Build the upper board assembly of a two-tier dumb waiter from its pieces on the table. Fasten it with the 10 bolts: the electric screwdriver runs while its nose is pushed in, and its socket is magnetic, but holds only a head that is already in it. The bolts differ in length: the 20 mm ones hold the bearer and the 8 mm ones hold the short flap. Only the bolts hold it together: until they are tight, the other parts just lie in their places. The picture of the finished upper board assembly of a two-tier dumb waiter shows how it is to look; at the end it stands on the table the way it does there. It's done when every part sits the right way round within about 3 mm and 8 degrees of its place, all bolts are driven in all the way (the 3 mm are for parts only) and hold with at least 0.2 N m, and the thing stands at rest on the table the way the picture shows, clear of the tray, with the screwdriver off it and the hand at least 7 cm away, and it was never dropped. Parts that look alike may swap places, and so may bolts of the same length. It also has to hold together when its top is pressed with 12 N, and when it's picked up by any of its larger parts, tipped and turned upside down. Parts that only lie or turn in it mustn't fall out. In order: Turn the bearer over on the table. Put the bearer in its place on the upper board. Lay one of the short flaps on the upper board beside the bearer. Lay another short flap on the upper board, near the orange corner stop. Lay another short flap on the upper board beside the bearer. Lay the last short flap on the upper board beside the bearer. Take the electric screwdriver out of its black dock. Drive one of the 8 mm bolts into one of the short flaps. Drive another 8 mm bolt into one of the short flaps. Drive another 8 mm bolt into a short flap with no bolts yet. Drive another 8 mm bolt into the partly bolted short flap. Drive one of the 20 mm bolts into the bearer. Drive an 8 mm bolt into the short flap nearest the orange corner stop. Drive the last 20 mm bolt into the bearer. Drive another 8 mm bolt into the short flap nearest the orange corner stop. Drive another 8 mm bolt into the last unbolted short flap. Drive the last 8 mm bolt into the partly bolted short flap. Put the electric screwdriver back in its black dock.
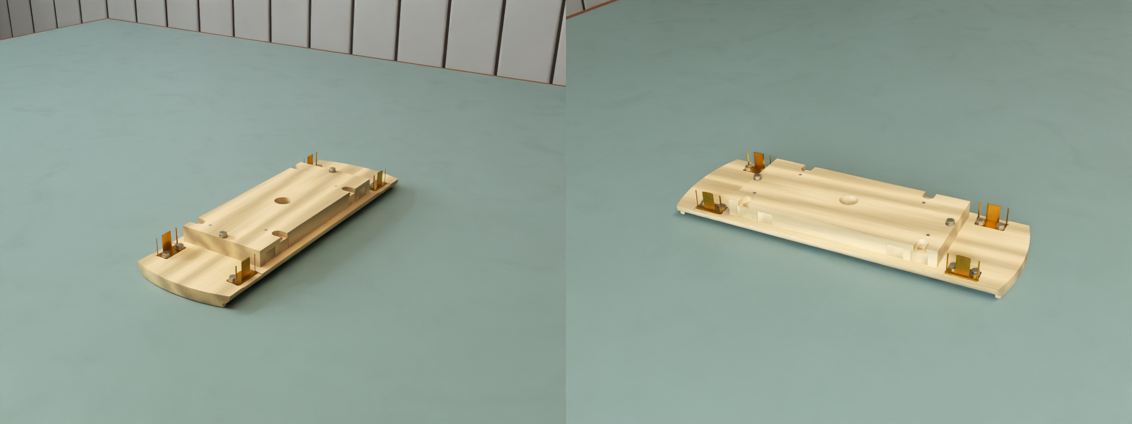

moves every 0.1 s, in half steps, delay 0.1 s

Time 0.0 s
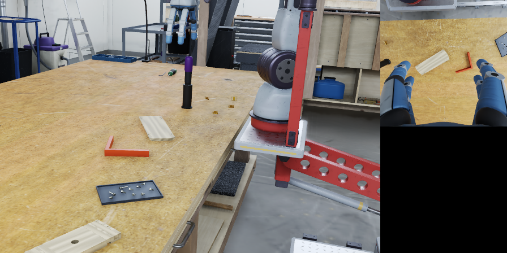C517 R495532599500600500473500404126t518426647i518574647m482574647r482426647e586449616

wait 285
B500502500
B500509500
B500519500
B500529500
B500538500
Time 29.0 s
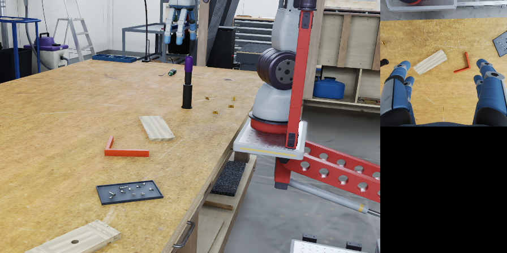C517 R494532593500600500473500404126t518426647i518574647m482574647r482426647e585449612

B500546501
B500553501
B500559500
B500564500
B500567500
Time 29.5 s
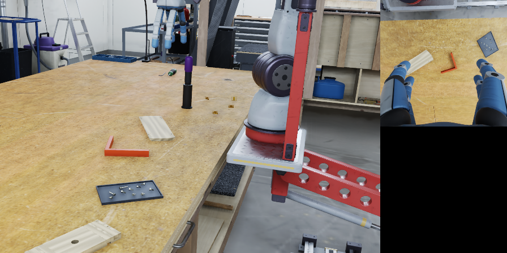C517 R486532567500600500473500404126t518426647i518574647m482574647r482426647e578449588

B500568501
B500569501
B500568500
B500565500
B501560500
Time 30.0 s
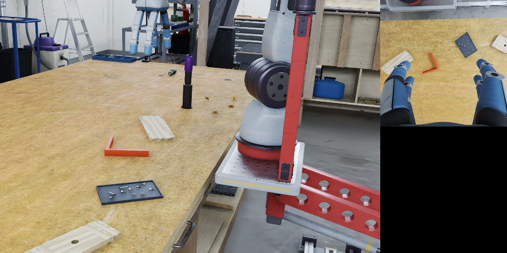C517 R476532531500600500473500404126t518426647i518574647m482574647r482426647e568449552

B501555501
B500548500
B500541500
B500532500
B500523501
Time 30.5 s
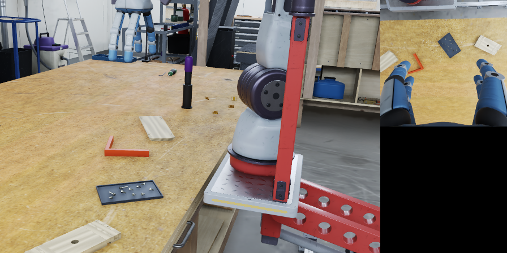C517 R469532505500600500473500404126t518426647i518574647m482574647r482426647e560449525

B500513500
hold
hold
hold
hold
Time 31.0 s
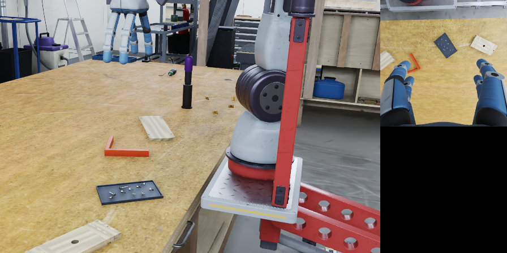C517 R468532501500600500473500404126t518426647i518574647m482574647r482426647e558449518

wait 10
R499502498500502500500t500501500i500499500m500499500r500501500
R500504496500508500500
R498512489500520500500t500503500i500498500m500498500r500502500
R497522479500534500500t500506502i500491503m500491503r500509503
R493534467500544500500t500516504i500476505m500476505r500524505
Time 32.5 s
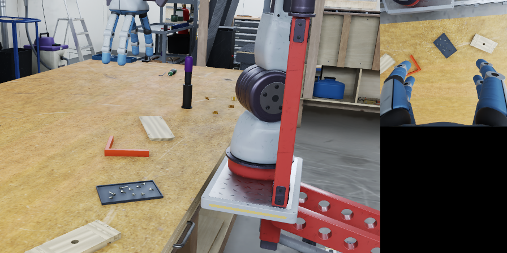C517 R467534499500600500466500406126t518428647i518572647m482572647r482428647e558449518

R489544456500552500500t500529504i500456503m500456503r500544503
R486554448500556500500t500528502i500458500m500458500r500542500
R487564441498556501500t500527498i500461493m500461493r500539493
R488568438498554501500t500486496i500517496m500517496r500483496
R487570436498550501500t500489496i500525497m500525497r500475497
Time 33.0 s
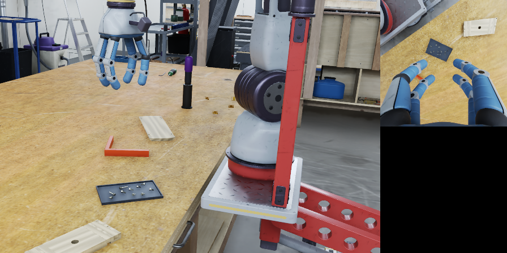C517 R465547487500600501427501432043t518464651i518522649m482522649r482478649e548449516

R486572435500548500500t500497497i500519499m500519499r500481499
R486574435500548500500t500505498i500507498m500507498r500494498
R486572435498546501500t500498499i500506499m500506499r500494499
R487568434498546501500t500492500i500509500m500509500r500491500
R487568434498546501500t500498500i500502500m500502500r500498500
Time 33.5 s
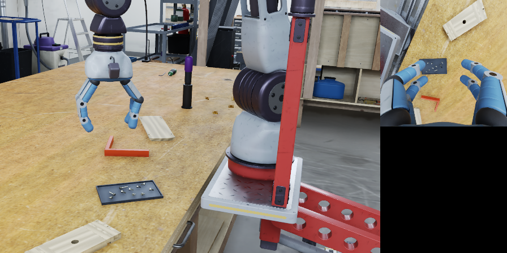C517 R461566469500600501404501471073t518455647i518544647m482544647r482456647e530451506

R487572434498546501500t500498500i500502500m500502500r500498500
R487570436498548501500t500498500i500502500m500502500r500497500
R488562438498552501500t500494500i500506500m500506500r500493500
R488554442498554501500t500498500i500502500m500502500r500498500
R487546445498556501500t500497500i500504500m500504500r500497500
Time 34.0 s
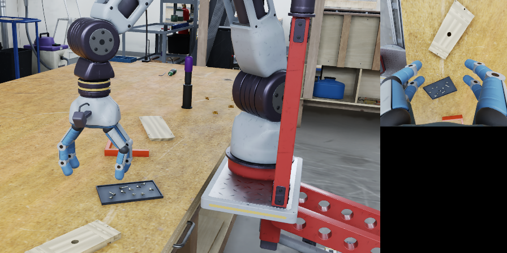C517 R458585452500600501401500516087t518449647i518551647m482551647r482449647e514458492

R489544453498556501500t500495500i500506500m500506500r500495500
R493542463498550501500
R497538474500540500500
R498530485500528500500
R500520493500516500500
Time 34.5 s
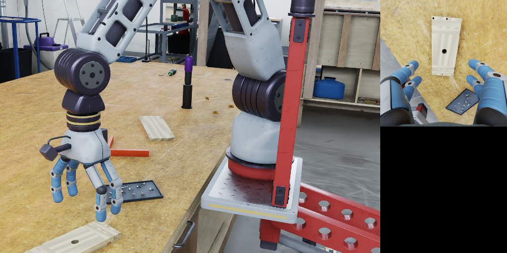C517 R455597440500600500419500559099t518443647i518558647m482557647r482443647e506465481

R501508497
hold
hold
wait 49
R501502502t500501500i500499500m500499500
R504506507502500499500
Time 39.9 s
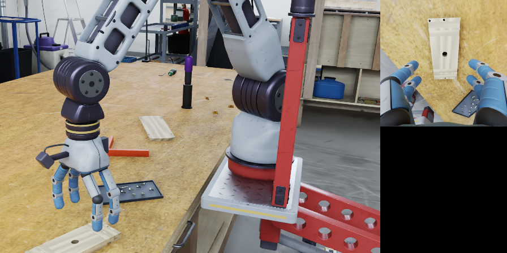C517 R455599439500600500424500565100t518443647i518558647m482558647r482443647e504467479

R508512514505500497500t500502500r500501500
R517524525508498493500i500499500m500499500
R524532534510498490500t500509501i500487501m500487501r500513501
R526538538512500489500t500522500i500468499m500468499r500532499
R527538535513500490500t500535495i500450490m500450490r500550490
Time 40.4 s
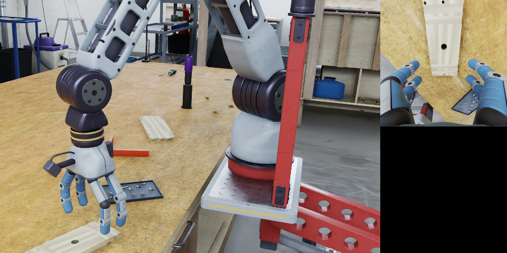C517 R459604444505600506423500564092t518447647i518554647m482554647r482446647e502468478

R519528526509498492500t500492499i500510499m500510499r500490499
R512516514507498496500
R506508506503500498500
hold
R498500501
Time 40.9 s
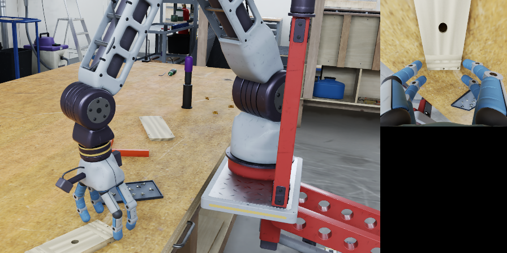C517 R464610450511599513423500563086t518448647i518549647m482549647r482451647e499471476

hold
hold
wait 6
R500504500
R500508500
R500508500
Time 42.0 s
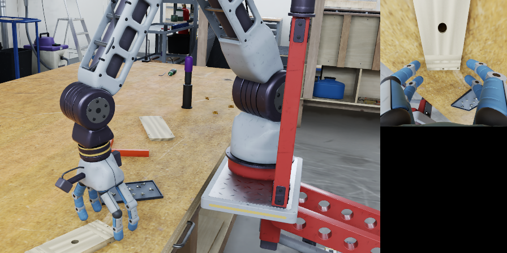C517 R463611451511599513423500564091t518447647i518553647m482553647r482447647e499471476

R500508500
R500508500
R500506500
R499504498
hold
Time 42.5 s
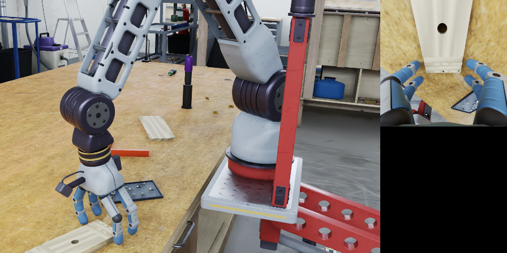C517 R463613451511599513423500564091t518447647i518553647m482553647r482447647e498472475

R500502500
R500504500
R500504500
R500502500
R500502500
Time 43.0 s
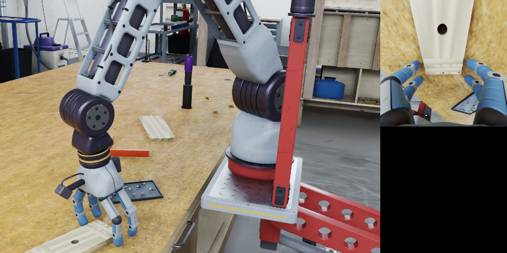C517 R463613450511599513423500564091t518447647i518553647m482553647r482447647e497473475

R500504500
R500500500
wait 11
Rt500504500i500498500m500499500r500501500
Rt500507500i500495500m500495500r500504500
Rr500505500
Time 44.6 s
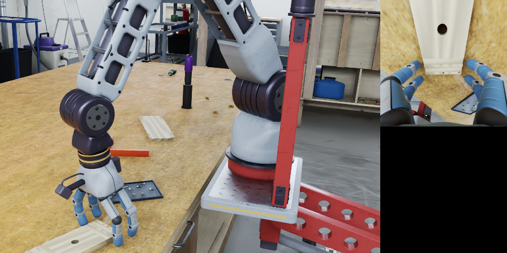C517 R463614450511599513423500564090t518447647i518553646m482553647r482447647e497473475

Rt500503500i500495500m500495500r500505500
hold
Rt500499500i500494500m500495500r500505500
Rt500504500i500489500m500489500r500510500
Rt500507500i500486500m500487500r500513500
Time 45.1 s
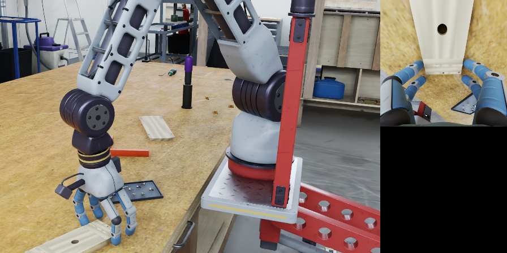C517 R463613450511599513423500564078t518453647i518546646m482545647r482455647e497473475

Rt500498500i500499500m500499500r500501500
Rt500499500i500498500m500499500r500501500
Rt500504500i500493500m500495499r500505499
Rt500509500i500487499m500488499r500512499
Ri500486499m500489499r500511499
Rt500511499i500484498m500490498r500509498
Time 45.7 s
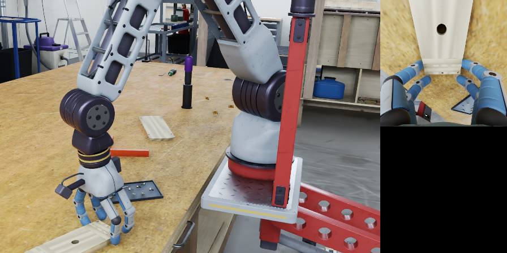C517 R463613450511599513423500564071t518455647i518541647m482533646r482466646e497473475

Rt500512499i500483498m500493499r500507499
Ri500484498r500504499
Rt500511499
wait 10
R501500502
R503496501
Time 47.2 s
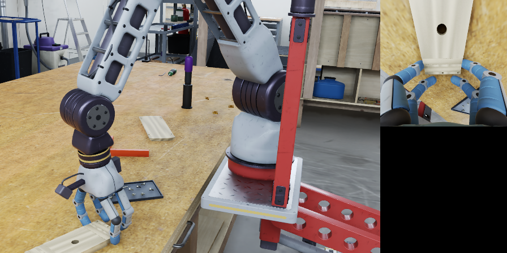C517 R463613450510599513423500564069t518456647i518541647m482522645r482477644e497473475

R504488502
R510480510
R518474520
R526470529
R532466539
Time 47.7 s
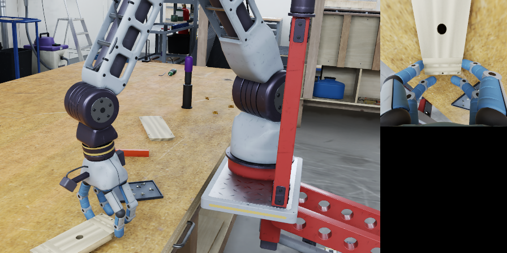C517 R465610453511599513423500564069t518456647i518541647m482522645r482477644e500470477

R538460545
R540452549
R541446551502500499500
R535442545
R524438530
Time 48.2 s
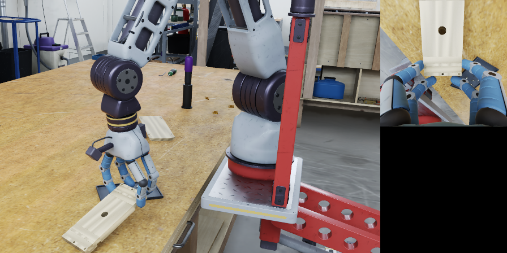C517 R475598465511599513423500564069t518456647i518541647m482522645r482477644e513459489

R510438513
R492444491
R478454473
R470466464
R469478462502500499500
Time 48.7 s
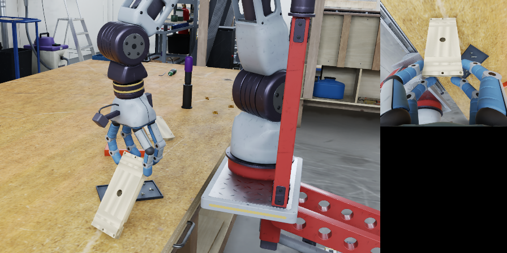C517 R476583466511598514423500564069t518456647i518541647m482522645r482477644e523454497

R470484464504500495500
R473488469510500490500
R479492475517500486500
R484494479524500482500
R486496483528500477500
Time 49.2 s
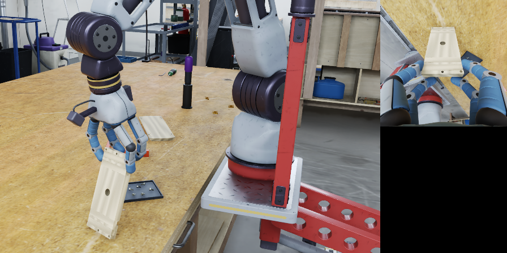C517 R469578458517596521423500564069t518456647i518541647m482522645r482477644e516458490

R487498485528500477500
R487498485528500477500
R489498485523500480500
R491500489517500486500
R496498493511500491500
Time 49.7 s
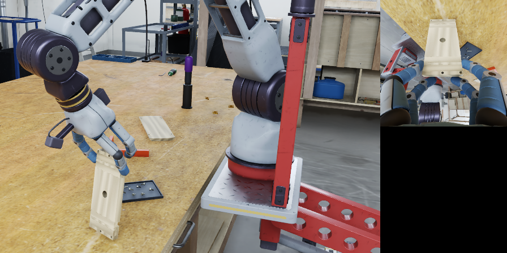C517 R466577454536583544423500564069t518456647i518541647m482522645r482477644e502469476

hold
hold
hold
hold
hold
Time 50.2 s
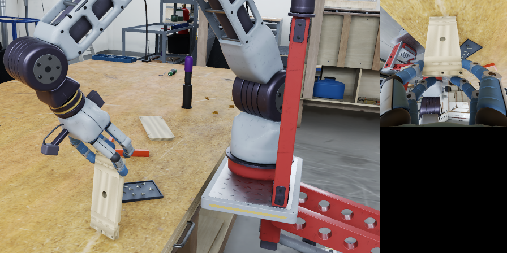C517 R466577453539579548423500564069t518456647i518541647m482522645r482477644e499472473

hold
R500502500
hold
R500504500
R500504500
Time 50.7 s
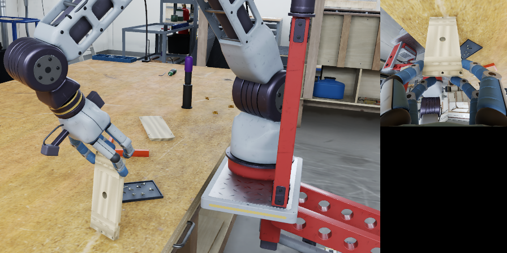C517 R466577453539579548423500564069t518456647i518541647m482522645r482477644e499472473

R500504500
R500504500
hold
R500498500
hold
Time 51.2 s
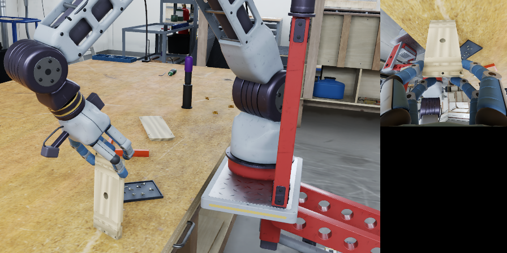C517 R466578453539579548423500564069t518456646i518541647m482522645r482477644e499472473

hold
hold
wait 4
R497500495
R491500489
R482500480
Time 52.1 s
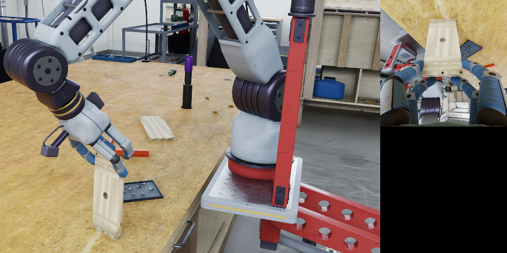C517 R465578453539579548423500564069t518456646i518541647m482522645r482477644e499473473

R475500473
R471502466
R469504462
R466506462
R464510458
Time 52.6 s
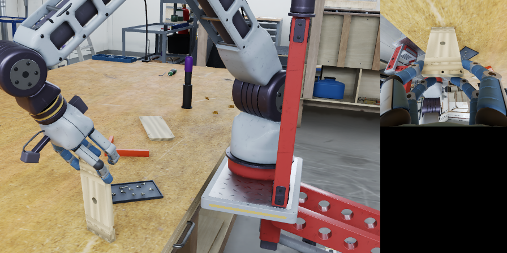C517 R459578445539579548423500564069t518456646i518541647m482522645r482477644e495478468

R464516454
R463522452
R461530453
R462536455
R465546460
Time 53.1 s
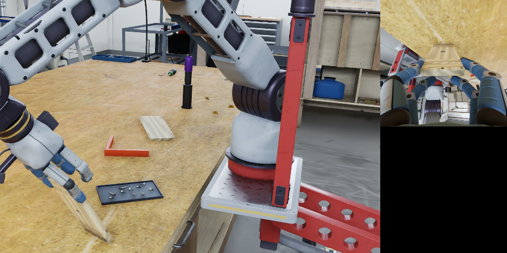C517 R449583433539579548423500564069t518456646i518541647m482522645r482477644e487491460

R471552466
R482558476
R488560484
R493560492
R497554499
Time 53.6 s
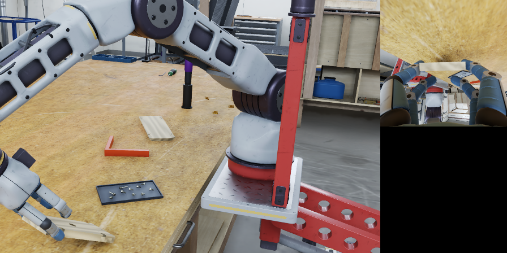C517 R442597425539579548423500564069t518456646i518541647m482522645r482477644e480506452

R501544502
R502536503
R503528505
R503524505
R503516501
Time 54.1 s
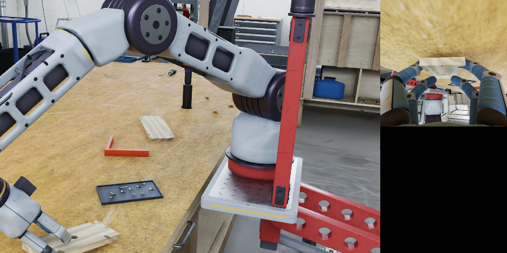C517 R442609425539579548423500564069t518456646i518541647m482522645r482477644e478512451

R502508499
R500502500
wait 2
R500500500
hold
Rt500509499i500485498m500502500r500498500
R501500502494500506500t500507500i500488499m500505501r500496501
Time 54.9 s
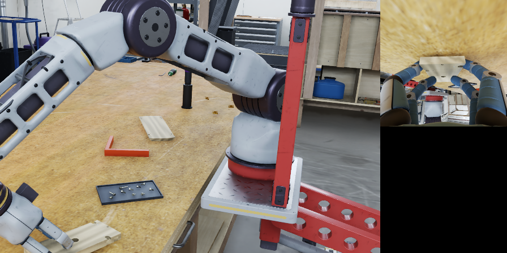C517 R443611425539579548423500564069t518456646i518541647m482522645r482477644e478513450

R500502504484500512500t500506500i500490499m500506501r500494501
R500502504479500516500t500505500i500491499m500506501r500494501
R500502504479500519500t500505500i500492499m500505501r500495501
R503500505477500520500t500504500i500493500
R503500505476500518500i500494500m500503501r500497501
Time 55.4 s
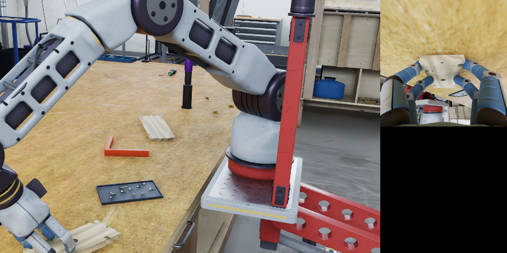C517 R442612426530588537423500564070t518455647i518541647m482529646r482470646e481502455

R504502502484500512500
Rm500503500
R499500498506500494500t500504500m500503500
R498500497517500486500t500503500i500495499
R498502497516500488500t500501500i500498500m500499500r500499500
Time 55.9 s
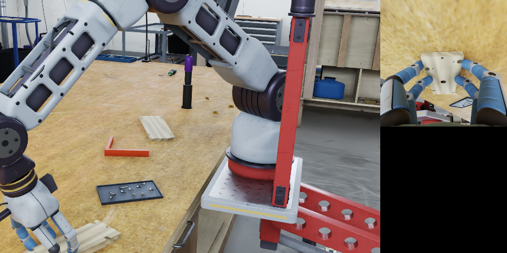C517 R443612426523593528423500564071t518455647i518542647m482532646r482468646e484495458

Rt500499500i500501500r500501500
Rm500499500r500500499
Rt500499500i500501500
Rt500499500i500501500m500501500r500498500
Rt500498500i500503500m500503500r500497500
Rt500494500i500507500m500508500r500492501
Rt500492500i500512500m500514501r500486501
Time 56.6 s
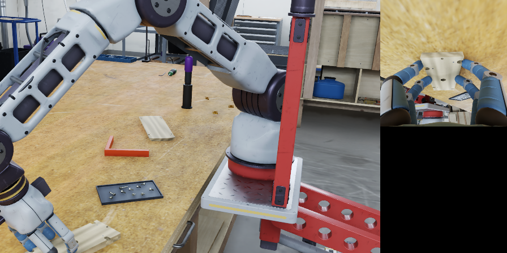C517 R443612426528590535423500564075t518453647i518543647m482532646r482466646e482500456

Rt500490500i500515499m500519500r500482500
Rt500494500m500515500
Rt500498500i500502500
Rt500501500i500497500r500497500
Rt500502500i500495500
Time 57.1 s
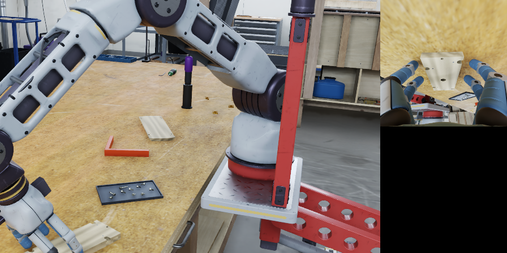C517 R443612426528590534423500564101t518442647i518559646m482553647r482447646e482500456

Rt500503500i500497500
hold
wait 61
R500496500
R500490500
R500480500
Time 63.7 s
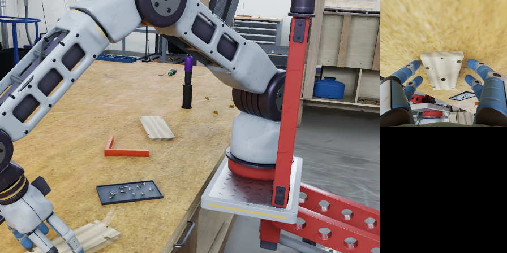C517 R443612426528590534423500564093t518446647i518554646m482553647r482446646e482500456

R499472498
R499468498
R500474500
R500484500
hold
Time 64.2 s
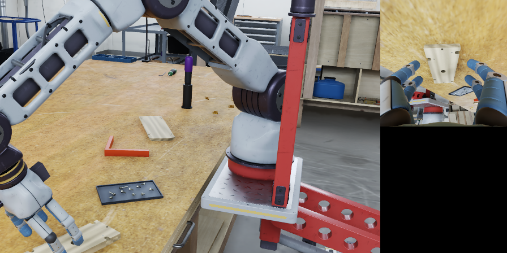C517 R442605426528590534423500564093t518446647i518554646m482553647r482446646e484497457

R503498501
R503500501
R500500500
hold
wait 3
B500492500
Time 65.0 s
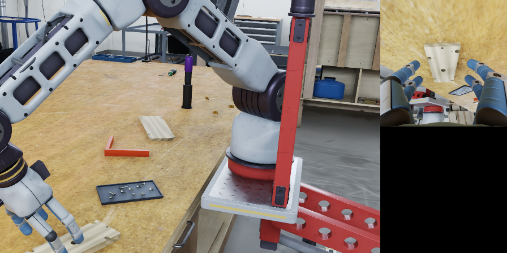C517 R443604426528590534423500564093t518446647i518554646m482553647r482446646e484496457

B500479500
B500463500
B500451500
B500444500
B499444500
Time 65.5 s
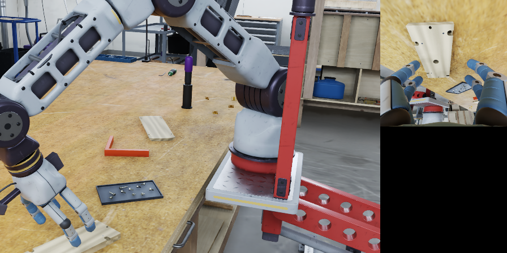C517 R446604439528590535423500564093t518446647i518554646m482553647r482446646e488496471

B499449500
B500459500
B500473499
B500489500
hold
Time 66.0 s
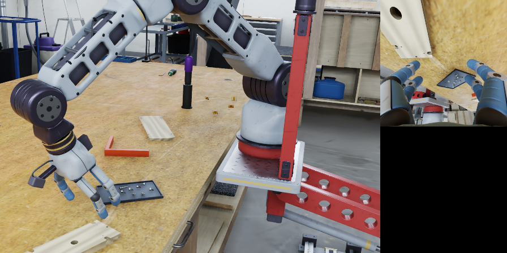C517 R453604463528590534423500564093t518446647i518554646m482553647r482446646e494496495

hold
hold
hold
hold
hold
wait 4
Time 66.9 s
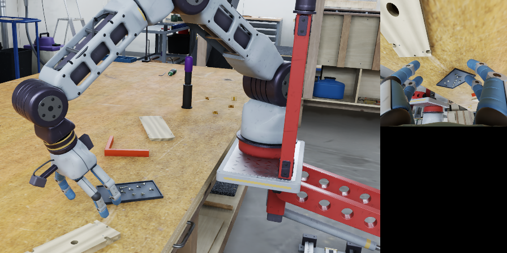C517 R453604463528590534423500564093t518446647i518554646m482553647r482446646e495496495

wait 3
R499496498498500501500m500501500
R500484496497500502500
R498474485492500507500t500499500i500501500m500502500r500499500
R495466468488500511500
R493466451485500513500t500498500i500502500m500502500r500498500
R488476435481500515500
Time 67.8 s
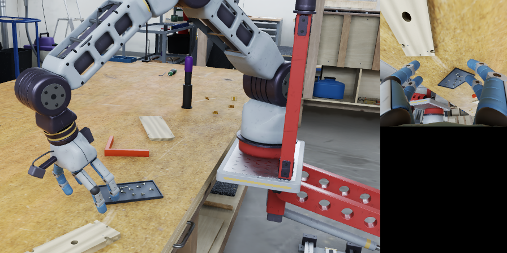C517 R453600459524593530423499564094t518445647i518555646m482555647r482445647e497492496

R486488427479500516500t500498500i500502500m500502500r500498500
R484496424479500516500r500498500
R485502426479500516500t500498500i500502500m500502500r500498500
R487510434478500517500
R491512448479500516500
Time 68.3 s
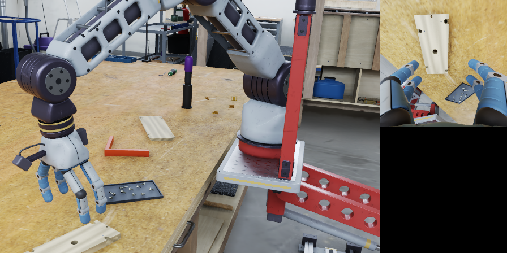C517 R448597440510599512423500564099t518443647i518557647m482557647r482443647e501491493

R493512465485500513500
R498510480491500508500
hold
R499502498
hold
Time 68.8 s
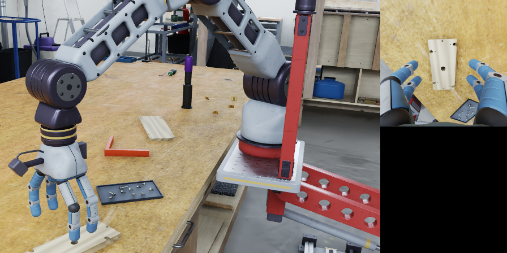C517 R447599431500600501423500564100t518442647i518558647m482558647r482442647e503491492

R500500500
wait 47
R500504500t500501500i500499500m500499500r500501500
R499512498
R499524498t500503500i500497500m500498500r500503500
R501536497500498500500t500501500r500502500
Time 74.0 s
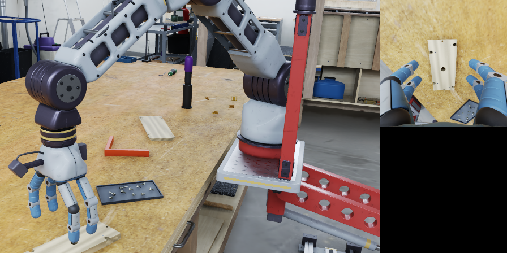C517 R447600431500600501423500564099t518443647i518557647m482557647r482443647e503492491

R501542497t500501500
R501542497t500501500m500499500r500501500
R499536498m500499500
R499528498t500501500i500499500r500501500
R500522500t500501500i500498500m500499500r500502500
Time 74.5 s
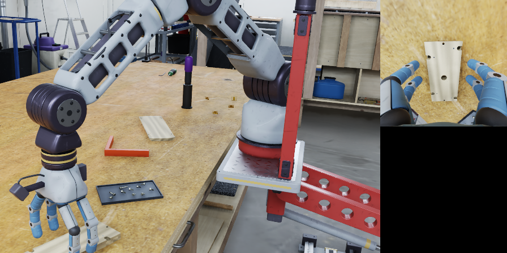C517 R447610430500600501422500563095t518445647i518555646m482556647r482445647e500497488

R500516500t500501500m500498500
R500510500t500501500
Rt500501500i500499500r500501500
Rt500501500i500499500m500499500r500501500
Rt500501500i500498500m500499500
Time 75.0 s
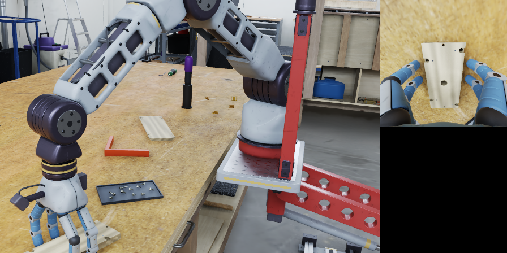C517 R447614430500600501422500563092t518446647i518553646m482554647r482447646e500499487

Rt500502500m500498500r500502500
hold
Ri500499500
Rt500501500i500499500m500499500r500501500
Rt500501500i500498500m500499500r500501500
Rt500501500m500498500r500502500
Ri500500501m500499500r500501500
Ri500499500r500501500
Rt500503500i500497500m500496500r500503500
Rt500504500i500493500m500493500r500507500
Rt500514499i500479499m500479499r500522499
Rt500525497i500465494m500465494r500536494
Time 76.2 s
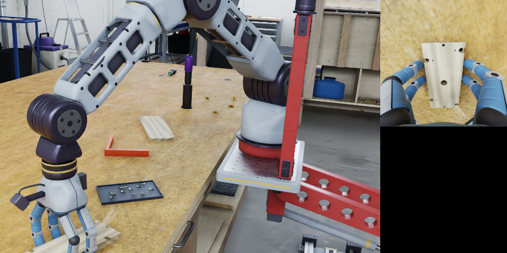C517 R447614430500600501422500563077t518453647i518546647m482546647r482455646e500498488

Rt500498500i500504500m500504500r500496500
Rt500495500i500506500m500506500r500494500
Rt500495500i500507500m500507500r500494500
Rt500499500i500501500m500501500r500499500
Rt500502500i500498500m500497500r500503500
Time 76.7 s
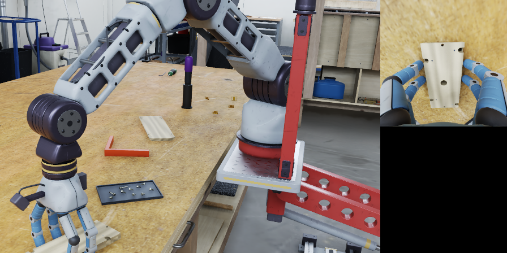C517 R447614430500600501422500563079t518453647i518547647m482548647r482452647e500498488

Rt500511499i500484499m500484499r500516499
Rt500521497i500470495m500470495r500530495
Rt500530494i500459489m500459489r500541489
Rr500541489
Rm500460489
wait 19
R500496500
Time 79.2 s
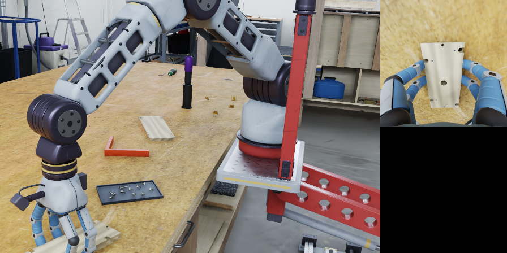C517 R447614430500600501422500563068t518458646i518542646m482542646r482458646e500498488

R500488500
R500474504498504501500
R500462512500510500500
R500456532500520500500
R503454554500532500500
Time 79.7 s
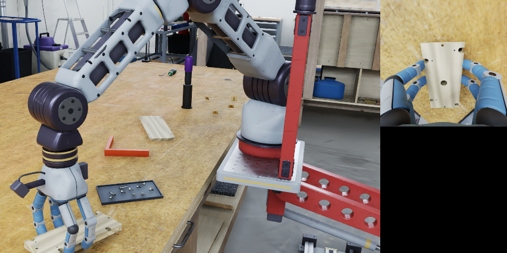C517 R447608432500600500426500567068t518458646i518542646m482542646r482458646e501495489

R505458573500540500500
R505466585502542499500
R503474593502538499500
R500480597500536500500
R502484600500532500500
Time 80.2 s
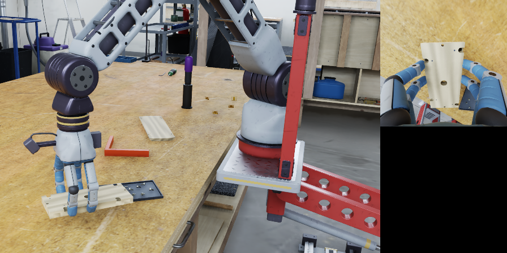C517 R448599454500600500454500589068t518458646i518542646m482542646r482458646e504481503

R505486601502530499500
R504492599502528499500
R503496597502526499500
R503498597502526499500
R504502599502526499500
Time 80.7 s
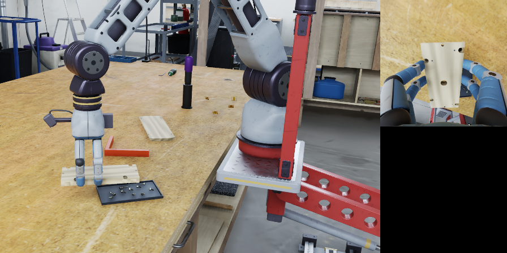C517 R448597481500600500480500598068t518458646i518542646m482542646r482458646e507471518

R505502601500524500500
R507500600501524502500
R508498602503524501500
R505498601502522499500
R505498601500522500500
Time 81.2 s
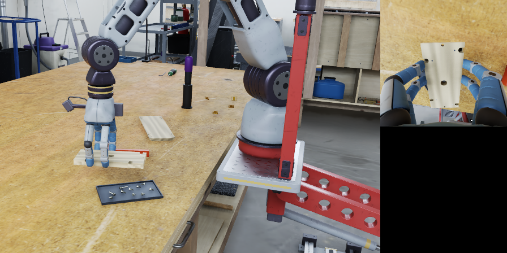C517 R450597508500600500503500600068t518458646i518542646m482542646r482458646e509465531

R505498601502524499500
R504498599502524499500
R504500599502522499500
R504500599500522500500
R504500599502522499500
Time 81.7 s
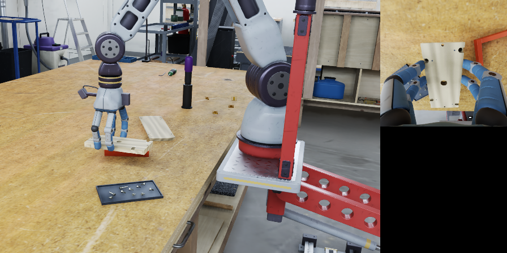C517 R451597535500600500524500597068t518458646i518542646m482542646r482458646e511462544

R504500599503522501500
R506500598503522501500
R504498599500524500500
R502498600500524500500
R503498602502524499500
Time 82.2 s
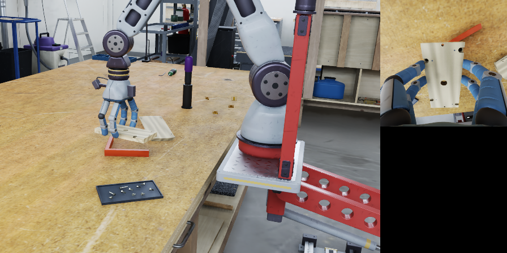C517 R452596562500600499545501590068t518458646i518542646m482542646r482458646e512461556

R505498601502524499500
R507500600502524499500
R507500597502526499500
R506500598502526499500
R507500600503528501500
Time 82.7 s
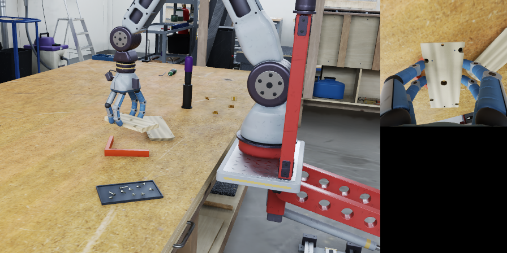C517 R454596589501600500564500577068t518458646i518542646m482542646r482458646e512462569

R505502601501530502500
R506504598500532500500
R506506598502534499500
R505506596502538499500
R503506590502542499500
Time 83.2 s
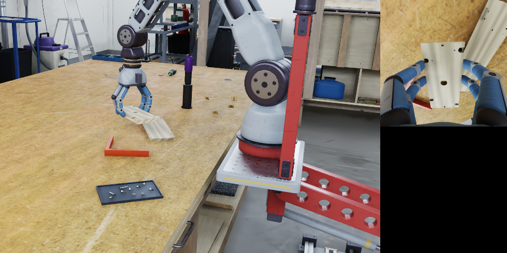C517 R455597616500600500584500554068t518458646i518542646m482542646r482458646e511465582

R503508581502542499500
R503506561501536502500
R501506538500524500500
R501502518502514499500i500460489
R500502507
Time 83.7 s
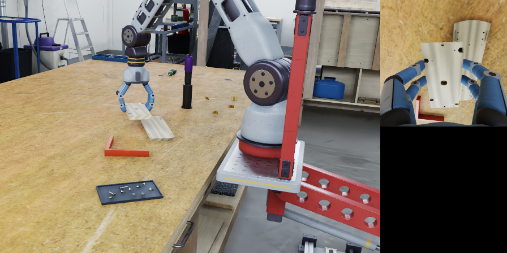C517 R456599633501600500597500526068t518458646i518542646m482542646r482458646e509470592

hold
R500500500
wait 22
R503500501
R510502501498500501500
R522504501
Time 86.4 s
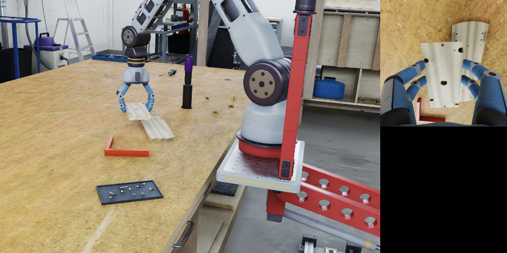C517 R456599633501600501597499525068t518458646i518542646m482542646r482458646e509470592

R533508502
R545510502
R550512503499500498500
R550512503
R543518503
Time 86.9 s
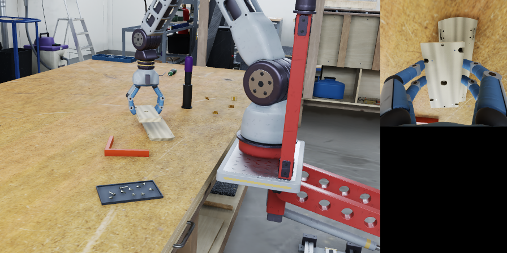C517 R466602634500600500597500525068t518458646i518542646m482542646r482458646e513469594

R532522503
R517526502
R508524502
R503520501
R500512500
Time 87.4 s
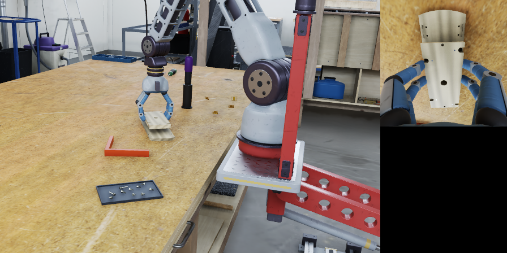C517 R473608635501600499597499525068t518458646i518542646m482542646r482458646e514470596

hold
hold
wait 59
R500502500
R500504500
R498506501
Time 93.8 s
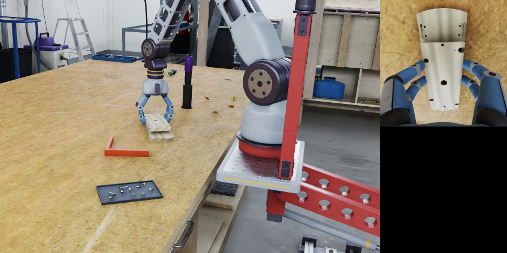C517 R473610635501600500597499525068t518458646i518542646m482542646r482458646e513470597

R498506501498500501500
R500506500
hold
R500502500
R500502500
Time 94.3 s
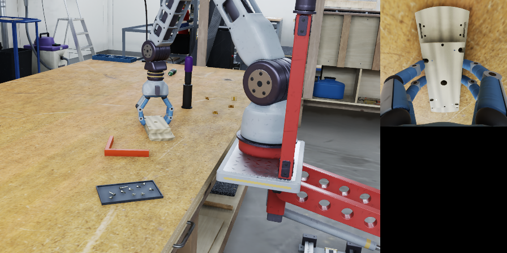C517 R473611635500600499597500525068t518458646i518542646m482542646r482458646e513471598

R500504500
hold
R500504500
hold
R500504500
R500500500
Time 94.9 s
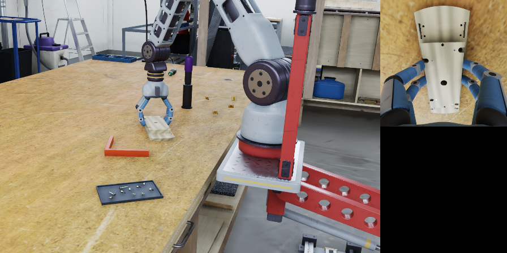C517 R473612635501600499597500525068t518458646i518542646m482542646r482458646e512472599

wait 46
Rt500518497i500473495m500473495r500527495
Rt500504500i500493500m500493500r500507500
Rt500499500i500501500m500501500r500499500
hold
hold
Rt500499500i500501500m500501500r500499500
Rt500497500i500503500m500503500r500497500
Rt500493500i500507500m500507500r500493500
Rt500495500i500505500m500505500r500495500
hold
hold
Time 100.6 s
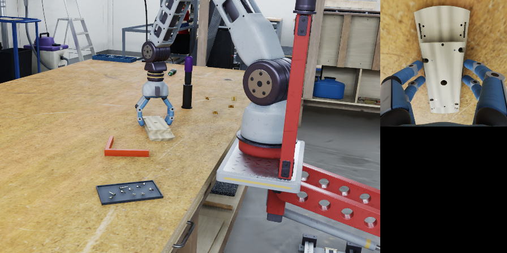C517 R473612635500600499597500525084t518450646i518550647m482550647r482450646e512472599

hold
Rt500499500i500501500m500501500r500499500
R498496501
R498490501i500501500m500501500r500499500
R501476502t500497500i500503500m500503500r500497500
R503464501t500498500i500502500m500502500r500498500
R503452501t500496500i500504500m500504500r500496500
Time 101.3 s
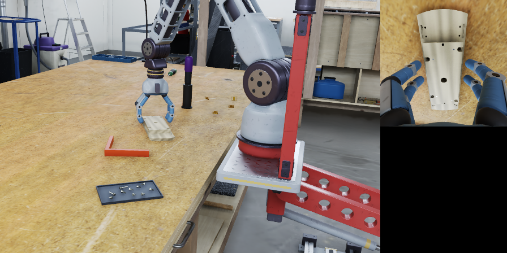C517 R473608635500600499597500525088t518448646i518552647m482552647r482448647e513470598

R500452500t500499500i500502500m500502500r500499500
R500462500t500497500i500503500m500503500r500497500
R498476501
R500488500i500502500m500502500
hold
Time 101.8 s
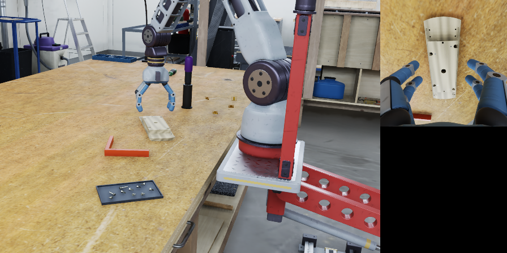C517 R473598635500600499597500525095t518444647i518555647m482555647r482445647e519466593

R500500500
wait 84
Rt500502500m500499500r500501500
R504500502i500499500
R509500504499498498500i500500499
R527498510496492498500t500504500i500496500m500496500r500504500
R545498518494486497500t500504500i500495500m500495500r500505500
R565500529492484498500i500494500m500495500r500505500
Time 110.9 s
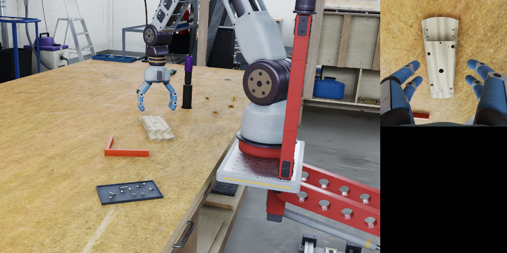C517 R475598636501600498596499527092t518446647i518554646m482554647r482446647e520465593

R582504538489482497500t500503500i500494500m500495500r500505500
R592504544491482496500t500506500i500495500m500495500r500505500
R593504546493484495500t500508500i500495500m500495500r500505500
R593502546493484495500t500509500i500495500m500495500r500505500
R591504547494486497500t500507500i500495500m500495500r500505500
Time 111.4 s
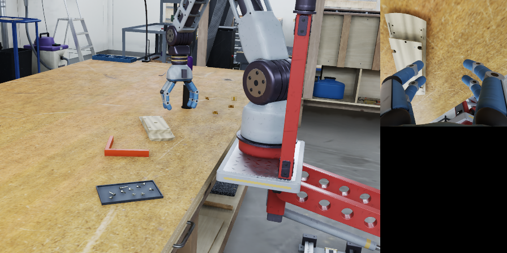C517 R497599646505599490591500542076t518455646i518546646m482546647r482454646e529465601

R591504547494486497500i500495500m500495500r500505500
R590502548494486494500t500504500i500495500m500495500r500506500
R586500554494486494500t500505500i500495500m500495500r500505500
R585500560494486494500t500505500i500495500m500495500r500505500
R582502566494486494500t500505500i500495500m500495500r500505500
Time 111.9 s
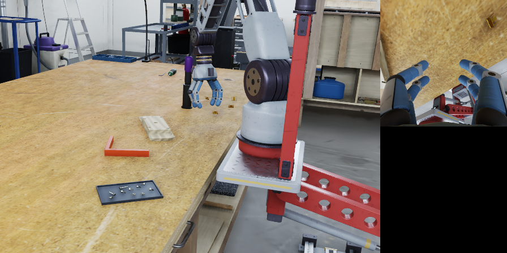C517 R522599659510598485584500554059t518464647i518539646m482539647r482462646e539468610

R575502570494486494500t500505500i500495500m500495500r500505500
R568500579494484494500t500505500i500495500m500493500r500505500
R564500588494484494500t500505500i500495500r500505500
R554500591493484492500t500505500i500493500m500493500r500507500
R544500592493482492500t500505500m500494500
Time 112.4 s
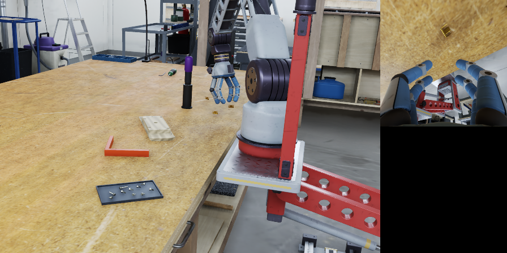C517 R542599680517597480576500565044t518472647i518532647m482531647r482468647e546476623

R531502598495480491500t500505500i500493500m500493500r500507500
R523502600494478490500t500505500m500495500
R516506597491476489500t500505500i500495500m500495500r500505500
R512510590491474489500i500495500m500495500r500505500
R508510569494476490500t500502500i500495500m500496500r500505500
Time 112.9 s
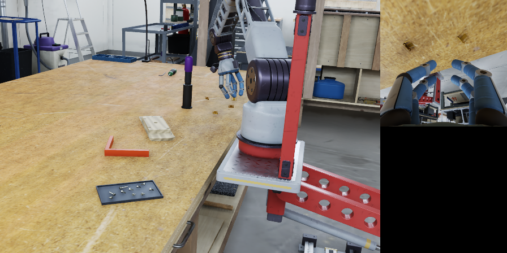C517 R551600706528593477562500578027t518480646i518523647m482522647r482477647e546493639

R504508546498482492500t500505499i500493498m500493498r500507498
R503504526500490496500t500512496i500484494m500483494r500517494
Rt500499500i500500501m500500501r500500501
Rm500505502r500495502
hold
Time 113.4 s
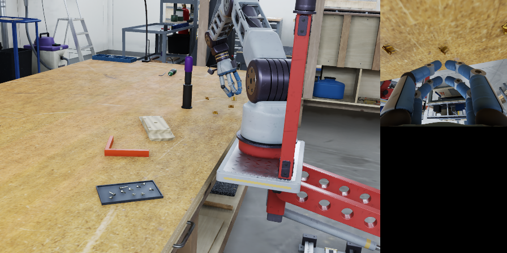C517 R552601717537591479551500586006t518489644i518511644m482510644r482490644e544505646

Rt500498501
Ri500501500
hold
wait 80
R500500500500498500500
R502502499505494504500
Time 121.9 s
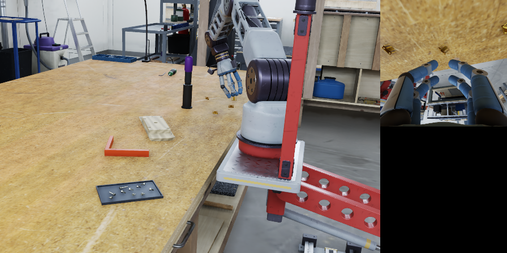C517 R552601717537591479551499586020t518482647i518518647m482518646r482482646e544504646

R503502501512488509500
R507502500520480514500
R508508502526472517500
R507510505530464515500
R505510509530460508500
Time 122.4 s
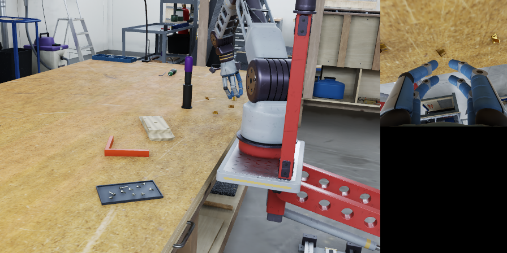C517 R554603718528596500535490593020t518482647i518518647m482518646r482482646e547494640

R503508510526458497500
R502508508523460484500
R499508505518464476500
R496504505515470473500
R496502505510478478500
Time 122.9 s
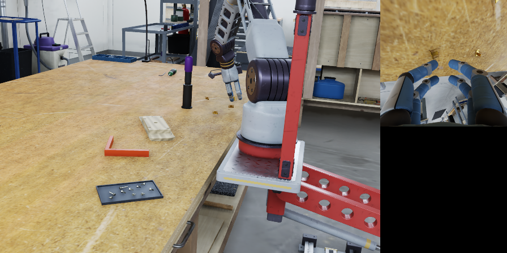C517 R554605721532590530497469595020t518482647i518518647m482518646r482482646e547486633

R499500503507486484500
hold
hold
hold
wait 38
R500504500
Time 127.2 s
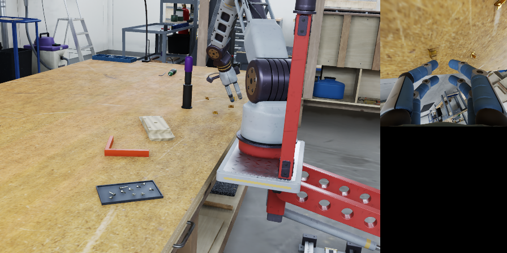C517 R554605722538585537486466593020t518482647i518518647m482518646r482482646e544486632

R500508500
R502510499500502500500
R502508499
R503508501
R501506502
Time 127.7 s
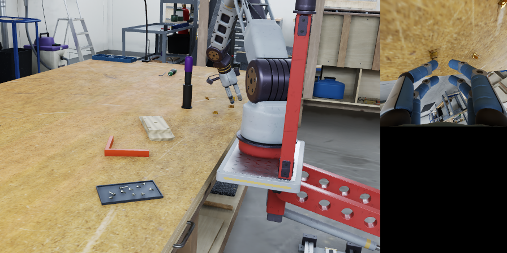C517 R554607721538585537487466593020t518482647i518518647m482518646r482482646e544486633

R500506500
hold
R500502500
R500502500
R500504500
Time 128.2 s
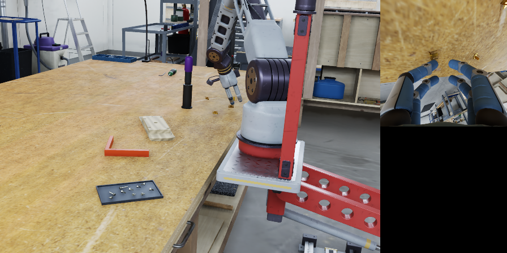C517 R554608722538585537487466593020t518482647i518518647m482518646r482482646e544487634

hold
R500502500
R500504500
Rt500499500
R500500500
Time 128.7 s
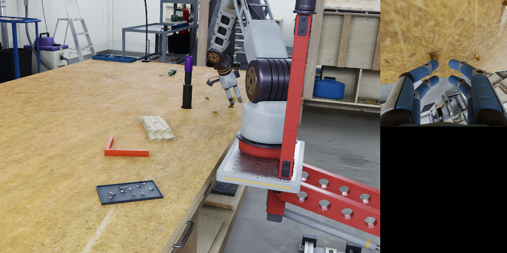C517 R554609722538585537487466593019t518484646i518518647m482518646r482482646e544488634

hold
Rt500498501
Rt500498501
hold
hold
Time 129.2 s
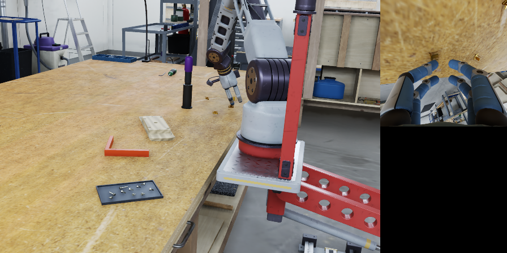C517 R554609722538585537487466593020t518483646i518518647m482518646r482482646e544488634

hold
R502502499
Rt500498501
R501504497
R501502495
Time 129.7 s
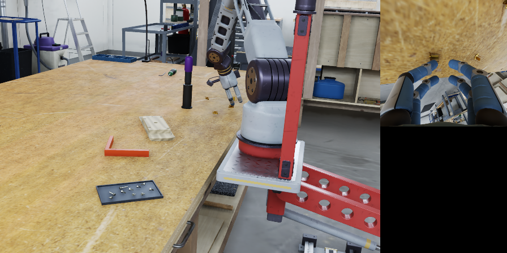C517 R554609721538585537487466593021t518481647i518518647m482518646r482482646e544488634

R501502495t500501499
R500502493
R499504491
R501504490
R503502489
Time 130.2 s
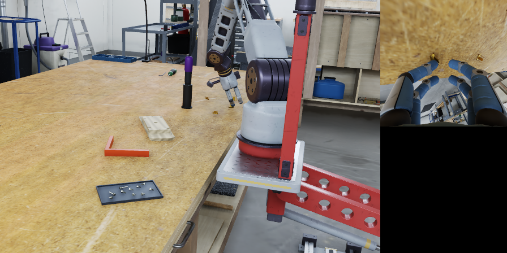C517 R555610719538585537487466593020t518482646i518518647m482518646r482482646e544487634

R502496487
R503490489490500499500
R503486494479500496500
R502486496472500495500
R499488498468500497500
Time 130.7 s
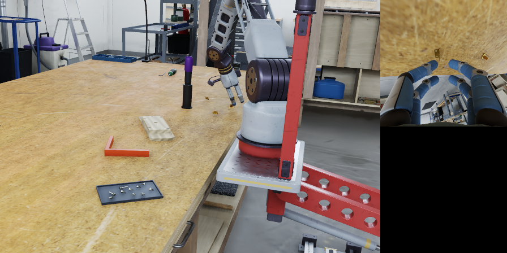C517 R555608717540587528486475596020t518482646i518518647m482518646r482482646e544486633

R498490501468500497500
R498494504467500496500
R498498504477500497500
hold
hold
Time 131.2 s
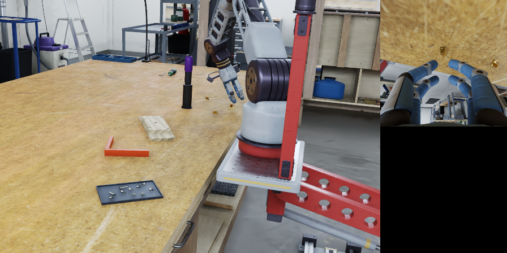C517 R555606716542591506486500599020t518482646i518518647m482518646r482482646e544493638

hold
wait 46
R497502499
R495506499
R495510499
R496514500
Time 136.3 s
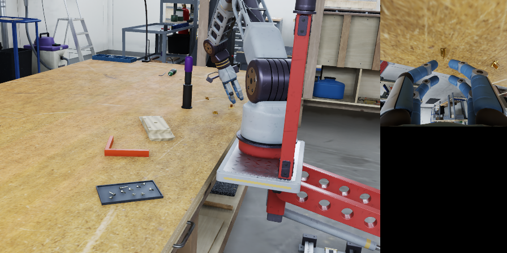C517 R554607716542590506486500599020t518482646i518518647m482518646r482482646e543493638

R497516499
R497516499
R500514500
R500510500
R500504500
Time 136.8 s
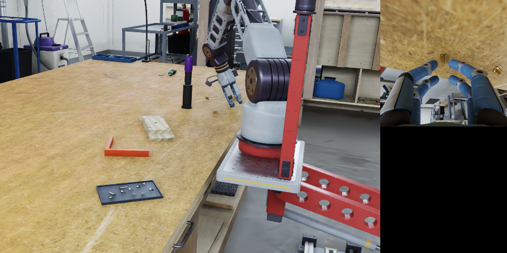C517 R554611716542590506486500599020t518482646i518518647m482518646r482482646e543495640

hold
hold
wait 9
R500502500500498500500
R500502500498498501500
R500504500
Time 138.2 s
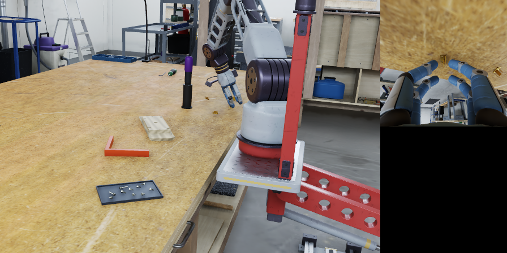C517 R554611716542591507485500599020t518482646i518518647m482518646r482482646e542495640

hold
R498504501
hold
R500502500
R500502500
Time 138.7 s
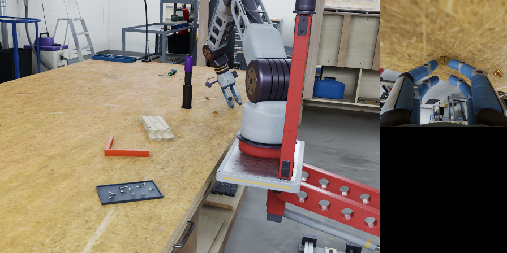C517 R554612716542591506485500599020t518482646i518518647m482518646r482482646e542496640

R500504500
R500504500
R500504500
R500500500
Ri500501500
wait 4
Ri500499500
R500498500t500503499i500496499m500496499r500504499
R499496498t500506498i500491497m500490497r500509497
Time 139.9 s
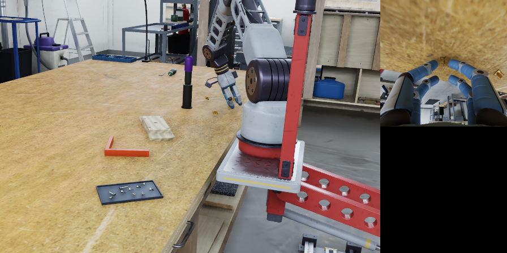C517 R554612716542591506485500599020t518482646i518518646m482518646r482482646e542496640

Rt500510496i500486494m500485494r500515494
Rt500512496i500483493m500483493r500517493
Rt500509497
Rt500507498i500491497m500490496r500510496
Rm500489496r500511496
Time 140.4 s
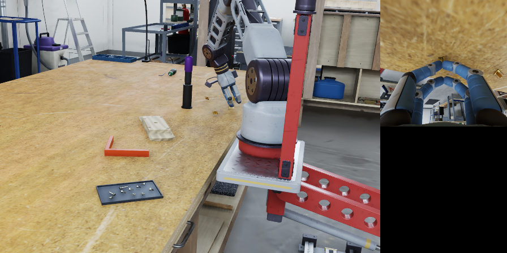C517 R553612716542591506485500599000t518492643i518504642m482506642r482494642e542496640

Ri500491497
Rt500508497i500490496m500488495r500512495
hold
Ri500489495m500487494
Rt500509496r500513494
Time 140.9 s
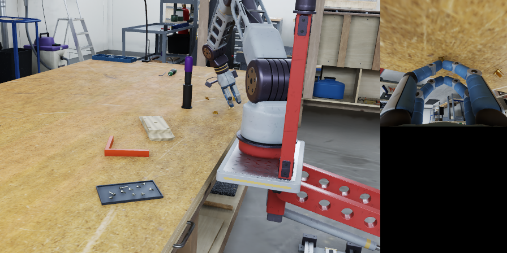C517 R553612716542591506485500599000t518493644i518504643m482505643r482494643e542496640

hold
hold
Ri500488495
hold
hold
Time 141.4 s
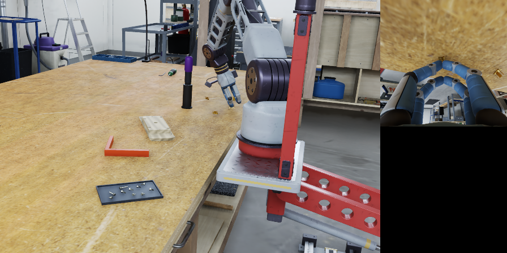C517 R553612716542591506485500599000t518493644i518504643m482505644r482494643e542496640

hold
Rt500505498i500493497m500492497r500508497
Rt500501500i500499500m500499500r500501500
Rt500495502i500507503m500503503r500497503
Rm500500502r500500502
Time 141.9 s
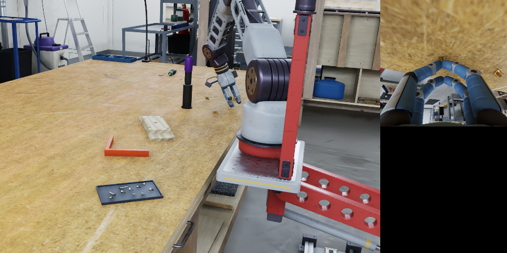C517 R553612716542591506485500599000t518492645i518504643m482506644r482494644e542496640

Rm500498501
Rm500496500r500504500
Rt500504499i500495499m500495498r500505498
Rt500509497i500487495m500488494r500512494
Rt500514494i500481491m500481489r500519490
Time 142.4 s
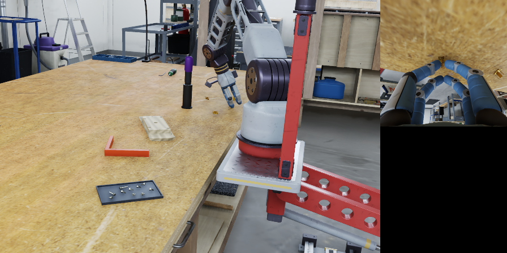C517 R553612716542591506485500599002t518490646i518508645m482506646r482493646e542496640

hold
hold
hold
hold
hold
Ri500486493
hold
hold
hold
hold
hold
Rt500510495
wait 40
Ri500487494
hold
hold
hold
hold
hold
hold
hold
hold
Ri500486493
hold
hold
hold
hold
R500496500
R500490500
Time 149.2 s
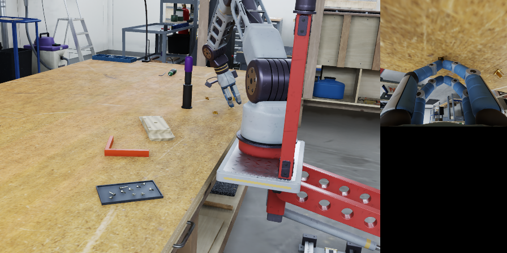C517 R553612716542591506485500599000t518493645i518504644m482505646r482494646e542496640

R499476494500504500500
R498464488499512498500
R495454468500526500500
R494452446500538500500
R488458424500546500500
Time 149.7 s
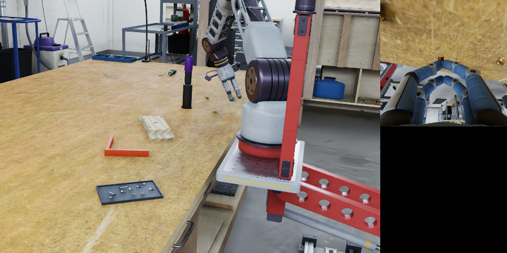C517 R553603711542591501499500600000t518493645i518504644m482505646r482494646e542491637

R481472410499548498500
R473480405497546499500
R465490407498544501500
R454498411498540501500
R442500418498538501500
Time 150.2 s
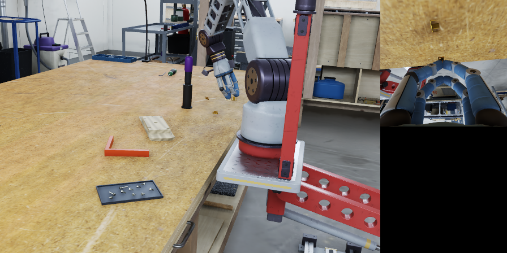C517 R546597686539591483540500592000t518493645i518504644m482505646r482494646e541481627

R430500427500534500500
R421502435500532500500
R413502441498530501500
R409500446498528501500
R406500448498528501500
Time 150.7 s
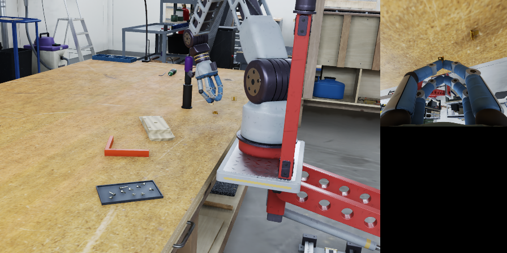C517 R525597668532591473565500576000t518493645i518504644m482505646r482494646e533477621

R407502454498528501500
R406504457498528501500
R404502458498528501500
R405502462501530502500
R405506467501532502500
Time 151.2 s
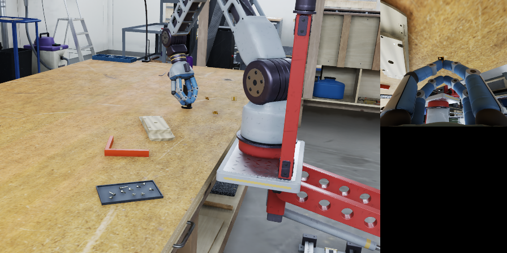C517 R499597655524590465583500556000t518493645i518504644m482505646r482494646e523478617

R410510471498534501500
R416512474498536501500
R433508481501532502500
R457508485500524500500
R478504494498514501500
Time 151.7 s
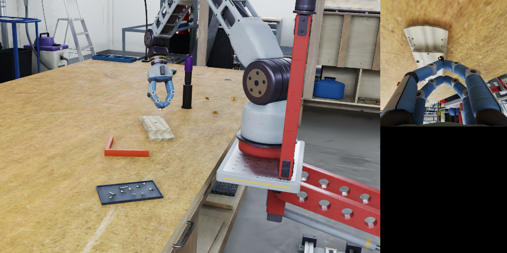C517 R478600648513591460596499530000t518493645i518504644m482505646r482494646e514482615

R492502498
hold
hold
hold
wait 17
R500502504497500499500
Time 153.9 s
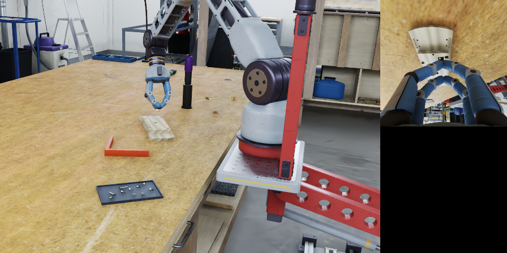C517 R476600647511590459597500526000t518493645i518504644m482505646r482494646e513483616

R502506511495500499500
R504514519489500497500
R507520524484502496500
R507524524482502497500
R505524520486502496500
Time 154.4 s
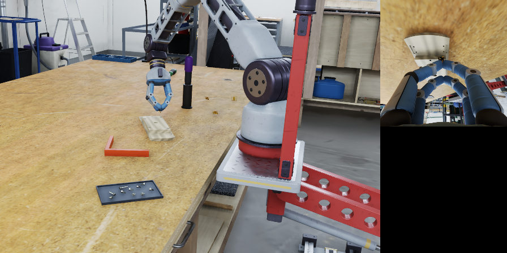C517 R477603651513586450597500525000t518493645i518504644m482505646r482494646e512489621

R503520514492500498500
R501512506
R500506500
hold
hold
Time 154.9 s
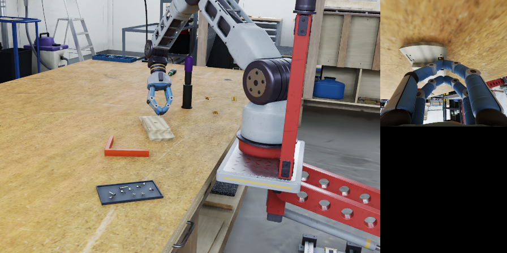C517 R478607653514583446597500525000t518493645i518504644m482505646r482494646e511496627

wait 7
R500502500
R503506501
R503508501
R503506501
R500504500
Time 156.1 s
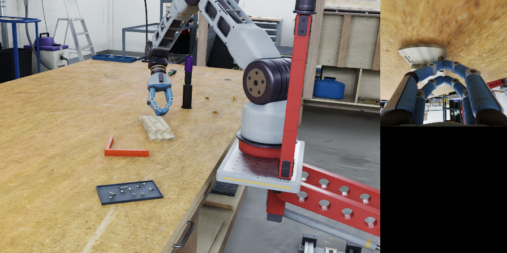C517 R478608653514583446597500525000t518493645i518504644m482505646r482494646e511496627

R500504500
R499504498
hold
R500504500
R500504500
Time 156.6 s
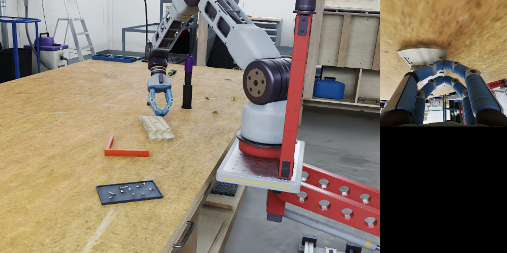C517 R478609653514583446597500525000t518493645i518504644m482505646r482494646e510497627

R500504500
R500498500
hold
R500500500
hold
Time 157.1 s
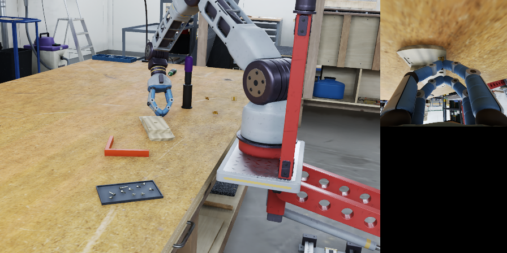C517 R478609653514583446597500525000t518493645i518504644m482505646r482494646e510497627

hold
hold
hold
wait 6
R499498503
hold
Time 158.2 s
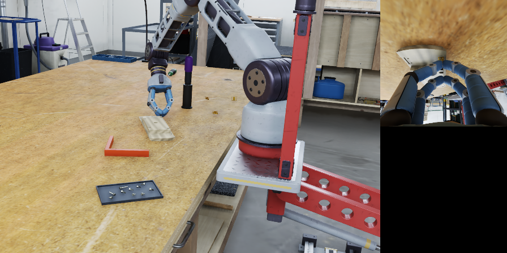C517 R478609653514583446597500525000t518493645i518504644m482505646r482494646e510497627

R498500504
R499500505
R499502505
Rm500482491
hold
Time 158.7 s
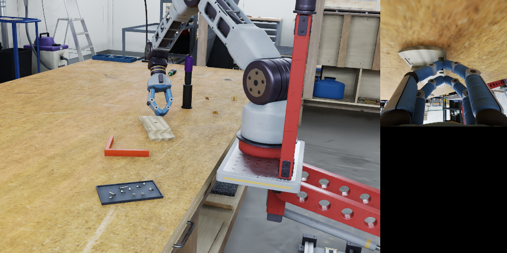C517 R478609654514583446597500525000t518493645i518504644m482505646r482494646e510497628

R500502500
R499504498
R501504497
hold
R499502498
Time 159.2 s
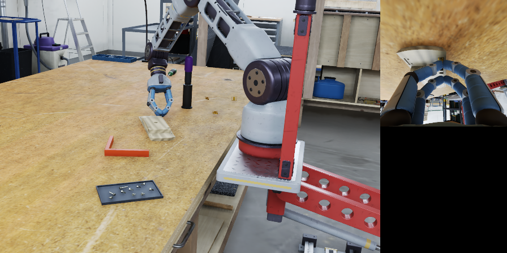C517 R478609654514583446597500525000t518493645i518504644m482505646r482494646e510497628

hold
hold
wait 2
Rt500506497i500491495m500488494r500512494
Rt500502499i500498499m500497499r500503499
Rt500499500i500501500m500501500r500499500
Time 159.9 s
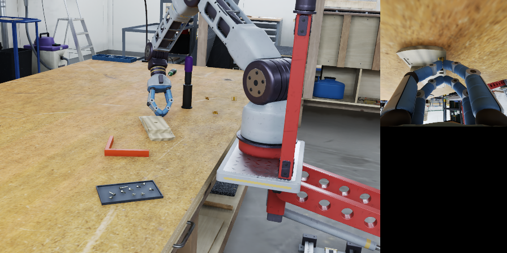C517 R478609654514583446597500525000t518493645i518505644m482505646r482494646e510497628

hold
Rt500499500
Rt500499500i500500499m500501500r500499500
Rt500497500i500501500r500498500
Rt500498500m500501500
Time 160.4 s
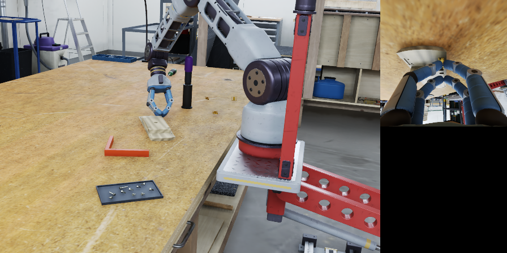C517 R478609654514583446597500525000t518491645i518507645m482507646r482492646e510497628

Ri500502500m500501500
R500496500t500498501i500504501m500505500r500496500
R502490499t500497501i500505501m500506500r500495500
R502482499504500500500t500495501i500507501m500507500r500494500
R501476497508500502500t500497501i500505501m500504500r500497500
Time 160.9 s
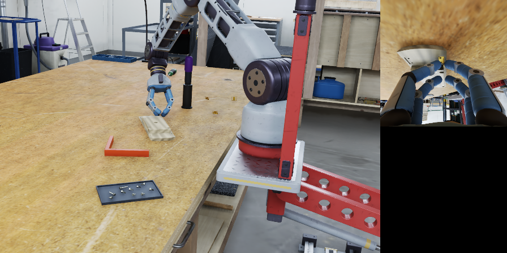C517 R478609654514583446597500525007t518488646i518510645m482511646r482488646e510497627

R500472496514500504500t500496501i500505501m500504501r500496501
R501472497518498503500m500503500
R501478497518498503500r500497500
R499486498513500502500
R500494500505500501500i500501500m500501500
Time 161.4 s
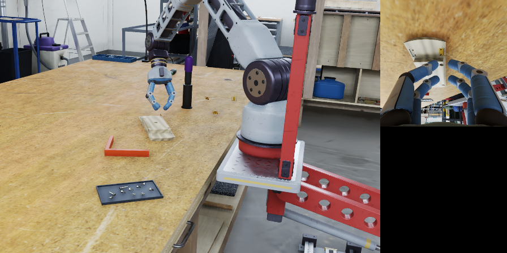C517 R478602653512590457597500526019t518483647i518517647m482517646r482483647e513487620

hold
hold
hold
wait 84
R492500502
R482500505
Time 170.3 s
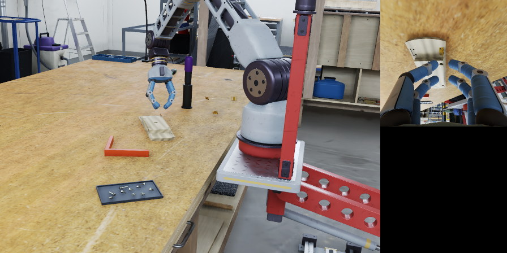C517 R478601654511591459597500526020t518482647i518518647m482518646r482482646e514486619

R466500508
R451500512
R442500515
R444500518
R456500516
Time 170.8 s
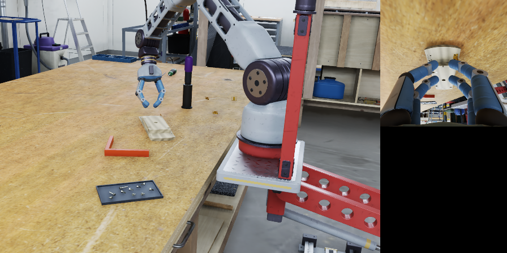C517 R466601657511591459597500526020t518482647i518518647m482518646r482482646e508491621

R471502510
hold
R496502500
hold
hold
hold
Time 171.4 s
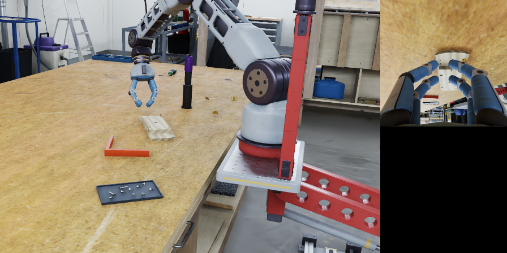C517 R461602659511591459597500526020t518482647i518518647m482518646r482482646e505495622

hold
B500497500
B500487500
B500472500
R501500502 B500457500
B500447500
B500443500
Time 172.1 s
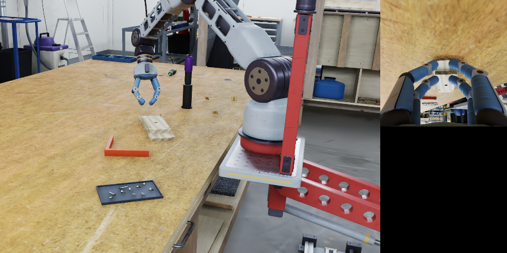C517 R463602669511591459597500526020t518482647i518518647m482518646r482482646e508495632

B500445500
B500452500
B500463500
B500477500
hold
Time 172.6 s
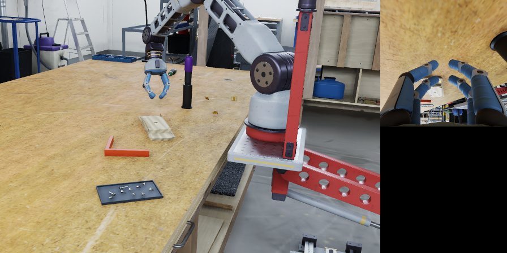C517 R471602695511591459597500526020t518482647i518518647m482518646r482482646e515495658

hold
hold
hold
hold
hold
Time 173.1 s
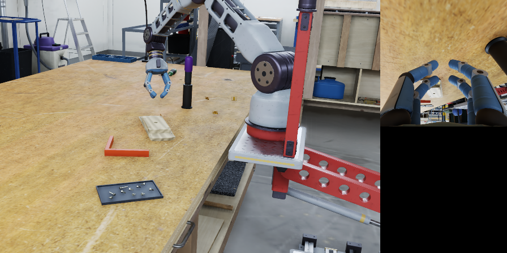C517 R471602697511591459597500526020t518482647i518518647m482518646r482482646e515495660

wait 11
R500498504500498500500
R499494514500492500500
R497490532500484500500
R497488555500474500500
R499490574500470500500
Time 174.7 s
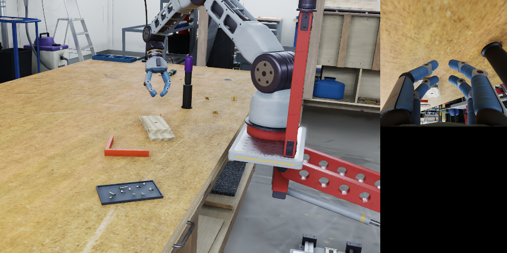C517 R471600700513591460595500532020t518482647i518518647m482518646r482482646e515497662

R506494587500470500500
R518498589500470500500
R535500586500472500500
R553502580502476499500
R568502570502478499500
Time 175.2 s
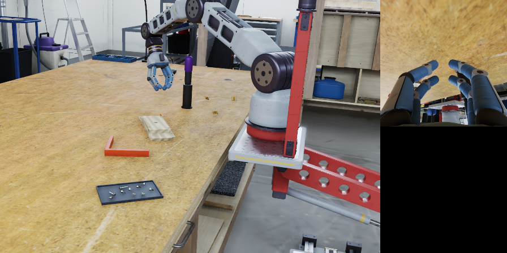C517 R475598723524591465583500556020t518482647i518518647m482518646r482482646e514514672

R578500559500480500500
R583498549500482500500
R587500543500482500500
R588502537502482499500
R591504533502482499500
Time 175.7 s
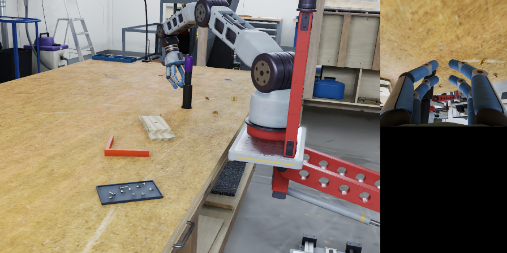C517 R496599739530591470571500570020t518482647i518518647m482518646r482482646e522516678

R592502528500482500500
R591504526500480500500
R587508526502478499500
R576510523502480499500
R554508518500484500500
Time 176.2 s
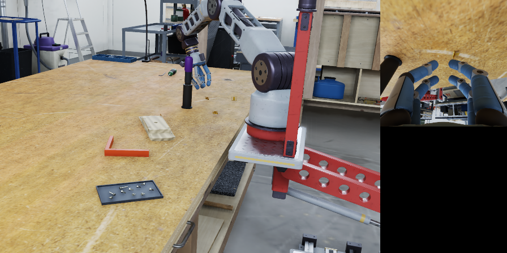C517 R521600747535591476557500582020t518482647i518518647m482518646r482482646e534509681

R531506510500488500500
R513504502
hold
hold
hold
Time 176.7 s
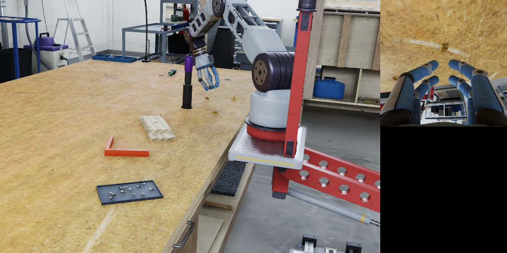C517 R529601749536591479550500587020t518482647i518518647m482518646r482482646e537508681

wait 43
R500500500502502499500
R500502500505504497500
R502504499510508494500
R503506501515512489500
R502508503520516486500
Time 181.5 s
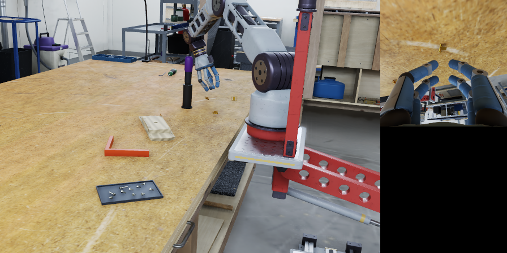C517 R529602749539591482554494584020t518482647i518518647m482518646r482482646e537507680

R503512501522520485500
R503512501521520484500
R503512501520520482500
R501510502517516486500
R501504502510510490500
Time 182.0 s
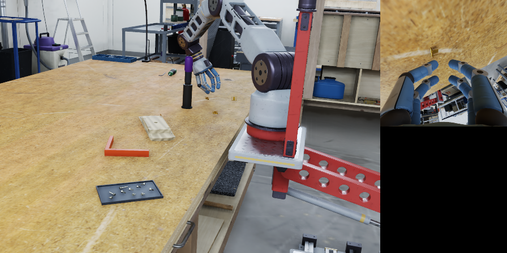C517 R530605750549586491565470570020t518482647i518518647m482518646r482482646e533507679

R500502500506506494500
hold
R500500500500500500500
hold
hold
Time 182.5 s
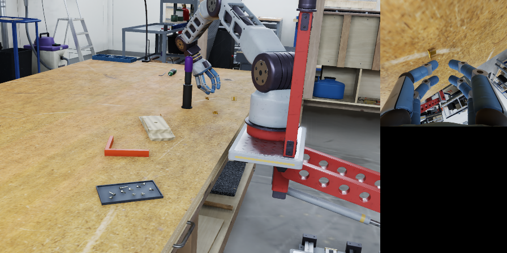C517 R530605750552585492566465567020t518482647i518518647m482518646r482482646e532507679

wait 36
R500504500500498500500
R500508500
R502508499500498500500
R502508499
R500508500
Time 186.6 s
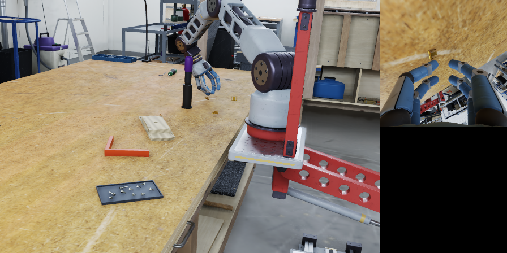C517 R531607750552585493565466568020t518482647i518518647m482518646r482482646e532508679

R500508500
hold
R499504498
hold
R500504500
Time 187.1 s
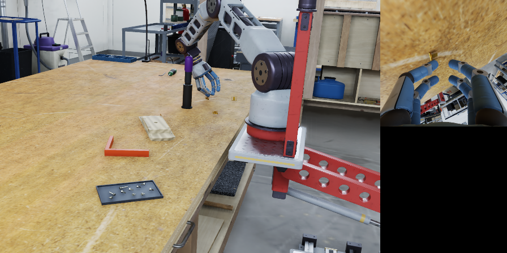C517 R530608750552585493565466568020t518482647i518518647m482518646r482482646e532508679

hold
R503504501
hold
R500504500
hold
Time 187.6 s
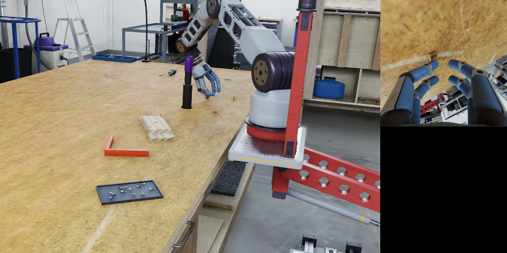C517 R531609750552585493565466568019t518483647i518518647m482518646r482482646e532509679

R500500500t501498500
hold
hold
hold
Rt500498501
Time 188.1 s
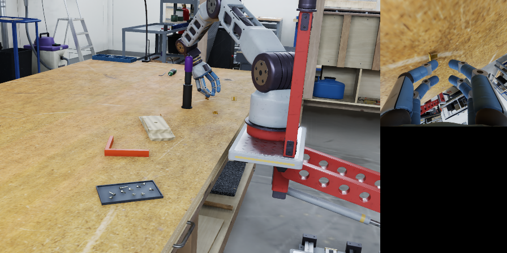C517 R531609750552585493565466568020t519482646i518518647m482518646r482482646e532509680

hold
hold
R497502499
hold
R496504498
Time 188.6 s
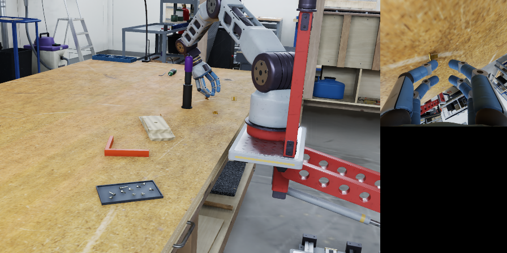C517 R531609750552585493565466568020t518482647i518518647m482518646r482482646e532509679

R496504498
R495504496
R494504494t500499500
R493504492t500501500
R493504492
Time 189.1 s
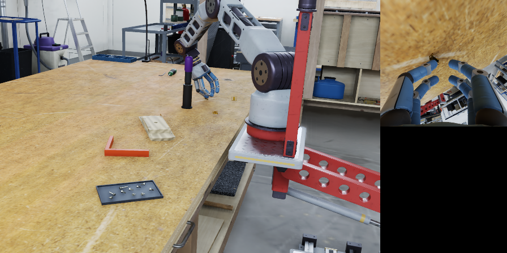C517 R529610749552585493565466568021t519481647i518518647m482518646r482482646e531509679

R493502492t500501500
R490498490
R491492492494498506500
R494484494485498513500
R499484498479500519500
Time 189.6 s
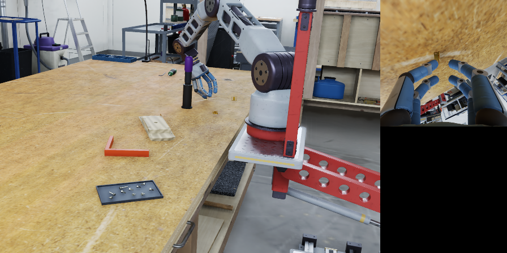C517 R527609746550586491565470569020t519482647i518518647m482518646r482482646e530508678

R498486501478500522500
R501492502476500523500
R503494501478500522500
R504498502484502516500
R501498502
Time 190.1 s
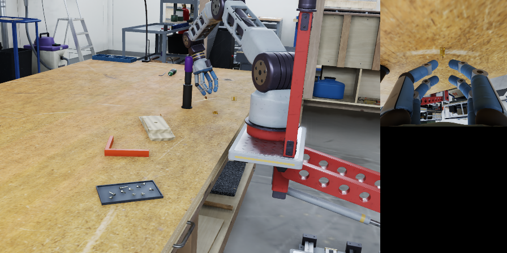C517 R527606746533591473569497573020t519482647i518518647m482518646r482482646e536510682

R500500500497500502500
hold
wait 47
R500502500
R498504501500502500500
R498506504500504500500
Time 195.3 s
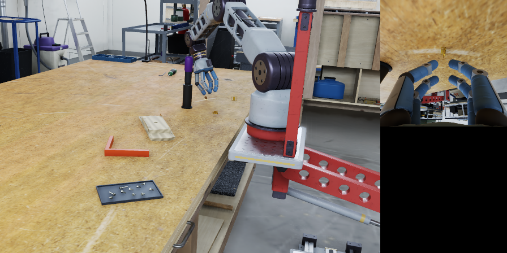C517 R527606746531590471569500572020t519482647i518518647m482518646r482482646e537512683

R498510504500506500500
R499514503500506500500
R498518501
R498518501
R498512501
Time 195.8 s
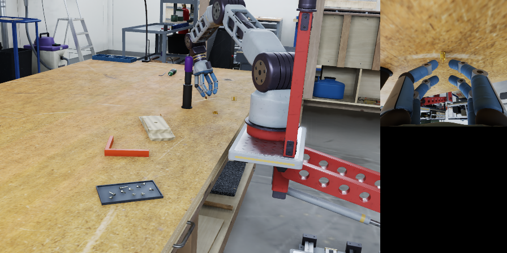C517 R526609747529590469572500569020t519482647i518518647m482518646r482482646e537515685

R498506501
hold
R500502500
hold
hold
hold
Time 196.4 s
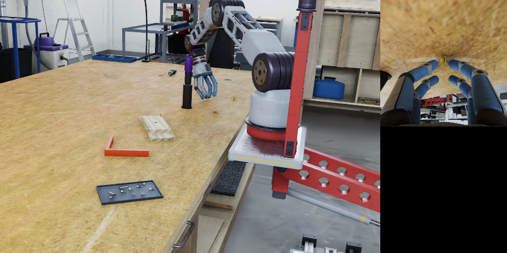C517 R526611747530590469572500570020t519482647i518518647m482518646r482482646e537516685

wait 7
R498500501502502499500
hold
hold
hold
R500502500
R500504500
hold
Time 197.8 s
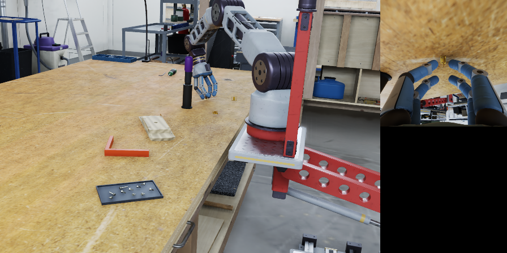C517 R526612747530591470572499569020t519482647i518518647m482518646r482482646e537516685

R500502500
R500502500
R500504500
hold
R500500500
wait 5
Rr500501500
R502498499
R502496499t500502500i500499500m500499500
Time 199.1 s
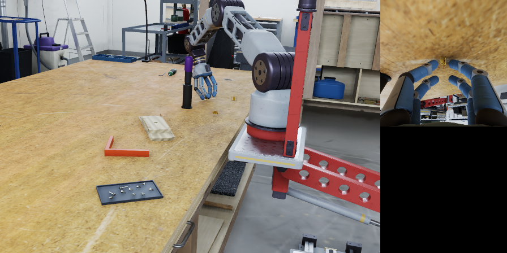C517 R526612747530591470572499569020t519482647i518518647m482518646r482482646e537516685

Rt500504500i500496500m500496500r500504500
R500498500t500504499i500495499m500495499r500504499
Rt500508497i500488496m500488496r500512496
Rt500509496i500487495m500487495r500513495
Rt500510496i500486494m500486494r500514494
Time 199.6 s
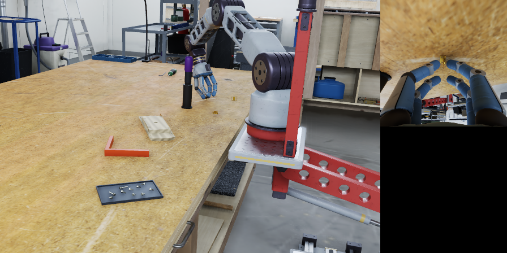C517 R526611747530591470572499569008t519488646i518512645m482512645r482488645e537516685

Rt500509497i500488495m500488495r500512495
Rt500508497i500489495
Rt500508497i500489495m500489495r500512495
Rt500509497i500488495m500488495
Rr500512495
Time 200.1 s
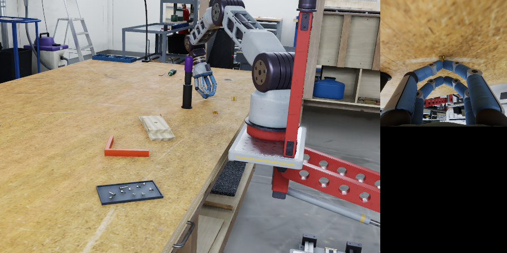C517 R526611747530591470572499569000t519493644i518505643m482506643r482494643e537516685

Rt500509496i500487494r500513494
Rt500510495i500486493m500487494
Rr500514494
Rm500486494
hold
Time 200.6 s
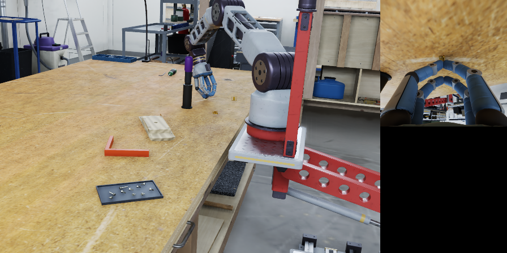C517 R526611747530591470572499569000t519494645i518505644m482506644r482495644e537516685

hold
hold
Rt500508496i500488494m500488494r500512494
Rt500503499i500495498m500495498r500505498
Rt500496502i500506503m500503502r500496502
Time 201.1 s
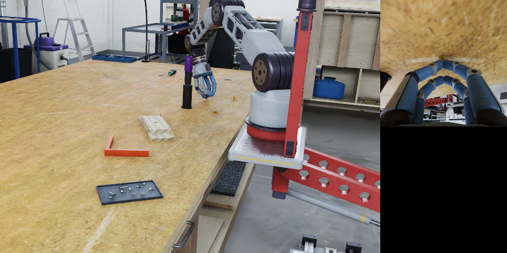C517 R526611747530591470572499569000t519494645i518505644m482506644r482495644e537516685

Rm500500502r500500502
Rm500498501
Rr500504501
Rt500505498i500494497m500495497r500505497
Rt500510496i500485494m500487493r500513493
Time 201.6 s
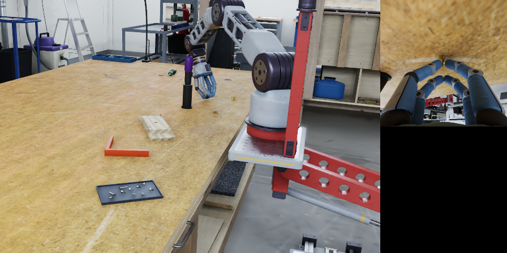C517 R526611747530591470572499569005t519490647i518511647m482507647r482493647e537516685

Rt500514493i500480490m500481489r500519489
Ri500484492
Rt500511495i500485493m500482491
Rr500517491
hold
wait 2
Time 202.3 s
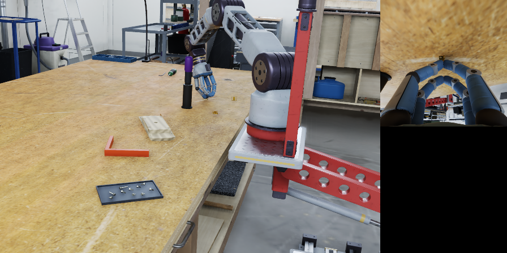C517 R526611747530591470572499569000t519494645i518506645m482505645r482494646e537516685

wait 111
R500498500
R500494500
R497484499500498500500
R491474496500492500500
R480466489500480500500
R466466480500468500500
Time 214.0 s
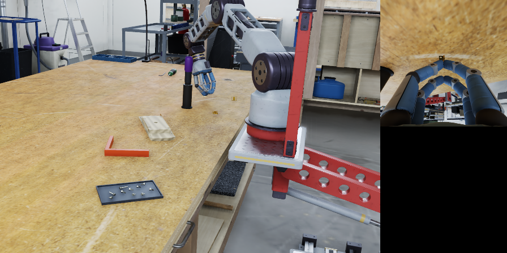C517 R524607746531591471569499572000t519494645i518506645m482505645r482494646e536514684

R451468471500458500500
R434474462499452498500
R421476455500452500500
R417482451500456500500
R418486450500460500500
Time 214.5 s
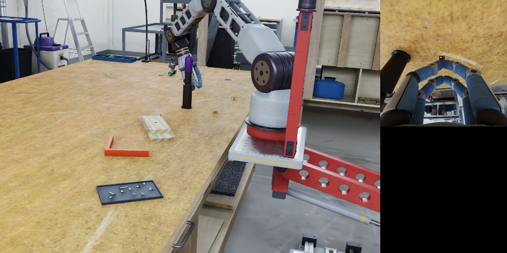C517 R508600737540591486535499594000t519494645i518506645m482505645r482494646e527503674

R420490449500462500500
R422490448500464500500
R420494445498464501500
R423496443498466501500
R427498438500466500500
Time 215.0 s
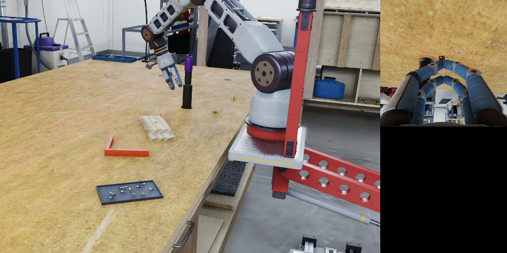C517 R487597723543590500500500600000t519494645i518506645m482505645r482494646e515496661

R432500433500466500500
R433500432500466500500
R438500427498466501500
R444500422498466501500
R449500419500466500500
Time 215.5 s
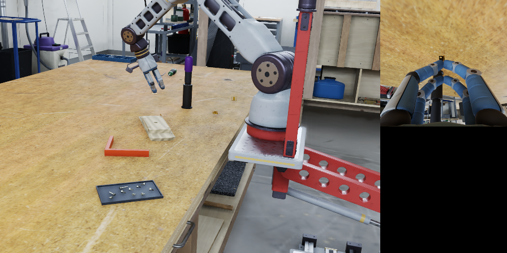C517 R469597705540590513469500595000t519495645i518506645m482505645r482494646e506491647

R455498417500464500500
R464498412500464500500
R473500409498464501500
R483500406498464501500
R495500406500466500500
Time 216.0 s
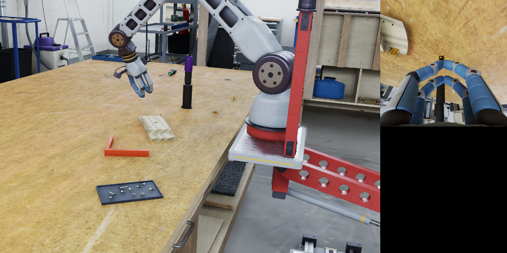C517 R458597682534590526439500579000t519495645i518506645m482505645r482494646e503484631

R501500405500466500500
R505500405498464501500
R512498403498464501500
R517500405500466500500
R521502407500464500500
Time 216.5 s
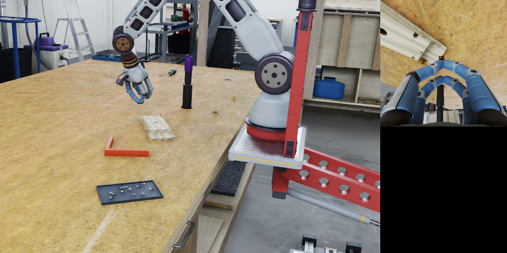C517 R459597656523590536416500554000t519495645i518506645m482505645r482494646e507473615

R525502407498464501500
R527502406498462501500
R531502409499460498500
R532504410499456498500
R533508412500452500500
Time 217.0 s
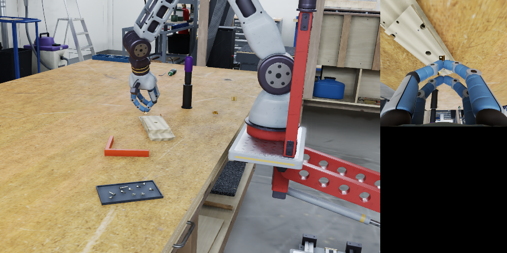C517 R466598631509590542402500521000t519495645i518506645m482505645r482494646e515465600

R531510418500452500500
R528510429497452499500
R522510446497458499500
R515508466498470501500
R507504484500484500500
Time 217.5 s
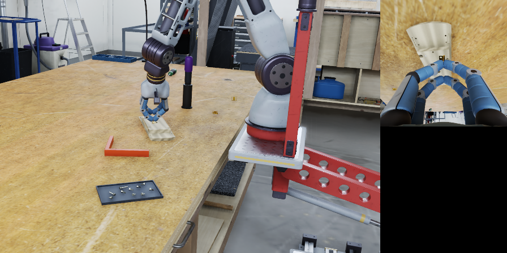C517 R473600612491591541402500479000t519495645i518506645m482505645r482494646e523460590

R503502494
hold
hold
hold
hold
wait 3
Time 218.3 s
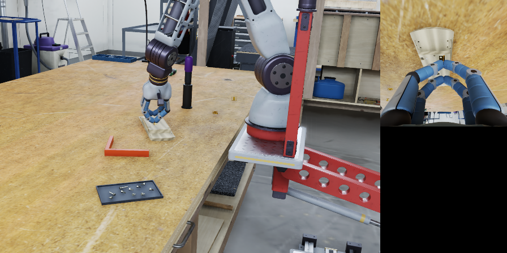C517 R474601611489591541403500474000t519495645i518506645m482505645r482494646e524460589

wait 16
R497504495504498500500
R493510488510500501500
R489516481516500504500
R490518478517500506500
R491522480515500505500
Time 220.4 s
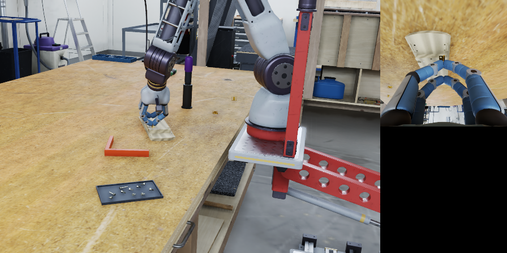C517 R472603608487586549403500474000t519495645i518506645m482505645r482494646e520462585

R495520487511500503500
R499514494
R500506500
hold
hold
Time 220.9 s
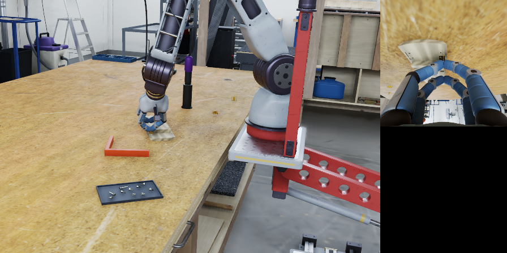C517 R471606606485583554403500474000t519495645i518506645m482505645r482494646e514467580

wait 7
R500502500
R501506497
R501510497
R499508498
hold
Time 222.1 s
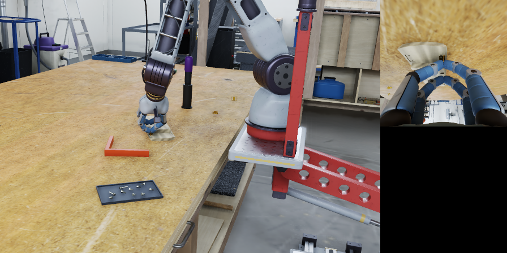C517 R471608606486583554403500474000t519495645i518506645m482505645r482494646e513467579

R500502500
hold
R500504500
R500504500
hold
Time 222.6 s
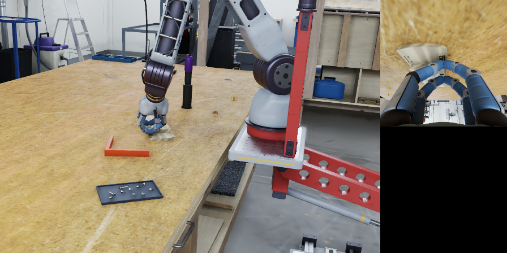C517 R471609606485583554403500474000t519495645i518506645m482505645r482494646e512468579

R500502500
R500504500
hold
R500498500
hold
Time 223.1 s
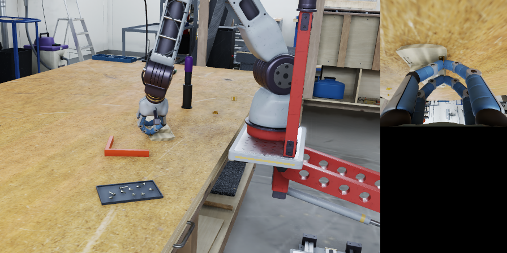C517 R471609606485583554403500474000t518495645i518506645m482505645r482494646e511468579

hold
hold
hold
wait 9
R501500497
R501500495
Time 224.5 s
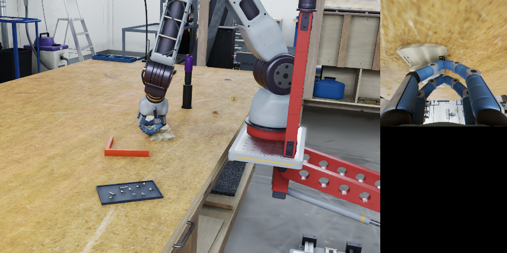C517 R471609606485583554403500474000t519495645i518506645m482505645r482494646e512468579

R501500495
R501500495
hold
R501502497
R502504499
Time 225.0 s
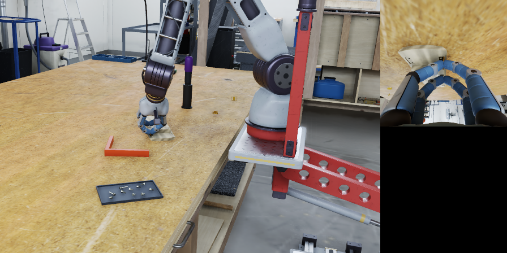C517 R471609605485583554403500474000t518495645i518506645m482505645r482494646e512468578

hold
R500506500
hold
R501504502t500510495r500517491
hold
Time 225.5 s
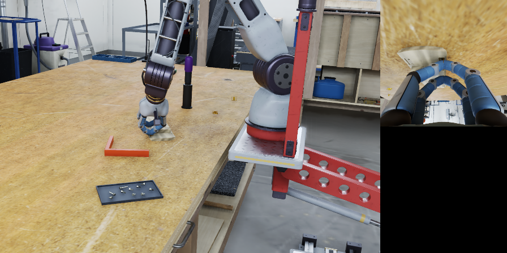C517 R471609605485583554403500474000t518497644i518503644m482503645r482496645e511468578

hold
Rt500508496
hold
Rt500507497i500489495m500487493r500514493
Rt500503499i500496498m500495498r500505498
Rt500499500i500501500m500501500r500499500
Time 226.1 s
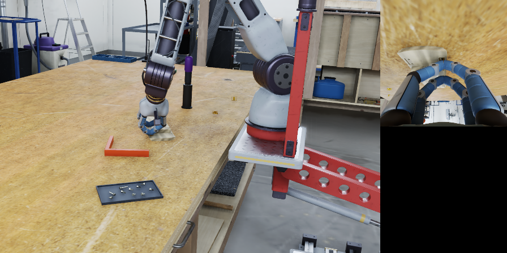C517 R471609605485583554403500474000t518497644i518503644m482503645r482496645e511468578

hold
Rt500499500
R500500500t500499500i500500499m500501500r500500499
Rt500497500i500502500m500502500r500498500
Rt500496500i500504500m500503500r500497500
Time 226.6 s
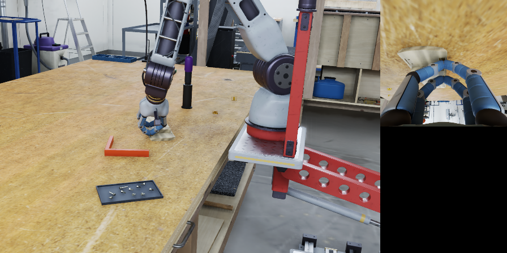C517 R471609605486583554403500474000t518496645i518505644m482505645r482494645e511468578

Rm500503500r500497500
Rt500497501i500503501m500504501r500497501
Rt500496502i500503502m500504501r500497501
R500498500t500495502i500504502m500505501r500496501
R498494501m500503501
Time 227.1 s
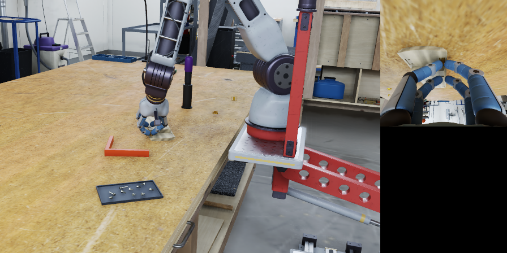C517 R471609605485583554403500474004t518490645i518510645m482510646r482490646e511468578

R498486501497500499500t500495500i500505500m500505500r500495500
R499478503492500498500t500498500i500502500m500501500r500499500
R499472503486500496500t500496500i500504500m500504500r500496500
R499472503483500494500t500498500m500502500r500498500
R499476503484500496500t500497500i500503500m500503500r500497500
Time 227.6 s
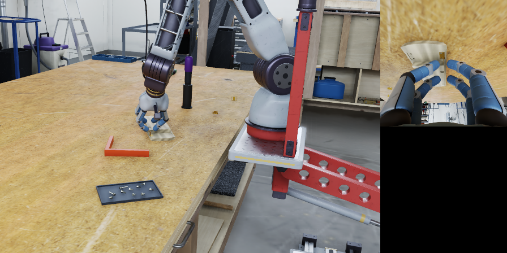C517 R471605605487586549403500474015t518485646i518515646m482515646r482485646e517465582

R499484503486500496500
R499492503
R498498501497500499500
hold
hold
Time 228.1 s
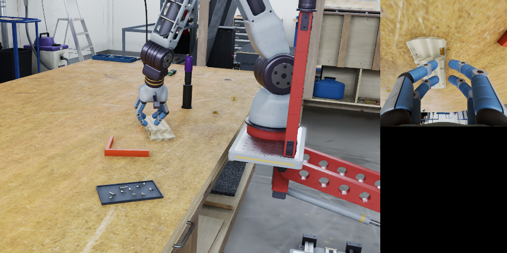C517 R471601605489591541403500474020t518482646i518518646m482518646r482482646e522461586

hold
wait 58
R504498507497504499500
R509494516496510500500
R520494535492520498500
R530494557487528498500
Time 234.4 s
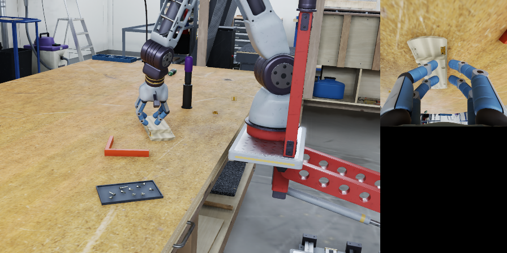C517 R472601607491591539403500477020t518482646i518518646m482518646r482482646e523461587

R540494574483534498500
R547494582484534500500
R550496587487532501500
R552498587488528500500
R551500586491526501500
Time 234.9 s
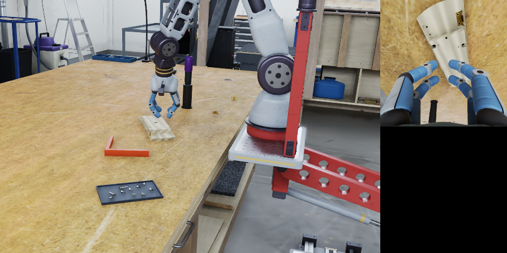C517 R483600626501596527400499506020t518482646i518518646m482518646r482482646e529458600

R550498587494524501500
R550498587496524500500
R551498586496522500500
R552500583496520500500
R551500586497520499500
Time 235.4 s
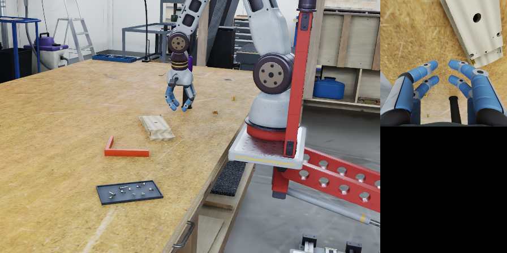C517 R497600649506598519404500529020t518482646i518518646m482518646r482482646e536457613

R550500587498520501500
R550500584500520500500
R549500582500520500500
R549504582500520500500
R548502583502520499500
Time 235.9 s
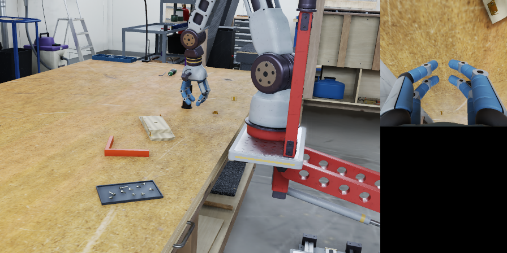C517 R511600672508599515411500546020t518482646i518518646m482518646r482482646e541459625

R548500583502520499500
R550498584502520499500
R550498584503520498500
R550500584502520496500
R551502586502520496500
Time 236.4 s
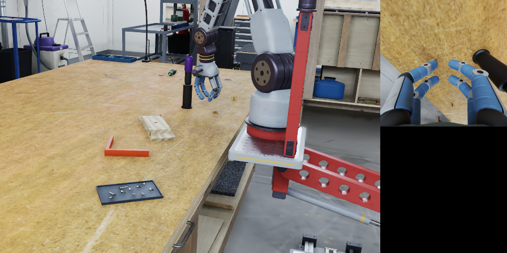C517 R524600695511598514422500562020t518482646i518518646m482518646r482482646e545462637

R553504585504520495500
R551502581504520495500
R549500582506520494500
R551500581506522494500
R551502581506524494500
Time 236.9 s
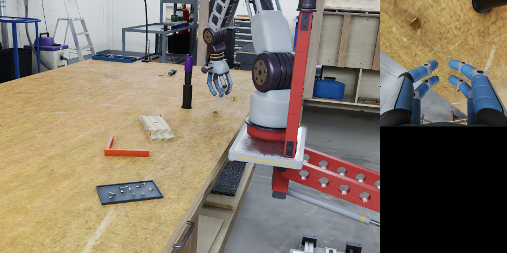C517 R539600717517598514435501576020t518482646i518518646m482518646r482482646e550469650

R551500581507526492500
R548502581507528489500
R547504582506530487500
R543508579507534484500
R536508571509536483500
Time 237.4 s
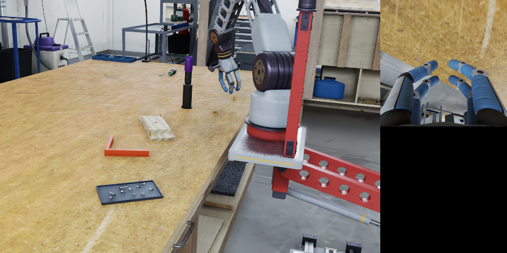C517 R552601740528595513456501590020t518482646i518518646m482518646r482482646e552478663

R527508556507530484500
R518508536505520488500
R510506517503512494500
hold
hold
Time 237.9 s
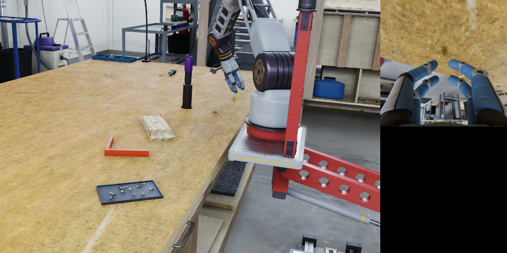C517 R559603752542591509478500598020t518482646i518518646m482518646r482482646e551489673

hold
hold
R500500500
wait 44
R500502500
R500506500
R501512502500498500500
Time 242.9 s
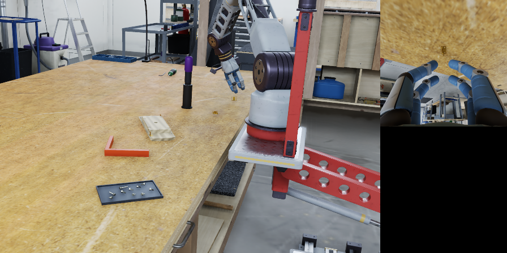C517 R560603752542590509479500598020t518482646i518518646m482518646r482482646e551489673

R501520502500496500500
R500526500498496501500
R500526500
R501524502500498500500
R500518500
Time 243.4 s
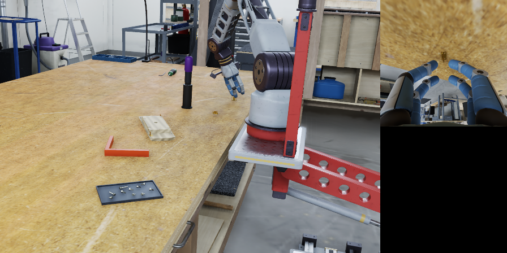C517 R560609753541591509476501597020t518482646i518518646m482518646r482482646e551492675

R500510500
hold
hold
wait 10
R499502498
R499504498
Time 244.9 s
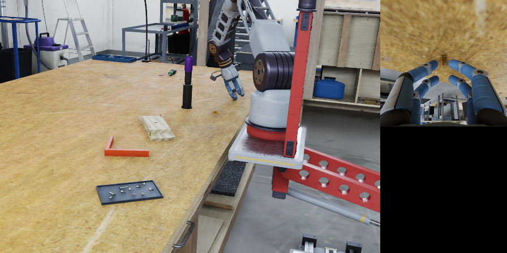C517 R560611753541591510476500597020t518482646i518518646m482518646r482482646e551493676

hold
R500502500
R500504500
hold
R500502500
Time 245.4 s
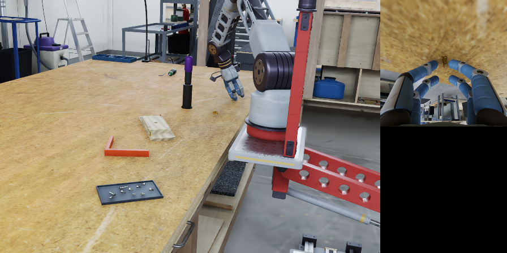C517 R560612752541591510476500597020t518482646i518518646m482518646r482482646e551494676

R500502500
R500504500
R500504500
R500500500
hold
Ri500501501
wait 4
R500500500t500501500i500501500
R500498500t501500500i500499500
R500496500t500503500i500497500m500496500r500503500
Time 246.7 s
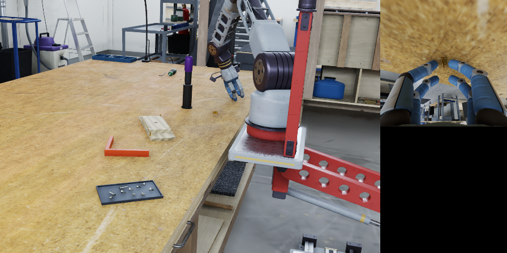C517 R560612752541591510476500597020t518482646i518518647m482518646r482482646e551494677

Rt500502499i500496499m500497499r500503499
Rt500507498i500490497m500490497r500510497
Rt500511496i500484494m500484494r500516494
Rt500512496i500483493m500483493r500517493
Rt500509496i500487494m500487494r500513494
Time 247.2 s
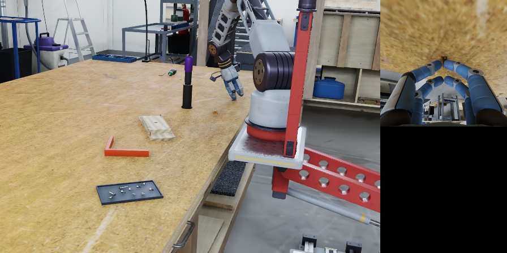C517 R560612752541591510476500597000t518491644i518505643m482506643r482494643e551494676

Rt500507498i500491496m500490496r500510496
Rt500507497i500490495m500489495r500511495
Rt500508497m500488495r500512495
Ri500489495
Rt500508497
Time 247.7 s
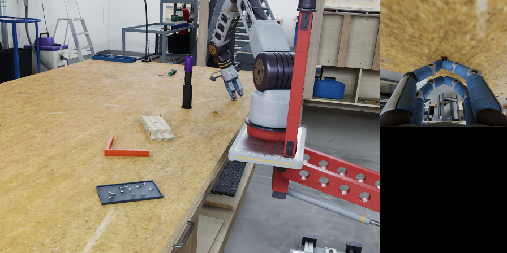C517 R560612752541591510476500597000t518493644i518504643m482505643r482494643e551494676

Ri500488495m500487494r500513494
Rt500509496
hold
Ri500487494
hold
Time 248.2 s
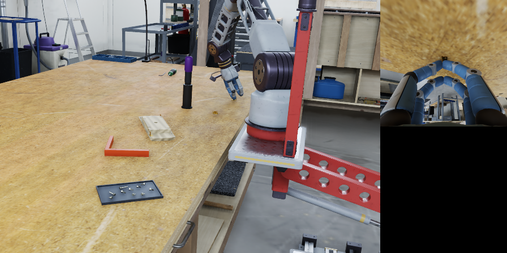C517 R559612752541591510476500597000t518493644i518504644m482505644r482494644e551494676

hold
hold
Rt500506498i500492497m500492497r500508497
Rt500501500i500499500m500498500r500502500
Rt500495502i500506503m500503503r500497503
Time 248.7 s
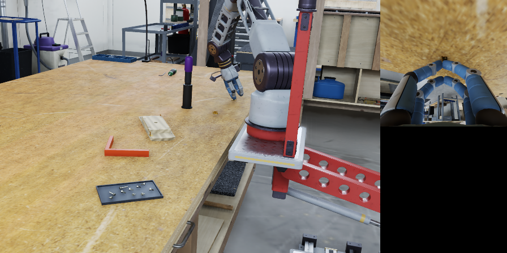C517 R559612752541591510476500597000t518492645i518505644m482506644r482494644e551493676

Rm500500502r500500502
Rm500498501r500502501
Rt500499500i500501500m500498500r500502500
Rt500505498i500492497m500494497r500506497
Rt500511496i500485493m500486493r500513493
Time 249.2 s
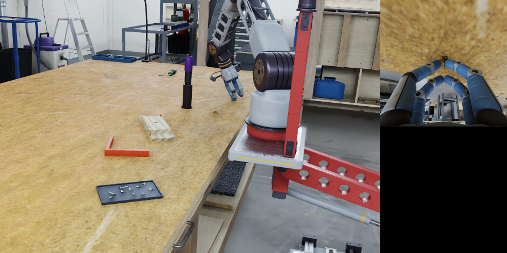C517 R560612752541591510476500597006t518488646i518509646m482507647r482493647e551494676

Rt500513494i500481491m500481490r500518490
Ri500485492
hold
hold
hold
hold
hold
hold
hold
hold
hold
hold
hold
hold
hold
hold
hold
hold
hold
hold
hold
hold
hold
hold
hold
hold
hold
hold
Ri500486493
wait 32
Rt500510495
hold
hold
hold
hold
hold
hold
hold
hold
hold
hold
hold
hold
R500496500
R500490500
R501480497501504502500
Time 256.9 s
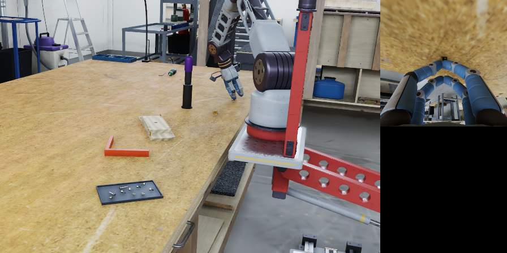C517 R560611752541591510476500597000t518493645i518504644m482505646r482494645e551493676

R500470493500506504500
R500466484497512511500
R498468473497520518500
R496470461499526522500
R494474450498528524500
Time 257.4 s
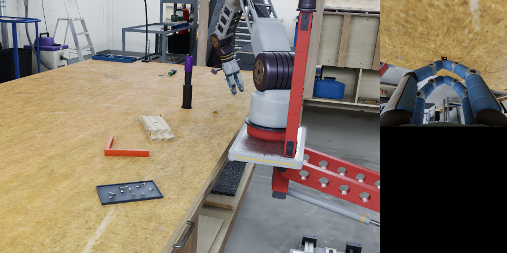C517 R559604749535594505485500599000t518493645i518504644m482505646r482494645e554488672

R492478438498530524500
R487482425500530523500
R483488413501530522500
R480492408502532520500
R470496404503532517500
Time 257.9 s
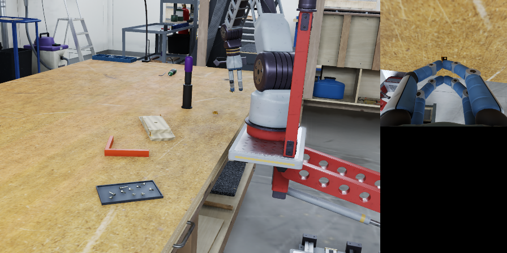C517 R556599730514599499512499599000t518493645i518504644m482505646r482494645e559475661

R460500403502530515500
R452500405502528511500
R447500408501526509500
R445500412501526506500
R442502415500526504500
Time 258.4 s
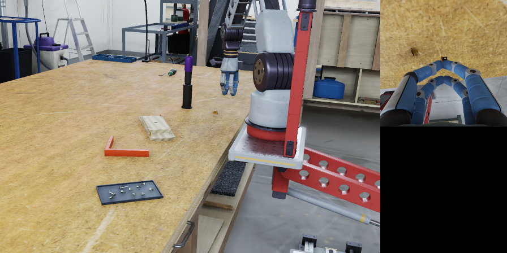C517 R544598705502600500539499592000t518493645i518504644m482505646r482494645e558464645

R433504419499524503500
R426504423498522501500
R422502425496522498500
R422500427496524498500
R417500432495524496500
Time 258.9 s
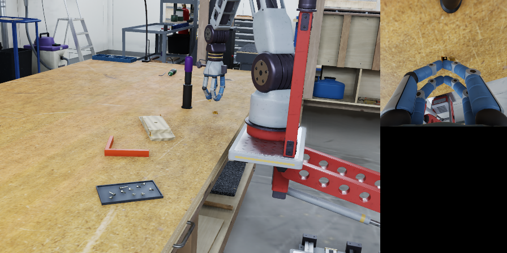C517 R526599683502600500559499581000t518493645i518504644m482505646r482494645e550460634

R417498435494522494500
R414496439493522495500
R411496441491522496500
R408496444489524493500
R407498447488524491500
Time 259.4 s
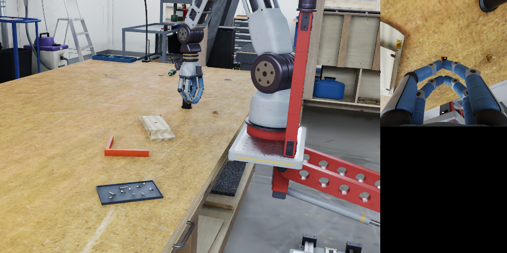C517 R503598665506600494575499567000t518493645i518504644m482505646r482494645e538461628

R408500449486526492500
R408502452482528492500
R412504456479528491500
R416506463479528491500
R430506471479528491500
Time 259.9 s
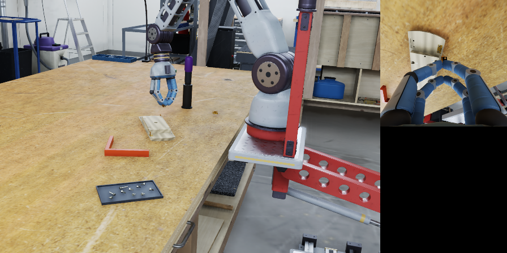C517 R479599651512597478589499546000t518493645i518504644m482505646r482494645e522468628

R443508477478526494500
R462506485482520497500
R475506493489514497500
R489504497495508499500
R495502499
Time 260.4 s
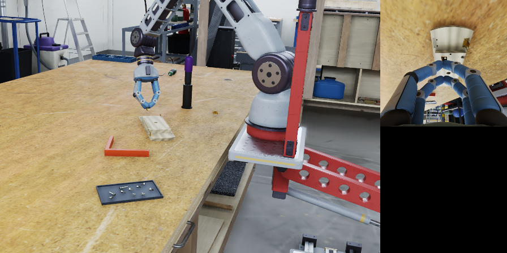C517 R465600645512591461596499527000t518493645i518504644m482505646r482494645e513476632

R500500500498500501500
hold
hold
hold
hold
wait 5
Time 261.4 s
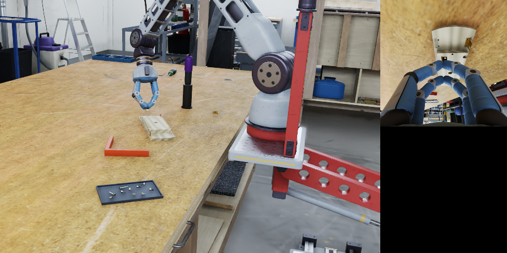C517 R465600645511591459596500526000t518493645i518504644m482505646r482494645e512476633

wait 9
R497504502497500499500
R492508507495500499500
R487516514486500496500
R483520519482500497500
R485524518482500497500
R489522513486500496500
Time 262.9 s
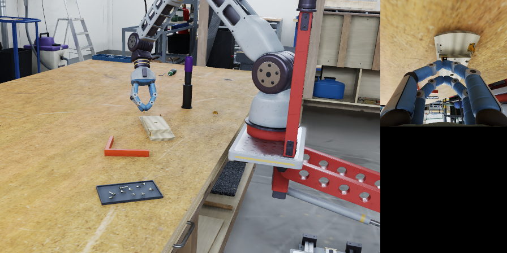C517 R462603647513586451596500526000t518493645i518504644m482505646r482494645e508483638

R493518508
R497512502497502499500
hold
hold
R500500500
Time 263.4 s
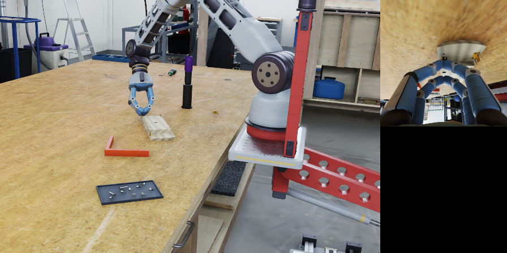C517 R460607649514583446597500526000t518493645i518504644m482505646r482494645e505489642

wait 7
R498502501
R496506500
R496508500
R498506501
hold
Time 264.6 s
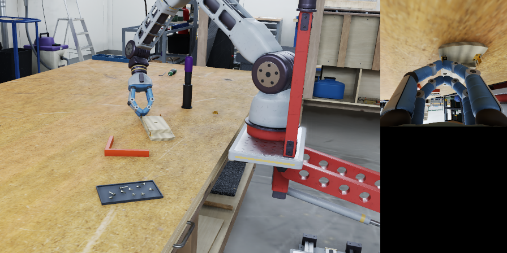C517 R460608649514583446597500526000t518493645i518504644m482505646r482494645e504490643

R501502502
R500504500
R500504500
hold
R500502500
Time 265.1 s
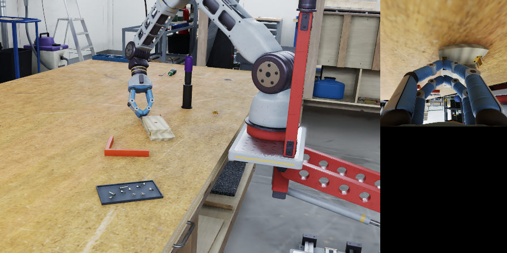C517 R460609649514583446597500526000t518493645i518504644m482505646r482494645e504490643

R500504500
R500500500
hold
hold
hold
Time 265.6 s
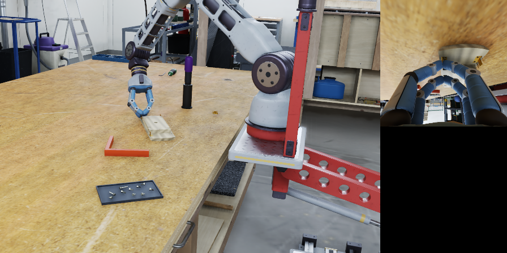C517 R460609649514583446597500526000t518493645i518504644m482505646r482494645e504490643

hold
hold
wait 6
R501500502
hold
R499500503
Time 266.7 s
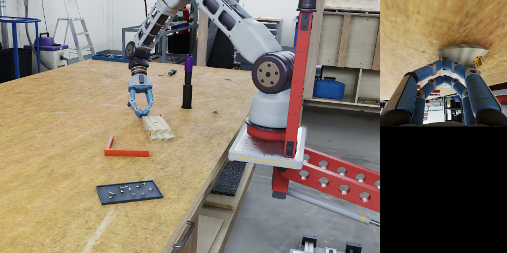C517 R460609649514583446597500526000t518493645i518504644m482505646r482494645e504490643

R499500503
R499500505
R499500505
R498502504
hold
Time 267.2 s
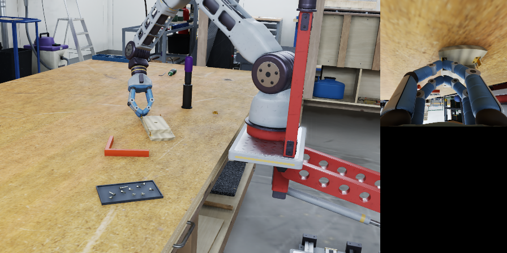C517 R460609650514583446597500526000t518493645i518504644m482505646r482494645e504490643

R499504503
hold
R500506500
Ri500488494
hold
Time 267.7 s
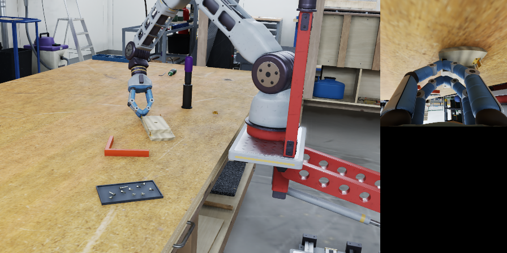C517 R460609650514583446597500526000t518494644i518502644m482504645r482495645e504491644

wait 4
Ri500489495m500485492
Rt500504499i500495498m500492497r500508497
Rt500499500i500499500m500499500r500500501
Ri500501500m500501500r500499500
R501504497
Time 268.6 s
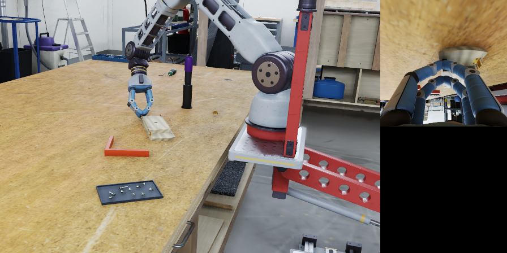C517 R460609650514583446597500526000t518493645i518502644m482505646r482494646e504491644

Rt500500499i500502500m500501499r500500499
Rt500499499i500503500r500499499
Ri500503501m500501500
R500500500
R500498500t500499500i500502500m500502500r500498500
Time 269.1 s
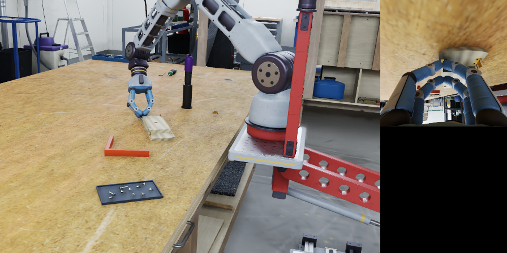C517 R460610650514583446597500526000t518491644i518505643m482506645r482493645e504491644

R500494500t500500501i500501500m500501500r500499500
R499488498503498501500t500495501i500507501m500507500r500493501
R501480497505498501500t500497502i500506502m500505501r500496501
R502472496511500503500t500494502i500509502m500508501r500493501
R502470496516500504500t500498501i500505502m500504501r500497501
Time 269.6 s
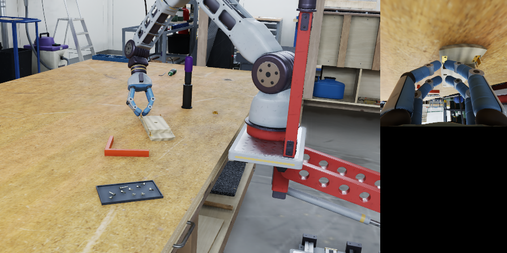C517 R460607650514584448596500526007t518487645i518510645m482511646r482488645e505489642

R501474497519500505500t500496501i500505501m500505501r500495501
R500482500515500503500m500503500
R500490500508500502500i500503500
hold
hold
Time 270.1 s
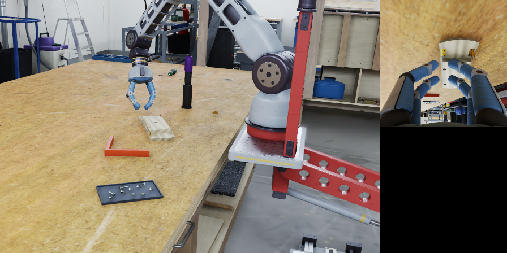C517 R460602650511590459596500526019t518483647i518517646m482517647r482483646e509480636

hold
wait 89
R499496498
R501486497
R502470499e503472498
R503456501e504458500
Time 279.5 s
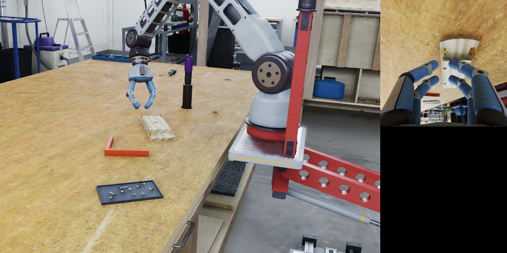C517 R460600649511591459597500526020t518483647i518518646m482518646r482482647e510480635

R503450501e503450501
R500454500e503454501
R497458499e500460500
R497472499e498472501
R498490501
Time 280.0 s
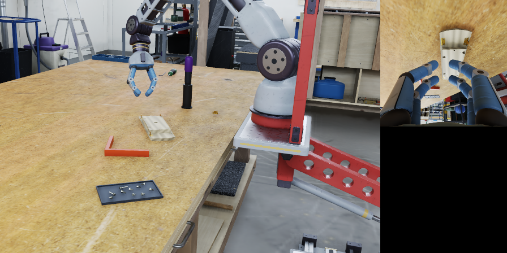C517 R460588649511591459597500526020t518483647i518518646m482518646r482482647e512469635

hold
R498502501
hold
hold
hold
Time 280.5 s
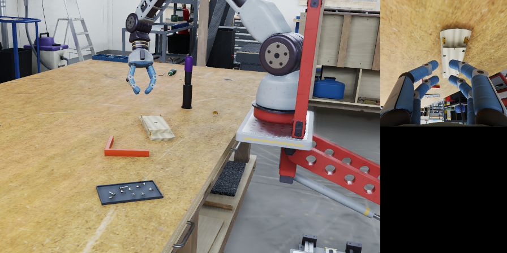C517 R460587650511591459597500526020t518483647i518518646m482518646r482482647e511468635

hold
B500503500
B500514500
B500529500
B500542500
B500545499
B500538499
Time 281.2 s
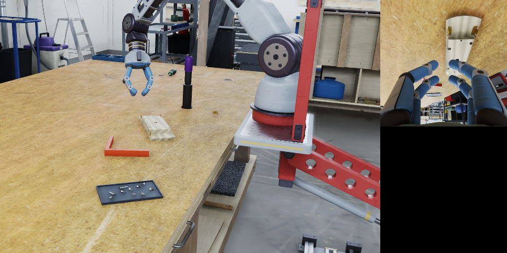C517 R457587639511590459597500526020t518483647i518518646m482518646r482482647e509468625

B500523500
hold
hold
hold
hold
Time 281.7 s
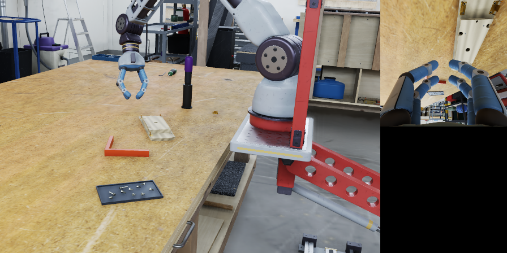C517 R454587629511591459597500526020t518483647i518518646m482518646r482482647e506468614

hold
hold
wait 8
R501500502500502500500
R505500504501508502500
R512502509499518503500
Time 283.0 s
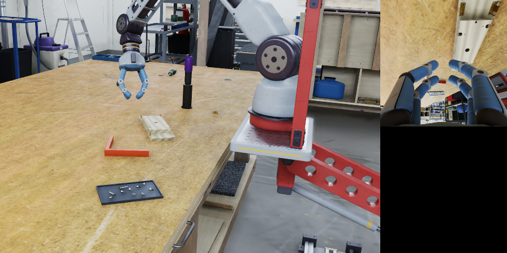C517 R454587629510591459597500525020t518483647i518518646m482518646r482482647e506468614

R524504518499534505500
R535508528500548507500
R549510537501556509500
R561514546503558510500
R572514553503556510500
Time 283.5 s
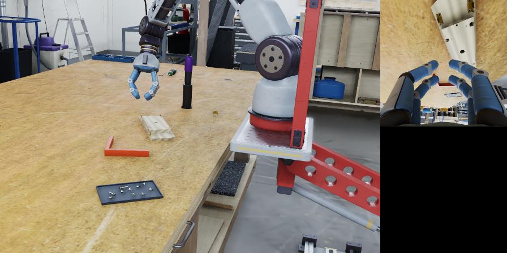C517 R463589636488590459599506486020t518483647i518518646m482518646r482482647e515463618

R579514558502554508500
R581514562504552507500
R580514560506550506500
R577514562506548506500
R575516563506548506500
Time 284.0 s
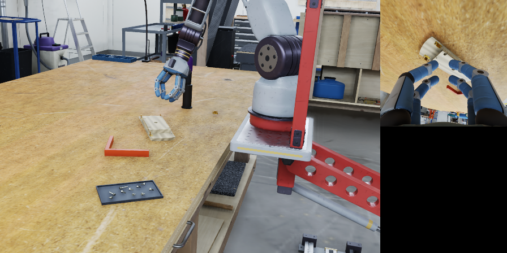C517 R483593652464590474579515441020t518483647i518518646m482518646r482482647e532457625

R576514560506548503500
R579514558506546503500
R579516558507548505500
R580520560508550502500
R579516558508552502500
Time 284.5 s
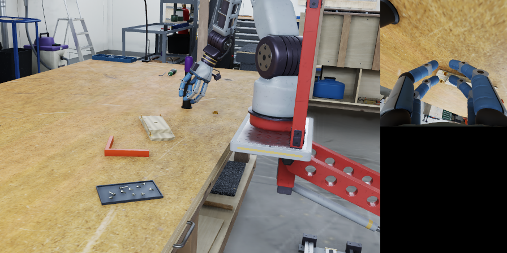C517 R504597669453588498545522413020t518483647i518518646m482518646r482482647e546456631

R575512558508554502500
R570510554510558501500
R564510551512558500500
R551510545511556498500
R539510535508550498500
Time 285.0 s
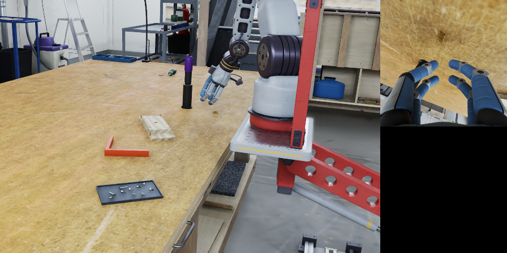C517 R523600685459587529496530405020t518482647i518518646m482518646r482482647e555457635

R525506523506536499500
R513504511504524500500
R503502505
R499500503
hold
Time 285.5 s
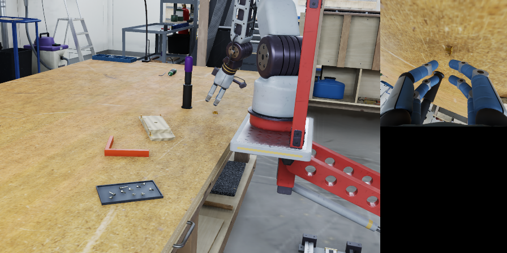C517 R528602690468585541473533410020t518482647i518518646m482518646r482482647e555458636

hold
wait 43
R500504504
R499508510
R499514514
R497516515502500499500
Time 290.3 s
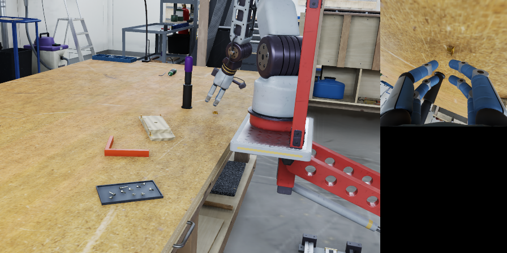C517 R528603691468585541474534410020t518482647i518518646m482518646r482482647e554459637

R497514515
R497508511
hold
hold
hold
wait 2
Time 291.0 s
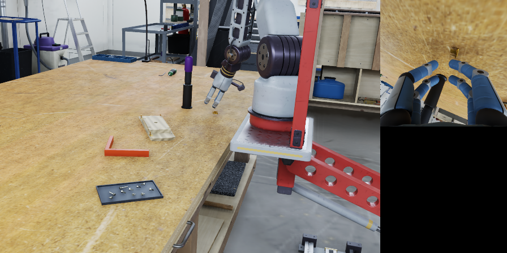C517 R527605694468585542474534410020t518482647i518518646m482518646r482482647e554462640

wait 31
R500502500
R502506499
R503508501500502500500
R501508502
R500508500
R500508500
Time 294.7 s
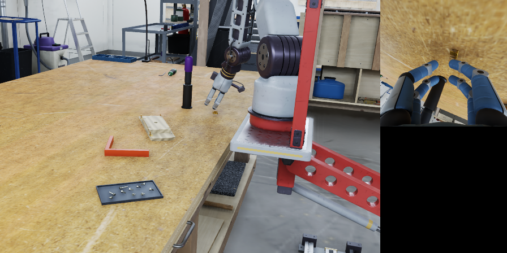C517 R528607694469585542473534410020t518482647i518518646m482518646r482482647e553463641

R502506499
hold
R500504500
R500504500
R500504500
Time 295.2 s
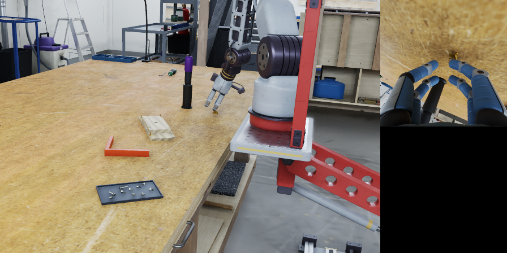C517 R528608694469585542473534410020t518482647i518518646m482518646r482482647e553464642

hold
R500502500
R500504500
hold
R500500500i500501501
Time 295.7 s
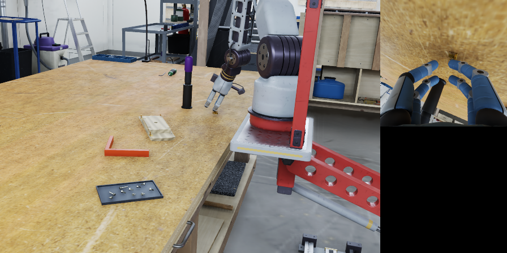C517 R528609694469585542473534410019t518482647i518517646m482518646r482482647e553464643

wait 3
Ri500502501
hold
R498500501
hold
R499502498
R497502495i500503501
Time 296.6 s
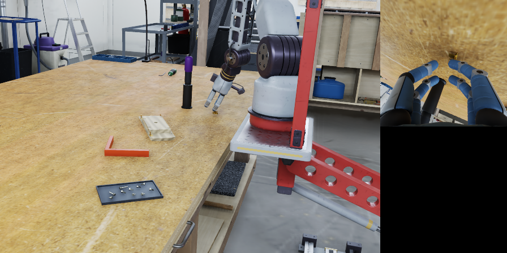C517 R528609694469585542473534410019t518482647i518517647m482518646r482482647e553464643

R496502493i500503501
R496504493
R498506492i500504501
R498506492
R498504492i500501500
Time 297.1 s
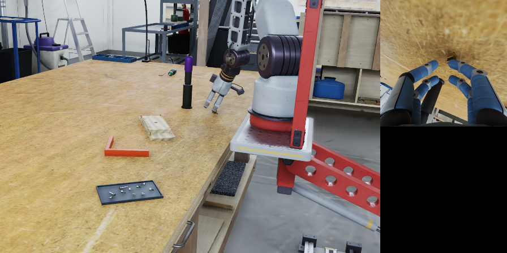C517 R527609692469585542473534410021t518482647i518519647m482518646r482482647e552464643

R496500489i500499499
R496494489497500502500i500498499
R497488490489500504500
R499488494479500507500
R499488498476500507500
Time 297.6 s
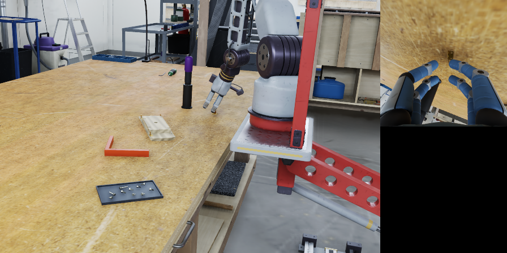C517 R526609689468586539472530409020t518482647i518518646m482518646r482482647e552463641

R501490502476500507500
R500492500476500507500
R503494501474500508500
R501496502474500508500
R503500501482500505500
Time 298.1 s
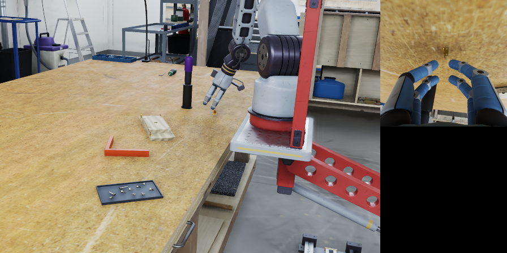C517 R526606689462590519471508405020t518482647i518518646m482518646r482482647e557462641

R502500499
hold
hold
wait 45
R502502499
R503506501
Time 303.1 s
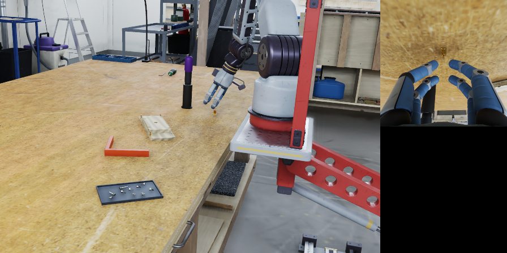C517 R526606689460591512471500404020t518482647i518518646m482518646r482482647e558463642

R504514500
R503520498
R503520498
R502516499
R500510500
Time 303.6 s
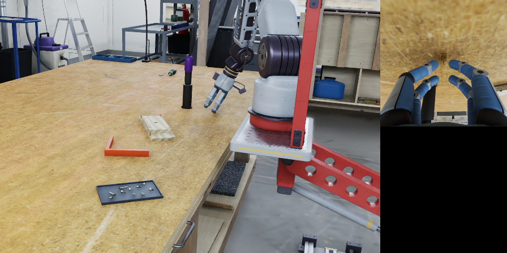C517 R527610688460591512471500404020t518482647i518518646m482518646r482482647e558466645

hold
hold
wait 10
R501502502499500498500
R501504502
R500504500
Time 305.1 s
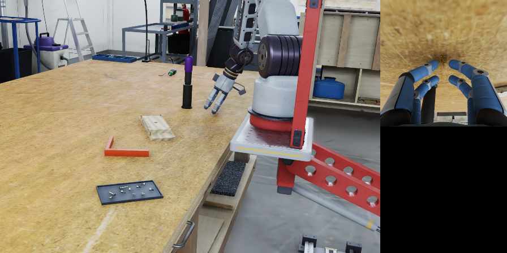C517 R527611689460591512471500404020t518482647i518518646m482518646r482482647e558467646

hold
R500504500
R500504500
R500504500
hold
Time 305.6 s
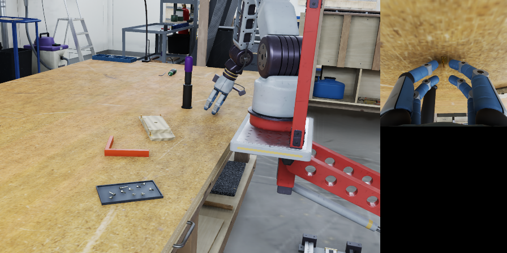C517 R527612689460591512471500404020t518482647i518518646m482518646r482482647e558467646

R500504500
R500500500
hold
Rt501499500
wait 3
Rt500501500
R500498500
R500496500t500502500i500499500m500498500r500502500
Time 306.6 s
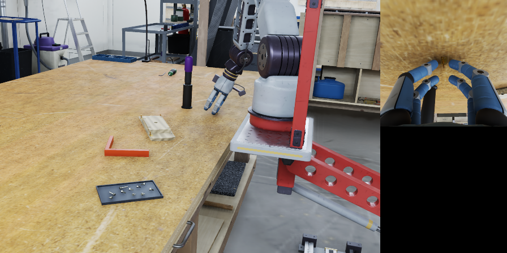C517 R527612689460591512471500404020t519482647i518518646m482518646r482482647e558467647

Rm500499500r500501500
Rt500504498i500494498m500494498r500506498
Rt500509496i500487495m500487495r500513495
Rt500513495i500482493m500481492r500519492
Ri500486494
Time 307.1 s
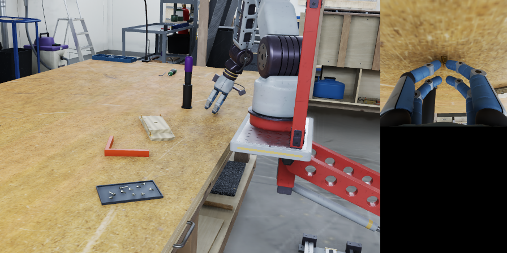C517 R527612689460591512471500404003t519490644i518509643m482508643r482492643e558467646

Rt500504499i500495499m500494498r500506498
Rt500506498i500492497m500490496r500510496
hold
Rt500507497i500490496m500489495r500511495
Rt500508497r500512495
Ri500490496m500489495
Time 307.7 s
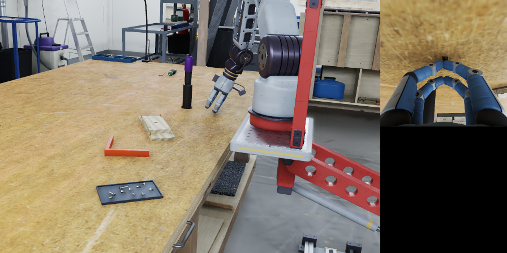C517 R527612689460591512471500404000t519493644i518505643m482506643r482494643e558467646

Ri500489495m500488495
Ri500488495r500512495
Rt500508497
Rt500509496m500487494r500513494
hold
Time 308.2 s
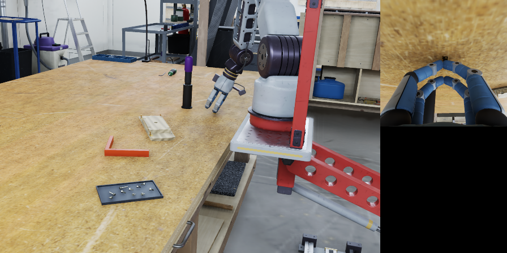C517 R527612689460591512471500404000t519494644i518505643m482506643r482495644e558467646

hold
Ri500489495m500488494r500512494
Rt500504499i500495498m500494498r500506498
Rt500495502i500507503m500505503r500495503
Rm500502503r500499503
Rm500499502r500501502
Rm500496501r500504501
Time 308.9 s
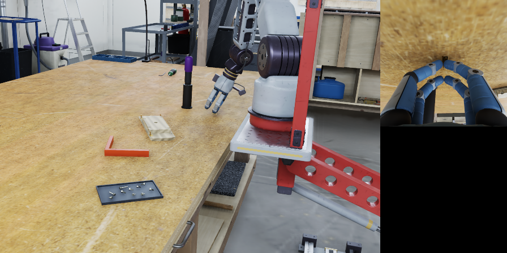C517 R527612688460591512471500404004t519490646i518510645m482509646r482492646e558467646

Rt500501500i500499500m500498499r500502499
Rt500507498i500490497m500491495r500510495
Rt500512495i500483493m500484491r500517491
Rt500512494i500482491m500481490r500520489
Rt500510495i500485493
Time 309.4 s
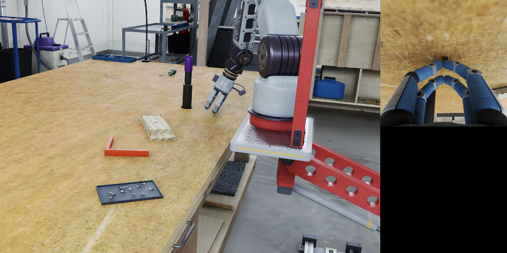C517 R527612689460591512471500404000t519494645i518506645m482506646r482495646e558467646

Ri500486493
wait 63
R500498500
R500492500
R499482498500498500500
R497474495500490500500
R495470491500478500500
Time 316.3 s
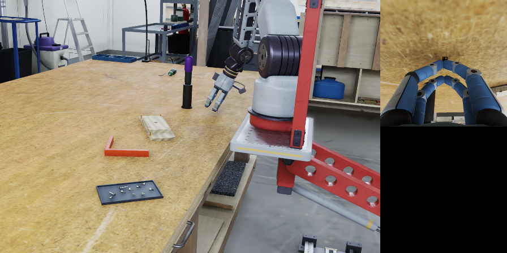C517 R527609688460591512472500404000t519494645i518505644m482506646r482495646e558466645

R494472490500464500500
R494476485500452500500
R494480481500444500500
R493482479500440500500
R492484477498440501500
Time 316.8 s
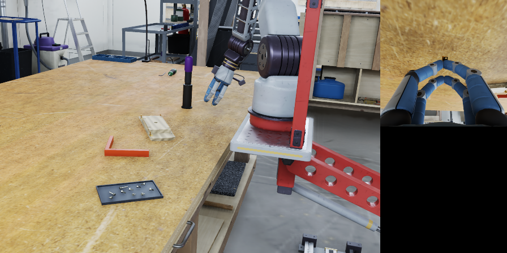C517 R525602684459591495512500401000t519494645i518505644m482506646r482495646e558463642

R491486475498440501500
R490488474500440500500
R489488472500440500500
R488488470500440500500
R484490468499440498500
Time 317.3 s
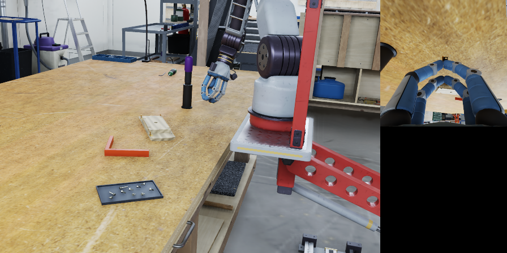C517 R523599676468591473564500423000t519494645i518505644m482506646r482495646e555463642

R485492465499440498500
R484494463498440501500
R482496464498440501500
R482498464500440500500
R483500462500440500500
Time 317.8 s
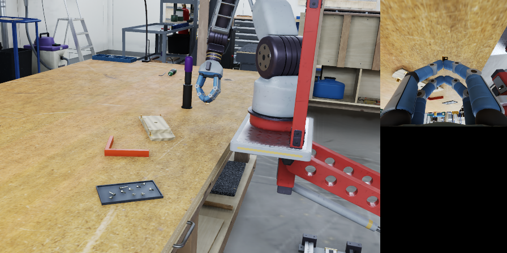C517 R519597666487591460595500469000t519494645i518505644m482506646r482495646e546463640

R482500460500440500500
R480500461500440500500
R480498461500440500500
R481498463500442500500
R480500461499442498500
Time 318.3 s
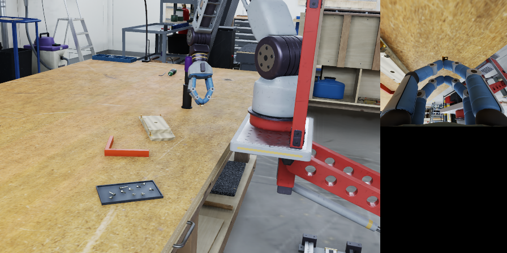C517 R515597656511591460597500525000t519494645i518505644m482506646r482495646e536463634

R482502460499440498500
R480502461500440500500
R478500462500440500500
R475500461500440500500
R475498461500440500500
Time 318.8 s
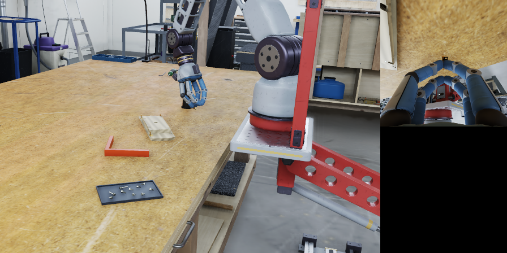C517 R510597646531591472568499573000t519494645i518505644m482506646r482495646e525461625

R476498463498440501500
R476500463498440501500
R476502463500442500500
R476502463500442500500
R478500466500440500500
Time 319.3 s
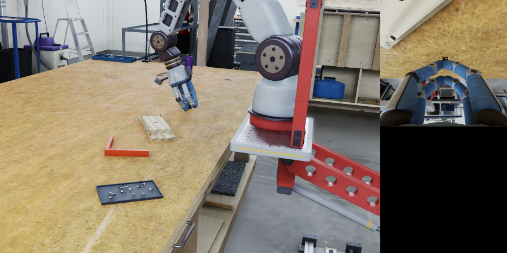C517 R504597636541591492519500598000t519494645i518505644m482506646r482495646e516459613

R479500468500440500500
R478500466500440500500
R477500467500440500500
R478500469500442500500
R477502472500442500500
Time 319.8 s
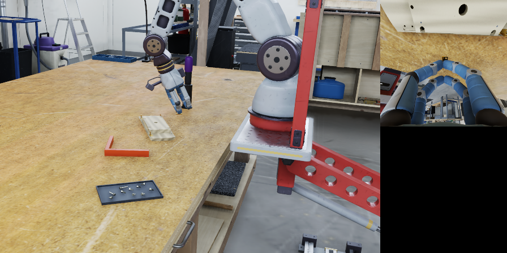C517 R497597628539591516463500593000t519494645i518505644m482506646r482495646e512456600

R477504472499440503500
R480504472498440501500
R481504474500440500500
R481504474500440500500
R482504476500440500500
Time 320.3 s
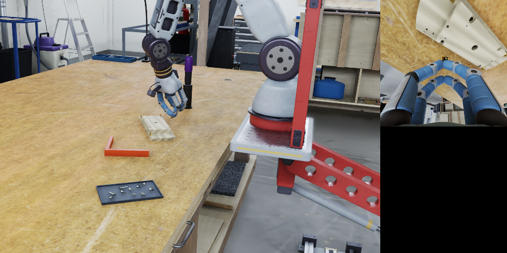C517 R491598621525591534419500558000t519494645i518505644m482506646r482495646e511454590

R481506479500440500500
R482506480500440500500
R486504483499442503500
R488504486499442503500
R489506488500444500500
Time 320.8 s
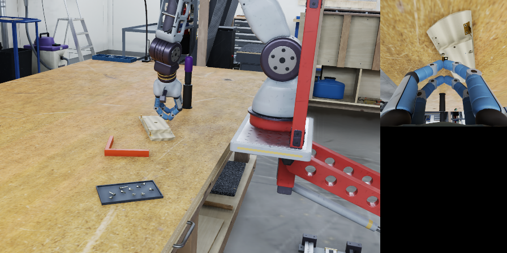C517 R486599616503591542400500506000t519494645i518505644m482506646r482495646e512452584

R491506489500454500500
R492504491500468500500
R495504496500480500500
hold
R500500500
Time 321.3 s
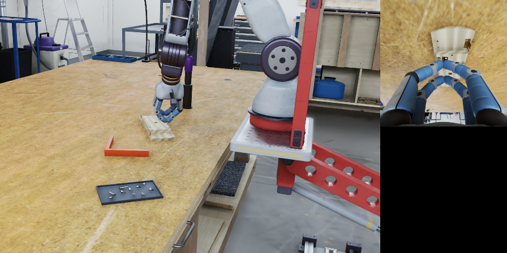C517 R484601613489591540403500474000t519494645i518505644m482506646r482495646e512452583

hold
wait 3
R499500498
R498500497 B500498500
R499500494 B500497500
R498500492 B500495500
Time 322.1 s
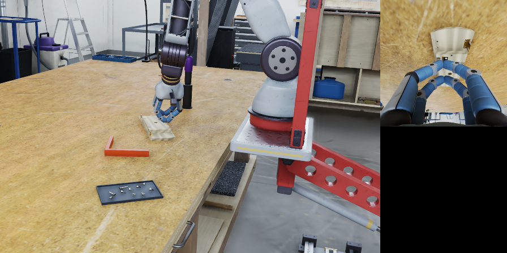C517 R484601613489591540403500474000t519494645i518505644m482506646r482495646e512452583

R496500489 B500494500
R497500486 B500493500
R496500484 B500492500
R495500482 B500491500
R494500481 B500490500
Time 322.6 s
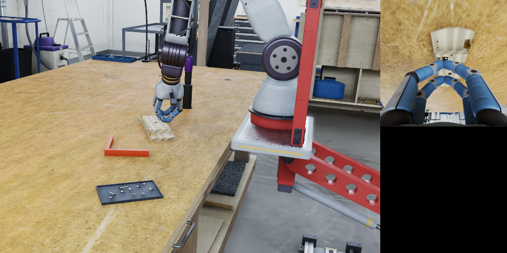C517 R483601613489591540403500474000t519494645i518505644m482506646r482495646e513452584

R494500478 B500489500
R493500476 B500487500
R492500474 B500486500
R491500473 B500486500
R490500471 B500486500
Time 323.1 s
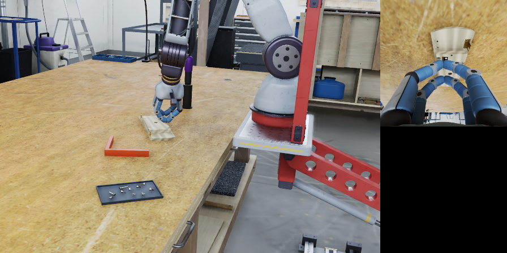C517 R484601613489591540403500474000t519494645i518505644m482506646r482495646e514452586

R492500470 B500485500
R492500470 B500484500
R491500468 B500483500
R490500467 B500483500
R491500468 B500483500
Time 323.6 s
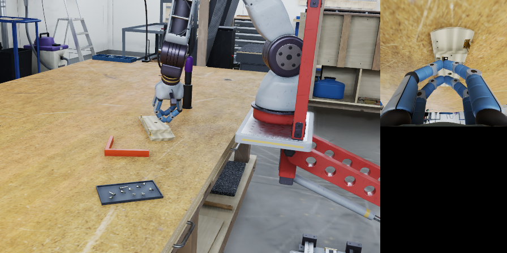C517 R483601613489591541403500474000t519494645i518505644m482506646r482495646e515452588

R491500468 B500483501
R490500467 B500483501
R490500467 B499483500
R491500468 B499484500
R491500468 B501484500
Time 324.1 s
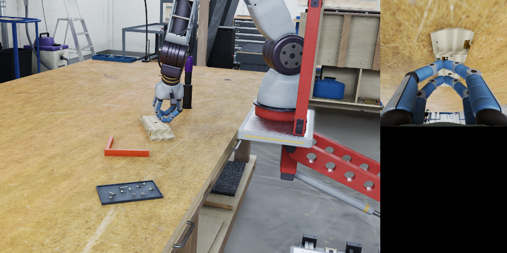C517 R484600613489591541403500474000t519494645i518505644m482506646r482495646e517453590

R491502468 B501484500
R492500470 B499484500
R492500470 B499485500
R491500473 B500485500
R492500474 B500486500
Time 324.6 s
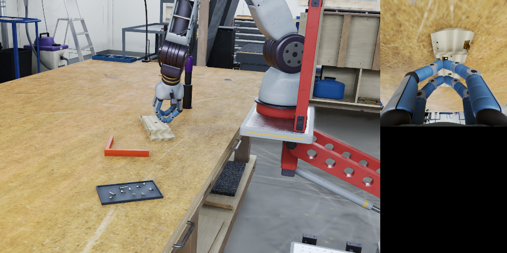C517 R483601613489591540403500474000t519494645i518505644m482506646r482495646e519454593

R493500476 B500487500
R493500476 B500488500
R494500478 B500489500
R494500481 B500490500
R495500482 B500492500
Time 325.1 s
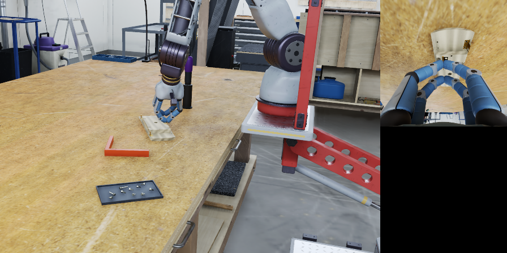C517 R483601613489591540403500474000t519494645i518505644m482506646r482495646e521455596

R497498486 B500493500
R496500489 B500494500
R497500490 B500494500
R498500492 B500496500
R500500496 B500497500
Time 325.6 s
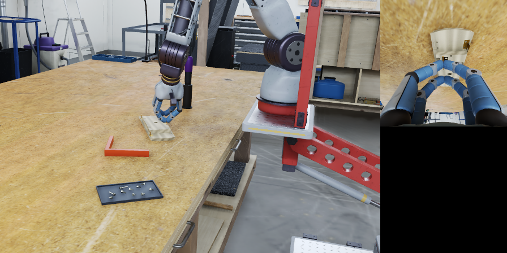C517 R483600613489591540403500474000t519494645i518505644m482506646r482495646e522455597

hold
hold
hold
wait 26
R503502498503500501500
R507506496505500501500
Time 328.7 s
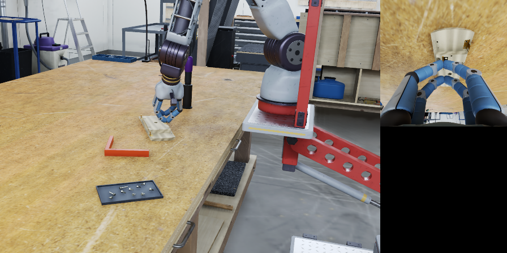C517 R484601613489591540403500474000t519494645i518505644m482506646r482495646e522455597

R513512490511500503500
R520518486516498504500
R522522485516498504500
R517522490514500504500
R510520494508500502500
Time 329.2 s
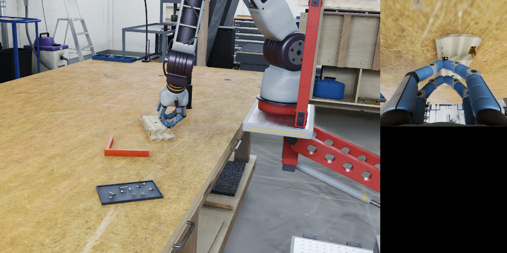C517 R487604611486586550404500473000t519494645i518505644m482506646r482495646e519459589

R505514497
R503508498
hold
hold
hold
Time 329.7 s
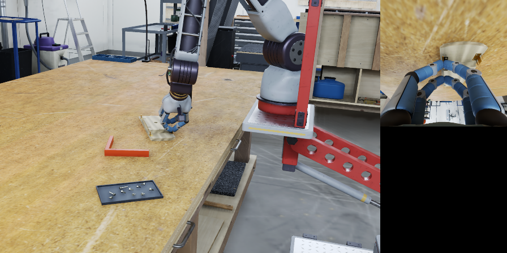C517 R489607610485584553404500473000t519494645i518505644m482506646r482495646e517463585

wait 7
R500504500
R500506500
hold
R500502500
R500504500
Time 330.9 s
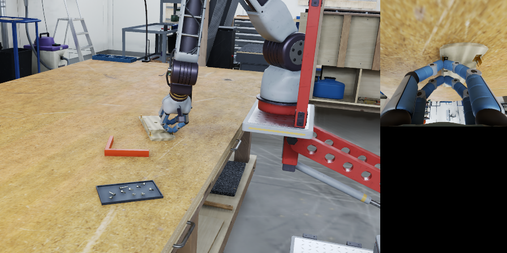C517 R489608610485584553404500473000t519494645i518505644m482506646r482495646e516463585

R500504500
hold
R500502500
R500504500
R500504500
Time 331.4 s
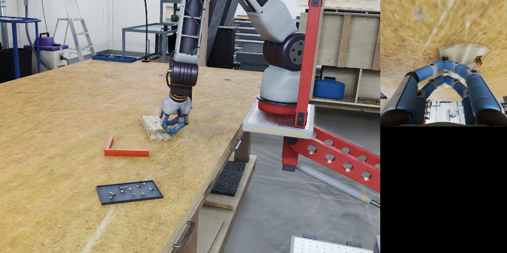C517 R489609610485584553404500473000t519494645i518505644m482506646r482495646e516464585

R501504502
hold
R500504500
hold
R500500500
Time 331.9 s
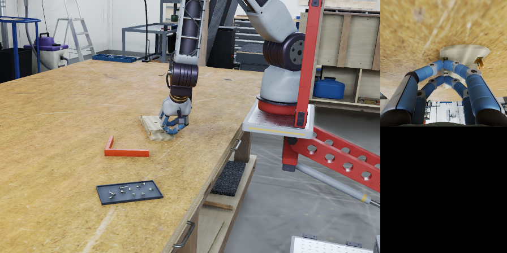C517 R489610610485584553404500473000t519494645i518505644m482506646r482495646e515465585

Rt500510495
R500500500
hold
hold
hold
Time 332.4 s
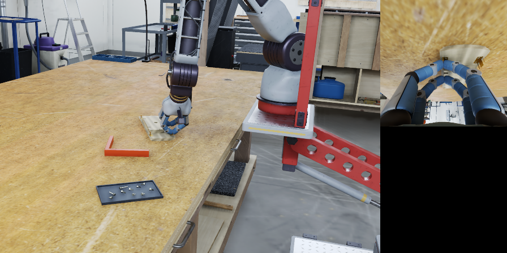C517 R489609610485584553404500473000t519494645i518505644m482506646r482495646e515464585

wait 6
R500500500
R500498500
R501498497
hold
R500500496
R501500495
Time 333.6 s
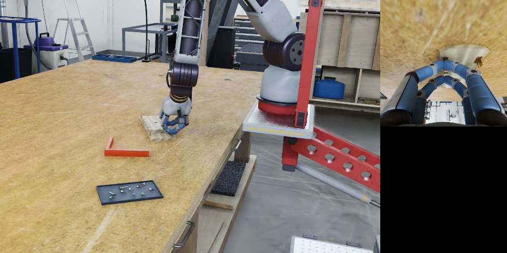C517 R489609610485584553404500473000t519494645i518505644m482506646r482495646e515464585

hold
R501502497
hold
R500504500
Rt500507497m500483491r500517491
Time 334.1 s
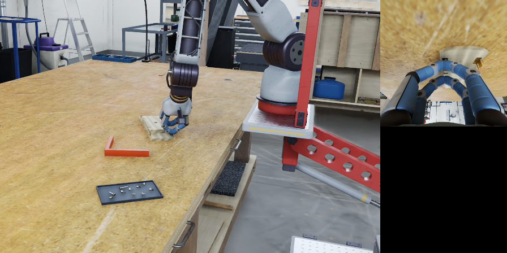C517 R489609609485584553404500473000t519496644i518503643m482504645r482497645e516464584

hold
R500502500
Rt500508496
hold
hold
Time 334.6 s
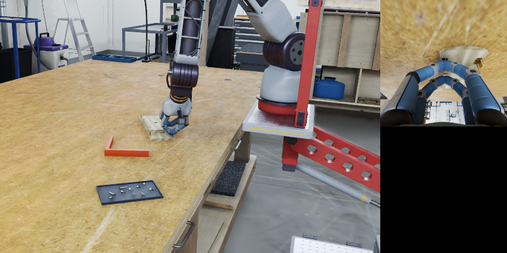C517 R489609609485584553404500473000t518497644i518503643m482504645r482497645e515464584

Ri500488494
hold
Rt500506497i500490495m500485493r500515492
Rt500503499i500496498m500494497r500506497
Rt500499500i500501500m500501500r500499500
hold
Rt500499500i500501500
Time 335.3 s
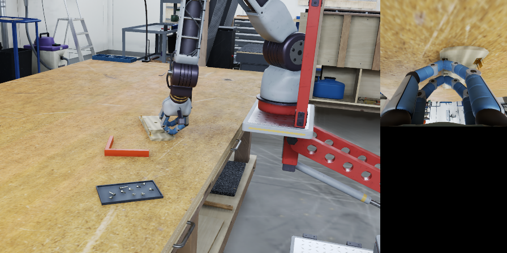C517 R489610609485584553404500473000t518495644i518504643m482506646r482495646e515464584

Ri500501500m500500499r500500499
Rt500498500i500502500m500502500r500498500
Rt500497500i500503500
Ri500503500m500502500r500498500
Rt500497501i500504502m500503501r500495501
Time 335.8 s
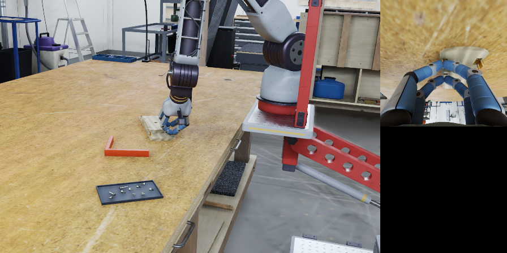C517 R489610609485584553404500473000t518492644i518506643m482508645r482494646e515465584

Rt500497502i500504503m500504501r500495501
R501498502t500495502i500505503m500505501r500494501
R501496502t500497501i500504502m500503500r500497500
R500490500t500495500i500508501m500505500r500495500
R498480501496500498500t500499500i500503500m500501500r500499500
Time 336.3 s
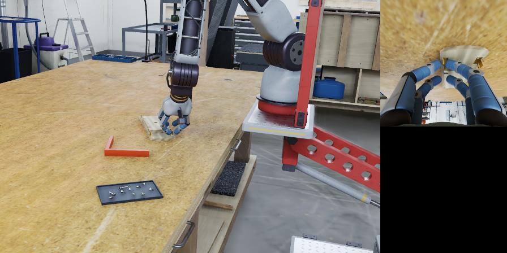C517 R489609609485584553404500473009t518487646i518512646m482513646r482487646e516464584

R499472503489500497500t500496500i500504500m500504500r500496500
R499470503482500497500t500498500m500502500r500498500
R499476503484500496500t500497500i500503500m500503500r500497500
R498484504488500495500
R499492503492500498500
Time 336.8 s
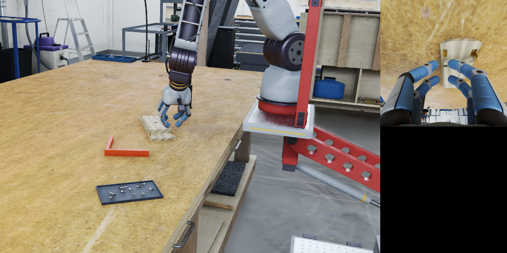C517 R489603609488589543404500473019t518483646i518517646m482517646r482483646e522457592

hold
R500500500
hold
hold
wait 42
R500492500t500499500m500501500r500499500
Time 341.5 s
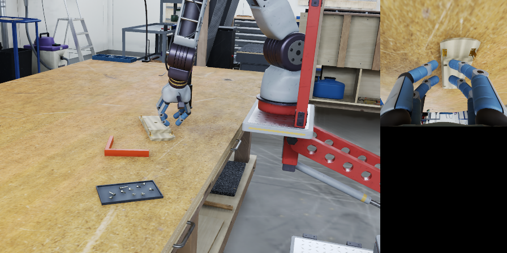C517 R489602610489591541404500473020t518482646i518518646m482518646r482482646e523455594

R501480502
R502458503t500498500i500502500m500502500r500498500
R501436506499502498500
R499420510497504499500t500498500i500503500m500502500r500497500
R499412514497506499500r500498500
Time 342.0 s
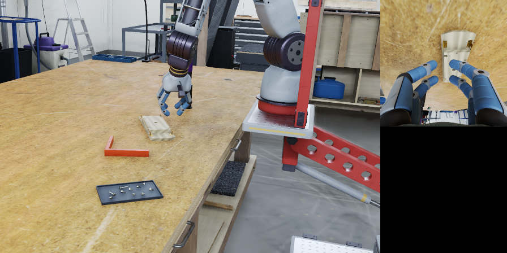C517 R489591611489591540403500474024t518480646i518520646m482520646r482481646e531449598

R502408520496506498500t500497500i500503500m500503500r500497500
R504406523495506499500
R504408530495508499500t500497500i500503500m500503500r500497500
R505412536495508499500
R505418545494508497500t500497500i500503500m500504500r500497500
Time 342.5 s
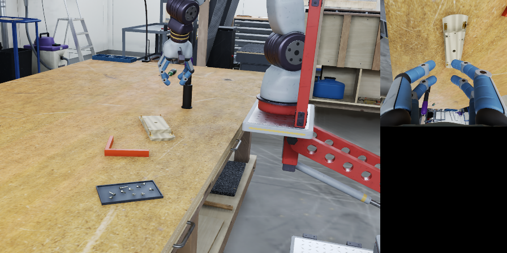C517 R490566617492593536402500480031t518476646i518523646m482523646r482477647e554438609

R508424553495508499500m500503500
R508440562495510499500t500497500i500503500m500503500r500497500
R510456573492512498500t500497500i500503500m500503500r500496500
R509474585492512498500t500497500i500504500m500503500
R513488592493512500500t500496500i500504500m500504500r500496500
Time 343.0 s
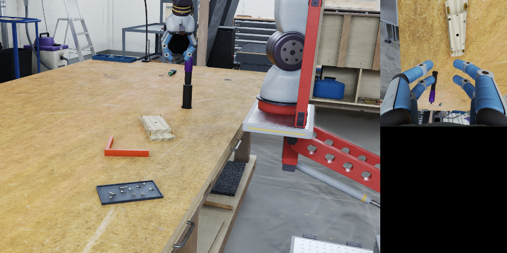C517 R492550634497596529401500489040t518472646i518527647m482528647r482472647e571435616

R514496593493510500500
R514498593493510500500t500496500i500504500m500504500r500496500
R513498594493512500500
R511502595493512500500t500496500i500505500m500505500r500495500
R510502598493510500500i500503500m500503500r500497500
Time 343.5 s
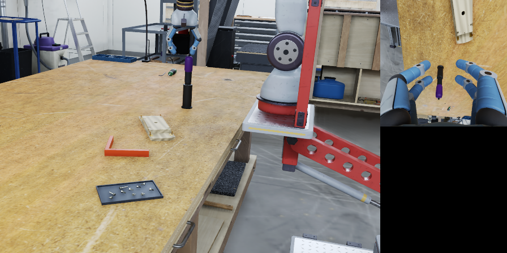C517 R496549659500598522400500499050t518467646i518533647m482533647r482467647e571435619

R513500599493510500500t500496500i500505500m500505500r500495500
R515500598493512500500i500503500m500503500r500497500
R512500597493512500500t500495500i500505500m500505500r500495500
R512502597491512501500t500498500i500503500m500503500r500497500
R513506594491512501500t500496500i500505500m500505500r500495500
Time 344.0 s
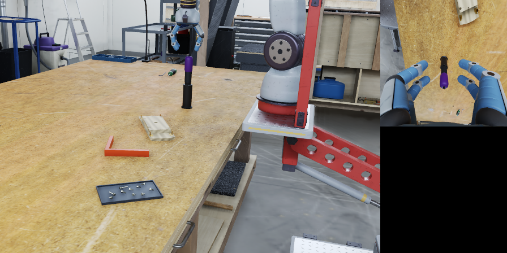C517 R499549685502599513400501510062t518461646i518539647m482539647r482461647e564437629

R512510593489514502500i500503500m500503500r500497500
R511508588488516502500t500497500i500503500m500503500r500497500
R512504574490516503500
R508500551492512502500
R504498528496508500500
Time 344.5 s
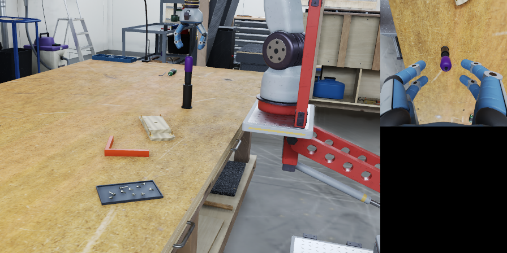C517 R503551707501600502403500523069t518457646i518543647m482542647r482458647e557441644

hold
R500500500500500500500
hold
R500500500
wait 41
R500502500
R498510501502500499500
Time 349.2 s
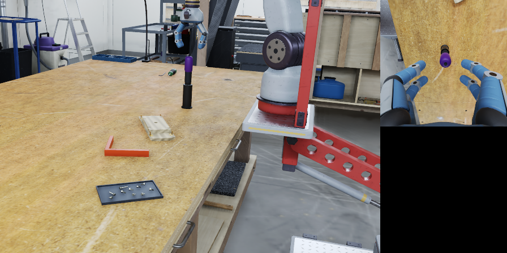C517 R503551709501600500403501525070t518457646i518543647m482543647r482457647e556442646

R495522503504500500500t500501500i500499500m500499500r500501500
R495536503504500500500t500506500i500492500m500492500r500508500
R498548504504500500500t500510500i500486499m500486499r500514499
R498554504t500501500i500499500m500499500r500501500
R498554501502500499500t500498500i500503500m500503500r500497500
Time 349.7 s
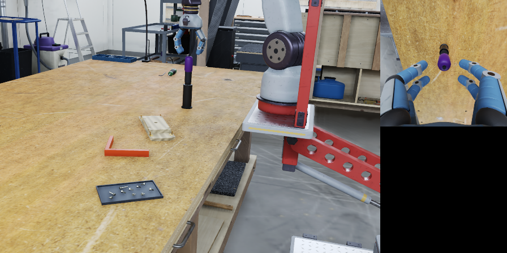C517 R502558710501600503403500525057t518463646i518536646m482536646r482464646e554444649

R500554500
R502550499t500501500i500501500m500501500r500499500
R502542499t500501500
R502532499
R500520500t500504500i500493500m500493500r500507500
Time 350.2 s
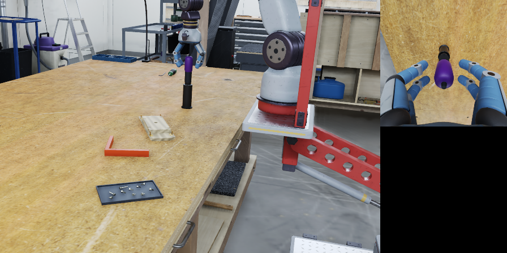C517 R502572710502600504403501525060t518462646i518538646m482538646r482462646e549447654

R500508500t500509499i500487498m500487498r500513498
Rt500500501i500501500m500501500r500499500
R499502498t500497501i500505501m500505501r500495501
Rt500495500i500507501m500507501r500493501
R500500500
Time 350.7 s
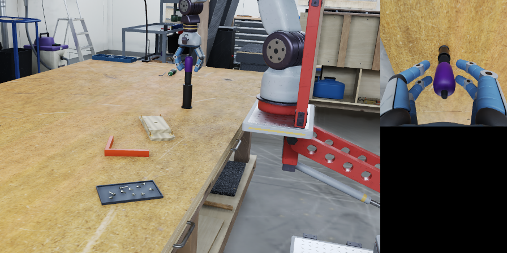C517 R502574710502600504403501525054t518465647i518534646m482534646r482466646e548448655

hold
Rt500501500i500499500m500499500r500501500
Rt500505500i500495500m500495500r500505500
hold
Rt500505500i500495500m500495500r500505500
Rt500504500i500494499m500494499r500506499
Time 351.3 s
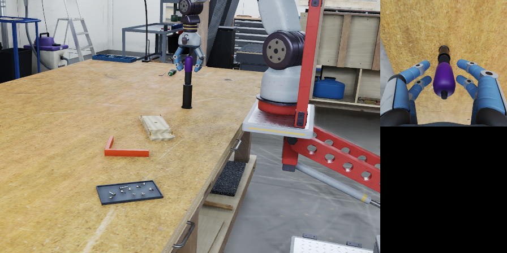C517 R502574710502600504403501525051t518467646i518534647m482534647r482466647e548448655

Rt500511498i500483496m500483496r500517496
Rt500515496i500478494m500478494r500522494
Rt500517495i500477493m500477493r500523493
Rt500516495i500479492m500480492r500520492
Rt500510498i500487496m500491498r500512496
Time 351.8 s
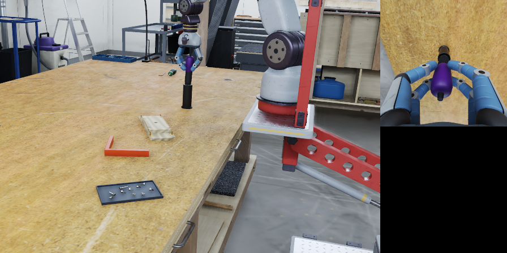C517 R502574710502600504403501525017t518482643i518514643m482512642r482487642e548448655

Rt500507499i500490497m500496500r500507498
Rt500513496i500481493m500488496r500515495
Rt500514494i500478490m500485493r500517492
Rt500516493i500475489m500483492r500520491
Rt499517493
Rm500484493
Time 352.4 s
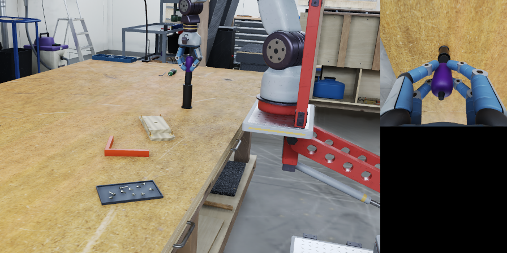C517 R502574710502600504403501525013t519485644i518514644m482508642r482490643e548448655

Ri500475488
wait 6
R500500500
R498496501
R499484503
R497468502
R498452501
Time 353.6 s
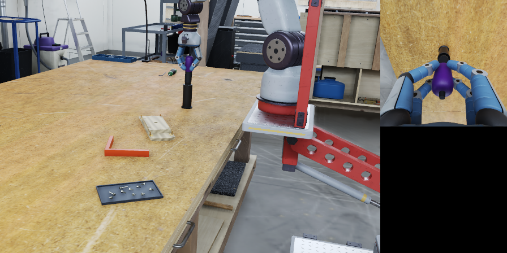C517 R502573710502600504403501525013t519485645i518514644m482509643r482490643e548448655

R498438501r500518491
R500428500
R502426499
R501428502
R498430501i501474487
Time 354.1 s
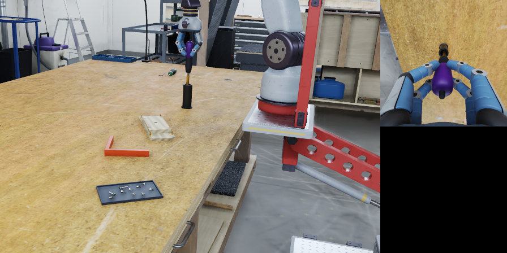C517 R502557710501600504403500525013t519485645i518514644m482508643r482490643e554443648

R497440499
R501458497
R502474499m501484492
Rm501484492
Rm501484492
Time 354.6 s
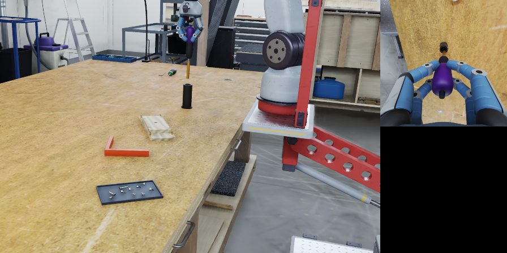C517 R502544710502600504403500525013t519485645i518514644m482508643r482490643e558441644

Ri501474486m501484492
Ri501474486m501484492
Ri501474486m501484492
Ri501474486m501484492
Ri501474486m501484492
Ri501474486m501484492r501518492
Ri501474486m501484492r501518492
Ri501474486m501484492
Ri501474486m501484492r501518491
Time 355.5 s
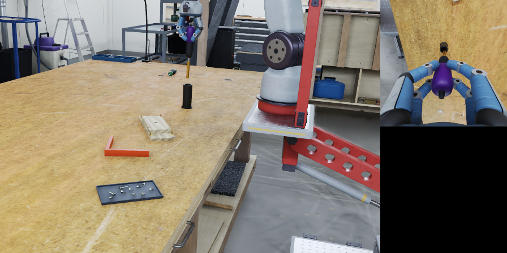C517 R502543710502600504403501525013t519485645i518514644m482508643r482490644e558441644

Ri501474486m501484492r501518491
Ri501474486m501484492r501518491
Ri501474486m501484492r501518491
Ri501474486m501485492r501518491
Ri501474486m501485493r501518491
Ri501474486m501485493r501518492
Ri501474486m501485493r501518492
Ri501474485m501484492r501518491
Ri501474486m501484492r501518491
Ri501474486m501484492r501518491
Ri501474486m501485492r501518491
Ri501474486m501485493r501518491
Ri501474486m501485493r501518491
Ri501474486m501485493r501518491
Ri501474486m501485492r501518491
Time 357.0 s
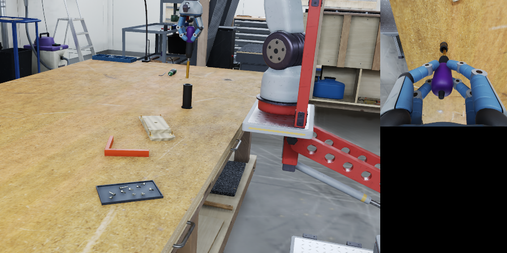C517 R502543710502600504403501525013t519485645i518514644m482508643r482490644e558441644

Ri501474486m501485492r501518491
Ri501474486m501485493r501518491
Ri501474486m501485493r501518491
Ri501474486m501485493r501518491
Ri501474486m501485493r501518491
Ri501474486m501485493r501518491
Ri501474486m501485493r501518491
Ri501474486m501485493r501518491
Ri501474486m501485493r501518491
Ri501474486m502485493r502518491
Ri501474486m502485493r502518491
Ri501474486m502485493r502518491
Ri501474486m502485493r502518491
Ri502474486m502485493r502518491
Ri502474486m502485493r502518491
Ri502474486m502485493r502518491 B500505500
Ri502474486m502485493r502518491 B500513500
Ri502473486m502485493r502518491 B500524500
Ri502474486m502485493r502518491 B500533500
Ri502474486m502485493r502518491 B500541500
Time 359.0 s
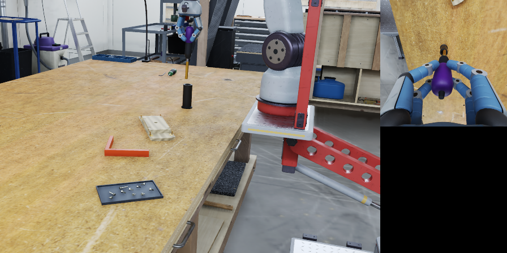C517 R500543705502600504403501525013t519485645i518514644m482508643r482490644e556441639

Ri502474486m502485493r502518491 B500549500
Ri502473486m502485493r502518491 B501555500
Ri502473486m502485493r502518491 B501561500
Ri502474486m502485493r502518491 B500565500
Ri502473486m502485493r502518491 B500568501
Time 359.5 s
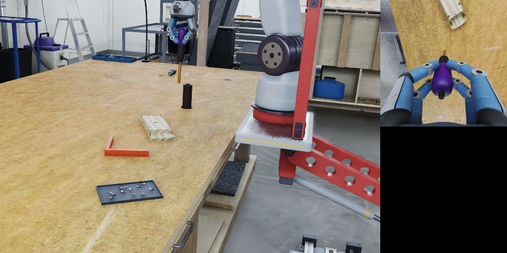C517 R493544679502600504403501525013t519485645i518514644m482508643r482490644e549441613

Ri502473486m502485493r502518491 B500568501
Ri502473486m502485493r502518491 B500568500
Ri502474486m502485493r502518491 B501567500
Ri502473486m502485493r502518491 B501565500
Ri502473485m502485492r502518491 B500561500
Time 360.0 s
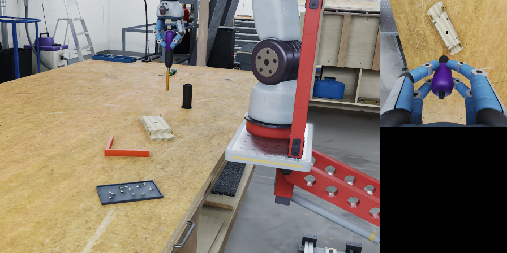C517 R483543643502600504403501525013t519485645i518514644m482508643r482490644e539441577

Ri502473486m502485493r502518491 B500556500
Ri502474486m502485493r502518491 B500549500
Ri502473486m502485493r502518491 B500541500
Ri502473485m502485493r502518491 B501533500
Ri502473485m502485493r502518491 B500524500
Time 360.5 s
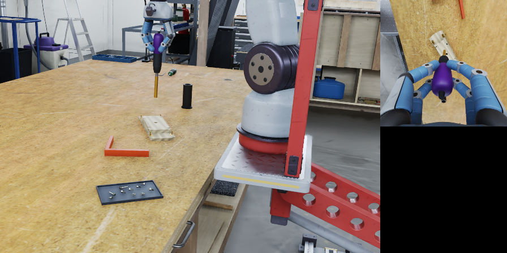C517 R475543616502600504403501525013t519485645i518514644m482508643r482490644e531441549

Ri502474486m502485493r502518491 B499515500
Ri502474486m502485493r502518491
Ri502473485m502485493r502518491
Ri502473485m502485493r502518491
Ri502473485m502485493r502518491
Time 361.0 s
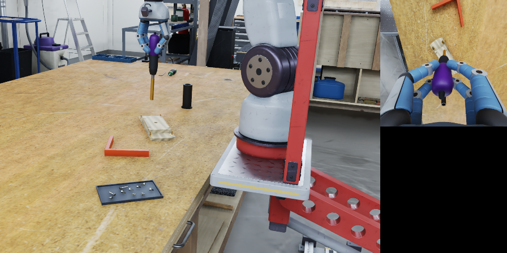C517 R473543609502600504403501525013t519485645i518514644m482508643r482490644e529441542

Ri502473486m502485493r502518491
Ri502473485m502485493r502518491
Ri502473485m502485493r502518491
Ri502473485m502485493r502518491
Ri502473485m502485493r502518491
Ri502473485m502485493r502518491
Ri502473485m502485493r502518491
Ri502473485m502485493r502518491
Ri502473485m503485493r502518491
Ri502473485m503485493r503518491
Ri502473485m503485493r503518491
Ri502473485m503485493r503518491
Ri502473485m503485493r503518491
Ri502473485m503485493r503518491
Ri502473485m503485493r503518491
Ri502473485m503485493r503518491
Ri503473485m503485493r503518491
Ri503473485m503485493r503518491
Rt498517493i503473485m503485493r503518491
Ri503473485m503485493r503518491
Ri503473485m503485493r503518491
Rt499517492i503473485m503485493r503518491
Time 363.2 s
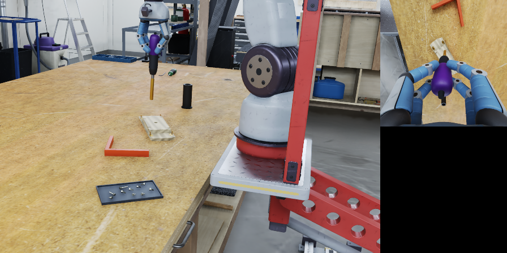C517 R473543609502600504403501525013t518485645i518513644m482508643r482490644e529441542

R499498498i503473485m503485493r503518491
R500500488500496500500i503473485m503485493r503518491
R498502473498492501500i503473485m503485493r503518491
R494504450496486500500i503473485m503485493r503518491
R492506431496482500500i503473485m503485493r503518491
R492510414496482500500i503473485m503485493r503518491
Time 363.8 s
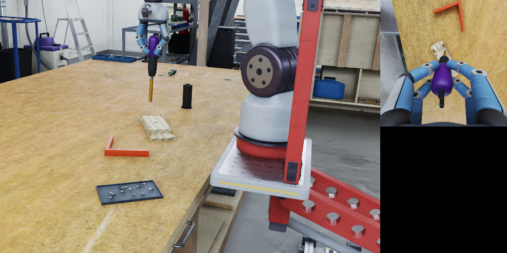C517 R472544603501600503402501519013t518485645i518513644m482508643r482490644e530440540

R491514408496482500500i503473485m503485493r503518491
R493516407496484500500i503473485m503485493r503518491
R493514407496486500500i503473485m503485493r503518491
R493512407496488500500i503473485m503485493r503518491
R492512405496488500500i503473485m503485493r503518491
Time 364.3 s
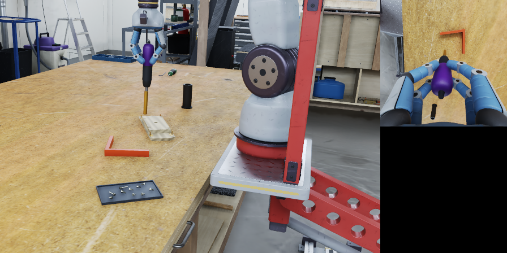C517 R470548579501600500400501503013t518485645i518513644m482508643r482490644e534437530

R489510405496488500500i503473485m503485493r503518491
R489510405496488500500i503473485m503485493r503518491
R491510404497488499500i503473485m503485493r503518491
R490510402497486499500i503473485m503485493r503517491
R488508403496486500500i503473485m503486493r503517491
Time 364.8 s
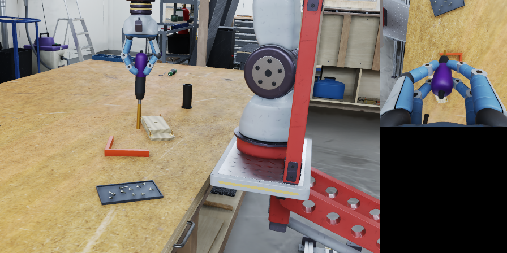C517 R468552553502600498400501492013t518485645i518513644m482508643r482490644e538436522

R487504406496486500500i503473485m503486493r503517491
R487504408495486499500i503474485m503486493r503517492
R485504409495484499500i503474485m503486493r503517492
R485508414493482500500i503474485m503486493r503517492
R486514420493482500500i503474485m503486493r503517491
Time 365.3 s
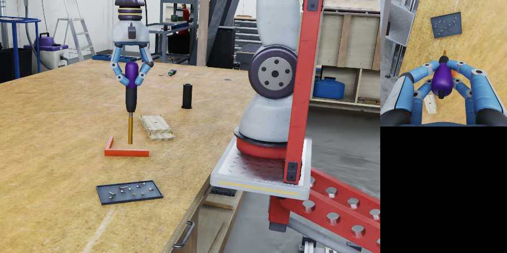C517 R464554527503600495402502478013t518485645i518513644m482508643r482490644e538436518

R488516440496484500500i503474485m503486493r503517491
R491512459497488499500i503474485m503486493r503517491
R494506481497494499500i503474485m503486493r503517491
R497500495i503474485m503486493r503517492
Ri503474485m503486493r503517492
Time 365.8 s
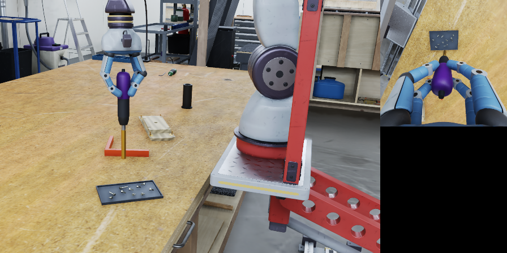C517 R462557513505600493406502466013t518485645i518513644m482508643r482490644e533436515

Ri503474485m503486493r503517492
Ri503474485m503486493r503517491
Ri503474485m503486493r503517491
Ri503474485m503486493r503517491
Ri503474485m503486493r503517492
Ri503474485m503486493r503517492
Ri503474485m503486493r503517491
Ri503474485m503486493r503517491
Ri503474485m503486493r503517491
Ri503474485m503486493r503517492
Ri503474485m503486493r503517492
Ri503474485m503486493r503517491
Ri503474485m503486493r503517491
Ri503474485m503486493r503517492
Ri503474485m503486493r503517492
Ri503474485m503486493r503517492
Ri503474485m503486493r503517492
Ri503474485m503486493r503517492
Ri503474485m503486494r503517492
Ri503474485m503486494r503517492
Rt499518491i503474485m503486493r503517492
Ri503474485m503486493r503517491
Ri503474485m503486493r503517491
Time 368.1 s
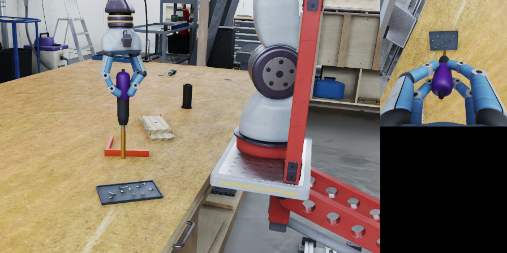C517 R462557513504600492406501466013t518485645i518513644m482508643r482490644e533436515

Rt499517492i503474485m503486493r503517492
Ri503474485m503486493r503517492
Ri503474485m503486493r503517492
Ri503474485m503486493r503517492
Ri503474485m503486493r503517492
Ri503474485m503486493r503517492
Ri503474485m503486493r503517492
Ri503474485m503486493r503517492
Ri503474485m503486493r503517492
Ri503474485m503486493r503517492
Ri503474485m503486493r503517492
Ri503474485m503486493r503517492
Ri503474485m503486493r503517492
Ri503474485m503486493r503517492
Ri503474485m503486493r503517492
Ri503474485m503486493r503517492
Ri503474485m503486493r503517492
Ri503474485m503486493r503517492
Ri503474485m503486493r503517492
Ri503474485m503486493r503517492
Ri503474485m503486493r503517492
Ri503474485m503486493r503517492
Ri503474485m503486493r503517492
Ri503474485m503486493r503517492
Ri503474485m503486493r503517492
Ri503474485m503486493r503517492
Ri503474485m503486493r503517492
Ri503474485m503486493r503517492
Ri503474485m503486493r503517492
Ri503474485m503486493r503516492
Ri503474485m503486493r503516492
Ri503474485m503486493r503517492
Ri503474485m503486493r503517492
Ri503474485m503486493r503516492
Ri503474485m503486493r503516492
Ri503474485m503486493r503516492
Ri503474485m503486493r503516492
Ri503474485m503486494r503516493
Ri503474485m503486494r503516493
Ri503474485m503486493r503516492
Ri503474485m503486493r503517492
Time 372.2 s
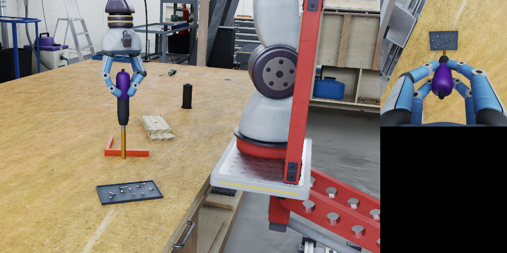C517 R462557513504600492406501466013t518485645i518513644m482508643r482490644e533436515

Ri503473485m503486493r503517492
Ri503473485m503486494r503517492
Ri503474485m503486493r503517492
Ri503474485m503486493r503517492
Ri503474485m503486493r503517492
Ri503474485m503486493r503517492
Ri503474485m503486493r503517492
Ri503474485m503486493r503517492
Ri503474485m503486493r503517492
Ri503474485m503486493r503517492
Ri503474485m503486493r503517492
Ri503474485m503486493r503517492
Ri503474485m503486493r503517492
Ri503474485m503486493r503517492
Ri503474485m503486493r503517492
Ri503474485m503486493r503517492
Ri503474485m503486493r503517492
Ri503474485m503486493r503517492
Ri503474485m503486493r503517492
Ri503474485m503486493r503517492
Ri503474485m503486493r503517492
Ri503474485m503486493r503517492
Ri503473485m503486493r503517492
Ri503473485m503486493r503517492 B500493500
Ri503474485m503486493r503517492 B500483500
Ri503474485m503486493r503517492 B500478500
Ri503474485m503486493r503517492 B500484500
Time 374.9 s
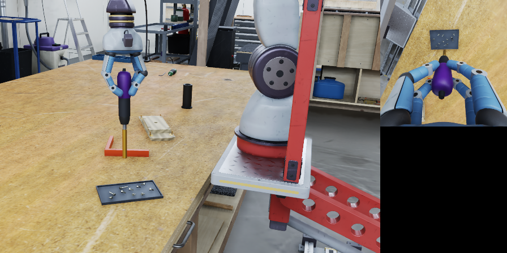C517 R463557516504600492406501466013t518485645i518513644m482508643r482490644e534436518

Ri503473485m503486493r503517492
Ri503473485m503486493r503517492
Ri503474485m503486493r503517492
Ri503474485m503486493r503517492
Ri503473485m503486493r503517492
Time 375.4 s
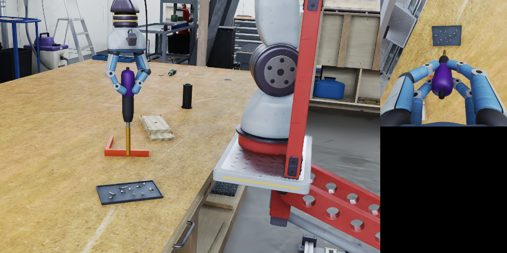C517 R464557520504600492406501466013t518485645i518513644m482508643r482490644e535436522

Ri503473485m503486493r503516492
Ri503473485m503486493r503517492
Ri503474485m503486493r503517492
Ri503474485m503486493r503517492
Ri503473485m503486493r503516492
Ri503473485m503486493r503516492
Ri503473485m503486493r503517492
Ri503474485m503486493r503517492
R501500497i503474485m503486493r503517492
R507504489503502501500i503473485m503486493r503516492
R519510477505504501500i503473485m503486493r503516492
R537520460509504499500i503473485m503486493r503517492
R552532445512506500500i503473485m503486493r503517492
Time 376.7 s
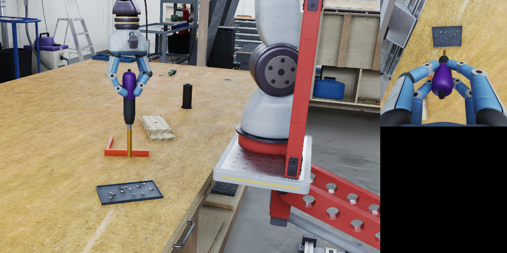C517 R466559517504600494405502467013t518485645i518513644m482508643r482490644e537436522

R556536438513508499500i503473485m503486493r503516492
R554532441512508500500i503473485m503486493r503516492
R538524458509506499500i503474485m503486493r503516492
R523514475506504499500i503473485m503486493r503516492
R510506490i503473485m503486493r503516492
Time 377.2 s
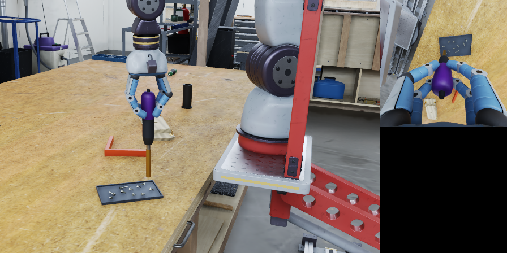C517 R479567503504600505404505474013t518485645i518513644m482508643r482490644e539436517

Ri503473485m503486493r503516492
Ri503473485m503486493r503516492
Ri503473485m503486493r503516492
Ri503473485m503486493r503516492
Ri503473485m503486493r503516492
Ri503473485m503486493r503516492
Ri503473484m503486493r503516492
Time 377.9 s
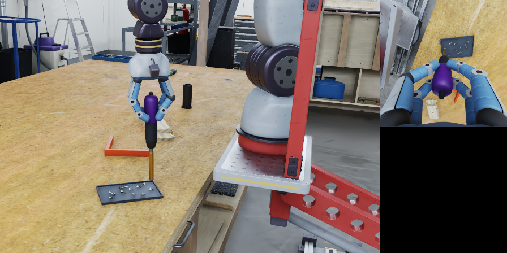C517 R480568502504600506404506474013t518485645i518513644m482508643r482490644e539436517

Ri503473484m503486493r503516492
Ri503473485m503486493r503516492
Ri503474485m503486493r503516492
Ri503473485m503486493r503516492
Ri503473485m503486493r503516492
Ri503473485m503486493r503516492
Ri503473484m503486493r503516492
Ri503473484m503486493r503516492
Ri503473485m503486493r503516492
Ri503473485m503486493r503516492
Ri503473485m503486493r503516492
Ri503473484m503486493r503516492
Ri503473484m503486493r503516492
Ri503473485m503486493r503516492
Ri503473485m503486493r503516492
Ri503473484m503486493r503516492
Ri503473484m503486493r503516492
Ri503473484m503486493r503516492
Ri503473485m503486493r503516492
Ri503473485m503486493r503516492
Ri503473484m503486493r503516492
Ri503473484m503486493r503516492
Ri503473484m503486493r503516492
Ri503473484m503486493r503516492
Ri503473484m503486493r503516492
Ri503473484m503486493r503516492
Ri503473484m503486493r503516492
Ri503473484m503486493r503516492
Ri503473484m503486493r503516492
Ri503473484m503486493r503516492
Ri503473484m503486493r503516492
Ri503473484m503486493r503516492
Ri503473484m503486493r503516492
Ri503473484m503486493r503516492
Ri503473484m503486493r503516492
Ri503473484m503486493r503516492
Ri503473484m503486493r503516492
Ri503473484m503486493r503516492
Ri503473484m503486493r503516492
Ri503473484m503486493r503516492
Ri503473484m503486493r503516492
Ri503473484m503486493r503516492
Ri503473484m503486493r503516492
Ri503473484m503486493r503516492
Ri503473484m503486493r503516492
Ri503473484m503486493r503516492
Ri503473484m503486493r503516492
Ri503473484m503486493r503516492
Ri503473484m503486493r503516492
Ri503473484m503486493r503516492
R501502497501500502500i503473484m503486493r503516492
R503506494501498502500i503473484m503486493r503516492
R505512493499496503500i503473484m503486493r503516492
R505514493499496503500i503473484m503486493r503516492
R503510494i503473484m503486493r503516492
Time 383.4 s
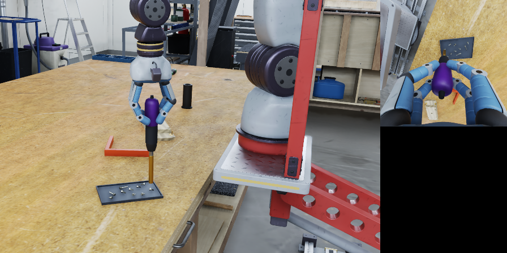C517 R481570501502600506404504473013t518485645i518513644m482508643r482490644e538436516

R501506497501498502500i503473484m503486493r503516492
Ri503473484m503486493r503516492
R502500499i503473484m503486493r503516492
Ri503473484m503486493r503516492
Ri503473484m503486493r503516492
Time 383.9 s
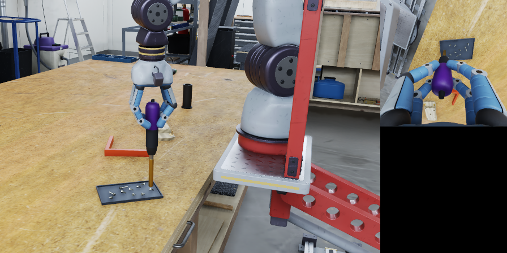C517 R481572500501600507404503471013t518485645i518513644m482508643r482490644e537436515

Ri503473484m503486493r503516492
Ri503473484m503486493r503516492
R498502501i503473484m503486493r503516492
R498506501i503473484m503486493r503516492
R500506500i503473484m503486493r503516492
Ri503473484m503486493r503516492
R500502500i503473484m503486493r503516492
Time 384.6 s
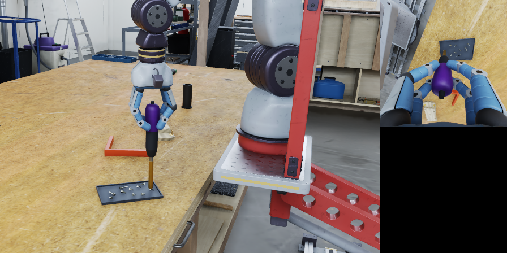C517 R481573500501600507404503472013t518485645i518513644m482508643r482490644e536436515

R500502500i503473484m503486493r503516492
R500502500i503474484m503486493r503516492
R500498500i503474485m503486494r503516493
Ri503474485m503487493r503516492
Ri503474485m503487493r503516492
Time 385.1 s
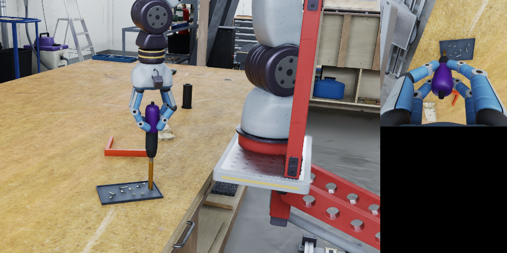C517 R481573500501600507404503471013t518485645i518513644m482508643r482490644e535437515

Ri503474485m503486493r503516492
Ri503474485m503487494r503516492
Ri503474485m503487494r503516492
Ri503474485m503487494r503516492
Ri503474485m503486493r503516492
R502498499500504500500i503474485m503486493r503516492
R502500496500508500500i503474485m503486493r503516492
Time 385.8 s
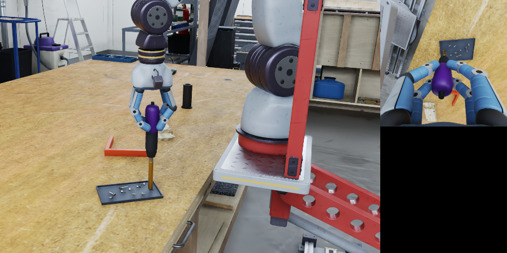C517 R481573500501600507404503472013t518485645i518513644m482508643r482490644e535437515

R504500495500516500500i503474485m503487493r503516492
R506500494500526500500i503474485m504487494r503516493
R506500494500534500500i503474485m504487494r503516493
R506500494500536500500i503474485m504487494r504516492
R506500494498536501500i503474485m504487494r504516492
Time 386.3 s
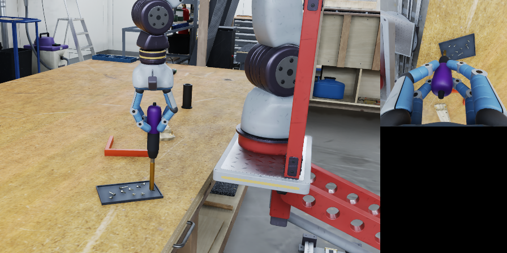C517 R482573499503600507400503493013t518485645i518513644m482508643r482490644e535437514

R508500493497538499500i503474485m504487494r504516492
R508500493499538498500i503474485m504487494r504516492
R508500493500538500500i503474485m504487494r504516492
R508500493500536500500i503474485m504487494r504516492
R506500494500536500500i503474485m504487494r504516492
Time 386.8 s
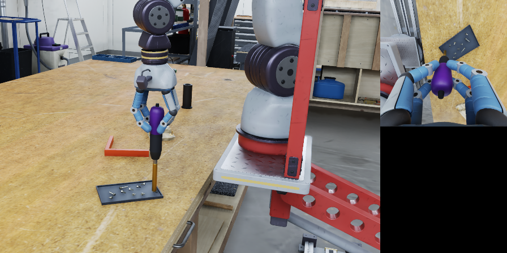C517 R484573497504600505404503528013t518485645i518513644m482508643r482490644e536436514

R506500494500532500500i503474485m504487494r504516492
R509498495500526500500i503474485m504487494r504516492
R512500498499518498500i503474485m504487494r504516492
R512500498499514498500i503474485m504487494r504516492
R509498499500516500500t499518491i503474485m504487494r504516492
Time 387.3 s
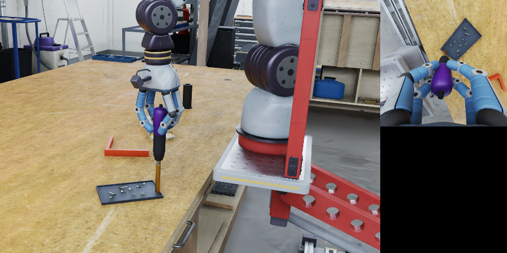C517 R487574496506600504414503551013t518485645i518513644m482508643r482490644e537436514

R507500500500522500500i503474485m504487494r504516492
R506500499500522500500i503474485m504487493r504516492
R504500500499516498500i503474485m504487493r504516492
R502498499499500498500i503474485m504487493r504516492
R500498500500484500500i503474486m504487494r504516492
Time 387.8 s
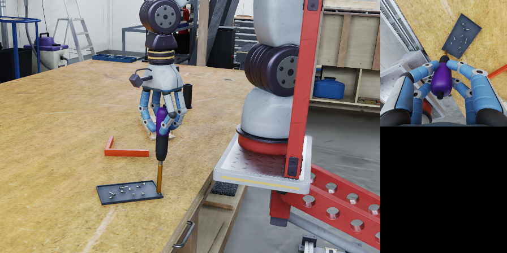C517 R488573496506600502423503564013t519485645i518514644m482508643r482490644e538436515

R502500499502472499500i503474486m504487494r504516492
R500500500501466497500i503474486m504487494r504516492
R500500500499462498500i503474486m504487494r504516492
R500500500500462500500i503474486m504487494r504516492
R499498498500464500500i503474486m504487494r504516492
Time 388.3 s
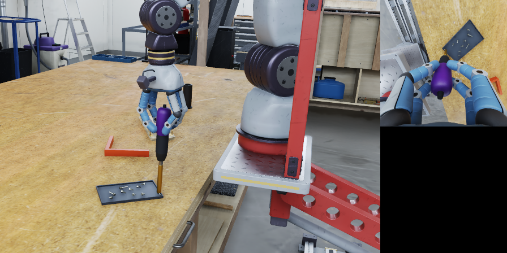C517 R488574496505600504408503539013t519485645i518514644m482508643r482490644e538436515

R499500498500466500500i503474486m504487494r504516492
R500500500500472500500i503474486m504487494r504516492
R502498499501480497500i503474486m504487494r504516492
R502498499501490497500i503474486m504487494r504516492
Ri503474486m504487494r504516492
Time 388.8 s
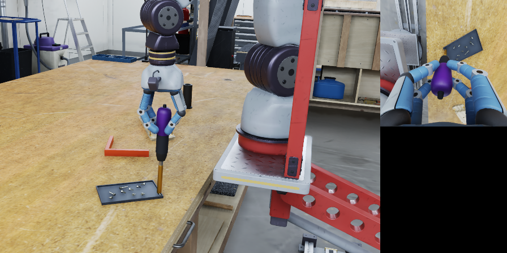C517 R488573495504600505401503515013t519485645i518514644m482508643r482490644e539436515

R500500500500500500500i503474486m504487494r504516492
Ri503474486m504487494r504516492
Ri503474486m504487494r504516492
Ri503474486m504487494r504516492
Ri503474486m504487494r504516492
R498498501i504474486m504487494r504516492
Ri504474486m504487494r504516492
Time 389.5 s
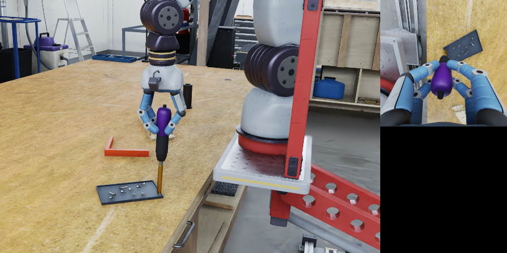C517 R488574495504600505401503514013t519485645i518514644m482508643r482490644e539436514

R497496502i504474486m504486494r504516492
R494494501i504474486m504486494r504516492
R491490505498500497500i504474486m504486494r504516492
R487486510494500494500t498517492i504474486m504486494r504516492
R477486520490498490500i504474486m504486493r504516492
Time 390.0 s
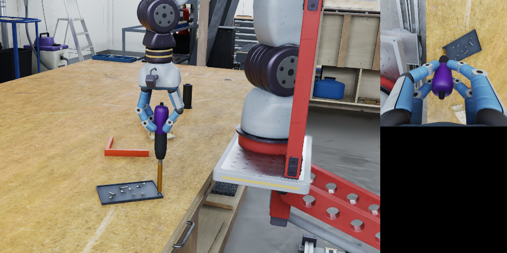C517 R486572496505600504401505514013t519485645i518514644m482508644r482490644e538436515

R469490530485498486500i504474486m504486493r504516492
R459498537479498480500i504474486m504486493r504516492
R456502539475498477500i504474486m504486493r504516492
R452508541474496475500i504474486m504486493r504516492
R453512543474496475500i504474486m504486493r504516492
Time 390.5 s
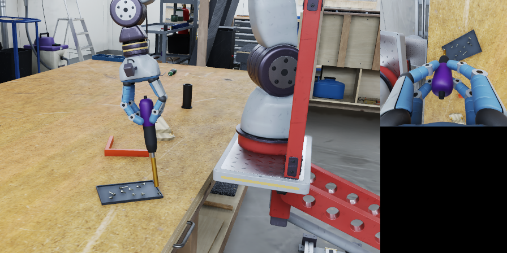C517 R477571505522597487403524510013t518485645i518514644m482508644r482491644e527438518

R454518540474498475500i504474486m504486493r504516492
R456520537475498477500i504474486m504486493r504516492
R456524537475498477500i504474486m504486493r504516492
R458530536474498475500i504474486m504486493r504516492
R460534535473498476500i504474486m504486493r504516492
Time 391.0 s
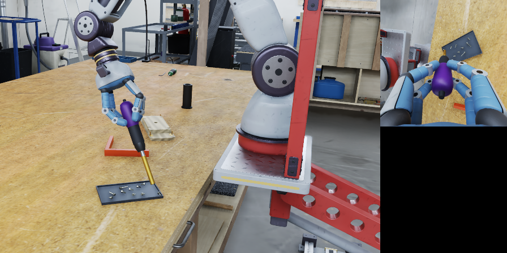C517 R466576515544583466411546499013t518485645i518514644m482508644r482491644e501450528

R462538534474498478500i504474486m504486493r504516492
R462542531474498478500i504474486m504486493r504516492
R466544529474498475500i504474486m504486493r504516492
R469546527475498477500i504474486m504486493r504516492
R473544522477498481500i504474486m504486493r504516493
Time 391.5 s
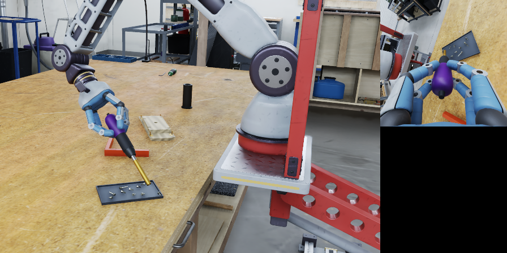C517 R456587522561561449424563484013t518485645i518514644m482508644r482491644e477472540

R483532514482498485500i504474486m504486493r504515493
R491520508488500491500i504474486m504486493r504515493
R496510505i504474486m504486493r504515492
R498502501499500498500i504474486m504486493r504515492
Ri504474486m504486493r504515493
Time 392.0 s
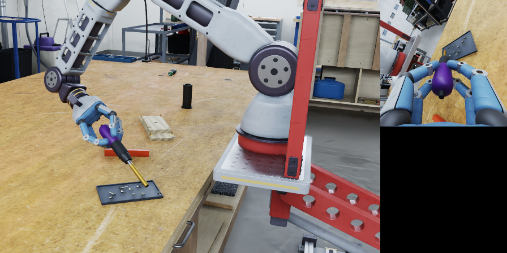C517 R453593525566549443430567476013t518485645i518514644m482508644r482491644e467488546

Ri504474486m504486493r504515493
Ri504474486m504486493r504515493
Ri504474486m504485493r504515493
Ri504474486m504485493r504515493
Ri504474486m504485493r504515493
Ri504474486m504485493r504515493
Ri504474486m504485493r504515493
Ri504474486m504485493r504515493
Ri504474486m504485493r504515493
Ri504474486m504485493r504515493
Ri504474486m504485493r504515493
Ri504474486m504485493r504515493
R508504498497500499500i504474486m504485493r504515493
R522512490496500498500i504474486m504485493r504515493
R527516491i504474486m504485493r504515493
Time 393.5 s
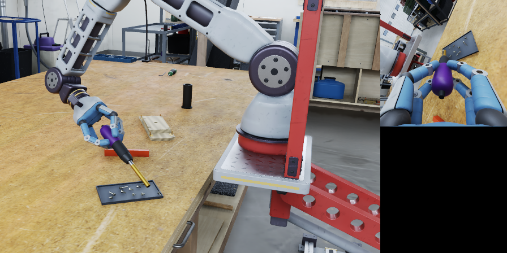C517 R454594525566548442430567475013t518485645i518514644m482508644r482491644e467488546

R521514500i504474486m504485493r504515493
R514510508i504474486m504485493r504515493
R511510507i504474486m504485493r504515493
R509510504i504474486m504485493r504515493
R507506500i504474486m504485492r504515492
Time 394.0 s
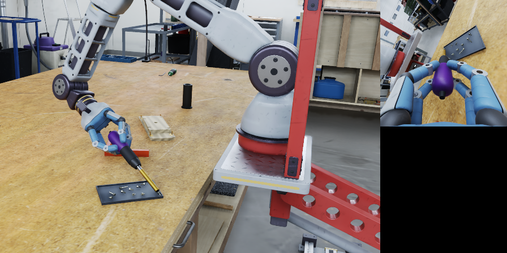C517 R459597525567547442431568475013t518485645i518514644m482508644r482491644e467488547

R505502497i504474486m504485492r504516492
Ri504474486m504485492r504516492
R501500497i503474486m504485492r504516492
Ri503474486m504485492r504516492
Ri503474486m504485492r504516492
Ri503474486m504485492r504516492
Ri503474486m504485492r504516492
Ri503474486m504485492r504516492
R502498499i503474486m504485492r504516492
R503498498i503474486m504485492r504516492
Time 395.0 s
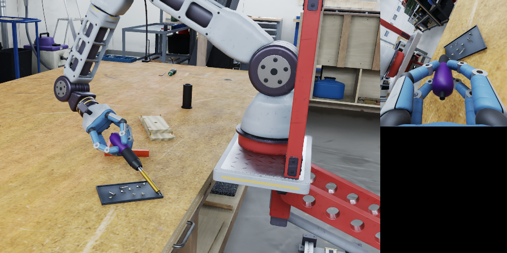C517 R460598524567546442431568475013t518485645i518514644m482508644r482491644e466489547

Ri503474486m504485492r504516492
R502500496i503474486m504485492r504516492
R502500496i503474486m504485492r504516492
R502500496i503474486m504485491r504516491
R502500496i503474486m504485491r504516491
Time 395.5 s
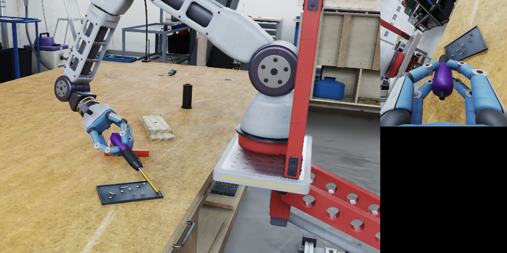C517 R460598523566546442431568475013t518485645i518514644m482508644r482491644e467488547

R502500496i503474487m504485492r504516492
R502500496i503474486m504485492r504516492
R502500496i503474486m504485492r504516492
R502500496i503474486m504485492r504516492
R501500497i503474486m504485492r504516492
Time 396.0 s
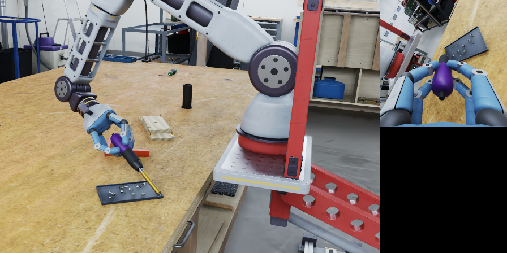C517 R461598523566546441431568475013t518485645i518514644m482508644r482491644e467488546

R500500500500500500500i503474487m504485492r504516492
Ri503474487m504485492r504516492
Ri503474486m504485492r504516492
Ri503474486m504485492r504516492
Ri503474487m504485492r504516492
Ri503474487m504485492r504516492
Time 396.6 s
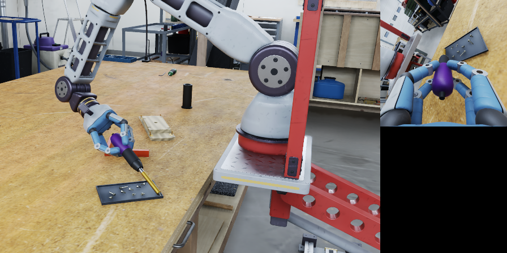C517 R461598522566546441431568475013t518485645i518514644m482508644r482491644e467488546

Ri503474487m504485492r504516492
Ri503474487m504485492r504516492
R499498498498494504500i503474487m504485492r504516492
R500498496493490508500i503474487m504485492r504516492
R500498496487486514500i503474487m504484492r504516492
R502500499481484520500i503474487m504485492r504516492
R502500499479484524500i503474487m504485492r504516492
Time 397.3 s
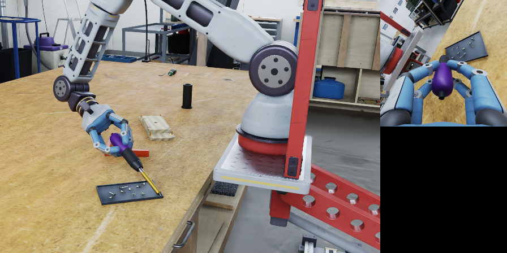C517 R460598522567547442428560465013t518485645i518514644m482508643r482491644e467488546

R502500499479482524500i503474487m504485492r504516492
R500500500478482522500i503474487m504485492r504516492
R500500500478482522500i503474487m504485492r504516492
R501500502479482524500i503474487m504485492r504516492
R502500499479482524500i503474487m504485492r504516492
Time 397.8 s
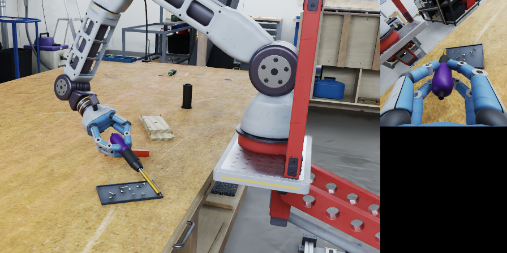C517 R460598522565549442425534444013t518485645i518514644m482508643r482491644e467487545

R502500499478482522500i503474487m504485492r504516492
R502502499478482522500i503474487m504485492r504516492
R502502499479484524500i503474487m504485492r504516492
R502500499479484524500i503474487m504485492r504516492
R501500497479482524500i503474487m504485492r504516492
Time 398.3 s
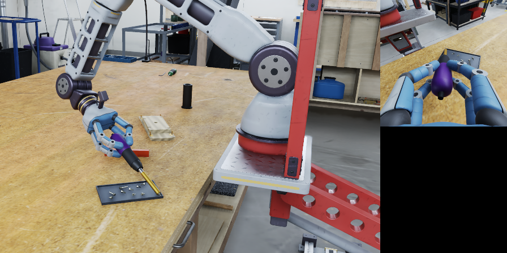C517 R460598522563550441430505429013t518485645i518514644m482508643r482491644e468486546

R501500497479482524500i503474487m504485492r504516492
R501500497478482522500i503474487m504485492r504516492
R502500499478482522500i503474487m504485492r504516492
R500500500479482524500i503474487m503485492r504516492
R500500500479484524500i503474486m503485492r504516491
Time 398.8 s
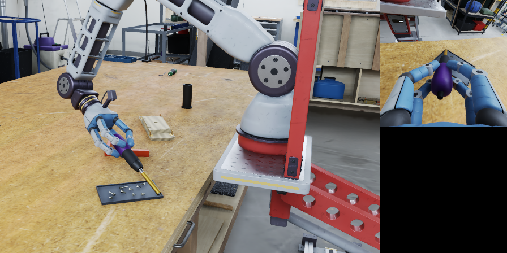C517 R460598521562551441445475421013t518485645i518514644m482508643r482491644e468485546

R500500500479484524500t499517492i503474486m503485492r504516491
R503500501479484524500i503474486m503485492r504516491
R502498499481484523500i503474487m503485492r504516492
R500498500480482521500i503475486m503485492r504516491
R500500500478482522500i503475486m504485492r504517491
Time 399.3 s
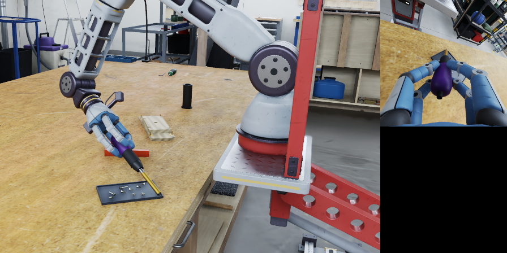C517 R460598521560552439465449421013t519485645i518514644m482508643r482491644e469484546

R500500500479484524500i503475487m504486493r504516492
R502500499479484524500i503475487m504486493r504516492
R502500499479484524500i503475487m504486493r504516492
R503500501478484522500i503475487m504486493r504517492
R503498501480484521500i503475487m504486493r504517492
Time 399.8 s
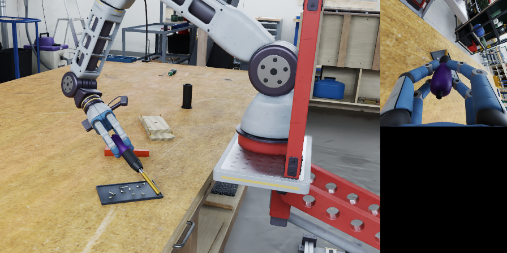C517 R460598521559551437489428431013t519485645i518514644m482508643r482491644e469484547

R502500499486488515500i503475487m504486493r504516492
Ri503475487m504486493r504516492
R497496499i503475487m504486493r504517492
R495490499i503475487m504486493r504517492
R491488501i503475487m504486493r504516492
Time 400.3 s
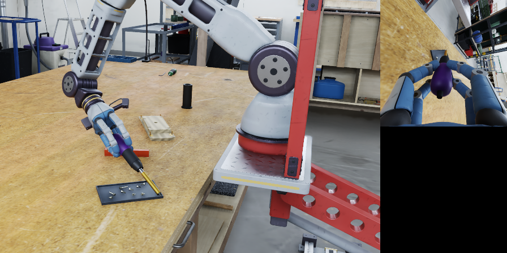C517 R460597521558551437500422437013t519485645i518514644m482508643r482491644e469484548

R490490503i504475487m504486493r504516492
R489490504i504475487m504486493r504516492
R486490503501498502500i504475487m504486493r504516492
R474486508i504475486m504486493r504516492
R464482514i504475486m504486493r504516492
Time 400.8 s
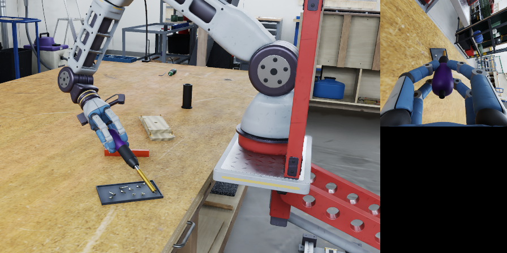C517 R457595522558552438501423437013t519485645i518514644m482508643r482491644e470483547

R473488513i504475486m504486493r504516492
R490494506i504475486m504486493r504516492
Ri504475486m504486493r504516492
Ri504474486m504486493r504516492
R500500500i504474486m504486493r504516492
Ri504474486m504486493r504516492
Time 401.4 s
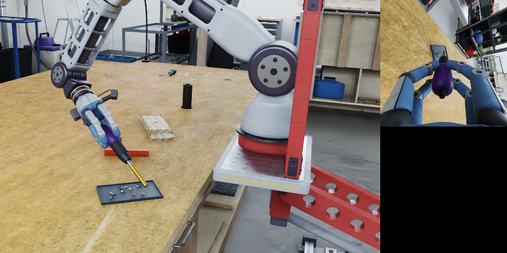C517 R452593524558552438501423437013t519485645i518514644m482508643r482491644e469484547

Ri504474486m504486493r504516492
Rt498517492i504474486m504486493r504516492
Ri504474486m504486493r504516492
Ri504474486m504486493r504516492
Ri504474486m504486493r504516492
Ri504474486m504486493r504516492
Ri504474486m504486493r504516492
Ri504474486m504486493r504515492
Ri504474486m504486493r504515492
Ri504474486m504486493r504515492
Ri504474486m504486493r504515493
Ri504474486m504486493r504515493
Ri504474486m504486493r504515493
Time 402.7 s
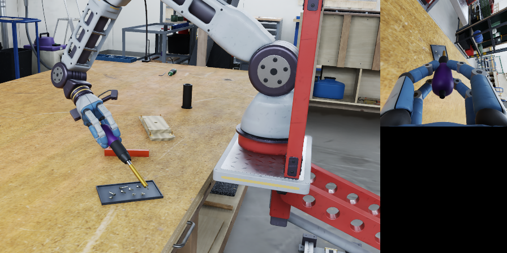C517 R452593524558552438501423437013t518485645i518513644m482508643r482491643e469484547

Ri504474486m504486493r504515493
Ri504474486m504486494r504515493
Ri504474486m504486494r504515493
Ri504474486m504486493r504515493
Ri504474486m504486493r504515493
Ri504474486m504486493r504515493
Ri504474486m504486493r504515493
Ri504474486m504486493r504515493
Ri504474486m504486493r504515493
Ri504474486m504486493r504515493
Ri504474486m504486493r504515493
Ri504474486m504486493r504515493
Ri504474486m504487493r504515493
Ri504474486m504487493r504515493
Ri504474486m504487493r504515493
Ri504474486m504487494r504515493
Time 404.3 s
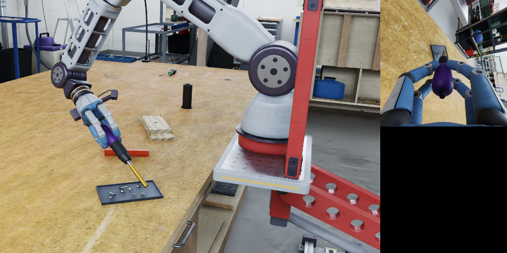C517 R452593524558552438501423437013t518485645i518513644m482508643r482491644e469484547

Ri504474486m504487494r504515493
Ri504474486m504487494r504515493
Ri504474486m504486494r504515493
Ri504474486m504486494r504515493
Ri504474486m504486493r504515493
Ri504474486m504487493r504515493
Ri504474486m504487493r504515493
Ri504474485m504487493r504515492
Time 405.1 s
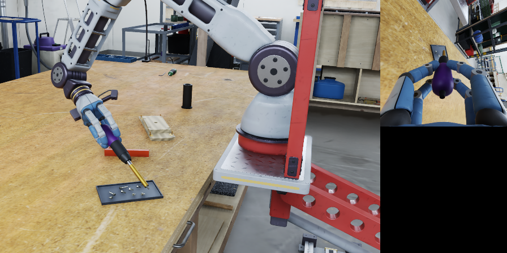C517 R452593524558552438501423437013t518485645i518513644m482507643r482491644e469484547

Ri504474485m504487493r504515492
Ri504474486m504487494r504515493
Ri504474485m504487493r504515493
Ri504474485m504487493r504515493
Ri504474485m504487493r504515493
Ri504474485m504487493r504515493
Ri504474485m504487493r504515493
Ri504474485m504487493r504515493
Ri504474485m504487493r504515493
Ri504474485m504487493r504515493
Ri504474485m504487493r504515493
Ri504474485m504487493r504515493
Ri504474485m504487493r504515493
Ri504474485m504487493r504515493
Ri504474485m504487493r504515493
Ri504474485m504487493r504515493
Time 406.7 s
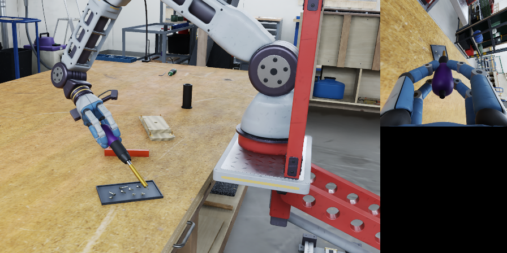C517 R452593524558552438501423437013t518485645i518513644m482508643r482491643e469484547

Ri504474485m504487493r504515493
Ri504474485m504487493r504515493
Ri504474485m504487493r504515493
Ri504474485m504487493r504514493
Ri504474485m504487493r504514493
Ri504474485m504487494r504514493
Ri504474485m504487494r504514493
Ri504474485m504487494r504514493
Ri504474485m504487493r504514493
Ri504474485m504487494r504514494
Ri504474485m504487494r504514494
Ri504474485m504487494r504514494
Rt498518491i504474485m504487494r504514493
R501494502502500499500i504474485m504487494r504514493
R502480503503500501500i504474485m504487494r504514494
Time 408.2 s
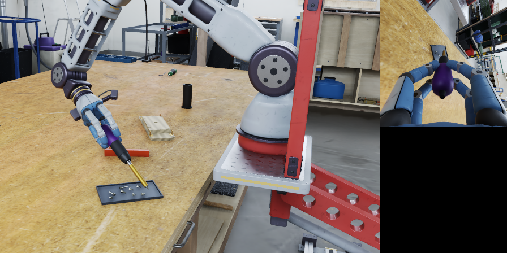C517 R452593524558552438501423437013t518485645i518513644m482508643r482491644e469484547

R505460509506500506500i504474485m504487494r504514494
R509438520512502509500i504473485m504487494r504514494
R513422534518504511500i504473485m504487494r504514494
R518420547520504511500i504473485m504487494r504514494
R520428555521504513500i504473485m504487494r504514494
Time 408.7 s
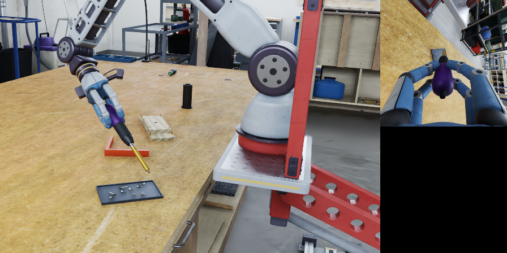C517 R455579530553563443505430428013t518485645i518513644m482508643r482491644e479471546

R520440567521502513500i504473485m504487494r504514494
R521454573520502511500i504473484m504487493r504514493
R519468577519504510500i504473484m504487493r504514493
R518476580518504508500i504473484m504487493r504514493
R516480581520502507500i504473485m504487494r504514494
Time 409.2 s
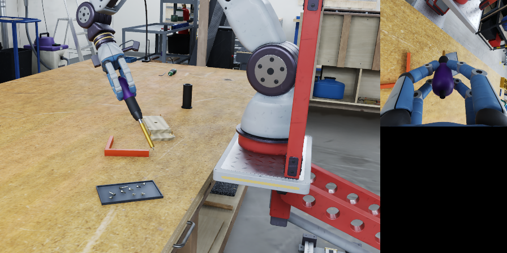C517 R460566549543578455510446416013t518485645i518514644m482508643r482491644e497456548

R517480578520502507500i504473485m504487494r504514494
R518480575518504508500i504473485m504487494r504514494
R518484575518504508500i504473484m504487493r504514493
R517486573520502507500i504473484m504486493r504514493
R516486572519502505500i504473484m504486493r504514493
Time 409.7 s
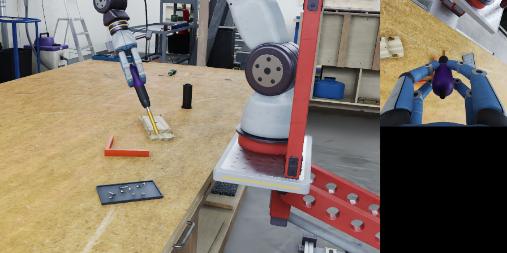C517 R464562570535588468510463408013t518485645i518514644m482508643r482491644e506451551

R516484572519504505500i504473485m504487494r504514494
R513488571520504507500i504473485m504487494r504514494
R515490567522504506500i504473484m504487493r504514493
R515496563524506505500i504473484m504486493r504514493
R516504560526506506500i504473484m504486493r504514493
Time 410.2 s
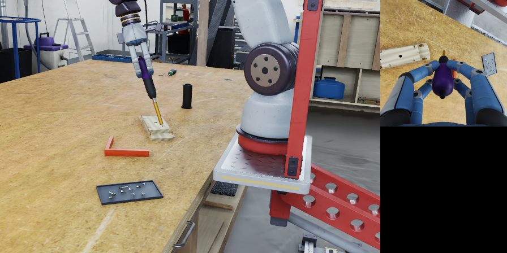C517 R468559590529594484508481402013t518485645i518514644m482508643r482491644e513448553

R516516553529506506500i504473484m504487493r504514493
R515526538531506505500i504473484m504487493r504514493
R511530524528506505500i504473484m504487493r504514493
R507526512520504502500i504473484m504487493r504514493
R503518505511502503500i504473484m504487493r504514493
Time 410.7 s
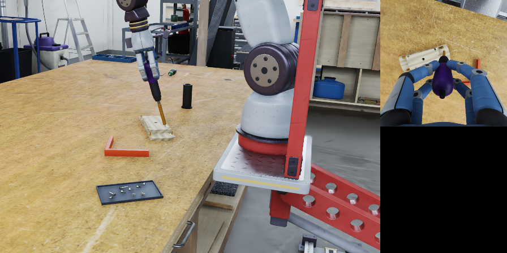C517 R472565602524597507503506400013t518485645i518514644m482508643r482491644e516447552

R500510500505502501500i504473485m504487494r504514494
Ri504473485m504487494r504514494
Ri504473484m504487493r504514493
Ri504473484m504486493r504514493
Ri504473484m504486493r504514493
Ri504473484m504486493r504514493
Ri504473484m504487493r504514493
Ri504473484m504487493r504514493
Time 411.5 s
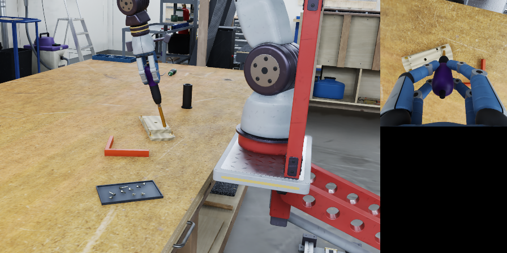C517 R472567602523597510502510400013t518485645i518514644m482508643r482491644e516447552

Ri504473484m504486493r504514493
Ri504473484m504487493r504514493
Ri504473484m504487493r504514493
Ri504473484m504487493r504514493
Ri504473484m504487493r504514493
Ri504473484m504487493r504514493
Ri504473484m504487493r504514493
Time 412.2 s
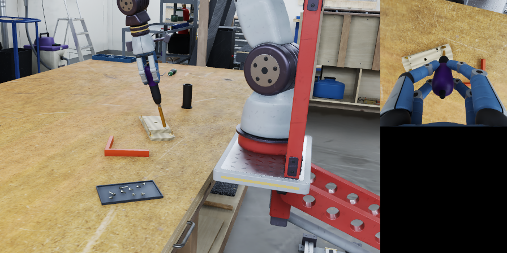C517 R472567602523597510502510400013t518485645i518514644m482508643r482491644e516447552

Ri504473484m504487493r504514493
Ri504473484m504487493r504514493
Ri504473484m504487493r504514493
Ri504473484m504487493r504514493
Ri504473484m504487493r504514493
Ri504473484m504487493r504514493
Ri504473484m504487493r504514493
Ri504473484m504487493r504514493
Ri504473484m504487493r504514493
Ri504473484m504487493r504514493
R504500507i504473484m504487493r504514493
R512504516i504473484m504487493r504514493
R514510517i504473484m504487494r504514494
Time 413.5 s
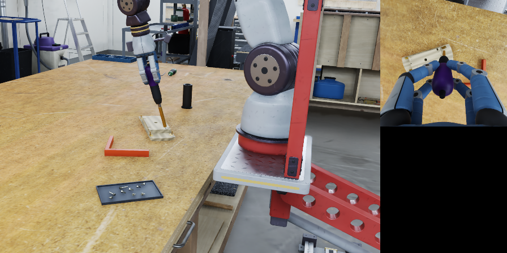C517 R473568603523597510502510400013t518485645i518514644m482508643r482491644e516447552

R515514510i504473484m504487494r504514494
R512514505i504473484m504487494r504514494
R508512502i504473484m504487493r504514493
R504510500i504473484m504487493r504514493
Ri504473484m504487493r504514493
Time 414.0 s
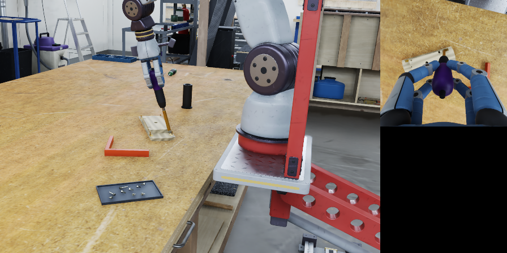C517 R476572605523597510502510400013t518485645i518514644m482508643r482491644e516448554

Ri504473484m504487494r504514494
Ri504473484m504487494r504514494
Ri504473484m504487494r504514494
Ri504473484m504487493r504514493
Ri504473484m504487493r504514493
Ri504473484m504487493r504514493
Ri504473484m504487494r504514494
Ri504473484m504487494r504514494
Ri504473484m504487494r504514494
Ri504473484m504487494r504514493
Ri504473484m504487494r504514493
Ri504473484m504487494r504514493
R502500499i504473484m504487494r504514493
Ri504473484m504487494r504514493
R500502500i504473484m504487494r504514493
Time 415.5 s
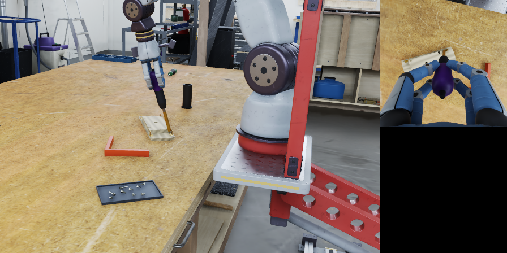C517 R476572605523597510502510400013t518485645i518514644m482508643r482491644e516448555

R498504501i504473484m504487494r504514493
Rt499517492i504473484m504487494r504514493
R498502501i504473484m504487494r504514493
R497502499i504473484m504487494r504514493
R496502498i504473484m504487494r504514493
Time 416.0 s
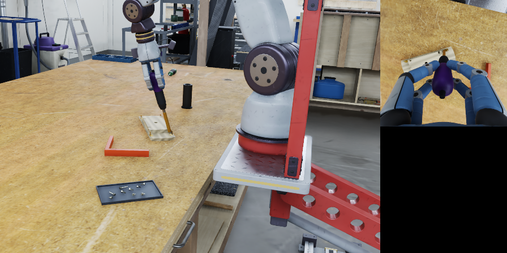C517 R476573605523597510502510400013t518485645i518514644m482508643r482491644e515448555

R496502498i504473484m504487494r504514493
R497502499i504473484m504487494r504514493
Ri504473484m504487494r504514493
R500504500i504473484m504487494r504514493
Ri504473484m504487494r504514493
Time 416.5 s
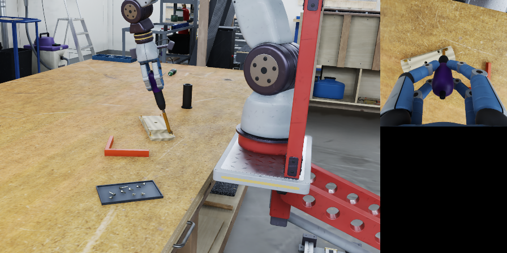C517 R475573605523597510502510400013t519485645i518514644m482508644r482491644e514448555

R500502500i504473484m504487494r504514493
Ri504473485m504487494r504514493
Ri504473485m504487494r504514493
Ri504473484m504487493r504514493
Ri504473484m504487493r504514493
R504496500i504473484m504487493r504514493
R505494501i504473485m504487494r504514493
R505494501i504473484m504487494r504514493
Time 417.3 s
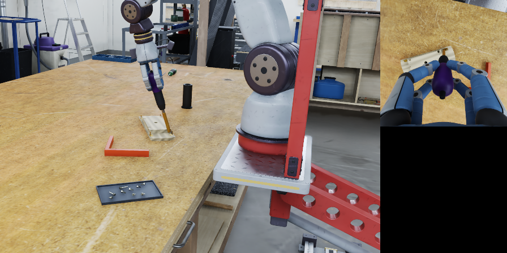C517 R475573605524597510502510400013t519485645i518514644m482508643r482491644e515448555

R505496501i504473484m504487494r504514493
R503498501i504473484m504487494r504514493
R500500500i504473484m504487494r504514493
R497500499i504473484m504487494r504514493
R497500499i504473484m504487494r504514493
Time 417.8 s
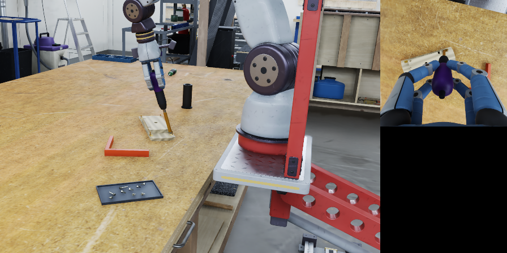C517 R476573605523597510502510400013t519485645i518514644m482508643r482491644e515448555

R496500500t498517492i504473484m504487493r504514493
R497500499i504473484m504487493r504514493
R496500498i504473484m504487493r504514493
R496500498i504473484m504487494r504514493
Ri504473484m504487494r504514493
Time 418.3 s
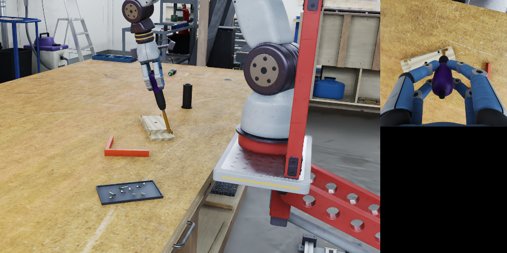C517 R475573605523597510502510400013t518485645i518514644m482508643r482491644e515448555

R497500499i504473484m504487493r504514493
Ri504473484m504487493r504514493
R500500500i504473484m504487493r504514493
Ri504473484m504487493r504514493
Ri504473484m504487493r504514493
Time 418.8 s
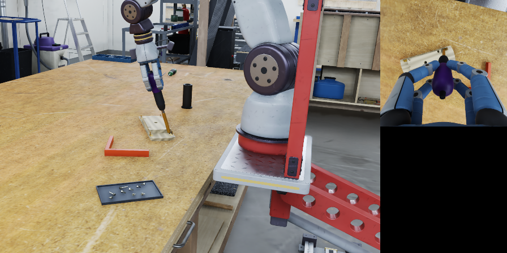C517 R475573605523597510502510401013t518485645i518514644m482508643r482491644e514449555

Ri504473484m504487493r504514493
Ri504473484m504487493r504514493
R506498503500500504500i504473484m504487493r504514493
R512498505498498508500i504473484m504487493r504514493
R514496504498500508500i504473484m504487493r504514493
R514498504498500508500i504473484m504487493r504514493
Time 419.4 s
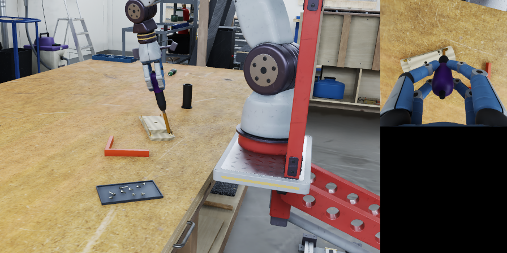C517 R476574605520598509502509400013t518485645i518514644m482508643r482491644e516448555

R514498504498500508500i504473484m504487493r504514493
R515498503498500508500i504473484m504487493r504514493
R526496506496500514500i504473485m504487494r504514493
R540496509494500522500i504473485m504487494r504514493
R545498511492500526500i504473484m504487493r504514493
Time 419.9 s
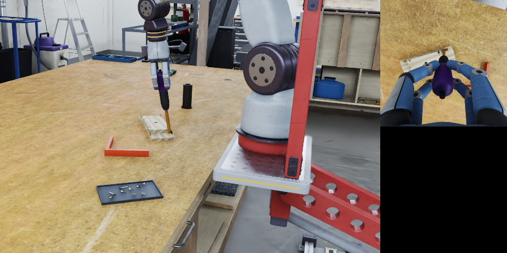C517 R481573606510599507501506400013t518485645i518514644m482508643r482491644e522445554

R541500511493500525500i504473484m504487493r504514493
R525502507i504473484m504487493r504514493
R508502502i504473485m504487494r504514494
Ri504473484m504487494r504514493
R500502500i504473484m504487494r504514493
Ri504473484m504487494r504514493
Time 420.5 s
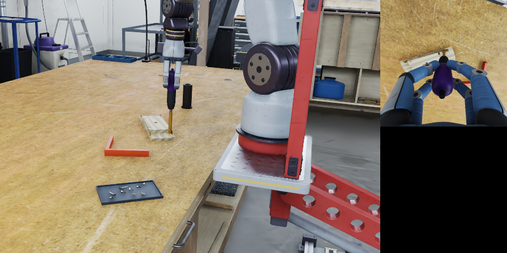C517 R488572608496600503500503400013t518485645i518514644m482508643r482491644e531442554

Ri504473485m504487494r504514494
Ri504473485m504487494r505514494
Ri504473484m504487494r505514493
R500506500i504473484m504487494r505514493
R500510500i504473484m504487494r505514493
R499512498i504473484m504487494r505514493
R499510498i504473485m504487494r505514494
R499510498i504473485m505487494r505514494
R500510500i504473485m505487494r505514494
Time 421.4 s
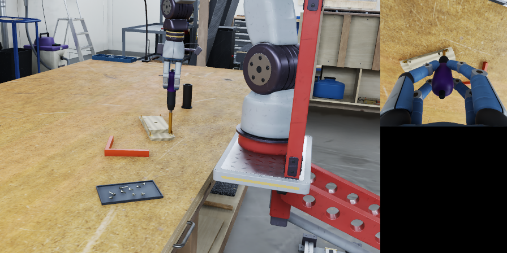C517 R488573608496600503500503400013t518485645i518514644m482508643r482491644e531443554

R500512500i504473484m505487494r505514493
Ri504473484m505487494r505514493
R501512497i504473485m505487494r505514493
Ri504473485m505488494r505514493
R499512498i504473485m505488495r505514494
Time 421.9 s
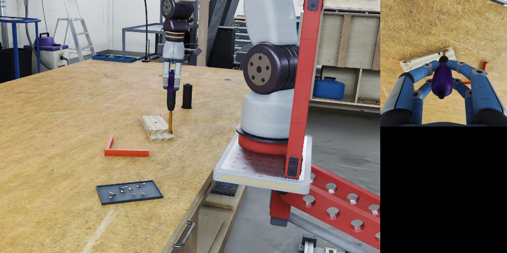C517 R488573608496600503500503400013t518485645i518513644m482508643r482491644e530443555

R499514498i504473485m505488495r505514494
Ri504473485m505488495r505514494
Ri504473485m505488495r505514494
Ri504473485m505488495r505514494
Ri504473485m505488495r505514494
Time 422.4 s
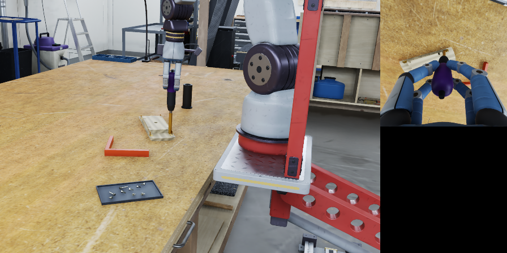C517 R488573608496600503500503400013t518485645i518513644m482508643r482491644e530443555

Ri504473485m505488495r505514494
Ri504473485m505488495r505514494
R500514500i504473485m505488495r505514494
Ri504473485m505488495r505514494
Ri504473485m505488495r505514494
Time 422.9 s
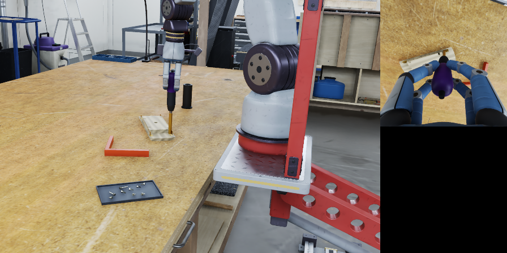C517 R488574608496600503500503400013t518485645i518513644m482508643r482491644e530443555

Ri504473485m505488495r505514494
Ri504473485m505488495r505514494
Ri504473485m505488495r505514494
Ri504473485m505488495r505514494
R499514498i504473485m505488495r505514494
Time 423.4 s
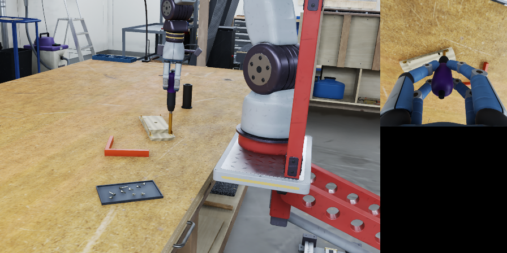C517 R488574608496600503500503400013t518485645i518513644m482508643r482491644e530443555

Ri504473485m505488495r505514494
Ri504473485m505488495r505514494
Rt500517493i500477490m500483491r500518490
R501512497
hold
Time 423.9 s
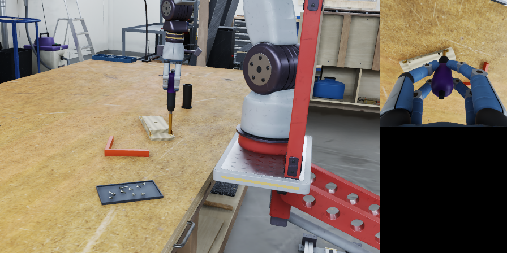C517 R488574608496600503501503400013t518485645i518513644m482508643r482491644e530443555

hold
hold
hold
hold
hold
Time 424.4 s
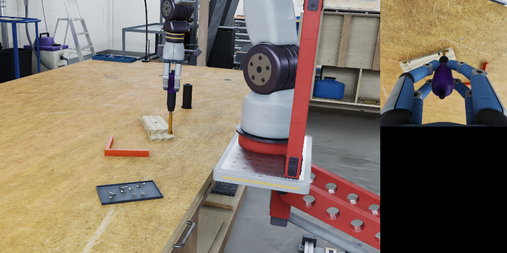C517 R488574608496600503500503400013t519485645i518514644m482507643r482492643e530443555

hold
Ri500476489
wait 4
Ri501476489m501484491r501517491
Ri501476489m501484491r501517491
Ri501476489r501517491
Ri501476489m501484492r501517491
Ri501476489m501484492r501517491
Ri501476489m501484492r501517491
Ri501476489m501484492r501517491
Ri501476489m501484492r501517491
Ri501476489m501484492r501517491
Ri501476489m501484492r501517491
Ri501476489m501484492r501517491
Ri501476489m501484492r501517491
Ri501476488m501484492r501517491
Ri501476488m501484492r501517491
Ri501476488m501484492r501517491
Ri501476488m501484492r501517491
Ri501476488m501484492r501517491
Ri502476488m502484492r502517491
Ri502476488m502484492r502517491
Ri502476488m502484492r502517491
Ri502476488m502484492r502517491
Ri502476488m502484492r502517491
Ri502476488m502484492r502517491
Ri502476488m502484492r502517491
Ri502476488m502485492r502517491
Ri502476488m502485492r502517491
Ri502475488m502485492r502517491
Ri502475488m502485492r502517491
Ri502475488m502485492r502517491
Ri502475488m502485492r502517491
Rt498515493i502475488m502485492r502517491
Ri502475488m502485492r502517491
Ri502475488m502485492r502517491
Ri502475487m502485492r502517491
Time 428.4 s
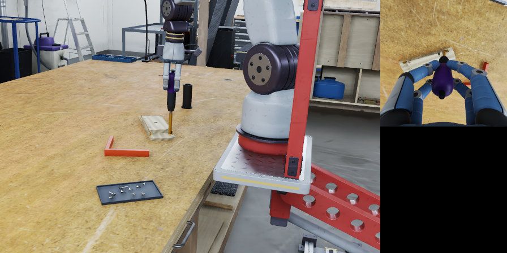C517 R488574608496600503500503400013t519485645i518514644m482507643r482492643e530443555

Ri502475487m502485492r502517491
Ri502475487m502485492r503517491
Ri502475487m503485492r503516491
Ri502475487m503485492r503516491
Ri503475487m503485492r503517491
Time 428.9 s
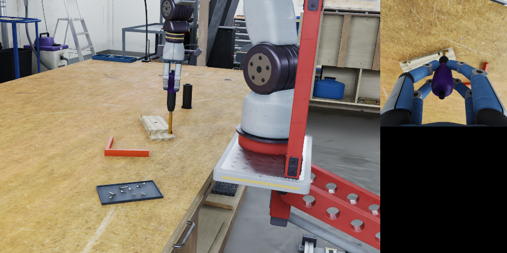C517 R488574608496600503500503400013t519485645i518514644m482507643r482492643e530443555

Ri503475488m503485493r503517492
Ri503475488m503485493r503517492
Rt498516493i503475488m503485493r503517492
Ri503475488m503485493r503517492
Ri503475488m503485493r503517492
Ri503475488m503485493r503517492
Ri503475488m503485493r503517492
Ri503475488m503485493r503517492
Ri503475488m503485493r503517492
Ri503475487m503485493r503517492
Ri503475487m503485493r503517492
Ri503475487m503485493r503517492
Ri503475487m503485493r503517492
Ri503475487m503485493r503517492
Ri503475487m503485493r503516492
Ri503475487m503485493r503516492
Ri503475487m503485493r503517492
Ri503475487m503485493r503517492
Ri503475487m503485493r503517492
Ri503475487m503485493r503516492
Ri503475487m503486493r503516492
Ri503475487m503486493r503516492
Ri503475487m503486493r503516492
Ri503475487m503486493r503516492
Ri503475487m504486493r504516492
Ri503475487m504486493r504516492
R499510498i503475487m504486493r504516492
R497508499i503475487m504486493r504516492
R497504499i503475487m504486493r504516492
R495498499501500497500i504475487m504486493r504516492
R485496497502500492500i504475487m504486493r504516492
R472496495504500484500i504475487m504486493r504516492
R457500493506500474500i504475486m504485492r504516492
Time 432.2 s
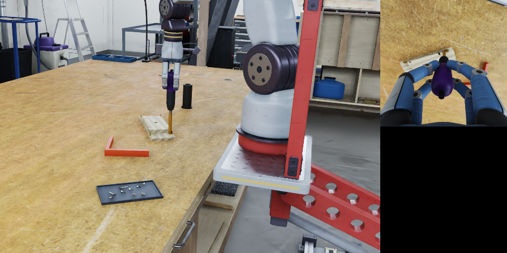C517 R487573608499600504500504400013t519485645i518513644m482507643r482491643e529443554

R445504488509500467500i504474486m504485492r504516492
R441508485511500464500i504474486m504485492r504516492
R443512484511500464500i504474487m504486493r504516492
R445516485510500465500i504474486m504486493r504516492
R454518487507500468500i504474486m504486493r504516492
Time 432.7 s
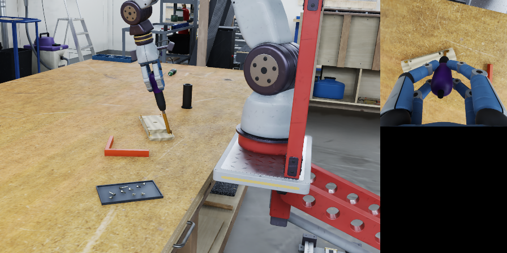C517 R474575605528595512503511401013t519485645i518513644m482507643r482491643e511450556

R463514491508500477500i504474486m504486493r504516492
R474508494505500485500i504474486m504486493r504516492
R485496495i504474486m504486492r504516492
R494486497498500501500i504474486m504486492r504516492
R503470501498498508500i504474486m504486492r504516492
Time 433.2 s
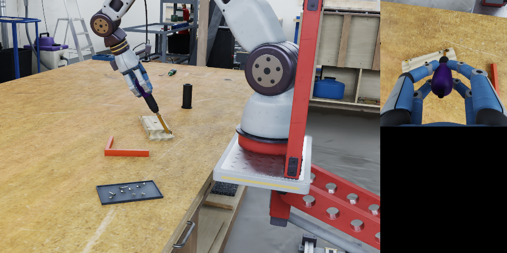C517 R466577603546587516505516401013t519485645i518513644m482507643r482491643e497459557

R509462504496500514500i504474486m504486493r504516492
R514462504496500514500i504474486m504486493r504516492
R513472502497500511500i504474486m504486493r504516492
R507482500i504474486m504486493r504516492
R503492501499500503500i504474486m504486493r504516492
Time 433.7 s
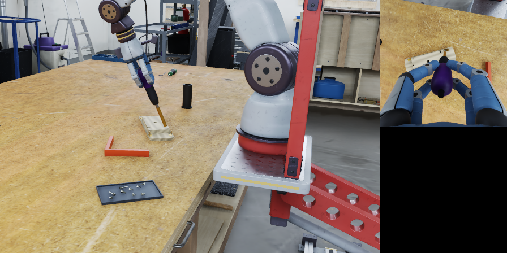C517 R468569603537592514504514401013t519485645i518513644m482507643r482491643e506452554

Ri504474486m504486493r504516492
Ri504474486m504486493r504516493
Ri504474486m504486493r504516493
Ri504474486m504486493r504516493
Ri504474485m504486492r504516492
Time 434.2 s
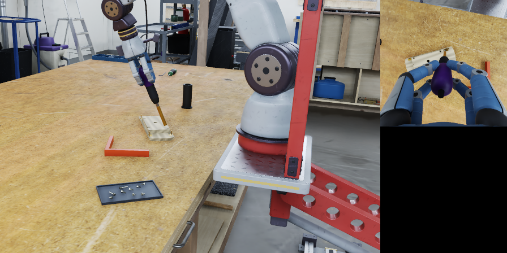C517 R468569603535593514504513401013t519485645i518513644m482507643r482492643e507452554

Ri504474486m505486493r505516492
Ri504474486m505486493r505516492
R500496500i504474486m505486493r505516492
R500488500i504474486m505486493r505516492
R502478499i504474486m505486493r505516492
R502474499i504474486m505486493r505516492
R500474500i504474486m505486493r505516492
R498482501i504474486m505486493r505516492
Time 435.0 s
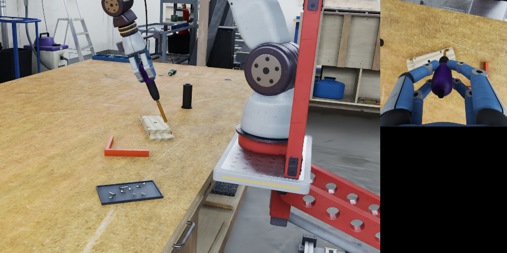C517 R468565603535592514504513401013t519485645i518513644m482507643r482492644e509450553

R500492500i504474486m505486493r505516492
Ri504474485m505486493r505516492
Ri504474485m505486493r505515492
Ri505474485m505486493r505515492
Ri505474485m505486493r505515492
Ri505474485m505486493r505515492
Ri505474485m505486493r505515492
Ri505474485m505486493r505515492 B500494500
Ri505474485m505486493r505515492 B500480500
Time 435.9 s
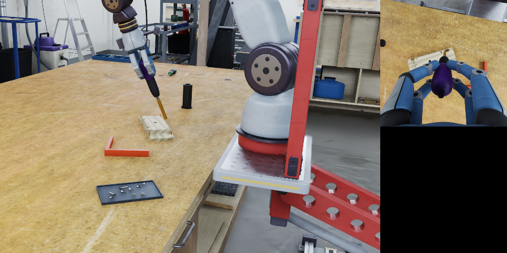C517 R468563603535592514504513401013t519485645i518513644m482507643r482492643e510450552

Ri505474485m505486493r505515492 B500466500
Ri505474485m505486493r505515492 B500459500
Ri505474485m505486493r505515492 B500464500
Ri505474485m505486493r505515492 B500478500
Ri505474485m505486493r505515492
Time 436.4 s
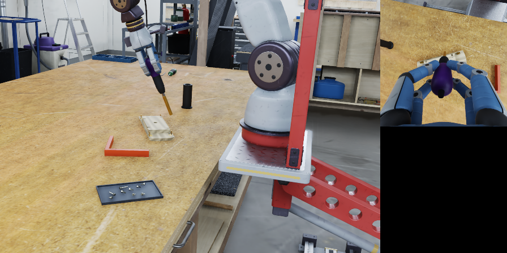C517 R472563619535592514504513401013t519485645i518513644m482507643r482492643e514450568

Ri505474485m505486493r505515492
Ri505474485m505486493r505515492
Ri505474485m505486493r505515492
Ri505474485m505486493r505515492
Ri505474485m505486493r505515492
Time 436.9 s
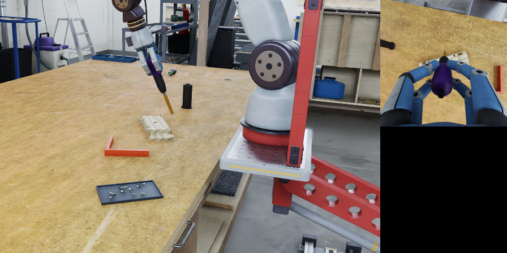C517 R473563620535592514504513401013t519485645i518513644m482507643r482492643e514450569

Ri505474485m505486493r505515492
Ri505473485m505486493r505515492
Ri505473485m505486493r505515492
Ri505473485m505486493r505515492
Ri505473485m505486493r505515492
Ri505473485m505486493r506515492
Ri505473485m506486493r506515492
Ri505473485m506486493r506515492
R501496497500504500500i505473485m506486493r506515492
R500494493499512503500i505473485m506487493r506515492
R501492478500524507500i505473484m506487493r506515492
R503490461499534510500i505473484m506487493r506515492
R504486442500540512500i505473484m506487493r506515492
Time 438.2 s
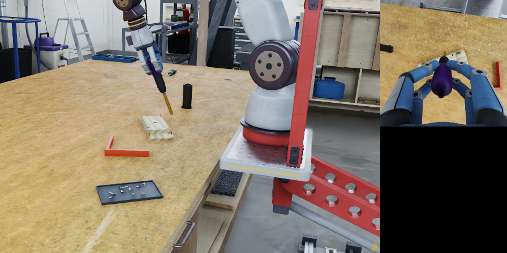C517 R473562618534593510494513401013t519485645i518513644m482507643r482492643e516449569

R502486427500540512500i505473484m506487493r506515492
R500488415499538510500i505473484m506487493r506515492
R501490409501534509500i505473484m506487493r506515492
R500492408501530509500i505473484m506487493r506515492
R501492405501528509500i505473484m506487493r506515492
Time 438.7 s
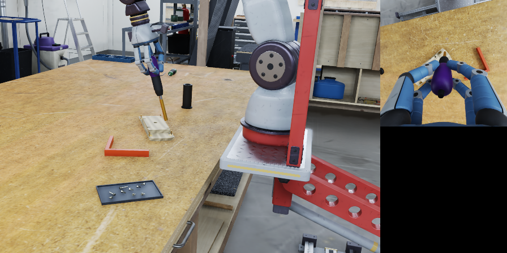C517 R473560598526596500459511409013t519485645i518513644m482507643r482492643e523443560

R499494406501528506500i505473484m506487493r506515492
R499494406501528506500i505473484m506487493r506515492
R497496407501526506500i505473484m506487493r506515492
R498498404502526508500i505473484m506487493r506515492
R498498400502526508500i506473485m506487494r506515493
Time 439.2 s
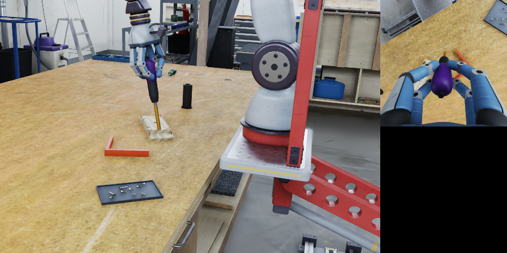C517 R473558572519598497437509423013t519485645i518513644m482507643r482492643e531439549

R499498397502526508500i506473485m506487494r506515493
R499498397501528506500i506473484m506487493r506515492
R500496396503528505500i506473484m506487493r506515492
R499496397504528507500i506473484m506487493r506515492
R501498398504530507500i506473484m506487493r506515492
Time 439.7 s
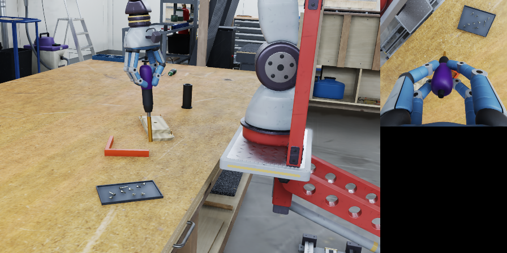C517 R472558545511599497419507442013t519485645i518513644m482507643r482491643e539437541

R499506397506532506500i506473484m506487493r506515492
R498514393507536508500i506473484m506487493r506515492
R499524397508538507500i506473484m506487493r506515492
R502532407508538507500i506473484m506487493r506515492
R500532428506532506500i506473484m506487493r506515492
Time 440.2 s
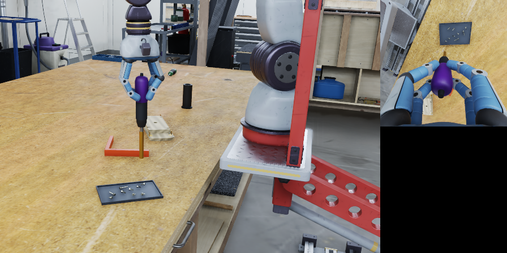C517 R472561517504600502405505471013t519485645i518513644m482507643r482491643e539437533

R501524453504522502500i506473484m506487493r506515492
R500516477501512502500i506473484m506487493r506515492
R499506491i506473484m506487493r506515492
Ri506473484m506487493r506515492
Ri506473484m507487493r507515492
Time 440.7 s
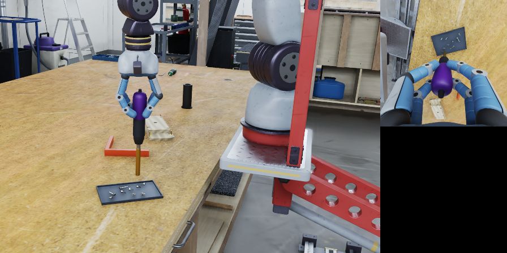C517 R473567506502600505401502488013t519485645i518513644m482507643r482491643e534438528

Ri506473484m507487493r507515492
Ri506473484m507488493r507515492
Ri506473484m507488493r507515492
Ri506473485m507488494r507515493
Ri506473484m507488494r507515493
Ri506473484m507488494r507515493
Ri506473484m507488493r507515492
Ri506473484m507488493r507515492
Ri506473484m507488494r507515493
Ri506473484m507488494r507515493
Ri506473484m507488494r507515493
Ri506473484m507488494r507515493
Ri506473484m507488494r507515493
Ri506473484m507488494r507515493
Ri506473484m507488494r507515493
Ri506473484m507488494r507515493
Ri506473484m507488494r507515493
Ri506473484m507488494r507515493
Ri506473484m507488494r507515493
Ri506473484m507488494r507515493
Rt498517492i506473484m507488494r507515493
Ri506473484m507488494r507515493
Ri506473484m507488494r507515493
Ri506473484m507488494r507515493
Ri507473484m507488494r507515493
Ri507473484m507488494r507515493
Ri507473484m507488494r507515493
Ri507473484m507488494r507515493
Ri507473484m507488494r507515493
Ri507473484m507488494r507515493
Ri507473484m507488494r507515493
Ri507473484m507488494r507515493
Ri507473484m507488494r507515493
Ri507473484m507488494r507515493
Ri507473484m507488494r507515493
Ri507473484m507488494r507515493
Ri507473484m507488494r507515493
Ri507473484m507488494r507515493
Ri507473484m507488494r507515493
Ri507473484m507488494r507515493
Ri507473484m507488494r507515493
Ri507473484m507488494r507515493
Ri506473484m507488494r507515493
Ri506473484m508488494r507515493
Ri506473484m508488494r507515493
Ri506473484m508488494r507515493
Ri506473484m508488494r507515493
Ri506473484m508488494r508515493
Ri506473484m508488494r508515493
Ri506473484m508488494r508515493
R499500498i506473484m508488495r508515493
R498504497i506473484m508488495r508515493
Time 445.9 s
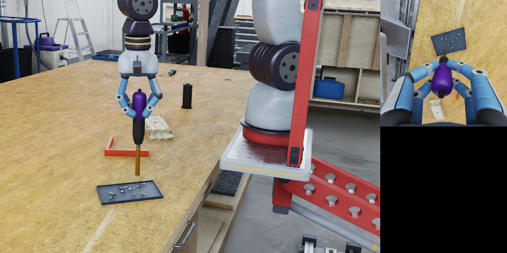C517 R473567506502600504401502488013t519485645i518513644m482507643r482492643e534438528

R499510494499498498500i506473484m508488494r508515493
R499516491498494497500i506473484m508488494r508515492
R499518491498494497500i506473484m508488494r508515492
R499514494498496497500i506473484m508488494r508515492
R500508496i506473484m508488494r508515492
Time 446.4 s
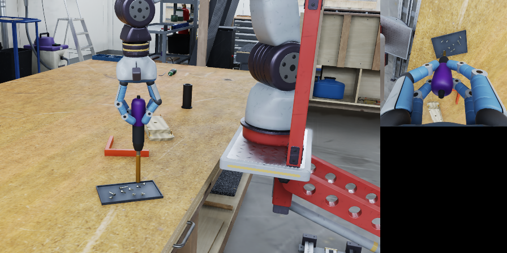C517 R472571504504600504401504485013t519485645i518513644m482507643r482491644e530439526

Ri506473484m508488494r508515492
Ri506473484m508488494r508515492
Ri506473484m508488494r508515492
Ri506473484m508488494r508515492
Ri506473484m508488494r508515492
R500500500i506473484m508488494r508515492
R499504498500498500500i506473484m508488494r508515492
R499506498i506473484m508488494r508515492
R500504500i506473484m508488494r508515492
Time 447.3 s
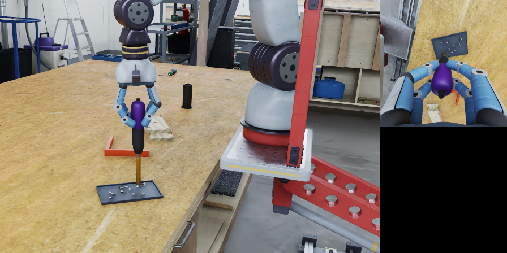C517 R472573503504600503401505484013t519485645i518513644m482507643r482491644e528440526

Ri506473484m508488494r508515492
R500498500i506473484m508488494r508515492
Ri506473484m508488494r508515492
Ri506473484m508488494r508515492
Ri506473484m508488494r508515492
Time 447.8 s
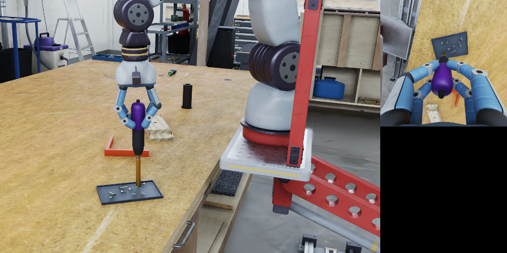C517 R472573503504600503401505484013t519485645i518513644m482507643r482491644e528440525

Ri506473484m508488494r508515492
Ri506473484m508488494r508515492
Ri506473484m508488494r508515492
Ri506473484m508488494r508515492
R500498500500502500500i506473484m508488494r508515492
R503500498500506500500i506473484m508488494r508515492
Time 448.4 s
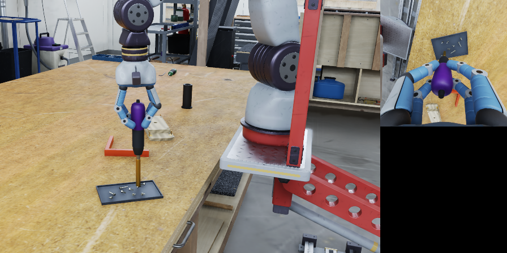C517 R472573503504600503401505484013t519485645i518513644m482507643r482491644e528440525

R508500498500512500500i506473484m508488494r508515492
R515500494500522500500i506473484m508488494r508515492
R520500491500530500500i506473484m508488494r508515492
R523500487500536500500i506473484m508488494r508515492
R524500486500538500500i506473484m508489494r508515493
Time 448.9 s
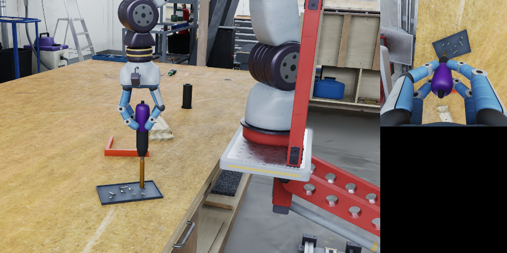C517 R476574502505600503400505503013t519485645i518513644m482507643r482491644e529440525

R524500486498538501500i506473484m508489494r508515493
R524500489497538499500i506473484m508489494r508515492
R524500489499536498500i506473484m508488494r508515492
R524500489500534500500i506473484m508488494r508515492
R524500489500530500500i506473484m508488494r508515492
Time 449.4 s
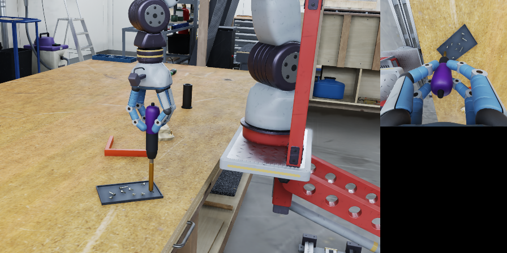C517 R482574498505600500407504537013t519485645i518513644m482507643r482491643e533439525

R521500493499524498500i506473484m508489494r508515492
R516500496499516498500i506473484m508489494r508515492
R512500498500512500500i506473484m508489494r508515492
R511500498500518500500i506473484m508488494r508515492
R507500500499524498500i506473484m508489494r508515492
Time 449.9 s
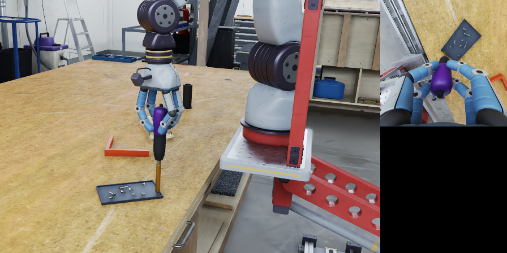C517 R487574496504600499416504554013t519485645i518513643m482507643r482491644e536438526

R504500500499520498500i506473484m508489494r508515492
Ri506473484m508489494r508515492
R502498499502492499500i506473484m508489494r508515492
R500498500502476499500i506473484m508489494r508515492
R500500500499466498500i506473484m508489494r508515492
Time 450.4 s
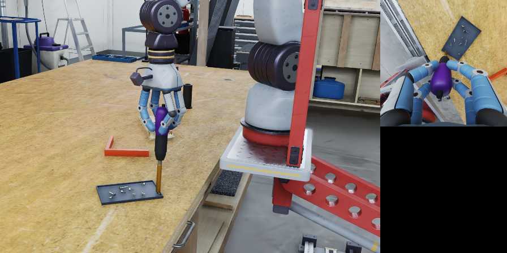C517 R487574496504600499419504559013t519485645i518513643m482507643r482491644e537438526

R499500498499464498500i506473485m508489495r508515493
R499500498499462498500i506473485m508489495r508515493
R501500497501462497500i506473484m508489494r508515492
R500500500502464499500i506473484m508489494r508515492
R500500500500470500500i506473484m508489494r508515492
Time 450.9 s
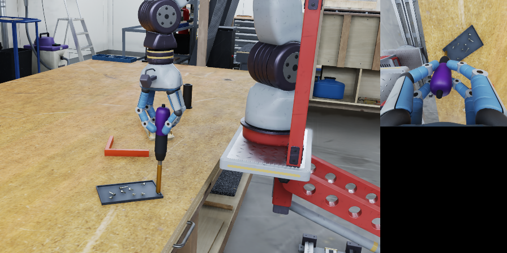C517 R487574496505600501404504528013t519485645i518513643m482507643r482491644e537438525

R502500499499478498500i506473485m508489495r508515493
R502500499499486498500i506473485m508489495r508515493
Ri506473485m508489495r508515493
Ri506473485m508489495r508515493
Ri506473485m508489495r508515492
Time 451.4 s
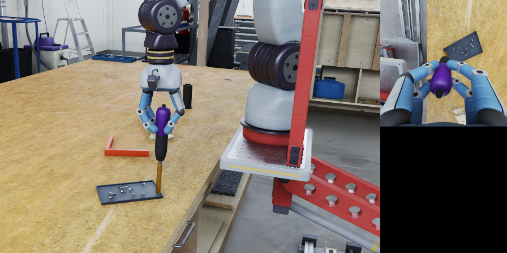C517 R487574496505600501401504514013t519485645i518513643m482507643r482491644e537438525

Ri506473485m508489495r508515492
Ri506473485m508489495r508515492
Ri506473485m508489495r508515492
Ri506473485m508489495r508515492
R497498499i506473485m508489495r508515492
R497496499i506473485m508489495r508515492
R496492500i506473485m508489495r508515493
R488488507498498497500i506473484m508489494r508515492
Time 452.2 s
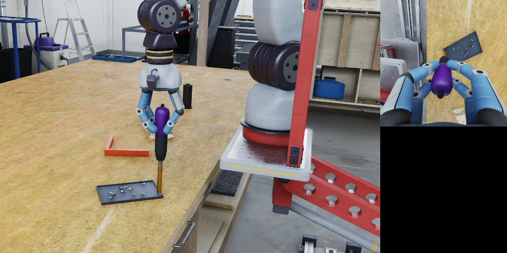C517 R487573496505600501401505514013t519485645i518514643m482507643r482491643e536438525

R480488514493498492500i506473484m508489494r508515492
R470490524486498487500i506473484m508489494r508515492
R463492535479498480500i506473485m508489495r508515493
R457498541474498475500i506473485m508489495r508515493
R453504543473498474500i506473485m508489495r508515493
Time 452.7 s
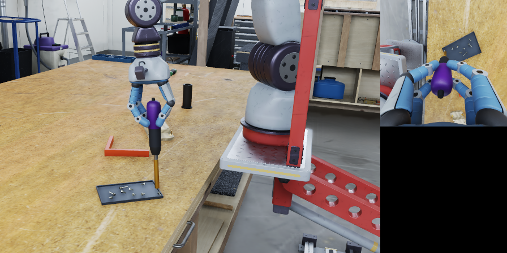C517 R481571501515599492402516511013t519485645i518514643m482507643r482492643e531439528

R450512542473498474500i506473484m508489494r508515492
R449520543473496474500i506473484m508488494r508515492
R450524542472496475500i506473484m508488494r508515492
R451528540472498475500i506473485m508489495r508515493
R455534538472498475500i506473485m508489495r508515493
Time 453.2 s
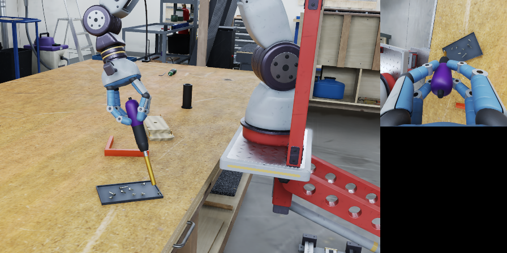C517 R469575512539587468409541501013t519485645i518514643m482507643r482492643e507449535

R457540538472498475500i506473485m508489495r508515493
R460544535472498475500i506473485m508489495r508515493
R461548532472498475500i506473484m508488494r508515492
R466548529472498475500i506473484m508488494r508515492
R473546525473498476500i506473485m508489495r508515493
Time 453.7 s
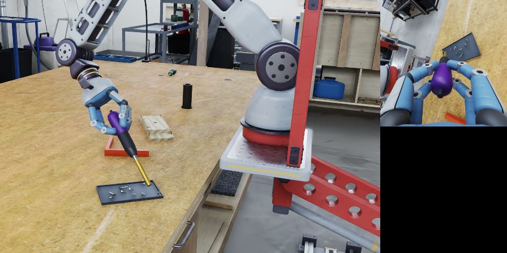C517 R458585521558564449421560486013t518485645i518514643m482507643r482492643e480471547

R480538518478498482500i506473485m508489495r508515493
R488526511486500487500i506473485m508489495r508515493
R494512506i506473485m508488495r508515493
Ri506473485m508488495r508515493
R500500500i506473484m508488494r508515492
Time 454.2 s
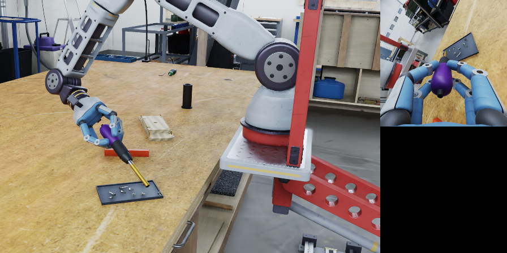C517 R453593525566545440431568475013t518485645i518514643m482507643r482492644e468490553

Ri506473484m508489494r508515492
R500498500499500498500i506473484m508489494r508515492
Ri506473485m508489495r508515493
Ri506473485m508489495r508515493
R500500500i506473485m508488495r508515493
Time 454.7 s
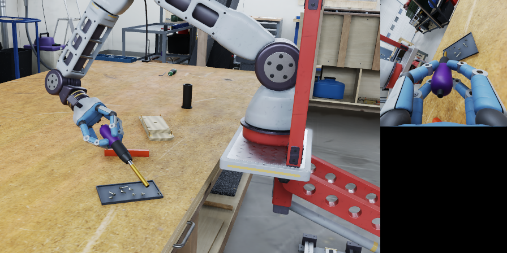C517 R453593525567545440431568475013t518485645i518514643m482507643r482492644e468490553

Ri506473485m508488495r508515493
Ri506473484m508488494r508515492
Ri506473484m508489494r508515492
Ri506473484m508489494r508515492
Ri506473485m508489495r508515493
Ri506473485m508489495r508515493
Ri506473485m508488495r508515493
Ri506473485m508488495r508515493
Ri507473485m508488495r508515493
R506506494497496495500i507473484m508489494r508515492
R512516489495494491500i507473485m508489494r508515492
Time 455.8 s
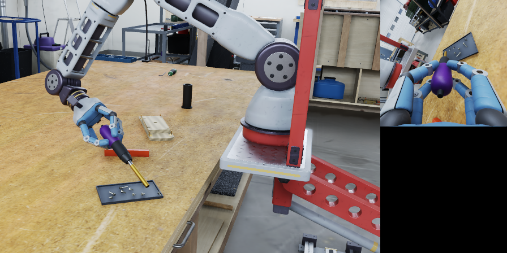C517 R453594525567545440432568474013t518485645i518514643m482507643r482492644e468490553

R513520495496496493500i507473485m508489494r508515492
R513512506496498498500i507473485m508489495r508515493
R510510510i507473485m508488495r508515493
R508510507i507473485m508488495r508515493
R508508502i507473485m508488495r508515492
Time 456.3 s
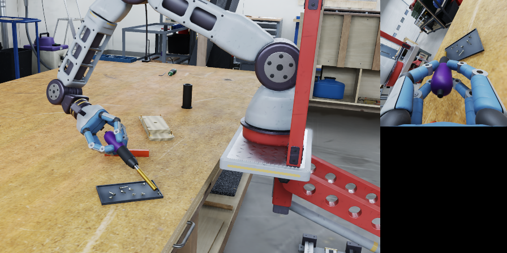C517 R457598525570540441435570470013t518485645i518514643m482507643r482492644e466494553

R507504496i507473485m508489495r508515492
R505502493i507473485m508489494r508515492
R505500493i507473485m508489494r508515492
Ri507473485m508488494r508515492
Ri507473485m508488494r508515492
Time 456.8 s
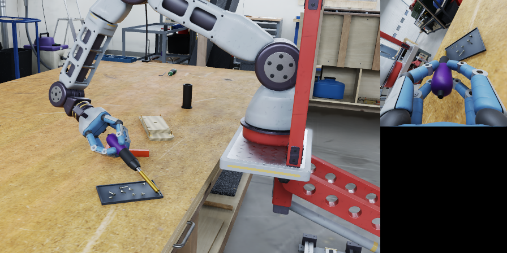C517 R458599524570540441435570471013t518485645i518514643m482507643r482492644e466494553

Ri507473485m508489494r508515492
Ri507473485m508489494r508515492
Ri507473485m508488494r508515492
Ri507473485m508488494r508515492
Ri507473485m508488494r508515492
R502500499i507473485m508488494r508515492
R502500496i507473485m508488494r508515492
R501498495i507473485m508488494r508515492
Ri507473485m508488494r508515492
R501498497i507473485m508488494r508515492
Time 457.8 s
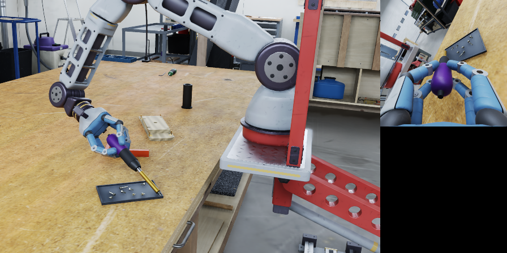C517 R458599523570540441435570471013t518485645i518514643m482507643r482492644e466494553

Ri507473485m508488494r508515492
Ri507473485m508488494r508515492
R502500499i507473485m508488494r508515492
R501500497i507473485m508488494r508515492
R501500497i507473485m508488494r508515492
Ri507473485m508488494r508515492
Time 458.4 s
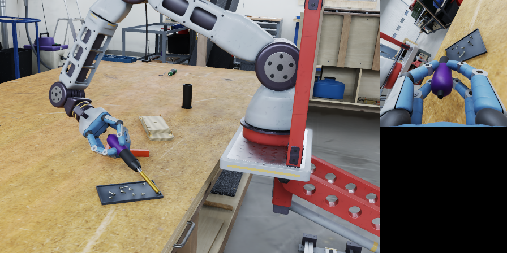C517 R459599522570540441435570471013t518485645i518514643m482507643r482492644e466494552

R502498499i507473485m508488494r508515492
R502498496i507473485m508488494r508515492
Ri507473485m508488494r508515492
R501500497i507473485m508488494r508515492
R501500497i507473485m508488494r508515492
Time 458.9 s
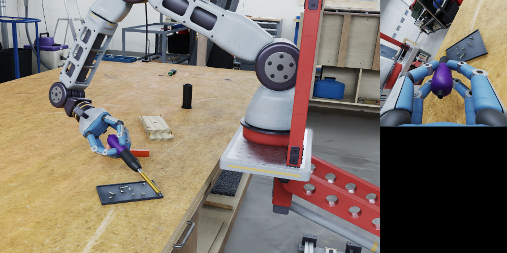C517 R459598521570540441435570471013t518485645i518514643m482507643r482492644e466494552

R501500497i507473485m508488494r508515492
R501500497i507473485m508488494r508515492
Ri507473485m508488494r508515492
R501500497i507473485m508488494r508515492
R500500500i507473485m508488494r508515492
Ri507473485m508488494r508515492
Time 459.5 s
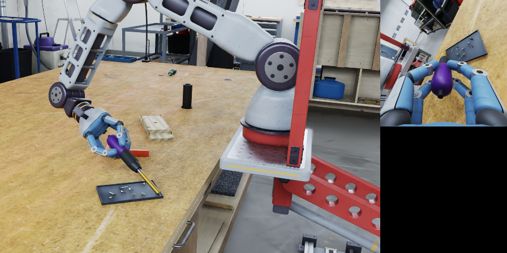C517 R459599521570540441435570471013t518485645i518514643m482507643r482492644e466494551

Ri507473485m508488494r508515492
Ri507473485m508488494r508515492
Ri507473485m508488494r508515492
Ri507473485m508488494r508515492
Ri507473485m508488494r508515492
R503500501i507473485m508488494r508515492
R504500502496496505500i507473485m508488494r508515492
R505500501490492510500i507473485m508488494r508515492
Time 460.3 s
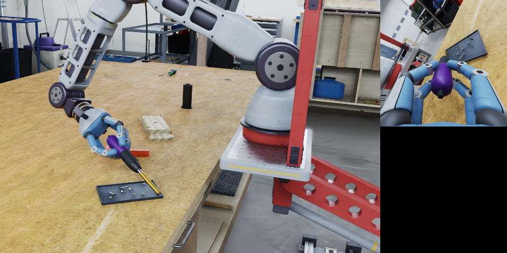C517 R459599521570540441435570471013t518485645i518514643m482507643r482492644e466494551

R504500500484486516500i507473485m508488494r508515492
R503500498480484521500i507473486m508488494r508515492
R502500496479482524500i507473486m508488494r508515492
R502500496479482524500i507473486m508488494r508515492
R502498499478482522500i507473486m508488494r508515492
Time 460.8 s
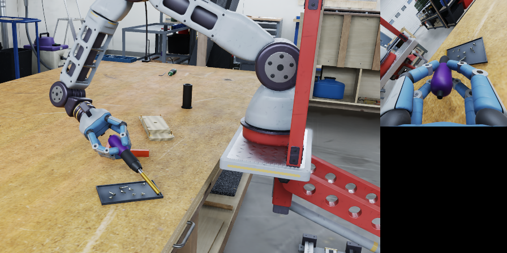C517 R460599521570542442429553453013t518485645i518514643m482507643r482492644e466493551

R502498499478482522500i507473486m508488494r508515492
R501498497479482524500i507474486m508488494r508515492
R501498497479482524500i507474486m508488494r508516492
R502498499481482523500i507474486m508488494r508516492
R502500499481482523500i507474486m508488494r508516492
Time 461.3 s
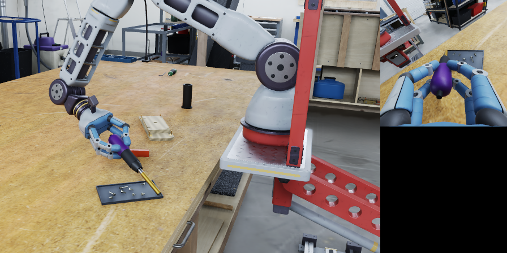C517 R460598521569545444430526434013t518485645i518514643m482507643r482492644e467491550

R501498497479482524500i507474485m508488493r508516491
R501498497478482522500i507474486m508488494r508516491
R501498497478482522500i507474486m508488494r508516491
R502498499479482524500i507474486m508488494r508516491
R502498499481482523500i507474486m508488494r508516491
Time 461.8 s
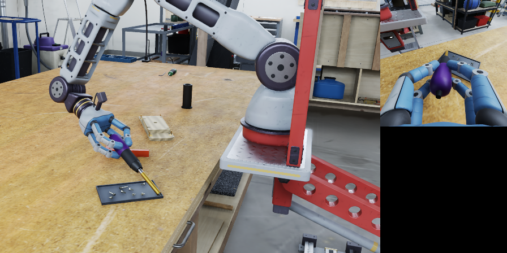C517 R460598520569547445439497421013t518485645i518514643m482507643r482492644e468489549

R502498499481482523500i507474486m508488494r508516491
R502498499479482524500i507474486m508488494r508516491
R504498500479482524500i507474486m508488494r508516491
R503500501478482522500i507474486m508488494r508516491
R503498498478482522500i507474486m508488494r508516491
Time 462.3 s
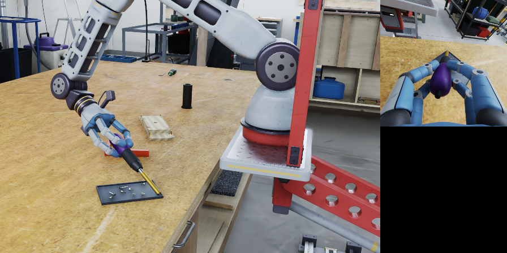C517 R460598520567551445455468416013t518485645i518514643m482507643r482491644e469487549

R503498498479484524500i507474486m508488494r508516491
R503498498481484523500i507474486m508488494r508516491
R503500498481482523500i507474486m508489494r508516492
R503500498479482524500i507474486m508489494r508516491
R504498500478482522500i507474487m508489495r508516492
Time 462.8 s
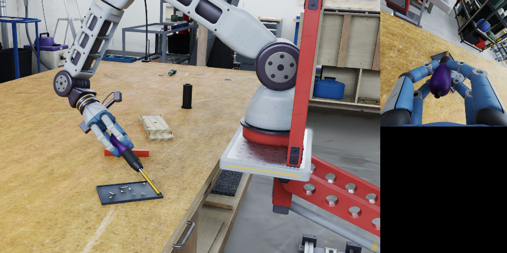C517 R460597520564553444477444420013t518484645i518513643m482507643r482491644e471484549

R503500501478484522500i507474487m508489495r508516492
R504500500479484524500i507474487m508489495r508516492
R504500500482484522500i507474487m508489495r508516492
R503498501491490512500i507474487m508489495r508516492
R502498499498496504500i507474486m509489495r508516492
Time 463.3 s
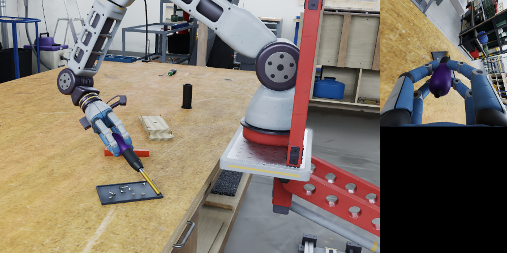C517 R461597520561554443502426432013t518484645i518513643m482507643r482491643e472483550

R499496498i507474486m509489495r508516492
R495492499i507474486m509489495r508516492
R494490501i507474486m509489495r508516492
R492490502i507474486m509489495r508516492
R488490502i507474486m509489495r508516492
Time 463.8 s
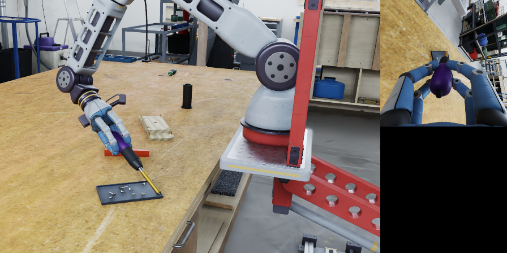C517 R460596520561555443505425433013t518485645i518513643m482507643r482492643e472482550

R481488504i507474486m509488495r508516492
R471482510500498500500i507474486m509488495r508516492
R465480515i507474486m509488494r508516492
R475488512i507474486m509489494r508516492
R491496505500500500500i507474486m509489494r508516492
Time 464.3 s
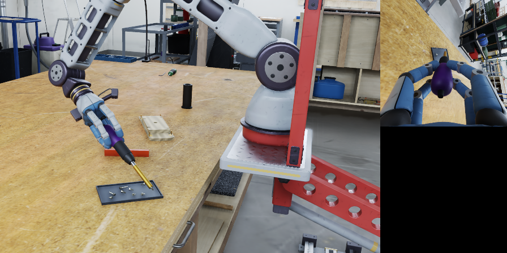C517 R454592522562555444506426433013t518485645i518513644m482507643r482492643e472482550

Ri507474486m509489494r508516492
Ri507474486m509489494r508516492
Ri507474486m509489494r508516492
Ri507474486m509489494r508516492
Ri507474486m509489494r508516492
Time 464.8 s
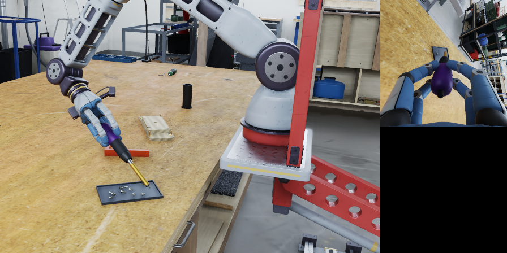C517 R453591523562555444506426433013t518485645i518514644m482507643r482492643e472483551

Ri507474486m509489495r508516492
Ri507474486m509489495r508515492
Ri507474486m509489495r508515492
Ri507474486m509488494r508515492
Ri507474486m509488494r508515492
Ri507474486m509489494r508515492
Ri507474486m509489494r508515492
Ri507474486m509489494r508515492
Ri507474486m509489495r508515492
Ri507474486m509489495r508515492
Ri507474486m509489495r508515492
Ri507474486m509488494r508515492
Ri507474486m509488494r508515492
Ri507474486m509489494r508515492
Ri507474486m509489494r508515492
Ri507474486m509489495r508515492
Ri507474486m509489495r508515492
Ri507474486m509489495r508515493
Ri507474486m509489495r508515493
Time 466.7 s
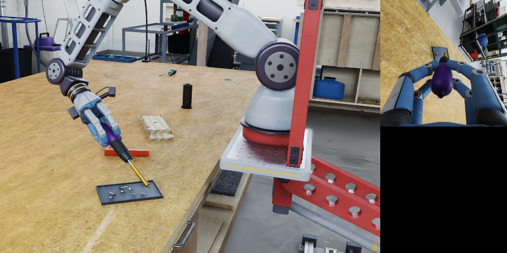C517 R453591523562555444506426433013t518485645i518514644m482507643r482492643e472483551

Ri507474485m509488494r508515492
Ri507474486m509489494r508515492
Ri507474486m509489494r509515492
Ri507474486m509489495r509515493
Ri507474486m509489495r509515493
Ri507474486m509489495r509515493
Ri507474485m509489494r509515492
Ri507474485m509489494r509515492
Ri507474485m509489494r509515492
Ri507474486m509489495r509515493
Ri507474486m509489495r509515493
Ri507474486m509489495r509515493
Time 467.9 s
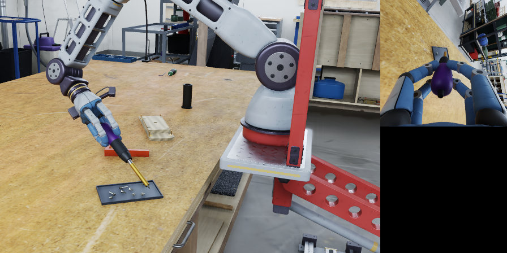C517 R453591523562555444506426433013t518485645i518514644m482507643r482492643e472483551

Ri507474485m508489494r509515492
Ri507474485m508489494r509515492
Ri507474486m508489495r509515493
Ri507474486m508489495r509515493
Ri507474486m508489495r509515493
Ri507474485m508489494r509515492
Ri507474485m508489494r509515492
Ri507474485m508489494r509515492
Ri507474486m508489495r509515493
Ri507474486m508489495r509515493
Ri507474486m508489495r509515493
Ri507474485m508489494r509515492
Ri507474485m508489494r509515492
Ri507474486m508489495r509515493
Ri507474486m508489495r509515493
Ri507474486m508489495r509515493
Ri507474485m508489494r509515492
Ri507474485m508489494r509515492
Ri507474486m508489495r509515493
Ri507474486m508489495r509515493
Ri507474486m508489495r509515493
Ri507474485m508489494r509515492
Ri507474485m508489494r509515492
Ri507474486m508489495r509515493
Ri507474486m508489495r509515493
Ri507474486m508489495r509515493
Ri507474485m508489494r509515492
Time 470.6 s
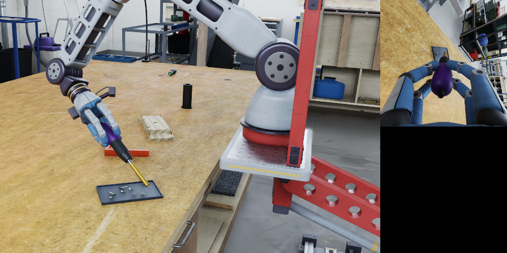C517 R453591523562555444506426433013t518485645i518514644m482507643r482492643e472483551

Ri507474485m508489494r509515492
Ri507474486m508489495r509515493
Ri507474486m508489495r509515493
Ri507474486m508489495r509515493
Ri507474485m508489494r509515492
Ri507474485m508489494r509515492
Ri507474486m508489495r509515493
R501490502500500500500i507474486m508489495r509515493
R503474505504500502500i507474486m508489495r509515493
R504450516508500507500i507474485m508489494r509515492
R510428529513498511500i507474485m508489494r509515492
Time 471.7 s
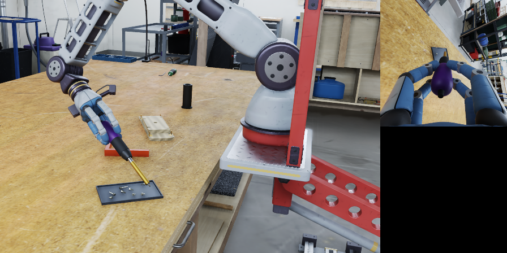C517 R453589523561557445506427432013t518485645i518514644m482507643r482492643e474480550

R513420543519498512500i507474486m508489495r509515493
R517424555520498514500i507474486m508489495r509515493
R519436565520498514500i507474486m508489495r509515493
R519450574521498513500i507474485m508489494r509515492
R517464578520498511500i507474485m508488494r509515492
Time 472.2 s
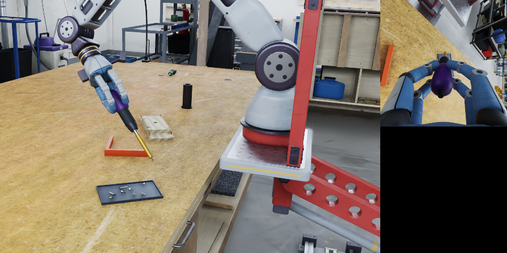C517 R457571536554572456515440422013t518485645i518514644m482507643r482492643e491461552

R518472580518498511500i507474485m508489494r509515492
R516478581518498511500i507474486m508489495r509515493
R517482582517498509500i507474486m508489495r509515493
R516482581517498509500i507474486m508489495r509515493
R518482580518498511500i507474485m508488494r509515492
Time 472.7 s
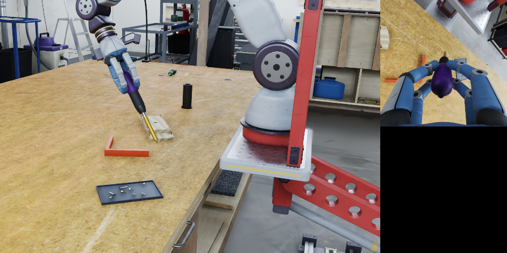C517 R461564558546584469522456413013t518485645i518514644m482507643r482492643e503453556

R520484579518498511500i507474485m508488494r509515492
R520486579518500508500i507474485m508488494r509515492
R517486578518500508500i507474485m508489494r509515492
R517488578519500510500i507474485m508489494r509515492
R519496574522500510500i507474485m508489494r509514492
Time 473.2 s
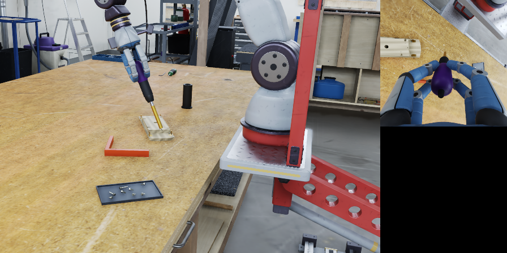C517 R466560580537591484526473407013t518485645i518514644m482507643r482492643e513448560

R520502567525500511500i507474486m508488495r509514493
R520514555527500510500i507474486m508489495r509514493
R522526543528500512500i507474486m508489495r509514493
R520532528524500509500i507474485m508489494r509515492
R514528513517500506500i507474485m508489494r509515492
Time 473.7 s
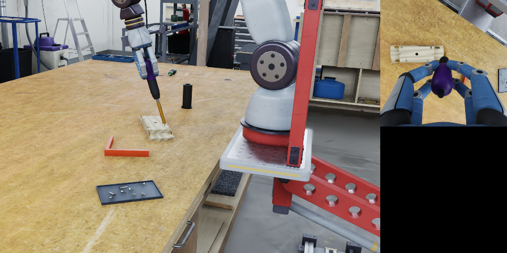C517 R471563598527596505527497404013t518485645i518514644m482507643r482492643e520445560

R505518504509498504500i507474485m508489494r509514492
Ri507474486m508489495r509514493
R500500500i507474486m508489495r509514493
Ri507474486m508489495r509514493
Ri507474486m508489495r509514493
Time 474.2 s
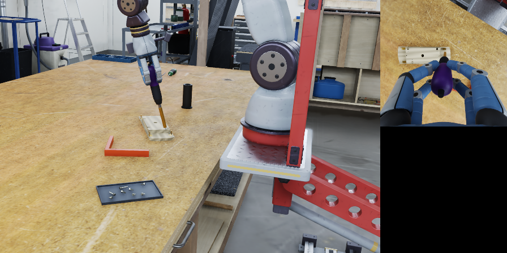C517 R473567600524596512528505404013t518485645i518514644m482507643r482492643e521444559

Ri507474486m508489495r509514493
Ri507474486m508488495r509514493
Ri507474486m508488495r509514493
Ri507474485m508489494r509514492
Ri507474485m508489494r509515492
Ri507474485m508489494r509515492
Ri507474486m508489495r509514493
Ri507474486m508489495r509514493
Ri507474486m508489495r509514493
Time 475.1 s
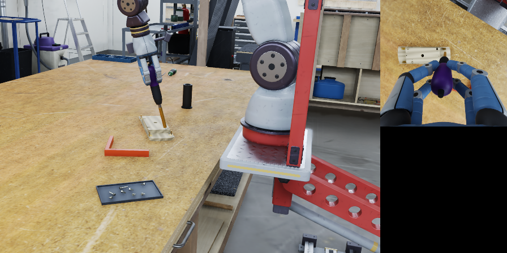C517 R473567600524596512528505404013t518485645i518514644m482507643r482492643e521444559

Ri507474485m508489494r509514492
Ri507474485m508489494r509514492
Ri507474486m508489495r509514493
Ri507474486m508489495r509514493
Ri507474486m508489495r509514493
Ri507474485m508489494r509514493
Ri507474485m508489494r509514493
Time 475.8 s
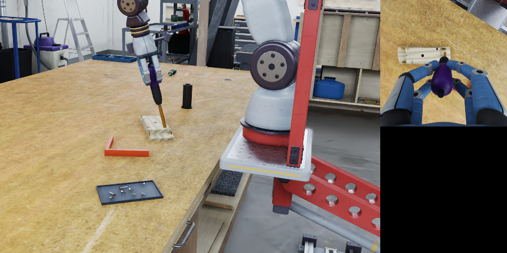C517 R473567600524596512528505404013t518485645i518514644m482507643r482492643e521444559

Ri507474485m508489494r509514493
Ri507474486m508489495r509514493
Ri507474486m508489495r509514493
R503500501i507474485m508489494r509514493
R509502499i507474485m508489494r509514493
R514506501i507474485m508489494r509514493
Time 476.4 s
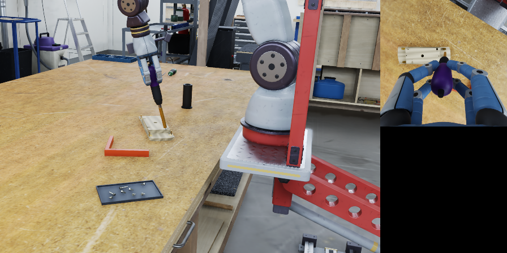C517 R473568600524596512528505404013t518485645i518514644m482507643r482492643e521444559

R514512501i507474485m508489494r509514493
R513514502i507474485m508489494r509514493
R508512502i507474485m508489494r509514493
R506510503i507474485m508489494r509514493
Ri507474485m508489494r509514493
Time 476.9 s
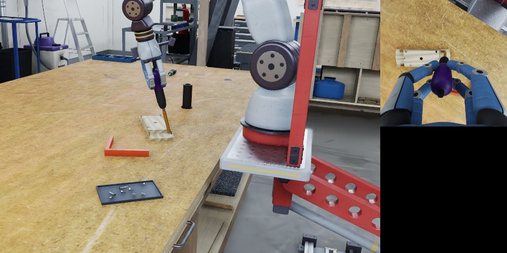C517 R476571600524596512528505404013t518485645i518514644m482507643r482492643e521444560

Ri507474485m508489494r509514493
Ri507474485m508489494r509514493
Ri507474485m508489494r509514493
Rt498518491i507474485m508489494r509514493
Ri507474485m508489494r509514493
Ri507474485m508489494r509514493
Ri507474485m508488494r509514493
Ri507474485m508488494r509514493
Ri507474485m508488494r509514493
Ri507474485m508488494r509514493
Ri507474485m508488494r509514493
Ri507474485m508488494r509514493
Ri507474485m508488494r509514493
R502500499i507474485m508488494r509514493
R503502501i507474485m508488494r509514493
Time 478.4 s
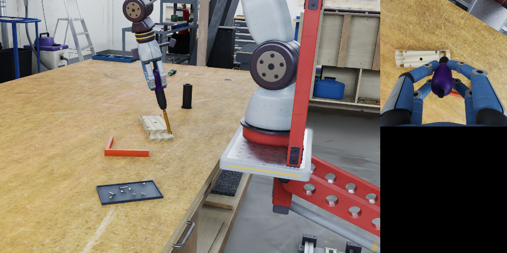C517 R477572600524596512528505404013t518485645i518514644m482507643r482492643e521445561

R501502502i507474485m508488494r509514493
R501502502i507474485m508488494r509514493
R500502500i507474485m508488494r509514493
Ri507474485m508488494r509514493
R497500499i507474485m508488494r509514493
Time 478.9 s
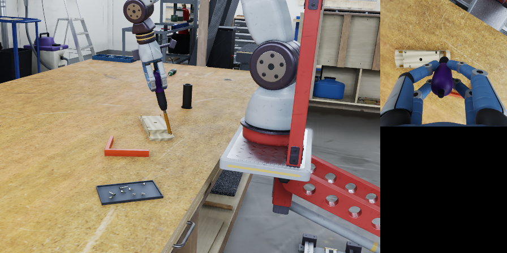C517 R477573601524596512528505404013t518485645i518514644m482507643r482492643e520445561

R495500499i507474485m508488494r509514493
R493500500i507474485m508488494r509514493
R495500499i507474485m508488494r509514493
R497502499i507474485m508488494r509514493
Ri507474485m508488494r509514493
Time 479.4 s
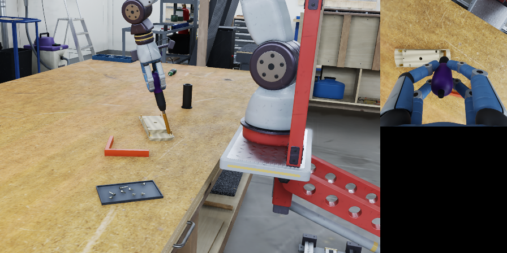C517 R476573600524596512528505404013t518485645i518514643m482507643r482492643e519445561

R500500500501500502500i507474485m508488494r509514493
Ri507474485m508488494r509514493
Ri507474485m508488494r509514493
Ri507474486m508488494r509514493
Ri507474486m508488494r509514493
Ri507474486m508488494r509514493
R500498500499502503500i507474486m508488494r509514493
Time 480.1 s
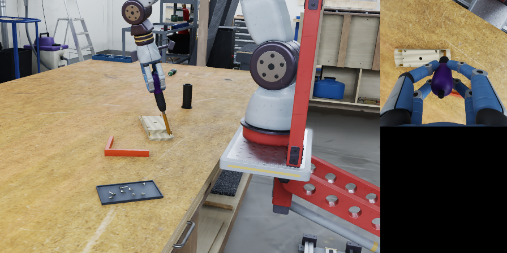C517 R476573600524596513528506404013t518485645i518514643m482507643r482492643e519445561

R504498502i507474486m508488494r509514493
R509498504499502505500i507474486m508488494r509514493
R512498505498500508500i507474486m508488494r509514493
R512498505498500508500i507474486m508488494r509514493
R511498503498500508500i507474486m508488494r509514493
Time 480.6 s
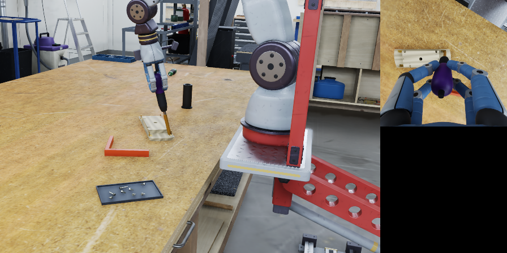C517 R478573601520597511527506404013t518485645i518514643m482507643r482492643e521444561

R519496505498500513500i507474486m508488494r509514493
R533496509495500519500t498517492i507474486m508488494r509514493
R543496510493500525500i507474486m508488494r509514493
R545498511493500525500i507474486m508488494r509514493
R536498507495500519500i507474486m508488494r509514493
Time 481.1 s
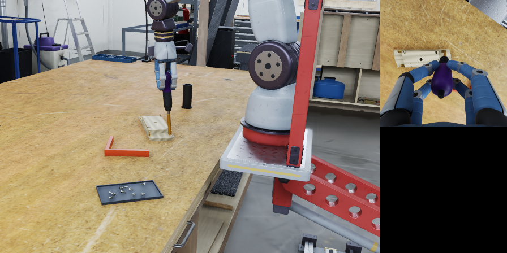C517 R485572603504600507526506404013t518485645i518514643m482507643r482492643e531441560

R518500503i507474485m508488494r509514493
Ri507474485m508488494r509514493
Ri507474485m508488494r509514493
Ri507474485m508488494r509514493
Ri507474485m508488494r509514493
Ri507474485m508488494r509514493
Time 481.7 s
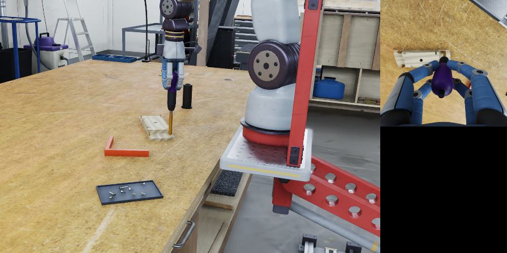C517 R488572604498600505525506403013t518485645i518514644m482507643r482492643e537439559

Ri507474485m508488494r509514493
R500502500i507474485m508488494r509514493
R500506500i507474485m508488494r509514493
R500510500500500500500i507474486m508488495r509514494
Ri507474486m508488495r509514494
R502508499i507474486m508488495r509514494
R500510500i507474485m508488494r509514493
R500510500i507474485m508488494r509514493
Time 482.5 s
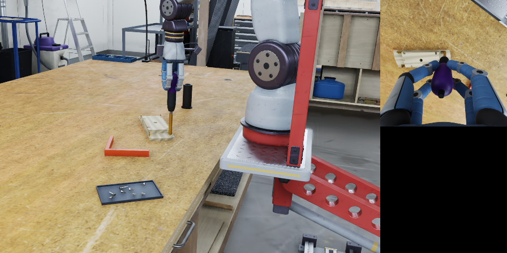C517 R488573604498600505525506403013t518485645i518514643m482507643r482492643e536439560

Ri507474486m508488494r509514493
R502510499i507474486m508488495r509514494
Ri507474486m508488495r509514494
R502512499i507474486m508488495r509514494
Ri507474486m508488494r509514493
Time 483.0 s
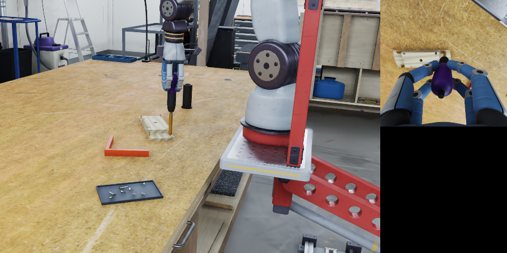C517 R488573604498600505525506403013t518485645i518514643m482507643r482492643e536439560

Ri507474486m508488494r509514493
Ri507474486m508488495r508514494
R500512500i507474486m508488495r508514494
Ri507474486m508488495r508514494
Ri507474486m508488495r508514494
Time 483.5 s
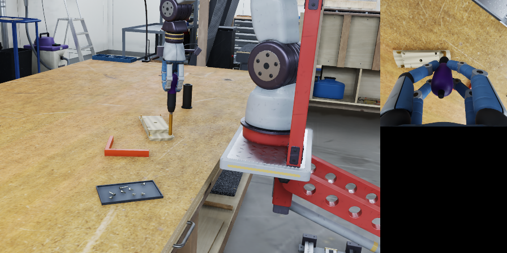C517 R488574604498600505525506403013t518485645i518514643m482507643r482492643e536439560

R502512499i507474486m508488494r508514493
Ri507474486m508488494r508514493
Ri507474486m508488495r508514494
Ri507474486m508488495r508514494
R502512499i507474486m508488495r508514494
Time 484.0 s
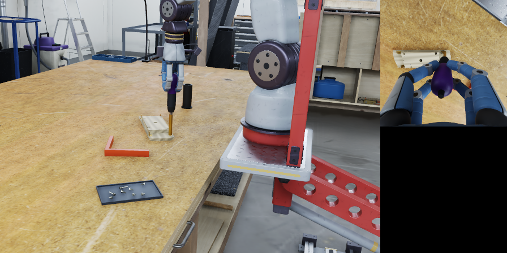C517 R488574604498600505525506403013t518485645i518514643m482507643r482492643e536439560

Ri507474486m508488495r508514494
R500512500i507474486m508488495r508514494
R500512500i507474486m508488495r508514494
Ri507474486m508488494r508514493
R502512499i507474486m508488494r508514493
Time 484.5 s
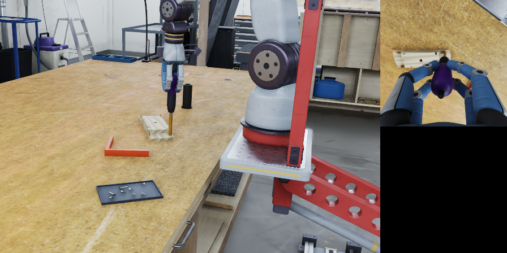C517 R488574604498600505525506403013t518485645i518514643m482507643r482492643e536440560

Ri507474486m508488494r508514493
Ri507474486m508488495r508514494
Ri507474486m508488494r508513494
Ri507474486m508488495r508513494
Ri507474486m508488495r508513494
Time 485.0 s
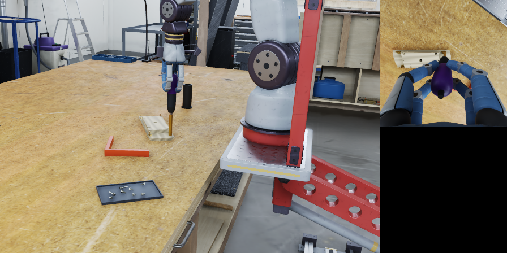C517 R488574604498600505526506404013t518484645i518514643m482507643r482492643e536440560

Ri507474486m508488495r508513494
Ri507474486m508488495r508513494
Ri507474486m508488495r508513494
Ri507474486m508488495r508513494
Ri507474486m508488495r508513494
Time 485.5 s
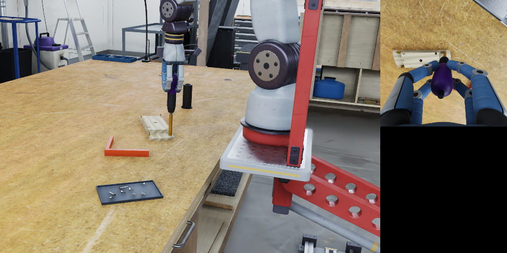C517 R488574604498600505525506403013t518484645i518514643m482507643r482492643e536440560

Ri507474486m508488495r508513494
Ri507474486m508488495r508513494
Ri507474486m508488495r508513494
Ri507474486m508488495r508513494
Ri507474486m508488495r508513494
Ri507474486m508488495r508513494
Ri507474486m508488495r508513494
Ri507474486m508488495r508513494
Ri507474486m508488495r508513494
Ri507474486m508488495r508513494
Ri507474486m508488494r508513494
Ri507474486m508488494r508513494
Ri507474486m508488494r508513494
Ri507474486m508488495r508513494
Ri507474486m508488495r508513494
Ri507474486m508488494r508513494
Ri507474486m508488494r508513494
Ri507474486m508488494r508513494
Ri507474486m508488494r508513494
Ri507474486m508488494r508513494
Ri507474486m508488494r508513494
Ri507474486m508488494r508513494
Ri507474486m508488494r508513494
Ri507474486m508488494r508513494
Ri507474486m508488494r508513494
Ri507474486m508488494r508513494
Ri507474486m508488494r508513494
Ri507474486m508488494r508513494
Ri507474486m508488494r508513494
Ri507474486m508488494r508513494
Ri507474486m508488494r508513494
Ri507474486m508488494r508513494
Rt499518491i507474486m508488494r508513494
Ri507474486m508488494r508513494
Ri507474486m508488494r508513494
Ri507474486m508489495r508513494
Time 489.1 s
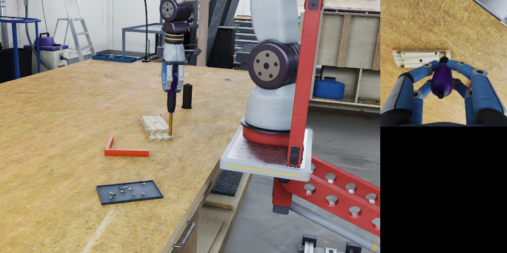C517 R488574604498600505525506403013t518485645i518514643m482507643r482492643e536440560

Ri507474486m508489495r508513494
Ri507474486m508489495r508513494
Ri507474486m508489495r508513494
Ri507474486m508489495r508513494
Ri507474486m508489495r508513494
Ri507474486m508489495r508513494
Ri507474486m508489495r508513494
Ri507474486m508489495r508513494
Ri507474486m508489495r508513494
Rt498518492i507474486m508489495r508513494
Ri507474486m508489495r508513494
Ri507474486m508488495r508513494
Ri507474486m508488495r508513494
Ri507474486m508488495r508513494
Ri507474486m508488495r508513494
Ri507474486m508488495r508513494
Ri507474486m508488494r508513494
Ri507474486m508488494r508513494
Ri507474486m508488495r508513495
Ri507474486m508488495r508513494
Ri507474486m509488495r508513494
Ri507474486m509488495r508513494
Ri507474486m509488494r508513494
Ri507474486m509488494r508513494
Ri507474486m509488494r508513494
Ri507474486m509489495r508513494
Ri507474486m509489495r508513494
Ri507474486m509488495r508513494
Ri507474486m509488495r508513494
Ri507474486m509488494r508513494
Ri507474486m509488494r508513494
Ri507474486m509488494r508513494
Ri507474486m509488495r508513494
Ri507474486m509488495r508513494
Ri507474486m509488494r508513494
Ri507474486m509488494r508513494
Ri507474486m509488494r508513494
R502508499i507474486m509488495r508513494
R502506499i507474486m509488495r508513494
R500500500i507474486m509488494r508513494
R496496500501500497500i507474486m509488494r508513494
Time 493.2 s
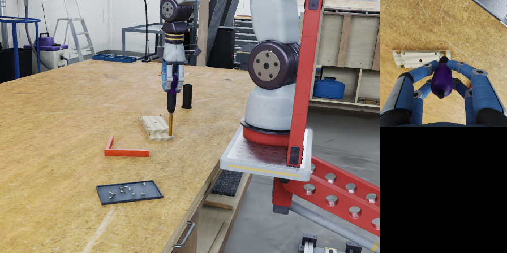C517 R488574604498600505525506403013t518485645i518514643m482507643r482492643e536440560

R485496497503500489500i507474486m509488494r508513494
R473498493503500482500i507474486m509488494r508513494
R459502489507500475500i507474485m509488494r508513494
R449506488508500470500i507474486m509488494r508513494
R444510486510500465500i507474486m509488494r508513494
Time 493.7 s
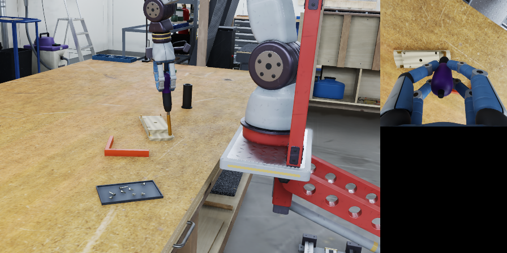C517 R482574602513599509527506404013t518485645i518514643m482507643r482492643e529441561

R445514488510500465500i507474486m509488494r508513494
R446518487509500467500i507474486m509488494r508513494
R451520487509500467500i507474486m509488494r508513494
R459514489507500475500i507474486m509488494r508513494
R471510494504500484500i507474486m509488494r508513494
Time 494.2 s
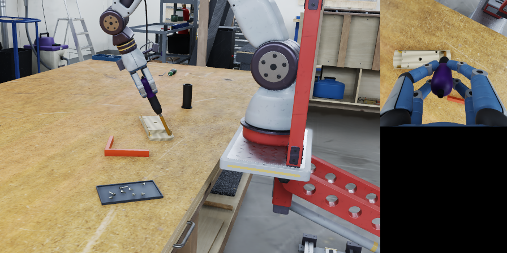C517 R469578599543589517528505404013t518485645i518514643m482507643r482492643e505453563

R484500496502500492500i507474486m509488494r508513494
R490492499i507474486m509488494r508513494
R500472500499500505500i507474486m509488494r508513494
R505462501497502511500i507474486m509488494r508513494
R513450499497506515500i507474486m509488494r508513494
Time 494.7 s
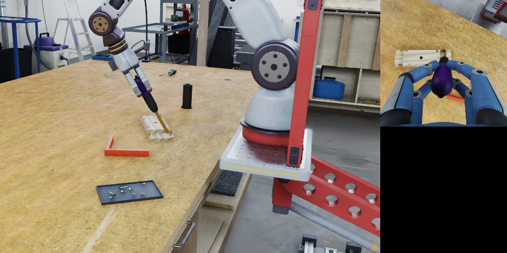C517 R466575598545587518528505404013t518485645i518514643m482507643r482492643e500456562

R517448497497512518500i507474486m509488494r508513494
R513450486496520516500i507474486m509488494r508513494
R506460471498528513500i507474486m509488494r508513494
R502468455499532510500i507474486m509488494r508513494
R502472443499534510500i507474486m509488494r508513494
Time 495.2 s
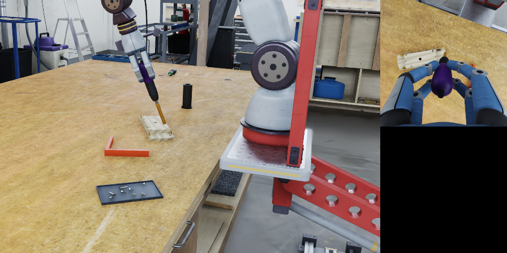C517 R468563594534594509510506401013t518485645i518514643m482507643r482492643e514447559

R500480431499532510500i507474486m509488494r508513494
R499486422502532511500i507474486m509488494r508513494
R498490416501530509500i507474486m509488494r508513494
R500492412501528509500i507474486m509488494r508513494
R499492410502526508500i507474486m509488494r508513494
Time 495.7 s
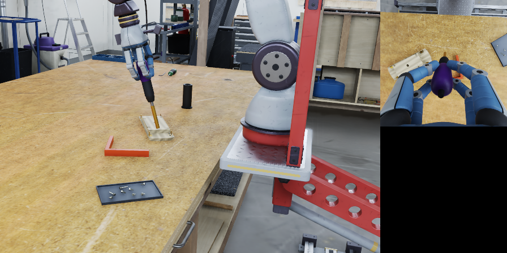C517 R468559573527596500480506402013t518485645i518514643m482507643r482492643e523442551

R501492409502526508500i507474486m509488494r508513494
R498494409501526509500i507474486m509488494r508513494
R498496409502526508500i507474486m509488494r508513494
R497498407501526506500i507474486m509488494r508513494
R498498404501526506500i507474486m509488494r508513494
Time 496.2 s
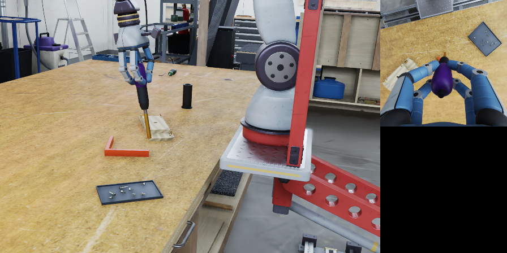C517 R468558548519598498457507410013t518485645i518514643m482507643r482492643e530439543

R498498404504526507500i507474486m509488494r508513494
R497498403505528509500i507474486m509488494r508513494
R499502402505530509500i507474486m509488494r508513494
R501506401504532507500i507474486m509488494r508513494
R500514408504532507500i507474486m509488494r508513494
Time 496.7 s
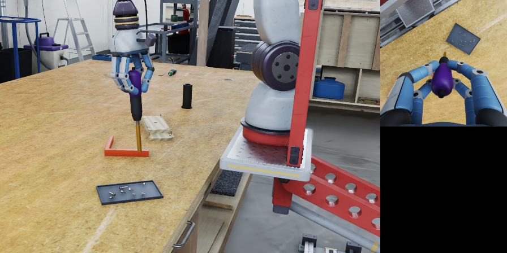C517 R467559522511599499434507425013t518485645i518514643m482507643r482492643e534438535

R501522417507532508500i507474486m509488494r508513494
R501528430507532508500i507474486m509488494r508513494
R499530443506528506500i507474486m509488494r508513494
R500524463504520502500i507474486m509488494r508513494
R500518479501512502500i507474486m509488494r508513494
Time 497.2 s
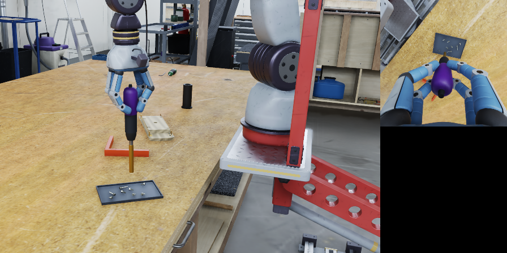C517 R468566503505600503416506447013t518485645i518514643m482507643r482492643e530439527

R499506491501506502500i507474486m509488494r508513494
Ri507474486m509488494r508513494
Ri507474486m509488494r508513494
Ri507474486m509488494r508513494
Ri507474486m509488494r508513494
Ri507474486m509488494r508513494
Ri507474486m509488494r508513494
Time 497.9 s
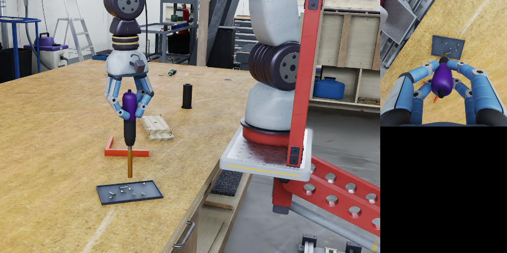C517 R467567501505600504414506450013t518485645i518514643m482507643r482492643e529440525

Ri507474486m509488494r508513494
R500500500i507474486m509488494r508513494
Ri507474486m509488494r508513494
Ri507474486m509488494r508513494
Ri507474486m509488494r508513494
Ri507474486m509488494r508513494
Ri507474486m509488494r508513494
Ri507474486m509488494r508513494
Ri507474486m509488494r508513494
Ri507474486m509488494r508513494
Ri507474486m509488494r508513494
Ri507474486m509488494r508513494
Ri507474486m509488494r508513494
Ri507474486m509488494r508513494
Ri507474486m509488494r508513494
Ri507474486m509488494r508513494
Ri507474486m509488494r508513494
Ri507474486m509488494r508513494
Ri507474486m509488494r508513494
Ri507474486m509488494r508513494
Ri507474486m509488494r508513494
Ri507474486m509488494r508513494
Ri507474486m509488494r508513494
Ri507474486m509488494r508513494
Ri507474486m509488494r508513494
Ri507474486m509488494r508513494
Ri507474486m509488494r508513494
Ri507474486m509488494r508513494
Ri507474486m509488494r508513494
Ri507474486m509488494r508513494
Ri507474486m509488494r508513494
Ri507474486m509488494r508513494
Ri507474486m509488494r508513494
Ri507474486m509488494r508513494
Ri507473486m509488494r508513494
Ri507473486m509488494r508513494
Ri507473486m509488494r508513494
Ri507473485m509488494r508513494
Ri507473485m509488494r508513494
Ri507473485m509488494r508513494
Ri507473485m509488494r508513494
Ri507473485m509488494r508513494
Ri507473485m509488494r508513494
Ri507473485m509488494r508513494
Ri507473485m509488494r508513494
Ri507473485m509488494r508513494
Ri507473485m509488494r508513494
R499502498498502501500i507473485m509488494r508513494
R500508496498504501500i507473485m509488494r508513494
R503516494498506501500i507473485m509488494r508513494
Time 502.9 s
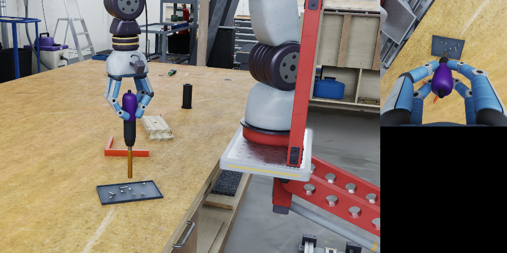C517 R467568501504600503413505450013t518485645i518514644m482507643r482492643e528440525

R505518493498506501500i507473485m509488494r508513494
R503514494498506501500i507473485m509488494r508513494
R502510496i507473485m509488494r508513494
Ri507473485m509488494r508513494
Ri507473485m509488494r508513494
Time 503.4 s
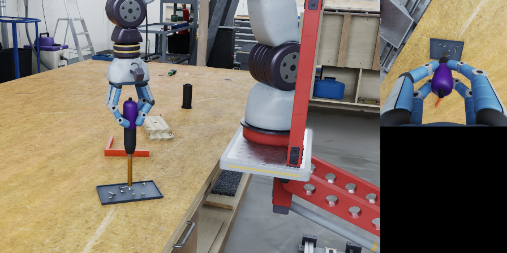C517 R468572499504600502411504455013t518485645i518514644m482507643r482492643e526441524

Ri507473485m509488494r508513494
Ri507473485m509488494r508513494
Ri507473485m509488494r508513494
Ri507473485m509488494r508513494
R499502498i507473485m509488494r508513494
R499506498i507473485m509488494r508513494
R499504498502502499500i507473485m509488494r508513494
R500502500i507473485m509488494r508513494
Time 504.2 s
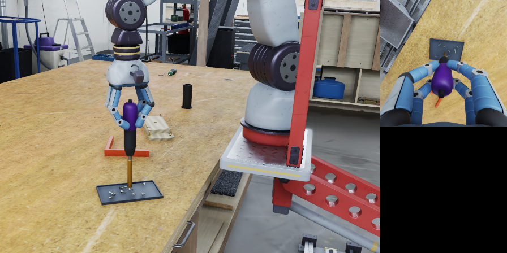C517 R468573499504600502411504455013t518485645i518514644m482507643r482492643e525441524

R500500500500500500500i507473485m509488494r508513494
R500500500i507473485m509488494r508513494
R500500500i507473485m509488494r508513494
R500502500i507473485m509488494r508513494
Rt498517492i507473485m509488494r508513494
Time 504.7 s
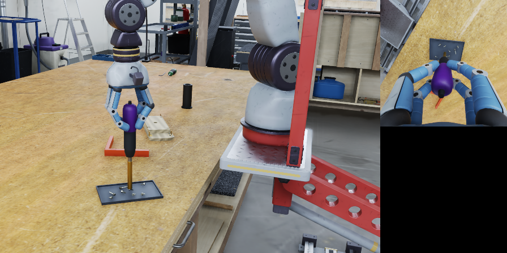C517 R468574499504600502411505455013t518485645i518514644m482507643r482492643e525442523

R500498500i507473485m509488494r508513494
Ri507473485m509488494r508513494
Ri507473485m509488494r508513494
Ri507473485m509488494r508513494
Ri507473485m509488494r508513494
Ri507473485m509488494r508513494
Ri507473485m509488494r508513494
Ri507473485m509488494r508513494
Ri507473485m509488494r508513494
R504500500500504500500i507473485m509488494r508513494
R512500500500508500500i507473485m509488494r508513494
R518500499500514500500i507473485m509488494r508513494
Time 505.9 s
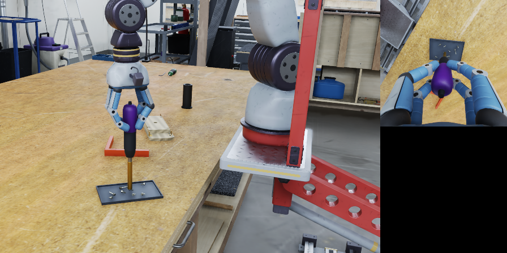C517 R468574499504600502410505456013t518485645i518514644m482507643r482492643e525442523

R523500496500520500500i507473485m509488494r508513494
R526500497500524500500i507473485m509488494r508513494
R528500496500526500500i507473485m509488494r508513494
R528500496500526500500i507473485m509488494r508513494
R528500496500526500500i507473485m509488494r508513494
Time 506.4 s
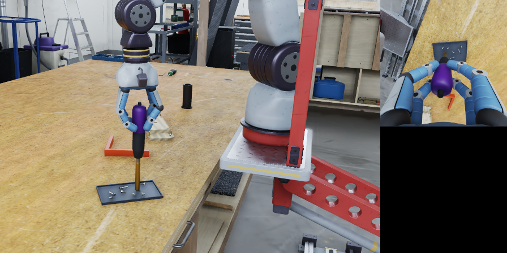C517 R474574498504600502404504474013t518484645i518514643m482507643r482492643e529440524

R528500496499526498500i507473485m509488494r508513494
R528500496499526498500i507473485m509488494r508513494
R528500496500526500500i507473485m509488494r508513494
R528500496500524500500i507473485m509488494r508513494
R523498496499518498500i507473485m509488494r508513494
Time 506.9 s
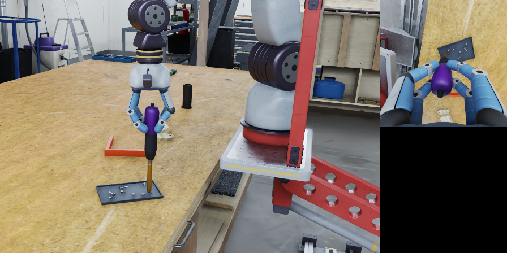C517 R482574497504600501400504498013t518484645i518514643m482507643r482492643e533439525

R520500498499514498500i507473485m509488494r508513494
R515500498500512500500i507473485m509488494r508513494
R513500499500514500500i507473485m509488494r508513494
R509500499500520500500i507473485m509488494r508513494
R506500499499522498500i507473485m509488494r508513493
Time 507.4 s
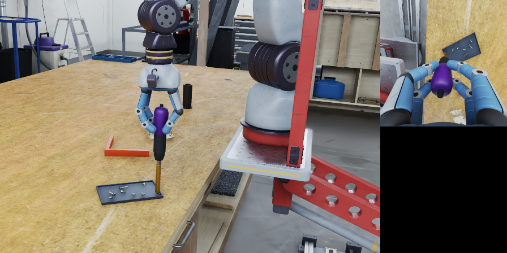C517 R487574496504600500401504513013t518484645i518514643m482507643r482492643e537438526

R504498500499518498500i507474485m509488494r508513493
R503498501502506499500i507474485m509488494r508513493
R502500499502490499500i507474486m509488494r508513494
R501500497499476498500i507474486m509488494r508514494
R500500500499466498500i507474486m509488494r508514494
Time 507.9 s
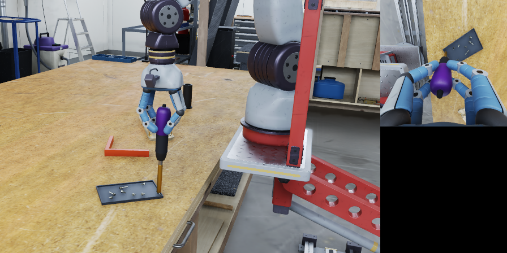C517 R488574496504600500402504521014t518484645i518513643m482507643r482492644e537438526

R500500500500462500500i507474485m509488494r508514493
R499498498500462500500i507474486m509488494r508514493
R499500498502464499500i507474486m509488494r508514493
R499500498502466499500i507474486m509488494r508514493
R500500500500470500500i507474486m509488494r508514493
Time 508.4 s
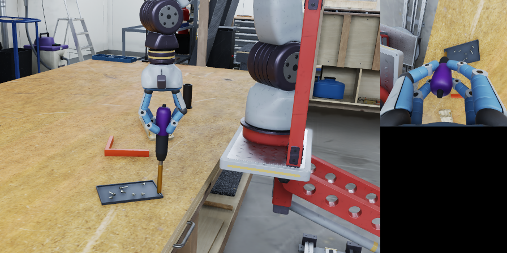C517 R488574496504600501401504488014t518484645i518513643m482507643r482492644e537438525

R500500500499478498500i507474485m509488494r508514493
R500498500499486498500i507474485m509488494r508514493
Ri507474485m509488494r508514493
Ri507474485m509488494r508514493
Ri507474486m509488494r508514493
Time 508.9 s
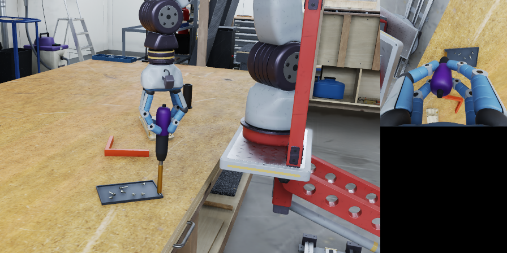C517 R487574496504600501404504471014t518484645i518514643m482507643r482492644e537438525

Ri507474486m509488494r508514493
Ri507474486m509488494r508514493
Ri507474486m509488494r508514493
Ri507474486m509488494r508514493
Ri507474486m509488494r508514493
R497496499i507474486m509488494r508514493
R496494500i507474486m509488494r508514493
R491490505498502497500i507474486m509488494r508514493
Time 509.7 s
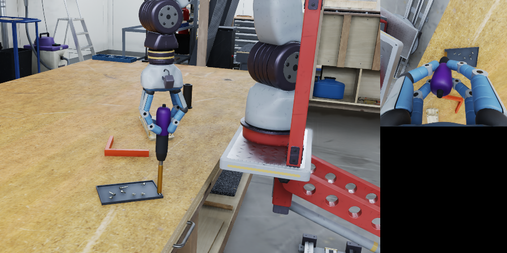C517 R487573496504600501404504471013t518484645i518514643m482507643r482492644e537438525

R484486512494502494500i507474485m509488494r508514493
R474488519490504490500i507474485m509488494r508514493
R466492529486508483500i507474486m509488494r508514493
R461496536481510479500i507474486m509488494r508514493
R456500539477510476500i507474486m509488494r508514493
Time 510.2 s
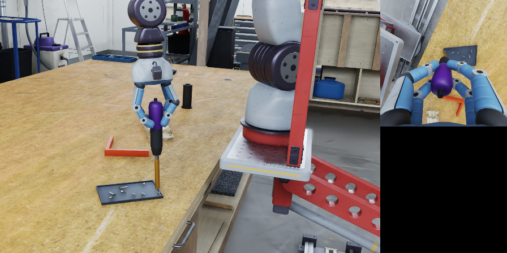C517 R482571500512599494404510474013t518484645i518514643m482507643r482492644e533439527

R456508539478510473500i507474486m509488494r508514493
R454514540478512473500i507474486m509488494r508514493
R456518539478512473500i507474485m509488494r508514493
R457520538478510473500i507474485m509488494r508514493
R461524536480508472500i507474486m509488494r508514493
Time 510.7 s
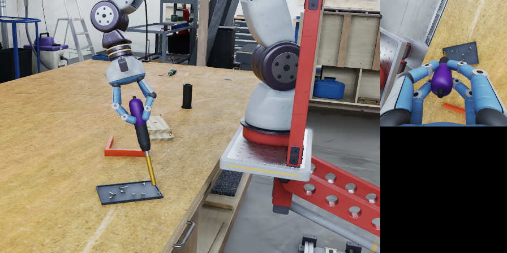C517 R471573510534590471406529480014t518484645i518514643m482507643r482492644e512446534

R463528535481508471500i507474486m509488494r508514493
R463534533480510470500i507474486m509488494r508514493
R463538533480510470500i507474485m509488494r508514493
R465542532481508471500i507474485m509488494r508514493
R468542528481508471500i507474485m509488494r508513493
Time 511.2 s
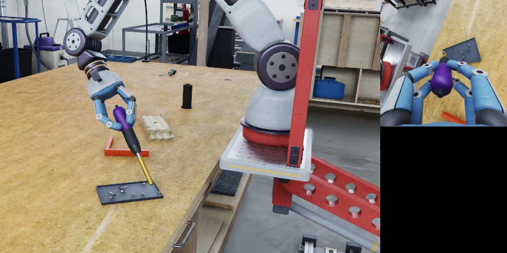C517 R461581518552571452415550480014t518484645i518514643m482507643r482492644e488463544

R471542526483506471500i507474485m509488494r508513493
R476542523484506472500i507474485m509488494r508513493
R482534517487504477500i507474485m509488494r508513493
R488522511490502487500i507474485m509488494r508513493
R494510506494502494500i507474485m509488494r508513493
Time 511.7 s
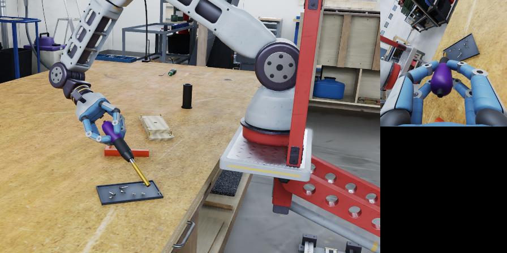C517 R454592525564548440429566476014t518484645i518514643m482507643r482492643e470486553

R498504501i507474485m509488494r508513493
Ri507474485m509488494r508513493
Ri507474486m509488495r508513494
Ri507474486m509488495r508513494
Ri507474485m509488494r508513493
Ri507474486m509488494r508514494
Ri507474485m509488494r508514493
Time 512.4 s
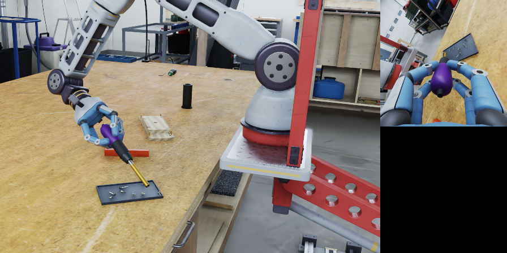C517 R454593525565545439430567475014t518484645i518514643m482507643r482492644e469489554

Ri507474485m509488494r508513493
Ri507474485m509488494r508513493
Ri507474485m509488494r508513493
Ri507474485m509488494r508513493
Ri507474485m509488494r508513493
Ri507474485m509488494r508513493
Ri507474485m509488494r508513493
R503502498498498497500i507474485m509488494r508513493
R510514490497496490500i507474485m509488494r508513493
R514522488496494489500i507474485m509488494r508513493
R515520498i507474485m509488494r508513493
R514512508t499518492i507474486m509488494r508513494
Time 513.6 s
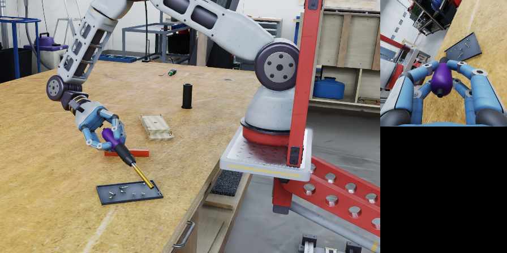C517 R456596523569540440435570472014t518484645i518514643m482507643r482492643e466493553

R512510509i507474486m509488494r508513494
R507508505i507474485m509488494r508513493
R506506499i507474485m509488494r508514493
R506504494i507474486m509488494r508514493
R504502491i507474486m509488494r508514493
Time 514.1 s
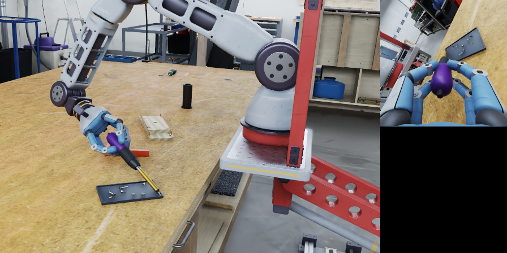C517 R458598525569539439435571472013t518485645i518514643m482507643r482492644e466495554

R503500494i507474486m509488494r508514493
Ri507474486m509488494r508514493
Ri507474486m509488494r508514493
Ri507474486m509488494r508514493
Ri507474486m509488494r508514493
Ri507474486m509488494r508514493
Ri507474486m509488494r508514493
R501498497i507474486m509488494r508514493
R500500496i507474486m509488494r508514493
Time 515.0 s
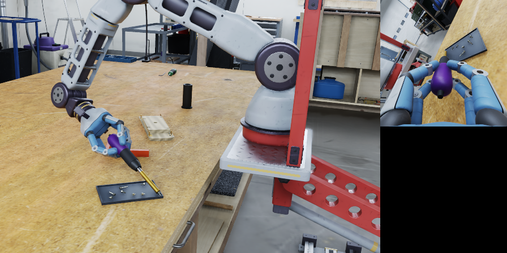C517 R459599523569539439435571472013t518485645i518514643m482507643r482492644e466494554

R500500496i507474486m509488494r508514493
R501500497i507474486m509488494r508514493
R502498496i507474486m509488494r508514493
Ri507474486m509488494r508514493
R501500497i507474486m509488494r508514493
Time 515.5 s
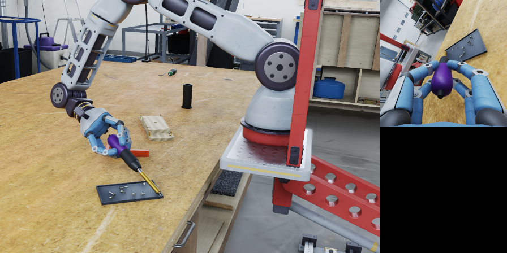C517 R459599522569539439435571472013t518485645i518514643m482507643r482492644e466494553

R501500497i507474486m509488494r508514493
R502500496i507474486m509488494r508514493
Ri507474486m509488494r508514493
R501500497i507474487m509488494r508514493
R501498497i507474487m509488494r508514493
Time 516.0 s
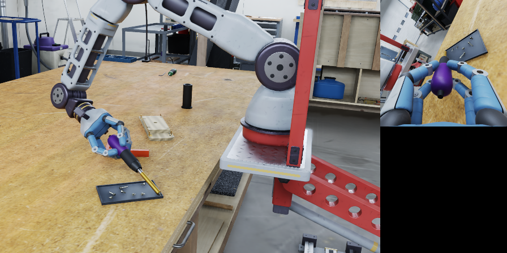C517 R459599522569539439435571472013t518485645i518514643m482507643r482492644e466494553

R501498497i507474486m509488493r508514493
R502500496i507474486m509488493r508514493
Ri507474486m509488494r508514493
R500498500i507474486m509488494r508514493
R501500502i507474486m509488494r508514493
Ri507474486m509488494r508514493
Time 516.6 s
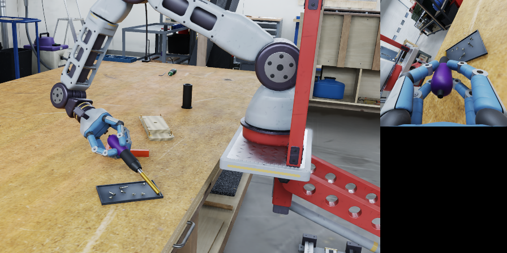C517 R459598521569539439435571472013t518485645i518514643m482507643r482492644e466494552

Ri507474486m509488494r508514493
Ri507474487m509488494r508514493
Ri507474487m509488494r508514493
Ri507474487m509488494r508514493
Ri507474487m509488494r508514493
R502500499498498501500i507474486m509488493r508514493
R503502498494494506500i507474486m509488493r508514493
R503504498488490511500i507474487m509488494r508514493
R505502497483486519500i507474487m509488494r508514493
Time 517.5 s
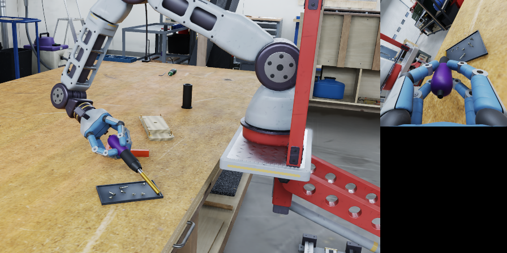C517 R459599521569539439434569469013t518485645i518514643m482507643r482492644e466494552

R504500495480482521500i507474487m509488494r508514493
R502498496478482522500i507474487m509488494r508514493
R502500496479482524500i507474487m509488494r508514493
R504500495479482524500i507474487m509488494r508514493
R502500496479482524500i507474487m509488494r508514493
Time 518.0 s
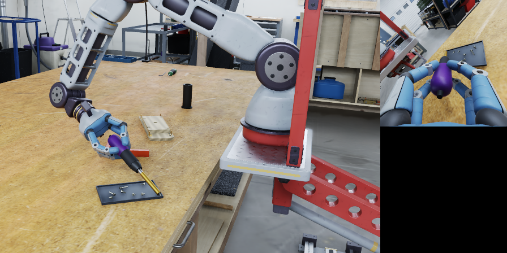C517 R460599521570541441429548449013t518485645i518514643m482507643r482492644e466493551

R502500496478482522500i507474487m509488494r508514493
R502498496478480522500i507474487m509488494r508514493
R502498496479480524500i507474487m509488494r508514493
R504498495477482525500i507474487m509488494r508514493
R504500495477482525500i507474487m509488494r508514493
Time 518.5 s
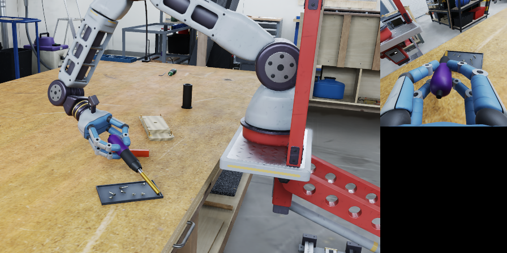C517 R459598521570544444431520430013t518485645i518514643m482507643r482492644e467492550

R503500498479482524500i507474487m509488494r508514493
R503500498479482524500i507474487m509488494r508514493
R505500497478482522500i507474487m509488494r508515493
R504498495479482524500i507474487m509488494r508515493
R502498496479482524500i507474487m509488494r508515493
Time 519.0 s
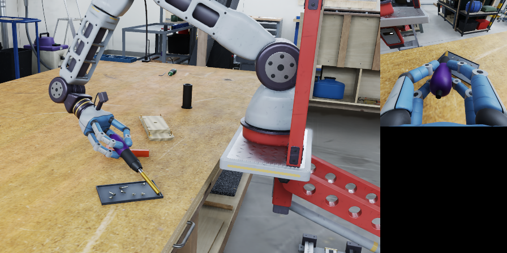C517 R460598520569547445442491419013t518485645i518514643m482507643r482492644e468490549

R505498497479482524500i507474487m509488494r508515493
R505500497479482524500i507474487m509488494r508515493
R505498497479482524500i507474487m509488494r508515492
R505500497478482522500i507474487m509488494r508515492
R505500497477482525500i507474487m509488494r508515492
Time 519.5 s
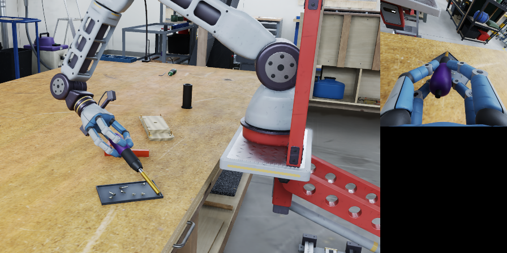C517 R460597520567550445459463416013t518485645i518514643m482506643r482492644e469487549

R505502497477482525500i507475487m509489494r508515492
R505500497479482524500i507475487m509489494r508515492
R505500497479482524500i507475487m509489494r508515492
R505498497479482524500i507475487m509489494r508515492
R506500499478482522500i507475487m509489494r508515492
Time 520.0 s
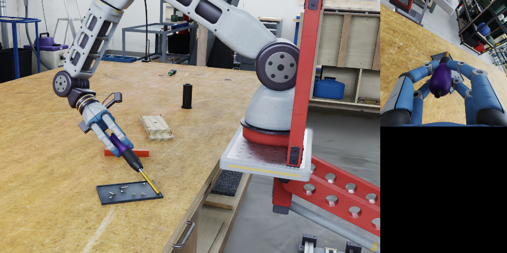C517 R460597520565553445483439422013t519484645i518514643m482506643r482492644e471485549

R506500499478482522500i507475487m509489494r508515492
R505502497481486520500i507475487m509489495r508515493
R505500497491492512500t498518491i507475487m509489495r508515493
R503500498i507475487m509489495r508515493
R498496497i507475487m509489495r508515493
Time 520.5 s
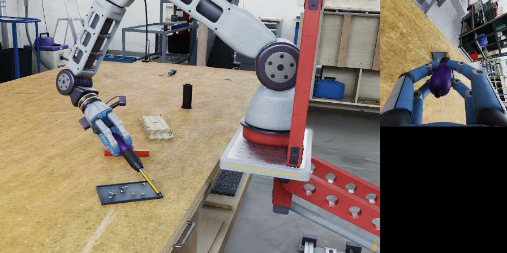C517 R461597520563554444503426433014t518484645i518514643m482507642r482492643e472483550

R495492496i507475487m509489495r508515493
R493490500i507475487m509489495r508515493
R490490503i507475487m509488495r508514493
R486490503i507474487m509488495r508514493
R480488505500498500500i507474487m509488494r508514493
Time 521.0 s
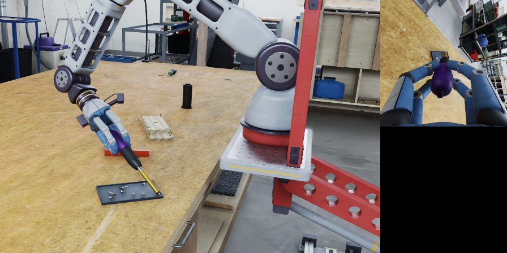C517 R459595520563554444504426433013t518485645i518514643m482507643r482492643e472482549

R468484512i507474487m509488494r508514493
R467484514i507474487m509488494r508514493
R480490509i507474486m509488494r508514493
R495496503i507474486m509488494r508514493
Ri507474486m509488494r508514493
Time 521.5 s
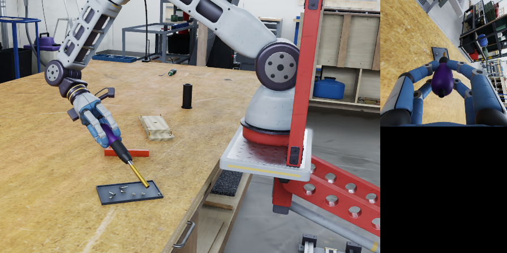C517 R453592523563555445505426433013t518485645i518514644m482507643r482492643e471484550

Ri507474486m509488494r508514493
Ri507474486m509488494r508514493
Ri507474486m509488494r508514493
Ri507474486m509488494r508514493
Ri507474486m509488494r508514493
Ri507474486m509488494r508514493
Ri507474486m509488494r508514493
Ri507474486m509488494r508514493
Ri507474486m509488494r508514493
Ri507474486m509488494r508514493
Ri507474486m509488494r508514493
Ri507474486m509488494r508514493
Ri507474486m509488494r508514493
Ri507474486m509488494r508514493
Ri507474486m509488494r508514493
Ri507474486m509488494r508514493
Ri507474486m509488494r508514493
Ri507474486m509488494r508514493
Ri507474486m509488494r508514493
Ri508474486m509488494r508514493
Ri508474486m509488494r508514493
Ri508474486m509488494r508514493
Ri508474486m509488494r508514493
Ri508474486m509488494r508514493
Ri508474486m509488494r508514493
Ri508474486m509488494r508514493
Ri508474486m509488494r509514493
Ri508474486m509488494r509514493
Ri508474486m509488494r509514493
Ri508474486m509488494r509514493
Ri508474486m509488494r509514493
Ri508474486m509488494r508514493
Rt498517492i508474486m509488494r508514493
Ri508474486m509488494r508514493
Ri508474486m509488494r508514493
Ri508474486m509488494r508514493
Ri508474486m509488494r508514493
Ri508474486m509488494r508514493
Ri508474486m509488494r508514493
Ri508474485m509488494r508514493
Ri508474485m509488494r508514493
Ri508474485m509488494r508514493
Ri508474486m509488494r508514493
Ri508474486m509488494r508514493
Ri508474486m509488494r508514493
Ri508474485m509488494r508514493
Ri508474485m509488494r508514493
Ri508474485m509488494r508514493
Ri508474486m509488494r508514493
Ri508474486m509488494r508514493
Ri508474485m509488494r508514493
Ri508474485m509488494r508514493
Ri508474485m509488494r508514493
Ri508474485m509488494r508514493
Ri508474485m509488494r508514493
Ri508474485m509488494r508514493
Ri508474485m509488494r508514493
Ri508474485m509488494r508514493
Ri508474485m509488494r508514493
Ri508474485m509488494r508514493
Ri508474485m509488494r508514493
Ri508474485m509488494r508514493
Ri507474485m509488494r508514493
Ri507474485m509488494r508514493
Ri507474485m509488494r508514493
Ri507474485m509488494r508514493
Ri507474485m509488494r508514493
Ri507474485m509488494r508514493
Ri507474485m509488494r508514493
Ri507474485m509488494r508514493
Ri507474485m509488494r508514493
Ri507474485m509488494r508514493
Ri507474485m509488494r508514493
Ri507474485m509488494r508514493
Ri507474485m509488494r508514493
Ri507474485m509488494r508514493
Ri507474485m509488494r508514493
Ri507474485m509488494r508514493
Ri507474485m509488494r508514493
Ri507474485m509488494r508514493
Ri507473485m509488494r508514493
Ri507473485m509488494r508514493
Ri507473485m509488494r508514493
Ri507474485m509488494r508514493
Ri507473485m509488494r508514493
Ri507473485m509488494r508514493
Ri507473485m509488494r508514493
Ri507473485m509488494r508514493
Ri507473485m509488494r508514493
Ri507473485m509488494r508514493
Ri507473485m509488494r508514493
Ri507473485m509488494r508514493
R500500500502502499500i507473485m509488494r508514493
R500500500504504495500i507473485m509488494r508514493
R498498501510508490500i507473485m509488494r508514493
R497500499516512484500i507473485m509488494r508514493
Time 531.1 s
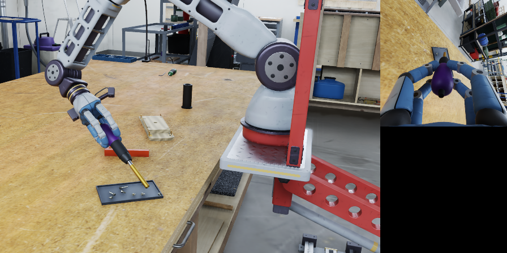C517 R453592523563555445503427431013t518485645i518514644m482507643r482492643e471484550

R497500499520516479500i507473485m509488494r508514493
R498500501521520476500i507473485m509488494r508514493
R498500501523520475500i507473485m509488494r508514493
R498502501523520475500i507473485m509488494r508514493
R500502500523518475500i507473485m509488494r508514493
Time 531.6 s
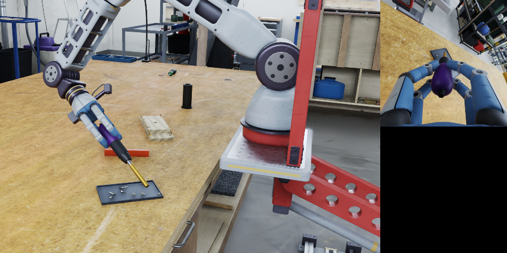C517 R452592523564553445479443421013t518485645i518514644m482507643r482492643e470485550

R499502503523518475500i507473485m509488494r508514493
R498500501523520475500i507473485m509488494r508514493
R498500501524520477500i507473485m509488494r508514493
R498500501524518477500i507473485m509488494r508514493
R499500503523518475500i507473485m509488494r508514493
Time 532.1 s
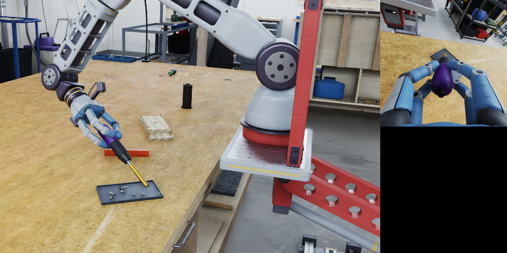C517 R452593523566551445454469417013t518485645i518514644m482507643r482492643e469487550

R501500502523520475500i507473485m509488494r508514493
R500500500523520475500i507473485m509488494r508514493
R500500500521520476500i507473485m509488494r508514494
R499500503521520476500i507473485m509488494r508514494
R500500504523520475500i507473485m509488494r508514493
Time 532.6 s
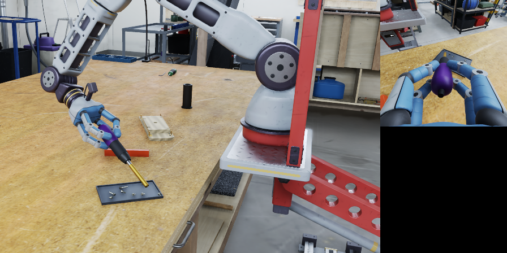C517 R452593523567548443436499423013t518485645i518514644m482507643r482492643e468489551

R499500503523518475500i507473485m509488494r508514493
R501500502524518477500i507473485m509488494r508513493
R501500502524520477500i507473485m509488494r508513493
R501498502523520475500i507473485m509488494r508513493
R501498502523520475500i507473485m509488494r508513493
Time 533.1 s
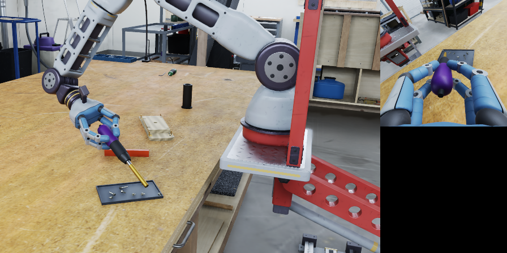C517 R452593524567547442426530440013t518485645i518514644m482507643r482492643e468490552

R501498502523518475500i507473485m509488494r508514493
R502498503523518475500i507473485m509488494r508513493
R501500502522518478500i507473485m509488494r508513493
R501500502520518479500i507473485m509488494r508513493
R501500502515514482500i507473485m509488494r508513493
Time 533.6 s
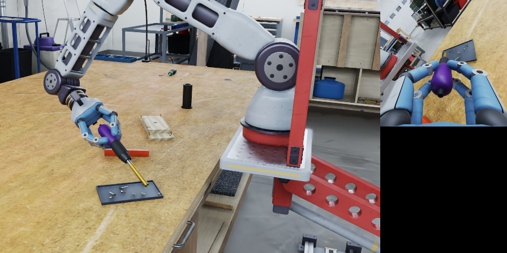C517 R452593524566545440427557463013t518485645i518514644m482507643r482492643e468490553

R501500502511510487500i507473485m509488494r508513493
R501498502508506493500i507473485m509488494r508513493
Ri507473485m509488494r508513493
Ri507473485m509488494r508513493
R500500500i507473485m509488494r508513493
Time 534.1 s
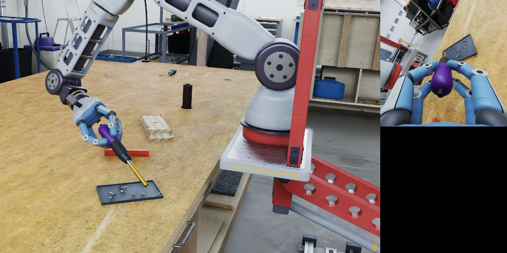C517 R453593525565544439431568475013t518485645i518514644m482507643r482492643e468490554

Ri507473485m509488494r508513493
Ri507473485m509488494r508513493
Ri507473485m509488494r508513493
Ri507473485m509488494r508513493
Ri507473485m509488494r508513493
Ri507473485m509488493r508513493
Ri507473485m509488493r508513493
Ri507473485m509488494r508513494
Ri507473485m509488494r508513494
Ri507473485m509488494r508513494
Ri507473485m509488494r508513494
R502502499499500498500i507473485m509488494r508513494
R511512491497498495500i507473485m509488494r508513494
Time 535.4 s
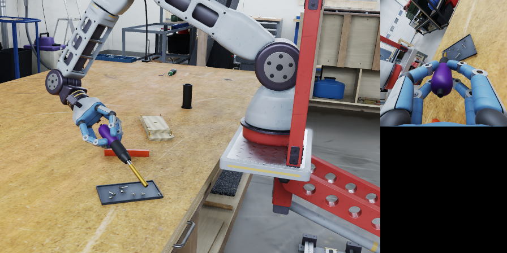C517 R453593525565544439431567475013t518485645i518514644m482507643r482492643e468490554

R521522488495494491500i507473485m509488494r508513494
R520520495i507473485m509488494r508513494
R517512506i507473485m509488494r508513494
R514510508i507473485m509488494r508513494
R510510506i507473485m509488494r508513494
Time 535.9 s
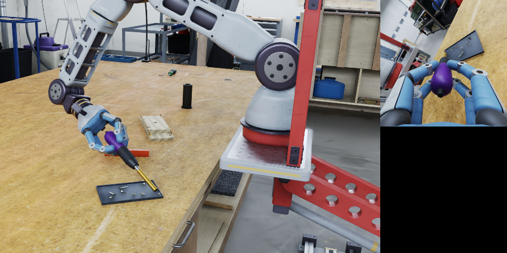C517 R457597524569540440434570471013t518485645i518514644m482507643r482492643e466494554

R507506500i507473485m509488494r508513494
R507502496i507473485m509488494r508513493
R505502493i507473485m509488493r508514493
R503500494i507473485m509488493r508514493
Ri507473485m509488493r508514493
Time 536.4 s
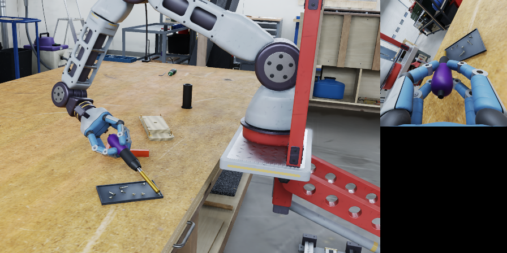C517 R459599523568540439434570471013t518485645i518514643m482507643r482492644e466494554

Ri507473485m509488493r508514493
Ri507473485m509488493r508514493
Ri507473485m509488493r508514493
Ri507473485m509488493r508514493
Ri507473485m509488493r508514493
R501500497i507473485m509488493r508514493
Ri507473485m509488493r508514493
R502500496i507473485m509488493r508514493
Ri507473485m509488493r508514493
R501500497i507473485m509488493r508514493
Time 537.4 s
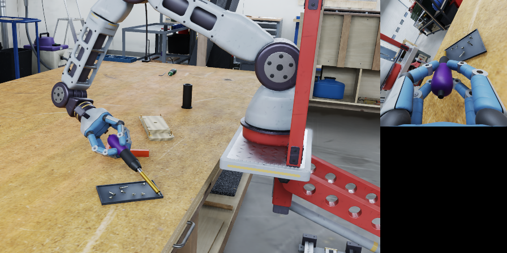C517 R459599522569540439434570471013t518485645i518514643m482507643r482492644e466494553

R501500497i507473485m509488493r508514493
R502500496i507473485m509488493r508514493
Ri507473485m509488493r508514493
R501500497i507473485m509488493r508514492
Ri507473485m509488493r508514492
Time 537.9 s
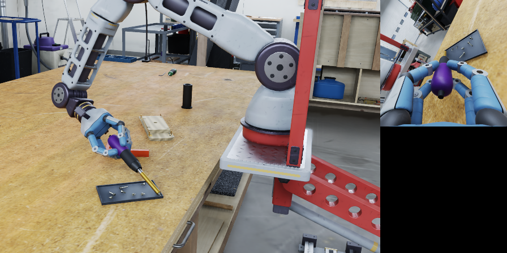C517 R459599522569540439434570471013t518485645i518514643m482507643r482492644e466494553

R501500497i507473485m509488493r508514493
Ri507473485m509488493r508514493
R502500496i507473485m509488493r508514493
Ri507473485m509487493r508514493
R500500500500500500500i507473485m509488493r508514493
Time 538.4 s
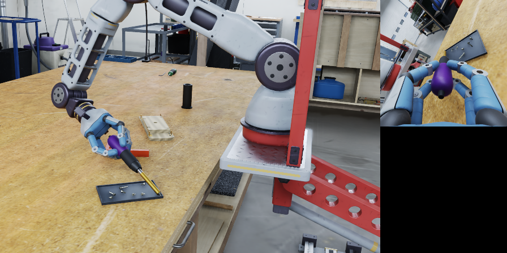C517 R459599521569540439434570471013t518485645i518514643m482507643r482492644e466494552

R501500502i507473485m509488493r508514493
Ri507473485m509488493r508514493
Ri507473485m509487493r508514493
Ri507473485m509487493r508514492
Ri507473485m509487493r508514492
Ri507473485m509487493r508514492
Ri507473485m509487493r508514493
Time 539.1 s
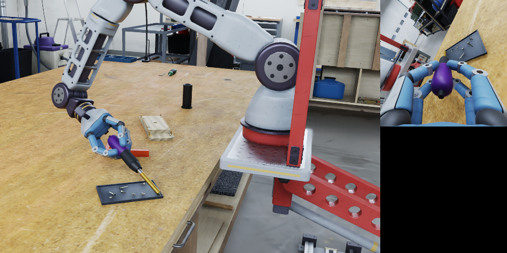C517 R459599521568540439434570471013t518485645i518514644m482507643r482492644e466494553

R502500499499496503500i507473485m509488493r508514493
R502500499495492507500i507473485m509488493r508514493
R502500496487488514500i507473485m509487493r508514492
R502500496481484520500i507473486m509487494r508514493
R501498497480482521500i507473486m509487494r508514493
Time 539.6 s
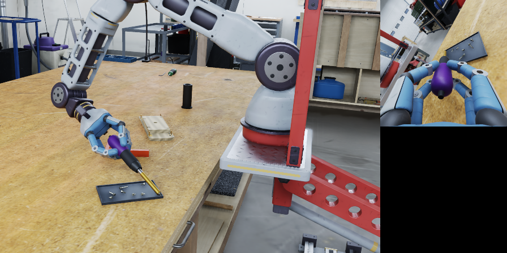C517 R460599521569540440432564465013t518485645i518514643m482507643r482492644e466493552

R499498498478482522500i507473485m509488493r508514492
R501498497479482524500i507473485m509488493r508514492
R501498497479482524500i507473485m509488493r508514492
R502498499478482522500i507473485m509488493r508514492
R500500500478482522500i507473485m509488493r508514492
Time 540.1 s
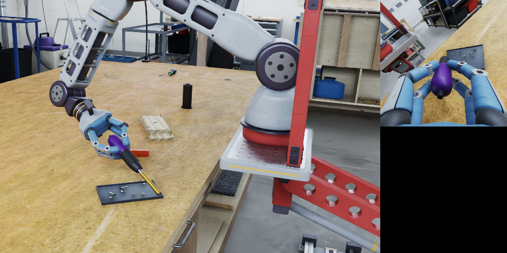C517 R459599520569542442428540443013t518485645i518514643m482507643r482492644e466492551

R502498499479484524500i507473485m509488493r508514492
R501498497481484523500i507473485m509488493r508514492
R501498497481482523500i507474486m509488494r508514493
R501500497479482524500i507474486m509488494r508514493
R502498499479482524500i507474486m509488494r508514493
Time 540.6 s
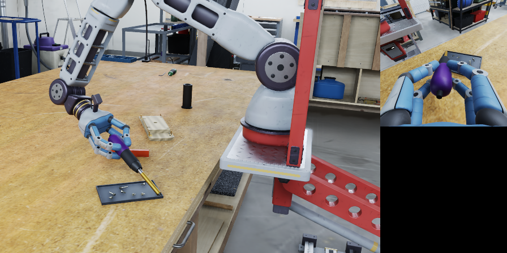C517 R459598520569545443433512427014t518485645i518514643m482507643r482492644e467491550

R502498499478482522500i507474486m509488494r508514493
R502498499478482522500i507474486m509488493r508515492
R502498499479482524500i507474486m509488494r508515493
R502498496481484523500i507474486m509488494r508515493
R503498498481484523500i507474486m509488494r508515493
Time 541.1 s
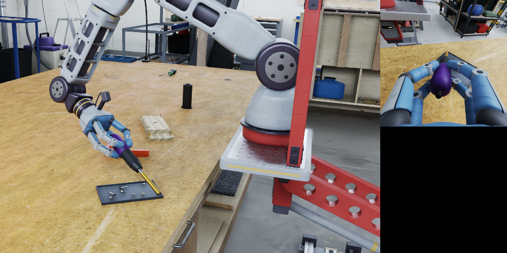C517 R460598520568547444446481418014t518484645i518514643m482507643r482492644e468489549

R503498498479482524500i507474486m509488494r508515492
R503498498479482524500i507474486m509488494r508515492
R502500499478482522500i507474486m509488494r508515492
R503500498478484522500i507474486m509488494r508515492
R503500498479484524500i507474486m509488494r508515492
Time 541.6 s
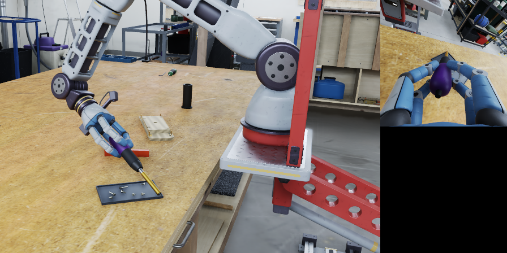C517 R460597520566550444465455418014t518484645i518514643m482507643r482492644e469487549

R504498500479482524500i507474486m509488494r508515492
R504498500479482524500i507474486m509488494r508515492
R504500500481484523500i507474486m509488494r508515492
R504500500480484521500i507474486m509488494r508515492
R504500500478482522500i507474486m509488494r508515492
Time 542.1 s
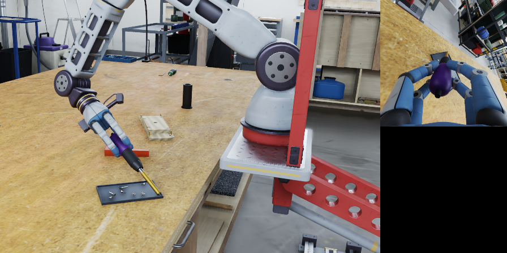C517 R460597520564553444489434426014t518484645i518514643m482507643r482492644e471484550

R504500500484486516500i507474486m509488494r508515492
R503500498493494508500i507474486m509489494r508515492
R501498497i507474486m509489495r508515493
R497492499i507474486m509489494r508515492
R494490501i507474486m509488495r508515493
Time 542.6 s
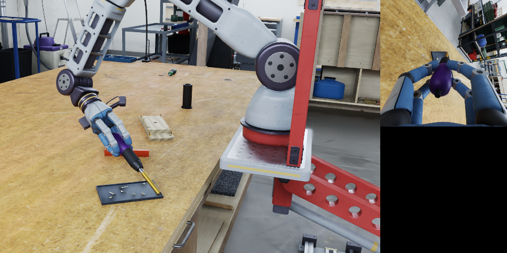C517 R461597520562553443504425434014t518484645i518513643m482507643r482492643e472483550

R490490503i507474486m509488495r508515493
R488490502i507474486m509488494r508514493
R487490501i507474486m509488494r508515493
R478486506502498499500i507474486m509488494r508515493
R466482513i507474486m509488494r508515493
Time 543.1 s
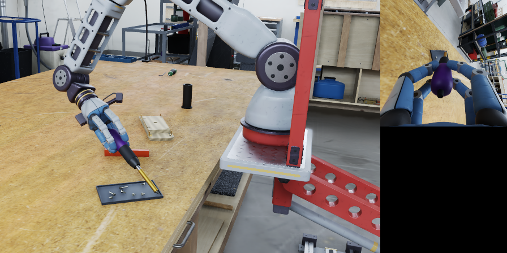C517 R458594520562554443504425434014t518484645i518514643m482507643r482492644e472483550

R470484512i507474486m509488494r508515493
R485492506i507474486m509488494r508515493
Ri507474486m509488494r508515493
Ri507474486m509488494r508515492
Ri507474486m509488494r508514492
Ri507474486m509488494r508514493
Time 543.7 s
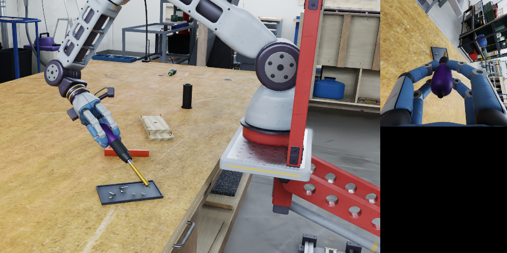C517 R453592522563554444505426433014t518484645i518514643m482507643r482492644e471484550

Ri507474486m509488494r508514493
Ri507474486m509488494r508515493
Ri507474486m509488494r508515493
Ri507474486m509488494r508514493
Ri507474486m509488494r508515493
Ri507474486m509488494r508515493
Ri507474486m509488494r508515493
Ri507474486m509488494r508515492
Ri507474486m509488494r508514492
Ri507474486m509488494r508514492
Ri507474486m509488494r508514493
Ri507474486m509488494r508515493
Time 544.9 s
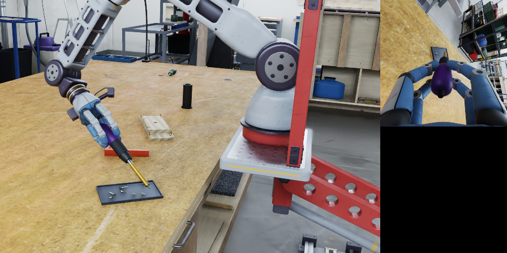C517 R453592522563554444505426433014t518484645i518514643m482507643r482492643e471484550

Ri507474486m509488494r508515493
Ri507474486m509488494r508515493
Ri507474486m509488494r508515493
Ri507474486m509488494r508514493
Ri507474486m509488494r508514493
Ri507474486m509488494r508515493
Ri507474486m509488494r508515493
Ri507474486m509488494r508514493
Ri507474486m509488494r508514493
Ri507474486m509488494r508514493
Ri507474486m509488494r508515493
Ri507474486m509488494r508515493
Ri507474486m509488494r508514492
Ri507474486m509488494r508514492
Ri507474486m509488494r508514493
Ri507474486m509488494r508514493
Ri507474486m509488494r508514493
Ri507474486m509488494r508514493
Ri507474486m509488494r508514493
Ri507474486m509488494r508514493
Ri507474486m509488494r508514493
Ri507474486m509488494r508514493
Ri507474486m509488494r508514493
Ri507474486m509488494r508514493
Ri507474486m509488494r508514493
Ri507474486m509488494r508514493
Ri507474486m509488494r508514493
Ri507474486m509488494r508514493
Ri507474486m509488494r508514493
Ri507474486m509488494r508514493
Ri507474486m509488494r508514493
Ri507474486m509488494r508514493
Ri507474486m509488494r508514493
Ri507474486m509488494r508514493
Ri507474486m509488494r508514493
Ri507474486m509488494r508514493
Ri507474486m509488494r508514493
Ri507474486m509488494r508514493
Ri507474486m509488494r508514493
Ri507474486m509488494r508514493
Ri507474486m509488494r508514493
Ri507474486m509488494r508514493
Ri507474486m509488494r508514493
Ri507474486m509488494r508514493
Ri507474486m509488494r508514493
Ri507474486m509488494r508514493
Ri507474486m509488494r508514493
Ri507474486m509488494r508514493
Ri507474486m509488494r508514493
Ri507474486m509488494r508514493
Ri507474486m509488494r508514493
Ri507474486m509488494r508514493
Ri507474486m509488494r508514493
Ri507474486m509488494r508514493
Ri507474486m509488494r508514493
Ri507474486m509488494r508514493
R500494504501500502500i507474486m509488494r508514493
R501482509502502503500i507474486m509488494r508514493
R504464519505504504500i507474486m509488494r508514493
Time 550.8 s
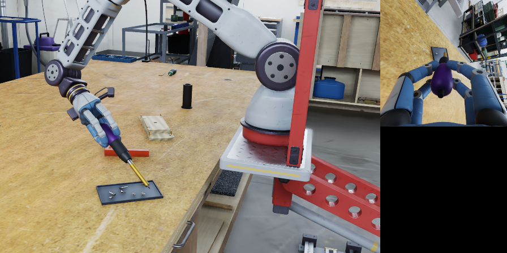C517 R453591523563555444505426433014t518484645i518514643m482507643r482492643e472483550

R510444533511506507500i507474486m509488494r508514493
R514430549516506512500i507474486m509488494r508514493
R516428564517508513500i507474486m509488494r508514493
R515434574519508512500i507474486m509488494r508514493
R515444582518508511500i507474486m509488494r508514493
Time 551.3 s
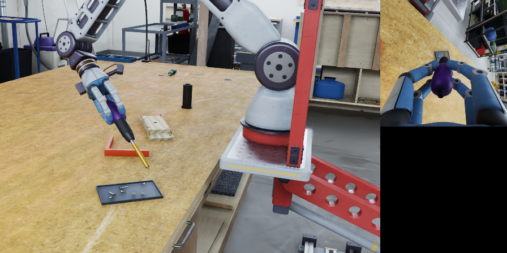C517 R455577533554566447507434425014t518484645i518514643m482507643r482492643e485467554

R514456584517508509500i507474486m509488494r508514493
R512466585516508507500i507474486m509488494r508514493
R509472585516506507500i507474486m509488494r508514493
R509480587516506507500i507474486m509488494r508514493
R509484587515506505500i507474486m509488494r508514493
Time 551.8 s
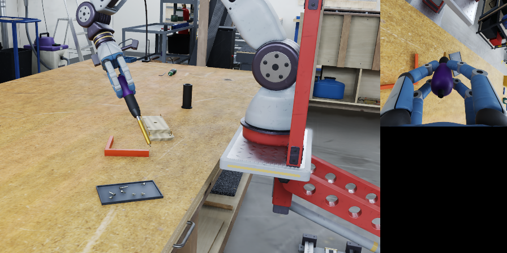C517 R458566556544578455506447415014t518484645i518514643m482507643r482492643e499457561

R506484587515506505500i507474486m509488494r508514493
R505486585515506505500i507474486m509488494r508514493
R504486583514506504500i507474486m509488494r508514493
R504488583515506503500i507474486m509488494r508514493
R506486582515506503500i507474486m509488494r508514493
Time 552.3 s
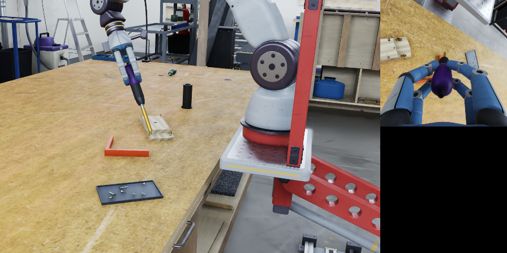C517 R459563580536586463504459409013t518484645i518514643m482507643r482492643e505454568

R506486582515506505500i507474486m509488494r508514493
R503490581514506504500i507474486m509488494r508514493
R502490580515506503500i507474486m509488494r508514493
R503490581515506503500i507474486m509488494r508514493
R505488580515506503500i507474486m509488494r508514493
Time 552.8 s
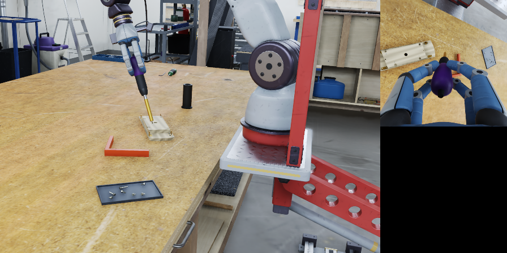C517 R460560602532591473499472404013t518484645i518514643m482507643r482492643e508455574

R504492579515506503500i507474486m509488494r508514493
R502492575517506502500i507474486m509488494r508514493
R498494577517508502500i507474486m509488494r508514493
R498496577517508502500i507474486m509488494r508514493
R499500574519508501500i507474486m509488494r508514493
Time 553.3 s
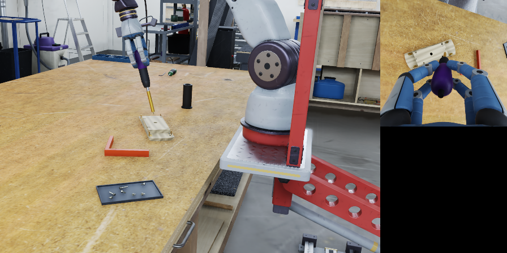C517 R461558624528595485493486401013t518484645i518514643m482507643r482492643e509457580

R499506570522510501500i507474486m509488494r508514493
R498514568523510500500i507474486m509488494r508514493
R496522562525512499500i507474486m509488494r508514493
R492532551527512498500i507474486m509488494r508514493
R491532537525512499500i507474486m509488494r508514493
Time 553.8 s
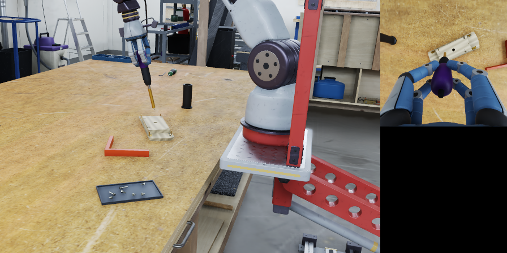C517 R460561644527596501484506401013t518484645i518514643m482507643r482492643e508461586

R492528523518508499500i507474486m509488494r508514493
R497518511511506498500i507474486m509488494r508514493
R499508503i507474486m509488494r508514493
R500502500503500501500i507474486m509488494r508514493
Ri507474486m509488494r508514493
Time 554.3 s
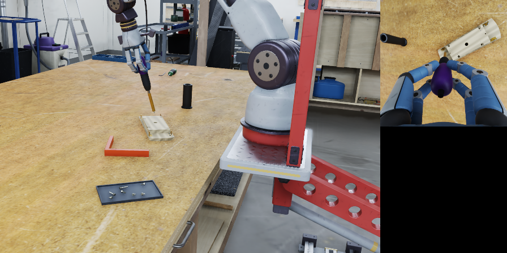C517 R459568650528595513477519405013t518484645i518514643m482507643r482492643e505464587

R499498498i507474486m509488494r508514493
Ri507474486m509488494r508514493
Ri507474486m509488494r508514493
Ri507474486m509488494r508514493
Ri507474486m509488494r508514493
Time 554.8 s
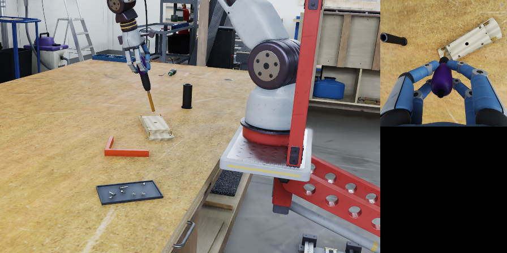C517 R459568650527595513477520405013t518485645i518514643m482507643r482492643e505464587

Ri507474486m509488494r508514493
Ri507474486m509488494r508514493
Ri507474486m509488494r508514493
Ri507474486m509488494r508514493
Ri507474486m509488493r508514493
Ri507474486m509488493r508514493
Ri507474486m509488494r508514493
Rt499518491i507474486m509488494r508514493
Ri507474486m509488494r508514493
Ri507474486m509488494r508514493
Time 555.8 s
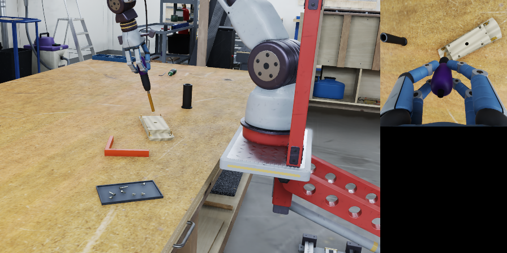C517 R459568650527595513477520405013t518485645i518514643m482507643r482492643e505464587

Ri507474486m509488494r508514493
Ri507474486m509488494r508514493
Ri507474486m509488494r508514493
Ri507474486m509488494r508514493
Ri507474486m509488494r508514493
R511500498i507474486m509488494r508514493
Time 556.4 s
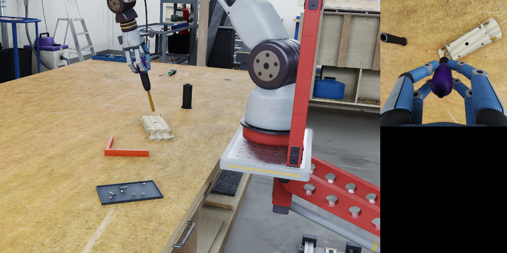C517 R459568650527595513477520405013t518485645i518514643m482507643r482492643e505464587

R524504498i507474486m509488494r508514493
R527508498i507474486m509488494r508514493
R519512501i507474487m509488494r508514494
R513514502i507474487m509488494r508514494
R508512502i507474486m509488494r508514493
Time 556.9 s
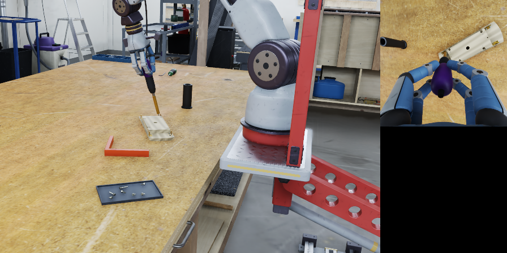C517 R464570650527595513477520405013t518485645i518514644m482507643r482492643e507462587

Ri507474486m509488494r508514493
Ri507474486m509488494r508514493
R500498500i507474486m509488494r508514493
Ri507474486m509488494r508514493
Ri507474486m509488494r508514493
Ri507474486m509488494r508514493
Ri507474486m509488494r508514493
Ri507474486m509488494r508514493
Ri507474486m509488494r508514493
Ri507474486m509488494r508514493
Ri507474486m509488494r508514493
Ri507474486m509488494r508514493
R500500500i507474486m509488494r508514493
R500502500t498517492i507474486m509488494r508514493
R500504500i507474486m509488494r508514493
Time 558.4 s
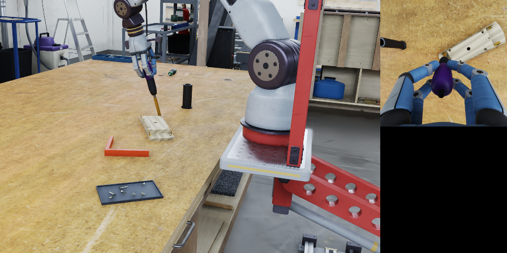C517 R465572650527595513477520405013t518485645i518514644m482507643r482492644e507463587

Ri507474486m509488494r508514493
R500502500i507474486m509488494r508514493
R497502499i507474486m509488494r508514493
Ri507474486m509488494r508514493
R495500499i507474486m509488493r508514493
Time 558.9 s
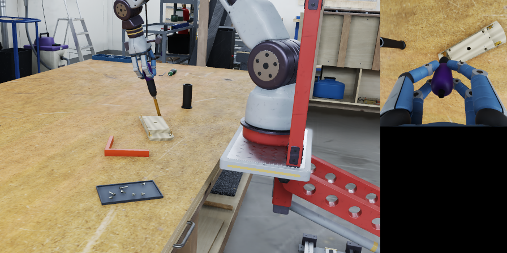C517 R464573650527595513477520405013t518485645i518514644m482507643r482492644e507463588

R495498499i507474486m509488494r508514493
R495498499i507474486m509488494r508514493
R497500499i507474486m509488493r508514493
Ri507474486m509488493r508514493
R498500501i507474486m509488493r508514493
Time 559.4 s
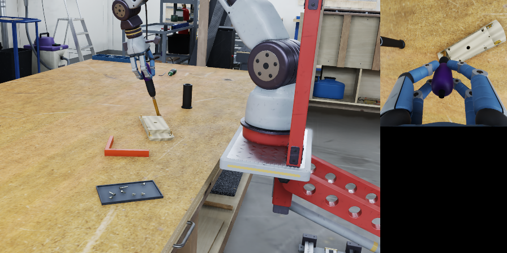C517 R463573650528595513477520405013t518485645i518514644m482507643r482492644e506464588

Ri507474486m509488493r508514493
R500500500i507474486m509488493r508514493
Ri507474486m509487493r508514493
Ri507474486m509487493r508514493
Ri507474486m509488493r508514493
R501498502i507474486m509488493r508514493
R503498505498502504500i507474486m509487493r508514493
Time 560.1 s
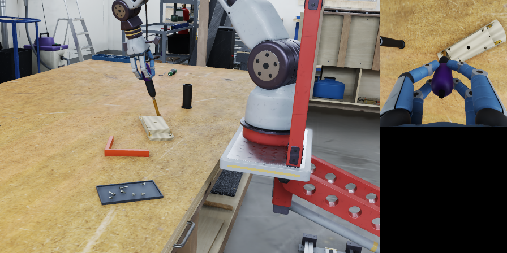C517 R463574650528595513477520405013t518485645i518514644m482507643r482492644e506464588

R506498506496502505500i507474486m509487493r508514493
R510498506497502506500i507474486m509487493r508514493
R511498503498500508500i507474486m509488493r508514493
R512498505498500508500i507474486m509487493r508514493
R518498503497500511500i507474486m509487493r508514493
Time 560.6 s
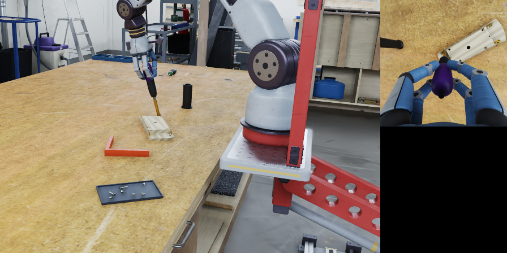C517 R465574651524597511475517404013t518485645i518514643m482507643r482492644e508463589

R531496505497500518500i507474486m509487493r508514493
R542494508495500524500i507474486m509488493r508514493
R545496514494500526500i507474486m509488493r508514493
R536498511496500521500i507474486m509488494r508514493
R519500505497500511500i507474486m509488494r508514493
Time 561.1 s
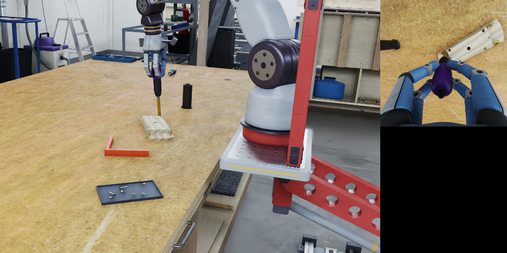C517 R473572653507600507473508404013t518485645i518514643m482507643r482492643e519457589

R504502500i507474486m509488494r508514493
Ri507474486m509488494r508514493
Ri507474486m509488494r508514493
Ri507474486m509488494r508514493
Ri507474486m509488494r508514493
Ri507474486m509488494r508514493
Ri507474486m509488494r508514493
R500506500i507474486m509488494r508514493
R500510500i507474486m509488494r508514493
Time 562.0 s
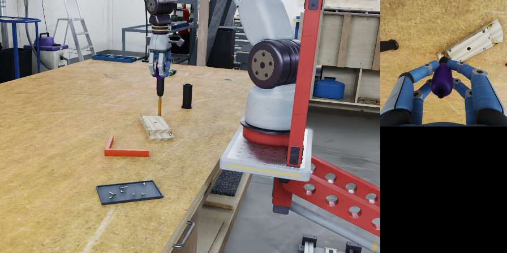C517 R475572654502600506473506404013t518485645i518514643m482507643r482492643e522455589

R500512500i507474486m509488494r508514493
R500510500i507474486m509488494r508514493
R500510500i507474486m509488494r508514493
R500512500i507474486m509488494r508514493
R502512499i507474486m509488494r508514493
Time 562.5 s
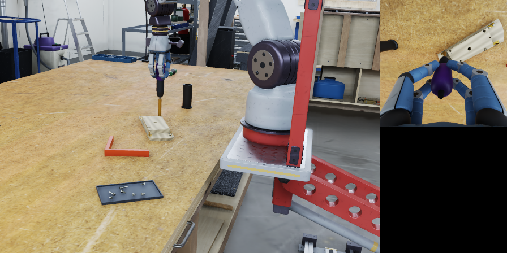C517 R475573654502600506473506404013t518485645i518514643m482507643r482492643e521456589

R502514499i507474487m509488494r508514493
Ri507474487m509488494r508514493
Ri507474487m509488494r508514493
R499514498i507474487m509488494r508514493
Ri507474487m509488494r508514493
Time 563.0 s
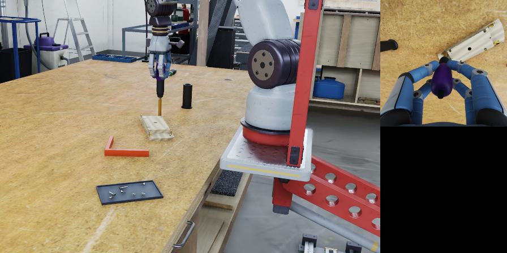C517 R475574654502600506473506404013t518485645i518514643m482507643r482492643e521456590

Ri507474487m509488494r508514493
R502514499i507474487m509488494r508514493
Ri507474487m509488494r508514493
R502516499i507474487m509488494r508514493
Ri507474486m509488494r508514493
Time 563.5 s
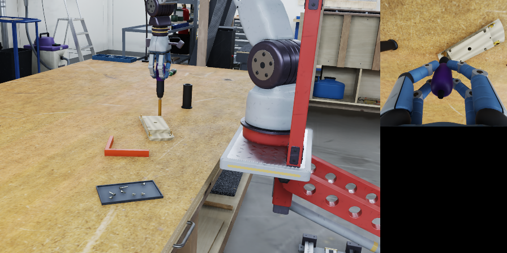C517 R475574654502600506473506404013t518485645i518514643m482507643r482492643e521456590

Ri507474487m509488494r508514493
R500514500i507474487m509488494r508514493
Ri507474487m509488495r508514493
Ri507474487m509488495r508514493
R501514497i507474487m509488494r508514493
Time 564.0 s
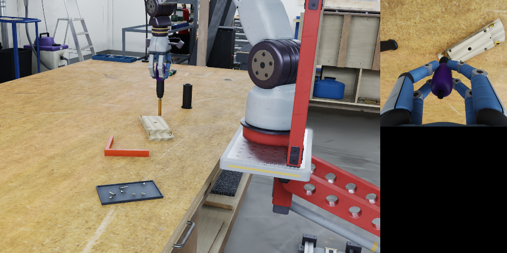C517 R475574654502600506473506404013t518485645i518514643m482507643r482492643e521456590

Ri507474487m509488494r508514493
R500514500i507474487m509488494r508514493
R500514500i507474487m509488494r508514493
Ri507474487m509488494r508514493
Ri507474487m509488494r508514493
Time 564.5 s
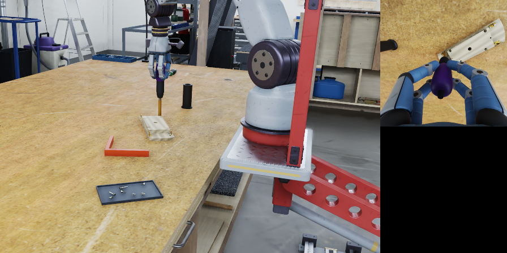C517 R475574654502600506473506404013t518485645i518514643m482507643r482492643e521456590

Ri507474487m509488495r508514493
Ri507475487m509488495r508512494
Ri507474487m509488495r508513494
Ri507474487m509488495r508513494
Ri507474487m509488495r508513494
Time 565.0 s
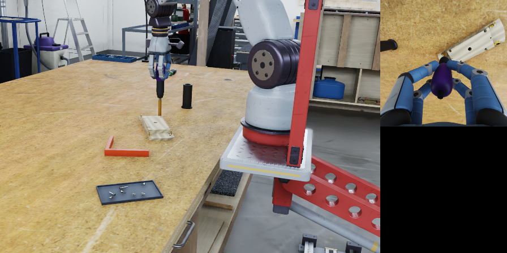C517 R475574654502600506473506404014t518484645i518513643m482507643r482492643e521456590

Ri507474487m509488495r508513494
Ri507474487m509488495r508513494
Ri507474487m508488495r508513494
Ri507474487m508488495r508513494
Ri507474487m508488495r508513494
Ri507474487m508488495r508513494
Ri507474487m508488495r508513494
Ri507474487m508488495r508513494
Ri507474487m508489495r508513494
R502514499i507474487m508489495r508513494
Ri507474487m508488495r508513494
Ri507474487m508489495r508513494
Ri507474487m508489495r508513494
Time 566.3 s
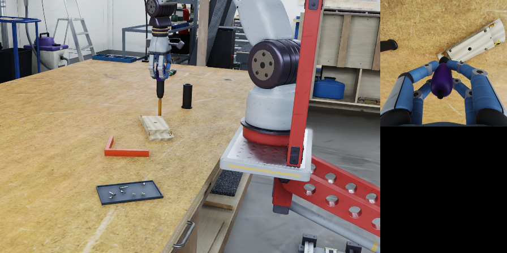C517 R475574654502600506473506404014t518484645i518513643m482507643r482492643e521456590

Ri507474487m508489495r508513494
Ri507474487m508489495r508513494
Ri507475487m508489495r508513494
Ri507475487m508489495r508513494
Ri507474487m508489495r508513494
Ri507474487m508489495r508513494
Ri507475487m508489495r508513494
Ri507475487m508489495r508513494
Ri507475487m508489495r508513494
Ri507475487m508489495r508513494
Ri507475487m508489495r508513494
Ri507475487m508489495r508513494
Ri507475487m508489495r508513494
Ri507475487m508489495r508513494
Ri507475487m508489495r508513494
Ri507475487m508489495r508513494
Ri507475487m508489495r508513494
Ri507475487m508489495r508513494
Ri507475487m508489495r508513494
Ri507475487m508489495r508513494
Ri507475487m508489495r508513494
Rt499518492i507475487m508489495r508513494
Ri507475487m508489495r508513494
Ri507475487m508489495r508513494
Ri507475487m508489495r508513494
Ri507475487m508489495r508513494
Ri507475487m508489495r508513494
Ri507475487m508489495r508513494
Ri507475487m508489495r508513494
Ri507475487m508489495r508513494
Ri507475487m508489495r508513494
Ri507475487m508489495r508513494
Ri507475487m508489495r508513494
Ri507475487m508489495r508513494
Ri507475487m508489495r508513494
Ri507475487m508489495r508513494
Ri507475487m508489495r508513494
Ri507475487m508489495r508513494
Ri507475487m508489495r508513494
Ri507475487m508489495r508513494
Ri507475487m508489495r508513494
Ri507475487m508489495r508513494
Ri507475487m508489495r508513494
Ri507475487m508489495r508513494
Ri507475487m508489495r508513494
Ri507475487m508489495r508513494
Ri507475487m508489495r508513494
Ri507475487m508489495r508513494
Ri507475487m508489495r508513494
Ri507475487m508489495r508513494
Ri507475487m508489495r508513494
Ri507475487m508489495r508513494
Ri507475487m508489495r508513494
Ri507475487m508489495r508513494
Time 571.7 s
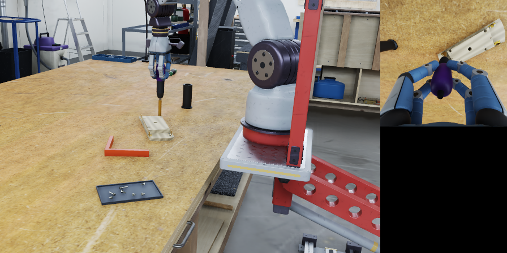C517 R475574654502600506473506404013t518484645i518513643m482507643r482492643e521456590

Ri507475487m508489495r508513494
Ri507475487m508489495r508513494
Ri507475487m508489495r508513494
Ri507475487m508489495r508513494
Ri507475487m508489495r508513494
Ri507475487m508489495r508513494
Ri507475487m508489495r508513494
Ri507475487m508489495r508513494
Ri507475487m508489495r508513494
Ri507475487m508489495r508513494
Ri507475487m508489495r508513494
R499512498i507475487m508489495r508513494
R499508498i507475487m508489495r508513494
R497504499499500498500i507475487m508489495r508513494
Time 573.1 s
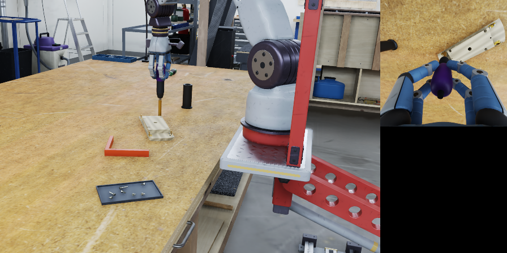C517 R475574654502600506473506404013t518484645i518513643m482507643r482492643e521456590

R493498500500500496500i507475487m508489495r508513494
R482498497503500489500i507475487m508489495r508513494
R470500492505500481500i507475487m508489495r508513494
R456504488506500474500i507475487m508489495r508513494
R446508487506500467500i507474486m508489494r508513493
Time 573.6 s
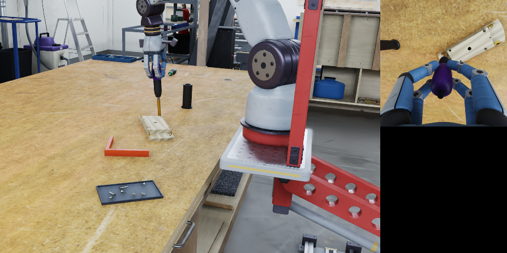C517 R471573653512599508474511404013t518485645i518514643m482507643r482492643e517458589

R444510486510500465500i507474487m508489494r508513493
R444514486510500465500i507474487m508489494r508513493
R447516489510500465500i507474486m508489494r508513493
R453520490509500467500i507474486m508488494r508513493
R466514492508500477500i507474486m508488494r508513493
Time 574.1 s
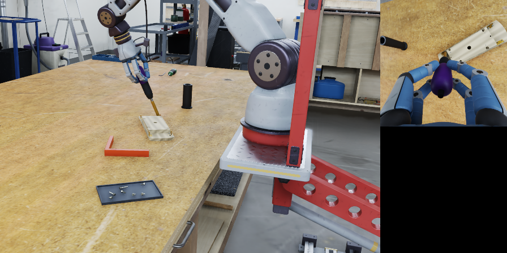C517 R458577649543589515480526406013t518485645i518514644m482507643r482492643e497472590

R475508493505500485500i507474486m508488494r508513493
R484498496i507474486m508488494r508513493
R491488496i507474486m508488494r508513493
R502470499499500505500i507474486m508488494r508513493
R506458499495502512500i507474486m508488494r508513493
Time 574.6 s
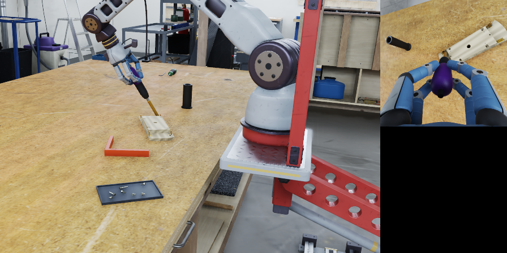C517 R453577648551584518482530406013t518485645i518514644m482507643r482492643e489480589

R514448497496508516500i507474486m508488494r508513493
R516450488497514518500i507474486m508488494r508513493
R516456472497524515500i507474486m508488494r508513493
R511466455498530513500i507474486m508488494r508513493
R509472439499530510500i507474486m508488494r508513493
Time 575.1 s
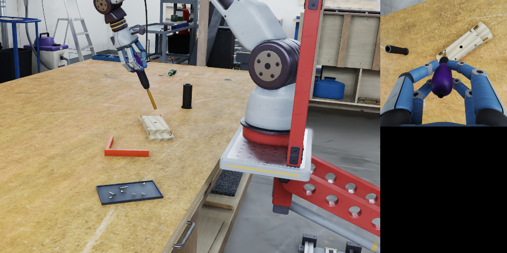C517 R456565644540591509466524409013t518485645i518514644m482507643r482492643e499468586

R508476426500530507500i507474486m508488494r508513493
R509482419500528507500i507474486m508488494r508513493
R510486416501526506500i507474486m509488494r508513493
R508490413501524506500i507474486m509488494r508513493
R506492409500524507500i507474486m509488494r508513493
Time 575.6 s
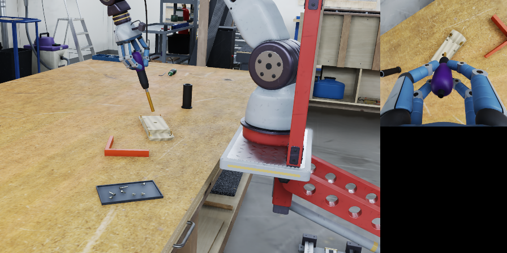C517 R459560623534594501442521422013t518485645i518514644m482507643r482492643e506458577

R507492411499522505500i507474486m509488494r508513493
R505494412500520504500i507474486m509488494r508513493
R503496408501520506500i507474486m509488494r508513493
R504494406501520506500i507474486m509488494r508513493
R503494404500520504500i507474486m509488494r508513493
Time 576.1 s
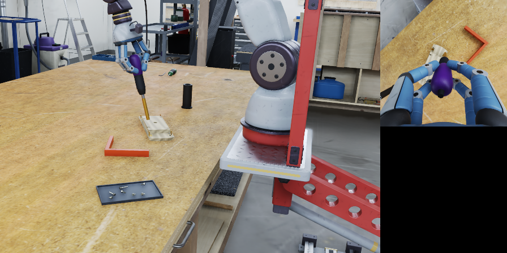C517 R460559598527596496426518435013t518485645i518514644m482507643r482492643e513449565

R502496402500520504500i507474486m509488494r508513493
R503498404502520503500i507474486m509488494r508513493
R505498405502518503500i507474486m509488494r508513493
R504498403501518506500i507474486m509488494r508513493
R505496400501518506500i507474486m509488494r508513493
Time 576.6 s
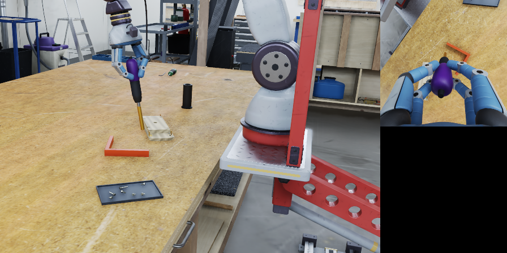C517 R461559571522597494415516450013t518485645i518514644m482507643r482492643e519444553

R505494400502520503500i507474486m509488494r508513493
R507494399502520503500i507474486m509488494r508513493
R509496398503520505500i507474486m509488494r508513493
R507496399503520505500i507474486m509488494r508513493
R507498399503522505500i507474486m509488494r508513493
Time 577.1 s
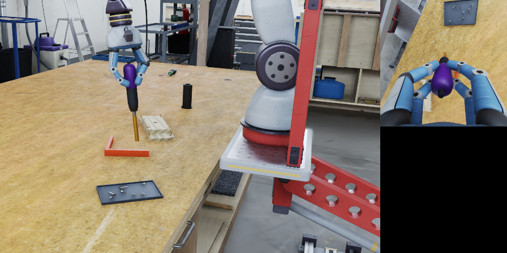C517 R462558544516598494407513467013t518485645i518514644m482507643r482492643e527440542

R504500399503522505500i507474486m509488494r508513493
R504504399503524505500i507474486m509488494r508513493
R504510399503526505500i507474486m509488494r508513493
R507518399506528506500i507474486m509488494r508513493
R507524404506530506500i507474486m509488494r508513493
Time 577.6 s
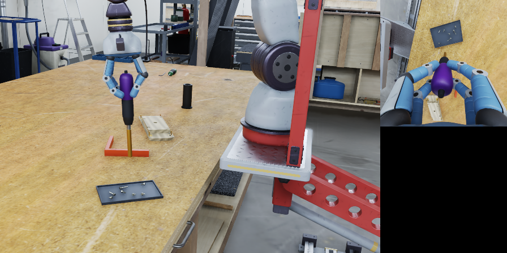C517 R464560516510599495401509489013t518485645i518514644m482507643r482492643e530439534

R507526415505530504500i507474486m509488494r508513493
R504526431505526504500i507474486m509488494r508513493
R501522453504518502500i507474486m509488494r508513493
R499516475503512501500i507474486m509488494r508513493
R499508491i507474486m509488494r508513493
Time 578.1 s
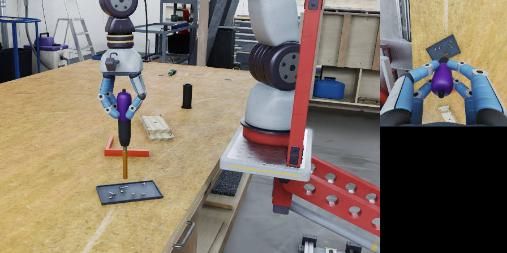C517 R465567498506600499401506512013t518485645i518514644m482507643r482492643e527441525

Ri507474486m509488494r508513494
R500498500498500501500i507474486m509488494r508513494
Ri507474486m509488494r508513493
Ri507474486m509488494r508513493
Ri507474486m509488494r508513493
Ri507474486m509488494r508513493
Ri507474486m509488494r508513493
Ri507474486m509488494r508513494
Ri507474486m509488494r508513494
Ri507474486m509488494r508513493
Ri507474486m509488494r508513493
Ri507474486m509488494r508513493
Ri507474486m509488494r508513494
Ri507474486m509488494r508513494
Ri507474486m509488494r508513493
Ri507474486m509488494r508513493
Ri507474486m509488494r508513493
Ri507474486m509488494r508513494
Ri507474486m509488494r508513494
Ri507474486m509488494r508513493
Ri508474486m509488494r508513493
Ri508474486m509488494r508513493
Ri508474486m509488494r508513494
Ri508474486m509488494r508513494
Ri508474486m509488494r508513494
Ri508474486m509488494r508513493
Ri508474486m509488494r508513493
Ri508474486m509488494r508513493
Ri508474486m509488494r508513494
Ri508474486m509488494r508513494
Ri508474486m509488494r508513494
Ri508474486m509488494r508513493
Ri508474486m509488494r508513493
Ri508474486m509488494r508513493
Ri508474486m509488494r508513494
Ri508474486m509488494r508513494
Ri508474486m509488494r508513494
Ri508474486m509488494r508513493
Ri508474486m509488494r508513493
Ri508474486m509488494r508513494
Ri508474486m509488494r508513494
Ri508474486m509488494r508513494
Ri508474486m509488494r508513493
Ri508474486m509488494r508513493
Ri508474486m509488494r508513494
Ri508474486m509488494r508513494
Ri508474486m509488494r508513494
Ri508474486m509488494r508513493
Ri508474486m509488494r508513493
Ri508474486m509488494r508513494
Ri508474486m509488494r508513494
Ri508474486m509488494r508513494
Ri508474486m509488494r508513493
Ri508474486m509488494r508513493
R499502498i508474486m509488494r508513493
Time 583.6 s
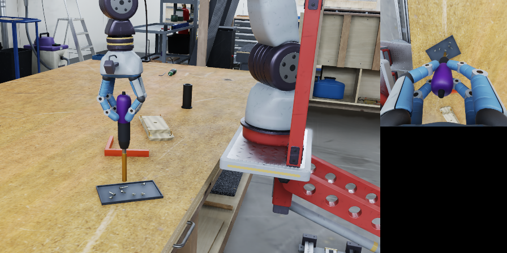C517 R465568498505600499401505513013t518485645i518514644m482507643r482492643e526441525

R497504495500498500500i508474486m509488494r508513494
R498510492501496502500i508474486m509488494r508513494
R497514490503496501500i508474486m509488494r508513494
R498514492502496499500i508474486m509488494r508513493
R499510494i508474486m509488494r508513493
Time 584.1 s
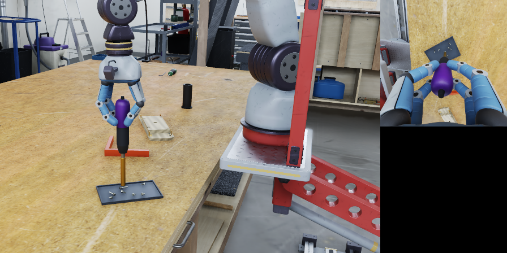C517 R464571496505600500401505511013t518485645i518514644m482507643r482492643e524442523

R501504497i508474486m509488494r508513493
Ri508474486m509488494r508513494
R500498500i508474486m509488494r508513494
Ri508474486m509488494r508513494
Ri508474486m509488494r508513493
Ri508474486m509488494r508513493
R500502500i508474485m509488493r508513493
R500506500i508474485m509488493r508513493
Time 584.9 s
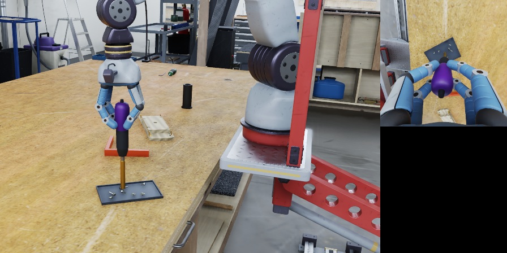C517 R464572495505600500401505510013t518485645i518514644m482507643r482492643e523443522

R500506500i508474486m509488494r508513494
Ri508474486m509488494r508513494
R500500500i508474486m509488494r508513494
R500502500i508474486m509488494r508513493
Ri508474486m509488494r508513493
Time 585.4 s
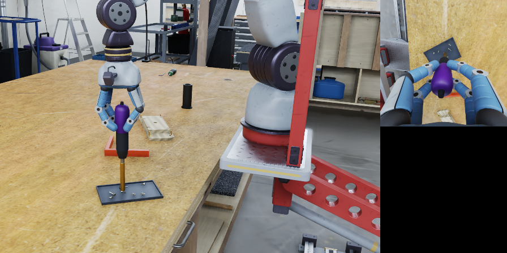C517 R464573495505600500401505510013t518485645i518514643m482507643r482492643e522443522

R500500500i508474486m509488494r508513493
R500500500i508474486m509488494r508513494
R500502500i508474486m509488494r508513494
R500502500i508474486m509488494r508513493
R500498500i508474486m509488494r508513493
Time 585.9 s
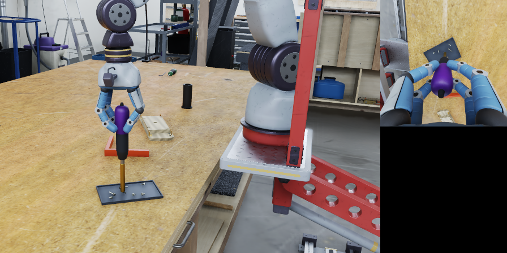C517 R464574495505600500401505510013t518485645i518514643m482507643r482492643e521443522

Ri508474486m509488494r508513493
Ri508474486m509488494r508513494
Ri508474486m509488494r508513494
Ri508474486m509488494r508513494
Ri507474486m509488494r508513493
Ri507474486m509488494r508513493
Ri507474486m509488494r508513493
Ri507474485m509488493r508513493
Ri507474485m509488493r508513493
R504500502498502501500i507474486m509488494r508513494
R507500505499504503500i507474486m509488494r508513494
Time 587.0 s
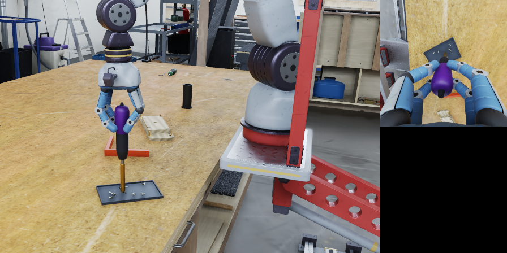C517 R464574495505600500401505510013t518485645i518514643m482507643r482492643e521443522

R513500506501506502500i507474486m509488494r508513494
R519500510500510500500i507474486m509488494r508514493
R523500512499512498500i507474486m509488494r508514493
R525500511501514497500i507474486m509488494r508514493
R524500509502514499500i507474486m509488494r508514493
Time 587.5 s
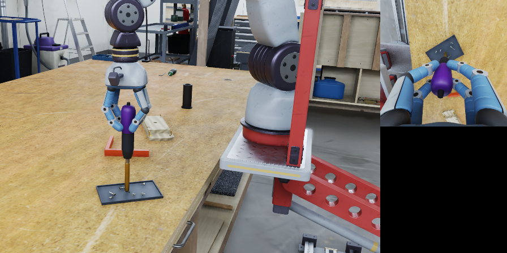C517 R468574497504600499402504518013t518485645i518514643m482507643r482492643e524442523

R526500508500516500500i507474486m509488494r508514493
R526500506500516500500i507474486m509488494r508514493
R527500503500516500500i507474486m509488494r508514493
R527500498500514500500i507474486m509488494r508514493
R526500497500514500500i507474486m509488494r508514493
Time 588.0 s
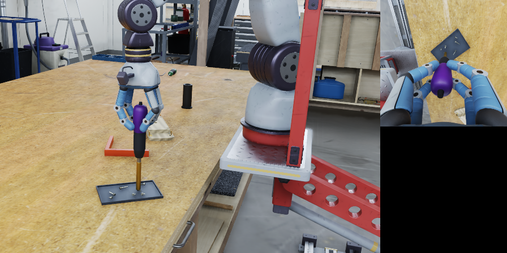C517 R475574499504600498405504532013t518485645i518514643m482507643r482492643e529440525

R527500494501516497500i507474486m509488494r508514493
R527500494501516497500i507474486m509488494r508514493
R526500492500514500500i507474486m509488494r508514493
R525500491500512500500i507474486m509488494r508514493
R523500492499510498500i507474486m509488494r508514493
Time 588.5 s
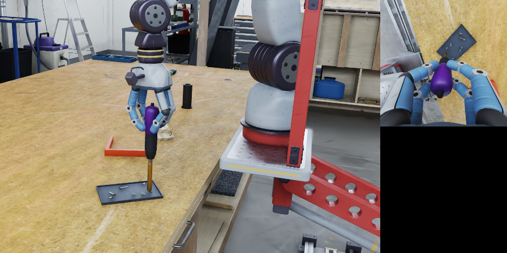C517 R482574498504600498411504544013t518485645i518514643m482506643r482492643e534438526

R518500495499508498500i507474486m509488494r508514493
R514500497500508500500i507474486m509488494r508514493
R512500498500512500500i507474486m509488494r508514493
R509500499499518498500i507474486m509488494r508514493
R506498499499524498500i507474486m509488494r508514493
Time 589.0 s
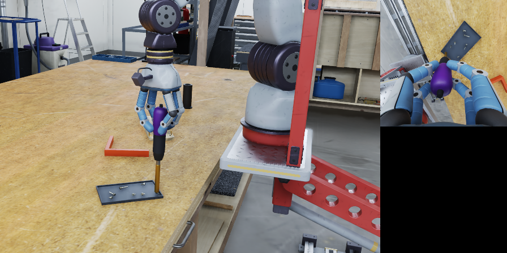C517 R487574496503600498415504553013t518485645i518514643m482506643r482492643e537438526

R504500500500520500500i507474486m509488494r508514493
Ri507474486m509488494r508514493
R500500500500490500500i507474486m509488494r508514493
R500500500499476498500i508474486m509488494r508514493
R500500500501468497500i508474486m509488494r508514493
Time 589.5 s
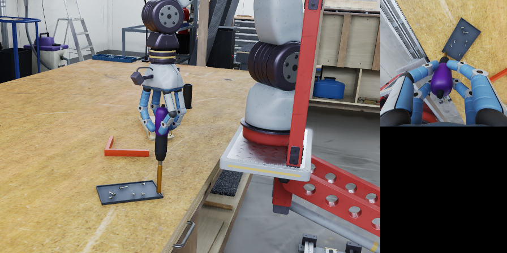C517 R488574496503600497421504561013t518485645i518514643m482506643r482492643e538437526

R500500500502464499500i508474486m509488494r508514493
R502500499500462500500i508474486m509488494r508514493
R499498498500464500500i508474486m509488494r508514493
R499500498500466500500i508474486m509488494r508514493
R499500498499468498500i508474486m509488494r508514493
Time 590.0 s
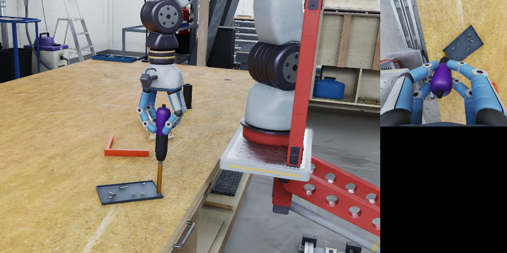C517 R488574496504600499405504532013t518485645i518514643m482506643r482492643e537438526

R500498500499476498500i508474486m509488494r508514493
R500500500500486500500i508474486m509488494r508514493
R500500500500492500500i508474486m509488494r508514493
Ri508474486m509488494r508514493
Ri508474486m509488494r508514493
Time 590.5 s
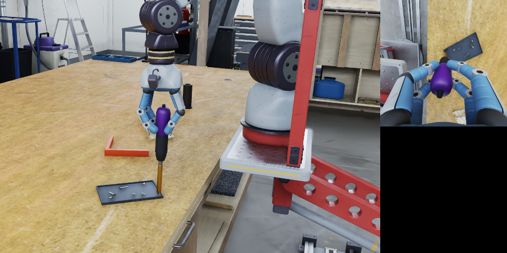C517 R488574496504600499401504513013t518485645i518514643m482506643r482492643e537438526

Ri508474486m509488494r508514493
Ri508474486m509488494r508514493
Ri508474486m509488494r508514493
Ri508474486m509488494r508514493
R499498498i508474486m509488494r508514493
R497496499i508474486m509488494r508514493
R496492500i508474486m509488494r508514493
R491488505498500497500i508474486m509488494r508514493
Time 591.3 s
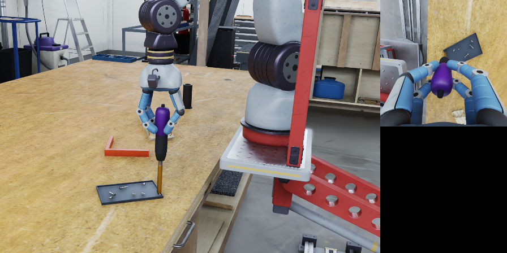C517 R487574496505600499401505513013t518485645i518514643m482506643r482492643e537438525

R485486513494500494500i508474486m509488494r508514493
R474488524489500488500i508474486m509488494r508514493
R463492533480498481500i508474486m509488494r508514493
R453500539475498477500i508474486m509488494r508514493
R450506542473496474500i508474486m509488494r508514493
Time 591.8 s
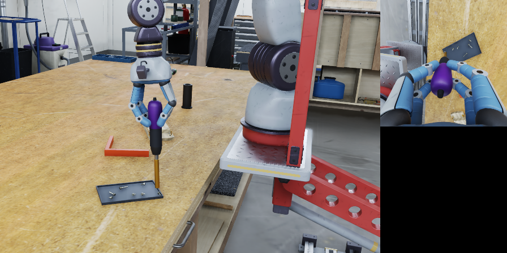C517 R482571500514599490402515512013t518485645i518514643m482506643r482492643e532439528

R449512543473496474500i508474486m509488494r508514493
R450518545472498475500i508474486m509488494r508514493
R453522543472498475500i508474486m509488494r508514493
R454528540472496475500i508474486m509488494r508514493
R456532537473496474500i508474486m509488494r508514493
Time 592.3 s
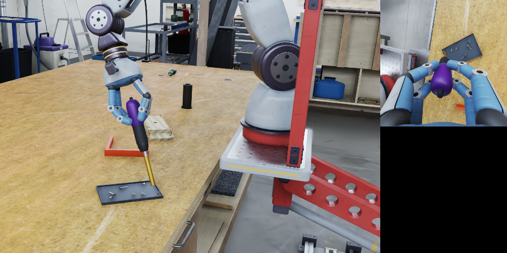C517 R469575511537587467408540502013t518485645i518514643m482506643r482492643e508448536

R457536538472498472500i508474486m509488494r508514493
R459540537472498475500i508474486m509488494r508514493
R462546534470498476500i508474486m509488494r508514493
R466546529472498475500i508474486m509488494r508514493
R468548525474498475500i508474486m509488494r508514493
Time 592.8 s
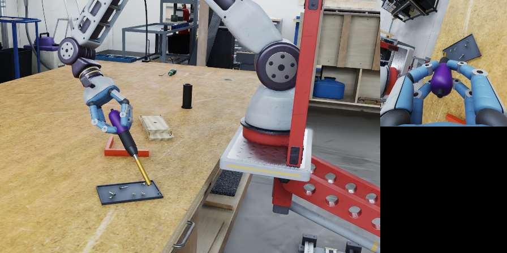C517 R459584520557564448421559486013t518485645i518514643m482506643r482492643e481470547

R476540518477500481500i508474486m509488494r508514493
R485528513483500487500i508474486m509488494r508514493
R492514507492500493500i508474486m509488494r508514493
R497506502i508474486m509488494r508514493
Ri508474486m509488494r508514493
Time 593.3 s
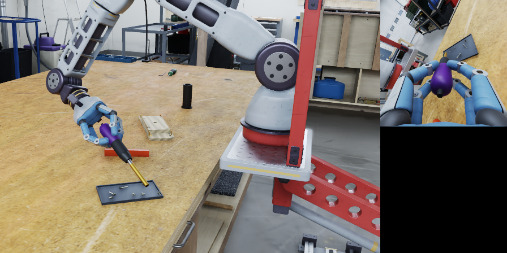C517 R453593524566544439431568474013t518485645i518514643m482506643r482492643e468490554

Ri508474486m509488494r508514493
Ri508474486m509488494r508514493
R500500500499500498500i508474486m509488494r508514493
Ri508474486m509488494r508514493
Ri508474486m509488494r508514493
Ri508474486m509488494r508514493
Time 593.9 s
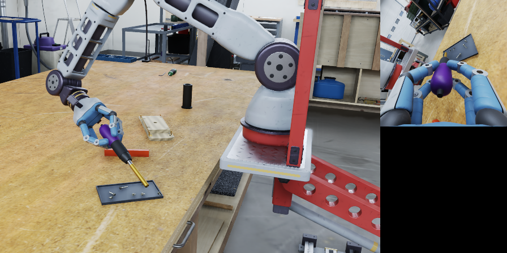C517 R453593524566543439431568474013t518485645i518514643m482506643r482492643e468490554

Ri508474486m509488494r508514493
Ri508474486m509488494r508514493
Ri508474486m509488494r508514493
Ri508474486m509488494r508514493
Ri508474486m509488494r508514493
Ri508474486m509488494r508514493
R502500499i508474486m509488494r508514493
R509508495497496495500i508474486m509488494r508514493
R517518490495494491500i508474486m509488494r508514493
R520520495496496493500i508474486m509488494r508514493
R519512505i508474486m509488494r508514493
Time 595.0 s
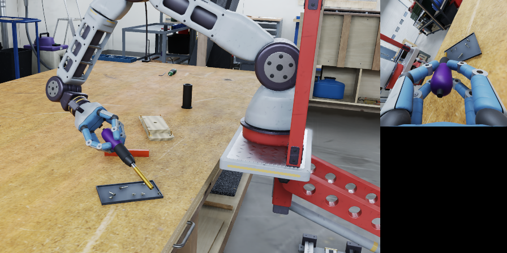C517 R456596523569540440435570471013t518485645i518514643m482506643r482492643e466493553

R512510509i508474486m509488494r508514493
R508510507i508474486m509488494r508514493
R507508500i508474486m509488494r508514493
R507504496i508474486m509488494r508514493
R505500493i508474486m509488494r508514493
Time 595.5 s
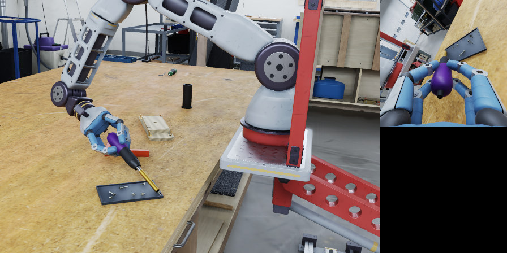C517 R459598524569539439435570471013t518485645i518514643m482507643r482492643e466494554

R503500494i508474486m509488494r508514493
R502500496i508474486m509488494r508514493
Ri508474486m509488494r508514493
Rt498517492i508474486m509488493r508514493
Ri508474486m509488493r508514493
Ri508474486m509488493r508514493
Ri508474486m509488493r508514493
R502500499i508474486m509488493r508514493
R501500497i508474486m509488493r508514493
R502500496i508474486m509488493r508514493
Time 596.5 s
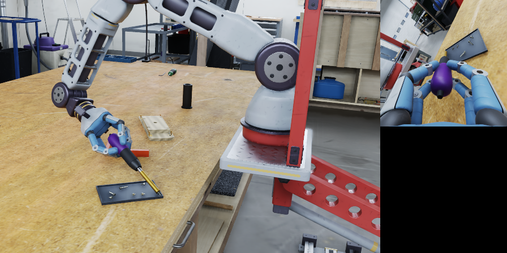C517 R459599523569539439435570471013t518485645i518514643m482506643r482492643e466494554

R502500496i508474486m509488493r508514493
R502500496i508474486m509488493r508514493
R501500497i508474486m509488493r508514492
R501500497i508474486m509488493r508514492
R501500497i508474486m509488493r508514493
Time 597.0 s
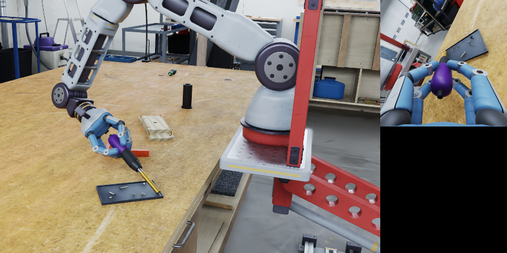C517 R460599522569539439435570471013t518485645i518514643m482507643r482492643e466494553

Ri508474486m509488493r508514493
R501500497i508474486m509488493r508514493
R502500496i508474486m509488493r508514493
Ri508474486m509488493r508514493
R502498499i508474486m509488493r508514493
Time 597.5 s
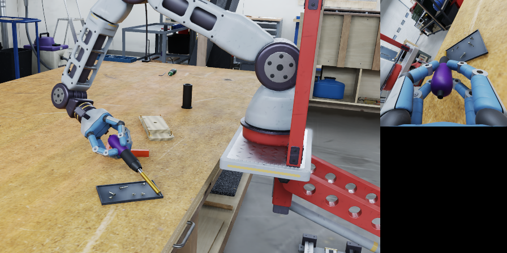C517 R460599522569539439435570471013t518485645i518514643m482507643r482492643e466494553

R500498500i508474486m509488493r508514493
Ri508474486m509488493r508514493
Ri508474486m509488493r508514493
Ri508474486m509488493r508514493
Ri508474486m509488493r508514493
Ri508474486m509488493r508514493
Ri508474486m509488493r508514493
R503500501500498500500i508474486m509488493r508514493
R504500500496494505500i508474486m509488493r508514493
R503498498491490512500i508474486m509488493r508514492
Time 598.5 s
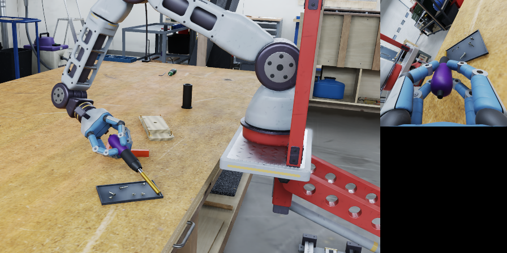C517 R460599522569539439435570471013t518485645i518514643m482507643r482492643e466494553

R502498496485486518500i508474486m509488493r508514492
R502500496480484521500i508474486m509488493r508514492
R502502499478482522500i508474487m509488494r508514493
R502500499478480522500i508474487m509488494r508514493
R502500496479480524500i508474487m509488494r508514493
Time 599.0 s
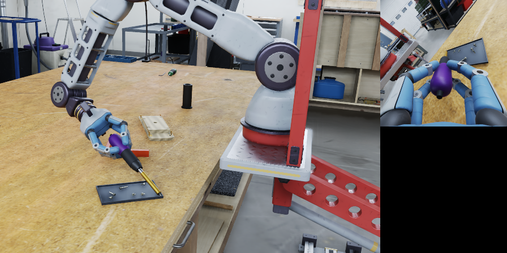C517 R460598521570541441429553453013t518485645i518514643m482507643r482492643e466493552

R502500496479482524500i508474486m509488493r508514492
R502500496478482522500i508474486m509488493r508514492
R502500496478482522500i508474487m509488494r508514493
R502498496479482524500i508474487m509488494r508514493
R503498498479482524500i508474487m509488494r508514493
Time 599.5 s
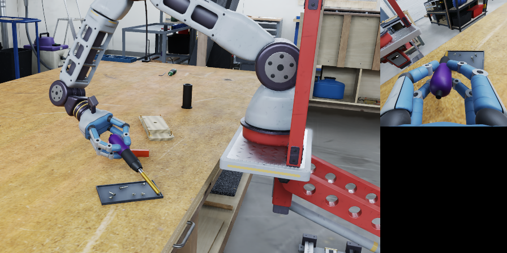C517 R460598521570543443430526434013t518485645i518514643m482506643r482492643e467492551

R502498499479482524500i508474487m509488494r508515493
R501500497479482524500i508474487m509488494r508515493
R501500497479482524500i508474487m509488493r508515492
R501498497478482522500i508474487m509488493r508515492
R502498499478482522500i508475487m509488493r508515492
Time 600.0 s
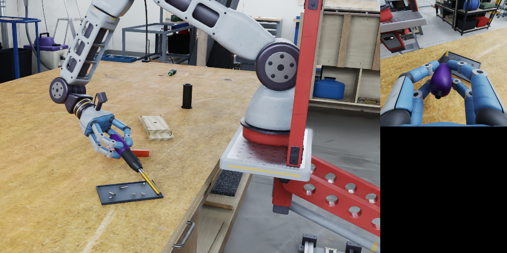C517 R460598521569546444439497421013t518485645i518514643m482507643r482492644e468490550

R503498498479482524500i508475487m509488494r508515492
R503498498479482524500i508475487m509488494r508514493
R503498498479482524500i508475487m509488494r508515493
R502500499479482524500i508475487m509488494r508515492
R503498498479482524500i508475487m509488494r508515492
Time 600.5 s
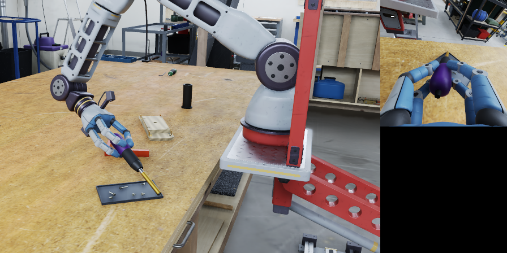C517 R460598520568549445455468416013t518484645i518514643m482507643r482492644e469488549

R503498498478482522500i508475487m509488494r508515492
R503498498478482522500i508475487m509488494r508515492
R502500499478484522500i508475487m509488494r508514493
R503500498479484524500i508475487m509488494r508514493
R503500498479482524500i508475487m509488494r508514493
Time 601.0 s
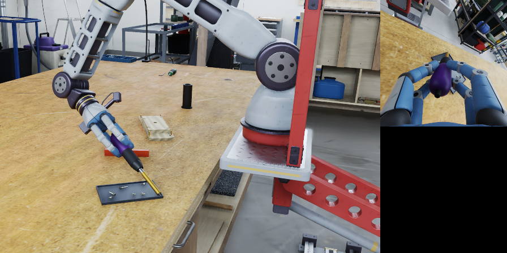C517 R460597520566551445478443421013t518484645i518513643m482506643r482492643e470486549

R504498500478482522500i508475487m509488494r508515492
R504500500478482522500i508475487m509489494r508515492
R504500500481484520500i508475487m509489494r508515492
R503500498i508475487m509489495r508514493
R502498499498498504500i508475487m509489495r508514493
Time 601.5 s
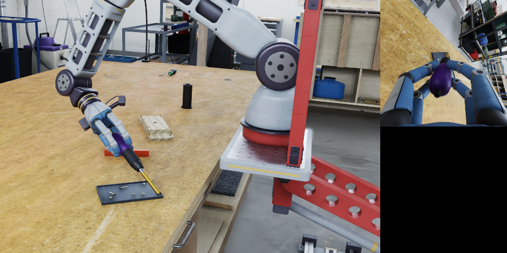C517 R461597520563553444502426433014t518484645i518513643m482507642r482492643e471484550

R499494498i508475487m509489495r508514493
R495492499i508475487m509489495r508514493
R491492501i508475487m509488495r508514493
R490490503i508475487m509488495r508514493
R488488502500498500500i508475487m509488494r508514493
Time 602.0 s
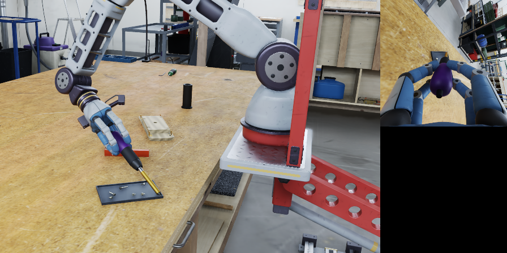C517 R460596520563554443504425434013t518485645i518514643m482507643r482492643e472483549

R481488504i508475487m509489494r508514493
R470484512503498501500i508474487m509489494r508514493
R466482517i508474487m509489494r508514493
R476488511500500500500i508474487m509489494r508514493
Ri508474486m509489494r508514493
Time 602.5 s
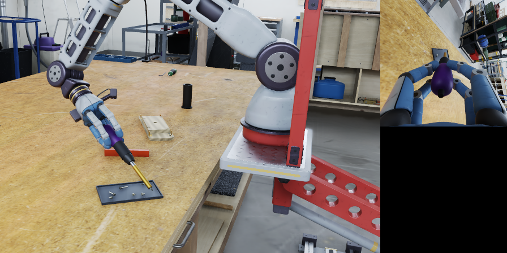C517 R454592523563555445506426433013t518485645i518514644m482506643r482492643e472483550

Ri508474486m509489494r508514493
Ri508474486m509489494r508514493
R500498500i508474486m509489494r508514493
Ri508474486m509489494r508514493
Ri508474486m509489494r508514493
Ri508474486m509489494r508514493
Ri508474486m509489494r508514493
Ri508474486m509489494r508514493
Ri508474486m509489494r508514493
Ri508474486m509489494r508514493
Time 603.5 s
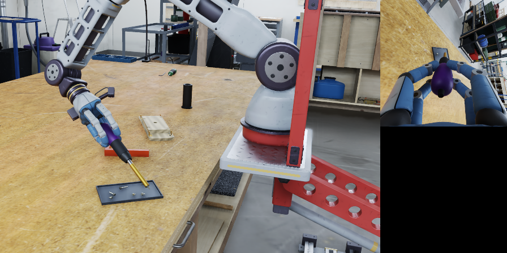C517 R453592523563555445505426433013t518485645i518514644m482506643r482492643e471483550

Ri508474486m509489494r508514493
Ri508474486m509489494r508514493
Ri508474486m508489494r508514493
Ri508474486m508489494r508514493
Ri508474486m508489494r508514493
Ri508474486m508489494r508514493
Ri508474486m508489494r508514493
Ri508474486m508489494r508514493
Ri508474486m508489494r508514493
Ri508474486m508489494r508514493
Ri508474486m508489494r508514493
Ri508474486m508489494r508514493
Ri508474486m508489494r508514493
Ri508474486m508489494r508514493
Ri508474486m508489494r508514493
Ri508474485m508489494r508514493
Ri508474485m508489494r508514493
Ri508474485m508489494r508514493
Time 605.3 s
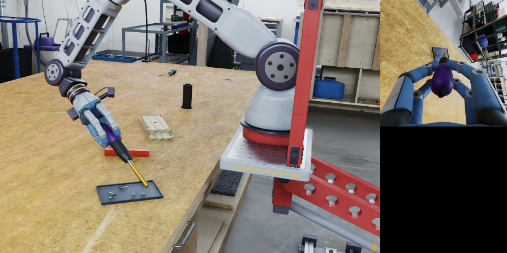C517 R453592523563555445505426433013t518485645i518513644m482506643r482492643e471483550

Ri508474485m508489494r508514493
Ri508474485m508489494r508514493
Ri508474485m508489494r508514493
Ri508474485m508489494r508514493
Ri508474485m508489494r508514493
Ri508474485m508489494r508514493
Ri508474485m508489494r508514493
Ri508474485m508489494r508514493
Ri508474485m508489494r508514493
Ri508474486m508489495r508514494
Ri508474486m508489495r508514494
Ri508474485m508489494r508514493
Ri508474485m508489494r508514493
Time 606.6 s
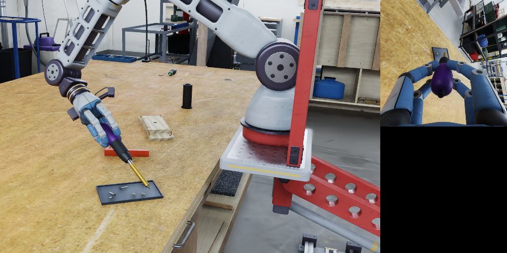C517 R453592523563555445505426433013t518485645i518513644m482506643r482492644e471483550

Ri508474485m508489494r508514493
Ri508474485m508489494r508514493
Ri508474485m508489494r508514493
Ri508474485m508489494r508514493
Ri508474485m508489494r508514493
Ri508474485m508489494r508514493
Ri508474485m508489494r508514493
Ri508474485m508489494r508514493
Ri508474485m508489494r508514493
Ri508474485m508489494r508514493
Ri508474485m508489494r508514493
Ri508474485m508489494r508514493
Ri508474485m508489494r508514493
Ri508474485m508489494r508514493
Ri508474485m508489494r508514493
Ri508474485m508489494r508514493
Ri508474485m508489494r508514493
Ri508474485m508489494r508514493
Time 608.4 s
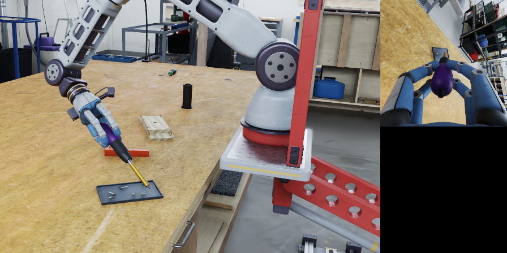C517 R453592523563555445505426433013t518485645i518513644m482506643r482492643e471483550

Ri508474485m508489494r508514493
Ri508474485m508489494r508514493
Ri508474485m508489494r508514493
Ri508474485m508489494r508514493
Ri508474485m508489494r508514493
Ri508474485m508489494r508514493
Ri508474485m508489494r508514493
Ri508474485m508489494r508514493
R501494502i508474485m508489494r508514493
R502482508501502502500i508474485m508489494r508514493
R505464518505504504500i508474485m508489494r508514493
R512444532511506507500i507474485m508489494r508514493
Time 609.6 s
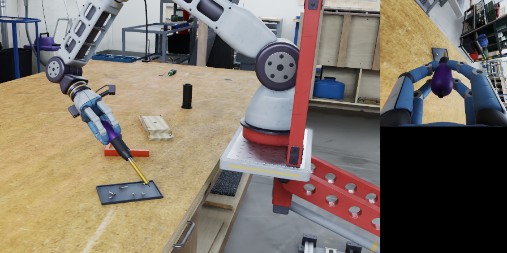C517 R453589524562556445506427432013t518485645i518513644m482506643r482492643e473482550

R516430548515506510500i507474485m508489494r508514493
R518426563516508512500i507474485m508489494r508514493
R515432574519510512500i507474485m508489494r508514493
R512442581518508511500i507474485m508489494r508514493
R508456583517508509500i507474485m508489494r508514493
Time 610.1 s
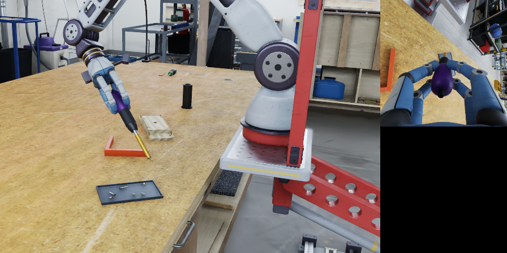C517 R457572540551570450507438422013t518485645i518514644m482506643r482492643e489464555

R508468586516508507500i507474485m508489494r508514493
R508474586516506507500i507474485m508489494r508514493
R506480587515506505500i507474485m508489494r508514493
R506482587515506505500i507474485m508489494r508514493
R506486587515506505500i507474485m508489494r508513493
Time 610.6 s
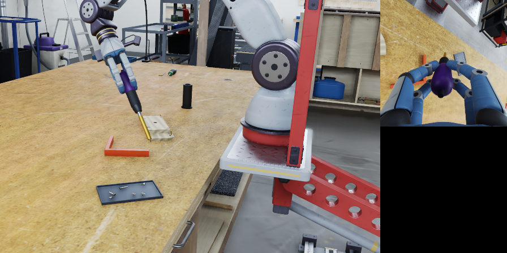C517 R458565564542580457505451413013t518485645i518513644m482506643r482492643e500456562

R508488586515506505500i507474485m508489494r508513493
R508488586514506504500i507474485m508489494r508514493
R507486584514506504500i507474485m508489494r508514493
R505488585515506503500i507474485m508489494r508514493
R505488585515506503500i507474485m508489494r508513493
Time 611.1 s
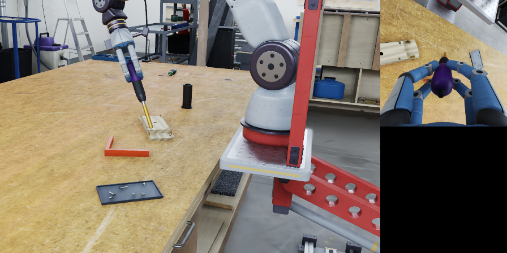C517 R460562587536587466502463407013t518485645i518513644m482506643r482492643e505455569

R502488584514506504500i507474485m508489494r508513493
R502488584514506504500i507474485m508489494r508514493
R503490581515506503500i507474485m508489494r508514493
R504492579515508503500i507474485m508489494r508514493
R503492577515508503500i507474485m508489494r508513493
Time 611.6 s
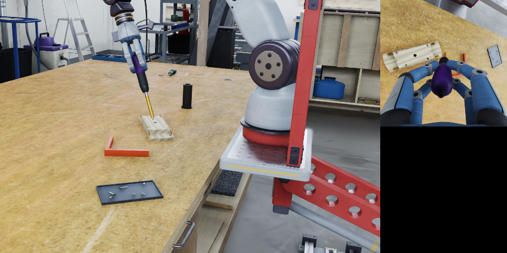C517 R461559610531592476497475403013t518485645i518513644m482506643r482492643e508456576

R502492580517508502500i507474485m508489494r508513493
R499492579517508502500i507474485m508489494r508514493
R497496580517508502500i507474485m508489494r508514493
R498500577519508501500i507474485m508489494r508514493
R498504573521508500500i507474485m508489494r508513493
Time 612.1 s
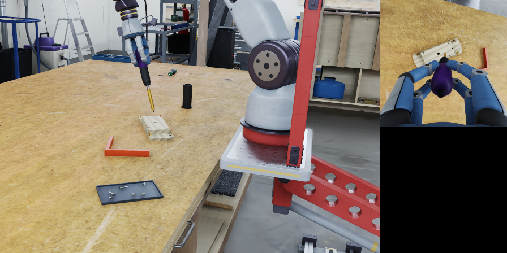C517 R461558632528595487490490401013t518485645i518513644m482506643r482492643e508459583

R495512567521510500500i507474485m508489494r508513493
R493520564523512500500i507474485m508489494r508513493
R492528555527512498500i507474485m508489494r508514493
R492532542524512498500i507474486m508489495r508514494
R493528525520508498500i507474486m508489495r508513494
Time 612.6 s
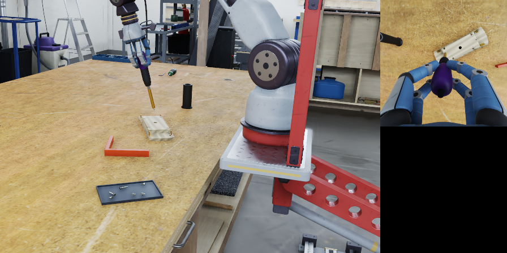C517 R459564649528596505480511403013t518485645i518513644m482506643r482492643e506464588

R496520514513506499500i507474485m508489494r508513493
Ri507474485m508489494r508513493
Ri507474485m508489494r508514493
Ri507474485m508489494r508513493
Ri507474485m508489494r508513493
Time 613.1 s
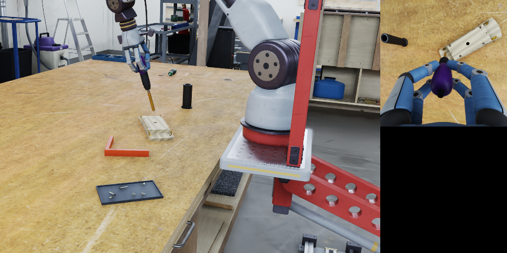C517 R458568652529595511476518405013t518485645i518513644m482506643r482492643e504466589

Ri507474485m508489494r508513493
Ri507474485m508489494r508513493
Ri507474485m508489494r508513493
Ri507474485m508489494r508513493
Ri507474485m508489494r508513493
Ri507474485m508489494r508513493
Ri507474485m508489494r508513493
Ri507474485m508490494r508513493
Ri507474485m508490495r508513493
Ri507474485m508489495r508513493
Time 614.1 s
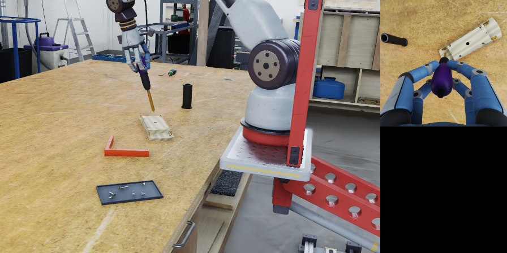C517 R458568652529595511476518405013t518485645i518513644m482507643r482492643e504466589

Ri507474485m508489495r508513493
Ri507474485m508489495r508513493
Ri507474485m508489495r508513493
Ri507474485m508489495r508513493
Ri507474485m508489495r508513493
Ri507474485m508490495r508513493
Ri507474485m508490495r508513494
Ri507474485m508490495r508513494
Ri507474485m508490495r508513493
R501500502i507474485m508490495r508513493
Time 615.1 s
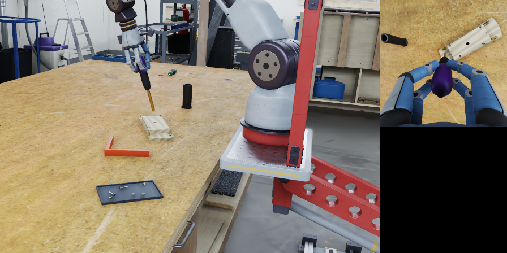C517 R458568652529595511476518405013t518485645i518513644m482506643r482492643e504466589

R510504510i507474485m508490495r508513493
R520508514i507474485m508490495r508513493
R520512511i507474485m508490495r508513493
R514516504i507474485m508490495r508513493
R510514501i507473485m508490495r508513493
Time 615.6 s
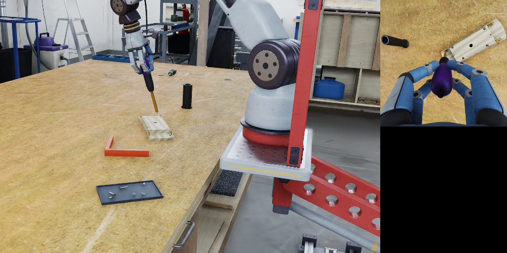C517 R462570655529595511476518405013t518485645i518513644m482506643r482492643e505466591

R505510501i507473485m508490495r508513493
R504504502i507473485m508490495r508513494
Ri507474485m508490495r508513494
Ri507473485m508490495r508513493
Ri507473485m508490495r508513493
Ri507473485m508490495r508513493
Ri507473485m508490495r508513494
Ri507473485m508490495r508513494
Ri507473485m508490495r508513493
Ri507473485m508490495r508513493
Ri507473485m508490495r508513493
Ri507473485m508490495r508513494
Ri507473485m508490495r508513494
R499500498i507473485m508490495r508513493
R501502497i507473485m508490495r508513493
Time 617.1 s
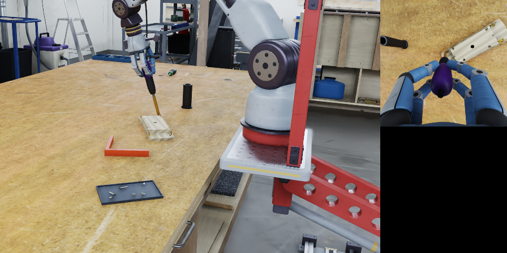C517 R463572655529595511476518405013t518485645i518513644m482506643r482492643e505467591

R502504499i507473485m508490495r508513493
Ri507473485m508490495r508513494
R500502500i507473485m508490495r508513494
R499502498i507473485m508490495r508513493
R497502499i507473485m508490495r508513493
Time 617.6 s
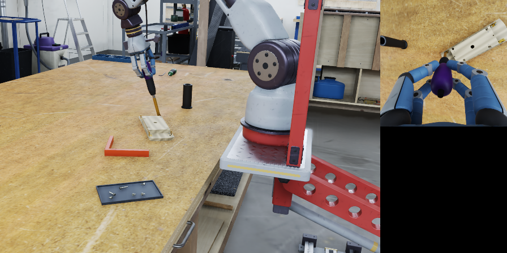C517 R463573655529595511476518405013t518485645i518513644m482506643r482492643e505467591

R495504499i507473485m508490495r508513493
R495504499i507473485m508490495r508513494
R496502498i507473485m508490495r508513494
R497502499i507473485m508490495r508513494
R497500499i507473485m508490495r508513494
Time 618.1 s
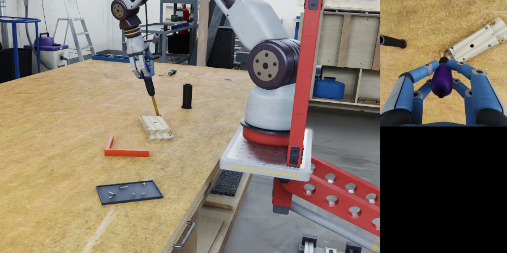C517 R462574654529595511476518405013t518485645i518513644m482506643r482492643e504468591

Ri507473485m508490495r508513494
Ri507473485m508489495r508513494
Ri507473485m508489495r508513494
Ri507473485m508489495r508513493
Ri507473485m508490494r508513493
Ri507473485m508490494r508513493
R502498499501500502500i507473485m508489494r508513493
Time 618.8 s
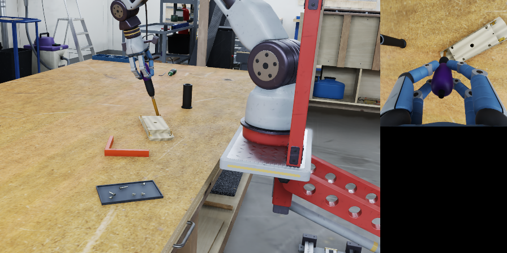C517 R462574654529595511476518405013t518485645i518513644m482506643r482492644e504468591

R506498499500500504500i507473485m508489495r508513494
R512498500500500507500i507473485m508489495r508513494
R513498502500500507500i507473485m508489495r508513493
R513498502500500507500i507473485m508489495r508513493
R514498504498500508500i507473485m508489494r508513493
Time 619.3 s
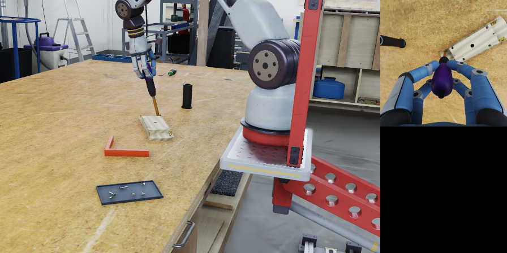C517 R464574654525596511475517405013t518485645i518513644m482506643r482492644e506465591

R519498505497500511500i507473485m508489494r508513493
R532498507495500519500i507473485m508489494r508513493
R543496510493500525500i507473485m508490495r508513494
R547498510493500525500i507473485m508490495r508513494
R534502508495500519500i507473485m508490495r508513494
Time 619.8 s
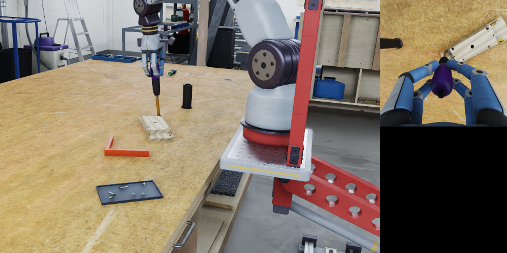C517 R471573656509599507473509404013t518485645i518513644m482506643r482492643e515460591

R518504503i507473485m508490495r508513494
Ri507473485m508490495r508513494
Ri507473485m508490495r508513494
R500504500i507473485m508490495r508513494
Ri507473485m508490495r508513494
Ri507473485m508490495r508513494
Ri507473485m508490495r508513494
R500506500i507473485m508490495r508513494
R500510500i507473485m508490495r508513494
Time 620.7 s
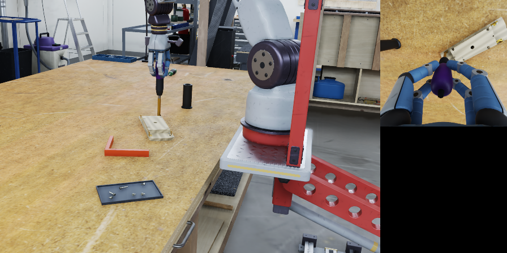C517 R475573657503600506472506404013t518485645i518513644m482506643r482492643e520457591

R500512500i507473485m508490495r508513494
R502512499i507473485m508490495r508513494
R502512499i507473485m508490495r508513494
R500512500i507473485m508490495r508513493
R499514498i507473485m508490496r508513494
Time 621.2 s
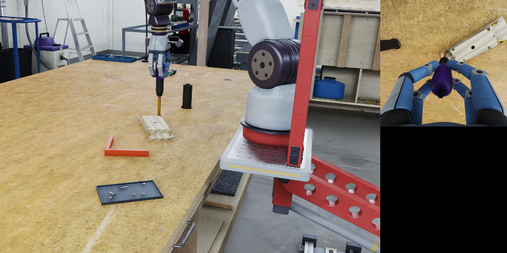C517 R475573657503600506472506404013t518485645i518513643m482506643r482492643e520457591

Ri507473485m508490496r508513494
R502514499i507474485m508490495r508513494
R502516499i507474485m508490495r508513494
Ri507474485m508490495r508513494
Ri507474486m508490496r508513494
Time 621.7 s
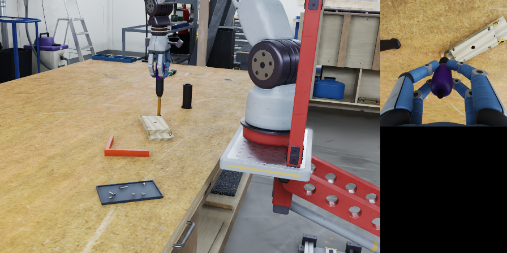C517 R475574657503600506473506404013t518485645i518513643m482506642r482492643e520458592

Ri507474486m508490496r508513494
Ri507474486m507490496r508513494
Ri507474485m507490495r508513494
R500516500t499518491i507474485m507490495r508513494
Ri507474485m507490495r508513494
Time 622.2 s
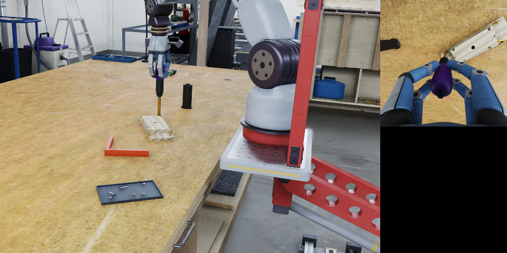C517 R475574657503600506473506404013t518485645i518513643m482506642r482492643e520458592

R501516497i507474486m507490496r508513494
Ri507473486m507490496r508513494
Ri507473486m507490496r508513494
Ri507473486m507490496r508513494
Ri507473486m507490496r508513494
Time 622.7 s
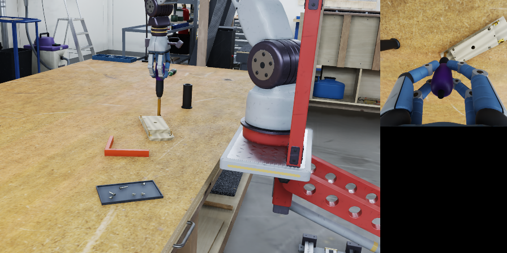C517 R475574657503600506473506404013t518485644i518514643m482507642r482492643e520458592

R500516500i507473486m507490496r508513494
Ri507473486m507490496r508513494
Ri507473486m507490496r508513494
Ri507473486m507490496r508513494
Ri507473486m507490496r508513494
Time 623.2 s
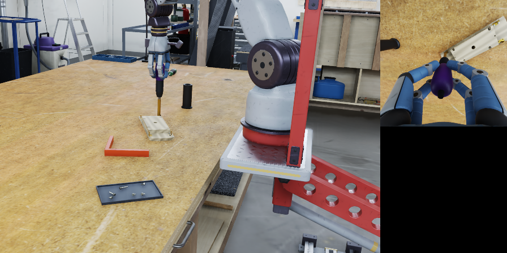C517 R474574657503600506473506404013t518485644i518513643m482507642r482492643e520458592

R501516497500500500500i507474486m507489496r508512495
Ri507473486m507490496r508512495
Ri507474486m507490496r508512495
Ri507474486m507490496r508513494
Ri507474486m507490496r508513494
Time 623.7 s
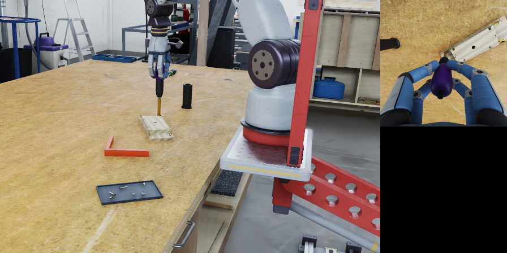C517 R474574657502600506473507404013t518485644i518513643m482506643r482492643e520458592

Ri507474486m507490496r508512495
Ri507474486m507490496r508512495
Ri507474486m507490496r508513495
Ri507474486m507490496r508513494
Ri507474486m507490496r508513494
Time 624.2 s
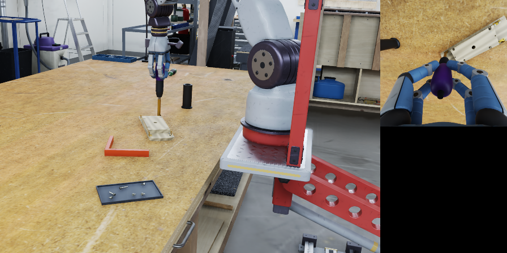C517 R474574657502600506473507404013t518485644i518513643m482506643r482492643e520458592

Ri507474486m507490496r508513494
Ri507474486m507490496r508513494
Ri507474486m507490496r508513494
Ri507474486m507490496r508513494
Ri507474486m508490496r508513494
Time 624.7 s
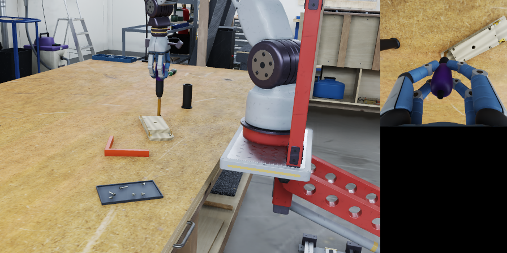C517 R474574657502600506473507404013t518485644i518513643m482506643r482492643e520458592

Ri507474486m508490496r508513494
Ri507474486m508490496r508513494
Ri507474486m508490496r508513494
Ri507474486m508490495r508513494
Ri507474486m508490495r508513494
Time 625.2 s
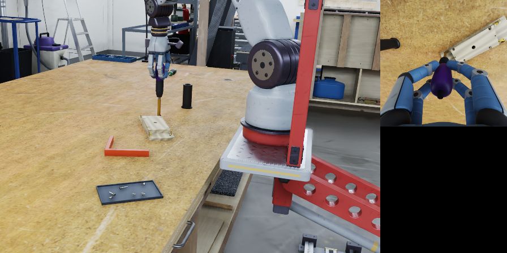C517 R474574657502600506473507404013t518485644i518513643m482506643r482492643e520458592

Ri507474486m508490496r508513494
Ri507474486m508490496r508513494
Ri507474486m508490496r508513494
Ri507474486m508490495r508513494
Ri507474486m508490495r508513494
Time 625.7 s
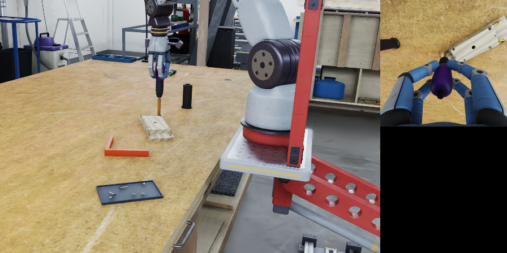C517 R474574657502600506473507404013t518485644i518513643m482506643r482492643e520458592

Ri507474486m508490495r508513494
Ri507474486m508490496r508513494
Ri507474486m508490496r508512494
Ri507474486m508490496r508512494
Ri507474486m508490495r508512494
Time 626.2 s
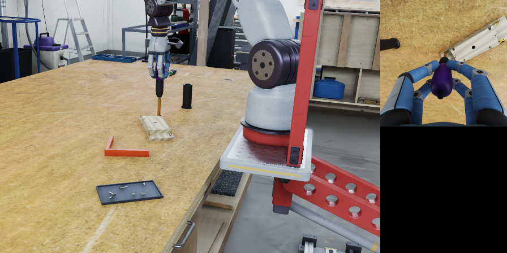C517 R474574657502600506473507404013t518485644i518513643m482506643r482492643e520458592

Ri507474486m508490496r508513495
Ri507474486m508490496r508513495
Ri507474486m508490496r508513495
Ri507474486m508490495r508513494
Ri507474486m508490495r508513494
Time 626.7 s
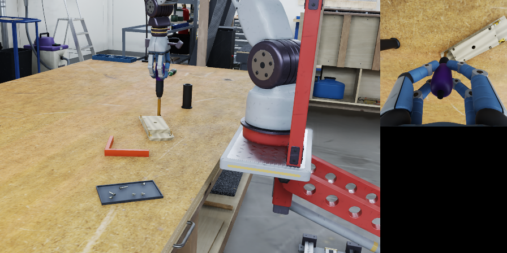C517 R474574657502600506473507404013t518485644i518513643m482506643r482492643e520458592

Ri507474486m508490495r508513494
Ri507474486m508490495r508513494
Ri507474486m508490496r508513494
Ri507474486m508490496r508513494
Ri507474486m508490495r508513494
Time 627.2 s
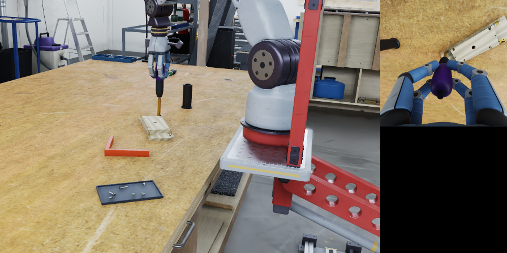C517 R474574657502600506473507404013t518485644i518513643m482506643r482492643e520458592

Ri507474486m508490495r508513494
Ri507474486m508490495r508513494
Ri507474486m508490495r508513494
Ri507474486m508490495r508513494
Ri507474486m508490495r508513494
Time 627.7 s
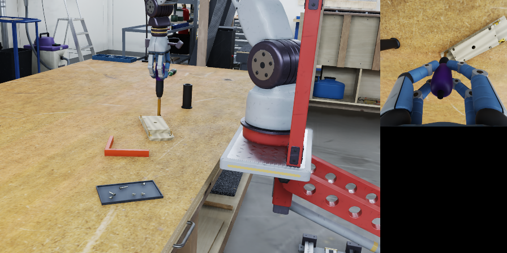C517 R474574657502600506473507404013t518485644i518513643m482506642r482492643e520458592

Ri507474486m508490495r508513494
Ri507474486m508490495r508512494
Ri507474486m508490495r508512494
Ri507474486m508490496r508513495
Ri507474486m508490496r508513495
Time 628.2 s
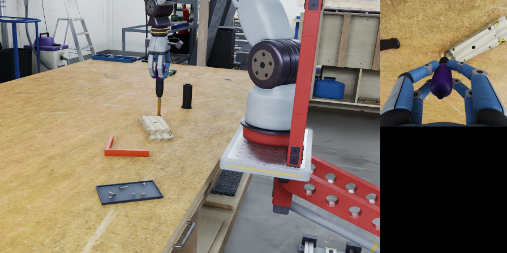C517 R474574657502600506473507404013t518485644i518513643m482506642r482492643e520458592

Ri507474486m508490496r508513495
Ri507474486m508490495r508513494
Ri507474486m508490495r508513494
Rt498518492i507474486m508490495r508513494
Ri507474486m508490495r508513494
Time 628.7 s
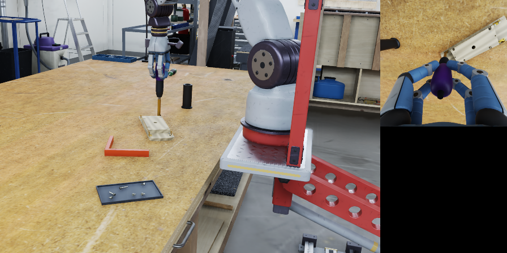C517 R474574657502600506473507404013t518485644i518513643m482506643r482492643e520458592

Ri507474486m508490495r508513494
Ri507474486m508490495r508512494
Ri507474486m508490495r508512494
Ri507474486m508490496r508512495
Ri507474486m508490496r508512495
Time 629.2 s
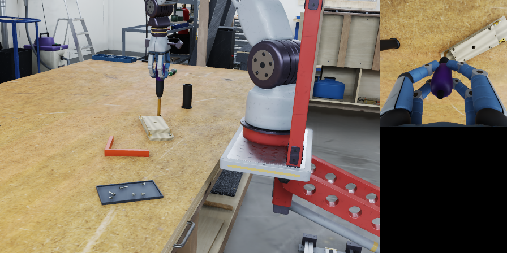C517 R474574657502600506473507404013t518485644i518513643m482506642r482492643e520458592

Ri507474486m508490496r508512495
Ri507474486m508490495r508513494
Ri507474486m508490495r508513494
Ri507474486m508490495r508512494
Ri507474486m508490496r508512495
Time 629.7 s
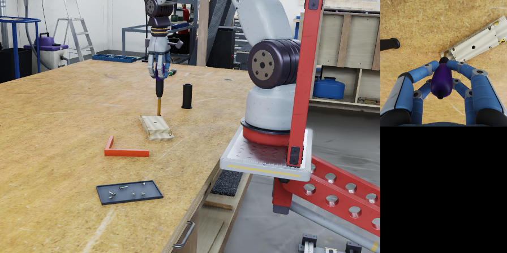C517 R474574657502600506473507404013t518485644i518513643m482506642r482492643e520458592

Ri507474486m508490496r508512495
Ri507474486m508490496r508512495
Ri507474486m508490496r508512495
Ri507474486m508490495r508513494
Ri507474486m508490495r508513494
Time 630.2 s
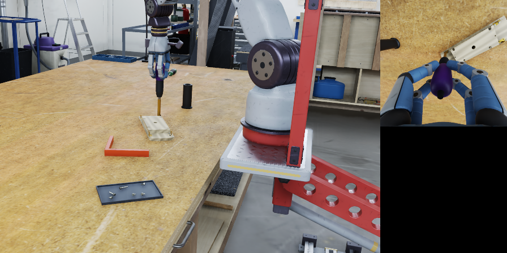C517 R474574657502600506473507404013t518485644i518513643m482506643r482492643e520458592

Ri507474486m508490495r508512494
Ri507474486m508490496r508512495
Ri507474486m508490496r508512495
Ri507474486m508490496r508512495
Ri507474486m508490496r508512495
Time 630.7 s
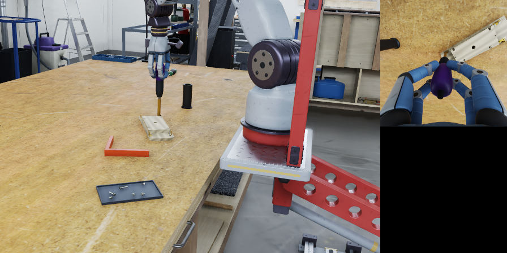C517 R474574657502600506473507404013t518485644i518513643m482506643r482492643e520458592

Ri507474486m508490495r508512494
Ri507474486m508490495r508512494
Ri507474486m508490495r508512494
Ri507474486m508490496r508512495
Ri507474486m508490496r508512495
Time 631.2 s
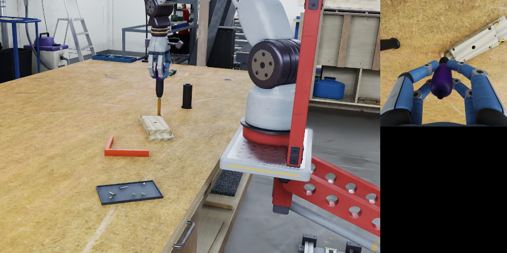C517 R474574657502600506473507404013t518485644i518513643m482506642r482492643e520458592

Ri507474486m508490496r508512495
Ri507474486m508490496r508512495
Ri507474486m508490496r508512495
Ri507474486m508490496r508513495
Ri507474486m508490496r508513495
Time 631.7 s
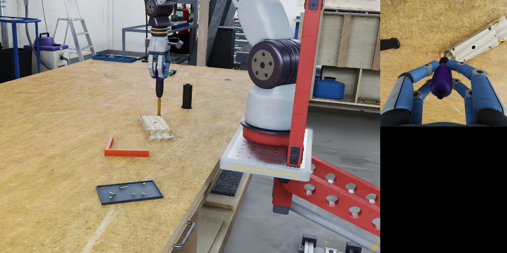C517 R474574657502600506473507404013t518485644i518513643m482506643r482492643e520458592

Ri507474486m508490495r508512494
R502514499i507474486m508490495r508512494
R502510499i507474486m508490495r508512494
R499506498i507474486m508490496r508512495
R496502500498500497500i507474486m508490496r508512495
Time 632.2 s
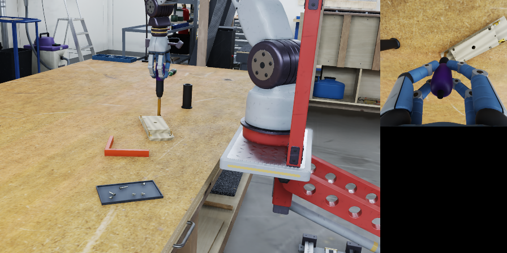C517 R475574657502600506473507404013t518485644i518513643m482506643r482492643e520458592

R486498499501500490500i507474486m508490496r508512495
R475498496504500484500i507474486m508490495r508512494
R462502490505500476500i507474486m508490495r508512494
R451506487507500468500i507474486m508490495r508513494
R444510486510500465500i507474486m508490495r508512494
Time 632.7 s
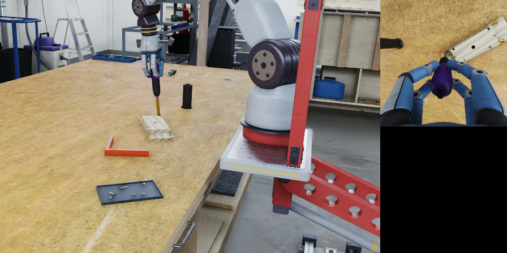C517 R469574656516598509474513404013t518484645i518513643m482506643r482492643e514461591

R442514487509500463500i507474486m508490495r508513494
R445518485510500465500i507474486m508490495r508513494
R448520486511500466500i507474486m508490495r508513494
R459516489507500473500i507474486m508489495r508513494
R471512494505500481500i507474486m508489495r508513494
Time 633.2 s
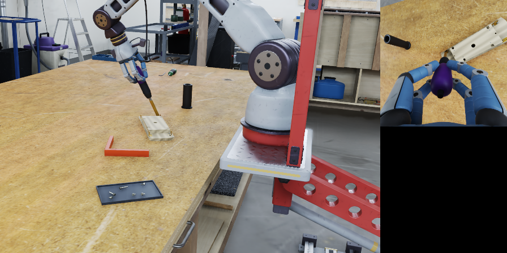C517 R455578653546587517481528406013t518485645i518514643m482506643r482492643e494476591

R482500497i507474486m508489495r508513494
R489492497i507474486m508489495r508513494
R499476498498500504500i507474486m508489495r508513494
R506462499497500511500i507474486m508489495r508513494
R514448488496502516500i507474486m508489494r508513494
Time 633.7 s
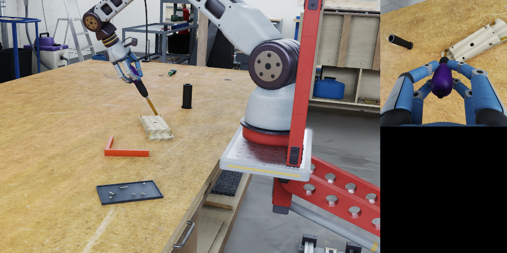C517 R452576652549585517482530406013t518485645i518514643m482506643r482492643e489481591

R518442471495506519500i507474486m508489494r508513494
R518446451497508518500i507474486m508489494r508513494
R513456430498510513500i507474486m508489494r508513494
R506470414499510510500i507474486m508489494r508513494
R505480407498510508500i507474486m508489494r508513494
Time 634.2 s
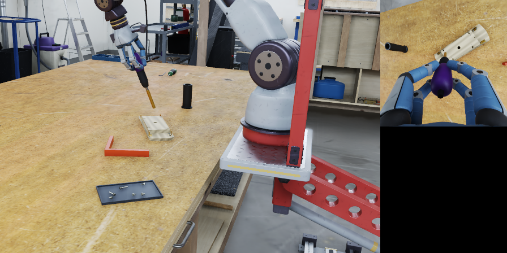C517 R456563639537592513472524407013t518485645i518514643m482506643r482492643e501465583

R505486405498510508500i507474486m508489494r508513494
R503490404498508508500i507474486m508489494r508513494
R500492403499506505500i507474486m508489494r508513494
R499494406499506505500i507474486m507489494r508513494
R500494408499506505500i507474486m507489494r508513494
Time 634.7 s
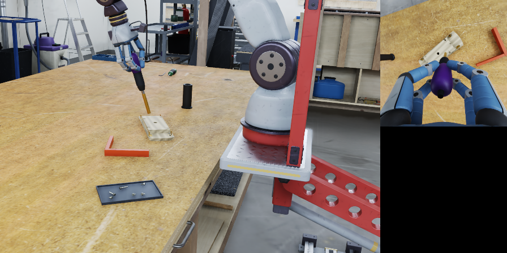C517 R457560613531595509464521409013t518485645i518514643m482506643r482492643e508453569

R502494407499506505500i507474486m507489494r508513494
R500498403499506505500i507474486m507489494r508513494
R499496402499506505500i507474486m507489494r508513494
R500496403499506505500i507474486m507489494r508513494
R500494403499506505500i507474486m507489494r508513494
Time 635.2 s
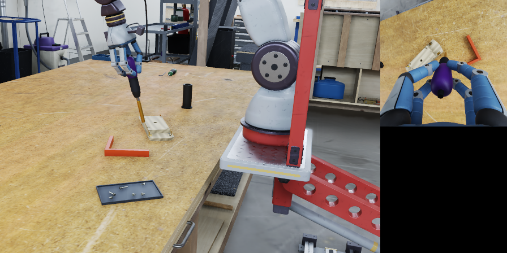C517 R457560587526596508458519411013t518485645i518514643m482506643r482492643e513447557

R502494402499506505500i507474486m507489494r508513494
R503494401499506505500i507474486m507489494r508513494
R503496404499506505500i507474486m507489494r508513494
R503498404499506505500i507474486m507489494r508513494
R502498402499506505500i507474486m507489494r508513494
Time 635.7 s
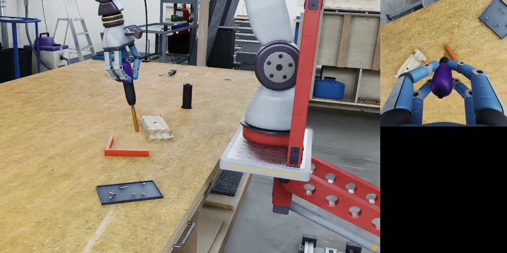C517 R457559561521598506452516414013t518485645i518514643m482506643r482492643e519443546

R502496402499506505500i507474486m507489494r508513494
R502496402499506505500i507474486m507489494r508513494
R502496402497506506500i507474486m507489494r508513494
R503500401498506508500i507474486m507489494r508513494
R506504402500506507500i507474486m507489494r508513494
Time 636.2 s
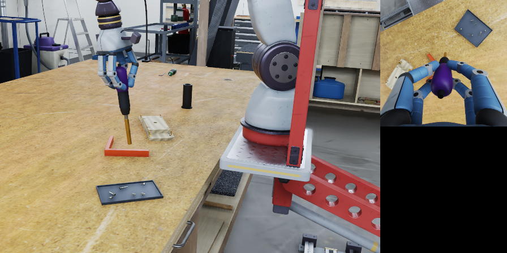C517 R457559534516599505446512417013t518485645i518514643m482506643r482492643e523441537

R506508402500508507500i507474486m507489494r508513494
R505514405500508507500i507474486m507489494r508513494
R507524411499508510500i507474486m507489494r508513494
R510534421499508510500i507474486m507488494r508513494
R511532438500508507500i507474486m507488494r508513494
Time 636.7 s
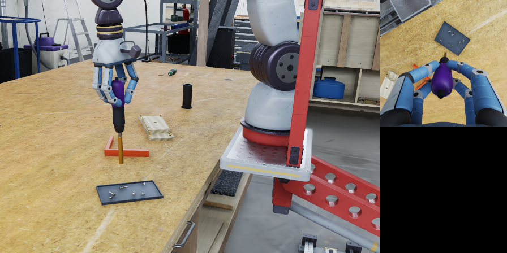C517 R459563508508600505440508421013t518485645i518514643m482506643r482492643e524441528

R507524459499506505500i507474486m507488494r508513494
R502512480i507474486m507488494r508513493
Ri507474486m507488494r508513493
R500500500500500500500i507474486m507488494r508513493
R500498500i507474486m507488494r508513494
Ri507474486m507488494r508513494
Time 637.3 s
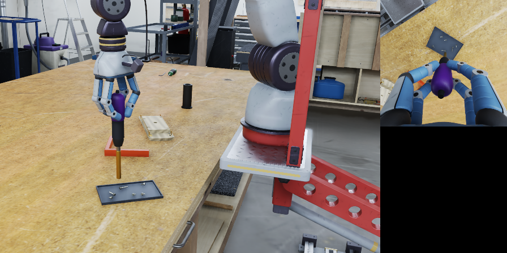C517 R460568501505600504437506423013t518485645i518514643m482506643r482492643e523442524

Ri507474486m507488494r508513494
Ri507474486m507488494r508513493
Ri507474487m507488494r508513494
Ri507474487m507488494r508513494
Ri507474486m507488494r508513494
Ri507474486m507488494r508513494
Ri507474486m507488494r508513494
Ri507474486m507488494r508513494
Ri507474486m507488493r508513493
Ri507474486m507488493r508513493
Ri507474486m507488494r508513494
Ri507474486m507488494r508513494
Ri507474486m507488494r508513494
Ri507474486m507488493r508513493
Ri507474486m507488493r508513493
Ri507474486m507488494r508513494
Ri507474486m507488494r508513494
Ri507474486m507488494r508513494
Ri506474486m507488493r508513493
Ri506474486m507488493r508513493
Ri506474486m507488493r508513493
Ri506474486m507488494r508513494
Ri506474486m507488494r508513494
Ri506474486m507488494r508513494
Ri506474486m507488493r507513493
Ri506474486m507488493r507513493
Ri506474486m507488493r507513493
Ri506474486m507488494r507513494
Ri506474486m507488494r507513494
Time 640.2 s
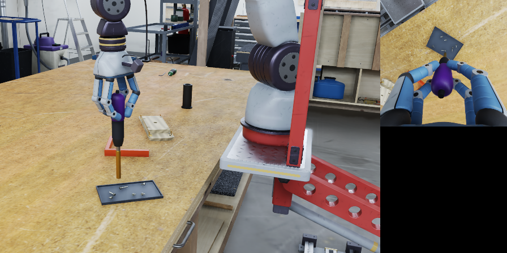C517 R460568501505600504437506423013t518485645i518514643m482507643r482492643e523442524

Ri506474486m507488494r507513494
Rt499517492i506474486m507488493r507513493
Ri506474486m507488493r507513493
Ri506474486m507488493r507513493
Ri506474486m507488494r507513494
Ri506474486m507488494r507513494
Ri506474486m507488494r507513494
Ri506474486m507488493r507513493
Ri506474486m507488493r507513493
Ri506474486m507488493r507513493
Ri506474486m507488494r507513494
Ri506474486m507488494r507513494
Ri506474486m507488494r507513494
Ri506474486m507488493r507513493
Ri506474486m507488493r507513493
Ri506474486m507488493r507513493
Ri506474486m507488494r507513494
Ri506474486m507488494r507513494
Ri506474486m507488494r507513494
Ri506474486m507488493r507513493
R502500499i506474486m507488493r507513493
R504504500i506474486m507488493r507513493
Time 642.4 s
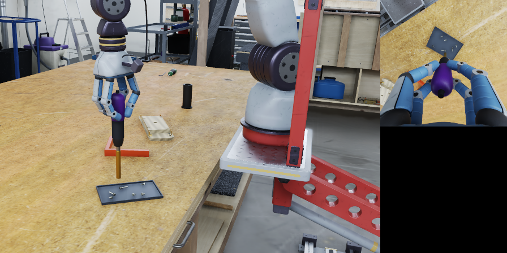C517 R460568501505600504437506423013t518485645i518514643m482506643r482492643e523442524

R506510499501498502500i506474486m507488494r507513494
R508514498499498503500i506474486m507488494r507513494
R507514496i506474486m507488494r507513494
R505512497500498500500i506474486m507488493r507513493
R503506498500498500500i506474486m507488493r507513493
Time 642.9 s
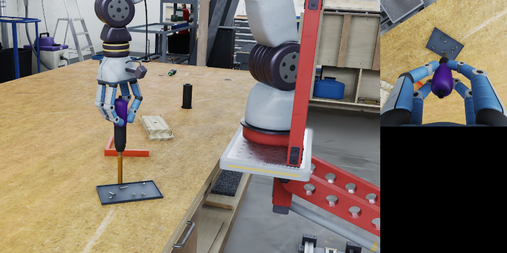C517 R462572500504600504438505422013t518485645i518514643m482506643r482492643e522443523

Ri506474486m507488493r507513493
Ri506474486m507488494r507513494
Ri506474486m507488494r507513494
Ri506474486m507488494r507513494
Ri506474486m507488493r507513493
R499500498i506474486m507488493r507513493
R499504498i506474486m507488493r507513493
Ri506474486m507488494r507513494
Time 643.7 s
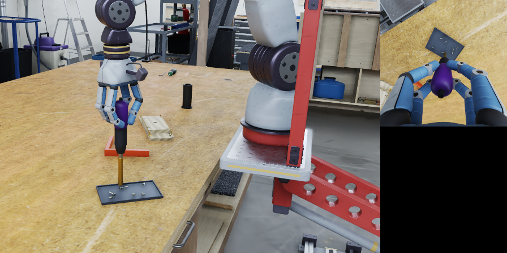C517 R462572500504600504438505422013t518485645i518514643m482506643r482492643e522443523

R500502500i506474486m507488494r507513494
R500502500i506474486m507488494r507513494
R500502500i506474486m507488494r507513494
R500500500i506474486m507488493r507513493
R500500500i506474486m507488493r507513493
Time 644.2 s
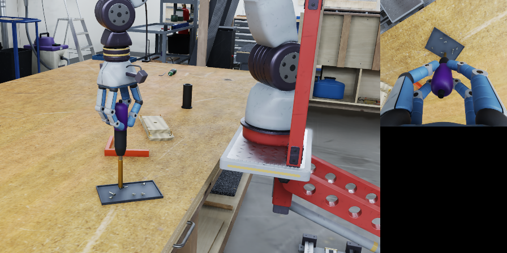C517 R462574500504600504438505422013t518485645i518514643m482506643r482492643e521443523

R500502500i506474486m507488494r507513494
Ri506474486m507488494r507513494
R500502500i506474486m507488494r507513494
R500498500i506474486m507488494r507513494
Ri506474486m507488494r507513494
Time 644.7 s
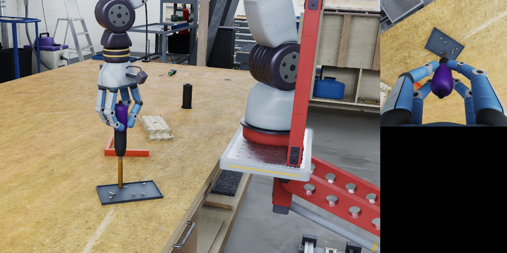C517 R462574500504600504438505422013t518485645i518514643m482506643r482492643e521443522

Ri506474486m507488494r507513494
Ri506474486m507488494r507513494
Ri506474486m507488494r507513494
Ri506474486m507488493r507513493
Ri506474486m507488493r507514493
Ri506474486m507488494r507514494
R503500501500504500500i506474486m507488494r507513494
R504500500500510500500i506474486m507488494r507513494
R509500499500520500500i506474486m507488493r507513493
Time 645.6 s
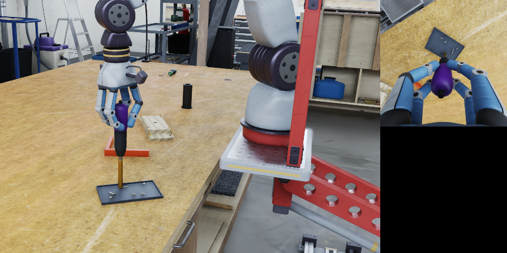C517 R462574500504600504437505422013t518485645i518514643m482506643r482492643e521443522

R513500499500528500500i506474486m507488493r507513493
R516500500500534500500i506474486m507488494r507513494
R518500499500536500500i506474486m507488494r507513494
R518500499500536500500i506474486m507488494r507513494
R518500499500538500500i506474486m507488494r507513494
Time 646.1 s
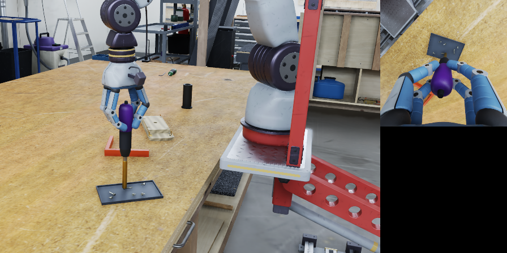C517 R466574500504600503419505441013t518485645i518513643m482506643r482492643e523442523

R517500502499538498500i506474486m507488494r507513494
R519500501499538498500i506474486m507488494r507513494
R518500499500538500500i506474486m507488494r507514494
R518500499500536500500i506474486m507488494r507514494
R516500500499536498500i506474486m507488493r507514493
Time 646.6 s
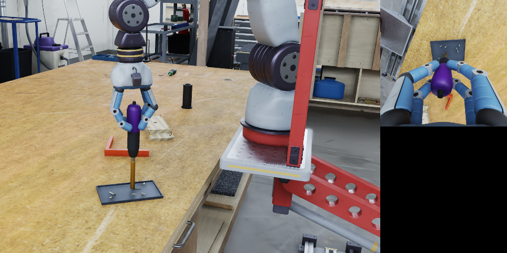C517 R471574499505600501404505473013t518485645i518513643m482506643r482492643e526441524

R518500499499538498500i506474486m507488493r507513493
R518500499500538500500i506474486m507488493r507513493
R518500499500538500500i506474486m507488494r507513493
R518498499500538500500i506474486m507488494r507513493
R518500499502538499500i506474486m507488494r507514493
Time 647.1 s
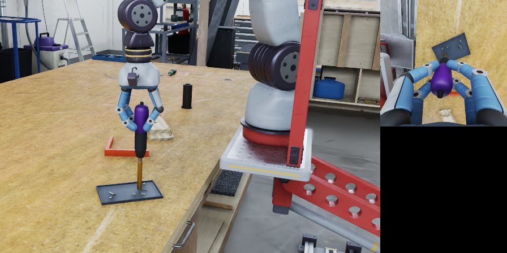C517 R475574499505600499400505508013t518485645i518513643m482506643r482492643e529440525

R518500499499536498500i506474486m507488494r507514494
R518498499499536498500i506474486m507488493r507513493
R518500499500538500500i506474486m507488493r507514493
R518500499500536500500i506474486m507488493r507514493
R518500499500530500500i506474486m507488494r507513493
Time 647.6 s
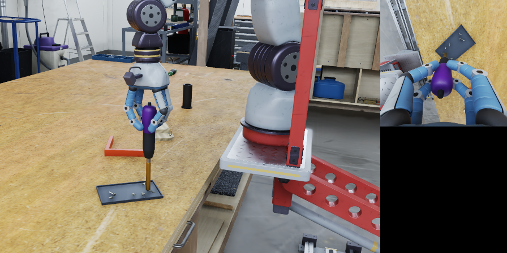C517 R480574499504600498409505542013t518485645i518513643m482506643r482492643e532439526

R516500500500524500500i506474486m507488494r507514493
R514498501500516500500i506474486m507488493r507514493
R514500501i506474486m507488493r507514493
R514500501499504498500i506474486m507488493r507514493
R513500502499506498500i506474486m507488493r507514493
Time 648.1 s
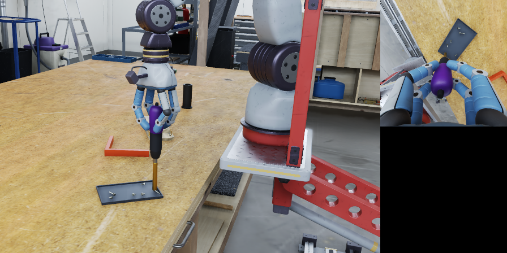C517 R484574499503600497419505559013t518485645i518513643m482506643r482492643e536438527

R510500501500514500500i506474486m507488493r507514493
R509500499502522499500i506474487m507488494r507514493
R507500500501522497500i506474487m507488494r507514493
R504500500499514498500i506474487m507488494r507514493
R502500499500498500500i506474487m507488494r507514493
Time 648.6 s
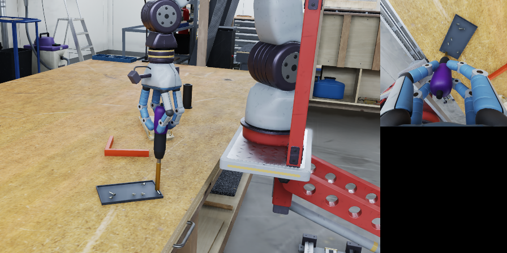C517 R487574499503600496428505569013t518485645i518513643m482506643r482492644e538437527

R500500500502482499500i506474487m507488494r507514493
R500500500501472497500i506474486m507488493r507514492
R500498500499464498500i506474486m507488493r507514492
R500500500500462500500i506474486m507488493r507514492
R500500500500462500500i506474487m507488494r507514493
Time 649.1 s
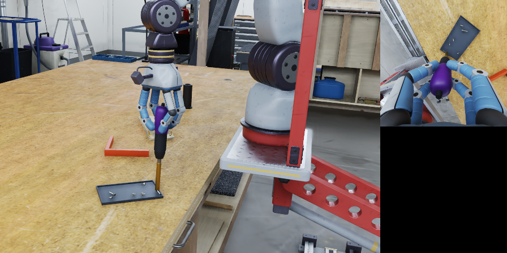C517 R487574499504600497417505556013t518485645i518513643m482506643r482492644e538437527

R499500498501464497500i506474487m507488494r507514493
R499500498501466497500i506474487m507488494r507514493
R500498500500474500500i506474487m507488494r507514493
R500500500500484500500i506474487m507488494r507514493
R500500500499492498500i506474487m507488494r507514493
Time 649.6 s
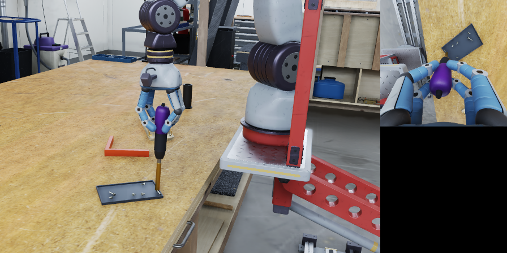C517 R487574499504600498404505528013t518485645i518513643m482506643r482492643e537438527

Ri506474487m507488494r507514493
Ri506474487m507488494r507514493
Ri507474487m507488494r508514493
Ri507474487m507488494r508514493
Ri507474487m507488494r508515493
Ri507474487m507488494r508515493
R499498498i507474486m507488493r508515492
Ri507474486m507488493r508515492
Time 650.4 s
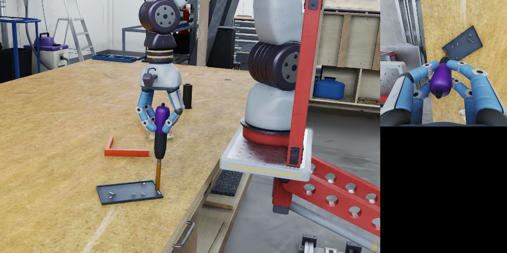C517 R487574499505600498403505524013t518485645i518513643m482506643r482492644e537438527

R497496499i507474486m507488493r508515492
R492492502i507474487m507488494r508514493
R488488507496498498500i507474487m507488494r508514493
R483486514492498493500i507474486m507488493r508514492
R475488528486498487500i507474486m507488493r508514492
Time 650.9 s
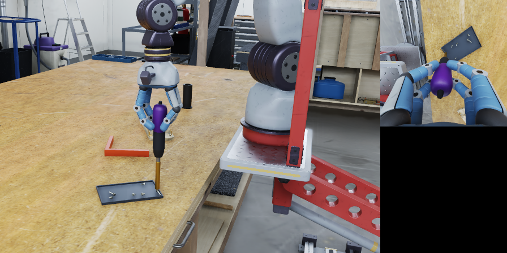C517 R485573499506600497403506524013t518485645i518513643m482506643r482492643e537438527

R466494540478498482500i507474486m507488493r508514492
R459500544474498478500i507474487m507488494r508514493
R457504545471498477500i507474486m507488494r508514493
R457510545471498477500i507474486m507488494r508514493
R457516545472498479500i507474486m507488494r508514493
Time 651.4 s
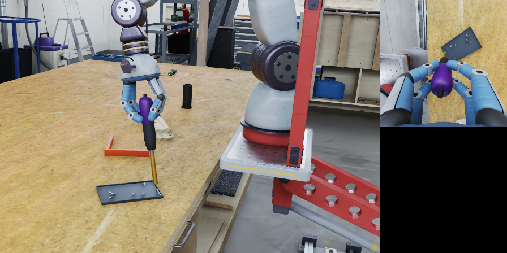C517 R477572509522595477406527519013t518485645i518513643m482506643r482492643e524441533

R459522544472496479500i507474486m507488494r508514493
R462528542471496477500i507474486m507488494r508514493
R463534540471498477500i507474486m507488494r508514493
R464536537469498478500i507474486m507488494r508514493
R467538535469498478500i507474486m507488494r508514493
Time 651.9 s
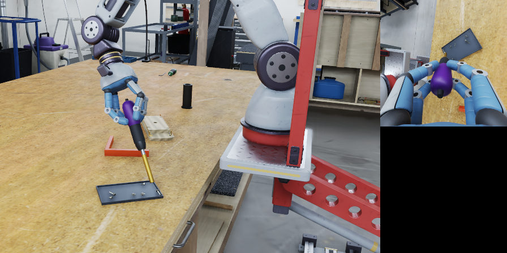C517 R466578520541579454413549506013t518485645i518513643m482506643r482492643e499454544

R468542532471498477500t498517493i507474486m507488494r508514493
R470544531471498477500i507474486m507488494r508514493
R470546529470498480500i507474486m507488494r508514493
R475546526471500482500i507474486m507488494r508514493
R480542521474500483500t498517492i507474486m507488494r508514493
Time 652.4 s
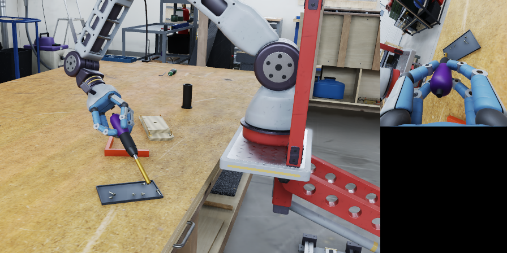C517 R458589528556553437425565488013t518485645i518513643m482506643r482492643e476478557

R485534513480500486500i507474486m507488494r508514493
R492522507489500493500i507474486m507488494r508514493
R497510502495500496500i507474486m507488494r508514493
Ri507474486m507488494r508514493
Ri507474486m507488494r508514493
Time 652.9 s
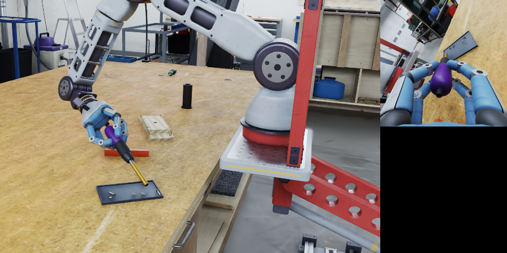C517 R455596531561537430432570478013t518485645i518513643m482506643r482492643e468494562

Ri507474486m507488494r508514493
R500498500i507474486m507488494r508514493
Ri507474486m507488494r508514493
Ri507474486m507488494r508514493
Ri507474486m507488494r508514493
Ri507474486m507488494r508514493
Ri507474486m507488494r508514493
Ri507474486m507488494r508514493
Ri507474486m507488494r508514493
Ri507474486m507488494r508514493
Ri507474486m507488494r508514493
Ri507474486m507488494r508514493
R503502498497498499500i507474486m507488494r508514493
R512510493495498496500i507474486m507488494r508514493
R517516493494498494500i507474486m507488494r508514493
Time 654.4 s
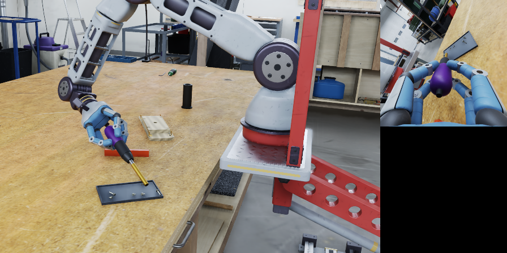C517 R455596531561536430433570477013t518485645i518513643m482506643r482492643e467495562

R517514502495498496500i507474486m507488493r508514493
R516512507i507474486m507488493r508514493
R513510506i507474486m507488494r508514493
R511508503i507474486m507488494r508514493
R508504498i507474486m507488494r508514493
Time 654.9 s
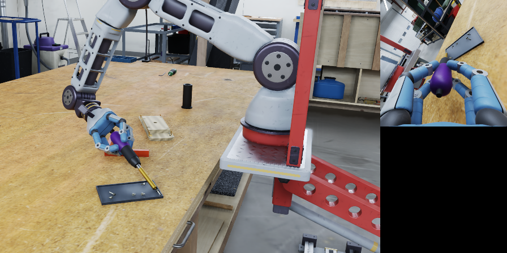C517 R459600531563532430435571474013t518485645i518513643m482506643r482492643e466498563

R506502494i507474487m507488494r508514494
R504500491i507474486m507488493r508514493
Ri507474487m507488494r508514493
Ri507474487m507488494r508514493
Ri507474487m507488494r508514493
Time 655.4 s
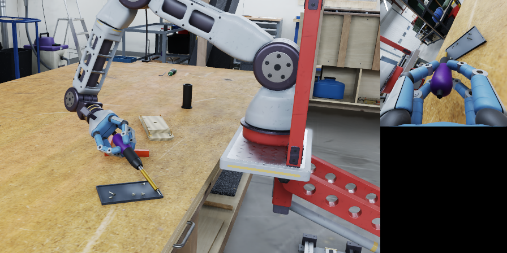C517 R461600529563532429435571474013t518485645i518514643m482506643r482492644e466498563

Ri507474487m507488494r508514493
Ri507474487m507488494r508514493
Ri507474487m507488494r508514493
Ri507474487m507488494r508514493
R501498497i506474487m507488494r507514493
R502500496i506474487m507488494r507514493
R502500496i506474487m507488494r507514493
R501500497i506474487m507488494r507514493
R501498497i506474487m507488494r507514493
R501498497i506474487m507488494r507514493
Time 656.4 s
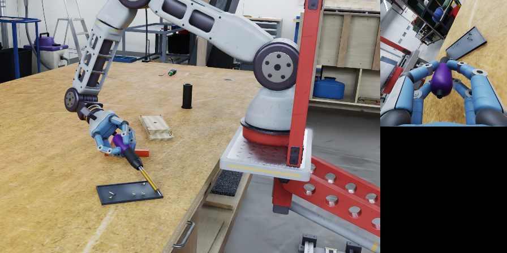C517 R461600529563532429435571474013t518485645i518514643m482506643r482492644e466498562

R502500496i506474487m507488494r507514493
R502500496i506474487m507488494r507514493
R501500497i506474487m507488494r507514493
R501500497i506474487m507488494r507514493
R501500497i506474487m507488494r507514493
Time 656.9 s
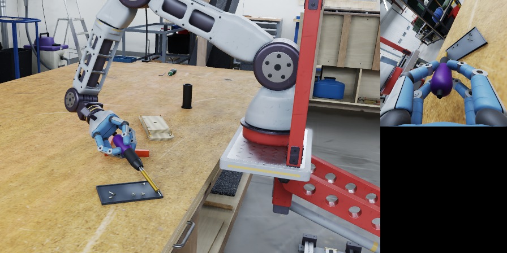C517 R461600528563532429435571474013t518485645i518514643m482506643r482492644e466497562

R501498497i506474487m507488494r507514493
R500498500i506474487m507488494r507514493
Ri506474487m507488494r507514493
Ri506474487m507488494r507514493
Ri506474487m507488494r507514493
Ri506474487m507488494r507514493
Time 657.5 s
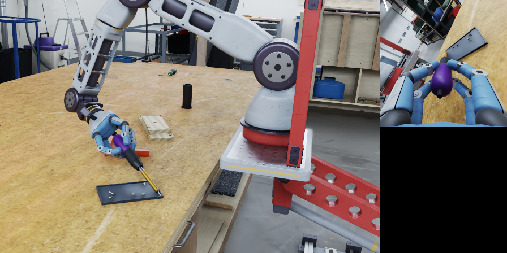C517 R461600528563532429435571474013t518485645i518514643m482506643r482492644e466497561

Ri506474487m507488494r507514493
Ri506474487m507488494r507514493
Ri506474487m507488494r507514493
R502500499493494508500i506474487m507488494r507514493
R502502499484488521500i506474487m507488494r507514493
R502502499480486525500i506474487m507488494r507514493
R501502497478484526500i506474487m507488494r507514493
R501500497479484528500i506474487m507488494r507514493
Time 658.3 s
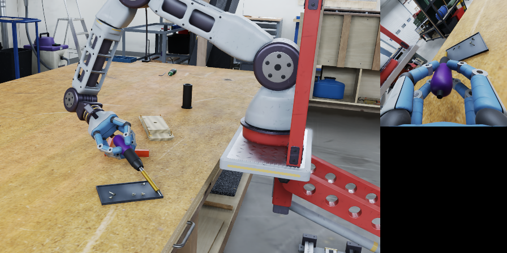C517 R461601528564533430428558462013t518485645i518514643m482506643r482492644e466497561

R501500497479484528500i506474487m507488494r507514493
R501500497479482528500i506474487m507488493r507514493
R501500497479482528500i506475487m507488493r507514493
R502498499478484526500i506475487m507488493r507514493
R502500499478484526500i506475487m507488494r507514493
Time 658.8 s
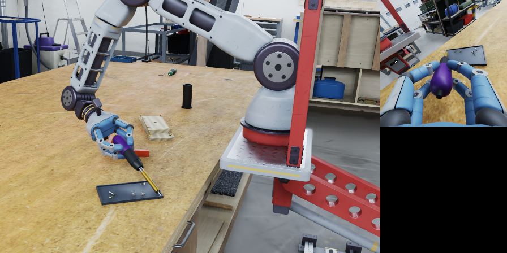C517 R461601527565536433424528442013t518485645i518514643m482506643r482492644e466496560

R501500497479484528500i506475487m507488494r507514493
R501498497479484528500i506475487m507488494r507514493
R502498496479484528500i506475487m507488493r507514492
R502498496479484528500i506475487m507488493r507514492
R502498496479482528500t499518491i506475487m507488493r507514492
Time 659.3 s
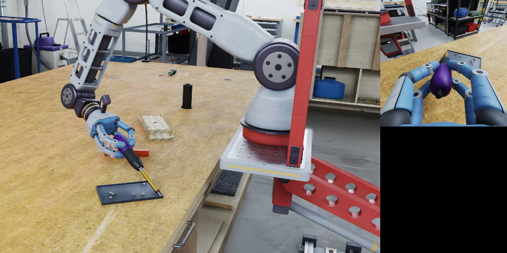C517 R461600527565539434430496429013t518485645i518514643m482506643r482492644e467495559

R502500496479482528500i506475488m507488494r507514493
R502500496481484527500i506475488m507488494r507514493
R503500498480484525500i506475488m507488494r507514493
R503500498478484526500i506475488m507488494r507514493
R503500498479484528500i506475488m507488494r507514493
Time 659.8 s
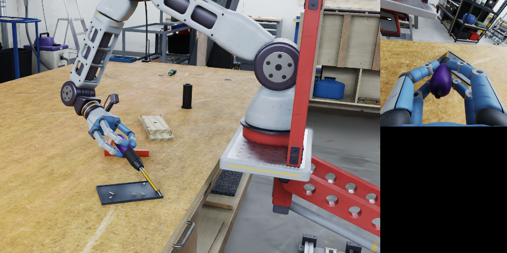C517 R461600527564542436446465423013t518485645i518513643m482506643r482492644e467493558

R501498497479484528500i506475488m507488494r507514493
R501498497479484528500i506475487m507488494r507514493
R502500499479484528500i506475487m507488494r507514493
R503498498479484528500i506475487m507488494r507514493
R503498498479484528500i506475487m507488494r507514493
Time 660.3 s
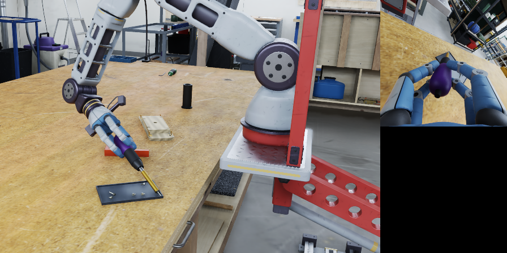C517 R461600527562545436469439427013t518485645i518513643m482506643r482492644e469490558

R503498498480484525500i506475487m507489494r507514492
R502500499493494508500i506475487m507489494r507514492
R501500497511506487500i506475487m507489494r507514493
R501500497521512476500i506475487m507489494r507514493
R500502500522514474500i506475487m507489494r507514493
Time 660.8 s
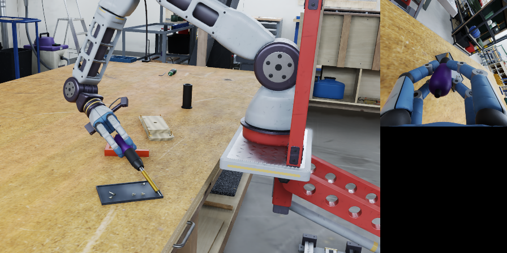C517 R461600527562545436476433429013t518485645i518513643m482506642r482492643e469489558

R500502500522516474500i506475487m507489494r507514493
R502502499524516473500i506475487m507489494r507514493
R502502499524514473500i506475487m507489494r507515493
R500502500522514474500i506475487m507489494r507514493
R502502499522516474500i506475488m507489495r507515493
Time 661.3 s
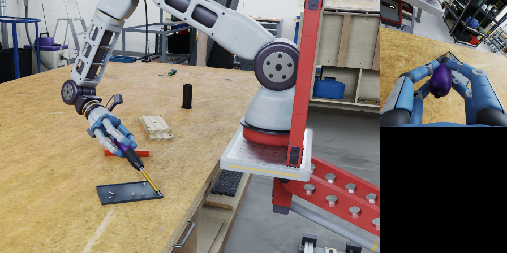C517 R461600527564543436452457423013t518485645i518513643m482506643r482492643e468491558

R502502499522516474500i506475488m507489495r507515493
R501506502517514474500i506475487m507489494r507515492
R503510505514514476500i506475487m507489494r507515492
R506512506511516475500i506475487m507489494r507515492
R506512506509516476500i506475487m507489494r507515492
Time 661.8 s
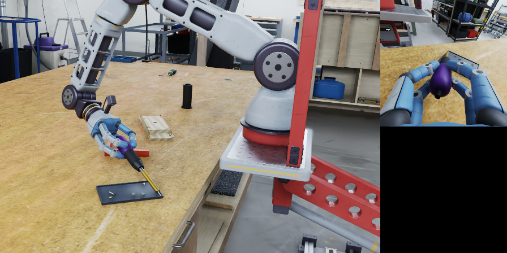C517 R462601528564538433434483427013t518485645i518513643m482506643r482492643e467495559

R507514508508514477500i506475487m507489494r507515492
R508516507508514477500i507475487m507489494r507514492
R507514505508514474500i507475487m507489494r507514492
R507514505508512474500i507475487m507489494r507515492
R506510503504508484500i507475488m507489495r507515493
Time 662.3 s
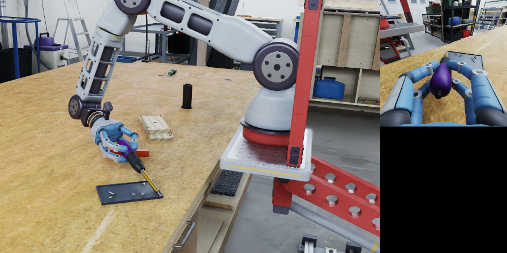C517 R463605530562528427423504436013t518485645i518513643m482506643r482492643e465502564

Ri507475488m507489495r507514493
R500498500502500499500i507475487m507489494r507515492
R495494503i507475487m507489494r507515492
R491490505i507475487m507489494r507515492
R488488507i507475487m507489494r507514492
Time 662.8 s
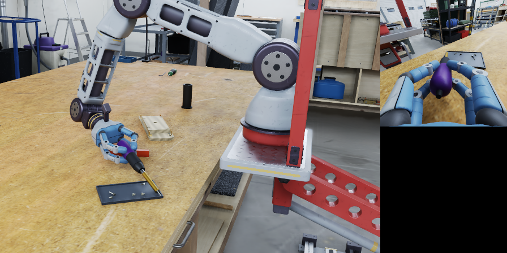C517 R462605531562526426422509439013t518485645i518514643m482506643r482492643e464504566

R482480501505496504500i507475487m507489494r508514492
R476472491511492507500i507475487m507489494r508514493
R467464491512488509500i507475487m507489494r508514493
R458462499512488509500i507475487m507489494r508514493
R469472502508492507500i507475487m507489494r508514493
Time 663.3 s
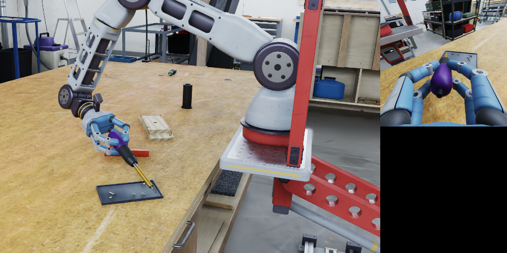C517 R456598530565535432425510434013t518485645i518514643m482506643r482492643e466498562

Ri507475487m507489494r508514493
R498498501i507475487m507489494r508514493
Ri507475487m507489494r508514493
Ri507475487m507489494r508514493
Ri507475487m507489494r508514493
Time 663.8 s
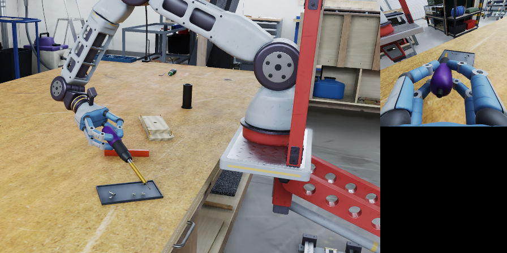C517 R453596531565538434427510433013t518485645i518514643m482506643r482492643e466496560

Ri507475487m507489494r508514493
Ri507475487m507489494r508514493
Ri507475487m507489494r508514493
Ri507475487m507489494r508514493
Ri507475487m507489494r508514493
Ri507475487m507489495r508514493
Ri507475487m507489495r508514493
Ri507475487m507489495r508514493
Ri507475487m507489494r508514493
Ri507475487m507489495r508514494
Ri507475487m507489495r508514494
Ri507475487m507489495r508514493
Ri507475487m507489494r508514493
Ri507475487m507489494r508514493
Ri507475487m507489494r508514493
Ri507475487m507489494r508514493
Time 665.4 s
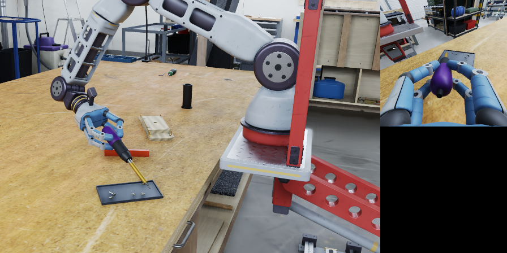C517 R453596531565538434427510433013t518485645i518514643m482506643r482492643e466496560

Ri507475487m507489494r508514493
Ri507475487m507489494r508514493
Ri507475487m507489494r508514493
Ri507475487m507489494r508514493
Ri507475487m507489494r508514493
Ri507475487m507489494r508514493
Ri507475487m507489495r508514493
Ri507475487m507489495r508514493
Ri507474487m507489495r508514493
Ri507474487m507489494r508514493
Ri507474487m508489495r508514493
Ri507474486m508489494r508514493
Ri507474486m508489494r508514493
Ri507474486m508489494r508514493
Ri507474486m508489494r508514493
Ri507474486m508489494r508514493
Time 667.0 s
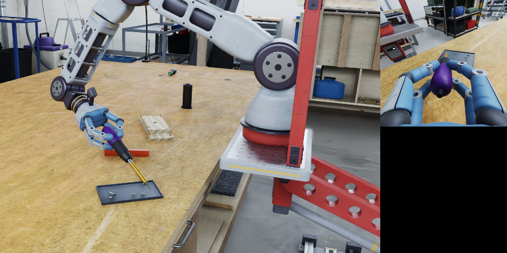C517 R453596531565538434427510433013t518485645i518514644m482506643r482492643e466496560

Ri507474486m508489494r508514493
Ri507474486m508489494r508514493
Ri507474486m508489494r508514493
Ri507474486m508489494r508514493
Ri507474486m508489494r508514493
Ri507474486m508489494r508514493
Ri507474486m508489494r508514493
Ri507474486m508489494r508514493
Ri507474486m508489494r508514493
Ri507474486m508489494r508514493
Ri507474486m508489494r508514493
Ri507474486m508489494r508514493
Ri507474486m508489494r508514493
Ri507474486m508489494r508514493
Ri507474486m508489494r508514493
Ri507474486m508489494r508514493
Ri507474486m508489494r508514493
Ri507474486m508489494r508514493
Ri507474486m508489494r508514493
Ri507474486m508489494r508514493
Ri507474486m508489494r508514493
Ri507474486m508489494r508514493
Ri507474486m508489494r508514493
Ri507474486m508489494r508514493
Ri507474486m508489494r508514493
Ri507474486m508489494r508514493
Ri507474486m508489494r508514493
Ri507474486m508489494r508514493
Ri507474486m508489494r508514493
Ri507474486m508489494r508514493
Ri507474486m508489494r508514493
Ri507474486m508489494r508514493
Ri507474486m508489495r508514493
Ri507474486m508489495r508514493
Ri507474486m508489495r508514493
R499490503i507474486m508489494r508514493
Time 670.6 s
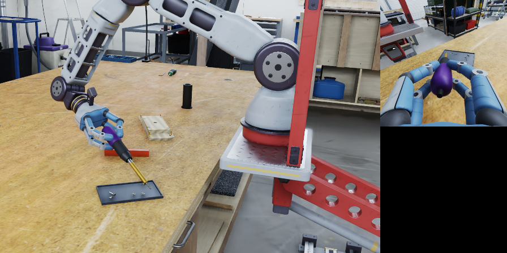C517 R453596531565538434427510433013t518485645i518514644m482506643r482492643e466496560

R498476504503498501500i507474486m508489494r508514493
R495454512507494505500i507474486m508489495r508514493
R493430520514490508500i507474486m508489495r508514493
R494418533517486509500i507474486m508489495r508514493
R494424545519484510500i507474486m508489495r508514493
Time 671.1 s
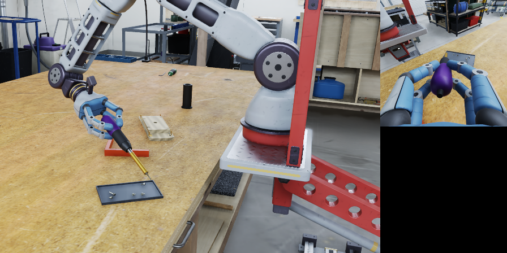C517 R452587533566544439429512431013t518485645i518514644m482506643r482492643e471487558

R493438557518486511500i507474486m508489495r508514493
R494452566518486511500i507474486m508489495r508514493
R494468575515486510500i507474486m508489495r508514493
R495476576515488510500i507474486m508489495r508514493
R497480580515488510500i507474486m508489494r508514493
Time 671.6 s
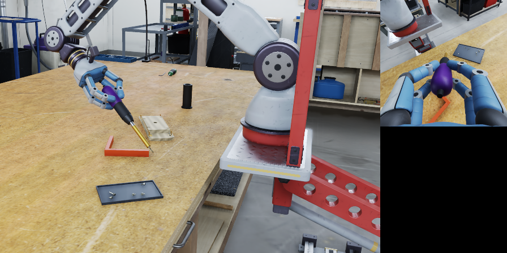C517 R451572550568560457437517424013t518485645i518514644m482506643r482492643e479475559

R498482582513488511500i507474486m508489494r508514493
R498484582512488509500i507474486m508489495r508514493
R502482580512490509500i507474486m508489495r508514493
R503480577513490511500i507474486m508489495r508514493
R503478577513488511500i507474486m508489494r508514493
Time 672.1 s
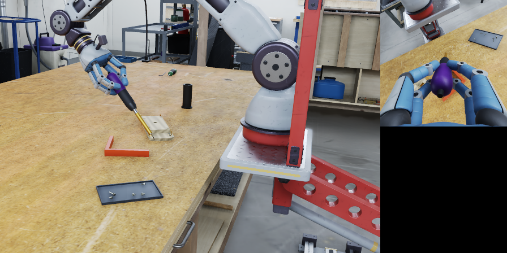C517 R450568572565571472443520420013t518485645i518514644m482506643r482492643e484471565

R504480576513488511500i507474486m508489494r508514493
R507484577514488513500i507474486m508489494r508514493
R508488574514486513500i507474486m508489495r508514493
R510492573515486514500i507474486m508489495r508514493
R514498565516486516500i507474486m508489495r508514493
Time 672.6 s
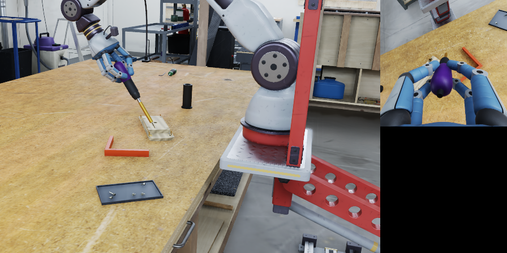C517 R451563593558580488450524417013t518485645i518514644m482506643r482492643e490466569

R518502556515484519500i507474486m508489494r508514493
R518506540514484517500i507474486m508489494r509514493
R516506523512488514500i507474486m508489494r509514493
R509506511507494508500t498517492i507474486m508489494r509514493
R502502503502498503500i507474486m508489495r509514494
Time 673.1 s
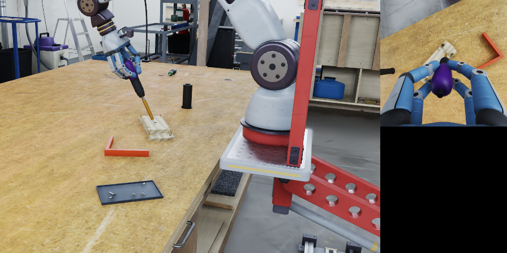C517 R455565607546589506457528414013t518485645i518514644m482506643r482492643e499459569

Ri507474486m508489495r509514494
Ri507474486m508489494r509514493
Ri507474486m508489494r509513493
Ri507474486m508489494r509513493
Ri507474486m508489494r509513493
Ri507474486m508489494r509513493
Ri507474486m508489494r509513493
Ri507474486m508489494r509513493
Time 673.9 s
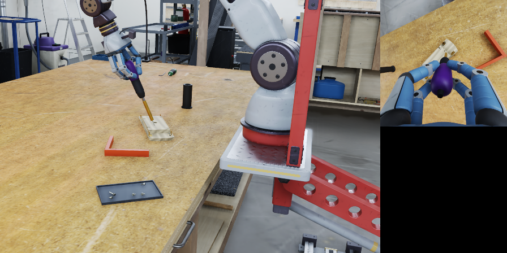C517 R455565607544589507457528414013t518485645i518514644m482506643r482492644e500459568

Ri507474486m508489494r509513493
Ri507474486m508489494r509513493
Ri507474486m508489494r509513493
Ri507474486m508489494r509513493
Ri507474486m508489494r509513493
Ri507474486m508489494r509513493
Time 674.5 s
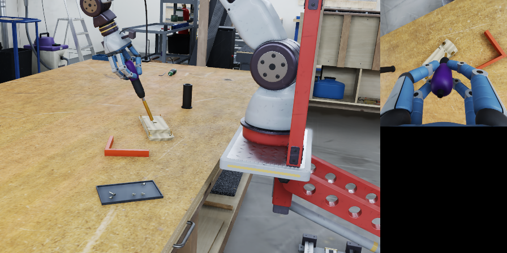C517 R455565607544589507457528414013t518485645i518514644m482506643r482492643e500459568

Ri507474486m508489494r509513493
Ri507474486m508489494r509513493
Ri507474486m508489494r509513493
Ri507474486m508489494r509513493
Ri507474486m508489494r509513493
Ri507474486m508489494r509513493
Ri507474486m508489494r509513493
R501500502i507474486m508489494r509513493
R505504509i507474485m508489494r509513493
R509508511i507474485m508489494r509513493
R514508508i507474485m508489494r509513493
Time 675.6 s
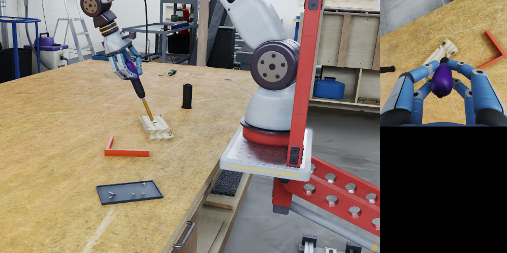C517 R456566608544589507457528414013t518485645i518514644m482506643r482492643e500459569

R517506502i507474486m508489494r509513493
R515504498i507474486m508489494r509513493
R509502499i507474486m508489495r509513494
Ri507474486m508489495r509513494
Ri507474486m508489495r509514493
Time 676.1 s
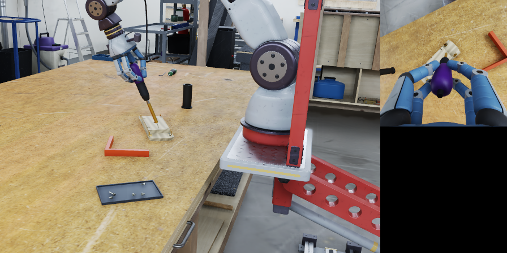C517 R459568609544589507457528414013t518485645i518514643m482506643r482492643e501458569

R500500500i507474486m508489494r509514493
Ri507474486m508489494r509514493
Ri507474486m508489494r509514493
Ri507474486m508489494r509514493
Ri507474486m508489494r509514493
Ri507474486m508489494r509514493
Ri507474486m508489494r509514493
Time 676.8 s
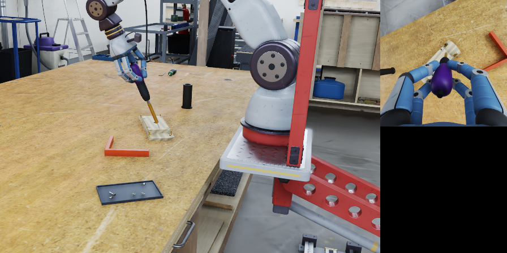C517 R460568609544589507457528414013t518485645i518514643m482506643r482492643e501458569

Ri507474486m508489494r509514493
Ri507474486m508489494r509514493
R499500498i507474486m508489495r509514493
Ri507474486m508489495r509514493
R497502499i507474486m508489494r509514493
Ri507474486m508489494r509514493
R497500499i507474486m508489494r509514493
R499500498i507474486m508489494r509514493
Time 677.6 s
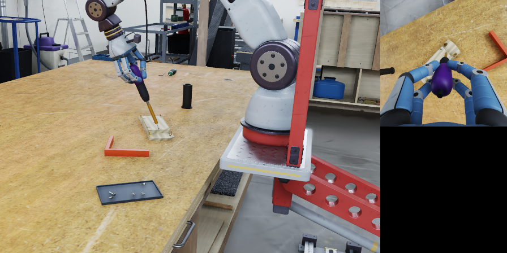C517 R459569609544589507457528414013t518485645i518514643m482506643r482492643e500458570

R500502500i507474486m508489494r509514493
R500502500i507474486m508489494r509514493
Ri507474486m508489494r509514493
R498500501i507474485m508489494r509514493
R498500501i507474485m508489494r509514493
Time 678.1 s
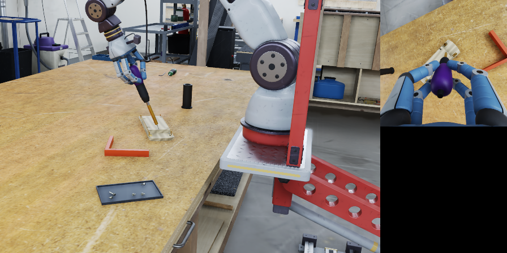C517 R459569609544589507457528414013t518485645i518514643m482506643r482492643e500459570

R500502500i507474486m508489494r509514493
Ri507474486m508489494r509514493
R500502500i507474486m508489494r509514493
Ri507474486m508489494r509514493
Ri507474486m508489494r509514493
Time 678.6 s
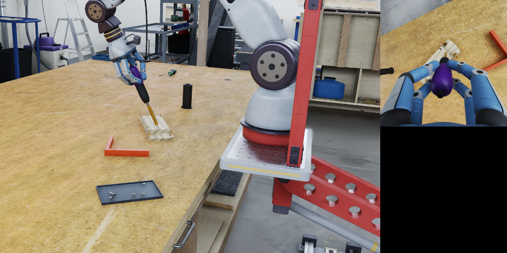C517 R459570609545589507457528414013t518485645i518514643m482506643r482492643e500459570

Ri507474486m508489494r509514493
Ri507474486m508489494r509514493
Ri507474486m508489494r509514493
R502498499501500502500i507474486m508489494r509514493
R520490502501500513500i507474486m508489494r509514493
R542482506498502529500i507474486m508489494r509514493
R556480505498502536500i507474486m508489494r509514493
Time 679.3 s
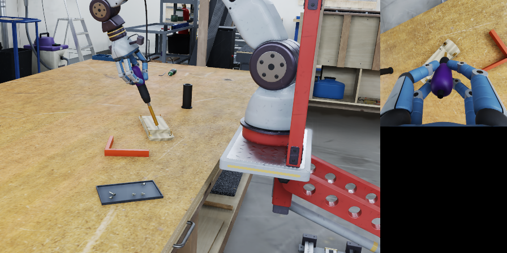C517 R462569609538592507455525414013t518485645i518514643m482506643r482492643e502457569

R554486501498500533500i507474486m508489494r509514493
R553490500502500531500i507474486m508489494r509514493
R552494498501500530500i507474486m508489494r509514493
R540496498500500523500i507474486m508489494r509514493
R525500499500500516500i507474486m508489494r509514493
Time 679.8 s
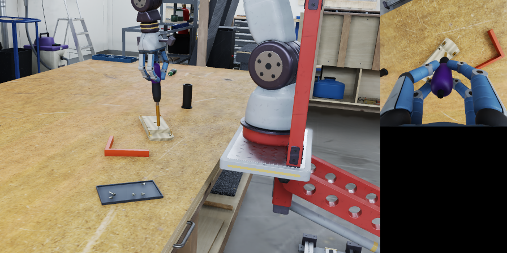C517 R475567609510599506449510414013t518485645i518514643m482506643r482492643e525444564

R512500500i507474486m508489494r509514493
Ri507474486m508489494r509514493
Ri507474486m508489494r509514493
Ri507474486m508489494r509514493
Ri507474486m508489494r509514493
Ri507474486m508489494r509514493
Ri507474486m508489494r509514493
R500500500i507474486m508489494r509514493
R501502502i507474486m508489494r509514493
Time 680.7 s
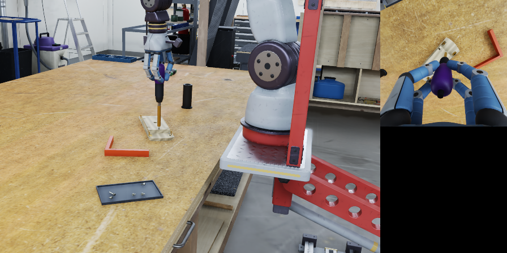C517 R477567609505600506449508414013t518485645i518514643m482506643r482492643e530442563

Ri507474486m508489494r509514493
R500500500i507474486m508489494r509514493
R500500500i507474486m508489494r509514493
R500502500i507474486m508489494r509514493
Ri507474486m508489494r509514493
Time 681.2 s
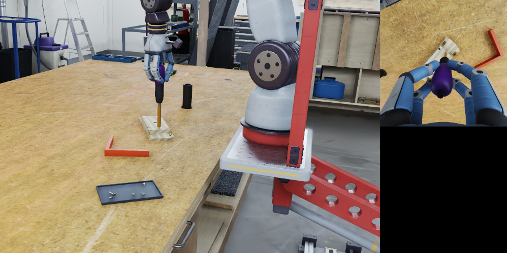C517 R477568610505600506449508414013t518485645i518514643m482506643r482492643e529442563

R500498500i507474486m508489494r509514493
Ri507474486m508489495r509514493
Ri507474486m508489494r509514493
Ri507474486m508489494r509514493
Ri507474486m508489494r509514493
Ri507474486m508489494r509514493
Ri507474486m508489494r509514493
Ri507474486m508489494r509514493
R503500501i507474486m508489494r509514493
R506500499i507474486m508489494r509514493
R509500499i507474486m508489495r509514493
R507500500i507474486m508489495r509514493
R504500500i507474486m508489495r509514493
R500500500i507474486m508489495r509514493
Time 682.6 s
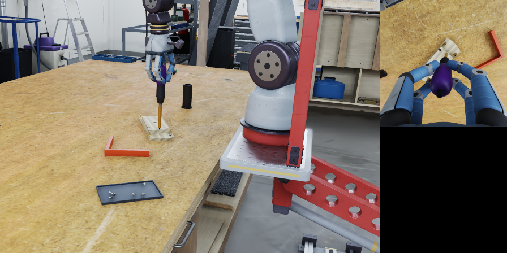C517 R479568610505600506449507414013t518485645i518514643m482506643r482492643e530442563

R497500499i507474486m508489495r509514493
R496500500i507474486m508489495r509514493
R496500500i507474486m508489495r509514493
Ri507474486m508489495r509514493
Ri507474486m508489495r509514493
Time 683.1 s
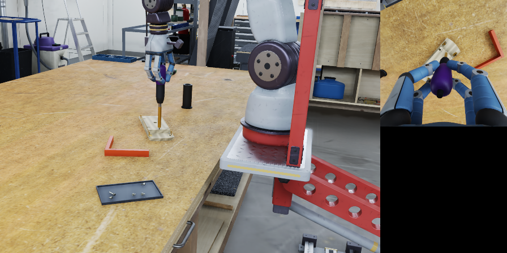C517 R478568610505600506449507414013t518485645i518514643m482506643r482492643e530442563

Ri507474486m508489495r509514493
Ri507474486m508489495r509514493
Ri507474486m508489495r509514493
R500502500i507474486m508489495r509514493
R500506500i507474486m508489495r509514493
R500510500i507474486m508489495r509514493
R502510499i507474486m508489495r509514493
R502508499i507474486m508489494r509514493
R502510499i507474486m508489494r509514493
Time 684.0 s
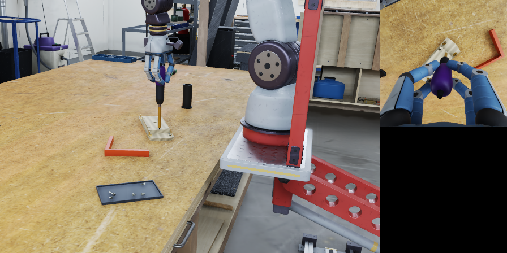C517 R478569610505600506449507414013t518485645i518514643m482506643r482492643e529442563

R500512500i507474486m508489495r509514493
Ri507474486m508489495r509514493
R502510499i507474486m508489495r509514493
R502512499i507474486m508489495r509514493
R502512499i507474486m508489495r509514493
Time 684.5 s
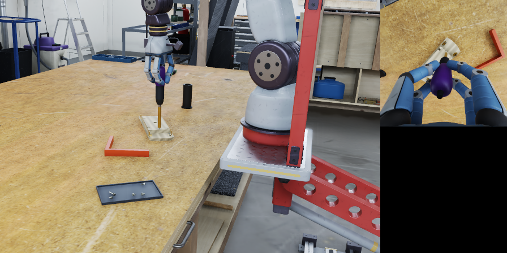C517 R478569610505600506449508414013t518485645i518513643m482506643r482492643e529442564

R502514499i507474486m508489495r509514493
Ri507474486m508489495r509514493
Ri507474486m508489495r509514493
Ri507474486m508489495r509514493
Ri507474486m508489495r509514493
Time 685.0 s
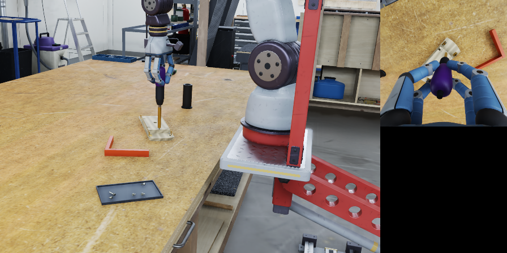C517 R478570610505600506449508414013t518485645i518513643m482506643r482492643e529442564

R502514499i507474486m508489495r509514493
Ri507474486m508489495r509514493
Ri507474486m508489495r509514493
Ri507474486m508489495r509514493
R502514499i507474486m508489495r509514493
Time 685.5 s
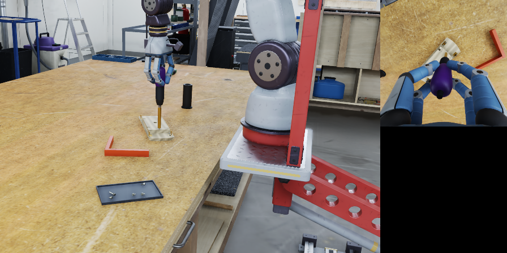C517 R478570610505600506449508414013t518485645i518513643m482506643r482492643e529442564

Ri507474486m508489495r509514493
Ri507474486m508489495r509514493
R502514499i507474486m508489495r509514493
Ri507474486m508489495r509514493
Ri507474486m508489495r509514493
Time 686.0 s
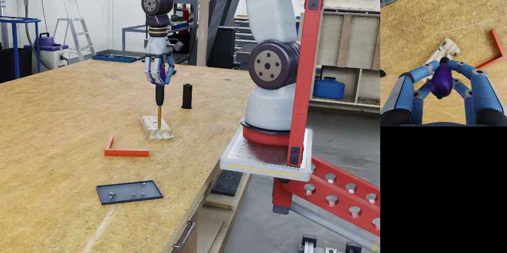C517 R478570610505600506449508414013t518485645i518513643m482506643r482492643e529442564

R502514499i507474487m508489495r509514493
Ri507474487m508489495r509514493
R502514499i507474487m508489495r509514493
Ri507474486m508489495r509514493
Ri507474487m508489495r509514493
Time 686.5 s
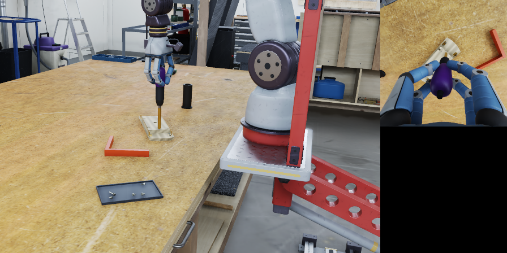C517 R478570610505600506449508414013t518485645i518513643m482506643r482492643e528442564

R502514499i507474487m508489495r509514493
Ri507474487m508489495r509514493
Ri507474487m508489495r509514493
R502514499i507474487m508489495r509514493
Ri507474487m508489495r509514493
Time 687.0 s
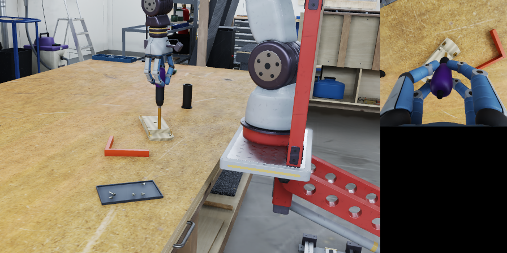C517 R478570610505600506449508414013t518485645i518513643m482506643r482492643e528442564

Ri507474487m508489495r509514493
R502514499i507474487m508489495r509514493
Ri507474487m508489495r509514493
Ri507474487m508489495r509514493
R502514499i507474487m508489495r509514493
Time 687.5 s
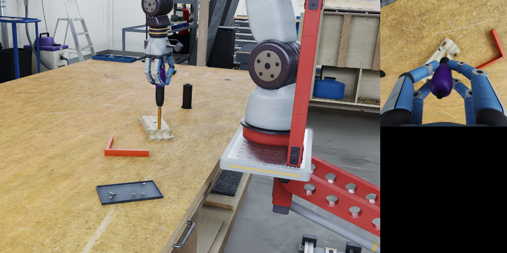C517 R478571610505600506449508414013t518485645i518513643m482506643r482492643e528443564

Ri507474487m508489495r509514493
Ri507474487m508489495r509514493
R500514500i507474487m508489495r509514493
Ri507474487m508489495r509514493
R502514499i507474487m508489495r509514493
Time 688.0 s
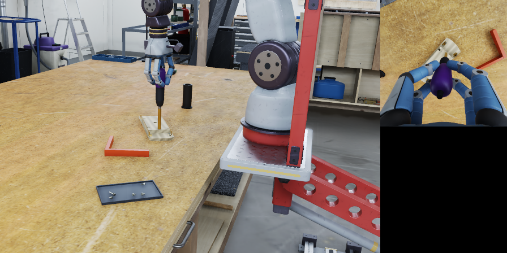C517 R478571610505600506449508414013t518485645i518513643m482506643r482492643e528443564

Ri507474487m508489495r509514493
Ri507474487m508489495r509514493
Ri507475487m508489495r509513494
Ri507475487m508489495r508513494
R502514499i507474487m508490495r508513494
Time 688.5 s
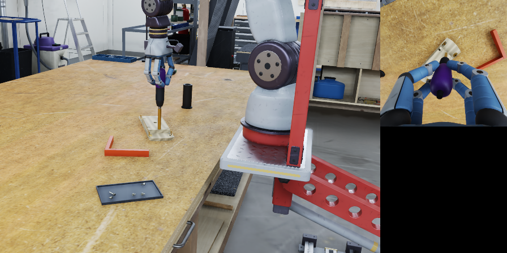C517 R478571610505600506449508414013t518485645i518513643m482506643r482492643e528443564

Ri507474487m508490495r508513494
Ri507474487m508490495r508513494
Ri507474487m508490495r508513494
Ri507474487m508490495r508513494
Ri507474487m508490495r508513494
Ri507474487m508490495r508513494
Ri507474487m508490495r508513494
Ri507474487m508490495r508513494
Ri507474487m508490495r508513494
Ri507474487m508490495r508513494
Ri507474487m508490495r508513494
Ri507474487m508490495r508513494
Ri507474487m508490495r508513494
Ri507474487m508490495r508513494
Ri507474487m508490495r508513494
Ri507474487m508490495r508513494
Ri507474487m508490495r508513494
Ri507474487m508490495r508513494
Ri507474487m508490495r508513494
Ri507474487m508490495r508513494
Ri507474487m508490495r508513494
Ri507474487m508490495r508513494
Ri507474487m508490495r508513494
Ri507474487m508490495r508513494
Ri507475487m508490495r508513494
Ri507475487m508490495r508513494
Ri507474487m508490495r508513494
Ri507474487m508490495r508513494
Ri507475487m508490495r508513494
Ri507475487m508490495r508513494
Ri507475487m508490495r508513494
Ri507475487m508490495r508513494
Ri507475487m508490495r508513494
Ri507475487m508490496r508513494
Ri507475487m507490496r508513494
Ri507475487m507490495r508513494
Ri507475487m507490495r508513494
Ri507475487m507490495r508513494
Ri507475487m507490495r508513494
Ri507475487m507490495r508513494
Ri507475487m507490495r508513494
Ri507475487m507490495r508513494
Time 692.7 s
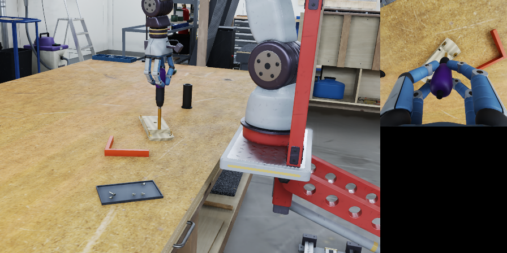C517 R478571610505600506449508414013t518485645i518513643m482506643r482492643e528443564

Ri507475487m507490495r508513494
Ri507475487m507490495r508513494
Ri507475487m507490495r508513494
Rt499518491i507475487m507490495r508513494
Ri507475487m507490495r508513494
Ri507475487m507490495r508513494
Ri507475487m507490496r508513494
Ri507475487m507490496r508513494
Ri507475487m507490495r508513494
Ri507475487m507490495r508513494
Ri507474487m507490495r508513494
Ri507475487m507490495r508513494
Ri507475487m507490495r508513494
Ri507475487m507490495r508513494
Ri507474487m507490495r508513494
Ri507474487m507490495r508513494
Ri507474487m507490496r508513494
Ri507475487m507490496r508513494
Ri507475487m507490495r508513494
Ri507474487m507490495r508513494
Ri507474487m507490495r508513494
Ri507474487m507490495r508513494
Ri507474487m507490496r508513494
Ri507474487m507490496r508513494
Ri507475487m507490495r508513494
Ri507474487m507490495r508513494
Ri507474487m507490495r508513494
Ri507474487m507490495r508513494
Ri507475487m507490496r508513494
Ri507474487m507490496r508513494
Ri507474487m507490496r508513494
Ri507474487m507490495r508513494
Ri507474487m507490495r508513494
Ri507474487m507490495r508513494
Ri507475487m507490496r508513494
Ri507475487m507490496r508513494
Ri507474487m507490495r508513494
Ri507474487m507490495r508513494
Ri507474487m507490495r508513494
Ri507475487m507490496r508513494
Ri507475487m507490496r508513494
Ri507474487m507490496r508513494
R502510499i507474487m507490495r508513494
R500506500i507474487m507490495r508513494
R498502501499500498500i507474487m507490495r508513494
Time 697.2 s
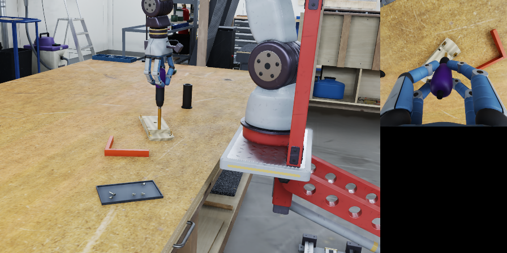C517 R478571610505600506449508414013t518485644i518514643m482506643r482493643e528443564

R492498502499500494500i507474487m507490495r508513494
R479498503501500486500i507474487m507490495r508513494
R464500502500500477500i507474487m507490495r508513494
R450504501500500468500i507474487m507490495r508513494
R441508502500500463500i507474487m507489495r508513494
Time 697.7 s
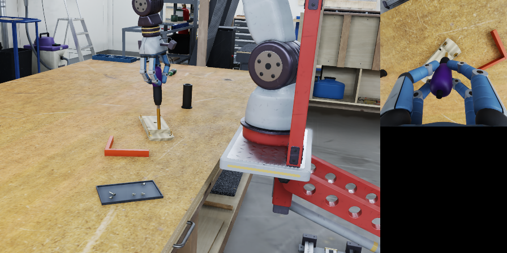C517 R474570610515599506450512414013t518485644i518514643m482506643r482493643e522445566

R439514503500500463500i507474487m507489495r508513494
R444520502500500463500i507474487m507490495r508513494
R450524501501500465500i507474487m507489495r508513494
R459520501499500470500i507474487m507489495r508513494
R469512499500500479500i507474486m507489494r508513493
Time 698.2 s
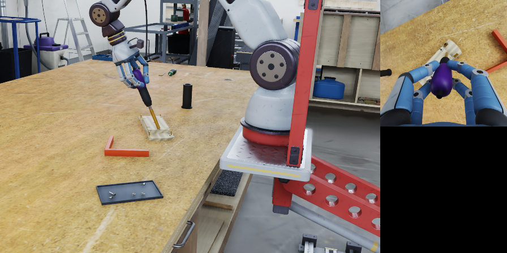C517 R460574611547588505457528414013t518485644i518514643m482506643r482493643e498462572

R479502500501500490500i507474486m507489494r508513493
R490490499i507474486m507489494r508513493
R499476498500500504500i507474486m507489494r508513493
R508460498500502512500i507474486m507489494r508513493
R515452494501508518500i507474486m507489494r508513493
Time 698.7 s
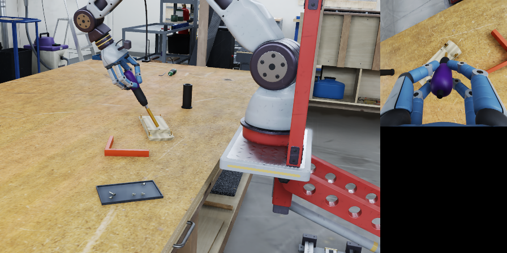C517 R456573611554584505459532414013t518485644i518514643m482506643r482493643e492467573

R516454488501514518500i507474486m507489494r508513493
R514462480502522515500i507474486m507489494r508513493
R512474468502532512500i507474486m507489494r508513493
R510482453502536511500i507474486m507489494r508513493
R510486437501536509500i507474486m507489494r508513493
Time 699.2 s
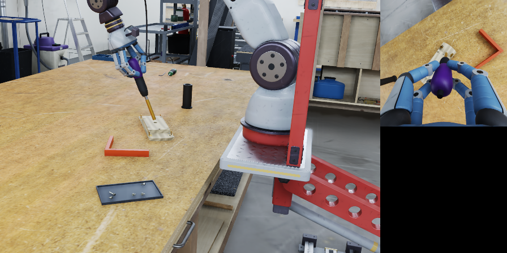C517 R459563606541591499441526423013t518485644i518514643m482506643r482493643e504456569

R509486423502536508500i507474486m507489494r508513493
R505488416504536507500i507474486m507489494r508513493
R503488408504534507500t499517492i507474486m507489494r508513493
R504492403502532508500i507474486m507489494r508513493
R505494400502530508500i507474486m507489494r508513493
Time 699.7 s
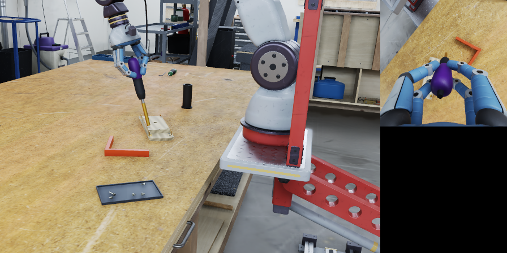C517 R461560585532594490418522448013t518485644i518514643m482506643r482493643e513448560

R503496401504528507500i507474486m507489494r508513493
R504496399505528504500t498517492i507474486m507489494r508513493
R504498399503528505500i507474486m507489495r508513493
R502496400503528505500i507474486m507489495r508513494
R501492398505526504500i507474486m507489494r508513493
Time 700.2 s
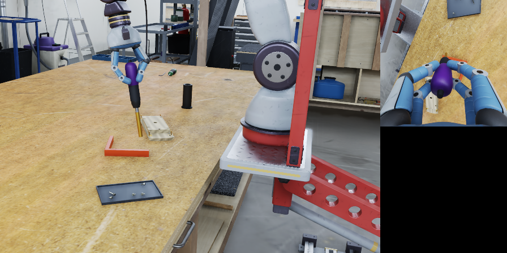C517 R462560557523597487406518473013t518485644i518514643m482506643r482493643e521442548

R500492396505528504500i507474486m507489494r508513493
R500496396506528506500i507474486m507489494r508513493
R502498395506528506500i507474486m507489494r508513493
R501500393505530504500i507474486m507489494r508513493
R501502393505532504500i507474486m507489494r508513493
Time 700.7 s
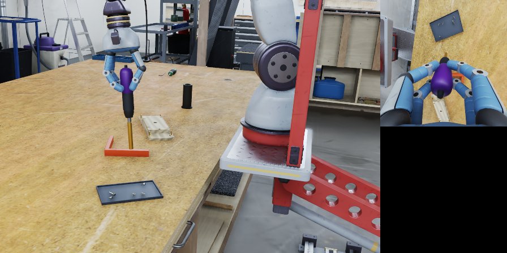C517 R462559529515598488401515499013t518485644i518514643m482506643r482493643e528439538

R500506392506534503500i507474486m507489494r508513493
R499510394508534502500i507474486m507489494r508513493
R497518403509536504500i507474486m507489494r508513493
R495524415509536504500i507474486m507489494r508513493
R492528431506532503500i507474486m507489494r508513493
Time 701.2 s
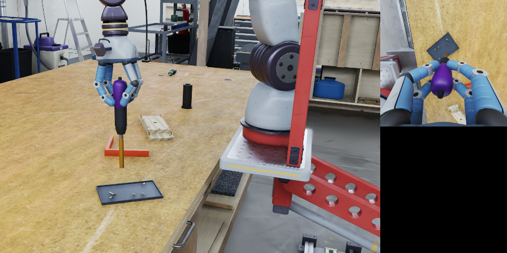C517 R462562501508599492406510531013t518485644i518514643m482506643r482493643e527440528

R493526448505526501500i507474486m507489495r508513494
R497520467503518501500i507474486m507489495r508513494
R497512483500510500500i507474486m507489495r508513494
R499504494500504500500i507474486m507489494r508513493
Ri507474486m507489494r508513493
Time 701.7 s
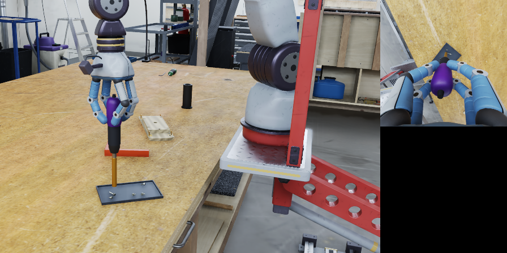C517 R461568489505600496414507551013t518485644i518514643m482506643r482493643e522443521

Ri507474486m507489494r508513493
Ri507474486m507489494r508513493
Ri507474486m507489494r508513493
Ri507474485m507489494r508513493
Ri507474485m507489494r508513493
Ri507474486m507489494r508513493
Ri507474486m507489494r508513493
Ri507474486m507489494r508513493
Ri507474486m507489494r508513493
Ri507474486m507489494r508513493
Ri507474486m507489494r508513493
Ri507474486m507489494r508513493
Ri507474486m507489494r508513493
Ri507474486m507489494r508513493
Ri507474486m507489494r508513493
Ri507474486m507489494r508513493
Ri507474486m507489494r508513493
Ri507474486m507489494r508513493
Rt499517493i507474486m507489494r508513493
Ri507474486m507489494r508513493
Ri507474486m507489494r508513493
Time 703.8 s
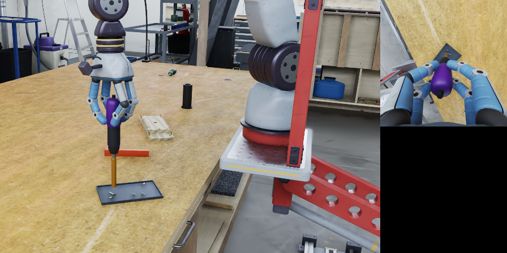C517 R461568489505600496414507551013t518485645i518514643m482506643r482492643e522443521

Rt498517492i507474486m507489494r508513493
Ri507474486m507489494r508513493
Ri507474486m507489494r508513493
Ri507474486m507489494r508513493
Ri507474486m507489494r508513493
Ri507474486m507489494r508513493
Ri507474486m507489494r508513493
Ri507474486m507489494r508513493
Ri507474486m507489494r508513493
Ri507474486m507489494r508513493
Ri507474486m507489494r508513493
Ri507474486m507489494r508513493
Ri507474486m507489494r508513493
Ri507474486m507489494r508513493
Ri507474486m507489494r508513493
Ri507474486m507489494r508513493
Ri507474486m507489494r508513493
Ri507474486m507489494r508513493
Ri507474486m507489494r508513493
Ri507474486m507489494r508513493
Ri507474486m507489494r508513493
Ri507474486m507489494r508513493
R499500498i507474486m507489494r508513493
R498504497i507474486m507489494r508513493
R494508494500498500500i506474486m507489494r508513493
R492514491i506474486m507489494r508513493
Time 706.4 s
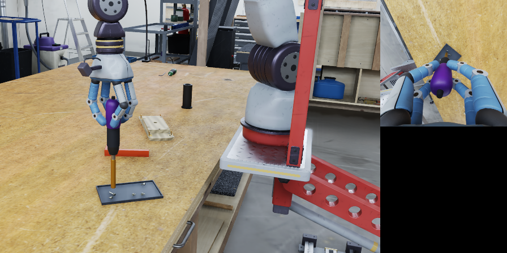C517 R460569488505600496414507551013t518485645i518514643m482506643r482492643e521443521

R493514492501498497500i506474486m507489494r508513493
R495510496i506474486m507489494r508513493
R496504498i506474486m507489494r508513493
Ri506474486m507489494r508513493
Ri506474486m507489494r508513493
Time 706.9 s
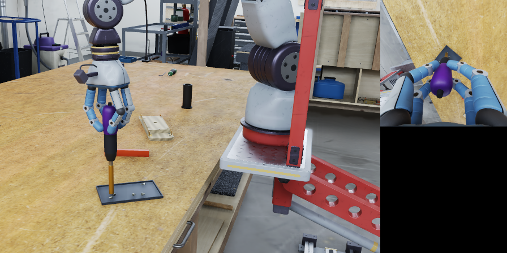C517 R459572487507600496414508550013t518485645i518514643m482506643r482492643e518445519

Ri506474486m507489494r508513493
Ri506474486m507489495r508513494
Ri506474486m507489495r508513494
R500502500i506474486m507489494r508513493
R500506500i506474486m507489494r508513493
R500506500i506474486m507489494r508513493
R500502500i506474486m507489494r508513493
R500502500i506474486m507489494r507513493
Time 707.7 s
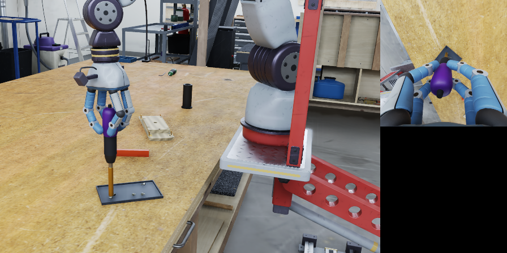C517 R459573487507600496414508550013t518485645i518514643m482506643r482492643e517446518

Ri506474486m507489494r507513493
R501500502i506474486m507489494r507513493
R501500502i506474486m507489494r507513493
R500502500501500502500i506474486m507489494r507513494
Ri506474486m507489494r507513494
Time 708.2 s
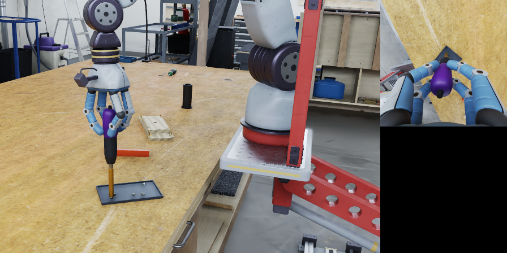C517 R459574487506600496414507550013t518485645i518514643m482506643r482492643e517446518

R500498500i506474486m507489494r507513494
Ri506474486m507489494r507513493
Ri506474486m507489494r507513493
Ri506474486m507489494r507513493
Ri506474486m507489494r507513494
Ri506474486m507489494r507513494
Ri506474486m507489494r507513494
Ri506474486m507489494r507513493
Ri506474486m507489494r507513493
R500498500500494500500i506474486m507489494r507513494
R499500498500490500500i506474486m507489494r507513494
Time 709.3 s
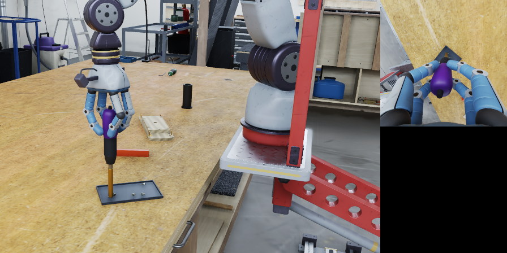C517 R459574487506600497414507550013t518485645i518514643m482506643r482492643e517446518

R499500498500482500500i506474486m507489494r507513494
R499500498500472500500i506474486m507489495r507513494
R499500498500466500500i506474486m507489495r507513494
R496500498500464500500i506474486m507489495r507513494
R496500498500464500500i506474486m507489494r507513494
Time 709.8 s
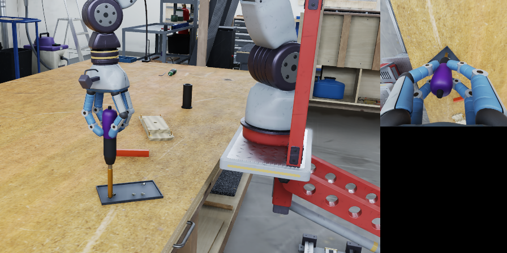C517 R459574487506600498405507532013t518485645i518514643m482506643r482492643e516446518

R497500499500464500500i506474486m507489494r507513494
R497500499500464500500i506474486m507489494r507513494
R497500499499462498500i506474486m507489494r507513493
R499498498499462498500i506474486m507489494r507513493
R497498499498464501500i506474486m507489494r507513494
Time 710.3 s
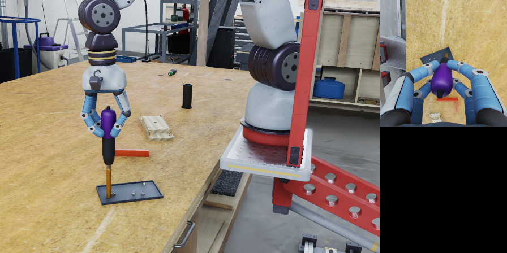C517 R458574486507600500400507497013t518485645i518514643m482506643r482492643e515447517

R496500498498464501500i506474486m507489494r507513494
R497500499500464500500i506474486m507489494r507513494
R499498498500464500500i506474486m507489494r507513494
R499498498500462500500i506474486m507489494r507513494
R496500498500462500500i506474486m507489494r507513494
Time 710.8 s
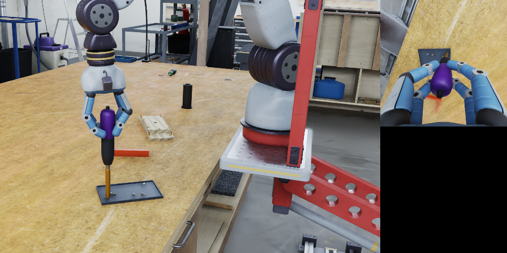C517 R457574486507600502407507464013t518485645i518514643m482506643r482492643e515447516

R496500498500464500500i506474486m507489494r507513493
R497500499500464500500i506474486m507489495r507513494
R499500498500464500500i506474486m507489494r507513494
R499498498500464500500i506474486m507489494r507513494
R499500498500462500500i506474486m507489494r507513494
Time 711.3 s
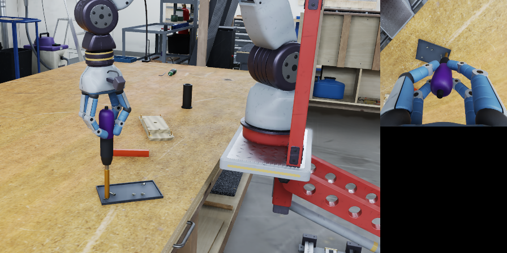C517 R457574486506600505425508434013t518485645i518514643m482506643r482492643e515448515

R497500499500462500500i506474486m507489494r507513494
R497498499500464500500i506474486m507489494r507513493
R499498498500464500500i506474486m507489494r507513493
R498500497499464503500i506474486m507489494r507513493
R498500497498464501500i506474486m507489494r507513494
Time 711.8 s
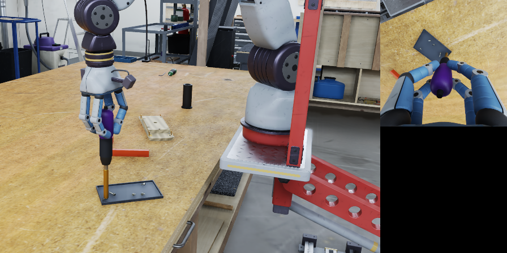C517 R456574485504600506452508413013t518485645i518514643m482506643r482492643e515448514

R499498498500462500500i506474486m507489494r507513494
R498500501500462500500i506474486m507489494r507513494
R499500498500464500500i506474486m507489494r507513494
R499498498500464500500i506474486m507489494r507513493
R499500498500464500500i506474486m507489494r507513493
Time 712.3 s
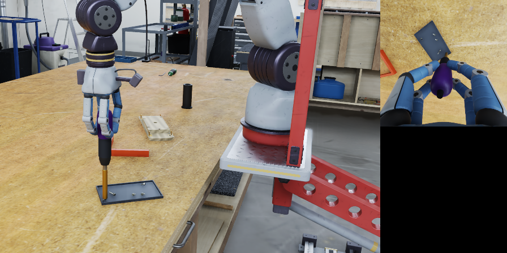C517 R456574485502600507485507401013t518485645i518514643m482506643r482492643e516447514

R496500498500470500500i506474486m507489494r507513494
R495498496500478500500i506474486m507489494r507513494
R494500494500484500500i506474486m507489494r507513494
R492500493500488500500i506474486m507489494r507513494
R493498492501484502500i506474486m507489494r507513494
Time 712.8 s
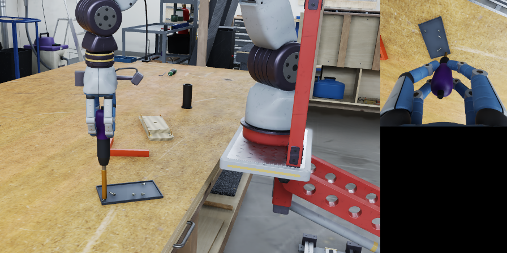C517 R455574484500600507510507401013t518485645i518514643m482506643r482493643e515448514

R494500494499476503500i506474486m507489494r507513493
R497500495498478501500i506474486m507488494r507513493
R499500498498488501500i506474486m507488494r507513493
R499498498498504501500i506474486m507488493r507513493
R499498498501520502500i506474486m507488493r507513493
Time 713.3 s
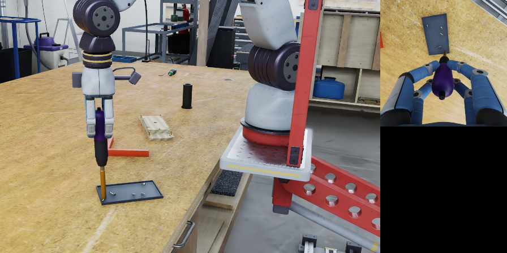C517 R454574483499600507526507404013t518486645i518514643m482506643r482493643e515448513

R497500499501532502500t499517492i506474486m507488493r507513493
R500500500498536501500i506474486m507488493r507513493
R499500503498536501500i506474486m507488493r507513493
R500500500500536500500i506474486m507488493r507513493
R500500500500536500500i506474486m507488493r507513493
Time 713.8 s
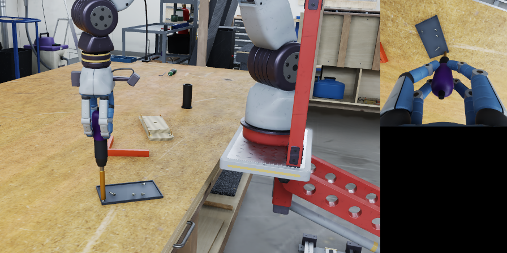C517 R453574483501600507499507400013t518486645i518514643m482506643r482493643e514448513

R500498500501534502500i506474486m507488493r507513493
R498500501499526503500i506474486m507488494r507513493
R499500498498516501500i506474486m507488494r507513493
R500498500500508500500i506474486m507488493r507513493
Ri506474486m507488493r507513493
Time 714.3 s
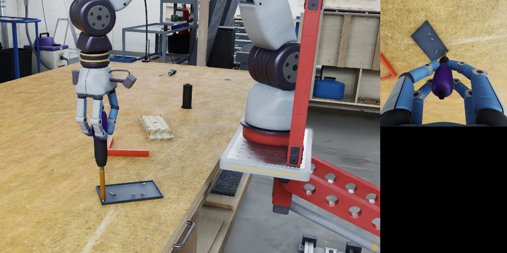C517 R453574483503600507473507404013t518486645i518514643m482506643r482493643e514449513

Ri506474486m507488493r507513493
Ri506474486m507488493r507513493
Ri506474486m507488493r507513493
Ri506474486m507488493r507513493
Ri506474486m507488493r507513493
Ri506474486m507488493r507513493
R501498502i506474486m507488493r507513493
R502494503i506474486m507488493r507513493
R503492505498502501500i506474486m507488493r507513493
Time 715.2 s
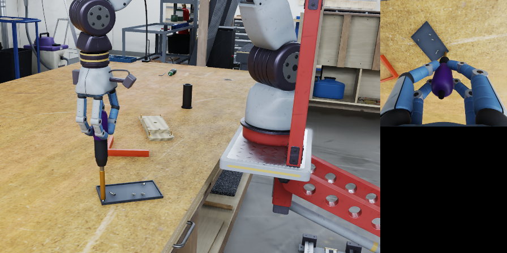C517 R454574483503600507472508404013t518486645i518514643m482506643r482493643e514449513

R503488514494504501500i506474486m507488493r507513493
R504486523489506502500i506474486m507488494r507513493
R507486537482508501500i506474486m507488494r507513493
R509492548474512499500i506474486m507488494r507513494
R508498558468514500500i506474486m507488494r507513494
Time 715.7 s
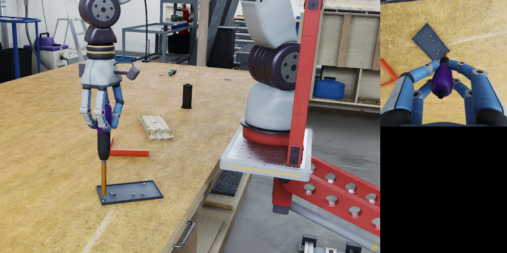C517 R455571489502600496467497406013t518485645i518514643m482506643r482493643e517446518

R507504561466516501500i506474486m507488494r507513494
R507508561467516498500i506474486m507488493r507513493
R509512560466516497500i506474486m507488493r507513493
R510516557466516497500i506474486m507488493r507513493
R510520554465514495500i506474486m507488494r507513494
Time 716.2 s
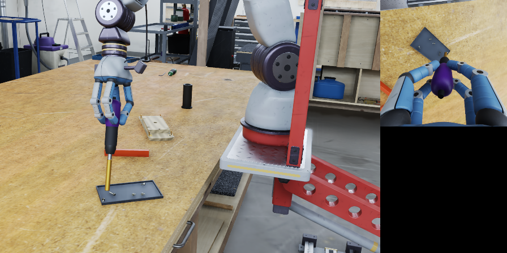C517 R457573504501594465453469417013t518485645i518514643m482506643r482493643e519443532

R509526552467514494500i506474486m507488494r507513494
R507528552467514494500i506474486m507488494r507513494
R507530549465512495500i506474486m507488494r507513494
R509536548464512493500i506474486m507488494r507513494
R509540548465512490500i506474486m507488494r507513494
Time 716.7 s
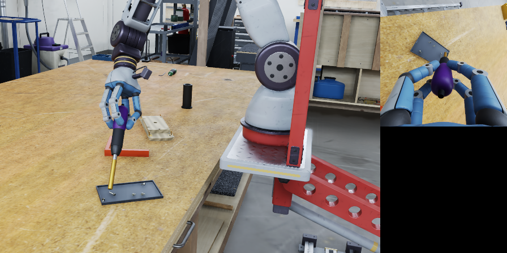C517 R460580517499577437441449438013t518485645i518514643m482506643r482493643e508449547

R507542544466510489500i506474486m507488494r507513494
R507542540467508491500i506474486m507488494r507513494
R506540531470508492500i506474486m507488494r507513494
R506530522478506494500i506474486m507488494r507513494
R505520513486504496500i506474486m507488494r507513494
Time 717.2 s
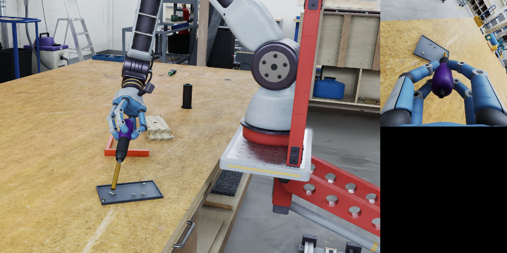C517 R461591526499555417431439461013t518485645i518514643m482506643r482493643e491465566

R501508506494502497500i506474486m507488494r508513494
R501502502i506474486m507488494r508513494
Ri506474486m507488494r508513494
Ri506474486m507488494r508513494
Ri506474486m507488494r508513494
R500498500498500501500i507474486m507488494r508513494
Ri507474486m507488494r508513494
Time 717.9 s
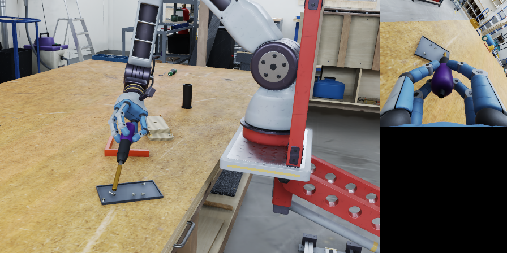C517 R462593528498552415430438464013t518485645i518514643m482506643r482493643e488470570

Ri507474486m507488494r508513494
Rt498516493i507474486m507488494r508513494
Ri507474486m507488494r508513494
Ri507474485m507488493r508513493
Ri507474485m507488493r508513493
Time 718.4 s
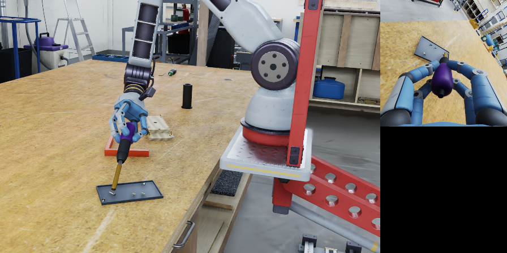C517 R462593528498551414430438464013t518485645i518514643m482506643r482492643e488470571

Rt498517492i507474486m507489494r508513493
Ri507474486m507489494r508513494
Ri507474486m507489494r508513494
R493502492i507474486m507489494r508513494
R482510476497502499500i507474486m507489494r508513494
R475514473i507474486m507489494r508513494
R478512485498500501500i507474486m507489494r508513494
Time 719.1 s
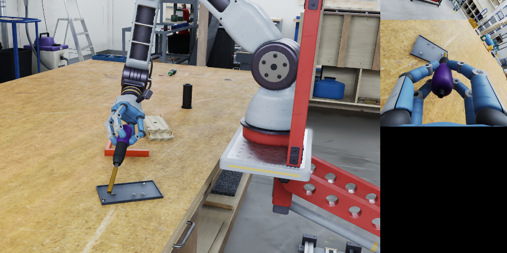C517 R459594524498551414430438465013t518485645i518514643m482506643r482492643e486471569

R482510497i507474486m507489494r508513494
R486510499i507474486m507489494r508513494
R492508498i507474486m507489494r508513494
R495506496i507474486m507488494r508513494
R497502495i507474486m507488493r508513493
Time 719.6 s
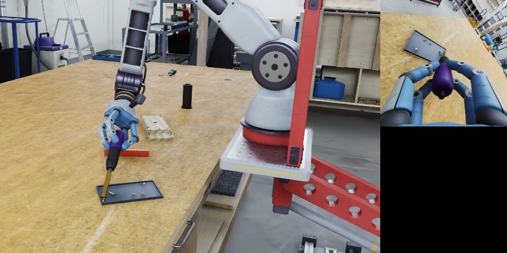C517 R456597523498550414430437465013t518485645i518514643m482506643r482493644e482475568

R500500496i507474486m507488493r508513493
R501500497i507474486m507488493r508513493
Ri507474486m507488493r508513493
Ri506474486m507488493r508513493
Ri506474486m507488493r508513493
Ri506474486m507488493r508513493
Ri506474486m507488493r508513493
R499500498i506474486m507488493r508513493
Ri506474486m507488493r508513493
R501500497i506474486m507488493r508513493
R500500496i506474486m507488493r508513493
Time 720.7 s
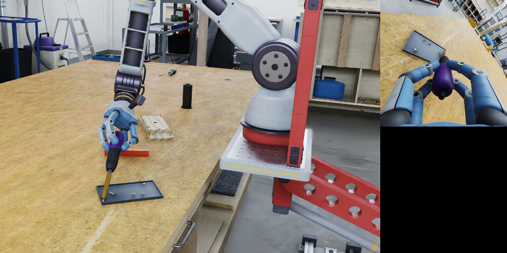C517 R455597522498550413430437465013t518485645i518514643m482506643r482492644e482475567

R500500496i506474486m507488493r508514493
R501500497i506474486m507488493r508514493
R502500496i506474486m507488493r507514493
Ri506474486m507488493r507514493
R501500497i506474486m507488493r507514493
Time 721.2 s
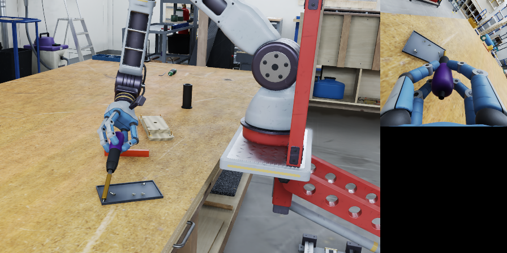C517 R456597521498550413430437465013t518485645i518514643m482506643r482492644e482475567

R501500497i506474486m507488493r507514493
R500498496i506474486m507487493r507514493
Ri506474486m507487493r507514493
R500500496i506474486m507487493r507514493
Ri506474486m507487493r507514493
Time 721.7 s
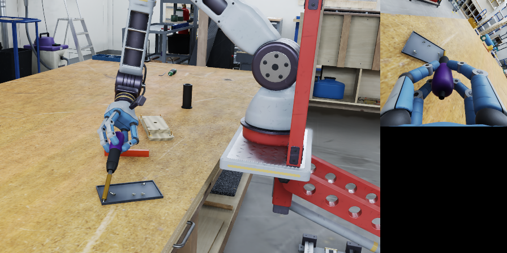C517 R456597520498550413430437465013t518485645i518514643m482506643r482492644e482475566

R500500500i506474487m507487493r507514493
Ri506474487m507487493r507514493
Ri506474487m507487493r507514493
Ri506474487m507487493r507514493
Rt499516493i506474487m507487493r507514493
Ri506474487m507487493r507514493
Ri506474487m507487493r507514493
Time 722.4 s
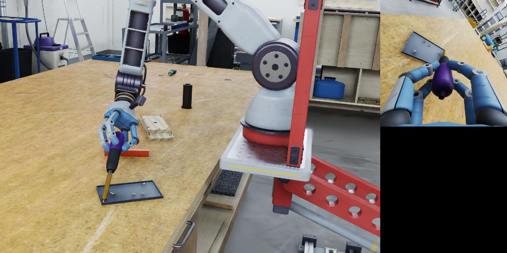C517 R456597520498550413430437465013t518485645i518514643m482506643r482492644e482475566

Ri506474487m507487493r507514493
R501502497500504496500i506474487m507488493r507514493
R502502496500508488500i506474487m507488493r507514493
R502502496500512479500t498516493i506474487m507487493r507514493
R501502497498516473500i506474487m507487493r507514493
R499504498498516469500i506474487m507487493r507514493
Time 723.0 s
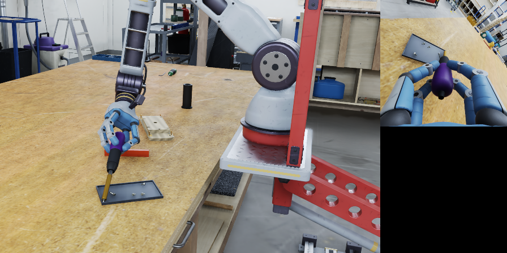C517 R456597520498550413424443469013t518485645i518514643m482506643r482492644e482475566

R499502498498518469500i506474487m507487493r507514493
R498502497498518469500i506474487m507487493r507514493
R499504498498518469500i506474487m507487493r507514493
R499504498497518467500i507474487m507487493r507514493
R501502497497518467500i507474487m507487493r507514493
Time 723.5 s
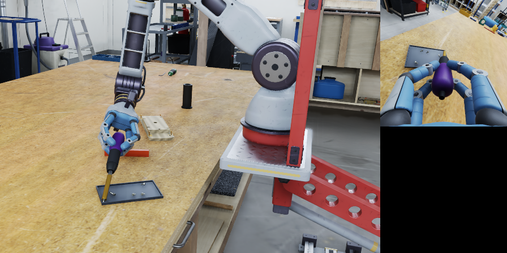C517 R456598521499548412407467483013t518485645i518514643m482506643r482492644e481476567

R501502497498518469500i507474487m507487493r507514493
R501504497498518469500i507474487m507487493r507514493
R501504497497518467500i507474486m507487492r507514492
R499504498497518467500i507474486m507487492r507514492
R501502497498518469500i507474486m507487492r507514493
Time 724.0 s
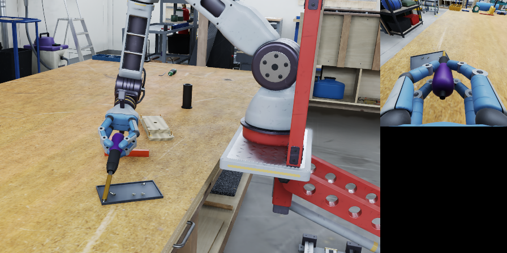C517 R456598521499546411400496499013t518485645i518514643m482506643r482493643e480478568

R501502497498518469500i507474486m507487492r507513493
R501502497497518467500i507474486m507487492r507513493
R501502497497518467500i507474486m507487493r507513493
R501502497498518469500i506474486m507487493r507513493
R501502497498518469500i506474486m507487493r507513493
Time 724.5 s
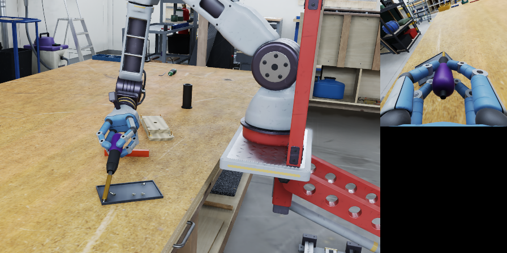C517 R457598521499544410404526514013t518485645i518514643m482507643r482493643e479479569

R501502497497516467500i506474486m507487493r507513493
R501502497497516467500i506474486m507487493r507513494
R502502496498518469500i506474486m507487493r507513494
R502502496498518469500i506474486m507487493r507513494
R502502496497518467500i506474486m507487493r507513494
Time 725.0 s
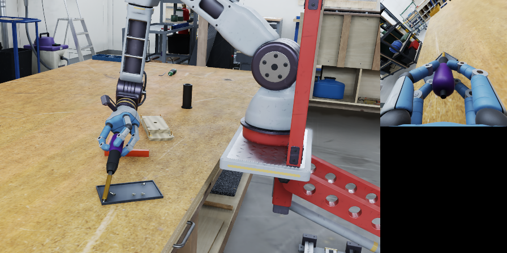C517 R457599521498543410419552526013t518485645i518514644m482507643r482493643e479480570

R501502497497518467500i506474486m507487493r507513494
R502502496497518467500i506473486m507487493r507513494
R502502496497518467500i506473486m507487493r507513494
R501502497498518469500i506473486m507487493r507513494
R501502497498516469500i506473486m507487493r507513494
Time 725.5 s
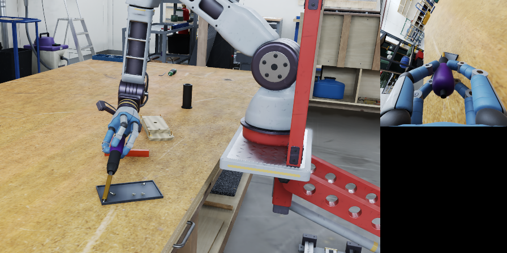C517 R457599521497541409443574536013t518485645i518514644m482507643r482493643e479481571

R500500496499512478500i506473486m507487493r507513494
R500500496498506489500i506473485m507487493r507513494
R502496496i506473485m507487493r507513494
R504492500i506473485m507487493r507513494
R506490503i506473485m507487493r507513494
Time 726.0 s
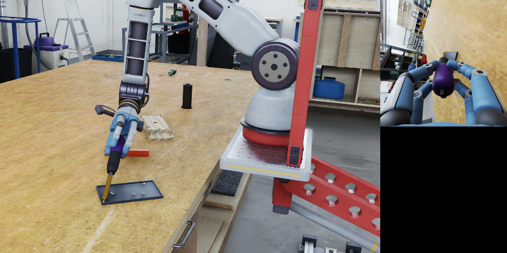C517 R457599521496541409459583539013t518485645i518514644m482507643r482493643e479481571

R506490506i506473486m507487493r507513494
R508490509i506473486m507487493r507513494
R510490510500502500500i506473486m507487493r508513494
R515486522i506473486m507487493r508513494
R518480536i506473485m507487493r508513493
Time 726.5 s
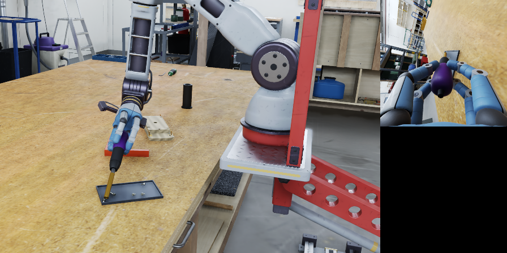C517 R459596523495541409459582539013t518485645i518514644m482506643r482493643e481478572

R513484531500500500500i506473485m507487493r508513493
R505494513i506473485m507487493r508513493
Ri506473485m507487493r508513493
R500500500500500500500i506473485m507487493r508513493
Ri506473485m507487493r508513493
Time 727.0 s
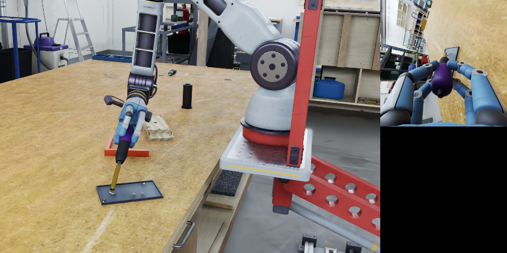C517 R462594528495541409460582540013t518485645i518514644m482506643r482493643e485476576

Ri506473485m507487493r508513493
Ri506473485m507487493r508513493
Ri506473485m507487493r508513493
Ri506473485m507487493r508513493
Ri506473485m507487493r508513493
Ri506473485m507487493r508513493
Ri506473485m507487493r508513493
Ri506473485m507487493r508513493
Ri506473485m507487493r508513493
Ri506473485m507487493r508513493
Ri506473485m507487493r508513493
Ri506473485m507487493r508513493
Ri506473485m507487493r508513493
Ri506473485m507487493r508513493
Ri506473485m507487493r508513493
Ri506473485m507487493r508513493
Ri506473485m507487493r508513493
Ri506473485m507487494r508513494
Ri506473485m507487494r508513494
Ri506473485m507487494r508513494
Ri506473485m507487493r508513493
Ri506473485m507487493r508513493
Ri506473485m507487493r508513493
Ri506473485m507488493r508513493
Ri506473485m507488493r508513493
Ri506473485m507488493r508513493
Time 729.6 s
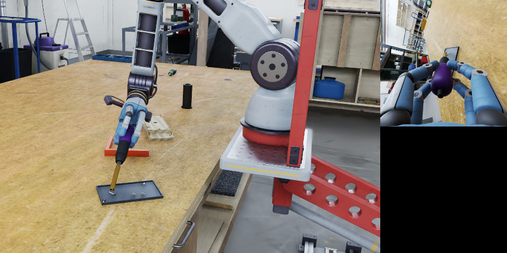C517 R462594528495542409460582540013t518485645i518514644m482506643r482493643e485476576

Ri506473485m507487494r507513494
Ri506473485m507487494r507513494
Ri506473485m507487494r507513494
Ri506473485m507487493r508513493
Ri506473485m507488493r508513493
Ri506473485m507488493r508513493
Ri506473485m507488493r507513493
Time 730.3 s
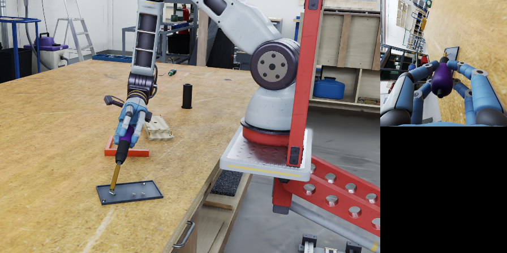C517 R462594528495542409460582540013t518485645i518514644m482506643r482493643e485476576

Ri506473485m507487494r507513494
Ri506473485m507487494r507512494
Ri506473485m507487494r507512494
Ri506473484m507488493r507513493
Ri506473485m507488493r507513494
Ri506473485m507488493r507513493
Ri506473485m507488494r507513494
Ri506473485m507488494r507513494
Ri506473485m507488494r507513494
Ri506473485m507488494r507513494
Ri506473485m507488494r507513494
Ri506473485m507488494r507513494
Ri506473485m507488494r507513494
Ri506473485m507488494r507513494
Ri506473485m507488494r507513494
Ri506473485m507488494r507513494
Ri506473485m507488494r507513494
Ri506473485m507488494r507513494
Ri506473485m507488494r507513494
Ri506473485m507488494r507513494
Ri506473485m507488494r507513494
Ri506473485m507488494r507513494
Ri506473485m507488494r507513494
Ri506473485m507488494r507513494
Ri506473485m507488494r507513494
Ri506473485m507488494r507513494
Ri506473485m507488494r507513494
Ri506473485m507488494r507513494
Ri506473485m507488494r507513494
Ri506473485m507488494r507513494
Ri506473485m507488494r507513494
Ri506473485m507488494r507513494
Ri506473485m507488494r507513494
Ri506473485m507488494r507513494
Ri506473485m507488494r507513494
Ri506473485m507488494r507513494
Ri506473485m507488494r507513494
Ri506473485m507488494r507513494
Ri506473485m507488494r507513494
Ri506473485m507488494r507513494
Ri506473485m507488494r507513494
Ri506473485m507488494r507513494
Ri506473485m507488494r507513494
Ri506473485m507488494r507513494
Ri506473485m507488494r507513494
Ri506473485m507488494r507513494
Ri506473485m507488494r507513494
Ri506473485m507488494r507513494
Ri506473485m507488494r507513494
Ri506473485m507488494r507513494
Ri506473485m507488494r507513494
Ri506473485m507488494r507513494
Ri506473485m507488494r507513494
Ri506473485m507488494r507513494
Ri506473485m507488494r507513494
Ri506473485m507488494r507513494
Ri506473485m507488494r507513494
R500498500501500502500i506473485m507488494r507513494
R500498500501498506500i506473485m507488494r507513494
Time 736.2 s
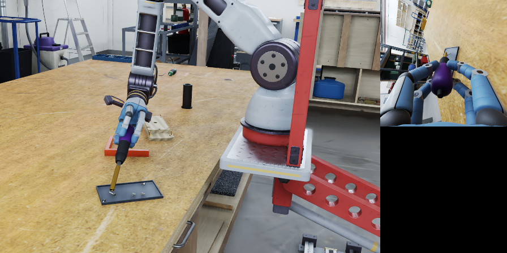C517 R462594528495542409460582540013t518485645i518514644m482506643r482493643e485476576

R500498500500494512500i506473485m507488494r507513494
R500498500500488521500i506473485m507488494r507513494
R500498500503486529500i506473485m507488494r507513494
R500498500503484533500i506473485m507488494r507513494
R502498499503482533500i506473485m507488494r507513494
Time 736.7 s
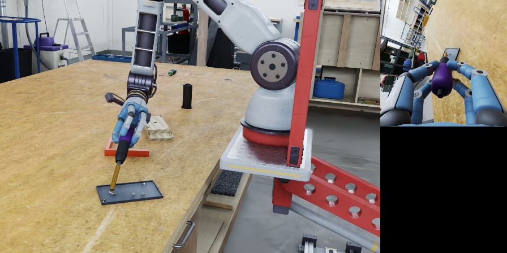C517 R462594528495542410445574538013t518485645i518514644m482506643r482493643e485475575

R502498499503482533500i506473485m507488494r507513494
R500498500501482534500i506473485m507488494r507512494
R500500500501482534500i506473485m507488494r507513494
R500500500504482535500i506473485m507488494r507513494
R500498500504482535500i506473485m507488494r507513494
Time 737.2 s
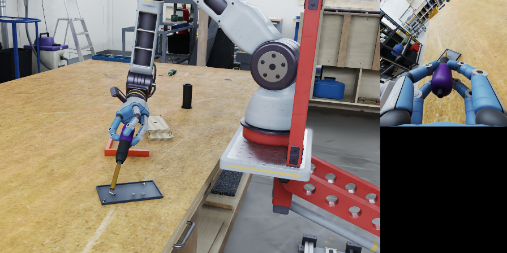C517 R462594528497543410419552528013t518485645i518514644m482506643r482493643e485475575

R500498500503482533500i506473485m507488494r507513494
R500500500503482533500i506473485m507488494r507513494
R500500500501484534500i506473485m507488494r507513494
R500498500501484534500i506473485m507488494r507513494
R503498501504482535500i506473485m507488494r507513494
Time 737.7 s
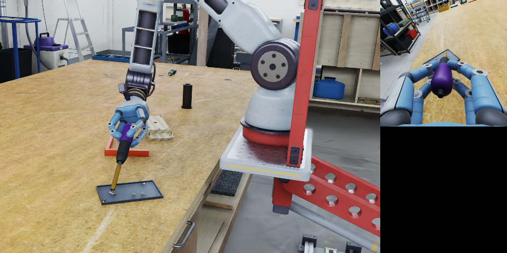C517 R462594528498545411404522514013t518485645i518514644m482506643r482493643e485474574

R502498499504482535500i506473485m507488494r507513494
R500498500503482533500i506473485m507488494r507513494
R500498500501482534500i506473485m507488494r507513494
R502498499501482534500i506473485m507488494r507513494
R502498499503482533500i506473485m507488494r507513494
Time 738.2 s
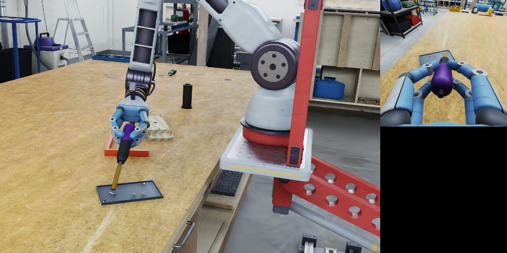C517 R462594528498546411401490497013t518485645i518514644m482506643r482493643e486473573

R500496500504482535500i506473485m507488494r507513494
R500498500504484535500i506473485m507488494r507513494
R500498500503484533500i506473485m507488494r507513494
R500498500501482534500i506473485m507488494r507513494
R501498502501482534500i506473485m507488494r507513494
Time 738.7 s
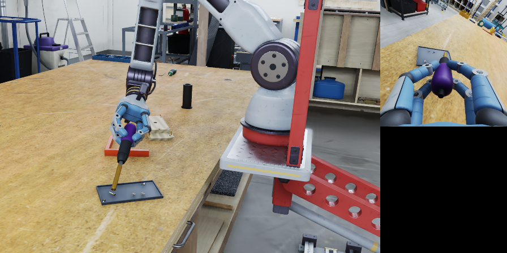C517 R463593528497548412410460481013t518485645i518514644m482506643r482493643e487472572

R501498502502484531500i506473485m507488494r507513494
R502498499503486529500i506473485m507488494r507513494
R502498499502490520500i506473485m507489494r507513494
R500498500501492513500i506473485m507489494r507513494
Ri506473485m507489494r507513494
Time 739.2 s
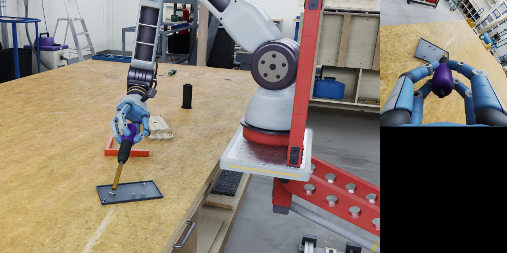C517 R463593528496549413428438469013t518485645i518514644m482506643r482493643e487471572

R500500500i506473485m507489494r507513494
Ri506473485m507489494r507513494
Ri506473485m507489494r507513494
Ri506473485m507489494r507513494
Ri506473485m507489494r507513494
Ri506473485m507489494r507513494
Ri506473485m507489494r507513494
Rt499517492i506473485m507489494r507513494
Ri506473485m507489494r507513494
Ri506473485m507489494r507513494
Ri506473485m507489494r507513494
Ri506473485m507489494r507513494
Rt498517492i506473484m507489494r508513493
Ri506473484m507489494r508513493
Ri506473485m507489494r508513494
Ri506473485m507489494r508513494
Ri506473485m507489494r508513494
Ri506473485m507489494r508513494
Ri506473485m507489494r508513494
Ri506473485m507489494r508513494
Ri506473485m507489494r508513494
Ri506473485m507489495r508513494
Ri506473485m507489495r508513494
Ri506473485m507489495r508513494
Ri506473485m507489494r508513494
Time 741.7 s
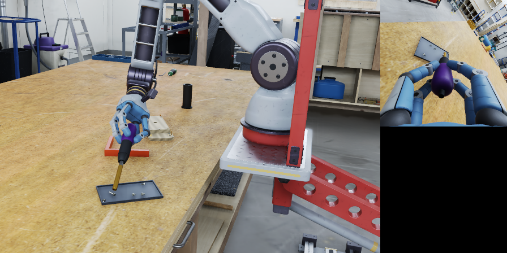C517 R463593528496549413430436467013t518485645i518514644m482506643r482492643e487471572

Ri506473485m507489494r508513494
Ri506473485m507489494r508513494
Ri506473485m507489494r508513494
Ri506473485m507489494r508513494
Ri506473485m507489494r508513494
Ri506473485m507489494r508513494
Ri506473485m507489494r507513494
Ri506473485m507489494r507513494
Ri506473485m507489494r507513494
Ri506473485m507489494r507513494
Ri506473485m507489494r507513494
Ri506473485m507489494r507513494
Ri506473485m507489494r507513494
Ri506473485m507489495r507513494
Ri506473485m507489495r507513494
Ri506473485m507489494r507513494
Ri506473485m507489494r507513494
Ri506473485m507489494r507513494
Ri506473485m507489494r507513494
Ri506473485m507489494r507513494
Ri506473485m507489494r507513494
Ri506473485m507489494r507513494
Ri506473485m507489494r507513494
Ri506473485m507489494r507513494
Ri506473485m507489494r507513494
Ri506473485m507489494r507513494
Ri506473485m507489495r507513494
Ri506473485m507489495r507513494
Ri506473485m507489494r507513494
Ri506473485m507489494r507513494
Ri506473485m507489494r507513494
Ri506473484m507489494r507513493
Ri506473484m507489494r507513493
Ri506473485m507489494r507513494
Ri506473485m507489495r507513494
Ri506473485m507489495r507513494
R492500493i506473485m507489495r507513494
R476504479502500499500i506473485m507489494r507513494
R470508476i506473485m507489494r507513494
R476510486502502499500i506473485m507489494r507513494
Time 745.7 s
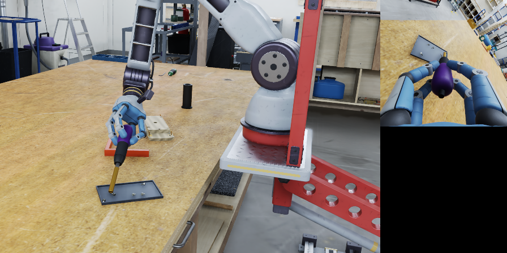C517 R460594525497550413430437466013t518485645i518514644m482506643r482492644e486472570

R483510498i506473485m507489494r507513494
R487508501i506473485m507489494r507513494
R490508499i506473485m507489494r507513494
R497506495i506473485m507489494r507513494
R500502493i506473485m507489494r507513494
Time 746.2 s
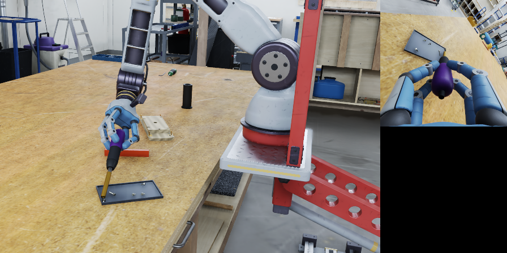C517 R456597524496550414429438467013t518485645i518514643m482506643r482492644e483474568

R502500492501500502500i506473485m507489494r507513493
R500500493i506473485m507489494r507513493
Ri506473485m507489494r507513493
Ri506473485m507489494r507513493
Ri506473485m507489494r507513493
Ri506473485m507489494r507513493
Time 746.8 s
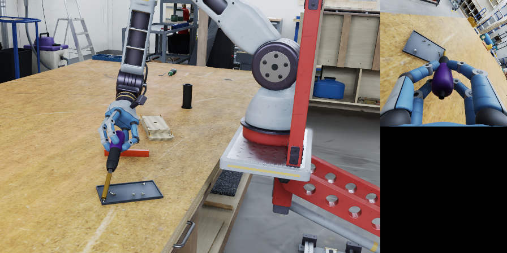C517 R456597522497550414430437466013t518485645i518514643m482506643r482492644e482474567

Ri506473485m507489494r507513493
Ri506473485m507489494r507513493
Ri506473485m507489494r507513493
R501500497i506473485m507489494r507513493
R501500495i506473485m507489494r507513493
Ri506473485m507489494r507513493
R501500497i506473485m507489494r507513493
Ri506473485m507489494r507513493
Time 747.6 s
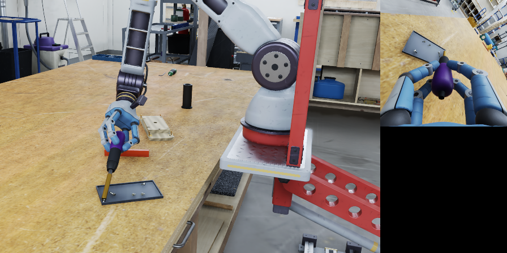C517 R456597521497550414430437466013t518485645i518514643m482506643r482492644e482474567

R501500497i506473485m507489494r507513493
Ri506473485m507489493r507513493
R501500497i506473485m507489493r507513493
Ri506473485m507489493r507513493
R501500497i506473485m507489494r507513493
Ri506473485m507488494r507513493
R500500496i506473485m507488494r507513493
Ri506473485m507488493r507513493
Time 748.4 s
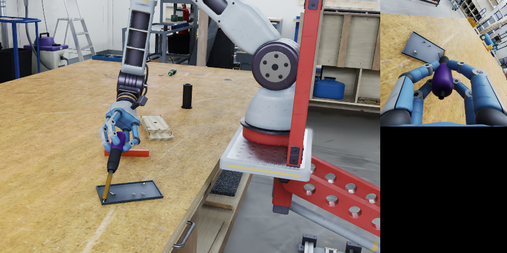C517 R457597520497550414430437466013t518485645i518514643m482506643r482492644e482474567

R500500500500500500500i506473485m507489493r507513493
Ri506473485m507489493r507513493
Ri506473485m507489494r507513493
Ri506473485m507488494r507513493
Ri506473485m507488494r507513493
Ri506473485m507488494r507513493
Ri506473485m507488493r507513493
Ri506473485m507488493r507513493
R497500499502504496500i506473485m507488493r507513493
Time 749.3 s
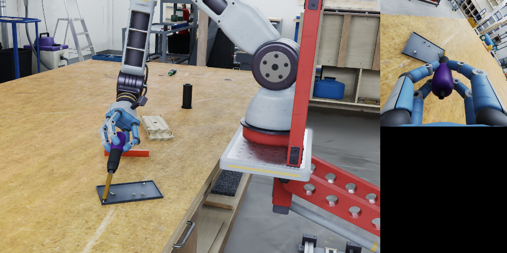C517 R457597520497550413430437466013t518485645i518514643m482506643r482492644e482475567

R497500499501506490500i506473485m507488493r507513493
R499502498501510481500i506473485m507488493r507514493
R499504498498516473500i506473485m507488493r507514493
R499502498498518469500i506473485m507488493r507514493
R499502498498518469500i506473485m507488493r507514493
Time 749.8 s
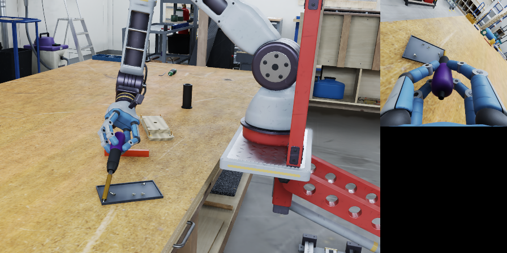C517 R456597520497550413420447472013t518485645i518514643m482506643r482492644e482475567

R499502498498516469500i506473485m507488493r507514493
R500502500498516469500i506473485m507488493r507514493
R500502500498518469500i506473485m507488493r507514493
R499502498498518469500i506473485m507488493r507514493
R500502500498518469500i506473485m507488493r507514493
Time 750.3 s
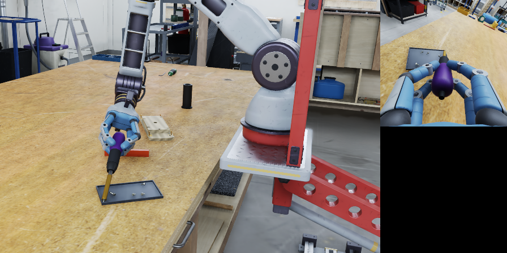C517 R456598520499548412405473486013t518485645i518514643m482506643r482492644e481476567

R500500500498518469500i506473485m507488493r507514493
R500500500498518469500i506473485m507488493r507514493
R500502500498516469500i506473485m507488493r507513493
R500502500498516469500i506473485m507488493r507513493
R500502500498518469500i506473485m507488493r507513493
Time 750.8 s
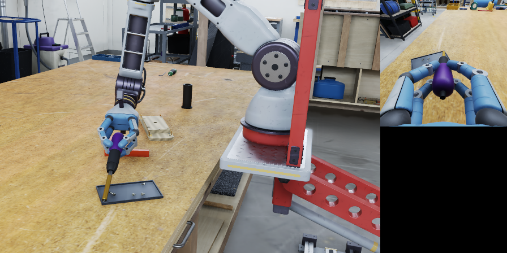C517 R456598520499547412400502502013t518485645i518514643m482506643r482492643e480477568

R500500500498518469500i506473485m507488493r507513493
R500500500498518469500i506473485m507488493r507513493
R502500499496516470500i506473485m507488493r507513493
R502502499496516470500i506473485m507488493r507513493
R500502500498516469500i506473485m507488493r507513493
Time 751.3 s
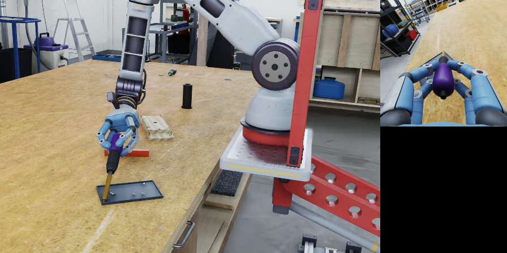C517 R457598520499545410407531517013t518485645i518514644m482507643r482493643e479479569

R502502499498518469500t499516493i506473486m507488494r507513494
R502502499498518469500i506473485m507488494r507513494
R502502499498516469500i506473485m507488494r507513494
R502500499498516469500i506473485m507488494r507513494
R502500499498516469500i506473485m507488494r507513494
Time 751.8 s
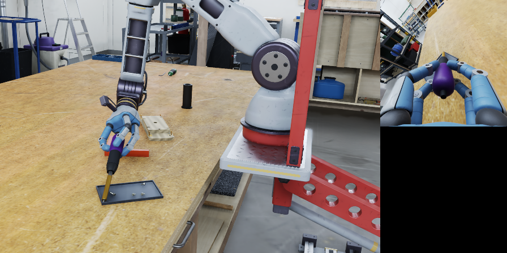C517 R457599521498543410423557529013t518485645i518514644m482507643r482493643e479480570

R502500499498516469500i506473485m507488494r507513494
R500502500498518469500i506473485m507488494r507513494
R500500500496518470500i506473485m507488494r507513494
R500500500496516470500i506473485m507488494r507513494
R499500498499512478500i506473485m507488494r507513494
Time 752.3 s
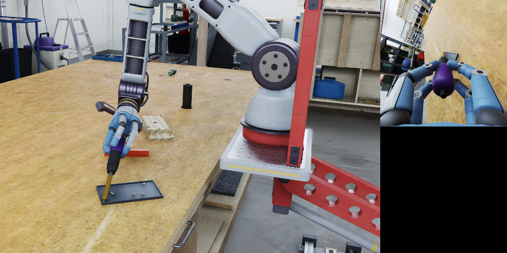C517 R457599521497542409449577537013t518485645i518514644m482507643r482493643e479480570

R499500498500506488500i506473485m507488494r507513494
R502496499i506473485m507488494r507513494
R503492501i506473485m507488494r507513494
R505488504i506473485m507488494r507513494
R505490509i506473485m507488494r507513494
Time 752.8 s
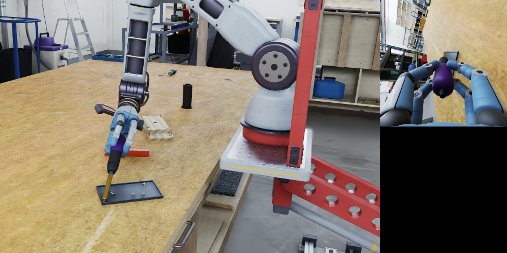C517 R458598521497542409460583539013t518485645i518514644m482507643r482493643e479480570

R508490509i506473485m507488494r507513494
R510490510i506473485m507488494r507513494
R515486519501502502500i506473485m507488494r508513494
R516482532i506473485m507488494r508513494
R512486530i506473485m507488494r508513494
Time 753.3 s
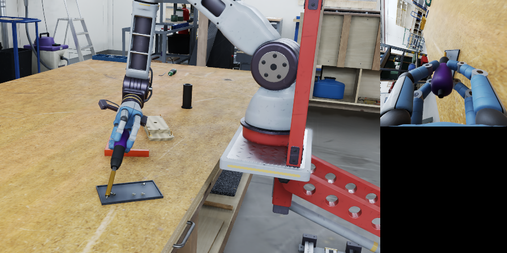C517 R460595524496542409460582540013t518485645i518514644m482507643r482492643e482477572

R506494515i506473485m507488494r508513494
Ri506473485m507488494r508513494
Ri506473485m507488494r508513494
Ri506473485m507488494r508513494
Ri506473485m507488494r508513494
Ri506473485m507488494r508513494
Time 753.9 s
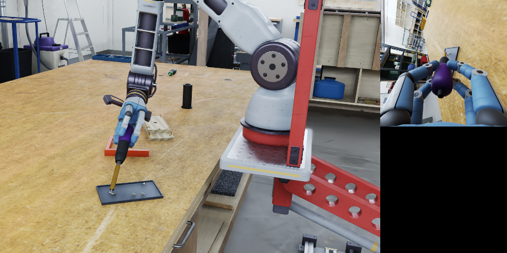C517 R462594528495542410460582541013t518485645i518514644m482507643r482492643e485475575

Ri506473485m507488494r508513494
Ri506473485m507488494r508513494
Ri506473485m507488494r508513494
Ri506473485m507488494r508513494
Ri506473485m507488494r508513494
Ri506473485m507488494r508513494
Ri506473485m507488494r508513494
Ri506473485m507488494r508513494
Ri506473485m507488494r508513494
Ri506473485m507488494r508513494
Ri506473485m507488494r508513494
Ri506473485m507488494r508513494
Rt498516492i506473484m507488494r508513493
Ri506473484m507488494r508513493
Ri506473485m507488494r508513494
Ri506473485m507488494r508513494
Ri506473485m507488494r508513494
Ri506473485m507488494r508513494
Ri506473485m507488494r508513494
Ri506473485m507488494r508513494
Ri506473485m507488494r508513494
Ri506473485m507488494r508513494
Ri506473485m507488494r508513494
Ri506473485m507488494r508513494
Ri506473485m507488494r508513494
Ri506473485m507488494r508513494
Ri506473485m507488494r508513494
Ri506473485m507488494r508513494
Ri506473485m507488494r508513494
Ri506473485m507488494r508513494
Ri506473484m507488494r508513493
Ri506473484m507488494r508513493
Ri506473485m507488494r508513494
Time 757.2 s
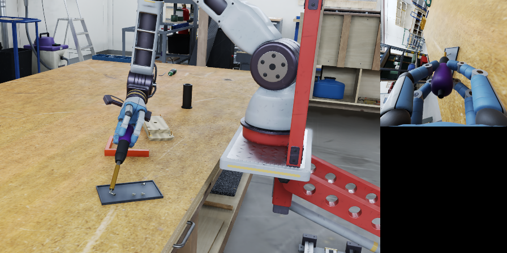C517 R462594528495542410460582541013t518485645i518514643m482507643r482492643e485475575

Ri506473485m507488494r508513494
Ri506473485m507488494r508513494
Ri506473484m507488494r508513493
Ri506473484m507488494r508513493
Ri506473484m507488494r508513493
Ri506473485m507488494r508513494
Ri506473485m507488494r508513494
Ri506473485m507488494r508513494
Ri506473484m507488494r508513493
Ri506473484m507488494r508513493
Ri506473484m507488494r508513493
Ri506473485m507488494r508513494
Ri506473485m507488494r508513494
Ri506473484m507488494r508513493
Ri506473484m507488494r508513493
Ri506473484m507488494r508513493
Ri506473484m507488494r508513493
Ri506473484m507488494r508513493
Ri506473484m507488494r508513493
Ri506473484m507488494r508513493
Ri506473484m507488494r508513493
Ri506473484m507488494r508513493
Ri506473484m507488494r508513493
Ri506473484m507488494r508513493
Ri506473484m507488494r508513493
Ri506473484m507488494r508513493
Ri506473484m507488494r508513493
Ri506473484m507488494r508513493
Ri506473484m507488494r508513493
Ri506473484m507488494r508513493
Ri506473484m507488494r508513493
Ri506473484m507488494r508513493
R500498500i506473484m507488494r508513493
R500484504502500499500i506473484m507488494r508513493
R502466508506498499500i506473484m507488494r508513493
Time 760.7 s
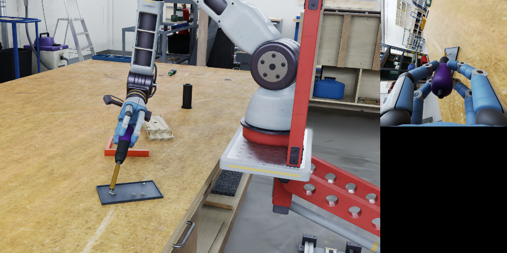C517 R462594528495542410460582541013t518485645i518514643m482507643r482492643e485475575

R503442517514498501500i506473484m507488494r508513493
R503424526522496501500i506473484m507488494r508513493
R505416541527494503500i506473484m507488494r508513493
R509422555529494502500i506473484m507488494r508513493
R513434564527494503500i506473484m507488494r508513493
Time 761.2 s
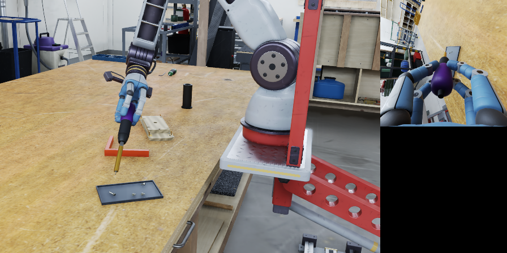C517 R463578534497556417458574552013t518485645i518514643m482507643r482493643e501458568

R515448567525494504500i506473484m507488494r508513493
R516462572524494505500i506473484m507488494r508513493
R517472573524494505500i506473484m507488494r508513493
R519478574523494503500i506473484m507488494r508513493
R519480574521494504500i506473485m507488494r508513494
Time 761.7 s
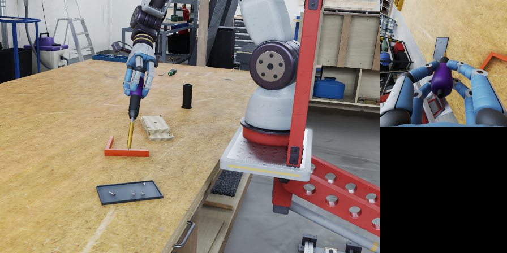C517 R467566553498574433452558566013t518485645i518514643m482507643r482492643e519446564

R519480574520494507500i506473485m507488494r508513494
R521480573520496507500i506473485m507488494r508513494
R523482572520496507500i506473484m507488494r508513493
R523486572520494507500i506473484m507488494r508513493
R526488573521492509500i506473485m507488494r508513494
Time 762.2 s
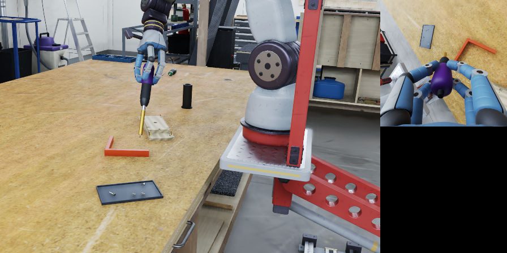C517 R472561573496585448446542573013t518485645i518514643m482507643r482492643e529442563

R527490572521492509500i506473485m507488494r508513494
R531494570522494510500i506473485m507488494r508513494
R530498568524494509500i506473484m507488494r508513493
R532504564525492511500i506473484m507488494r508513493
R534514559527490515500i506473485m507488494r508513494
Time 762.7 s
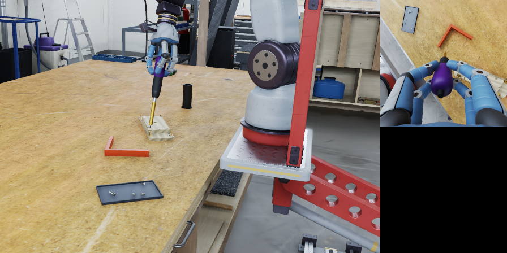C517 R480559593490594466439522576013t518485645i518514643m482507643r482492643e537440562

R536524551528490516500i506473485m507488494r508513494
R535534540528492516500i506473485m507488494r508513494
R528532525522492515500i506473485m507489494r508513494
R519524512515494510500i506473485m507489494r508513494
R510514506507498505500i506473484m507489494r508513493
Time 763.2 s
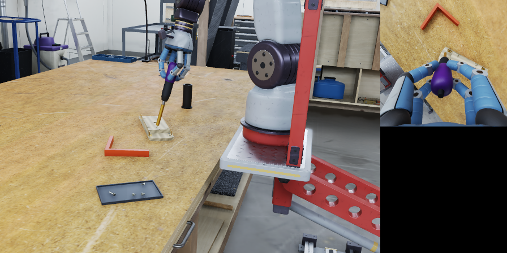C517 R488566605479597487432495573013t518485645i518514643m482506643r482492643e543438561

Ri506473484m507489494r508513493
Ri506473485m507489494r508513494
Ri506473485m507489494r508513494
Ri506473485m507489494r508513494
Ri506473485m507489494r508513494
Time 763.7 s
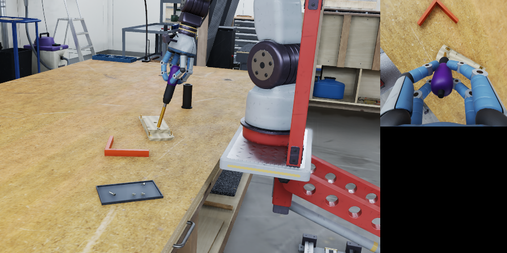C517 R489568606477597490431491572013t518485645i518514643m482506643r482492643e543438561

Ri506473485m507489494r508513494
Ri506473485m507489494r508513494
Ri506473485m507489494r508513494
Ri506473485m507489494r508513494
Ri506473485m507489494r508513494
Ri506473485m507489494r508513494
Ri506473485m507489494r508513494
Ri506473485m507489494r508513494
Ri506473485m507489494r508513494
Ri506473485m507489494r508513494
Ri506473485m507489494r508513494
Ri506473485m507489494r508513494
Ri506473485m507489494r508513494
Ri506473485m507489494r508513494
Ri506473485m507489494r508513494
Ri506473485m507489494r508513494
Ri506473485m507489494r508513494
R497500502i506473485m507489494r508513494
R484504509i506473485m507489494r508513494
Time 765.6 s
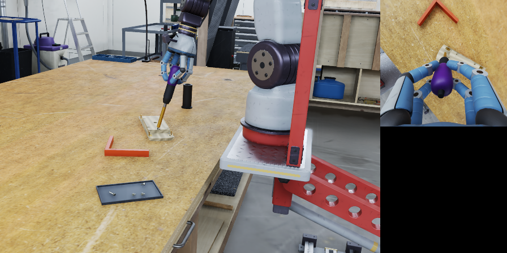C517 R489568606477597490431491572013t518485645i518514643m482506643r482492643e543438561

R473508513i506473485m507489494r508513494
R473512509i506473485m507489494r508513494
R481516499i506473485m507489494r508513494
R489514497i506473485m507489494r508513494
R495510499i506473485m507489494r508513494
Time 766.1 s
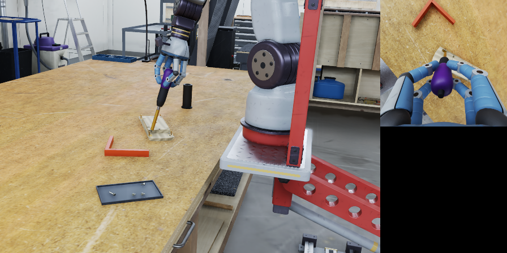C517 R484571608477597490431491572013t518485645i518514643m482506643r482492643e539440565

R497504499i506473485m507489494r508513494
Ri506473485m507489494r508513494
Ri506473485m507489494r508513494
Rt499517492i506473485m507489494r508513494
Ri506473485m507489494r508513494
Ri506473485m507489494r508513494
Ri506473485m507489494r508513494
Ri506473485m507489494r508513494
Ri506473485m507489494r508513494
Ri506473485m507489494r508513494
Ri506473485m507489494r508513494
Ri506473485m507489494r508513494
R500500500i506473485m507489494r508513494
Ri506473485m507489494r508513494
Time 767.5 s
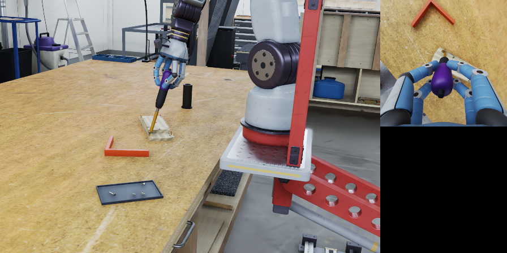C517 R483572607477597490431491572013t518485645i518514643m482506643r482492643e538440566

R500502500i506473485m507489494r508513494
R500502500i506473485m507489494r508513494
R500502500i506473485m507489494r508513494
R500502500i506473485m507489494r508513494
R503502501t498517492i506473485m507489494r508513494
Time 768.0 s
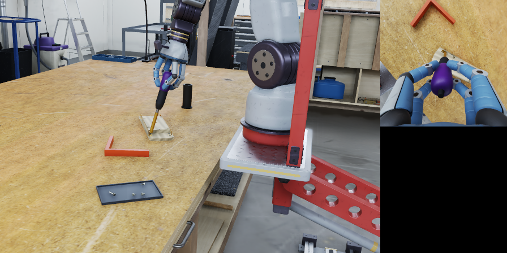C517 R483573607477597490431491572013t518485645i518514643m482506643r482492643e537441567

R505500501i506473485m507489494r508513494
R505500501i506473485m507489494r508513494
Ri506473485m507489494r508513494
R503500501i506473485m507489494r508513494
R504500500i506473485m507489494r508513494
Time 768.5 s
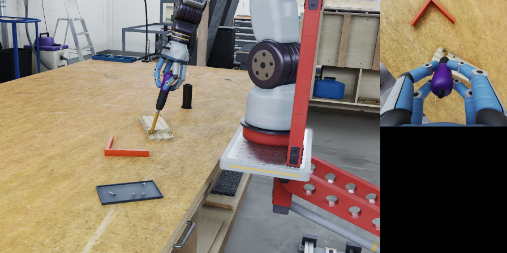C517 R484574608476597490431491572013t518485645i518514643m482506643r482492643e537441567

Ri506473485m507489494r508513494
Ri506473485m507489494r508513494
R500500500i506473485m507489494r508513494
Ri506473485m507489494r508513494
Ri506473485m507489494r508513494
Ri506473485m507489494r508513494
R500498500i506473485m507489494r508513494
R496498500502498496500i506473485m507489494r508513494
R490498499503498494500i506473485m507489494r508513494
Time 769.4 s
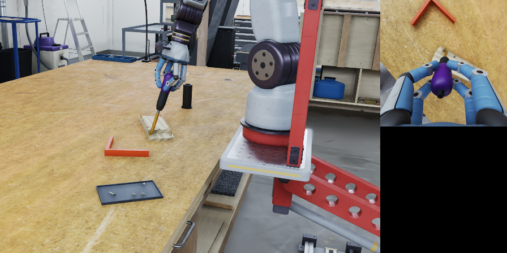C517 R484574608476597490431491572013t518485645i518514643m482507643r482492643e537441567

R487498498502500492500i506473485m507489494r508513494
R487498498502500492500i506473485m507489494r508513494
R489498497502500492500i506473485m507489494r508513494
R487498494501500490500i506473485m507489494r508513494
R474496492503500485500i506473485m507489494r508513493
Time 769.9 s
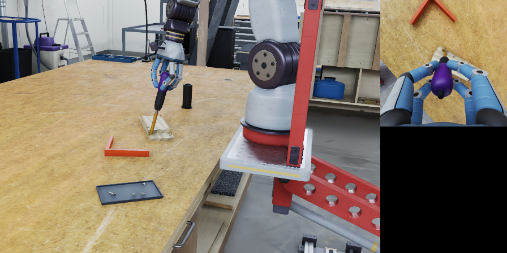C517 R481574607483598492430493571013t518485645i518514643m482507643r482492644e535441566

R462496490504500479500i506473485m507489494r508513493
R456498488507500475500i506473485m507489495r508513494
R457500490507500475500i506473485m507489495r508513494
R473502493504500484500i506473485m507489495r508513494
Ri506473485m507489495r508513494
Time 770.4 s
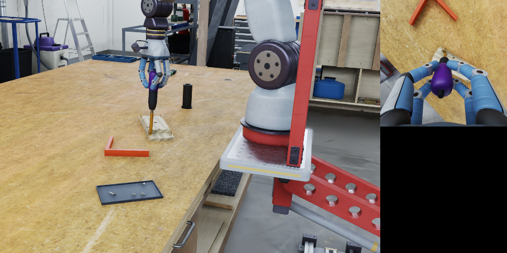C517 R473572605501600496430503571013t518485645i518514643m482506643r482492643e526444566

Ri506473485m507489495r508513494
R500502500i506473485m507489494r508513494
Ri506473485m507489494r508513494
Ri506473485m507489495r508513494
Ri505473485m507489495r508513494
Ri505473485m507489495r508513494
R500506500i505473485m507489495r508513494
R500510500i505473485m507489495r508513494
Ri505473485m507489495r508513494
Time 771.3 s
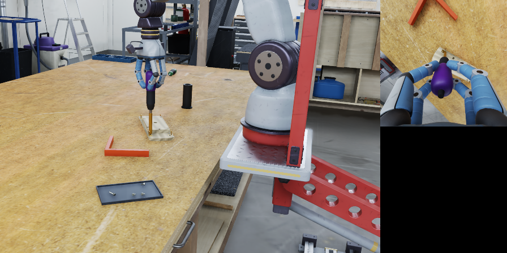C517 R471573604504600497430505571013t518485645i518514643m482506643r482492643e524445566

R502508499i505473485m507489495r508513494
R502510499i505473485m507489495r508513494
R502510499i505473485m507489495r508513494
R503510501i505473485m507489495r508513494
R501512502i505473485m507489495r508513494
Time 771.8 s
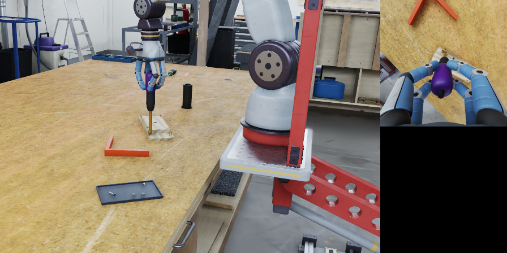C517 R471574604504600497430505571013t518485645i518513643m482506643r482492643e523445566

Ri505473485m507489495r508512494
R502512499i505473485m507489495r508512494
Ri505473485m507489495r508512494
R502512499i505473485m507489495r508512494
Ri505473485m507489495r508512494
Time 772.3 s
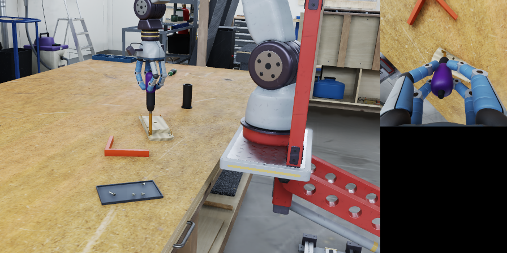C517 R471574605504600497430504571013t518485645i518513643m482506643r482492643e523445566

R502514499i505473485m507489495r508512494
Ri505473485m507489495r508512494
Ri505473485m507489495r508512494
Ri505473485m507489495r507512495
Ri505473485m507489495r507512495
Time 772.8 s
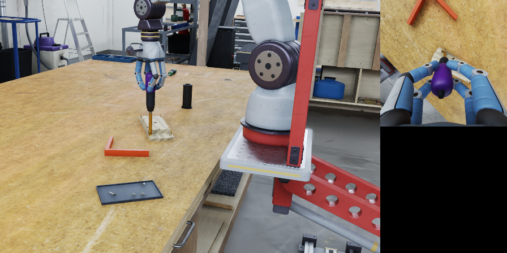C517 R471574605504600497430504571013t518485645i518513643m482506643r482492643e523445566

Ri505473485m507489495r507512495
R502514499i505473485m507490495r507512495
Ri505473485m507490495r507512495
Ri505473486m507490496r507512495
Ri505473486m507490496r507512495
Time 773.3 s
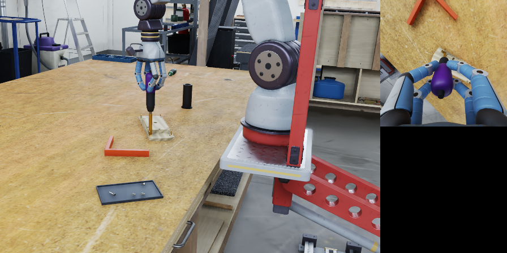C517 R471574605504600497430504571013t518485645i518513643m482506642r482492643e523445566

Ri505473486m507490496r507512495
Ri505473485m507490495r507512495
Ri505474485m507489495r507512495
Ri505474485m507489494r507511495
Rt499518492i505473485m507489495r507511495
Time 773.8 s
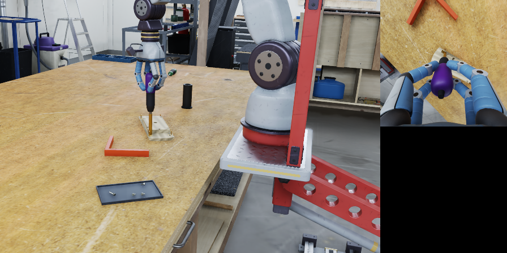C517 R471574605504600497430504571013t518484645i518513643m482507643r482493643e523445567

Ri505473485m507489495r507511495
Ri505473485m507489495r507511495
Ri505473485m507489495r507511495
Ri505473485m507489495r507511495
Ri505473485m507490495r507511495
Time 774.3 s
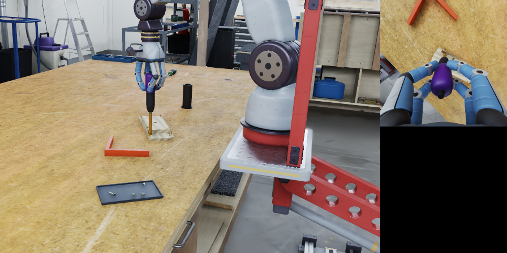C517 R471574605504600497430504571013t518485645i518513643m482506643r482493643e523445567

Ri505473485m507490495r507511495
Ri505473485m507490495r507511495
Ri505473485m507490495r507511495
Ri505473485m507490495r507511495
Ri505473485m507490495r507511495
Ri505473485m507490495r507511495
Ri505473485m507490495r507511495
Ri505473485m507490495r507511495
Ri505473485m507490495r507511495
Ri505473485m507490495r507511495
Ri505473485m507490495r507511495
Ri505473485m507490495r507511495
Ri505473485m507490495r507511495
Ri505473485m507490495r507511495
Ri505473485m507490495r507511495
Ri505473485m507490495r507511495
Ri505473485m507490495r507511495
Ri505473485m507490495r507511495
Ri505473485m507490495r507511495
Rt499518491i505473485m507490495r507511495
Ri505473485m507490495r507511495
Ri505473485m507490495r507511495
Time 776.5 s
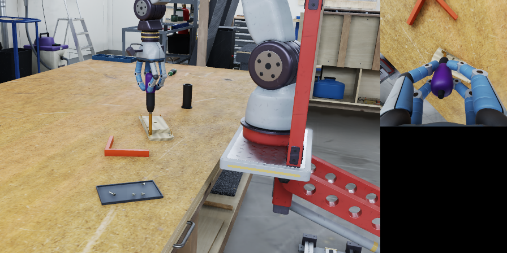C517 R471574605503600497430504571013t518485645i518513643m482506642r482493643e523445567

Ri505473486m507490496r507511496
Ri505473486m507490496r507511496
Ri505473486m507490496r507511496
Ri505473485m507490495r507511495
Ri505473485m507490495r507511495
Ri505473485m507490495r507511495
Ri505473486m507490496r507511496
Ri505473486m507490496r507511496
Ri505473485m507490495r507511495
Ri505473485m507490495r507511495
Ri505473485m507490495r507511495
Ri505473485m507490495r507511495
Ri505473486m507490496r507511496
Ri505473486m507490496r507511496
Ri505473485m507490495r507511495
Ri505473485m507490495r507511495
Ri505473485m507490495r507511495
Ri505473485m507490495r507511495
Ri505473486m507490496r507511496
Ri505473486m507490496r507511496
Ri505473485m507490495r507511495
Ri505473485m507490495r507511495
Ri505473485m507490495r507511495
Ri505473485m507490495r507511495
Ri505473485m507490496r507511496
Ri505473485m507490496r506511496
Ri505473485m507490496r506511496
Ri505473485m507490495r506511495
Ri505473485m507490495r506511495
Ri505473485m507490495r506511495
Ri505473485m507490495r506511495
Ri505473485m507490496r506511496
Ri505473485m507490496r506511496
Ri505473485m507490496r506511496
Ri505473485m507490495r506511495
Ri505473485m507490495r506511495
Ri505473485m507490495r506511495
Ri505473485m507490495r506511496
Ri505473485m507490496r506511496
Ri505473485m507490496r506511496
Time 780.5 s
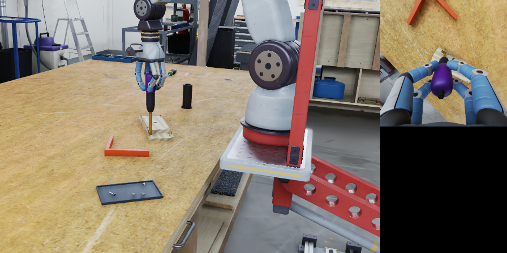C517 R471574605504600497430504571013t518485644i518513643m482506643r482492643e523445567

Ri505473485m507490495r506511495
Ri505473485m507490495r506511495
Ri505473485m507490495r506511495
Ri505473485m507490495r506511496
Ri505473485m507490495r506511496
Ri506473485m507490496r506511496
Ri506473485m507490495r506511495
Ri506473485m507490495r506511495
Ri506473485m507490495r506511495
Ri506473485m507490495r506511496
Ri506473485m507490495r506511496
Ri506473485m507490496r506511496
Ri506473485m507490495r506511495
Ri506473485m507490495r506511495
R502510499i506473485m507490495r506511495
R503508501i506473485m507490495r506511496
R504502502498500501500i506473485m507490495r506511496
R507496505496500505500i506473485m507490495r506511496
R516496512493500511500i506473485m507490495r506511495
R527498519489500518500i506473485m507490495r506511495
R540504525483500523500i506473485m507490495r506511495
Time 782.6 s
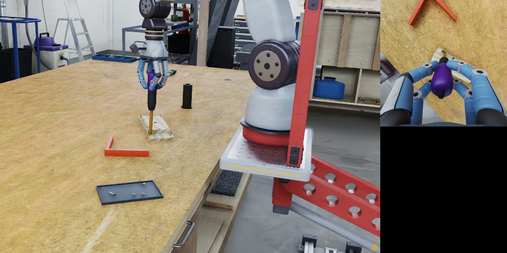C517 R473573606498600493430503571013t518485644i518513643m482506643r482492643e525444567

R547508530479500528500i506473485m507490495r506511495
R548514532478500531500i506473485m507490495r506511495
R547520533479502533500i506473485m507490495r506511495
R545522530480502530500i506473485m507490495r506511495
R538520526483500526500i506473485m507490495r506511495
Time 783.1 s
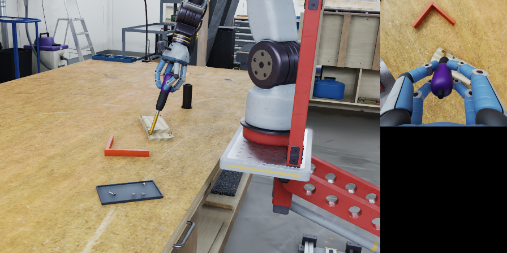C517 R485576614472593475430498571013t518485644i518513643m482506643r482492643e534445577

R528514521488500519500i506473485m507489495r506512495
R520506514493500511500i506473485m507489495r506512495
R511492507i506473485m507489495r506512495
R504480500501500497500i506473485m507490495r506512495
R495464491506500490500i506473485m507490495r506512495
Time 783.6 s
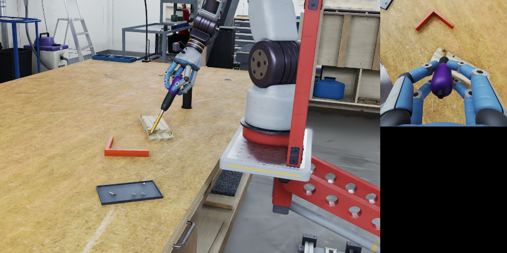C517 R490577618461586468430495572013t518485644i518513643m482506643r482492644e539448586

R486450480510500485500i506473485m507489494r506512494
R478444457512502484500i506473485m507489494r506512494
R474446434512506484500i506473485m507489494r506512494
R475456413508506486500i506473485m507489495r506512495
R477466400506506490500i506473485m507489494r506512494
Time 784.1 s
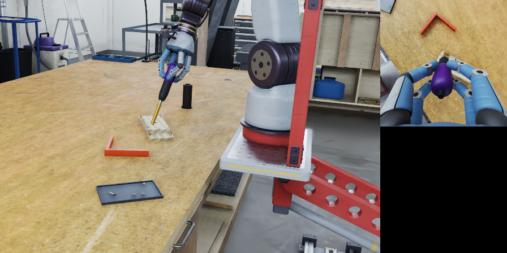C517 R486565607472594478432497573013t518485644i518513643m482506643r482492643e541440568

R479476392504506491500i506473485m507489494r506512494
R481482391504506491500t499518492i506473485m507489494r506512494
R480490394505506493500i506473485m507489494r506512494
R480492394503506494500i506473485m507489494r507512494
R479494392501504495500i506473485m507489494r507512494
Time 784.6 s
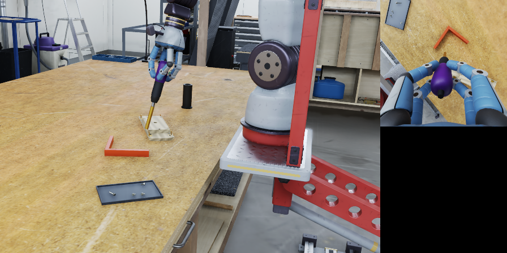C517 R481560578480597484436499577013t518485645i518513643m482506643r482492643e548435548

R479494390501504495500i506473485m507489494r507512494
R481494391503504494500i506473485m507489494r507512494
R483494390503504494500i506473485m507489494r507512494
R481496391500506493500i506473485m507489494r507512494
R479496390500506493500i506473485m508489494r507512494
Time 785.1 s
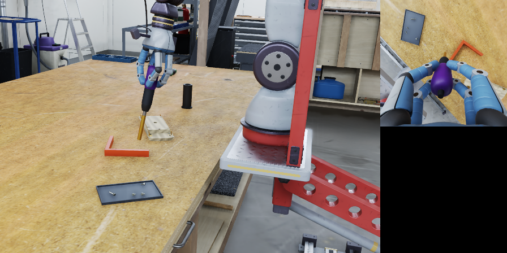C517 R476559548485598489439500579013t518485645i518513643m482506643r482492643e554435540

R478498393500504493500i506473485m508489494r507512494
R478500393500504493500i506473485m508489494r507512494
R476500394500506493500i506473485m508489494r507512494
R475500392502506492500i506473485m508489494r507512494
R473506393502506492500i506473485m508489494r507512494
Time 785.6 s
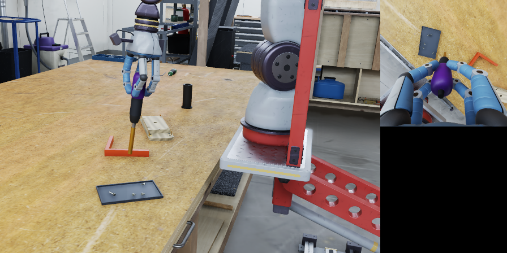C517 R470559519491599492443501582013t518485645i518513643m482506643r482492643e547435537

R471516397503506489500i506473485m508489494r507512494
R472528408503508489500i506473485m508489494r507512494
R476534422501508490500i506473485m508489494r507512494
R484530444500506493500i506473485m508489494r507512494
R488522468501502495500i506473485m508489494r507512494
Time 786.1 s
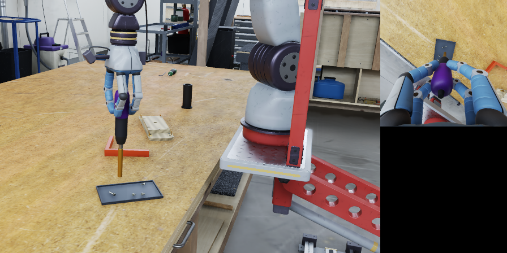C517 R464566495500600496449503586013t519485645i518513643m482506643r482492643e530439526

R495510487i506473485m508489494r507512494
R498502497t498517492i506473485m508489494r507512494
R500498500497502499500i506473485m508489494r507512494
Ri506473485m508489494r507512494
R500498500500500500500i506473485m508489494r507512494
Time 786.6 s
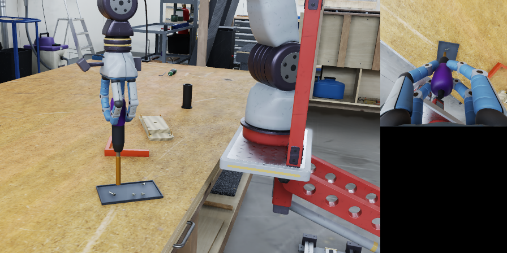C517 R463568492502600496450504587013t518485645i518513643m482506643r482492643e525441523

Ri506473485m508489494r507512494
Ri506473485m508489494r507512494
Ri506473485m508489494r507512494
Ri506473485m508489494r507512494
Ri506473485m508489494r507512494
Ri506473485m508489494r507512494
Ri506473485m508489494r507512494
Ri506473485m508489494r507512494
Ri506473485m508489494r507512494
Ri506473485m508489494r507512494
Ri506473485m508489494r507512494
Ri506473485m508489494r507512494
Ri506473485m508489493r507512494
Ri506473485m508489493r507512494
Ri506473485m508489494r507512494
Ri506473485m508488494r507512495
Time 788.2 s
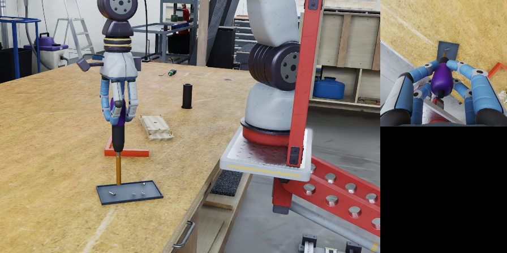C517 R463568492502600497450504586013t518485645i518513643m482506643r482492643e525441523

Ri506473485m508488494r507512495
Ri506473485m508488494r507512495
Ri506473485m508488494r507512494
Ri506473485m508488494r507512494
Ri506473485m508488494r507512494
Ri506473485m508488493r507512494
Ri506473485m508488493r507512494
Ri506473485m508488493r507512494
Ri506473485m508488494r507512494
Ri506473485m508488494r507512494
Ri506473485m508488493r507512494
Ri506473485m508488493r507512494
Ri506473485m508488493r507512494
Ri506473485m508488493r507512494
Ri506473485m508488493r507512494
Ri506473485m508488493r507512494
Ri506473485m508488493r507512494
Ri506473485m508488493r507512494
Ri506473485m508488493r507512494
R497502499i506473485m508488493r507512494
R494506497i506473485m508488493r507512494
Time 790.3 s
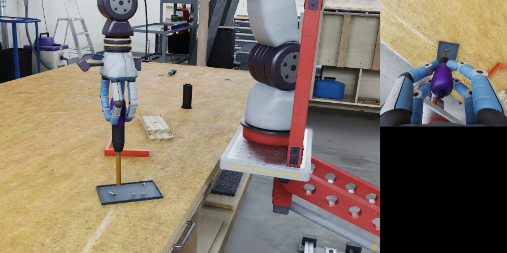C517 R463568492502600497450504586013t518485645i518513643m482506643r482492643e525441523

R490512494i506473485m508488493r507512494
R490514494i506473485m508488493r507512494
R491514496i506473485m508488493r507512494
R494508497i506473485m508488493r507512494
Ri506473485m508488493r507512494
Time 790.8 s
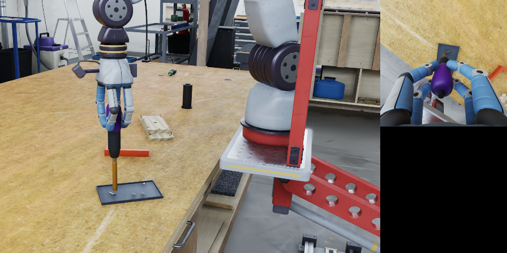C517 R460572491502600497450504586013t518485645i518513643m482506643r482492643e522443521

Ri506473485m508488493r507512494
Ri506474485m508488493r507512494
Ri506474485m508488493r507512494
Ri506473485m508488493r507512494
R500500500i506473485m508488493r507512494
R500504500502500499500i506473485m508488493r507512494
R503506501i506474485m508488493r507512494
R500506500i506474485m508488493r507512494
Ri506474485m508488493r507512494
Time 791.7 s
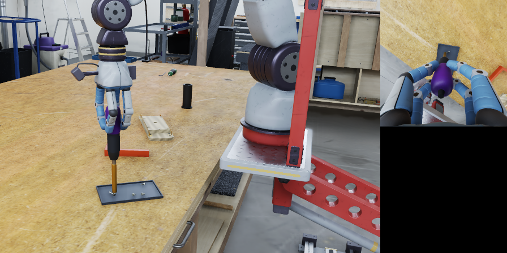C517 R460573491502600497450503586013t518485645i518513643m482506643r482493643e520444520

R500502500i506473485m508488493r507512494
Ri506473485m508488493r507512494
Ri506474485m508488493r507512494
R500500500i506474485m508488493r507512494
R500502500i506474485m508488493r507512494
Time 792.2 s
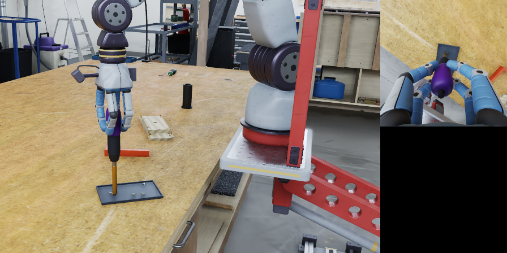C517 R460574491502600497450503586013t518485645i518513643m482506643r482493643e520444520

R500502500i506474485m508488493r507512494
R500498500i506474485m508488494r507512494
Ri506474485m508488494r507512494
Ri506474485m508488493r507512494
Ri506474485m508488493r507512494
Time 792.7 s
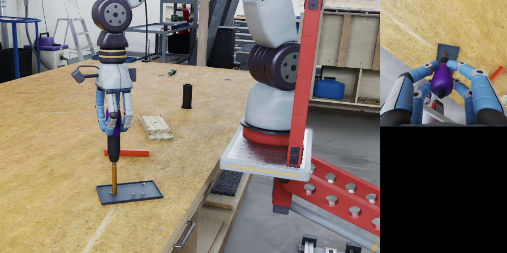C517 R460574491502600497450503586013t518485645i518513643m482506643r482493643e520444520

Ri506474485m508488493r507512494
Ri506474485m508488493r507512494
Ri506474485m508488493r507512494
Ri506474485m508488493r507512494
Ri506474485m508488493r507512494
R500500500500494500500i506474485m508488493r507512494
R500500500500486500500i506474485m508488493r507512494
R498500501500476500500i506474485m508488494r507512494
R497500499500468500500i506474485m508488494r507512494
R497500499500464500500i506474485m508488494r507512494
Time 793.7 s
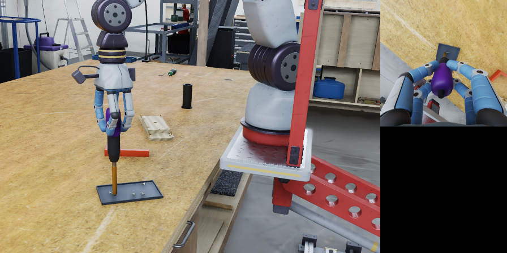C517 R460574491503600498441503581013t518485645i518513643m482506643r482493643e519444520

R497500499500464500500i506474485m508488494r507512494
R496500500500464500500i506474485m508488494r507512494
R497500499500462500500i506474486m508488494r507512495
R497500499500462500500i506474486m508488494r507512495
R497500499500462500500i506474486m508488494r507512495
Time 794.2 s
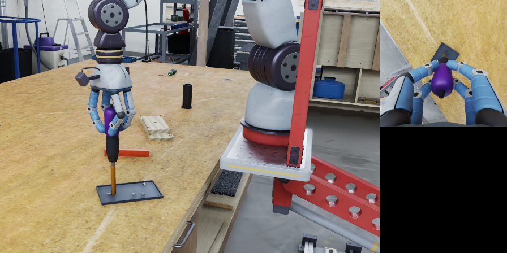C517 R459574491504600499418504557013t518485645i518513643m482506643r482493643e518445520

R497500499500462500500i506474485m508488493r507512494
R497500499500462500500i506474485m508488493r507512494
R496500498500464500500i506474485m508488493r507512494
R496500498500464500500i506474485m508488494r507512494
R497500499500462500500i506474485m508488494r507512494
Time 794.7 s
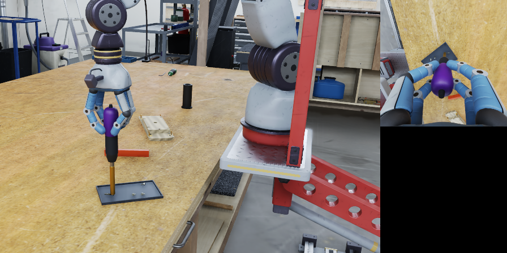C517 R459574490504600500403504524013t518485645i518513643m482506643r482493643e518445519

R497500499500462500500i506474485m508488494r507512494
R497498499500462500500i506474486m508488494r507512495
R497500499500462500500i506474486m508488494r507512495
R499500498500464500500i506474485m508488493r507512494
R498500497500464500500i506474485m508488493r507512494
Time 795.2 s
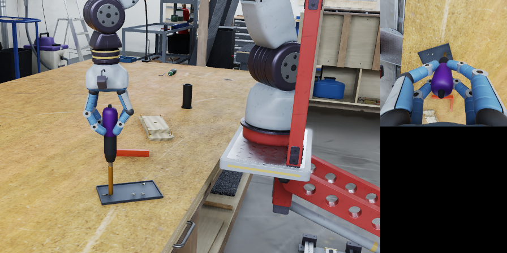C517 R458574490504600502401504489013t518485645i518513643m482506643r482493643e517446518

R496498498500462500500i506474485m508488493r507512494
R496498498500462500500i506474485m508488494r507512494
R497500499498462501500i506474485m508488494r507512494
R497500499498462501500i506474485m508488494r507512494
R497500499500464500500i506474485m508488494r507512494
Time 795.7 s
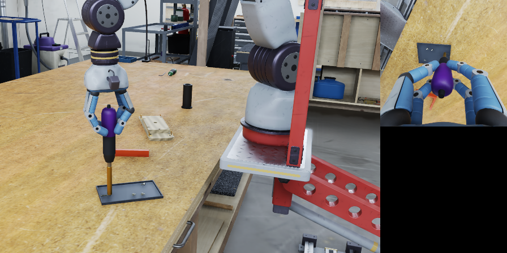C517 R457574490503600503411504455013t518485645i518513643m482506643r482493643e517446518

R498500497500464500500i506474486m508488494r507512495
R498500497500462500500i506474486m508488494r507512495
R497500499500462500500i506474486m508488494r507512495
R497500499500462500500i506474485m508488493r507512494
R497500499500462500500i506474485m508488493r507512494
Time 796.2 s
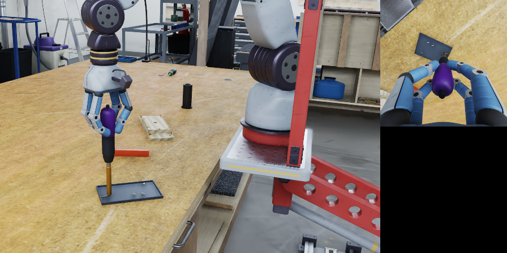C517 R457574489502600504432504427013t518485645i518513643m482506643r482493643e517446517

R498500497500464500500i506474485m508488493r507512494
R498500497500464500500i506474485m508488493r507512494
R497500499500464500500i506474486m508488494r507512495
R496500498498466501500i506474486m508488494r507512495
R495500496498472501500i506474485m508488493r507512494
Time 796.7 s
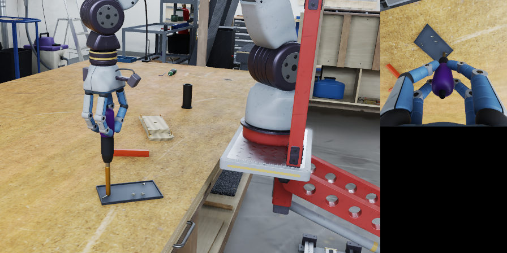C517 R456574489501600505461505408013t518485645i518513643m482506643r482493643e517446517

R494500497500480500500i506474485m508488493r507512494
R490500494500490500500i506473485m508488493r507512494
R489498493500496500500i506473485m508488493r507512494
R489500493499494503500i506473485m508488493r507512494
R492500493499490503500i506473485m508488493r507512494
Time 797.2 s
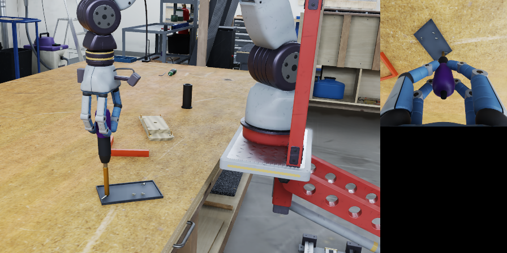C517 R454574487501600505476505403013t518485644i518513643m482507643r482493643e515447516

R495500496500482500500i506473485m508488493r507512494
R495500496500478500500i506473485m508488493r507512494
R496500498498482501500i506473485m508488493r507512494
Ri506473485m508488493r507512494
R499498498501510502500i506473485m508487493r507512494
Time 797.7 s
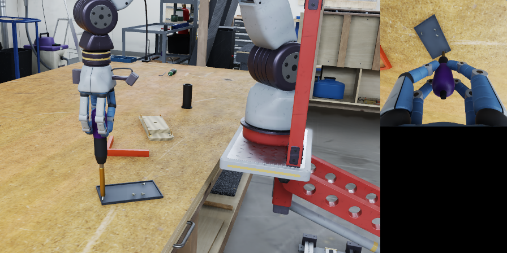C517 R452574486500600504491504401013t518485644i518513643m482507643r482493643e514448515

R499498498501524502500i506473485m508487493r507512494
R499500498498534501500i506473485m508487493r507512494
R500500500498538501500i506473485m508487493r507512494
R500500500500538500500i506473485m508487493r507512494
R500500500500536500500i506473485m508487493r507512494
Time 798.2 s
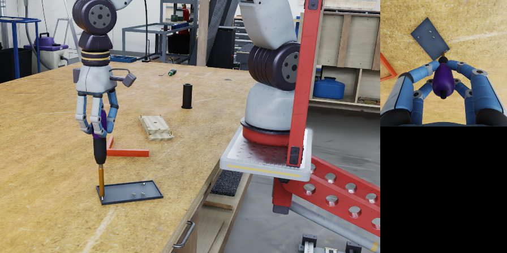C517 R452574486501600504469504405013t518485644i518513643m482507643r482493643e514448515

R500500500500534500500i506473485m508487493r507512494
R500500500500530500500i506473485m508487493r507512494
R500500500498522501500i506473485m508487493r507512494
R500500500498514501500i506473485m508487493r507512494
Ri506473485m508487493r507512494
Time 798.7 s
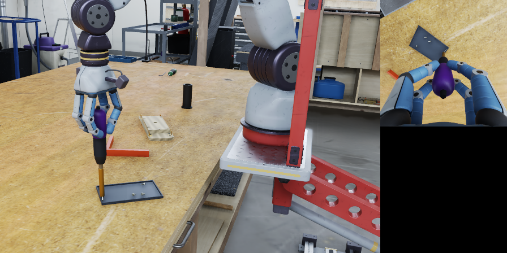C517 R452574486502600504444504418013t518485644i518514643m482507643r482493643e514448515

R500500500i506473485m508487493r507512494
R500500500500500500500i506473485m508487493r507512494
Ri506473485m508487493r507512494
Ri506473485m508487493r507512494
Ri506473485m508487493r507512494
Rt498516493i506473485m508487493r507512494
R501500502i506473485m508487493r507512494
R504498502i506473485m508487493r507512494
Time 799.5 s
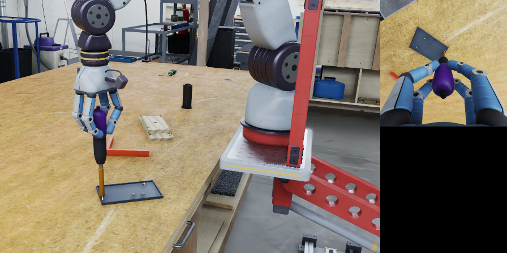C517 R452574486502600504441504419013t518485644i518514643m482507643r482493643e514448515

R504496502i506473485m508487493r507512494
R502492503i506473485m508487493r507512494
R502488511496500500500i506473485m508487493r507512494
R504486519491500501500i506473485m508487493r507512494
R504488535482502501500i506473485m508487493r507512494
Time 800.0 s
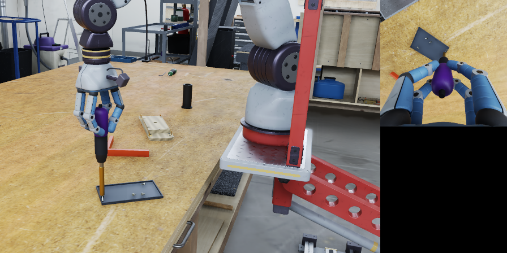C517 R453573487502600503441503419013t518485645i518513643m482507643r482493643e515447517

R506494550474502499500i506473485m508487493r507512494
R504498560467502498500i506473485m508487493r507512494
R503504561465502499500i506473485m508487493r507512494
R502508564465502499500i506473485m508487493r507512494
R504512563464502498500i506473485m508487493r507512494
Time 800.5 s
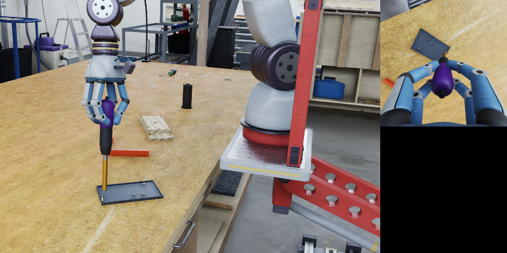C517 R454572499502598478440484422013t518484645i518513643m482507643r482493643e518444529

R505518562462502499500i506473485m508487493r507512494
R503522558462502499500i506473485m508487493r507512494
R502528556462502499500i506474485m508487493r507512494
R503532554464502498500t499517492i506474485m508488493r507512494
R504536551464502498500i506474485m508488493r507512494
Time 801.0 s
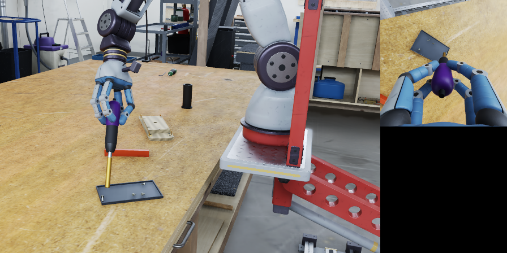C517 R455577515503584446437460433013t518484645i518513643m482507643r482493643e509448544

R503538549464502498500i506474485m508488493r507512494
R504544546462502499500i506474485m508488493r507512494
R504548544462502499500i506474485m508488493r507512494
R506550538466502497500i506474485m508488493r507512494
R506546534468502497500i506474485m508488493r507512494
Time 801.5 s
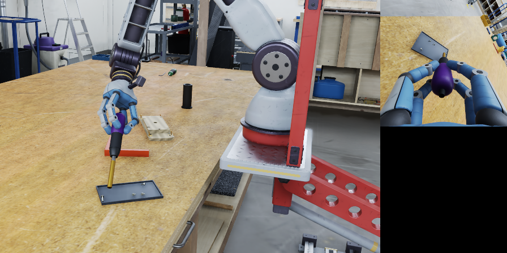C517 R456588527503561421435441452013t518484645i518513643m482506643r482492643e491464563

R502536524476500498500i506474485m508488494r507512494
R502524515483500498500i506474485m508488494r507512494
R501510506i506474485m508488494r507512494
R501504502497500499500i506474485m508488494r507512494
Ri506474485m508488494r507512494
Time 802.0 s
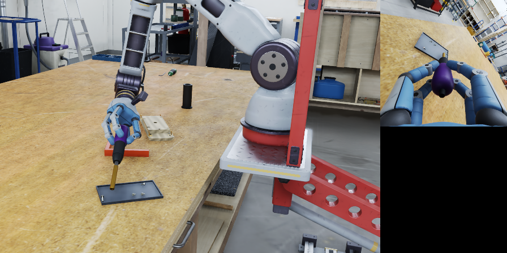C517 R457596532504544410434434465013t518484645i518513643m482506643r482492643e482479576

Ri506474485m508488494r507512494
Ri506474485m508488494r507512494
Ri506474485m508488494r507512494
Ri506474485m508488494r507512494
Ri506474485m508488494r507512494
Ri506473485m508488494r507512494
Ri506473485m508488494r507512494
Ri506474485m508488494r507512495
Ri506474485m508488494r507512494
Ri506474485m508488494r507512494
Ri506474485m508488494r507512494
Ri506474485m508488494r507512494
Ri506474485m508488494r507512495
R492502491496500500500i506474485m508488494r507512495
R483508478491500501500i506474485m508488494r507512494
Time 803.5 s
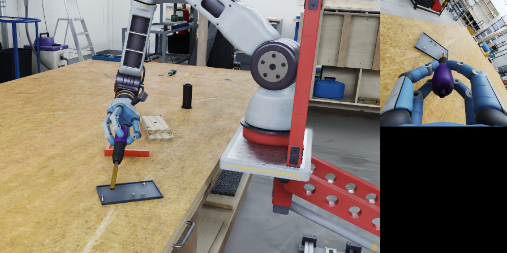C517 R457596532504544410434434465013t518484645i518513643m482506643r482492643e482479576

R479512480493500500500i506474485m508488494r507512494
R482510489i506474485m508488494r507512494
R485510497i506474485m508488494r507512494
R489510497i506474485m508488494r507512494
R494506494i506474485m508488494r507512495
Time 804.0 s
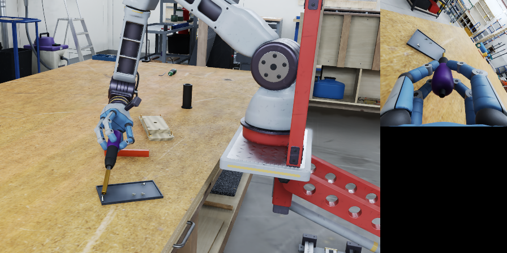C517 R452599528504540409433433467013t518484645i518513643m482506643r482492643e478484574

R497502490i506474485m508488494r507512494
R499500491i506474485m508488494r507512494
R502500492i506474485m508489494r507512494
R501500495i506474485m508489494r507512494
Ri506474485m508488494r507512494
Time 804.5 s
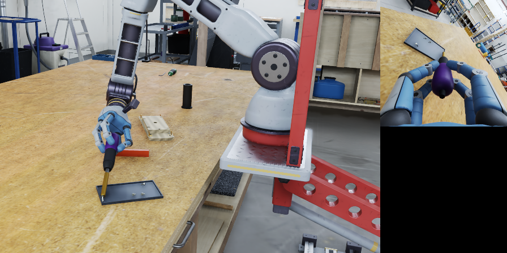C517 R452600526504540409434433467013t518485645i518513643m482506643r482492643e477485573

Ri506474485m508488494r507512494
Ri506474485m508488494r507513494
Ri506474485m508489493r507513494
Ri506474485m508489493r507513494
Ri506474485m508488493r507513494
R502498499i506474485m508488494r507513494
R501498497i506474485m508488494r507513494
R501500497i506474485m508488494r507513494
R501500497i506474485m508488494r507513494
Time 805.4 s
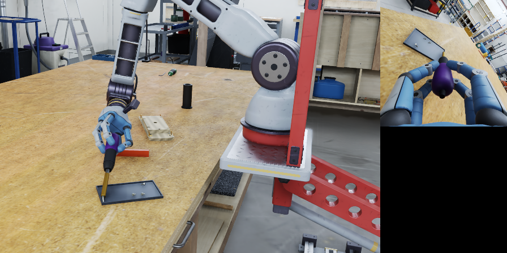C517 R452600525504540409434433467013t518485645i518513643m482506643r482492643e477485572

R502498496i506474485m508488493r507513494
Ri506474485m508488493r507513494
R501500497i506474485m508489494r507513494
Ri506474485m508489494r507513494
R501498497i506474485m508489494r507513494
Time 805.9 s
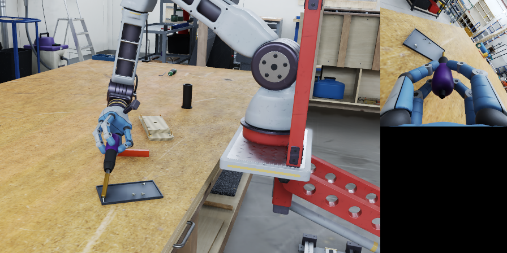C517 R452600525504540409434433467013t518485645i518513643m482506643r482492643e476484572

R501498497i506474485m508488494r507513494
Ri506474485m508489494r507513494
R501500497i506474485m508489494r507513494
R501500495i506474485m508489494r507513494
R500500500i506474485m508489494r507513494
Ri506474485m508489494r507513494
Ri506474485m508489494r507513494
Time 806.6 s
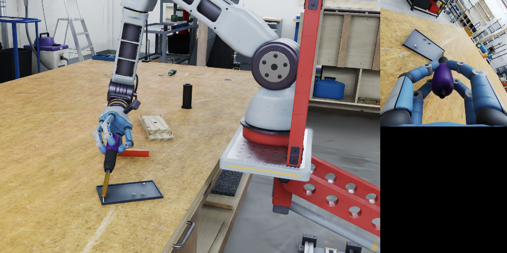C517 R453599525504540409434433467013t518484645i518513643m482506643r482492643e477484572

Ri506474485m508489494r507513494
Ri506474485m508489494r507513494
Ri506474486m508489494r507513494
Ri506474486m508489494r507513494
R499500498501502497500i506474485m508489494r507513494
R499502498501508486500i506474485m508489494r507513494
R498502497501512474500i506474486m508489494r507513494
R498504497500514468500i506474486m508489494r507513494
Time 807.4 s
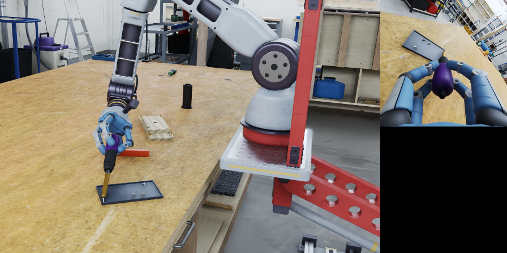C517 R452600525504540409428438470013t518485645i518513643m482506643r482492643e476484572

R501504497501516465500i506474486m508489494r507513494
R501502497501518465500i506474486m508488494r507513494
R502500496501516465500i506474486m508488494r507513494
R501502497501516465500i506474486m508488494r507513494
R501502497501516465500i506474486m508488494r507513494
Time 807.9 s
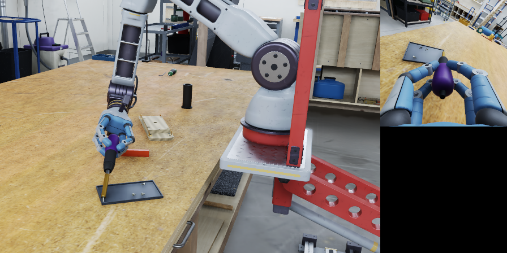C517 R452600524504540408409464481013t518485645i518513643m482506643r482492643e476485572

R501502497501516465500i506474486m508488494r507513494
R501502497501516465500i506474486m508488494r507513494
R501500497501518465500i506474486m508488494r507513494
R501500497501518465500i506474486m508488494r507513494
R501500497501516465500i506474486m508488494r507513494
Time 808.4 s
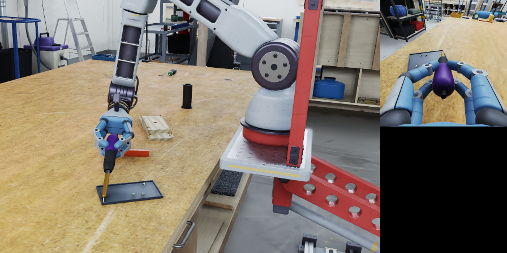C517 R453600525503539408400496495013t518485645i518513643m482506643r482492643e476485572

R501502497501516465500i506474486m508488494r507513494
R501500497501516465500i506474486m508488494r507513494
R501500497501516465500i506474485m508488493r507513494
R501500497501518465500i506474485m508488493r507513494
R501500497500518463500i506474485m508488493r507512494
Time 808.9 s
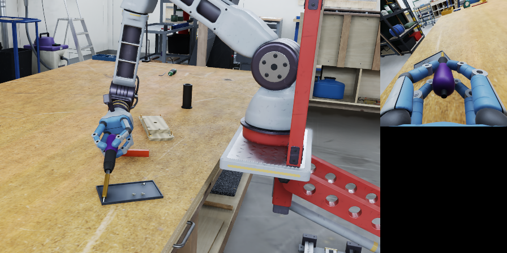C517 R453600525503539408404528509013t518485645i518513643m482506643r482493643e476485572

R501500497500516463500i506474485m508488493r507512494
R501502497501516465500i506473485m508488493r507512494
R500500496501518465500i506473486m508488494r507512495
R500500496501518465500i506473485m508488494r507512495
R501500497501516465500i506473485m508488494r507512495
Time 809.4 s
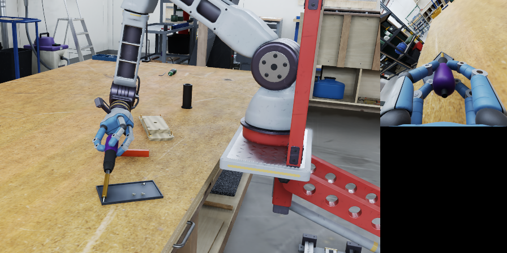C517 R453600524502539408421557523013t518485644i518514644m482507643r482493643e476485573

R501502497501516465500i506473485m508488494r507512495
R501500497501516465500i506473485m508488494r507512495
R502500496501514469500i506473485m508488494r507512495
R502500496500504493500i506473485m508488494r507512495
R500502496499494519500i506473485m508488494r507512495
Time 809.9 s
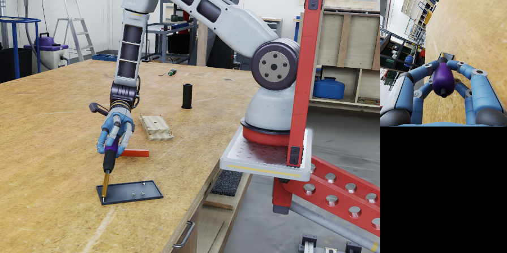C517 R453600524502539408443576532013t518485644i518514644m482507643r482493643e476485573

R498502497500488532500i506473485m508488494r507512495
R498502497499486535500i506473485m508488494r507512495
R500502496499484535500i506473485m508488494r507512495
R500502496499484535500i506473485m508488494r507512495
R500500496499484535500i506473485m508488494r507512495
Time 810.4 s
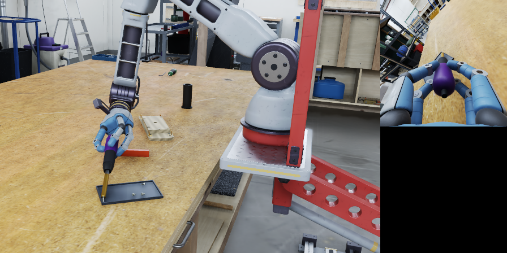C517 R453600524502539408421557522013t518485644i518514644m482507643r482493643e476485573

R501502497499486535500i506473485m508488494r507512495
R501502497499486535500i506473485m508488494r507512495
R498502497499484535500i506473485m508488494r507512495
R496506498497484532500i506473485m508488494r507512494
R493510500494484526500i506473485m508488494r507512494
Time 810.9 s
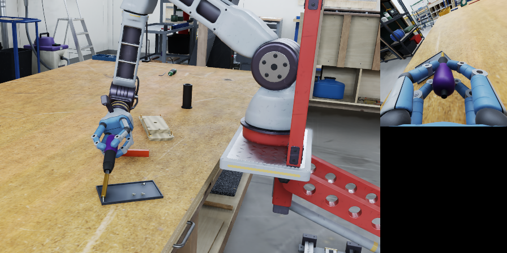C517 R452601524503538408405529509013t518485644i518514644m482507643r482493643e476486573

R491512501492484526500i506473485m508488494r507512494
R491512501491486524500i506473485m508488494r507512494
R491514501491486524500i506473485m508488494r507512494
R490514499491486524500i506473485m508488494r507512494
R490512499491486524500i506473485m508488494r507512494
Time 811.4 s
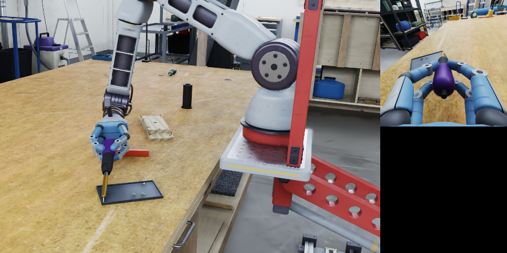C517 R450603525508532405400507494013t518485644i518514643m482507643r482493643e472493574

R492510498491488524500i506473485m508488494r507512494
R494508497495492515500t498516493i506473485m508488494r507512494
R499504498i506473485m508488494r507512494
R503498501i506473485m508488494r507512494
R505494504i506473485m508488494r507512494
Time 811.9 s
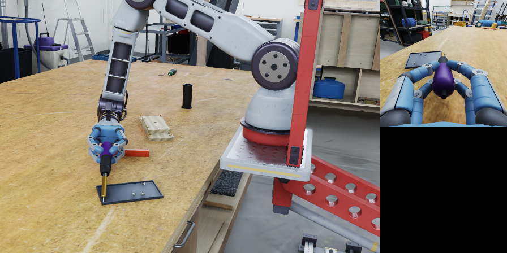C517 R449605526512527405401495486013t518485645i518513643m482507643r482493643e470498575

R505492509501500502500i506473485m508488494r507512494
R505488513i506473485m508488494r507512494
R516480512507506500500i506473485m508488494r507512494
R526470508513510502500i506473485m508488494r507512495
R532462516515510503500i506473484m508488494r507512494
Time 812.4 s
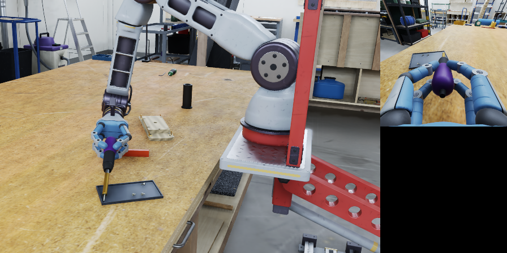C517 R452602528509531405401494489013t518485645i518513644m482507643r482493643e472494576

R530464524514510501500i506473484m508488494r507512494
R520476519509506499500i506473484m508488494r507512494
R506490506503502498500i506473484m508488494r507512494
Ri506473484m508488494r507512494
Ri506473484m508488494r507512494
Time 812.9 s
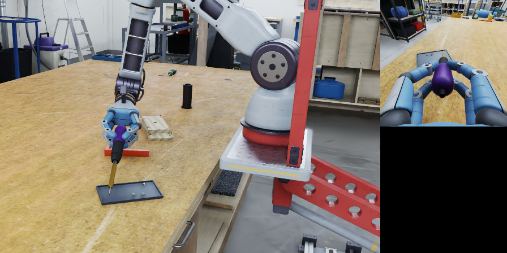C517 R457596532503540408400494494013t518484645i518513643m482507643r482493643e481481577

R500500500i506473484m508488494r507512494
Ri506473484m508488494r507512494
Ri506473484m508488494r507512494
Ri506473484m508488494r507512494
Ri506473484m508488494r507512494
Ri506473484m508488494r507512494
Ri506473484m508488494r507512494
Ri506473484m508488494r507512494
Ri506473484m508488494r507512494
Ri506473484m508488494r507512494
Ri506473484m508488494r507512494
Ri506473484m508488494r507512494
Ri506473484m508488494r507512494
Ri506473484m508488494r507512494
Ri506473484m508488494r507512494
Ri506473484m508488494r507512494
Ri506473484m508488494r507512494
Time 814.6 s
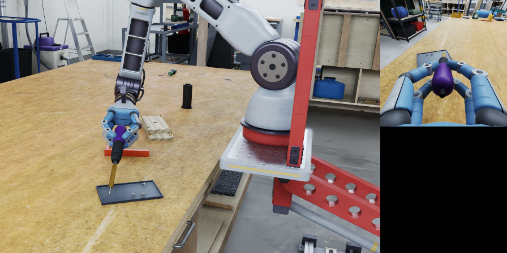C517 R457596532503540408400494494013t518484645i518513643m482507643r482493643e481481577

Ri506473484m508488494r507512494
Ri506473484m508488494r507512494
Ri506473484m508488494r507512494
Ri506473484m508488494r507512494
Ri506473484m508488494r507512494
Ri506473484m508488494r507512494
Ri506473484m508488494r507512494
Ri506473484m508488494r507512494
Ri506473484m508488494r507512494
Ri506473484m508488494r507512494
Ri506473484m508488494r507512494
Ri505473484m508488494r507512494
Ri505473484m508489494r507512494
Ri505473484m508489494r507512494
Ri505473484m508489494r507512494
Ri505473484m508489494r507512494
Ri505473484m508489494r507512494
Ri505473484m508489494r507512494
Ri505473484m508489494r507512494
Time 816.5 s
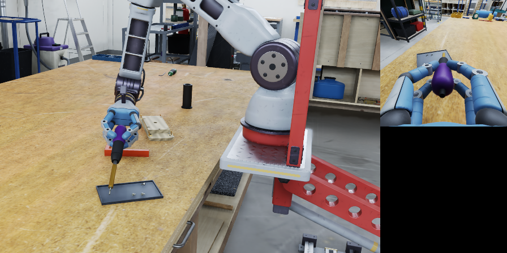C517 R457596532503540408400494494013t518484645i518513643m482507643r482493643e481481577

Rt499517492i505473484m508489494r507512494
Ri505473484m508489494r507512494
Ri505473484m508489494r507512494
Ri505473484m508489494r507512494
Ri505473484m508489494r507512494
Ri505473484m508489494r507512494
Ri505473484m508489494r507512494
Ri505473484m508489494r507512494
Ri505473484m508489494r507512494
Ri505473484m508489494r507512494
Ri505473484m508489494r507512494
Ri505473485m508489495r507512495
Ri505473484m508489495r507512494
Ri505473484m508489495r507512494
Ri505473484m508489494r507512494
Ri505473484m508489494r507512494
Ri505473484m508489494r507512494
Ri505473484m508489495r507512494
Ri505473484m508489495r507512494
Ri505473484m508489495r507512494
Ri505473484m508489494r507512494
Ri505473484m508489494r507512494
Ri505473484m508489495r507512494
Ri505473484m508489495r507512494
Ri505473484m508489495r507512494
Ri505473484m508489495r507512494
Ri505473484m508489495r507512494
Ri505473484m508489495r507512494
Ri505473484m508489495r507512494
Ri505473484m508489495r507512494
Ri505473484m508489495r507512494
R501498502i505473484m508489495r507512494
R506488506500502500500i505473484m508489495r507512494
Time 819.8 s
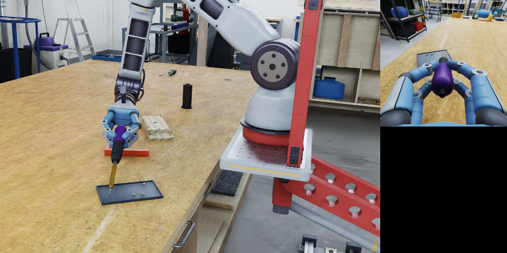C517 R457596532503540408400494494013t518485645i518513643m482506643r482492643e481481577

R511472512503506501500i505473484m508489495r507512494
R523454524508514502500i505473484m508489495r507512494
R535440537513520502500i505473484m508489495r507512494
R547432554514524501500i505473484m508489495r507512495
R550436563516526500500i505473484m508489495r507512495
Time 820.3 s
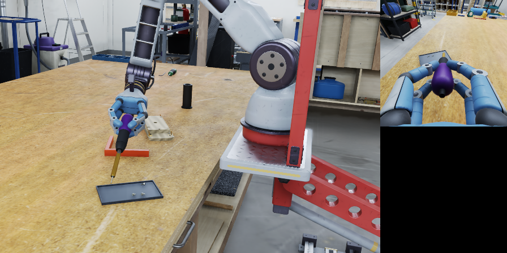C517 R461587537494545411400493503013t518485645i518513643m482506643r482492643e492470578

R546444568516526500500i505473484m508489495r507512495
R540454569516522500500i505473484m508490495r507512494
R536466574513520499500i505473484m508489494r507512494
R532474576512520498500i505473484m508489494r507512494
R532482576512518498500i505473484m508489494r507512494
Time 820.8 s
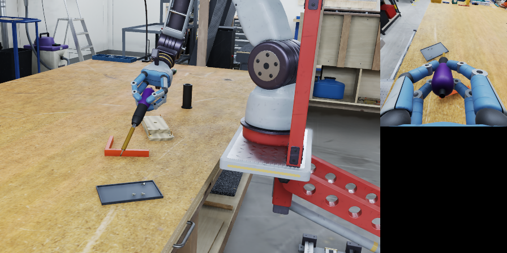C517 R472574556474557422404491525013t518484645i518513643m482506643r482492643e517452578

R531484574512518498500i505473484m508490495r507512494
R529486575510518497500i505473484m508490495r507512494
R528484576510516497500i505473484m508490495r507512494
R523484577511516496500i505473484m508489495r507512494
R522484575511516496500i505473484m508489495r507512494
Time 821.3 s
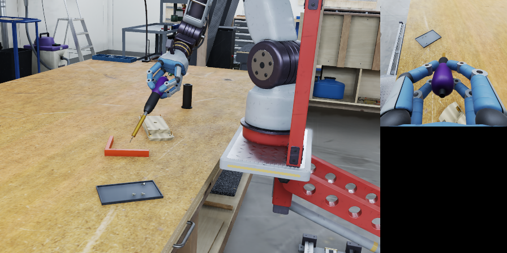C517 R480570577463566434409490540013t518484645i518513643m482506643r482492643e531447579

R520488576510516497500i505473484m508489494r507512494
R520492576510516497500i505473484m508489494r507512494
R519490574511516496500i505473484m508489494r507512494
R518488572511516496500i505473484m508490495r507512494
R517488573510516497500i505473484m508490495r507512494
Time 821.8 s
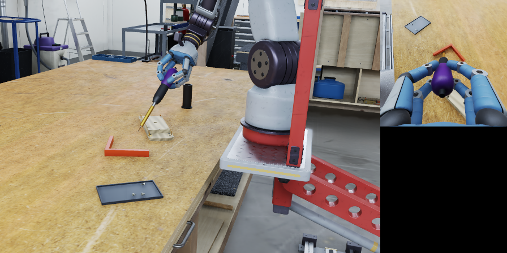C517 R486567597457573447416488553013t518485645i518513643m482506643r482492643e539445580

R517490573509518495500i505473484m508490495r507512494
R516488572510518494500i505473484m508489495r507512494
R515488570510518494500i505473484m508490495r507512494
R514488568510518494500i505473484m508490494r507512494
R512490569510518494500i505473484m508489494r507512494
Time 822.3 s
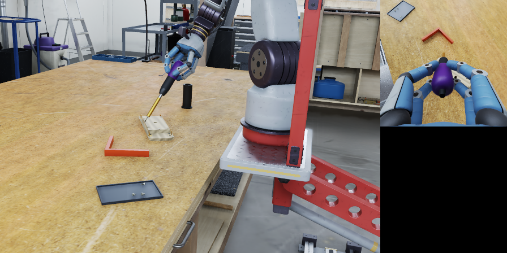C517 R490564617453580462425486564013t518485645i518513643m482506643r482492643e543445582

R511492567511520491500i505473484m508489495r507512494
R507496565511522491500i505473484m508489495r507512495
R504496563513524490500i505473484m508489495r507512495
R504498563512524489500i505473484m508489494r508512494
R500500553513526486500i505473484m508490494r508512494
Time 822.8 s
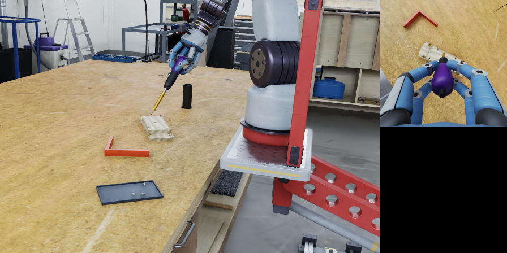C517 R492563636454586480437484576013t518485645i518513643m482506643r482492643e545445583

R494506542513528486500i505473484m508490495r508512494
R493506527512524489500i505473484m508490495r508512494
R496506516507516492500i505473484m508489495r508512494
R498502508502508496500i505473484m508489495r508512494
Ri505473484m508489495r508512494
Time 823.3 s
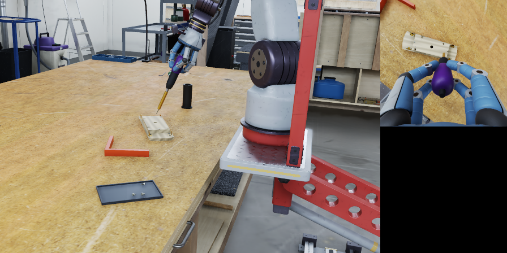C517 R492565647462592497453483586013t518485645i518513643m482506643r482492643e543445582

Ri505473484m508489495r508512494
R502498499503500501500i505473484m508490494r508512494
Ri505473484m508490494r508512494
Ri505473484m508490495r508512494
Ri505473484m508489495r508512494
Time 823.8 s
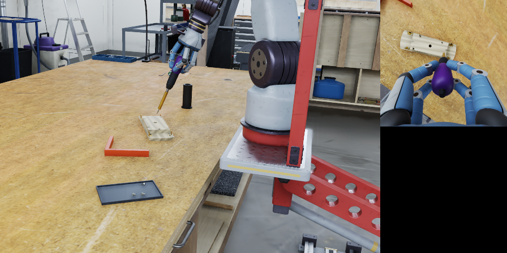C517 R492565647462592499454482587013t518485645i518513643m482506643r482492643e543445582

Ri505473484m508489495r508512494
Ri505473484m508489495r508512494
Ri505473484m508490495r508512494
Ri505473484m509490495r508512494
Ri505473484m509490495r508512494
Ri505473484m509489495r508512494
Ri505473484m509489495r508512494
Ri505473484m509490495r508512494
Ri505473484m509490495r508512494
Ri505473484m509490495r508512494
Ri505473484m509490495r508512494
Ri505473484m509490494r508512494
Ri505473484m509490494r508512494
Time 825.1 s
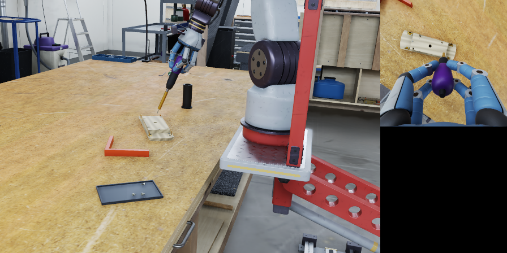C517 R492565647462592499454482587013t518485645i518513643m482506643r482492643e543445582

Ri505473484m509490495r508512494
Ri505473484m509489495r508512494
Ri505473484m509489495r508512494
Ri505473484m509489495r508512495
Ri505473484m509490495r508512494
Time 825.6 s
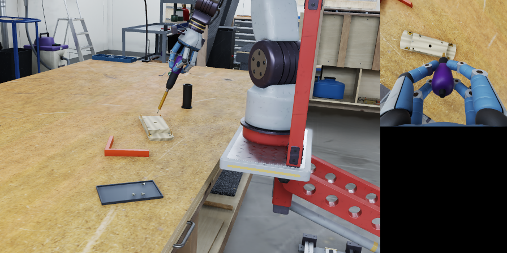C517 R492565647462592499454482587013t518485645i518513643m482506643r482492643e543445582

Ri505473484m509490495r508512494
R497500502i505473484m509490495r508512494
R490502506i505473484m509490495r508512494
R484506509i505473484m509490495r508512494
R483506507i505473484m509490495r508512494
R485506502i505473484m509490495r508512494
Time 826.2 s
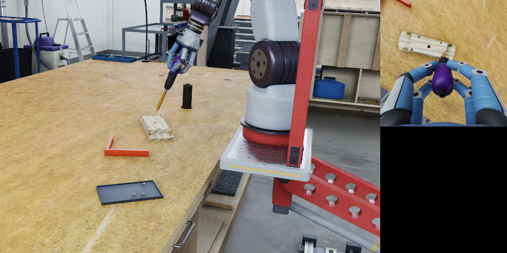C517 R490566648462592499454482587013t518485645i518513643m482506643r482492643e541446583

R487506501i505473484m509490495r508512494
R491504501i505473484m509490495r508512494
Ri505473484m509490495r508512494
R500498500i505473484m509490495r508512494
Ri505473484m509490495r508512494
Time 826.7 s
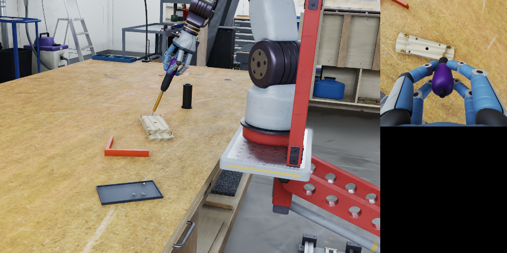C517 R487568649462592499454482587013t518485645i518513643m482506643r482492643e540447585

Ri505473484m509490495r508512494
Ri505473484m509490495r508512494
Ri505473484m509490495r508512494
Ri505473484m509490495r508512494
Ri505473484m509490495r508512494
Ri505473484m509490495r508512494
Ri505473484m509490495r508512494
Ri505473484m509490495r508512494
Ri505473484m509490495r508512494
R502500499i505473484m509490495r508512494
R503502501i505473484m509490495r508512494
Ri505473484m509490495r508512494
R500500500i505473484m509490495r508512494
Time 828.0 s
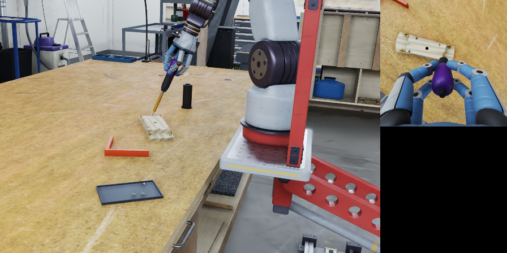C517 R487568649462592499454482587013t518485645i518513643m482506643r482492643e540447585

R500502500i505473484m509490495r508512494
Ri505473484m509490495r508512494
R500502500i505473484m509490495r508512494
Ri505473484m509490495r508512494
R500500500i505473484m509490495r508512494
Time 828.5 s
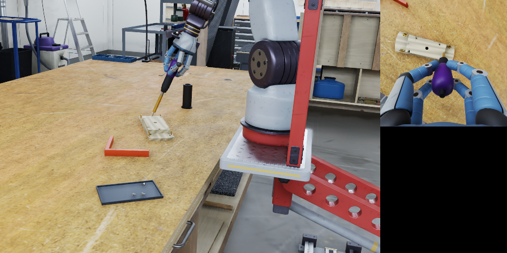C517 R487569649462592499454482587013t518485645i518513643m482506643r482492643e540447585

R502500499i505473484m509490495r508512494
R502502499i505473484m509490495r508512494
Ri505473484m509490495r508512494
R500502500i505473485m509490495r508512495
Ri505473485m509490495r508512495
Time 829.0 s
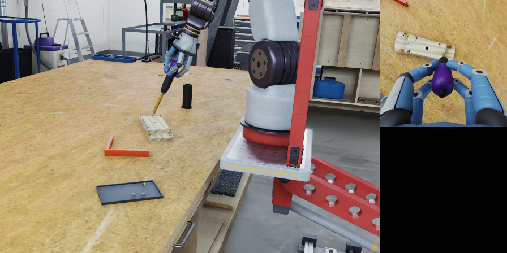C517 R487569649462592499454482587013t518485645i518513643m482506643r482492643e540448586

Ri505473484m509490495r508512494
Ri505473485m509490495r508512494
Ri506473485m509490495r508512494
Ri506473485m509490495r508512494
Ri506473485m509490495r508512494
R500498500499500498500i506473485m509490495r508512494
R487494501498500489500i506473485m509490495r508512494
R466488501499502478500i506473485m509490495r508512494
R453486502499502470500i506473485m509490495r508512494
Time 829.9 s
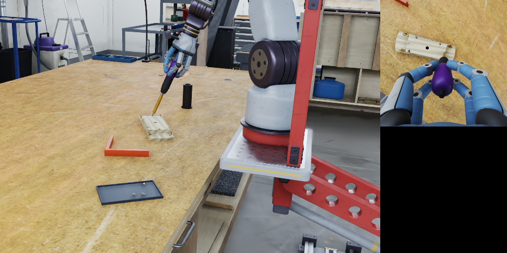C517 R486569649464593498453484587013t518484645i518513643m482506643r482492643e538448586

R449488504500500468500i506473485m509490495r508512494
R448492502500500468500i506473485m509490495r508512494
R447494500499500470500i506473485m509489495r508512494
R456498500499500475500i506473485m509489495r508512494
R472500500502500483500i506473485m509490495r508512494
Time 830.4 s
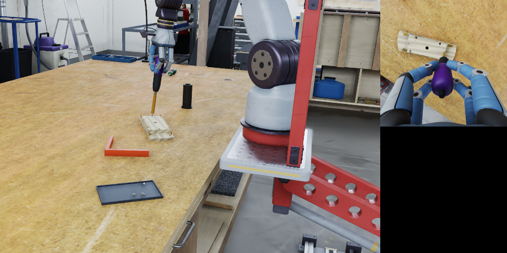C517 R473567649492600498451498587013t518485645i518513643m482506643r482492643e525453587

R487500501500500493500i506473485m509490495r508512494
Ri506473485m509490495r508512494
R500498500500500500500i506473485m509490495r508512494
R500498500i506473485m509490495r508512494
Ri506473485m509490495r508512494
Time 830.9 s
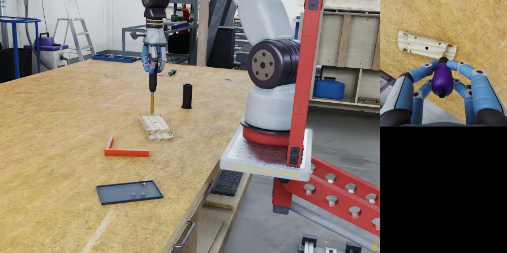C517 R470567649500600498451501587013t518485645i518513643m482506643r482492643e521455588

Ri506473485m509490495r508512494
Ri506473485m509490495r508512494
R500500500i506473485m509490495r508512494
R499502498i506473485m509490495r508512494
Ri506473485m509490495r508512494
R500500500i506473485m509490495r508512494
R500498500i506473485m509490495r508512494
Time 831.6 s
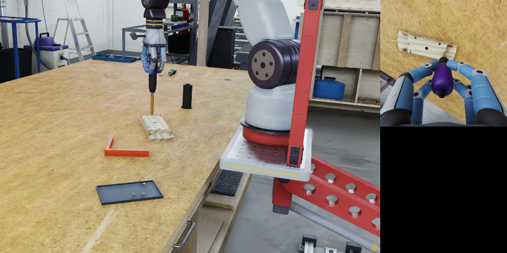C517 R469568649500600498451501587013t518485645i518513643m482506643r482492643e520455588

Ri506473485m509490495r508512494
Ri506473485m509490495r508512494
Ri506473485m509490495r508512494
Ri506473485m509490495r508512494
Ri506473485m509490495r508512494
Ri506473485m509490495r508512494
R498500501i506473485m509490495r508512494
Ri506473485m509490495r508512494
R496498500i506473485m509490495r508512494
R493498500i506473485m509490495r508512494
R493498500i506473485m509490495r508512494
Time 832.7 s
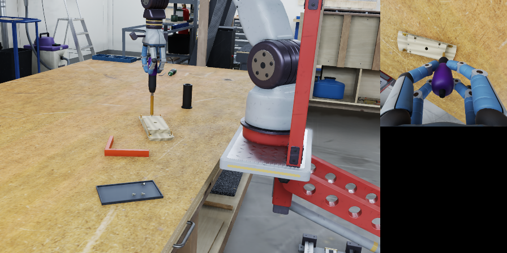C517 R469568649500600498451501587013t518485645i518513643m482506643r482492643e520456588

Ri506473485m509490495r508512494
Ri506473484m509490494r508512494
R503500501i506473484m509490494r508512494
R504500500i506473484m509490495r508512494
R504498500i506473484m509489495r508512494
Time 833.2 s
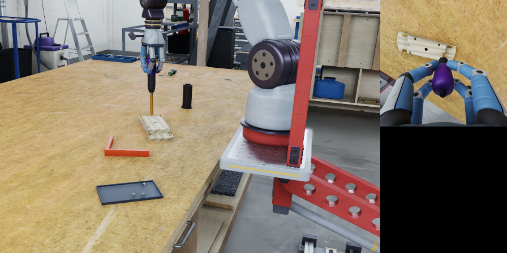C517 R468568649500600498451501587013t518485645i518513643m482507643r482493643e520456588

Ri506473484m509489495r508512494
Ri506473484m509489495r508512494
Ri506473485m509490495r508512494
Ri506473485m509490495r508512494
Ri506473484m509490495r508512494
R500500500i506473484m509490495r508512494
R500506500i506473484m509490495r508512494
R500510500i506473484m509490495r508512494
R502514499i506473485m509490495r508512494
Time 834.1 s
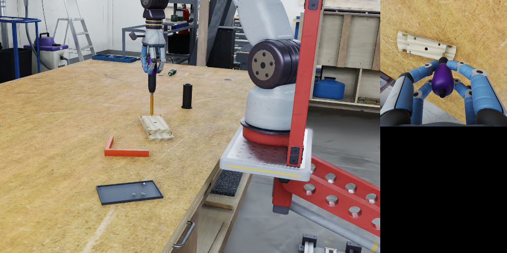C517 R469568649500600498451501587013t518485645i518513643m482506643r482492643e520456588

R502512499i506473484m509490495r508512494
R502512499i506473484m509490495r508512494
Ri506473484m509490495r508512494
R502512499i506473485m509490495r508512495
R500514500i506473485m509490495r508512495
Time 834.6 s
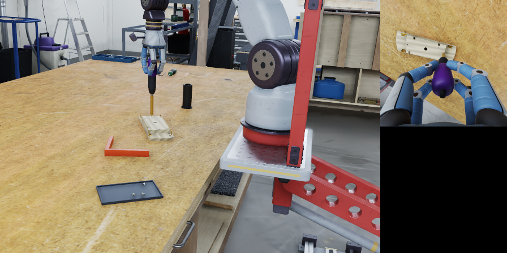C517 R469569649499600499451501587013t518485645i518513643m482506643r482492643e520456588

Ri506473485m509490495r508512495
R501514497i506473485m509490496r508512495
Ri506473485m509490496r508512495
R501516497i506473485m509490496r508512495
Ri506473485m509490495r508512495
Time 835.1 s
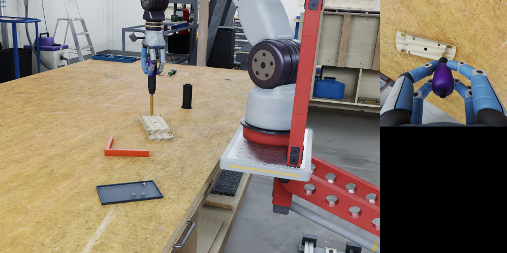C517 R469570649499600499451501587013t518485645i518513643m482506643r482492643e520456589

Ri506473485m509490495r508512495
Ri506473485m509490495r508512495
Ri506473485m509490496r508512495
Ri506473485m509490496r508512495
R502516499i506473485m509490496r508512495
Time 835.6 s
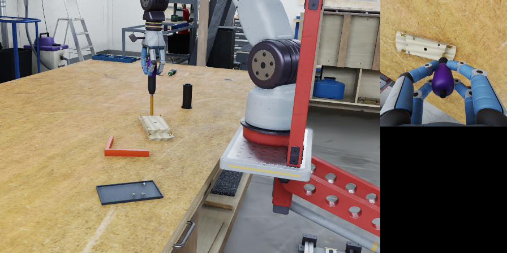C517 R469570649499600499451501587013t518485645i518513643m482506642r482492643e519456589

Rt498517492i506473485m509490495r508512495
Ri506473485m509490495r508512495
Ri506473485m509490495r508512495
Ri506473485m509490495r508512495
Ri506473485m509490495r508512495
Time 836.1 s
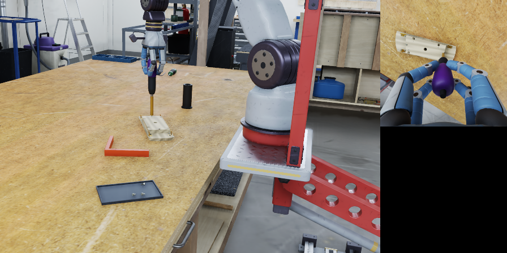C517 R469570649499600499451501587013t518485645i518513643m482506642r482493643e519456589

Ri506473485m509490495r508512495
R502516499i506473485m509490495r508512495
Ri506473485m509490495r508512495
Ri506473485m509490495r508511495
Ri506473485m509490495r508511495
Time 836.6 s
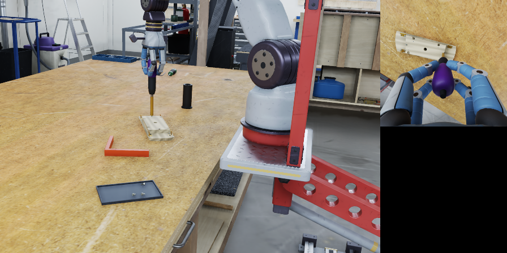C517 R469570650499600499451501587013t518485645i518513643m482507642r482493643e519456589

Ri506473485m509490496r508511495
Ri506473485m509490496r508511495
Ri506473485m509490496r508511495
R501516497i506473485m509490495r508511495
Ri506473485m509490495r508511495
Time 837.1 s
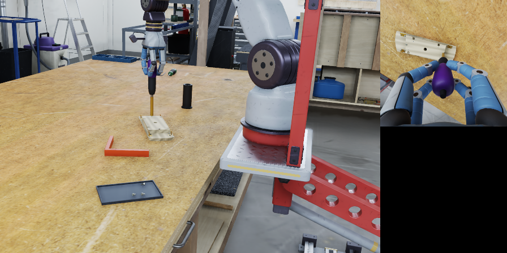C517 R469570650499600499451501587013t518485645i518513643m482507642r482493643e519456589

Ri506473485m509490496r508511495
Ri506473485m509490496r508511495
Ri506473485m509490496r508511495
Ri506473485m509490496r508511495
Ri506473485m509490496r508511495
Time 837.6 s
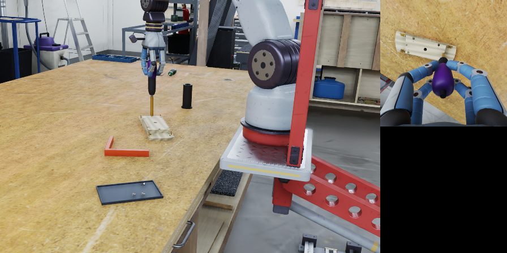C517 R469571649499600499451501587013t518485645i518513643m482507642r482493643e519456589

R502516499i506473485m509490496r508511495
Ri506473485m509490496r508511495
Ri506473485m509490496r508511495
Ri506473485m509490496r508511495
Ri506473485m509490496r508511495
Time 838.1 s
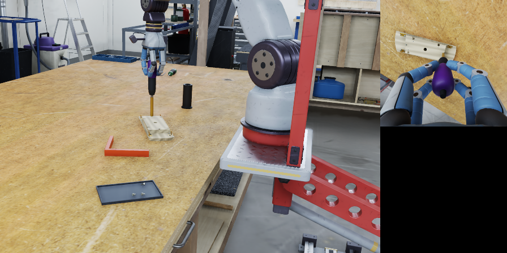C517 R469571649499600499451501587013t518485645i518513643m482507642r482493643e519457589

Ri506473485m509490496r508511495
Ri506473485m509490496r508511495
R501516497i506473485m509490496r508511495
Ri506473485m509490496r508511495
Ri506473485m509490496r508511495
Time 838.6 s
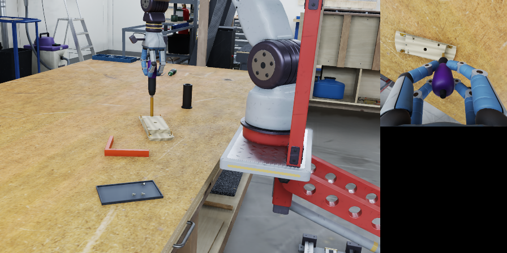C517 R469571649499600499451501587013t518485645i518513643m482506642r482493643e519457589

Ri506473485m509490496r508511495
Rt499518492i506473485m509489495r508510496
Rt501517493i500478490m500485491r500516491
hold
Rm500485492
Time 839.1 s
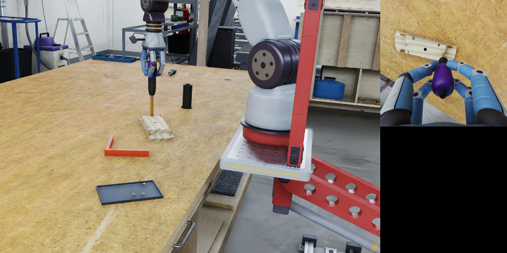C517 R469571649499600499451501587013t518484645i518513643m482506642r482493643e519457589

hold
Ri500477490
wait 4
Ri501477490m501486493
Ri501477490m501486493r501516492
Rt498515494i501477490m501486493r501516492
R502514499i501477490m501486493r501516492
Ri501477490m501486493r501516492
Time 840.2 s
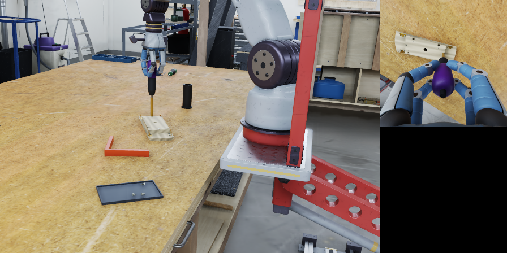C517 R469571649499600499451501587013t519485644i518514643m482506642r482493642e519457589

Ri501477490m501486493r501516492
Ri501477490m501486493r501516492
Ri501477490m501486493r501516492
Rt499516493i501477489m501486493r501516492
Ri501477489m501486493r501516492
Ri501476489m501486493r501516492
Ri501476490m501486493r501516492
Ri502476489m502486493r502516492
Ri502476489m502486493r502516492
Ri502476489m502486493r502516492
Ri502476489m502486493r502516492
Ri502476489m502486493r502516492
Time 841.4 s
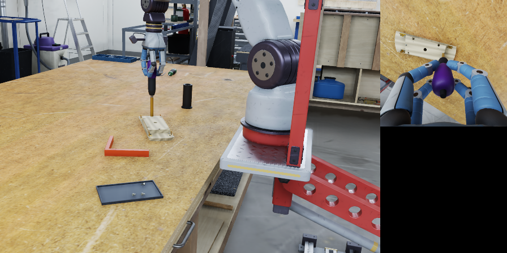C517 R469571649499600498451501587013t519485644i518514643m482506642r482493642e519457589

Ri502476489m502486493r502516492
Ri502476489m502486493r502516492
Ri502476489m502486493r502516492
Ri502476489m502486493r502516492
Ri502476489m502486493r502516492
Rt498516493i502476489m502486493r502516492
Ri502476489m502487493r502516492
Ri502476489m502487493r502516492
Ri502476488m502486493r502515492
Ri502476488m503486493r502515492
Ri503476488m503487493r503515492
Ri503476489m503487493r503515492
Ri503476488m503487493r503515492
Ri503476488m503487493r503515492
Ri503476488m503487493r503515492
Ri503476488m503487493r503515492
Ri503476488m503487493r503515492
Ri503476488m503487493r503515492
Ri503476488m503487493r503515492
Ri503476488m503487493r503515492
Ri503476488m503487493r503515492
Ri503476488m503487493r503515492
Ri503476488m503487493r503515492
Ri503476488m503487493r503515492
Ri503476488m503487493r503515492
Ri503476488m503487494r503515493
Ri503476488m503487494r503515493
Ri503476488m504487494r504515493
Ri503476488m504487494r504515493
Ri504475488m504487494r504515493
Ri504475488m504487494r504515493
Ri504475488m504487494r504515493
Ri504475488m504487494r504515493
Ri504475488m504487494r504515493
Ri504475488m504487494r504515493
Ri504475488m504487494r504515493
Ri504475488m504487494r504515493
Ri504475488m504487494r504515493
Ri504475488m504487494r504515493
Rt498516493i504475488m504488494r504515493
Ri504475488m504488494r504515493
Ri504475488m504488494r504515493
Ri504475488m504487494r504515493
Ri504475488m504487494r504515493
Ri504475488m504488494r504515493
Ri504475488m505488494r504515493
Ri504475488m505488494r505515493
R502512499i504475488m505488494r505515493
R502510499i504475488m505488494r505515493
R502506499i504475488m505488494r505515493
R504500500499500503500i505475488m505488494r505515493
R516496500501500509500i505475487m505487494r505515492
R528498500500502516500i505475487m505487494r505515492
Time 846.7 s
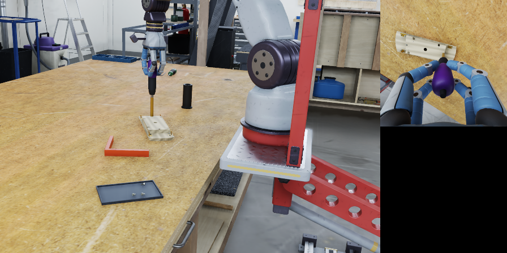C517 R469570650497600498451500587013t519485645i518514644m482506642r482493643e520456589

R542504497499500526500i505475487m505487493r505515492
R554508497499500535500i505475487m505487493r505515492
R559512498501500538500i505475487m505487493r505515492
R559516498500500537500i505475487m505487494r505515493
R555520499501500534500i505475487m505487494r505515493
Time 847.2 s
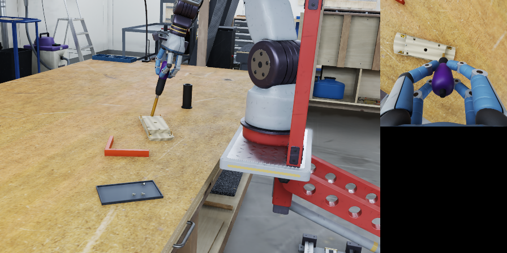C517 R481571649469595498453486587013t518485645i518513644m482506643r482493643e533450587

R548520500500500532500i505475487m505488494r505515492
R537516500501500525500i505475487m505487494r505515492
R525510499500500516500i505475487m505487494r505515492
R515496498501500506500i505475487m505487493r505515492
R509484499500500500500i505475487m505488493r505515492
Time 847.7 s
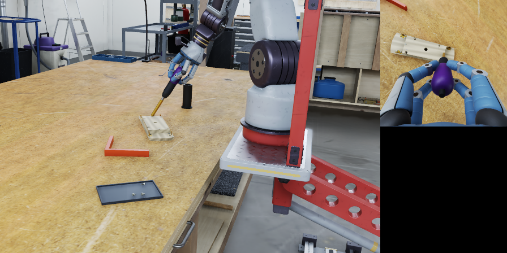C517 R491575649449586498457476587013t518485645i518513644m482506643r482493643e542450591

R496466498499498491500i505475487m505488494r505515492
R487454494500496484500i505475487m505488494r505515492
R483450478501492481500i505475487m505488494r505515492
R480454461501486478500i505475487m505488494r505515492
R480464438501482481500i505475487m506488494r505515492
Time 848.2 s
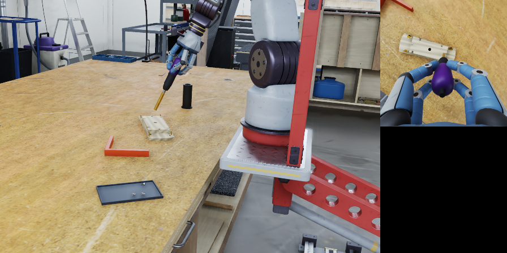C517 R489565645459591497451481585013t518485645i518513644m482506643r482493643e542446584

R482472420502480487500i505475487m506488494r505515492
R487482408501482490500i505475487m506488494r506515492
R488488403499484491500i505475487m506488494r506515492
R490492402500484493500i505475487m506488494r506515492
R490494402500484493500i505475487m506488494r506515492
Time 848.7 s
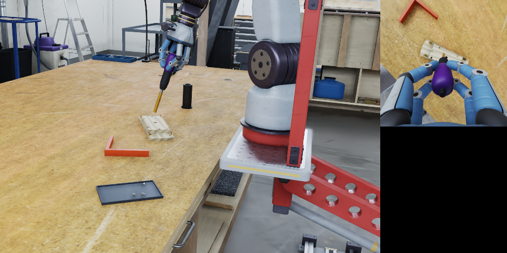C517 R485560622471595493436486575013t518485645i518513644m482506643r482493643e542440568

R492496401500486493500i505475487m506488494r506515492
R492498401501488495500i505475487m506488494r506515492
R491498399501488495500i505475487m506488494r506515492
R490496398500488493500i506475487m506488494r506515492
R491496397501488495500i506475487m506488494r506515492
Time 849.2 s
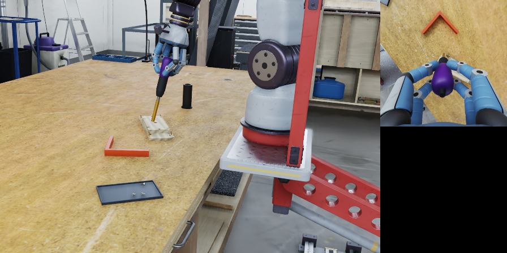C517 R483560595478597492426489567013t518485645i518513644m482506643r482493643e547436553

R494496397500488496500i506475487m506488494r506515492
R495496399500488496500i506475487m506488494r506515492
R495496399501488495500i506475487m506488494r506515492
R496496396501488495500i506475487m506488494r506515492
R495496395500488493500i506475487m506488494r506515492
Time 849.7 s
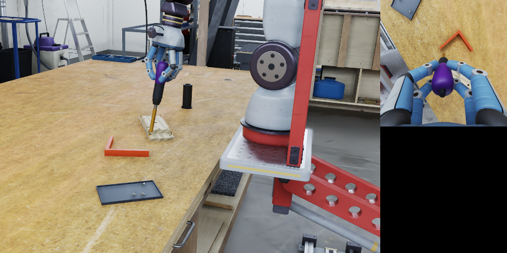C517 R482559567484598492419492558013t518485645i518513644m482506643r482493643e554435542

R495494395501488495500i506475487m506488494r506515492
R494496393501488495500i506475487m506488494r506515492
R492500394501486495500i506475487m506488494r506515492
R489506396500486493500i506475487m506488494r506515492
R489512396502484492500i506475487m506488494r506515492
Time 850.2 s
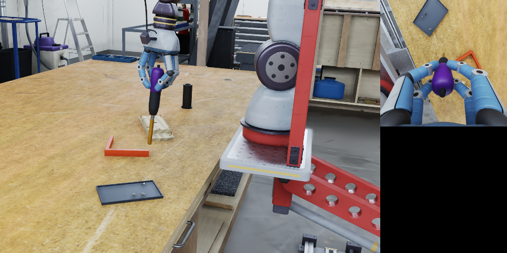C517 R480559539491599494412495547013t518485645i518513644m482506643r482493643e557434539

R487520397502484492500i506475486m506488494r506515492
R486526404502482492500i506475486m506488494r506515492
R486532411504482491500i506475486m506488494r506515492
R489528433503486494500i506475486m506488494r506515492
R494522457502490496500i506475486m506488494r506515492
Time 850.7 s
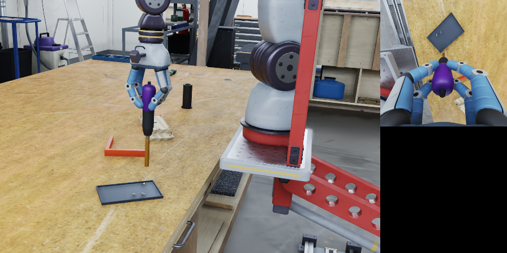C517 R477566513500600498406500533013t518485645i518513643m482506643r482493643e543436534

R496510481i506475486m507488494r506515492
R497504495499498498500i506475486m507488494r506515492
R500498500i506475486m507488494r506515492
Ri506474486m507488494r507515492
Ri506474486m507488494r507515492
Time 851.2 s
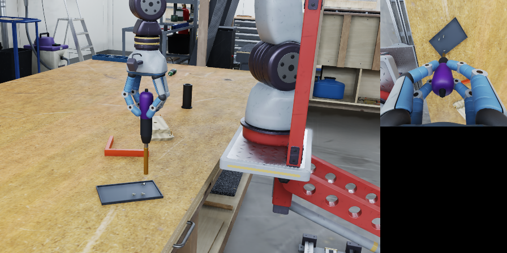C517 R477568510501600499405501530013t518485645i518513643m482506643r482493643e538437531

Ri506474486m507488494r507515492
Ri506475486m507488494r507515492
Ri506474486m507488494r507515492
Ri506474486m507488494r507515492
Ri506474486m507488494r507515492
Ri506474486m507488494r507515492
Ri506474486m507488494r507515492
Ri506474486m507488494r507515492
Ri506474486m507488494r507515492
Ri506474486m507488494r507515492
Ri507474486m507488494r507515492
Ri507474486m507488494r507515492
Ri507474486m507488494r507515492
Ri507474486m507488494r507515492
Ri507474486m507488494r507515492
Ri507474486m507488494r507515492
Ri507474486m507488494r507515492
Ri507474486m507488494r507515492
Ri507474486m507488494r507515492
Ri507474486m507488494r507515492
Ri507474486m507488494r507515492
Ri507474486m507488494r507515492
Ri507474486m507488494r507515492
Ri507474486m507488494r507515492
Ri507474486m507488494r507515492
Ri507474486m507489494r507515492
Ri507474486m507489494r507515492
Ri507474486m507489494r507515492
Ri507474486m507488494r507515492
Ri507474486m507488494r507515492
Ri507474486m507489494r507515492
Ri507474486m507489494r507515492
Ri507474486m507489494r507515492
Ri507474486m507489494r507515492
R499500498i507474486m507489494r507515492
R498504497500498500500t498517492i507474486m507489494r507514492
R499508494500496500500i507474486m508489494r507514492
R499514494498494501500i507474485m508488494r507514492
R499516494i507474485m507488494r507514492
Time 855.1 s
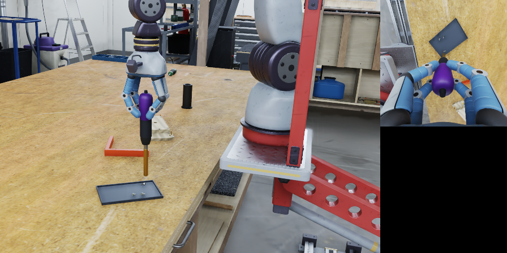C517 R477569509501600499404501528013t518485645i518513644m482506643r482493643e537437531

R497512495498498501500i507474485m507488494r507514492
R498504497500498500500i507474485m507488494r507514492
Ri507474485m508488494r507514492
Ri507474485m508488494r507514492
Ri507474485m508488494r507514492
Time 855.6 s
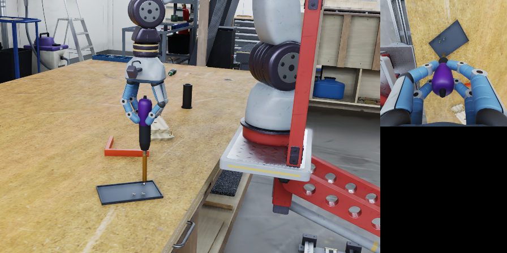C517 R476572508501600498403501526013t518485645i518513643m482506643r482493643e534438530

Ri507474485m508489494r507514492
Ri507474485m508489494r507514492
R500500500i507474486m508489495r507514493
R500504500i507474486m508488495r507514493
R500506500i507474486m508488495r507514493
R500504500i507474485m508488494r507514492
R500502500i507474485m508489494r507514492
Ri507474485m508489494r507514492
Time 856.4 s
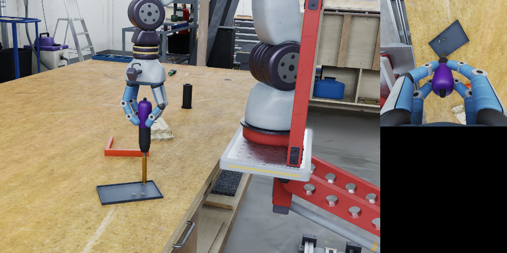C517 R476573508501600498403501526013t518484645i518513643m482506643r482493643e533438529

R500500500i507474485m508489494r507514492
R500502500i507474485m508489494r507514492
Ri507474485m508489494r507514492
R500498500i507474486m508489495r507514493
Ri507474486m508489495r507514493
Ri507474486m508489495r507514493
Ri507474485m508488494r507514492
Ri507474485m508489494r507514492
Ri507474486m508489495r507514493
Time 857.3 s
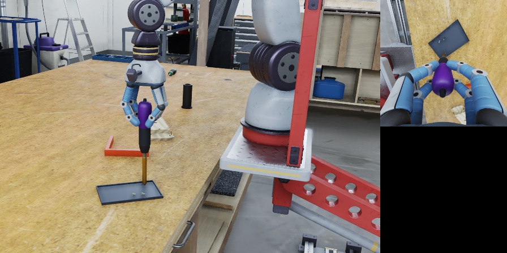C517 R476574508501600498403501526013t518485645i518513643m482506643r482493643e533438529

Ri507474486m508489495r507514493
Ri507474486m508489495r507514493
R499498498500498500500i507474485m508489494r507514492
R496500498500492500500i507474485m508489494r507514492
R492500493500486500500i507474485m508489494r507514493
R489500488500478500500i507474485m508489495r507514493
R486500483500470500500i507474485m508489495r507514493
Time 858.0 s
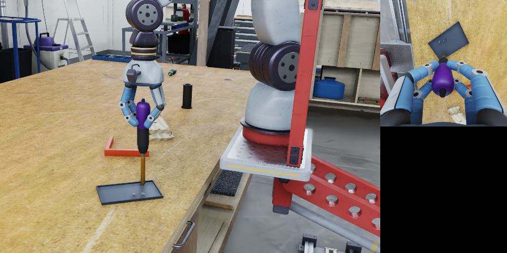C517 R475574507501600498402501518013t518485645i518513643m482506642r482493643e532439529

R482500480500464500500i507474485m508489495r507514493
R480500481498464501500i507474485m508489495r508514493
R482500480498464501500i507474485m508489495r508514493
R482500480500462500500i507474485m508489495r508514493
R482500480500462500500i507474485m508489495r508514493
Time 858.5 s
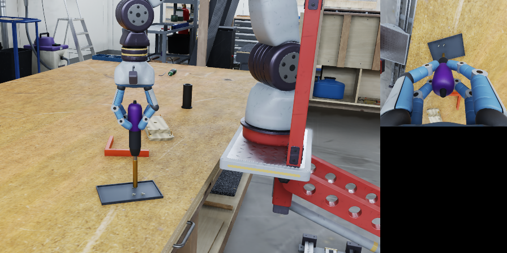C517 R470574502502600498401501485013t518485645i518513643m482506643r482493643e528440526

R482500480500464500500i507474485m508489495r508514493
R482500480498464501500i507474485m508489495r508513493
R482500480498464501500i507474485m508489495r508513493
R482498480500464500500i507474485m508489495r508513493
R482500480500464500500i507474485m508489495r508513493
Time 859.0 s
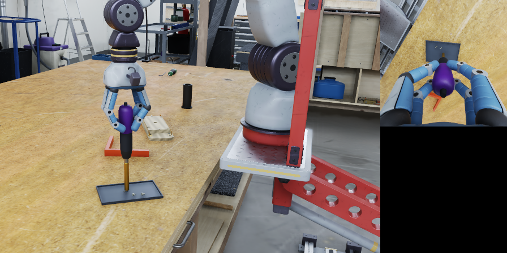C517 R465574496502600499412501452013t518485645i518513643m482506643r482493643e524442523

R482500480500462500500i507474485m508489495r508513493
R482498480500462500500i507474485m508489495r508513493
R482500480498464501500i507474485m508489495r508513493
R482500480498464501500i507474485m508489495r508513493
R482500480500464500500i507474485m508489495r508513493
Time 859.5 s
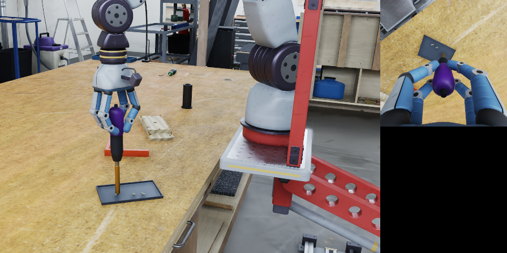C517 R460574491503600500434501425013t518485645i518513643m482506643r482493643e520444520

R484500479500464500500i507474485m508489495r508513493
R484500479500464500500i507474485m508489495r508513493
R485500481500468500500i507474485m508489495r508513493
R484498484498474501500i507473485m508489495r508513493
R486500487498482501500i507473485m508489495r508513493
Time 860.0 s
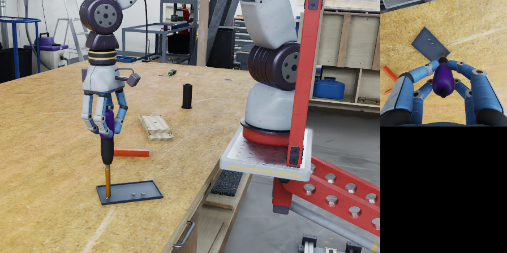C517 R456574486503600501461502408013t518485645i518513643m482506643r482493643e516446517

R490500490500486500500i507473485m508489495r508513493
R493500492500484500500i507473485m508489495r508513493
R494500494500478500500i507473485m508489495r508513493
R495498496500478500500i507473485m508489495r508513494
R498498497498484501500i507473485m508489495r508513494
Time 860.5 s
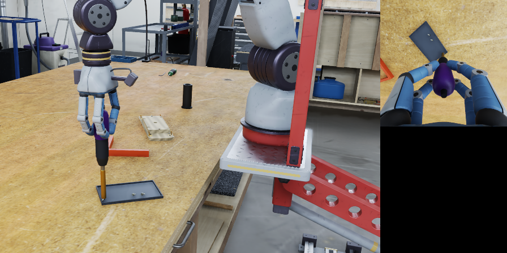C517 R454574484503600501478502403013t518485645i518513643m482506643r482493643e514448515

R499500498498498501500i507473485m508489494r508513493
R499500498500514500500i507473485m508489494r508513493
R499500498500526500500i507473485m508489494r508513493
R500498500500534500500i507473485m508489494r508513493
R501500502500538500500i507473484m508489494r508513493
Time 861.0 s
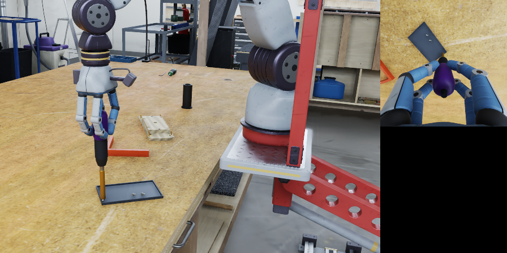C517 R453574483503600501469502405013t518485645i518513644m482506643r482493643e514448515

R500500500499538503500i507473485m508489495r508513493
R500500500499536503500i507473485m508489495r508513493
R500498500500534500500i507473484m508489494r508513493
R500498500500528500500i507473484m508489494r508513493
R500500500500520500500i507473484m508489494r508513493
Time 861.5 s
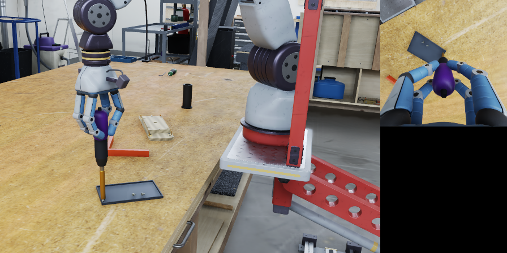C517 R453574483503600500439502421013t518485645i518513643m482507643r482493643e514448515

R500500500500512500500i507473485m508489495r508513494
Ri507473485m508489495r508513494
Ri507473484m508489494r508513493
Ri507473484m508489494r508513493
Ri507473484m508489494r508513493
Ri507473485m508489495r508513494
Ri507473485m508489495r508513494
R501498502i507473484m508489494r508513493
Ri507473484m508489494r508513493
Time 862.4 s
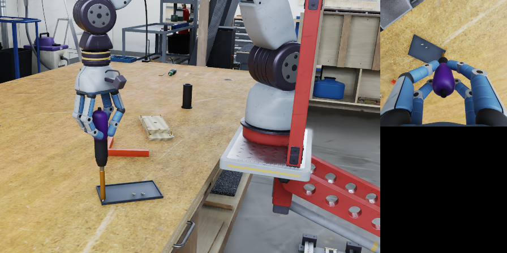C517 R453574483503600500434502425013t518485645i518513644m482507643r482493643e514448515

R502494503i507473484m508489494r508513493
R503492505498500501500i507473484m508489494r508513493
R504488511494500501500i507473484m508489494r508513493
R504486523489502502500i507473485m508489495r508513493
R507488540480502502500i507473485m508489495r508513493
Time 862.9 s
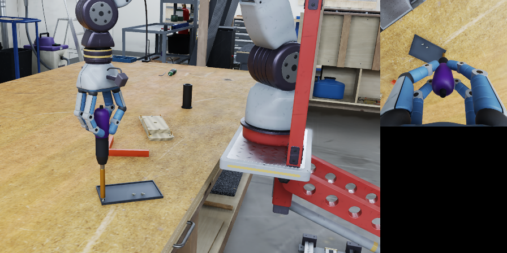C517 R454573484502600498434500425013t518485645i518513643m482507643r482493643e516447517

R508494551469502502500i507473484m508489494r508513493
R510500561464502502500i507473484m508489494r508513493
R510506566463504503500i507473484m508489494r508513493
R511512567462504501500i507473485m508489495r508513493
R510516566462502501500i507473485m508489495r508513493
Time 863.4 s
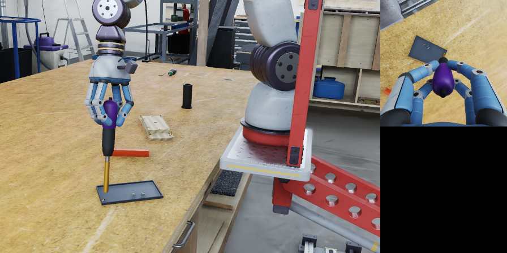C517 R456572498500596471432479430013t518485645i518513643m482507643r482493643e519443530

R510522561462502501500i507473485m508489495r508513493
R511528559463502503500i507473484m508489494r508513493
R510534557463502503500i507473484m508489494r508513493
R509536555460502502500i507473485m508489495r508513494
R508542553460502502500i507473484m508489495r508513493
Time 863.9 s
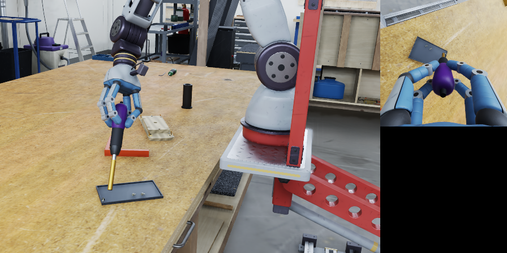C517 R459578513498579439431455444013t518485645i518513643m482506643r482493643e509448545

R508546551462502501500i507473484m508489495r508513493
R508548546463502500500i507473485m508489495r508513493
R507546540466502501500i507473485m508489495r508513493
R507536528473500502500i507473484m508489495r508513493
R505522518484500500500i507473484m508489495r508513493
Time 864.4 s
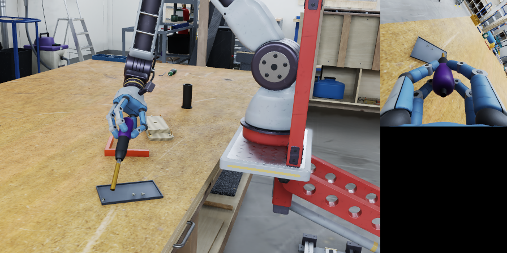C517 R461590525495553416430438465013t518485645i518513643m482506643r482493643e490466568

R502510508493500500500i507473484m508489495r508513493
Ri507473484m508489495r508513493
R500500500i507473484m508489495r508513493
Ri507473484m508489495r508513493
Ri507473484m508489495r508513493
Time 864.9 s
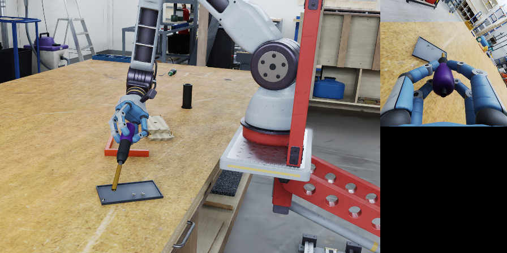C517 R462593528495547412430435470013t518485645i518513643m482506643r482493643e487472573

Ri507473484m508489495r508513493
Ri507473484m508489495r508513493
R500500500498500501500i507473484m508489495r508513493
Ri507473484m508489495r508513493
Ri507473484m508489495r508513493
Ri507473484m508489495r508513493
R500498500i507473484m508489495r508513493
Ri507473484m508489495r508513493
Ri507473484m508489495r508513493
R499500498i507473484m508489495r508513493
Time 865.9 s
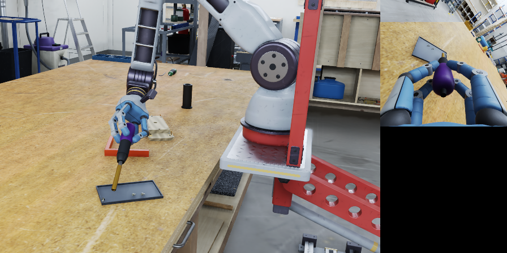C517 R462593528495546412430435470013t518485645i518513643m482506643r482493643e486472573

R490504487i507473484m508489495r508513493
R480510477497502499500i507473484m508489495r508513493
R477512481i507473484m508489495r508513493
R483512494i507473484m508489495r508513493
R487510501i507473484m508489495r508513493
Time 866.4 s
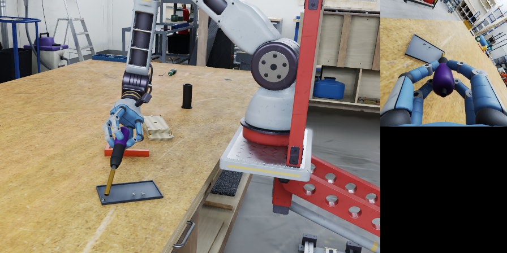C517 R458595524495546411430435471013t518485645i518513643m482506643r482493643e483475571

R489510502i507473484m508489495r508513493
R495506496i507473484m508489495r508513493
R498504492i507473485m508489495r508513493
R500502493i507473485m508490495r508513493
R501500495i507473485m508490495r508513493
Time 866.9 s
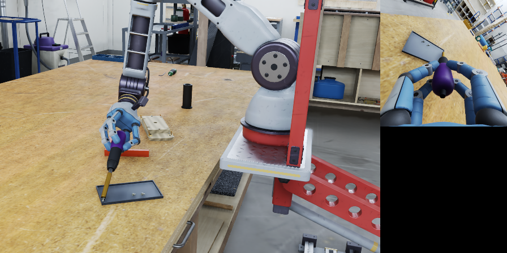C517 R456597523495545411430435471013t518485645i518513643m482506643r482493643e481477571

Ri507473485m508490495r508514493
R501500497501500502500i507473485m508489495r508514493
Ri507473485m508489495r508514493
Ri507474485m508489495r508514493
Ri507474485m508490495r508514493
Ri507474485m508490495r508514493
Ri507474485m508490495r508514493
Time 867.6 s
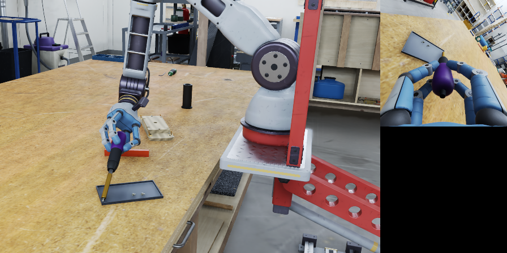C517 R457597522495545411430434471013t518485645i518513643m482506643r482493643e481477570

R501498497i507474485m508489495r508514493
Ri507474485m508489495r508514493
R502500496i507474485m508489495r508514493
R502500496i507474485m508489495r508514493
R500498496i507474485m508489494r508514493
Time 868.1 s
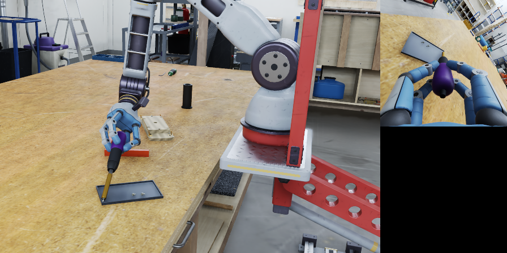C517 R457597522495545411430434471013t518484645i518513643m482506643r482493643e481477570

R501500497i507474485m508489494r508514492
R501500497i507474485m508489494r508514492
R501500497i507474485m508490494r508514492
R501500497i507474485m508490495r508514493
R501500497i507474485m508489495r508514493
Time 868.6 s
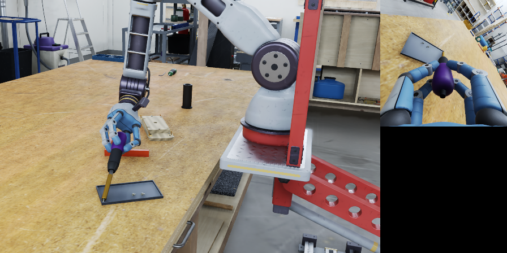C517 R457597521495545411430434471013t518485645i518513643m482506643r482493643e481477569

R501500497i507474485m508489495r508514493
R501500497i507474485m508489494r508514492
R500500500i507474485m508489494r508514492
Ri507474485m508489494r508514492
Ri507474485m508489495r508514493
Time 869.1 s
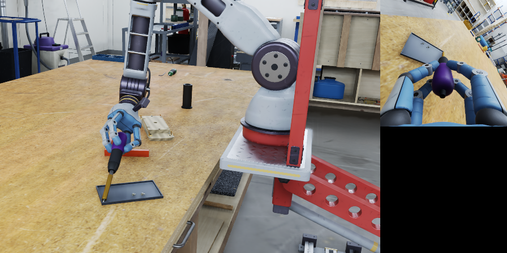C517 R457597520495545411430434471013t518485645i518513643m482506643r482493643e481477569

Ri507474485m508489495r508514493
Ri507474485m508489494r508514492
Ri507474485m508489494r508514492
Ri507474485m508489494r508514492
R500500500499502498500i507474485m508489494r508514492
R496500498500506493500i507474485m508489494r508514492
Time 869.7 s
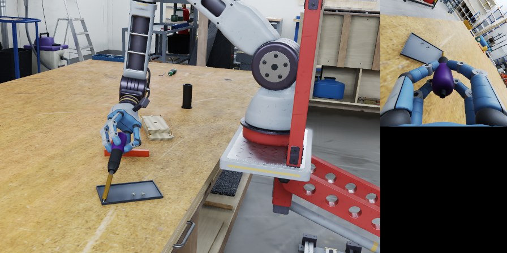C517 R457597520495545411430434471013t518485645i518513643m482506643r482493643e481477569

R495502496501508486500i507474486m508489495r508514493
R498502497499512478500i507474486m508489495r508514493
R499502498497516471500i507474485m508489494r508514492
R500500500498518469500i507474485m508489494r508514492
R500500500498518469500i507474485m508489494r508514492
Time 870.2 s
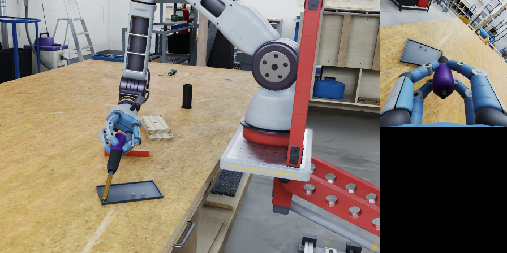C517 R457598520494545411417449480013t518485645i518513643m482506643r482493643e480478569

R498500501498518469500i507474485m508489494r508514492
R498500501498518469500i507474485m508489494r508514492
R500502500498518469500i507474485m508489494r508514492
R500502500496516470500i507474485m508489494r508514492
R500500500496516470500i507474486m508489495r508514493
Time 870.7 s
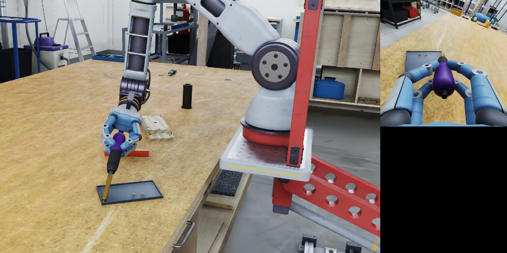C517 R457598520493545411403476495013t518485645i518513643m482506643r482493643e480478569

R500500500498518469500i507474485m508489494r508514493
R500500500498518469500i507474485m508489494r508514493
R500500500498518469500i507474485m508489494r508514493
R500500500498518469500i507474485m508489494r508514493
R500500500496516470500i507474485m508488494r508514493
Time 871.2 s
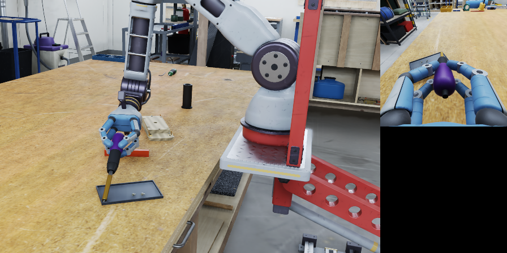C517 R457598520493545411401505511013t518485645i518513643m482507643r482493643e480478569

R499502498496516470500i507473485m508488494r508514493
R499500498498518469500i507473485m508488494r508514493
R502500499498518469500i507473485m508488494r508514493
R502500499498518469500i507473485m508488494r508514493
R500500500496516470500i507473485m508488494r508514493
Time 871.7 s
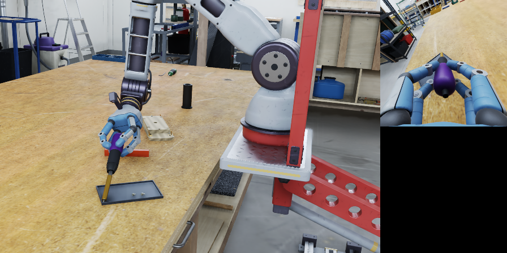C517 R457598521492545411409534525013t518485645i518513644m482507643r482493643e480478570

R500500500496516470500i507473485m508488494r508514493
R500502500498518469500i507473485m508488494r508513493
R500500500498518469500i507473485m508488494r508513493
R499500498498516469500i507473485m508488494r508513493
R499500498496516470500i507473484m508488494r508513493
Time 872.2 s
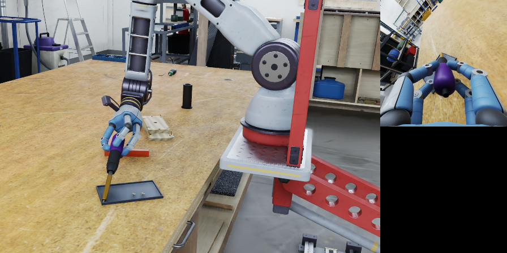C517 R457598521492545411428559536013t518485645i518514644m482507643r482493643e480478570

R502500499496518470500i507473484m508488494r508513493
R502500499498518469500i507473484m508488494r508513493
R499500498498518469500i507473484m508488494r508513493
R499500498498516473500i507473484m508488494r508513493
R499500498500510484500i507473484m508488494r508513494
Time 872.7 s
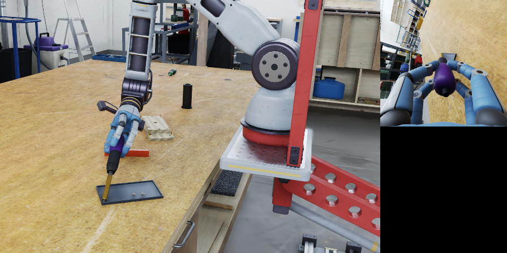C517 R457599521492545411455578544013t518485645i518514644m482507643r482493642e480478570

R501498497i507473484m508488494r508513494
R504494500t499516493i507473484m508488494r508513494
R505490501i507473484m508488494r508513494
R505490504i507473484m509488494r508513493
R505492509i507473484m509489494r508513493
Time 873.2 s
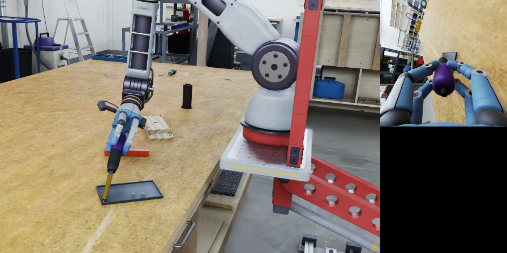C517 R458597521491546412460580545013t518485645i518513644m482506643r482493643e481476569

R509490511i507473484m509489494r508513493
R511488515i507473485m509489495r509513494
R516484528500502500500i507473485m509489495r509513494
R518484536i507473485m509489495r509513494
R511488524i507473484m509489494r509513493
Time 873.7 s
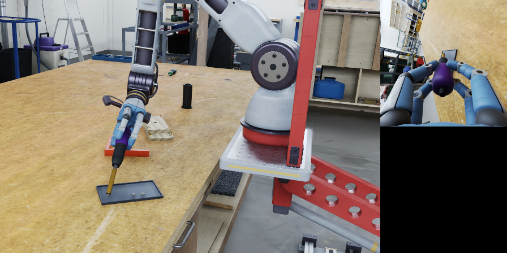C517 R461594526490546412460579546013t518485645i518513644m482506643r482493643e485473572

R504496507i507473484m509489494r509513493
Ri506473484m509489494r509513493
Ri506473484m509489494r509513493
Ri506473485m509489495r509513494
Ri506473485m509489495r509513494
Ri506473484m509489494r509513493
Ri506473484m509489494r509513493
Ri506473484m509489494r509513493
Ri506473485m509489495r509513494
Ri506473485m509489495r509513494
Ri506473485m509489495r509513494
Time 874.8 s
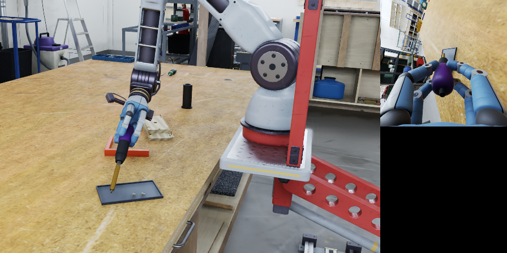C517 R462593528490546412460579546013t518485645i518513644m482506643r482493643e487472574

Ri506473484m509489494r509513493
Ri506473484m509489494r509513493
Ri506473484m509489494r509513493
Ri506473485m509489495r509513494
Ri506473485m509489495r509513494
Ri506473484m509489494r509513493
Ri506473484m509489494r509513493
Ri506473484m509489494r509513493
Ri506473485m509489495r509513494
Ri506473485m509489495r509513494
Ri506473485m509489495r509513494
Ri506473484m509489494r509513493
Ri506473484m509489494r509513493
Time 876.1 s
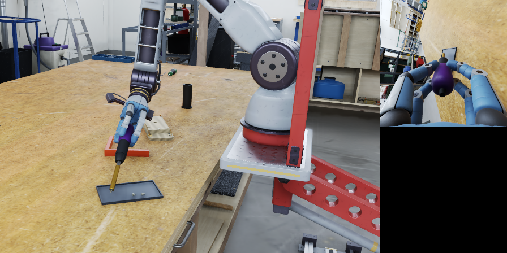C517 R462593528490546412460579546013t518485645i518513644m482506643r482493643e487472574

Ri506473484m509489494r509513493
Ri506473485m509489495r509513494
Ri506473485m509489495r509513494
Rt498517492i506473484m509489494r509513493
Ri506473484m509489494r509513493
Ri506473484m509489494r509513493
Ri506473485m509489495r509513494
Ri506473485m509489495r509513494
Ri506473485m509489495r509513494
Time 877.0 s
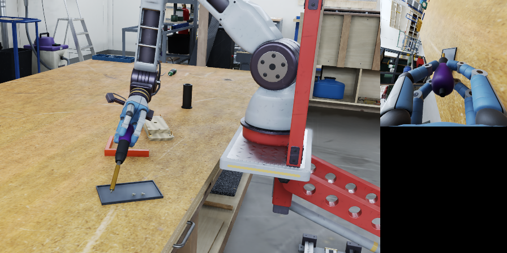C517 R462593528490546412460579546013t518485645i518513644m482506643r482493643e487472574

Ri506473484m509489494r509513493
Ri506473484m509489494r509513493
Ri506473484m509489494r509513493
Ri506473485m509489495r509513494
Ri506473485m509489495r509513494
Ri506473485m509489495r509513494
Ri506473484m509489494r509513493
Ri506473484m509489494r509513493
Ri506473484m509489494r509513493
Ri506473485m509489495r509513494
Ri506473485m509489495r509513494
Ri506473484m509489494r509513493
Ri506473484m509489494r509513493
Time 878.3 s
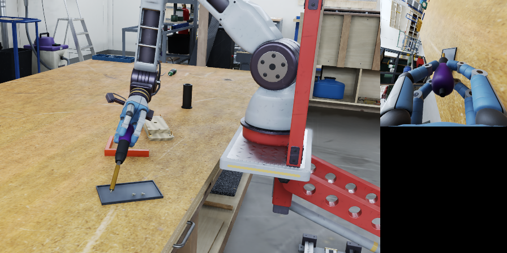C517 R462593528490546412460579546013t518485645i518513644m482506643r482493643e487472574

Ri506473484m509489494r509513493
Ri506473485m509489495r509513494
Ri506473485m509489495r509513494
Ri506473485m509489495r509513494
Ri506473484m509489494r509513493
Ri506473484m509489494r509513493
Ri506473484m509489494r509513493
Ri506473485m509489495r509513494
Ri506473485m509489495r509513494
Ri506473484m509489494r509513493
Ri506473484m509489494r509513493
Ri506473484m508489494r509513493
Ri506473485m508489495r509513494
Ri506473485m508489495r509513494
Ri506473485m508489495r509513494
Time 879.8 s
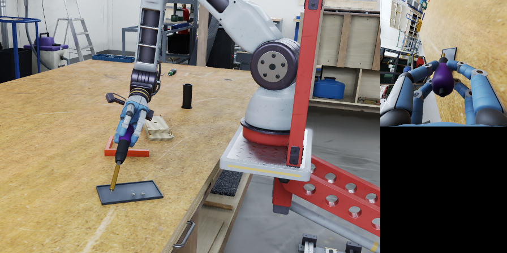C517 R462593528490546412460579546013t518485645i518513644m482506643r482493643e487472574

Ri506473484m508489494r510513493
Ri506473484m508489494r510513493
Ri506473484m508489494r510513493
Ri506473485m508489495r510513494
Ri506473485m508489495r510513494
Ri506473485m508489495r510513494
Ri506473484m508489494r510513493
R501492502500500500500i506473484m508489494r510513493
R503478505503500501500i506473484m508489494r510513493
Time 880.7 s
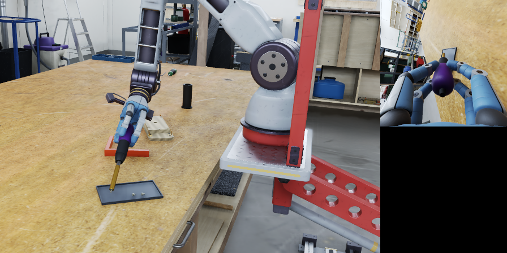C517 R462593528490546412460579546013t518485645i518513644m482506643r482493643e487472574

R506460510507502500500i506473485m508489495r510513494
R510436522514504501500i506473485m508489495r510513494
R515422535521506500500i506473485m508489495r510513494
R522420550523506500500i506473484m508489494r510513493
R525428559523506500500i506473484m508489494r510513493
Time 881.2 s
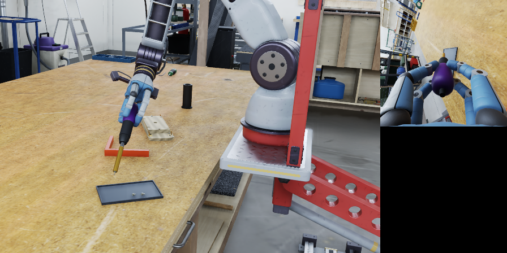C517 R465579534487557419462572557013t518485645i518513644m482506643r482493643e501458569

R524440567523506500500i506473484m508489494r510513493
R523456572522506499500i506473485m508489495r510513494
R522470575521506500500i506473484m508489495r510513493
R522478575519504501500i506473484m508489495r510513493
R522482575519504501500i506473484m508489494r510513493
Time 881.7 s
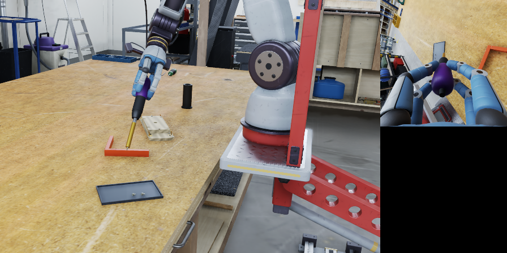C517 R471567553482573434465558573013t518485645i518513644m482507643r482493643e524444564

R523484577519504501500i506473484m508489494r510513493
R523484577519504501500i506473484m508489494r510513493
R521484578517504502500i506473484m508489495r510513493
R520486576517504502500i506473484m508489495r510513493
R522488575519504501500i506473484m508489495r510513493
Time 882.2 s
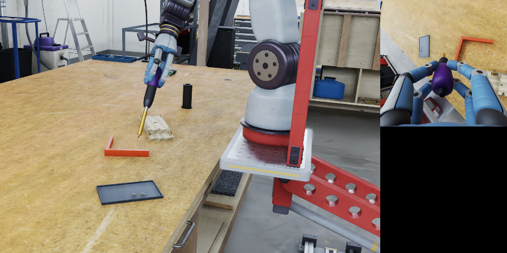C517 R477563574479582447467545583013t518485645i518513643m482507643r482493643e535440563

R522488570519504501500i506473484m508489495r510513493
R521488569519504501500i506473484m508489495r510513493
R522490566522504501500i506473484m508489495r510513493
R522494563523504500500i506473484m508489495r510513493
R522500559524504502500i506473485m508489495r510513494
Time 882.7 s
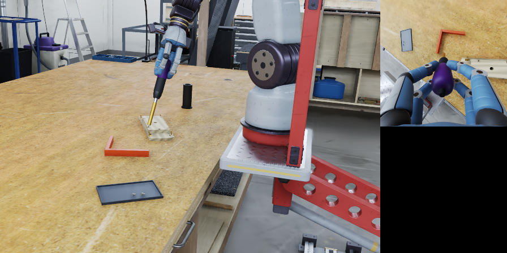C517 R483560593476590464471528591013t518485645i518513643m482507643r482493643e541439562

R519510554525504504500i506473485m508489495r510513494
R518522540527504503500i506473484m508489494r510513493
R516530528526504501500i506473484m508489494r510513493
R512526514520504502500i506473484m508489494r510513493
R507518505513504502500i506473484m508489495r510513493
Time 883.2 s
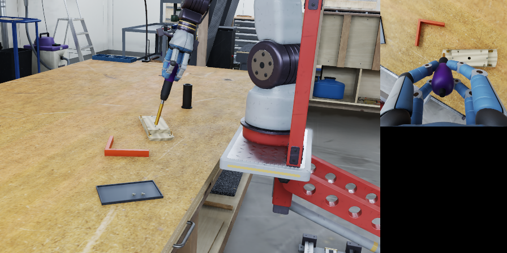C517 R488565605473595487474506596013t518484645i518513643m482506643r482493643e544438561

R503508501i506473484m508489495r510513493
Ri506473484m508489495r510513493
Ri506473484m508489494r510513493
Ri506473484m508489494r510513493
Ri506473484m508489495r510513493
Ri506473484m508489495r510513493
Ri506473484m508489495r510513493
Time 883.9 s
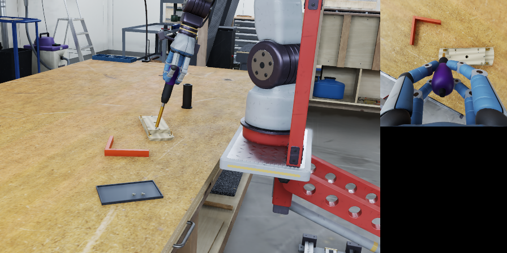C517 R488567606472596491475502597013t518485645i518513643m482506643r482493643e544438560

Ri506473484m508489495r510513493
Ri506473484m508489495r510513493
Ri506473484m508489495r510513493
Ri506473484m508489495r510513493
Ri506473484m508489495r510513493
Ri506473484m508489495r510513493
Ri506473484m508489495r510513493
Ri506473484m508489495r510513493
Ri506473484m508489495r510513493
Ri506473484m508489495r510513493
Ri506473484m508489495r510513493
Ri506473484m508489495r510513493
Ri506473484m508489495r510513493
Ri506473484m508489495r510513493
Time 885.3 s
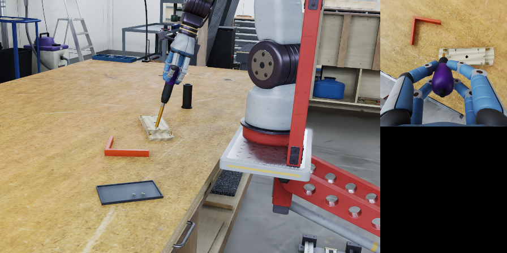C517 R488567606472596491475502597013t518485645i518513643m482506643r482493643e544438560

Ri506473484m508489495r510513493
R494504497i506473484m508489495r510513493
R488510495i506473484m508489495r510513493
R485516495i506473484m508489495r510513493
R486516496i506473484m508489495r510513493
R489514497i506473484m508489495r510513493
R495512499i506473484m508489495r510513493
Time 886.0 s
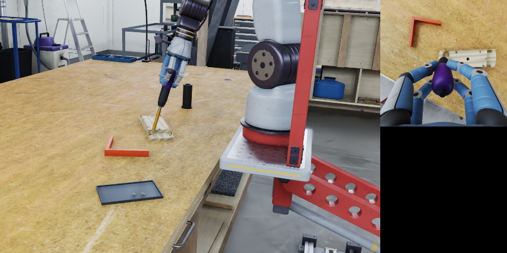C517 R485570605472596491475502597013t518485645i518513643m482506643r482493643e541439562

Ri506473484m508489495r510513493
Ri506473484m508489495r510513493
Ri506473484m508489495r510513493
R500498500i506473484m508489495r510513493
Ri506473484m508489495r510513493
Ri506473484m508489495r510513493
Ri506473484m508489495r510513493
Ri506473484m508489495r510513493
Ri506473484m508489495r510513493
Ri506473484m508489495r510513493
Ri506473484m508489495r510513493
Ri506473484m508489495r510513493
R500500500i506473484m508489495r510513493
R499502498i506473484m508489495r510513493
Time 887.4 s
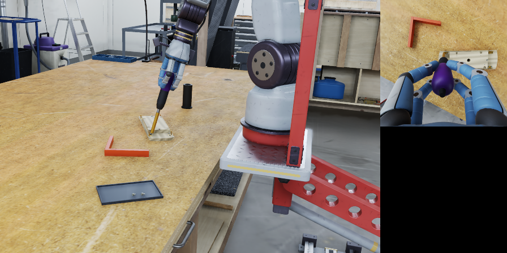C517 R485572604472596491475502597013t518485645i518513643m482506643r482493643e540439564

R499504498i506473484m508489495r510513493
Ri506473484m508489495r510513493
R500502500i506473484m508489495r510513493
Ri506473484m508489495r510513493
R503502501i506473484m508489495r510513493
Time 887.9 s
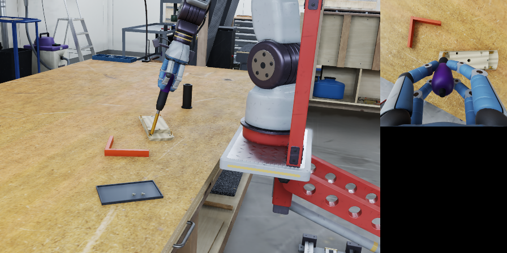C517 R484573604472596491475502597013t518485645i518513643m482506643r482493643e539440564

R504500500i506473484m508489495r510513493
R505500501i506473484m508489495r510513493
R505498501i506473484m508489495r510513493
R505500501i506473484m508489495r510513493
R503502501i506473484m508489494r510513493
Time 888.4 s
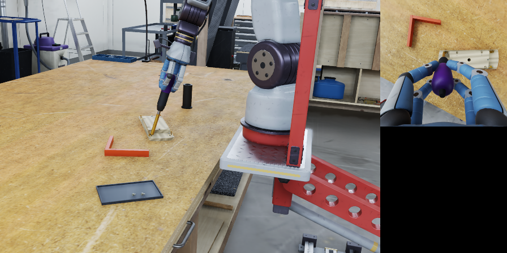C517 R485574604472595491475502597013t518485645i518513643m482506643r482493643e540440565

Ri506473485m508489495r510513493
Ri506473485m508489495r510513493
Ri506473485m508489495r510513493
Ri506473484m508489494r510513493
Ri506473485m508489495r510513493
Ri506473485m508489495r510513493
R499498498501500497500i506473485m508489495r510513493
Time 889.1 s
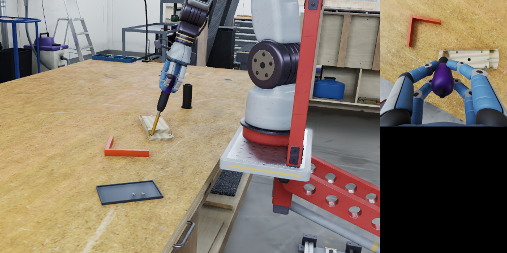C517 R485574605471595491475502597013t518484645i518513643m482506643r482493643e540440565

R494498494504500495500i506473485m508489495r510513493
R489498493505500493500i506473485m508489495r510513493
R490498494502500492500i506473485m508489495r510513493
R489498497502500492500i506473485m508489495r510513493
R489498497502500492500i506473485m508489495r510513493
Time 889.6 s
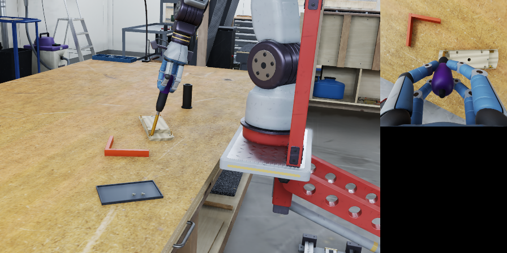C517 R484574603476597493475501597013t518484645i518513643m482506643r482493643e538440563

R483498494503500489500i506473485m508489495r510513493
R473498493503498482500i506473485m508489495r510513493
R460498491505498476500i506473485m508489495r510513493
R455500489506500474500i506473485m508489494r510513493
R465500490506502478500i506473485m508489494r510513493
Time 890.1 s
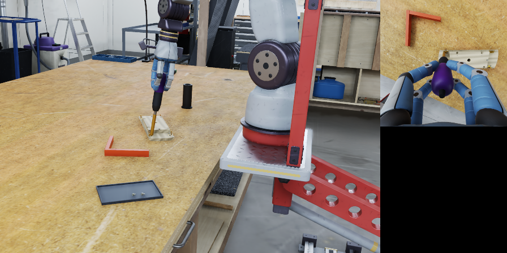C517 R478573602489599496474501597013t518484645i518513643m482506643r482493643e533441563

R481504495i506473485m508489494r510513493
Ri506473485m508489495r510513493
Ri506473485m508489495r510513494
Ri506473485m508489495r510513494
Ri506473485m508489495r510513494
Ri506473485m508489495r510513494
Ri506473485m508489495r510513494
Ri506473485m508489495r510513494
R502508499i506473485m508489495r510513494
R502510499i506473485m508489495r510513494
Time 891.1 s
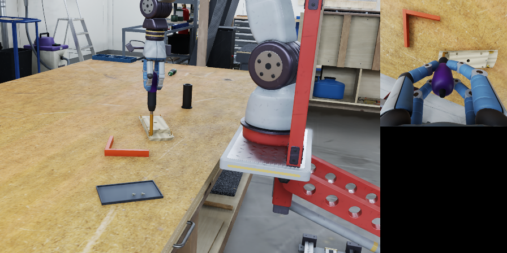C517 R473573601498600499475500597013t518485645i518513643m482506643r482493643e528442563

R500510500i506473485m508489495r510513494
R500510500i506473485m508489495r510513494
R502512499i506473485m508489495r510513494
Ri506473485m508489495r510513494
R502510499i506473485m508489495r510513494
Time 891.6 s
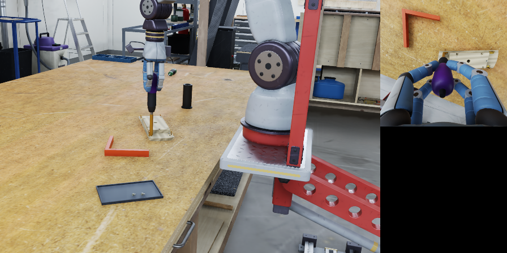C517 R473574601498600499475500597013t518485645i518513643m482506643r482493643e527443563

R500512500i506473485m508489495r510513494
Ri506473485m508489495r510513494
R502514499i506473485m508489495r510513494
Ri506473485m508489495r510513494
Ri506473485m508489495r510513494
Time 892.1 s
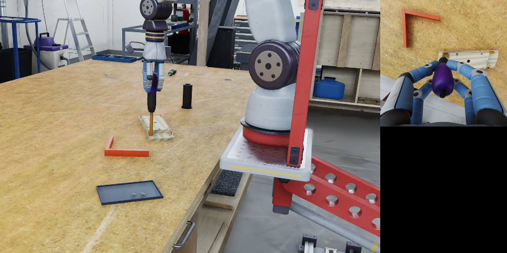C517 R473574601498600499475500597013t518485645i518513643m482506643r482493643e527443563

Ri506473485m508489495r510513494
Ri506473485m508489495r510513494
Ri506473485m508489495r510513494
R502514499i506473485m508489495r510513494
Ri506473485m508489495r510513494
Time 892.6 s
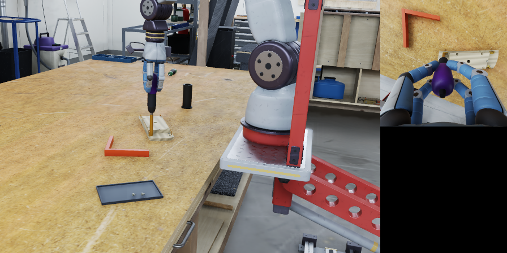C517 R473574601498600499475500597013t518485645i518513643m482506643r482493643e527443563

Ri506473485m508489495r510513494
Ri506473485m508489495r510513494
Ri506473485m508489495r510513494
Ri506473485m508489495r510513494
R502514499i506473485m508489495r510513494
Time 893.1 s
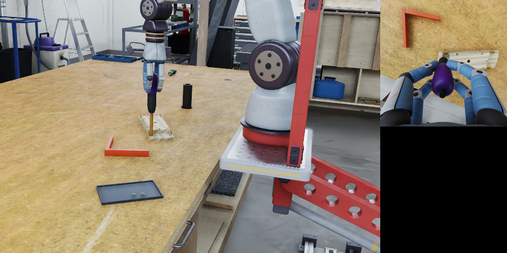C517 R473574601498600499475500597013t518485645i518513643m482506643r482493643e527443563

Ri506473485m508489495r510513494
Ri506473485m508489495r510513494
Ri506473485m508489495r510513494
R502512499499500498500t501517493i500478490m500484491r500515491
hold
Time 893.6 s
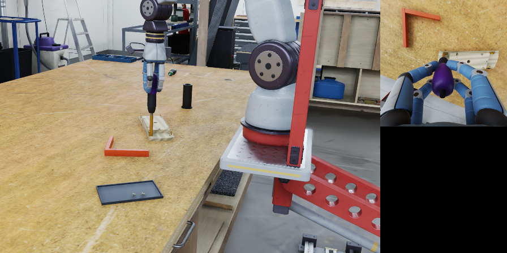C517 R473574601498600499475500597013t517484645i518513643m482507643r482493643e527443563

Rm500485492
hold
hold
Ri500477490r500516492
Rm500486493
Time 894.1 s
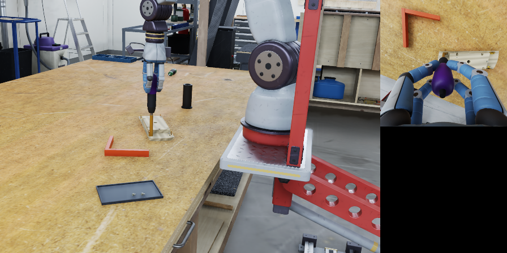C517 R473574601498600499475500597013t519485645i518514643m482506642r482493642e527443563

hold
hold
hold
hold
Ri501477489m501486493r501516492
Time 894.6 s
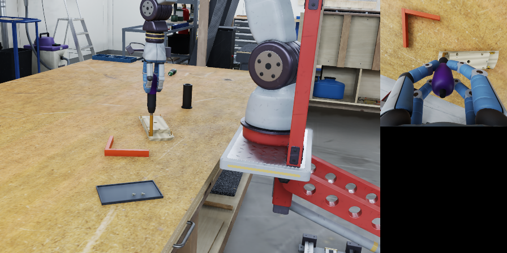C517 R473574601498600499475500597013t519485645i518514644m482506642r482493642e527443563

Ri501477489m501486493r501516492
Ri501477489m501486493r501516492
Ri501476489m501486493r501516492
Ri501476489m501487493r501516492
Ri501476489m501487493r501516492
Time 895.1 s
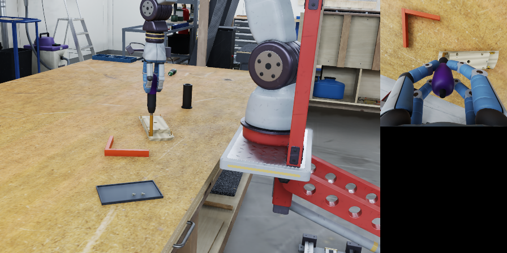C517 R473574601498600499475500597013t519485645i518514644m482506642r482493642e527443563

Ri501476489m501487493r501516492
Ri501476489m501487493r501516492
Ri501476489m501487493r501516492
Ri501476489m501487493r501516492
Ri501476489m501487493r501516492
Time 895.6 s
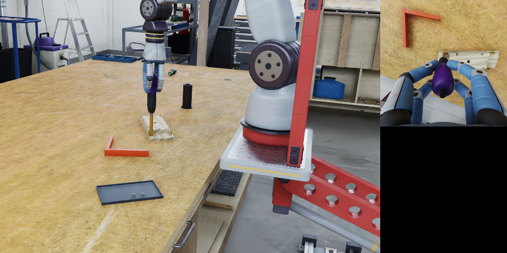C517 R473574601498600499475500597013t519485645i518514644m482506642r482493642e527443563

Ri501476489m502487493r501516492
Rt498516493i502476489m502487493r502516492
Ri502476489m502487493r502516492
Ri502476489m502487494r502516492
Ri502476488m502487493r502515492
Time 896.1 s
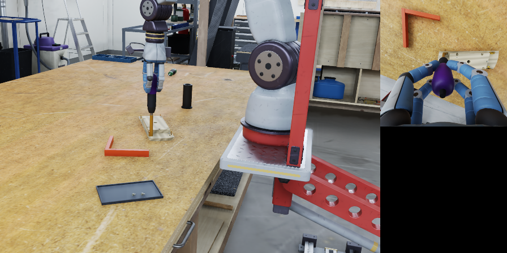C517 R473574601498600499475500597013t519485645i518514644m482506642r482493642e527443563

Ri502476488m502487493r502515492
Ri502476488m502487493r502515492
Ri502476488m502487493r502515492
Ri502476488m502487493r502515492
Ri502476488m502487493r502515492
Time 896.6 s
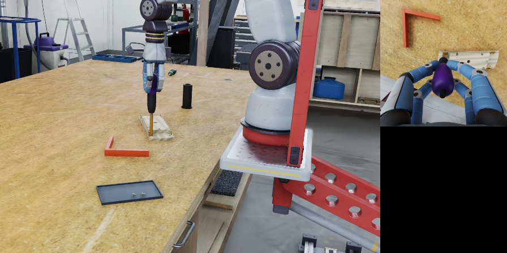C517 R473574601498600499475500597013t519485645i518514643m482506642r482493642e527443563

Ri502476488m502487494r502515492
Ri502476488m502487494r502515492
Ri502476488m502487494r502515492
Ri502476488m502487494r502515492
Ri502476488m502487494r502515492
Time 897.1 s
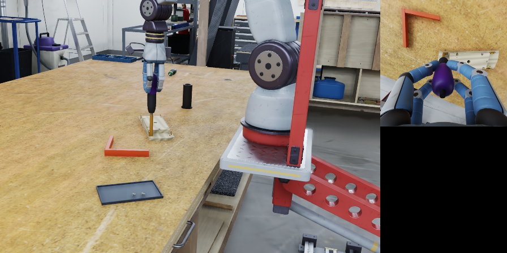C517 R473574601498600499475500597013t519485645i518514643m482506642r482493642e527443563

Ri502476488m502487494r502515492
Ri502476488m502487494r502515492
Ri502476488m503488494r502515492
Ri502476488m503488494r503515492
Ri503475488m503488494r503515492
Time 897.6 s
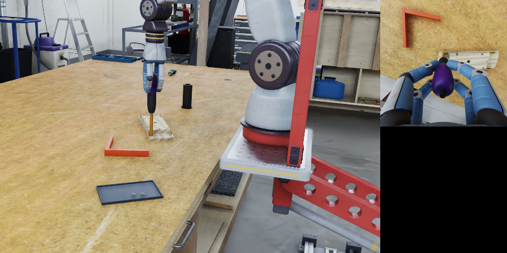C517 R473574601498600499475500597013t519485645i518514643m482506642r482493642e527443563

Ri503475488m503488494r503515492
Ri503475488m503488494r503515492
Ri503475488m503488494r503515493
Ri503475488m503488494r503515493
Ri503475488m503488494r503515493
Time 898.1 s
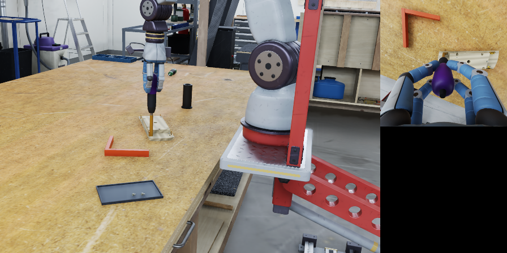C517 R473574601498600499475500597013t519485645i518514644m482506642r482493642e527443563

Ri503475488m503488494r503515492
Ri503475487m503488494r503515492
Ri503475487m503488494r503515492
Ri503475487m503488494r503515492
Ri503475487m503488494r503515492
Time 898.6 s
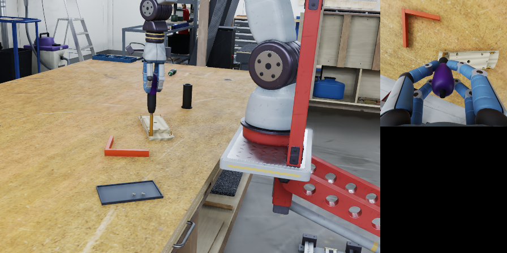C517 R473574601498600499475500597013t519485645i518514643m482506642r482493642e527443563

Ri503475487m503488494r503515492
Ri503475488m503488495r503515493
Ri503475488m503488495r503515493
Ri503475487m503488494r503515492
Ri503475487m503488494r503515492
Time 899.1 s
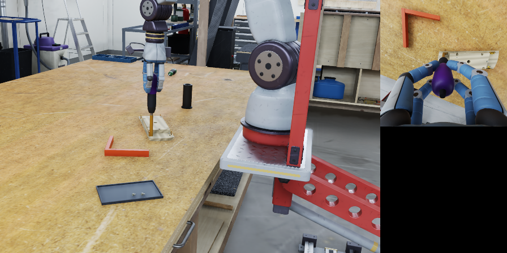C517 R473574601498600499475500597013t519485645i518513644m482506642r482493642e527443563

Ri503475487m503488494r503515492
Ri503475487m504488494r503515492
Ri503475487m504488494r504515492
Ri503475487m504488494r504515492
Ri503475487m504488495r504515493
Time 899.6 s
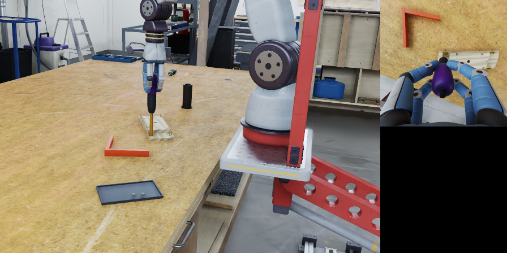C517 R473574601498600499475500597013t519485645i518513643m482506642r482493642e527443563

Ri504475487m504488495r504515493
Ri504475487m504488495r504515493
Ri504475487m504488495r504515493
Ri504475487m504488494r504515492
Ri504475487m504488494r504515492
Rt498516493i504475487m504488495r504515493
Ri504475487m504489495r504515493
Ri504475487m504489495r504515493
Ri504475487m504488495r504515493
Ri504474487m504488495r504515493
Ri504474487m504488495r504515493
Ri504474487m504488495r504515493
Ri504474487m504488495r504515493
Ri504474487m504488495r504515493
Ri504474487m504488495r504515493
Ri504474486m504488494r504515492
R501510497i504474486m504489494r504515492
R502506499i504474487m505489495r504515493
R503500501498500501500i504474487m505489495r504515493
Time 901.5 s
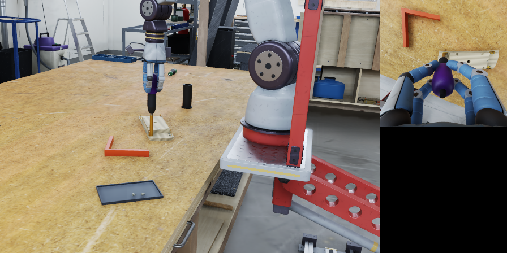C517 R473574601498600499475500597013t518485645i518513643m482506642r482493642e527443563

R507496505496500505500i504474487m505489495r504515493
R519496512492500509500i504474486m505488494r505515492
R530500520488500516500i504474486m505488494r505515492
R540504525483500523500i504474486m505488494r505515492
R545506530479500528500i504474486m505488494r505515492
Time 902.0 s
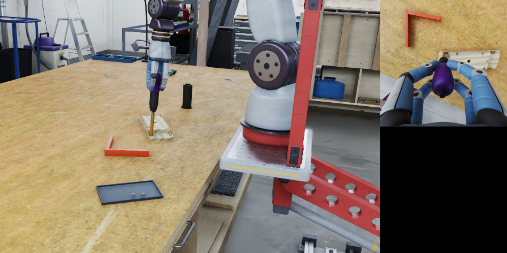C517 R476573603491599494475504597013t518485645i518514644m482506643r482493643e531442565

R547512533478500531500i504474486m505488494r505515492
R547516533478500531500i504474486m505488494r505515492
R543520531480500530500i504474486m505488495r505515492
R538518526484500525500i505474486m505488495r505515492
R529512518489500518500i505474486m505488494r505515492
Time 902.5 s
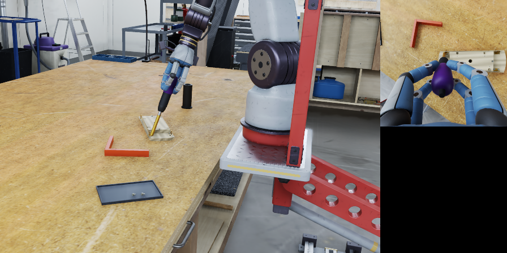C517 R488577611464590475472515595013t518485645i518513644m482506643r482493643e538444578

R519504512493500511500i505474486m505488494r505515492
R511494507i505474486m505488494r505515492
R505482504501500497500i505474486m505488494r505515492
R496466498507500492500i505474486m505488494r505515492
R488454491509496488500i505474486m505488494r505515492
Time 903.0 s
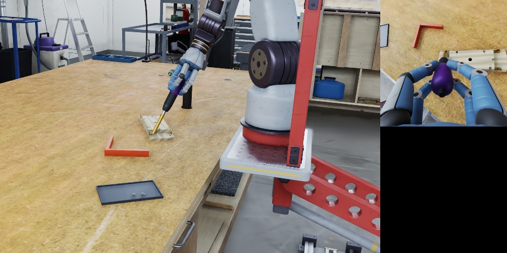C517 R492577614457585470471518594013t518485645i518513644m482506643r482493643e541446583

R481450483510490485500i505474485m505489494r505515492
R476452479510482485500i505474485m505489494r505515492
R476460470507472489500i505474485m505489494r505515492
R475470457505466493500i505474485m505489494r505515492
R475474445506466494500i505474485m505489494r505515492
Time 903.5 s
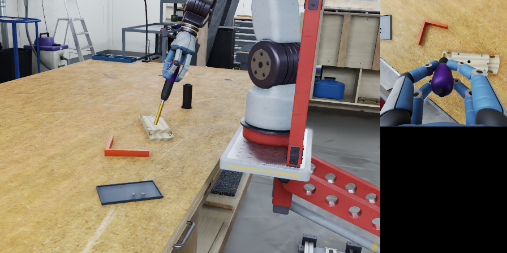C517 R488565609471592473460514591013t518485645i518513644m482506643r482493643e541441569

R477478432506464494500i505474485m505489494r505515492
R478484421507464496500i505474485m505489494r505515492
R477488412507464496500i505474485m505489494r505515492
R479490404507464496500i505474485m505489494r505515492
R482492400507464496500i505474485m505489494r505515492
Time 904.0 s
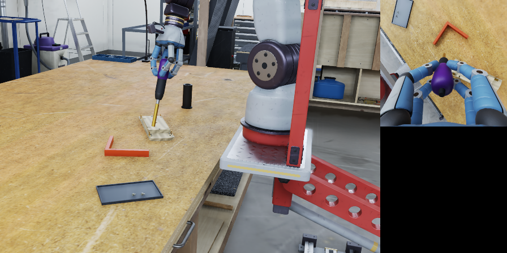C517 R482560589485595473433511573013t518485645i518513644m482506643r482493643e541438557

R483492394506466499500i505474485m505489495r505515492
R484492392506468499500i505474485m505489495r505515492
R486494391506468499500i505474485m506489495r505515492
R488496391506468499500i505473485m506489495r505515492
R488500391506468499500i505473485m506489495r505515492
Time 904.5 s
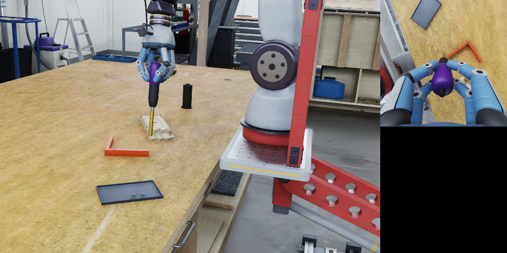C517 R477559561496597477413508549013t518485645i518514644m482506643r482493643e545436546

R491498392506468499500i505473485m506489495r505515492
R493496391505466501500i505473485m506489495r505515492
R494494388505466501500i505473485m506489495r505515492
R493498391507466500500i505473485m506489495r506515492
R493504396507466500500i505473485m506489495r506515492
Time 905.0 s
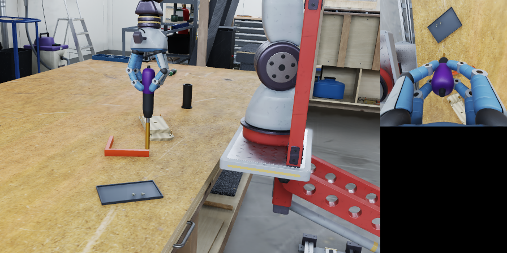C517 R475559532503599485402506521013t518485645i518513644m482506643r482493643e546435539

R496510401506464503500i505473485m506489495r506515492
R497514410505464504500i505473485m506489495r506515492
R500516419505464504500i505473485m506489495r506515492
R501520430506466503500i505473485m506489495r506515492
R505524444506468503500i505473485m506489495r506515492
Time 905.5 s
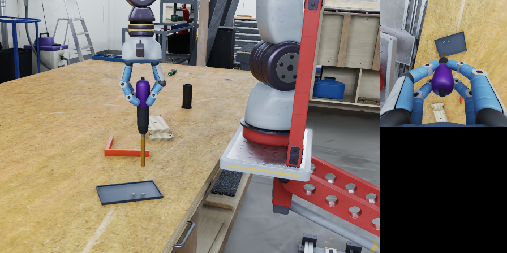C517 R475562506504600494401503488013t518485645i518513644m482506643r482493643e540437532

R506526458504474502500i505473485m506489495r506515492
R503522473502482503500i505473485m506489495r506515492
R501514486501490502500i505473485m506489495r506515492
Ri505473485m506489495r506515492
R499500498498498501500i505473485m506489495r506515492
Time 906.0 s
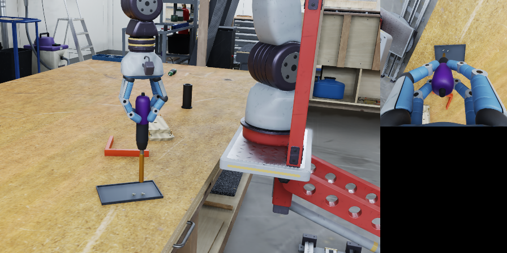C517 R476568496502600499406502467013t518485645i518513644m482506643r482493643e535438526

R500498500i505473485m506489495r506515492
Ri506473485m506489495r506514492
Ri506473485m506489495r506514492
Ri506473485m506489495r506515492
Ri506473484m506489495r506515492
Ri506473484m506489495r506514492
Ri506473484m506489495r506514492
Ri506473484m506489495r506514492
Ri506473484m506489495r506515492
Ri506473484m506489495r506515492
Ri506473484m506489495r506514492
Ri506473484m506489495r506514492
Ri506473484m506490495r506514492
Ri506473484m506490495r506515492
Ri506473484m507490495r506514492
Ri506473484m507490495r506514492
Ri506473484m507490495r506514492
Ri506473484m507490495r506514492
Ri506473484m507490495r506514492
Ri506473484m507490495r506514492
Ri506473484m507490495r506514492
Ri506473484m507490495r506514492
Ri506473484m507490495r507514492
Ri506473484m507490495r507514492
Ri506473484m507490495r507514492
Ri506473484m507490495r507514492
Ri506473484m507490495r507514492
Ri506473484m507490495r507514492
Ri506473484m507490495r507514492
Ri506473484m507490495r507514492
Ri506473484m507490495r507514492
Ri506473484m507490496r507514493
Ri506473484m507490496r507514493
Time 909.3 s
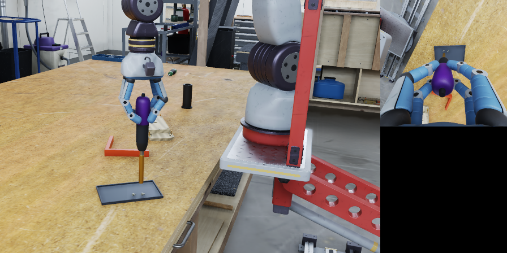C517 R476568496502600498406501466013t518485645i518513644m482506643r482493643e535438526

Ri506473484m507490496r507514492
Ri506473484m507490495r507514492
Ri506473484m507490495r507515492
R499500498i506473484m507490495r507514492
R501502497i506473484m507490495r507514492
R502508492502502499500i506473484m507490495r507514492
R504514486501502497500i506473484m507490495r507514492
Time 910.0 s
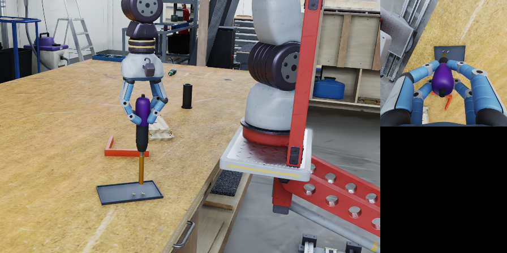C517 R476569496502600498406501466013t518485645i518513644m482506643r482493643e534438526

R504514486i506473484m507490496r507514492
R504510491i506473484m507490496r507514492
R501506495i506473484m507490495r507514492
Ri506473484m507490495r507514492
Ri506473484m507490495r507514492
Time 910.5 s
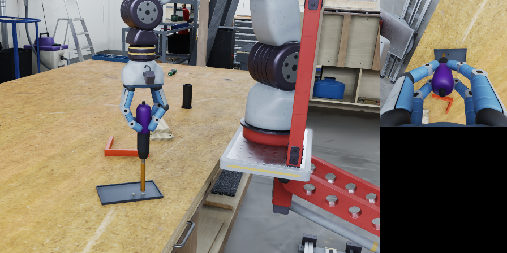C517 R476572493503600499406502467013t518485645i518513644m482506643r482493643e531439524

Ri506473484m508490495r507514492
Ri506473484m508490495r507514492
Ri506473484m508490495r507514492
R500500500i506473484m508490495r507514492
R500504500i506473484m508490495r507514492
R500504500i506473484m508490496r507514492
R500504500i506473484m508490496r507514492
Ri506473484m508490495r507514492
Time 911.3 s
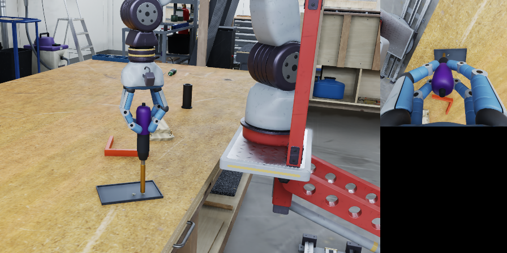C517 R476573493503600498406502467013t518485645i518513644m482506643r482493643e531440523

R500502500i506473484m508490495r507514492
Ri506473484m508490495r507514492
R500502500i506473484m508490495r507514492
R501502502i506473484m508490495r507514492
R501502502i506473484m508490496r507514492
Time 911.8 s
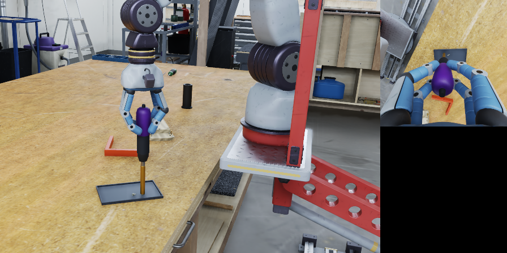C517 R476574493503600498406502467013t518485645i518513644m482506643r482493643e530440523

R500502500i506473484m508490495r507514492
Ri506473484m508491495r507514492
R500498500i506473484m508491495r507514492
Ri506473484m508491496r507514493
Ri506473484m508490496r507514493
Ri506473484m508490496r507514493
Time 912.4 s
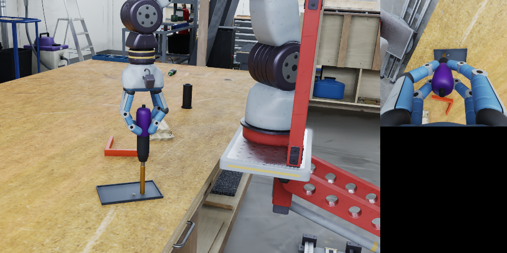C517 R476574493503600498406502467013t518485645i518513644m482506643r482493643e530440523

Ri506473484m508490496r508514493
Ri506473484m508491496r508514493
Ri506473484m508491496r508514493
Ri506473484m508491496r508514493
R502498499500502500500i506473484m508491496r508514493
R503500501500508500500i506473484m508491496r508514493
R503500501500518500500i506473484m508491495r508514492
R505500501500526500500i506473484m508491495r508514492
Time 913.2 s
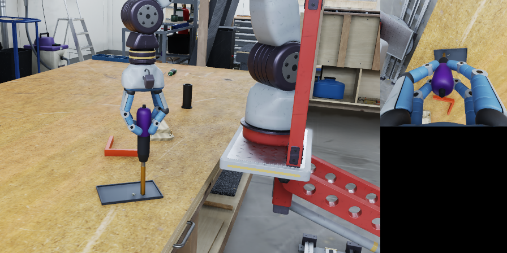C517 R477574493503600498404502471013t518485645i518513644m482506643r482493643e530440523

R508500502500532500500i506473484m508491496r508514493
R508500502500538500500i506473484m508491496r508514493
R506500503500540500500i506473484m508491496r508514493
R506500503500538500500i506473484m508491496r508514492
R506500503500538500500i506473484m508491496r508514492
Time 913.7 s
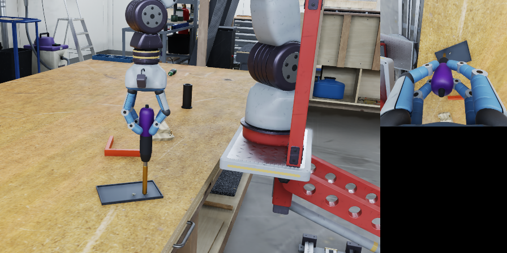C517 R478574494502600498400502504013t518485645i518513644m482506643r482493643e532439524

R508500502500538500500i506473484m508491496r508514492
R508500502499538498500i506473484m508491496r508514493
R508500502499538498500i506473484m508491496r508514493
R506500503500538500500i506473484m508491496r508514492
R508500502500538500500i506473484m508491496r508514492
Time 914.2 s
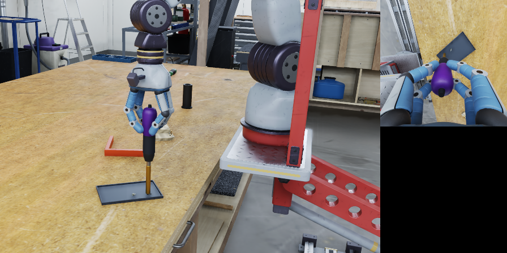C517 R480574494501600497408502539013t518485645i518513644m482506643r482493643e533439525

R508500502500538500500i506473484m508491496r508514492
R506500503502538499500i506473484m508491496r508514492
R506498503502538499500i506473484m508491496r508514492
R506500503500538500500i506473484m508491496r508514492
R508500502500538500500i506473484m508491496r508514493
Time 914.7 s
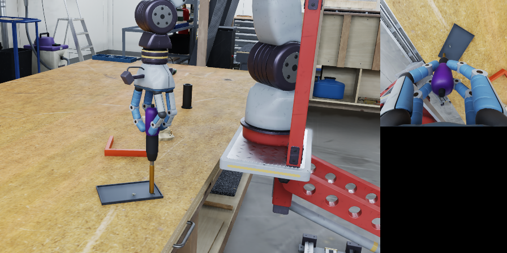C517 R482574495500600497427502569013t518485645i518513644m482506643r482493643e535438525

R508500502500538500500i506473484m508491496r508514493
R507500500500538500500i506473484m508491496r508514493
R505500501500538500500i506473484m508491496r508514492
R505500501500538500500i506473484m508491496r508514492
R508500502500538500500i506473484m508491496r508514492
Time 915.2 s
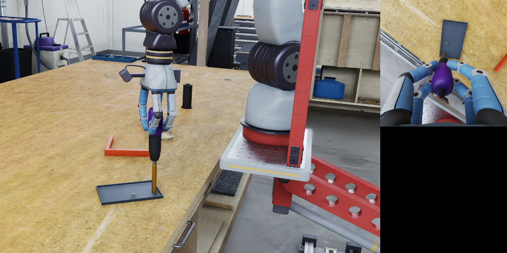C517 R484574496498600497456502590013t518485645i518513644m482506643r482493643e537438526

R508500502499536498500i506473484m508491496r508514492
R510500501499530498500i506473484m508491496r508514493
R510500501500522500500i506473484m508491496r508514493
R512500500500514500500i506473484m508491496r508514492
R511500498500514500500i506473484m508491496r508514492
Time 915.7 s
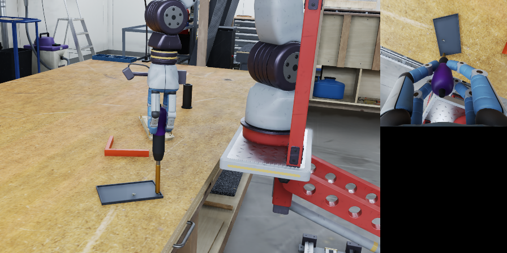C517 R487574496498600497482502598013t518485645i518513644m482506643r482493643e539437527

R509498499500520500500i506473484m508491496r508514492
R506500499502522499500i506473484m508491496r508514492
R504500500501520497500i506473484m508491496r508514492
R502500499499506498500i506473484m508491496r508514492
R502500499500488500500i506473484m508491496r508514492
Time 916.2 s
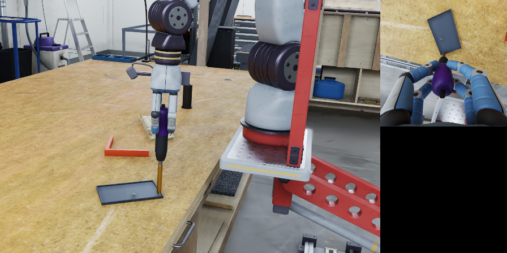C517 R488574496497600498499502600013t518485645i518513643m482506643r482493643e540437527

R502500499500472500500i506473484m508491496r508514492
R500500500499464498500i506473484m508491496r508514492
R501498502499462498500i506473484m508491496r508514492
R500500500502462499500i506473484m508491496r508514492
R500500500502464499500i506473484m508491495r508514492
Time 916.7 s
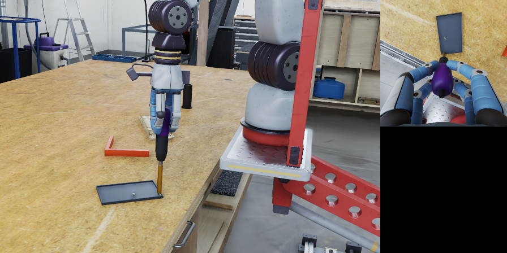C517 R488574496497600497471502596013t518485645i518513643m482506643r482493643e540437527

R500500500499466498500i506473484m508491495r508514492
R501500502499472498500i506473484m508491496r508514492
R500500500501480497500i506473484m508491496r508514492
R500500500502488499500i506473484m508491496r508514492
Ri506473484m508491495r508514492
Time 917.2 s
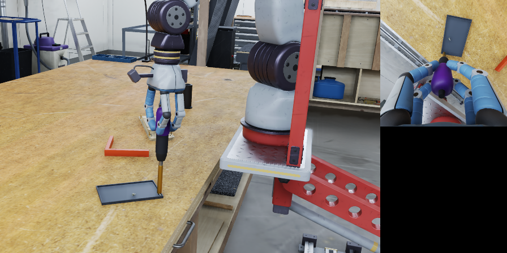C517 R488574496499600497448502585013t518485645i518513643m482506643r482493643e540437527

Ri506473484m508491495r508514492
Ri506473484m508491495r508514492
Ri506473484m508491496r508514492
Ri506473484m508491496r508514492
Ri506473484m508491496r508514492
R498498501i506473484m508491495r508514492
R497498499i506473484m508491495r508514492
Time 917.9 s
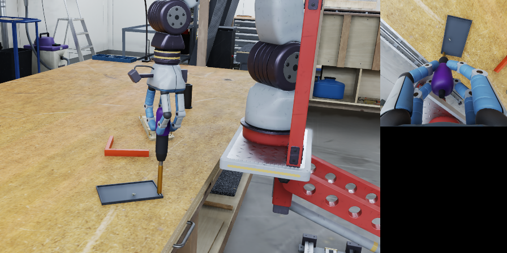C517 R488574496498600497447502585013t518485645i518513643m482506643r482493643e540437527

R496496500i506473484m508491495r508514492
R494492501499500498500i506473484m508491496r508514492
R491488508498496497500i506473484m508491496r508514492
R486486512494492494500i506473484m508491496r508514492
R479488519490488490500i506473484m508491496r508514492
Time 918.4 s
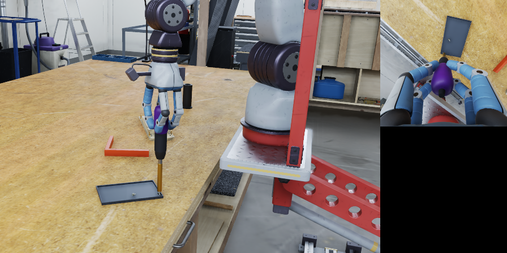C517 R487573496500600496446503584013t518485645i518513643m482506643r482493643e540437527

R471492526484482488500i506473484m508491496r508514492
R464496530480478486500i506473484m508491496r508514492
R463500533478476482500i506473484m508491496r508514493
R461506532477476483500i506473484m508491496r508514493
R462508531476476486500i506473484m508491496r508514493
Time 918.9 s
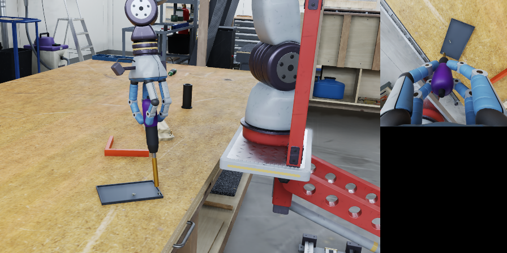C517 R480571503514597483434522572013t518485645i518513643m482506643r482493643e531439531

R462508531474476487500i506473484m508491496r509514492
R465510532474476487500i506473484m508491496r509514492
R465514532472478488500i506473484m508491496r509514493
R467518531472478488500i506473484m508491496r509514493
R467522531472478491500i506473484m508491496r509514493
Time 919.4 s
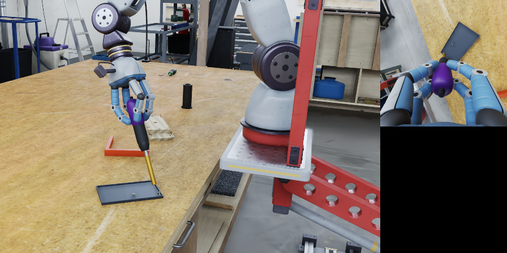C517 R470574511532588465426546548013t518485645i518513643m482506643r482493643e511446536

R468526528472480491500i506473484m508491496r509514493
R469526527472480491500i506473484m508491496r509514493
R471528526470482492500i506473484m508491496r509514493
R473530525468482493500i506473484m508491496r509514493
R473534525468482493500i506473484m508491496r509514493
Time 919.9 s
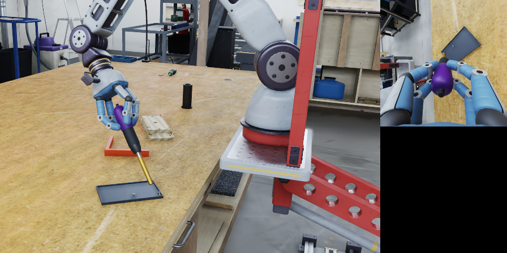C517 R462580518547573450424562519013t518485645i518513643m482506643r482493643e491460544

R474536524467484494500i506473484m508491496r509514493
R476538523467486494500i506473484m508491496r509514493
R476538518468486493500i506473484m508491496r509514493
R480534514472488495500i506473484m508491496r509514493
R487526510477492497500i506473484m508491496r509514493
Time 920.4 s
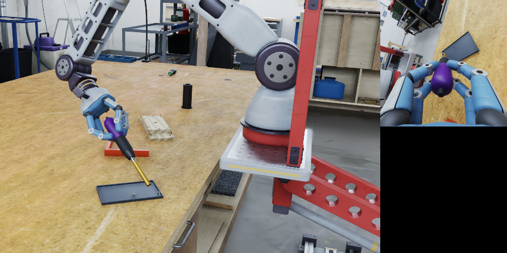C517 R456590524560552439428568487013t518485645i518513643m482506643r482493643e474481553

R492514507486496499500i506473484m508491496r509514493
Ri506473484m508491496r509514493
Ri506473484m508491496r509514493
R500500500499500498500i506473484m508491496r509514493
Ri506473484m508491496r509514493
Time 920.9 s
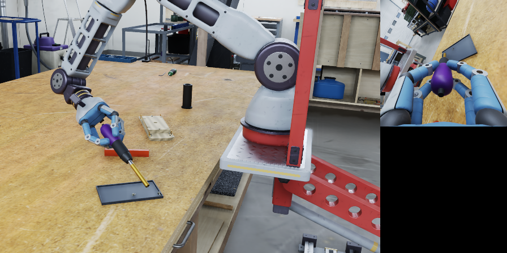C517 R454593525563545436429566477013t518485645i518513643m482506643r482493643e469489555

Ri506473484m508491496r509514493
Ri506473484m508491496r509514493
Ri506473484m508491496r509514493
Ri506473484m508491496r509514493
Ri506473484m508491496r509514493
Ri506473484m508491496r509514493
Ri506473484m508491496r509514493
Ri506473484m508491496r509514493
Ri506473484m508491496r509514493
Ri506473484m508491496r509514493
Ri506473484m508491496r509514493
Ri506473484m508491496r509514493
R508506493499498498500i506473484m508491496r509514493
R517512486498496497500i506473484m508491496r509514493
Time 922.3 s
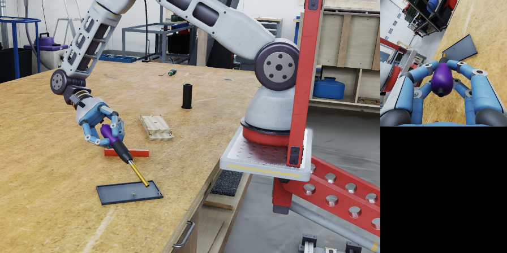C517 R454594525563544436429567476013t518485645i518513643m482506643r482493643e469489555

R518514492498496497500i506473484m508491496r509514493
R515512505i506473484m508490496r509514493
R512510509i506473484m508490496r509514493
R510508506i506473484m508491496r509514493
R507506500i506473484m508491496r509514493
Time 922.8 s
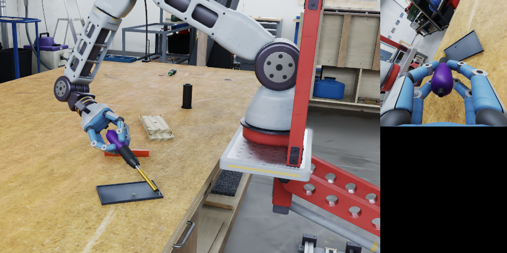C517 R458597524565542437431568474013t518485645i518513643m482506643r482493643e468491555

R504506495i506473484m508490496r509514493
R505502493i506473484m508490495r509514492
R503500494i506473484m508490495r509514492
R502500496i506473484m508490495r509514492
Ri506473484m508490495r509514492
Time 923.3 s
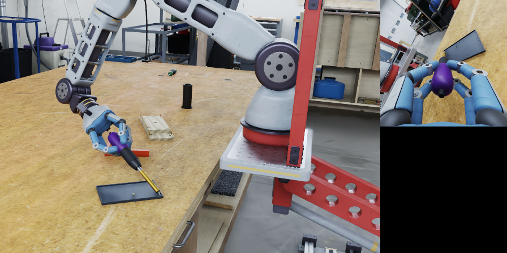C517 R459598523565542437431568474013t518485645i518513643m482506643r482493643e468491555

Ri506473484m508490495r509514492
Ri506473484m508490495r509514492
Ri506473484m508490495r509514492
Ri506473484m508490495r509514492
R500498500i506473484m508490495r509514492
R501498497i506473484m508490495r509514492
Ri506473484m508490495r509514492
R502500496i506473484m508490495r509514492
Ri506473484m508490495r509514492
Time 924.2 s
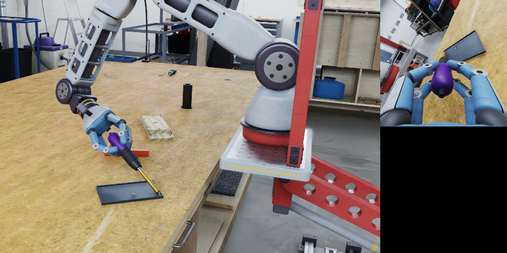C517 R460598523565542437431568474013t518485645i518513643m482506643r482493643e468491554

R502500496i506473484m508490495r509514492
Ri506473484m508490495r509514492
R502498496i506473484m508490495r509514492
Ri506473484m508490495r509514492
R501500497i506473484m508490495r509514492
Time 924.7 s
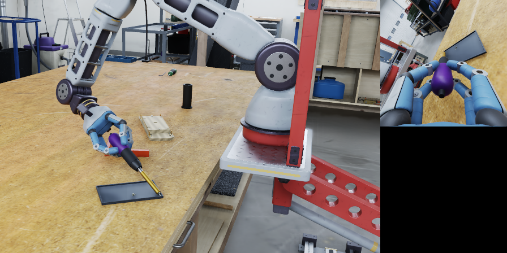C517 R460598522565542437431568474013t518485645i518513643m482506643r482493643e468491554

R501500497i506473484m508490495r509514492
Ri506473484m508490495r510514492
R501498497i506473484m508490495r510514492
Ri506473484m508490495r510514492
R502498499i506473484m508490495r510514492
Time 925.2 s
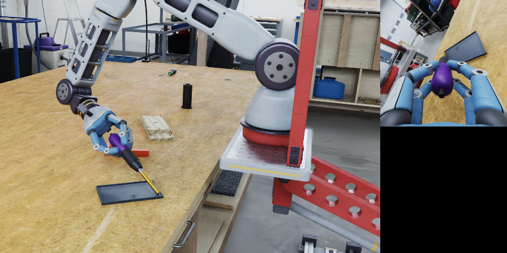C517 R460598521565542437431568474013t518485645i518513643m482506643r482493643e468491553

R502500496i506473484m508490495r510514492
Ri506473484m508490495r510514492
R500500500i506473484m508490495r510514492
R501500502i506473484m508490495r510514492
Ri506473484m508490495r510514492
Ri506473484m508490495r510514492
Ri506473484m508490495r510514492
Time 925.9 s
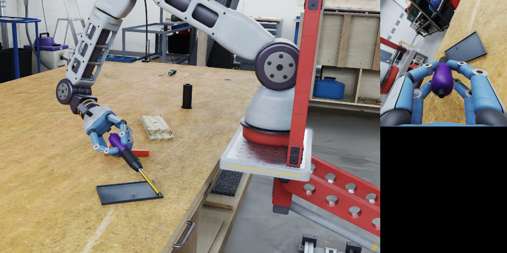C517 R460598521565542437431568474013t518485645i518513643m482506643r482493643e468490553

Ri506473484m508490495r510514492
Ri506473484m508490495r510514492
Ri506473484m508490495r510514492
R503500501497496502500i506473484m508490495r510514492
R504504500492492507500i506473484m508490495r510514492
R504504500487488514500i506473484m508490495r510514492
R503502498481486520500i506473485m508490495r510514492
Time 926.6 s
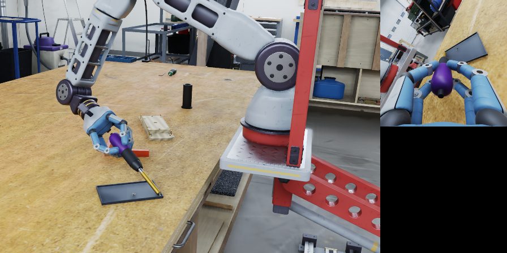C517 R460598521565542437430565471013t518485645i518513643m482506643r482493643e468491553

R502502496478484522500i506473485m508490495r510514492
R502502496478482522500i506473485m508490495r510514492
R502502496479480524500i506473485m508490495r510514492
R502500496479480524500i506473485m508490495r510514492
R503500498478482522500i506473485m508490495r510514492
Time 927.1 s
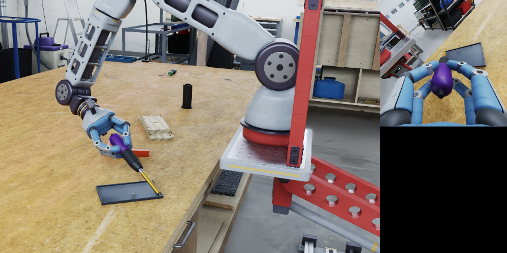C517 R460598521566542438425543450013t518485645i518513643m482506643r482493643e468491553

R503500498476482523500i506473485m508490495r510514492
R503502498477482525500i506473485m508490495r510514492
R502502496479482524500i506473485m508491495r510514492
R502502496479482524500i506473485m508491495r510514492
R502502496479482524500i506473485m508491495r510514492
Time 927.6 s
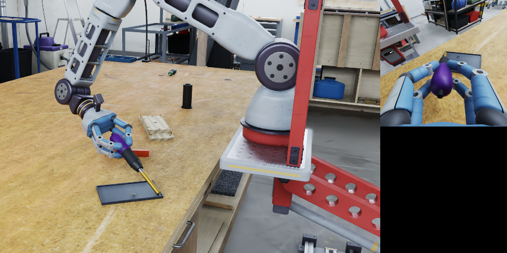C517 R460598521566543439428515432013t518485645i518513643m482506643r482493643e468490552

R502502496479482524500i506473485m508490495r510514492
R502502496479482524500i506473485m508490495r510514492
R502500496479482524500i506473485m508491496r510514492
R502500496479482524500i506473485m508491496r510515492
R503500498479482524500i506473485m508491496r510514492
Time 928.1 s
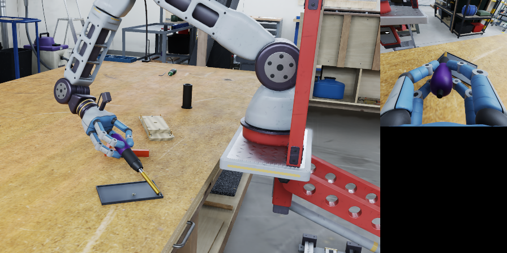C517 R460598521566545440439485422013t518485645i518513643m482506643r482493643e468490552

R503500498479482524500i506473485m508491496r510514492
R502500496479482524500i506473485m507491496r510514492
R502502496477482525500i506474486m507491496r510514493
R502502496477482525500i506474486m507491496r510514493
R503502498479482524500i506474486m507491496r510514493
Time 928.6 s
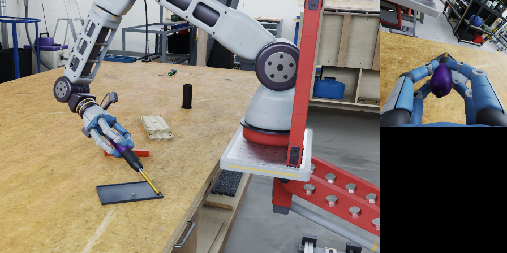C517 R460598521566546441458457420013t518485645i518513643m482506643r482493643e468489551

R503500498479482524500i506474486m507491496r510514493
R503500498479484524500i506474486m507491496r510514493
R505500497479484524500t498517492i506474486m507491496r510514493
R505500497479482524500i506474486m507491496r510514493
R503500498477482525500i506474486m507491496r510514493
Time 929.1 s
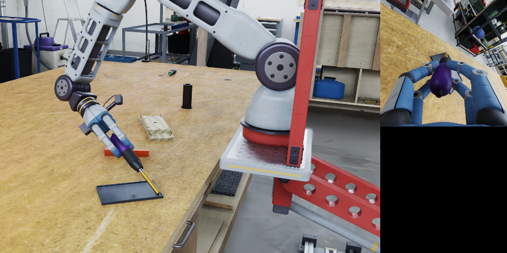C517 R460598521565548441481435426013t518484645i518513643m482506643r482493643e469488551

R503500498477484525500i506474486m507491496r510514493
R503500498484488516500i506474486m507491496r510514493
Ri506474486m507491496r510514493
R500498496i507474486m507491496r510514493
R498492497i507474486m507491496r510514493
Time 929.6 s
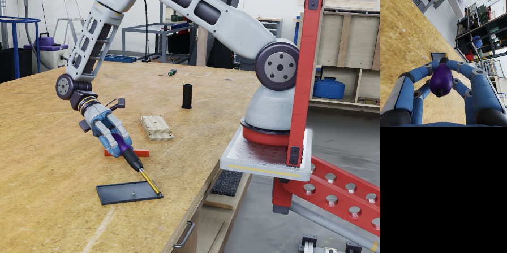C517 R461598521564549441500423437013t518484645i518513643m482506643r482493643e470487551

R495490499i507474486m507491496r510514493
R492492502i507474485m507491496r510514493
R488492502i507474485m507491496r510514493
R485490502501498502500i507474485m507490496r510514493
R476486507i507474485m507490496r510514493
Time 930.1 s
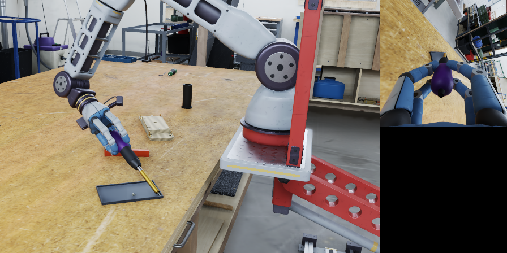C517 R459596521564549441501423437013t518485645i518513643m482506643r482493643e470486551

R465480515i507474485m507490496r510514493
R470484515i507474485m507491496r510514493
Ri507474485m507491496r510514493
Ri507474485m507491496r510514493
Ri507474485m507490496r510514493
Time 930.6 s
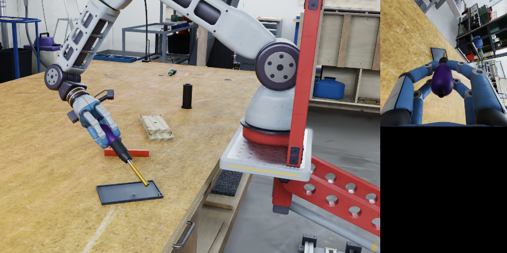C517 R453593523564550442502423436013t518485645i518513643m482506643r482493643e470487552

Ri507474485m507490496r510514493
Ri507474485m507491496r510514493
Ri507474485m507491496r510514493
Ri507474485m507491496r510514493
Ri507474485m507490496r510514493
Ri507474485m507490496r510514493
Ri507474485m507490496r510514493
Ri507474485m507490495r510514493
Ri507474485m507490495r510514493
Ri507474485m507490495r510514493
Ri507474485m507491496r510514493
Ri507474485m507491496r510514493
Ri507474485m507490495r510514493
Ri507474485m507490495r510514493
Ri507474485m507490495r510514493
Ri507474485m507490496r510514493
Ri507474485m507490496r510514493
Ri507474485m507490495r510514493
Ri507474485m507490495r510514493
Ri507474485m507490495r510514493
Ri507474485m507490495r510514493
Ri507474485m507490495r510514493
Ri507474485m507490495r510514493
Ri507474485m507490495r510514493
Ri507474485m507490495r510514493
Ri507474485m507490495r510514493
Ri507474485m507490495r510514493
Ri507474485m507490495r510514493
Ri507474485m507490495r510514493
Ri507474485m507490495r510514493
Ri507474485m507490495r510514493
Ri507474485m507490495r510514493
Ri507474485m507490495r510514493
Ri507474485m507490495r510514493
Ri507474485m507490495r510514493
Ri507474485m507490495r510514493
Ri507474485m507490495r510514493
Ri507474485m507490495r510514493
Ri507474485m507490495r510514493
Ri507474485m507490495r510514493
Ri507474485m507490495r510514493
Ri507474485m507490495r510514493
Ri507474485m507490495r510514493
Ri507474485m507490495r510514493
Ri507474485m507490495r510514493
Ri507474485m507490495r510514493
Ri507474485m507490495r510514493
Ri507474485m507490495r510514493
Ri507474485m507490495r510514493
Ri507474485m507490495r510514493
Ri507474485m507490495r510514493
Ri507474485m507490495r510514493
Ri507474485m507490495r510514493
Ri507474485m507490495r510514493
Ri507474485m507490495r510514493
Ri507474485m507490495r510514493
Ri507474485m507490495r510514493
Ri507474485m507490495r510514493
Ri507474485m507490495r510514493
Ri507474485m507490495r510514493
Ri507474485m507490495r510514493
Ri507474485m507490495r510514493
Ri507474485m507490495r510514493
Ri507474485m507490495r510514493
Ri507474485m507490495r510514493
Ri507474485m507490495r510514493
Ri507474485m507490495r510514493
Ri507474485m507490495r510514493
Ri507474485m507490495r510514493
Ri507474485m507490495r510514493
Ri507474485m507490495r510513493
Ri507474485m507490495r510513493
Ri507474485m507490495r510514493
Ri507474485m507490495r510513493
Ri507474485m507490495r510513493
Ri507474485m507490495r510513493
Ri507474485m507490495r510513493
Ri507474485m507490495r510513493
Ri507474485m507490495r510513493
Ri507474485m507490495r510513493
Ri507474485m507490495r510513493
Ri507474485m507490495r510513493
Ri507474485m507490495r510513493
Ri507474485m507490495r510513493
Ri507474485m507490495r510513493
Ri507474485m507490495r510513493
Ri507474485m507490495r510513493
Ri507474485m507490495r510513493
Ri507474485m507490495r510513493
Ri507474485m507490495r510513493
Ri507474485m507490495r510513493
Ri507474485m507490495r510513493
R498498501502500499500i507474485m507490495r510513493
R498498501504502495500i507474485m507490495r510513493
R500500500508506491500i507474485m507490495r510513493
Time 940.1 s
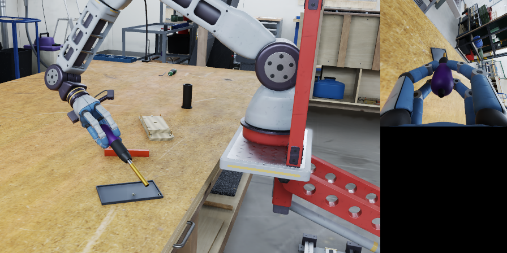C517 R453593523564550442502423436013t518485645i518513643m482506643r482493643e470487552

R500500500513512486500i507474485m507490495r510513493
R500500500517514481500i507474485m507490495r510513493
R500500500520516479500i507474485m507490495r510513493
R500500500522516478500i507474485m507490495r510513493
R500500500522518478500i507474485m507490495r510513493
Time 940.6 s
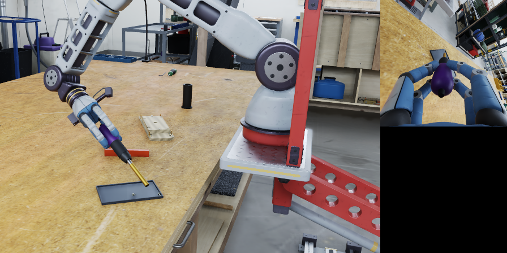C517 R452593523565549442485434427013t518485645i518513643m482506643r482493643e469487552

R498502501521518476500t499518491i507474485m507490495r510513493
R498500501523516475500i507474485m507490495r510513493
R498500501524516477500i507474485m507490495r510513493
R500500500522518478500i507474485m507490495r510513494
R499500503521518476500i507474485m507490495r510513494
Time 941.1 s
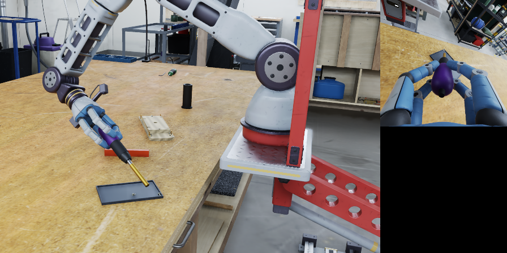C517 R452593523566548442461457419013t518485645i518513643m482506643r482493642e469489552

R498500501521516476500i507474485m507490495r510513494
R500500500522516478500i507474485m507490495r510513494
R500500500522516478500t498517492i507474485m507490495r510513494
R499500503522518478500i507473485m507490495r510513494
R498500501521518476500i507473485m507490495r510513494
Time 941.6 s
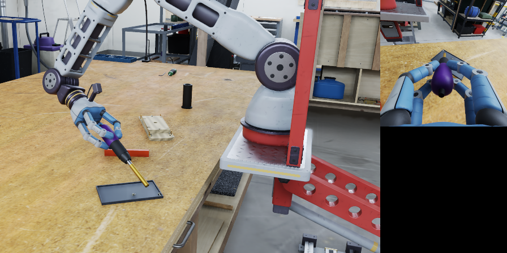C517 R452593524567546441441484421013t518485645i518513643m482506643r482493643e468490552

R500498500521516476500i507473485m507490495r510513494
R500500500522516478500i507473485m507490495r510513494
R501500502522516478500i507473485m507490495r510513494
R501500502522518478500i507473485m507490495r510513494
R501498502522518478500i507473485m507490495r510513494
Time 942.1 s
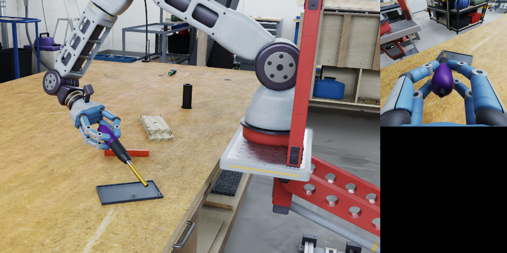C517 R452593524567545440429514431013t518485645i518513644m482506643r482493643e468491553

R501498502521516476500i507473485m507490495r510513494
R501500502521516476500i507473485m507489495r510513494
R501500502522518478500i507473485m507489495r510513493
R501498502522518478500i507473485m507489495r510513493
R498500501521516476500i507473485m507489495r510513493
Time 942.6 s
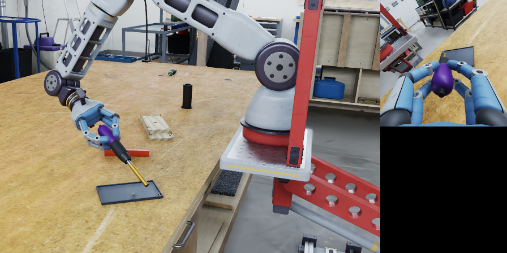C517 R452594524566544439425542449013t518485645i518513644m482506643r482493643e468491554

R500500500521516476500i507473485m507489495r510513494
R501500502520516479500i507473485m507489495r510513494
R501498502518514483500i507473485m507489495r510513494
R500498500513510486500i507473485m507489495r510513493
R500498500507506492500i507473485m507489495r510513493
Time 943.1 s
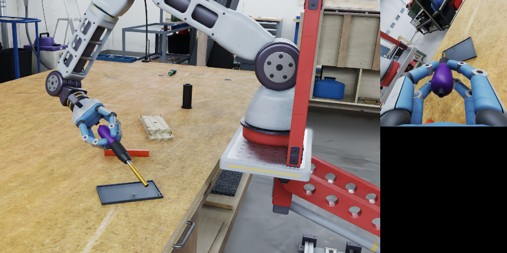C517 R452594524565543438429564470013t518485645i518514644m482506643r482493643e468491554

Ri507473485m507489495r510513493
R501500502502500499500i507473485m507489495r510513493
Ri507473485m507489495r510513494
R500498500i507473485m507489495r510513494
Ri507473485m507489495r510513493
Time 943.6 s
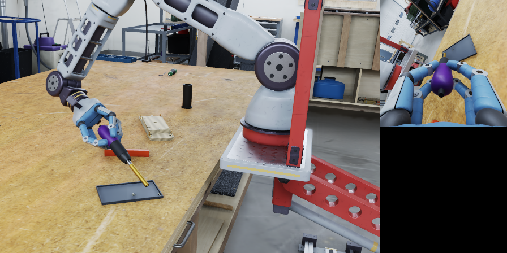C517 R453594524565543438431568475013t518485645i518514644m482506643r482493643e468491554

Ri507473485m507489495r510513493
Ri507473485m507489495r510513493
Ri507473485m507489495r510513493
Ri507473485m507489495r510513493
Ri507473485m507489495r510513493
Ri507473485m507489495r510513493
Ri507473485m507489495r510513493
Ri507473485m508489495r510513493
Ri507473485m508489495r510513493
R502500499i507473485m508489495r510513493
R515508494497500499500i507473485m508489495r510513493
R528514489496500498500i507473485m508489495r510513493
R528514496i507473485m508489495r510513494
R517512506i507473485m508489495r510513494
R510510510i507473485m508489495r510513493
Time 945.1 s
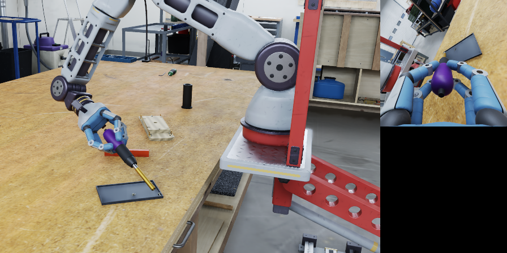C517 R457596523566542437432568474013t518485645i518514644m482506643r482493643e467491554

R508510507i507473485m508489495r510513493
R509506499i507473485m508489495r510513493
R507502496i507473485m508489495r510513493
R505500493i507473485m508489495r510513493
R503502494i507473485m508489495r510513493
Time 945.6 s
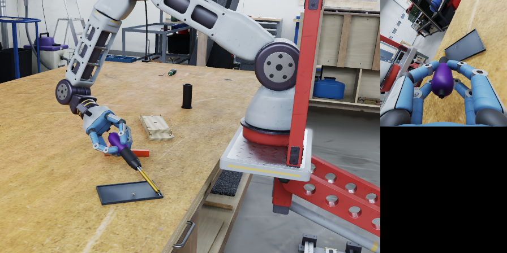C517 R459598524565541437432568474013t518485645i518514643m482507643r482493643e467492555

R501500495i507473485m508489494r510513493
Ri507473485m508489494r510513493
Ri507473485m508489494r510513493
Ri507473485m508489495r510513493
Ri507473485m508489495r510513493
Ri507473485m508489494r510513493
R502500499i507473485m508489494r510513493
Ri507473485m508489494r510513493
R503500498i507473485m508489494r510513493
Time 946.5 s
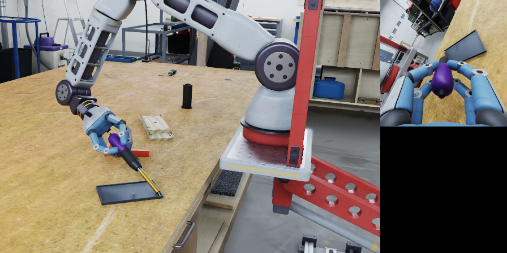C517 R460598523565541437432568474013t518485645i518514643m482506643r482493643e467492554

R502500496i507473485m508489494r510513493
Ri507473485m508489494r510513493
R502500499i507473485m508489494r510513493
R502498499i507473485m508489494r510513493
R501498497i507473485m508489494r510513493
R502498496i507473485m508489494r510513493
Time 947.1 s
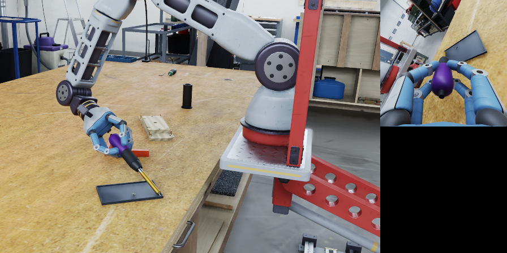C517 R460598522565541437432568474013t518485645i518514643m482506643r482493643e467492554

Ri507473485m508489495r510513493
R502500499i507473485m508489495r510513493
R501500497i507473485m508489494r510513493
R502500496i507473485m508489494r510513493
R500500500500500500500i507473485m508489494r510513493
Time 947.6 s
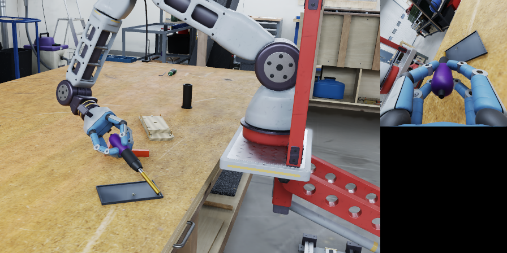C517 R460598521565541437432568474013t518485645i518514643m482507643r482493643e467491554

R501500502i507473485m508489495r510513493
Ri507473485m508489495r510513493
Ri507473485m508489494r510513493
Ri507473485m508489494r510513493
Ri507473485m508489494r510513493
Ri507473485m508489495r510513493
Ri507473485m508489495r510513493
R502500499498496504500i507473485m508489495r510513493
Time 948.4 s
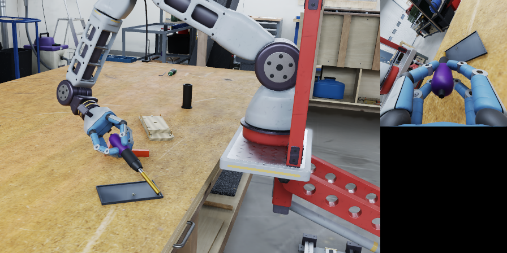C517 R460598522565541436432568474013t518485645i518514643m482507643r482493643e467491554

R503502498493492508500i507473485m508489494r510513493
R502502496487488514500i507473485m508489494r510513493
R501502497481484520500i507473485m508489494r510513492
R501500497479482524500i507473485m508489494r510513492
R502500496479482524500i507473485m508489495r510513493
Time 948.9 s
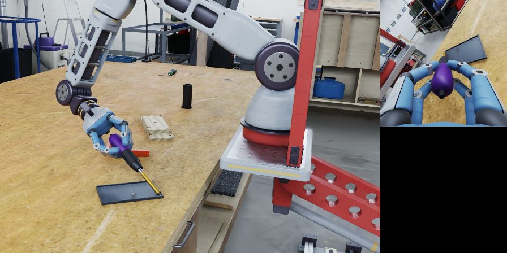C517 R460598521566542437427558463013t518485645i518514643m482507643r482493643e467491553

R501500497478482522500i507473485m508489495r510513493
R502500499478482522500i507473485m508489494r510514492
R502500499479482524500i507473485m508489494r510514493
R502498499479482524500i507473485m508489494r510514492
R499500498481482523500i507473485m508489494r510514492
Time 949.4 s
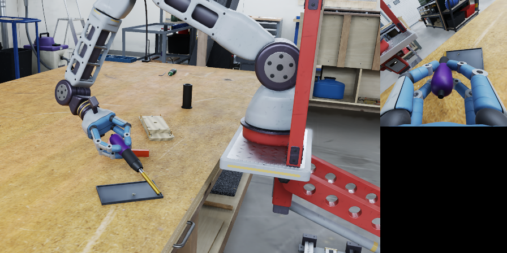C517 R461598521566543438425532442013t518485645i518513643m482506643r482493643e467491553

R499500498481482523500i507473485m508489494r510514492
R499500498479482524500i507473485m508489494r510514492
R500500500479482524500i507473485m508489494r510514492
R502498499479482524500i507473485m508489494r510514492
R502498499478482522500i507473485m508489494r510514492
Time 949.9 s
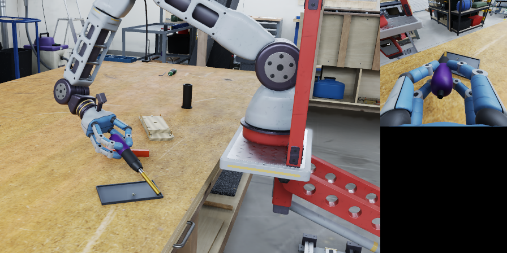C517 R460598521567544440432503427013t518485645i518513643m482506643r482493643e468490552

R500500500481484523500i507473485m508489494r510514492
R500500500481484523500i507474485m508489495r510514493
R502498499479482524500i507474486m508489495r510514493
R502500499479482524500i507474485m508489494r510514492
R502500499479482524500i507474485m508489494r510514492
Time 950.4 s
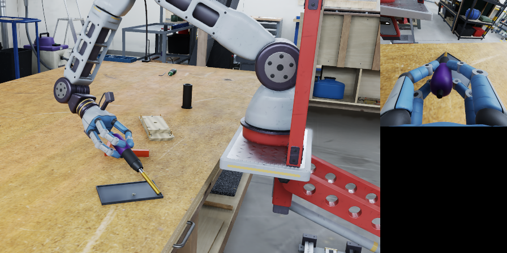C517 R460598521566545441446473420013t518485645i518513643m482506643r482493643e468489551

R502500499479484524500i507474485m508489494r510514492
R502498499481484523500i507474486m508489495r510514493
R502498499481482523500i507474486m508489495r510514493
R502498499478482522500i507474486m508489495r510514493
R502500499478484522500i507474486m508489495r510514493
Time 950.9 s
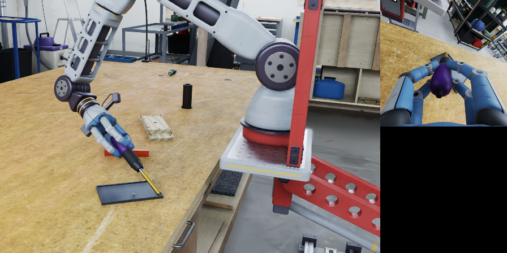C517 R460598521566547441467448421013t518485645i518513643m482506643r482493643e469488551

R502500499479484524500i507474485m508489495r510514493
R502500499479484524500i507474485m508489495r510514493
R502500499479484524500i507474485m508490495r510514492
R502498499478482522500i507474486m508490495r510514493
R502498499486488515500i507474486m508490495r510514493
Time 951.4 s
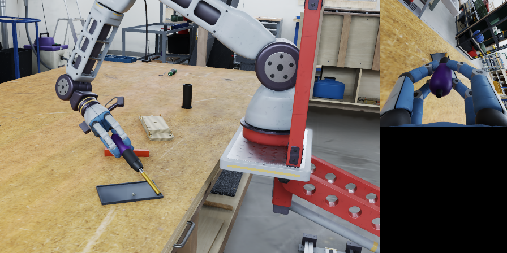C517 R461598521564549441492427432013t518485645i518513643m482506643r482493643e470487551

R502500499495494507500i507474485m508490495r510514493
R499496498i507474485m508490495r510514493
R495492499i507474485m508490495r510514493
R491490501i507474485m508490495r510514493
R490490503i507474485m508490495r510514493
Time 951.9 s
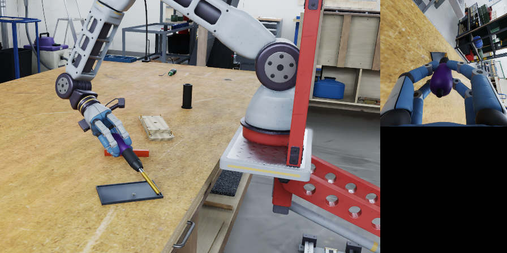C517 R460597520564549441501423437013t518485645i518513643m482506642r482493643e470486551

R488490502i507474485m508490495r510513493
R485490502i507474485m508490495r510513493
R476486507i507474485m508490495r510513493
R467482514i507474485m508490495r510513493
R474486515500498500500i507474485m508490495r510513493
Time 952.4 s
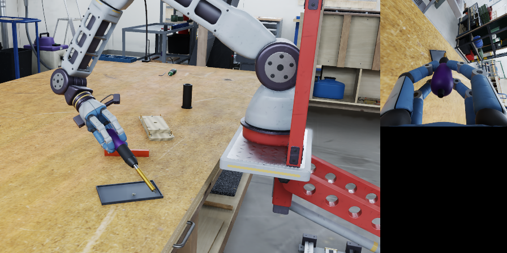C517 R456594521564550442502423436013t518485645i518513643m482506642r482493642e470486551

R488494507i507474485m508490495r510513493
R497498499500500500500i507474485m507490495r510513493
Ri507474485m507490495r510513493
R500498500i507474485m507490495r510513493
Ri507474485m507490495r510513493
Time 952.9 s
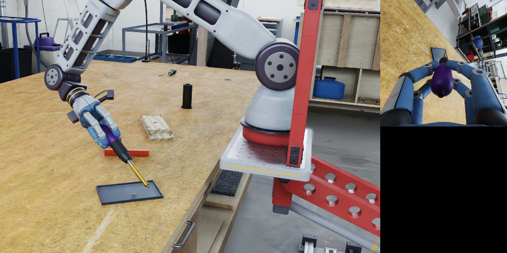C517 R453593523564550442502423436013t518485645i518513643m482506642r482493642e470487551

Ri507474485m507490495r510513493
Ri507474485m507490495r510513493
Ri507474485m507490495r510513493
Ri507474485m507490495r510513493
Ri507474485m507490495r510513493
Ri507474485m507490495r510513493
Ri507474485m507490495r510513493
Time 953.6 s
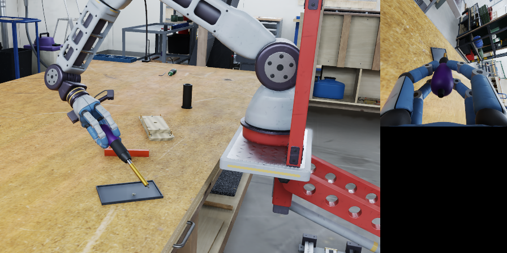C517 R453593523564550442502423436013t518485645i518513643m482506642r482493642e470487552

Ri507474485m507490495r510513493
Ri507474485m507490495r510513493
Ri507474485m507490495r510513493
Ri507474485m507490495r510513493
Ri507474485m507490495r510513493
Ri507474485m507490495r510513493
Ri507474485m507490496r510513494
Ri507474485m507490496r510513494
Ri507474485m507490495r510513493
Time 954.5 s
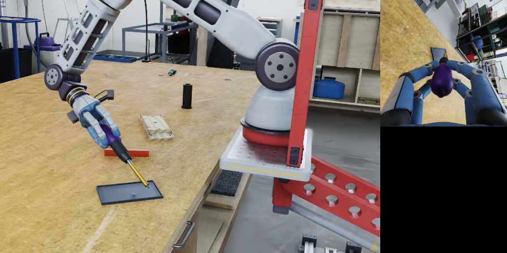C517 R453593523564550442502423436013t518485645i518513643m482506642r482493642e470487552

Ri507474485m507490495r510513493
Ri507474485m507490495r510513493
Ri507474485m507490495r510513493
Ri507474486m507490496r510513494
Ri507474486m507490496r510513494
Ri507474485m507490495r510513493
Ri507473485m507490495r510513493
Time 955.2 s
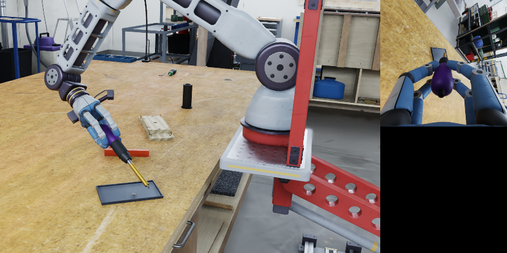C517 R453593523564550442502423436013t518485645i518513643m482506643r482493643e470487552

Ri507474485m507490495r510513493
Ri507474485m507490495r510513493
Ri507474485m507490495r510513493
Ri507474485m507490496r510513494
Ri507474485m507490496r510513494
Ri507473485m507490495r510513493
Ri507474485m507490495r510513493
Ri507474485m507490495r510513493
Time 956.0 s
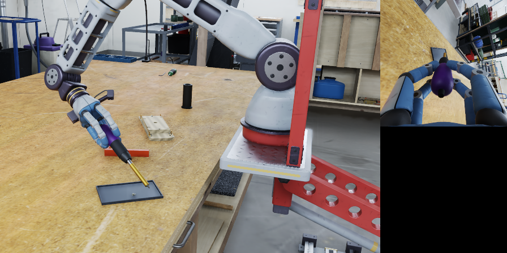C517 R453593523564550442502423436013t518485645i518513644m482506643r482493643e470487552

Ri507474485m507490495r510513493
Ri507474485m507490495r510513493
Ri507474485m507490496r510513494
Ri507473485m507490496r510513494
Ri507473485m507490495r510513493
Ri507474485m507490495r510513493
Ri507474485m507490495r510513493
Ri507474485m507490496r510513494
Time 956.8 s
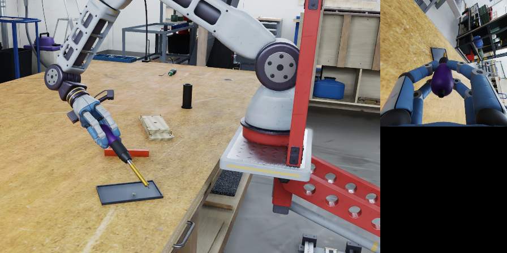C517 R453593523564550442502423436013t518485645i518513644m482506643r482493643e470487552

Ri507474485m507490496r510513494
Ri507474485m507490495r510513493
Ri507474485m507490495r510513493
Ri507474485m507490495r510513493
Ri507474485m507490495r510513493
Ri507473485m507490495r510513493
Ri507473485m507490496r510513494
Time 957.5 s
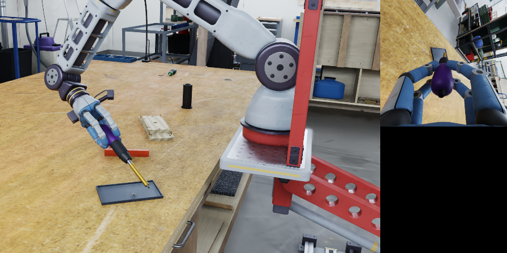C517 R453593523564550442502423436013t518485645i518513644m482506643r482493643e470487552

Ri507473485m507490496r510513494
Ri507473485m507490496r510513494
Ri507474485m507490495r510513493
Ri507474485m507490495r510513493
Ri507474485m507490495r510513493
Ri507473485m507490495r510513493
Ri507473485m507490495r510513493
Ri507473485m507490496r510513494
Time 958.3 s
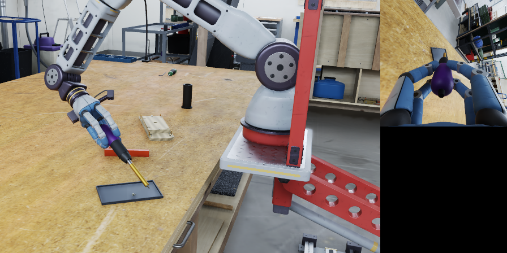C517 R453593523564550442502423436013t518485645i518513644m482506643r482493643e470487552

Ri507473485m507490496r510513494
Ri507473485m507490496r510513494
Ri507473485m507490495r510513493
Ri507474485m507490495r510513493
Ri507474485m507490495r510513493
Ri507473485m507490495r510513493
Ri507473485m507490495r510513493
Ri507473485m507490496r510513494
Ri507473485m507490496r510513494
Ri507473485m507490496r510513494
Ri507473485m507490495r510513493
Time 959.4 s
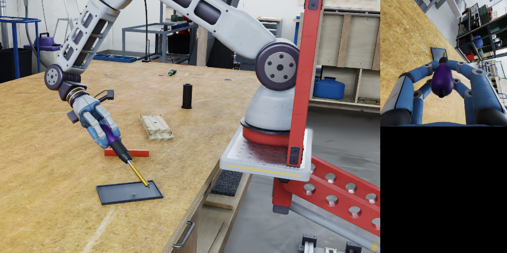C517 R453593523564550442502423436013t518485645i518513644m482506643r482493643e470487552

Ri507473485m507490495r510513493
Ri507474485m507490495r510513493
Ri507474484m507490495r510513493
Ri507473484m507490495r510513493
Ri507473485m507490495r510513494
Ri507473485m507490495r510513494
R502496503500502500500i507473484m507490495r510513493
R504486511501506502500i507473484m507490495r510513493
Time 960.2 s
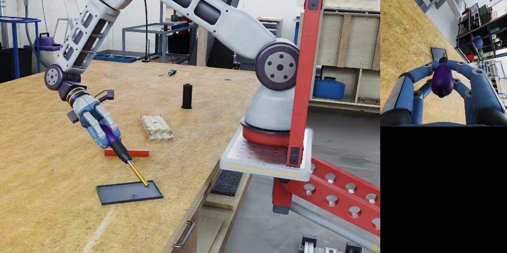C517 R453593523564550442502423436013t518485645i518513644m482506643r482493643e470487552

R511472524504514502500i507473484m507490495r510513493
R526458541506524503500i507473484m507490495r510513493
R538446559510534506500i506473484m507490495r510513493
R546444573513542506500i506473484m507490495r510513493
R550446580513546506500i506473484m508490495r510513493
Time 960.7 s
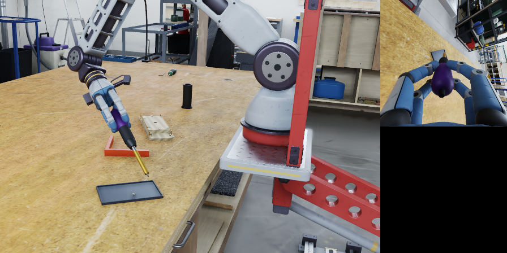C517 R459583533548557433491427432013t518485645i518513644m482506643r482493643e480474559

R552448587514546504500i506473485m508490495r510513494
R551452593514546501500i506473485m508490495r510513494
R547460593514544501500i506473484m508490495r510513493
R544468592514542501500i506473484m508490495r510513493
R540476590513540499500i506473484m508490495r510513493
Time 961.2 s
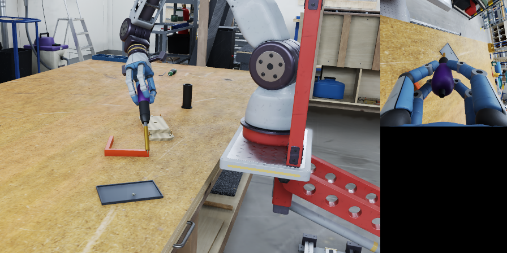C517 R471571557515567428463436433013t518485645i518513644m482506643r482493643e507455571

R538482587512540498500i506473484m508490495r510513493
R533486582513538495500i506473484m508490495r510513493
R526486582513538495500i506473484m508490495r510513493
R522486579511536496500i506473484m508490495r510513493
R520486579510536494500i506473484m508490495r510513493
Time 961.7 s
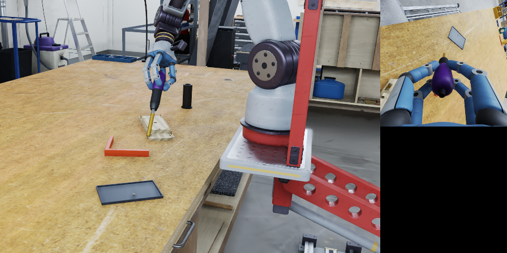C517 R479567580491576435438445444013t518485645i518513644m482506643r482493643e525448576

R517486578509536492500i506473484m508490495r510513493
R517488578509534492500i506473484m508490495r510513493
R514488577509534492500i506473484m508490495r510513493
R511488575509536492500i506473484m508490495r510513493
R508486574508536491500i506473484m508490495r510513493
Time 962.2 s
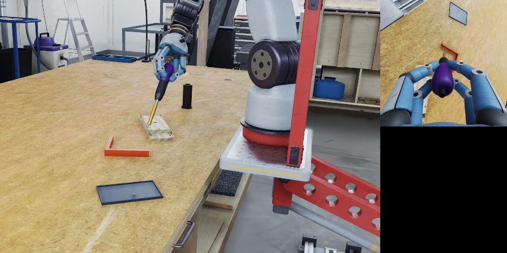C517 R483564602476582448419453463013t518485645i518513644m482506643r482493643e534446579

R505486573508536491500i506473484m508490495r510513493
R501488571507536489500i506473484m508490495r510513493
R499490570507538489500i506473484m508490495r510513493
R497490571505538488500i506473484m508490495r510513493
R497490571505540488500i506473484m508490495r510513493
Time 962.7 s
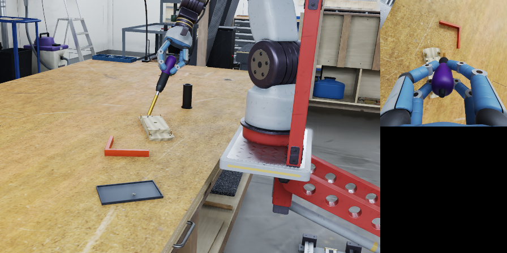C517 R483561622469588463407464491013t518485645i518513644m482506643r482493643e537446581

R492494571504542486500i506473484m508490495r510513493
R488498571503544485500i506473484m508490495r510513493
R483504572501548486500i506473484m508490495r510513493
R481506568500550484500i506473484m508490495r510513493
R480512562499552482500i506473484m508490495r510513493
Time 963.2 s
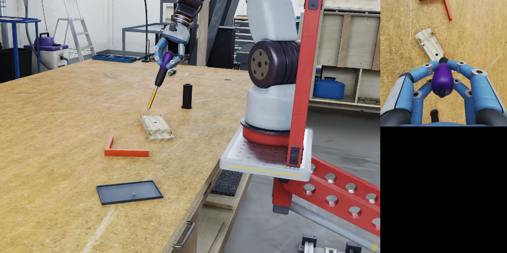C517 R480561642469593478407477530013t518485645i518513644m482506643r482493643e536449586

R481514555497554483500i506473484m508490495r510513493
R484518544496552484500i506473484m508490495r510513493
R485520534495544487500i506473485m508490495r510513494
R488516523496530493500i506473485m508490495r510513494
R494510513498516497500i506473484m508490495r510513493
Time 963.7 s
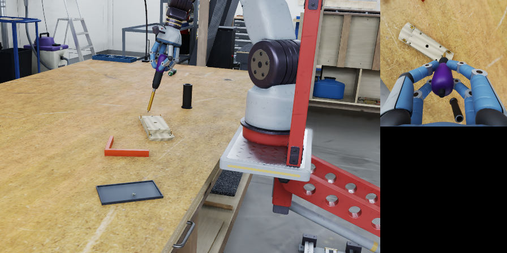C517 R476566654476596487427491568013t518485645i518513644m482506643r482493643e530454593

R499504505499508498500i506473484m508490495r510513493
R500502500500502500500i506473484m508490495r510513493
Ri506473484m508490495r510513493
R500498500i506473484m508490495r510513493
Ri506473484m508490495r510513493
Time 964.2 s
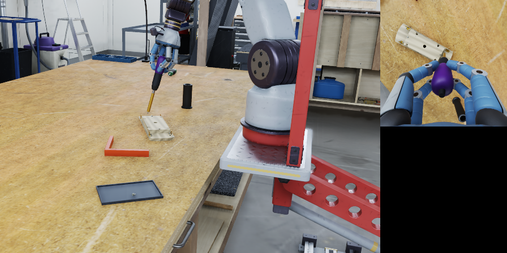C517 R475568656476596488431492572013t518485645i518513644m482506643r482493643e529456594

Ri506473484m508490495r510513493
Ri506473484m508490495r510513493
Ri506473484m508490495r510513493
Ri506473484m508490495r510513493
Ri506473484m508490495r510513493
Ri506473484m508490495r510513493
Ri506473484m508490495r510513493
Ri506473484m508490495r510513493
Ri506473484m508490495r510513493
Ri506473484m508490495r510513493
Ri506473484m508490495r510513493
Ri506473484m508490495r510513493
Ri506473484m508490495r510513493
Ri506473484m508490495r510513493
Ri506473484m508490495r510513493
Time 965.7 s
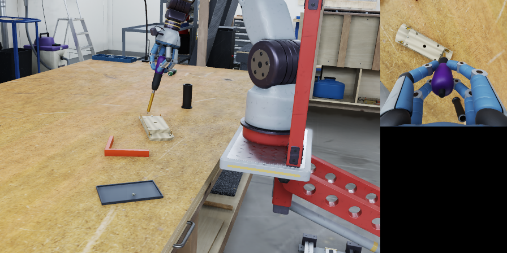C517 R475568656476596488431492572013t518485645i518513644m482506643r482493643e529456594

Ri506473484m508490495r510513494
Ri506473484m508490495r510513494
R497498499i506473484m508490495r510513493
R489502497i506473484m508490495r510513493
R482506497i506473484m508490495r510513493
R482512497i506473484m508490495r510513493
R486514496i506473484m508490495r510513493
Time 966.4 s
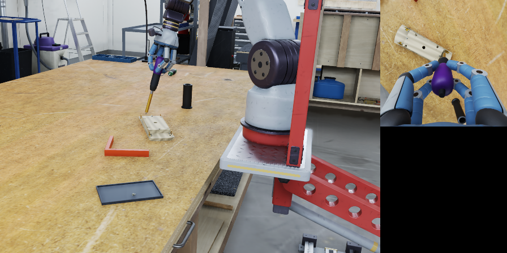C517 R473569655476596487430492571013t518485645i518513644m482506643r482493643e528456595

R490514499i506473484m508490495r510513494
R493510500i506473484m508490495r510513494
Ri506473484m508490495r510513493
Ri506473484m508490495r510513493
Ri506473484m508490495r510513493
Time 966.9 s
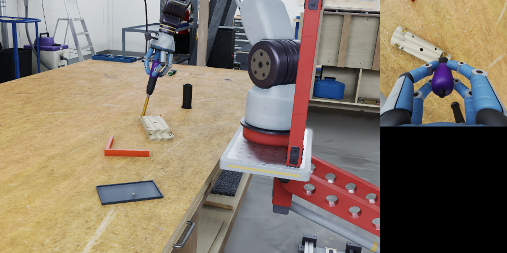C517 R471572655476596488431492572013t518485645i518513644m482506643r482493643e526458596

Ri506473484m508490495r510513494
Ri506473484m508490495r510513494
Ri506473484m508490495r510513493
Ri506473484m508490495r510513493
Ri506473484m508490495r510513493
Ri506473484m508490495r510513494
Ri506473484m508490495r510513494
Ri506473484m508490495r510513493
Ri506473484m508490495r510513493
R502500499i506473484m508490495r510513493
R502504499i506473484m508490495r510513494
R501504497i506473484m508490495r510513494
R499502498i506473484m508490495r510513494
R499500498i506473484m508490495r510513493
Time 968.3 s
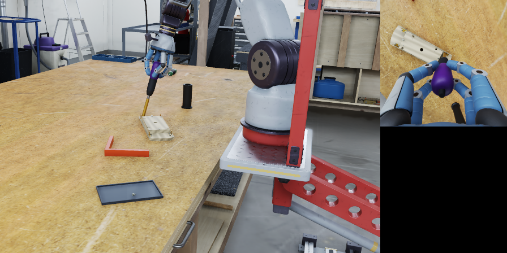C517 R471573654476596487431492571013t518485645i518513644m482506643r482493643e526458596

R500502500i506473484m508490495r510513493
R503502501i506473484m508490495r510513493
R505502501i506473484m508490495r510513494
R505502501i506473484m508490495r510513493
R505502501i506473484m508490495r510513493
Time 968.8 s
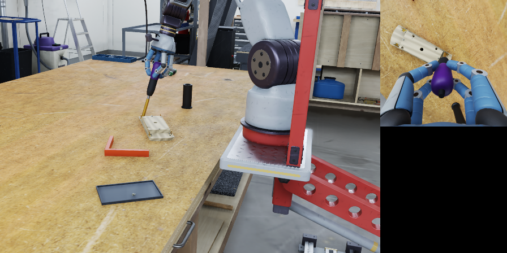C517 R471573654476596487431492571013t518485645i518513644m482506643r482493643e526458596

Ri506473484m508490495r510513493
R503500501i506473484m508490495r510513493
Ri506473484m508490495r510513493
Ri506473484m508490495r510513493
Ri506473484m508490495r510513493
Ri506473484m508490495r510513493
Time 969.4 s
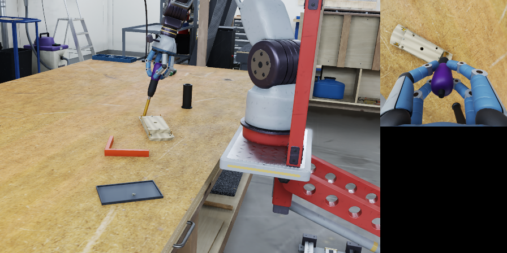C517 R472574655476596487431492572013t518485645i518513644m482506643r482493643e526458597

Ri506473484m508490495r510513493
Ri506473484m508490495r510513493
R500498496503500498500i506473484m508490495r510513493
R498498489506502499500i506473484m508490495r510513493
R494498490507502496500i506473484m508490495r510513493
R492498493505500493500i506473484m508490495r510513493
R489498497502500492500i506473484m508490495r510513493
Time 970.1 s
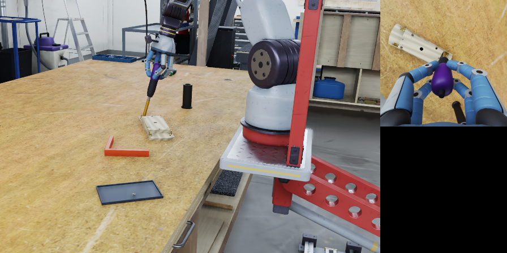C517 R471574653477597491431490572013t518485645i518513644m482506643r482493643e526457594

R489498497502500492500i506473484m508490495r510513493
R478496494504500486500i506473484m508490495r510513493
R466494489504500479500i506473484m508490495r510513493
R456496488507500475500i506473484m508490495r510513493
R455498486507500475500i506473484m508490495r510513493
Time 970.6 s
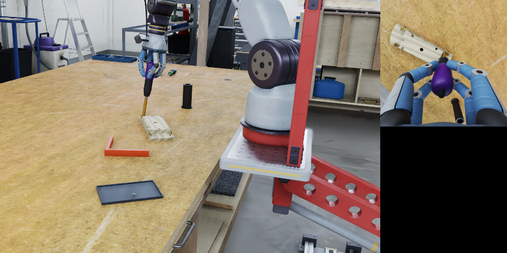C517 R465573651490599494430497571013t518485645i518513644m482506643r482493643e521458593

R469500490505500481500i506473484m508490495r510513493
R486502496i506473484m508490495r510513494
Ri506473484m508490495r510513494
Ri506473484m508490495r510513494
Ri506473484m508490495r510513493
Ri506473484m508490495r510513494
Ri506473484m508490495r510513494
Ri506473484m508490495r510513494
R500506500i506473484m508490495r510513494
R500510500i506473484m508490495r510513494
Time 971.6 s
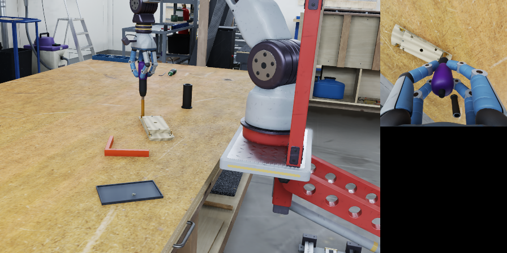C517 R460572650501600498430502572013t518485645i518513644m482506643r482493643e514461591

R500510500i506473484m508490495r510513494
R502510499i506473484m508490495r510513494
R502512499i506473484m508490495r510513494
R502512499i506473484m508490495r510513494
R500512500i506473484m508490495r510513494
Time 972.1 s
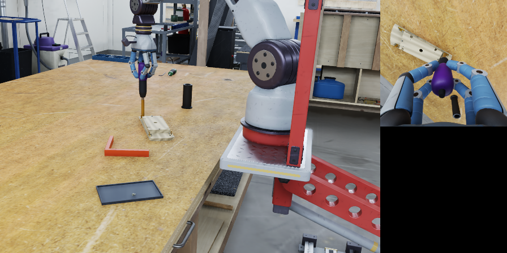C517 R460574650501600498430502572013t518485645i518513643m482506643r482493643e513461592

R500514500i506473484m508490495r510513494
R502514499i506473484m508490495r510513494
Ri506473484m508490495r510513494
R502514499i506473484m508490495r510512494
R502516499i506473484m508490495r510512494
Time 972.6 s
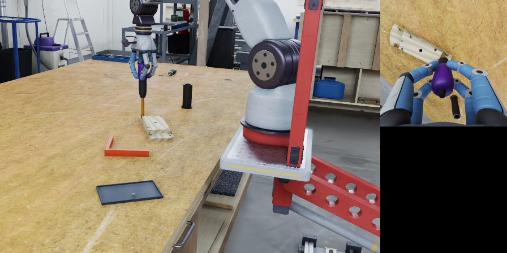C517 R460574650501600498430502572013t518485645i518513643m482506642r482493642e513461592

Ri506473485m508490496r510512494
Ri506473485m508490496r510512494
Ri506473485m508490496r510512495
R502516499i506473485m508490496r510512495
Ri506473485m508490496r510512495
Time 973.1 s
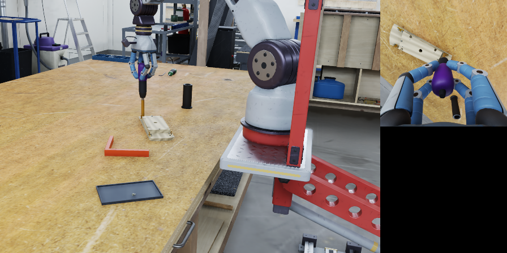C517 R460574650501600498430502572013t518485645i518513643m482507642r482493642e513461592

Ri506473485m508490496r510512495
Ri506473485m508490496r510512495
Ri506473484m508490495r510512494
R502516499i506473484m508490495r510512494
Ri506473485m508490496r510512495
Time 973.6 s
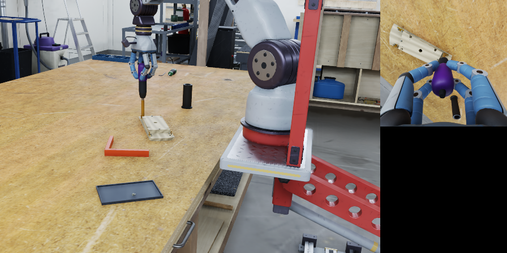C517 R460574650501600498430502572013t518485645i518513643m482507642r482493642e513462592

Ri506473485m508490496r510512494
Ri506473485m508490496r510512495
R502516499i506473485m508490496r510512495
Ri506473485m508490496r510512495
Ri506473485m508490496r510512495
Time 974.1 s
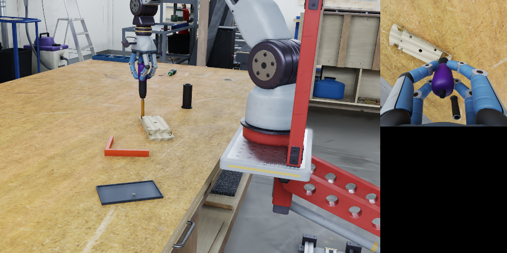C517 R460574650501600498430502572013t518485645i518513643m482507642r482493642e513462592

Ri506473485m508489496r510512495
Ri506473484m508489495r510512494
Ri506473484m508489495r510512494
Ri506473484m508489495r510512494
Ri506473485m508490496r510512495
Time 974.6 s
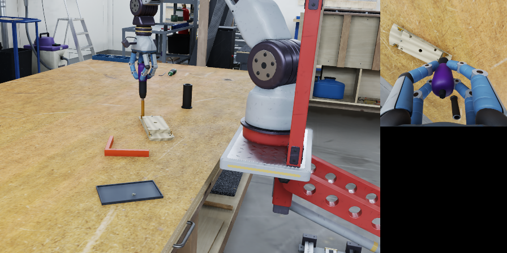C517 R460575650501600498430502571013t517485645i518513643m482507642r482493642e513462592

Ri506473485m508490496r510512495
Ri506473485m508490496r510512495
Ri506473485m508490496r510512495
Ri506473485m508490496r510512495
Ri506473485m508490496r510512495
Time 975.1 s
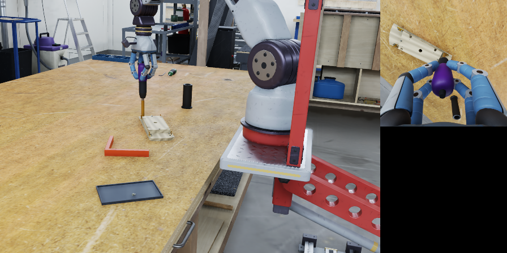C517 R460575650501600498430502571013t518485645i518513643m482507642r482493642e513462592

Ri506473485m508490496r510512495
Ri506473485m508490496r510512495
Ri506473485m508490496r510512495
Ri506473485m508490496r510512495
Ri506473485m508490496r510512495
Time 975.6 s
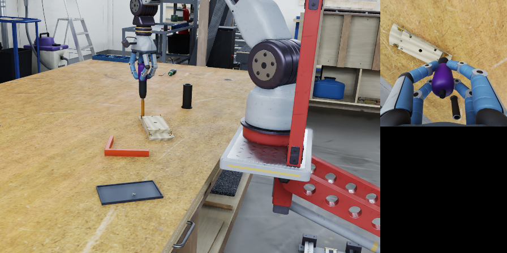C517 R460575650501600498430502572013t518485645i518513643m482507642r482493642e513462592

Ri506473485m508490496r510512495
Ri506473485m508490496r510512495
Ri506473485m508490496r510512495
Ri506473485m508490496r510512495
Ri506473485m508490496r510512495
Ri506473485m508490496r510512495
Ri506473485m508490496r510512495
Ri506473485m508490496r510512495
Ri506473485m508490496r510512495
Ri506473485m508490496r510512495
Ri506473485m508490496r510512495
Ri506473485m508490496r510512495
Ri506473485m508490496r510512495
Ri506473485m508490496r510512495
Ri506473485m508490496r510512495
Ri506473485m508490496r510512495
Ri506473485m508490496r510512495
Ri506473485m508490496r510512495
Ri505473485m508490496r510512495
Ri505473485m508490496r510512495
Ri505473485m508490496r510512495
Ri505473485m508490496r510512495
Ri505473484m508490496r510512495
Ri505473484m508490496r510512495
Ri505473485m508490496r510512495
Ri505473485m508490496r510512495
Ri505473485m507490496r510512495
Ri505473484m507490496r510512495
Ri505473484m507490496r510511495
Ri505473484m507490496r510511495
Ri505473485m507490496r510511495
Ri505473485m507490496r510511495
Ri505473484m507490496r510511495
Ri505473484m507490496r510511495
Ri505473484m507490496r510511495
Ri505473484m507490496r510511495
Ri505473484m507490496r510511495
Ri505473484m507490496r510511495
Ri505473484m507490496r510511495
Ri505473484m507490496r510511495
Ri505473484m507490496r510511495
Ri505473484m507490496r510511495
Ri505473484m507490496r510511495
Ri505473484m507490496r510511495
Ri505473484m507490496r510511495
Ri505473484m507490496r510511495
Ri505473484m507490496r510511495
Ri505473484m507490496r510511495
Ri505473484m507490496r509511495
Ri505473484m507490496r509511495
Ri505473484m507490496r509511495
Ri505473484m507490496r509511495
Ri505473484m507490496r509511495
Ri505473484m507490496r509511495
Ri505473484m507490496r509511495
Ri505473484m507490496r509511495
Ri505473484m507490496r509511495
Ri505473484m507490496r509511495
Ri505473484m507490496r509511495
R502512499i505473484m507490496r509511495
R503508501498500501500i505473484m507490496r509511495
R504504502i505473484m507490496r509511495
R512500505497500506500i505473484m507490496r509511495
R525498507496500514500i505473484m507490496r509511495
R538502510495500524500i505473484m507490496r509511495
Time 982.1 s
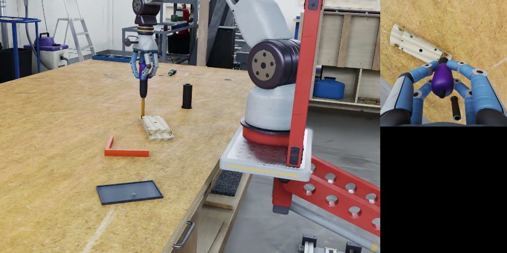C517 R462574651497600496430501571013t518485645i518513643m482507643r482493642e514461592

R548506512493500532500i505473484m507490496r509511495
R556510514490500535500i505473484m507490496r509511495
R559514515490500538500i505473484m507490496r509511495
R556518514490500538500i505473484m507490496r509511495
R551520512492500534500i505473485m507490496r509512495
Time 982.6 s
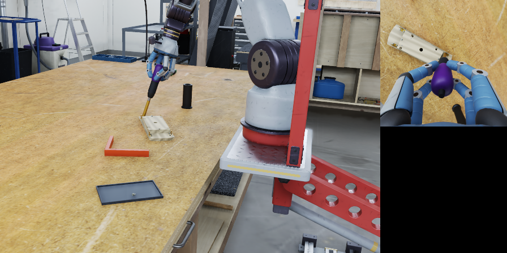C517 R474576654468594488432486572013t518484645i518513643m482506643r482493643e528457596

R541518511493500527500i505473485m508490496r509512495
R530514508495500519500i505473485m508490496r509512495
R519504505499500510500i505473484m508490495r509512494
R511492503i505473484m508490495r509512494
R503476501500500496500i505473484m508490495r509512494
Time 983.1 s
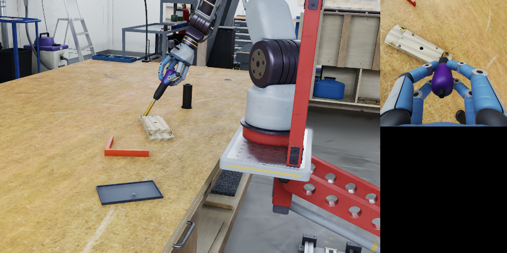C517 R482579656451586485435477573013t518485645i518513643m482507643r482493643e536459602

R492458498502500487500i505473484m508490495r509512494
R484450493504494484500i505473484m508490495r509512494
R481450488505486485500i505473484m508490495r509512494
R481460479504476486500i505473484m508490495r509512494
R482468469504468491500i505473484m508490495r509512494
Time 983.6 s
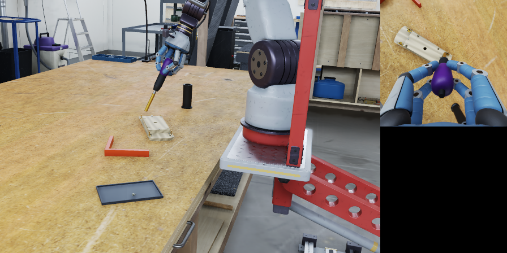C517 R479568654462591484428482567013t518485645i518513643m482507643r482493643e535454596

R483478459503464494500i505473484m508490495r509512494
R484480447503464494500i505473484m508490495r509512494
R482480437503464494500i505473484m508490495r509512494
R482480425504462495500i505473484m508490495r509512494
R483486413504464495500i505473484m508490495r509512494
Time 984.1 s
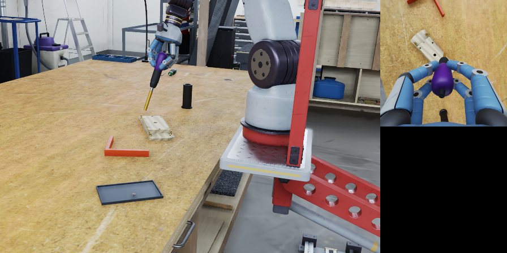C517 R475562640475594477409486539013t518485645i518513643m482507643r482493643e532451588

R483488406504466495500i505473484m508490495r509512494
R485492402504466495500i505473484m508490495r509512494
R487494401504468495500i505473484m508490495r509512494
R486494400504470495500i505473484m508490495r509512494
R487496397503470498500i505473484m508490495r509512494
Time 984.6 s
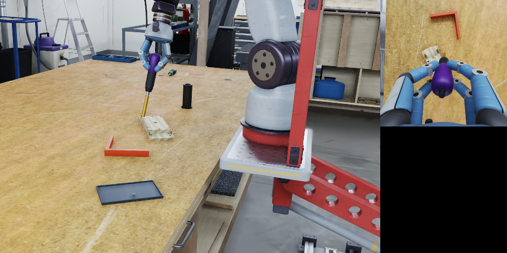C517 R471560614487596476401489508013t518485645i518513643m482507643r482493643e531445573

R489496396503470498500i505473484m508490495r509512494
R490496395503472498500i505473484m508490495r509512494
R491496392503472498500i505473484m508490495r509512494
R492498389503472498500i505473484m508489495r509512494
R495496390503472498500i505473484m508489495r509512494
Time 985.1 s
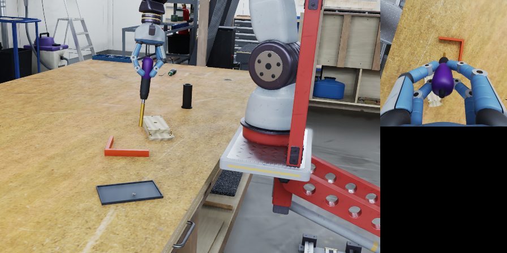C517 R469560585496598478402491480013t518485645i518513643m482507643r482493643e533440559

R494494393504472500500i505473484m508489495r509512494
R495494395504472500500i505473484m508489495r509512494
R494494397504472500500i505473484m508489495r509512494
R496496396504472500500i505473484m508489495r509512494
R495498390504472500500i505473484m508489495r509512494
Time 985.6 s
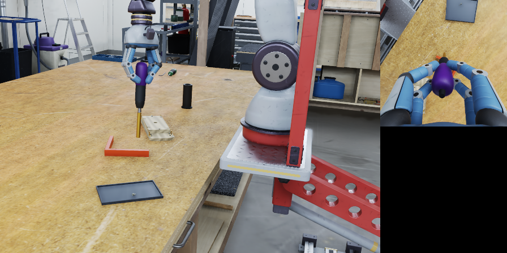C517 R468559556502599484411494455013t518485645i518513643m482507643r482493643e536437547

R498500388504470500500i505473484m508489495r509512494
R501498389504470500500i505473484m508489495r509512494
R501500389504468500500i505473484m508489495r509512494
R501502389504466502500i505473484m508489495r509512494
R502508391504466502500i505473484m508489495r509512494
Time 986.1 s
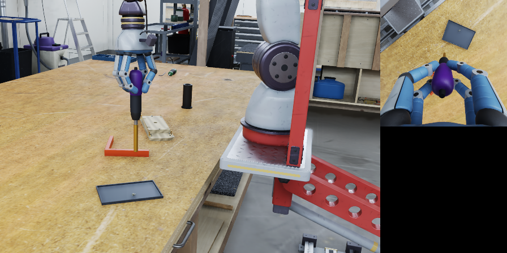C517 R467559526506599491428498431013t518485645i518513643m482507643r482493643e537437538

R504512394505464501500i505473484m508489495r509512494
R503518404505464501500i505473484m508489495r509512494
R501516417505464504500i505473484m508489495r509512494
R501518430505464504500i505473484m508489495r509512494
R505522440504466502500i505473484m508489495r509512494
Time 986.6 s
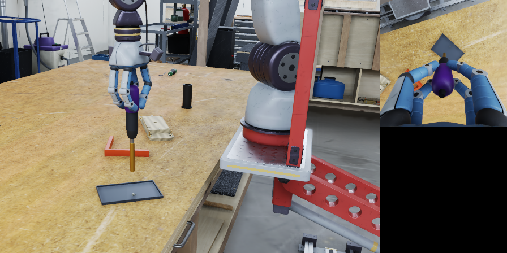C517 R468564500505600499455501411013t518485645i518513643m482507643r482493643e532439528

R505522456502474503500i505473484m508489495r509512494
R503516473501484502500i505473484m508489495r509512494
R502510487501492502500i505473484m508489495r509512494
Ri505473484m508489495r509512494
Ri505473484m508489495r509512494
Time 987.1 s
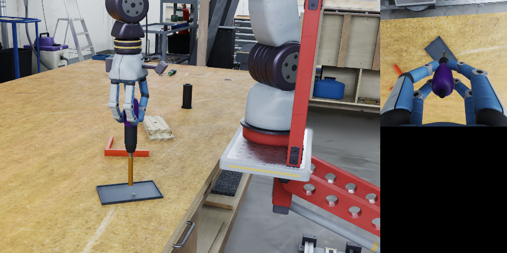C517 R469568492503600502471503404013t518485645i518513643m482507643r482493643e529441522

Ri505473484m508489495r509512494
Ri505473484m508489495r509512494
Ri505473484m508489495r509512494
Ri505473484m508489495r509512494
Ri505473484m508489495r509512494
R499498498i505473484m508489495r509512494
Ri505473484m508489495r509512494
R500498500i505473484m508489495r509512494
Ri505473484m508489495r509512494
Ri505473484m508489495r509512494
Ri505473484m508489495r509512494
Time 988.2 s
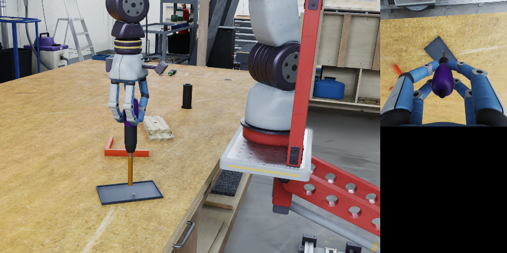C517 R469568492502600502471502404013t518485645i518513643m482507643r482493643e529441522

Ri505473484m508489495r509512494
Ri505473484m508489495r509512494
Ri505473484m508489495r509512494
Ri505473485m508489495r509512494
Ri505473485m508489495r509512494
Ri505473485m508489495r509512494
Ri505473484m508489494r509512493
Ri505473484m508489494r509512493
Ri505473484m508489495r509512494
Ri505473484m508489495r509512494
Ri505473484m508489495r509512494
Ri505473484m508489495r509512494
Ri505473484m508489495r509512494
Ri505473484m508489495r509512494
Ri505473484m508489495r509512494
Ri505473484m508489495r509512494
Ri505473484m508489495r509512494
Ri505473484m508489495r509512494
Ri505473484m508489495r509512494
Ri505473484m508489495r509512494
Ri505473484m508489495r509512494
R502500499i505473484m508489495r509512494
R503502498i505473484m508489495r509512494
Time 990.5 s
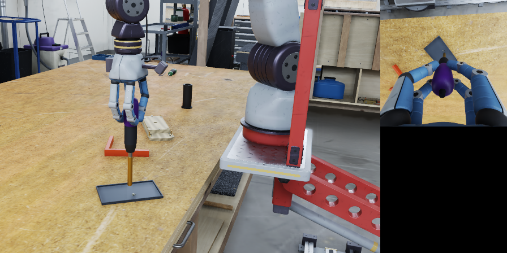C517 R469568492502600502471502404013t518485645i518513643m482507643r482493643e529441522

R505508497i505473484m508489495r509512494
R508512498502498499500i505473484m508489495r509512494
R508514498i505473484m508489495r509512494
R508510498i505473484m508489495r509512494
R504506500i505473484m508489495r509512494
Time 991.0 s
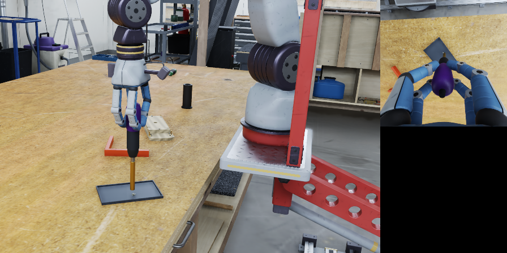C517 R471571491503600502472503404013t518485645i518513643m482507643r482493643e528441521

Ri505473484m508489495r509512494
Ri505473484m508489495r509512494
Ri505473484m508489495r509512494
Ri505473484m508489495r509512494
Ri505473484m508489495r509512494
R499502498501500502500i505473484m508489495r509512494
R499506498i505473484m508489495r509512494
R500506500i505473484m508489495r509512494
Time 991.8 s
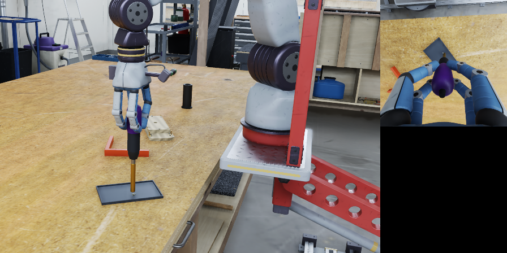C517 R471572491502600503472503404013t518485645i518513643m482507643r482493643e527441521

Ri505473484m508489495r509512494
R500500500i505473484m508489495r509512494
R500502500i505473484m508489495r509512494
Ri505473484m508489495r509512494
R499500498i505473484m508489495r510512494
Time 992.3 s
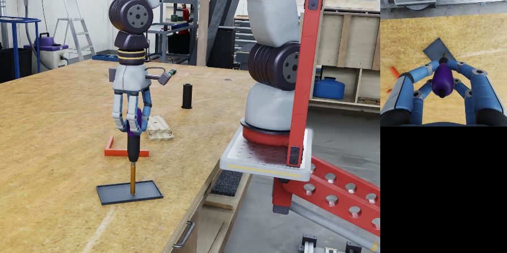C517 R471574491502600503472503404013t518485645i518513643m482507643r482493643e526442520

R499500498i505473484m508489495r510512494
R500502500i505473484m508489495r510512494
Ri505473484m508489495r510512494
R500498500i505473484m508489495r510512494
Ri505473484m508489495r510512494
Ri505473484m508489495r510512494
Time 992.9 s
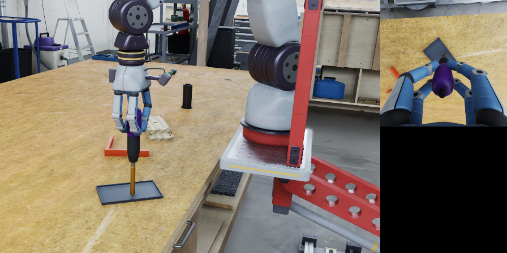C517 R471574491502600503472503404013t518485645i518513643m482507643r482493643e526442520

Ri505473484m508489495r510512494
Ri505473484m508489495r510512494
Ri505473484m508489495r510512494
Ri505473484m508489495r510512494
Ri505473484m508489495r510512494
R501498502500502500500i505473484m508489495r510512494
R501500502500508500500i505473484m508489495r510512494
R504500502500514500500i505473484m508489495r510512494
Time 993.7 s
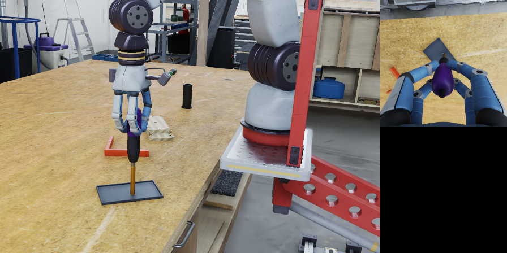C517 R471574491502600503470503405013t518485645i518513643m482507643r482493643e526442520

R506500503500524500500i505473484m508489494r510512494
R509500504500530500500i505473484m508489495r510512494
R510500506500534500500i505473484m508489495r510512494
R510500506500538500500i505473484m508489495r510512494
R510500506500538500500i505473484m508489495r510512494
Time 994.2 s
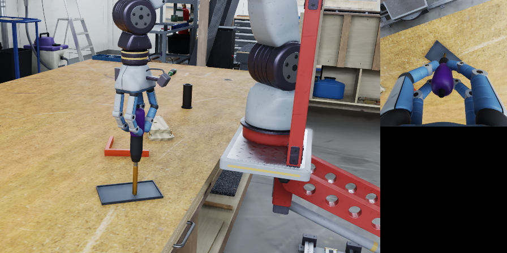C517 R473574492502600502447503415013t518484645i518513643m482507643r482493643e527441521

R511500503499538498500i505473484m508489495r510512494
R511500503499538498500i505473484m508489495r510512494
R509500504502536499500i505473484m508489495r510512494
R510500506502536499500i505473484m508489495r510512494
R511500503500538500500i505473484m508489495r510512494
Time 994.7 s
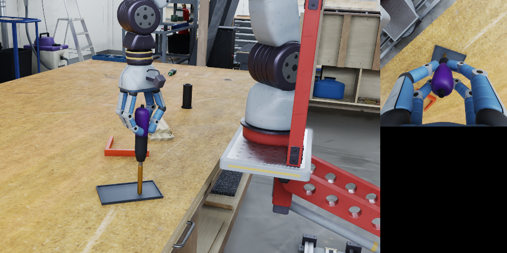C517 R476574493503600501421503439013t518484645i518513643m482507643r482493643e529441522

R511500503500538500500i505473484m508489495r510512494
R511500503500536500500i505473484m508489495r510512494
R510500506500536500500i505473484m508489495r510512494
R510500506500538500500i505473484m508489495r510512494
R511500503499538498500i505473484m508489495r510512494
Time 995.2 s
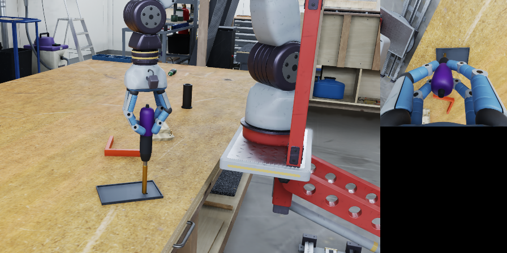C517 R478574494503600500405503470013t518484645i518513643m482507643r482493643e531440523

R511498503499536498500i505473484m508489495r510512494
R511498503500536500500i505473484m508489495r510512494
R511500503500538500500i505473484m508489495r510512494
R511500503500538500500i505473484m508489495r510512494
R509500504500536500500i505473484m508489495r510512494
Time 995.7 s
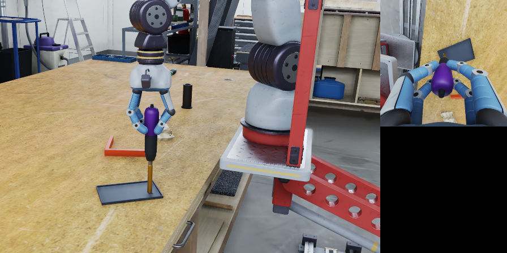C517 R481574495503600498400503505013t518484645i518513643m482507643r482493643e533439524

R511500503502536499500i505473484m508489495r510512494
R511500503502538499500i505473484m508489495r510512494
R511498503500536500500i505473484m508489495r510512494
R511498503500534500500i505473484m508489495r510512494
R511500503499528498500i505473484m508489495r510512494
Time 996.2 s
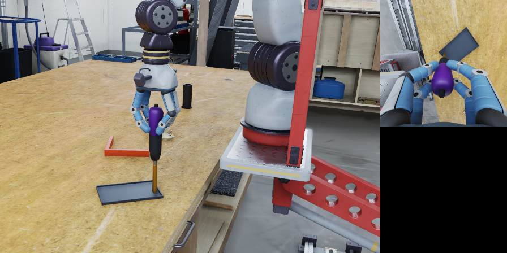C517 R484574496502600498408503538013t518484645i518513643m482507643r482493643e535438525

R513500502499520498500i505473484m508489495r510512494
R513500502500514500500i505473484m508489495r510512494
R512500500500514500500i505473485m508489495r510512494
R509500499500520500500i505473485m508489495r510512494
R506500499500524500500i505473485m508489495r510512494
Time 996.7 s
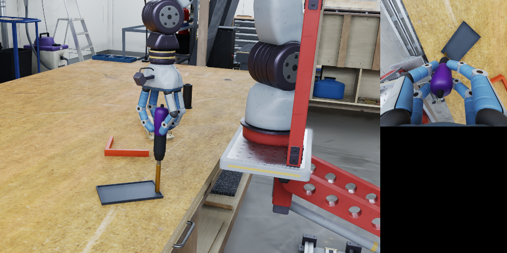C517 R487574496501600497416503555013t518484645i518513643m482506643r482493643e538437526

R504500500501518497500i505473485m508489495r510513494
R504500500501506497500i505473485m508489495r510513494
R502500499501490497500i505473485m508489495r510513494
R502500499499474498500i505473485m508489494r510513493
R499500498499466498500i505473485m508489494r510513493
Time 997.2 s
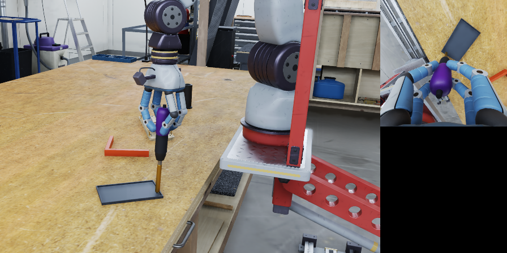C517 R488574496501600497419503558013t518484645i518513643m482506643r482492643e539437527

R500500500501464497500i505473485m508490494r510513493
R500500500501462497500i505473485m508490495r510513493
R500500500500464500500i505473485m508490495r510513493
R499500498500466500500i505473485m508489495r510513493
R499498498501470497500i505473485m508489495r510513494
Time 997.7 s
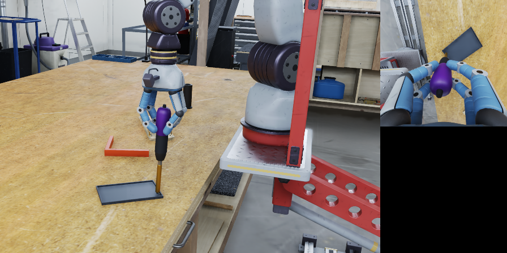C517 R488574496502600498404502528013t518484645i518513643m482506643r482493643e538437526

R500500500501478497500i505473485m508489495r510513494
R500500500500486500500i505473485m508489495r510513494
Ri505473485m508489495r510513494
Ri505473485m508489495r510513494
Ri505473485m508489495r510513494
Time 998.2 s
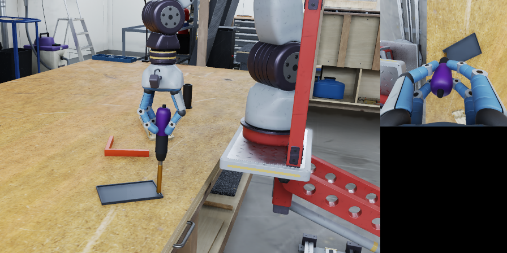C517 R488574496502600499401503514013t518484645i518513643m482506643r482493643e538438526

Ri505473485m508489495r510513494
Ri505473485m508489495r510513494
Ri505473485m508489495r510513494
Ri505473485m508489495r510513494
R500498500i505474485m508489495r510513493
R498496501i505474485m508489495r510513493
R496492500499500498500i505474485m508489494r510513493
R490488503497500495500i505474485m508489495r510513494
R484486512493500492500i505473485m508489495r510513494
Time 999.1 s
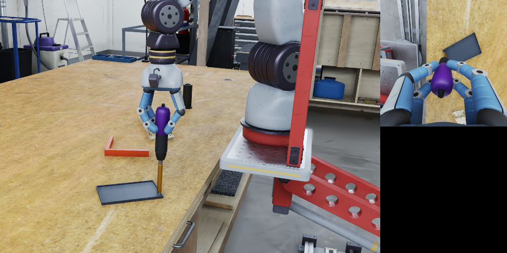C517 R487573496503600498401503514013t518484645i518513643m482506643r482493643e538438526

R473488525486498487500i505474485m508489495r510513494
R463494535480498481500i505474485m508489494r510513493
R454500540475498477500i505474485m508489494r510513493
R453506543474496475500i505474485m508489494r510513493
R451512544473496474500i505473485m508489495r510513494
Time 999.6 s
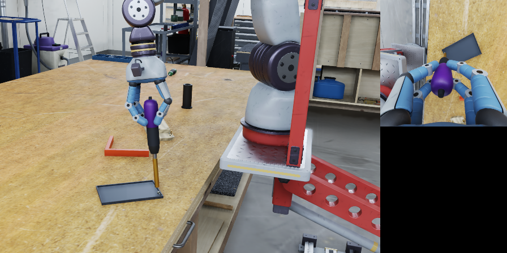C517 R480571503517597484402519511013t518484645i518513643m482506643r482493643e529439530

R452518541472498475500i505473485m508489495r510513494
R453522539472498475500i505474485m508489495r510513494
R453524539472496475500i505473485m508489495r510513494
R456532539472498475500i505473485m508489495r510513494
R460536539472498475500i505473485m508489495r510513494
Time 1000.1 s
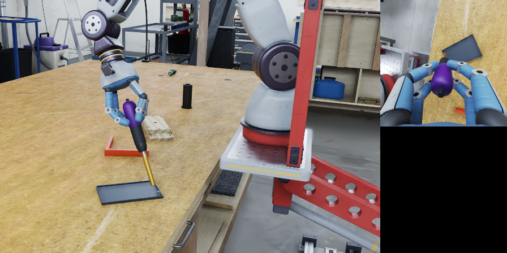C517 R467576513540583461410543500013t518484645i518513643m482507643r482493643e503451538

R463542535472498475500i505473485m508489495r510513494
R462546531472498475500i505473485m508489495r510513494
R465546527473498476500i505473485m508489495r510513494
R470546524475498477500i505473485m508489495r510513494
R476540518479498480500i505473485m508489495r510513494
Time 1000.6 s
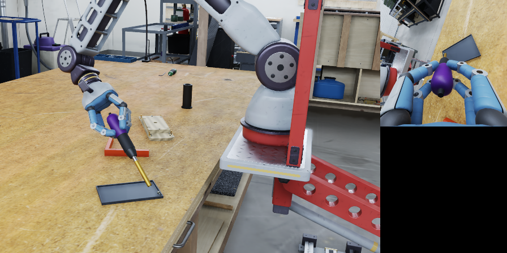C517 R458587521558559443423561484013t518484645i518513643m482507643r482493643e478475550

R484528512483500487500i505473485m508489495r510513494
R491514505491500492500i505473485m508489495r510513494
R497506502i505473485m508489495r510513494
Ri505473485m508489494r510513493
Ri505473485m508489494r510513493
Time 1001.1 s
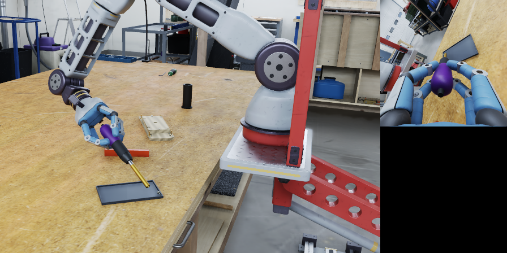C517 R454593524564544438430568476013t518484645i518513643m482507643r482493643e469489554

Ri505473485m508489495r510513494
Ri505473485m508489495r510512494
R501498502498500501500i505473485m508489495r510512494
Ri505473485m508489495r510512494
Ri505473485m508489495r510512494
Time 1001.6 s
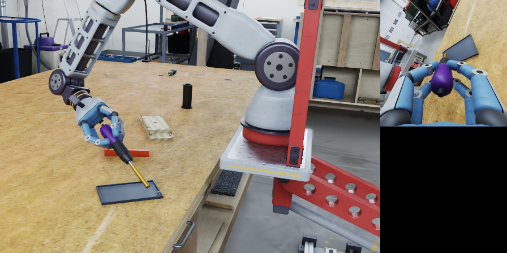C517 R454593524564544437430567475013t518484645i518513643m482507643r482493643e469489554

Ri505473485m508489495r510512494
Ri505473485m508489495r510512494
Ri505473485m508489495r510512494
Ri505473485m508489495r510512494
Ri505473485m508489495r510512494
Ri505473485m508489495r510512494
R502502499499500498500i505473485m508489495r510512494
R511508496497500495500i505473485m508489495r510512494
R520514495494498494500i505473485m508489495r510512494
R520514502i505473485m508489495r510512494
R515512510i505473485m508489495r510512494
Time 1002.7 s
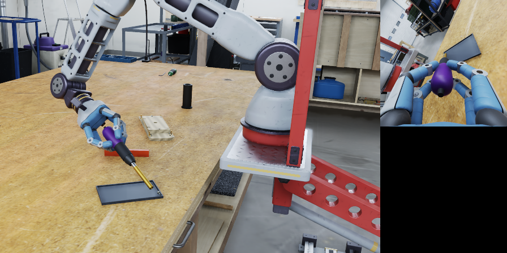C517 R456595524566541437432568474013t518484645i518513643m482507643r482493643e468491554

R510510510i505473485m508489495r510512494
R507510505i505473485m508489495r510512494
R506506499i505473485m508489495r510512494
R506504494i505473485m508489495r510512493
R505500493i505473485m508489494r510513493
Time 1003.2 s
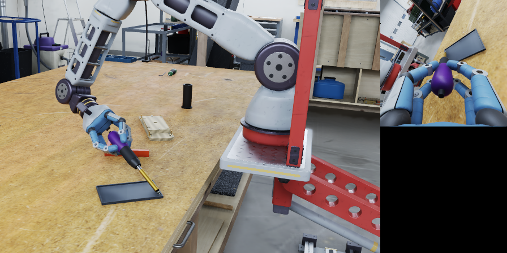C517 R459598525566541436432568473013t518485645i518513643m482507643r482493643e467492556

R503500494i505473485m508489494r510513493
Ri505473485m508489494r510513493
Ri505473485m508489494r510513493
Ri505473485m508489494r510513493
Ri505473485m508489494r510513493
Ri505473485m508489494r510513493
Ri505473485m508489494r510513493
R502498499i505473485m508489494r510513493
R502498496i505473485m508489494r510513493
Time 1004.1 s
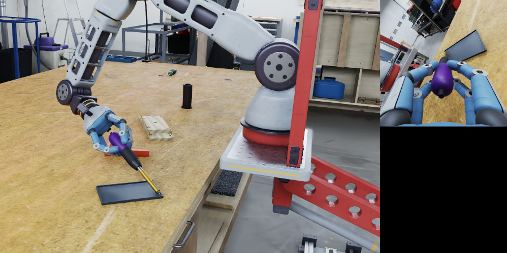C517 R460598524566540436432568473013t518485645i518513643m482507643r482493643e467492555

Ri505473485m508489494r509513493
R501500497i505474485m508489494r509513493
R501500497i505474485m508489494r509513493
Ri505474485m508489494r509513493
R501500497i505474485m508489494r509513493
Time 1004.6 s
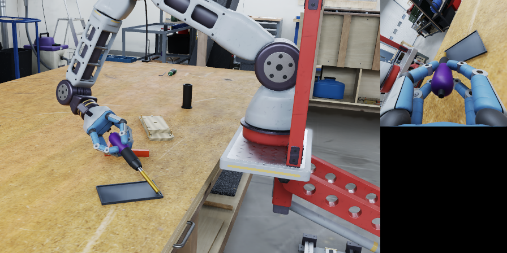C517 R460598523566541436432568473013t518485645i518513643m482507643r482493643e467492555

R503500498i505474485m508489494r509513493
R503500498i505474485m508489494r509513493
R502500499i505474485m508489494r509513493
R501500497i505474485m508489494r509513493
Ri505474485m508489494r509513493
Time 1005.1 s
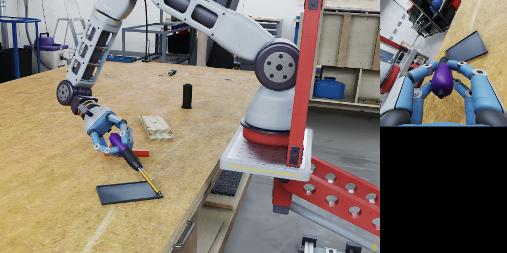C517 R460598522566540436432568473013t518485645i518513643m482507643r482493643e467492554

R501500497i505474485m508489494r509513493
R501500497i505474485m508489494r509513493
R502500496i505474485m508489494r509513493
Ri505474485m508489494r509513493
Ri505474486m508489494r509513493
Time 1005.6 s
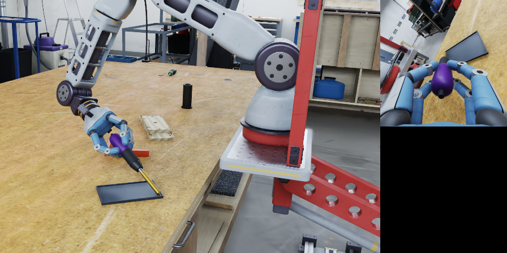C517 R461598522566540436432568473013t518485645i518514643m482507643r482493643e467491554

Ri505474486m508488494r509513493
Ri505474486m508488494r509513493
Ri505474486m508488494r509513493
Ri505474486m508488494r509513493
Ri505474486m508488494r509513493
Ri505474486m508488494r509513493
Ri505474486m508488494r509513493
R500500500500498500500i505474486m508488494r509513493
R502500499496494505500i505474486m508488494r509513493
R502500499490490510500i505474486m508488494r509513493
R502500499484488516500i505474486m508488494r509513493
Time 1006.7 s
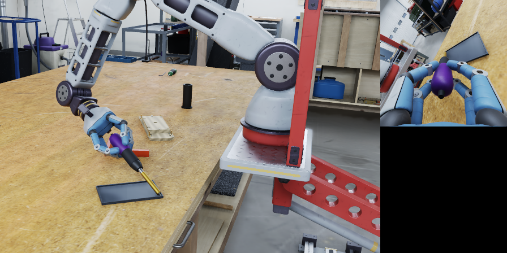C517 R461598522566540437431566470013t518485645i518514643m482507643r482493643e467492554

R502500499480484521500i505474486m508488494r509513493
R502500499479482524500i505474486m508488494r509513493
R500500500479482524500i505474486m508488494r509513493
R500500500478482522500i505474486m508488494r509513493
R500498500478482522500i505474486m508488494r509513493
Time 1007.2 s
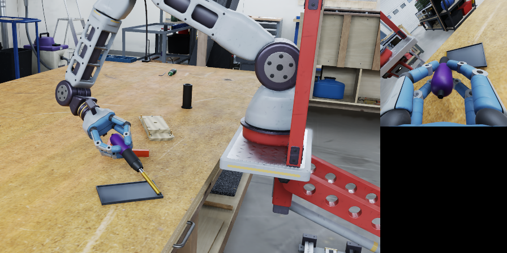C517 R461598521567541438426543449013t518485645i518514643m482507643r482493643e467491553

R500498500480482521500i505474486m508488494r509513493
R501500497481482523500i505474486m508488494r509513493
R501500497479482524500i505474486m508488494r509513493
R502500499478482522500i505474486m508488494r509513493
R500500500478482522500i505474486m508488494r509513493
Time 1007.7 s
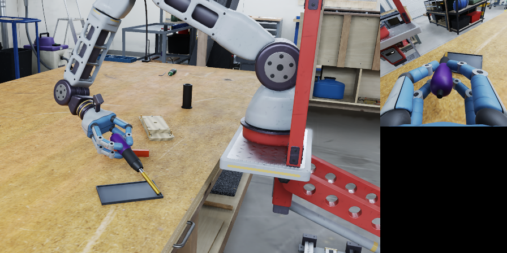C517 R461598521568542440429515431013t518484645i518513643m482507643r482493643e467491552

R500500500479482524500i505474486m508488494r509513493
R500498500481482523500i505474486m508488494r509513493
R500498500480482521500i505474486m508488494r509513493
R500498500478484522500i505474486m508488494r509514493
R502498499479484524500i505474486m508488494r509514493
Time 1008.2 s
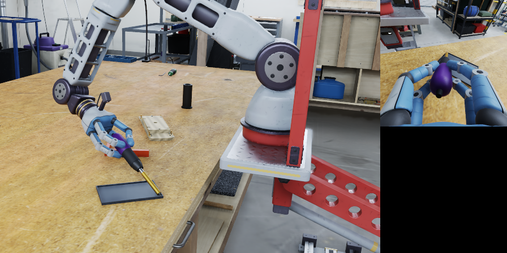C517 R461598521568544441441486421013t518484645i518513643m482507643r482493643e468490551

R502498499479482524500i506474486m508489494r509513493
R500498500479482524500i506474486m508489494r509513493
R500498500478482522500i506474486m508489495r509514493
R501498502480482521500i506474486m508489495r509514493
R501500502481484523500i506474486m508489495r509513493
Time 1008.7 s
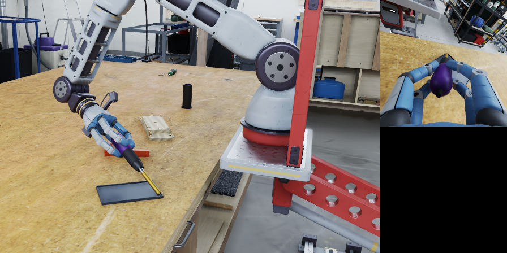C517 R461598521567546442459458419013t518484645i518513643m482507643r482493643e468489551

R502498499479484524500i506474486m508489495r509513493
R502498499478482522500i506474486m508489495r509513493
R502500499478482522500i506474486m508489495r509513493
R500500500478484522500i506474486m508489495r509513493
R500498500478484522500i506474486m508489495r509513493
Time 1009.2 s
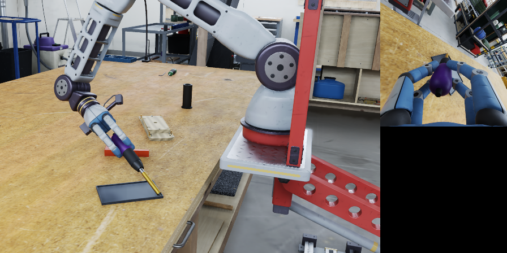C517 R461598521566548442482435426014t518484645i518513643m482507643r482493643e469487551

R502498499479482524500i506474486m508489495r509513493
R503498501481484520500i506474486m508489495r509513493
R501498502488490511500i505474486m508489495r509513493
R500498500i505474486m508489495r509513493
R495494499i505474486m508489495r509513493
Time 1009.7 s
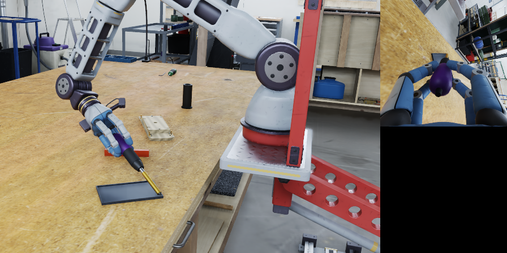C517 R461597521565549442502423436014t518484645i518513643m482506643r482493643e470486551

R493490500i505474486m508489495r509513493
R492488502i505474486m508489495r509513493
R490488503i505474486m508489495r509513493
R488490502i505474486m508489495r509513494
R483490503503500501500i505474486m508489495r509513494
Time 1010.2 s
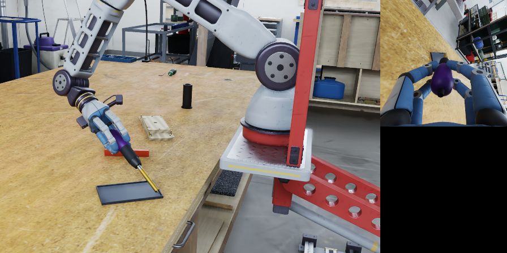C517 R459595521565550442502423436013t518484645i518513644m482507643r482493642e470485551

R471486510i505474486m508489495r509513494
R462482515500498500500i505474485m508489495r509513493
R475488512i505474485m508489495r509513493
Ri505474485m508489495r509513493
Ri505474486m508489496r509513494
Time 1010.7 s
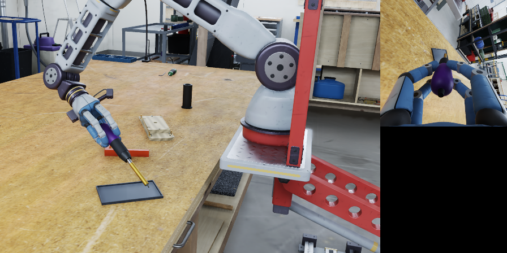C517 R453592524565551444503424435013t518484645i518513644m482506643r482493642e470486551

Ri505474486m508489496r509513494
Ri505474486m508489495r509513494
Ri505474486m508490495r509513494
Ri505474485m508490494r509513493
Ri505474486m508490495r509513494
Ri505474485m508490495r509513493
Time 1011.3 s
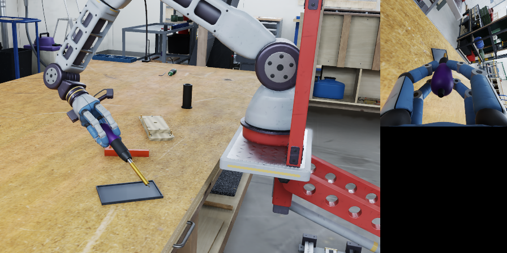C517 R453592524565551444503424435013t518484645i518513644m482506643r482493643e470486551

Ri505474485m508490495r509513493
Ri505474485m508490495r509513493
Ri505474485m508490495r509513493
Ri505474485m508490495r509513493
Ri505474485m508490495r509513493
Ri505474485m508490495r509513493
Ri505474485m508490495r509513493
Ri505474485m508490495r509513493
Ri505474485m508490495r509513493
Ri505474485m508490495r509513493
Ri505474485m508490495r509513493
Ri505474485m508490495r509513493
Ri505474485m508490495r509513493
Ri505474485m508490495r509513494
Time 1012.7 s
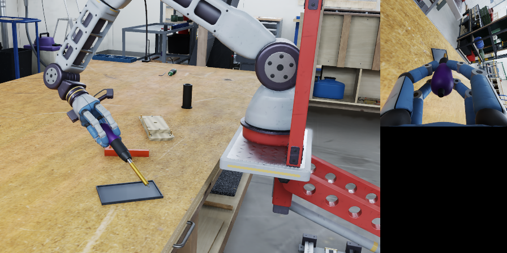C517 R453592524565551444503424435013t518484645i518513644m482506643r482493643e470486551

Ri505474485m508490495r509513494
Ri505474485m508490495r509513494
Ri505474485m508490495r509513494
Ri505474485m508490495r509513494
Ri505474485m508490495r509513494
Ri505474485m508490495r509513494
Ri505474485m508490495r509513494
Ri505474485m508490495r509513494
Ri505474485m508490495r509513494
Ri505474485m508490495r509513494
Ri505474485m508490495r509513494
Ri505474485m508490495r509513494
Ri505474485m508490495r509513494
Ri505474485m508490495r509513494
Ri505474485m508490495r509513494
Ri505474485m508490495r509512494
Ri505474485m508490495r509512494
Ri505474485m508490495r509512494
Ri505474485m508490495r509512494
Ri505474485m508490495r509512494
Ri505474485m508490495r509512494
Ri505474485m508490495r509512494
Ri505474485m508490496r509512494
Ri505474485m508490496r509512494
Ri505474485m508490495r509512494
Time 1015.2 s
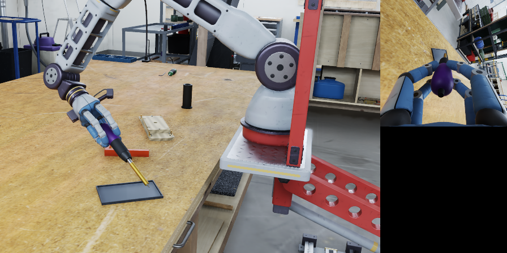C517 R453592524565551444503424435013t518484645i518513644m482506643r482493643e470486551

Ri505474485m508490495r509512494
Ri505474485m508490495r509512494
Rt499518491i505474485m508490495r509512494
Ri505474485m508490495r509512494
Ri505474484m508490495r509512494
Ri505474484m508490495r509512494
Ri505474484m508490495r509512494
Ri505474485m508490496r509512494
Ri505474485m508490496r509512494
Ri505474485m508490496r509512495
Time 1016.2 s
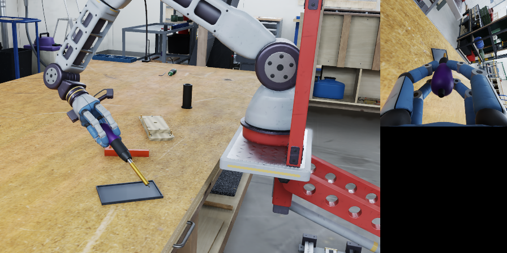C517 R453592524565551444503424435013t518484645i518513644m482506643r482493643e470486551

Ri505474484m508490495r510512494
Ri505474485m508490495r510513494
Ri505474485m508490496r510513494
Ri505474485m508490496r510513494
Ri505474485m508490495r510512494
Ri505474485m508490495r510512494
Ri505474485m508490495r510513494
Ri505474485m508490495r510513494
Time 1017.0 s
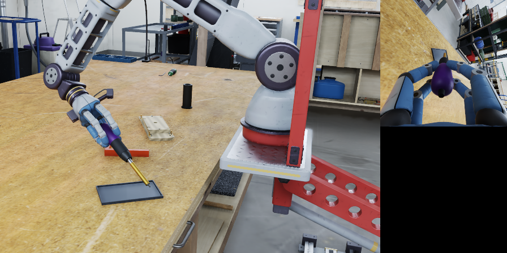C517 R453592524565551444503424435013t518484645i518513644m482506643r482493643e470486551

Ri505474485m508490495r510513494
Ri505474485m508490495r510513494
Ri505474485m508490495r510513494
Ri505474485m508490495r510513494
Ri505473485m508490495r510513494
Ri505473485m508490495r510513494
R504490507501504502500i505473485m508490495r510512494
R511478519501510502500i505473485m508490495r510512494
R524462537505522504500i505473485m508490495r510513494
R536452555510534506500i505473485m508490495r510513494
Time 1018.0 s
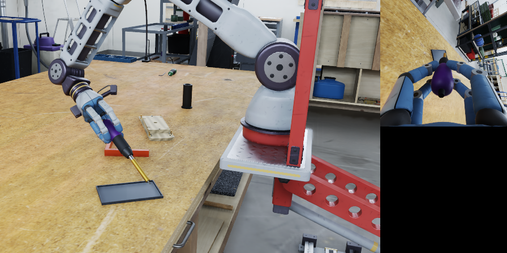C517 R454589526561552441500425434013t518484645i518513644m482506643r482493643e472483553

R549444573513542506500i505473485m508490495r510513494
R553446585513546506500i505473485m508490495r510512494
R551448588512546505500t499518492i505473485m508490495r510512494
R547454590514546504500i505473484m508490495r510512494
R546460591514544501500i505473484m508490495r510513494
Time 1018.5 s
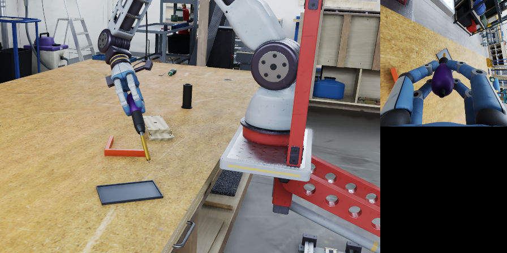C517 R466576547531563428477432431013t518484645i518513644m482506643r482493643e495462567

R545464590513542499500i506473484m508490495r510513494
R539474588513540499500i506473485m508490495r510513494
R537480589515540498500i506473485m508490495r510513494
R534484587514540497500i506473484m508490495r510513494
R533486585511538496500i506473484m508490495r510513494
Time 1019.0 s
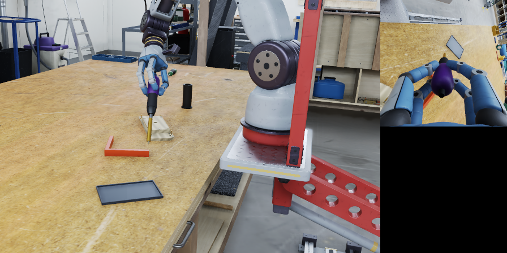C517 R476569571502572431450441437013t518484645i518513644m482506643r482493643e518450575

R524488583510536494500i506473484m508490495r510513494
R521486580510534494500i506473484m508490495r510513494
R517486578510534494500i506473484m508490495r510513494
R514486577510536494500i506473484m508490495r510513494
R512488574509536492500i506473484m508490495r510513494
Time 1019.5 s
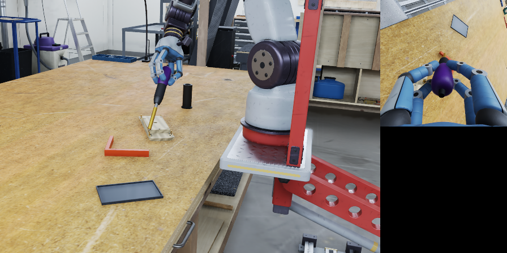C517 R482566594483579441428450453013t518484645i518513644m482506643r482493643e530447579

R510488573509536492500i506473484m508490495r510513494
R507488572508534491500i506473484m508490495r510513494
R507490572508536491500i506473484m508490495r510513494
R505492573507536489500i506473484m508490495r510513494
R502490572506536490500i506473484m508490495r510513494
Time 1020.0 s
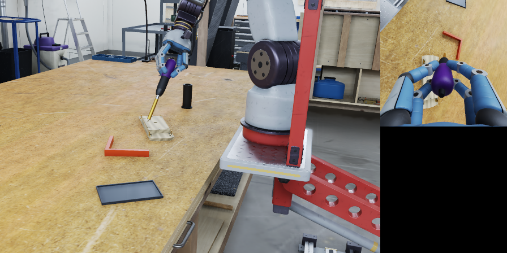C517 R484563614472585456412459476013t518484645i518513644m482506643r482493643e536446581

R497492571506538490500i506473484m508490495r510513494
R496492569505540488500i506473484m508490495r510513494
R492492571504542486500i506473484m508490495r510513494
R491492572504544486500i506473484m508490495r510513494
R488496571503546485500i506473484m508490495r510513494
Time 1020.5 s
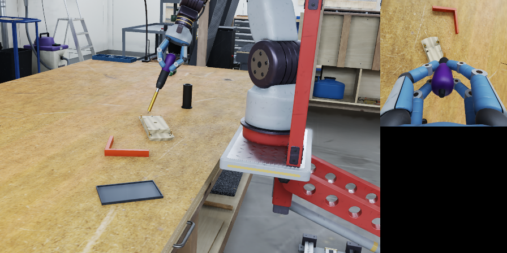C517 R482561634469590470405470509013t518484645i518513644m482506643r482493643e537448585

R485502571500550484500i506473484m508490495r510513494
R482508566497552483500i506473484m508490495r510513494
R481512559497554483500i506473484m508490495r510513494
R479518549497552483500i506473484m508490495r510513494
R481522539497546486500i506473484m508490495r510512494
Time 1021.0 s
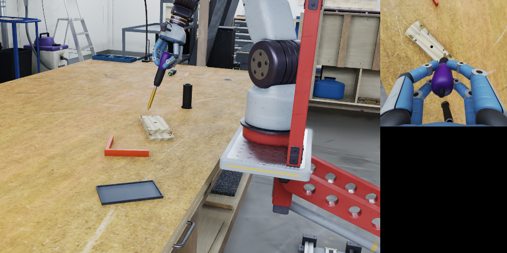C517 R478564652473595483417486553013t518484645i518513644m482506643r482493643e533452591

R487520526497534490500i506473484m508490495r510513494
R493512516497522495500i506473484m508490495r510513493
R497506506499510498500i506473484m508490495r510513494
Ri506473484m508490495r510513494
Ri506473484m508490495r510513494
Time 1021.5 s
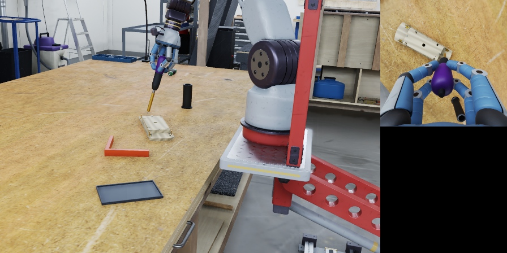C517 R476568657476596487430492571013t518484645i518513644m482506643r482493643e529457596

Ri506473484m508490495r510513494
Ri506473484m508490495r510513494
Ri506473484m508490495r510513494
Ri506473484m508490495r510513494
Ri506473484m508490495r510513494
Ri506473484m508490495r510513494
Ri506473484m508490495r510513494
Ri506473484m508490495r510513494
Ri506473484m508490495r510513494
Ri506473484m508490495r510513494
Ri506473484m508490495r510513494
Ri506473484m508490495r510513494
Ri506473484m508490495r510513494
Ri506473484m508490495r510513494
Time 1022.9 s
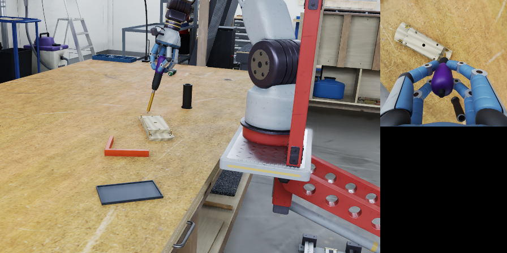C517 R476568657476596487430492571013t518484645i518513644m482506643r482493643e529456596

Ri506473484m508490495r510513494
Ri506473484m508490495r510513494
Ri506473484m508490495r510513494
Ri506473484m508490495r510513494
Ri506473484m508490495r510513493
Ri506473484m508490495r510513493
R494500501i506473484m508490495r510513494
R481504506i506473484m508490495r510513494
R476510507i506473484m508490495r510513494
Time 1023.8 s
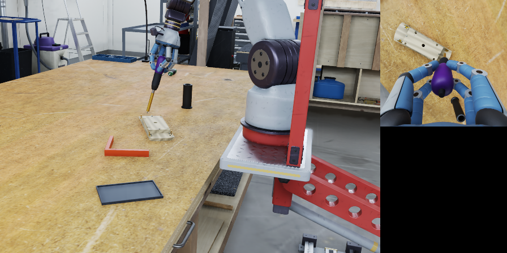C517 R474568657476596487430492571013t518484645i518513644m482506643r482493643e529457596

R480514502i506473484m508490495r510513494
R488516500i506473484m508490495r510513493
R493514500i506473484m508490495r510513493
R497508499i506473484m508490494r510513493
Ri506473484m508490495r510513494
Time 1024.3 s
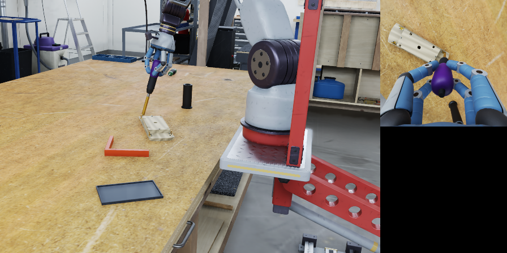C517 R470572658476596487430492571013t518484645i518513644m482506643r482493643e526459598

R500500500i506473484m508489495r510513494
Ri506473484m508489495r510513494
Ri506473484m508489495r510513494
Ri506473484m508489495r510513494
Ri506473484m508489495r510513494
Ri506473484m508489494r510513493
Ri506473484m508489494r510513493
Ri506473484m508489494r510513493
Ri506473484m508489495r510513494
Ri506473484m508489495r510513494
Ri506473484m508489495r510513494
R500500500i506473484m508489494r510513493
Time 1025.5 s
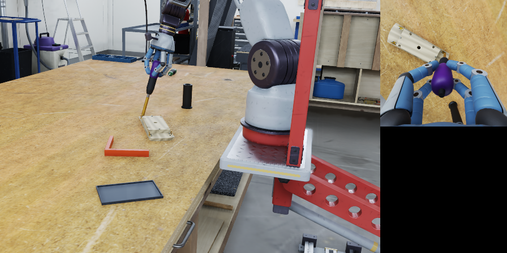C517 R470572658476596487430492571013t518484645i518513644m482506643r482493643e525460598

Rt499517492i506473484m508489494r510513493
R501502497i506473484m508489494r510513493
Ri506473484m508489495r510513494
R500500500i506473484m508490495r510513494
R501500502i506473484m508490495r510513494
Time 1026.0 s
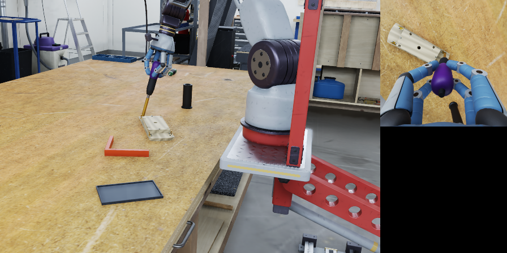C517 R470573658476596487430492571013t518484645i518513644m482506643r482493643e525460598

R504500502i506473484m508489494r510513493
R505500501i506473484m508489494r510513493
R505500501i506473484m508489495r510513493
R505500501i506473484m508490495r510513493
R503500501i506473484m508489494r510513493
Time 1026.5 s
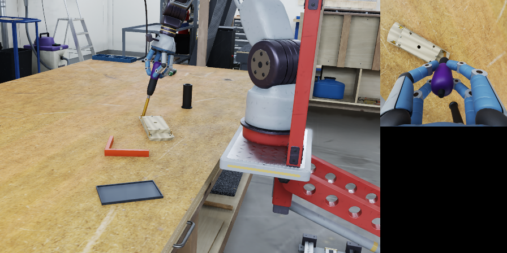C517 R471574658476596487430492571013t518484645i518513644m482506643r482493643e526460599

Ri506473484m508489494r510513493
R500500500i506473484m508489494r510513493
Ri506473484m508489494r510513493
Ri506473484m508489494r510513493
Ri506473484m508489494r510513493
Ri506473484m508489494r510513493
R499498498i506473484m508489494r510513493
R497498495502502496500i506473484m508489494r510513493
R495498491504502495500i506473484m508489494r510513493
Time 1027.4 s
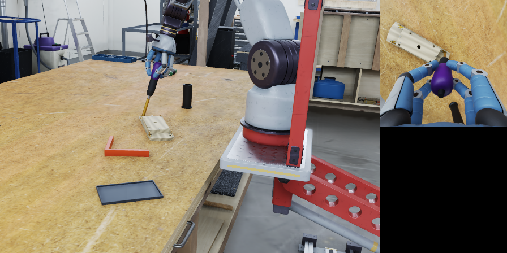C517 R471574658475596487430492571013t518484645i518513643m482506643r482493643e526460599

R492498493506502494500i506473484m508489494r510513493
R488498495503502494500i506473484m508489494r510513493
R487498498502500492500i506473484m508489494r510513493
R485498497503500489500i506473484m508490494r510513493
R472496491504500484500i506473484m508490494r510513493
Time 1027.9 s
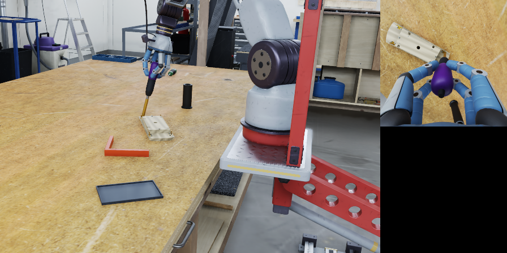C517 R469574657480598491431493572013t518484645i518513643m482506643r482493643e523459597

R461496488505500476500i506473484m508490494r510513493
R456498488506500474500i506473484m508489495r510513493
R462500490508500477500i506473484m508489495r510513493
R478502494504500486500i506473484m508490495r510513493
R492502498i506473484m508490495r510513493
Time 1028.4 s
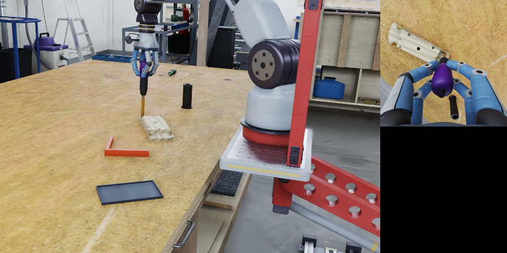C517 R460573654499600496430503572013t518484645i518513643m482506643r482493643e514463594

Ri506473484m508490495r510513493
Ri506473484m508490495r510513493
Ri506473484m508490495r510513493
Ri506473484m508490495r510513493
Ri506473484m508490495r510513494
Ri506473484m508490495r510513494
R500506500i506473484m508490495r510513493
R500510500i506473484m508490495r510513493
R500512500i506473485m508490496r510513494
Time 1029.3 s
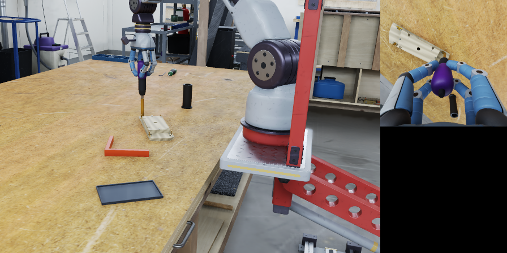C517 R459573654501600496430504572013t518484645i518513643m482506643r482493642e512464594

Ri506473484m508490495r510513494
R502510499i506473484m508490495r510513494
R502512499i506473484m508490495r510513494
R500512500i506473484m508490495r510513494
R500512500i506474485m508490496r510513494
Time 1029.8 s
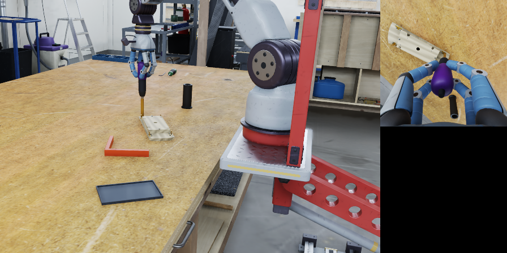C517 R459574654501600496430504572013t518484645i518513643m482506642r482493642e512464595

R500514500i506474485m508490496r510513494
Ri506474485m508490496r510513494
R502514499i506474485m508490495r510513494
R502516499i506473485m508490495r510513494
Ri506474485m508490495r510513494
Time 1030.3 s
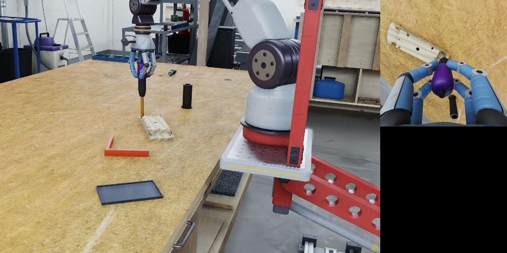C517 R459574654501600496430504572013t518485645i518513643m482506642r482493642e512464595

Ri506474485m508490496r510513494
Ri506474485m508490496r510513494
Ri506474485m508490496r510513494
Ri506474485m508490496r510513494
Ri506474485m508490496r510513494
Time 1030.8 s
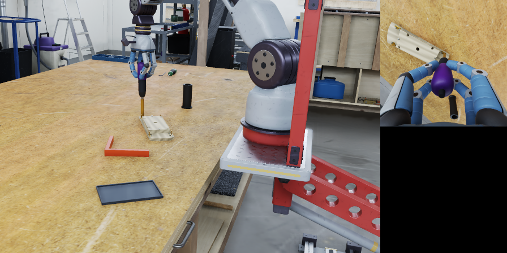C517 R459574654501600496430504572013t518485645i518513643m482506642r482493642e512464595

R502516499i506473485m508490496r510513494
Ri506473485m508490496r510513494
Ri506474485m508490496r510513494
Ri506474485m508490496r510513494
Ri506474485m508490495r510513494
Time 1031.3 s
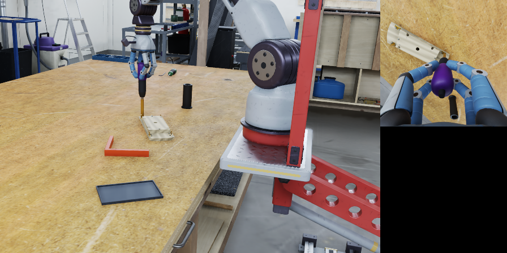C517 R459574654501600496430504572013t518485645i518513643m482506642r482493642e512464595

Ri506474485m508490495r510513494
Ri506474485m508490496r510513494
R500516500i506474485m508490496r510513494
Ri506474485m508490496r510513494
Rt501517493i500478491m500484492r500515492
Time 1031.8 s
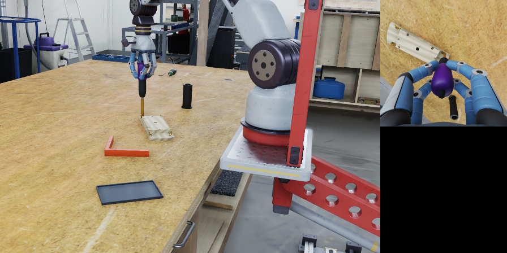C517 R459575654501600496430504571013t518484645i518513643m482507643r482494642e512465595

hold
Rm500485492
Ri500477490r500516492
Rt499515493
hold
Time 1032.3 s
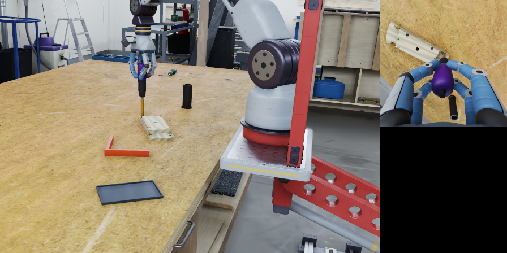C517 R459575654501600496430504572012t520486644i518514644m482506642r482493642e512465595

hold
hold
hold
Ri501477489
Ri501477489m501486492
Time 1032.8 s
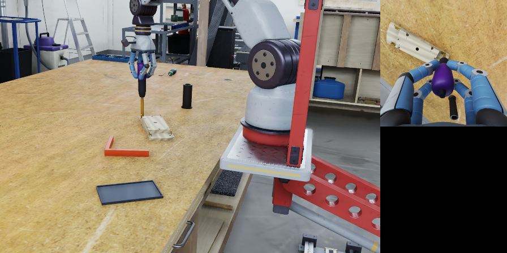C517 R459575654501600496430504572012t520486644i518514644m482506642r482493642e512465595

Ri501477489m501486492
Rt498515494m501486493r501516492
Ri501477490m501486493r501516492
Ri501476490m501486493r501516492
Ri501476489m501486492r501516491
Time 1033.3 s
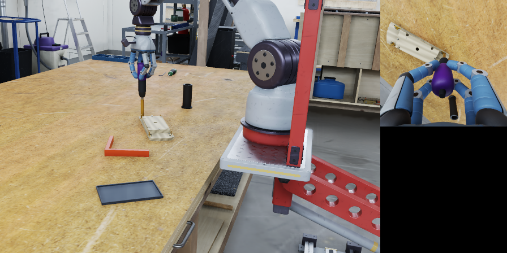C517 R459575654501600496430504572013t519485645i518513644m482506642r482493642e512465595

Ri501476489m501486493r501516492
Ri501476489m501486493r501516492
Ri501476489m501486493r501516492
Ri501476489m501486493r501516492
Ri501476489m501486493r501516492
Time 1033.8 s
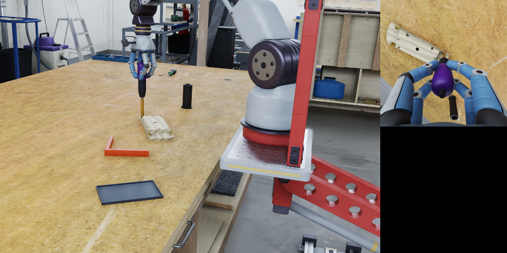C517 R459575654501600496430504572013t519485645i518513644m482506642r482493642e512465595

Ri501476489m501486493r501516492
Ri501476489m501486493r501516492
Ri501476489m501486493r501516492
Ri502476489m502487493r502516492
Ri502476489m502487493r502516492
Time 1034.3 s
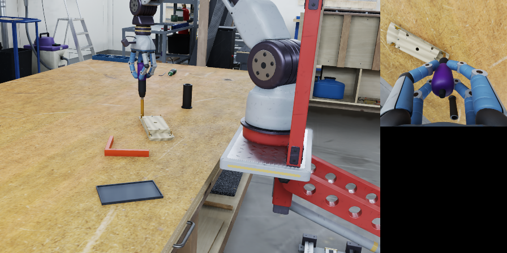C517 R459575654501600496430504572013t519485645i518513644m482506642r482493642e512465595

Ri502476489m502487493r502516492
Ri502476488m502487493r502516492
Ri502476488m502487493r502516492
Ri502476488m502487493r502516492
Ri502476488m502487493r502516492
Ri502476488m502487493r502516492
Ri502476488m502487493r502515492
Ri502476488m502487493r502515492
Ri502476488m502487493r502516492
Ri502476488m502487493r502516492
Ri502476488m502487493r502516492
Ri502476488m502487493r502515492
Ri502476488m502487493r502515492
Ri502476488m502487493r502515492
Ri502476488m502487494r502516492
Ri502476488m502487494r502516492
Ri502476488m503487494r502515492
Ri502476488m503487493r503515492
Ri503476488m503487494r503515492
Ri503476488m503487494r503516492
Ri503476488m503487494r503516492
Ri503476488m503487494r503515492
Ri503475488m503487494r503515492
Ri503475488m503487494r503515492
Ri503475488m503488494r503515492
Ri503475488m503488494r503515492
Ri503475488m503488494r503515492
Ri503475488m503488494r503515492
Ri503475487m503488494r503515492
Ri503475487m503488494r503515492
Ri503475487m503488494r503515492
Rt498516493i503475487m503488494r503515492
Ri503475487m503488494r503515492
Ri503475487m503488494r503515492
Ri503475487m504488494r503515492
Ri503475487m504488494r503515492
Ri503475487m504488494r504515492
Ri503475487m504488494r504515492
Ri503475487m504488494r504515492
Ri503475487m504488494r504515492
Ri504475487m504488494r504515492
Ri504475487m504488494r504515492
Ri504475487m504488494r504515492
Ri504475487m504488495r504515493
Ri504475487m504488495r504515493
Ri504475487m504488495r504515493
Ri504475487m504488494r504515492
Ri504475487m504488494r504515492
Ri504475487m504488495r504515493
Ri504475487m504488495r504515493
Ri504475487m504488495r504515493
Ri504475487m504488495r504515493
Ri504475487m504488495r504515493
Ri504475487m504488495r504515493
Ri504475487m504488495r504515493
Ri504475487m504488495r504515493
Ri504475487m504488495r504515493
Ri504475487m504488495r504515493
Ri504474487m504489495r504515493
Ri504474487m504489495r504515493
R502512499i504474486m505489494r504515492
R502510499i504474487m505489495r504515493
R503506501500500500500i504474487m505489495r504515493
R505500501499500503500t498516493i504474486m505489495r504515493
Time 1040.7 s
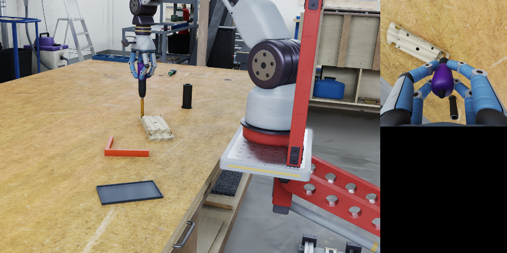C517 R459575654501600496430504572013t519485645i518513644m482506642r482493642e512465595

R516498504499500510500i504474486m505488494r505515492
R527500507497500518500i504474486m505488494r505515492
R540504509493500525500i504474486m505488494r505515492
R551508512491498533500i504474486m505488494r505515492
R556512514491500537500i504474486m505488494r505515492
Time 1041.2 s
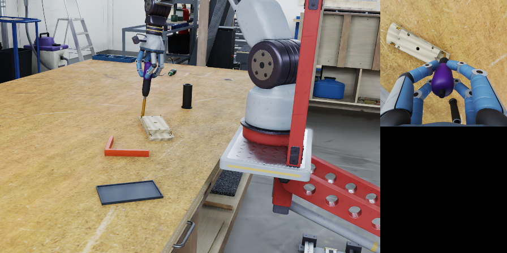C517 R466574656486599491430496572013t518485645i518513644m482506642r482493642e519461596

R557516516491500537500i504474486m505488495r505515493
R552520514492500534500i504474486m505488495r505515493
R548522512493500532500i504474486m505488495r505515493
R537518509493500525500i504474486m505488494r505515492
R526512508496500516500i505474486m505488494r505515492
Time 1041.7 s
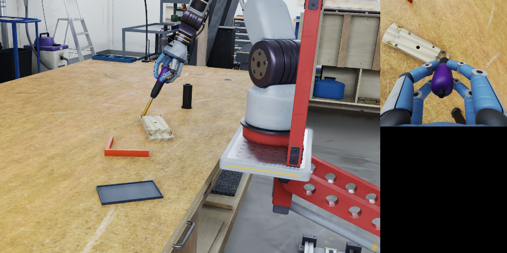C517 R479578659456588484434480572013t518485645i518513644m482506643r482493643e533460602

R515500505i505474486m505488494r505515492
R508488502500500500500i505474486m505488494r505515492
R497466499502500492500i505474486m505488494r505515492
R488446500504500486500i505474486m505488494r505515492
R487428501504502484500i505474486m505488494r505515492
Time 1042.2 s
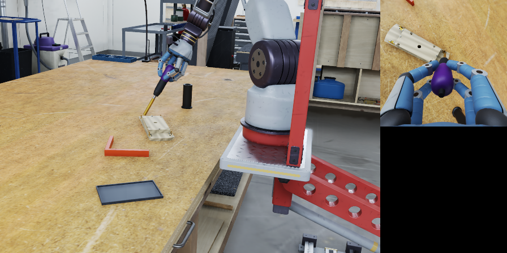C517 R481574659455588484434480573013t518485645i518513644m482506643r482493643e536460603

R486416503504504484500i505474486m505488494r505515492
R493406508504508486500i505474486m505488494r505515492
R505406518502512487500i505474486m505488494r505515492
R518414531502514487500i505474486m505488494r505515492
R525430543502516487500i505474486m505488494r505515492
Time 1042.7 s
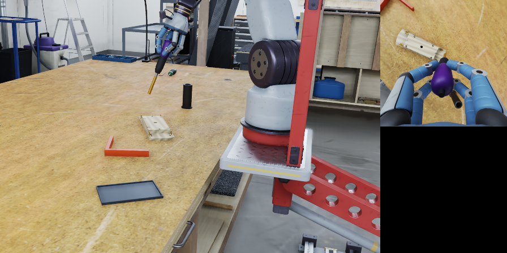C517 R480551663467594490437486577013t518485645i518513644m482506643r482493643e536452592

R532452556502518487500i505474485m505488494r505515492
R534472563502518487500i505474485m505488494r505515492
R537486569501516486500i505474485m505488494r505515492
R539492572501516486500i505474485m505488494r505515492
R540496574499518487500i505474485m505489494r505515492
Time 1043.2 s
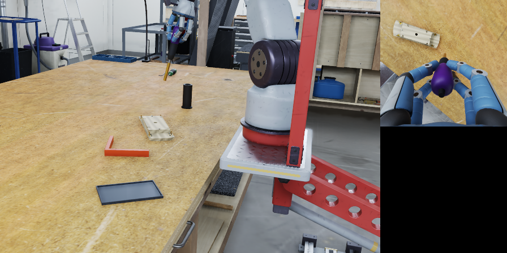C517 R489542679478597495449492585013t518485645i518513644m482506643r482493643e537454596

R539496577499518487500i505474485m505489494r505515491
R538496578499518487500i505474486m505489495r505515492
R532498576500520484500i505474485m505488494r505515492
R526502570500522484500i505474485m505488494r505515492
R518504563498520485500i505474485m505488494r505515492
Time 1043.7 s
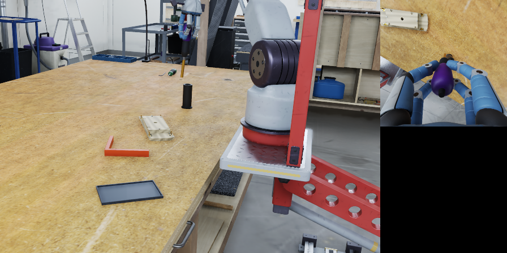C517 R500541700491600497464499593013t518485645i518513644m482506643r482493642e536466611

R511502547498516488500i505474485m505488494r505515492
R504502530497512490500i505474485m505488494r505515492
R501498513i505474485m505488494r505515492
R499500505i505474485m505489494r505515492
Ri505474485m505489494r505515492
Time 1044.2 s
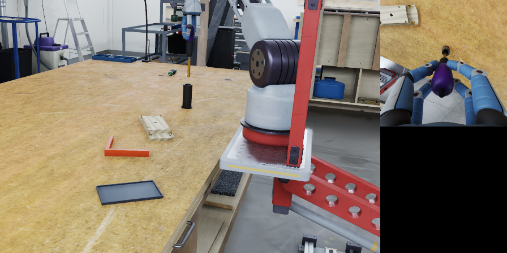C517 R502542709499600496475504597013t518485645i518513644m482506643r482493642e533480622

Ri505474485m505489494r505515492
Ri505474485m505488495r505515492
Ri505474485m505488495r505515492
Ri505474485m505489495r505515492
Ri505474485m506489494r505515492
Ri505474485m506489494r505515492
Ri505474485m506489495r505515492
Ri505473485m506489495r505515492
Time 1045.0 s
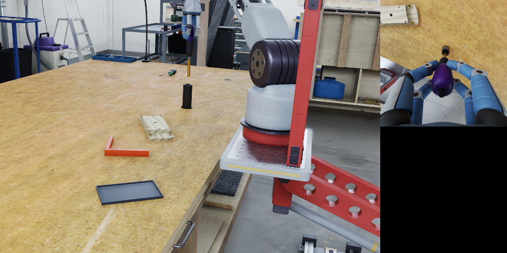C517 R502542709499600496475504597013t518485645i518513644m482506643r482493642e533480622

Ri505473485m506489495r505515492
Ri505473485m506489495r505515492
Ri505473485m506489495r505515492
Ri505473485m506489495r505515492
Ri505473485m506489495r505515492
R500504500i505473485m506489495r505515492
R501514502i505473485m506489495r506515492
R501526502i505473485m506489495r506515492
R500534504i505473485m506489495r506515492
R499540503501502502500i505473485m506489495r506515492
R498546501i505473485m506489495r506515492
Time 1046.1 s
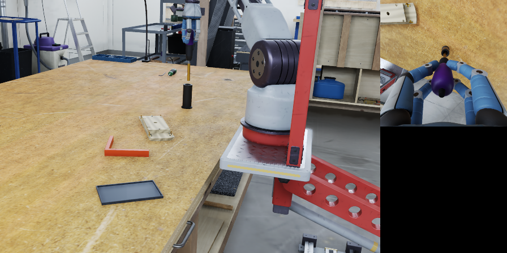C517 R502548709499600496475504597013t518485645i518513644m482506643r482493642e533481622

R500546500i505473485m506489495r506515492
R500548500i505473485m506489495r506515492
R501548502i505473485m506489495r506515492
R501548502i505473485m506489495r506515492
R501548502i505473485m506489495r506515492
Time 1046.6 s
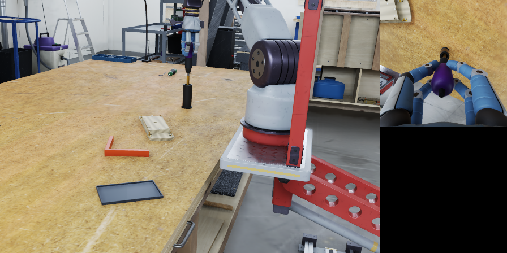C517 R502561710498600496476503597013t518485645i518513644m482506643r482493642e532483624

R500544500i505473484m506489494r506515492
R500534500i505473484m506489494r506515492
R501518497i505473485m506489495r506515493
R499508498i505473485m506489495r506515492
R500502500i505473485m506489495r506515492
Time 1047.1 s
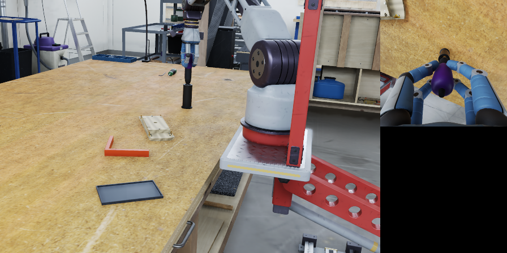C517 R502571710498600496476503597013t518485645i518513644m482506643r482493642e532486625

Ri505473485m506489495r506515492
Ri505473485m506489495r506515492
Ri505473485m506489495r506515492
Ri505473484m506489495r506515492
R500500500i505473484m506489495r506515492
R500506500i505473484m506489495r506515492
R500510500i505473484m506489495r506515492
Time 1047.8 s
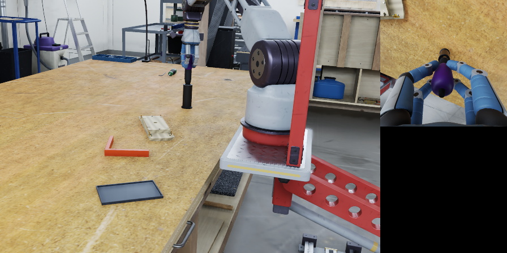C517 R502572710498600496476503597013t518485645i518513644m482506643r482494643e532486625

R500508500i505473484m506489495r506515492
R500504500i505473484m506489495r506515492
R500502500i506473484m506489495r506515492
R500502500i506473484m506489495r506515492
Ri506473484m506489495r506515492
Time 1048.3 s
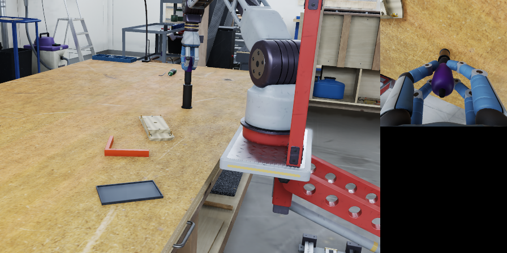C517 R502574710498600496476503597013t518485645i518513644m482506643r482494643e532486626

R500502500i506473484m506489495r506515492
R499502498i506473484m506489495r506515492
R500502500i506473484m506489495r506515492
R500498500i506473484m506489495r506514492
Ri506473484m506489495r506514492
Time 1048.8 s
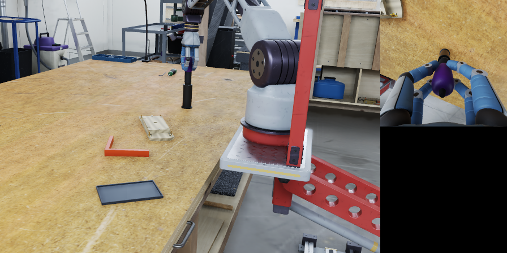C517 R502575710498600496476503597013t518485645i518513644m482506643r482494643e532487626

Ri506473484m506489495r506514492
Ri506473484m506489495r506514492
Ri506473484m506489495r506514492
Ri506473484m506489495r506514492
Ri506473484m506489495r506514492
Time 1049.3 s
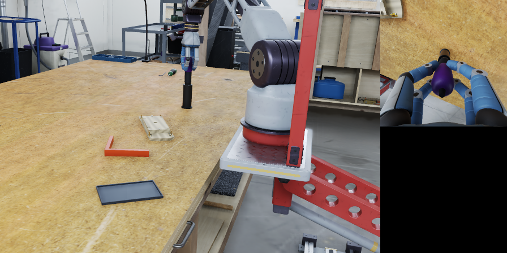C517 R502575710498600496476503597013t518485645i518513644m482506643r482493642e532486626

Ri506473484m506489495r506514492
Ri506473484m506489495r506514492
Ri506473484m506489495r506514492
Ri506473484m506489495r506514492
Ri506473484m506489495r506514492
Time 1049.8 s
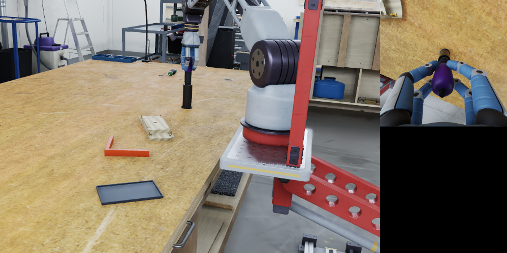C517 R502575710498600496476503597013t518485645i518513644m482506643r482493642e532486626

Ri506473484m506489495r506514492
Ri506473484m506489495r506514492
Ri506473484m506489495r506514492
Ri506473484m506489495r506514492
Ri506473484m507489495r506514492
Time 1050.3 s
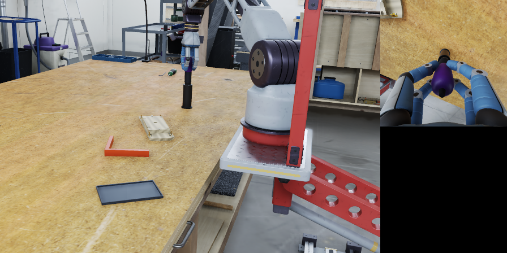C517 R502575710498600496476503597013t518485645i518513644m482506643r482493642e532486626

Ri506473484m507489495r506514492
Ri506473484m507489495r506514492
Ri506473484m507489495r506514492
Ri506473484m507489495r506514492
Ri506473484m507489495r506514492
Ri506473484m507489495r506514492
Ri506473484m507489495r506514492
Ri506473484m507489495r506514492
Ri506473484m507489495r506514492
Ri506473484m507489495r506514492
Ri506473484m507489495r506514492
Ri506473484m507489495r506514492
Ri506473484m507489495r506514492
Ri506473484m507489495r506514492
Ri506473484m507489495r507514492
Ri506473484m507489495r507514492
Ri506473484m507489495r507514492
Ri506473484m507489495r507514492
Ri506473484m507489495r507514492
Ri506473484m507489495r507514492
Ri506473484m507489495r507514492
Ri506473484m507489495r507514492
Ri506473484m507489495r507514492
Ri506473484m507490496r507514493
Ri506473484m507490496r507514493
Ri506473484m507489495r507514492
Ri506473484m507489495r507514492
Ri506473484m507490495r507514492
Ri506473484m507490495r507514492
Ri506473484m507490495r507514492
Ri506473484m507490496r507514493
Ri506473484m507490496r507514493
Ri506473484m507490495r507514492
Ri506473484m507490495r507514492
Ri506473484m507490495r507514492
Ri506473484m507490496r507514493
R500500500t499514494i503476487m505491496r505512494
Rt499506498i502489496m503496499r503505498
Rt500499500i500500501m500501500r500499500
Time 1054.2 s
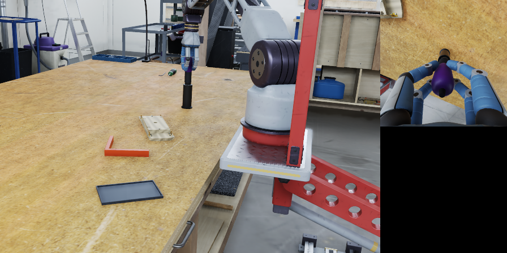C517 R502575710498600496476503597013t518485645i518513644m482506643r482493643e532486626

Ri500501500
Rm500501500
Rt499500500i500501499m500501500r500499500
Rt499498500i500502500m500503500r500497500
Rt499496500i500504500m500505501r500495501
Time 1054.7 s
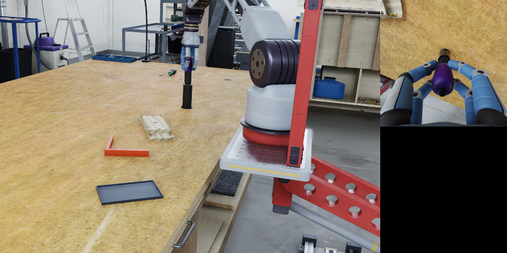C517 R502574710498600496476503597017t519483646i518516644m482507643r482492643e532486626

Rt500496500i500504500m500506501r500494501
Rt500497500m500506501
Rt500499499i500501500m500501500
Rt500495500i500505501m500508501r500487502
Rt500490500i500509502m500513502r500480503
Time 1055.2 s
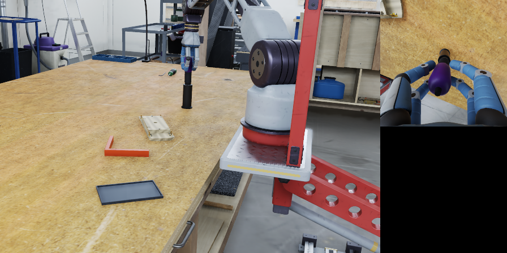C517 R502575710498600496476503597027t518477645i518520644m482513644r482487643e532486626

Rt500492501i500510502m500515503r500484503
Rt500497501r500492502
Rm500506501
hold
hold
hold
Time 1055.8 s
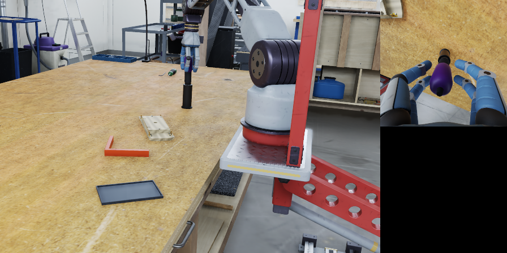C517 R502575710498600496476503597045t518470647i518530646m482530647r482469647e532486626

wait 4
Rt500498500i500503500m500503500r500498500
Rt500494500i500506500m500506500r500494500
Rt500493500i500507500m500507500r500493500
hold
Rm500503500
Rt500499500
Rt500498500i500502500m500502500r500498500
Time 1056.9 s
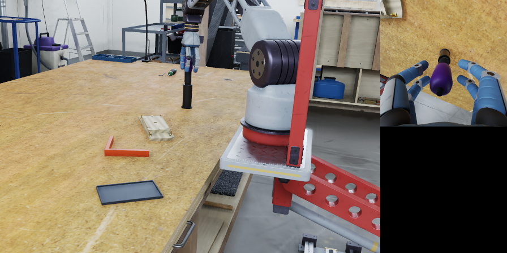C517 R502575710498600496476503597059t518463647i518537646m482537647r482462647e532486626

R500494500m500502500
R500482500t500498500i500502500m500502500r500498500
R500464500t500497500i500503500m500503500r500497500
R501448502t500498500r500498500
R501432502t500498500i500503500m500503500r500498500
R501424502t500498500r500498500
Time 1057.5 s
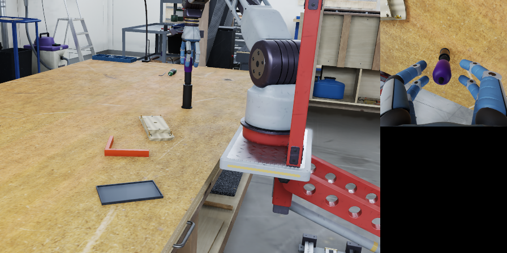C517 R502567710498600496476503597066t518459647i518540646m482540647r482460647e532484624

R500422500
R502432499m500501500
R502450499
R500470500
R497486499
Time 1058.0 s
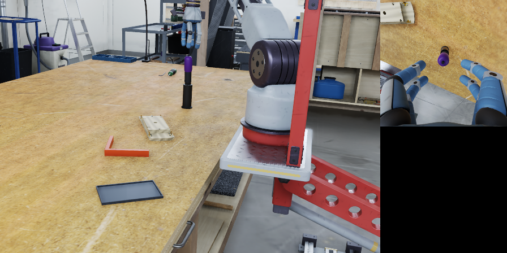C517 R502549710498600496476503597069t518457647i518542646m482542647r482458647e533481622

hold
R500500500
hold
hold
hold
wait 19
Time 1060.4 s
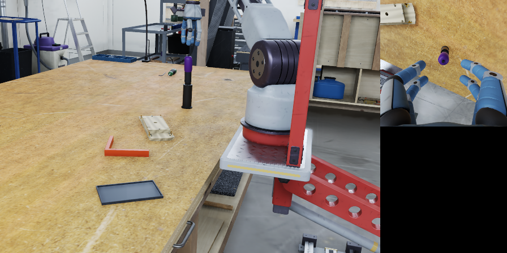C517 R502547710498600496476503597069t518457647i518542646m482542647r482458647e533481622

hold
hold
hold
hold
hold
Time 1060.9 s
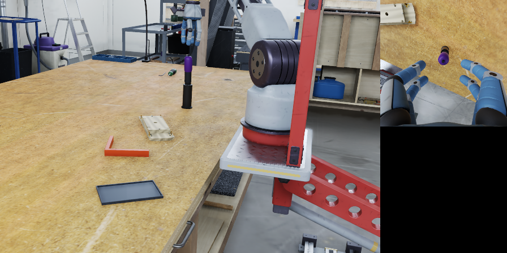C517 R502547710498600496476503597069t518457647i518542646m482542647r482458647e533481622

hold
hold
hold
hold
hold
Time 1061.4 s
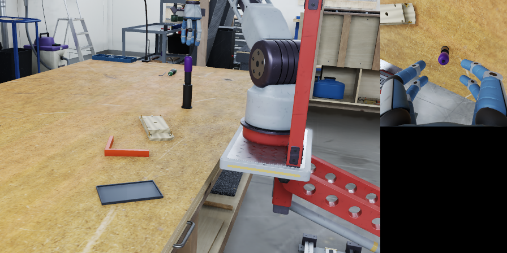C517 R502547710498600496476503597069t518457647i518542646m482542647r482458647e533481622

hold
hold
hold
hold
hold
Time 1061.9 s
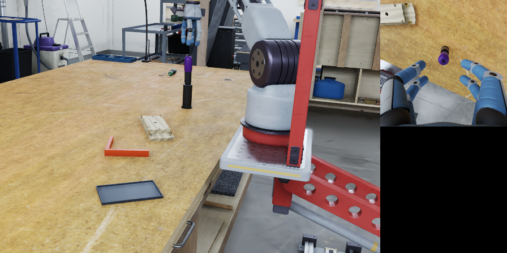C517 R502547710498600496476503597069t518457647i518542646m482542647r482458647e533481622

hold
hold
hold
hold
hold
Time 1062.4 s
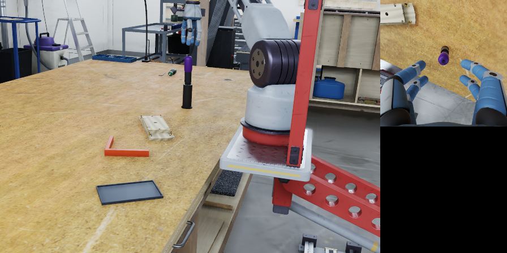C517 R502547710498600496476503597069t518457647i518542646m482542647r482458647e533481622

hold
hold
hold
hold
hold
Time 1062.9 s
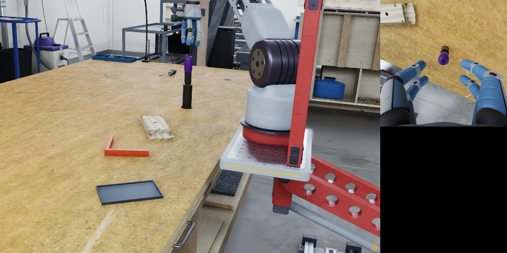C517 R502547710498600496476503597069t518457647i518542646m482542647r482458647e533481622

done
